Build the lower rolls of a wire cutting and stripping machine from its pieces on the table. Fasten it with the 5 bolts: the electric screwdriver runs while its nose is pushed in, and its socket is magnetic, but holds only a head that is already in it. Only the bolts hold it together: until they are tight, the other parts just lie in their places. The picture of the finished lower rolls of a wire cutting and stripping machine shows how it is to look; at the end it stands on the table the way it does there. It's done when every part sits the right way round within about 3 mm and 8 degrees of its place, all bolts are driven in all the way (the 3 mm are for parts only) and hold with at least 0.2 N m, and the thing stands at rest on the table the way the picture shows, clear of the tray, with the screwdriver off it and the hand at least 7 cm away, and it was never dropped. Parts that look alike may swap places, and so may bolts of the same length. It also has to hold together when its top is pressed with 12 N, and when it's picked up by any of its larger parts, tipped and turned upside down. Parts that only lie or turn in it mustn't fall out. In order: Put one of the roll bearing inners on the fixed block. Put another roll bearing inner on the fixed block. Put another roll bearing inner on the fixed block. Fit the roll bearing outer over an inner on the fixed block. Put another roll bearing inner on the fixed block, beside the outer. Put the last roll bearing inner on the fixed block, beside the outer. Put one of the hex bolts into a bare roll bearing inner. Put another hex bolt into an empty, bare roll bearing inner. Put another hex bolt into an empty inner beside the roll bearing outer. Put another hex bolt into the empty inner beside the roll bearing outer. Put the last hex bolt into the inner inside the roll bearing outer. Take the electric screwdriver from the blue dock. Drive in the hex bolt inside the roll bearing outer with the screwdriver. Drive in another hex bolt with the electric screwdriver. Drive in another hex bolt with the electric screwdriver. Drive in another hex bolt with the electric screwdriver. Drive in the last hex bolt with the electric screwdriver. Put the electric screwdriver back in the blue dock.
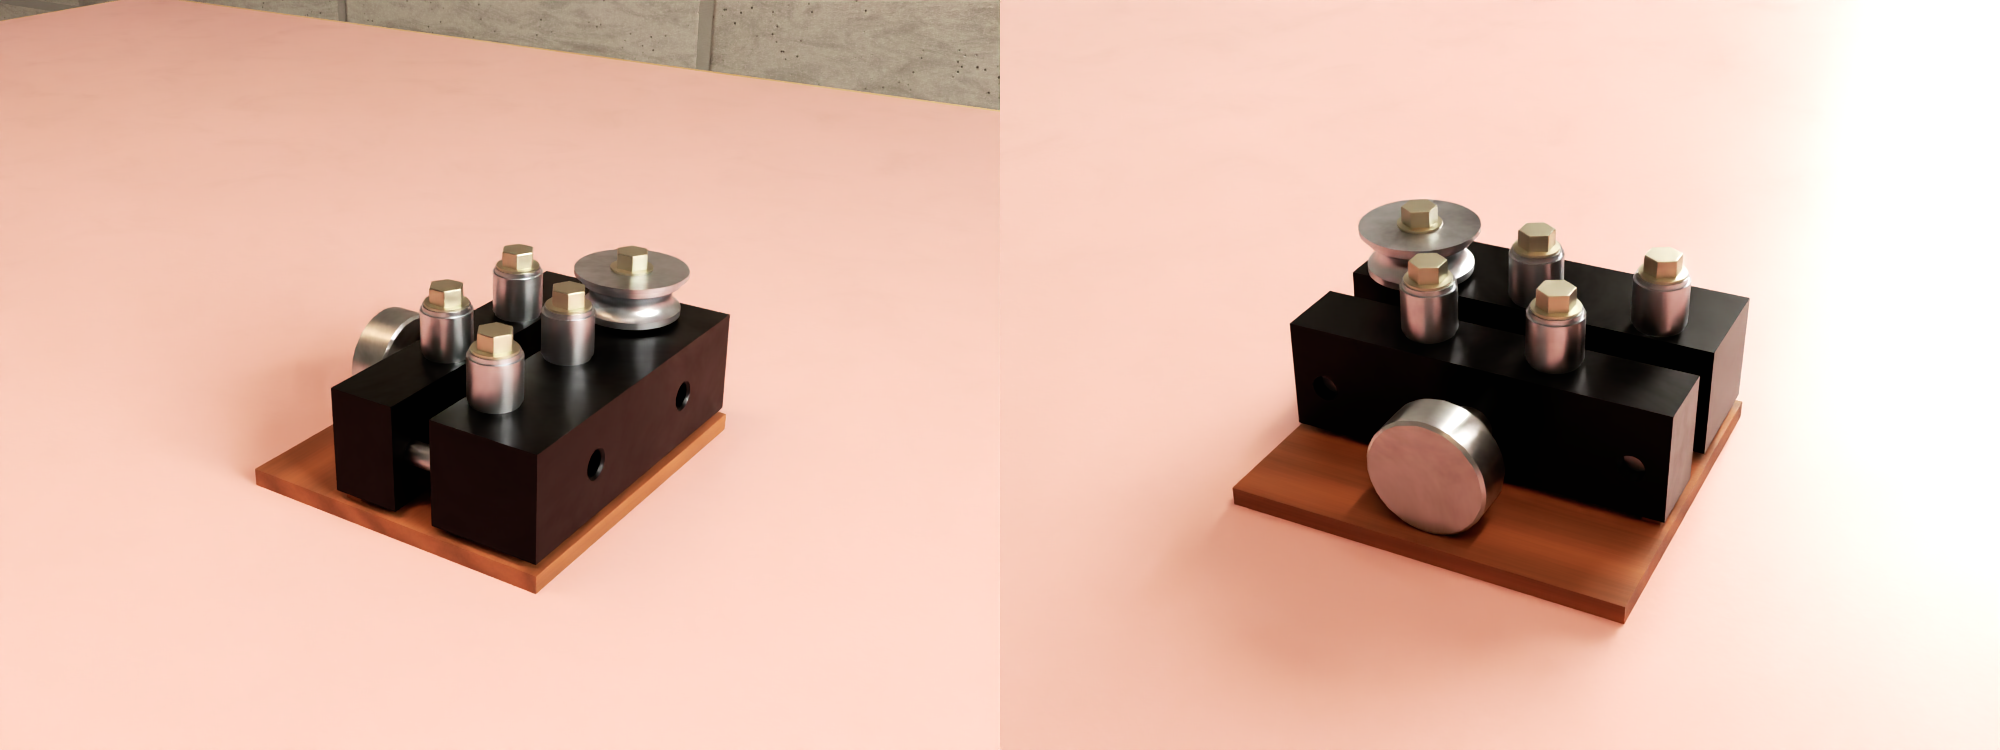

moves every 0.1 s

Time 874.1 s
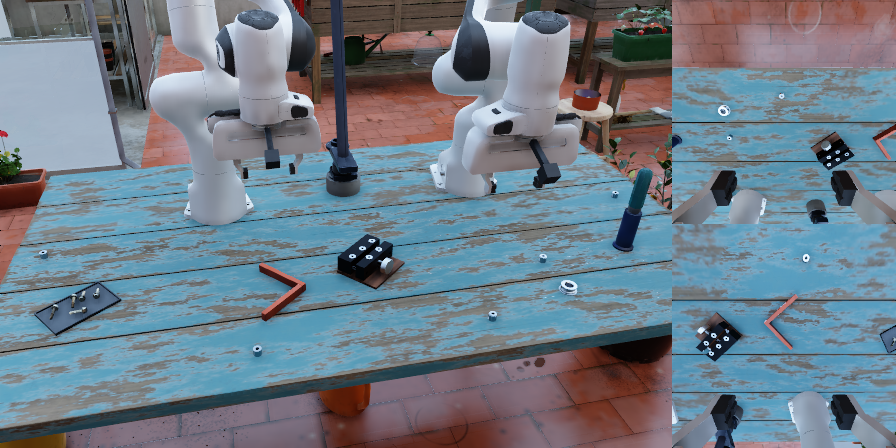C532 R468629499500600500402500481080e421539603 L579625476500600500402500481080e595546592

hold
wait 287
L500501500500500500460
L500507500500500500460
L501516501500500500460
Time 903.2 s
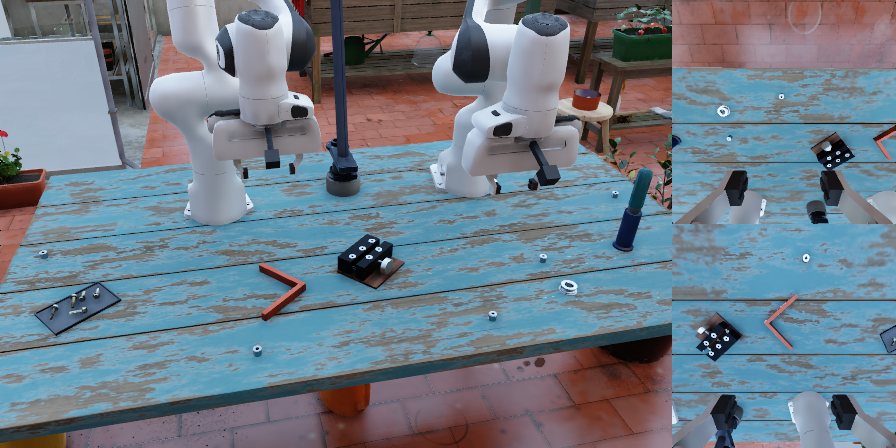C532 R468629499500600500402500481080e421539603 L579627476500600500402500481054e595546592

L501531502500500500471
L501543502
L500553502
L501555502
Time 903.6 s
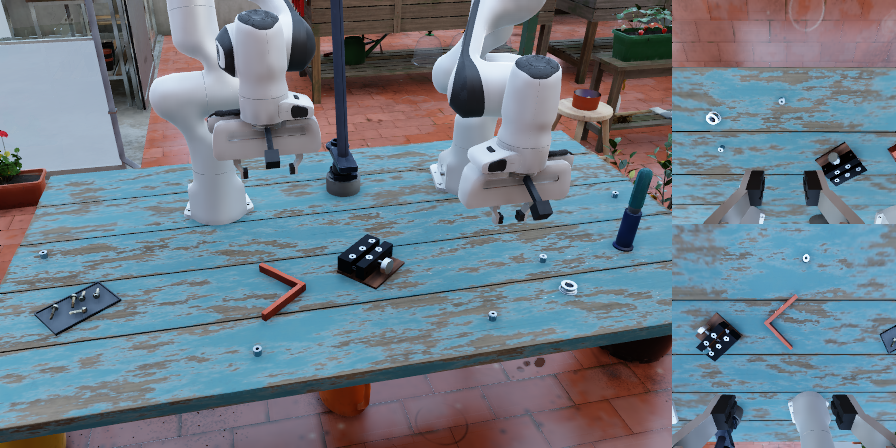C532 R468629499500600500402500481080e421539603 L579645477500600501402500481033e594548588

L502556502
L503556501
L502555502
L502555504
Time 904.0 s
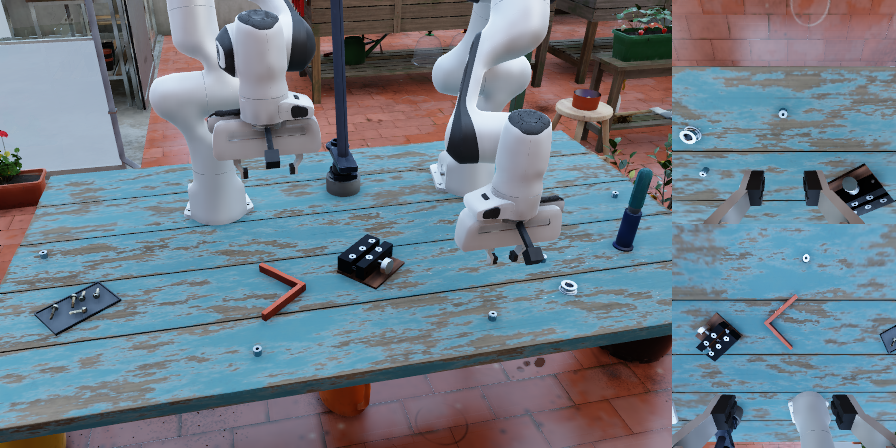C532 R468629499500600500402500481080e421539603 L580669478500600501402500481033e594554578

L501554503
L501554502
L501548501
L501540500
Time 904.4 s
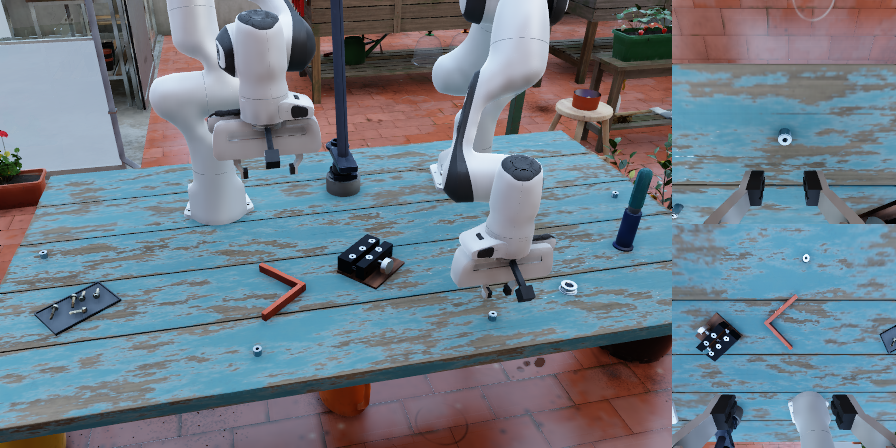C532 R468629499500600500402500481080e421539603 L581690479500600501402500481033e594562568

L500528499
L499518500
L500507500
L500502500
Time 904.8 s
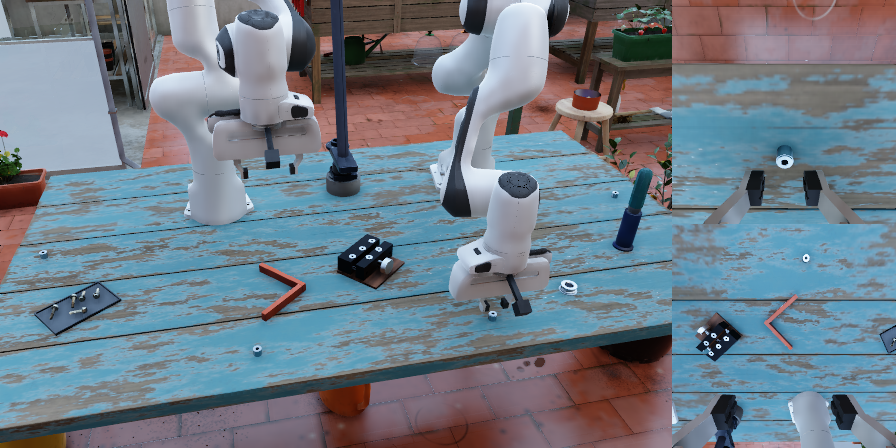C532 R468629499500600500402500481080e421539603 L581696479500600500402500481033e593567564

hold
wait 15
L500501500
L500504501
L499507501
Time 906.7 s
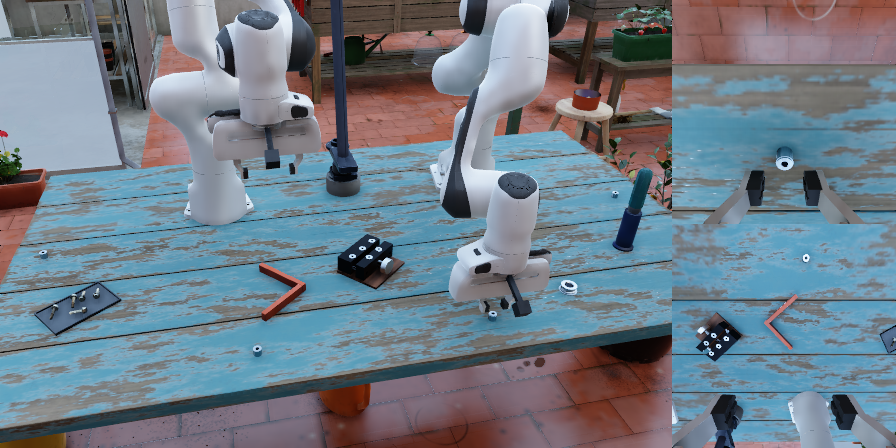C532 R468629499500600500402500481080e421539603 L581697479500600500402500481033e593567563

L499509501
L500509500
L501508500
L500506500
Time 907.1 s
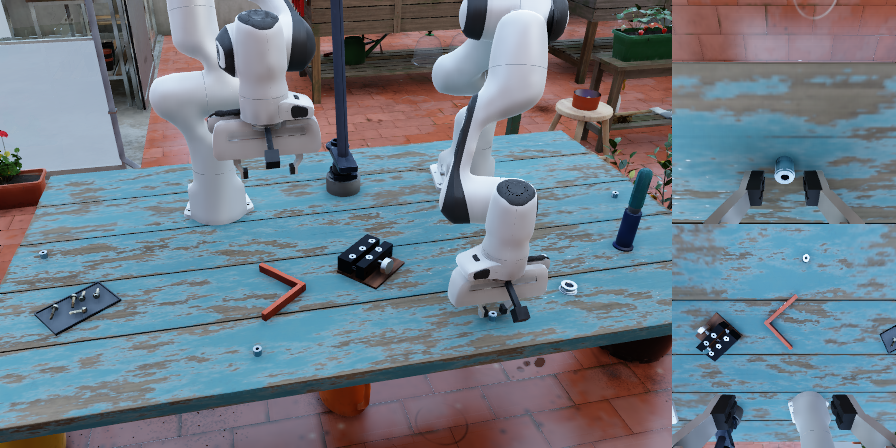C532 R468629499500600500402500481080e421539603 L581701479500600500402500481033e593569562

L500505500
L500504500
hold
hold
L500499500500500500468
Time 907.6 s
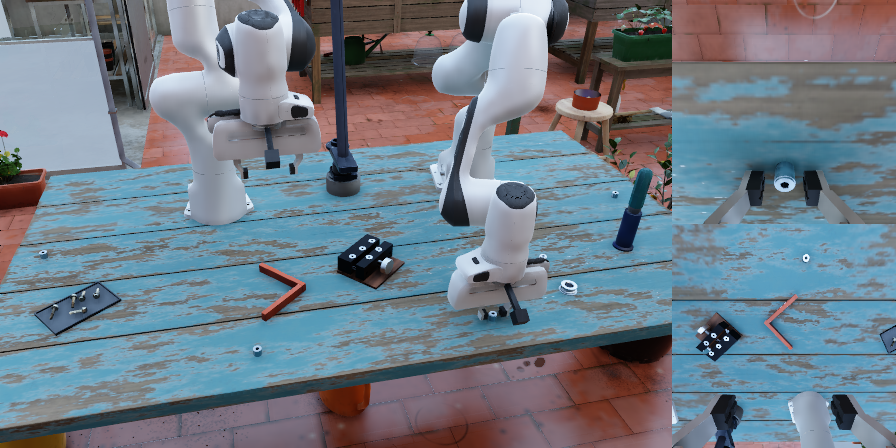C532 R468629499500600500402500481080e421539603 L581702479500600500402500481033e593570561

hold
hold
hold
hold
hold
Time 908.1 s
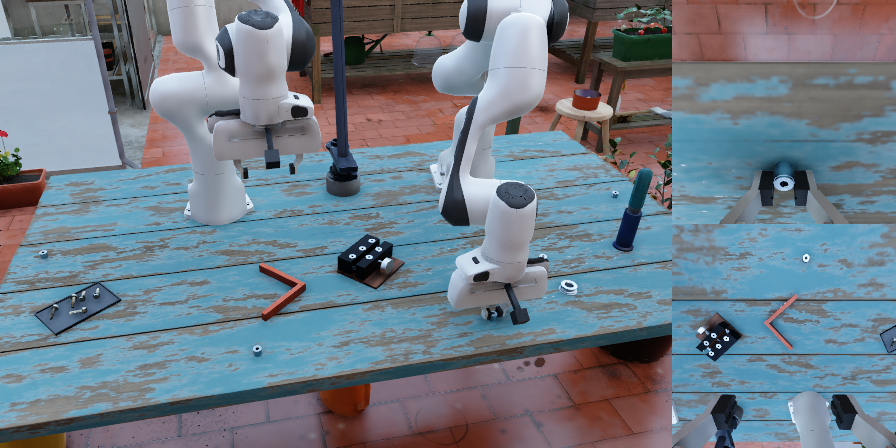C532 R468629499500600500402500481080e421539603 L581702479500600500402500481016e593570561

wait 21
R500501499500500500460 L500499500
R499507496500500500460 L500494500
R498516490500500500460 L497487502
R496528482500500500468 L488478511500501500500
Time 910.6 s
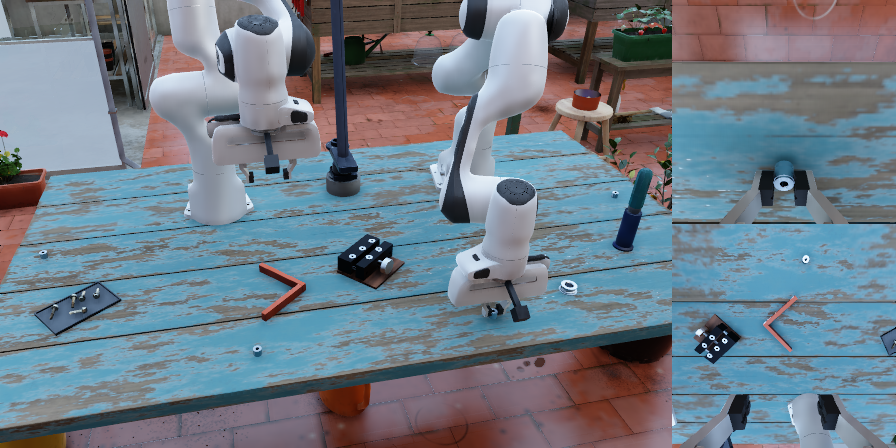C532 R467632497500600500402500481050e422539600 L581699479500600500402500481016e593568562

R495536475 L478474521500503500500
R494541471 L468474529500505500500
R495543469 L464479534501506500500
R496545468 L461483537501507500500
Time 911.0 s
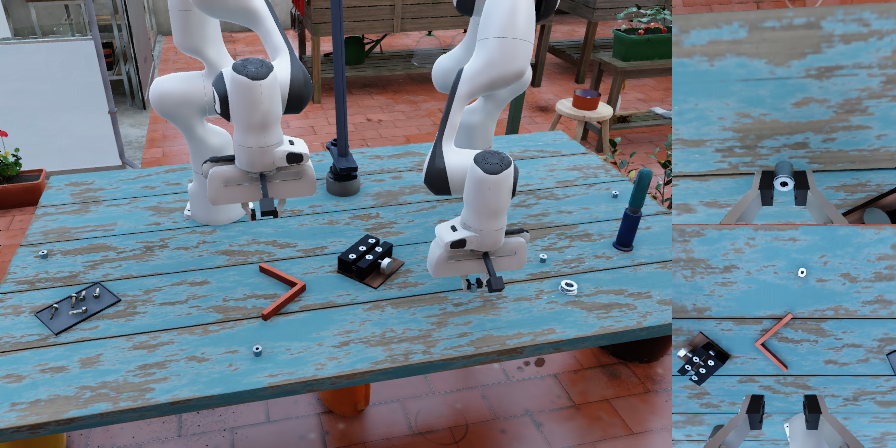C532 R465648485500600501402500481032e426539582 L569689490500600500401500487016e590559572

R496546467 L461486537501508499500
R496545467 L461489537501508500500
R496544468 L461491537501508500500
R497544468 L461493537501507500500
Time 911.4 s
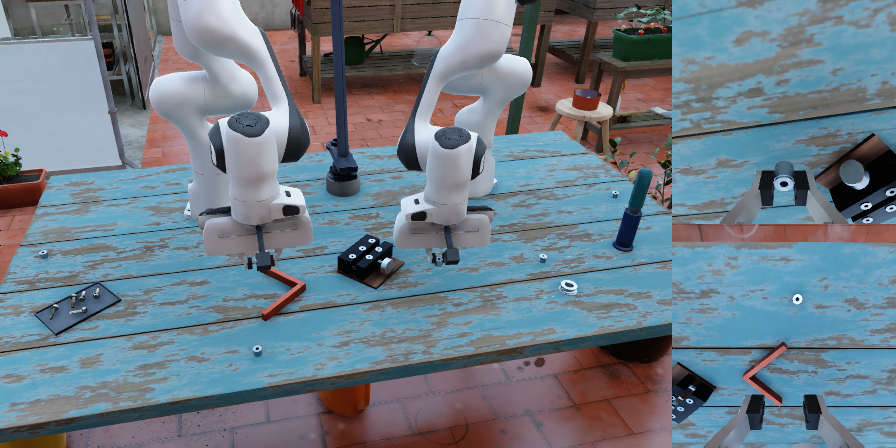C532 R463667472500600501402500481032e430545560 L553684506500600500400500498016e586552582

R496546469 L460494538500508500500
R497547470 L459495538500508500500
R497546472 L459497538501508500500
R498541478 L460500537501507500500
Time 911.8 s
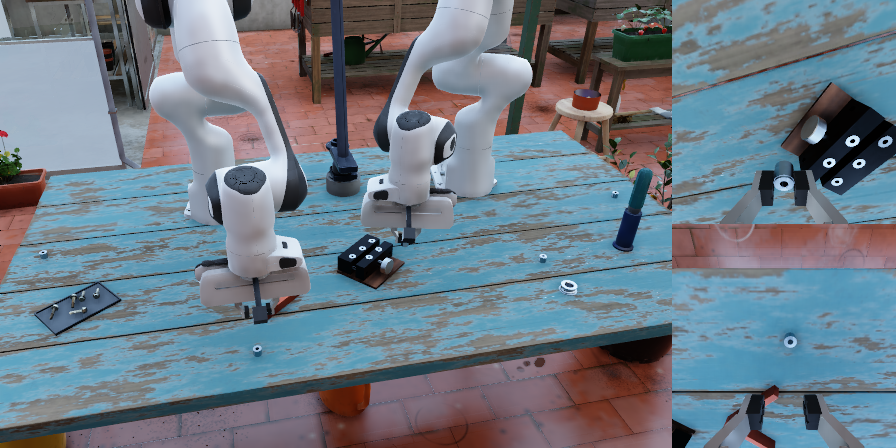C532 R462686460500600501402500481032e433557541 L536682522501600500400501509016e582549589

R498534484 L463503536501506500500
R499524490 L468506532500504500500
R499515495 L475509526500503501500
L485511516
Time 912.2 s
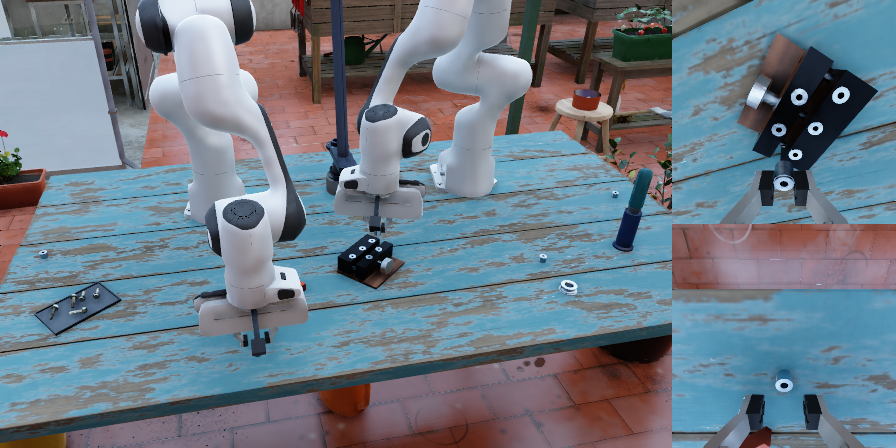C532 R461697455500600501402500481032e435565533 L523684535501600500401501515016e577549591

R501501499 L493510507
hold
L499502500
hold
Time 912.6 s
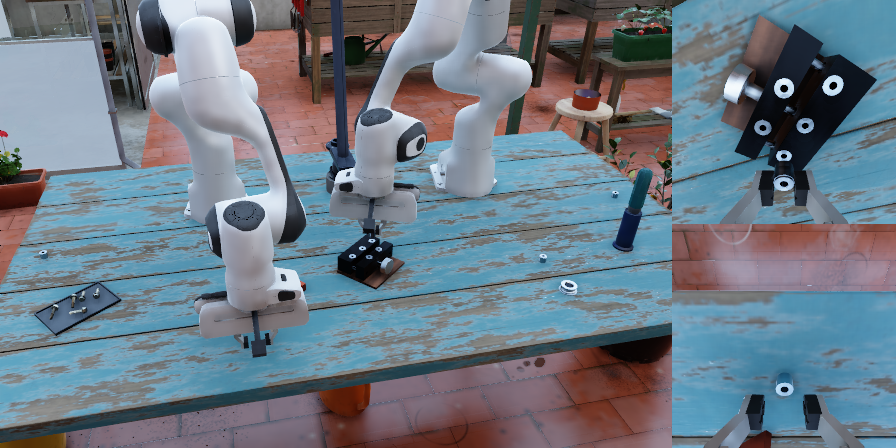C532 R461697455500600500402500481032e435565533 L521687537500600500401500516016e576550590

L500500500
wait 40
R500501501 L500501500
R500504501 L500503500
R500507501 L500504500
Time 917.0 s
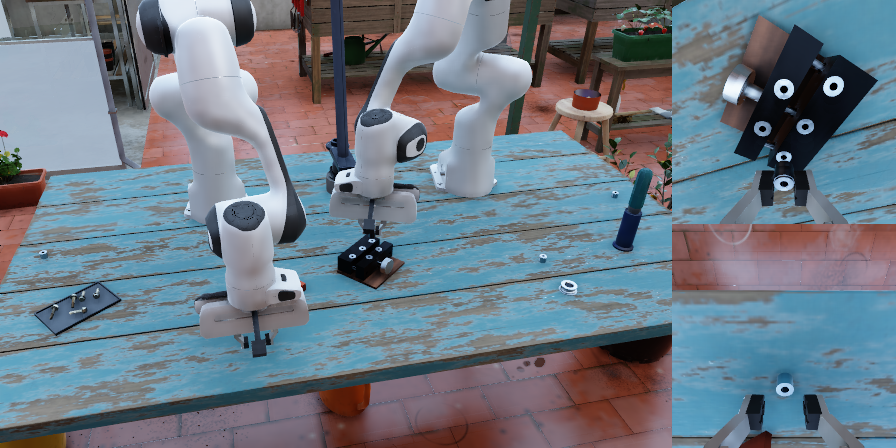C532 R461698455500600500402500481032e435565533 L521687537500600500401500516016e575550590

R500509501 L501505500
R500509501 L501506500
R500508501 L501506500
R500506500 L500504500
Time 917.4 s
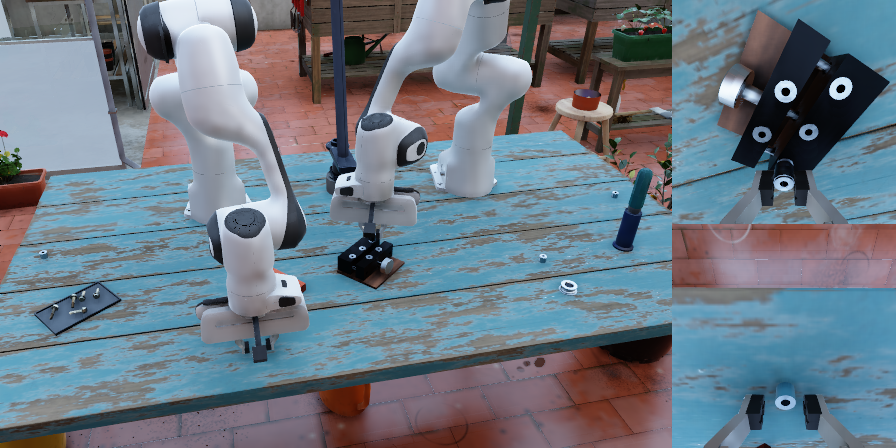C532 R461701455500600500402500481032e435567531 L522690537500600500401500516016e575551588

R500504500
R499503500
L500500500
hold
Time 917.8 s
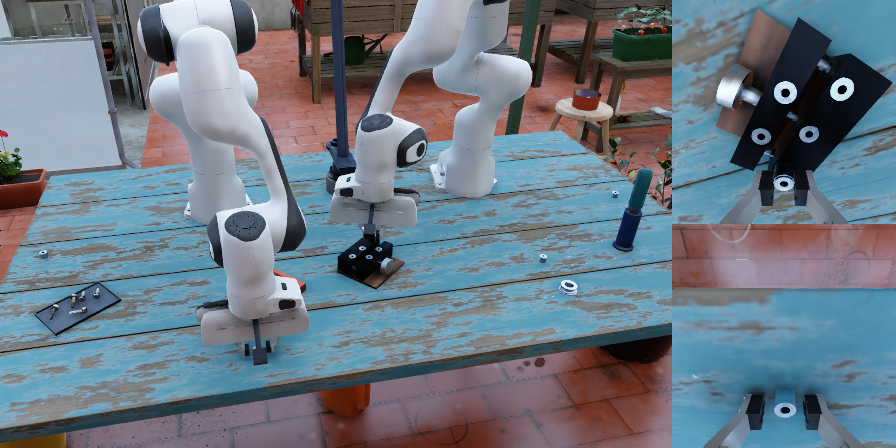C532 R461703455500600500402500481032e435568530 L522690537500600500401500516016e574552588

R500500500500500500468 L500500500500500500515
L500500500500500500512
hold
hold
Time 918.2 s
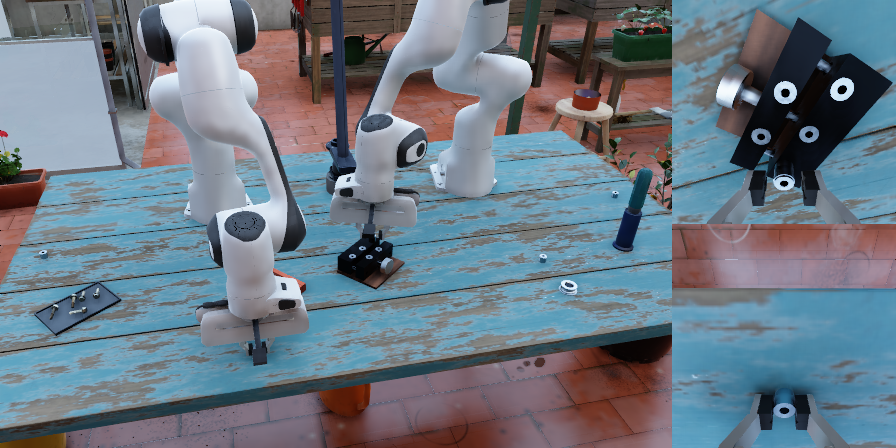C532 R461703455500600500402500481016e435568530 L522690537500600500401500516028e574552588

hold
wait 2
R500498500
R500497501
R500492500
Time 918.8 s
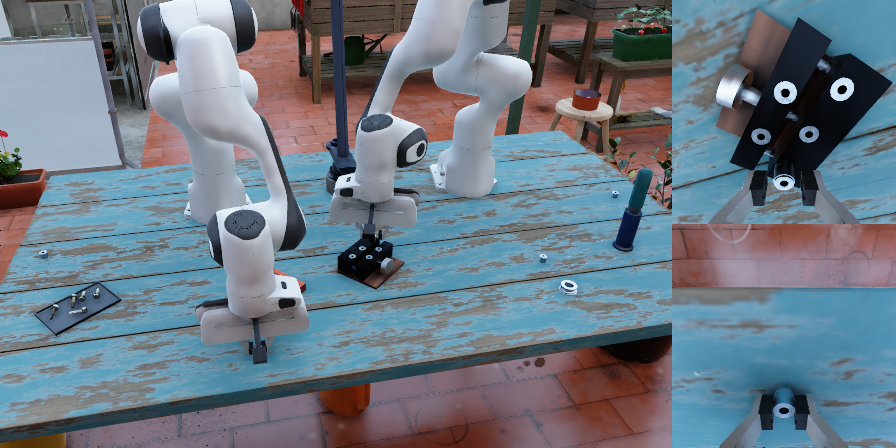C532 R461702456500600500402500481016e435567531 L522690537500600500401500516028e574552588

R500488500
R500484499
R500483500
R500485500
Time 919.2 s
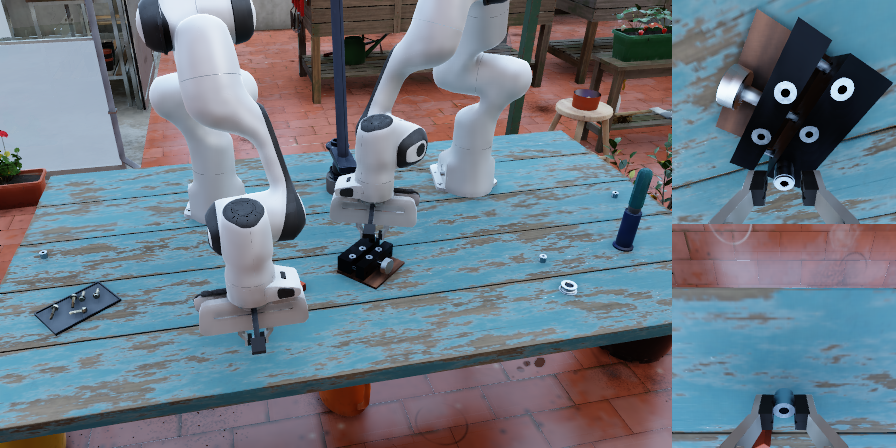C532 R461695455500600500402500481016e435564534 L522690537500600500401500516028e574552588

R501487499
R500492500
R500495500
R500498500
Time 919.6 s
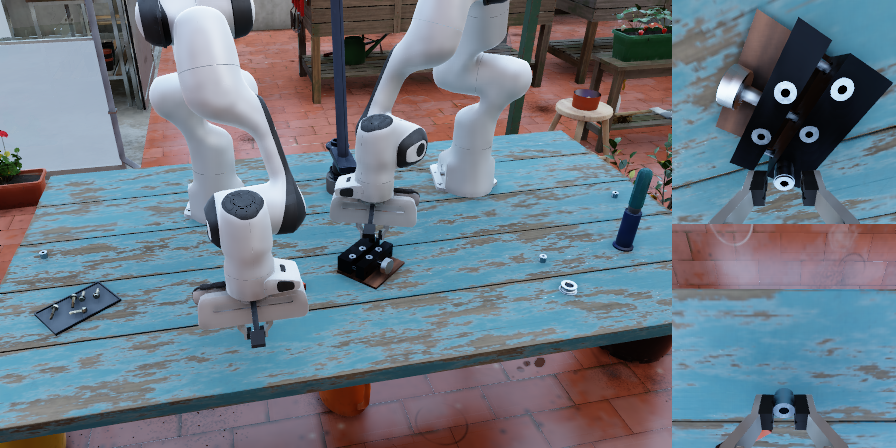C532 R461692455500600500402500481016e434562536 L522690537500600500401500516028e574552588

hold
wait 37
L500494500
L501487500500500500504
L509481499
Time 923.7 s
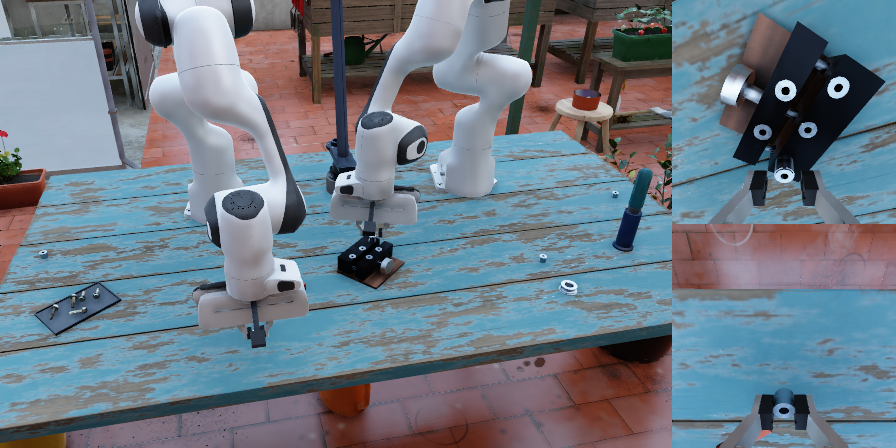C532 R461692455500600500402500481016e434562536 L522688537500600500401500516028e575550589

L520480499
L534483498
L545489499
L553494498
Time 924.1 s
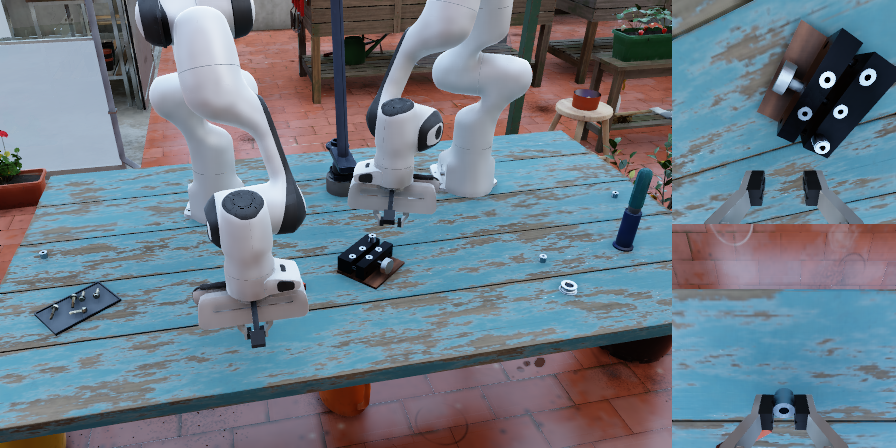C532 R461692455500600500402500481016e434562536 L534681536500600500401500516032e582545597

L554497497
L555500497
L556502497
L556504497
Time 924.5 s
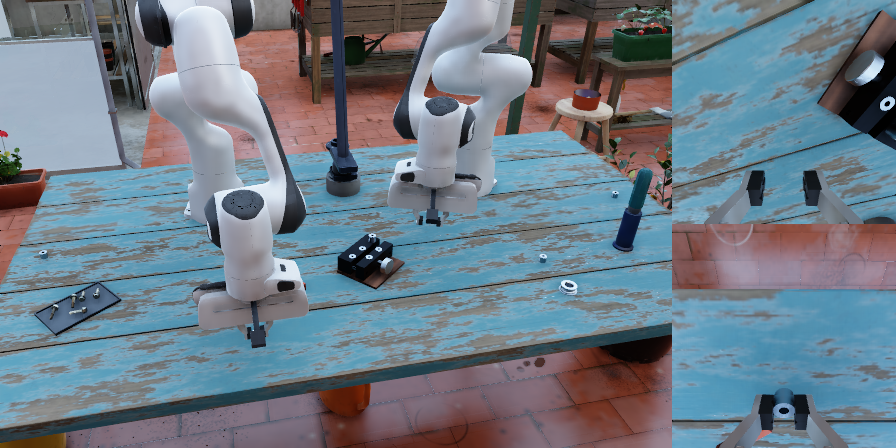C532 R461692455500600500402500481016e434562536 L557680535499600500401499516032e588542602

L555505497
L554505496
L554505495
L553507495
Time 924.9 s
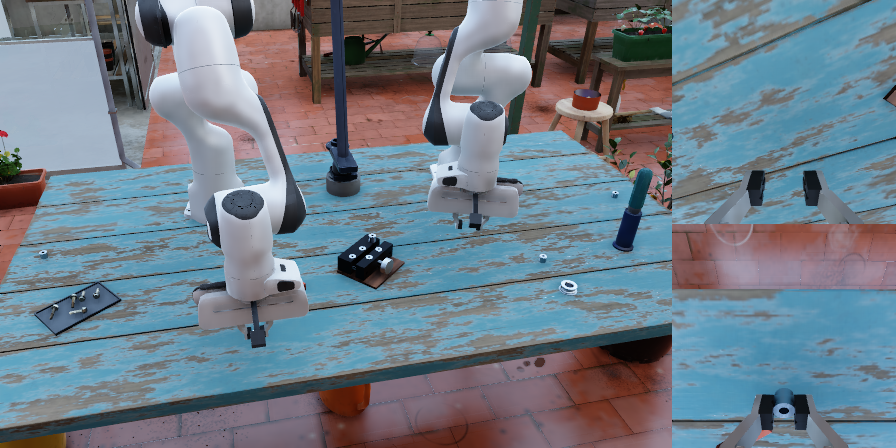C532 R461692455500600500402500481016e434562536 L580682533499600500401499516032e594542602

L553509496
L553510497
L553511497
L552513497
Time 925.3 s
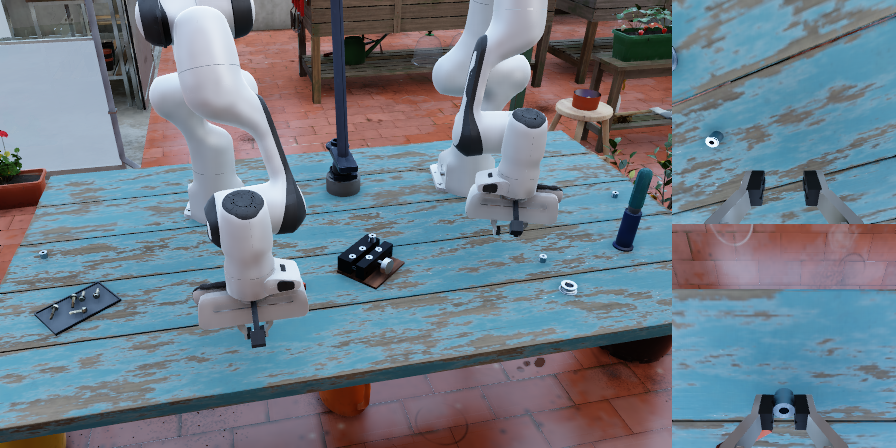C532 R461692455500600500402500481016e434562536 L602686532499600500401499516032e599544597

L551516497500499499500
L544518497
L534518498
L521515499
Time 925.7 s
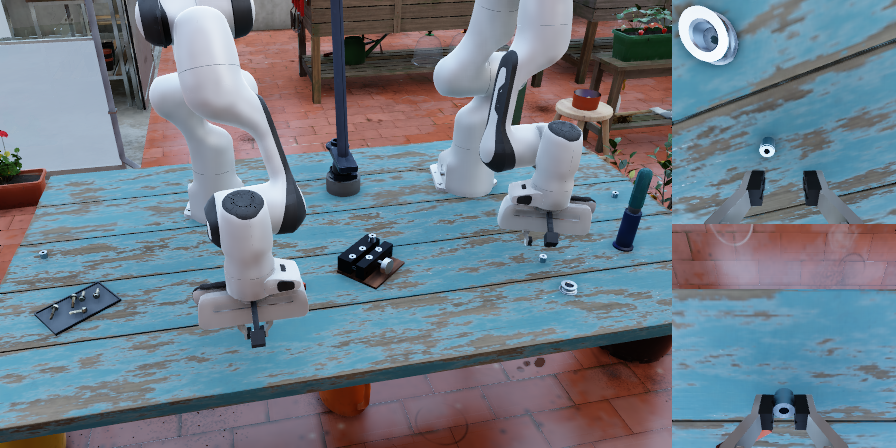C532 R461692455500600500402500481016e434562536 L620693530499600501401499516032e606548588

L510512499
L503508499
hold
hold
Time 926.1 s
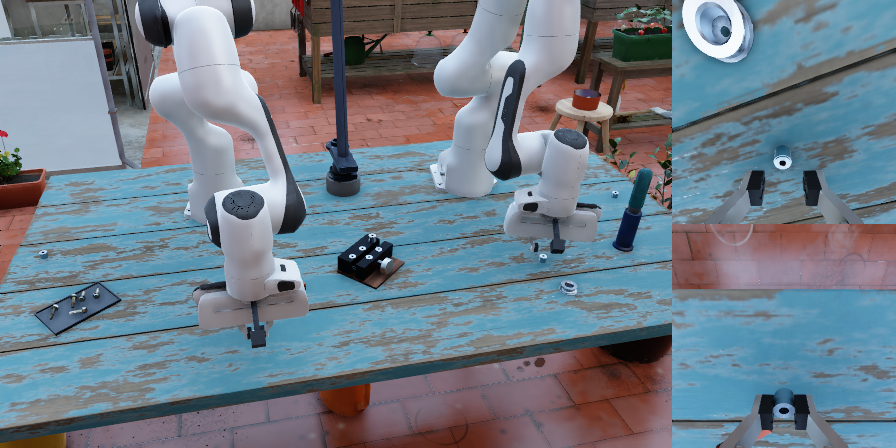C532 R461692455500600500402500481016e434562536 L623697530500600501401499515032e608550585

hold
hold
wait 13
L500502500
L500504499
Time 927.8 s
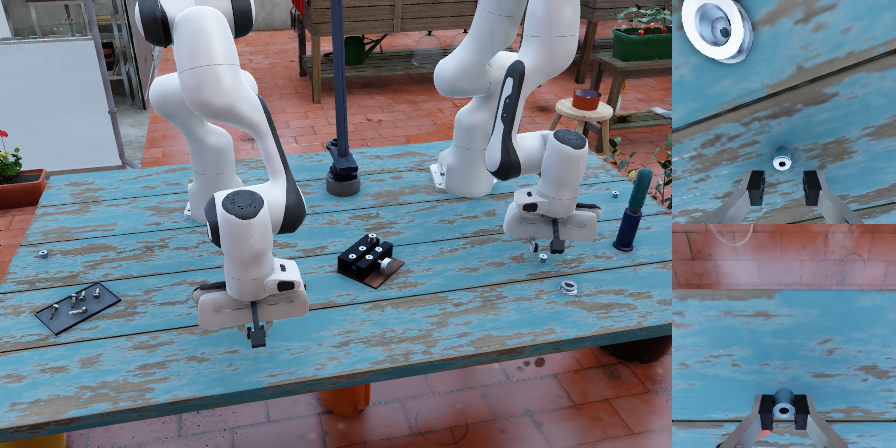C532 R461692455500600500402500481016e434562536 L623697530500600501401500515032e608550584

L500507499
L500509499
L500509500
L501508499
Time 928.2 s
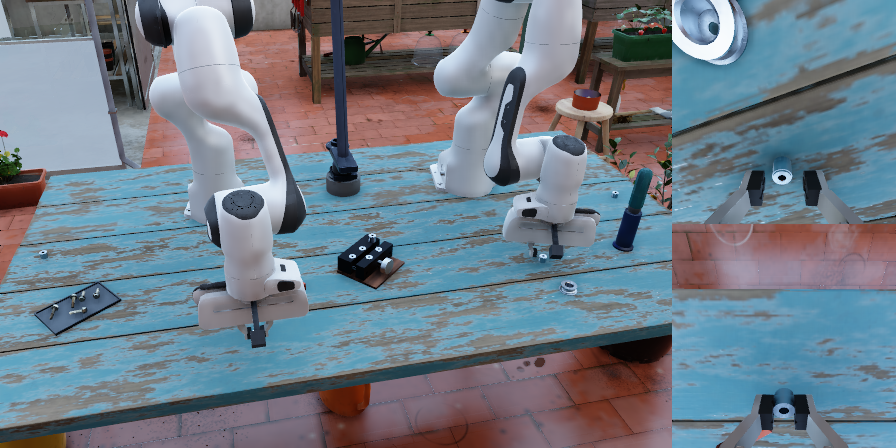C532 R461692455500600500402500481016e434562536 L623701530500600501401500515032e609552581

L501506500
L501504500
hold
hold
L500500500500500500468
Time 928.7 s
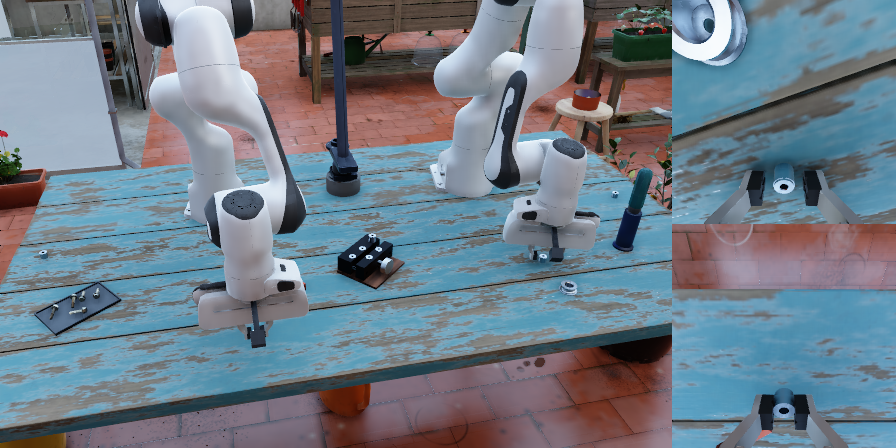C532 R461692455500600500402500481016e434562536 L623702530500600500401500515032e609554579

hold
hold
hold
hold
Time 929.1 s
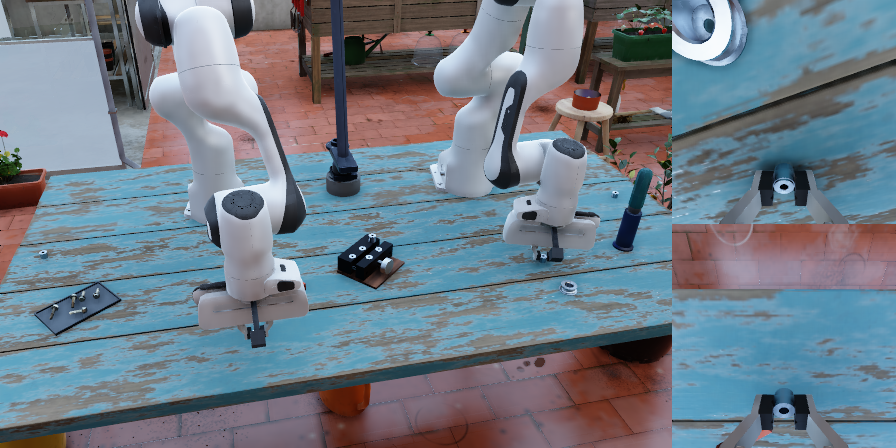C532 R461692455500600500402500481016e434562536 L623702530500600500401500515016e609554579

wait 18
L500499500
L500494501
L497488501
L485481499500501500500
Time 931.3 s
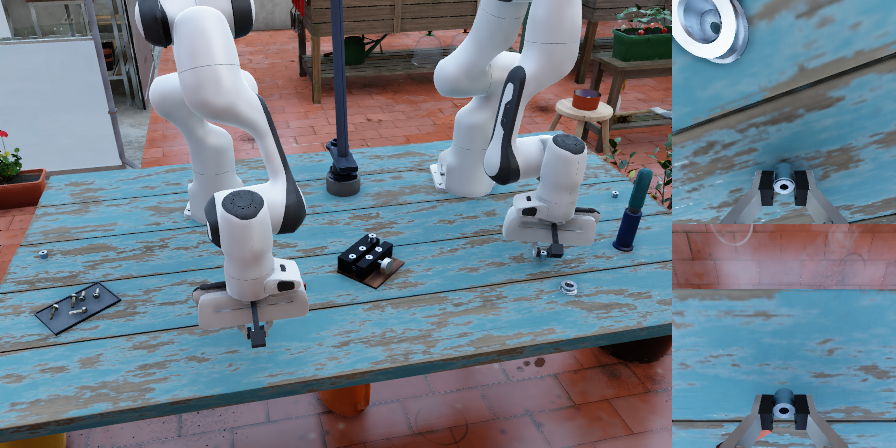C532 R461692455500600500402500481016e434562536 L622699530500600500401500515016e609552582

L472477498500502500500
L461478498500503500500
L456482499501504500500
L451485499501506500500
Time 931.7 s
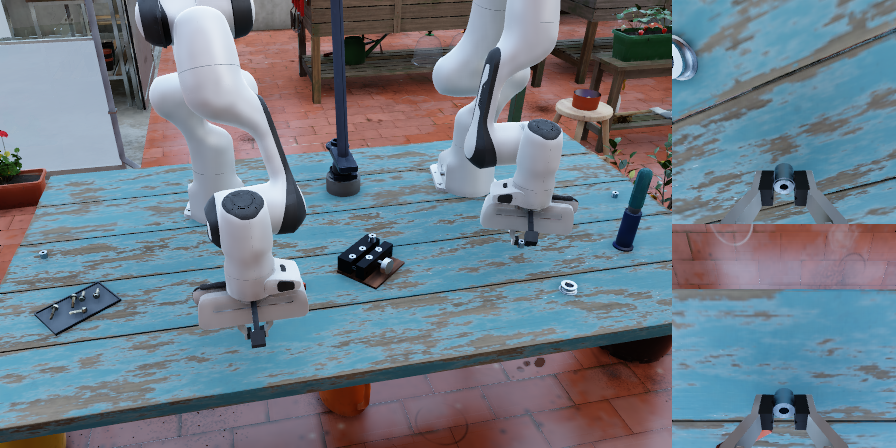C532 R461692455500600500402500481016e434562536 L606690529500600501402500520016e601546590

L449486499500507500500
L449487499500507500500
L450489498500506501500
L449491498500506501500
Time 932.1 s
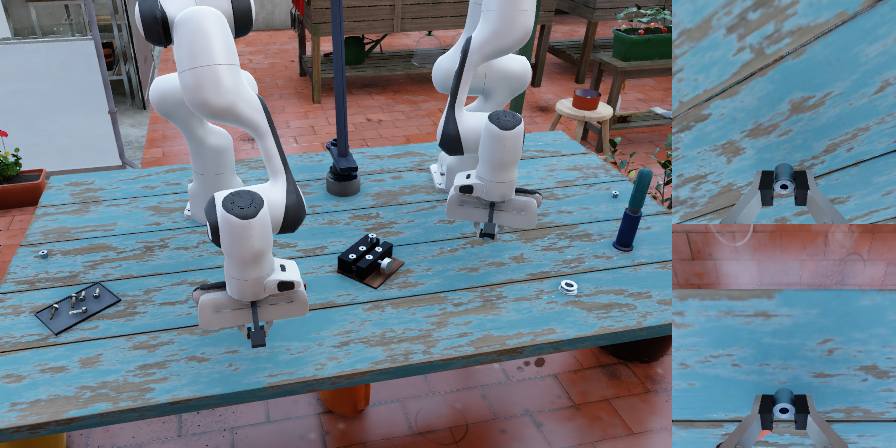C532 R461692455500600500402500481016e434562536 L585685529500600500404500529016e595544596

L449492498500506501500
L448493499500506500500
L447494499500506500500
L448496499501507500500
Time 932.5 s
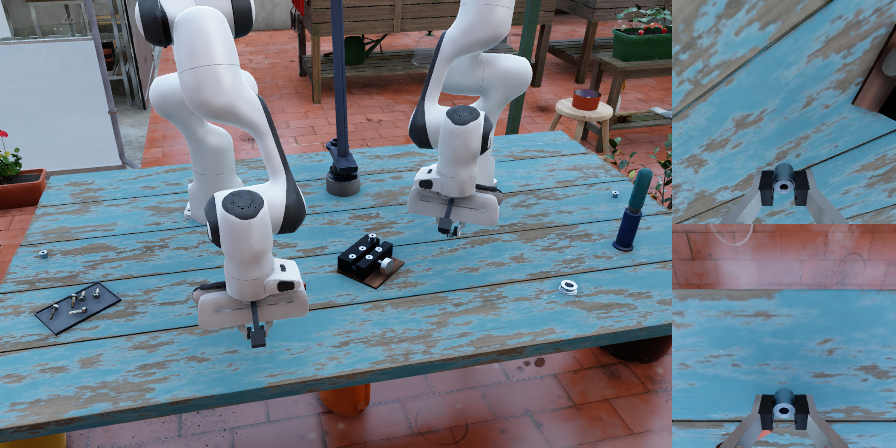C532 R461692455500600500402500481016e434562536 L563683529501600500407501537016e590544597

L450497499501507501500
L450497499500506501500
L449497499499506501500
L450501499500506500500
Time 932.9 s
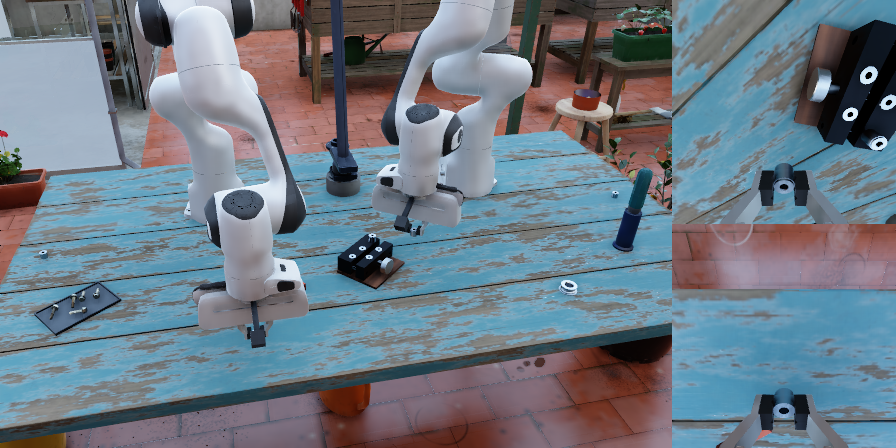C532 R461692455500600500402500481016e434562536 L542682529501600500411501545016e584546595

L452505499500505501500
L460509499
L469510499
L481510498
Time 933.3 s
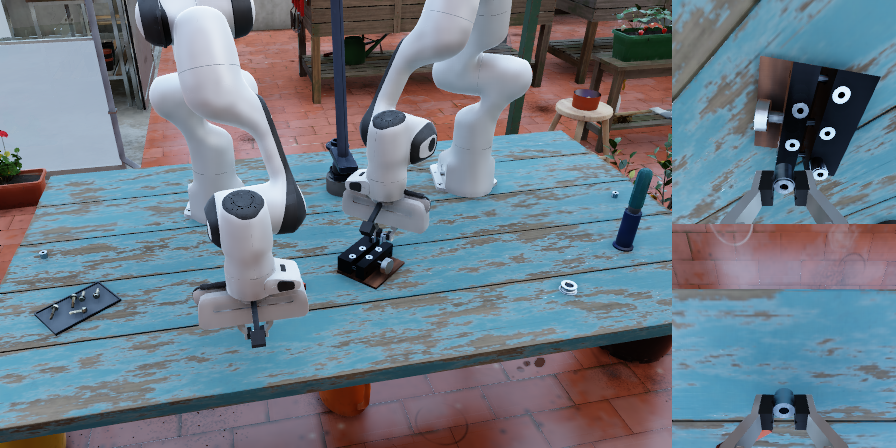C532 R461692455500600500402500481016e434562536 L526685528501600501412500548016e578550589

L491508498
L498505498500500500500
hold
hold
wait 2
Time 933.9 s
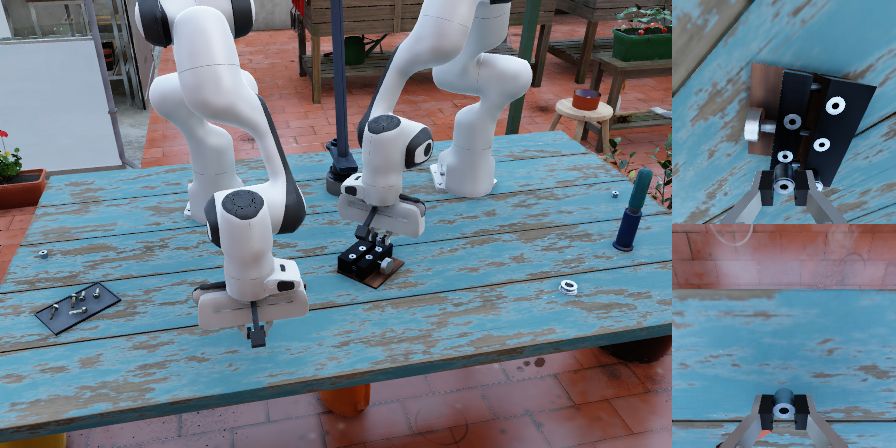C532 R461692455500600500402500481016e434562536 L525687528501600501412500548016e576552586

hold
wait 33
L500502500
L499504500
L499506500
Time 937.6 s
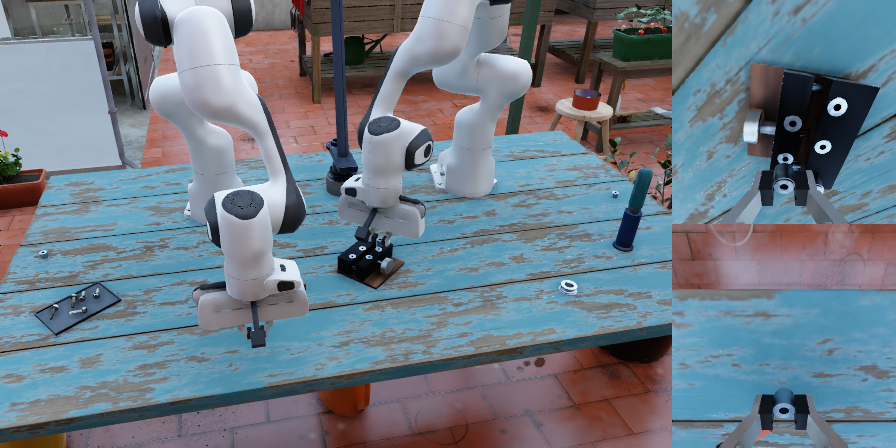C532 R461692455500600500402500481016e434562536 L525688528501600501412500548016e576552586

L499506499
L500506499
L499505500
L499503500
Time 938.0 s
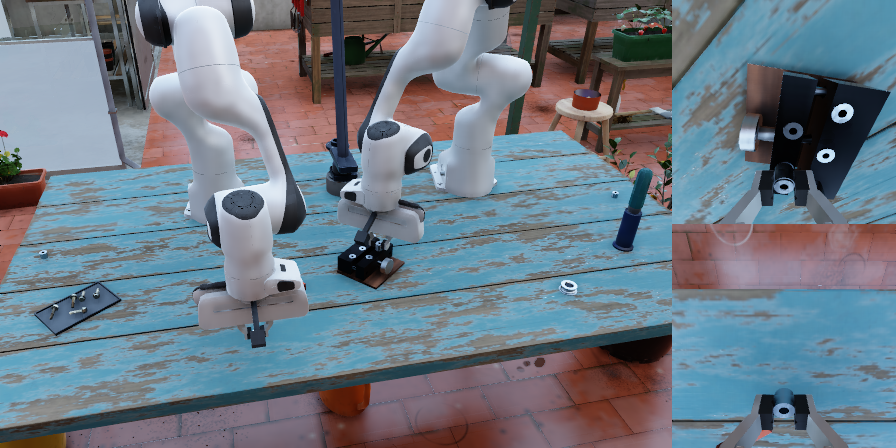C532 R461692455500600500402500481016e434562536 L525690528501600501412500548016e575553584

L499502500500500500515
L500501500500500500512
L500500500
hold
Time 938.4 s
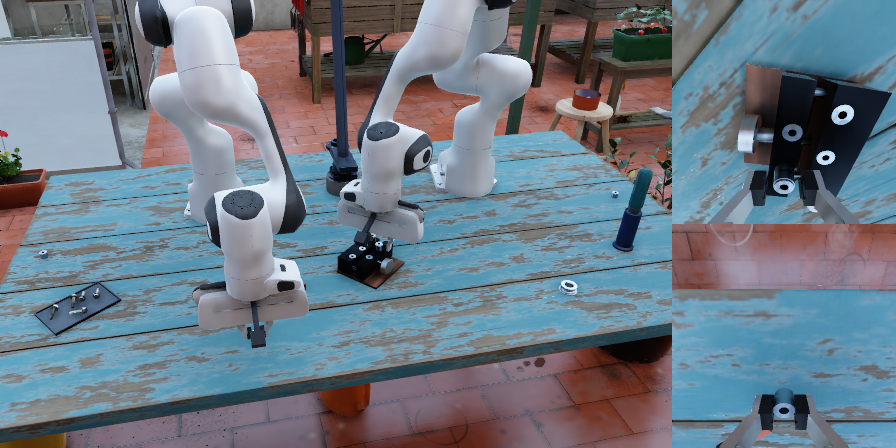C532 R461692455500600500402500481016e434562536 L525691527501600501412500548028e575554584

hold
L500500500
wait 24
R500497501 L500497500
R502491503 L500491500
R507485509 L504484498500500500525
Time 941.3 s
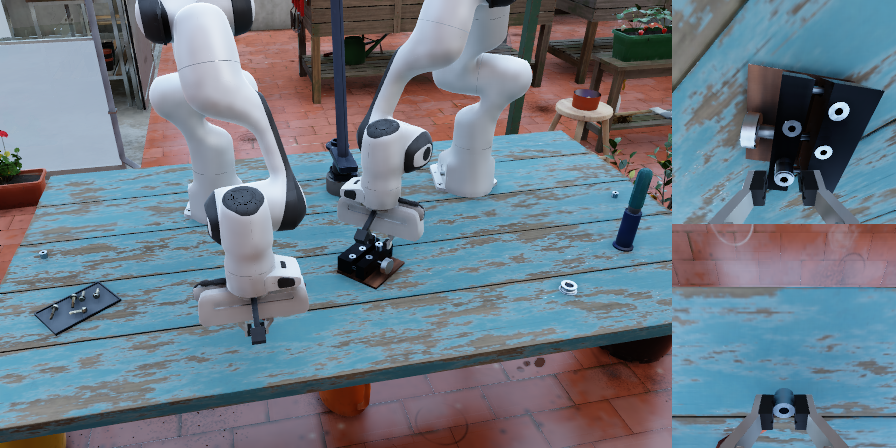C532 R462690456500600500402500481016e434561537 L525688528501600501412500548028e576553585

R516481520500498500500 L511480497
R524481531500496500500 L523482494
R528483538500494500500 L536487491
R530488541501493500500 L546492488500500500500
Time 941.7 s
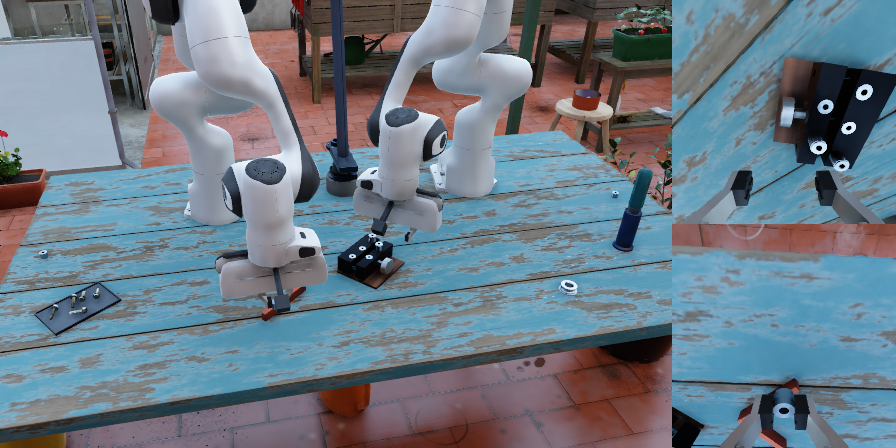C532 R472683469500600499403500475016e435554546 L536682524501600501412500548053e581548590

R531491542501492500500 L551495489
R530493542501492500500 L552498490
R529494542501492500500 L552499488
R530496543501493500500 L551500488
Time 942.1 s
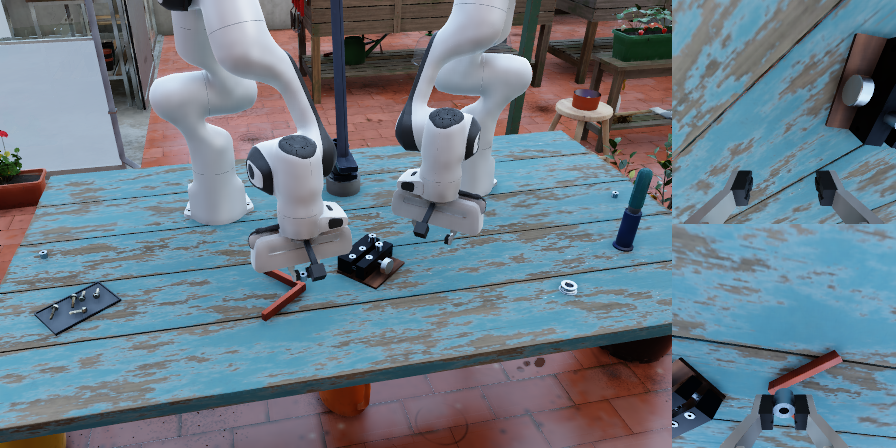C532 R484680487500600500407500464016e437549555 L557681519500600501413500549053e588546592

R530498545500493500500 L550501488
R530500545500492500500 L550503489
R531502544501492500500 L550504489
R530504543501493500500 L550505489
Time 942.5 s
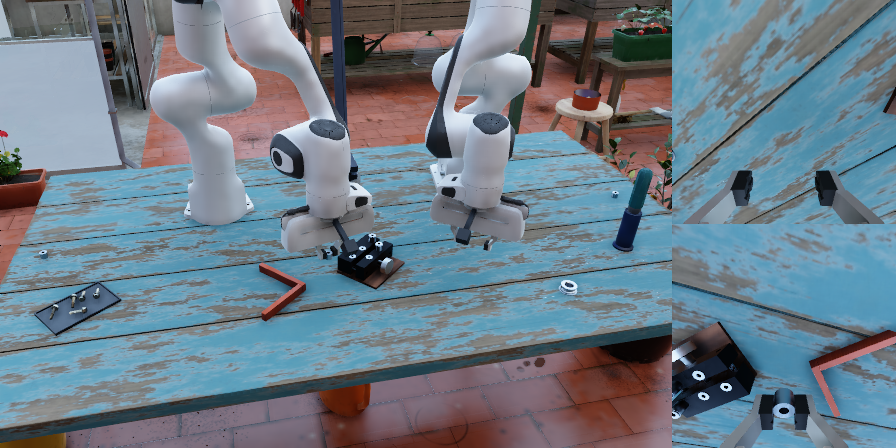C532 R497680505500600500411500454016e440546562 L578682515500600501413500549053e593546591

R529506541500493500500 L550507489
R526508536500494500500 L550508489
R521513529 L550508490
R515515520 L549508490
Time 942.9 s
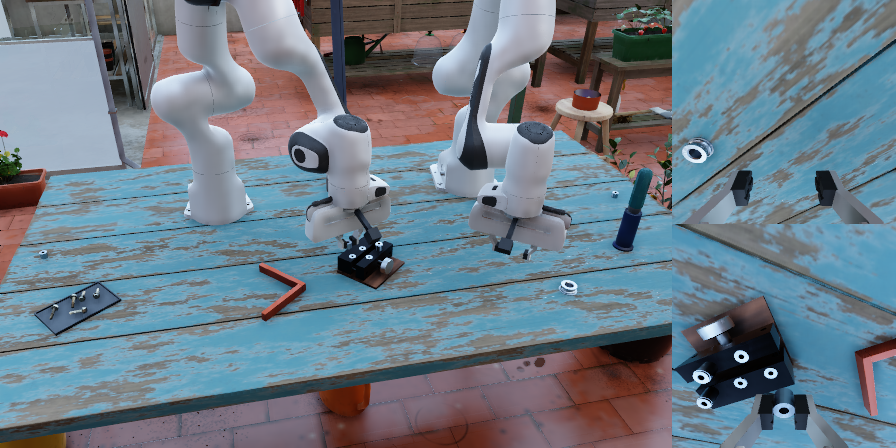C532 R507684519499600500414499449016e445547564 L599685510500600501413500549053e599548587

R509514511 L550509490
R504509504500499499500 L550511490
L550513489
L546515489
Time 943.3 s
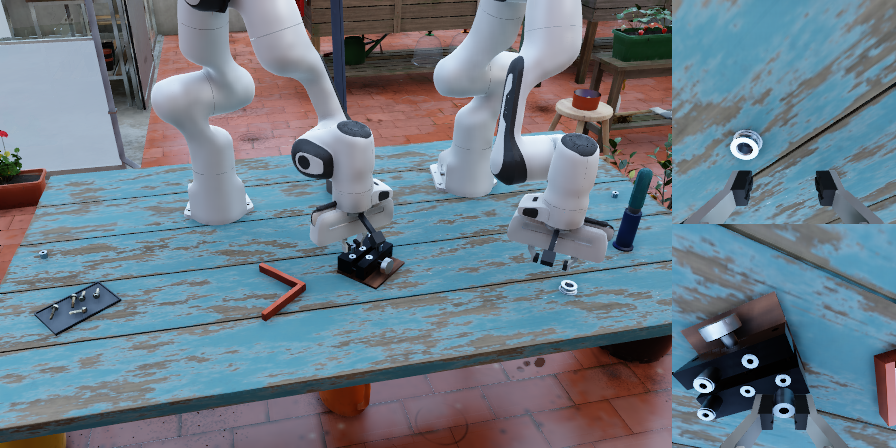C532 R509687521500600500414500448016e447549561 L620690505500600501413499548053e606552581

L537516491
R500500500 L525515493499500500500
L513513495
L506509497
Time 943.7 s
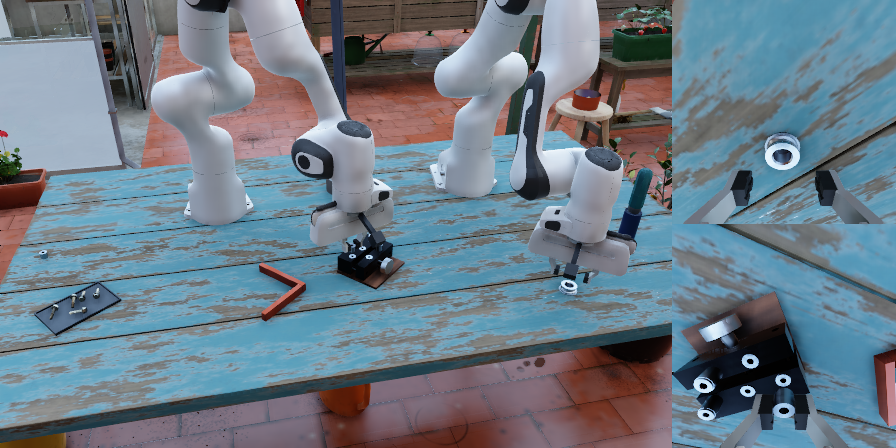C532 R509687521500600500414500448016e447549561 L629696503499600501413499549053e612558575

L501504499
hold
hold
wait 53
R500501500 L500502500
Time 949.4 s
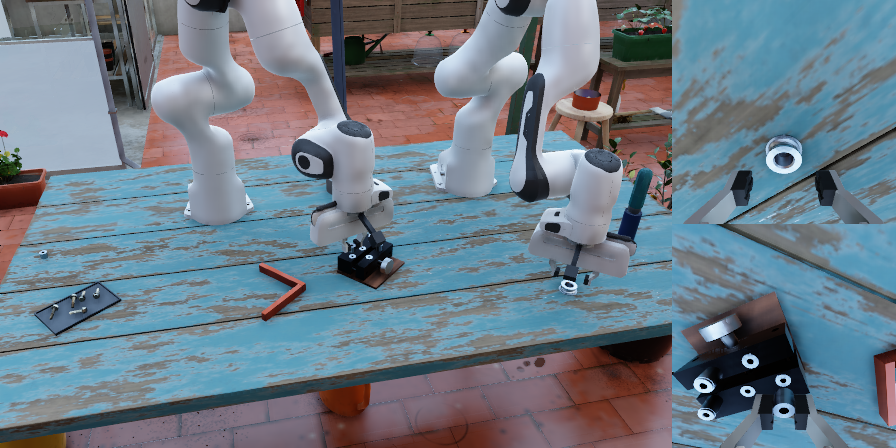C532 R509687521500600500414500448016e447549561 L629696503500600500413500548053e612558574

R501504499 L500505499
R501506499 L500507499
R501507500 L499508499
R501505500 L499508499
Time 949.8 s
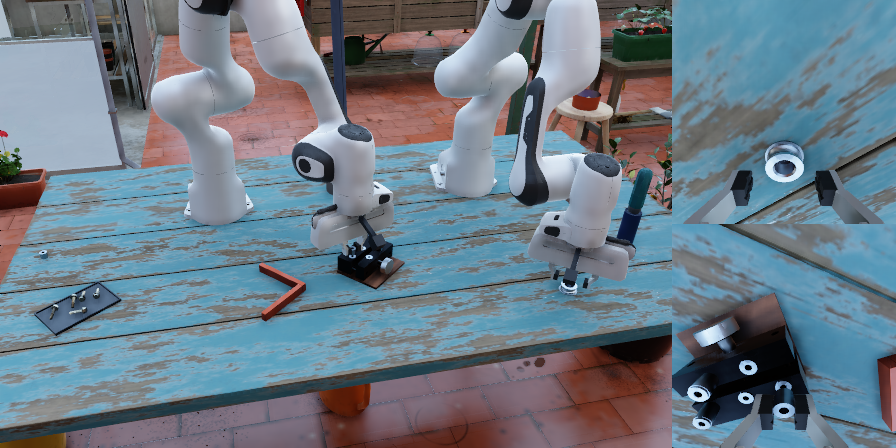C532 R509689521500600500414500448016e449550560 L629699502500600500413500548053e613560573

R501504500 L499507500
R500503499 L500505500
R500502500 L501503500
L501502500
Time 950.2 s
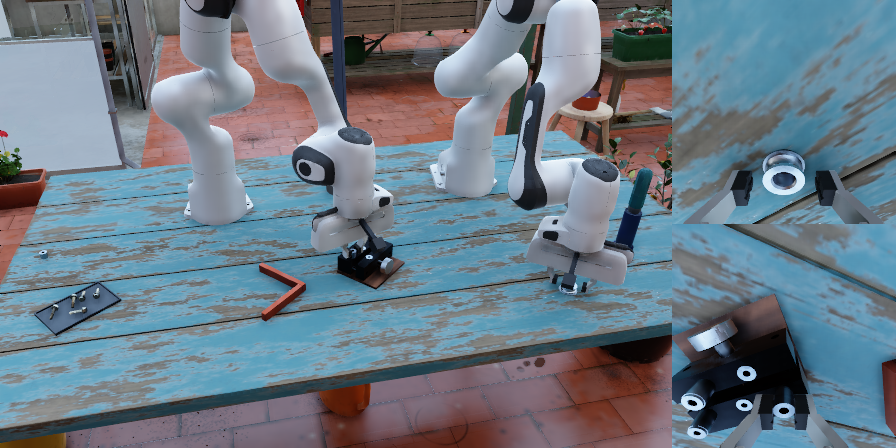C532 R509691521500600500414500448016e449551559 L629701502500600500413500548053e613561571

R500500500
hold
R500500500500500500515 L500500500500500500460
R500500500500500500512 L500500500500500500460
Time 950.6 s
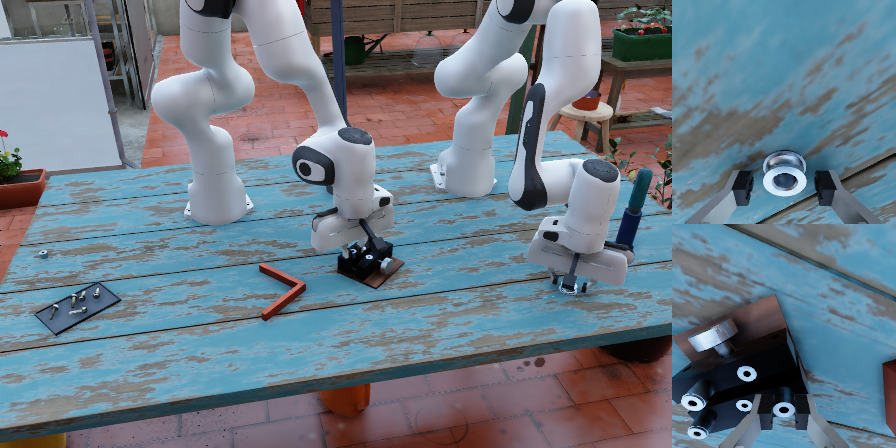C532 R509691521500600500414500448024e449551559 L629702502500600500413500548045e613561571

L500500500500500500460
L500500500500500500463
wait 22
R500499500 L500499500
R500493500 L500494500
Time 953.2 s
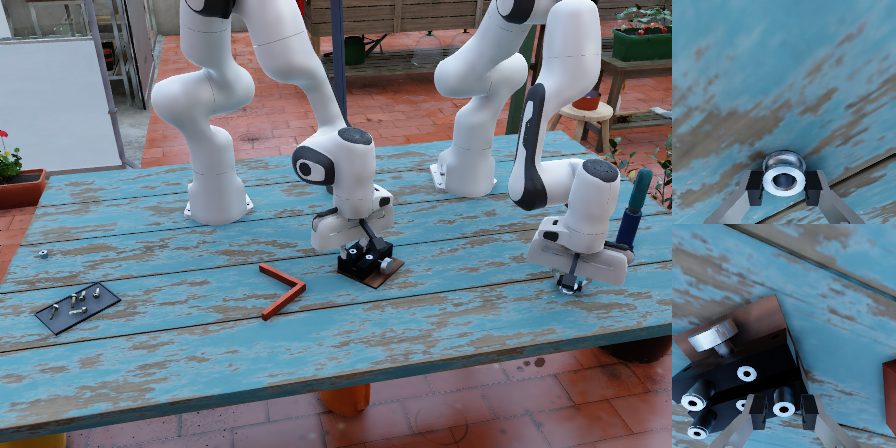C532 R509691521500600500414500448028e449551559 L629701502500600500413500548033e613561571

R500483499500500500524 L499487500
R501468499 L495474499500499502500
R501455499 L490464500500498504500
R502448497 L482457499498496509500
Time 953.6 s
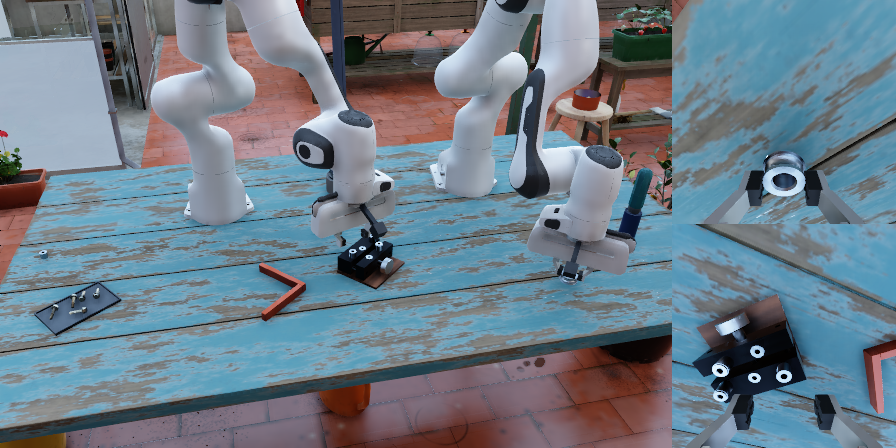C532 R510679520500600500414500448052e443545567 L627692502497600500412498547033e612556577

R502448494501501500500 L475458500498494514500
R504455493502502495500 L471462501498493517500
R506463494503502489500 L469466502499493518500
R507474496504503485500 L468469502499493518500
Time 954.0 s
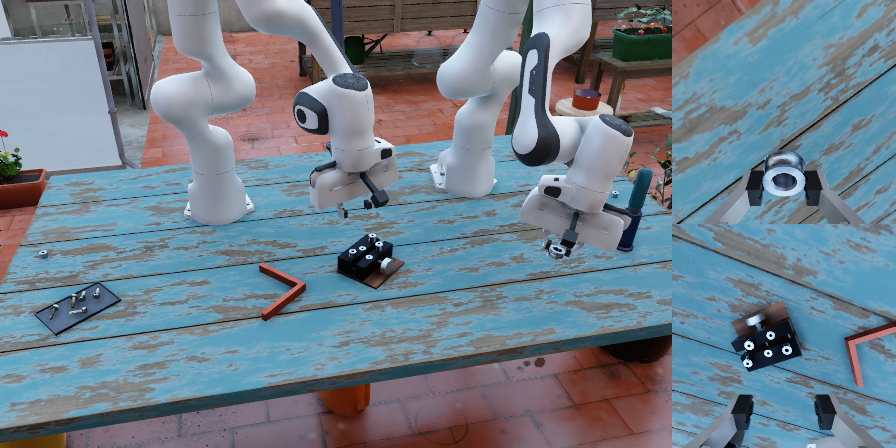C532 R511660518508600502414508450052e436541580 L616676503476597496410480539033e610548589

R506482496504504483500 L467470502499493518500
R505487497505504483500 L466472502500493518500
R504486496505504482500 L465473502500493519500
R505485496505504482500 L465474501500493519500
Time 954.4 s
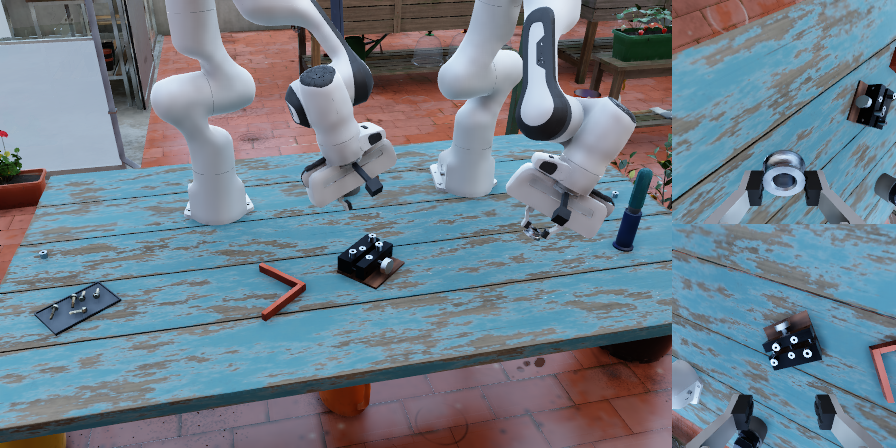C532 R514653517533594507416533456052e432540584 L601664504453588491414458530033e606544597

R504485497505505482500 L465474501500494519500
R504486498506504483500 L464476501501494519500
R503486496506504483500 L464476501502494519500
R505486496507503482500 L464478502502495519500
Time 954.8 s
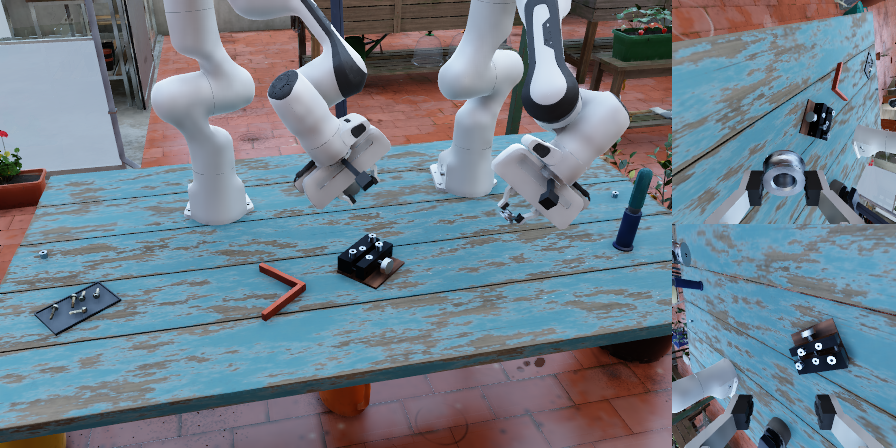C532 R515647515557582511426556464052e430539586 L587654504433573487426436521033e602542602

R505486496507503482500 L464478502502495519500
R505486496507503483500 L462479502502495519500
R505485496507503483500 L462478502503496519500
R505485495507503482500 L462479502503497519500
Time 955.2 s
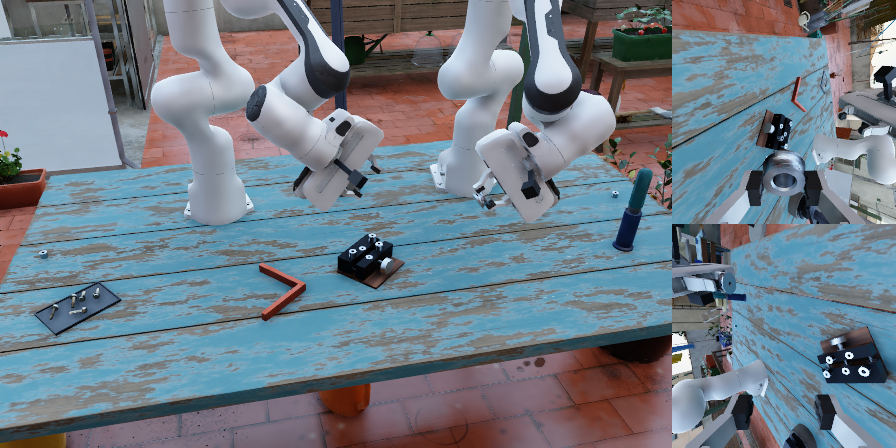C532 R518641514576563515442577473052e428539585 L572645505417554484444418514033e600541604

R504485494508503482500 L462479502503497520500
R503486495508502482500 L462479502503497520500
R503486495508502483500 L462479502504497519500
R504486495508501483500 L462479502504497519500
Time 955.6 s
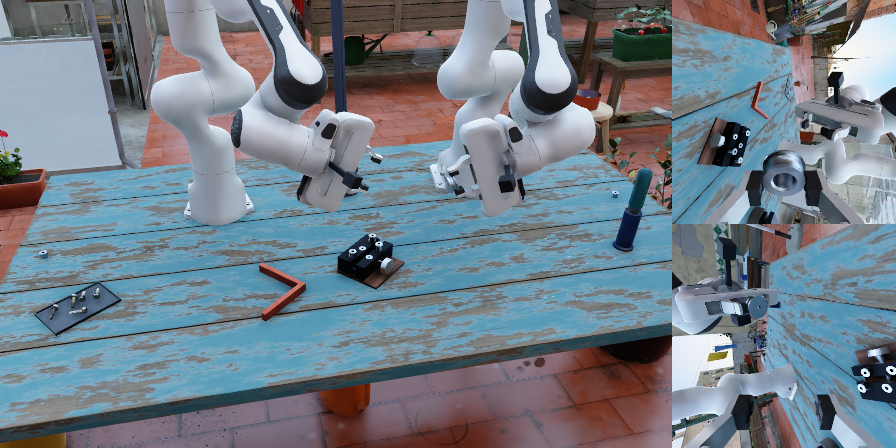C532 R519635512590540517463591484052e428539583 L556636506407531482467406507033e598541605

R506486495508501482500 L461480502503498519500
R505487494508501482500 L461481502503498519500
R504487494507501483500 L459481502504499518500
R503487494506500485500 L462483502503500513500
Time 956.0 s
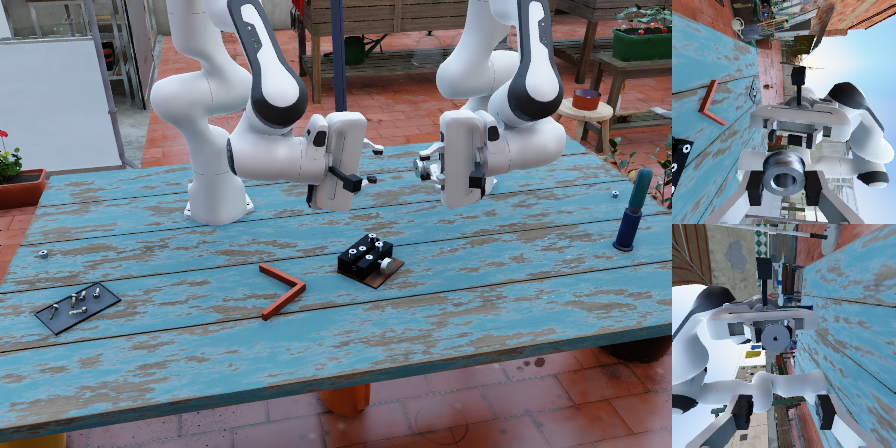C532 R522629509597514518487599494052e429540577 L539628507402507481493400501033e597542603

R503487494506500488500 L468486502502500508500
R503488494504500492500 L477490502
R503491495502500495500 L486494501
L494497500
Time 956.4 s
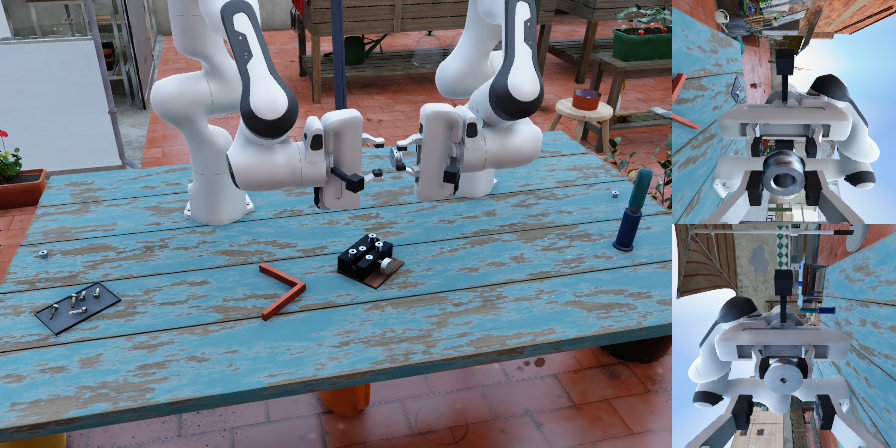C532 R523624507598500519500600500052e431541574 L529624508402500481500400499033e595542604

R501499499
hold
L500500500500500501500
hold
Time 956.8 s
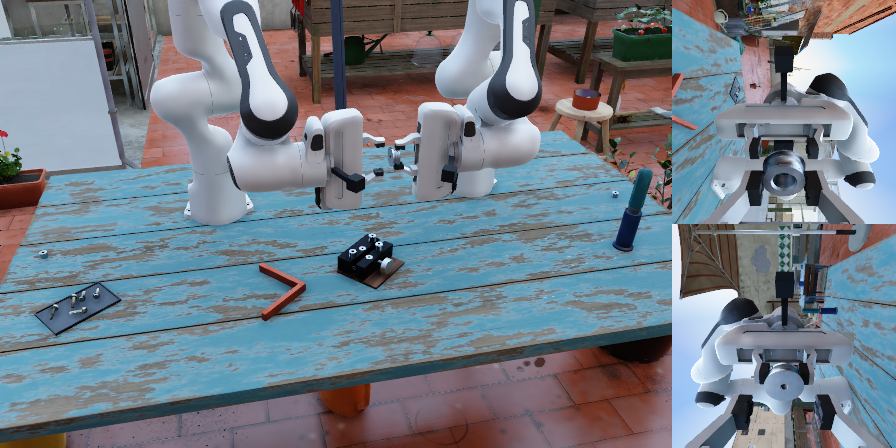C532 R523623506598500519500600500052e431541573 L529623508402500481501400500033e594541604

hold
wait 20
R503500501
R506500501
R509500502
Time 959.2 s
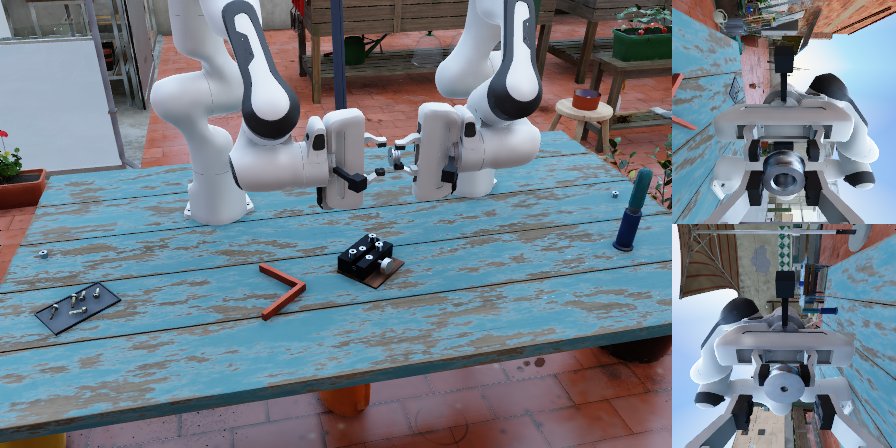C532 R524623507598500519500600500052e431541573 L529623508402499481501400500033e594542603

R509499502
R508500503
R507500502
R505501501
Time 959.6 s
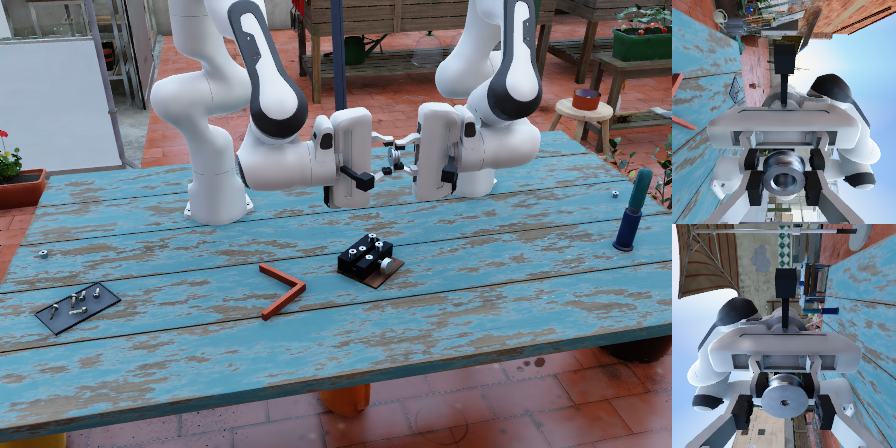C532 R528623508598500519500600500052e432541573 L529623508402499481501400500033e594542603

hold
R501500500
R500499500500500500460
R500500500500500500460
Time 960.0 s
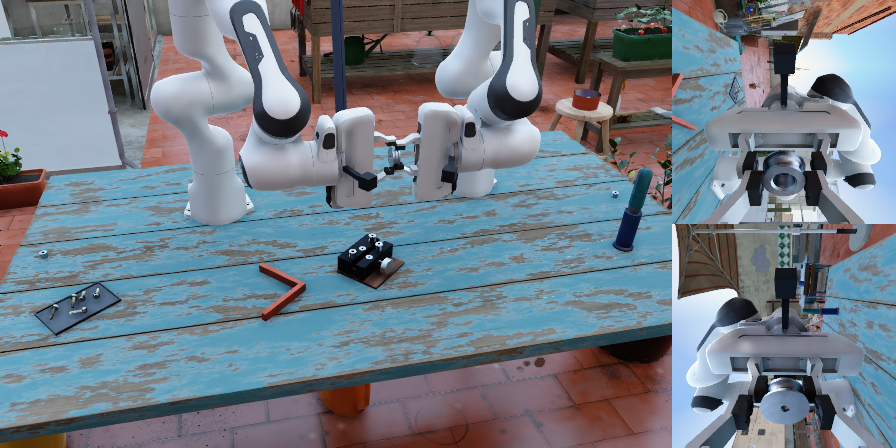C532 R529623508598500519500600500052e432541573 L529623508402499481501400500033e594542603

R500500500500500500460
R500500500500500500460
R500500500500500500490
R500500500500500500490
R500500500500500500490
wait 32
L500500500500500500514
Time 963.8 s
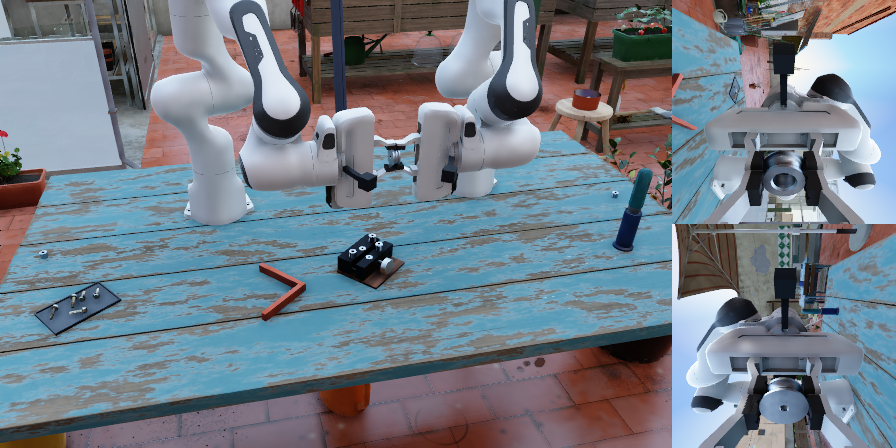C532 R529623508598500519500600500037e432541573 L529623508402499481501400500033e594542603

L500500500500500500513
hold
hold
hold
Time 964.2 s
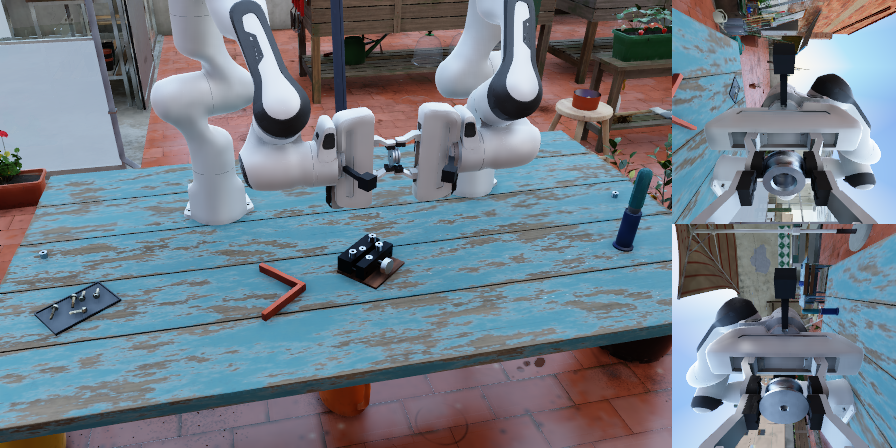C532 R529623508598500519500600500037e432541573 L529623508402499481501400500046e594542603

L506500501
L513500503500500500486
R495501500 L525504509500500499500
R489502499500500501500 L535509517501500498500
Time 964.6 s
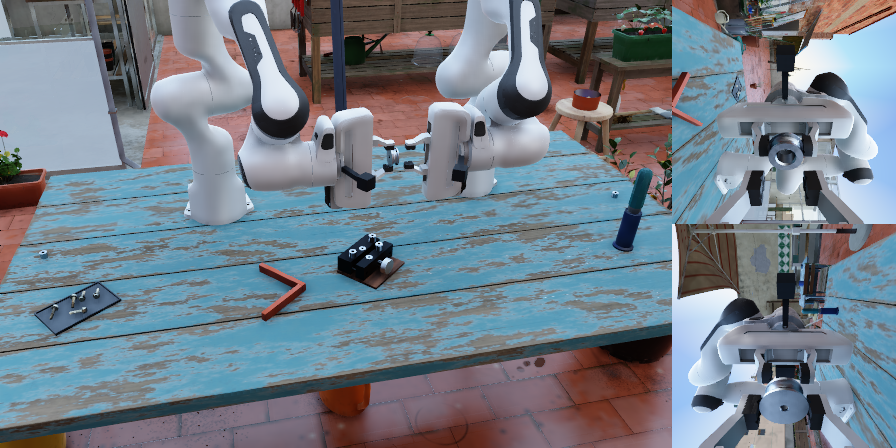C532 R527624508598500519500600500037e432541573 L536625510402500481500400499032e595541605

R485506499498500505500 L543513522502500496500
R486510500495499511500 L545515525503500494500
R488513502493499515500 L546516526504500491500
R491513502493499517500 L546517527505501489500
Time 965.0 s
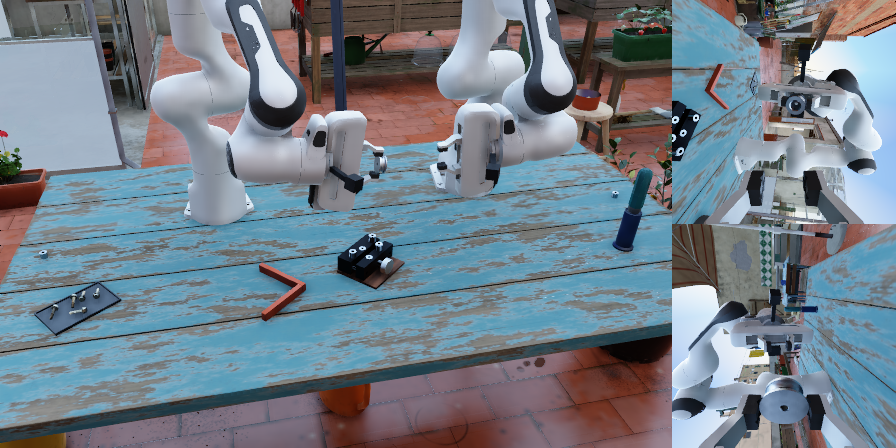C532 R522628508597517519484598493037e430540576 L555631521403511480490401495032e595539613

R493513503492499518500 L545517527505501487500
R494512503492499518500 L544517527506500486500
R494512504492499518500 L544516526506500486500
R495513504493499518500 L545517526506500486500
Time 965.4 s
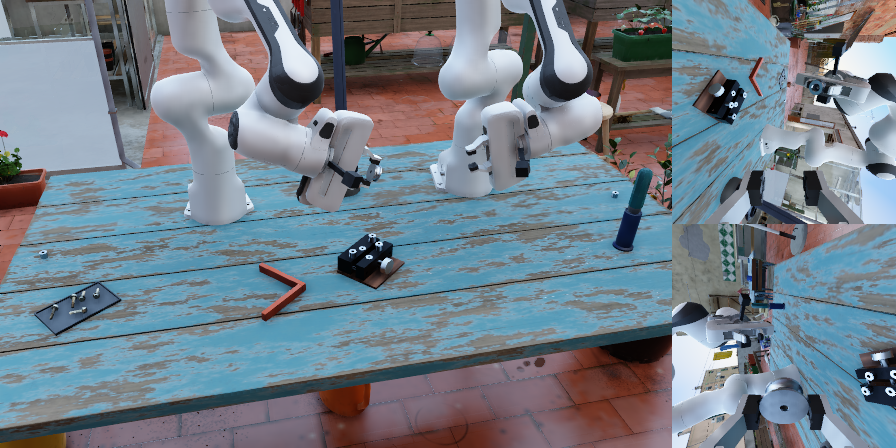C532 R519634509589543517460590482037e428539582 L573638532407531481471405487032e592539622

R495514504493498518500 L546518527506500486500
R495514504493498518500 L546518527506499486500
R495513504493498517500 L546518527506499486500
R496513504493497517500 L546518527506499486500
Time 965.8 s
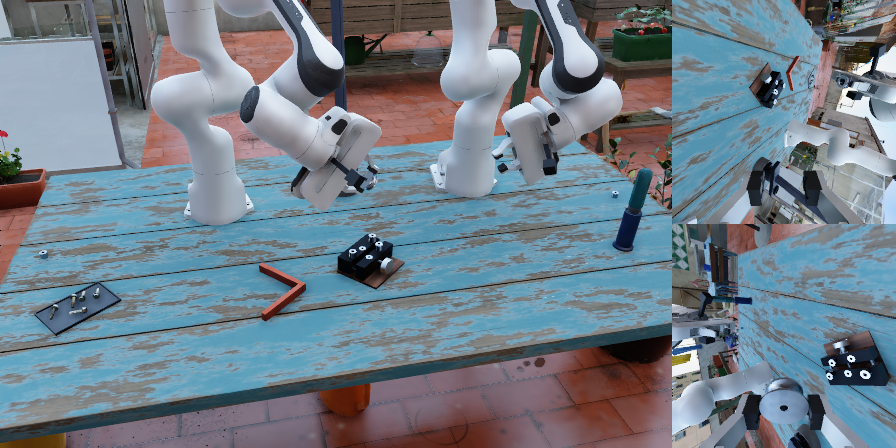C532 R516639511574565515440575473037e428539585 L592645543415549483454414479032e590539627

R496514504493497518500 L546518527506499486500
R497514504493497518500 L546519527506499486500
R497513504493497518500 L546519527506499485500
R496513503494496518500 L546518528506499485500
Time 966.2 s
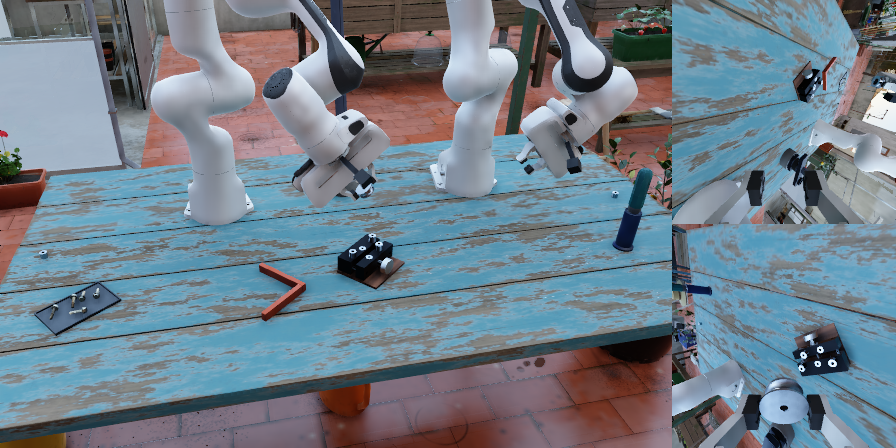C532 R515645512554584511424554463037e429539586 L611653554427566485439426471032e590539629

R496513503494496518500 L546518527506498485500e498500497
R496514503494497517500 L546519527506498486500
R497513504494496517500 L546520528506498486500
R496513504495496518500 L547520529505498485500
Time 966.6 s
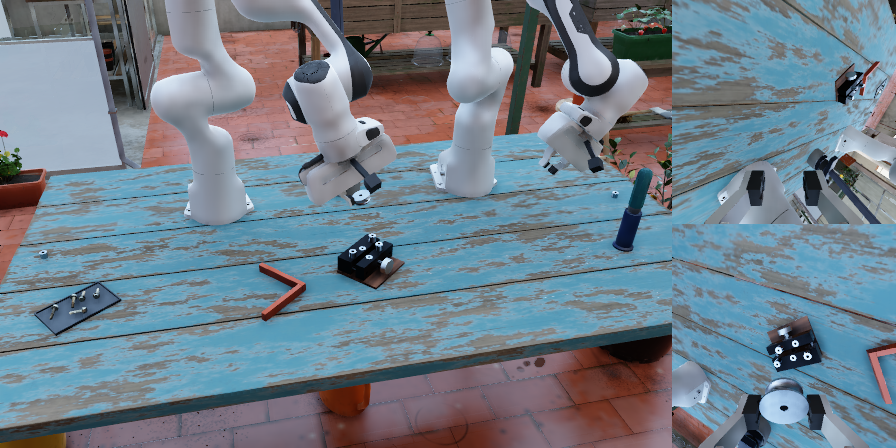C532 R513651513530595506415529455037e432539585 L631661565441580488427442464032e591539627

R495513504496496518500 L547519529505498485500
R496513503496496517500 L546519527505497485500
R495519505496496516500 L546520527505497485500
R494526507497496514500 L546522527505497485500
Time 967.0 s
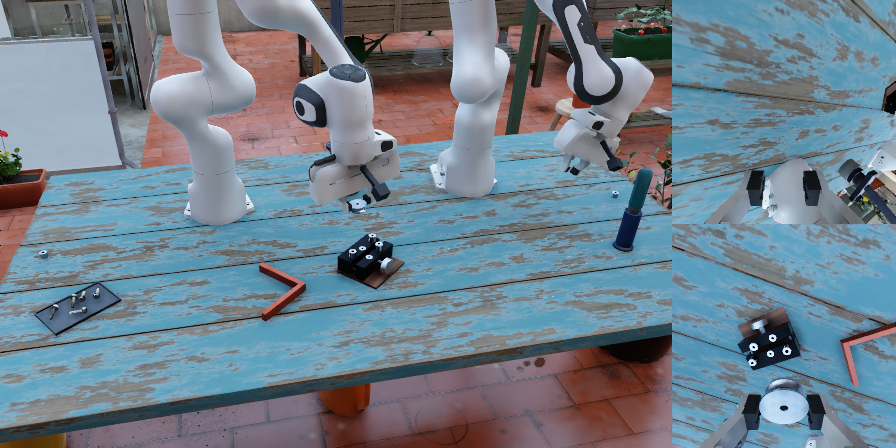C532 R511658515506600501414505450037e435540581 L650669577459591492419459458032e596539624

R495536511498497509500 L546522528505497485500
R497542514499499504500 L545521527504497485500
R497544513 L546521527504497485500
R498539509 L546522528504497485500
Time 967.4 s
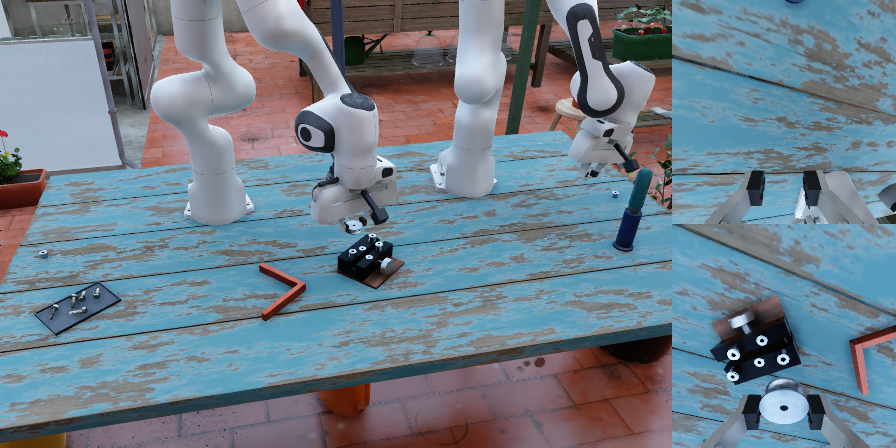C532 R510675520499600500414499449037e441543571 L669678588478597496414479453032e607539620

R499528505 L545523529504497485500
R500518503 L544523529503497486500
R500509501 L543523527502498488500
L543522526502498491500
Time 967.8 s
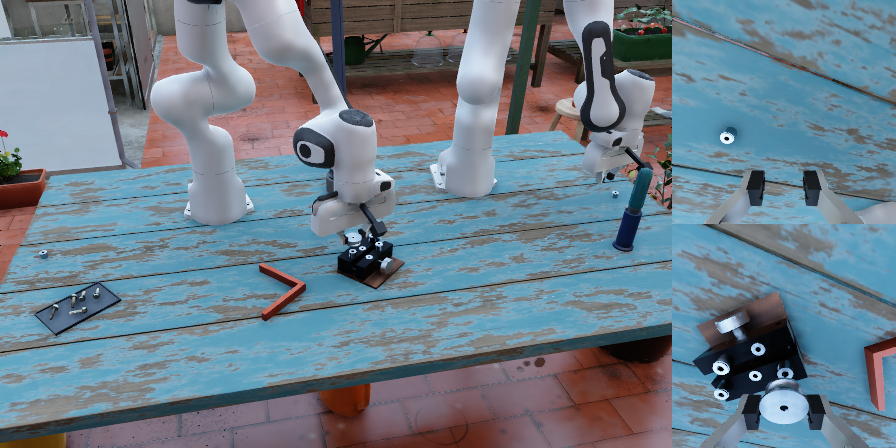C532 R510682521500600500414500449037e444546565 L686687600495600499414495449032e623543617

R500500499 L538522522502499494500e540517499
L531522518501499496500
L520519512
L512514507
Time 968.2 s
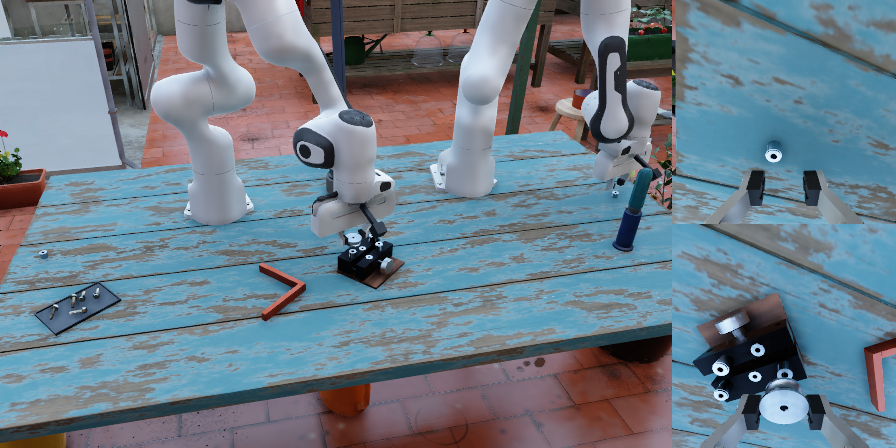C532 R510682521500600500414500449037e444546565 L697695606499600500414499448032e638550617

L506507503
hold
hold
L500501500
hold
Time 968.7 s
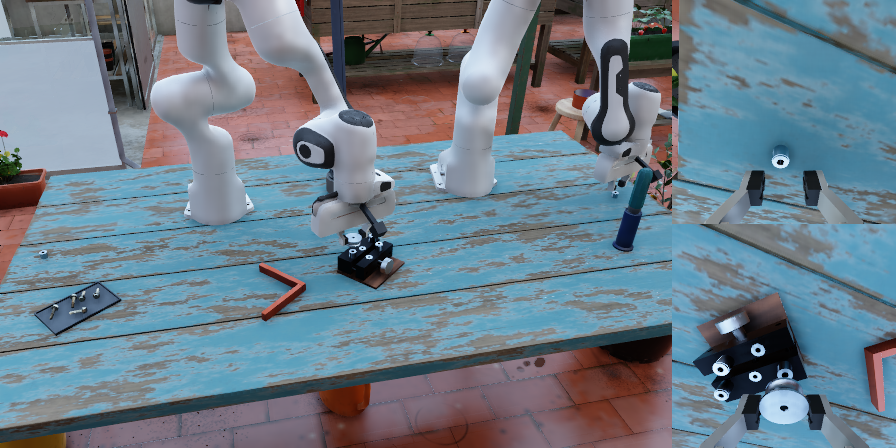C532 R510682521500600500414500449037e444546565 L699696607499600500414500448032e640551617

hold
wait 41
R500501500
R500503500
R500506500
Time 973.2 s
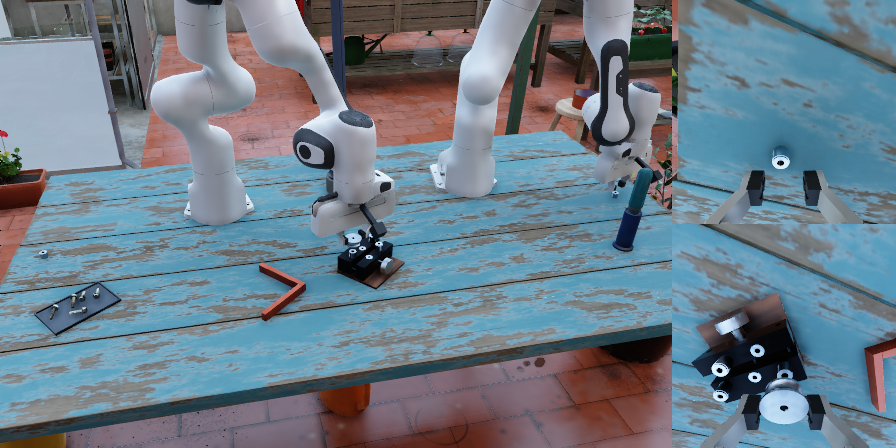C532 R510682521500600500414500449037e445547565 L699696607499600500414500448032e640551617

R500508500
R500508500
R500506500
R500505500
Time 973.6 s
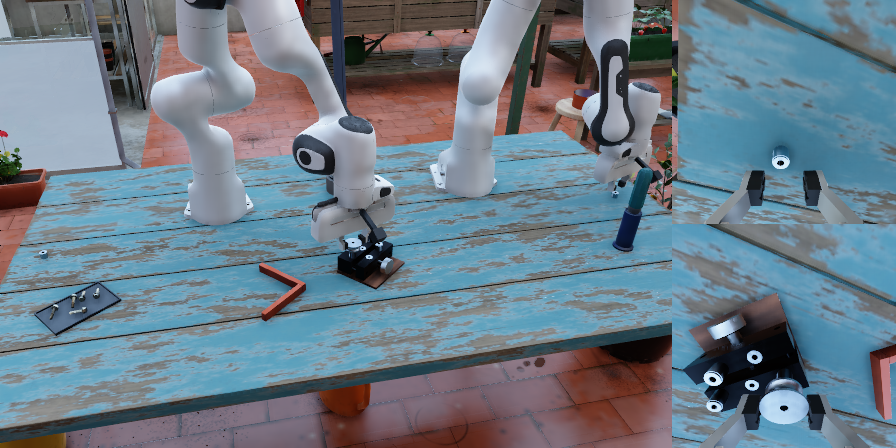C532 R509685521500600500414500449037e446548562 L699696607499600500414500448032e640551617

hold
R500502500
hold
R500500500
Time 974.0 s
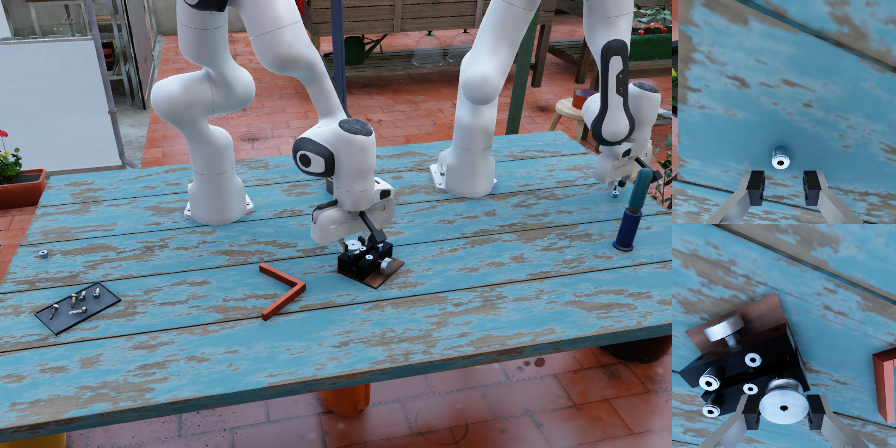C532 R509686521500600500414500449037e447549562 L699696607499600500414500448032e640551617

hold
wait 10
R500500500500499500500
R500501500500492500500
R500501500500485500500
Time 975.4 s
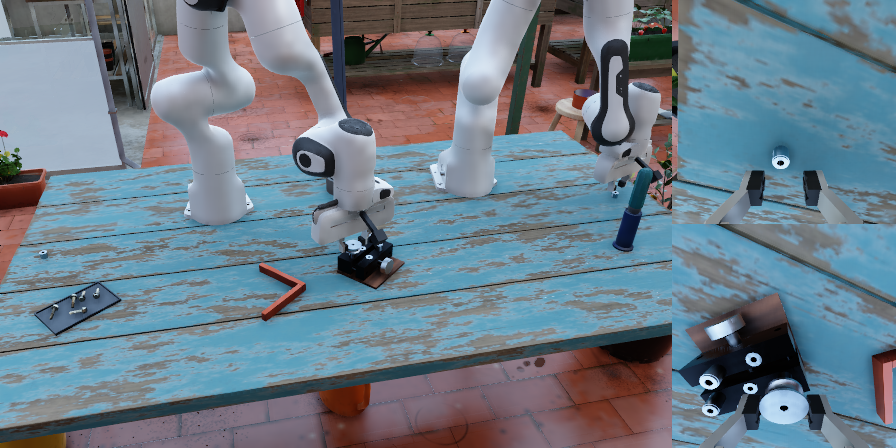C532 R509686521500600500417500445037e447549561 L699696607499600500414500448032e640551617

R500502500500482500500
R500502500500484500500
R500502500500496500500
R500501500500511500500
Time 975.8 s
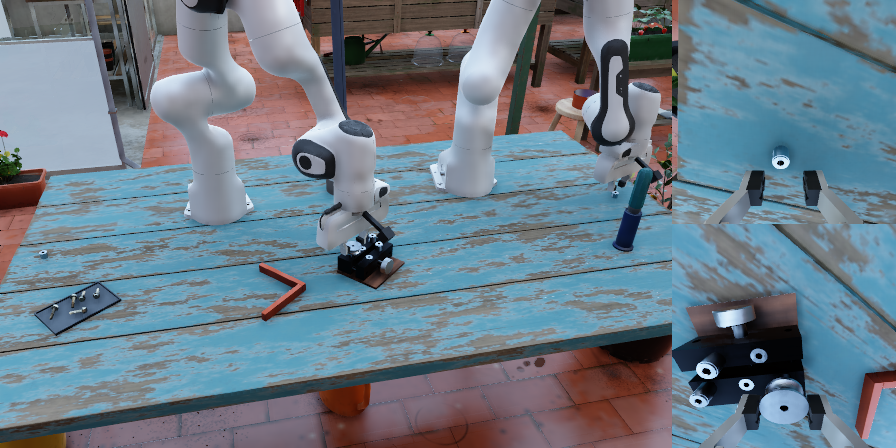C532 R510687521500600500429500430037e446549560 L699696607499600500414500448032e640551617

R500502500500518500500
R500502500500519500500
R500502500500519500500
R500501500500519500500
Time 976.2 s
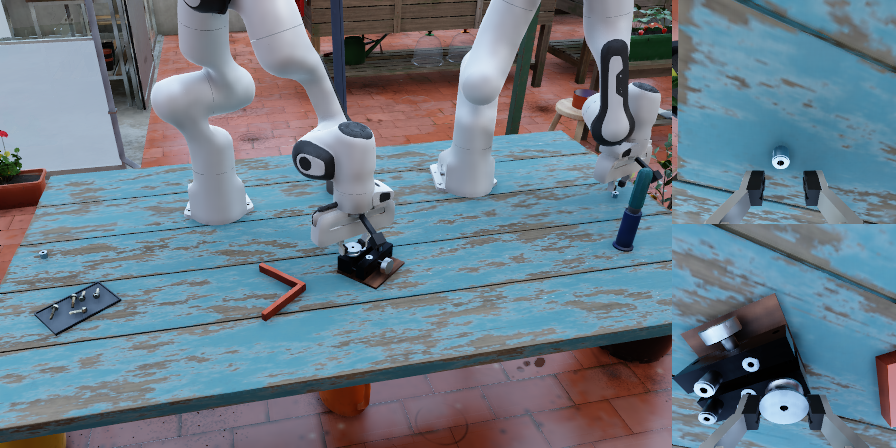C532 R509688521500600500412500452037e448549561 L699696607499600500414500448032e640551617

R500502500500519500500
R500502500500516500500
R500502500500503500500
R500501500500489500500
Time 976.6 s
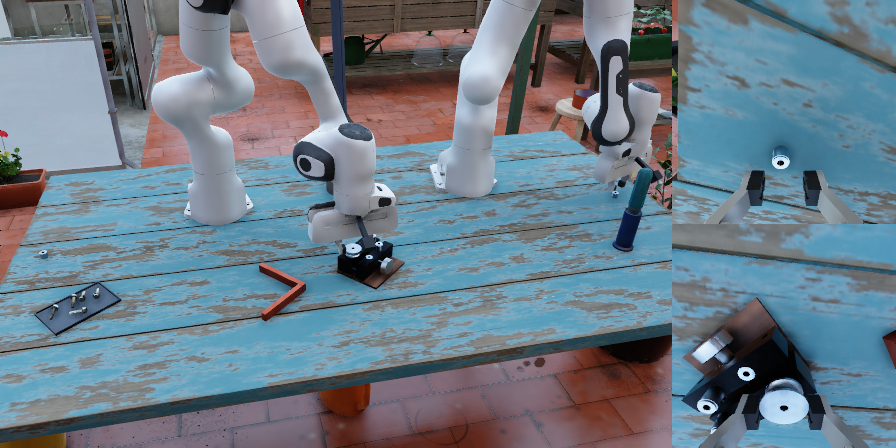C532 R509689521500600500405500470037e449550561 L699696607499600500414500448032e640551617

R500501500500482500500
R500500500500481500500
R500500500500481500500
R500501500500481500500
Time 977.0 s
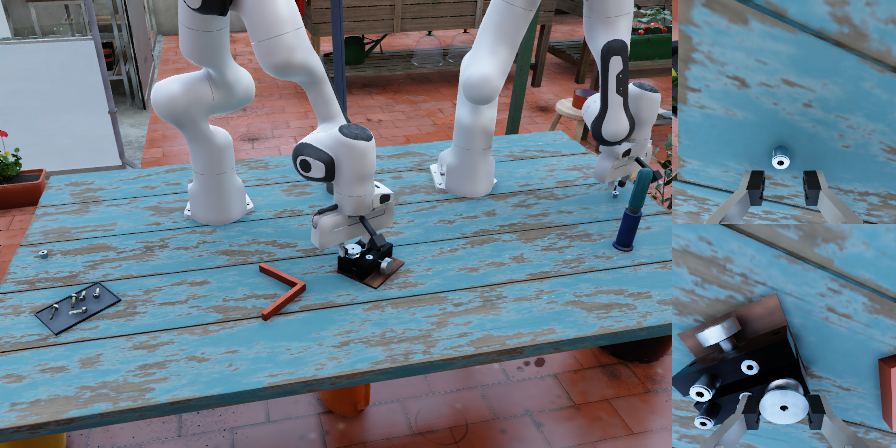C532 R510689521500600500416500445037e448550560 L699696607499600500414500448032e640551617

R500502500500481500500
R500501500500484500500
R500501500500497500500
R500501500500511500500
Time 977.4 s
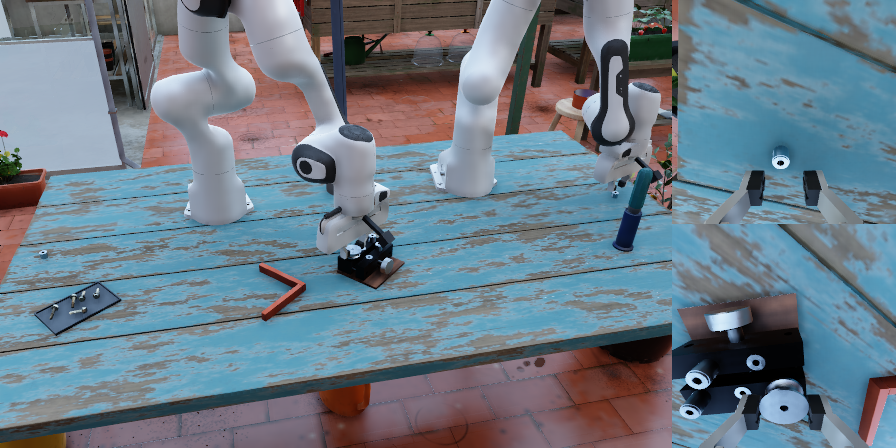C532 R509690521500600500428500430037e448550558 L699696607499600500414500448032e640551617

R500502500500518500500
R500502500500519500500
R500502500500519500500
R500502500500519500500
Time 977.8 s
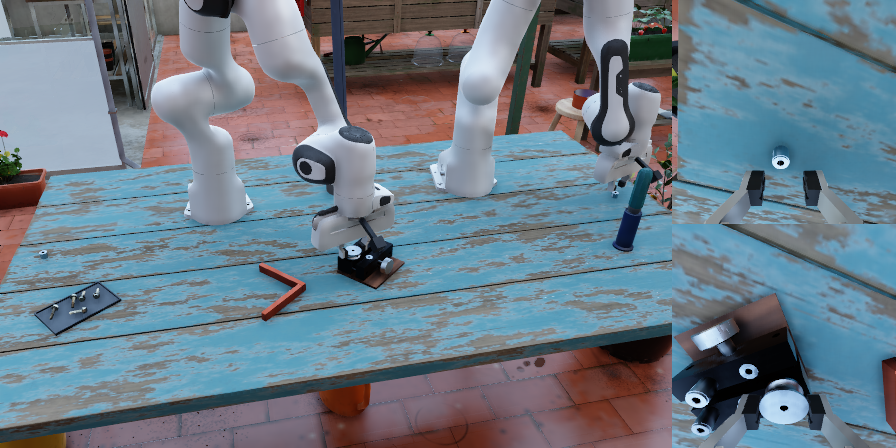C532 R510690521500600500412500452037e449551559 L699696607499600500414500448032e640551617

R499502500500519500500
R499502500500516500500
R499501500500503500500
R499501500500489500500
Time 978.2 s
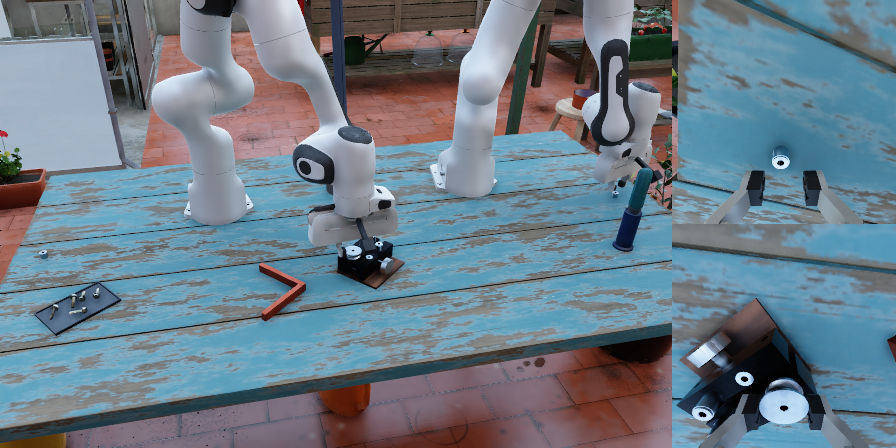C532 R509690521500600500405500469037e450550560 L699696607499600500414500448032e640551617

R500502500500482500500
R500502501500482501500
R499502501500489501500
hold
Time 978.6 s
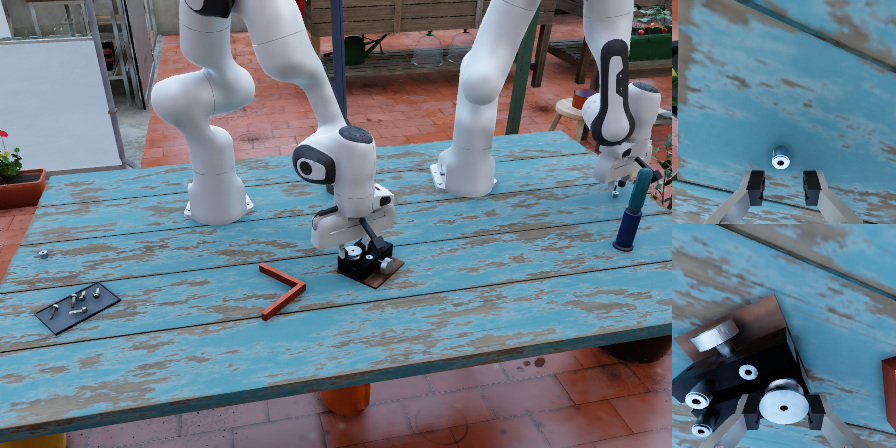C532 R510690521500600500414500449037e449551559 L699696607499600500414500448032e640551617

hold
hold
Re504501502
hold
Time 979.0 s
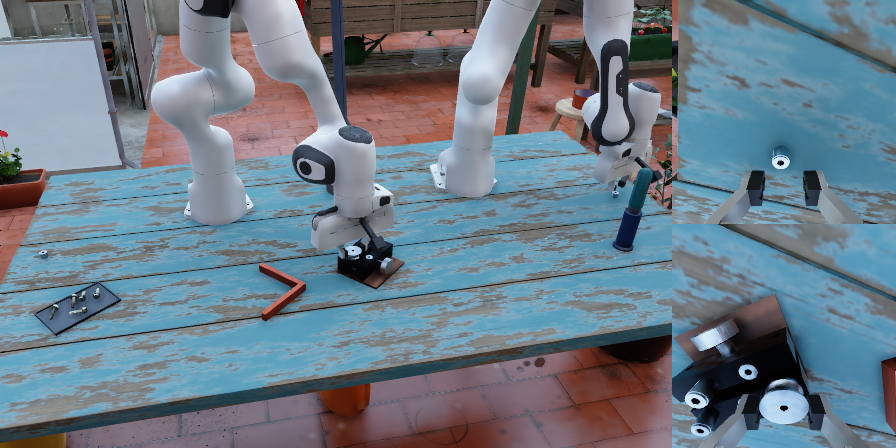C532 R510690521500600500414500449037e449551559 L699696607499600500414500448032e640551617

hold
hold
hold
hold
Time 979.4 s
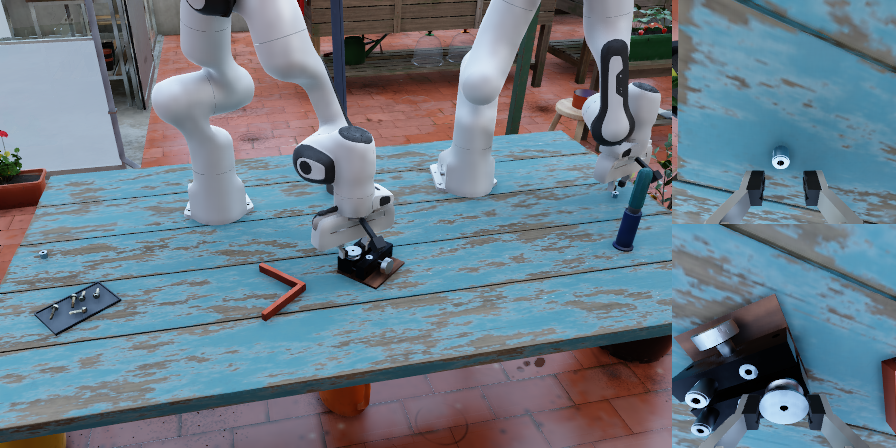C532 R510690521500600500414500449037e450551560 L699696607499600500414500448032e640551617

hold
hold
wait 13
L500502500
L501505500
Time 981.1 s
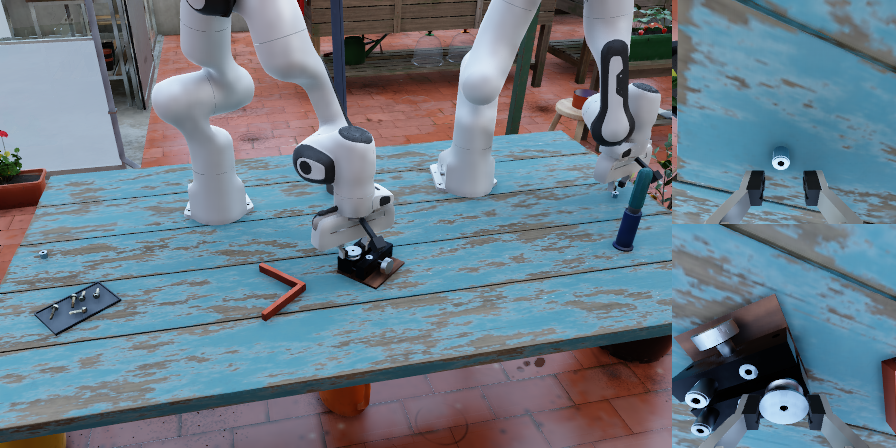C532 R510690521500600500414500449037e450551560 L699697607499600500414500448032e640551617

L502508501
L502508501
L501508500
L501508500
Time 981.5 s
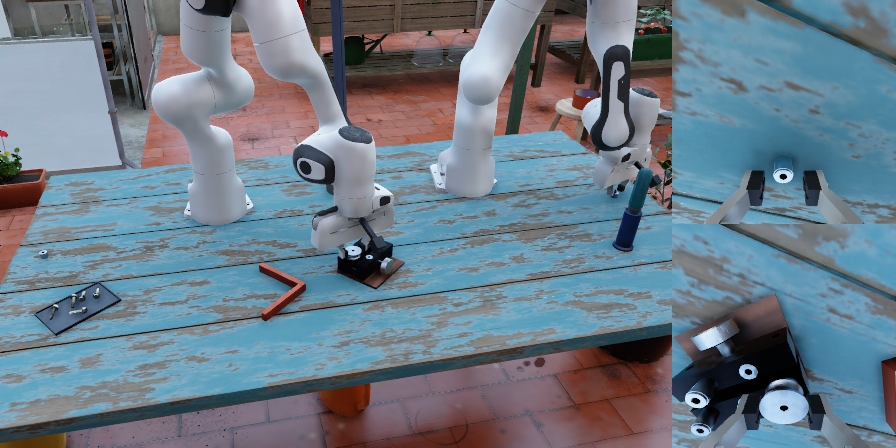C532 R510690521500600500414500449037e450551560 L699700607499600500414500448032e644553616

L501506500
L500504500
hold
L500501500
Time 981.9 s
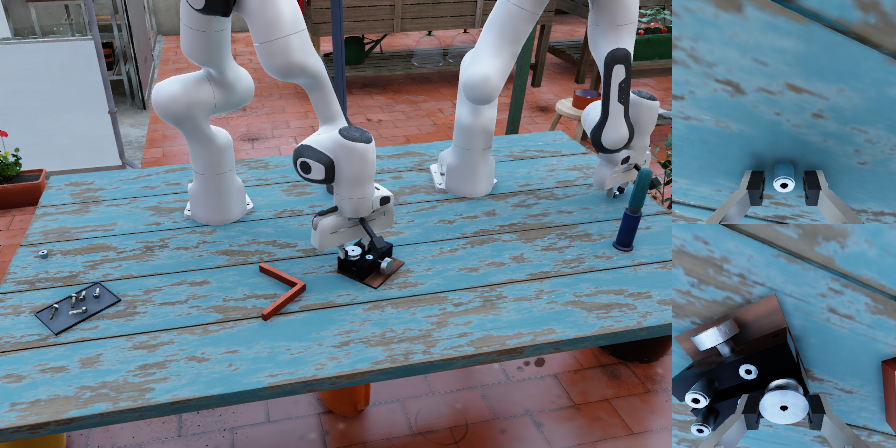C532 R510690521500600500414500449037e450551560 L699702607499600500414500448032e645555616

R499502500500500500514 L500500500500500500468
R499502500500500500512
L500500500
hold
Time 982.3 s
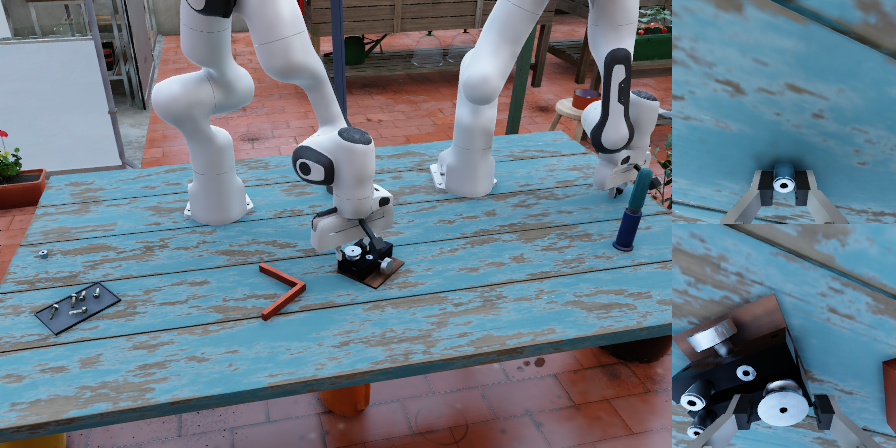C532 R509691521500600500414500449049e450551559 L699702607499600500414500448016e645555616

hold
hold
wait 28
R501497500 L500497500
R501490500 L500492500
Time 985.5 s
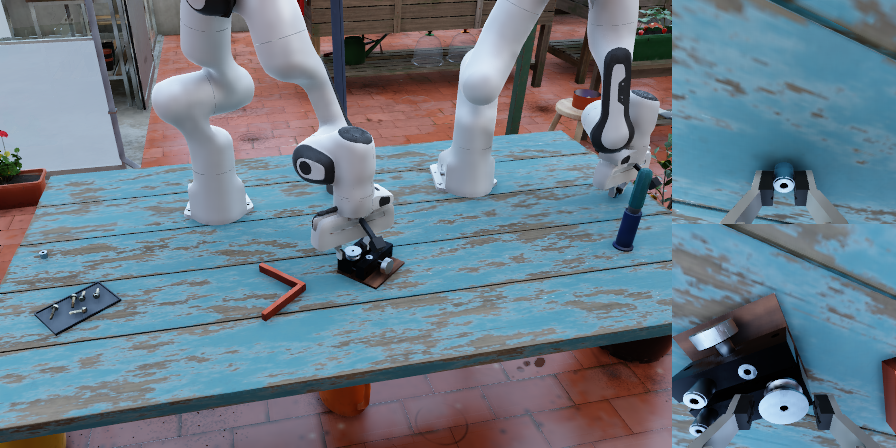C532 R509690521500600500414500449049e450551560 L699701607499600500414500448016e645555616

R498484499 L500481499
R492481497 L499468497500502500500
R480483494500500500483 L497457492500504500500
R465486490500501500500 L494452486500506500500
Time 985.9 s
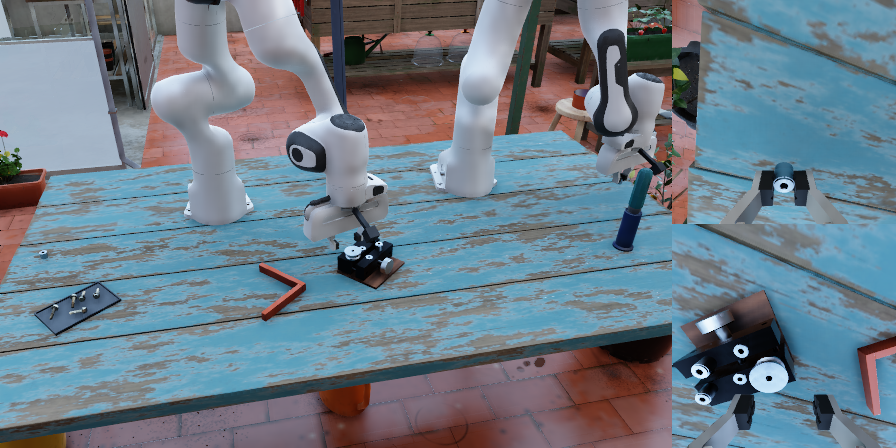C532 R504683519500600500414500449049e444547565 L698687605500600500413500452016e634547618

R453491488501503501500 L491452480500509500500
R448493487501506501500 L488454476500513501500
R447495488500508500500 L484458471501515501500
R446497490500509500500 L481461467501515500500
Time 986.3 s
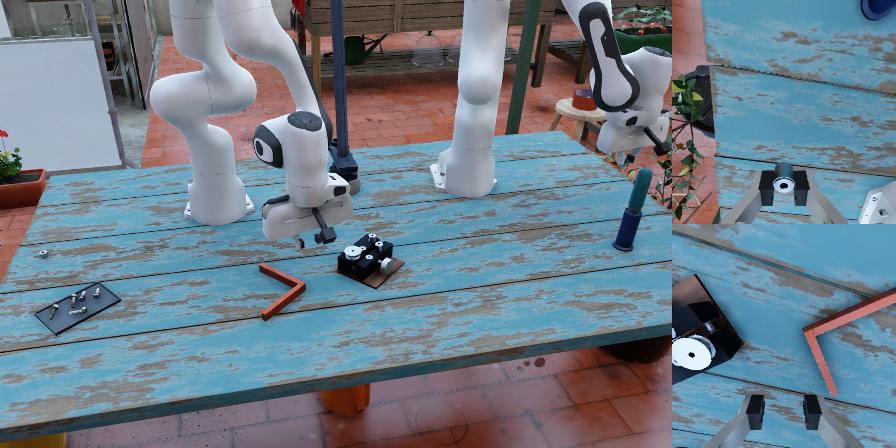C532 R482680514501600500410501456032e436542571 L693669594500600500405500468016e614540620

R446499492500510501500 L478465464500515500500
R447500493500510501500 L476468460500516501500
R447500494500510501500 L475472458500516501500
R446500495500510501500 L473475459500516501500
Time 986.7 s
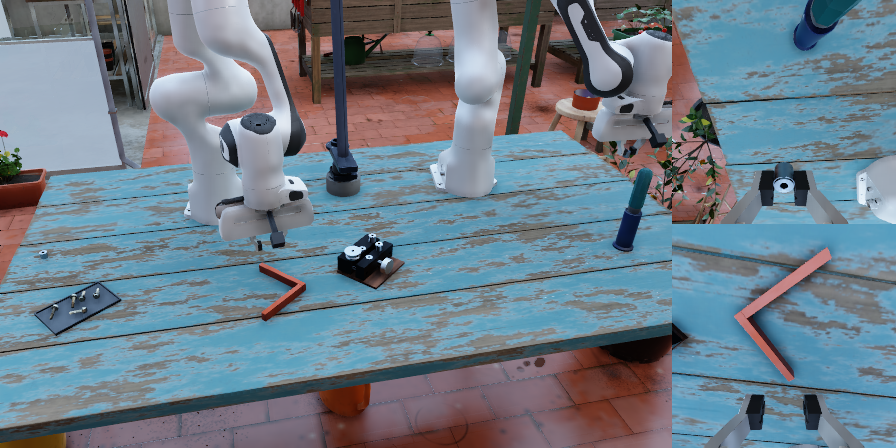C532 R460680512500600500405501469032e430540576 L683656578500600500400500490016e598539623

R446500496500511501500 L470479460500515500500
R446501498500511501500 L467482461500515500500
R445502500500510501500 L464486461500516501500
R444504501500510501500 L463487463500516501500
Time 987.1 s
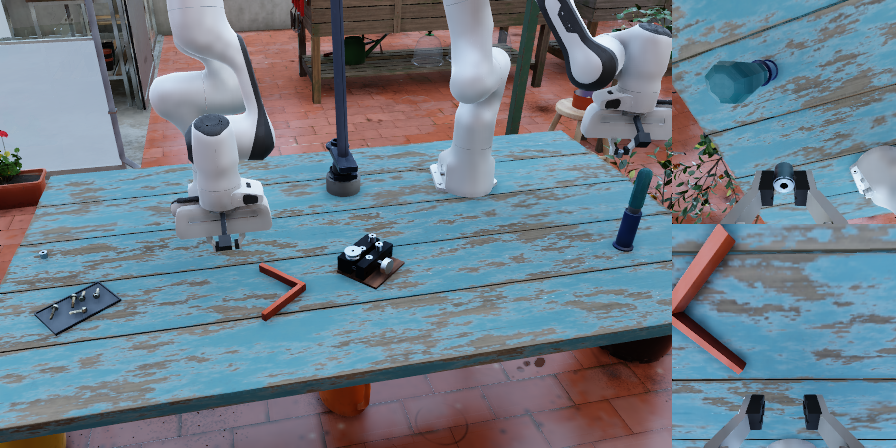C532 R438680512500600501401500484032e424539579 L669649562500600501401500513016e590539626

R445504502500510501500 L461489463500515500500
R445503503500510501500 L459492462499515500500e489502503
R445502504499511500500 L457495464500516501500
R445503506500511500500 L457497466500516501500
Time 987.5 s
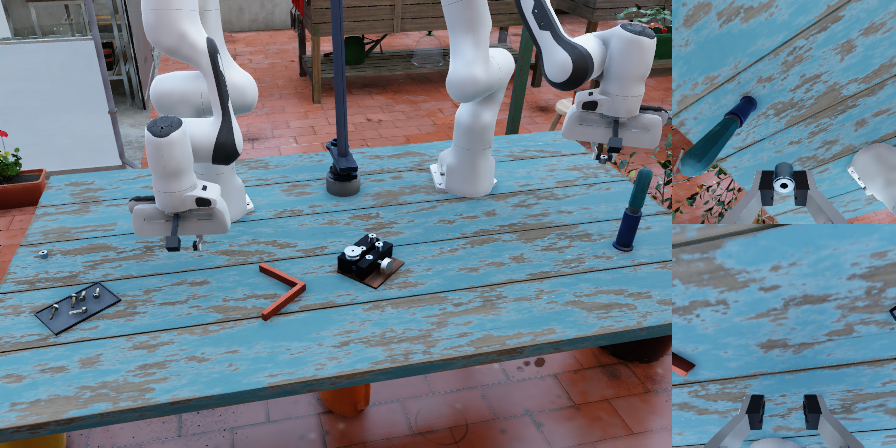C532 R415681513501600500400501498032e419539580 L651646548501600501406500534016e585540629

R445504507500510501500 L457497469500515501500
R445505508500510501500 L456499471500515501500
R445505508500510501500 L454500472500515501500
R446505507500511501500 L452503473500516501500
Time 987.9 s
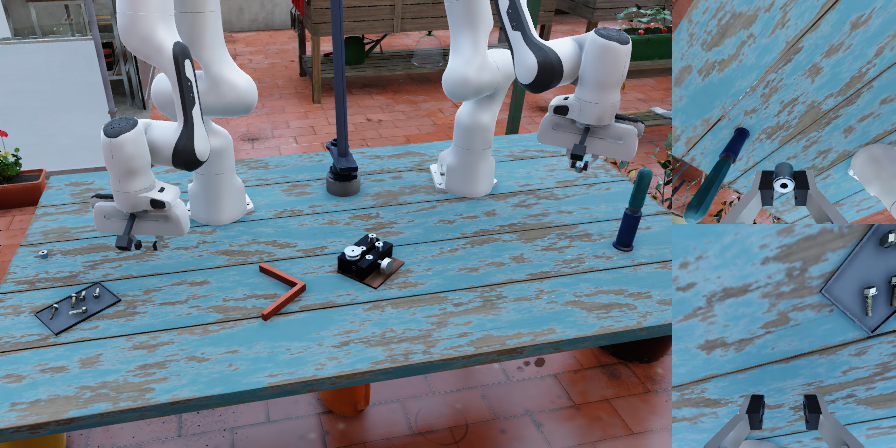C532 R393683517501600500401501512032e414540579 L633646536500600502416499554016e584540629

R447504507500511501500 L451505475499516500500
R447504509500510501500 L450506478499515500500
R447505511500510501500 L449507481500514501500e499500494
R446506513500511501500 L448508482500512501500
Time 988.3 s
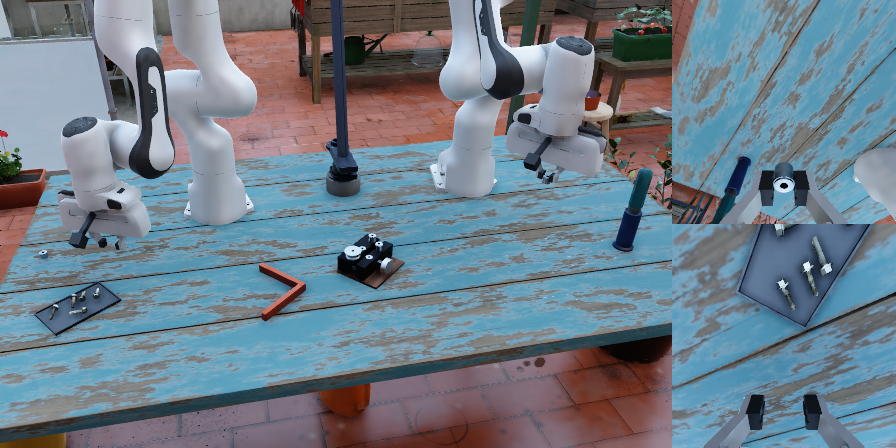C532 R371685521501600500404501527032e409541574 L612648527501600502429500571016e585540628

R446508514501511501500 L448510484500508501500
R447508515501510501500 L448510487500505501500
R448509516500510501500 L448511489500503501500
R447510518500510501500 L449510490
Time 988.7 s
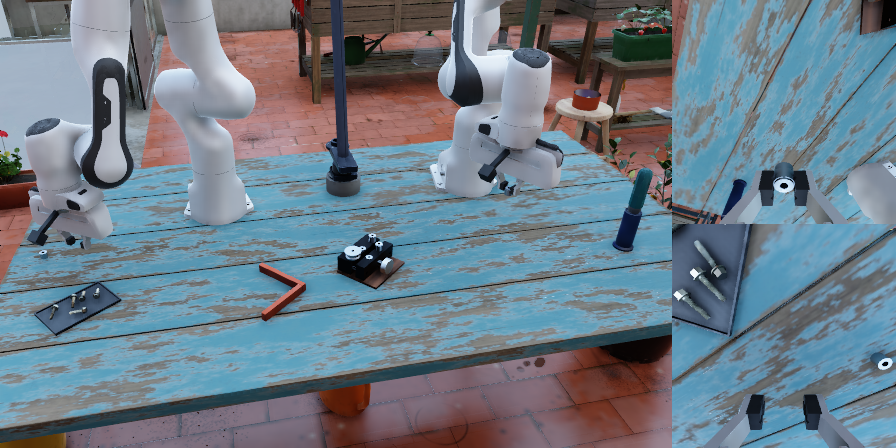C532 R349688528501600500409501541032e403544567 L590652522501600502434499575016e585539623

R447512520500509501500 L449511492
R449512520500506501500 L447512493
R454511519500504501500 L446515496
R461511517501503501500 L448516497
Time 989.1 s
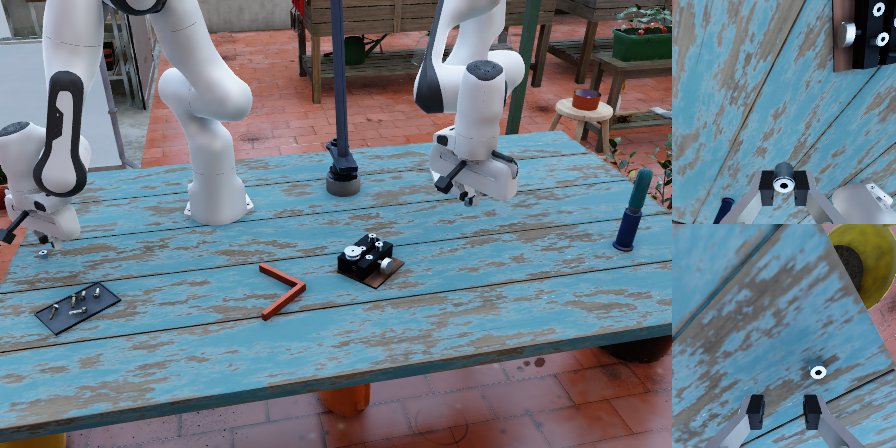C532 R330693536501600500412501548032e393550560 L568658520501600502434500575016e587540616

R471511513 L449517499
R483510508 L449518501
R492507504 L449519504
R498504501 L449519504
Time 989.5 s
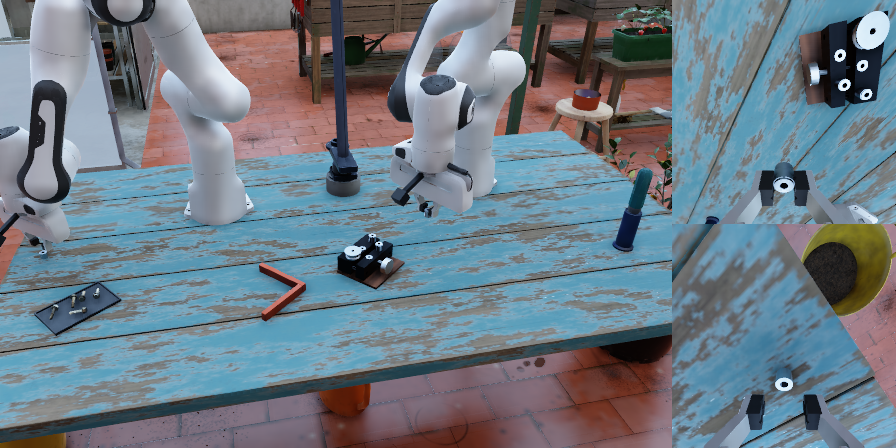C532 R323696539500600500413500549032e387554558 L547665521502600501434500575016e590542605

L449520506
R500500500 L451522507e507515460
L453524509
L455526510
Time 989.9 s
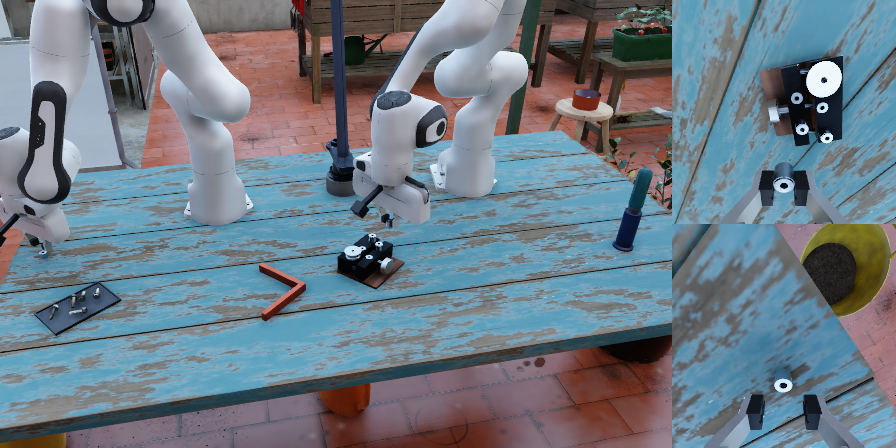C532 R323696539500600500413500549032e387554557 L527674525502600501434500575016e592547589

L461527511
L470528510
L480525507
L490519504
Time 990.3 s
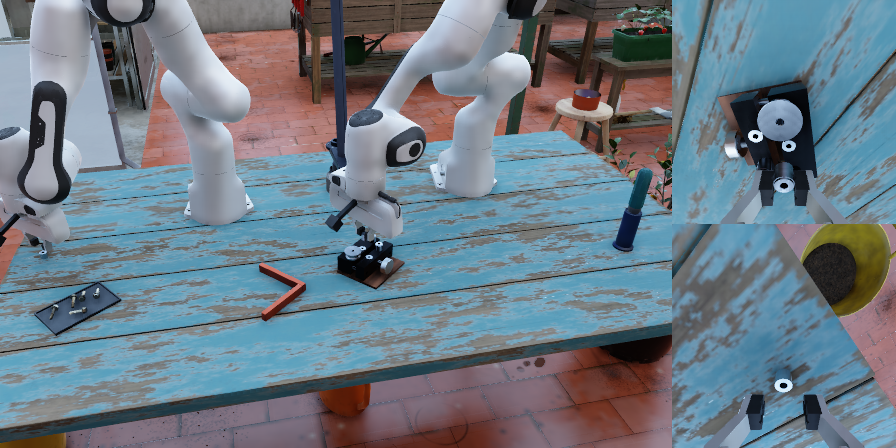C532 R323696539500600500413500549032e387554557 L516685528501600501434500575016e587555577

L497511501
L500505500
hold
L500500500
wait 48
R500501500 L500501500
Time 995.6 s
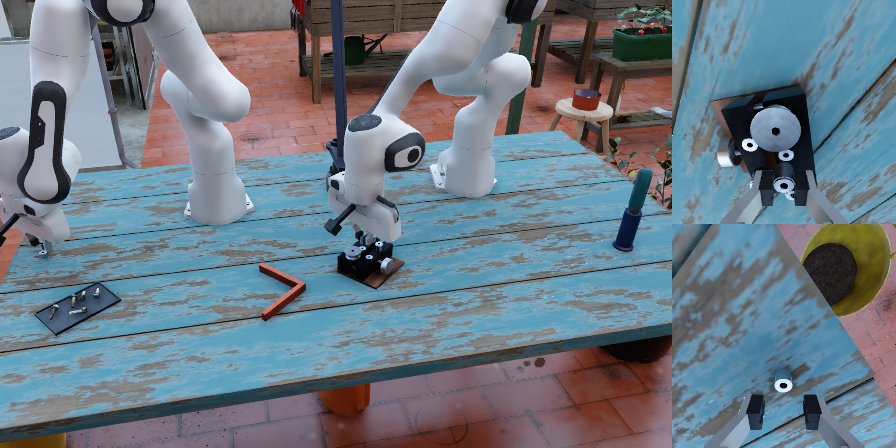C532 R323696539500600500413500549032e387554558 L516687528501600501434500575016e586557575

R500504499 L500503500
R501507499 L499505500
R501509500 L499507500
R500508500 L499507500
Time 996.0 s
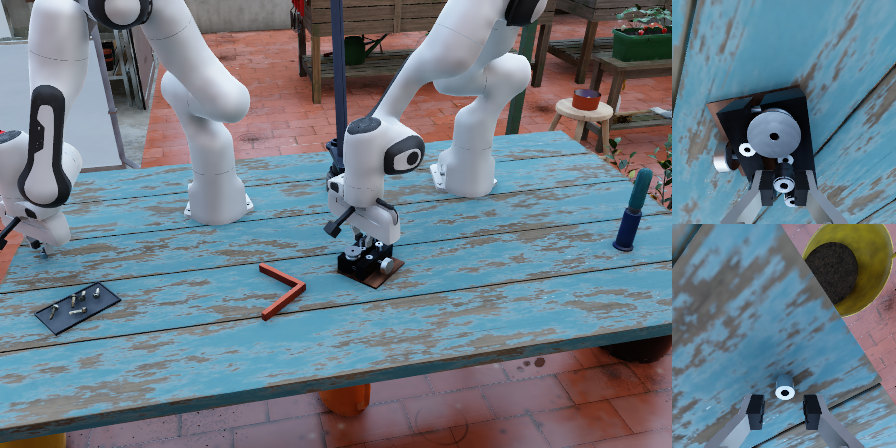C532 R323699539500600500413500549032e385556556 L515688528501600501434500575016e586558574

R500507500 L500506500
R500506500 L499504501
R500505500 L500503501
L500502500
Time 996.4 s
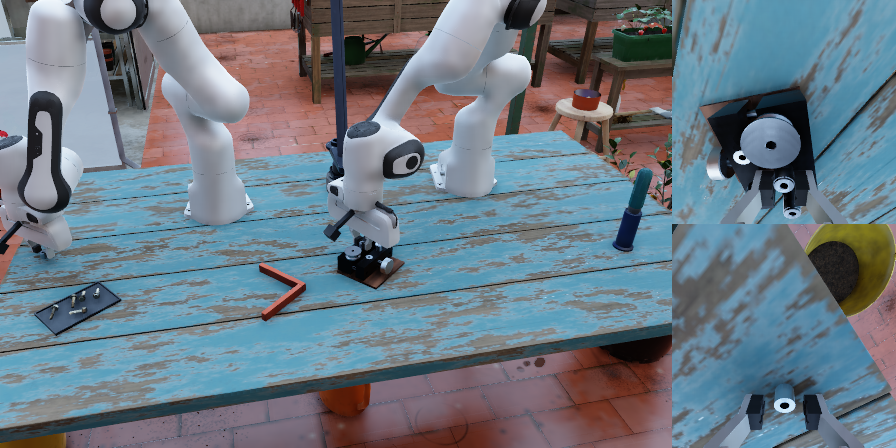C532 R323702539500600500413500549032e383557555 L515690529501600501434500575016e585559573

hold
R500500500500500500468 L500501500500500500515
L500501500500500500512
hold
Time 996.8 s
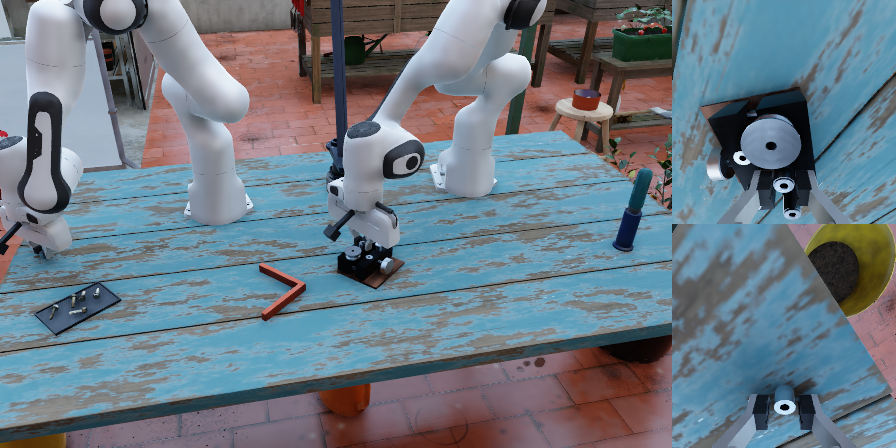C532 R323702539500600500413500549017e383557555 L515691529501600501434500575026e585559573

hold
hold
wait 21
R500499500 L500498500
R501494500 L500491500
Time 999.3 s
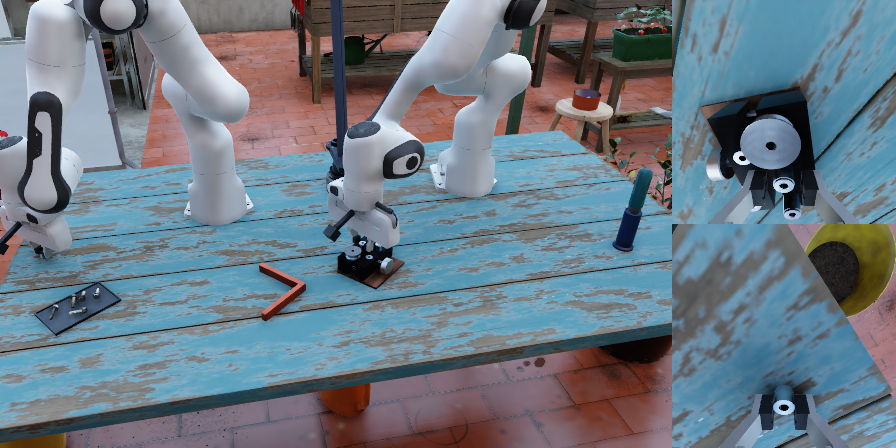C532 R323701539500600500413500549016e383557555 L515690529501600501434500575028e585559573

R505487499 L501480500500500500503
R517479497500500499500 L503465498
R532475495500499498500 L505455497
R542474493501498496500 L508449495
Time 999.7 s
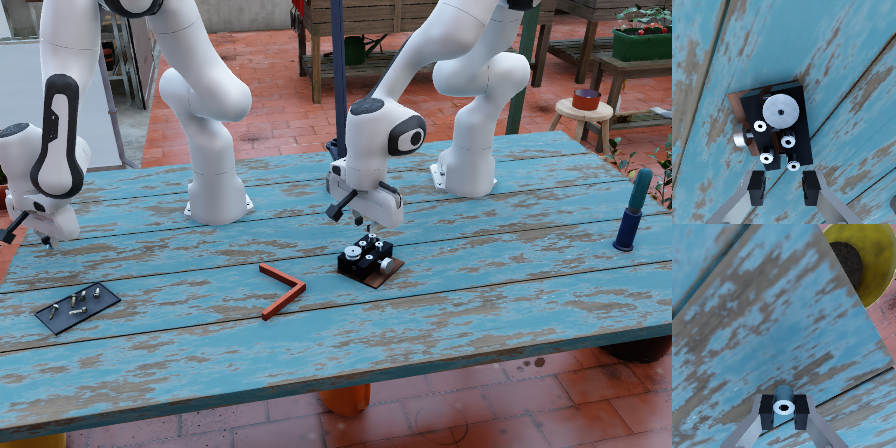C532 R332692537502600500412501548016e391551560 L517675528500600501434500575031e588552582

R549476493502497493500 L510448493500499500500
R552478493502496490500 L510450491500497503500
R554479494502495488500 L509457492499495507500
R554480494502494487500 L506470494499492511500
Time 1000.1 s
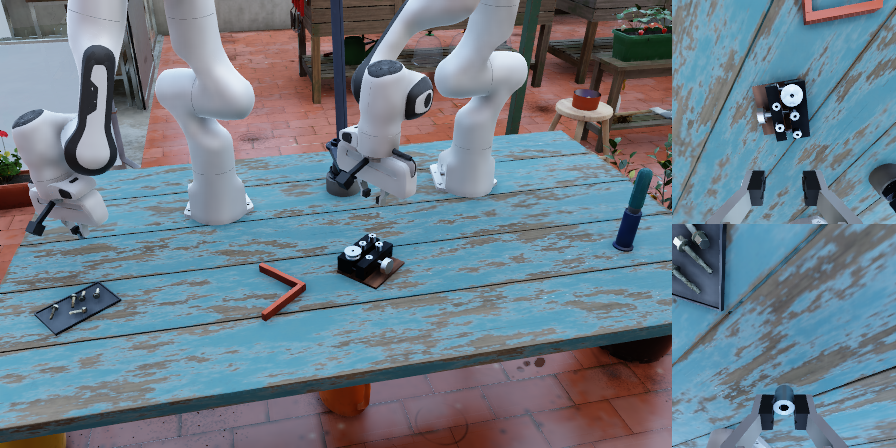C532 R354683534515599503411512543016e403543573 L520656524493600499431496572031e588543600

R553480494502494486500 L503480495498490514500
R553481493501494485500 L502485496499489516500
R553481493501494485500 L502485496499489516500
R554481491501494485500 L503485496499489516500
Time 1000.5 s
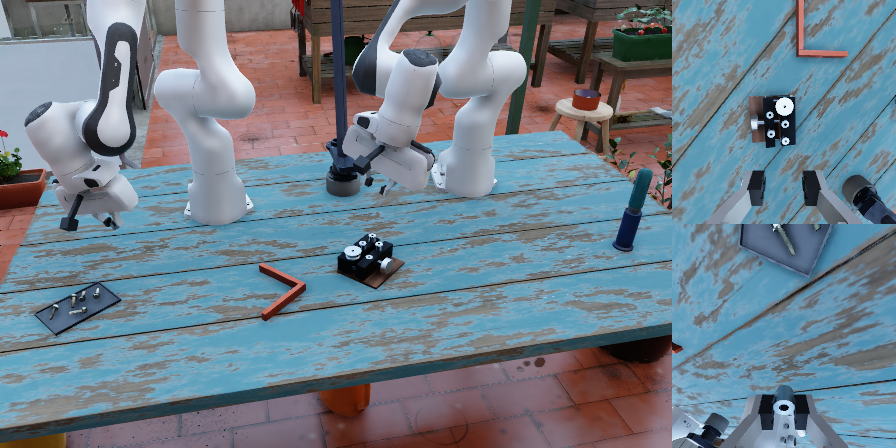C532 R376676531533594506411529536016e410539587 L521649523471596496423479560031e584541612

R554480491501494485500 L502485496500490516500
R555481492500494485500 L502485496501490517500
R555481493500494485500 L502486495501490517500
R555482493500495485500 L502486495502491517500
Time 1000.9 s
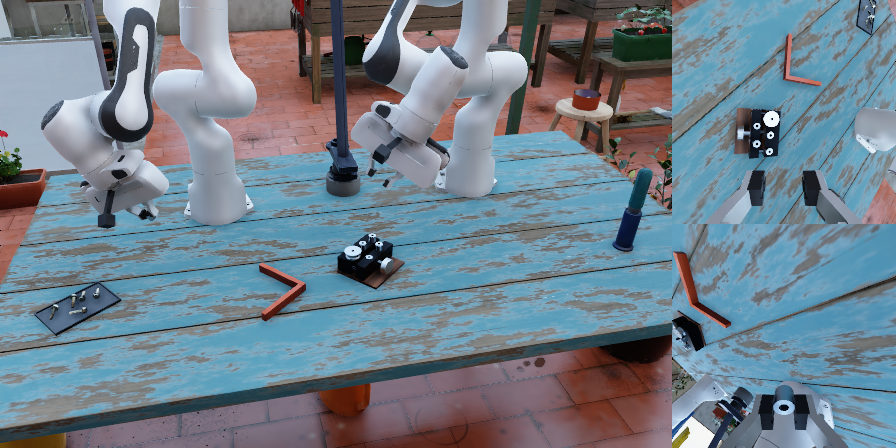C532 R399668528550586510416546529016e414539595 L522643521449586491423460549031e583540618

R555482492500495485500 L502486495503491517500
R555482492499495485500 L503485495503491517500
R555482491499495485500 L503485496504492517500
R554482491498496485500 L504486496504492517500
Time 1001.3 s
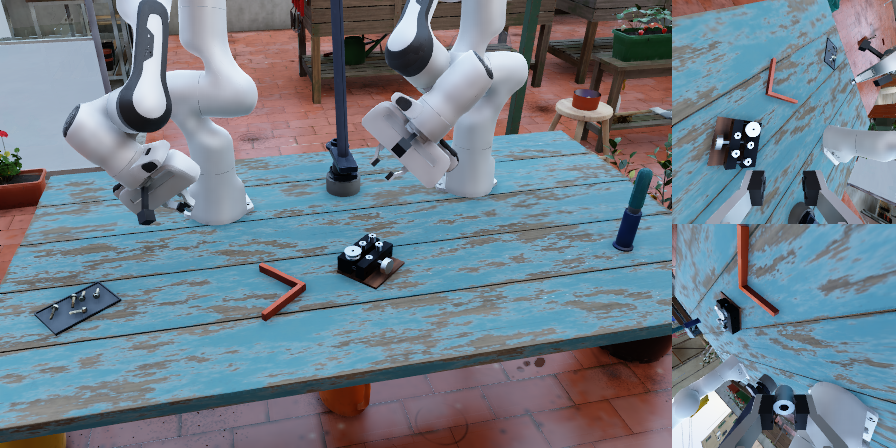C532 R422661525566574514425562522016e415539600 L523637519431571487430439537031e584540621

R554482491498496485500 L504486495505492518500
R553481491498496484500 L504486496505493518500
R553481491498496484500 L506486495506494518500
R553481491498497485500 L506486495506495518500
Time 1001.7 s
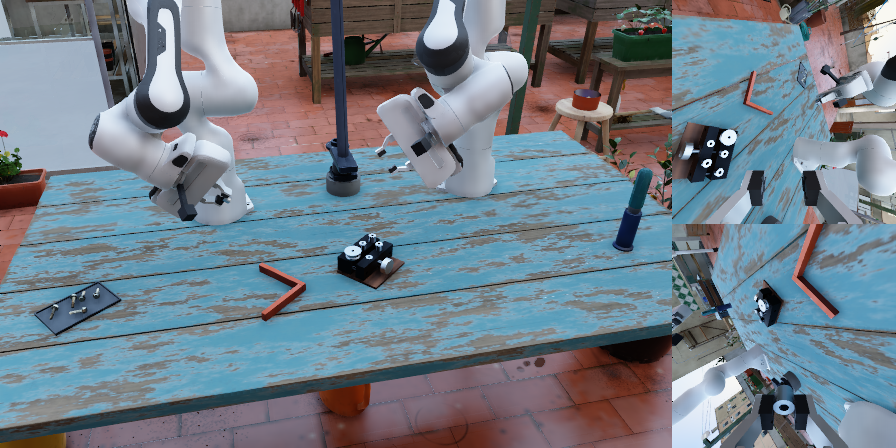C532 R444653521579559516439577516016e414539599 L525631517416552484445420525031e585540622

R552481490498498485500 L506486494506495518500
R552481490497498485500 L506487495506495518500
R553482491497498485500 L506488495506496518500
R553481492497498485500 L507488494507497518500
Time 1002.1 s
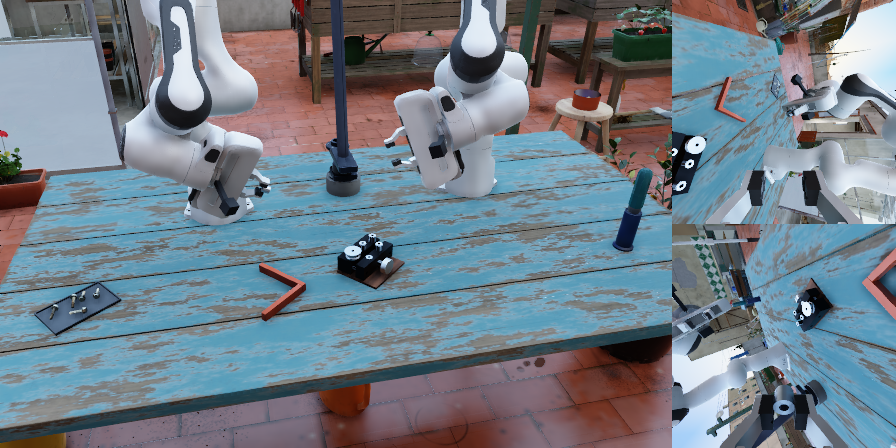C532 R466645517589543518455588511016e415539594 L527625515407531482467407514031e587539620

R553482492497498484500 L508489493507498518500
R552481492497499484500 L509490493507498518500
R552482492497499485500 L510493493507498517500
R553482491497499485500 L511497492506499515500
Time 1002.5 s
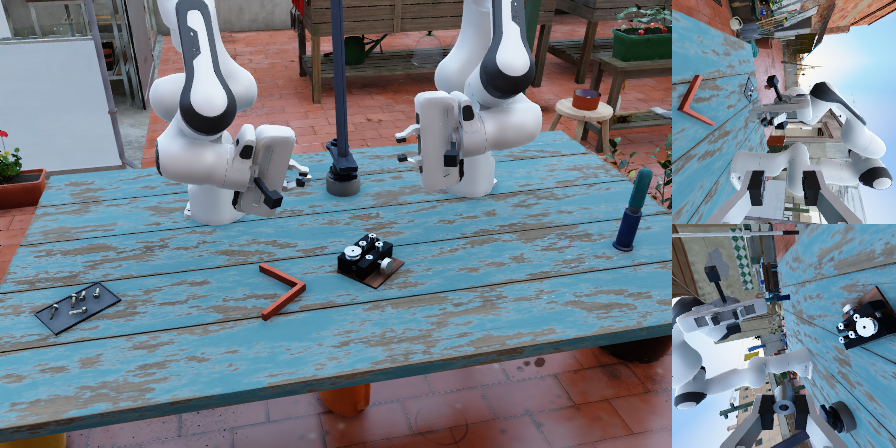C532 R487638514595524519474596506016e419539586 L531621512402509481490401504031e591540614

R554482491497499485500 L510501491504500512500
R554482492497500486500 L509506492503500508500
R554481492497501487500 L506507495502500504500
R554482493498501489500
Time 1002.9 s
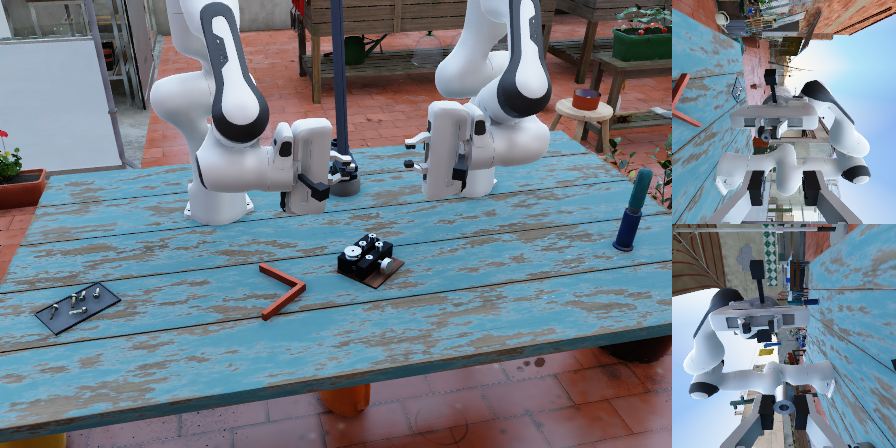C532 R510630511598507520493600502016e425540578 L534623509402500481500400500031e595541606

R551483493498501492500
R543485494499501495500 L500500500
R534488494499501497500
R523492495500501498500
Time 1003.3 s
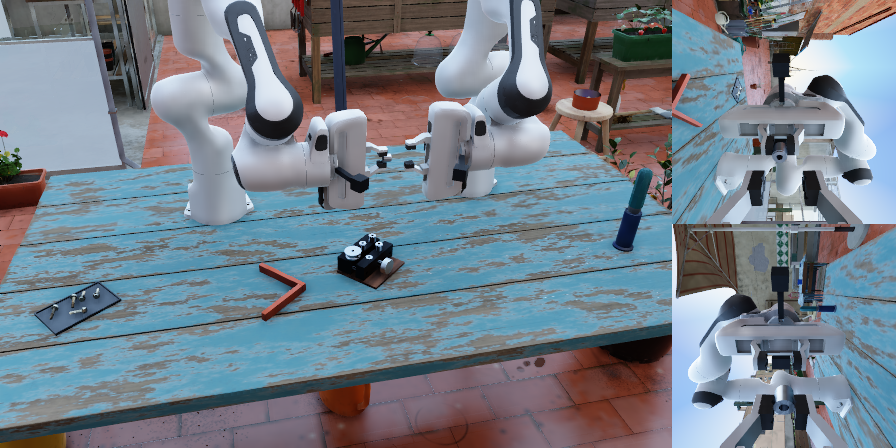C532 R526624509598500520500600500016e431541574 L534624509402500481500400500031e595541605

R515495496
hold
hold
hold
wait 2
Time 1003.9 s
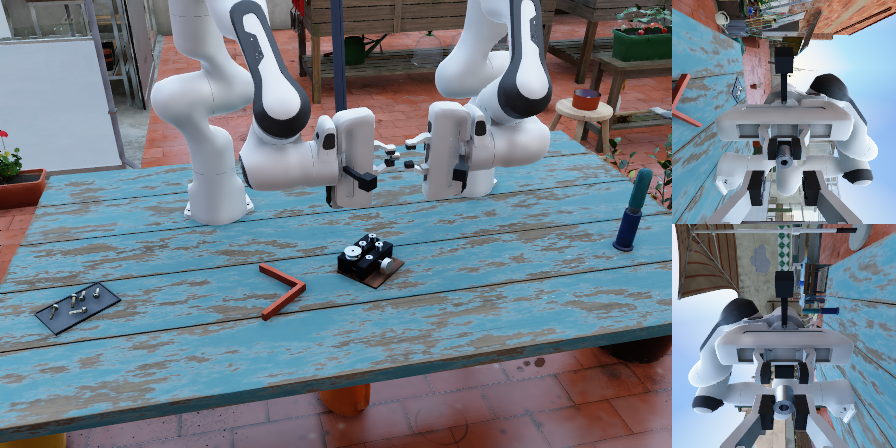C532 R529623508598500519500600500016e433541573 L534624509402500481500400500031e595541605

hold
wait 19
L497500499
L493500498
L491500498
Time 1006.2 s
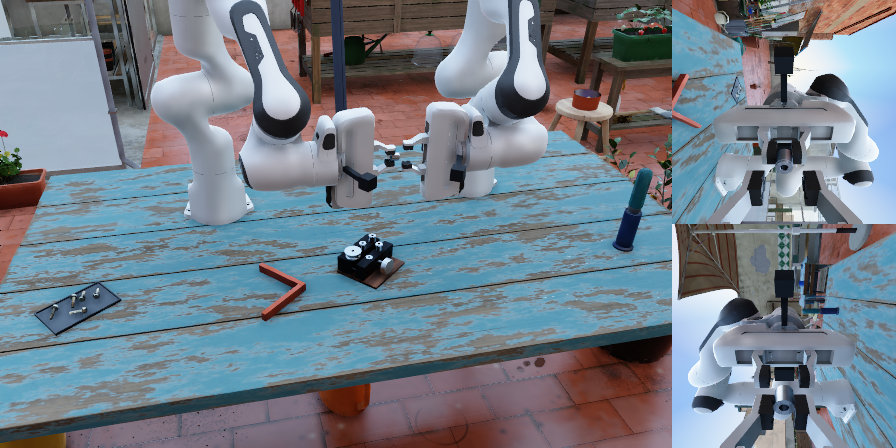C532 R529623508598500519500600500016e433541573 L532623508402500481500400500031e595541605

L491500499
L492500499
L493500499
L495500499
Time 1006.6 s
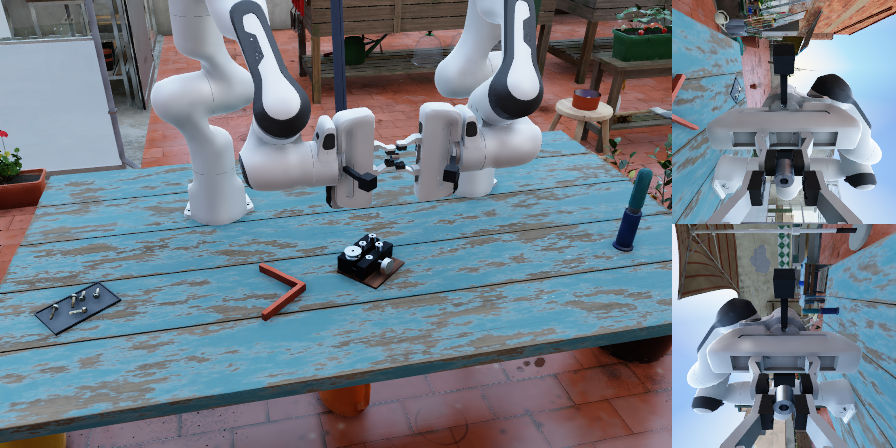C532 R529623508598500519500600500016e433541573 L529624508402500481500400500031e594541604

hold
L499499500
L500499500500500500469
L500500500
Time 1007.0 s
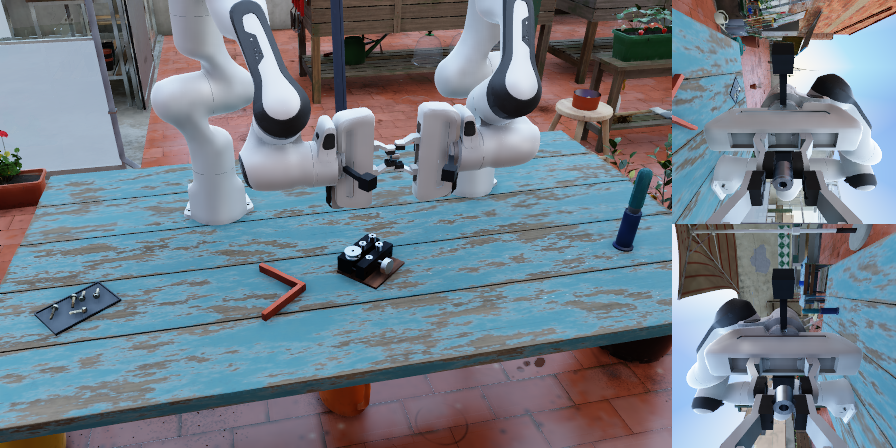C532 R529623508598500519500600500016e433541573 L529623508402500481500400500030e594541604

hold
hold
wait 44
R500500500500500500514
R500500500500500500513
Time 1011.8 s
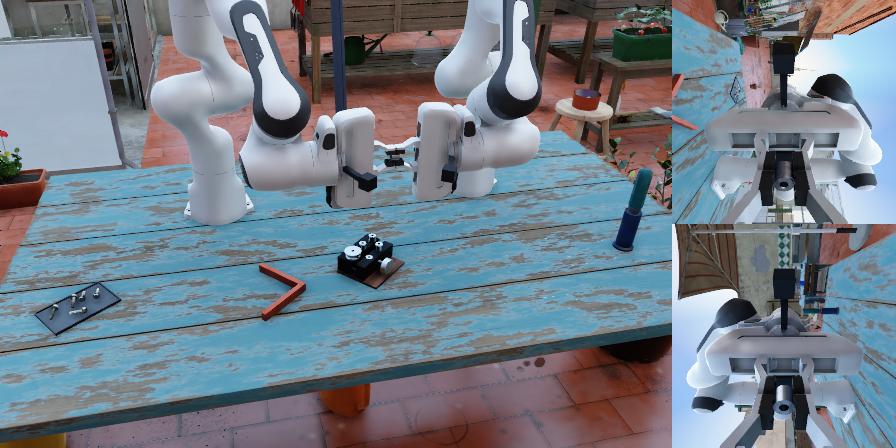C532 R529623508598500519500600500016e433542573 L529623508402500481500400500016e594541604

hold
hold
hold
R496500499
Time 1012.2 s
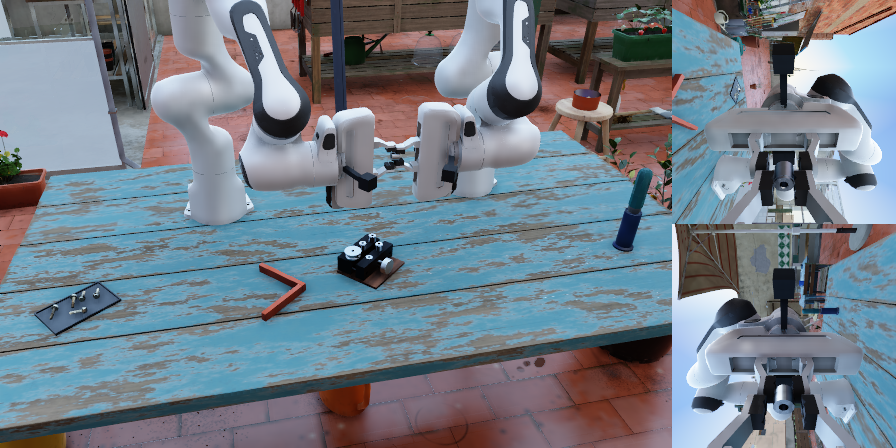C532 R529623508598500519500600500029e433542573 L529623508402500481500400500016e594541604

R489500498500500500483
R475504496499500501500 L503501500
R461509496499500502500 L507502500
R451514496499500505500 L505508495499500498500
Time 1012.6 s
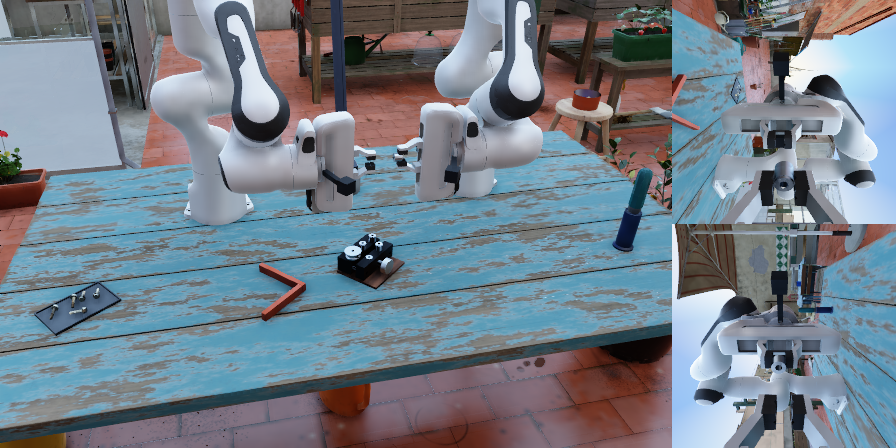C532 R516626506598502518498600500012e430541574 L530624508402500481500400500016e594541604

R448516496498499509500 L496515489497501495500
R448518497497499512500 L489519487494501490500
R448519499496499514500 L488519489492501486500
R448521500496499515500 L489517492491501484500
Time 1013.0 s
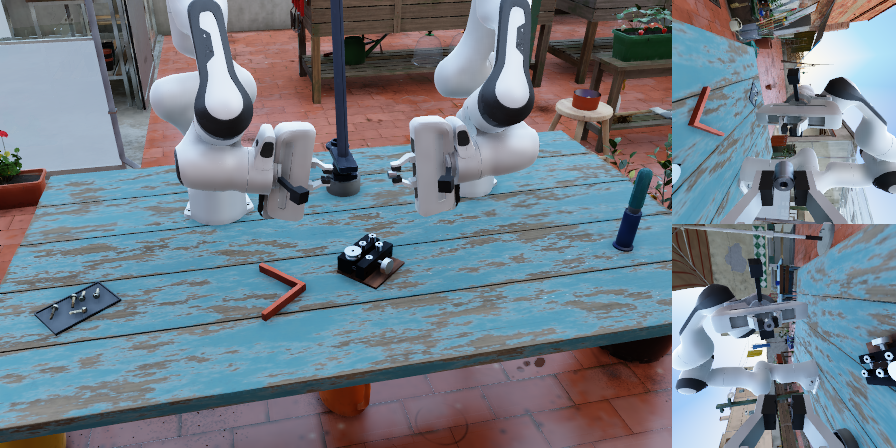C532 R495634506596520518481598495012e424540578 L527632503403513482485402509016e595543598

R448522498496499516500 L490516493491501483500
R447522497496499517500 L490516495490502483500
R446522497496499517500 L490516495490503483500
R447523497497499516500 L490516497491504483500
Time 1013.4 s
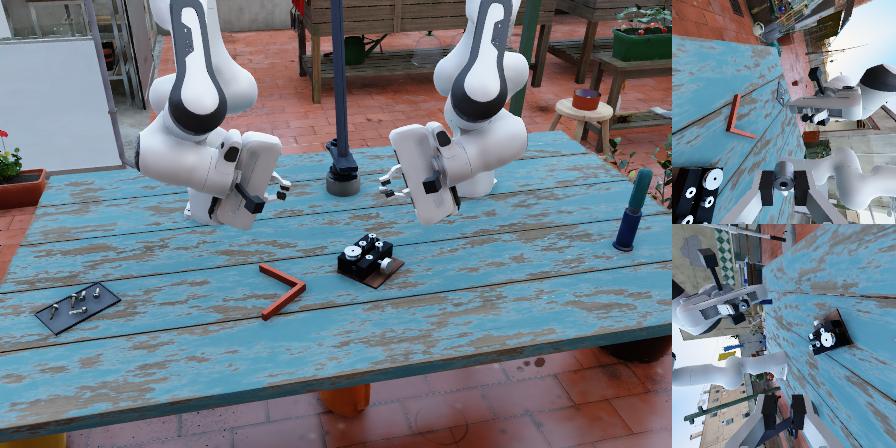C532 R473643505589542517459591490012e419539583 L522639501407534483463410524016e594544596

R448524496497499516500 L490515498492504483500
R449524497496499517500 L491516499492505483500
R449524498496499517500 L492517500492506484500
R449524499496499517500 L492518501492506484500
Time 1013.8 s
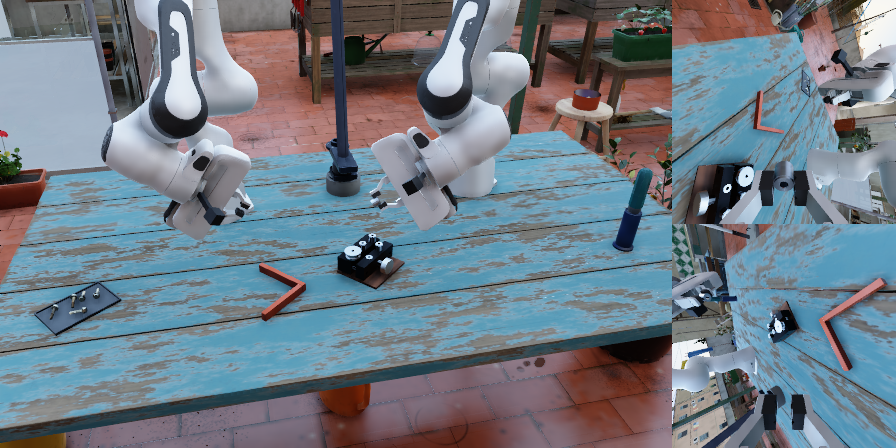C532 R451653504577562515440579485012e417539584 L519646500416553485446425538016e591545594

R448525498497499517500 L493518501492506484500
R448524498496499516500 L493518502493507483500
R448523500496499516500 L495518503493508483500
R448523500496500517500 L495519505494509484500
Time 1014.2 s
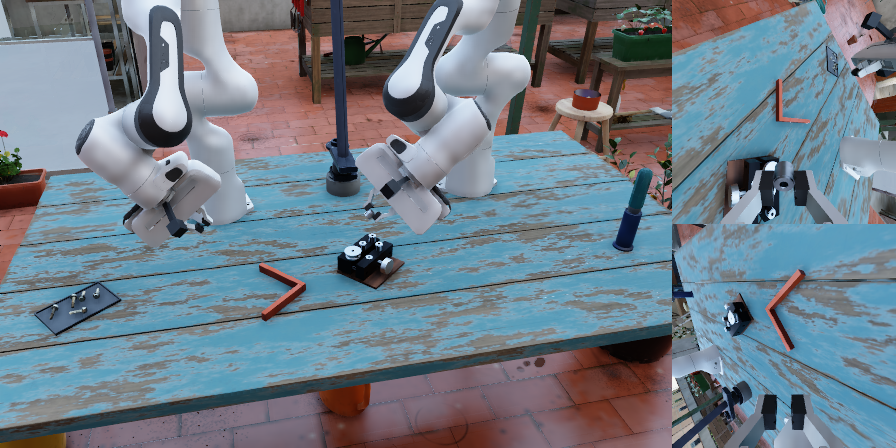C532 R430662504561578512424562481012e416539582 L516653501429570487435444552016e589547591

R448523498497500517500 L496519506494509485500
R448524497497499517500 L497518507495509484500
R448524496496499517500 L497518508495510484500
R449524498496499517500 L498518508495510484500
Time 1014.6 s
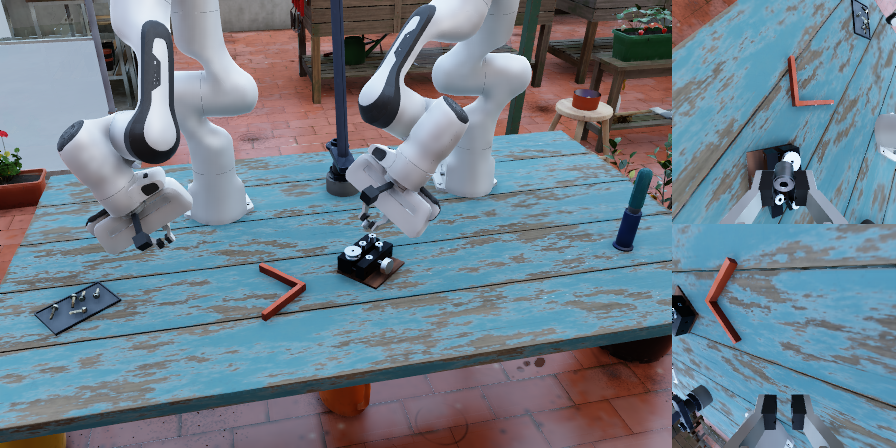C532 R408672503542591508412542478012e415540577 L515661504445583490433464565016e585548588

R448525498497499517500 L499518509496510485500
R448527498497499517500 L499516510497511485500
R449528498496500517500 L500516510497511485500
R451529498496500515500 L501516511498512485500
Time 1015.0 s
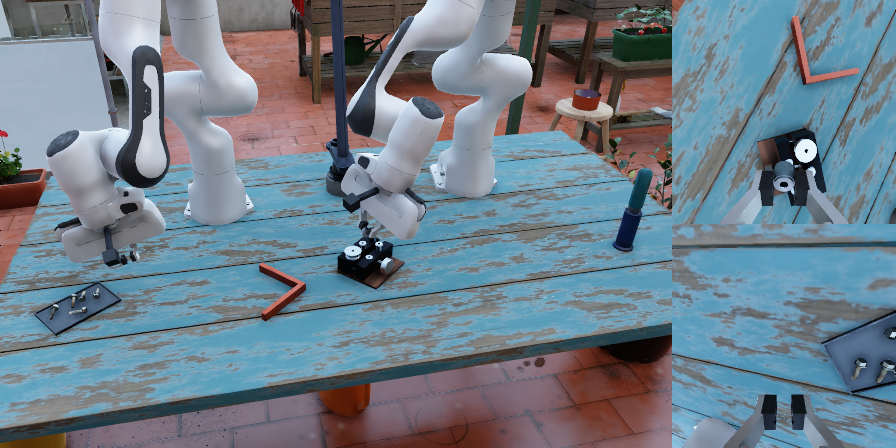C532 R387683503520598504405521475012e413543566 L515668508463593493439482577016e581550587

R451530499497499512500 L502517512499512485500
R456529499499499508500 L503516511499512485500
R464525499499500505500 L502515511499512485500
R476519499 L503516512501512486500
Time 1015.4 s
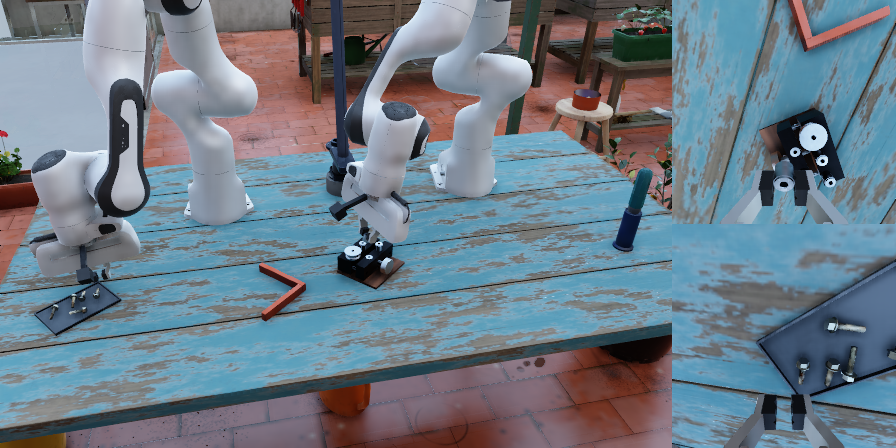C532 R371694503511599503404511474012e410550552 L516675513483599497451495587016e577551587

R486515500 L503517513502513486500
R493509500 L504520514501511488500
L503523515501508491500
L503522513501504494500
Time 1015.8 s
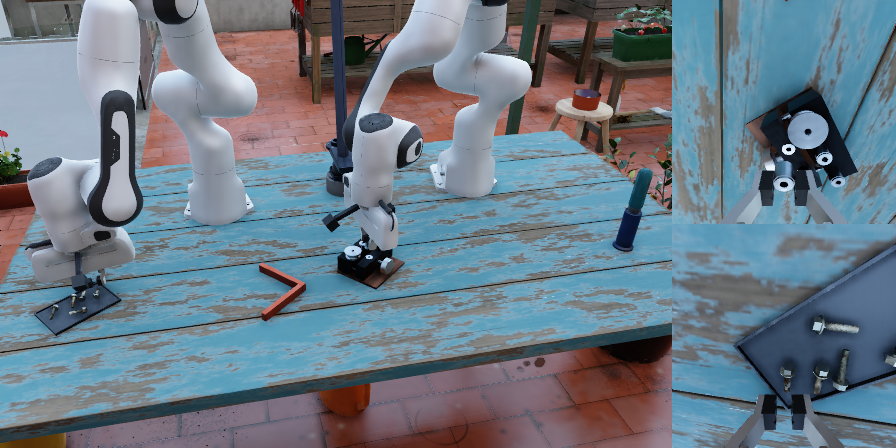C532 R368697503511599502404511474012e408553547 L518684519499600500464499593016e573553586

L502516507
L501508503
L500503502
hold
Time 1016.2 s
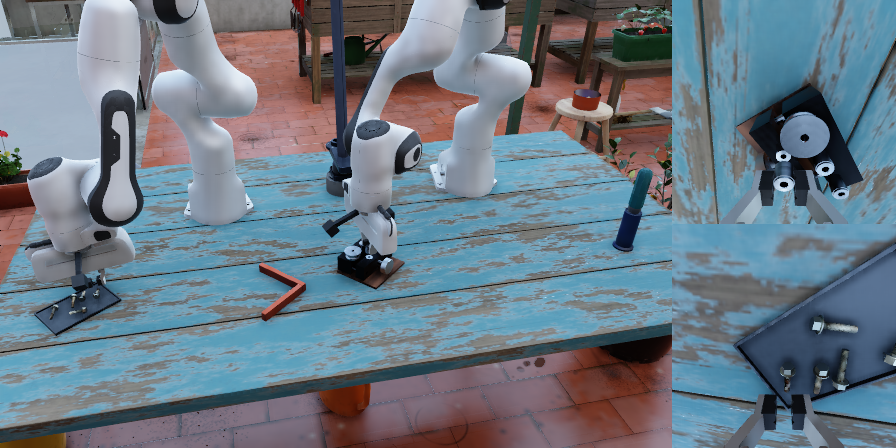C532 R368697503510599502404511474012e408552547 L518687520500600500464500593016e571555584

L500500500
hold
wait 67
R500502500 L500502500
R500505500 L500504500
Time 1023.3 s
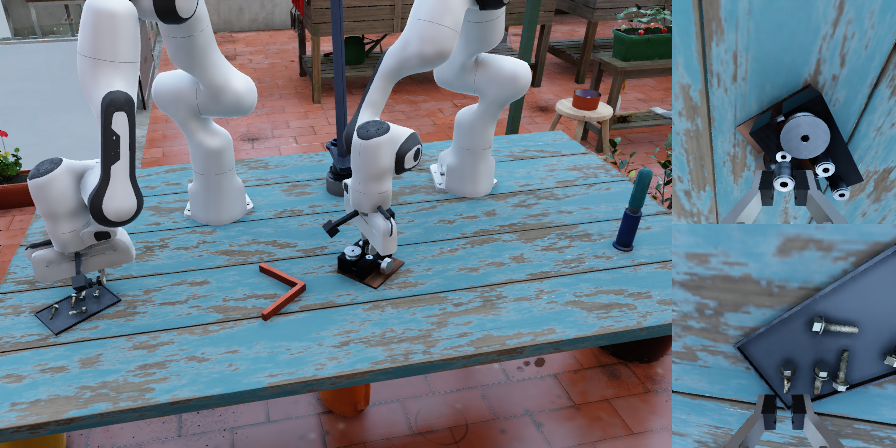C532 R368698503510599502404511474012e408553547 L518687520500600500464500593016e571555584

R500508501 L500507499
R500509501 L500507499
R500509500 L500506500
R500507500 L500504500
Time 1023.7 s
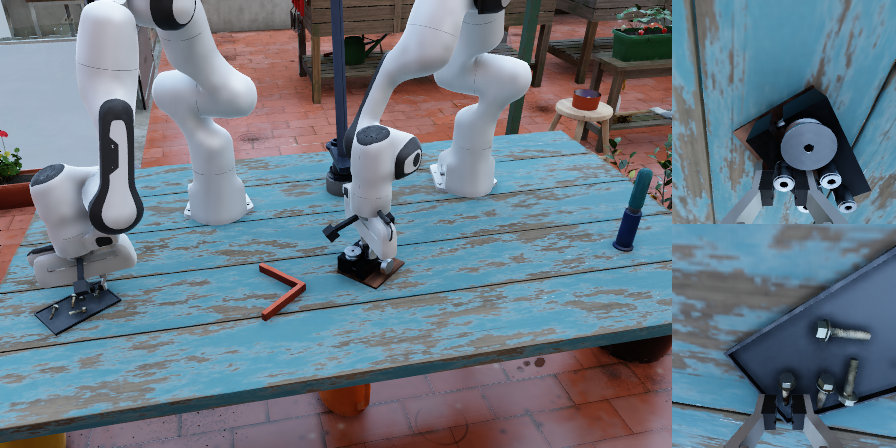C532 R368701503510599502404511474012e406555544 L518690520500600500464500593016e570556582

R499506500 L500503500
hold
hold
R500500500500500500488 L500501500500501500514
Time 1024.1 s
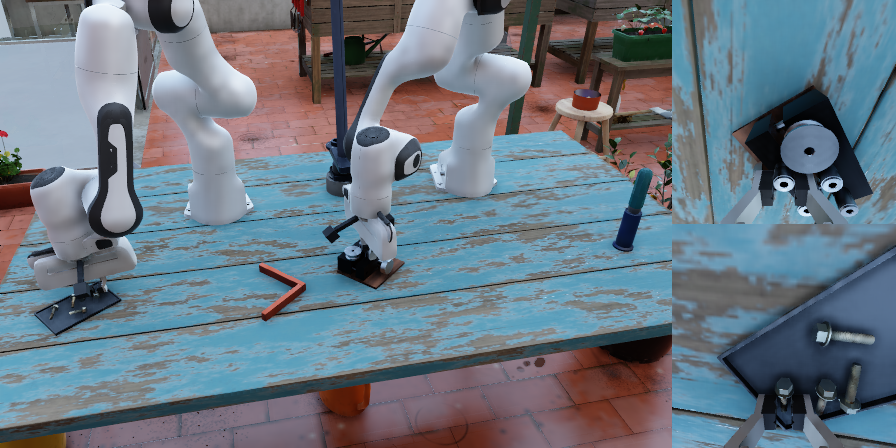C532 R368702503510599502404511474012e406556543 L518690520500600500464500593016e570557582

L500501500500501500512
L500501500500500500500
hold
hold
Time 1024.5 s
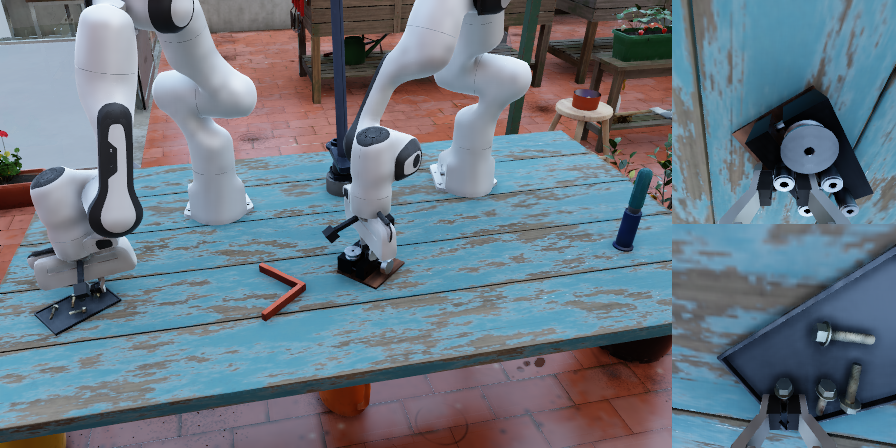C532 R368703503510599502404511474005e406556543 L518691520500600500464500593026e570557582

hold
hold
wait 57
L500499500
R501495500 L501493500
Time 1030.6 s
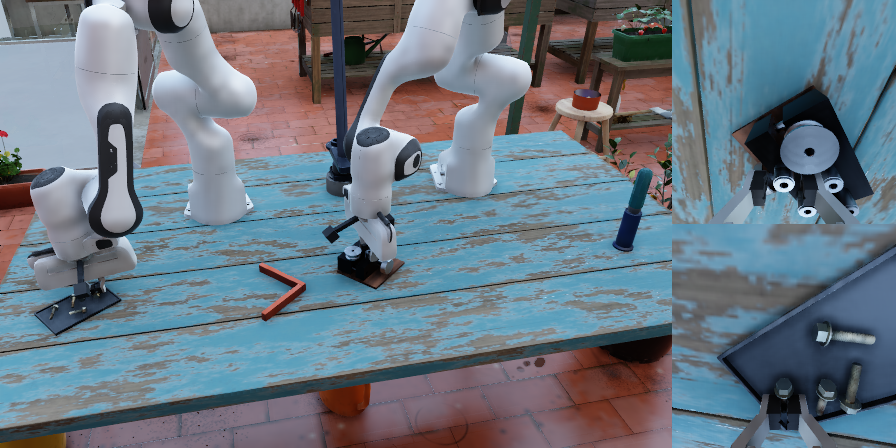C532 R368702503510599503404511474005e406556543 L518690520500600500464500593028e570557582

R502489500 L501485500500500500503
R506480499 L500470499
R513475500500499500500 L499457499
R526472499500496499500 L499448498500500500495
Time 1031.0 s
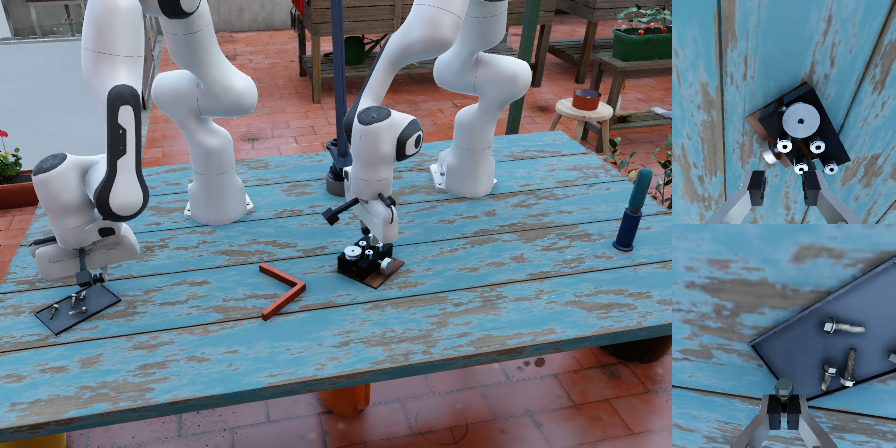C532 R372694503510599502404511473005e409551550 L518677520500600500464500593031e574552588

R539473499500493499500 L500447497500500501500
R546474499499488498500 L498455496499501506500
R547474500499484497500 L497465495498502513500
R548476500499483496500 L497475495497503517500
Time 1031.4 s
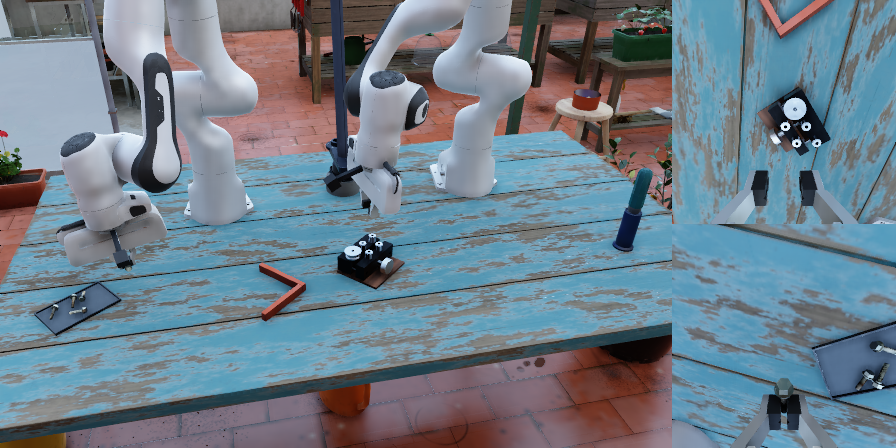C532 R391683503513599503411513456005e414543565 L517659518487599498466498594026e580545598

R549478499498482496500 L497478494496503518500
R550480499498482495500 L497482494496503518500
R550479499498482495500 L497482492496502519500
R549479499498482496500 L497482491495502519500
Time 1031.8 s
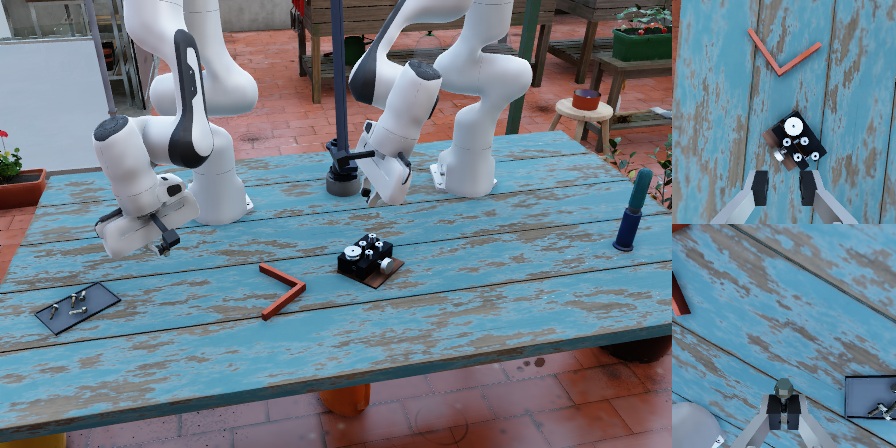C532 R411674502517598504426515435005e417540577 L516651515461592493472495596026e584543603

R549480499497482496500 L496482490495502518500
R551482499497482496500 L495484489495502518500
R552482498497482495500 L494485488495502518500
R552481498497482495500 L495486487495503518500
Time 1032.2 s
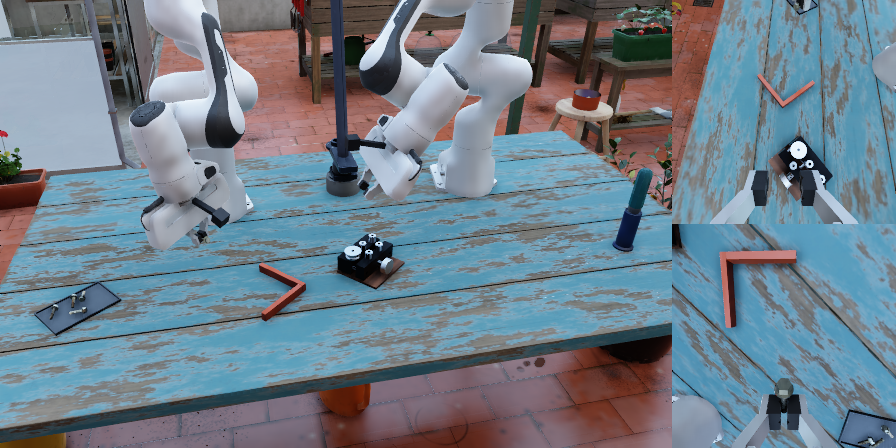C532 R432667502521598505446515417005e418539586 L514645511438578488476496597026e585542604

R551479498497483495500 L496486486494503518500
R551480499497483496500 L496487485494502519500
R551481499496482495500 L495487486494501518500
R551482500496482495500 L496486487495501516500
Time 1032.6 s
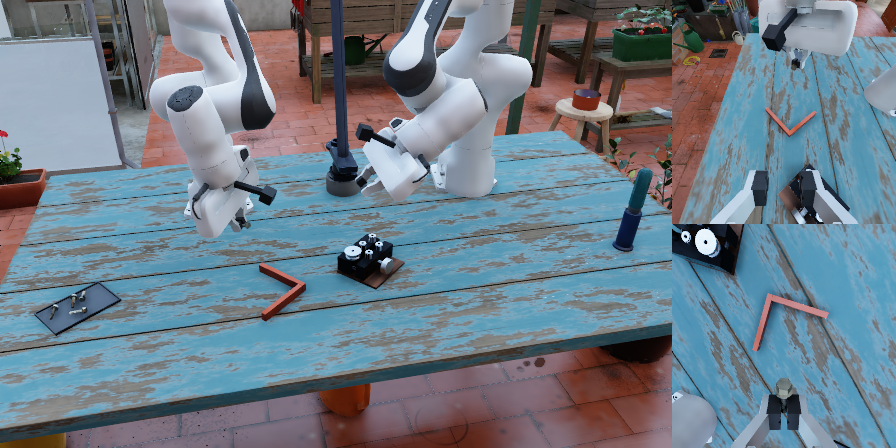C532 R453659501525597505470513406005e419539590 L511639505420558484480499598026e586543601

R550481499496483495500 L497485489496501513500
R550481500496483495500 L499486492497501509500
R551480499495483495500 L499488495499501505500
R551480498495482495500 L500493498
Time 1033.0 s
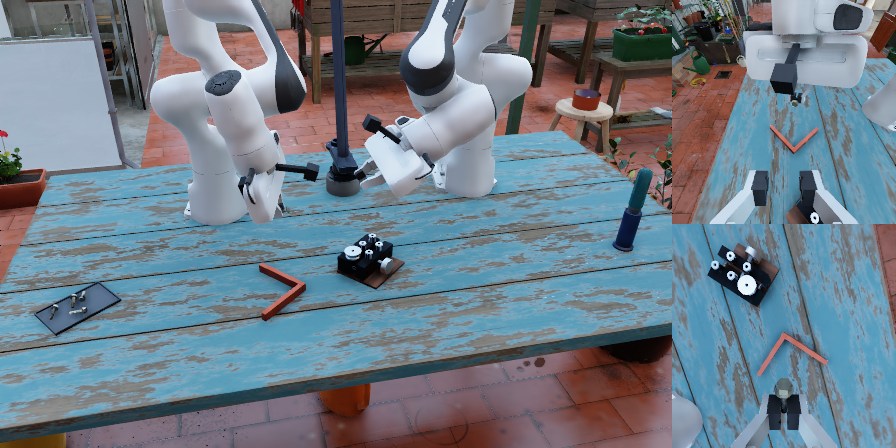C532 R474651501529595506495508400005e420539590 L511633502414548484481500598026e587543600

R550481498495483495500 L500498499500500501500
R550481498496485496500
R549481498496488496500
R543483499497491497500
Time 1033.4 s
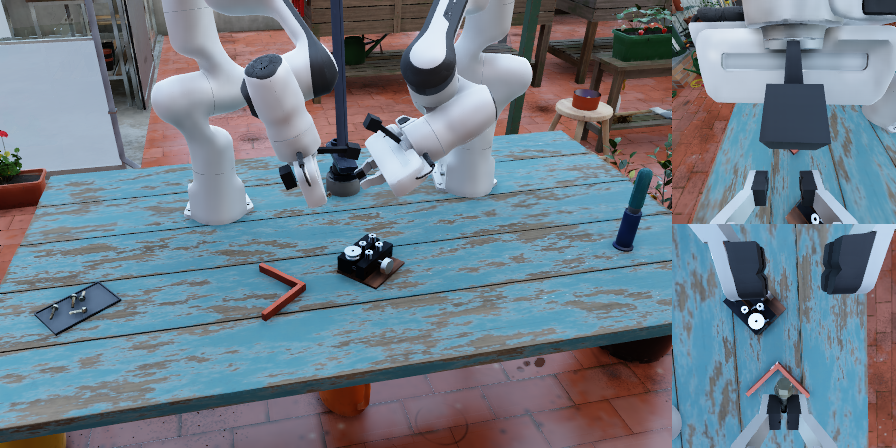C532 R495643500533594507516502401005e424539587 L511633501414548484481500598026e587543600

R533486500498495498500
R522489500499498499500
R514493499
R507497499
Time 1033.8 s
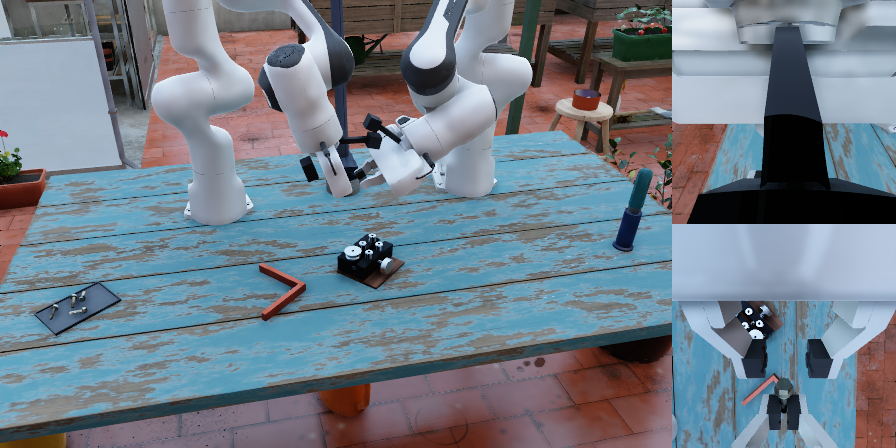C532 R503639500533594507519500402005e426539585 L511633501414548484481500598026e587543600

hold
R501500500
R500500500
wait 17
L499501500
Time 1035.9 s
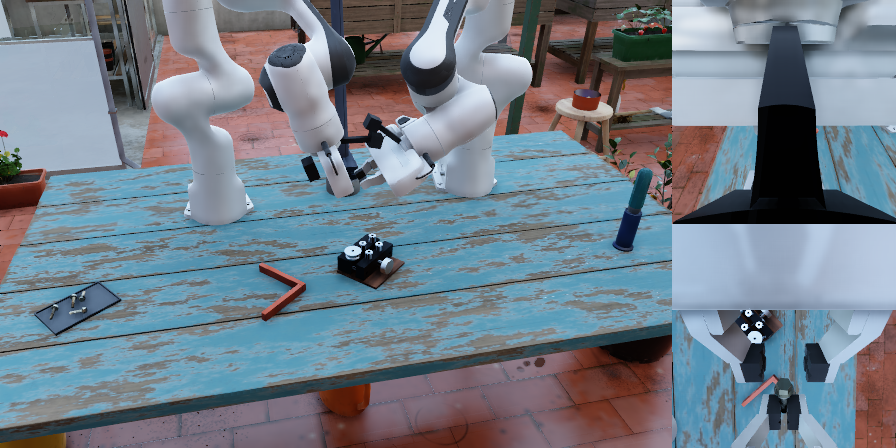C532 R503639500533594507519500402005e426539585 L511633501414548484481500598026e587543600

L496503499
L493504499
L492505499
L492505498
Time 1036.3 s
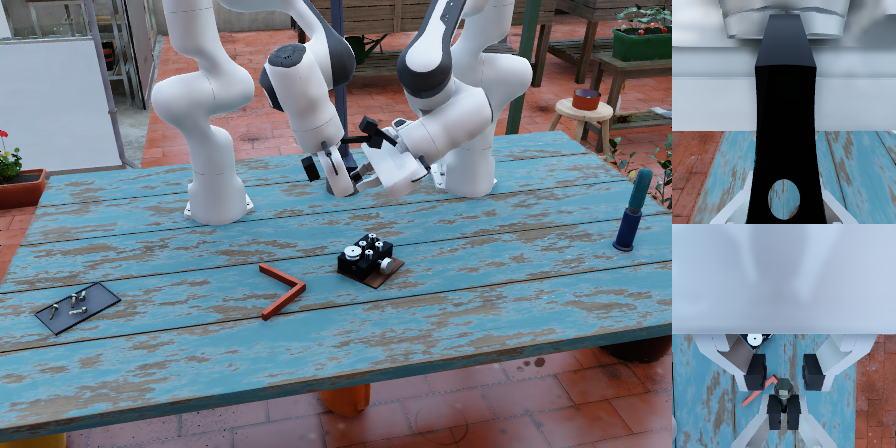C532 R503639500533594507519500402005e426539585 L508635501414548484481500598026e586544599

L493505499
L495503499
L497500499
L499500499
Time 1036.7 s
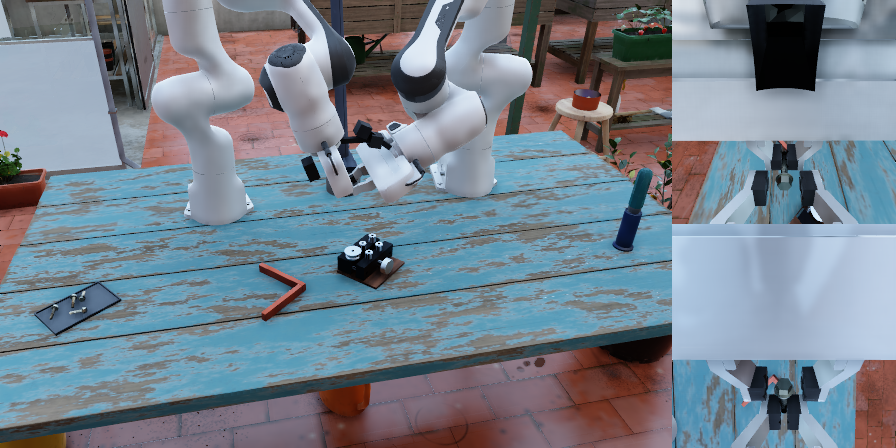C532 R503639500533594507519500402005e426539585 L506636501414548484481500598026e585545597

hold
L500501500500500500474
hold
L500500500
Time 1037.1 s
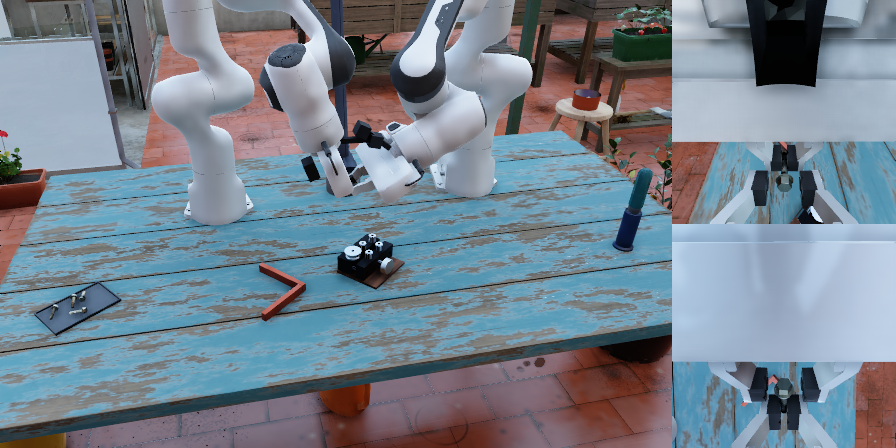C532 R503639500533594507519500402005e426539585 L506636501414548484481500598026e585545597

hold
hold
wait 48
R500500500500499500514
R500500500500499500513
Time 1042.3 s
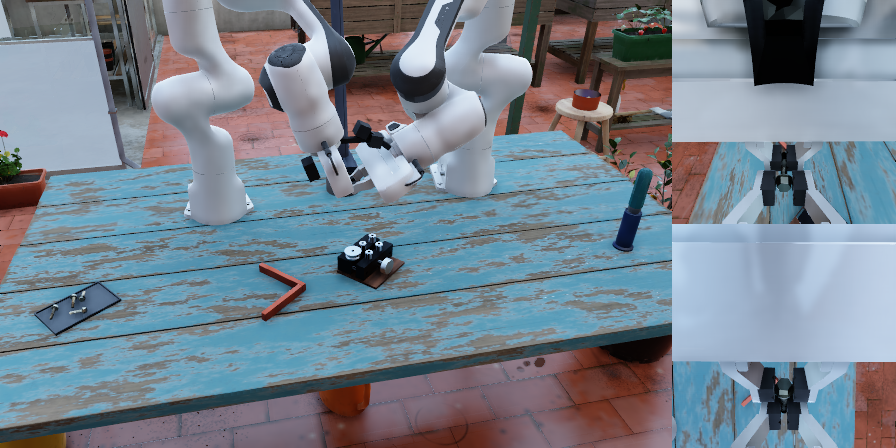C532 R503639500534594507519500402006e426539585 L506636501414548484481500598014e585545597

R500500500500500500500
hold
hold
R496498500
R491495499500500500494
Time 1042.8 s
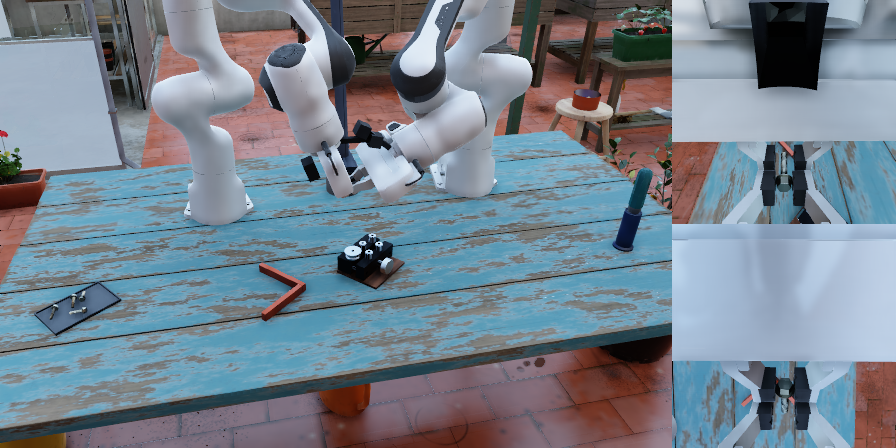C532 R503639500533594507519500402018e426539585 L506636501414548484481500598014e585545597

R478496497 L504499501
R465500495 L509496503
R454506494500500501500 L515499510500500496500
R450510494500500503500 L518508519499501491500
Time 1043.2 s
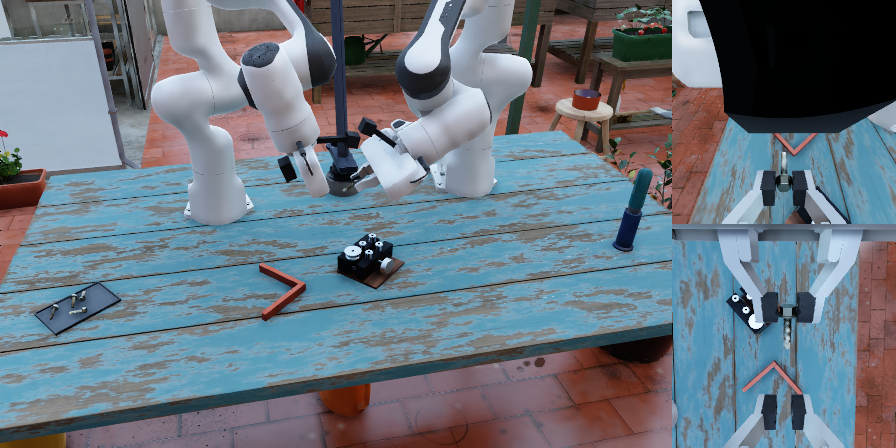C532 R490638499533594507519500402012e422539589 L510636502415549484481500598014e586543600

R449514494500501504500 L516516523499503486500
R449516494499501504500 L512520523500504483500
R448516493499501504500 L508521522500504481500
R448517493500501505500 L507521521499504481500
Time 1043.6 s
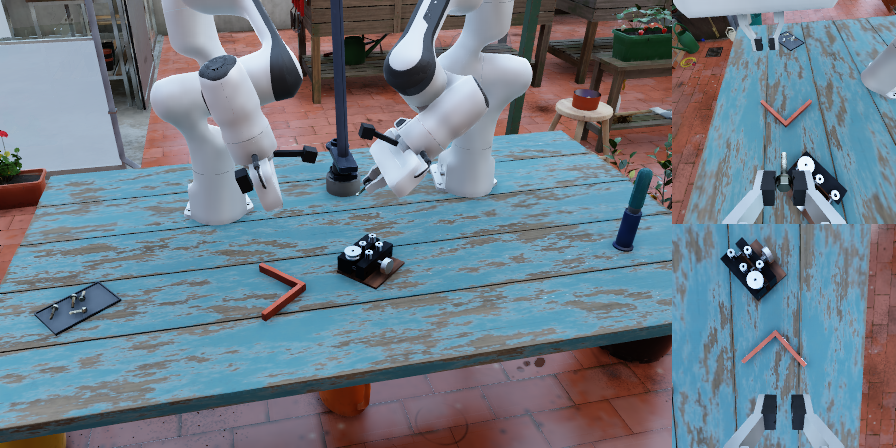C532 R468645496529596505518500402012e418539591 L515643512427567487486505599014e587542605

R448518493500501505500 L505521520499504481500
R451519494499501505500 L505523519500504481500
R452519495499501505500 L504523518500505481500
R452519495499501505500 L504523518500505482500
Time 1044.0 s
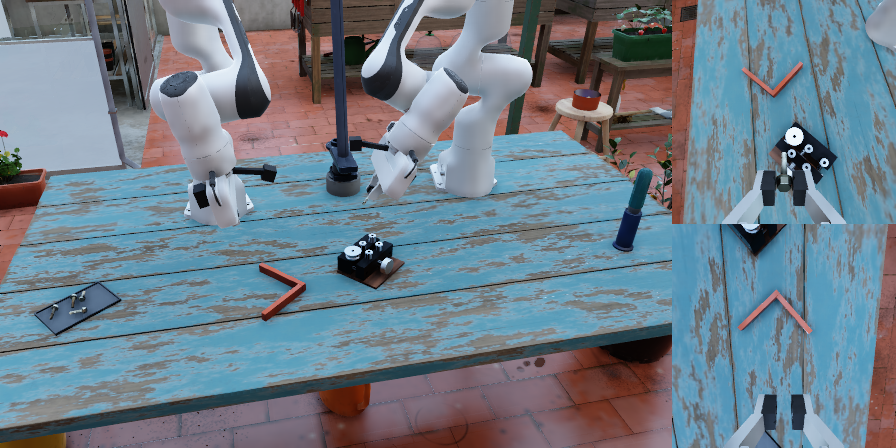C532 R448652494523597505517501402012e417539590 L518652519446584490494508600014e585542607

R450520494499501505500 L503522519500505482500
R450521494500501505500 L503523519501505482500
R450521494500501505500 L504522518501505482500
R450521494499501505500 L505522517502506483500
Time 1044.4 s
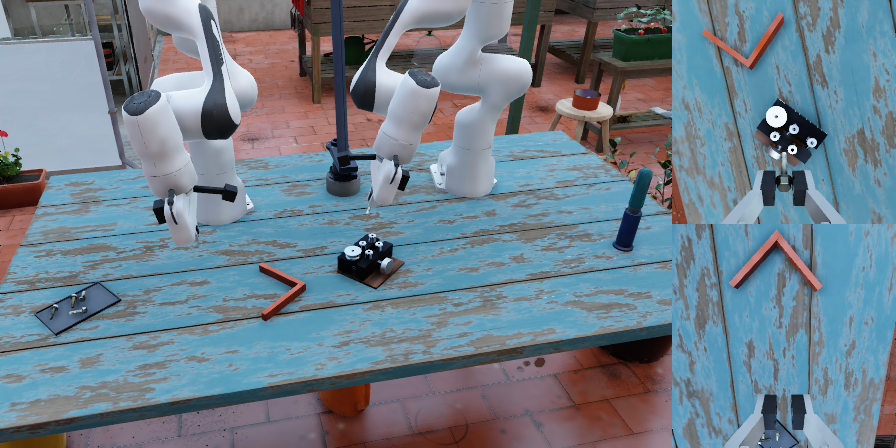C532 R427661492517598504516501401012e417539584 L520662527469595494503507600014e584542606

R451522494499501505500 L504523517502506483500
R452523493499501505500 L503524516503506483500
R451523494499501505500 L503524514502505484500
R450524495499501505500 L502526514502505487500
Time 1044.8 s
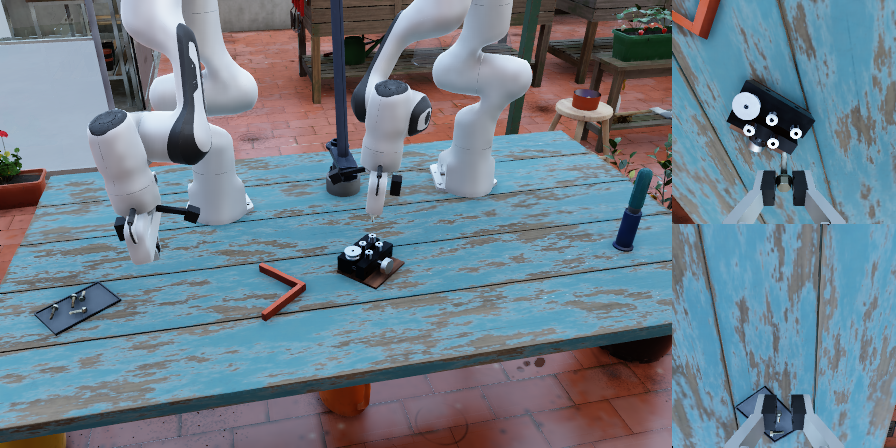C532 R406670490511599503515501401012e417541574 L521671534493600499513502599014e581544601

R450524495499501505500 L501525512502503491500
R452525495499501505500 L499521508
R452525495499501505500 L499513503
R453525495499501504500 L500507500
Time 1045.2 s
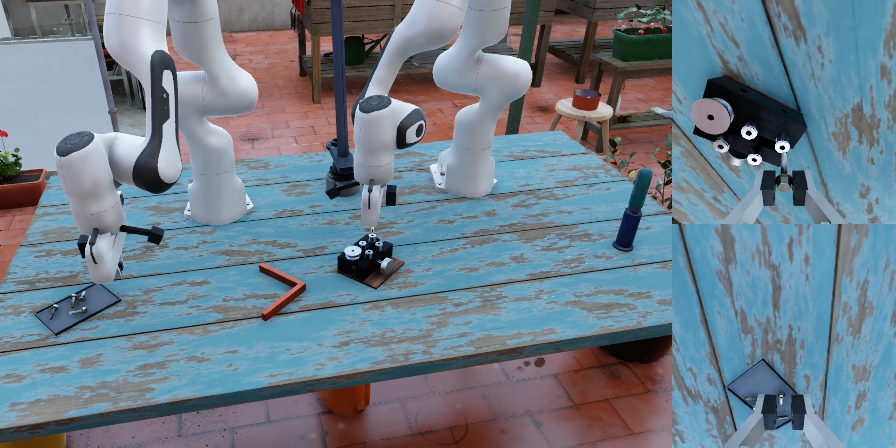C532 R386680488505600502514501401012e416545560 L521680537501600501515499599014e578547595

R454526495499501504500 L500503499
R456527495499501504500
R461527495
R468525495
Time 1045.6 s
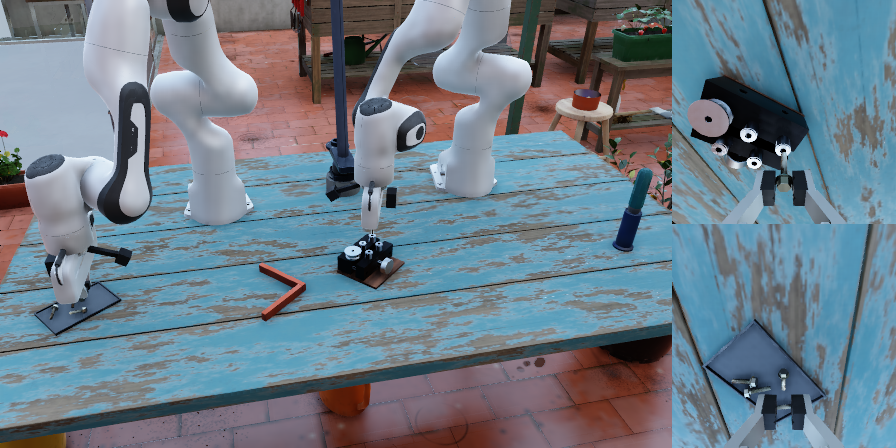C532 R368691487501600501513501401012e412553546 L521681537501600501515499599014e577547595

R479520496499500501500e492516479
R489515498
R496508499
hold
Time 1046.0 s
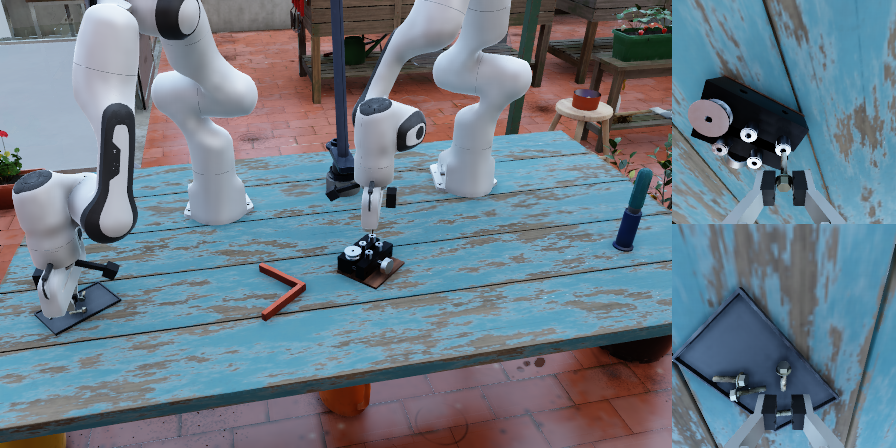C532 R362697486501600500513500401012e409558540 L521681537501600501515499599014e577547595

hold
hold
hold
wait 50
L500502500
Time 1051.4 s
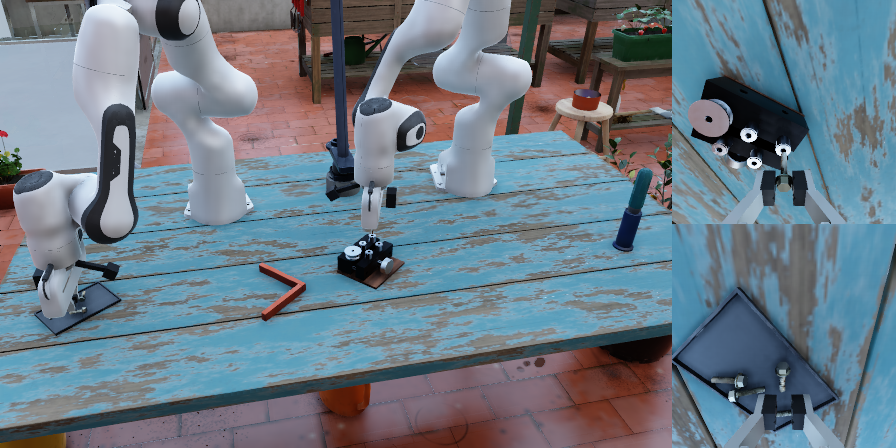C532 R362697486500600500513500401012e409558540 L521681537501600501515499599014e577547595

L501505499
L501506499
hold
hold
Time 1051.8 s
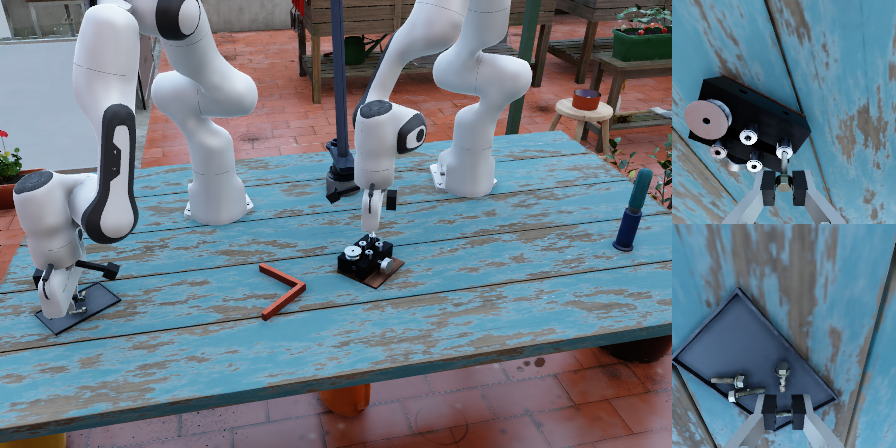C532 R362697486500600500513500401012e409558540 L522682537501600501515499599014e577548594

hold
hold
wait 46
R500501500
R500504500500501500500 L499503500
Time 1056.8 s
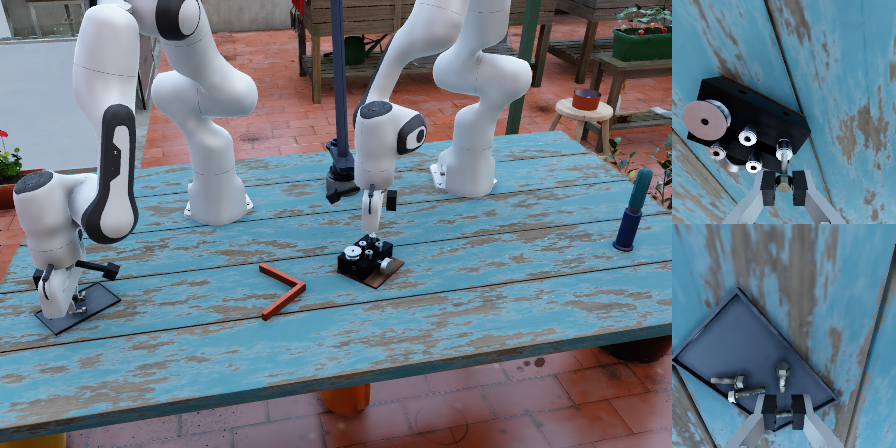C532 R362697486500600500513500401012e409558540 L522683537501600501515499599014e577548593

R500508500 L499505500
R500510500500501500500 L499508500
R500509500 L499508500
R499508500 L500508501
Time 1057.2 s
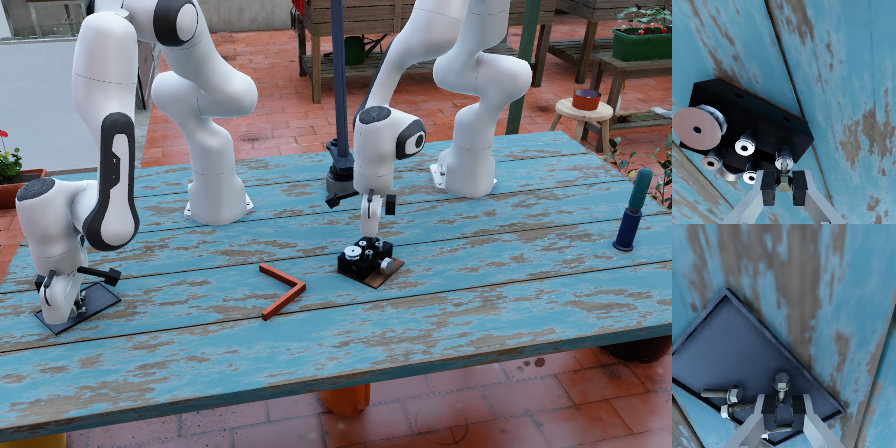C532 R362701486500600500512500401012e408560537 L521686537501600501515499599014e575549591

R499507500 L500506500
R499505500 L500505500
L500503500
R500501500 L500502500
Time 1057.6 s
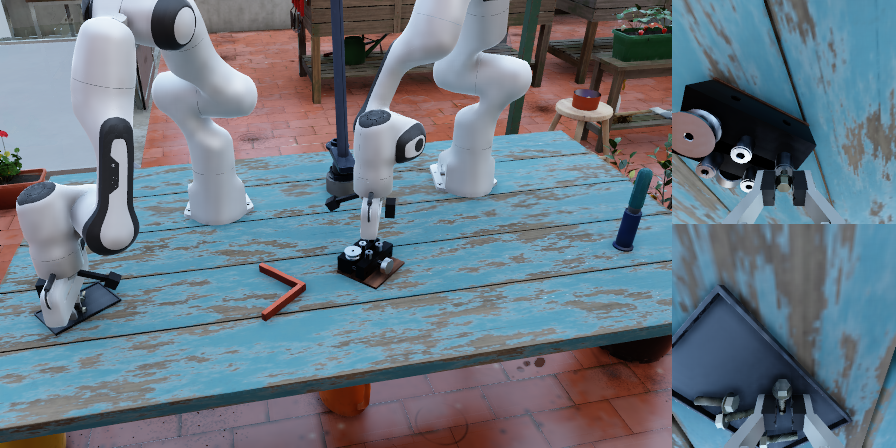C532 R362703486501600500512500401012e407561536 L521688537501600501515499599014e575550590

hold
hold
R500500500500500500488 L500500500500500500514
L500500500500500500509
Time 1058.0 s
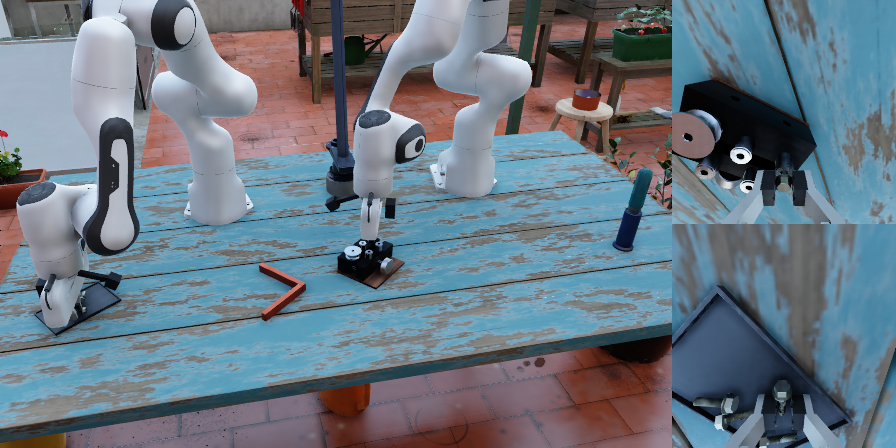C532 R362703486501600500512500401006e407562536 L521688537501600501515499599014e575550590

hold
hold
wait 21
R500499500
R500495500 L500495500
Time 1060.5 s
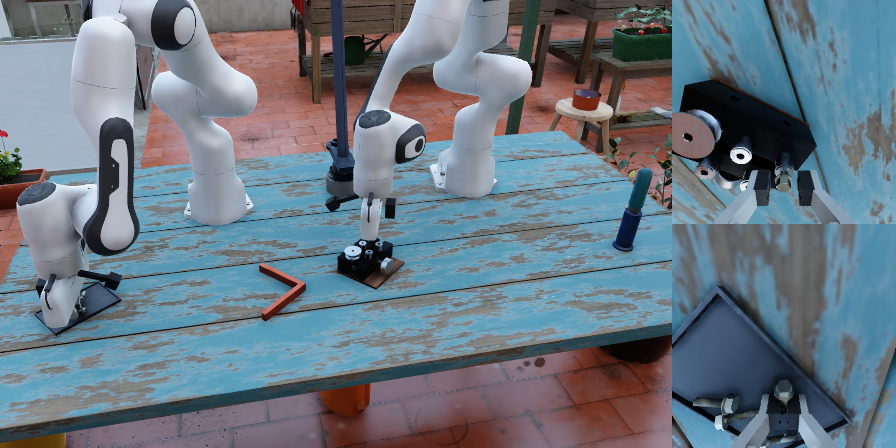C532 R362703486501600500512500401005e407561536 L521688537501600501515499599023e575550590

R500490500 L500487500500500500504
R505481500 L500472498
R513474500 L499460497
R526469502 L498452492
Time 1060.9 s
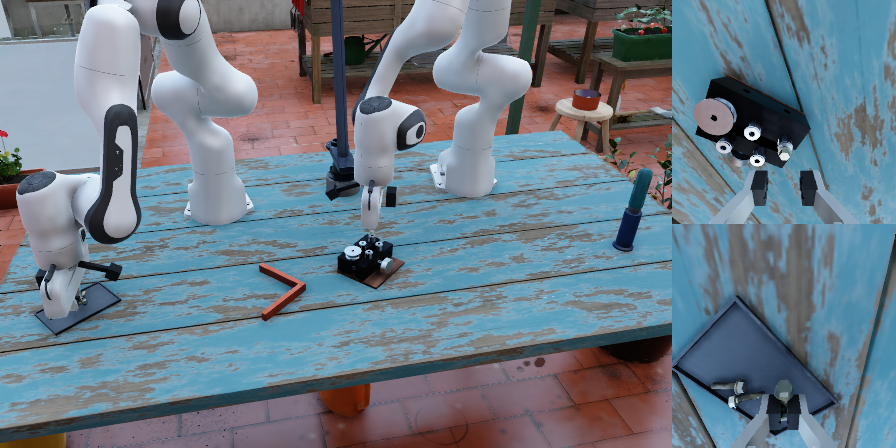C532 R364696486500600500512500401005e410557541 L521678536501600500515500599027e578546597

R539470505501500498500 L497451486
R548472506501499497500 L496454481499499503500
R550475506501499496500 L495460479499497508500
R552477506501499496500 L495470483498496513500
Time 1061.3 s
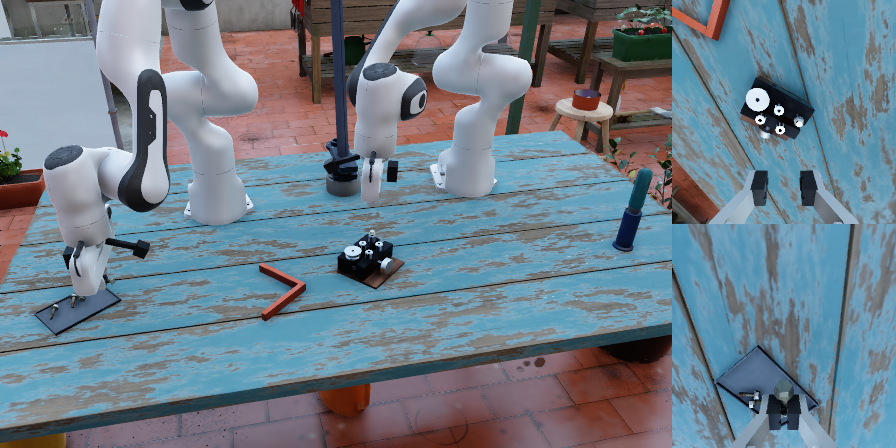C532 R382684488503600500512500401005e416547555 L520659529495600499514501599027e583542606

R553479505502499496500 L495478487498495516500
R553481505502499495500 L496484489498494517500
R552482505501499495500 L496485488498494517500
R552480505501499495500 L496484487498494518500
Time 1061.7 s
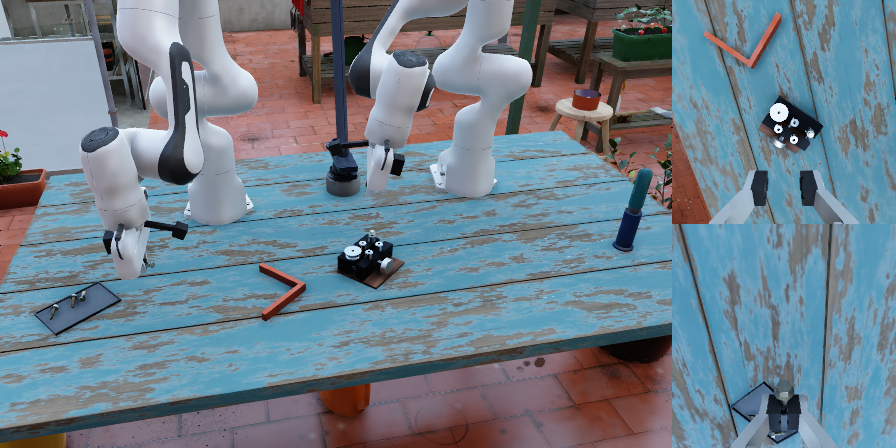C532 R404676490509600502513501401005e418542568 L517651524472596496505506600027e585541610

R552479506501498495500 L496484486498494518500
R552479507501499495500 L496486485498495518500
R552481506501499495500 L495487485499495518500
R552482505501499495500 L495487485500495518500
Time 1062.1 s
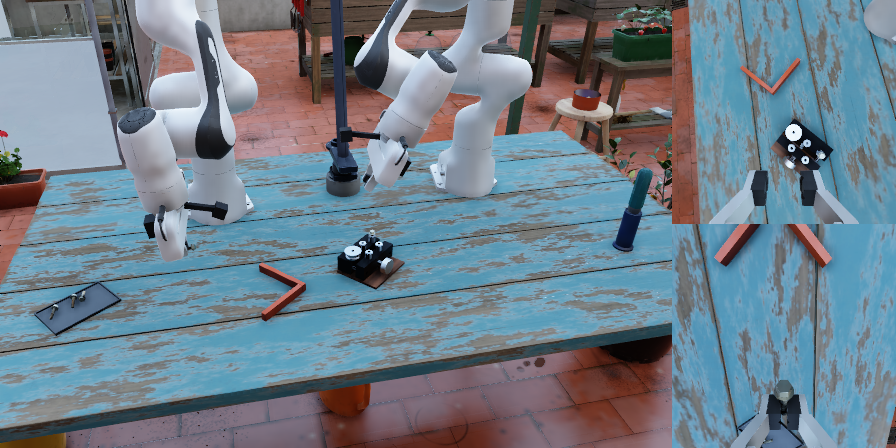C532 R426667492515599503514501401005e419540578 L515645518449585491496508600027e586541610

R552482506501499495500 L495487485500495518500
R552481505501498495500 L496487484500495518500
R552481504501498495500 L496488484501496518500
R552481504501499495500 L495488484501496518500
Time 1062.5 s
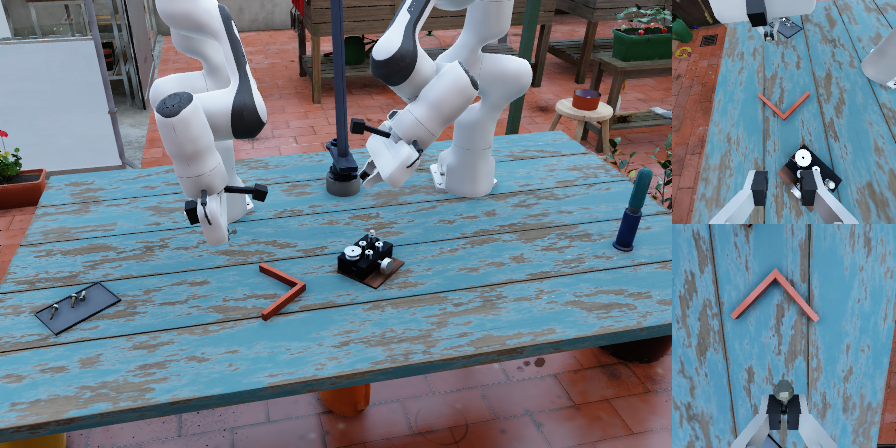C532 R447660494521598505516501401005e419539584 L513639512429569487487506599027e586541608

R553481505500499495500 L495488484501496518500
R554481506500499495500 L496489484501497517500
R555481507501499495500 L497491484501498514500
R555481506501499495500 L497493486500499509500
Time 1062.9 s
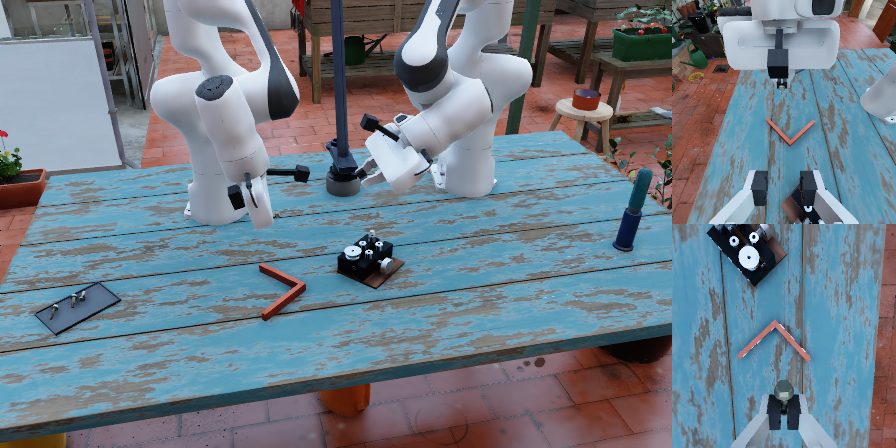C532 R469652497527596505517501401005e421539587 L511635505416551484482501598027e587542603

R555481505501498495500 L498495488500499505500
R553481505500499496500 L499498493
R550481505500499496500 L500499497
R545483505
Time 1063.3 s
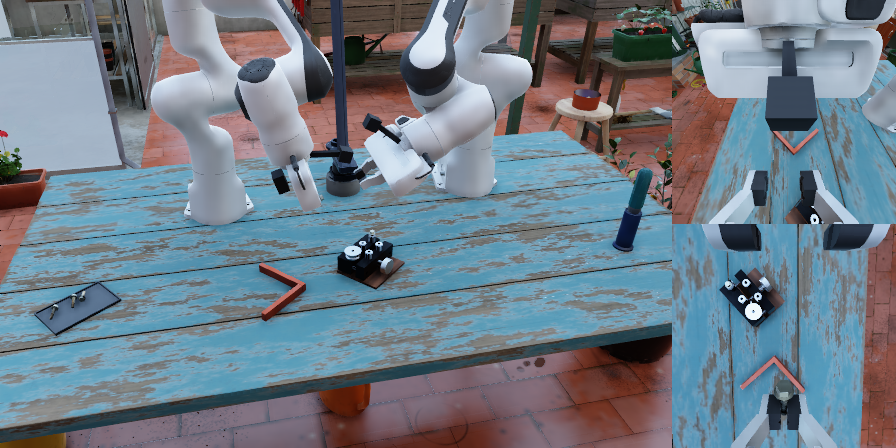C532 R491644499532595506518500402005e424539586 L510634502414548483481500598027e586543601

R538486504
R528490503500500498500
R518493502
R509496501
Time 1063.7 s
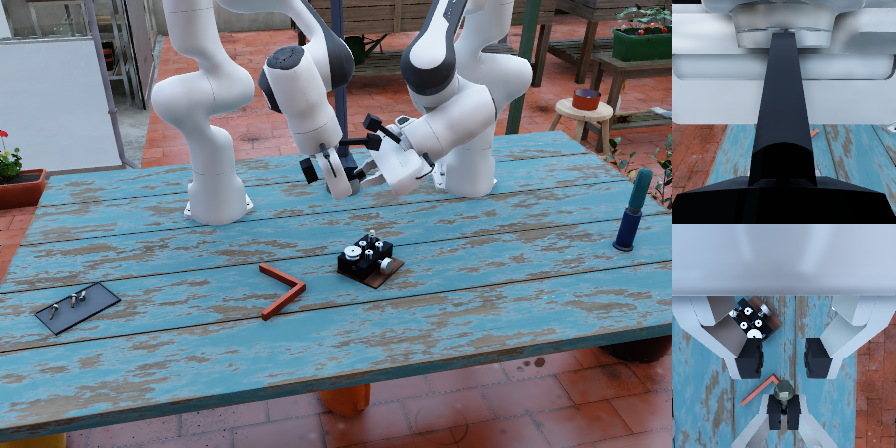C532 R503639500534594506519500402005e426539585 L511633502414548483481500598027e586543601

hold
hold
hold
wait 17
L499501500
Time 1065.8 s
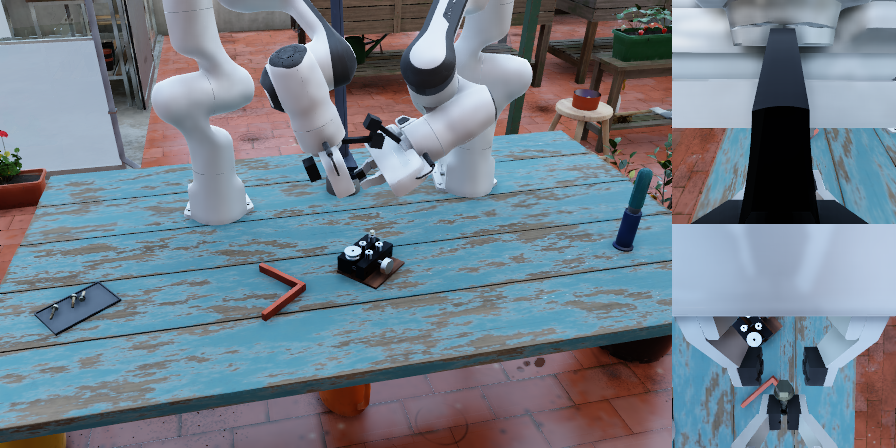C532 R504639500534594506519500402005e427539585 L511634502414548483481500598027e587543601

L496502499
L494504498500501500500
L493504498
L494503498500501500500
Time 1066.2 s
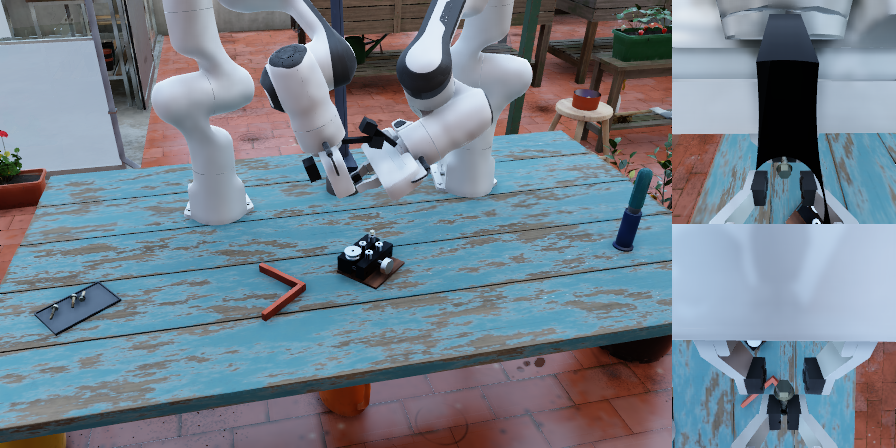C532 R504639500534594506519500402005e427539585 L508635501414548484482500598027e586544599

L494503499
L496503499
L497502500
L499500500500500499500
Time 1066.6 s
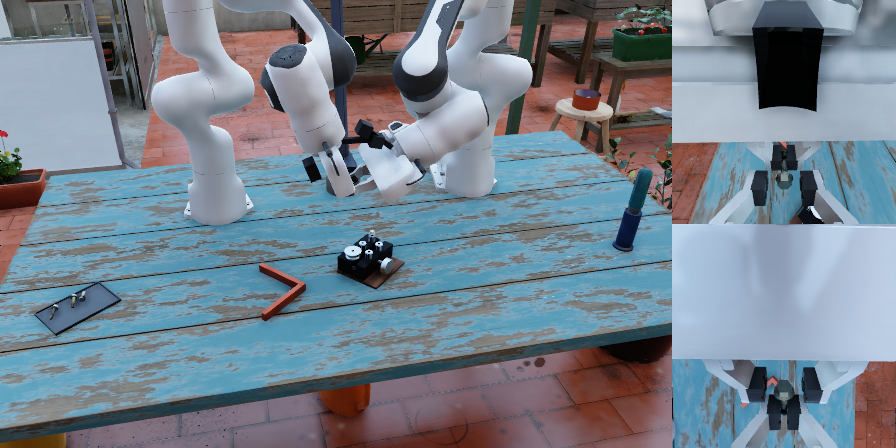C532 R504639500534594506519500402005e427539585 L507636501414548485482500598027e585544597

hold
hold
hold
L500500500500500500474
hold
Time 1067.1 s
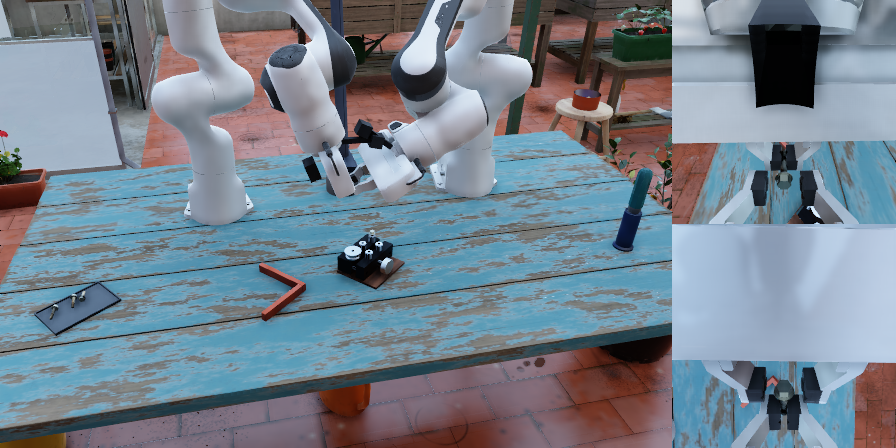C532 R504639500534594506519500402005e427539585 L507636501414549485482500598021e585544598

hold
hold
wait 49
R500500500500500500514
R500500500500500500513
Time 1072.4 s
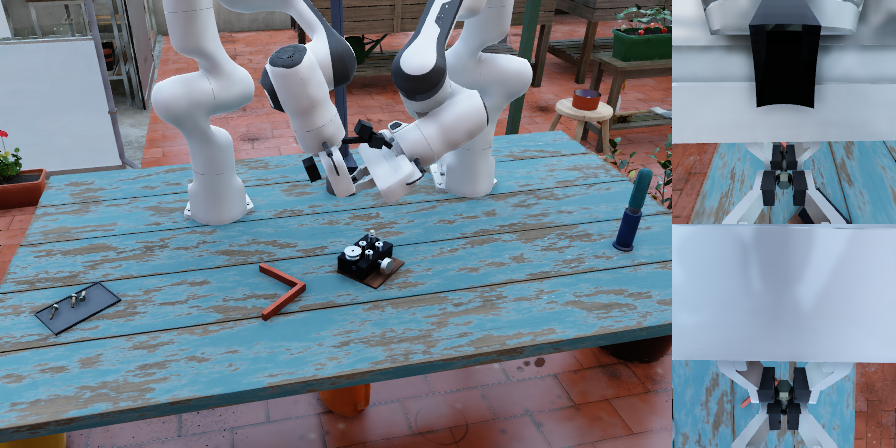C532 R504639500534594506519500402010e427539585 L507636501414549485482500598014e585544598

hold
hold
R498499500
R493497499
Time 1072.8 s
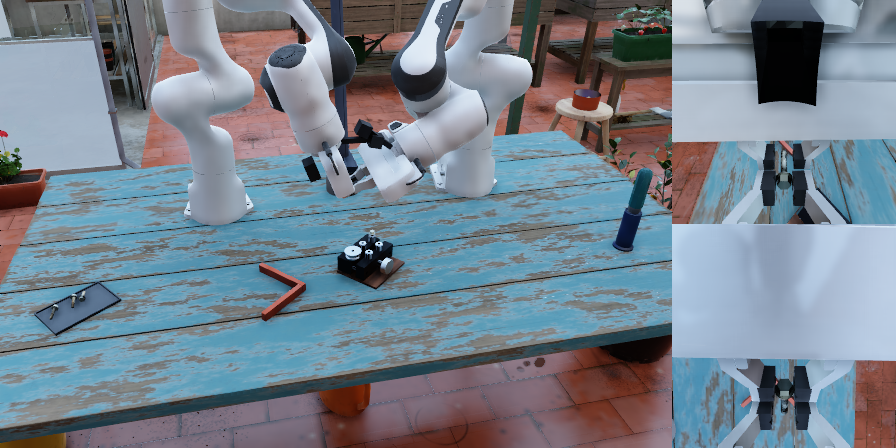C532 R503639500534594506519500402018e426539585 L507636501414549485482500598014e585544598

R484495495500500500494 L501499500
R471497487 L506498502
R460502480 L513498505500500499500
R454508476 L518505511500501494500
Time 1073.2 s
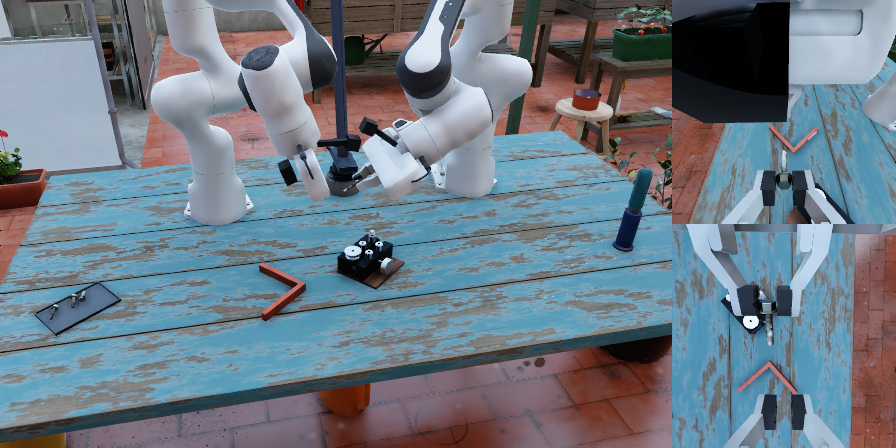C532 R490639494534594506519500402012e424539586 L510636502415550485482500598014e586544599

R453511476 L519513516500503489500
R452513477 L516518517499503485500
R452514478 L512520516499504482500
R452515480 L508521515499504481500
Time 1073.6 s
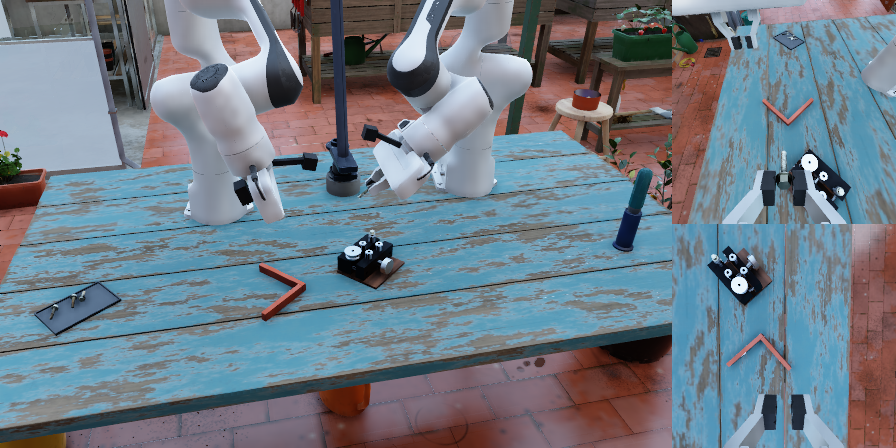C532 R470644485534594507519500402012e423539582 L517643509427567488488505599014e587542604

R450517482 L507521514500504481500
R449518484 L506522514500504481500
R450518485501502501500 L506522514500505481500
R455516487502506502500 L505523514500505482500
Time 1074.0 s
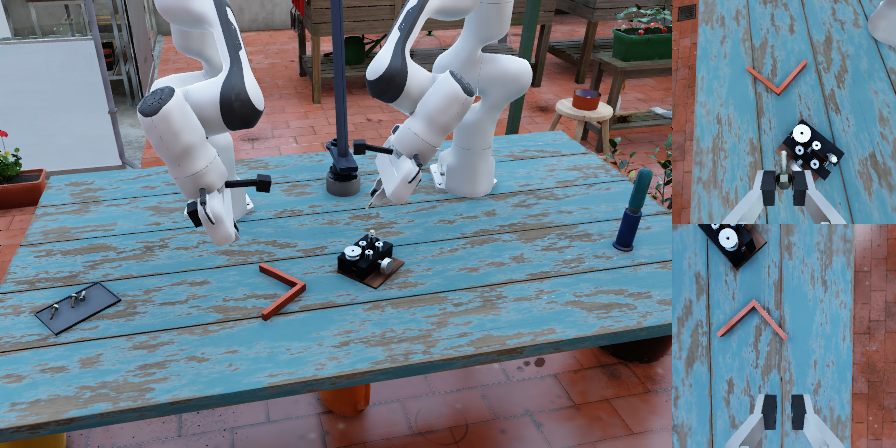C532 R450651479534594507518501402012e422540576 L520652515446584492496507600014e585542604

R461514490504512502500 L505523514500505482500
R470510493505516503500 L505523514500505482500
R478508495506518504500 L505523513501505482500
R485505496505518504500 L504522512501505483500
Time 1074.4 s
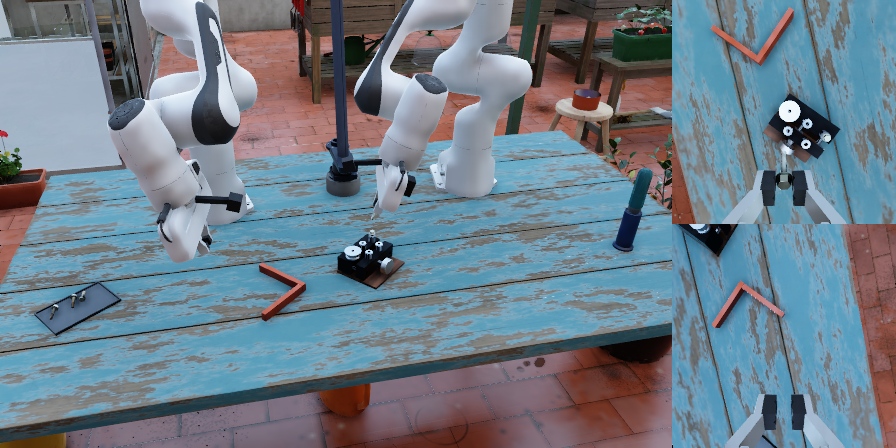C532 R438655476532595507494509401012e422541572 L522662520469595496504506600014e583543602

R486505497505518503500 L504523512502506483500
R488504498505518503500 L504523512502506483500
R488504498505518503500 L505524511503505483500
R489504497505518503500 L504525511502505485500
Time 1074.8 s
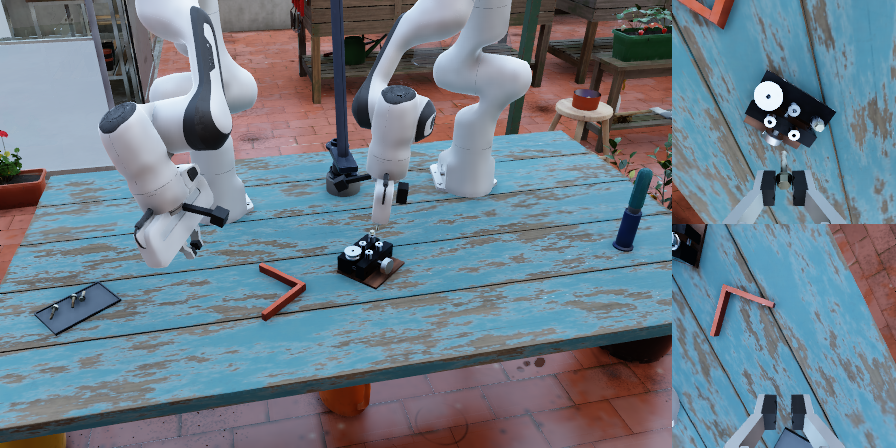C532 R433657475529595506468515407012e421541570 L524671525493600501513500599014e580545598

R488504497505518503500 L503526510502504488500
R488504498505518503500 L502523507
R488505498505518503500 L501518504500501498500e490506493
R488505498505518503500 L500510502
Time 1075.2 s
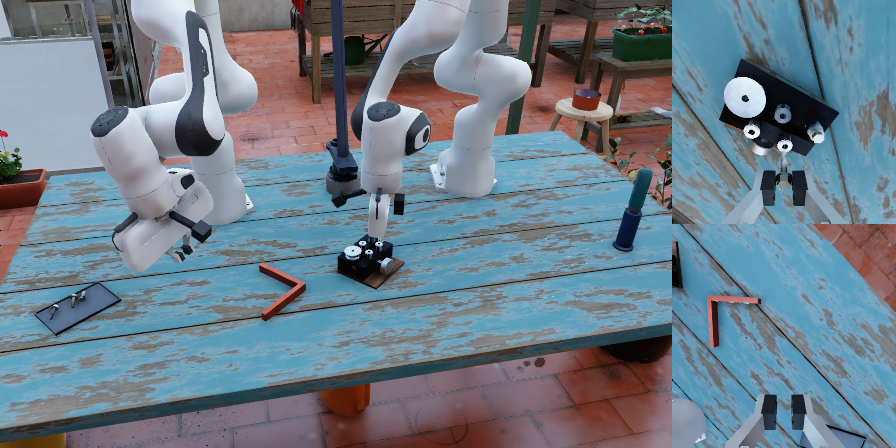C532 R428659474527596505443520420012e421542569 L525680528501600502516498599014e576548593

R488505498505518503500 L500505502
R488504499504518503500
R488505500504518503500 L500501501
R488505500504518503500
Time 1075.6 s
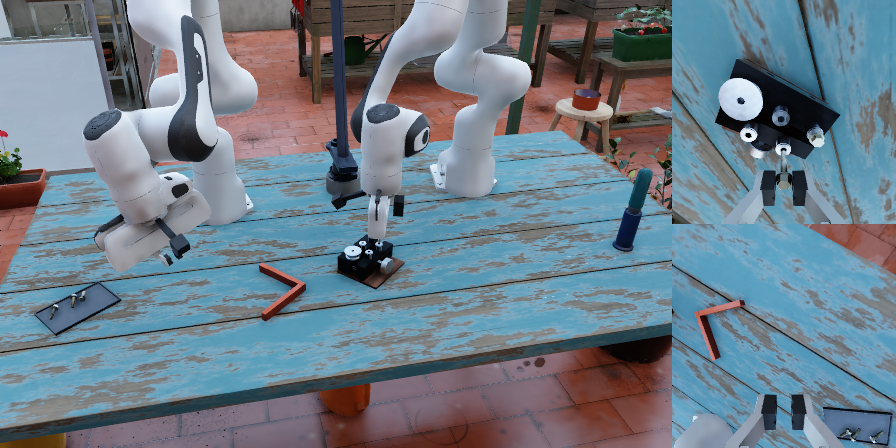C532 R422661474524597505423522440012e421542567 L525681528501600502516498599014e575549593

R488505499504519503500
R488505499504519503500
R488505499504518503500
R489505499504518503500
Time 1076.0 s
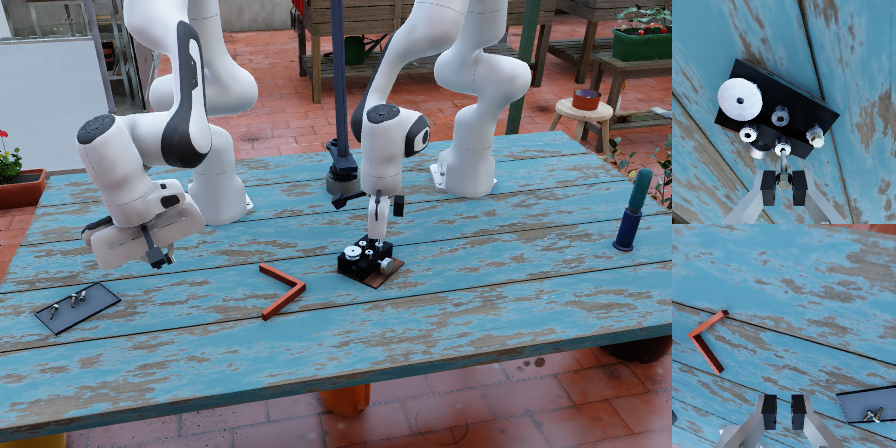C532 R417663473521598505409521464012e421543565 L525681528501600502516498599014e575549593

R489505499504518502500
R488505500503518502500
R487505500503519503500
R488505500503519503500
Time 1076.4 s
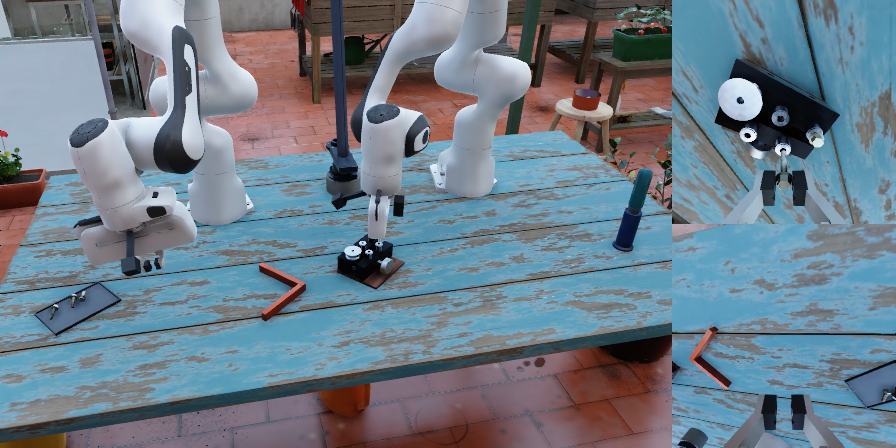C532 R412665473519598504402519492012e420543564 L525681528501600502516498599014e575549593

R488505500503518503500
R488505500503518503500
R488505500503518502500
R488506499503519502500
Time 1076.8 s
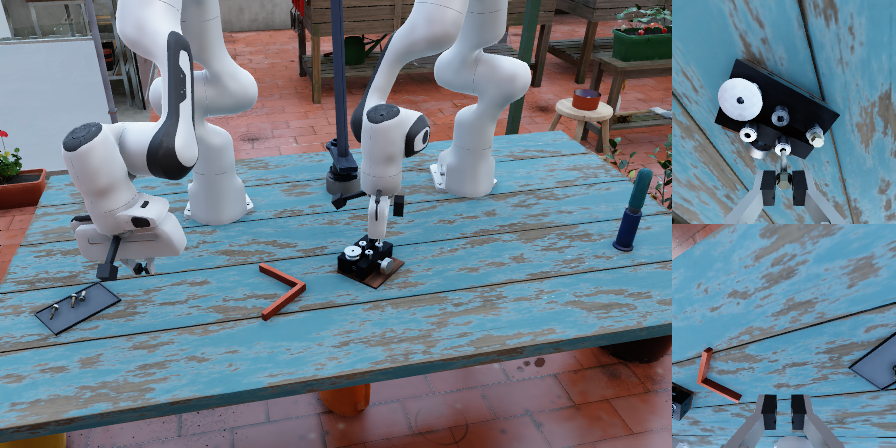C532 R407667473516599504403515520012e420544562 L525681528501600502516498599014e575549593

R487505499503519503500
R488505500503518503500e504502495
R488504500502518502500
R488505500502519502500
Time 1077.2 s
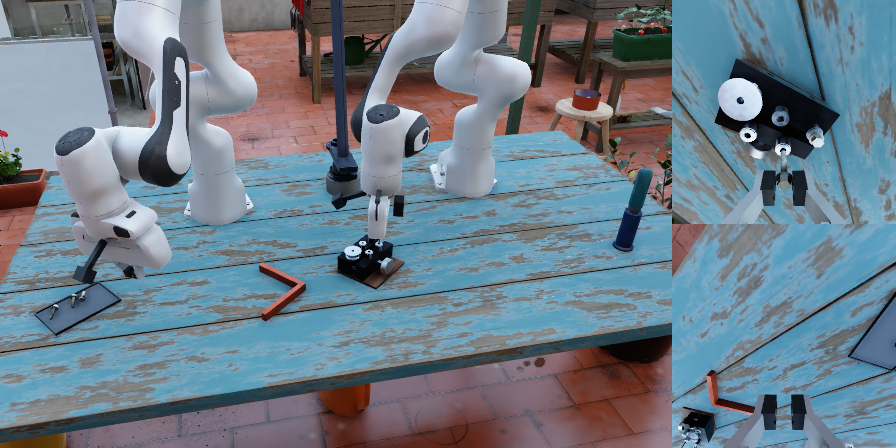C532 R402669473514599503412511546012e421545560 L525681528501600502516498599014e575549593

R488505500502519503500
R488506500502519503500
R488505500502519503500
R487505501502519502500
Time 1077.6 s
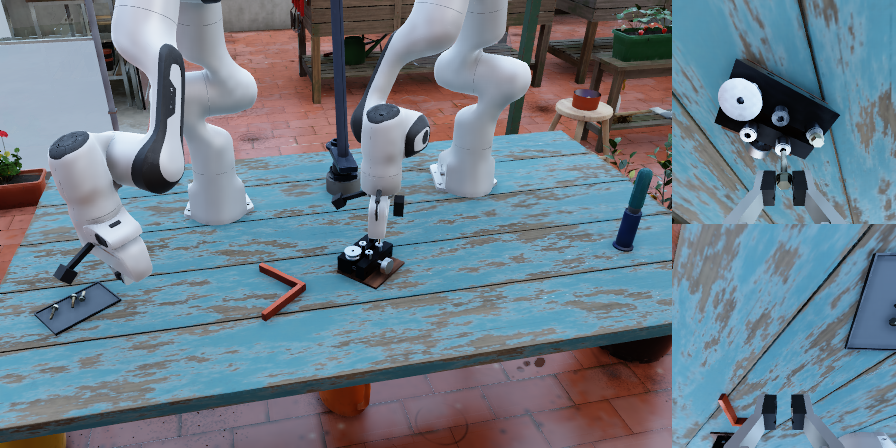C532 R397672473511599503428505570012e422546557 L525681528501600502516498599014e575549593

R488504500501518502500
R487505500501518502500
R488505500502519503500
R489506501502519503500
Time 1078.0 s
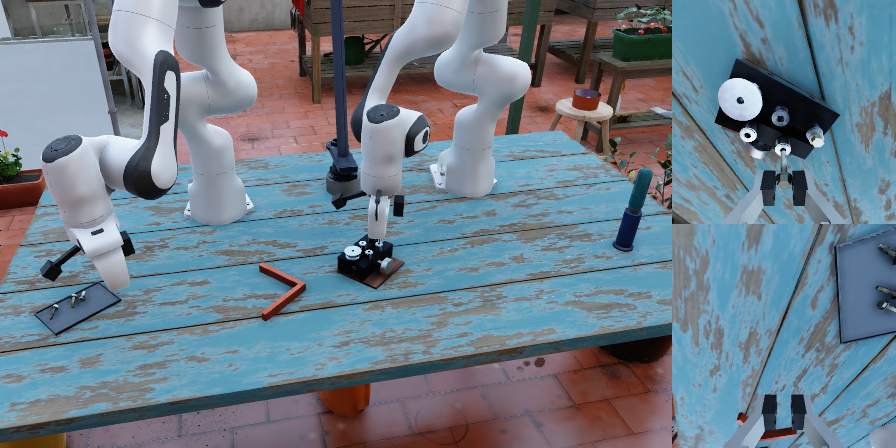C532 R392674473508600503450501587012e422547555 L525681528501600502516498599014e575549593

R489505501501518502500
R488505502501518502500
R488505501501519502500
R488505501501519503500
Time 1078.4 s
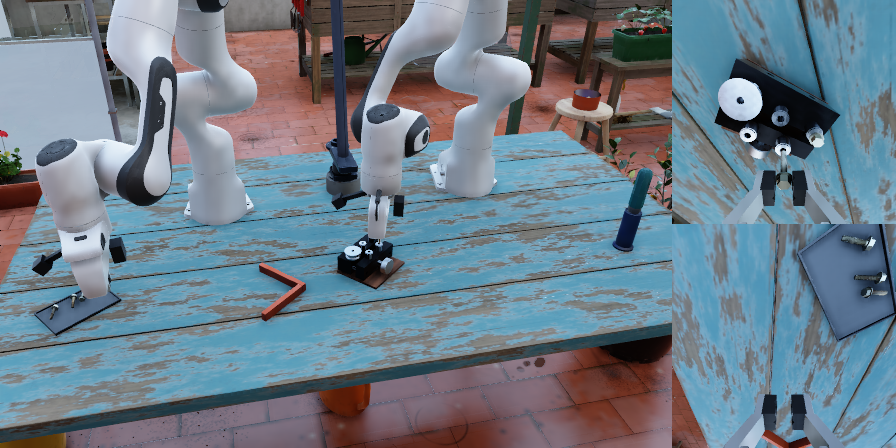C532 R387676474506600503476499597012e423548553 L525681528501600502516498599014e575549593

R487505502500519503500
R488505502500519502500
R489505502500519502500
R489505501500519502500
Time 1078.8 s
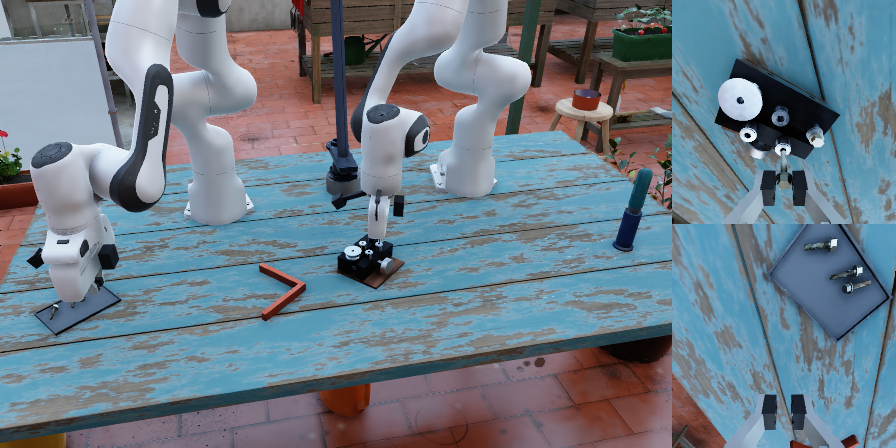C532 R382678475503600502504498600012e424549550 L525681528501600502516498599014e575549593

R489505502501518502500
R489505502501518502500
R489505502500519502500
R489506502499519502500
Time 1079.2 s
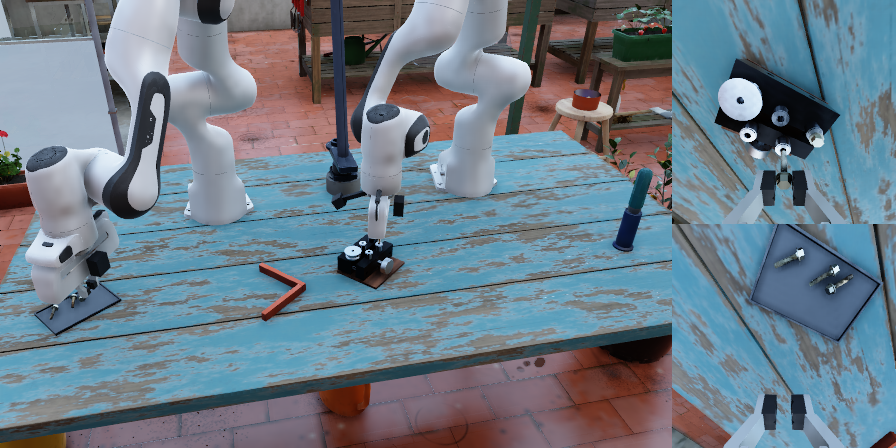C532 R377680476501600502532498595012e425551548 L525681528501600502516498599014e575549593

R488506501499519502500
R488506502500519502500e508507491
R488505502500519502500
R489505502499518502500
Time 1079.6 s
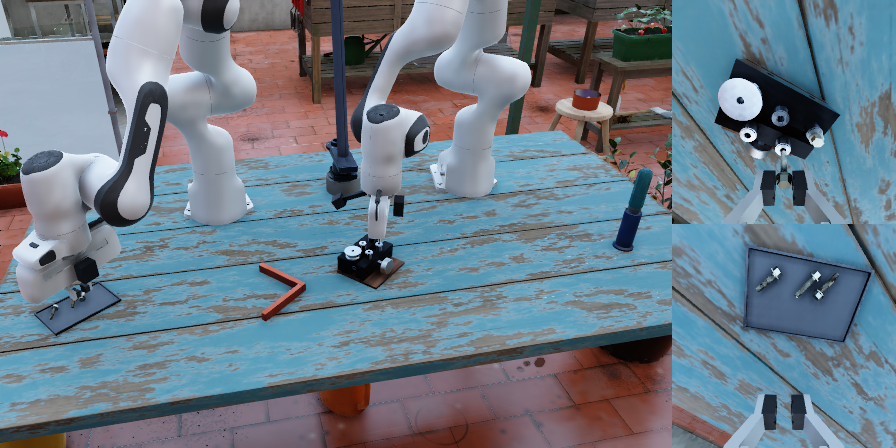C532 R372682476498600501557500582012e427554544 L525681528501600502516498599014e575549593

R488505502499519503500
R489506504500519502500
R489506504499519502500
R488507504499519502500
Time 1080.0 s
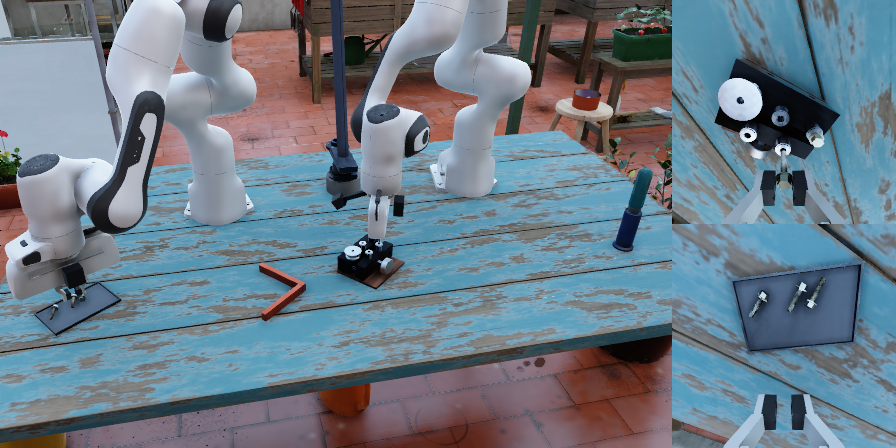C532 R368685478496600501578503563012e429556541 L525681528501600502516498599014e575549593

R489507503499519502500
R488506503499518502500
R488505503498518502500
R487506504498519502500
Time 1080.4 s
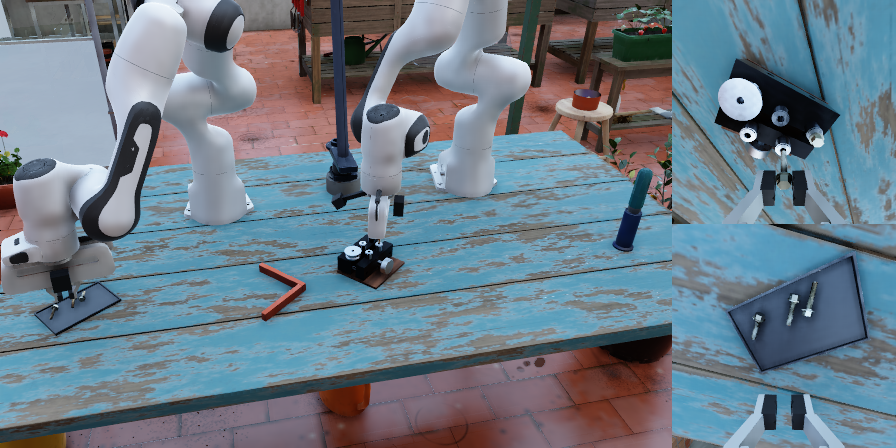C532 R363687479493600500592506539012e430559537 L525681528501600502516498599014e575549593

R488507503498517502500
R492505502499510501500
hold
hold
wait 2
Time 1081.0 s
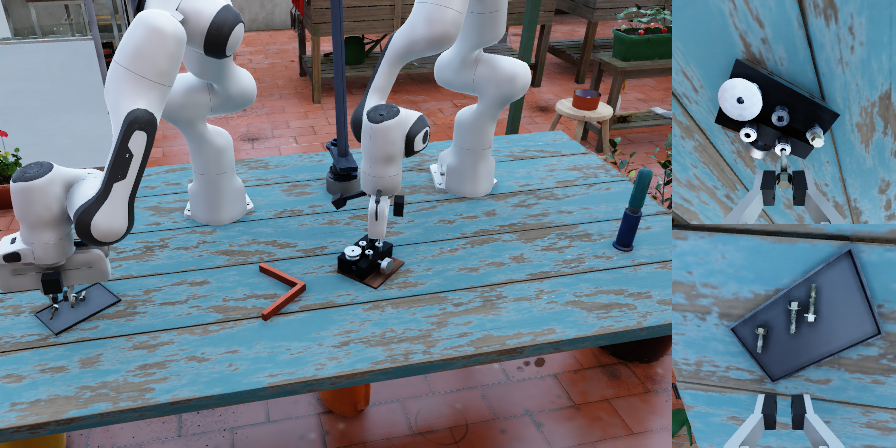C532 R360689480492600500596508527012e430562535 L525681528501600502516498599014e575549593

hold
R500500500500501500500
R494504503499507501500
R486509505499514501500
R480514508499514501500
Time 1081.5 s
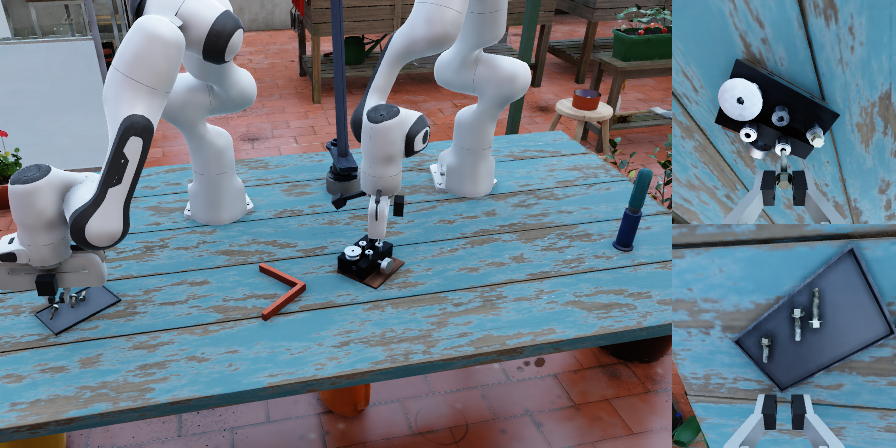C532 R356691481491600500599509514012e430563533 L525681528501600502516498599014e575549593

R479516508498511501500 L500500499
R483515508499506501500
R491512505
R497506502
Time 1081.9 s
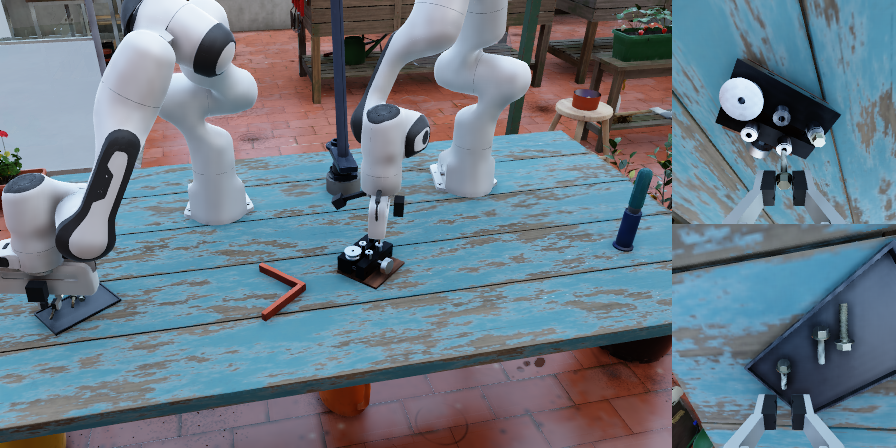C532 R351697484490600500599510507012e427568529 L525681528501600502516498599014e575549593

hold
hold
hold
hold
R500500500
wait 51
L500503500
L501505501
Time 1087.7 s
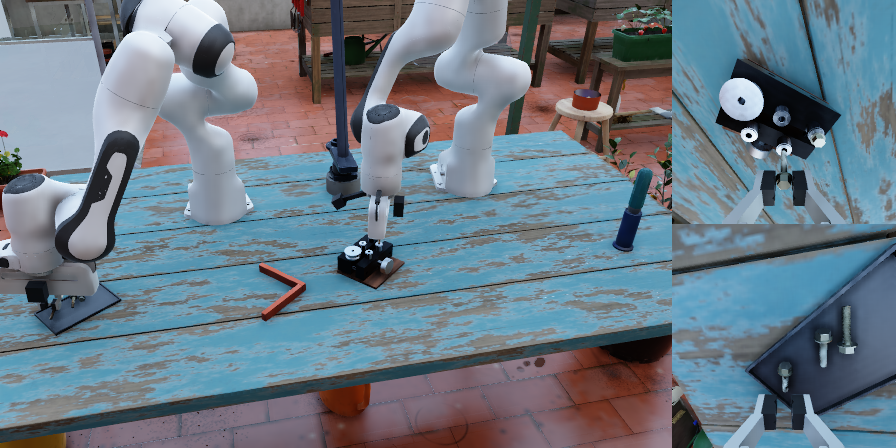C532 R350697484490599500599510507012e426568528 L525681528501600502516498599014e575549593

L501504501
hold
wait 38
R500501500 L500501500
R500504499 L500503500
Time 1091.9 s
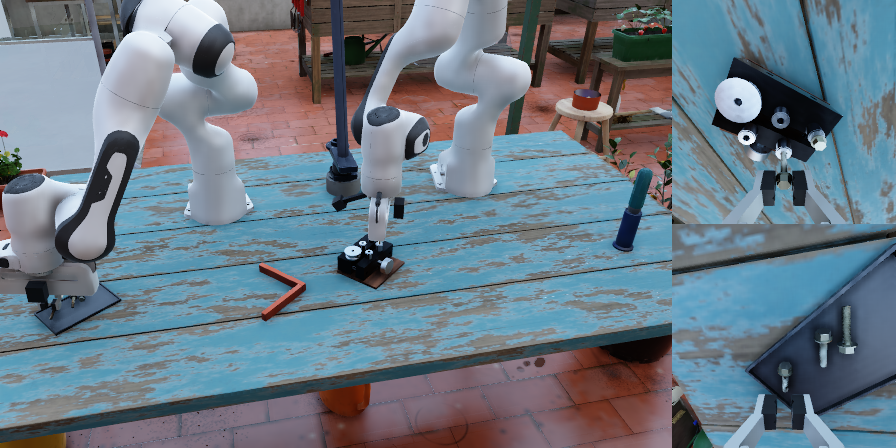C532 R350697484490599500599510507012e426568528 L525682528501600502516498599014e574549592

R500507499 L499506500
R500509500 L499508499
R500508500 L500508500
R499507500 L501507500
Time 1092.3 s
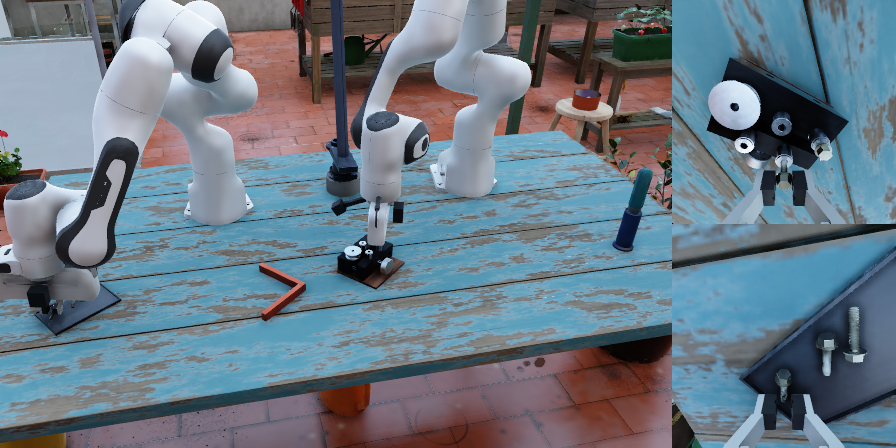C532 R351701484490599500599510507012e425570527 L525685528501600502516498599014e573551590

R499506500 L500506500
R500505501 L500505500
R500503500 L500503500
hold
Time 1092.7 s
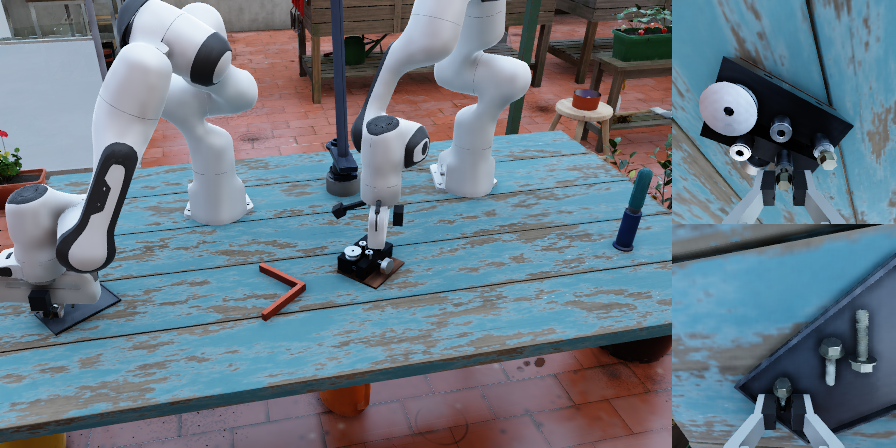C532 R350703484490599500599510507012e425572526 L525687528501600502516498599014e572552589

hold
R500500500500500500488 L500500500500500500514
L500500500500500500509
hold
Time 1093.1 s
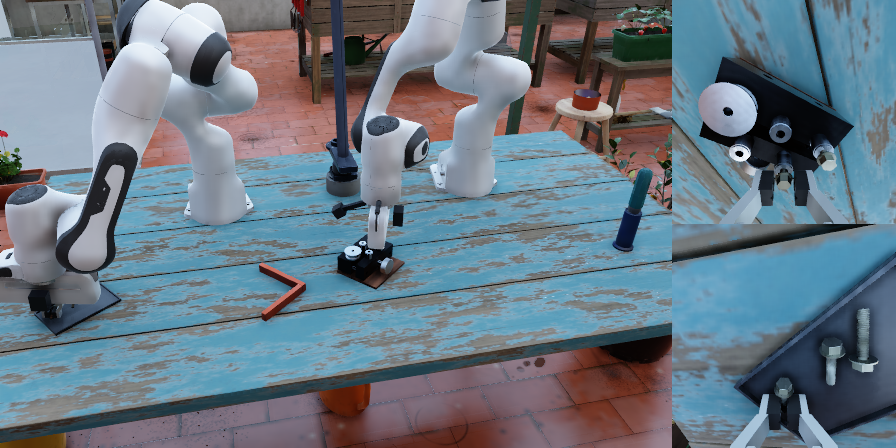C532 R350703484490599500599510507005e425572526 L525687528501600502516498599022e572552589

hold
hold
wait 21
R500495500 L500494499
R501490500 L500486499500500500504
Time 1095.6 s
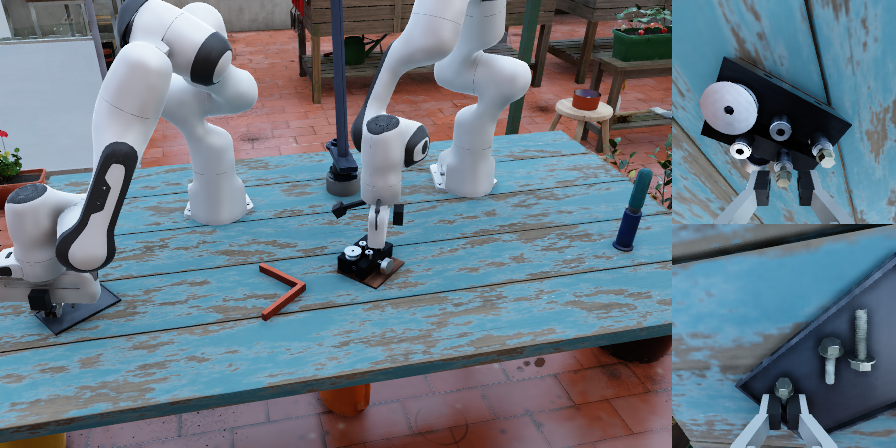C532 R350701484490599500599510507005e425571526 L525686528501600502516498599023e573551589

R505482497 L500473498502501502500
R511478493500499500500 L500464498505502505500
R523475486500494500500e521487514 L499463494507504509500
R534477482502489500500e529490515 L499470493509505512500
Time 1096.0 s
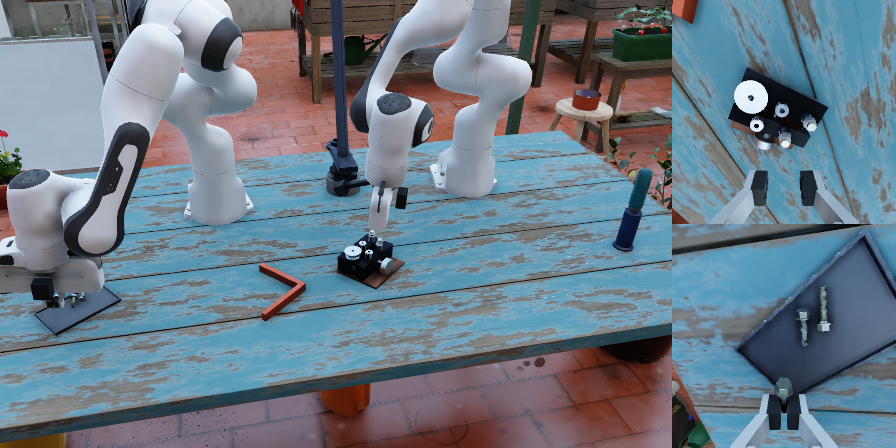C532 R357692480490600499599510513005e430566531 L525672526493599509521493598027e579547595

R538481482502484500500 L500476491511506514500
R534485486502482500500 L499477490511506516500
R529488490502481499500 L499478488510506516500
R526491491503481499500 L499479487509505516500
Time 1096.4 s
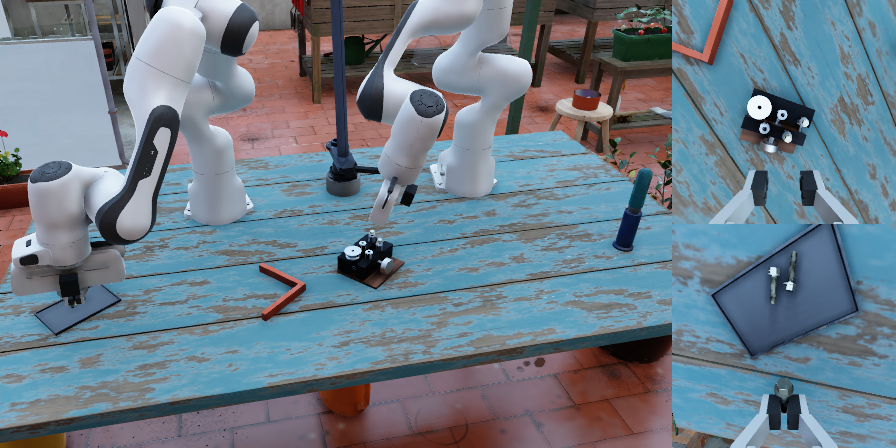C532 R371686474491600500592509538005e437561537 L524663522473593525532485593027e583546595

R523492492502482499500 L499479485510505516500
R524491492502481500500 L499480484510505516500
R524491493502481500500 L500481482509505517500
R525491494502481499500 L499482482508505517500
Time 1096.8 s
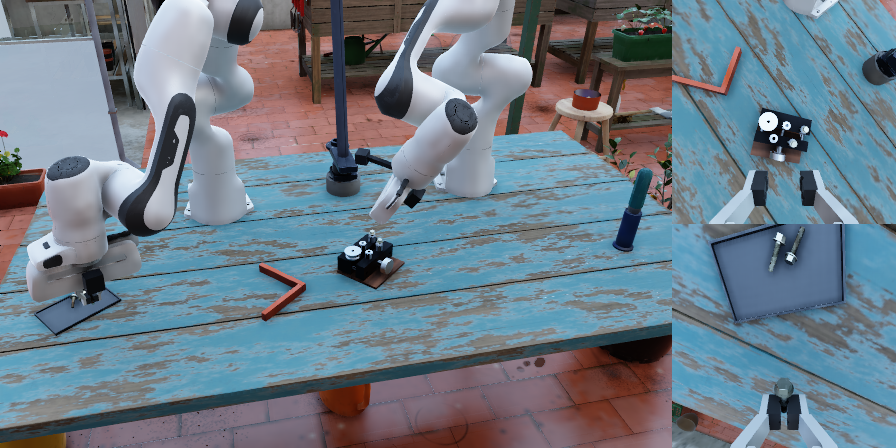C532 R381683471491600500578507562005e439558542 L524655515455581539543482588027e585548590

R524492495502482499500 L500484481508504517500
R525491495501482499500 L499485480508504517500
R526492496502481500500 L501486479508504518500
R526491496501481500500 L500486479508504518500
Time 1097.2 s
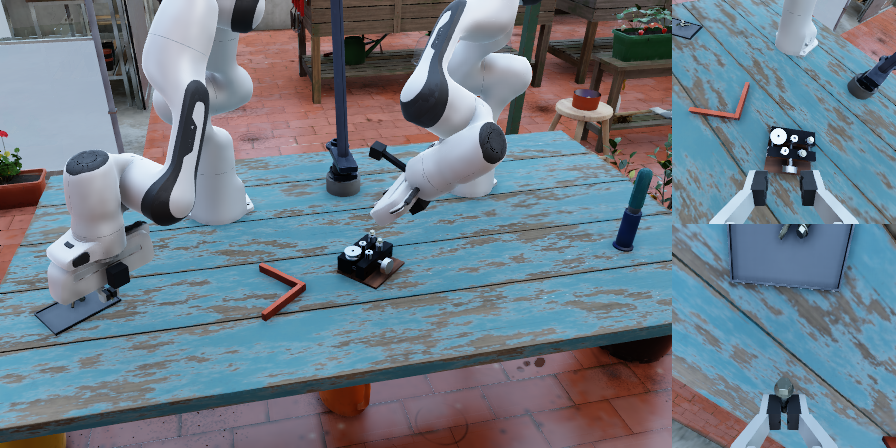C532 R391679469492600500558505582005e439554547 L523648507441563550553484583027e588553580

R526491496502481499500 L501487478508503518500
R524491497502481499500 L500488478508503518500
R524492498502481499500 L501489478508502518500
R525493499501481499500 L501490478507502518500
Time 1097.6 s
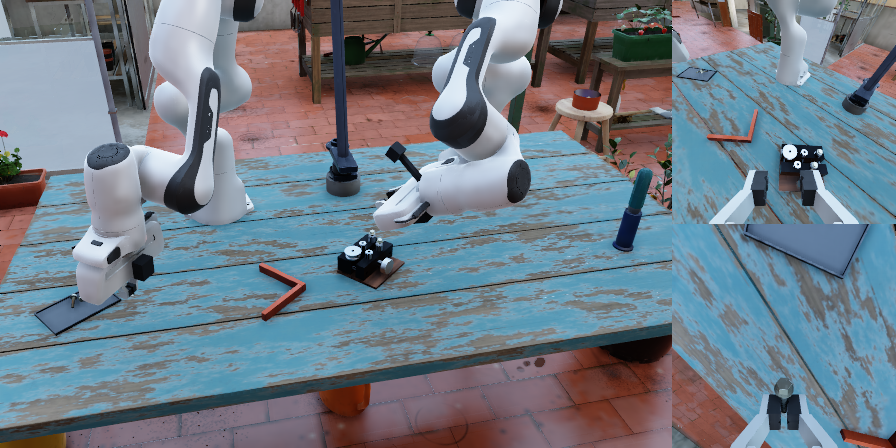C532 R401675468493600500533502595005e438551552 L523642498430541558560490579027e591562569

R525493499501482499500 L501490477507502518500e507529473
R525493499501482500500 L501491476507501518500
R525492500502481500500 L501493475506500516500
R525492501502481500500 L502494473505500513500
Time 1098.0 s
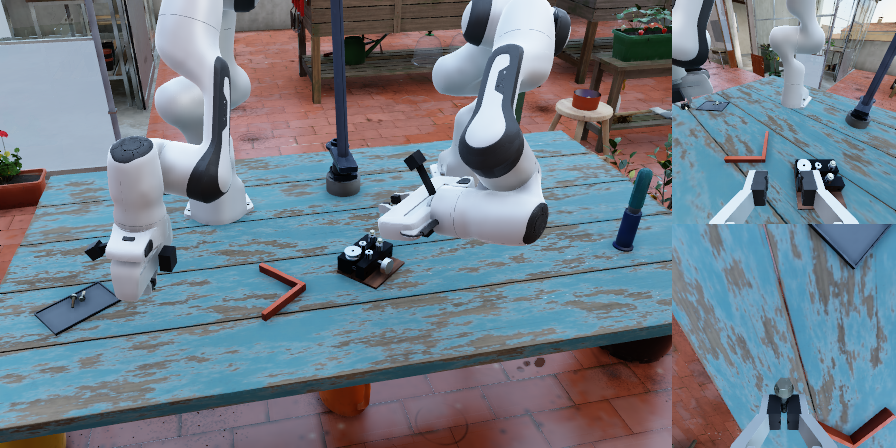C532 R412672468493600500506500600005e437548556 L524638488424519562563498578027e594574558

R526491501501481499500 L500495478503500509500
R526492501501481499500 L501498485502500505500
R526492502501481499500 L500499493
R525493503502482499500 L499501497
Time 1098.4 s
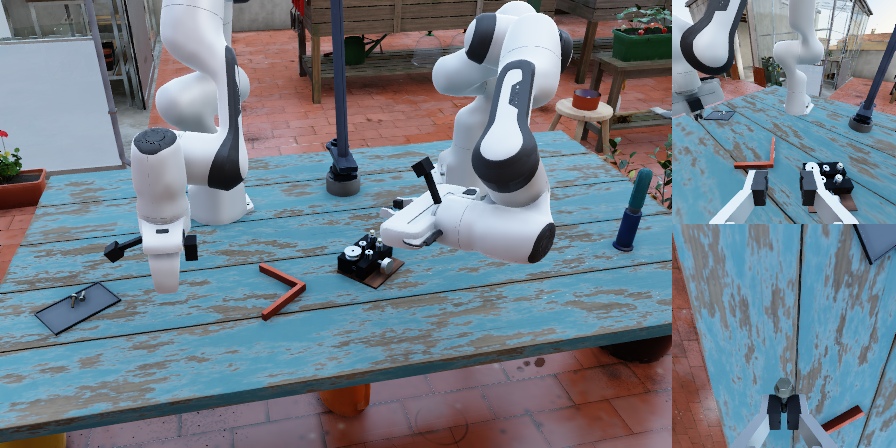C532 R423669468494600500477499597005e435546560 L524637483423513563563500577027e595582553

R525492503501482499500
R525493503501481500500
R525493504501481500500
R525493504501481499500
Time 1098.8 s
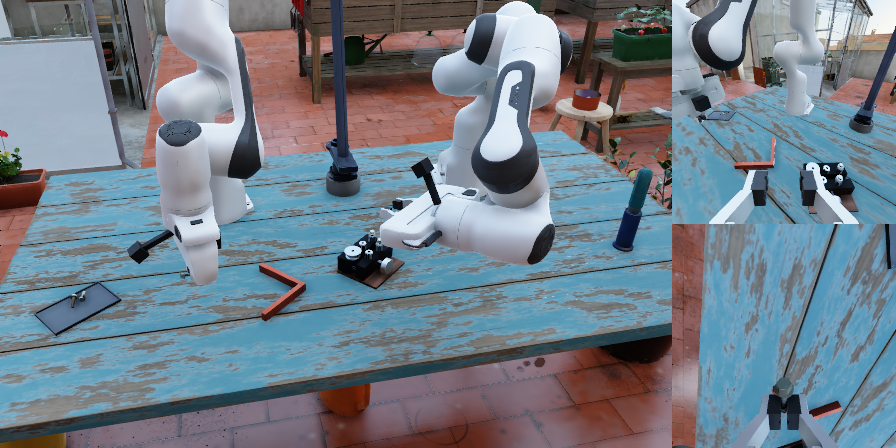C532 R433666470494600500452497588005e433544563 L524637483423513563563500577027e595583553

R525492504501481499500
R525492505501481499500
R525492505501481500500
R525492505501482499500
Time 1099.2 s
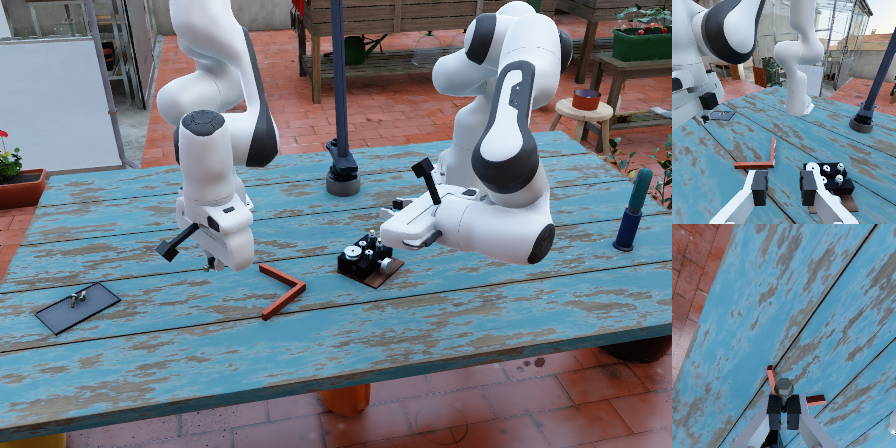C532 R444663472495600500429497570005e431543566 L524637483423513563563500577027e595583553

R526493505501481499500
R524492506501481499500
R524493506501481500500
R524493505501482500500
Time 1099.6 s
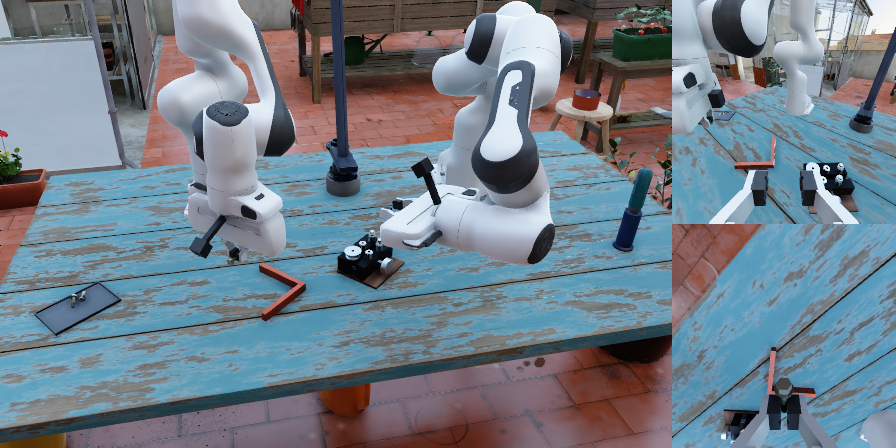C532 R454660474496600500412496548005e431542568 L524637483423513563563500577027e595583553

R525493506501481499500
R525492506501481499500
R525492506500481499500
R525493507500481500500
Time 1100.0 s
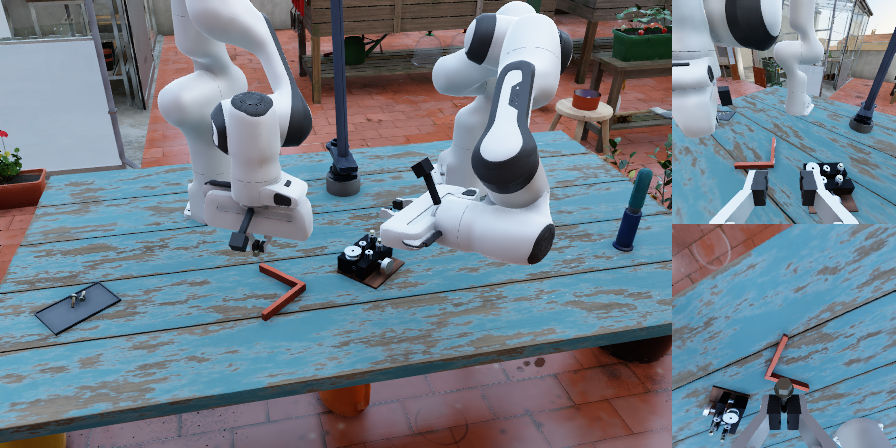C532 R464656476497600500402497522005e431542570 L524637483423513563563500577027e595583553

R524493507501481499500
R524492507501481499500
R524492507501482499500
R525492507500482500500
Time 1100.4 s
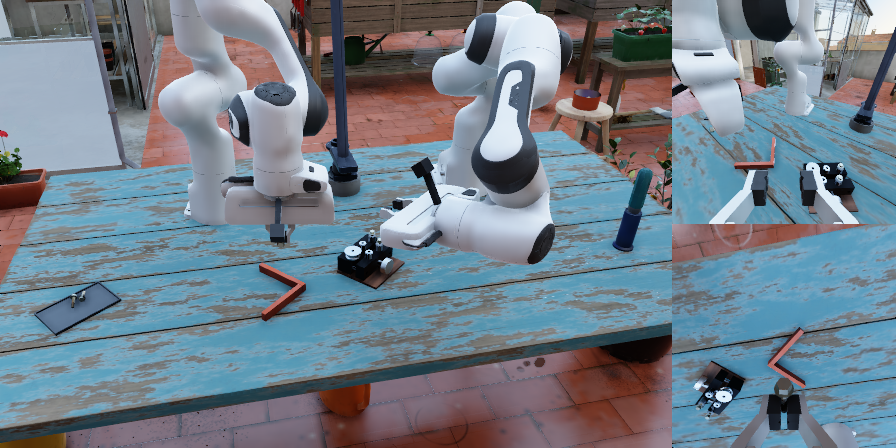C532 R475653479498600500400498494005e431542571 L524637483423513563563500577027e595583553

R525493507500481500500
R525493507500481499500
R525494507501481499500
R525493507501481499500
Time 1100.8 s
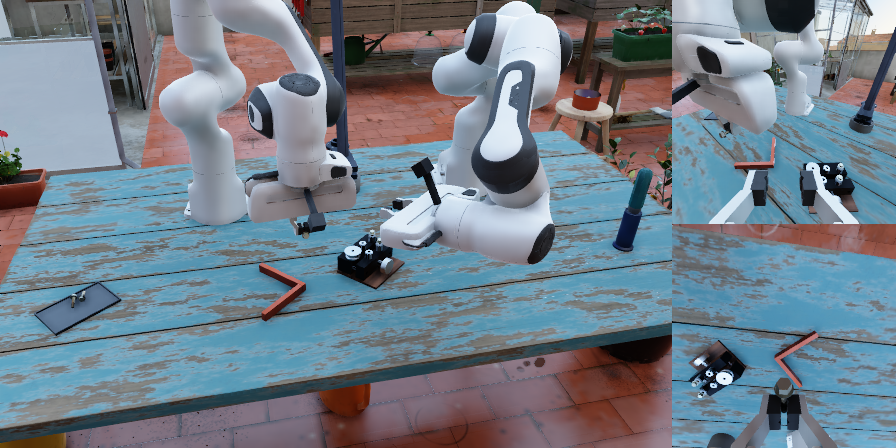C532 R485651482499600500406499466005e433542572 L524637483423513563563500577027e595583553

R525493508500481500500
R524493507500482500500
R526493507500481499500
R527492507500481499500
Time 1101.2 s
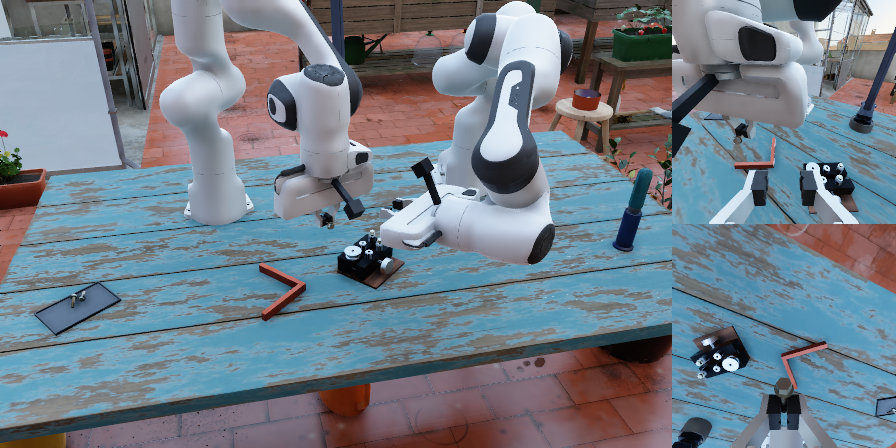C532 R496647485499600500419500441005e436542573 L524637483423513563563500577027e595583553

R532490507500481499500
R537488507500483500500
R537487506500486500500
R534488505500491500500
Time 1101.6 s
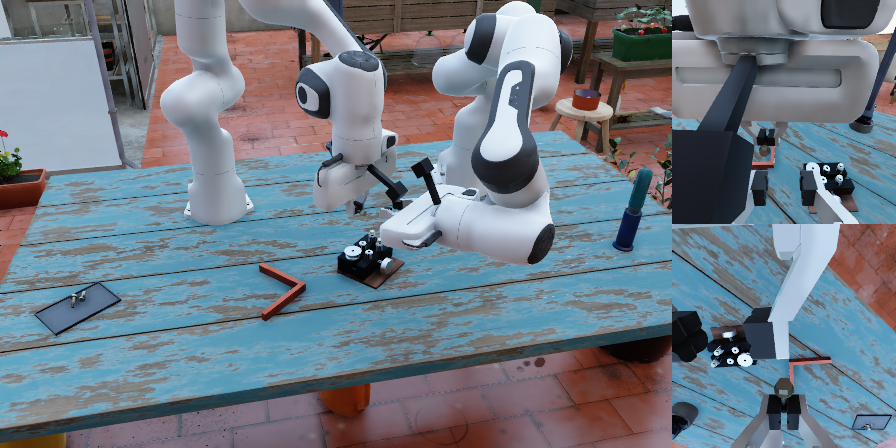C532 R510642488499600500435499424005e440543573 L524637483423513563563500577027e595583553

R525491503500495499500
R517494502
R509497501
hold
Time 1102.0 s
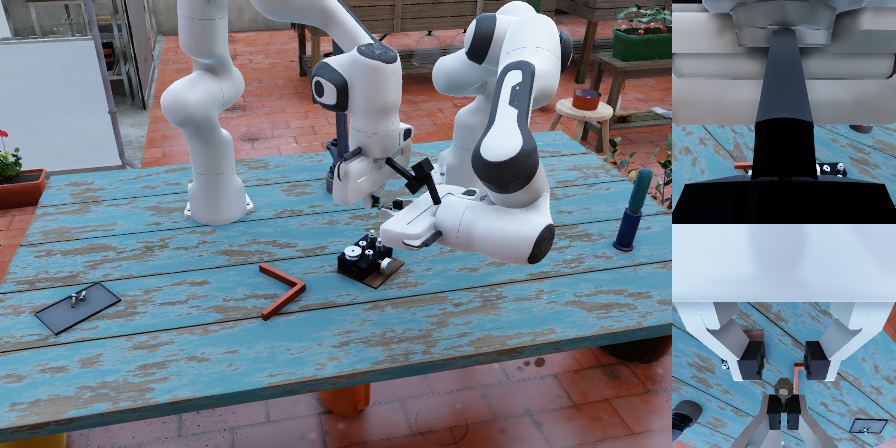C532 R517640489500600500437500423005e443544572 L524638483423513563563500577027e595583553

hold
hold
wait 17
L499500501
L496501503
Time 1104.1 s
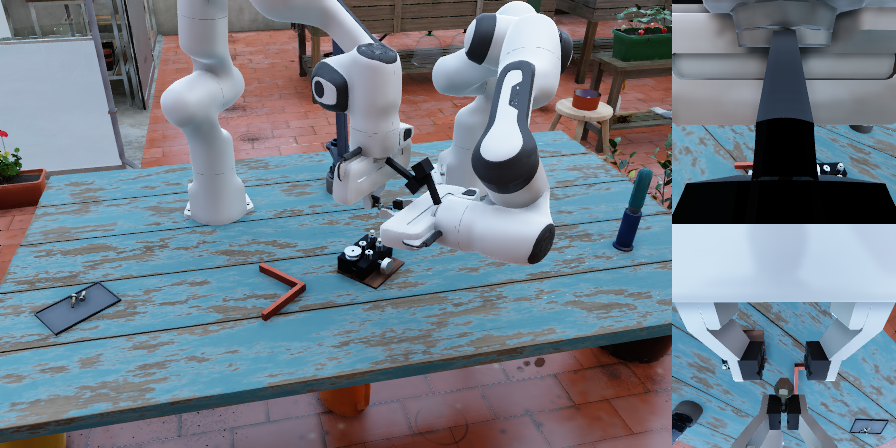C532 R517640488500600500437500423005e443544572 L524638483423513563563500577027e595583553

L494501505500500499500
L493502506
L493502506499500499500
L493503505
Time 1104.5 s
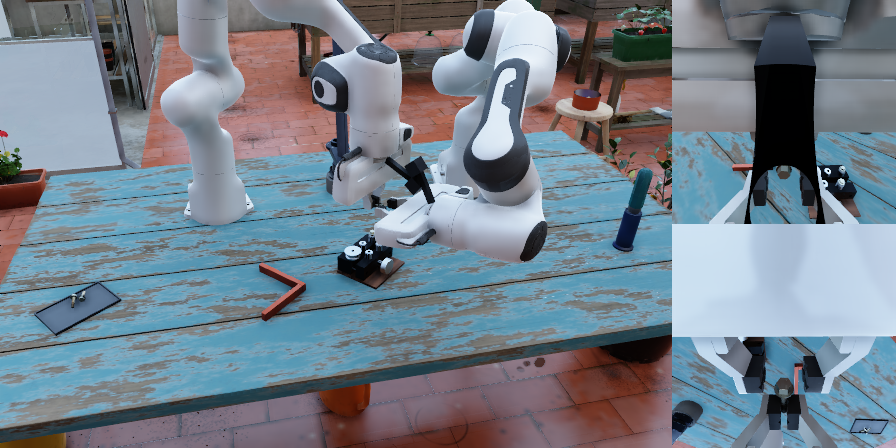C532 R517640488500600500437500423005e443544572 L521638485423514563563500577027e594581554

L495501504
L498501502
L499500501
hold
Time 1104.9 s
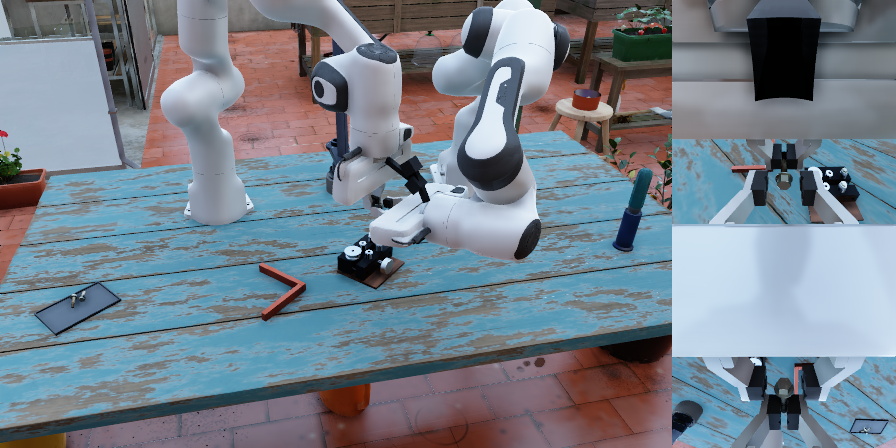C532 R517640488500600500437500423005e443544572 L520639486423514563563500578027e594580554

L500500500500500499474
hold
hold
hold
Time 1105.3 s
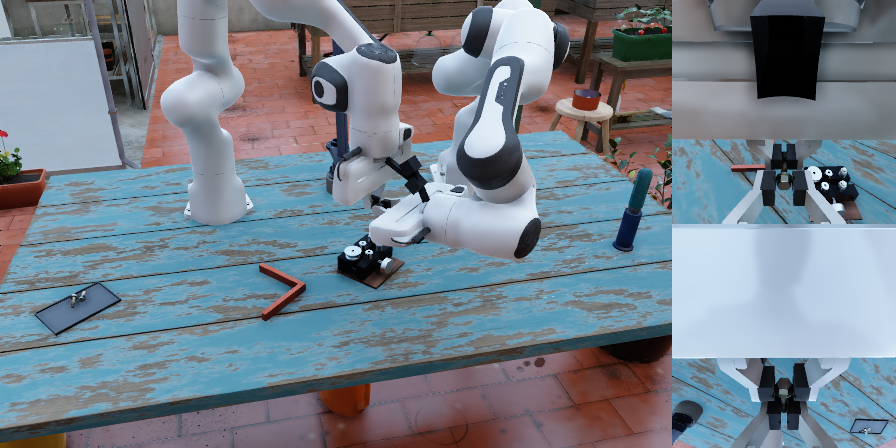C532 R517640488500600500437500423005e443544572 L520639486423515563563499577014e594580555

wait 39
R500499500500499500514
hold
hold
R500500500
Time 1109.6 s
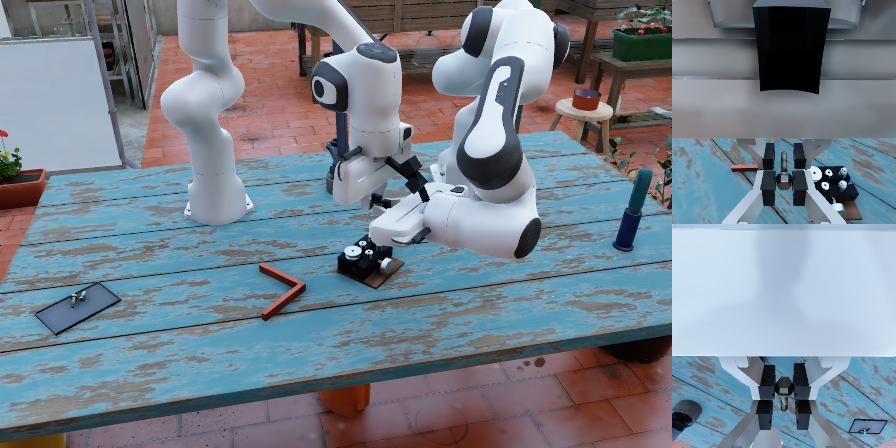C532 R517640488500600500437500422019e443544572 L520639486423515563563499578014e594580555

R498498500
R495494502
R486491501500501500493 L502500499
R472494496 L506500497
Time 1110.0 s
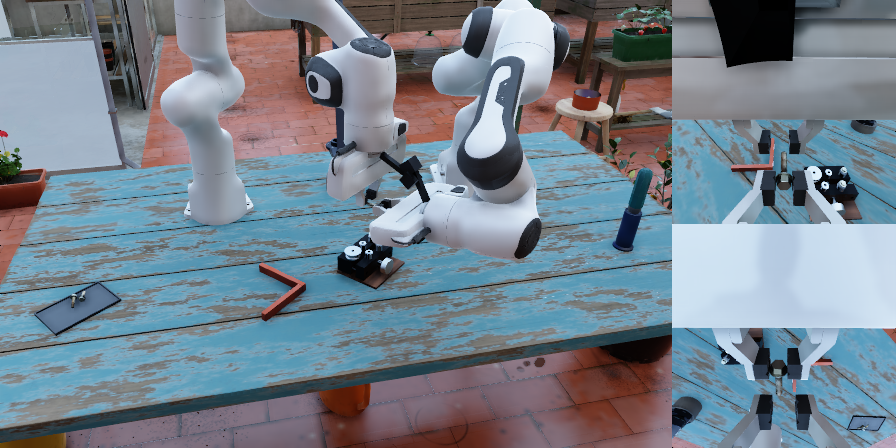C532 R513638489500600500437500423013e440543573 L520639486423515563563499577014e594580554

R459500490501502501500 L509503499499500499500
R451506487501503501500 L508509508497500497500
R448510486501505501500 L504514517494500493500
R447512488501506500500 L500516521491500489500
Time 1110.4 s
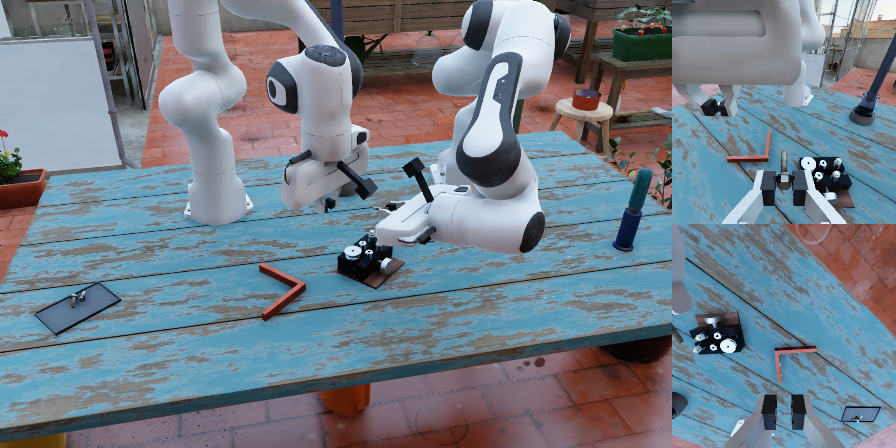C532 R492640484499600501433500426012e433541574 L523643490424523561563500578014e594576557

R448514491501507501500 L498515520489500486500
R446515491500507501500 L497514520488500484500
R445516492500507502500 L496514520487500484500
R445517493501508501500 L496514519487500484500
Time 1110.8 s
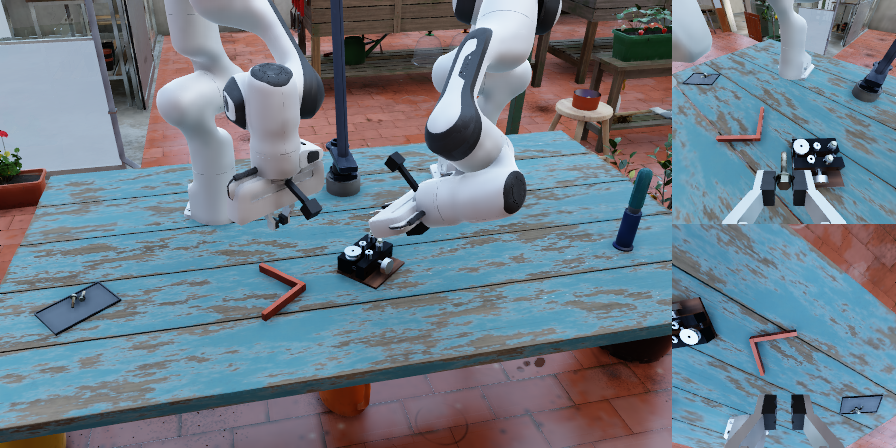C532 R470647480498600502426500433012e426540575 L521649498432548555563500578014e590564566

R447518495501508501500 L497515518488500484500
R448518496500507501500 L496515518488501484500
R449518497500507502500 L495515519488501484500
R449518499500507502500 L496514520488500484500
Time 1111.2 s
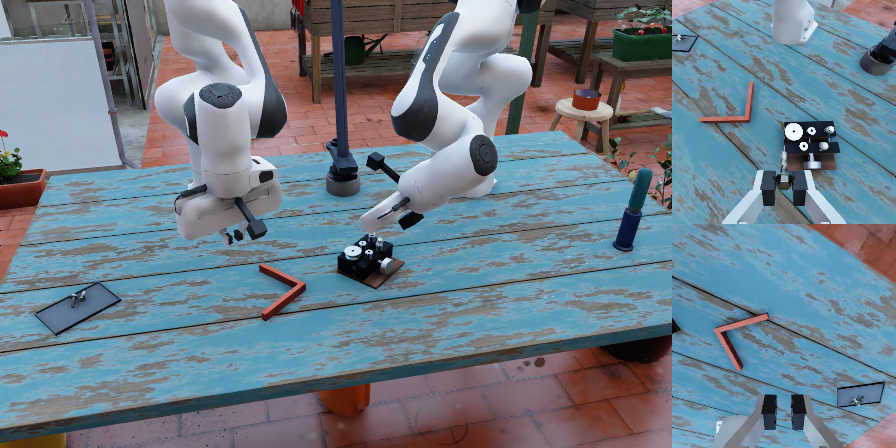C532 R448655479497600503419499441012e423540575 L520656506445570545563499578014e586556576

R448519501501508502500 L497514519488500484500
R448518503501508501500 L496515518487500484500
R448519504500507501500 L496516518487500484500
R447520506500507501500 L496516518488500484500
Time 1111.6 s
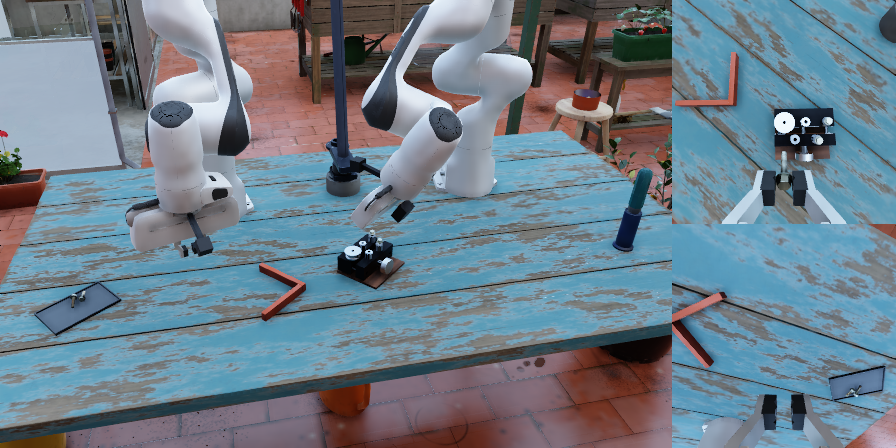C532 R426662481496600504413499450012e420541573 L519662514462588530562500578014e582550586

R447522507500508502500 L497516517488501484500
R447523508500508502500 L496516518488501484500
R449523510500507502500e507504485 L496516518488500485500
R450522512500507502500 L495516517488500485500
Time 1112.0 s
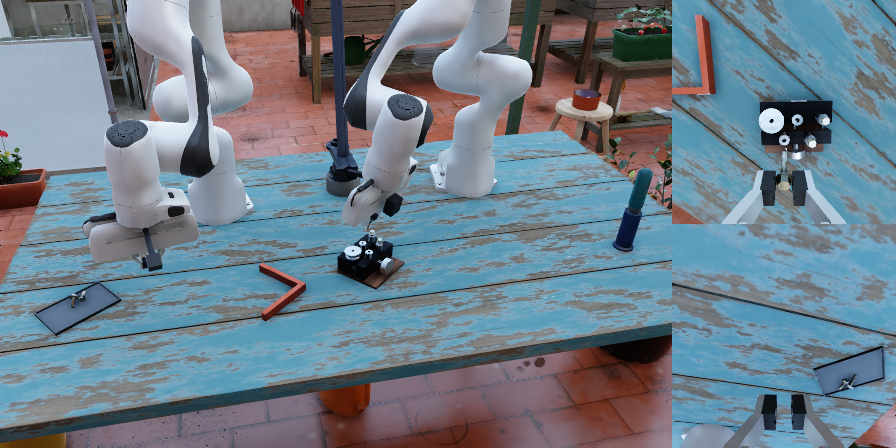C532 R405672485495600505408497460012e421542568 L518669521483597515562499578014e579548592

R451521513500507502500 L495518516488500485500
R450521515500508502500 L494521518489500487500
R450522516500508502500 L495523517492500490500
R451523517500507502500 L496521513496501494500
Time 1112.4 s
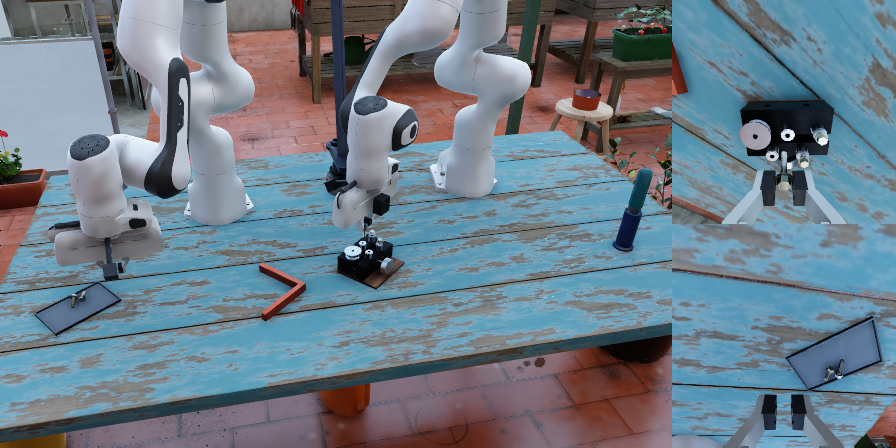C532 R384681491494600506405496470012e424545559 L516677527500600501562499578014e574549593

R452525518501506502500 L497516507
R454526519500506501500 L498510503
R458526519500504501500 L499505501
R465524517500502501500
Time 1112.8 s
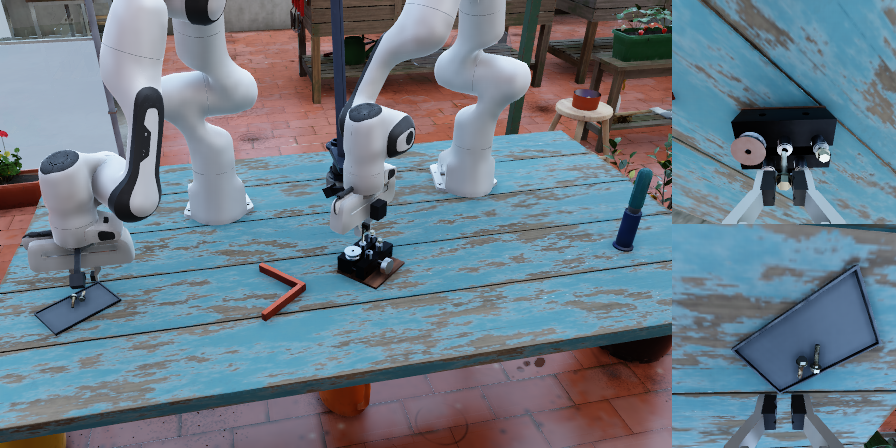C532 R366691499493599507403495476012e421551547 L515681529500600501563499578014e572550592

R475521513500501501500
R486516508
R494510504
hold
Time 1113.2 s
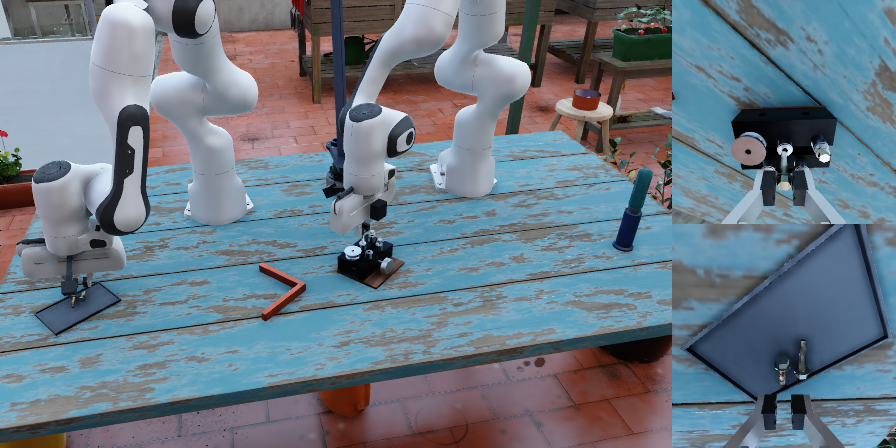C532 R360697502492599507403494477012e416556541 L515681529500600501563499578014e571551592

R500501500
hold
R500500500
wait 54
L500501501
L500503502
L500506503
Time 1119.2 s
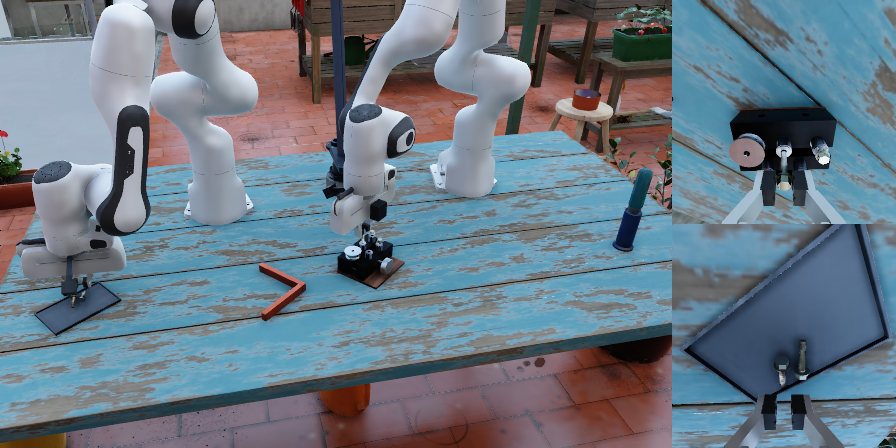C532 R360697502492599507403494477012e416556541 L515682529500600501563499578014e571551591

hold
L500502501
hold
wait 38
R500502500 L500502499
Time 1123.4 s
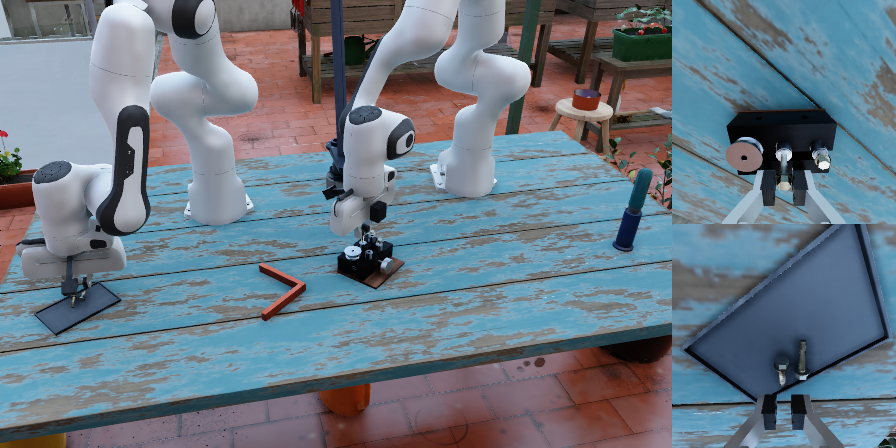C532 R360697502492599507403494477012e416556541 L515683529500600501563499578014e571551591

R500505500 L500504499
R500508500 L500507499e494503498
R500509500 L499507499
R501508500 L499507499
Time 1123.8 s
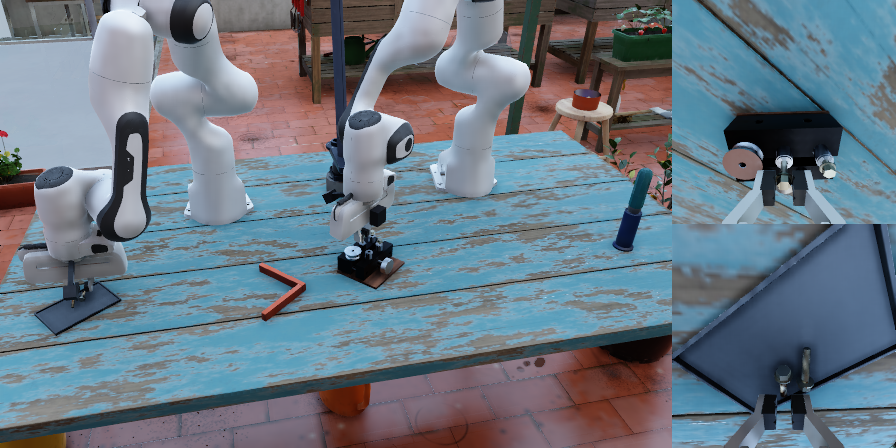C532 R360701502492599507403494477012e415558539 L515685529500600501563499578014e569552590

R500506500 L500507499
R500504499 L500506500
R500503500 L500504500
hold
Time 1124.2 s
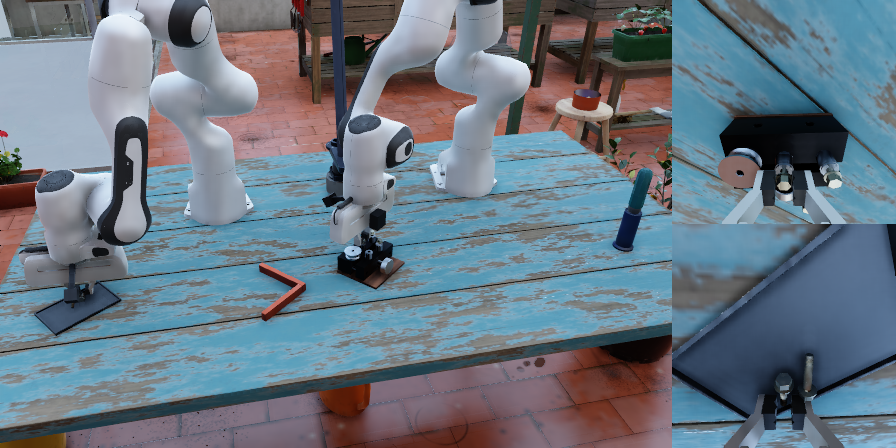C532 R360702502492599507403494477012e415559537 L515687529500600501563499578014e568553589

L500501500
R500500500500500500488 L500501500500500500514
L500501500500500500508
hold
hold
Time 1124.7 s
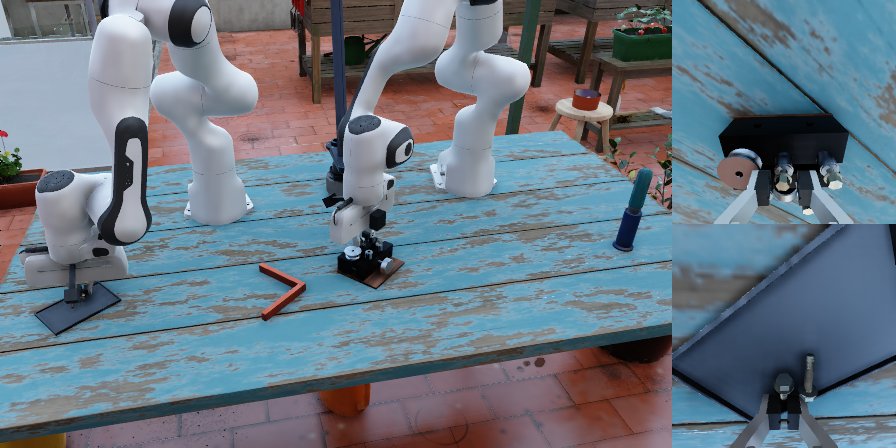C532 R360702502492599507403494477005e414559537 L515688529501600501563499578022e568554589

hold
hold
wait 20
R500497500 L500496500
R500492500 L500490500
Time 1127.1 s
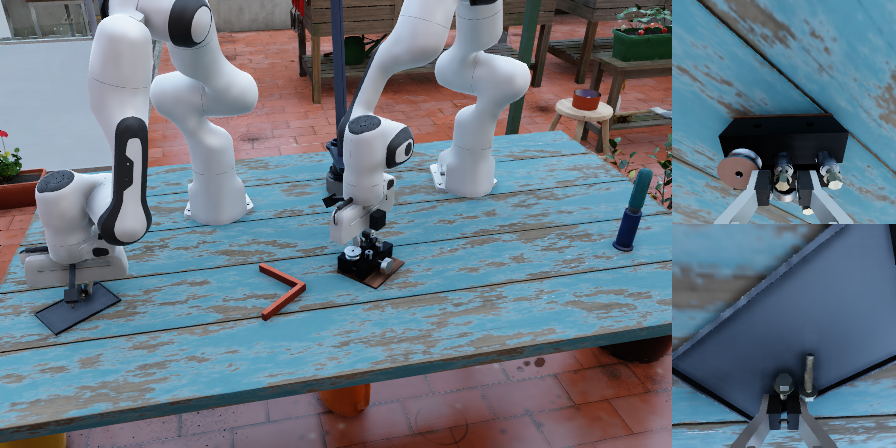C532 R360702502492599507403494477005e415559537 L515687529501600501563499578022e568553589

R503485498 L499479498500499502504
R508478494 L499469495501497505500
R517474487500499500500 L499466492502496510500
R528473481500497499500 L500471490504495514500
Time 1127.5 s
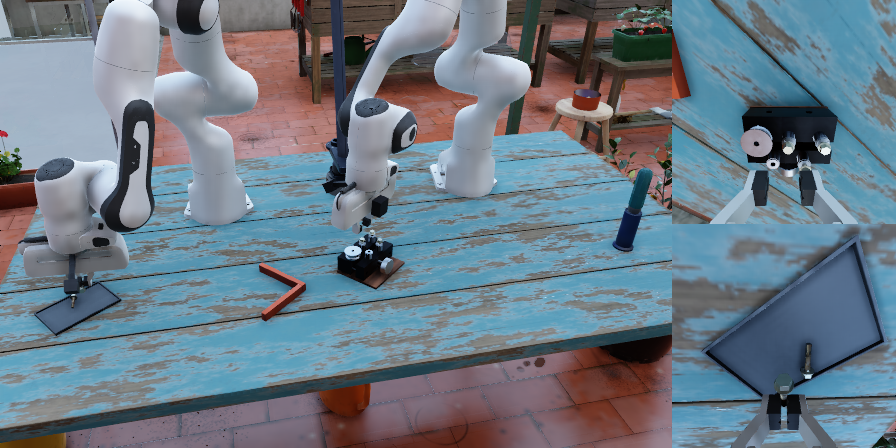C532 R364694499492599507403494477005e419554544 L515676527493600502560503580026e574549594

R538475478500493498500e518486522 L499476489505494516500
R542477478500491497500 L498477487506493516500
R545479480500489497500 L498478487506494516500
R547479482500488497500 L499479487507494517500
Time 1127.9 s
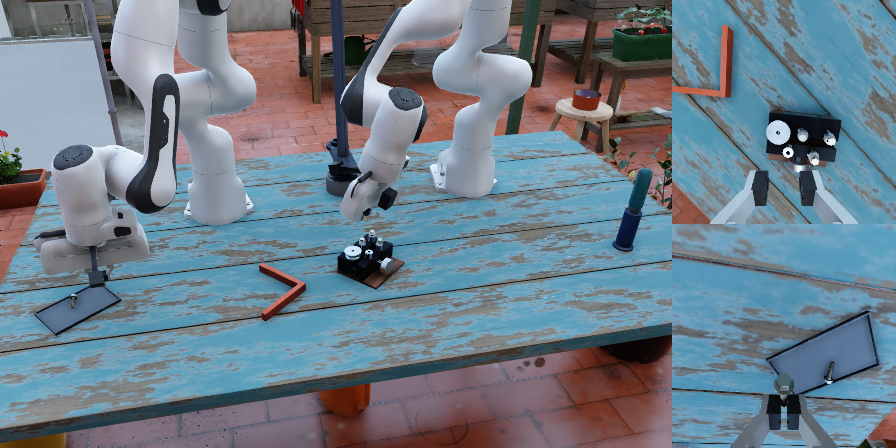C532 R380684490495600506406497466005e424548553 L514666522470595508551509585026e579546595

R549480486499488496500 L499480486507494517500
R549481490499488496500 L498479485507494516500
R550480493499488496500 L498480486508494516500
R550480496499487496500 L499479485508495517500
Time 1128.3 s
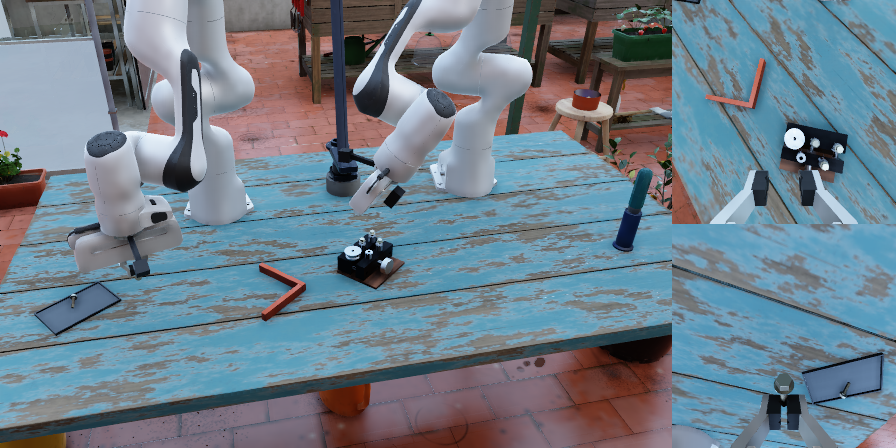C532 R401676485498600504414501449005e423543564 L513658517448584513541511590026e583546595

R550480498499488496500 L500480485508495517500
R550482500499488496500 L499480485509495516500
R550482502499488496500 L498479484509495516500
R549482504498487496500 L499479484509496516500
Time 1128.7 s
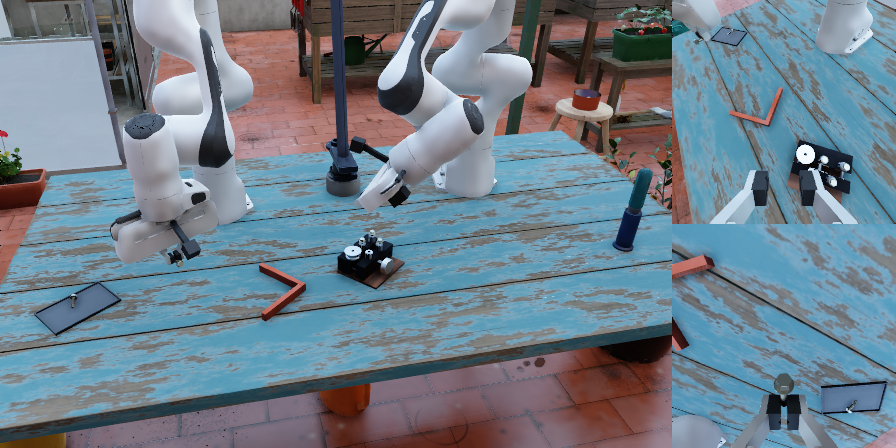C532 R422668485503600502424504435005e419541573 L512649510429568518532509594026e586547592

R549481505498487496500 L499480485509496516500
R549481508498488497500 L499481486510496516500
R549482510498488497500 L499480486509497515500
R550483512498488497500 L500479485507498512500
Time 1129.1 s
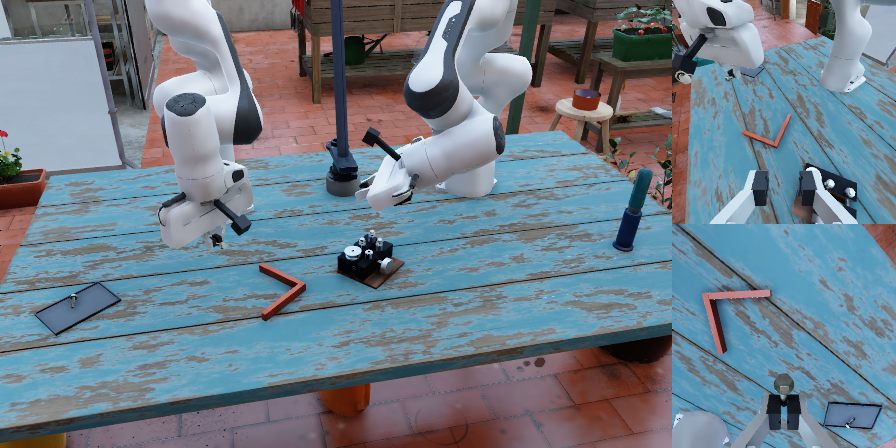C532 R442660488506600500437504422005e416539580 L511640504415548521525503597026e588549587

R550484513499488496500 L500481488505499508500
R549484513498488496500 L500486491503499505500
R548483514498487497500 L500493495
R548483514498487497500e495500505
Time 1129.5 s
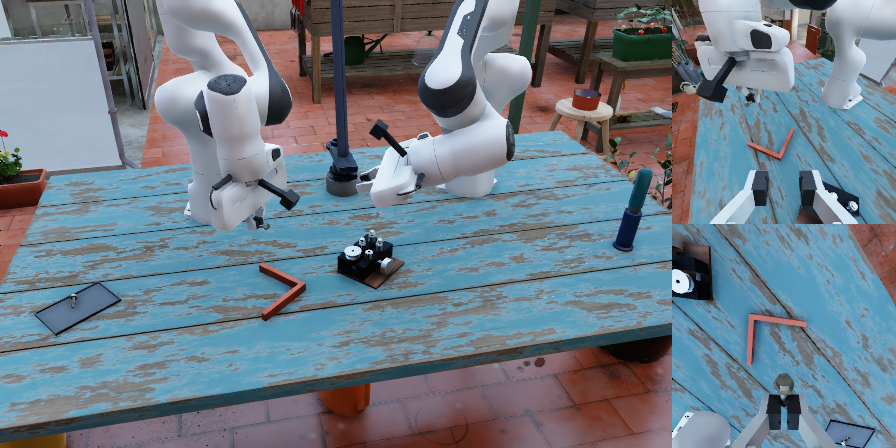C532 R463653494511599498452504412005e414539584 L511634500411540522524500597026e589550585

R548482514497488497500
R548483514497488497500
R549482513497489497500
R549482511498491498500
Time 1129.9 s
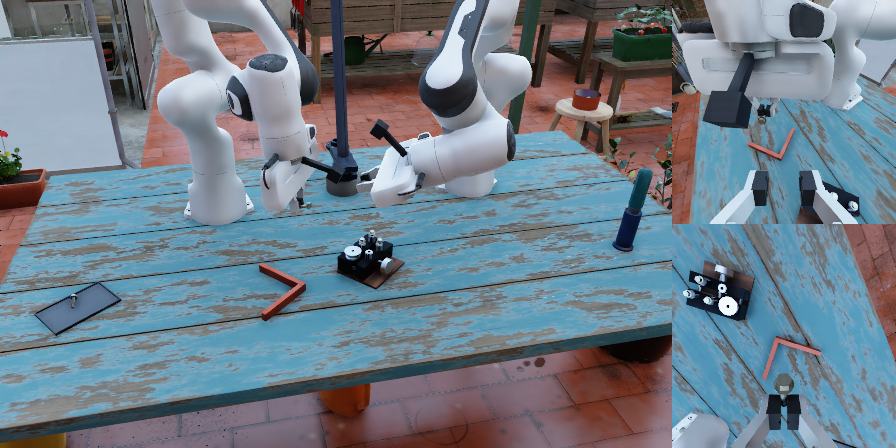C532 R483646499515599496468501405005e415539585 L511634500411540522524500597026e589550585

R545484509499493498500
R538486507499495499500
R528489504
R519493502
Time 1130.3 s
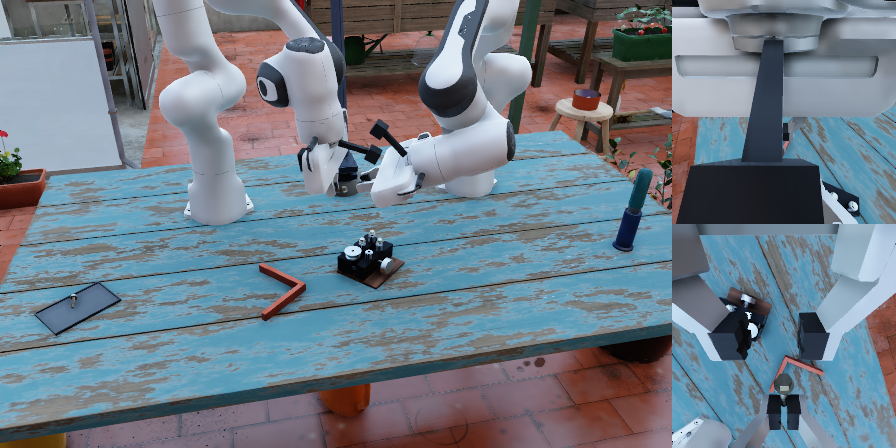C532 R500640502516599496475500403005e419539583 L511634500411540522524500597026e589550585

R510497501500500499500
hold
hold
hold
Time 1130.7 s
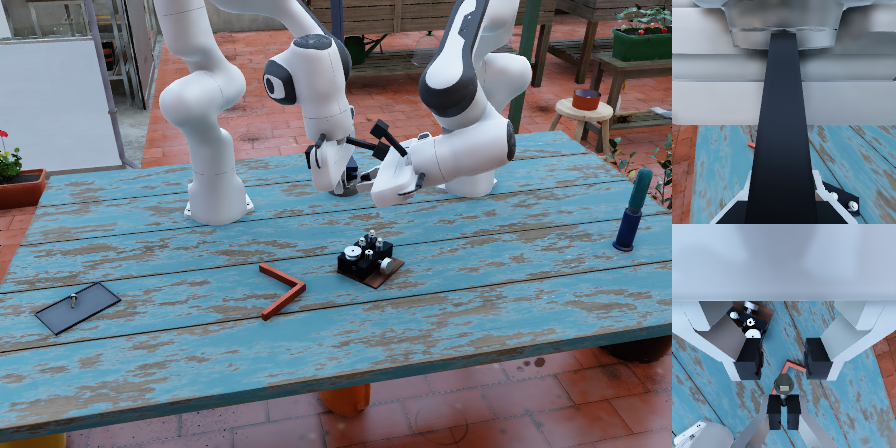C532 R502639502517598496475500403005e420539583 L511634500411540522524500597026e589550585

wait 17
L499500500
L497502501
L494504502
L492505502
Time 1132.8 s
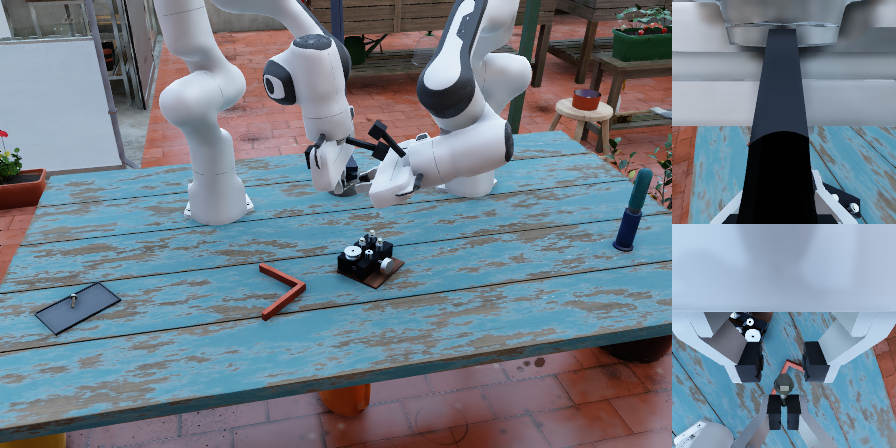C532 R502639502517598496475500403005e420539583 L510635500411540522524500597026e589550585

L491504502
L492504502
L493503502
L496502501
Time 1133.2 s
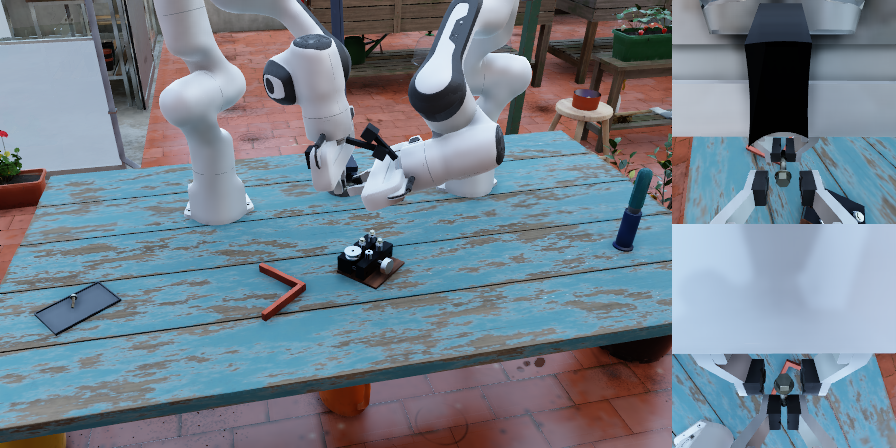C532 R502639502517598496475500403005e420539583 L507636501411540522524500597026e588551584

L498501500
L499501500
hold
hold
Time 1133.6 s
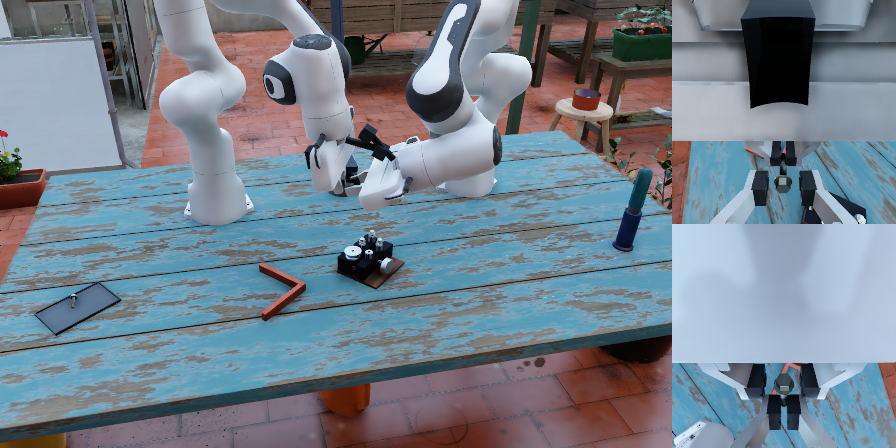C532 R502639502517598496475500403005e420539583 L506637501411540522524500597026e588551584

L501499500500500500474
hold
hold
hold
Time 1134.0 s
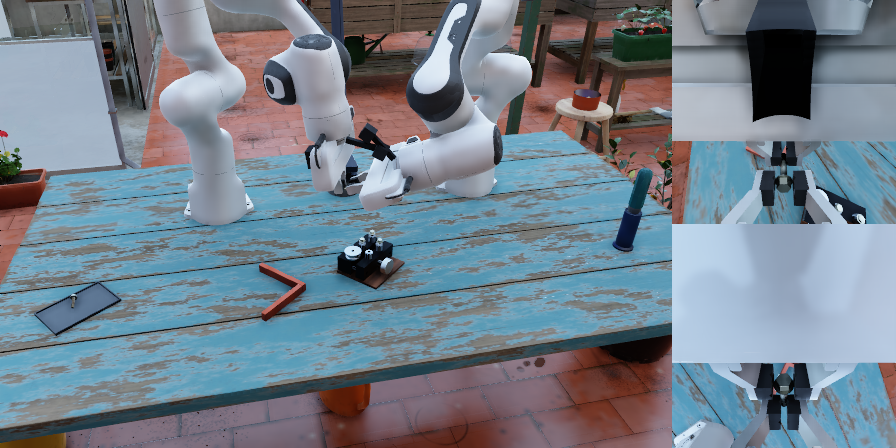C532 R502639502517598496476500403005e420539583 L506636501411540522524500597014e588551584

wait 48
R500500500500500500514
R500500500500500500513
hold
L500500500
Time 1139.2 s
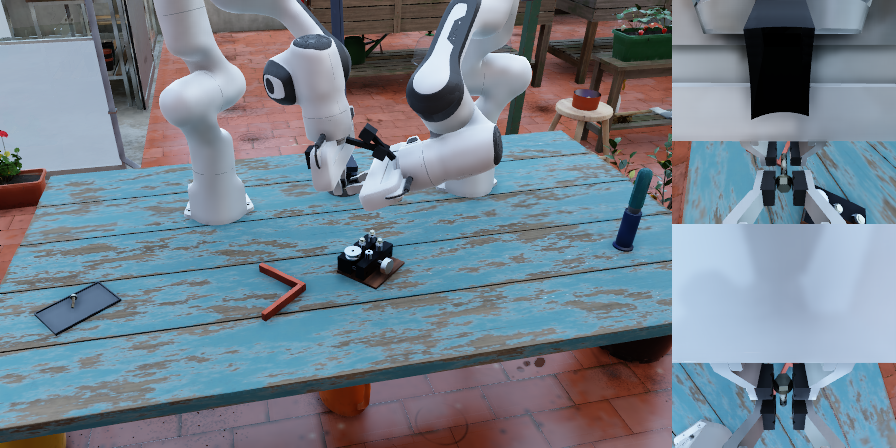C532 R502639502517598496476500403018e420539583 L506637502411540522524500597014e588551584

hold
R500500500
R498499500
R493495500
R485492498500501500494 L502500500
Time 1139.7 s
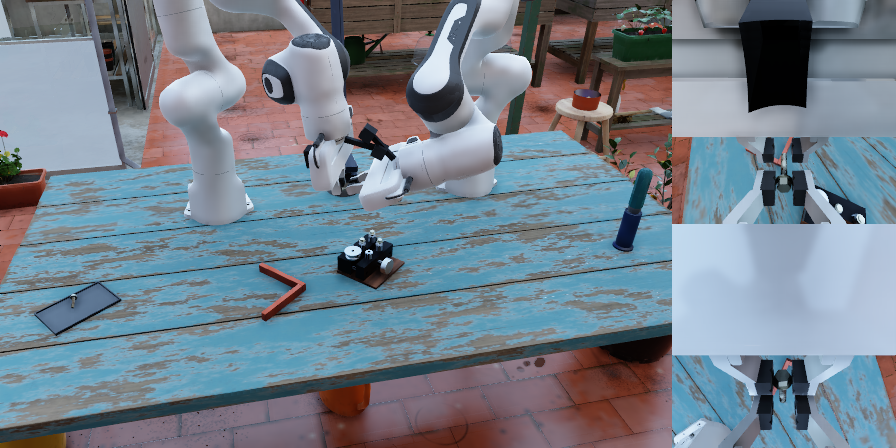C532 R501638502517598496476500403018e419539584 L506637501411540522524500597014e588551584

R473495491501504500500 L507499499
R465500486502509500500 L513500500500500498500
R463504484503514500500 L516508505499500493500
R468505485503517500500 L514517511497500488500
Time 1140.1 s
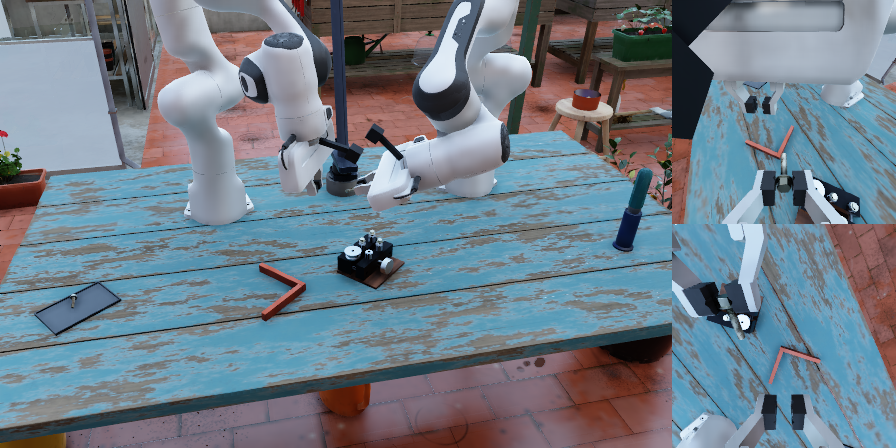C532 R488638498517599496464502407012e414539586 L511638502413544522524499597014e589550585

R473506487503519500500 L510521512496501484500
R477506490503519501500 L507522512496501482500
R479507491503519501500 L504521511496500480500
R481507492503519501500 L503522511495500480500
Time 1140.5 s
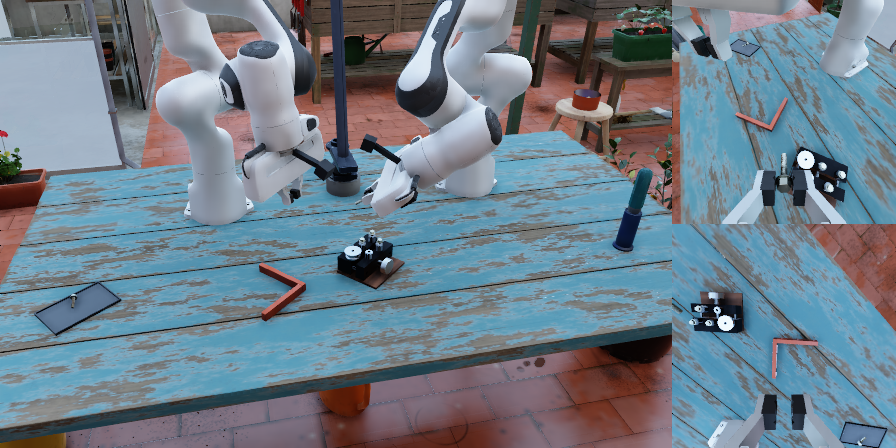C532 R478640493515599496440506420012e414539586 L514647507426564519524499597014e587547590

R480507492503519500500 L503521510495500480500
R480506493503519500500 L503522510495500481500
R480506493503519500500 L502522510495500481500
R480506493503519500500 L502522511495500480500
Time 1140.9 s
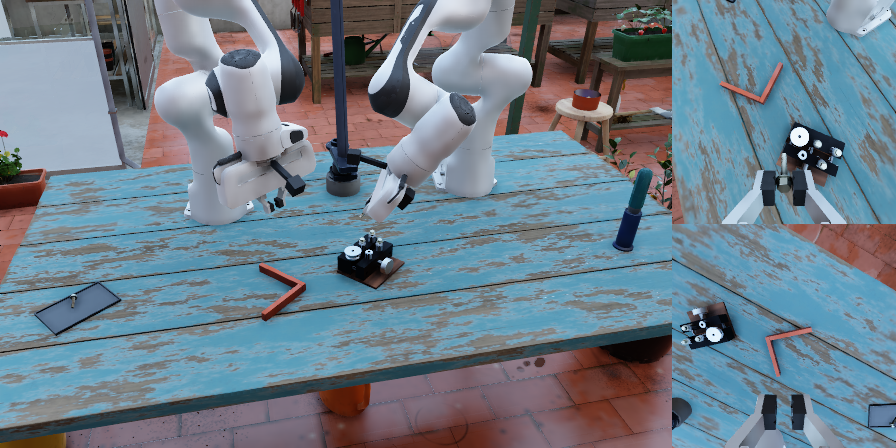C532 R469643490514599497420509441012e414539586 L516656511446583514524499597014e584547592

R480507493503519500500 L502521510495500480500
R480507494503519501500 L502522510495500481500
R481507494503519501500 L502523510495500481500
R481507494502519500500 L501523510495501481500
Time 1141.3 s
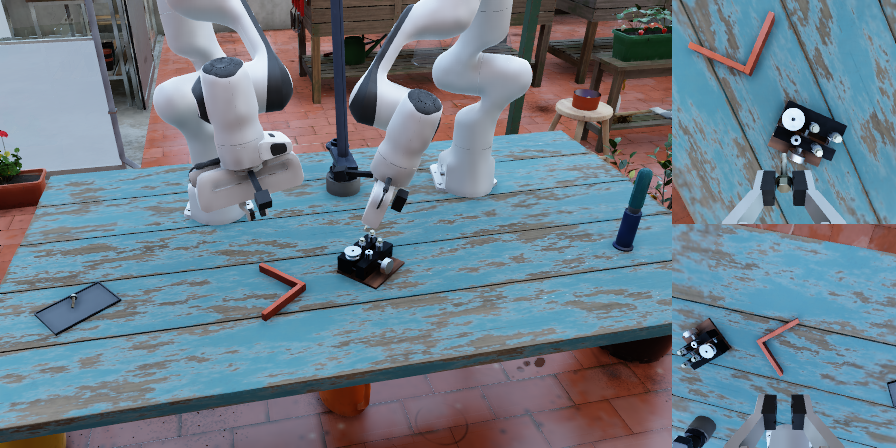C532 R461646487513599497407511466012e415539585 L517665515470595508524499597014e580547592

R480507494502519500500 L500522509495501481500
R480507495502518501500 L500522509495500482500
R480507495503519501500 L500524509496500485500
R480508495503519500500 L501524508497500489500e483508495
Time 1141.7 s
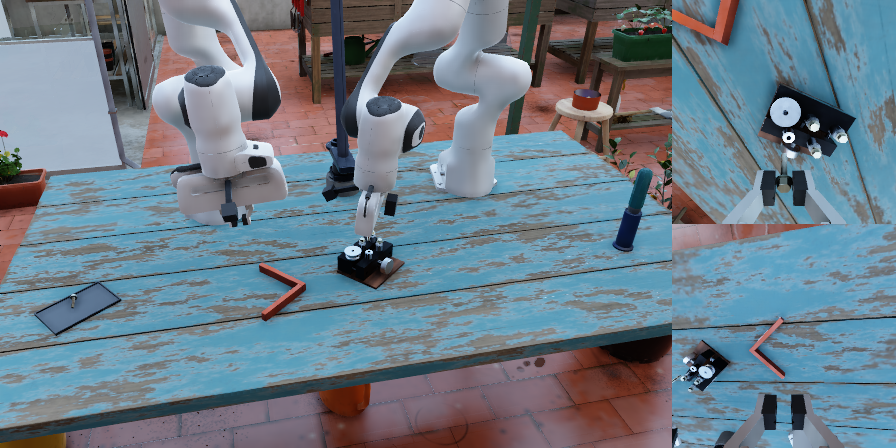C532 R453649485512599497401511493012e416539584 L518674519495600502524499597014e575550591

R480508496502519500500 L501521505
R480508496502519501500 L500514502
R480508496502519501500 L500507500
R480508495502519500500 L499503500
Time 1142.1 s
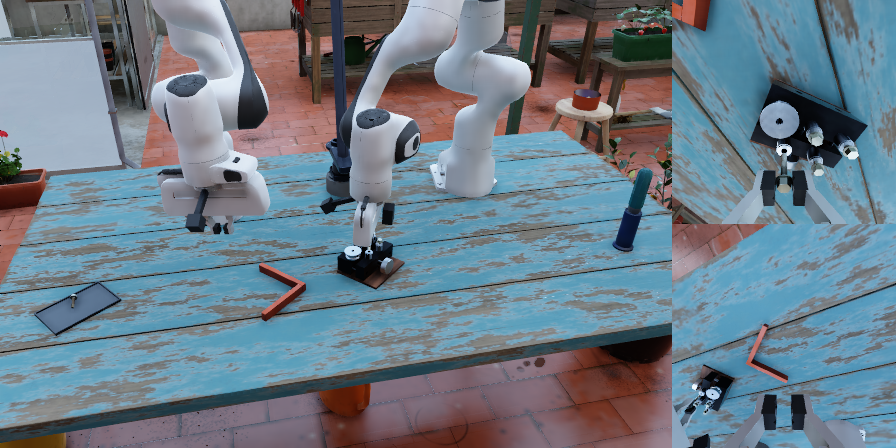C532 R444652483510599497403511522012e416539583 L518681520500600501524499597014e571552589

R480508496502519500500
R480508496502519501500
R480507497502519501500 L500500500
R480508497502518500500
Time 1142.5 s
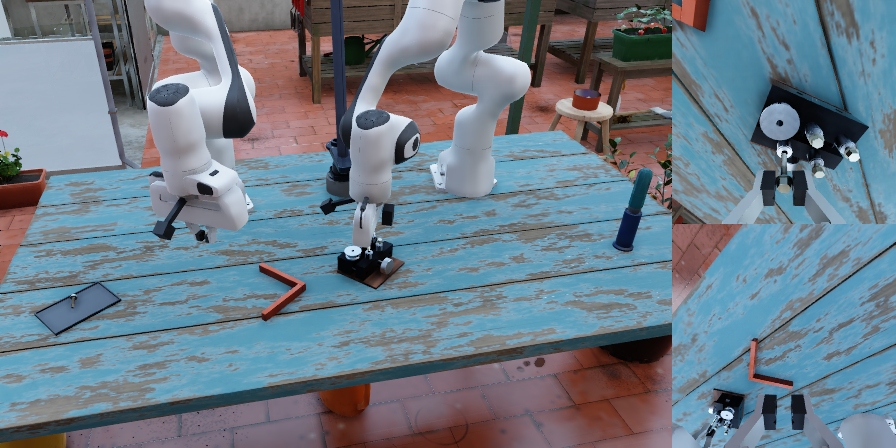C532 R436655482509600498413509549012e417539580 L518681520500600501524499597014e571552588

R481508497502518500500
R481509498502519501500
R481508498502519501500
R480509498502519501500
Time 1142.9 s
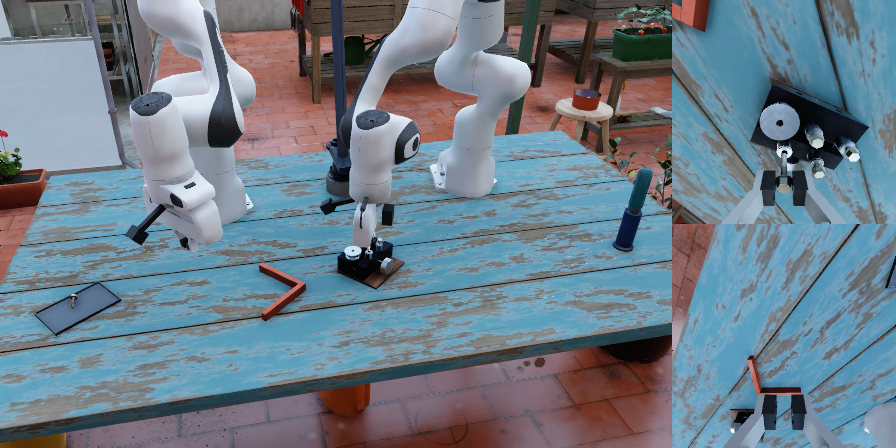C532 R428659481508600499430507571012e418540577 L518681520500600501524499597014e571552588

R480509498501519500500
R480509500501519500500
R479509500502519501500
R480509499502519501500
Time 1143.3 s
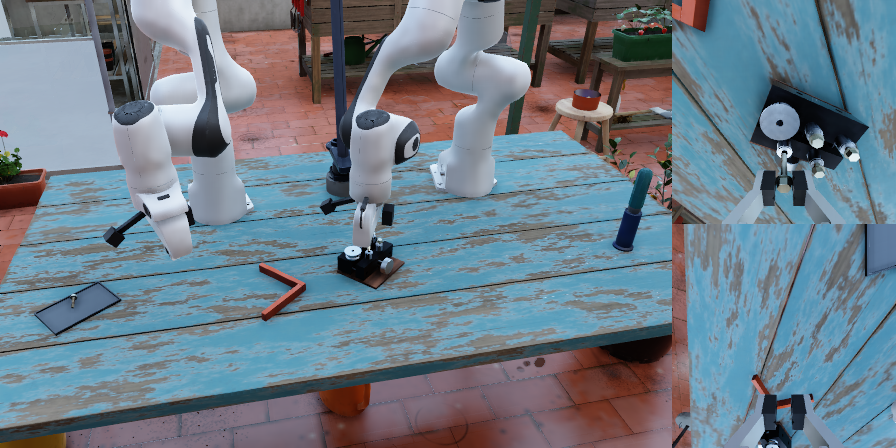C532 R419663481507600499452505588012e418540574 L518681520500600501524499597014e571552588

R480509499501519501500
R480509500501519501500
R480509500501519500500
R480509500501519500500
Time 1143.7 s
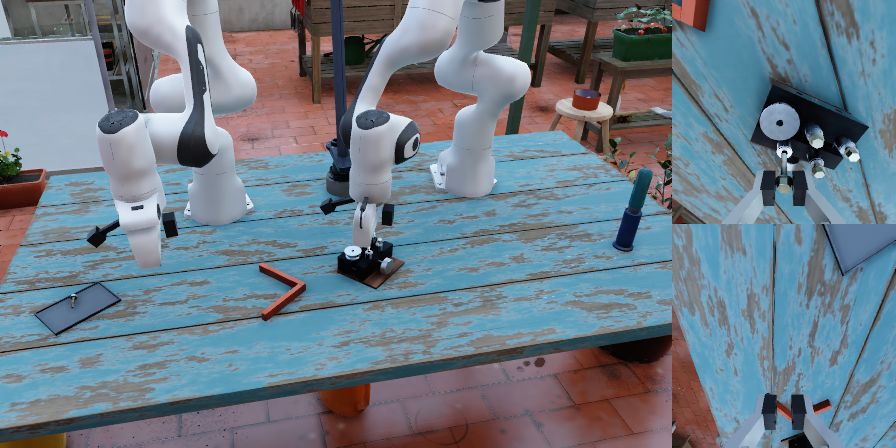C532 R411667481506600499479503598012e419541571 L518681520500600501524499597014e571552588

R479509500501519501500
R480508501502519501500
R480509502502519501500
R480509501501519501500
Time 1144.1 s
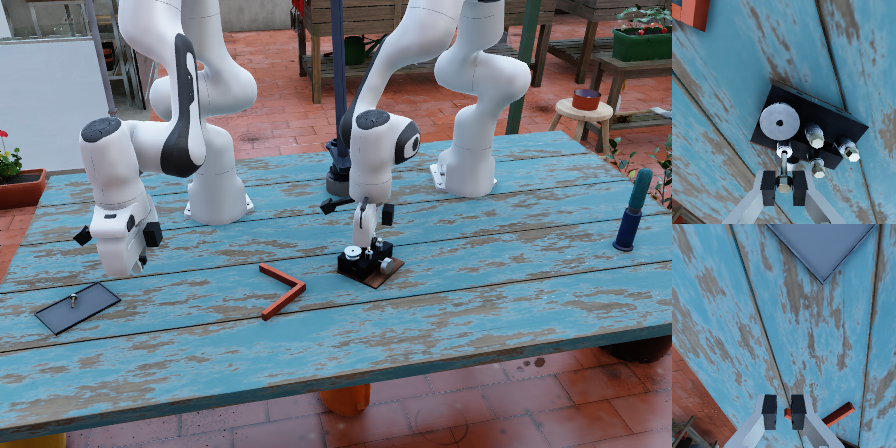C532 R402670481505600500507500600012e419542567 L518681520500600501524499597014e571552588

R480510502501519501500
R480509502501519501500
R480509502501519501500e505504489
R481509502500519500500
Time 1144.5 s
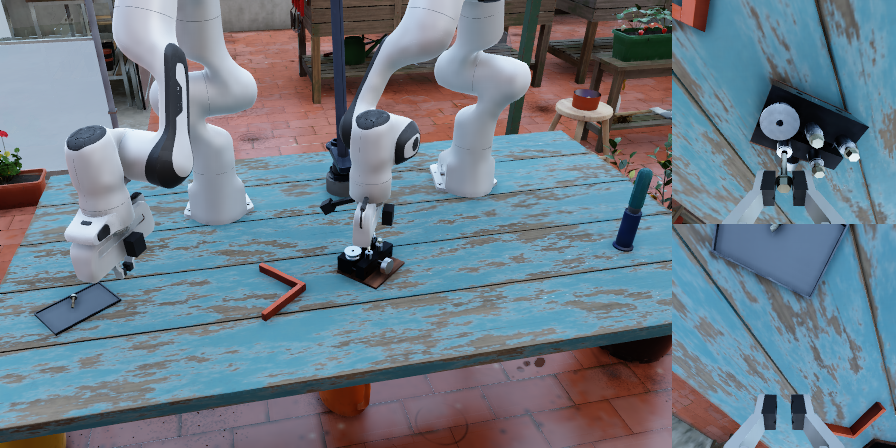C532 R394674482504600500535499594012e420544562 L518681520500600501524499597014e571552588

R482510503500519501500
R482510504501519501500
R481510504501519501500
R479510504501519501500
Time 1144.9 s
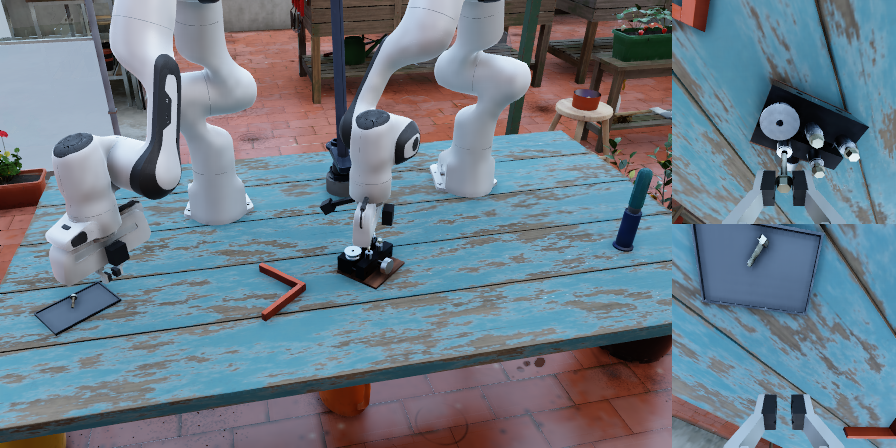C532 R386678483503600500560498580012e421546557 L518681520500600501524499597014e571552588

R480510504501519501500
R481509504500519501500
R482509505500519501500
R482511505500519501500
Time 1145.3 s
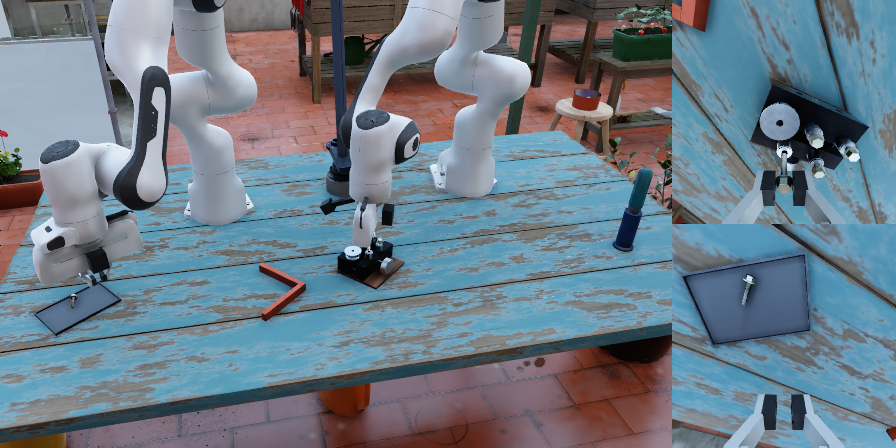C532 R378682485502600500580499560012e421548552 L518681520500600501524499597014e571552588

R481512505501519501500
R479513506501519501500
R474516509500519501500
R469520512500517501500
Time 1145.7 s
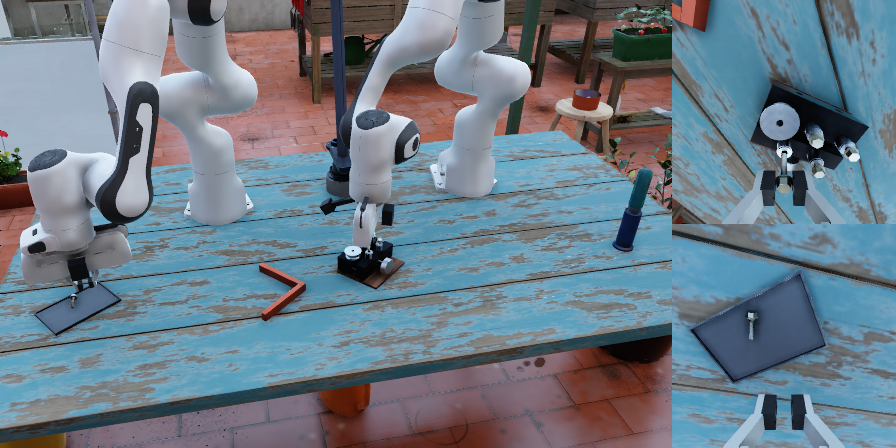C532 R369688488500600501594499535012e421552546 L518681520500600501524499597014e571552588

R469521513500512500500
R475519511500506500500
R484515507
R492511503
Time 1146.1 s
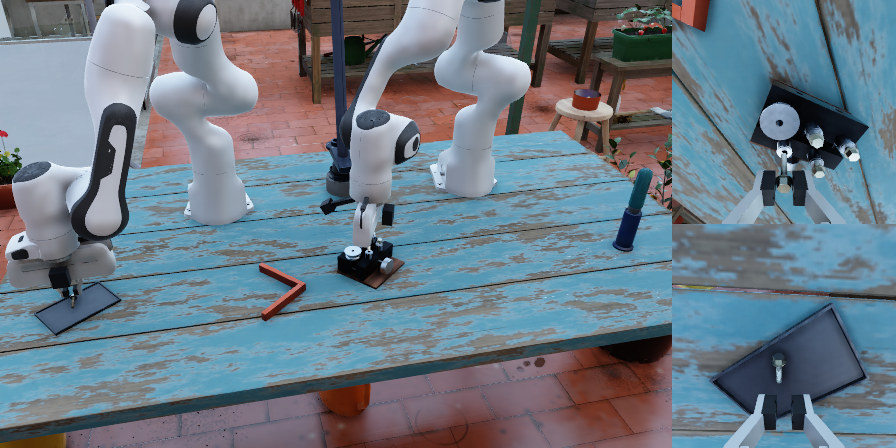C532 R359696493501600501597499524012e417558538 L518681520500600501524499597014e571552588

R497505501
R499502501
R500500500
hold
hold
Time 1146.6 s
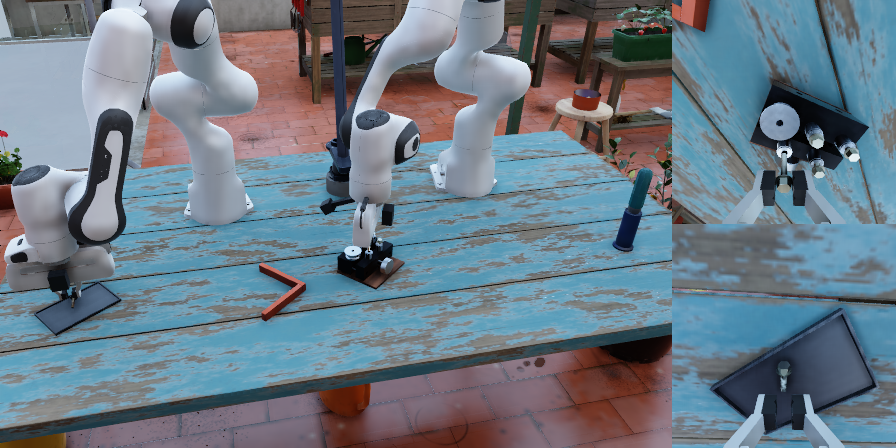C532 R358697493500600501597499524012e416559537 L518681520500600501524499597014e571552588

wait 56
L501502500
L502505500
L502506501
hold
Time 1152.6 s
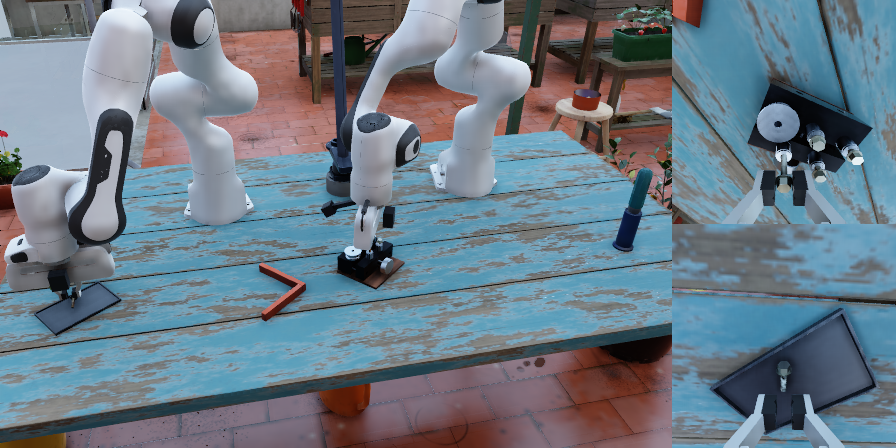C532 R358697493500600501597499524012e416559537 L518683520500600501524499597014e570553588

hold
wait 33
R500501500 L500501500
R500505500 L500503500
R500508500 L499506500
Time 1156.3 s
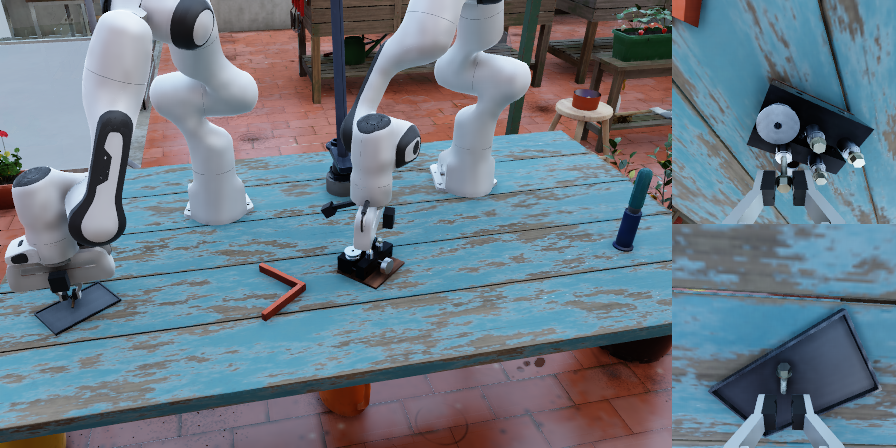C532 R358699493500600501597499524012e416560537 L518684520500600501524499597014e570553587

R500509500 L499508500
R500509500 L500508500
R500508500 L501507500
R500506500 L500505500
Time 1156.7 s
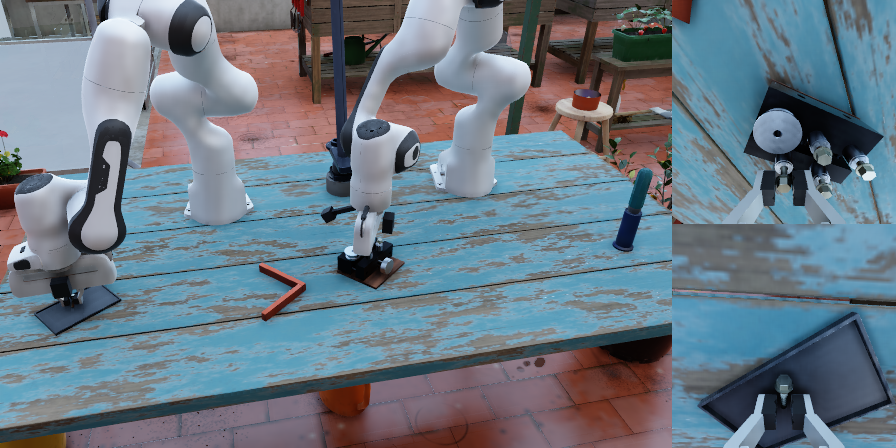C532 R358702493500600501597499524012e415562534 L518687520500600501524499597014e569555586

R500504500 L500504500
L500503500
hold
R499500500
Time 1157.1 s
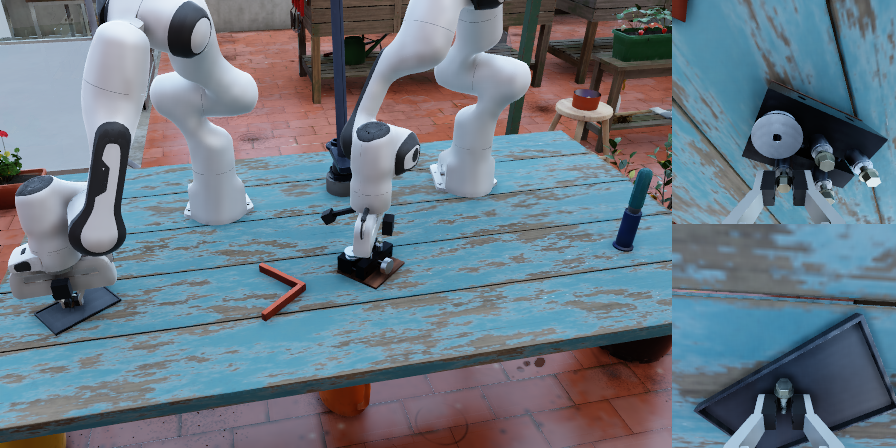C532 R358703493500600501597499524012e415563534 L518688520500600501524499597014e569555585

R499500500500500500488 L500500500500500500514
R500500500 L500500500500500500509
hold
hold
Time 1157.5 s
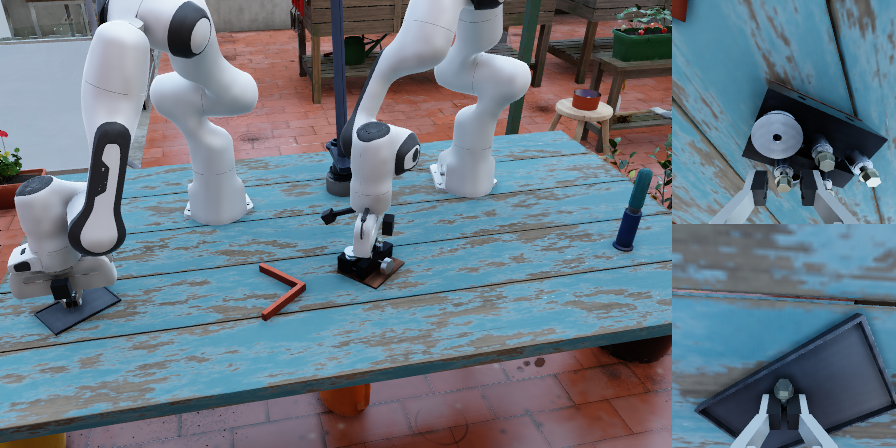C532 R358703493500600501597499524005e414563534 L518688520500600501524499597023e569555585

hold
hold
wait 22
R500497500 L500496500
R500491500 L500490500500500500504
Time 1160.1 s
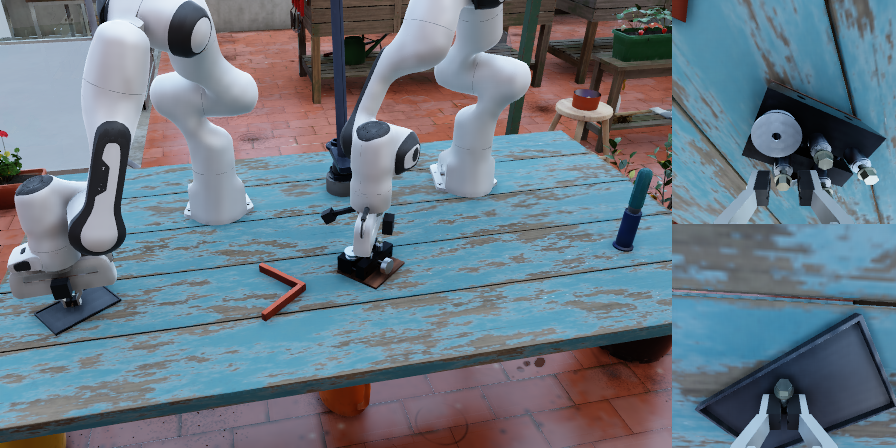C532 R358702493500600501597499524005e415562534 L518687520500600501524499597023e569555585

R503483497 L499477498501501501500
R507477493 L499465496503502504500
R518474486500495500500 L500461494506503508500
R530474481500490500500 L501467493509504511500
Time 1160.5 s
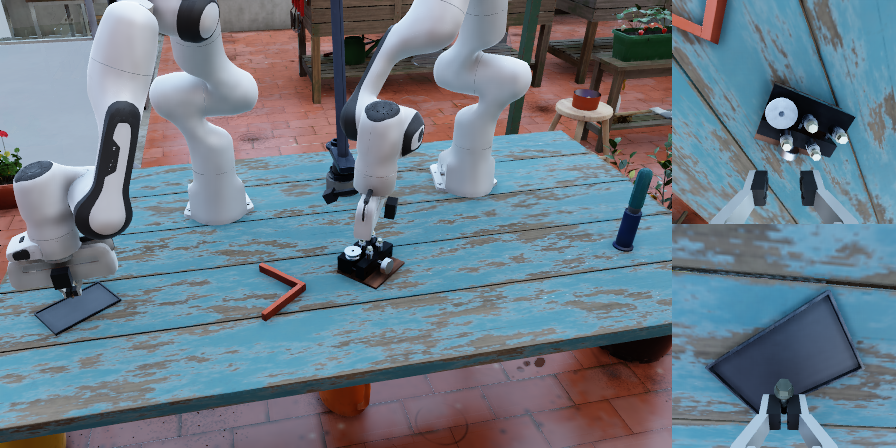C532 R363693489501600500596499529005e418557539 L518674519492599507527496596027e574550590

R536478480500485500500 L501473493511505514500
R534483483500482500500 L501474492511505515500
R529487487500480500500 L501475491510505516500
R527489488500480500500 L501475490510505516500
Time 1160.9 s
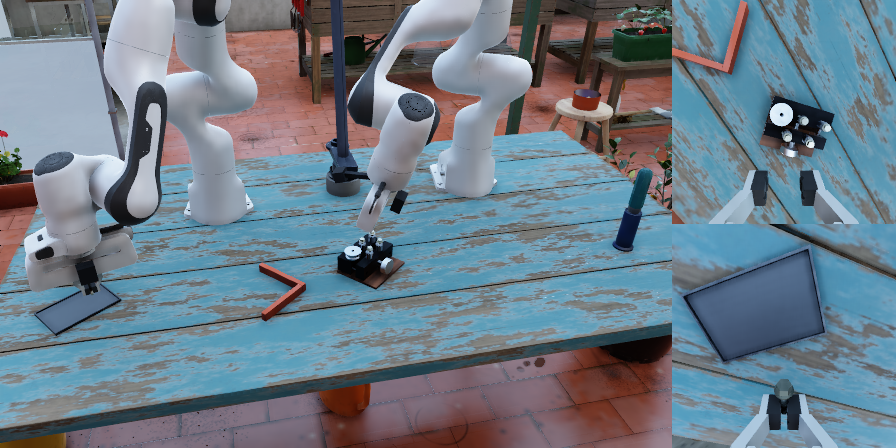C532 R376685482500600500585500553005e423552546 L518663515473594522536489593027e580549590

R525490489500481500500 L501475489510505516500
R525491490500481500500 L501475489510505516500
R525491491500480500500 L501476488510504516500
R525491493500480499500 L501476487510504517500
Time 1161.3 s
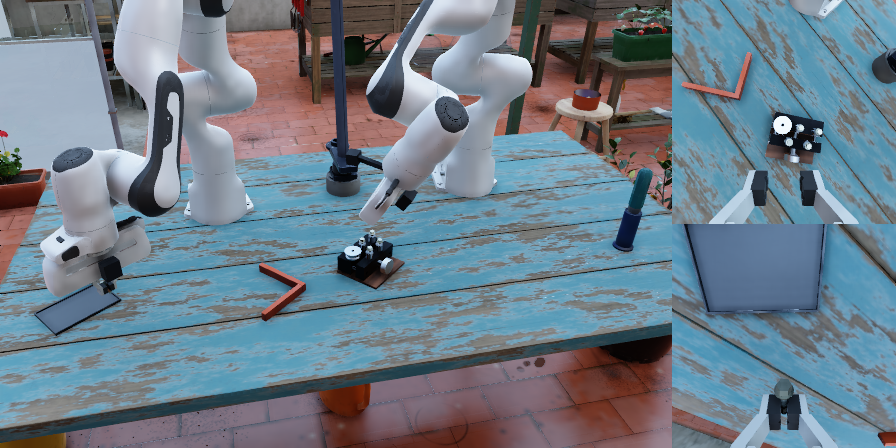C532 R387682478499600500566500575005e425550550 L519653511456582537545485588027e584549587

R525490494500481499500 L501476487509504517500
R525490495500481500500 L502477486509504517500
R525491495500481500500 L502478485509504517500
R526492495500481500500 L504479483509503518500
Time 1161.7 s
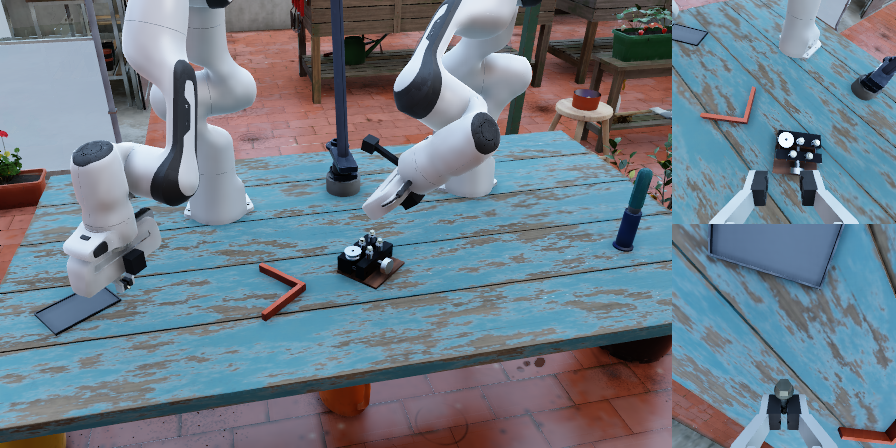C532 R397678476500600500543500590005e425547555 L519643505441564549554487583027e587553580

R526492496500481500500 L503479482508503518500
R526493497500480500500 L503481481508503518500e506518476
R525493498500481499500 L503482480508503518500
R526493498500481499500 L505485478508502518500
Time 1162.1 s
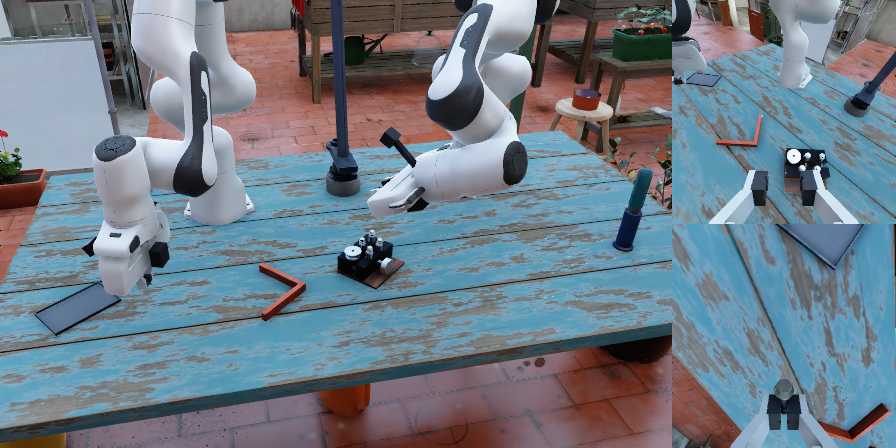C532 R408675474500600500515500599005e425546558 L521635497430543557560492580027e590560571

R526492497500481500500 L505489476508502518500
R526493498501480500500 L505494476508502518500
R526492499500480500500 L505502476507501516500
R526491500500481500500 L506509477506500513500
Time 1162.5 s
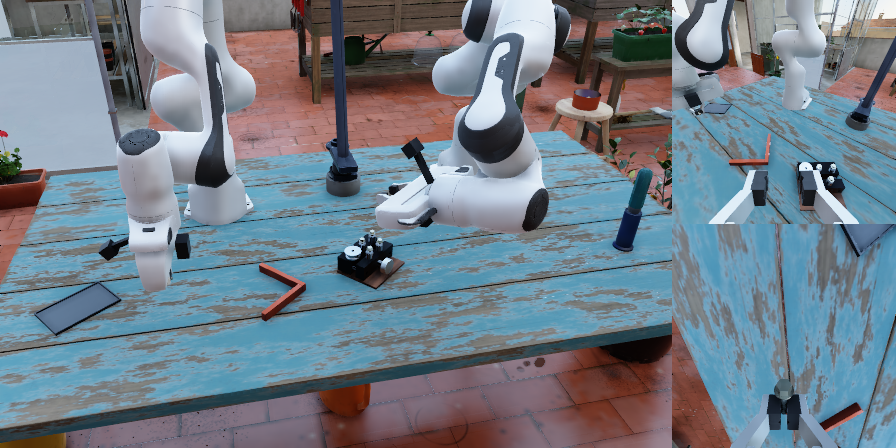C532 R419671474500600500486500599005e426544561 L523634487424521562563498578027e594573559

R526491500500481500500 L504512482505500509500
R527491500500480500500 L503512488
R526491500500481500500 L501508494501500502500
R526492501500481499500
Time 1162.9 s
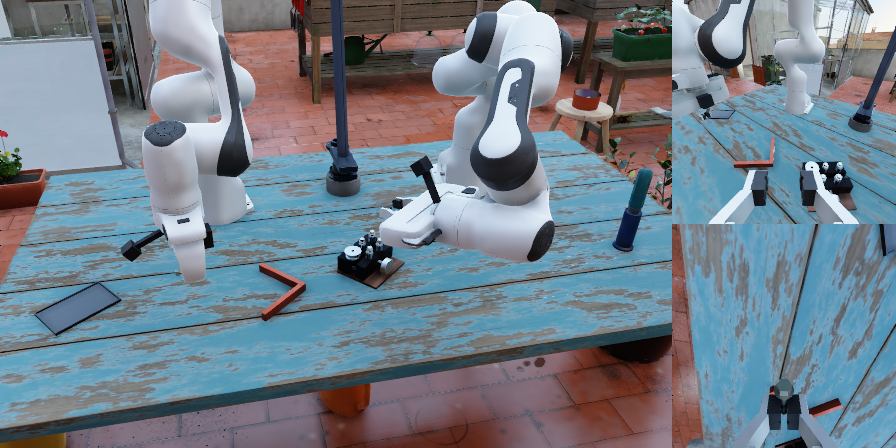C532 R430668474499600500459499591005e426543564 L524637483424514563564500577027e595582553

R527492502500481499500
R527491502500480500500
R526492502500480500500
R525492503500481500500
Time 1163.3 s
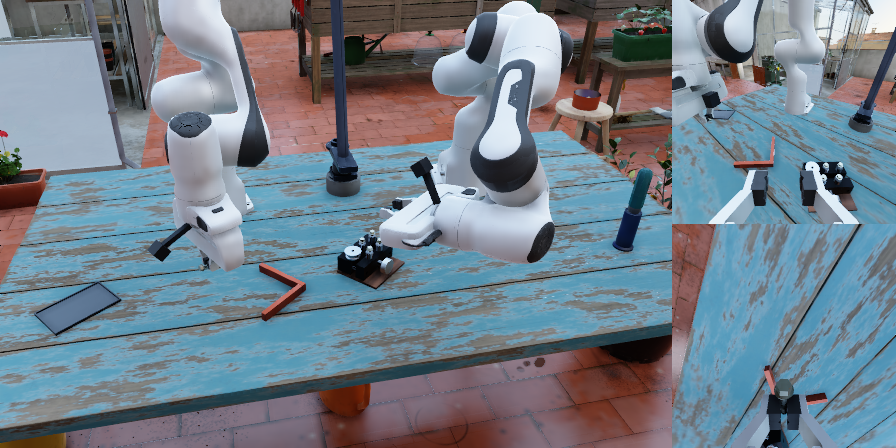C532 R441665474500600500434500575005e427542567 L524638483423514563563500577027e596582553

R526492504500481500500
R526492505500481500500
R526493505501481500500
R525493505500480500500
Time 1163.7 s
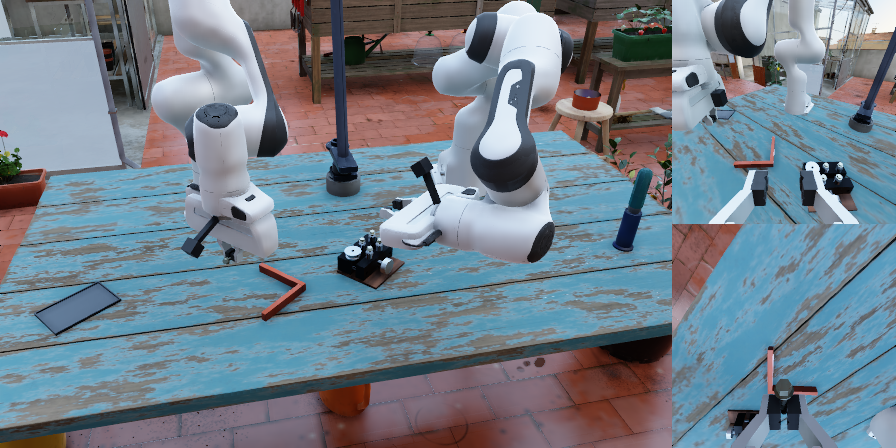C532 R452661476499600500416499554005e428542569 L524638483423514563563500577027e596582553

R525492505500480500500
R525491506500481499500
R526491505500481499500
R526492505500481500500
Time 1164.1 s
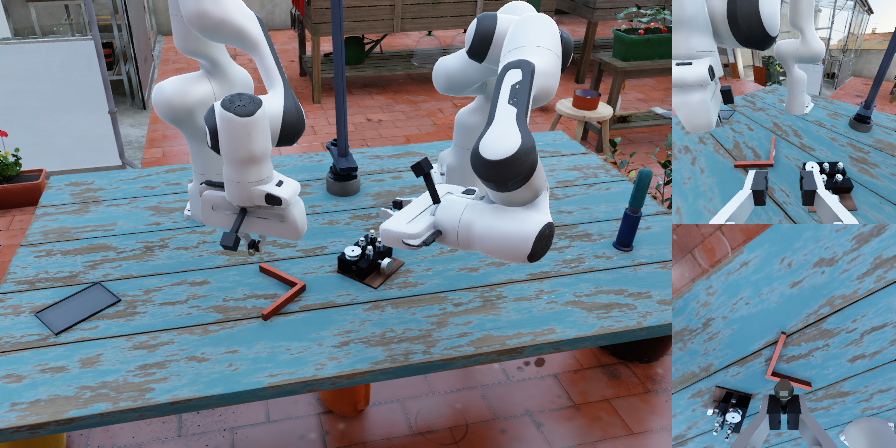C532 R462658478500600500404500527005e428541571 L524638483423514563563500577027e596582553

R526492505500481500500
R525492505500480500500
R525492505500480500500
R525493506500481500500
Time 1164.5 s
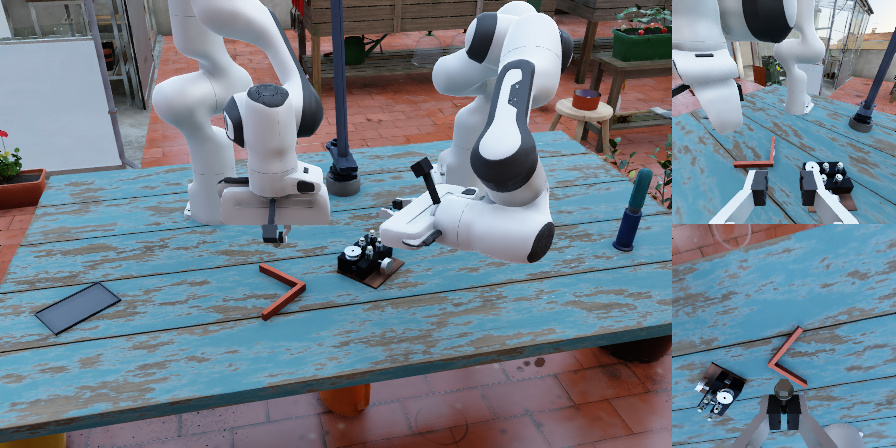C532 R473654481500600500400500498005e430541572 L524638483423514563563500577027e596582553

R526493506500481500500
R526493505500481500500
R526493506500481500500
R525493507500481500500
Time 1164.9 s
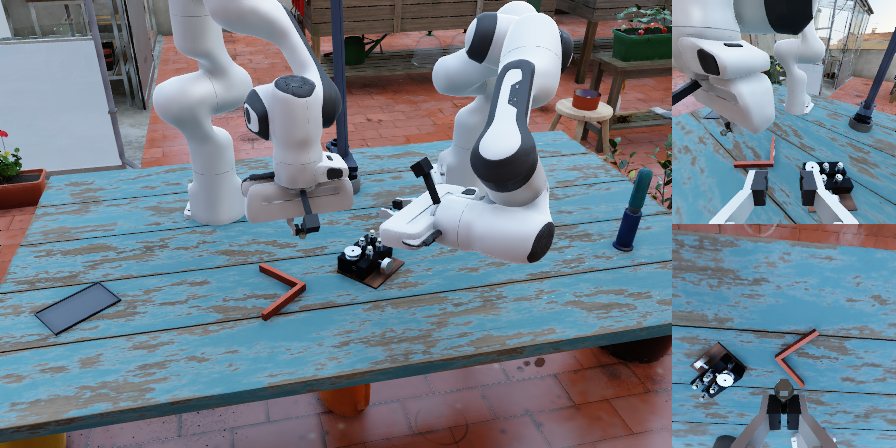C532 R484652483499600500404499470005e432541572 L524638483423514563563500577027e596582553

R525492506500480499500
R526491507500480500500
R526491506500481500500
R527491506500481500500
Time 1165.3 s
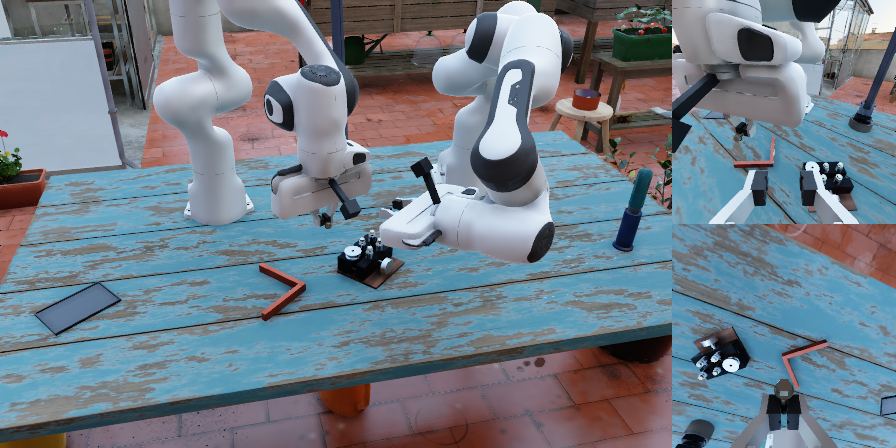C532 R495648485500600500417500444005e434542573 L524638483423514563563500577027e596582553

R530490506500481500500
R536487507500481500500
R538486507500484500500
R536487506500489500500
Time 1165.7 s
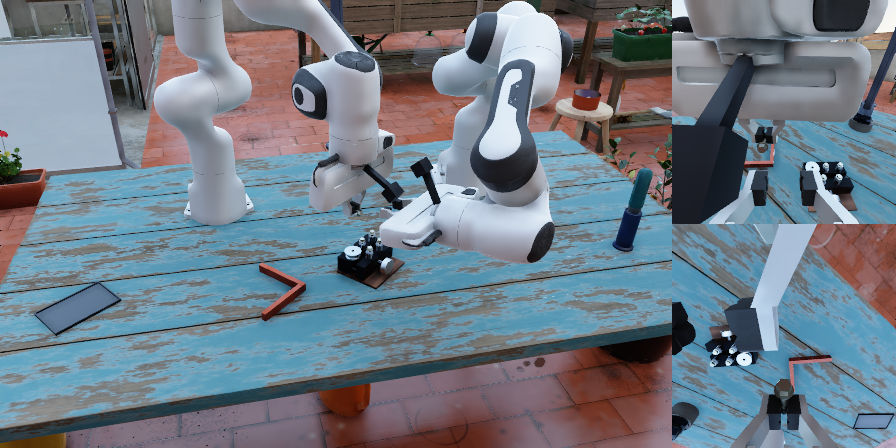C532 R509643488500600500434500425005e438543572 L524638483423514563563500577027e596582553

R530490504500494499500
R521494502500497500500
R510497500
R504498499
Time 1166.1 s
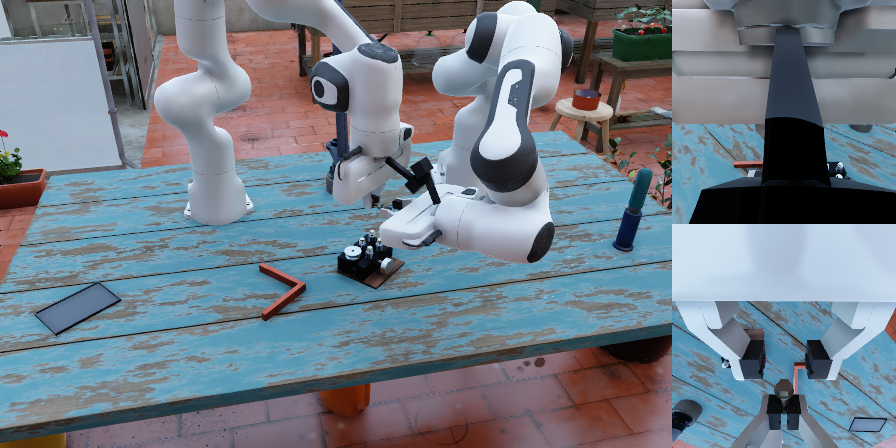C532 R517640489499600500437499422005e441544570 L524638483423514563563500577027e596582553

hold
hold
R500500500
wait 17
L498501502
L495501505
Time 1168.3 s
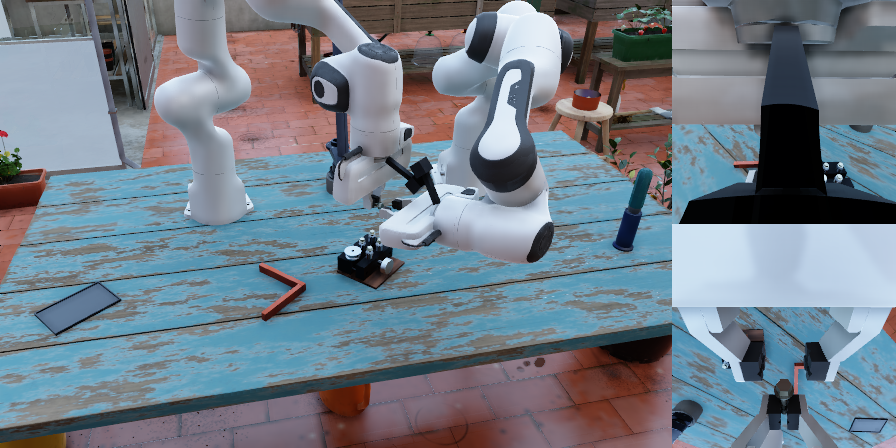C532 R517640489500600500437500423005e441544570 L523638483423514563563500577027e596582553

L493501507
L492501507
L493502505
L494501504
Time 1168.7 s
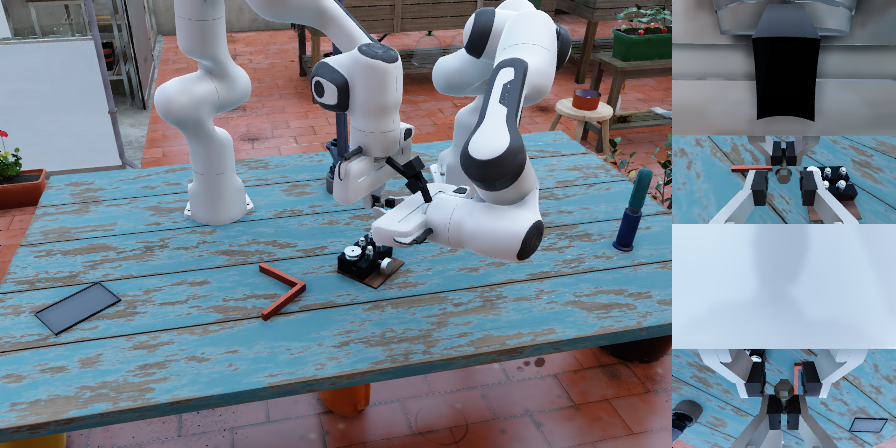C532 R517640489500600500437500423005e441544570 L520638486423514563563500577027e595580554

L496500503
L497500502
hold
hold
L500500500500500500474
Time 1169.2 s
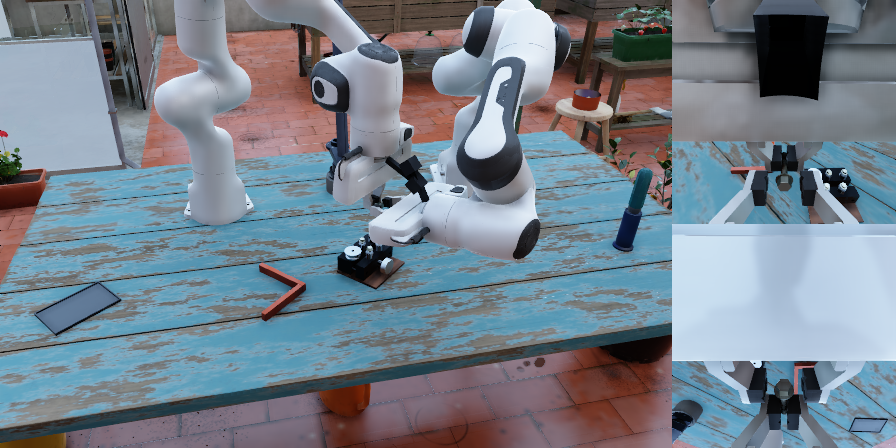C532 R517640489500600500437500423005e441544570 L519638486423514563563500577027e594580554

hold
hold
hold
hold
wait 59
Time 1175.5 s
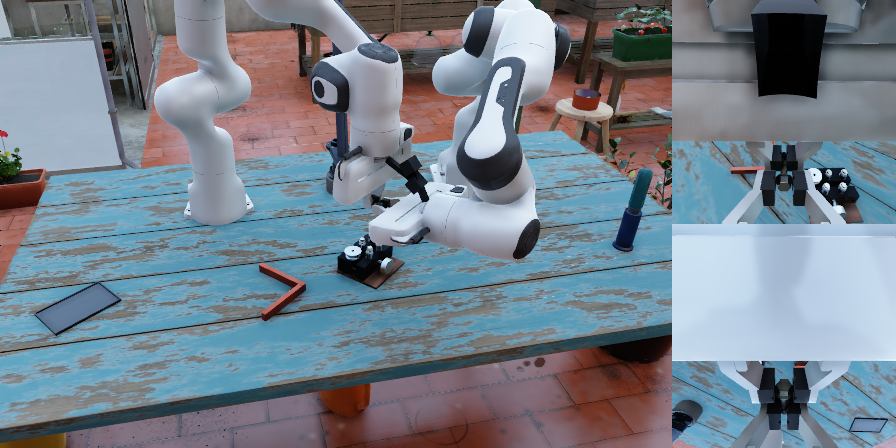C532 R517640489500600500437500423005e441544570 L519639487423514563563500577014e594580554

R500500500500500500514
R500500500500500500513
hold
hold
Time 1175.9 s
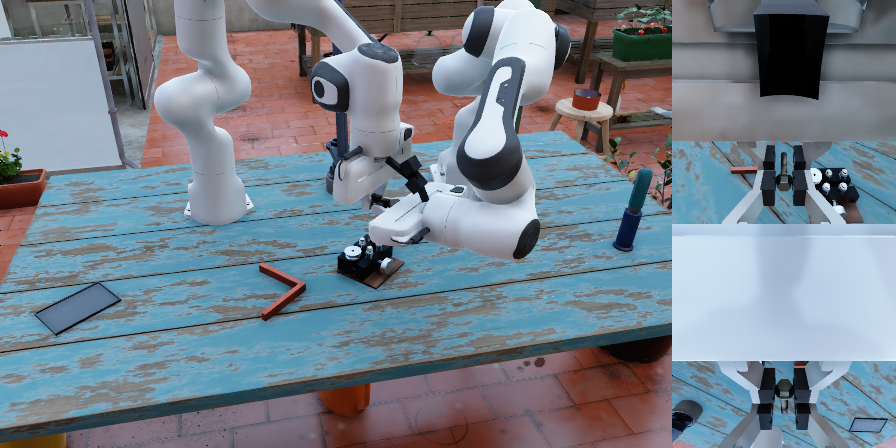C532 R517640489500600500437500423018e441544570 L519638486423514563563500577014e594580554

R499498501
R496493502
R490487503 L502500500
R477483503 L506500497
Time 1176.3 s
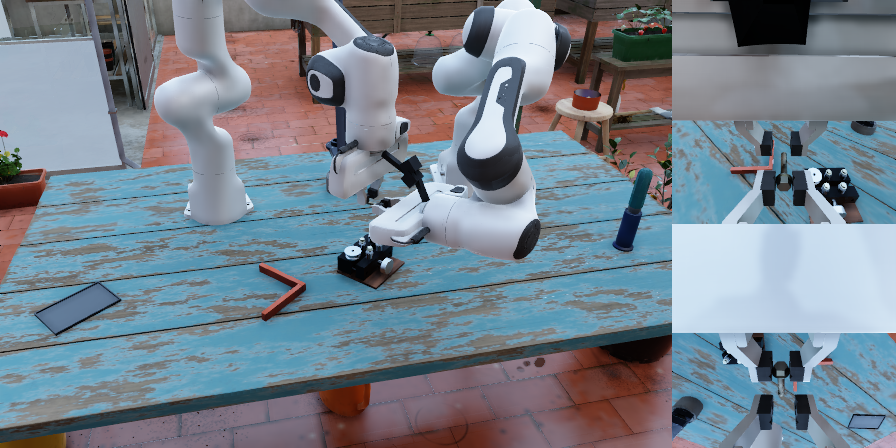C532 R514637490500600500437499423018e439543572 L520639486423514563563500577014e594580554

R465481501 L509502497499500499500
R457483497 L507509503498500497500
R454487495 L502514512495500494500
R450491492501500500500 L497517517492500489500
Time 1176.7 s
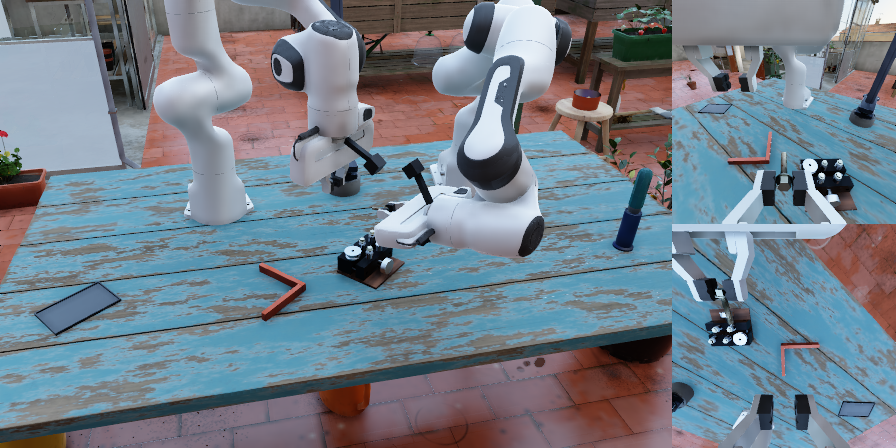C532 R496630489500600500437500422018e429540579 L522643489424521562563500578014e595578556

R449493491 L494515517489500486500
R449495490 L494515517488500484500
R451495491e479499510 L494516517487500484500
R451495491 L494515516487500484500
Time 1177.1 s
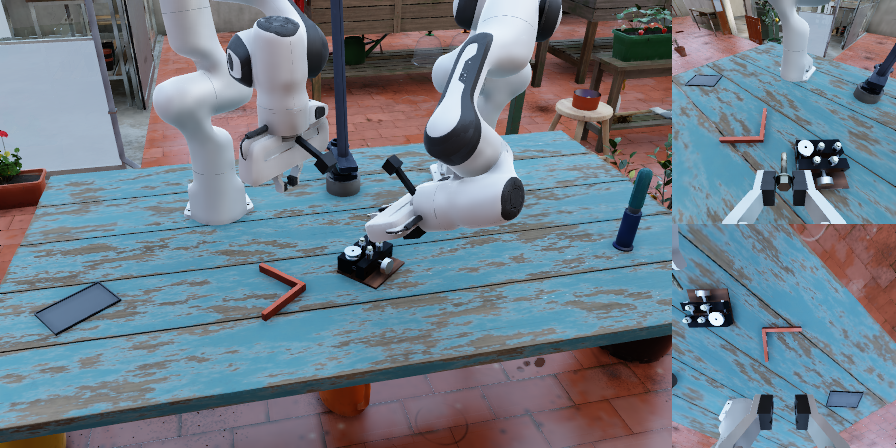C532 R475628485501600500437500422018e421539584 L519650496431546556563500578014e590567564

R452495490 L493515516488501484500
R452495490 L494514515488501484500
R454494490 L494515515487500484500
R461494491 L494514515487500484500
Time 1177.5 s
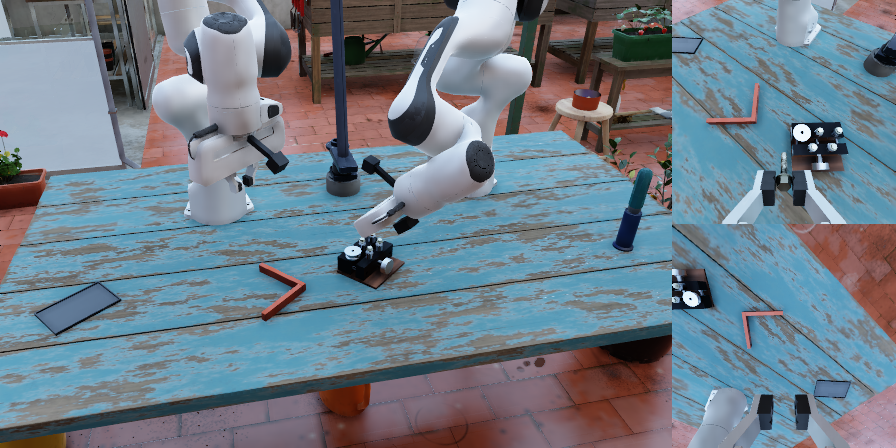C532 R455626481501600500437501422018e415539588 L517656502444569546563499578014e585559573

R470494494 L494514515488500484500
R480496496 L493515515488500484500
R488498498 L493515516487500484500
R495499499 L492516516487500484500
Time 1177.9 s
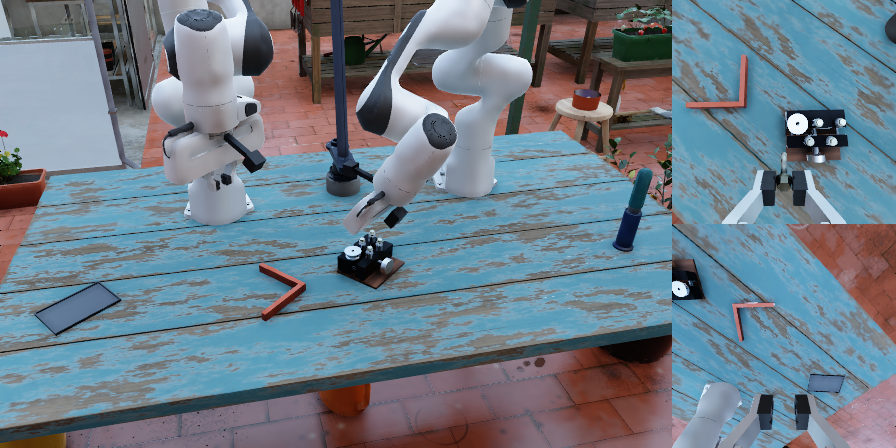C532 R448624480500600500437501422018e413539589 L515662509462587532563499578014e580554581

L493515514488500485500
L494516514488501485500
L494516514487501484500
L493518515488500484500
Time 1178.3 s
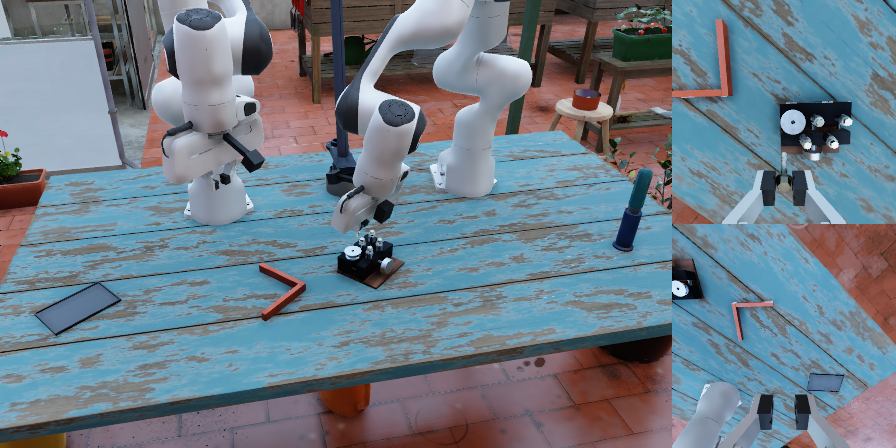C532 R447624479500600500437500422018e413539589 L512669514482597516563499578014e576552587

L493519514488500485500
L493521513489500487500
L493521513491500489500
L495521511495500493500
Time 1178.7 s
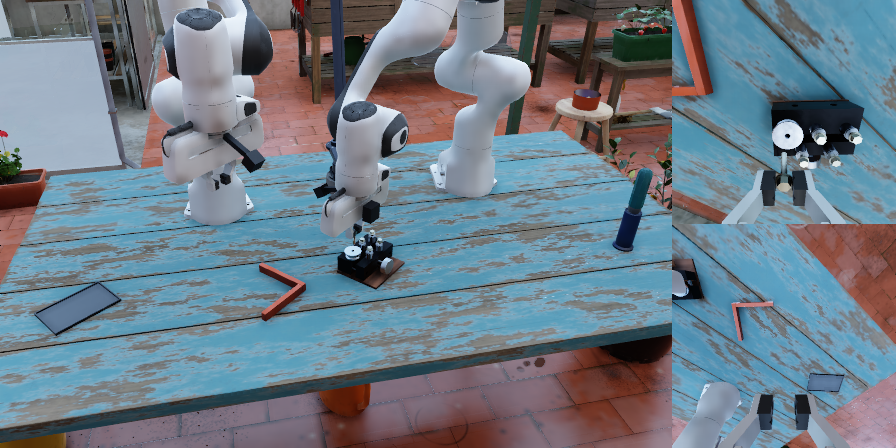C532 R448624479500600500437500422018e413539589 L510677520499600502562499578014e570553589

L497517508e488506499
L499511503
L499505501
hold
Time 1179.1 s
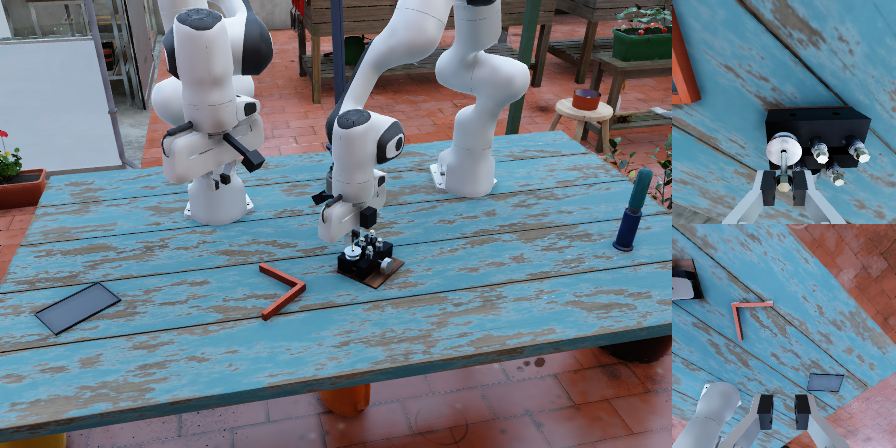C532 R448624479500600500437500422018e413539589 L509681521500600501563499578014e566554588

hold
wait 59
L501502500
L501505500
L501506500
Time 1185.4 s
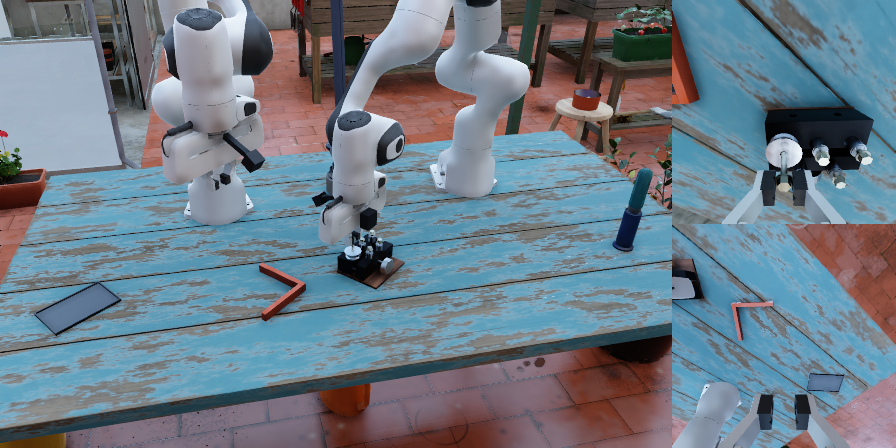C532 R448624479500600500437500422018e413539589 L509682521500600501563499578014e566555588

hold
hold
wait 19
L500503500
L499505500
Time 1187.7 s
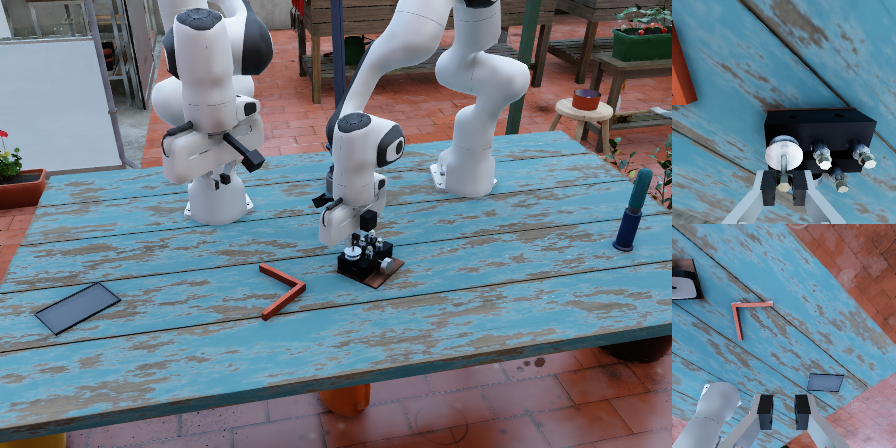C532 R448624479500600500437500422018e413539589 L509684521500600501563499578014e566555587

L499507500
L499507500
L499507500
L499506500
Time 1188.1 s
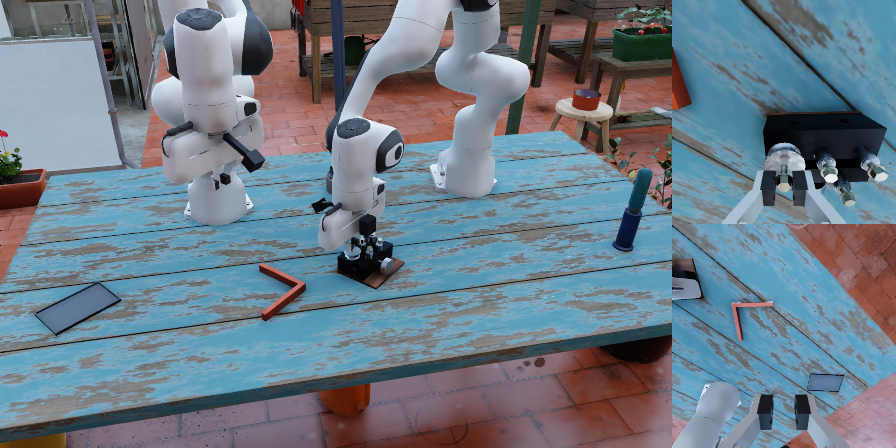C532 R448624479500600500437500422018e413539589 L509686521500600501563499578014e565557586

L500505500
L500504500
L500502500
L500501500500500500514
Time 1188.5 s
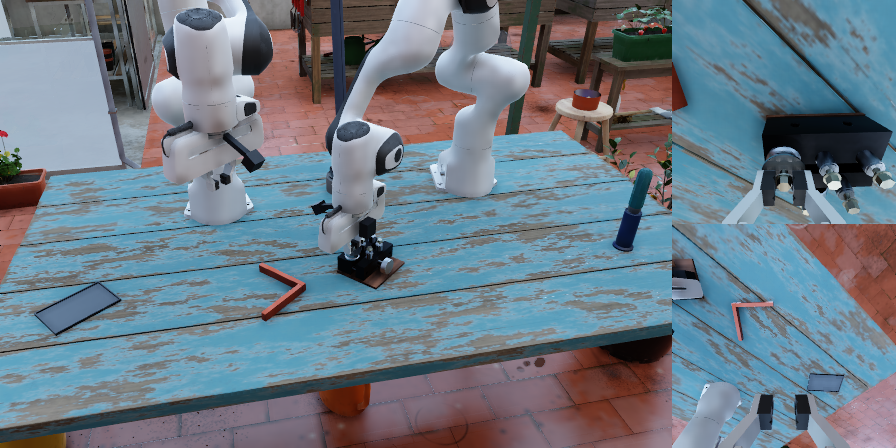C532 R448624479500600500437500422018e413539589 L509688521500600501563499578014e564557585

L500501500500500500509
hold
hold
hold
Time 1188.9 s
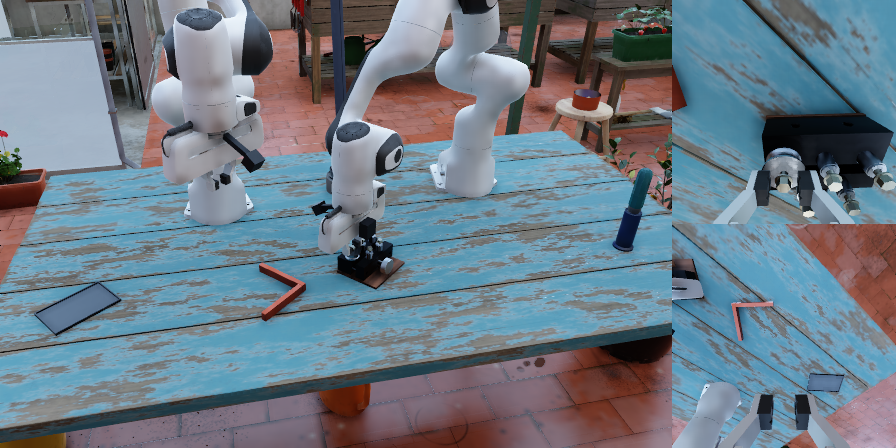C532 R448624479500600500437500422018e413539589 L509688521501600501563499578023e564558585

hold
hold
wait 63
L500499500
L500494500
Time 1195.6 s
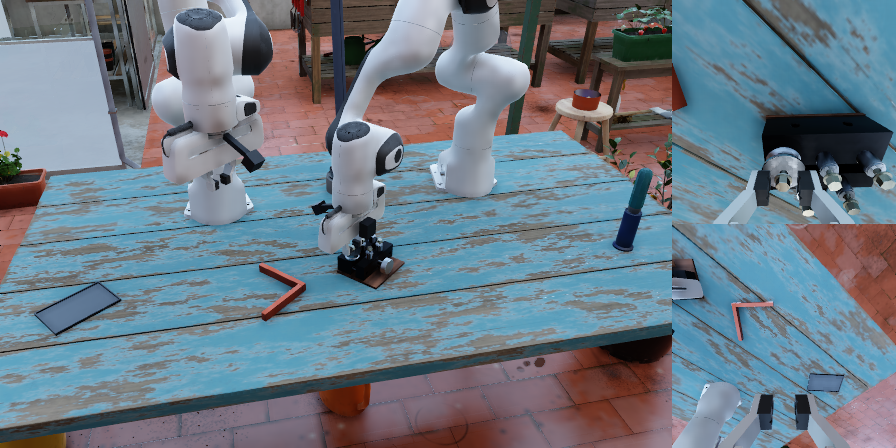C532 R448624479500600500437500422018e413539589 L509688521501600501563499578023e564558585

L500487500499500500528
L507480501
L518477503500500500500
L532477503500497500500
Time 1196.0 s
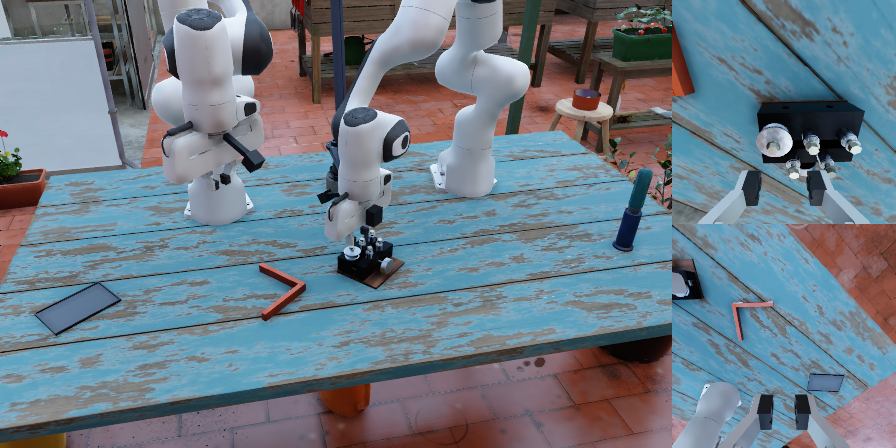C532 R448624479500600500437500422018e413539589 L514679522500600500562500578045e568553589

L543479506501495500500
L550481507501492500500
L551481507501489500500
L552482507500487500500
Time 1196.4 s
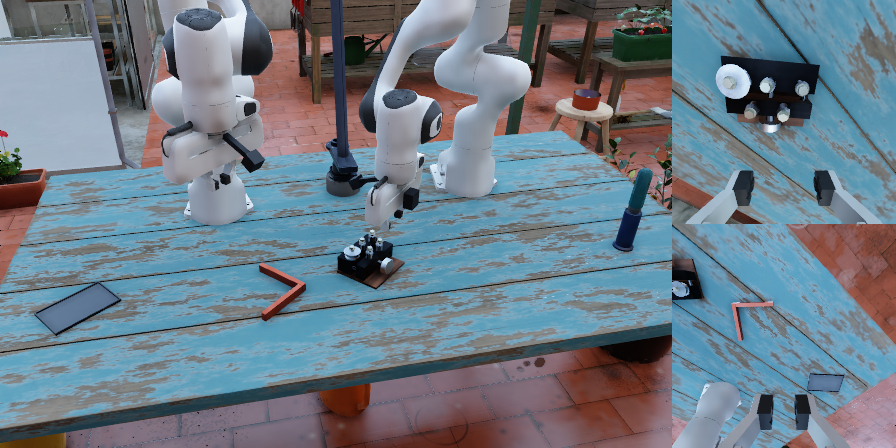C532 R447624479500600500437500422018e413539589 L534671524500600500552500586051e580545598

L553482507500486499500
L554484507501486499500
L554486507501486499500
L554487508501486500500
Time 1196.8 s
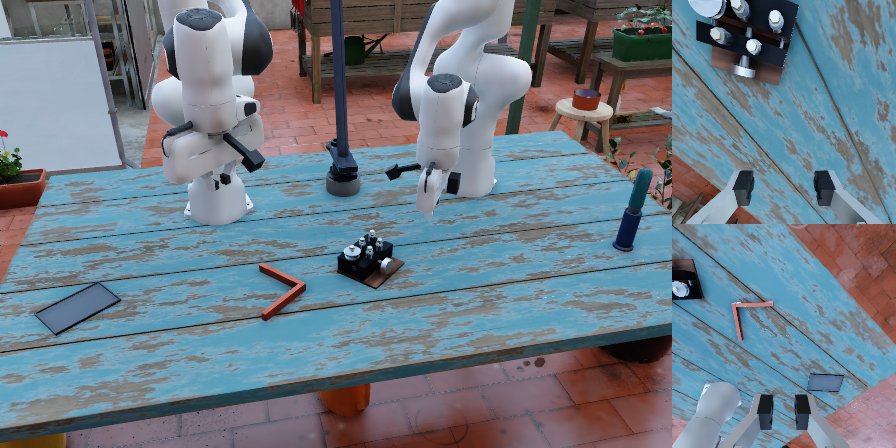C532 R448624479500600500437500422018e413539589 L556665527500600500534500594051e591540609

L553487509501486500500
L554487508501485499500
L554488508500485499500
L554489508500486499500
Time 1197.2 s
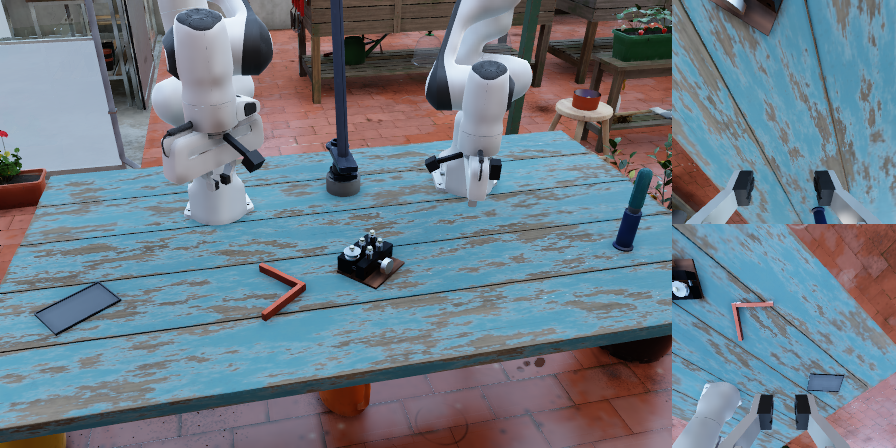C532 R448624479500600500437500422018e413539589 L578660531499600500513500599051e600539621

L555489507500486499500
L555489507501486499500e515501523
L555490509501486500500
L555491510500486500500
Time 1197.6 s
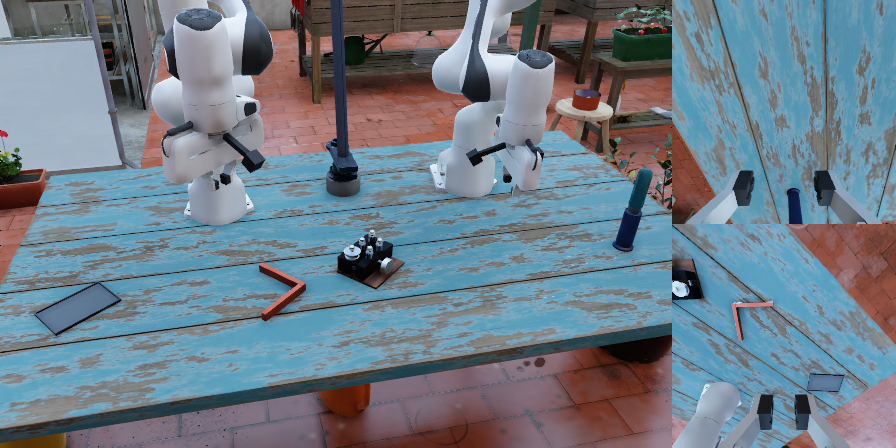C532 R448624479500600500437500422018e413539589 L600655534499600501494499600051e606539631

L556491509500485499500
L556491509501485499500
L555492508500486499500
L554491509500486499500
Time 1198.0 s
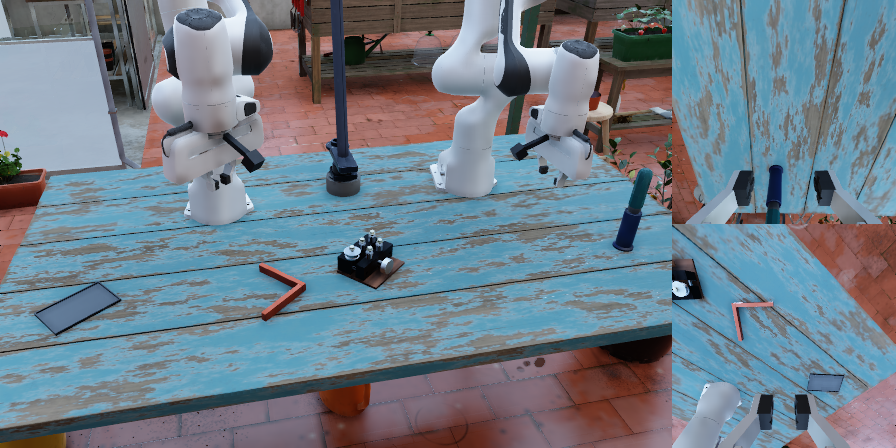C532 R448624479500600500437500422018e413539589 L623652538499600500474500596051e607540638

L554490508500486499500
L555490507500486499500
L555492506501486499500
L555493507501486499500
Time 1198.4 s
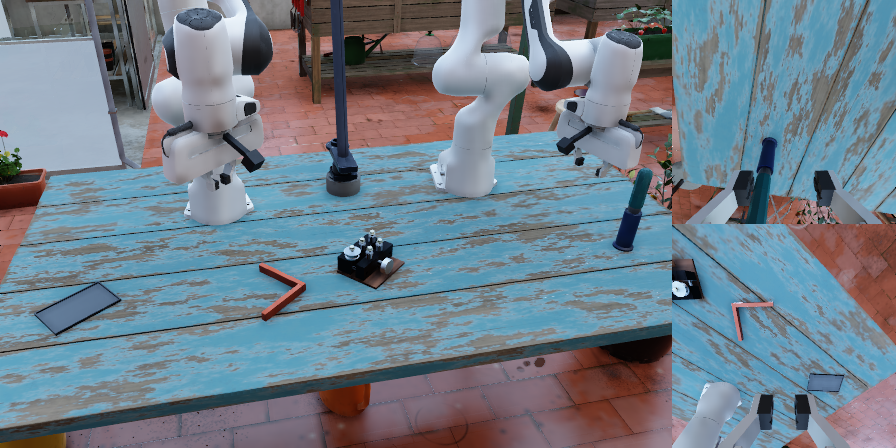C532 R448624479500600500437500422018e413539589 L645648540499600501455499589051e607540638

L556494508500486499500
L557494509500488499500
L555495509500491500500
L549498507500494499500
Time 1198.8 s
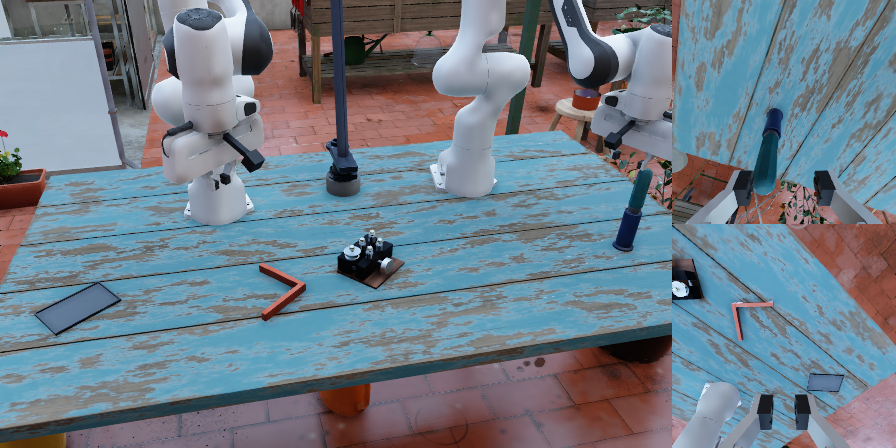C532 R448624479500600500437500422018e413539589 L668646544498600500442499581051e609540632

L541501506500497499500
L528505504
L516507502
L506506500
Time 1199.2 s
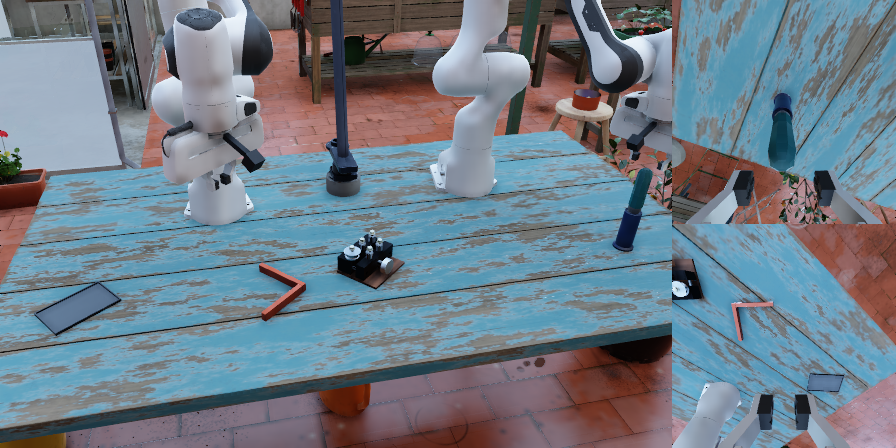C532 R448624479500600500437500422018e413539589 L678648545499600500441499581051e611540625

hold
hold
L500500500
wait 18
L500503500
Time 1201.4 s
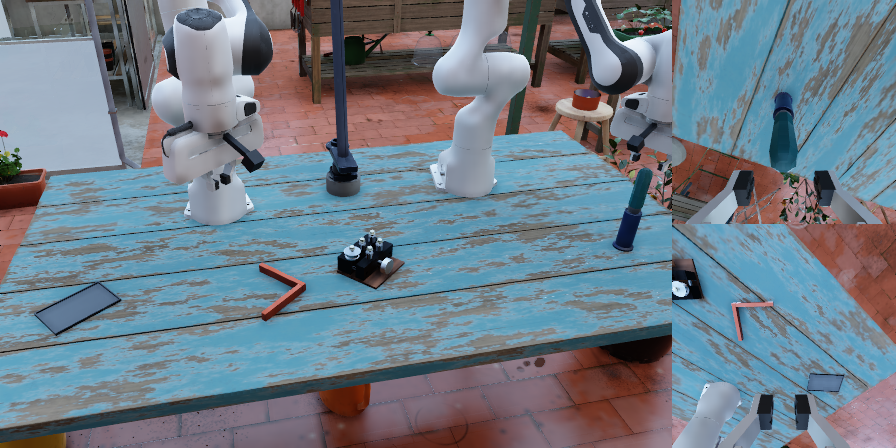C532 R448624479500600500437500422018e413539589 L678648545500600500441500580051e611540624

L501508499
L500513499
L500516499
L500517500
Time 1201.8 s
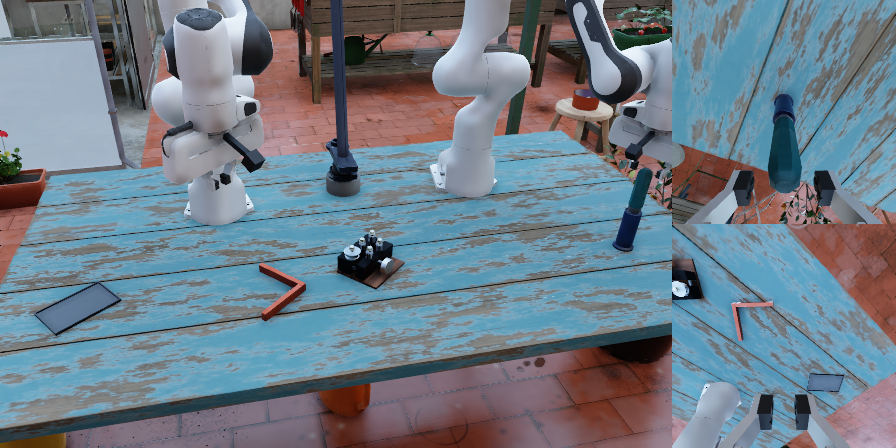C532 R448624479500600500437500422018e413539589 L678654545499600500441499580051e611540620

L501517500
L501514500
L500512500
L499508500
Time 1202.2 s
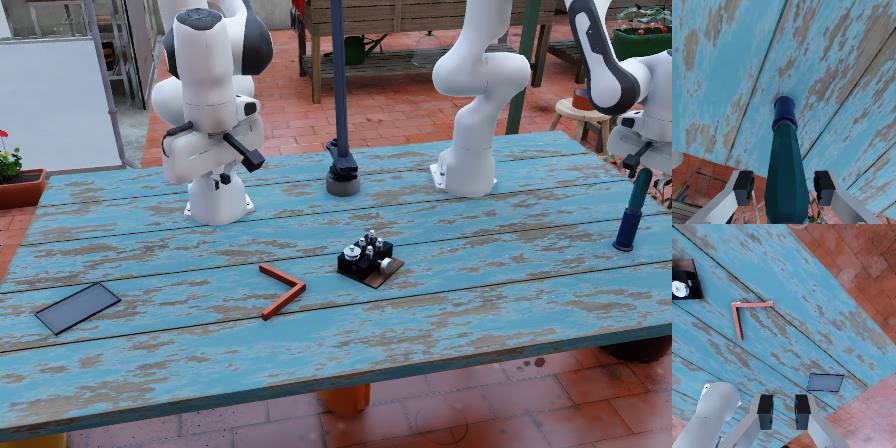C532 R448624479500600500437500422018e413539589 L678659545499600500441500580051e612540615

L499505500
hold
hold
L500500500500500500460
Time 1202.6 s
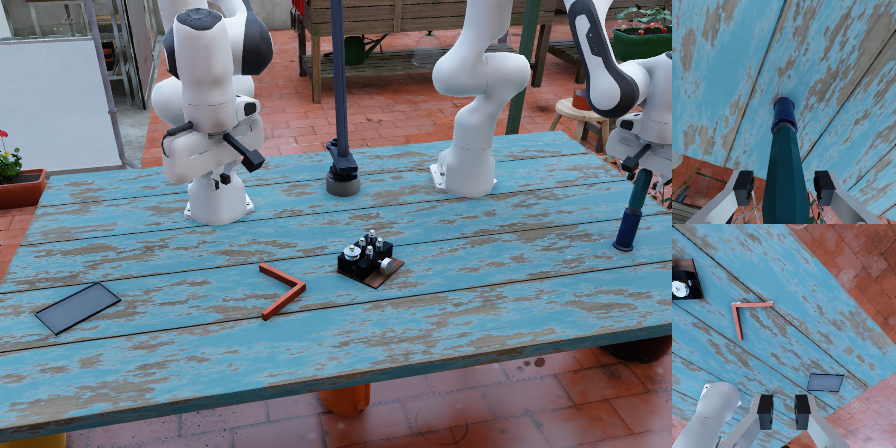C532 R448624479500600500437500422018e413539589 L678660545499600500441500580051e612541614

L500500500500500500460
L500500500500500500460
L500500500500500500461
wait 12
R500500500500500500540
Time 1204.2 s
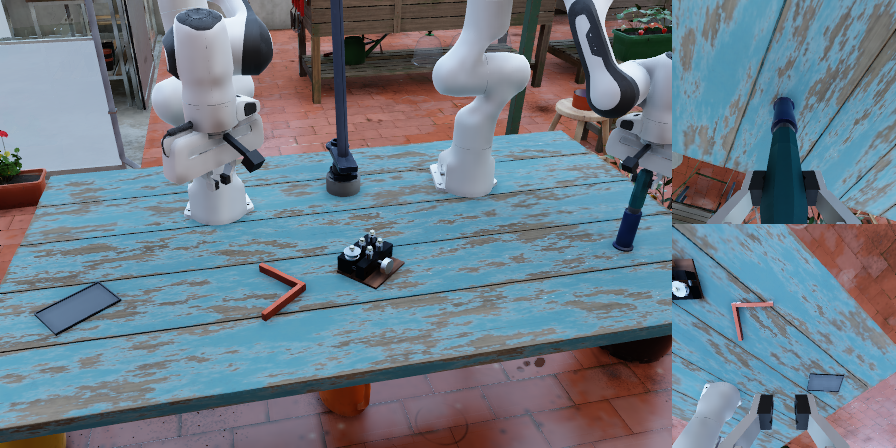C532 R448624479500600500437500422018e413539589 L678660545499600500441499580029e612541614

R503503500500499500540 L500495500
R508508501500499499540 L501488500
R515514501502496497540 L500475499
R520519499505491493531 L499459499
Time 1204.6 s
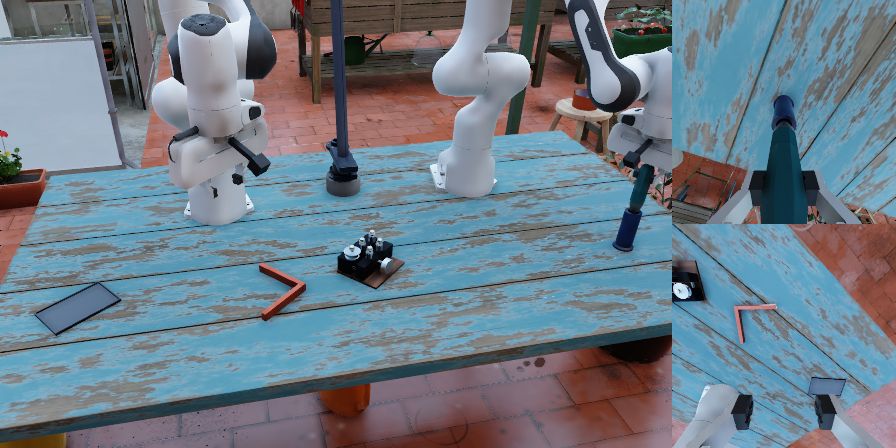C532 R451627480502600501439502421058e414539588 L678656545499600500441499580029e612540618

R523520497506488490500 L500449499
R522517495506487489500 L501448500
R521515494505486488500 L497456500
R519515495505486488500 L492463499
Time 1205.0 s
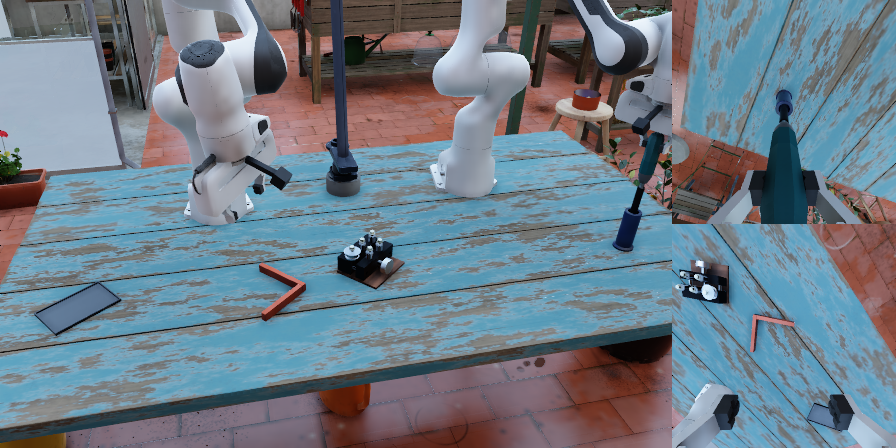C532 R460635478516598512457517412076e420539579 L678636545500600500441500580029e609540632

R519515495504487487500 L479471497
R519514496504487487500 L464477495
R519514496504487486500 L452483493
R519514498503487486500 L448487492
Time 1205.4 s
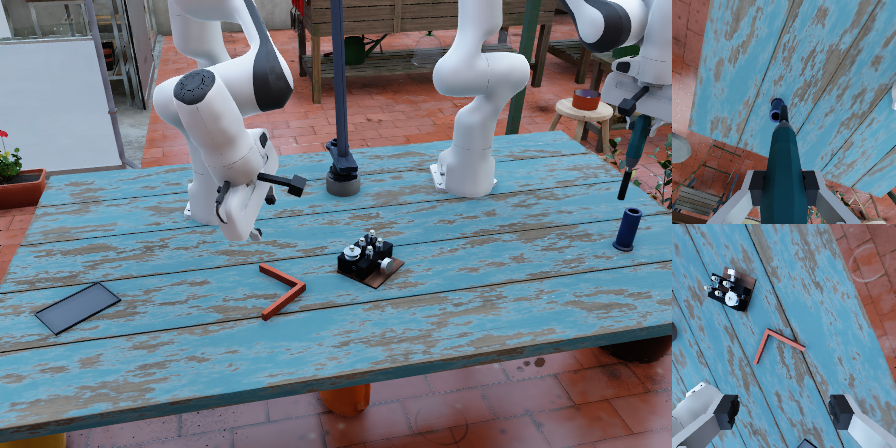C532 R468641476530593522480529407076e427541570 L664626543500600500440500580029e606541642

R518516500503488486500 L446489492
R518517502502488485500 L445490492
R516519505502489485500 L445491492
R514518508501489485500 L446491492
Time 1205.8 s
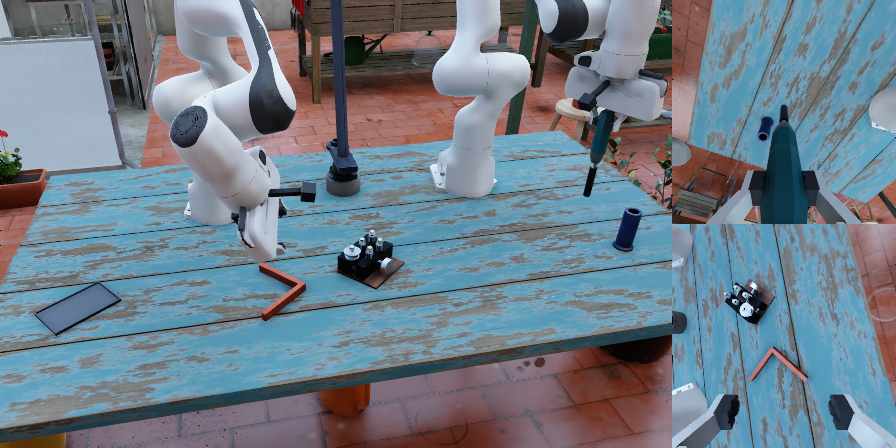C532 R476648477544584532504534406076e433545563 L642622540500600500440500580029e603543650

R513518513501489485500 L446491492
R510517515501490484500 L446491492
R507516516501490484500 L446492492
R505515517500490483500 L445494492
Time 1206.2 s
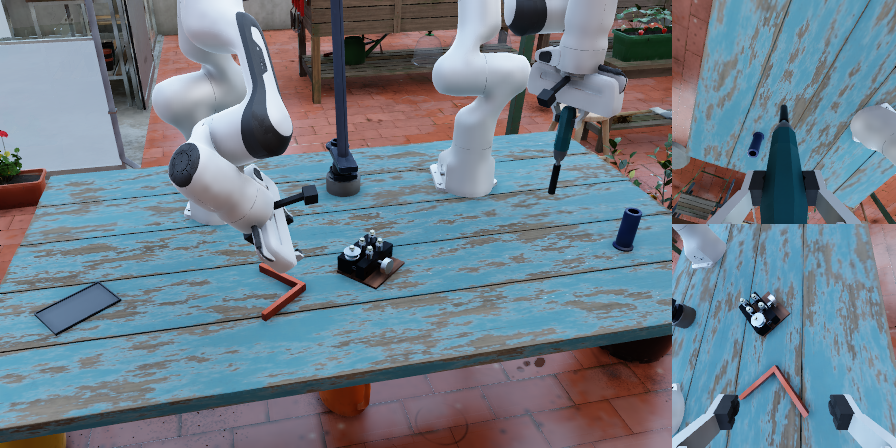C532 R480655483556572541526531409076e436547558 L620619537500600500440500580029e602544654

R504514518500491483500 L444495491
R503514519499492483500 L444495490
R503514519499492483500 L444494490
R503514519499492483500 L444494492
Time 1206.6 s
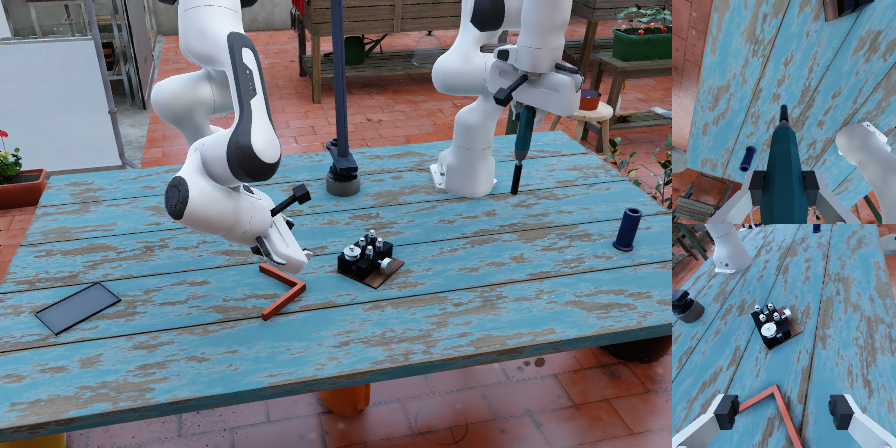C532 R482661490566558547545520413076e437549554 L597617534501600501440500580029e601543652

R502515520499493483500 L445494492
R503513520499493483500 L445495491
R503514520499495485500e507509488 L444495490
R505517520499496487500 L444495491
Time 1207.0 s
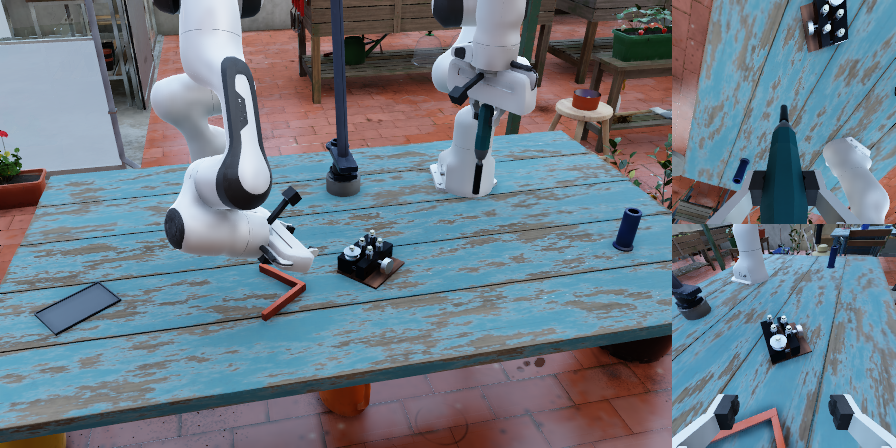C532 R483666499573543553556506418076e439553548 L574615530501600501440500580029e600541646

R505516517499497491500 L444494492
R505513511 L443494492
R503507505 L444494492
L444494491
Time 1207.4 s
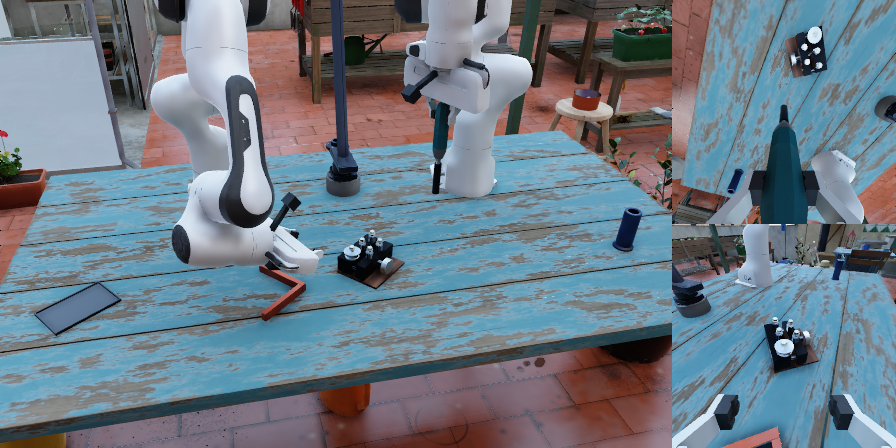C532 R485672504575537555559500419076e441555546 L551613527501600501440500580029e596539637

R500500500500500500500 L445493491
L445494490
L447494490
L447494492
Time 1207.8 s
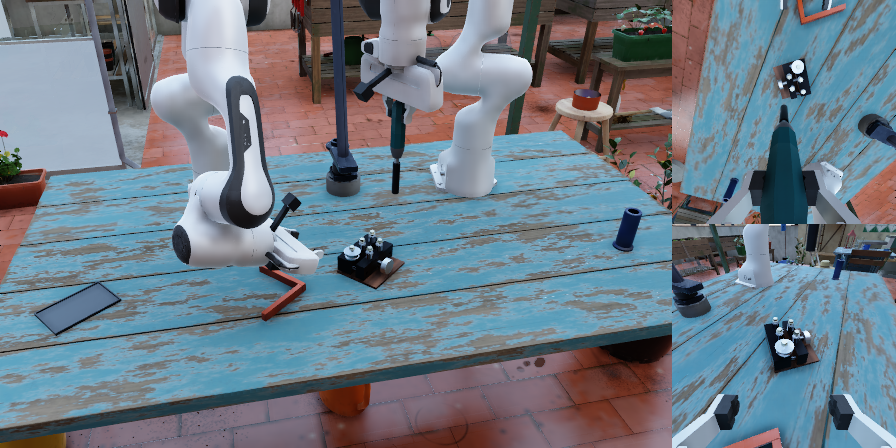C532 R485672504575537555559500419076e441555546 L529611524501600501440500580029e591539624

L452492494
L459492494
L470494495
L480497497
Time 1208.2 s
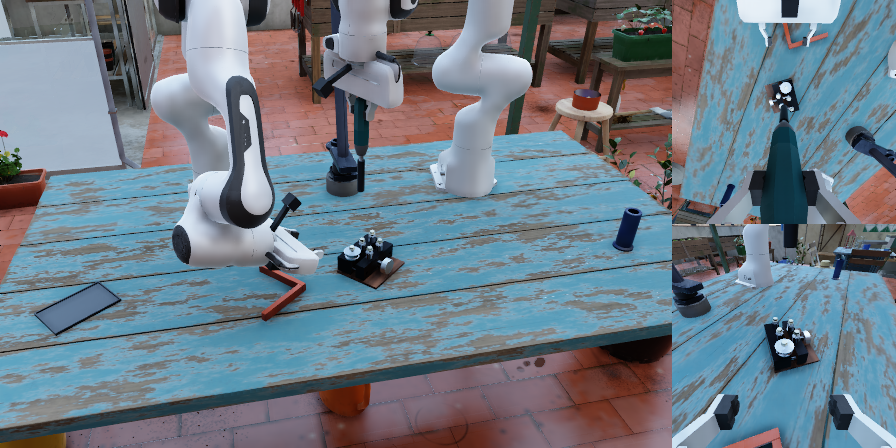C532 R485672504575537555559500419076e441555546 L511608521501600501441500580029e586540614

L489498498
hold
hold
hold
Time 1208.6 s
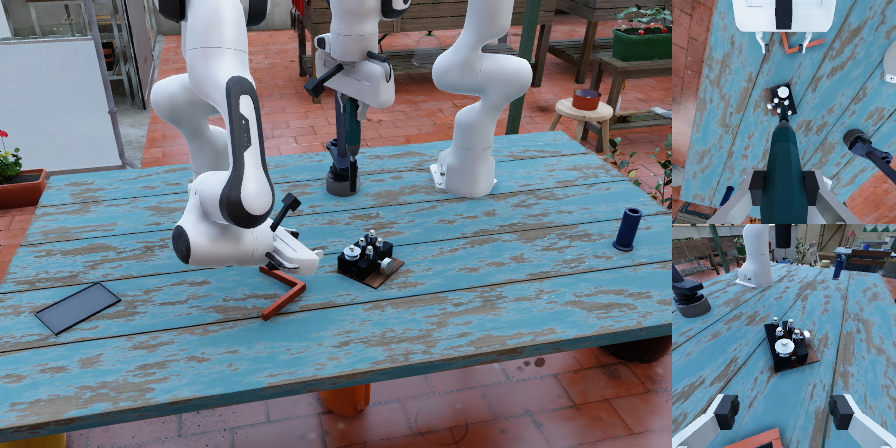C532 R485672504575537555559500419076e441555546 L509608521500600500441500581029e585540612

hold
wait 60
L500500500
L500506499
L499516498
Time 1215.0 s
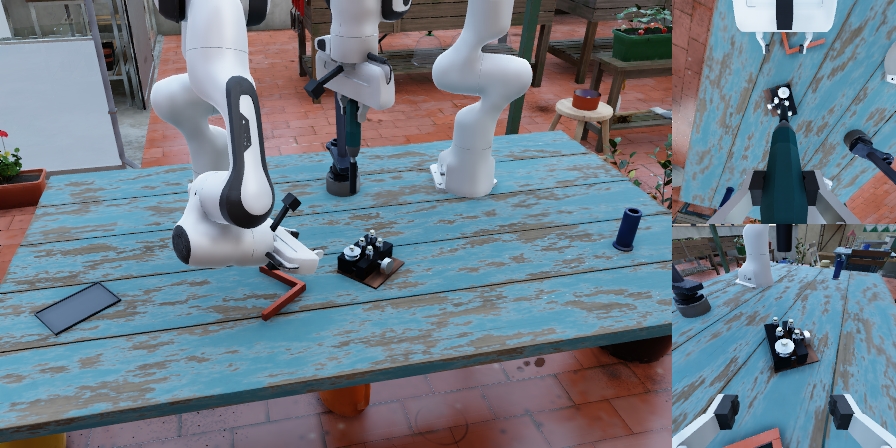C532 R485672504575537555559500419076e441556546 L509609521500600500441500581029e585540612

L499530498500501500500
L498541498500502500500
L497547499500502500500
L496548499500502501500
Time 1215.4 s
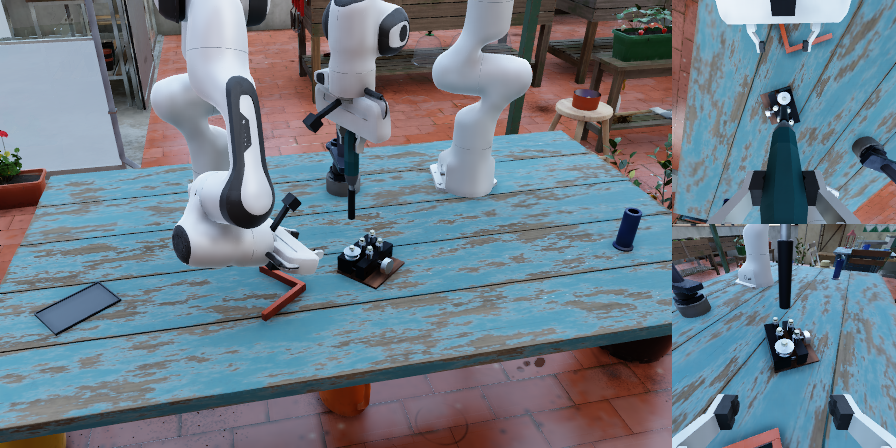C532 R485672504575537555559500419076e441555546 L508627520500600501442500582029e583542608

L496541499
L498533498
L498522499
L499513499
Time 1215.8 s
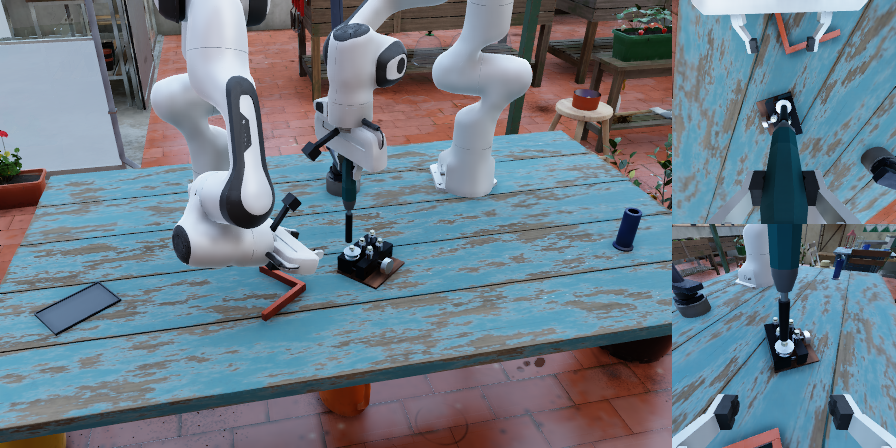C532 R485672504575537555559500419076e441555546 L507640519500600501443499582029e581544602

L500505500
hold
hold
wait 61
L501500501
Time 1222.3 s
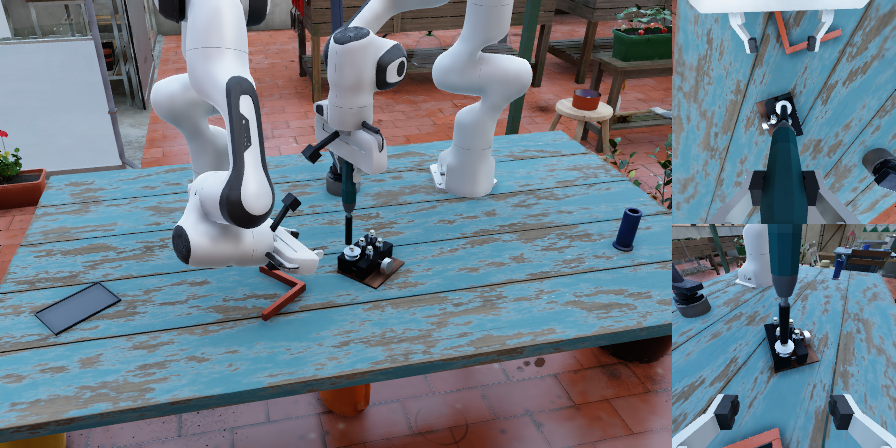C532 R485672504575537555559500419076e441556546 L507640519500600500443499582029e581544602

L503502502500499500500
L504503502500498500500
L504502502500498500500
L504501501500498500500
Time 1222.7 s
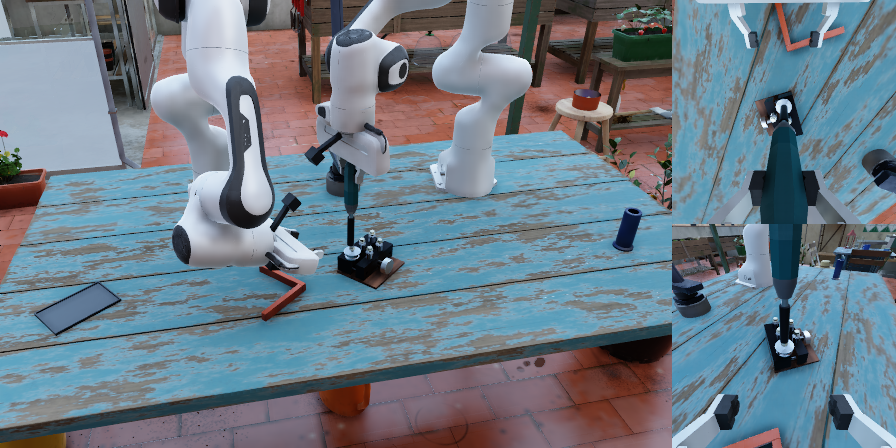C532 R485672504575537555559500419076e441556546 L508642520500600500441499581029e582543602

L503501501
hold
hold
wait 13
L500500500
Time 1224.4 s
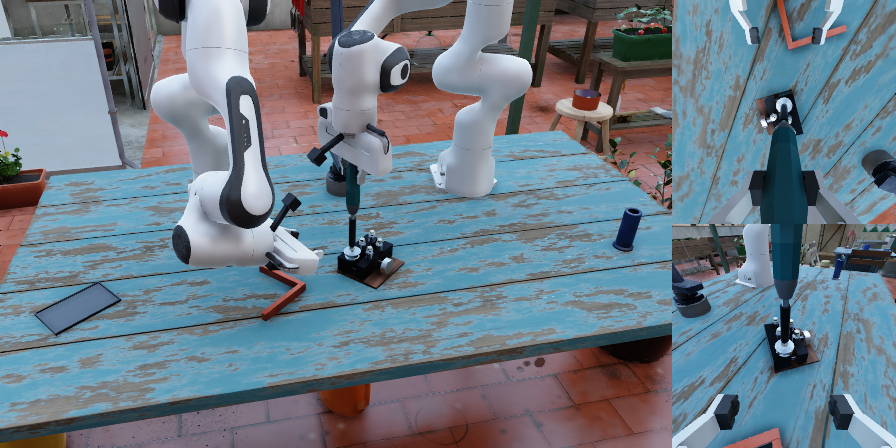C532 R485672504575537555559500419076e441556546 L509642520500600500441499580029e582543603

L500504501
L500506501
L499504501
L500501500
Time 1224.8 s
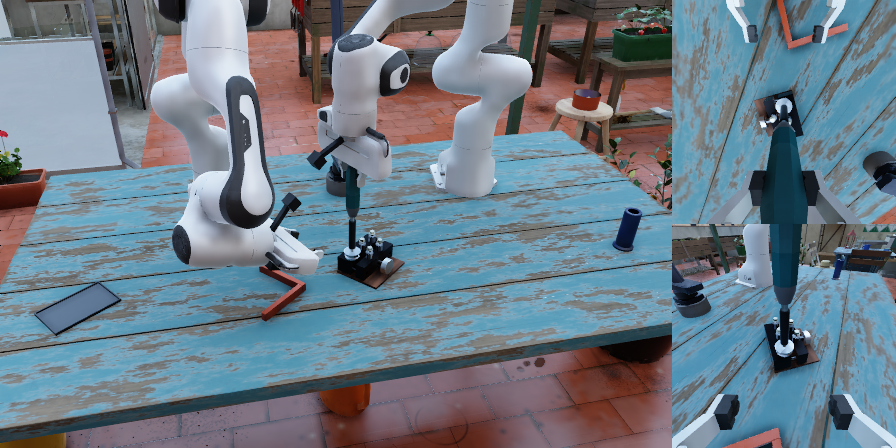C532 R485672504575537555559500419076e441556546 L509644521500600500441500580029e581544602

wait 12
L500501500
L501503500
L501504500
L501505501
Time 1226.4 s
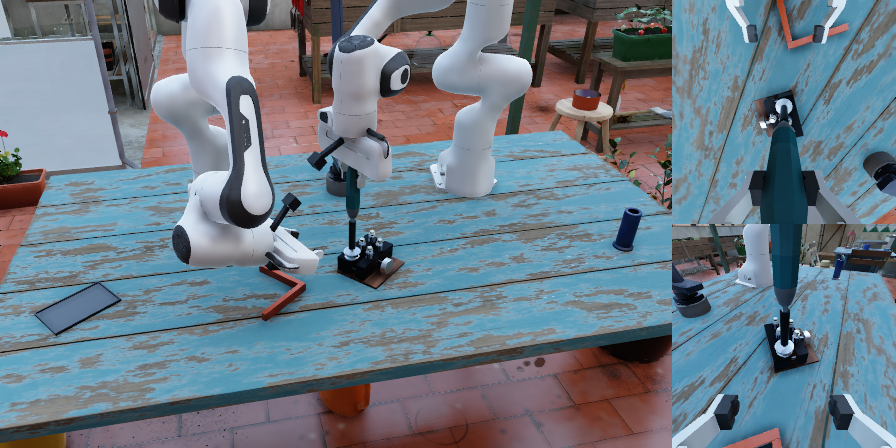C532 R485672504575537555559500419076e441556546 L509645520499600500441499580029e581544602

hold
L501504501
L501505501
L501505501
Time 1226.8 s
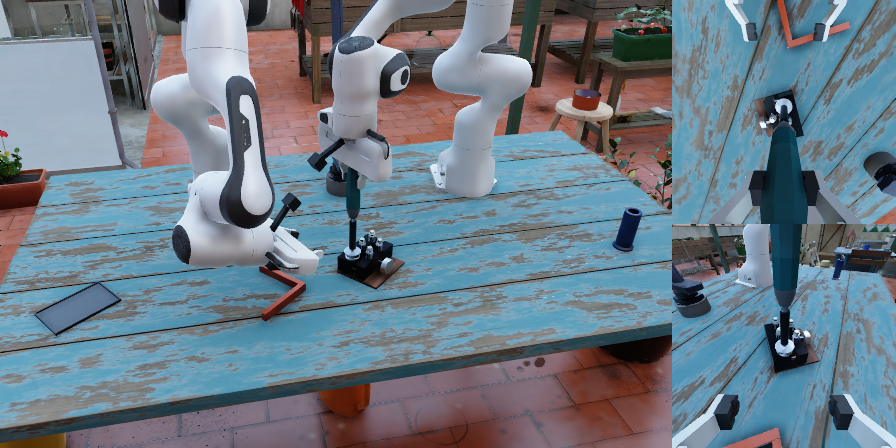C532 R485672504575537555559500419076e441556546 L509645521500600500441499580029e581544602

hold
hold
L501505500
hold
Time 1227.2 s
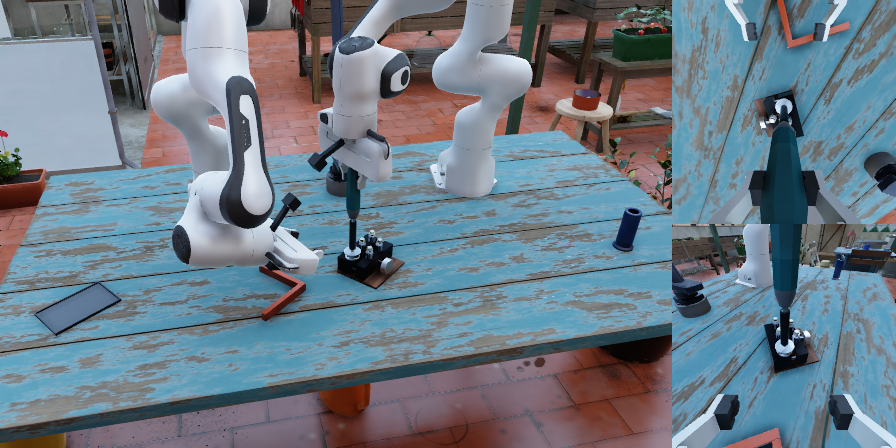C532 R485672504575537555559500419076e441556546 L509645521499600500441499581029e581544602

L501506501
hold
hold
hold
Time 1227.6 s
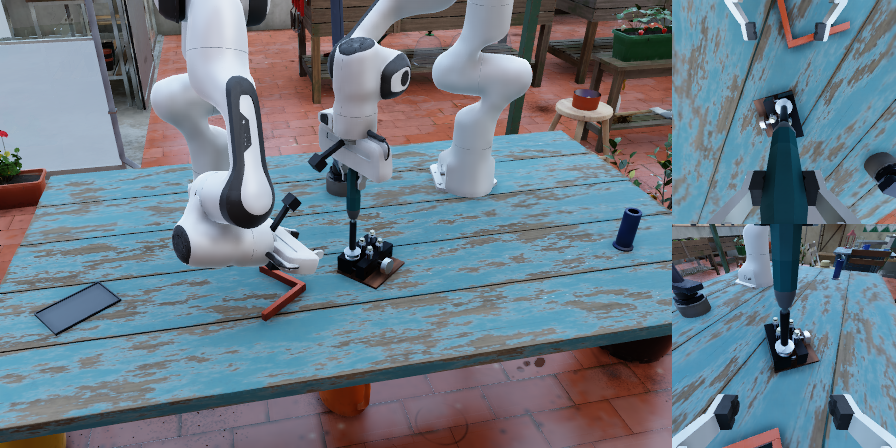C532 R485672504575537555559500419076e441556546 L509646521499600500441499580029e581544602

L501505501
L500506501
hold
hold
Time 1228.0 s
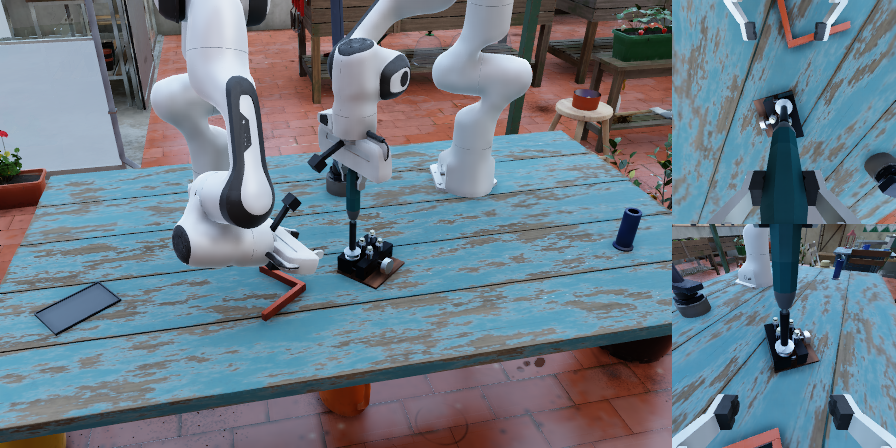C532 R485672504575537555559500419076e441556546 L509646521500600500441500580029e581544601

L501506500
hold
L501505501
L501505501
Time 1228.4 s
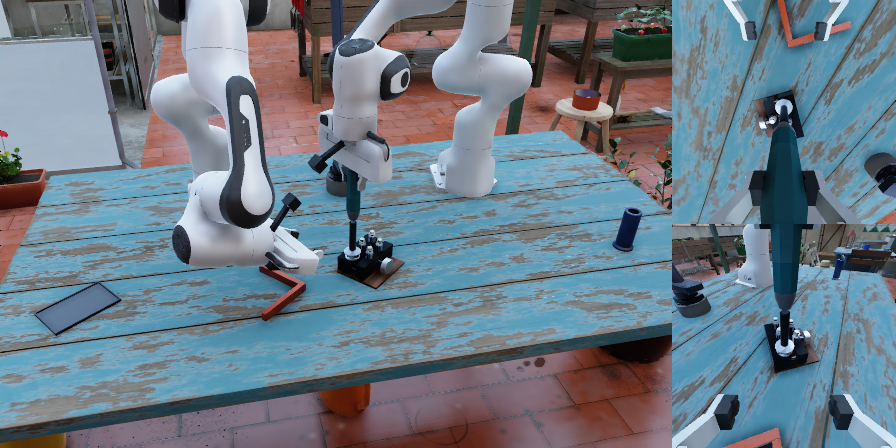C532 R485672504575537555559500419076e441556546 L509646521500600500441499580029e581544601

hold
hold
L501506501
hold
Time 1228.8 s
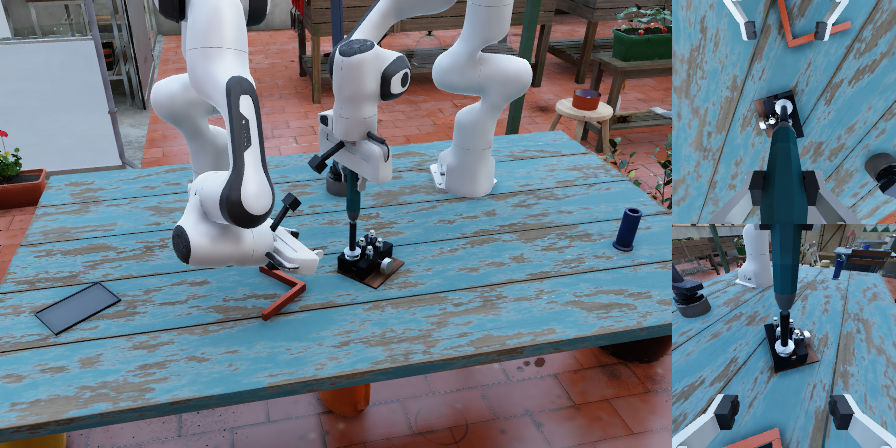C532 R485672504575537555559500419076e441556546 L509647521499600500441499580029e581544601

hold
hold
hold
hold
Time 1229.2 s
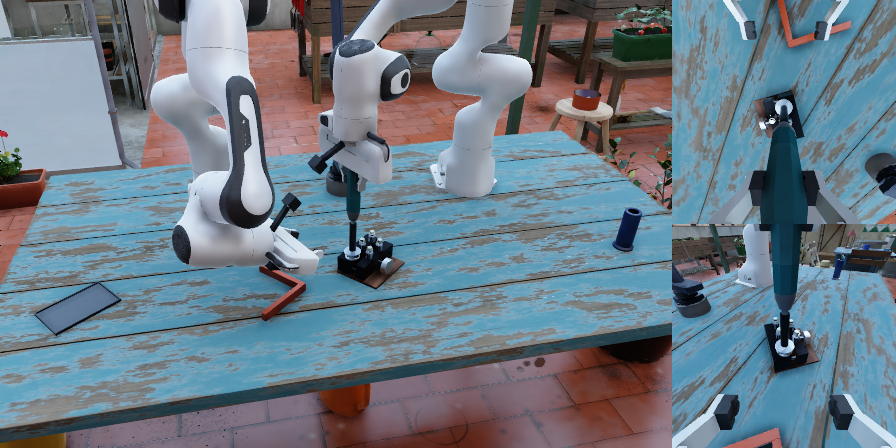C532 R485672504575537555559500419076e441556546 L509647521499600500441499580029e581544601

L501506501
hold
L501505501
hold
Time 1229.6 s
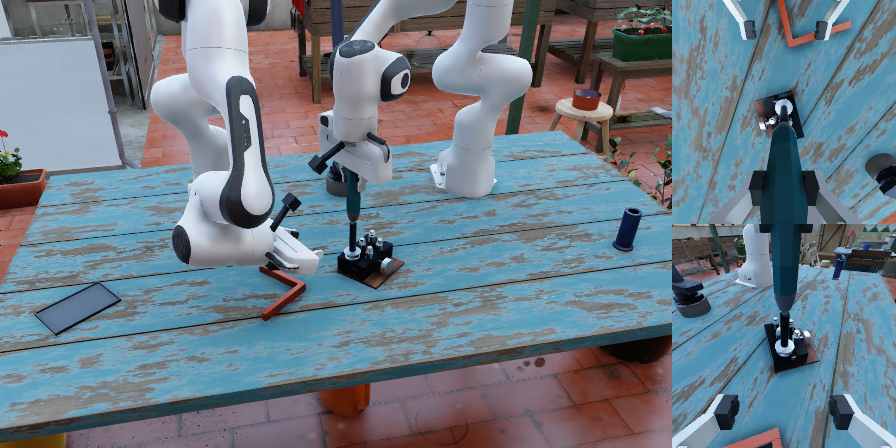C532 R485672504575537555559500419076e441556546 L509647521499600500441499580029e581544601

hold
hold
L501505500
L501506500
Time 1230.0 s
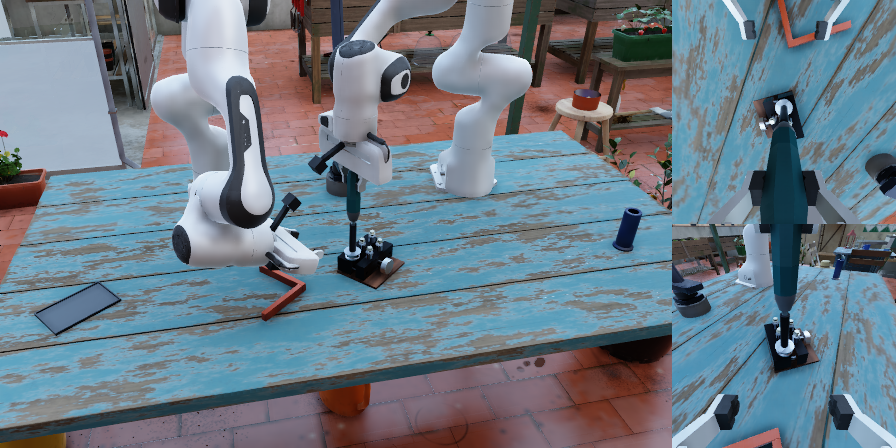C532 R485672504575537555559500419076e441556546 L509647521499600500441499580029e581544601

hold
hold
L501504501
hold
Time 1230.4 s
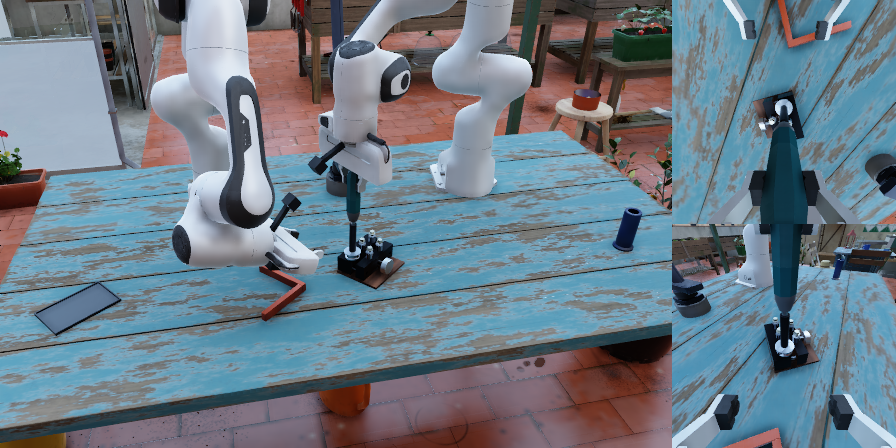C532 R485672504575537555559500419076e441556546 L509647521499600500441499580029e581544601

hold
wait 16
L501503500
L501500501
L501496500
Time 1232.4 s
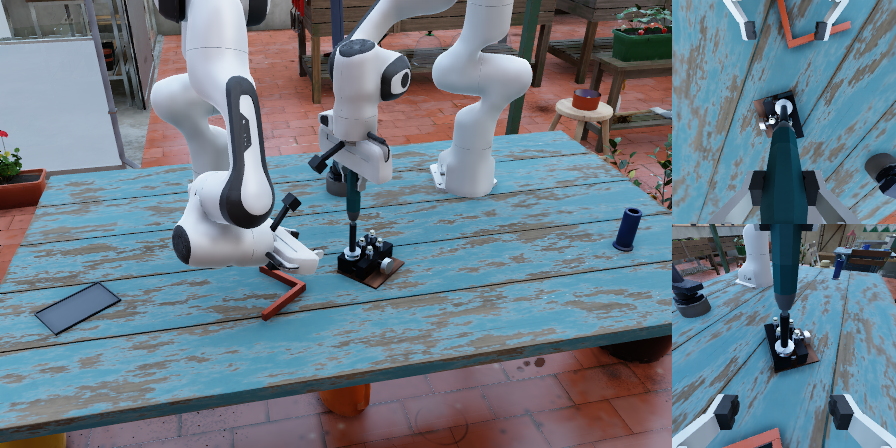C532 R485672504575537555559500419076e441556546 L509646521499600500441499580029e581544601

L500494500
L502489499
L504483498
L511484496
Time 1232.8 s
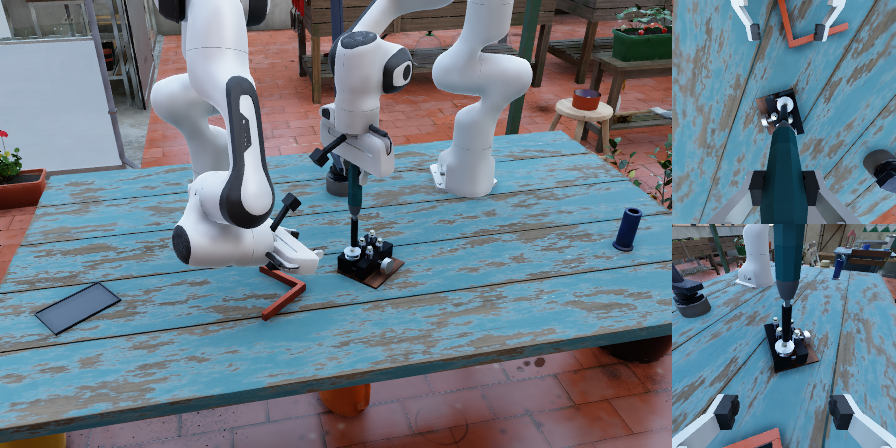C532 R485672504575537555559500419076e441556546 L510642520499600500441499581029e582543603

L518489494
L518496493
L511500495
L504502498
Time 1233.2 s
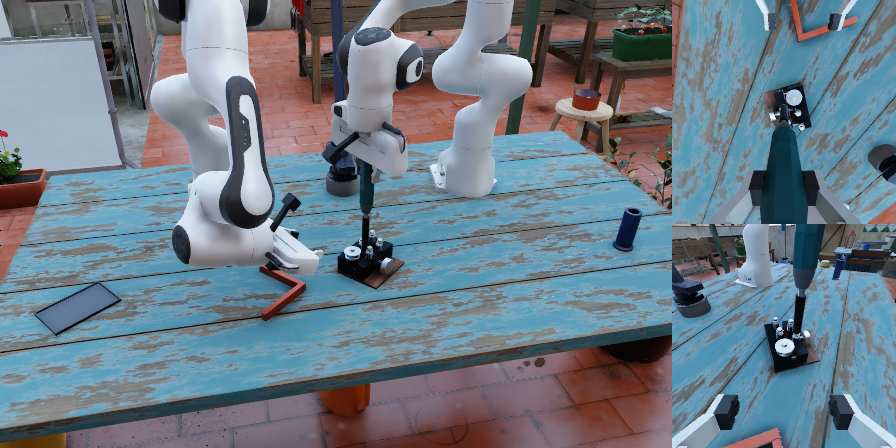C532 R485672504575537555559500419076e441556546 L516641518499600501441499581029e584542605

hold
hold
hold
L500499500
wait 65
L502500501500504500500
L503501502500508500500
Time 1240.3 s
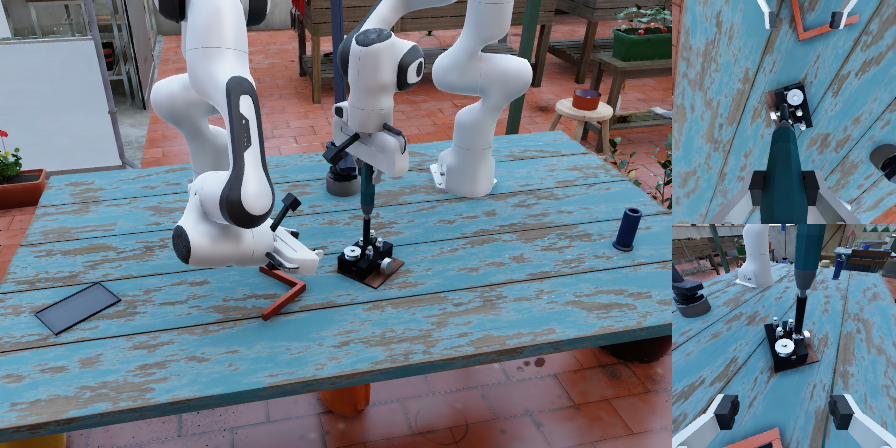C532 R485672504575537555559500419076e441556546 L517641518500600500442499582029e584542605

L504501503500511500500
L505502503500512500500
L505502503500510500500
L503501502500507500500
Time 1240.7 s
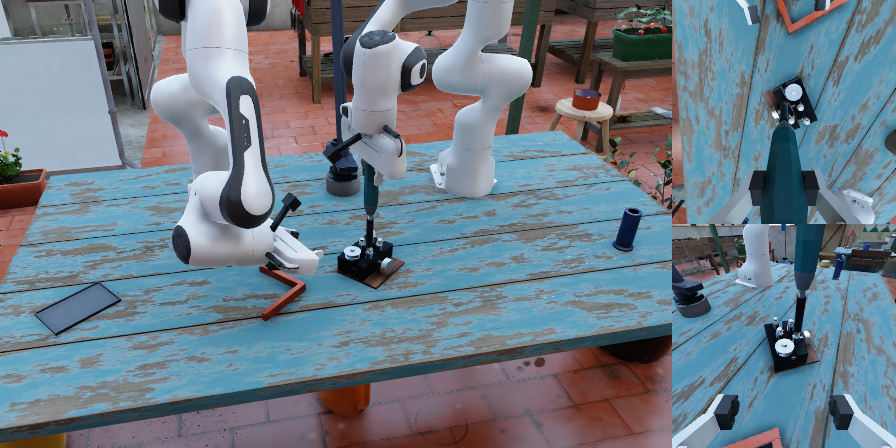C532 R485672504575537555559500419076e441556546 L519642519499600501456499590029e584542606

L501500501500504500500
hold
hold
L500499501
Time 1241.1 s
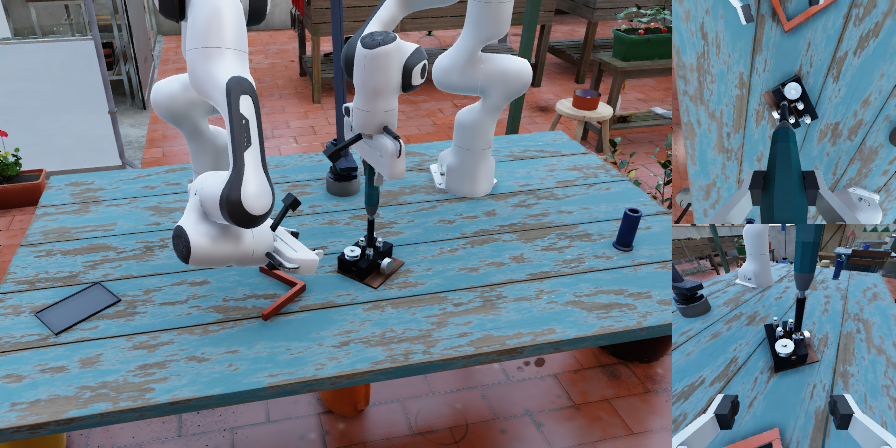C532 R485672504575537555559500419076e441556546 L519642519499600501459499591029e585542606

hold
hold
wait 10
L500501499
L500504499
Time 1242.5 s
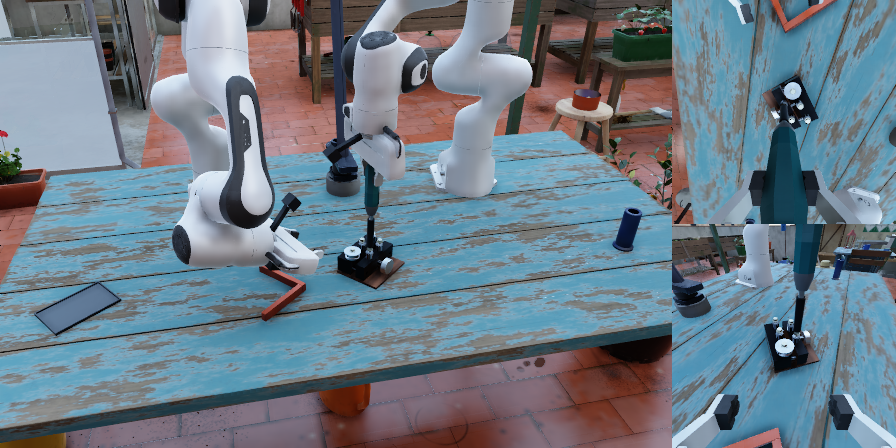C532 R485672504575537555559500419076e441556546 L519643519499600501459499591029e585542606

L500505499
hold
hold
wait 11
L499500500
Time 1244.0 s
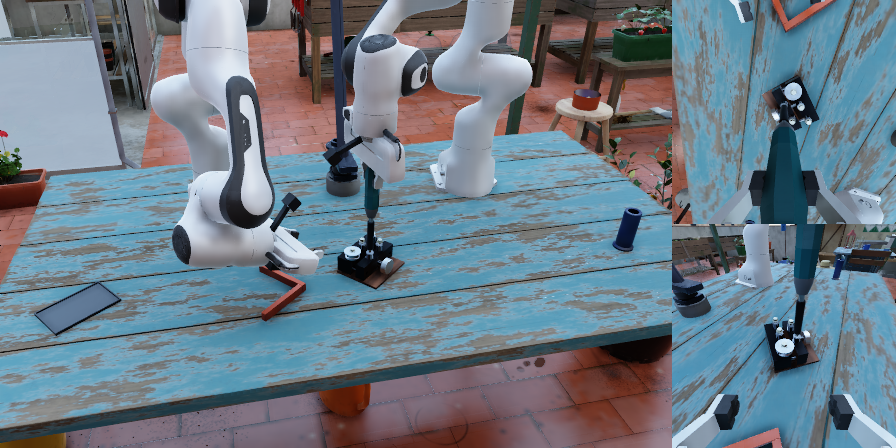C532 R485672504575537555559500419076e441556546 L519644519499600501459499591029e584542605

L499503500
L499505501
L500506502500501500500
hold
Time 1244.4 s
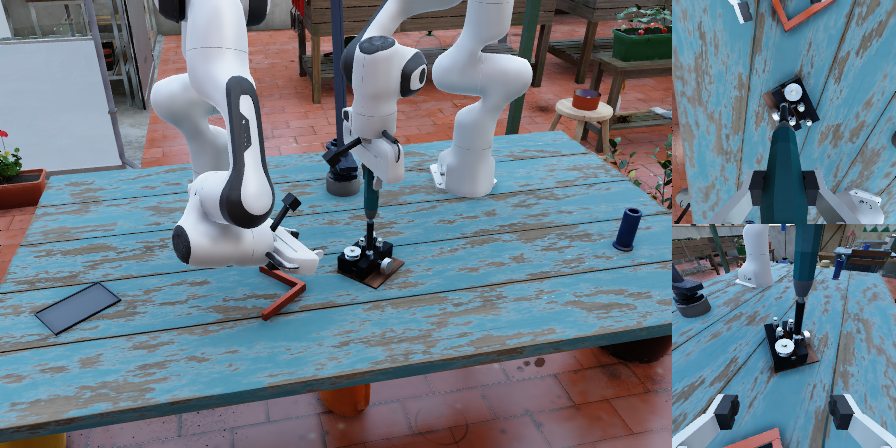C532 R485672504575537555559500419076e441556546 L519645519500600500460500592029e584542605

L501505502500500500500
hold
hold
hold
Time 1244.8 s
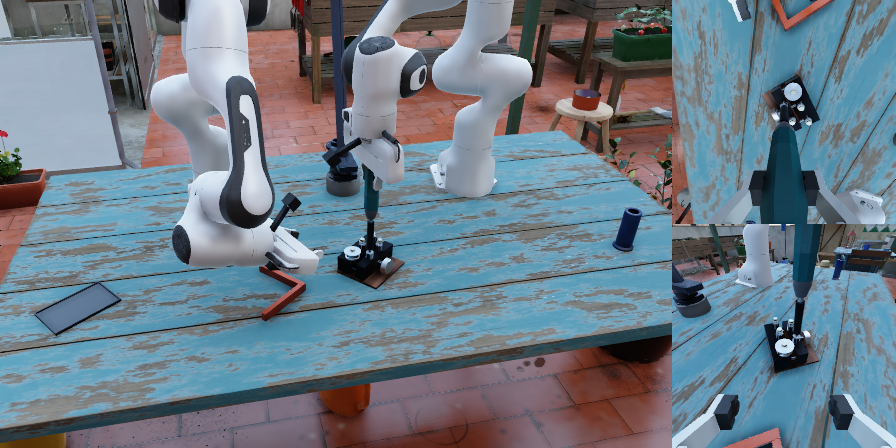C532 R485672504575537555559500419076e441556546 L519645520500600500460500592029e584542605

L500505501
hold
hold
L501505501
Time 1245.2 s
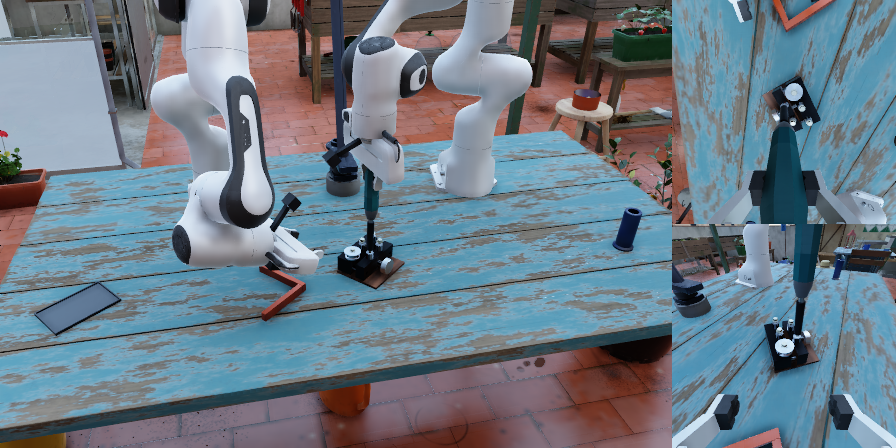C532 R485672504575537555559500419076e441556546 L519645520500600499460500592029e584542605

hold
hold
L500505502
L500506501
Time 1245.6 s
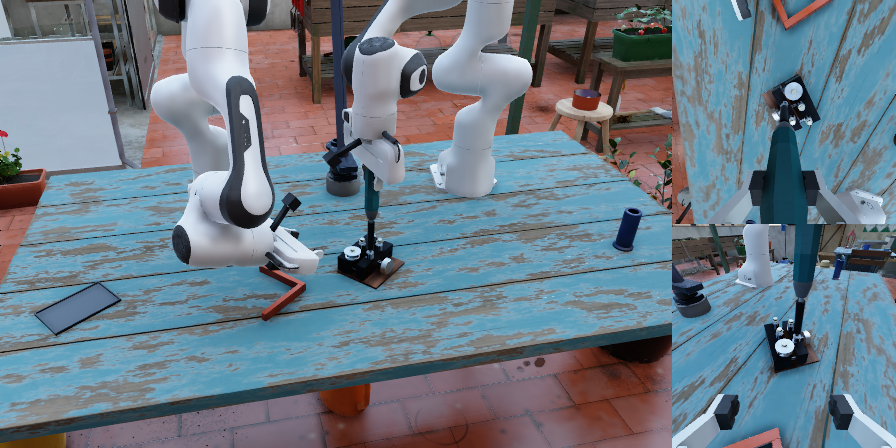C532 R485672504575537555559500419076e441556546 L519645520500600500460500591029e584542605

hold
L500505500
L500505500
hold
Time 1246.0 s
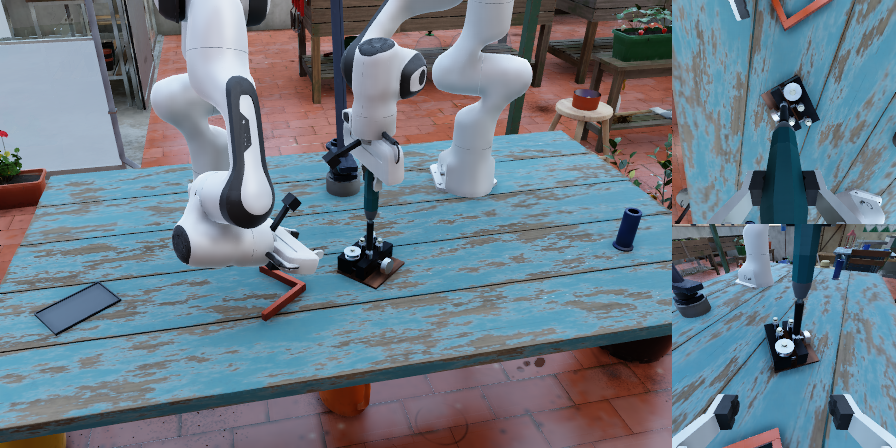C532 R485672504575537555559500419076e441556546 L519646520500600501460499592029e584542605

hold
L501505501
hold
L501506500
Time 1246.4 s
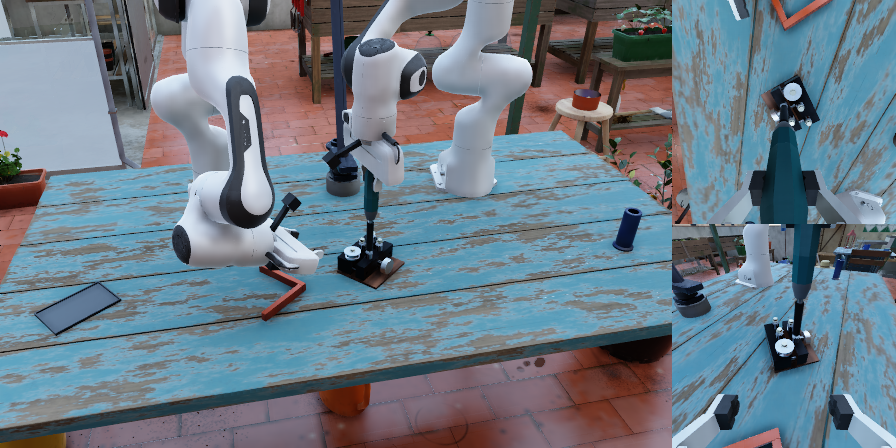C532 R485672504575537555559500419076e441556546 L519646520500600500460500592029e584542605

hold
hold
hold
hold
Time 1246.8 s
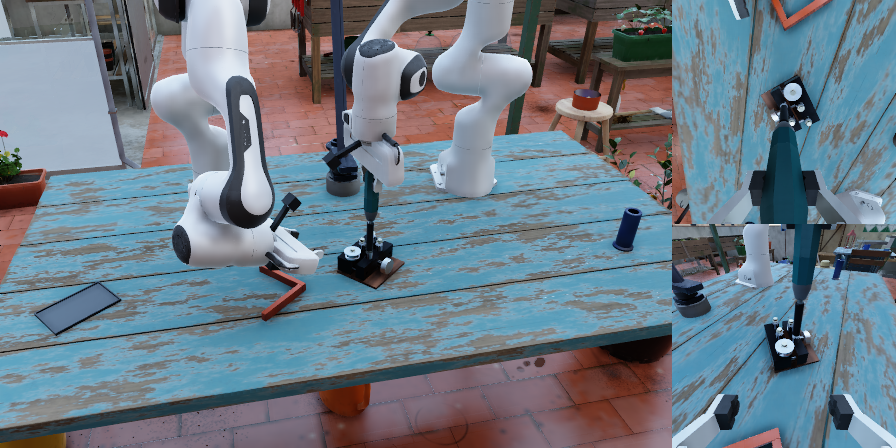C532 R485672504575537555559500419076e441556546 L519646520500600501460499592029e584542605

hold
L500505501
hold
hold
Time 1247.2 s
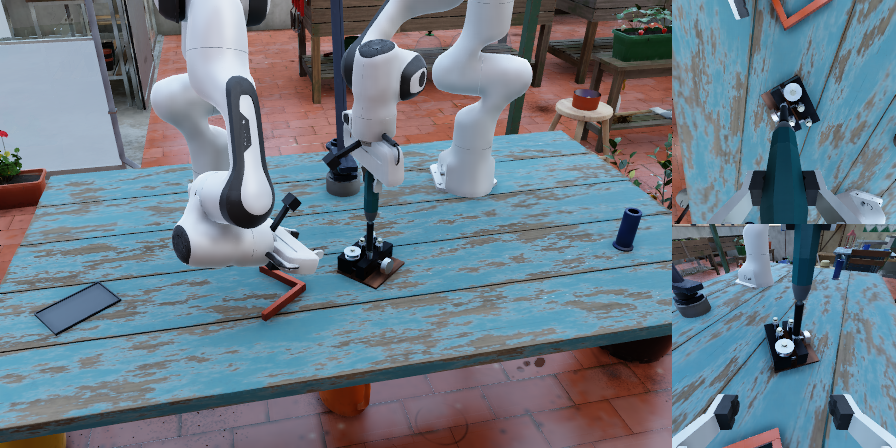C532 R485672504575537555559500419076e441556546 L519647520500600500460500592029e584542605

hold
L501505500
hold
hold
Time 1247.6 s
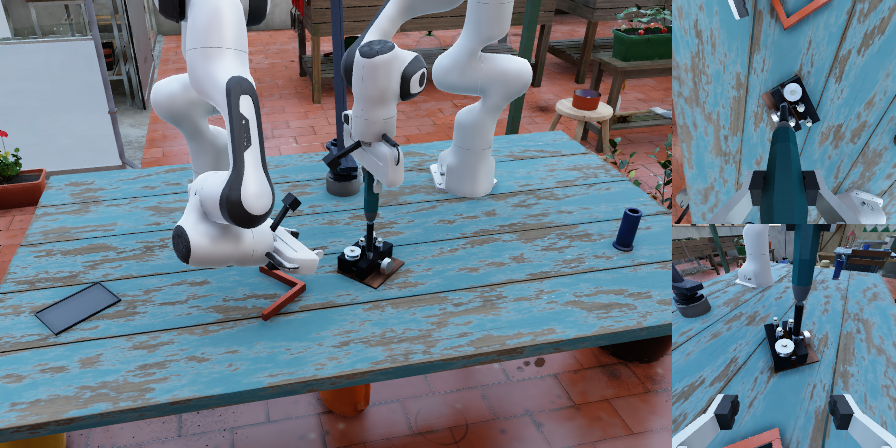C532 R485672504575537555559500419076e441556546 L519647520500600501460499592029e584542604

L500505501
hold
hold
hold
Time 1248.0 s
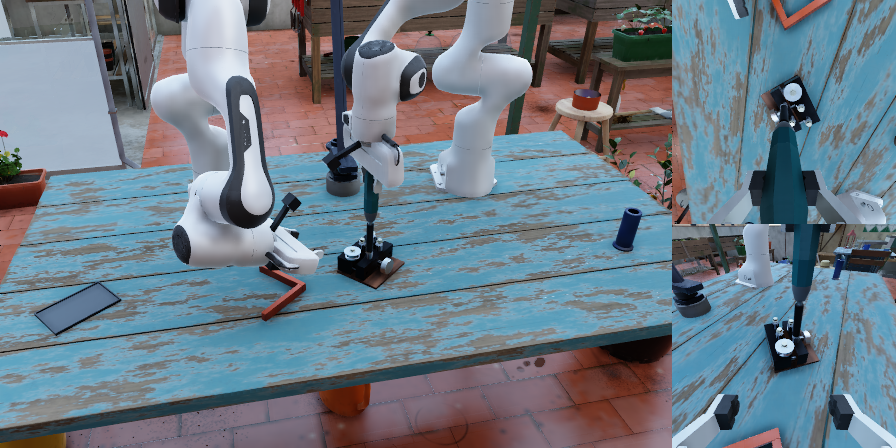C532 R485672504575537555559500419076e441556546 L519647520500600500460500592029e584542604

hold
hold
hold
hold
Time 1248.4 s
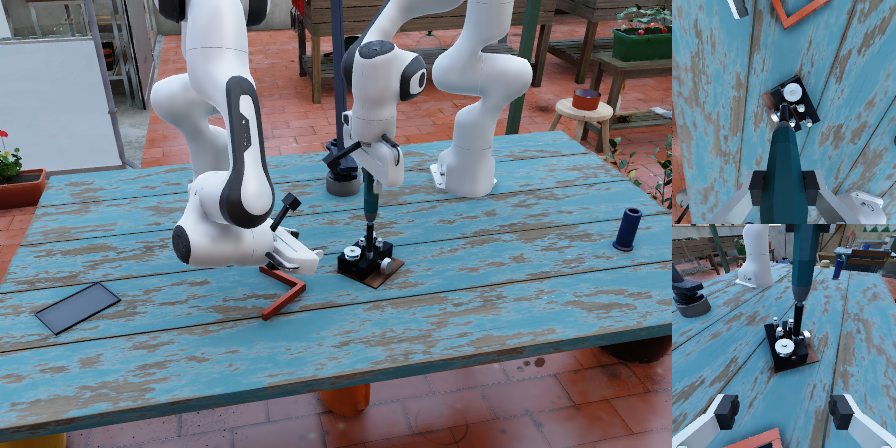C532 R485672504575537555559500419076e441556546 L519647520500600500460500592029e584542604

hold
L501504500
L501504500
hold
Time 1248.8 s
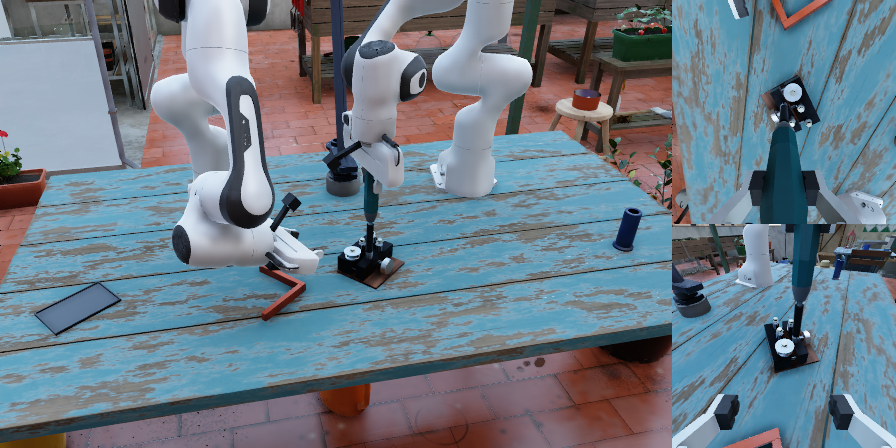C532 R485672504575537555559500419076e441556546 L519647520500600500460500592030e584542604

hold
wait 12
L500505500
hold
L500505500
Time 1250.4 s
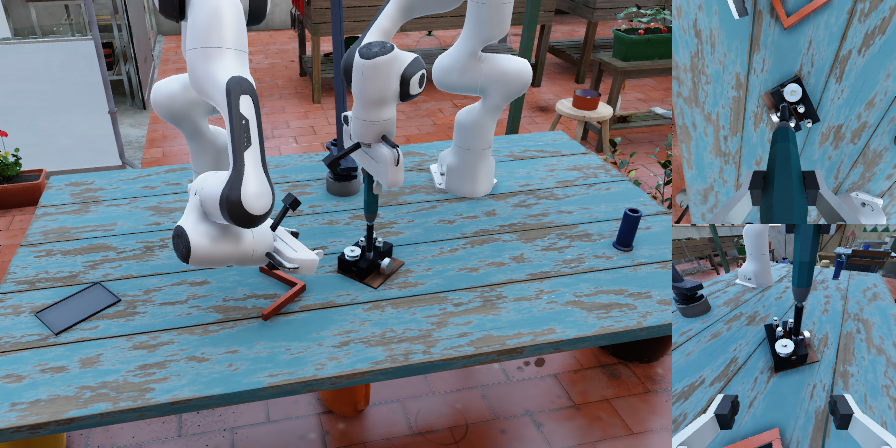C532 R485672504575537555559500419076e441556546 L519647520500600501460499592030e584543604

hold
L500505500
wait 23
L500505500
hold
hold
L500505500
hold
hold
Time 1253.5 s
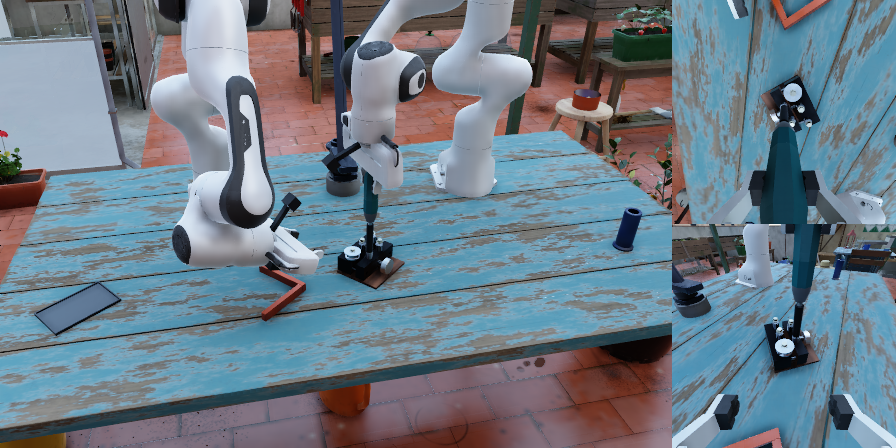C532 R485672504575537555559500419076e441556546 L518647520501600501460499591030e584543604

hold
L500506500
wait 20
L500503500
L500500500
L500496500
L500493501
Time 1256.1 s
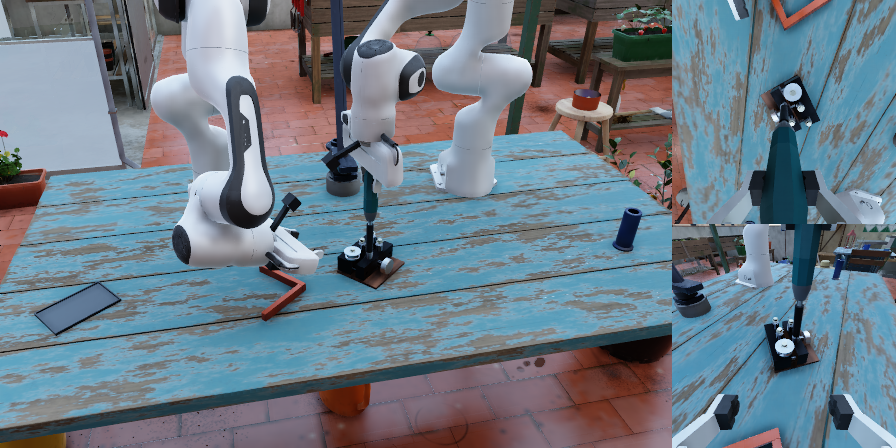C532 R485672504575537555559500419076e441556546 L518646520500600501460499592030e584543604

L498488503
L494481505
L489483512
L486489517
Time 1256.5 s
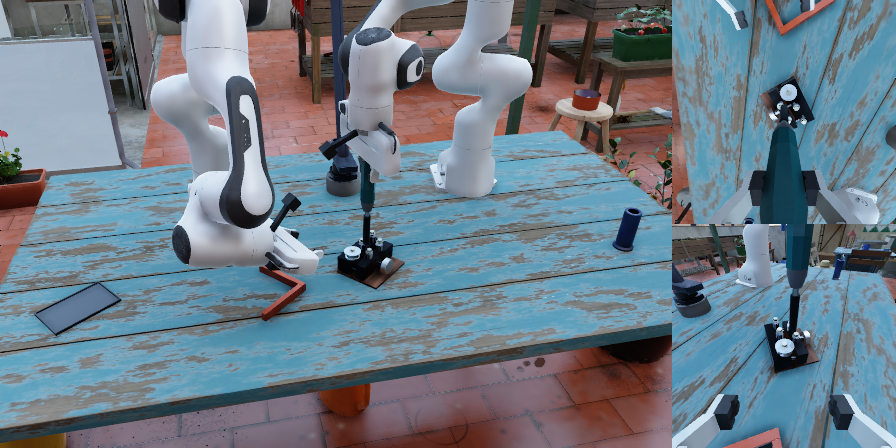C532 R485672504575537555559500419076e441556546 L516641522500600500460500591030e584541608

L487496517
L491501511
L496503505
hold
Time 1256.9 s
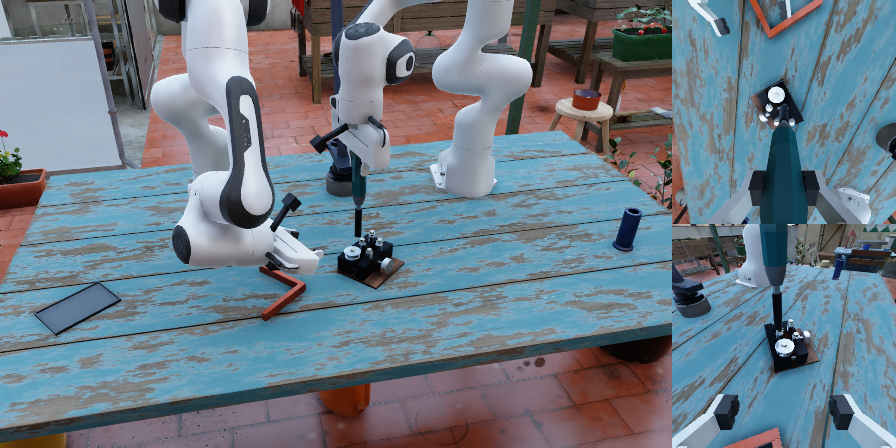C532 R485672504575537555559500419076e441556546 L512641527500600500460500592030e584541610

hold
hold
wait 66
L500499500500499500500
L501500500500494500500
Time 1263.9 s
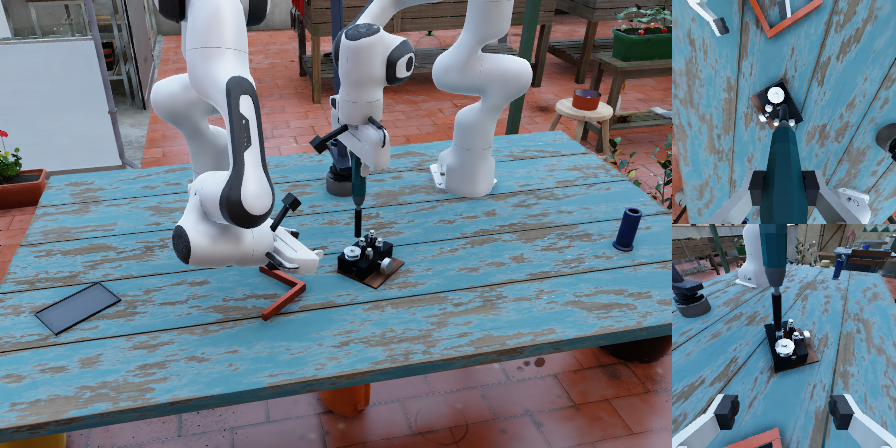C532 R485672504575537555559500419076e441555546 L512641527500600500459500591030e584541610

L502500501500490500500
L503501501500487500500
L503501501500486500500
L503501501500486500500
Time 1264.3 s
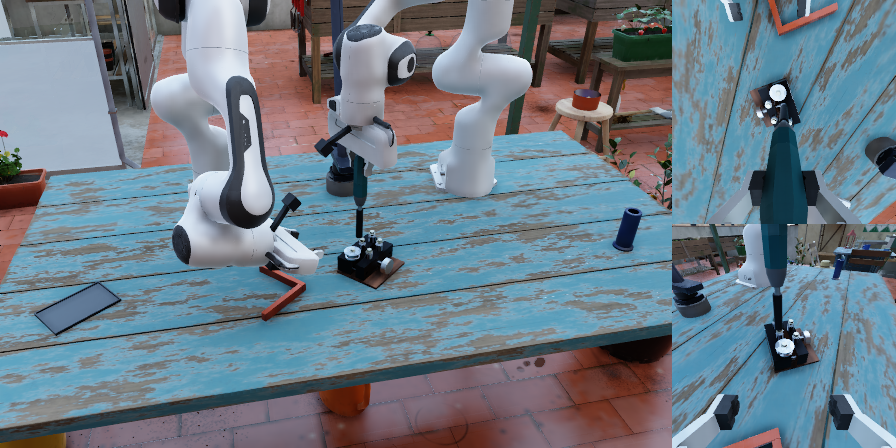C532 R485672504575537555559500419076e441556546 L513642527500600500444500583030e584541610

L503500501500486500500
L503500501500486500500
L503501501500487500500
L502501501500488500500
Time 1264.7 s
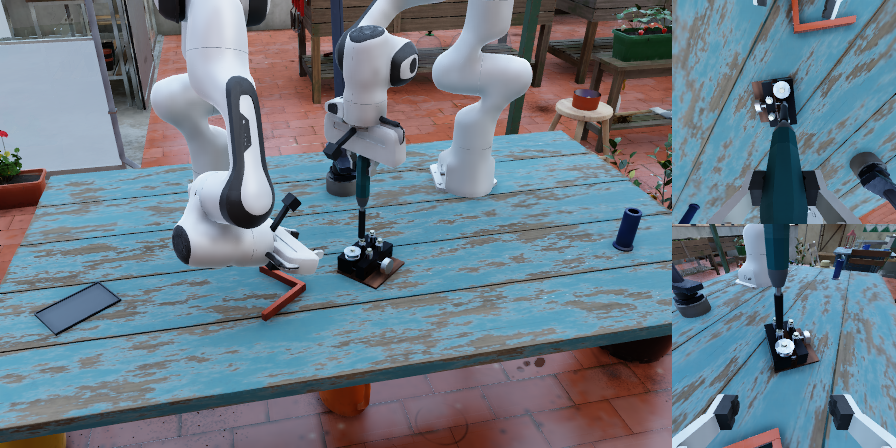C532 R485672504575537555559500419076e441556546 L515642528500600500428500569030e585541611

L502500501501490500500
L501500501501494500500
L500499500500497500500
L500500500
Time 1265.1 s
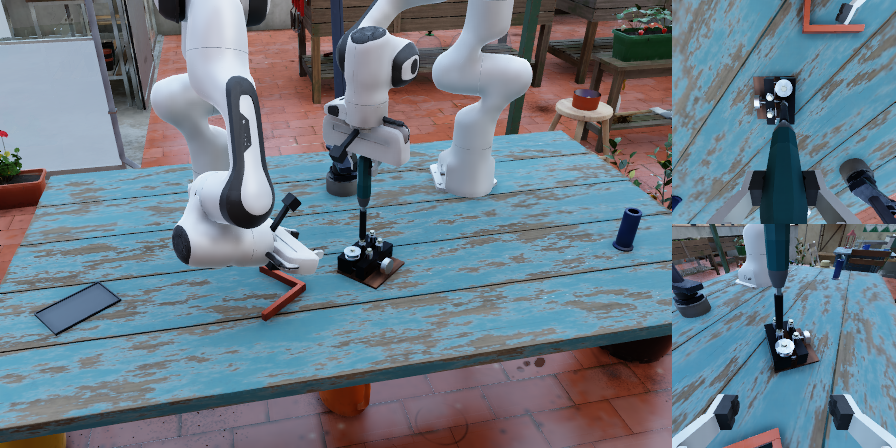C532 R485672504575537555559500419076e441556546 L515642528500600501421499561030e585541611

hold
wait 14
L499500500
L499502500
L498505500
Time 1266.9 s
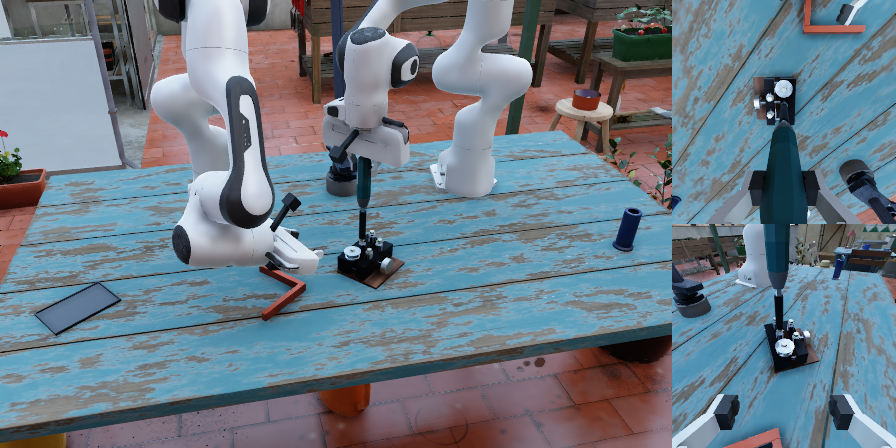C532 R485672504575537555559500419076e441556546 L515643528500600500421500561030e585541611

hold
hold
hold
L500500500
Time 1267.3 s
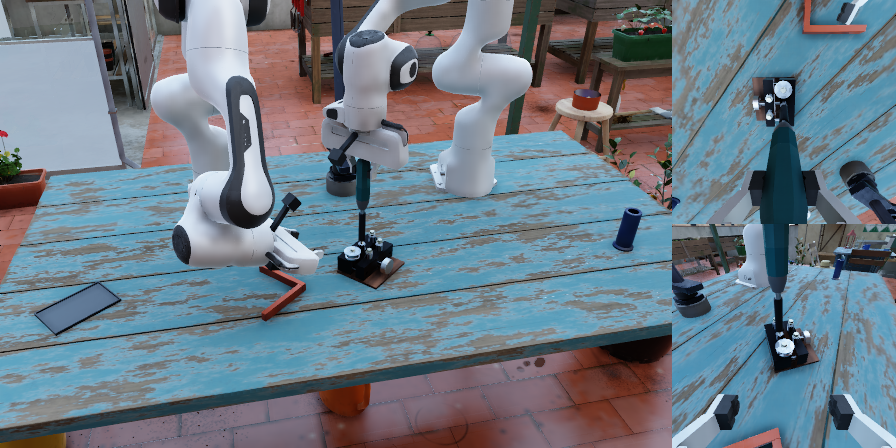C532 R485672504575537555559500419076e441556546 L515644528500600500421500561030e584541610

hold
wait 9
L501501500
L502503501
L502504501
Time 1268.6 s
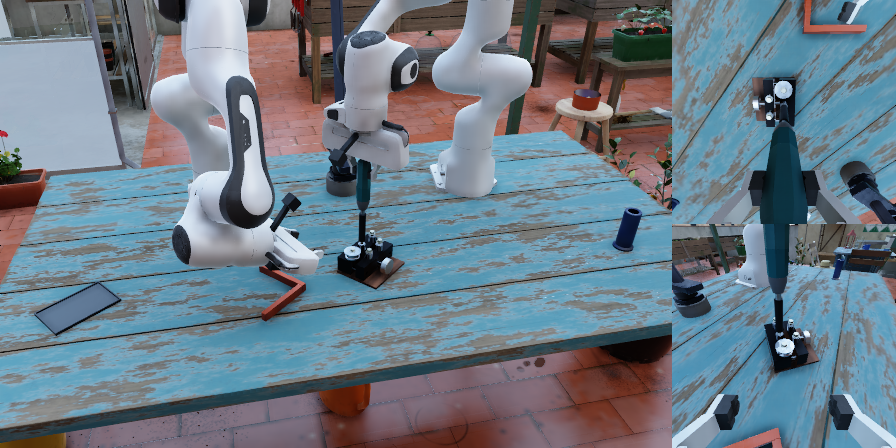C532 R485672504575537555559500419076e441556546 L515645528499600500421499561030e584541610

L502505501
hold
L501504501
L501504501
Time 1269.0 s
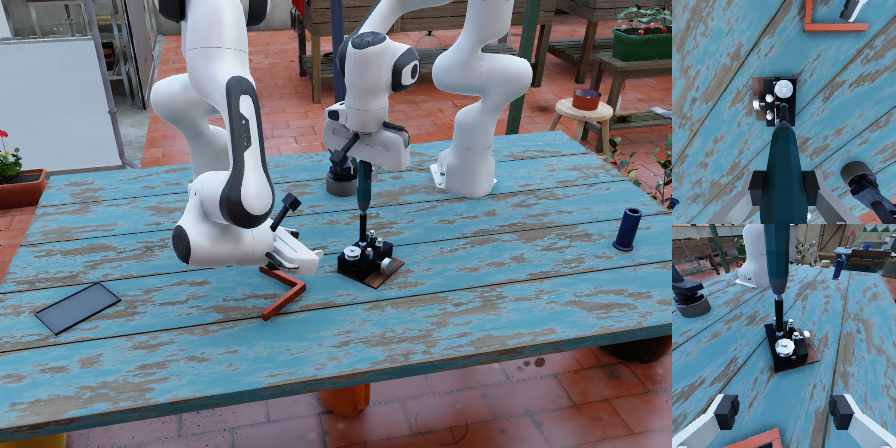C532 R485672504575537555559500419076e441556546 L515645528500600501421499561030e584541610

L501505502
L501505501
hold
hold
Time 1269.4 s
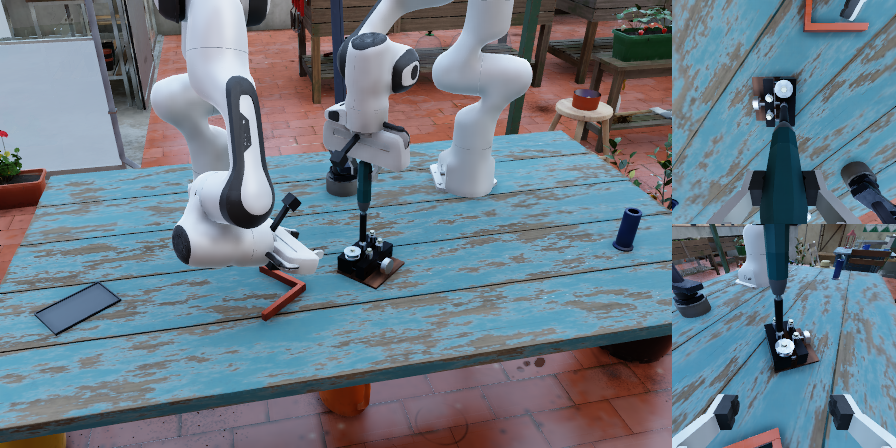C532 R485672504575537555559500419076e441556546 L515645529499600500421499561030e584541610

hold
L501505501
hold
L501505501
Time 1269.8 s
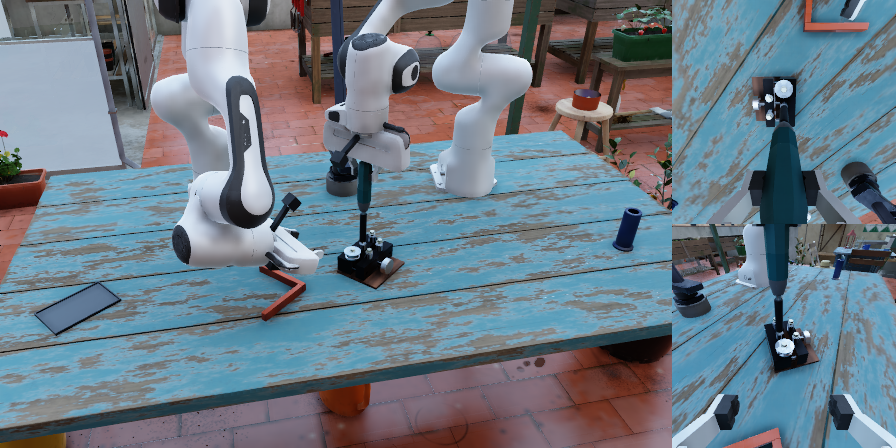C532 R485672504575537555559500419076e441556546 L515646529499600500421499561030e584541610

L500505501
hold
L500505501
L500505501
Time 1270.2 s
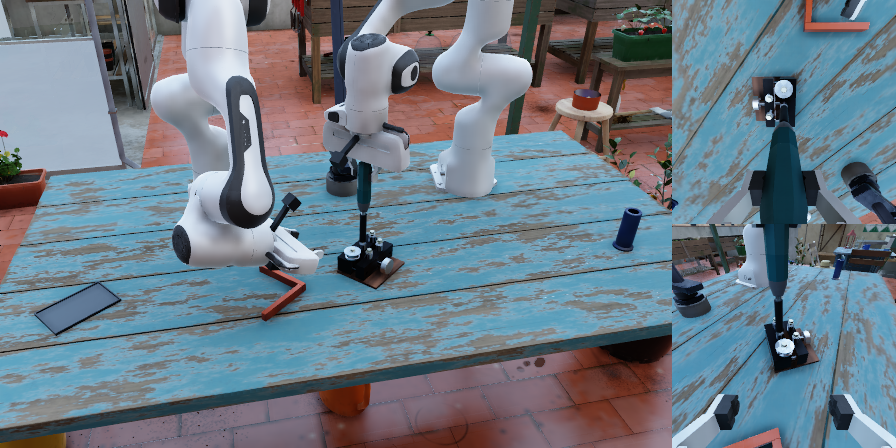C532 R485672504575537555559500419076e441556546 L515646529500600500421500561030e584541610

L500506500
hold
L501505501
L501505501
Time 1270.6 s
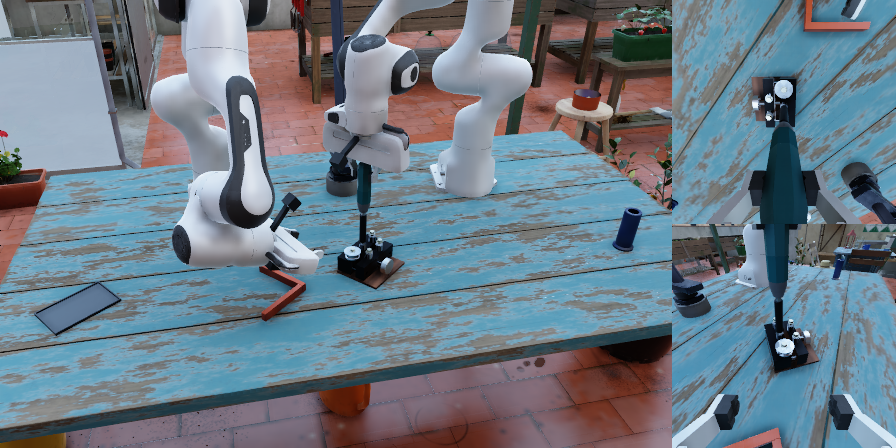C532 R485672504575537555559500419076e441556546 L515646529500600500421500561030e584541610

L501505501
hold
L501506501
hold
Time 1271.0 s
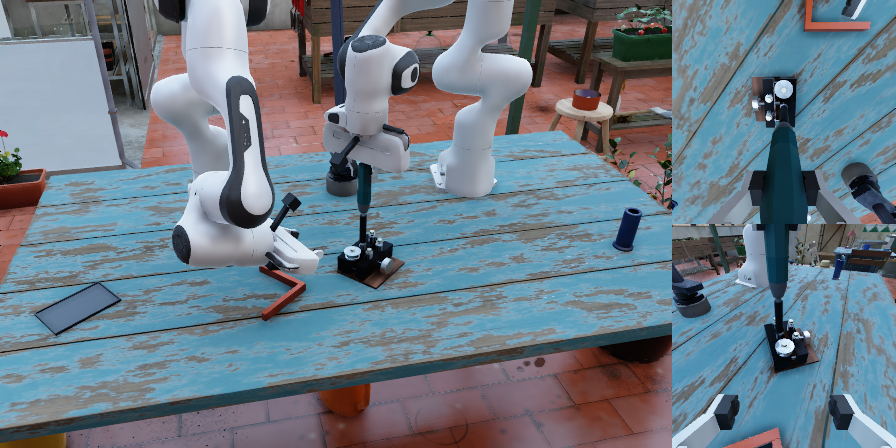C532 R485672504575537555559500419076e441556546 L515647529500600500421499561030e584541610

hold
hold
hold
hold
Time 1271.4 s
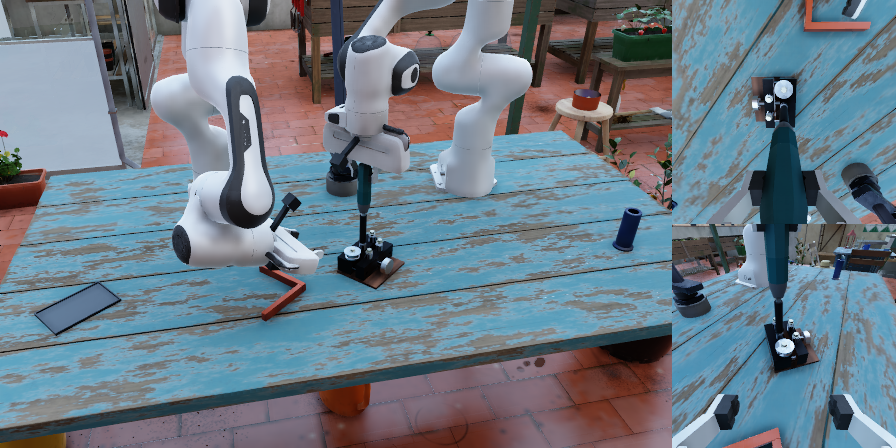C532 R485672504575537555559500419076e441556546 L515647529500600500421499561030e584541610

hold
L500505501
L500506501
hold
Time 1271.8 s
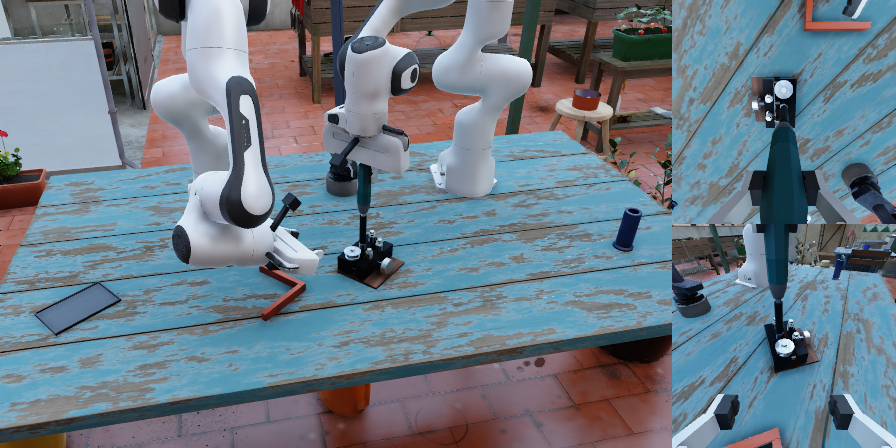C532 R485672504575537555559500419076e441556546 L515647529500600500421500561030e584541609

hold
hold
L501505501
hold
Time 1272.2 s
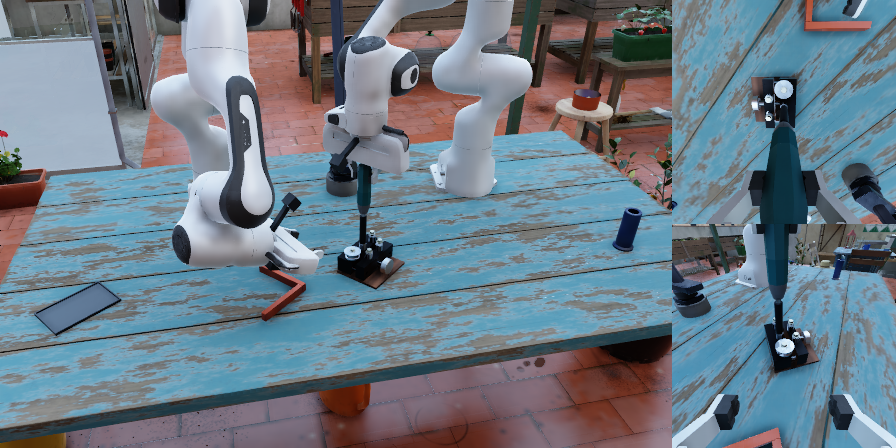C532 R485672504575537555559500419076e441556546 L515647529500600500421500561030e584541609

L501505500
hold
hold
L501505501
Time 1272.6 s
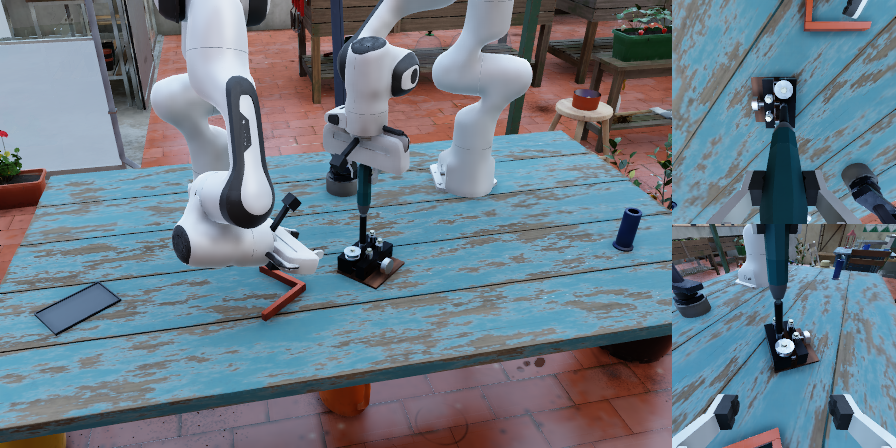C532 R485672504575537555559500419076e441556546 L515647528500600501421499561030e584541609

hold
hold
hold
hold
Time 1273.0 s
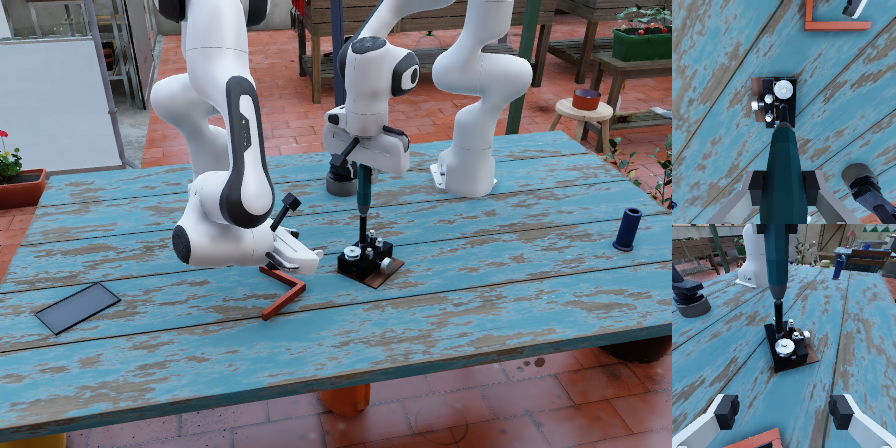C532 R485672504575537555559500419076e441556546 L515647529500600500421499561030e584541609

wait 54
L501503501
L501499501
L501495501
L500492501
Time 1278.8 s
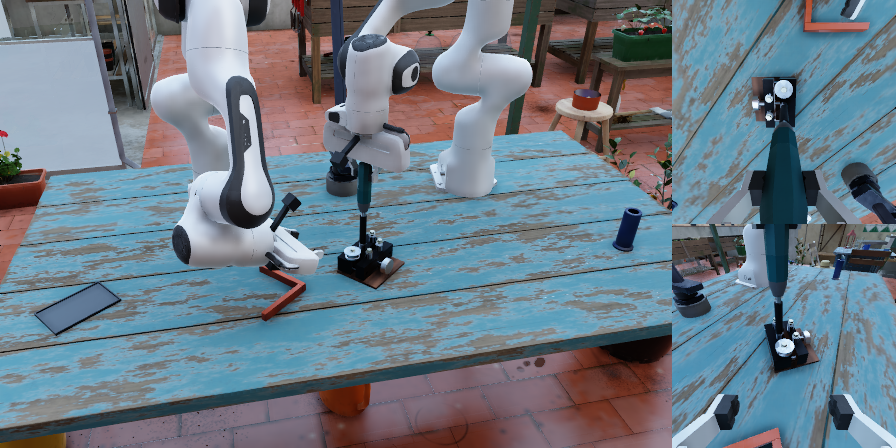C532 R485672504575537555559500419076e441556546 L515646529499600500421499561030e584541610

L500486501500502499500
L501481502501506499500
L501484502500512500500
L501490502500516500500
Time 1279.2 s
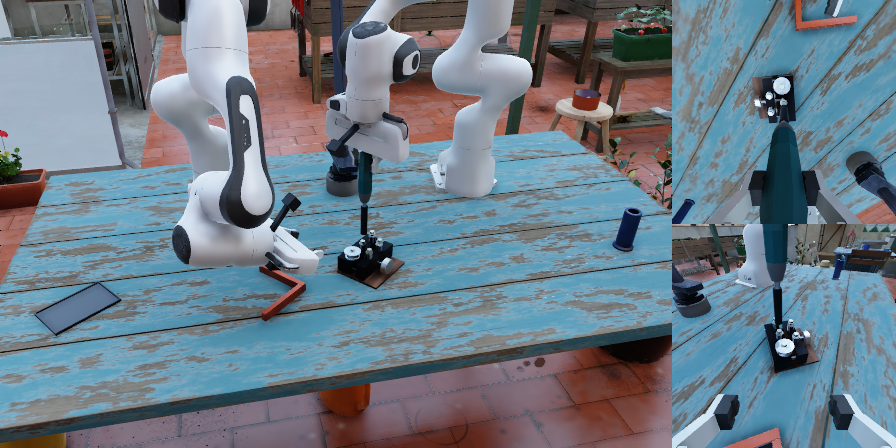C532 R485672504575537555559500419076e441556546 L516640529500600500429500571030e585540613

L501495504500517500500
L502495504500517500500
L502495504500517500500
L502496504500517500500
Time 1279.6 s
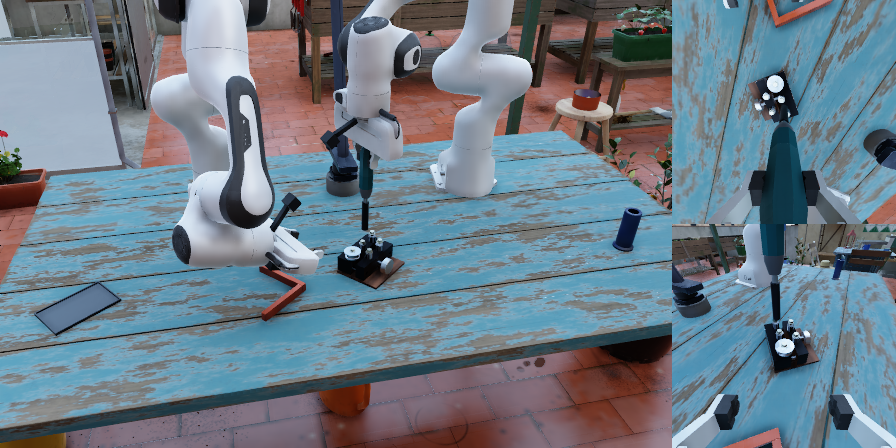C532 R485672504575537555559500419076e441556546 L516639531500600501450499586030e586540616

L502497505500518500500
L502497505500518500500
L503498505500517499500
L503499505500516499500
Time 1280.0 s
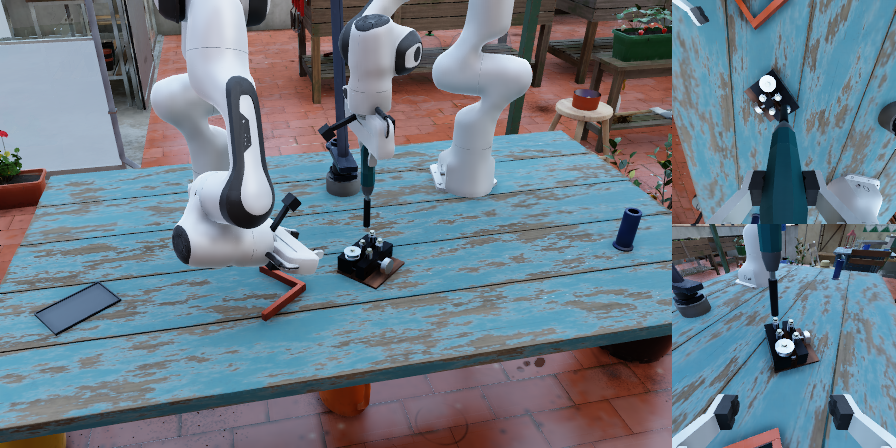C532 R485672504575537555559500419076e441556546 L518638533500600501474500596030e587539618

L502501505500514500500
L502502506500511500500
L502505505500506500500
L501507504
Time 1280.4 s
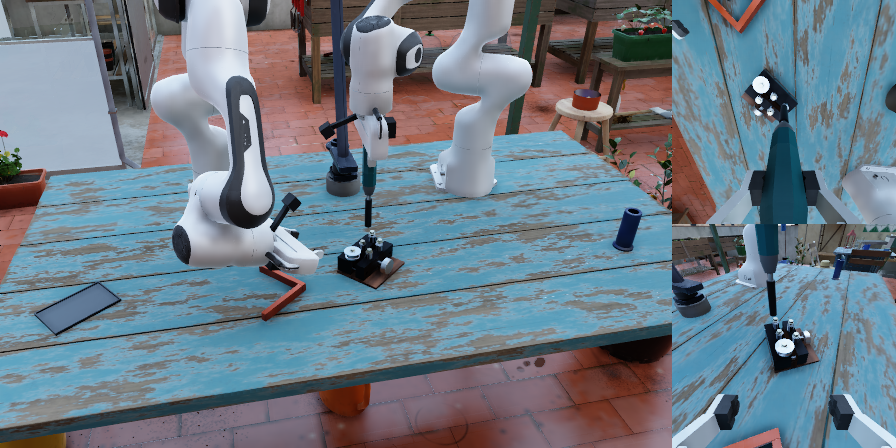C532 R485672504575537555559500419076e441556546 L518640535500600500487500599030e588539620

L500506502
L500502501
L500500500500501500500
hold
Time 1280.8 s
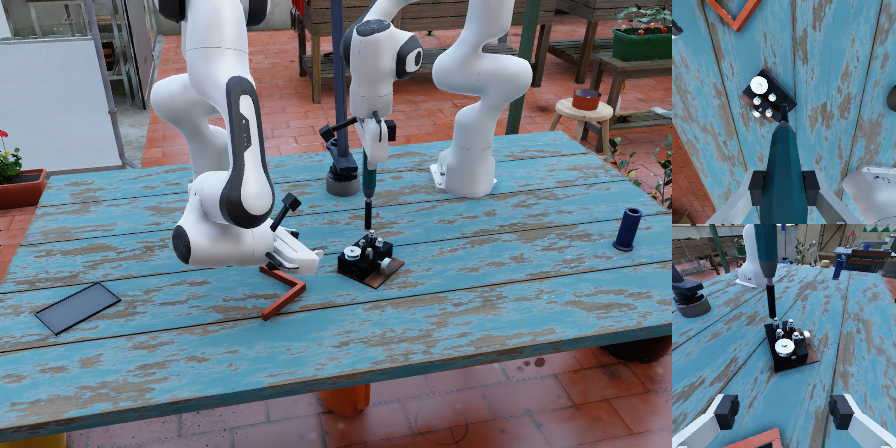C532 R485672504575537555559500419076e441556546 L518641536500600501488499599030e587539619

hold
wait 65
L501499500500501500500
L502500500500505500500
L503500500500510500500
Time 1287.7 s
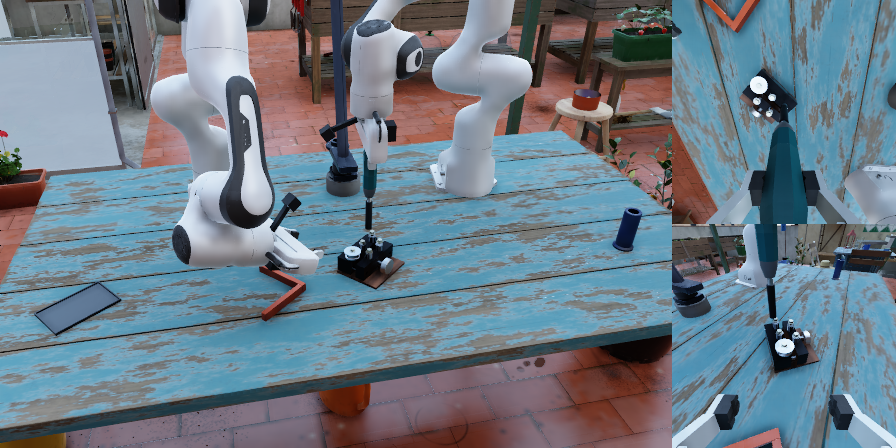C532 R485672504575537555559500419076e441556546 L519641536500600501491499600030e587539619

L504501500500512500500
L504501500500513501500
L504501501500512501500
L503501501500511500500
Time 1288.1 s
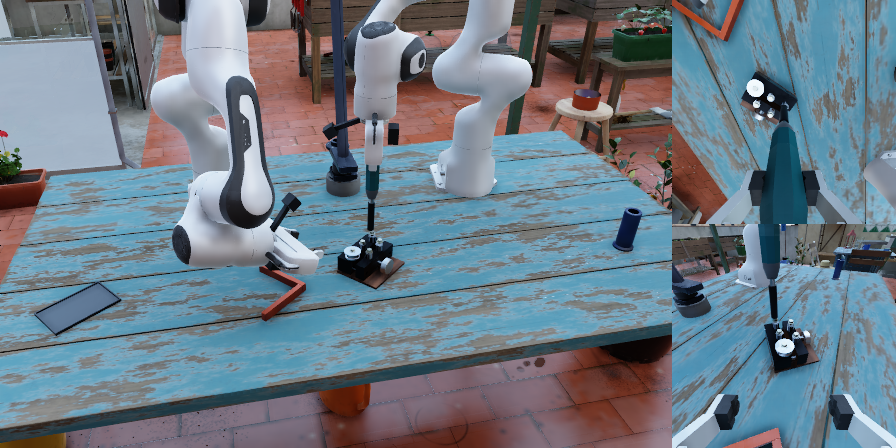C532 R485672504575537555559500419076e441556546 L520642536499600501509499600030e588539620

L503501501500508500500
L502501500500505500500
L501500500
L500500500500501499500
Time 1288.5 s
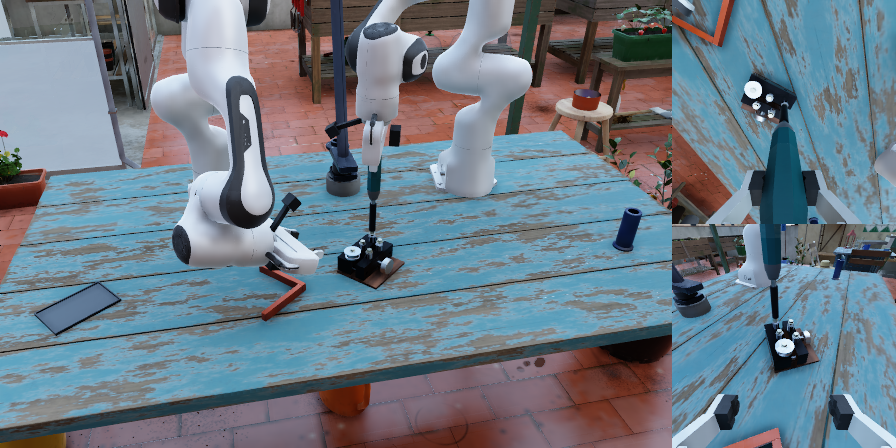C532 R485672504575537555559500419076e441556546 L521643536499600501518500598030e588539620

hold
hold
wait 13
L500499501
hold
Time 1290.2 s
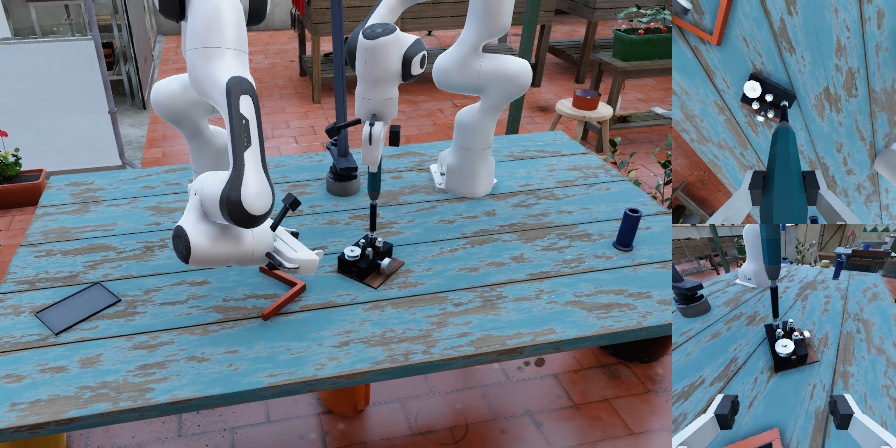C532 R485672504575537555559500419076e441556546 L521643536500600501518499598030e588539620

L499499500
hold
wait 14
L500500500
L500503501
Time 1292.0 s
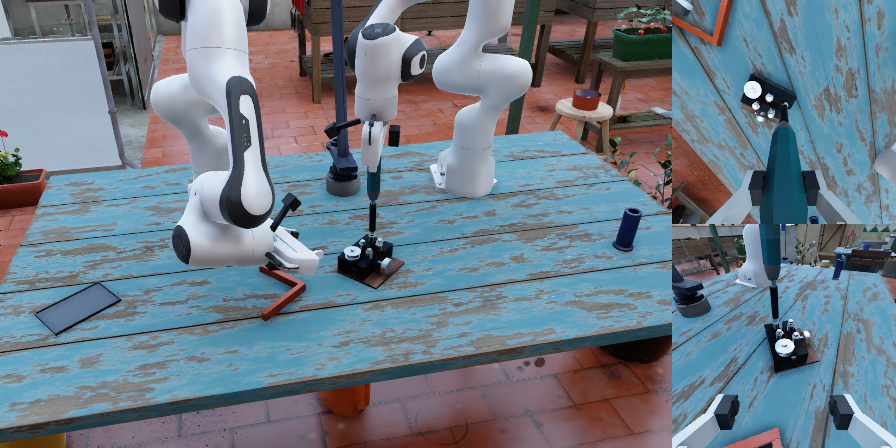C532 R485672504575537555559500419076e441556546 L521643536500600501518499598030e588539620

L500505502
L500504502
hold
hold
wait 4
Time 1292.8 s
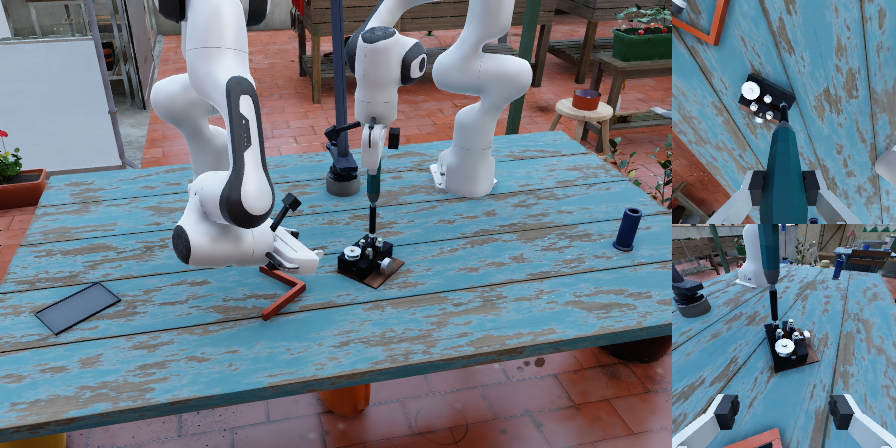C532 R485672504575537555559500419076e441556546 L521644537500600501518499598030e588539619

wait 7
L500502499
L501504499
L501506500
L501506501
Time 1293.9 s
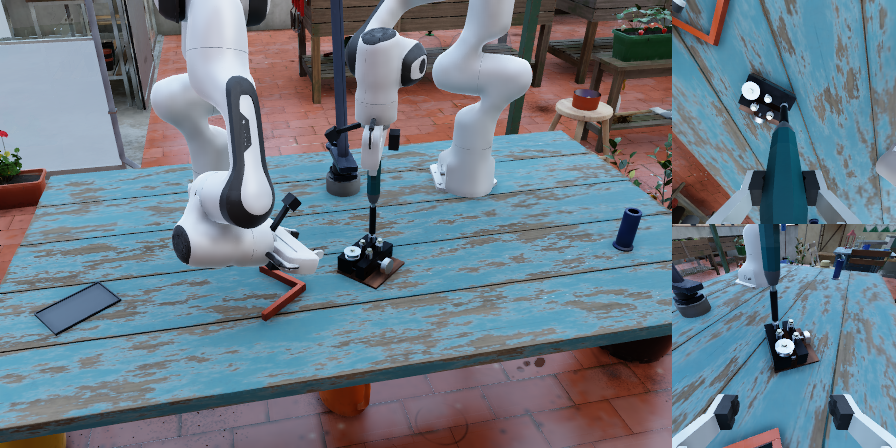C532 R485672504575537555559500419076e441555546 L521645536500600501518499598030e588539619

L501505501
hold
L501504501
L501505501
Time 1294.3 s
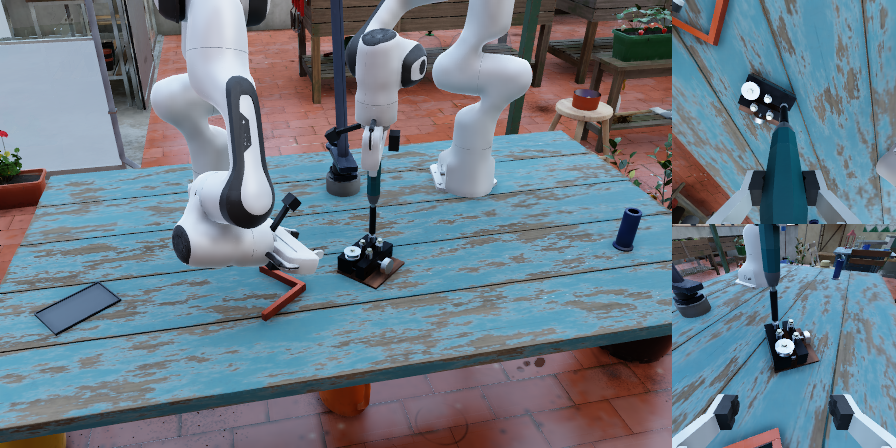C532 R485672504575537555559500419076e441556546 L521646537500600501518499598030e588539619

hold
hold
L501505500
hold
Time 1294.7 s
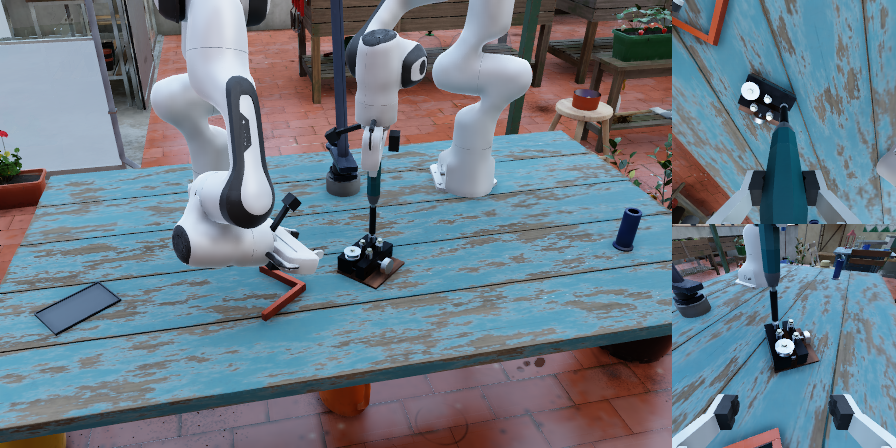C532 R485672504575537555559500419076e441556546 L521646537500600501518499598030e588539618

L502505501
hold
L501505502
hold
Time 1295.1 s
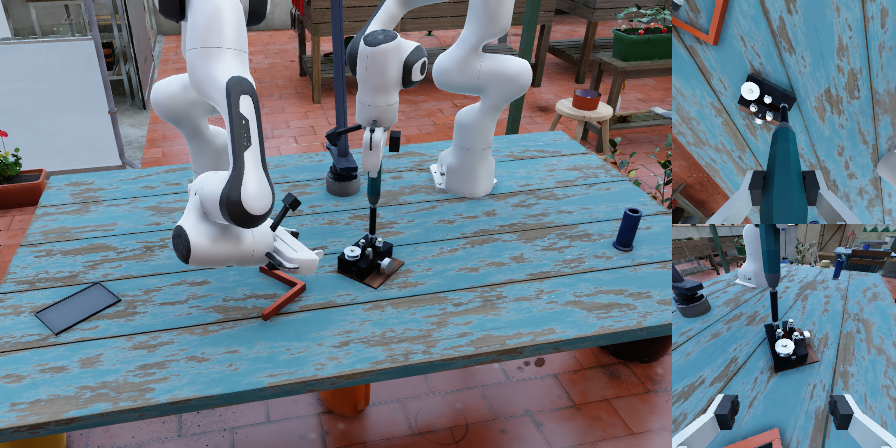C532 R485672504575537555559500419076e441556546 L521646537500600501518499598030e588539619

L500505501500501500500
hold
L500506500
hold
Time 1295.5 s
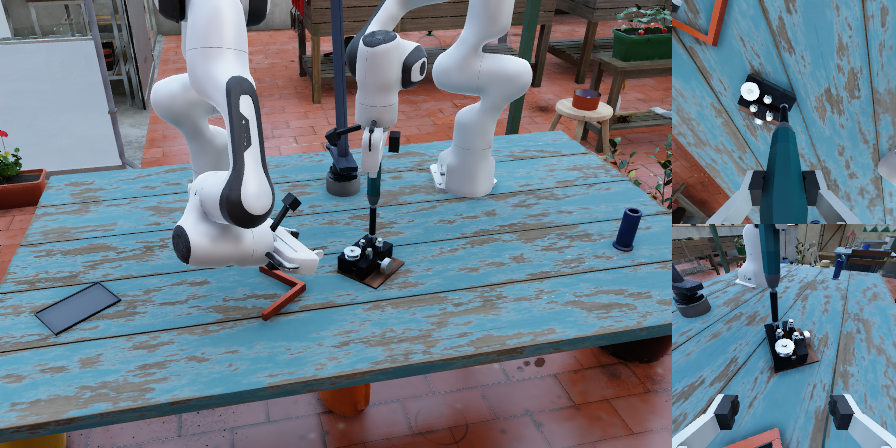C532 R485672504575537555559500419076e441556546 L521646537500600501519499598030e587539618

L501505501
hold
hold
hold
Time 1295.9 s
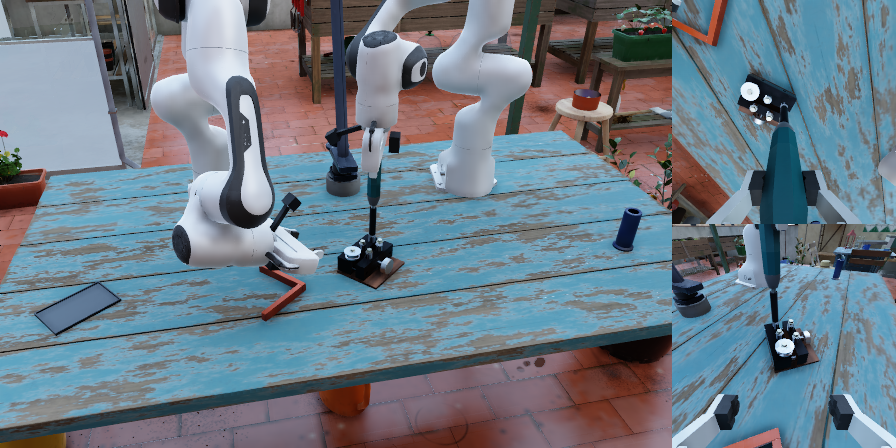C532 R485672504575537555559500419076e441556546 L521647537500600501519499598030e587539618

hold
L501505501
hold
L501505501
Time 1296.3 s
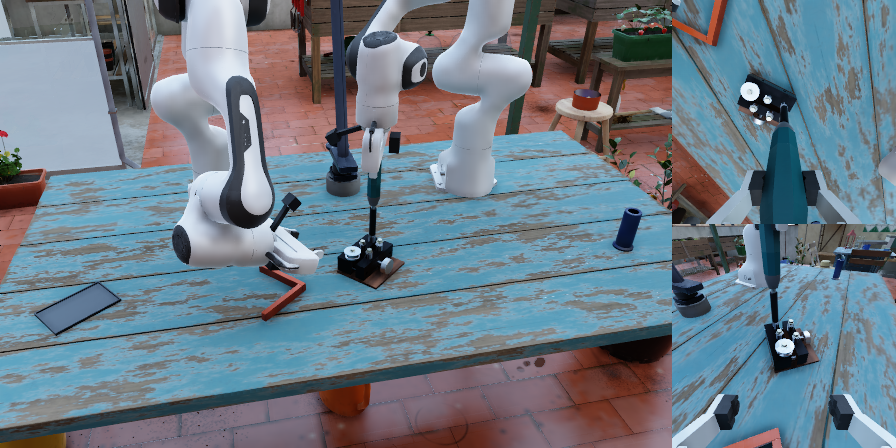C532 R485672504575537555559500419076e441556546 L521647537499600501519500598030e587539618

hold
L500505501
hold
L501505501
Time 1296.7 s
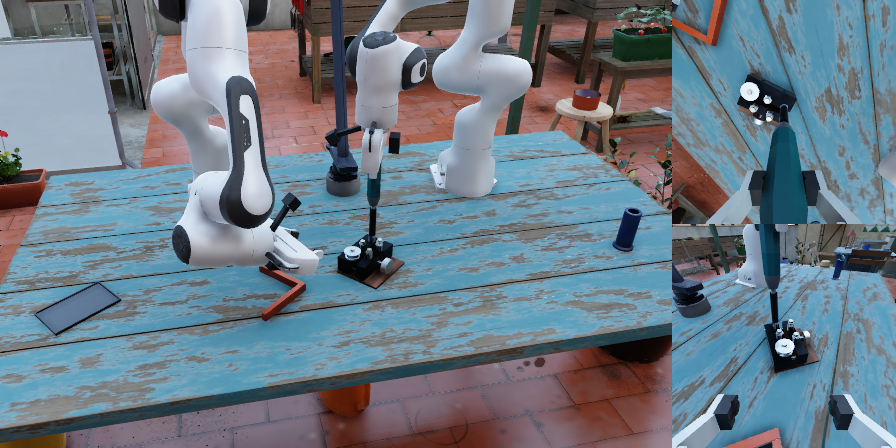C532 R485672504575537555559500419076e441556546 L521647537500600501519499598030e587539618

L501505501
hold
hold
L501505501
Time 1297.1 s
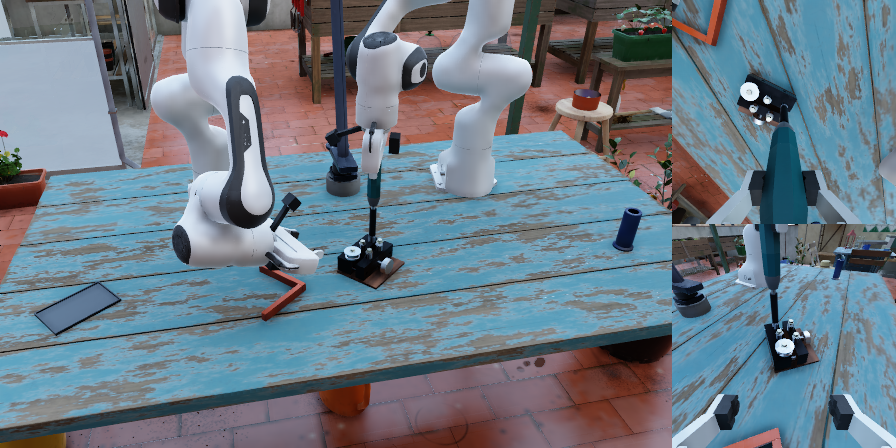C532 R485672504575537555559500419076e441556546 L521647537500600501519499598030e587539618

hold
hold
hold
L500505501
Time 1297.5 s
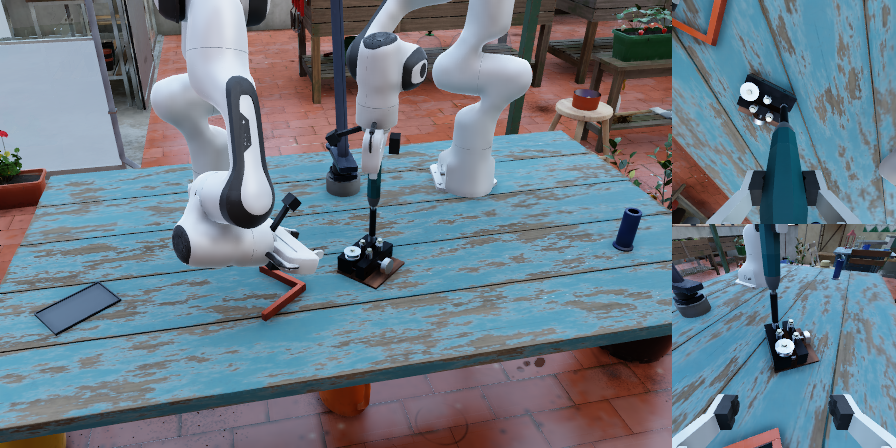C532 R485672504575537555559500419076e441556546 L521647537499600501519499598030e587539618

hold
hold
L501505501
hold
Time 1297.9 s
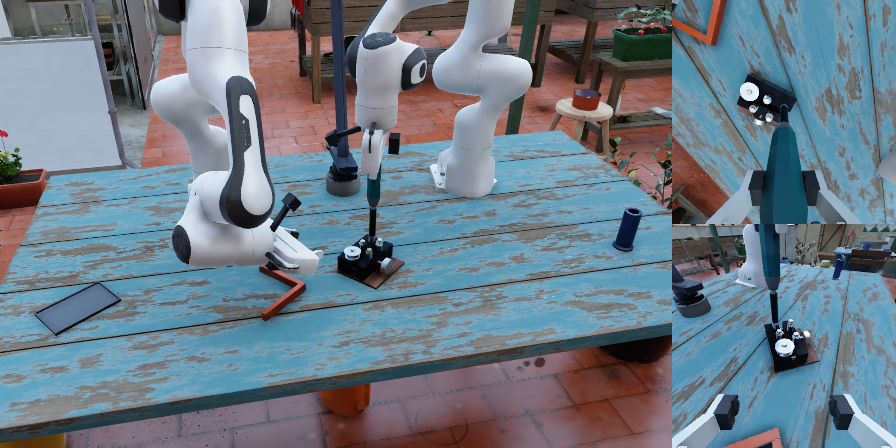C532 R485672504575537555559500419076e441556546 L521647537500600501519500598030e587539618

hold
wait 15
L501503501
L501501501
L501498501
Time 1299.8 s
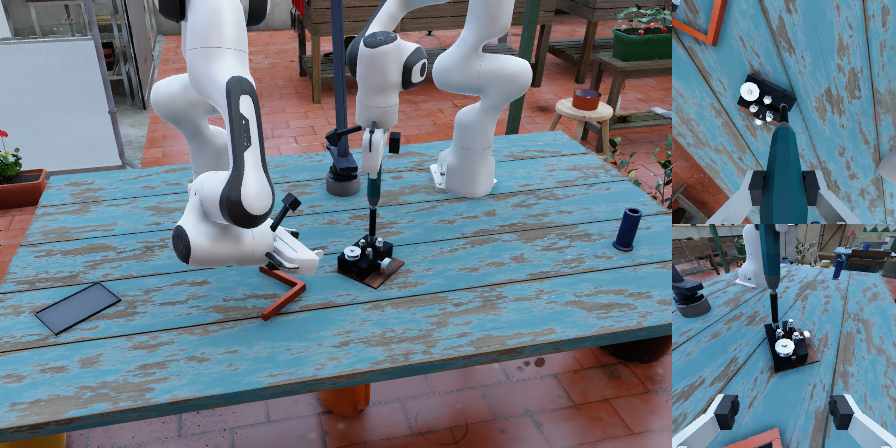C532 R485672504575537555559500419076e441556546 L521647537499600501519500598030e587539618

L501495501
L501491499
L500484495
L501482488
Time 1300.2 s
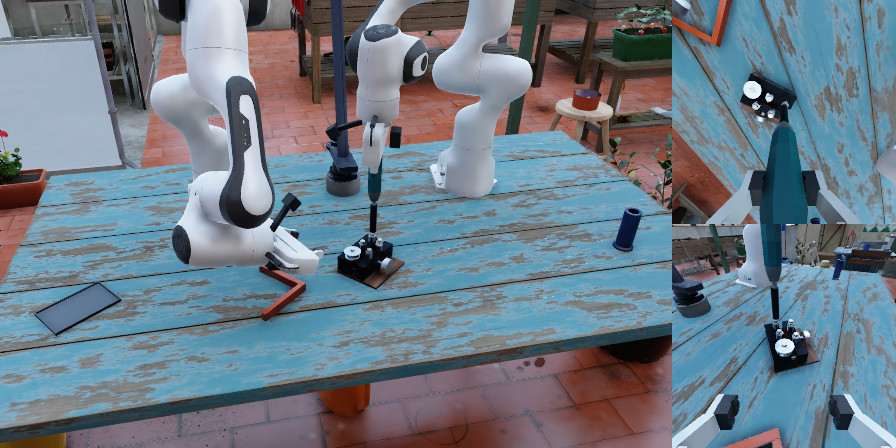C532 R485672504575537555559500419076e441556546 L522642535499600501519500598030e588539620

L503487480
L504494478
L503500485
L501502493
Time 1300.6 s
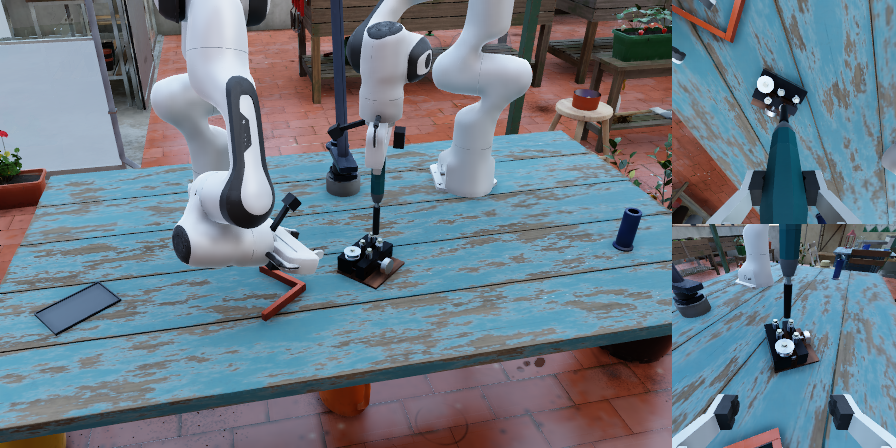C532 R485672504575537555559500419076e441555546 L523641528500600501519499598030e587540616

L500502498
hold
hold
hold
L500499500
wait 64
L501500500
L502501499500498500500
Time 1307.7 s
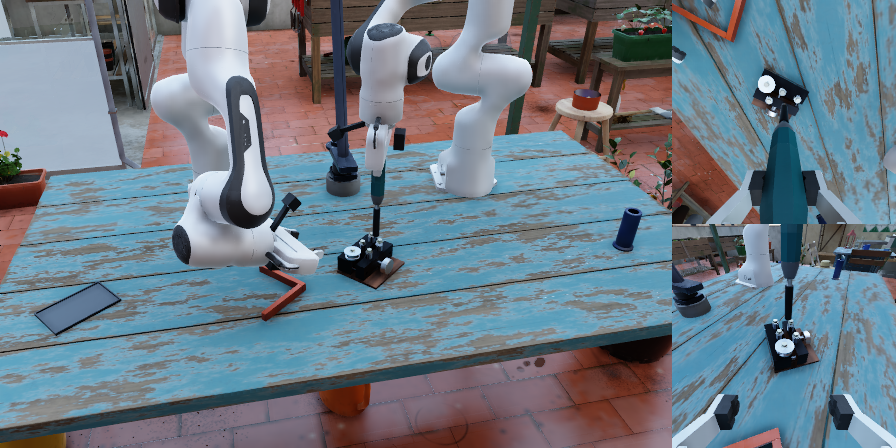C532 R485672504575537555559500419076e441556546 L523641528500600501519499598030e587540615

L504501499500497500500
L505502499500497500500
L505502499500498500500
L504502499500498500500
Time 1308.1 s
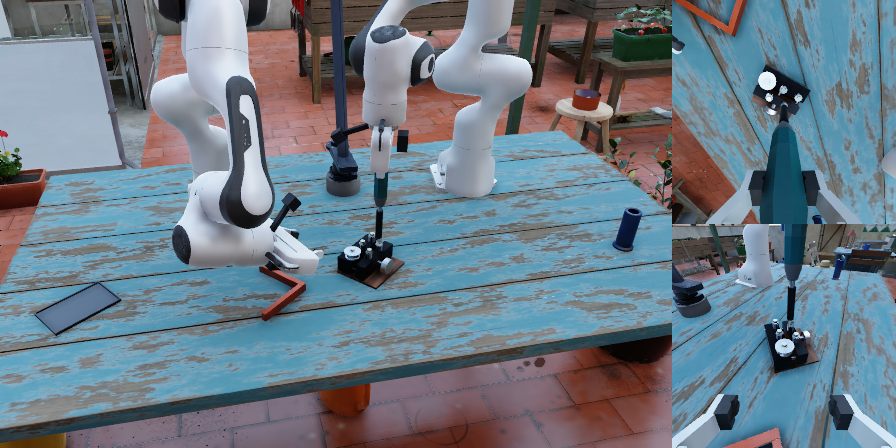C532 R485672504575537555559500419076e441556546 L525642528499600501515499599030e587540615

L502501499
hold
L500500500
hold
hold
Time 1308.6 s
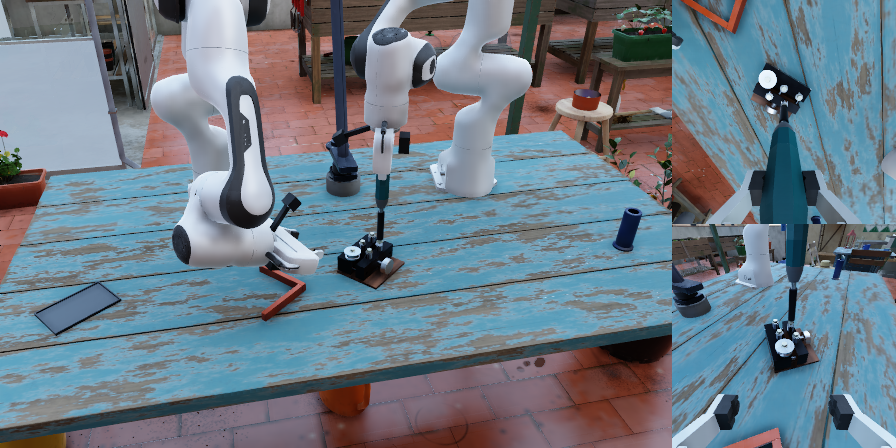C532 R485672504575537555559500419076e441556546 L525643527499600501514500599030e587540615

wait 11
L500501500
L500503501
L500505502
hold
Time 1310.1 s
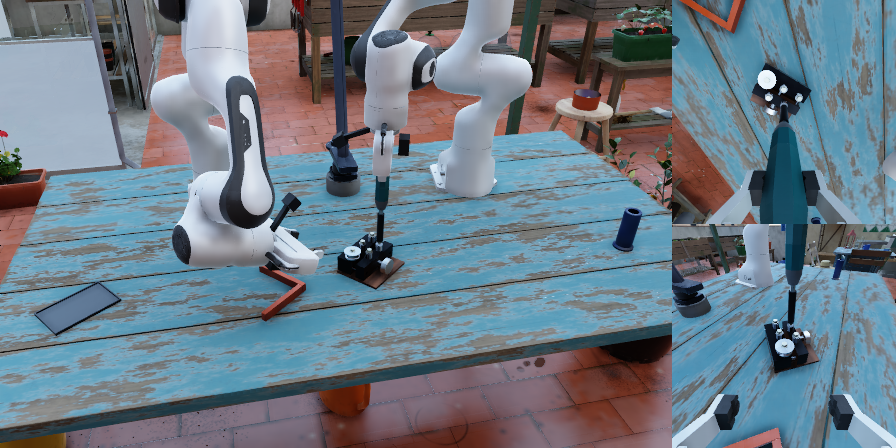C532 R485672504575537555559500419076e441556546 L525644528499600500514500599030e587540615

hold
hold
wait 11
L499502500
L499504500
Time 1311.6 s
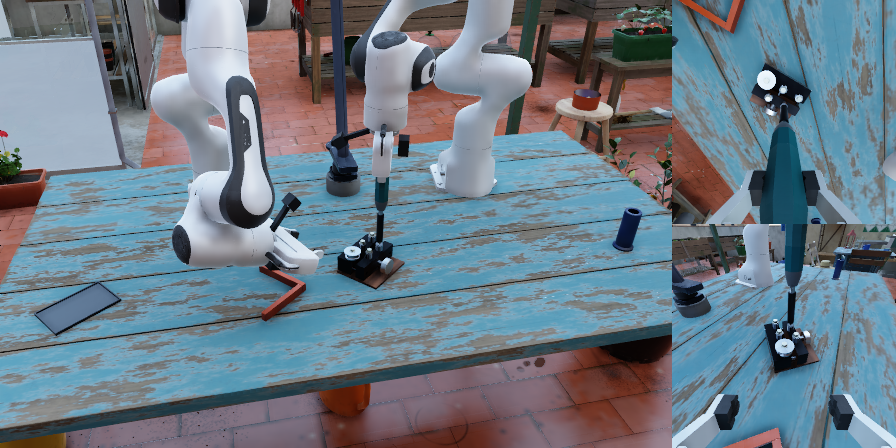C532 R485672504575537555559500419076e441556546 L525645528499600501514500599030e587540614

L500506500
L500506500
hold
L501503501
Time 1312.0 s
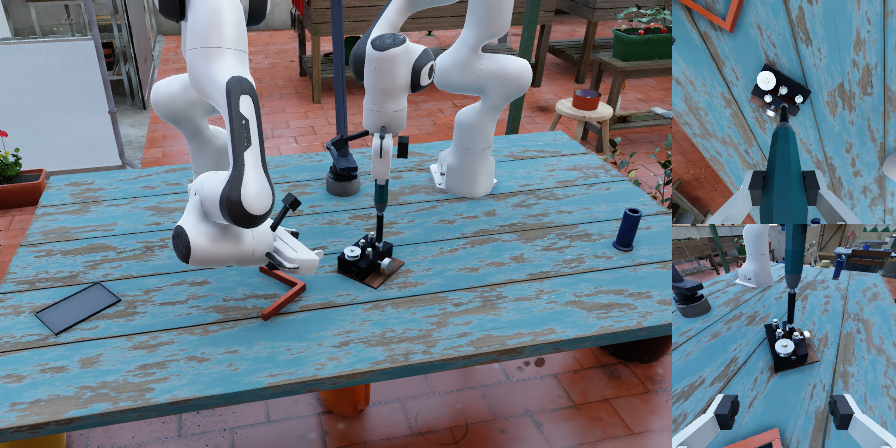C532 R485672504575537555559500419076e441555546 L525646528500600501514499599030e587540613

L501504501
hold
L500505501
hold
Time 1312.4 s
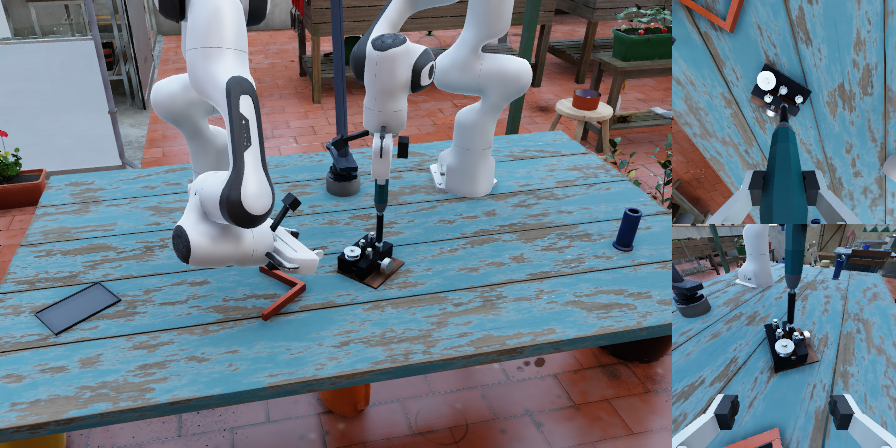C532 R485672504575537555559500419076e441556546 L525646528499600501514499599030e587540614

hold
L501504501
hold
L501505501
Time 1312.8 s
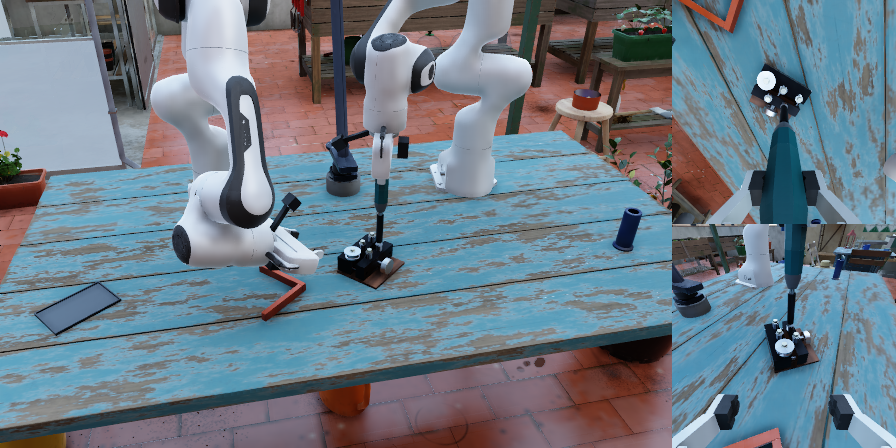C532 R485672504575537555559500419076e441556546 L525646528499600500514500599030e587540614

hold
hold
hold
L500505501
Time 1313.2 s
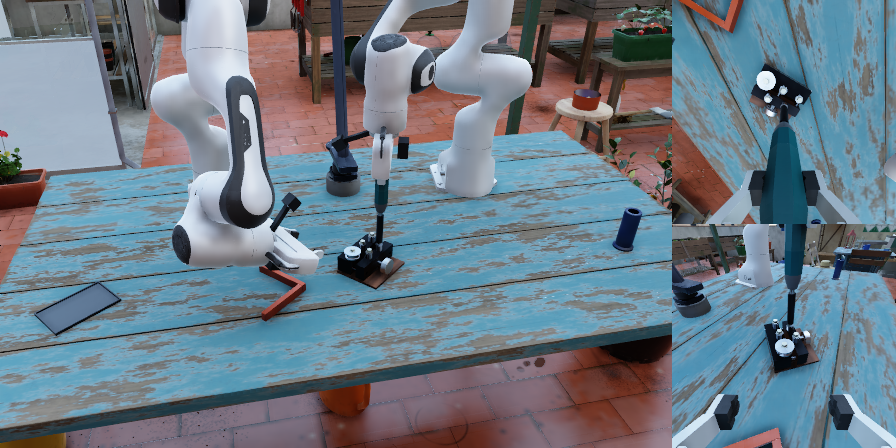C532 R485672504575537555559500419076e441556546 L525646528499600500514500599030e587540614

hold
hold
hold
L501505501
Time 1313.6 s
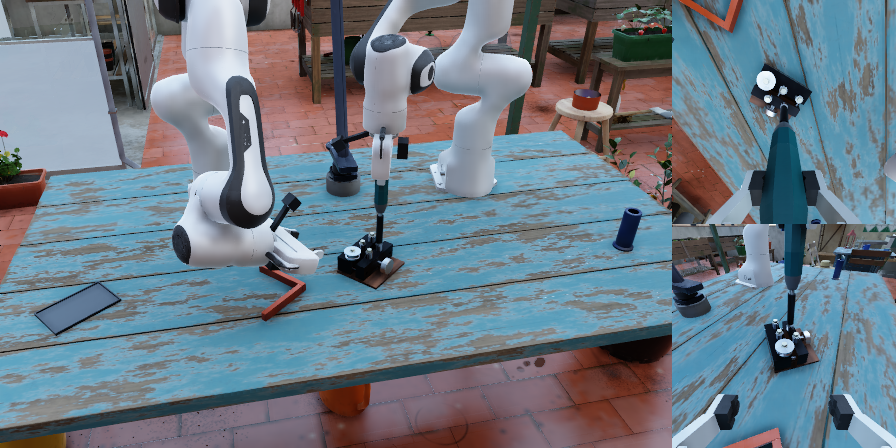C532 R485672504575537555559500419076e441556546 L525646528500600500514500599030e587540613

hold
hold
hold
L501505501
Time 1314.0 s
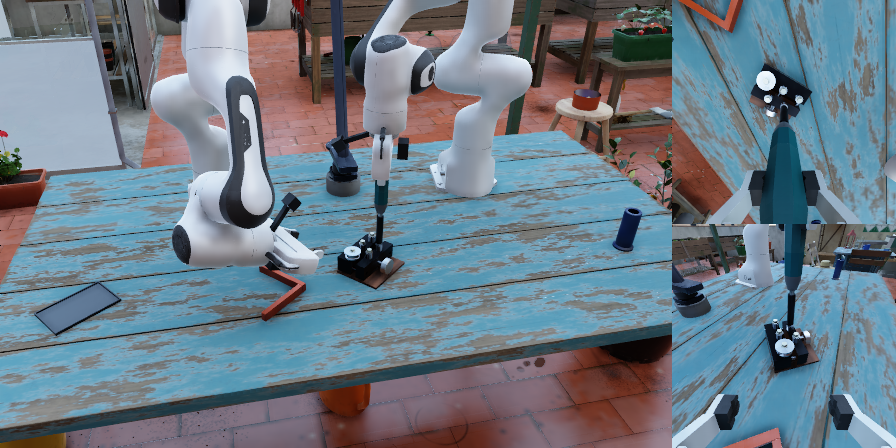C532 R485672504575537555559500419076e441556546 L525647528499600500514500599030e587540613

hold
hold
hold
L501505501
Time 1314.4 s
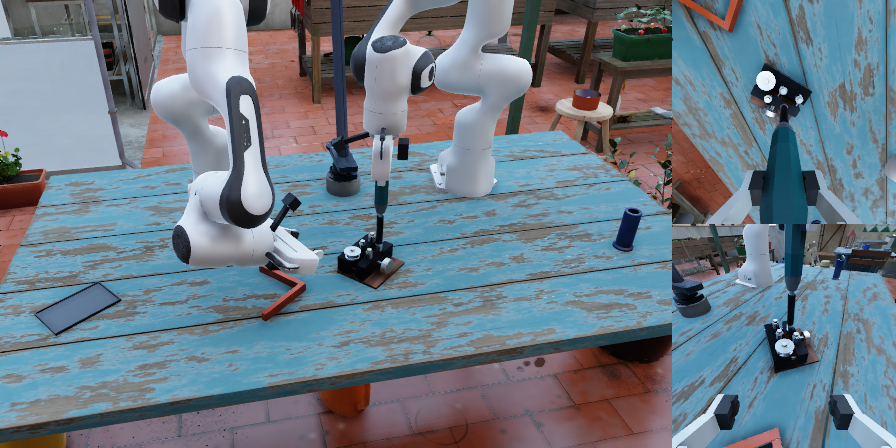C532 R485672504575537555559500419076e441556546 L525647528499600500514500599030e587540613

hold
hold
L500505501
hold
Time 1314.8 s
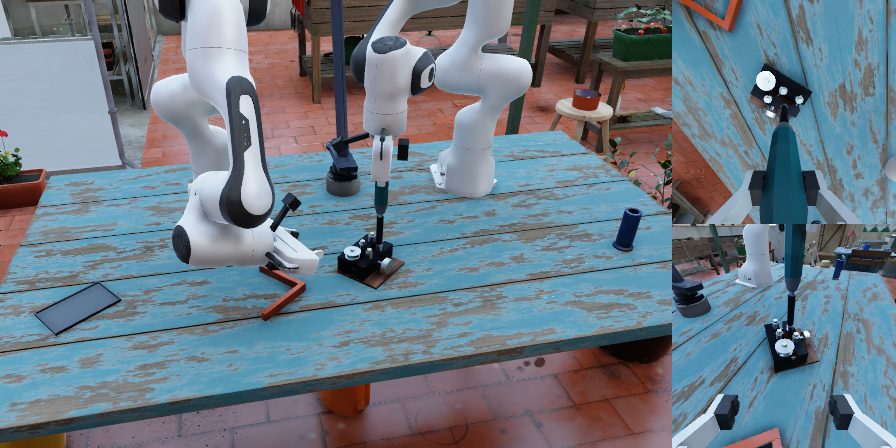C532 R485672504575537555559500419076e441556546 L525647528499600500514500599030e587540613

hold
L501505501
hold
hold
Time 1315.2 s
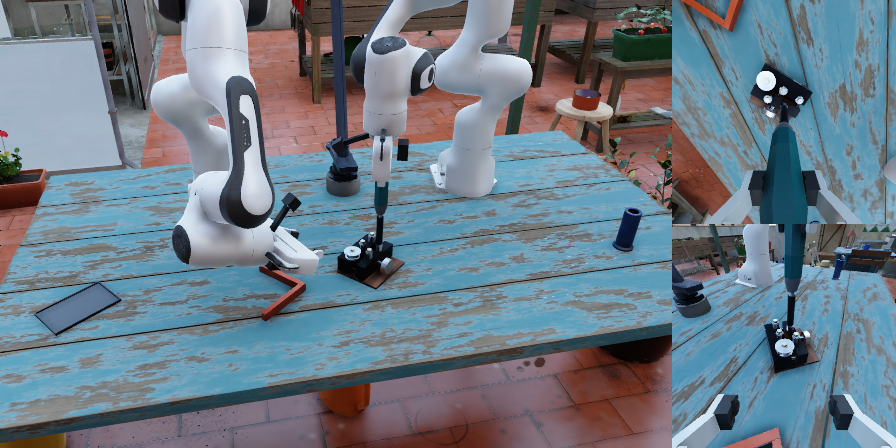C532 R485672504575537555559500419076e441556546 L525647528499600500513500599030e587540613

hold
L501505500
hold
hold
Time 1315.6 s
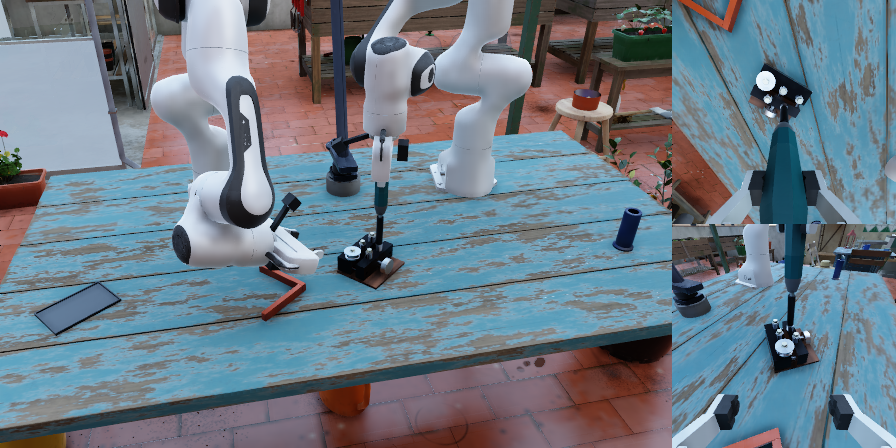C532 R485672504575537555559500419076e441556546 L525647528499600501514499599030e587540613

hold
hold
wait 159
L501504501
L501501501
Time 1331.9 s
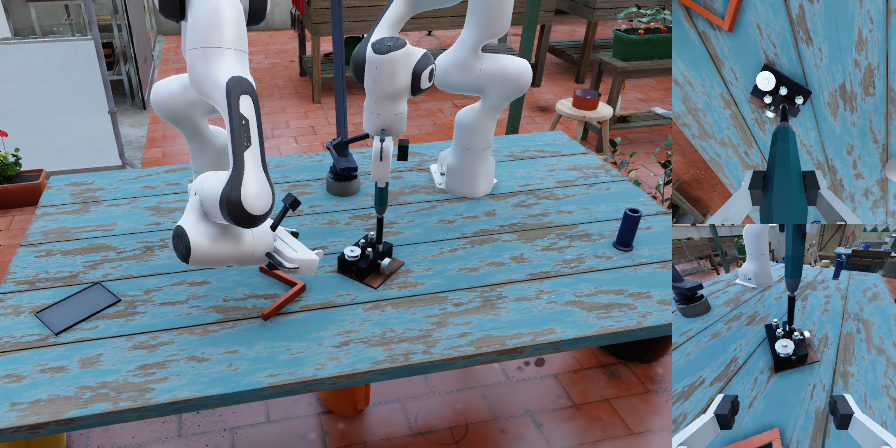C532 R485672504575537555559500419076e441556546 L525647528499600501514500599030e587540613

L501496501
L501491501
L504487501
L514480502501499499500
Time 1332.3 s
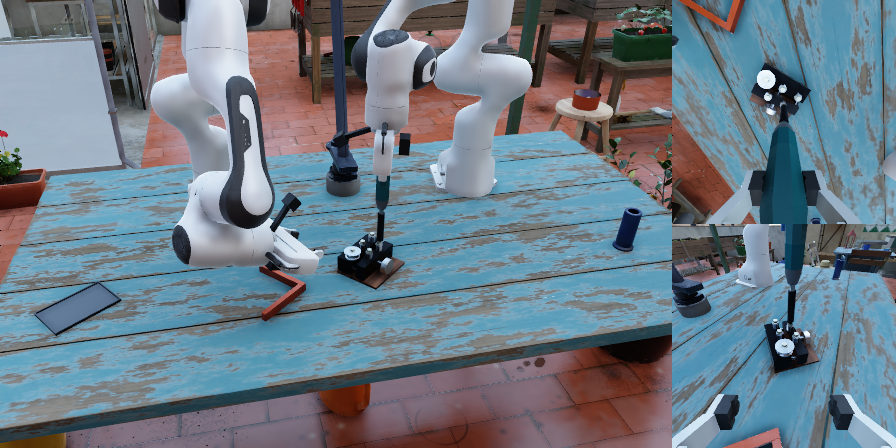C532 R485672504575537555559500419076e441556545 L526643528499600501514500599030e588540615

L526478503501498499500
L540480504500495500500
L549484506500491500500e511499535
L554487506500487500500
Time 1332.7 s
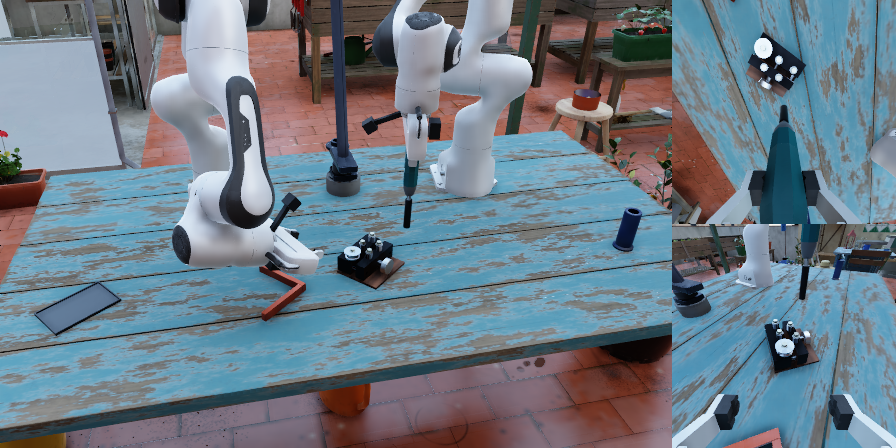C532 R485672504575537555559500419076e441556545 L543636530499600501504499600030e592539627

L554489506500484499500
L556490506500483499500
L557490506500483499500
L557491506501483499500
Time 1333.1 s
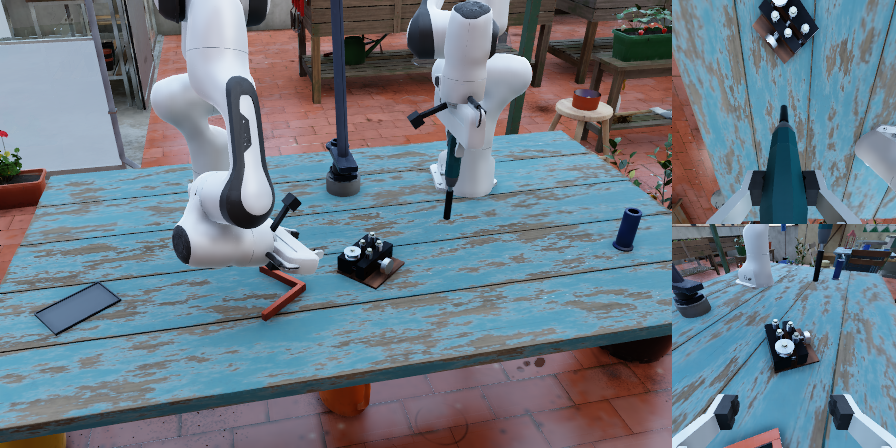C532 R485672504575537555559500419076e441556545 L566632532499600500480500598030e596540640

L556492506501483500500
L556494507500483500500
L556494506500483499500
L555495507500483499500
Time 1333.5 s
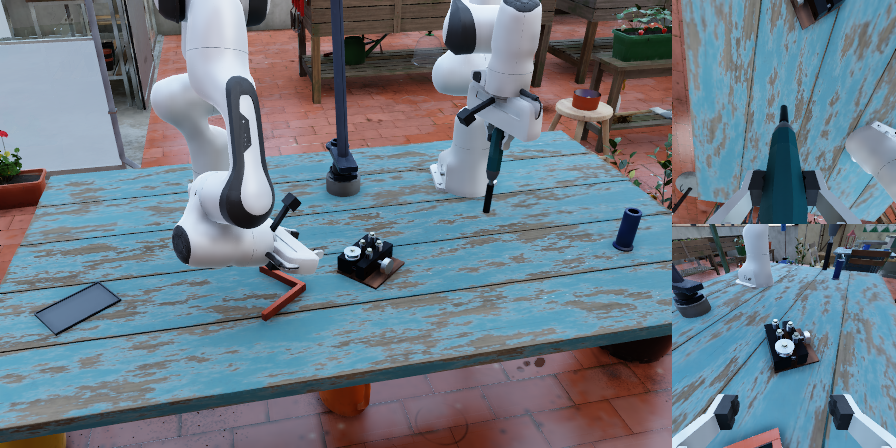C532 R485672504575537555559500419076e441556545 L589630535499600500457499590030e597542649

L555495506500483499500
L555495506500483499500
L556495506501483499500
L556496507500483499500
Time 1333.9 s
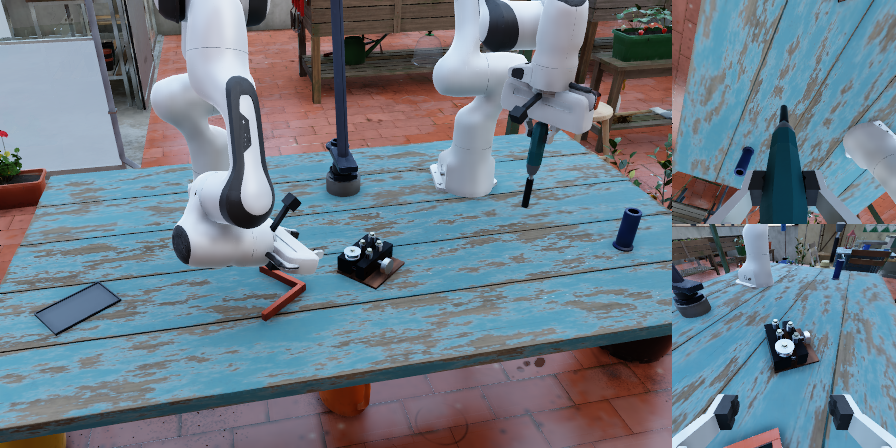C532 R485672504575537555559500419076e441556546 L612628538499600500436499577030e595543652

L557497506500483499500
L556497506500483499500
L556497506501483499500
L557497507500483499500
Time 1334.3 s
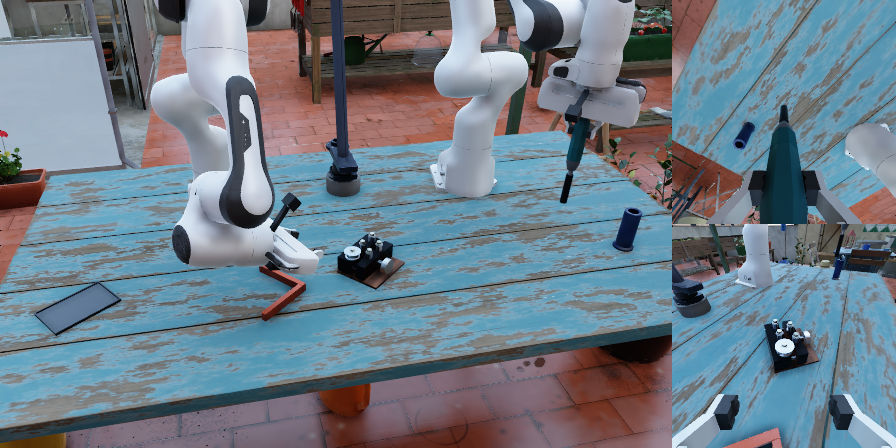C532 R485672504575537555559500419076e441555546 L635627540499600500419499559030e594542648

L558498507500483500500
L559500507500483499500
L558502506500483499500
L557505506500486499500
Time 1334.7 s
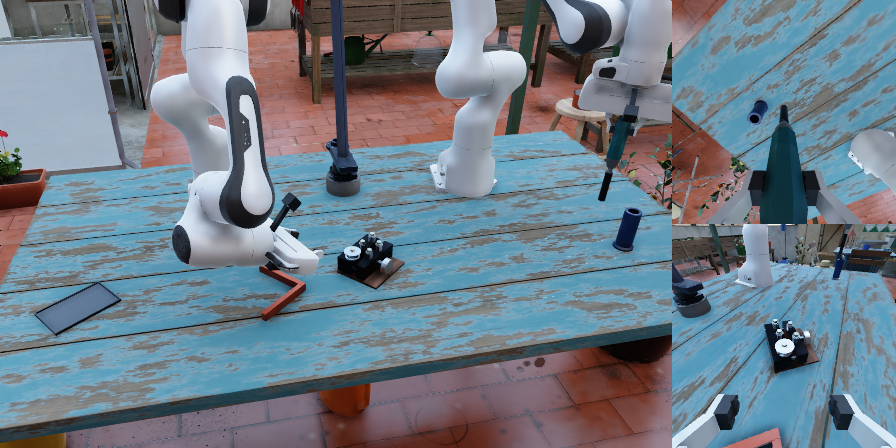C532 R485672504575537555559500419076e441555546 L659627543499600500408499538030e597540640

L554506506500490499500
L546508506500494499500
L536509504500496499500
L523510502
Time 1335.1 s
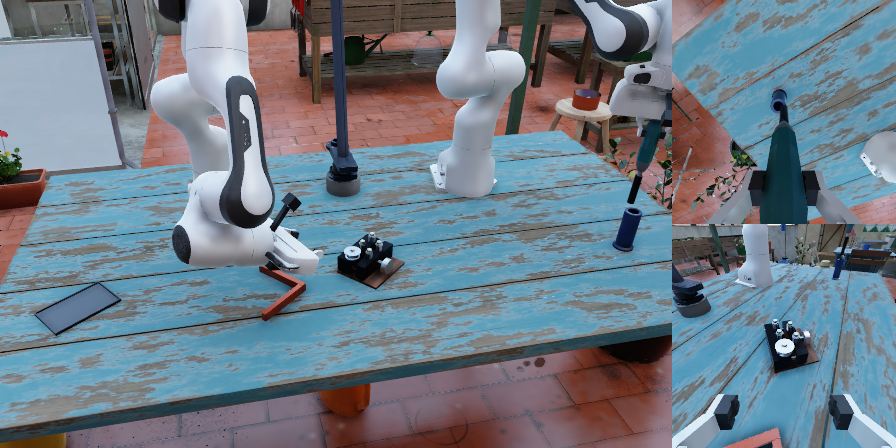C532 R485672504575537555559500419076e441555546 L676631545499600500405499531030e602539631

L512508500
L504504500
hold
hold
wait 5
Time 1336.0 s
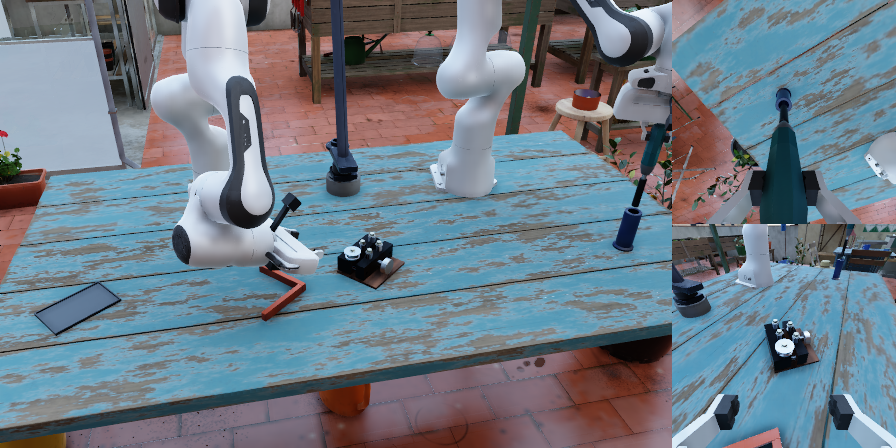C532 R485672504575537555559500419076e441556546 L678633545500600500405500530030e604539629

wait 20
L500500500
L500501499
L500504499
L500507499
L501512500
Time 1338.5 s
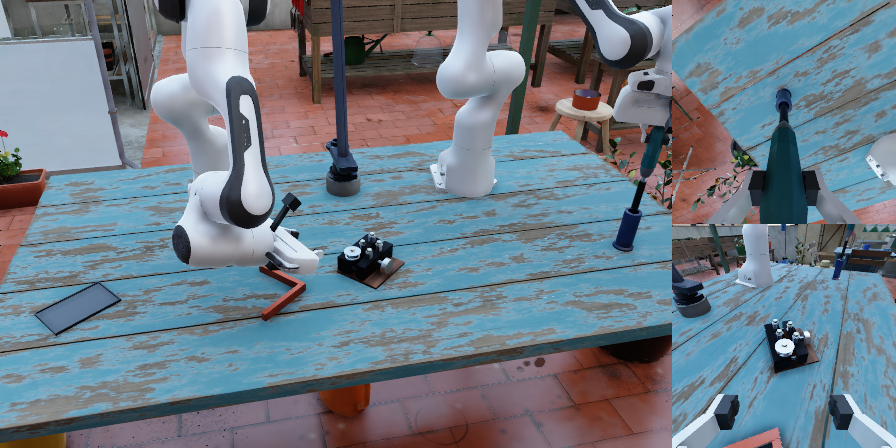C532 R485672504575537555559500419076e441555546 L678635545500600500405500530030e604539627

L501517500
L500522501
L499525501
L499527501
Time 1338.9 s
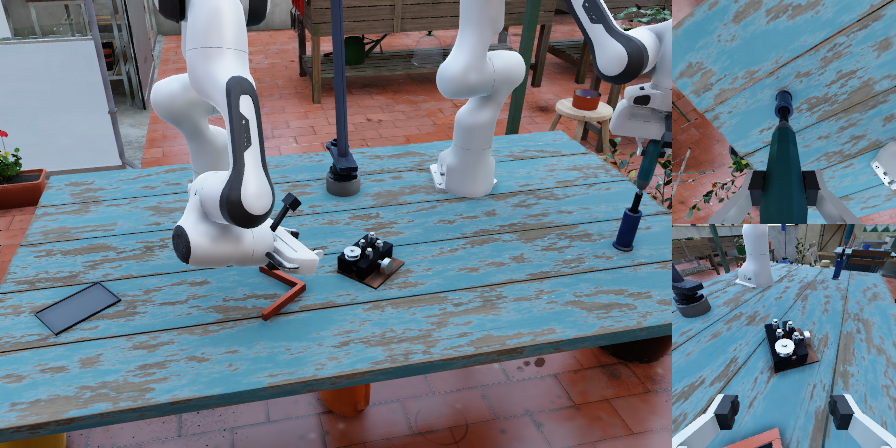C532 R485672504575537555559500419076e441555546 L678644545499600500405499530030e606539623

L500526499
L500524499
L500519499
L500514500
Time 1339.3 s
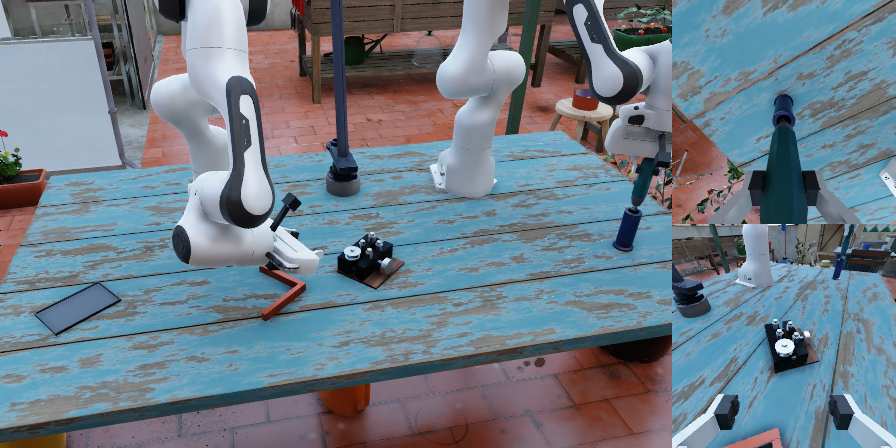C532 R485672504575537555559500419076e441555546 L678654545499600500405499530030e609540617

L500511500
L500509501
L500507501
L501505500
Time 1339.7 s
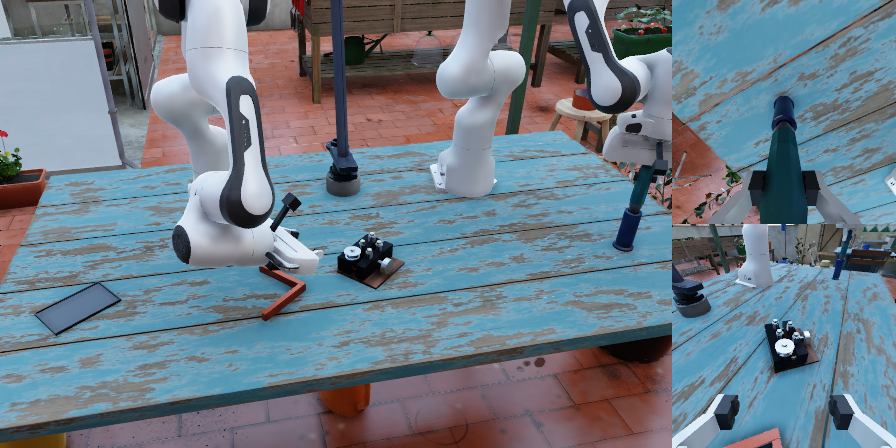C532 R485672504575537555559500419076e441555546 L678658545500600500405500530030e611540614

L500505500
L500504500
L500502500
L501502500500500500518
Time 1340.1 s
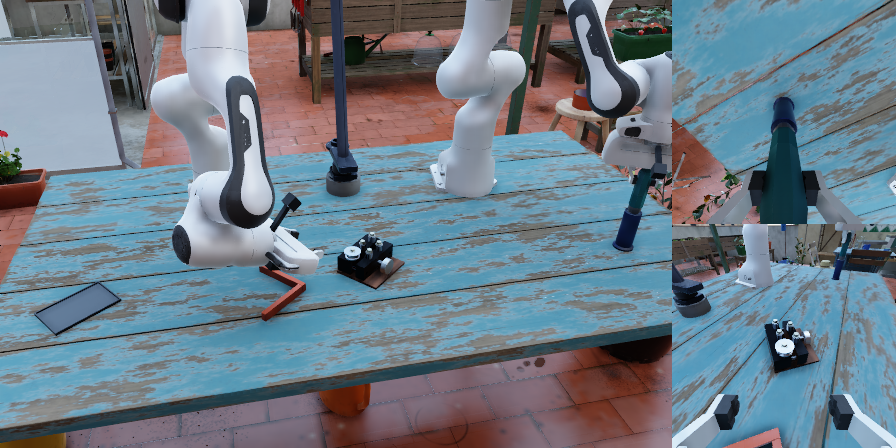C532 R485672504575537555559500419076e441555546 L678660545499600500405499530030e611541613

hold
L501501500
hold
hold
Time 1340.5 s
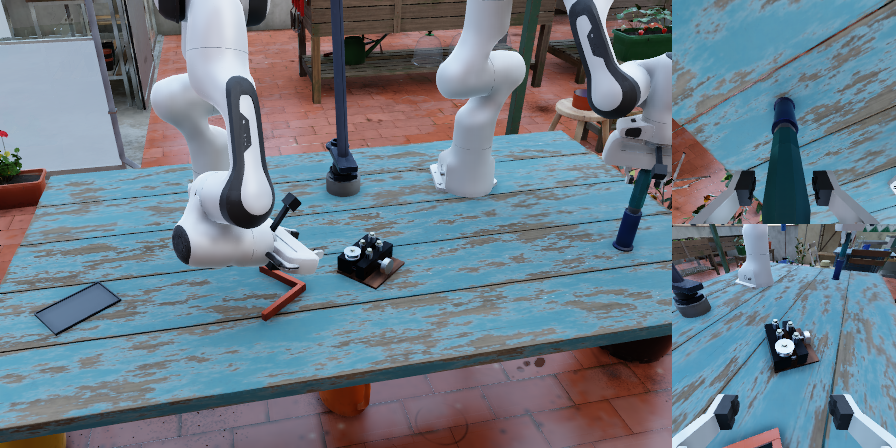C532 R485672504575537555559500419076e441555546 L679661545499600500405499530048e612541613

hold
hold
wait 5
L500495500
L499488500
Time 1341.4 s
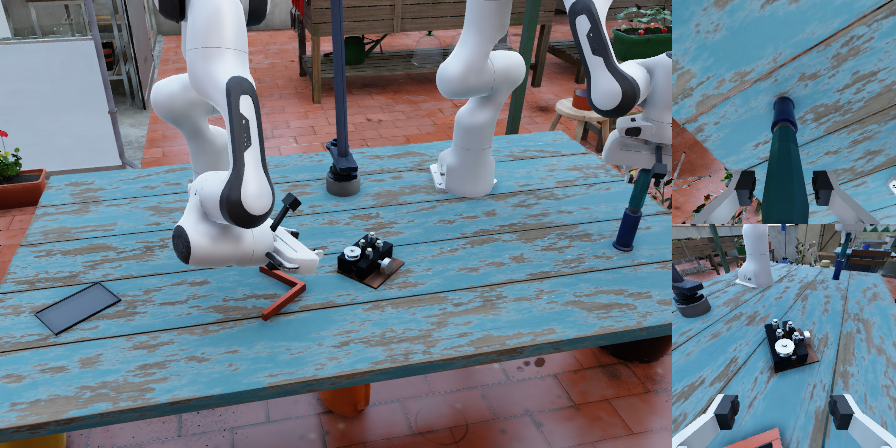C532 R485672504575537555559500419076e441556546 L678659545499600500405500530048e611541613

L499477500
L498468501
L499462501
L499460500
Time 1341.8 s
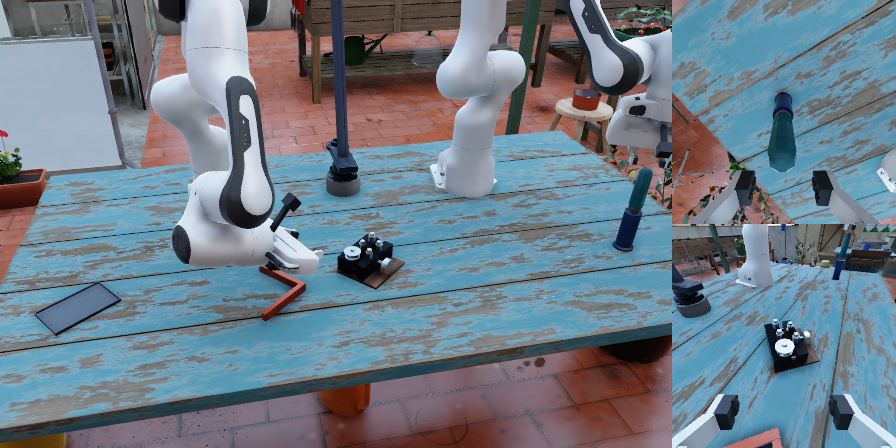C532 R485672504575537555559500419076e441556545 L678646545500600499405500530048e607539622

L500466500
L501475500
L501488500
L500495500
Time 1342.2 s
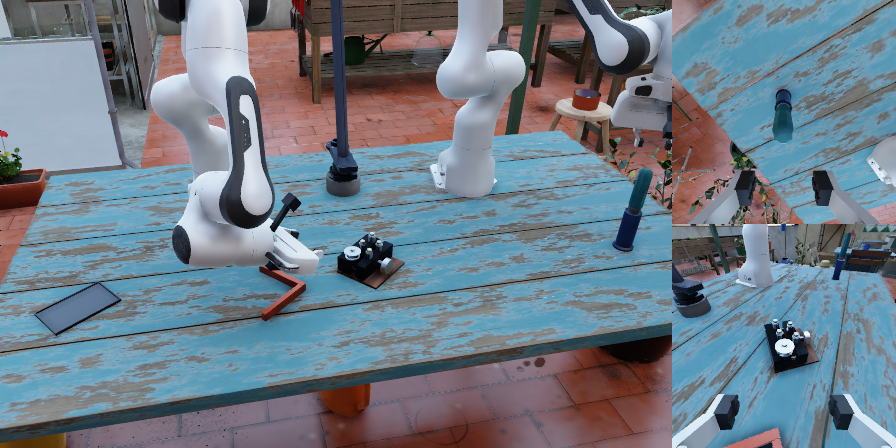C532 R485672504575537555559500419076e441556545 L678637545500600500405500530048e605539627

hold
hold
hold
hold
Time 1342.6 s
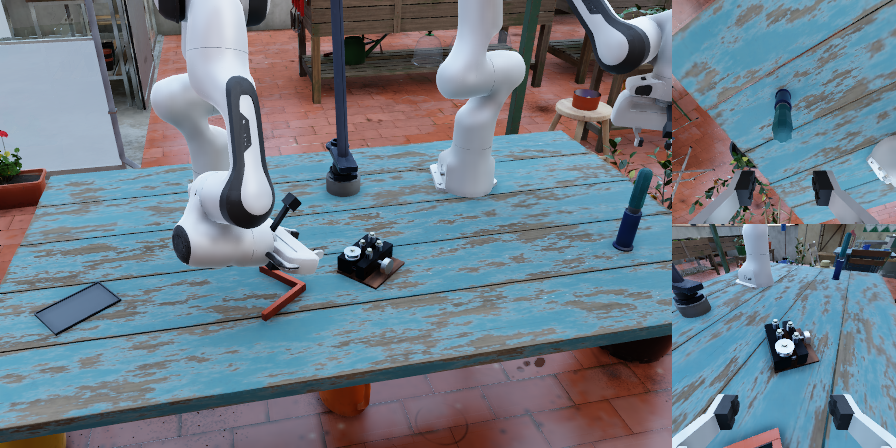C532 R485672504575537555559500419076e441555546 L678637545500600500405500530048e605539627

hold
hold
hold
hold
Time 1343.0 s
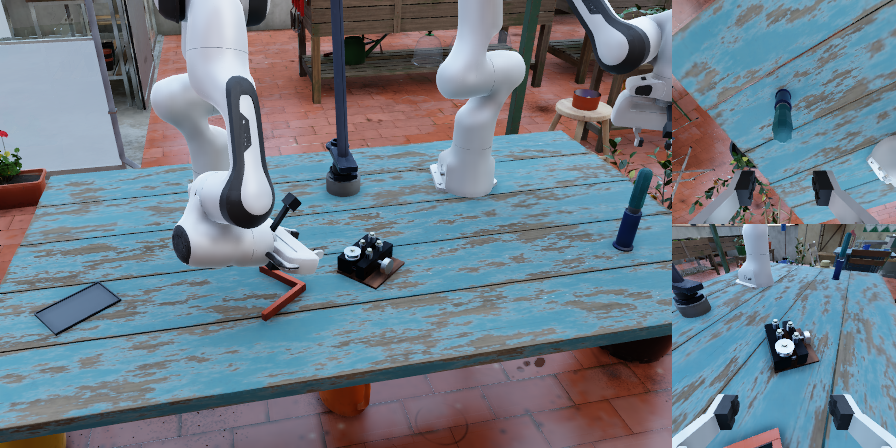C532 R485672504575537555559500419076e441555546 L678637545499600500405500530048e605539627

done
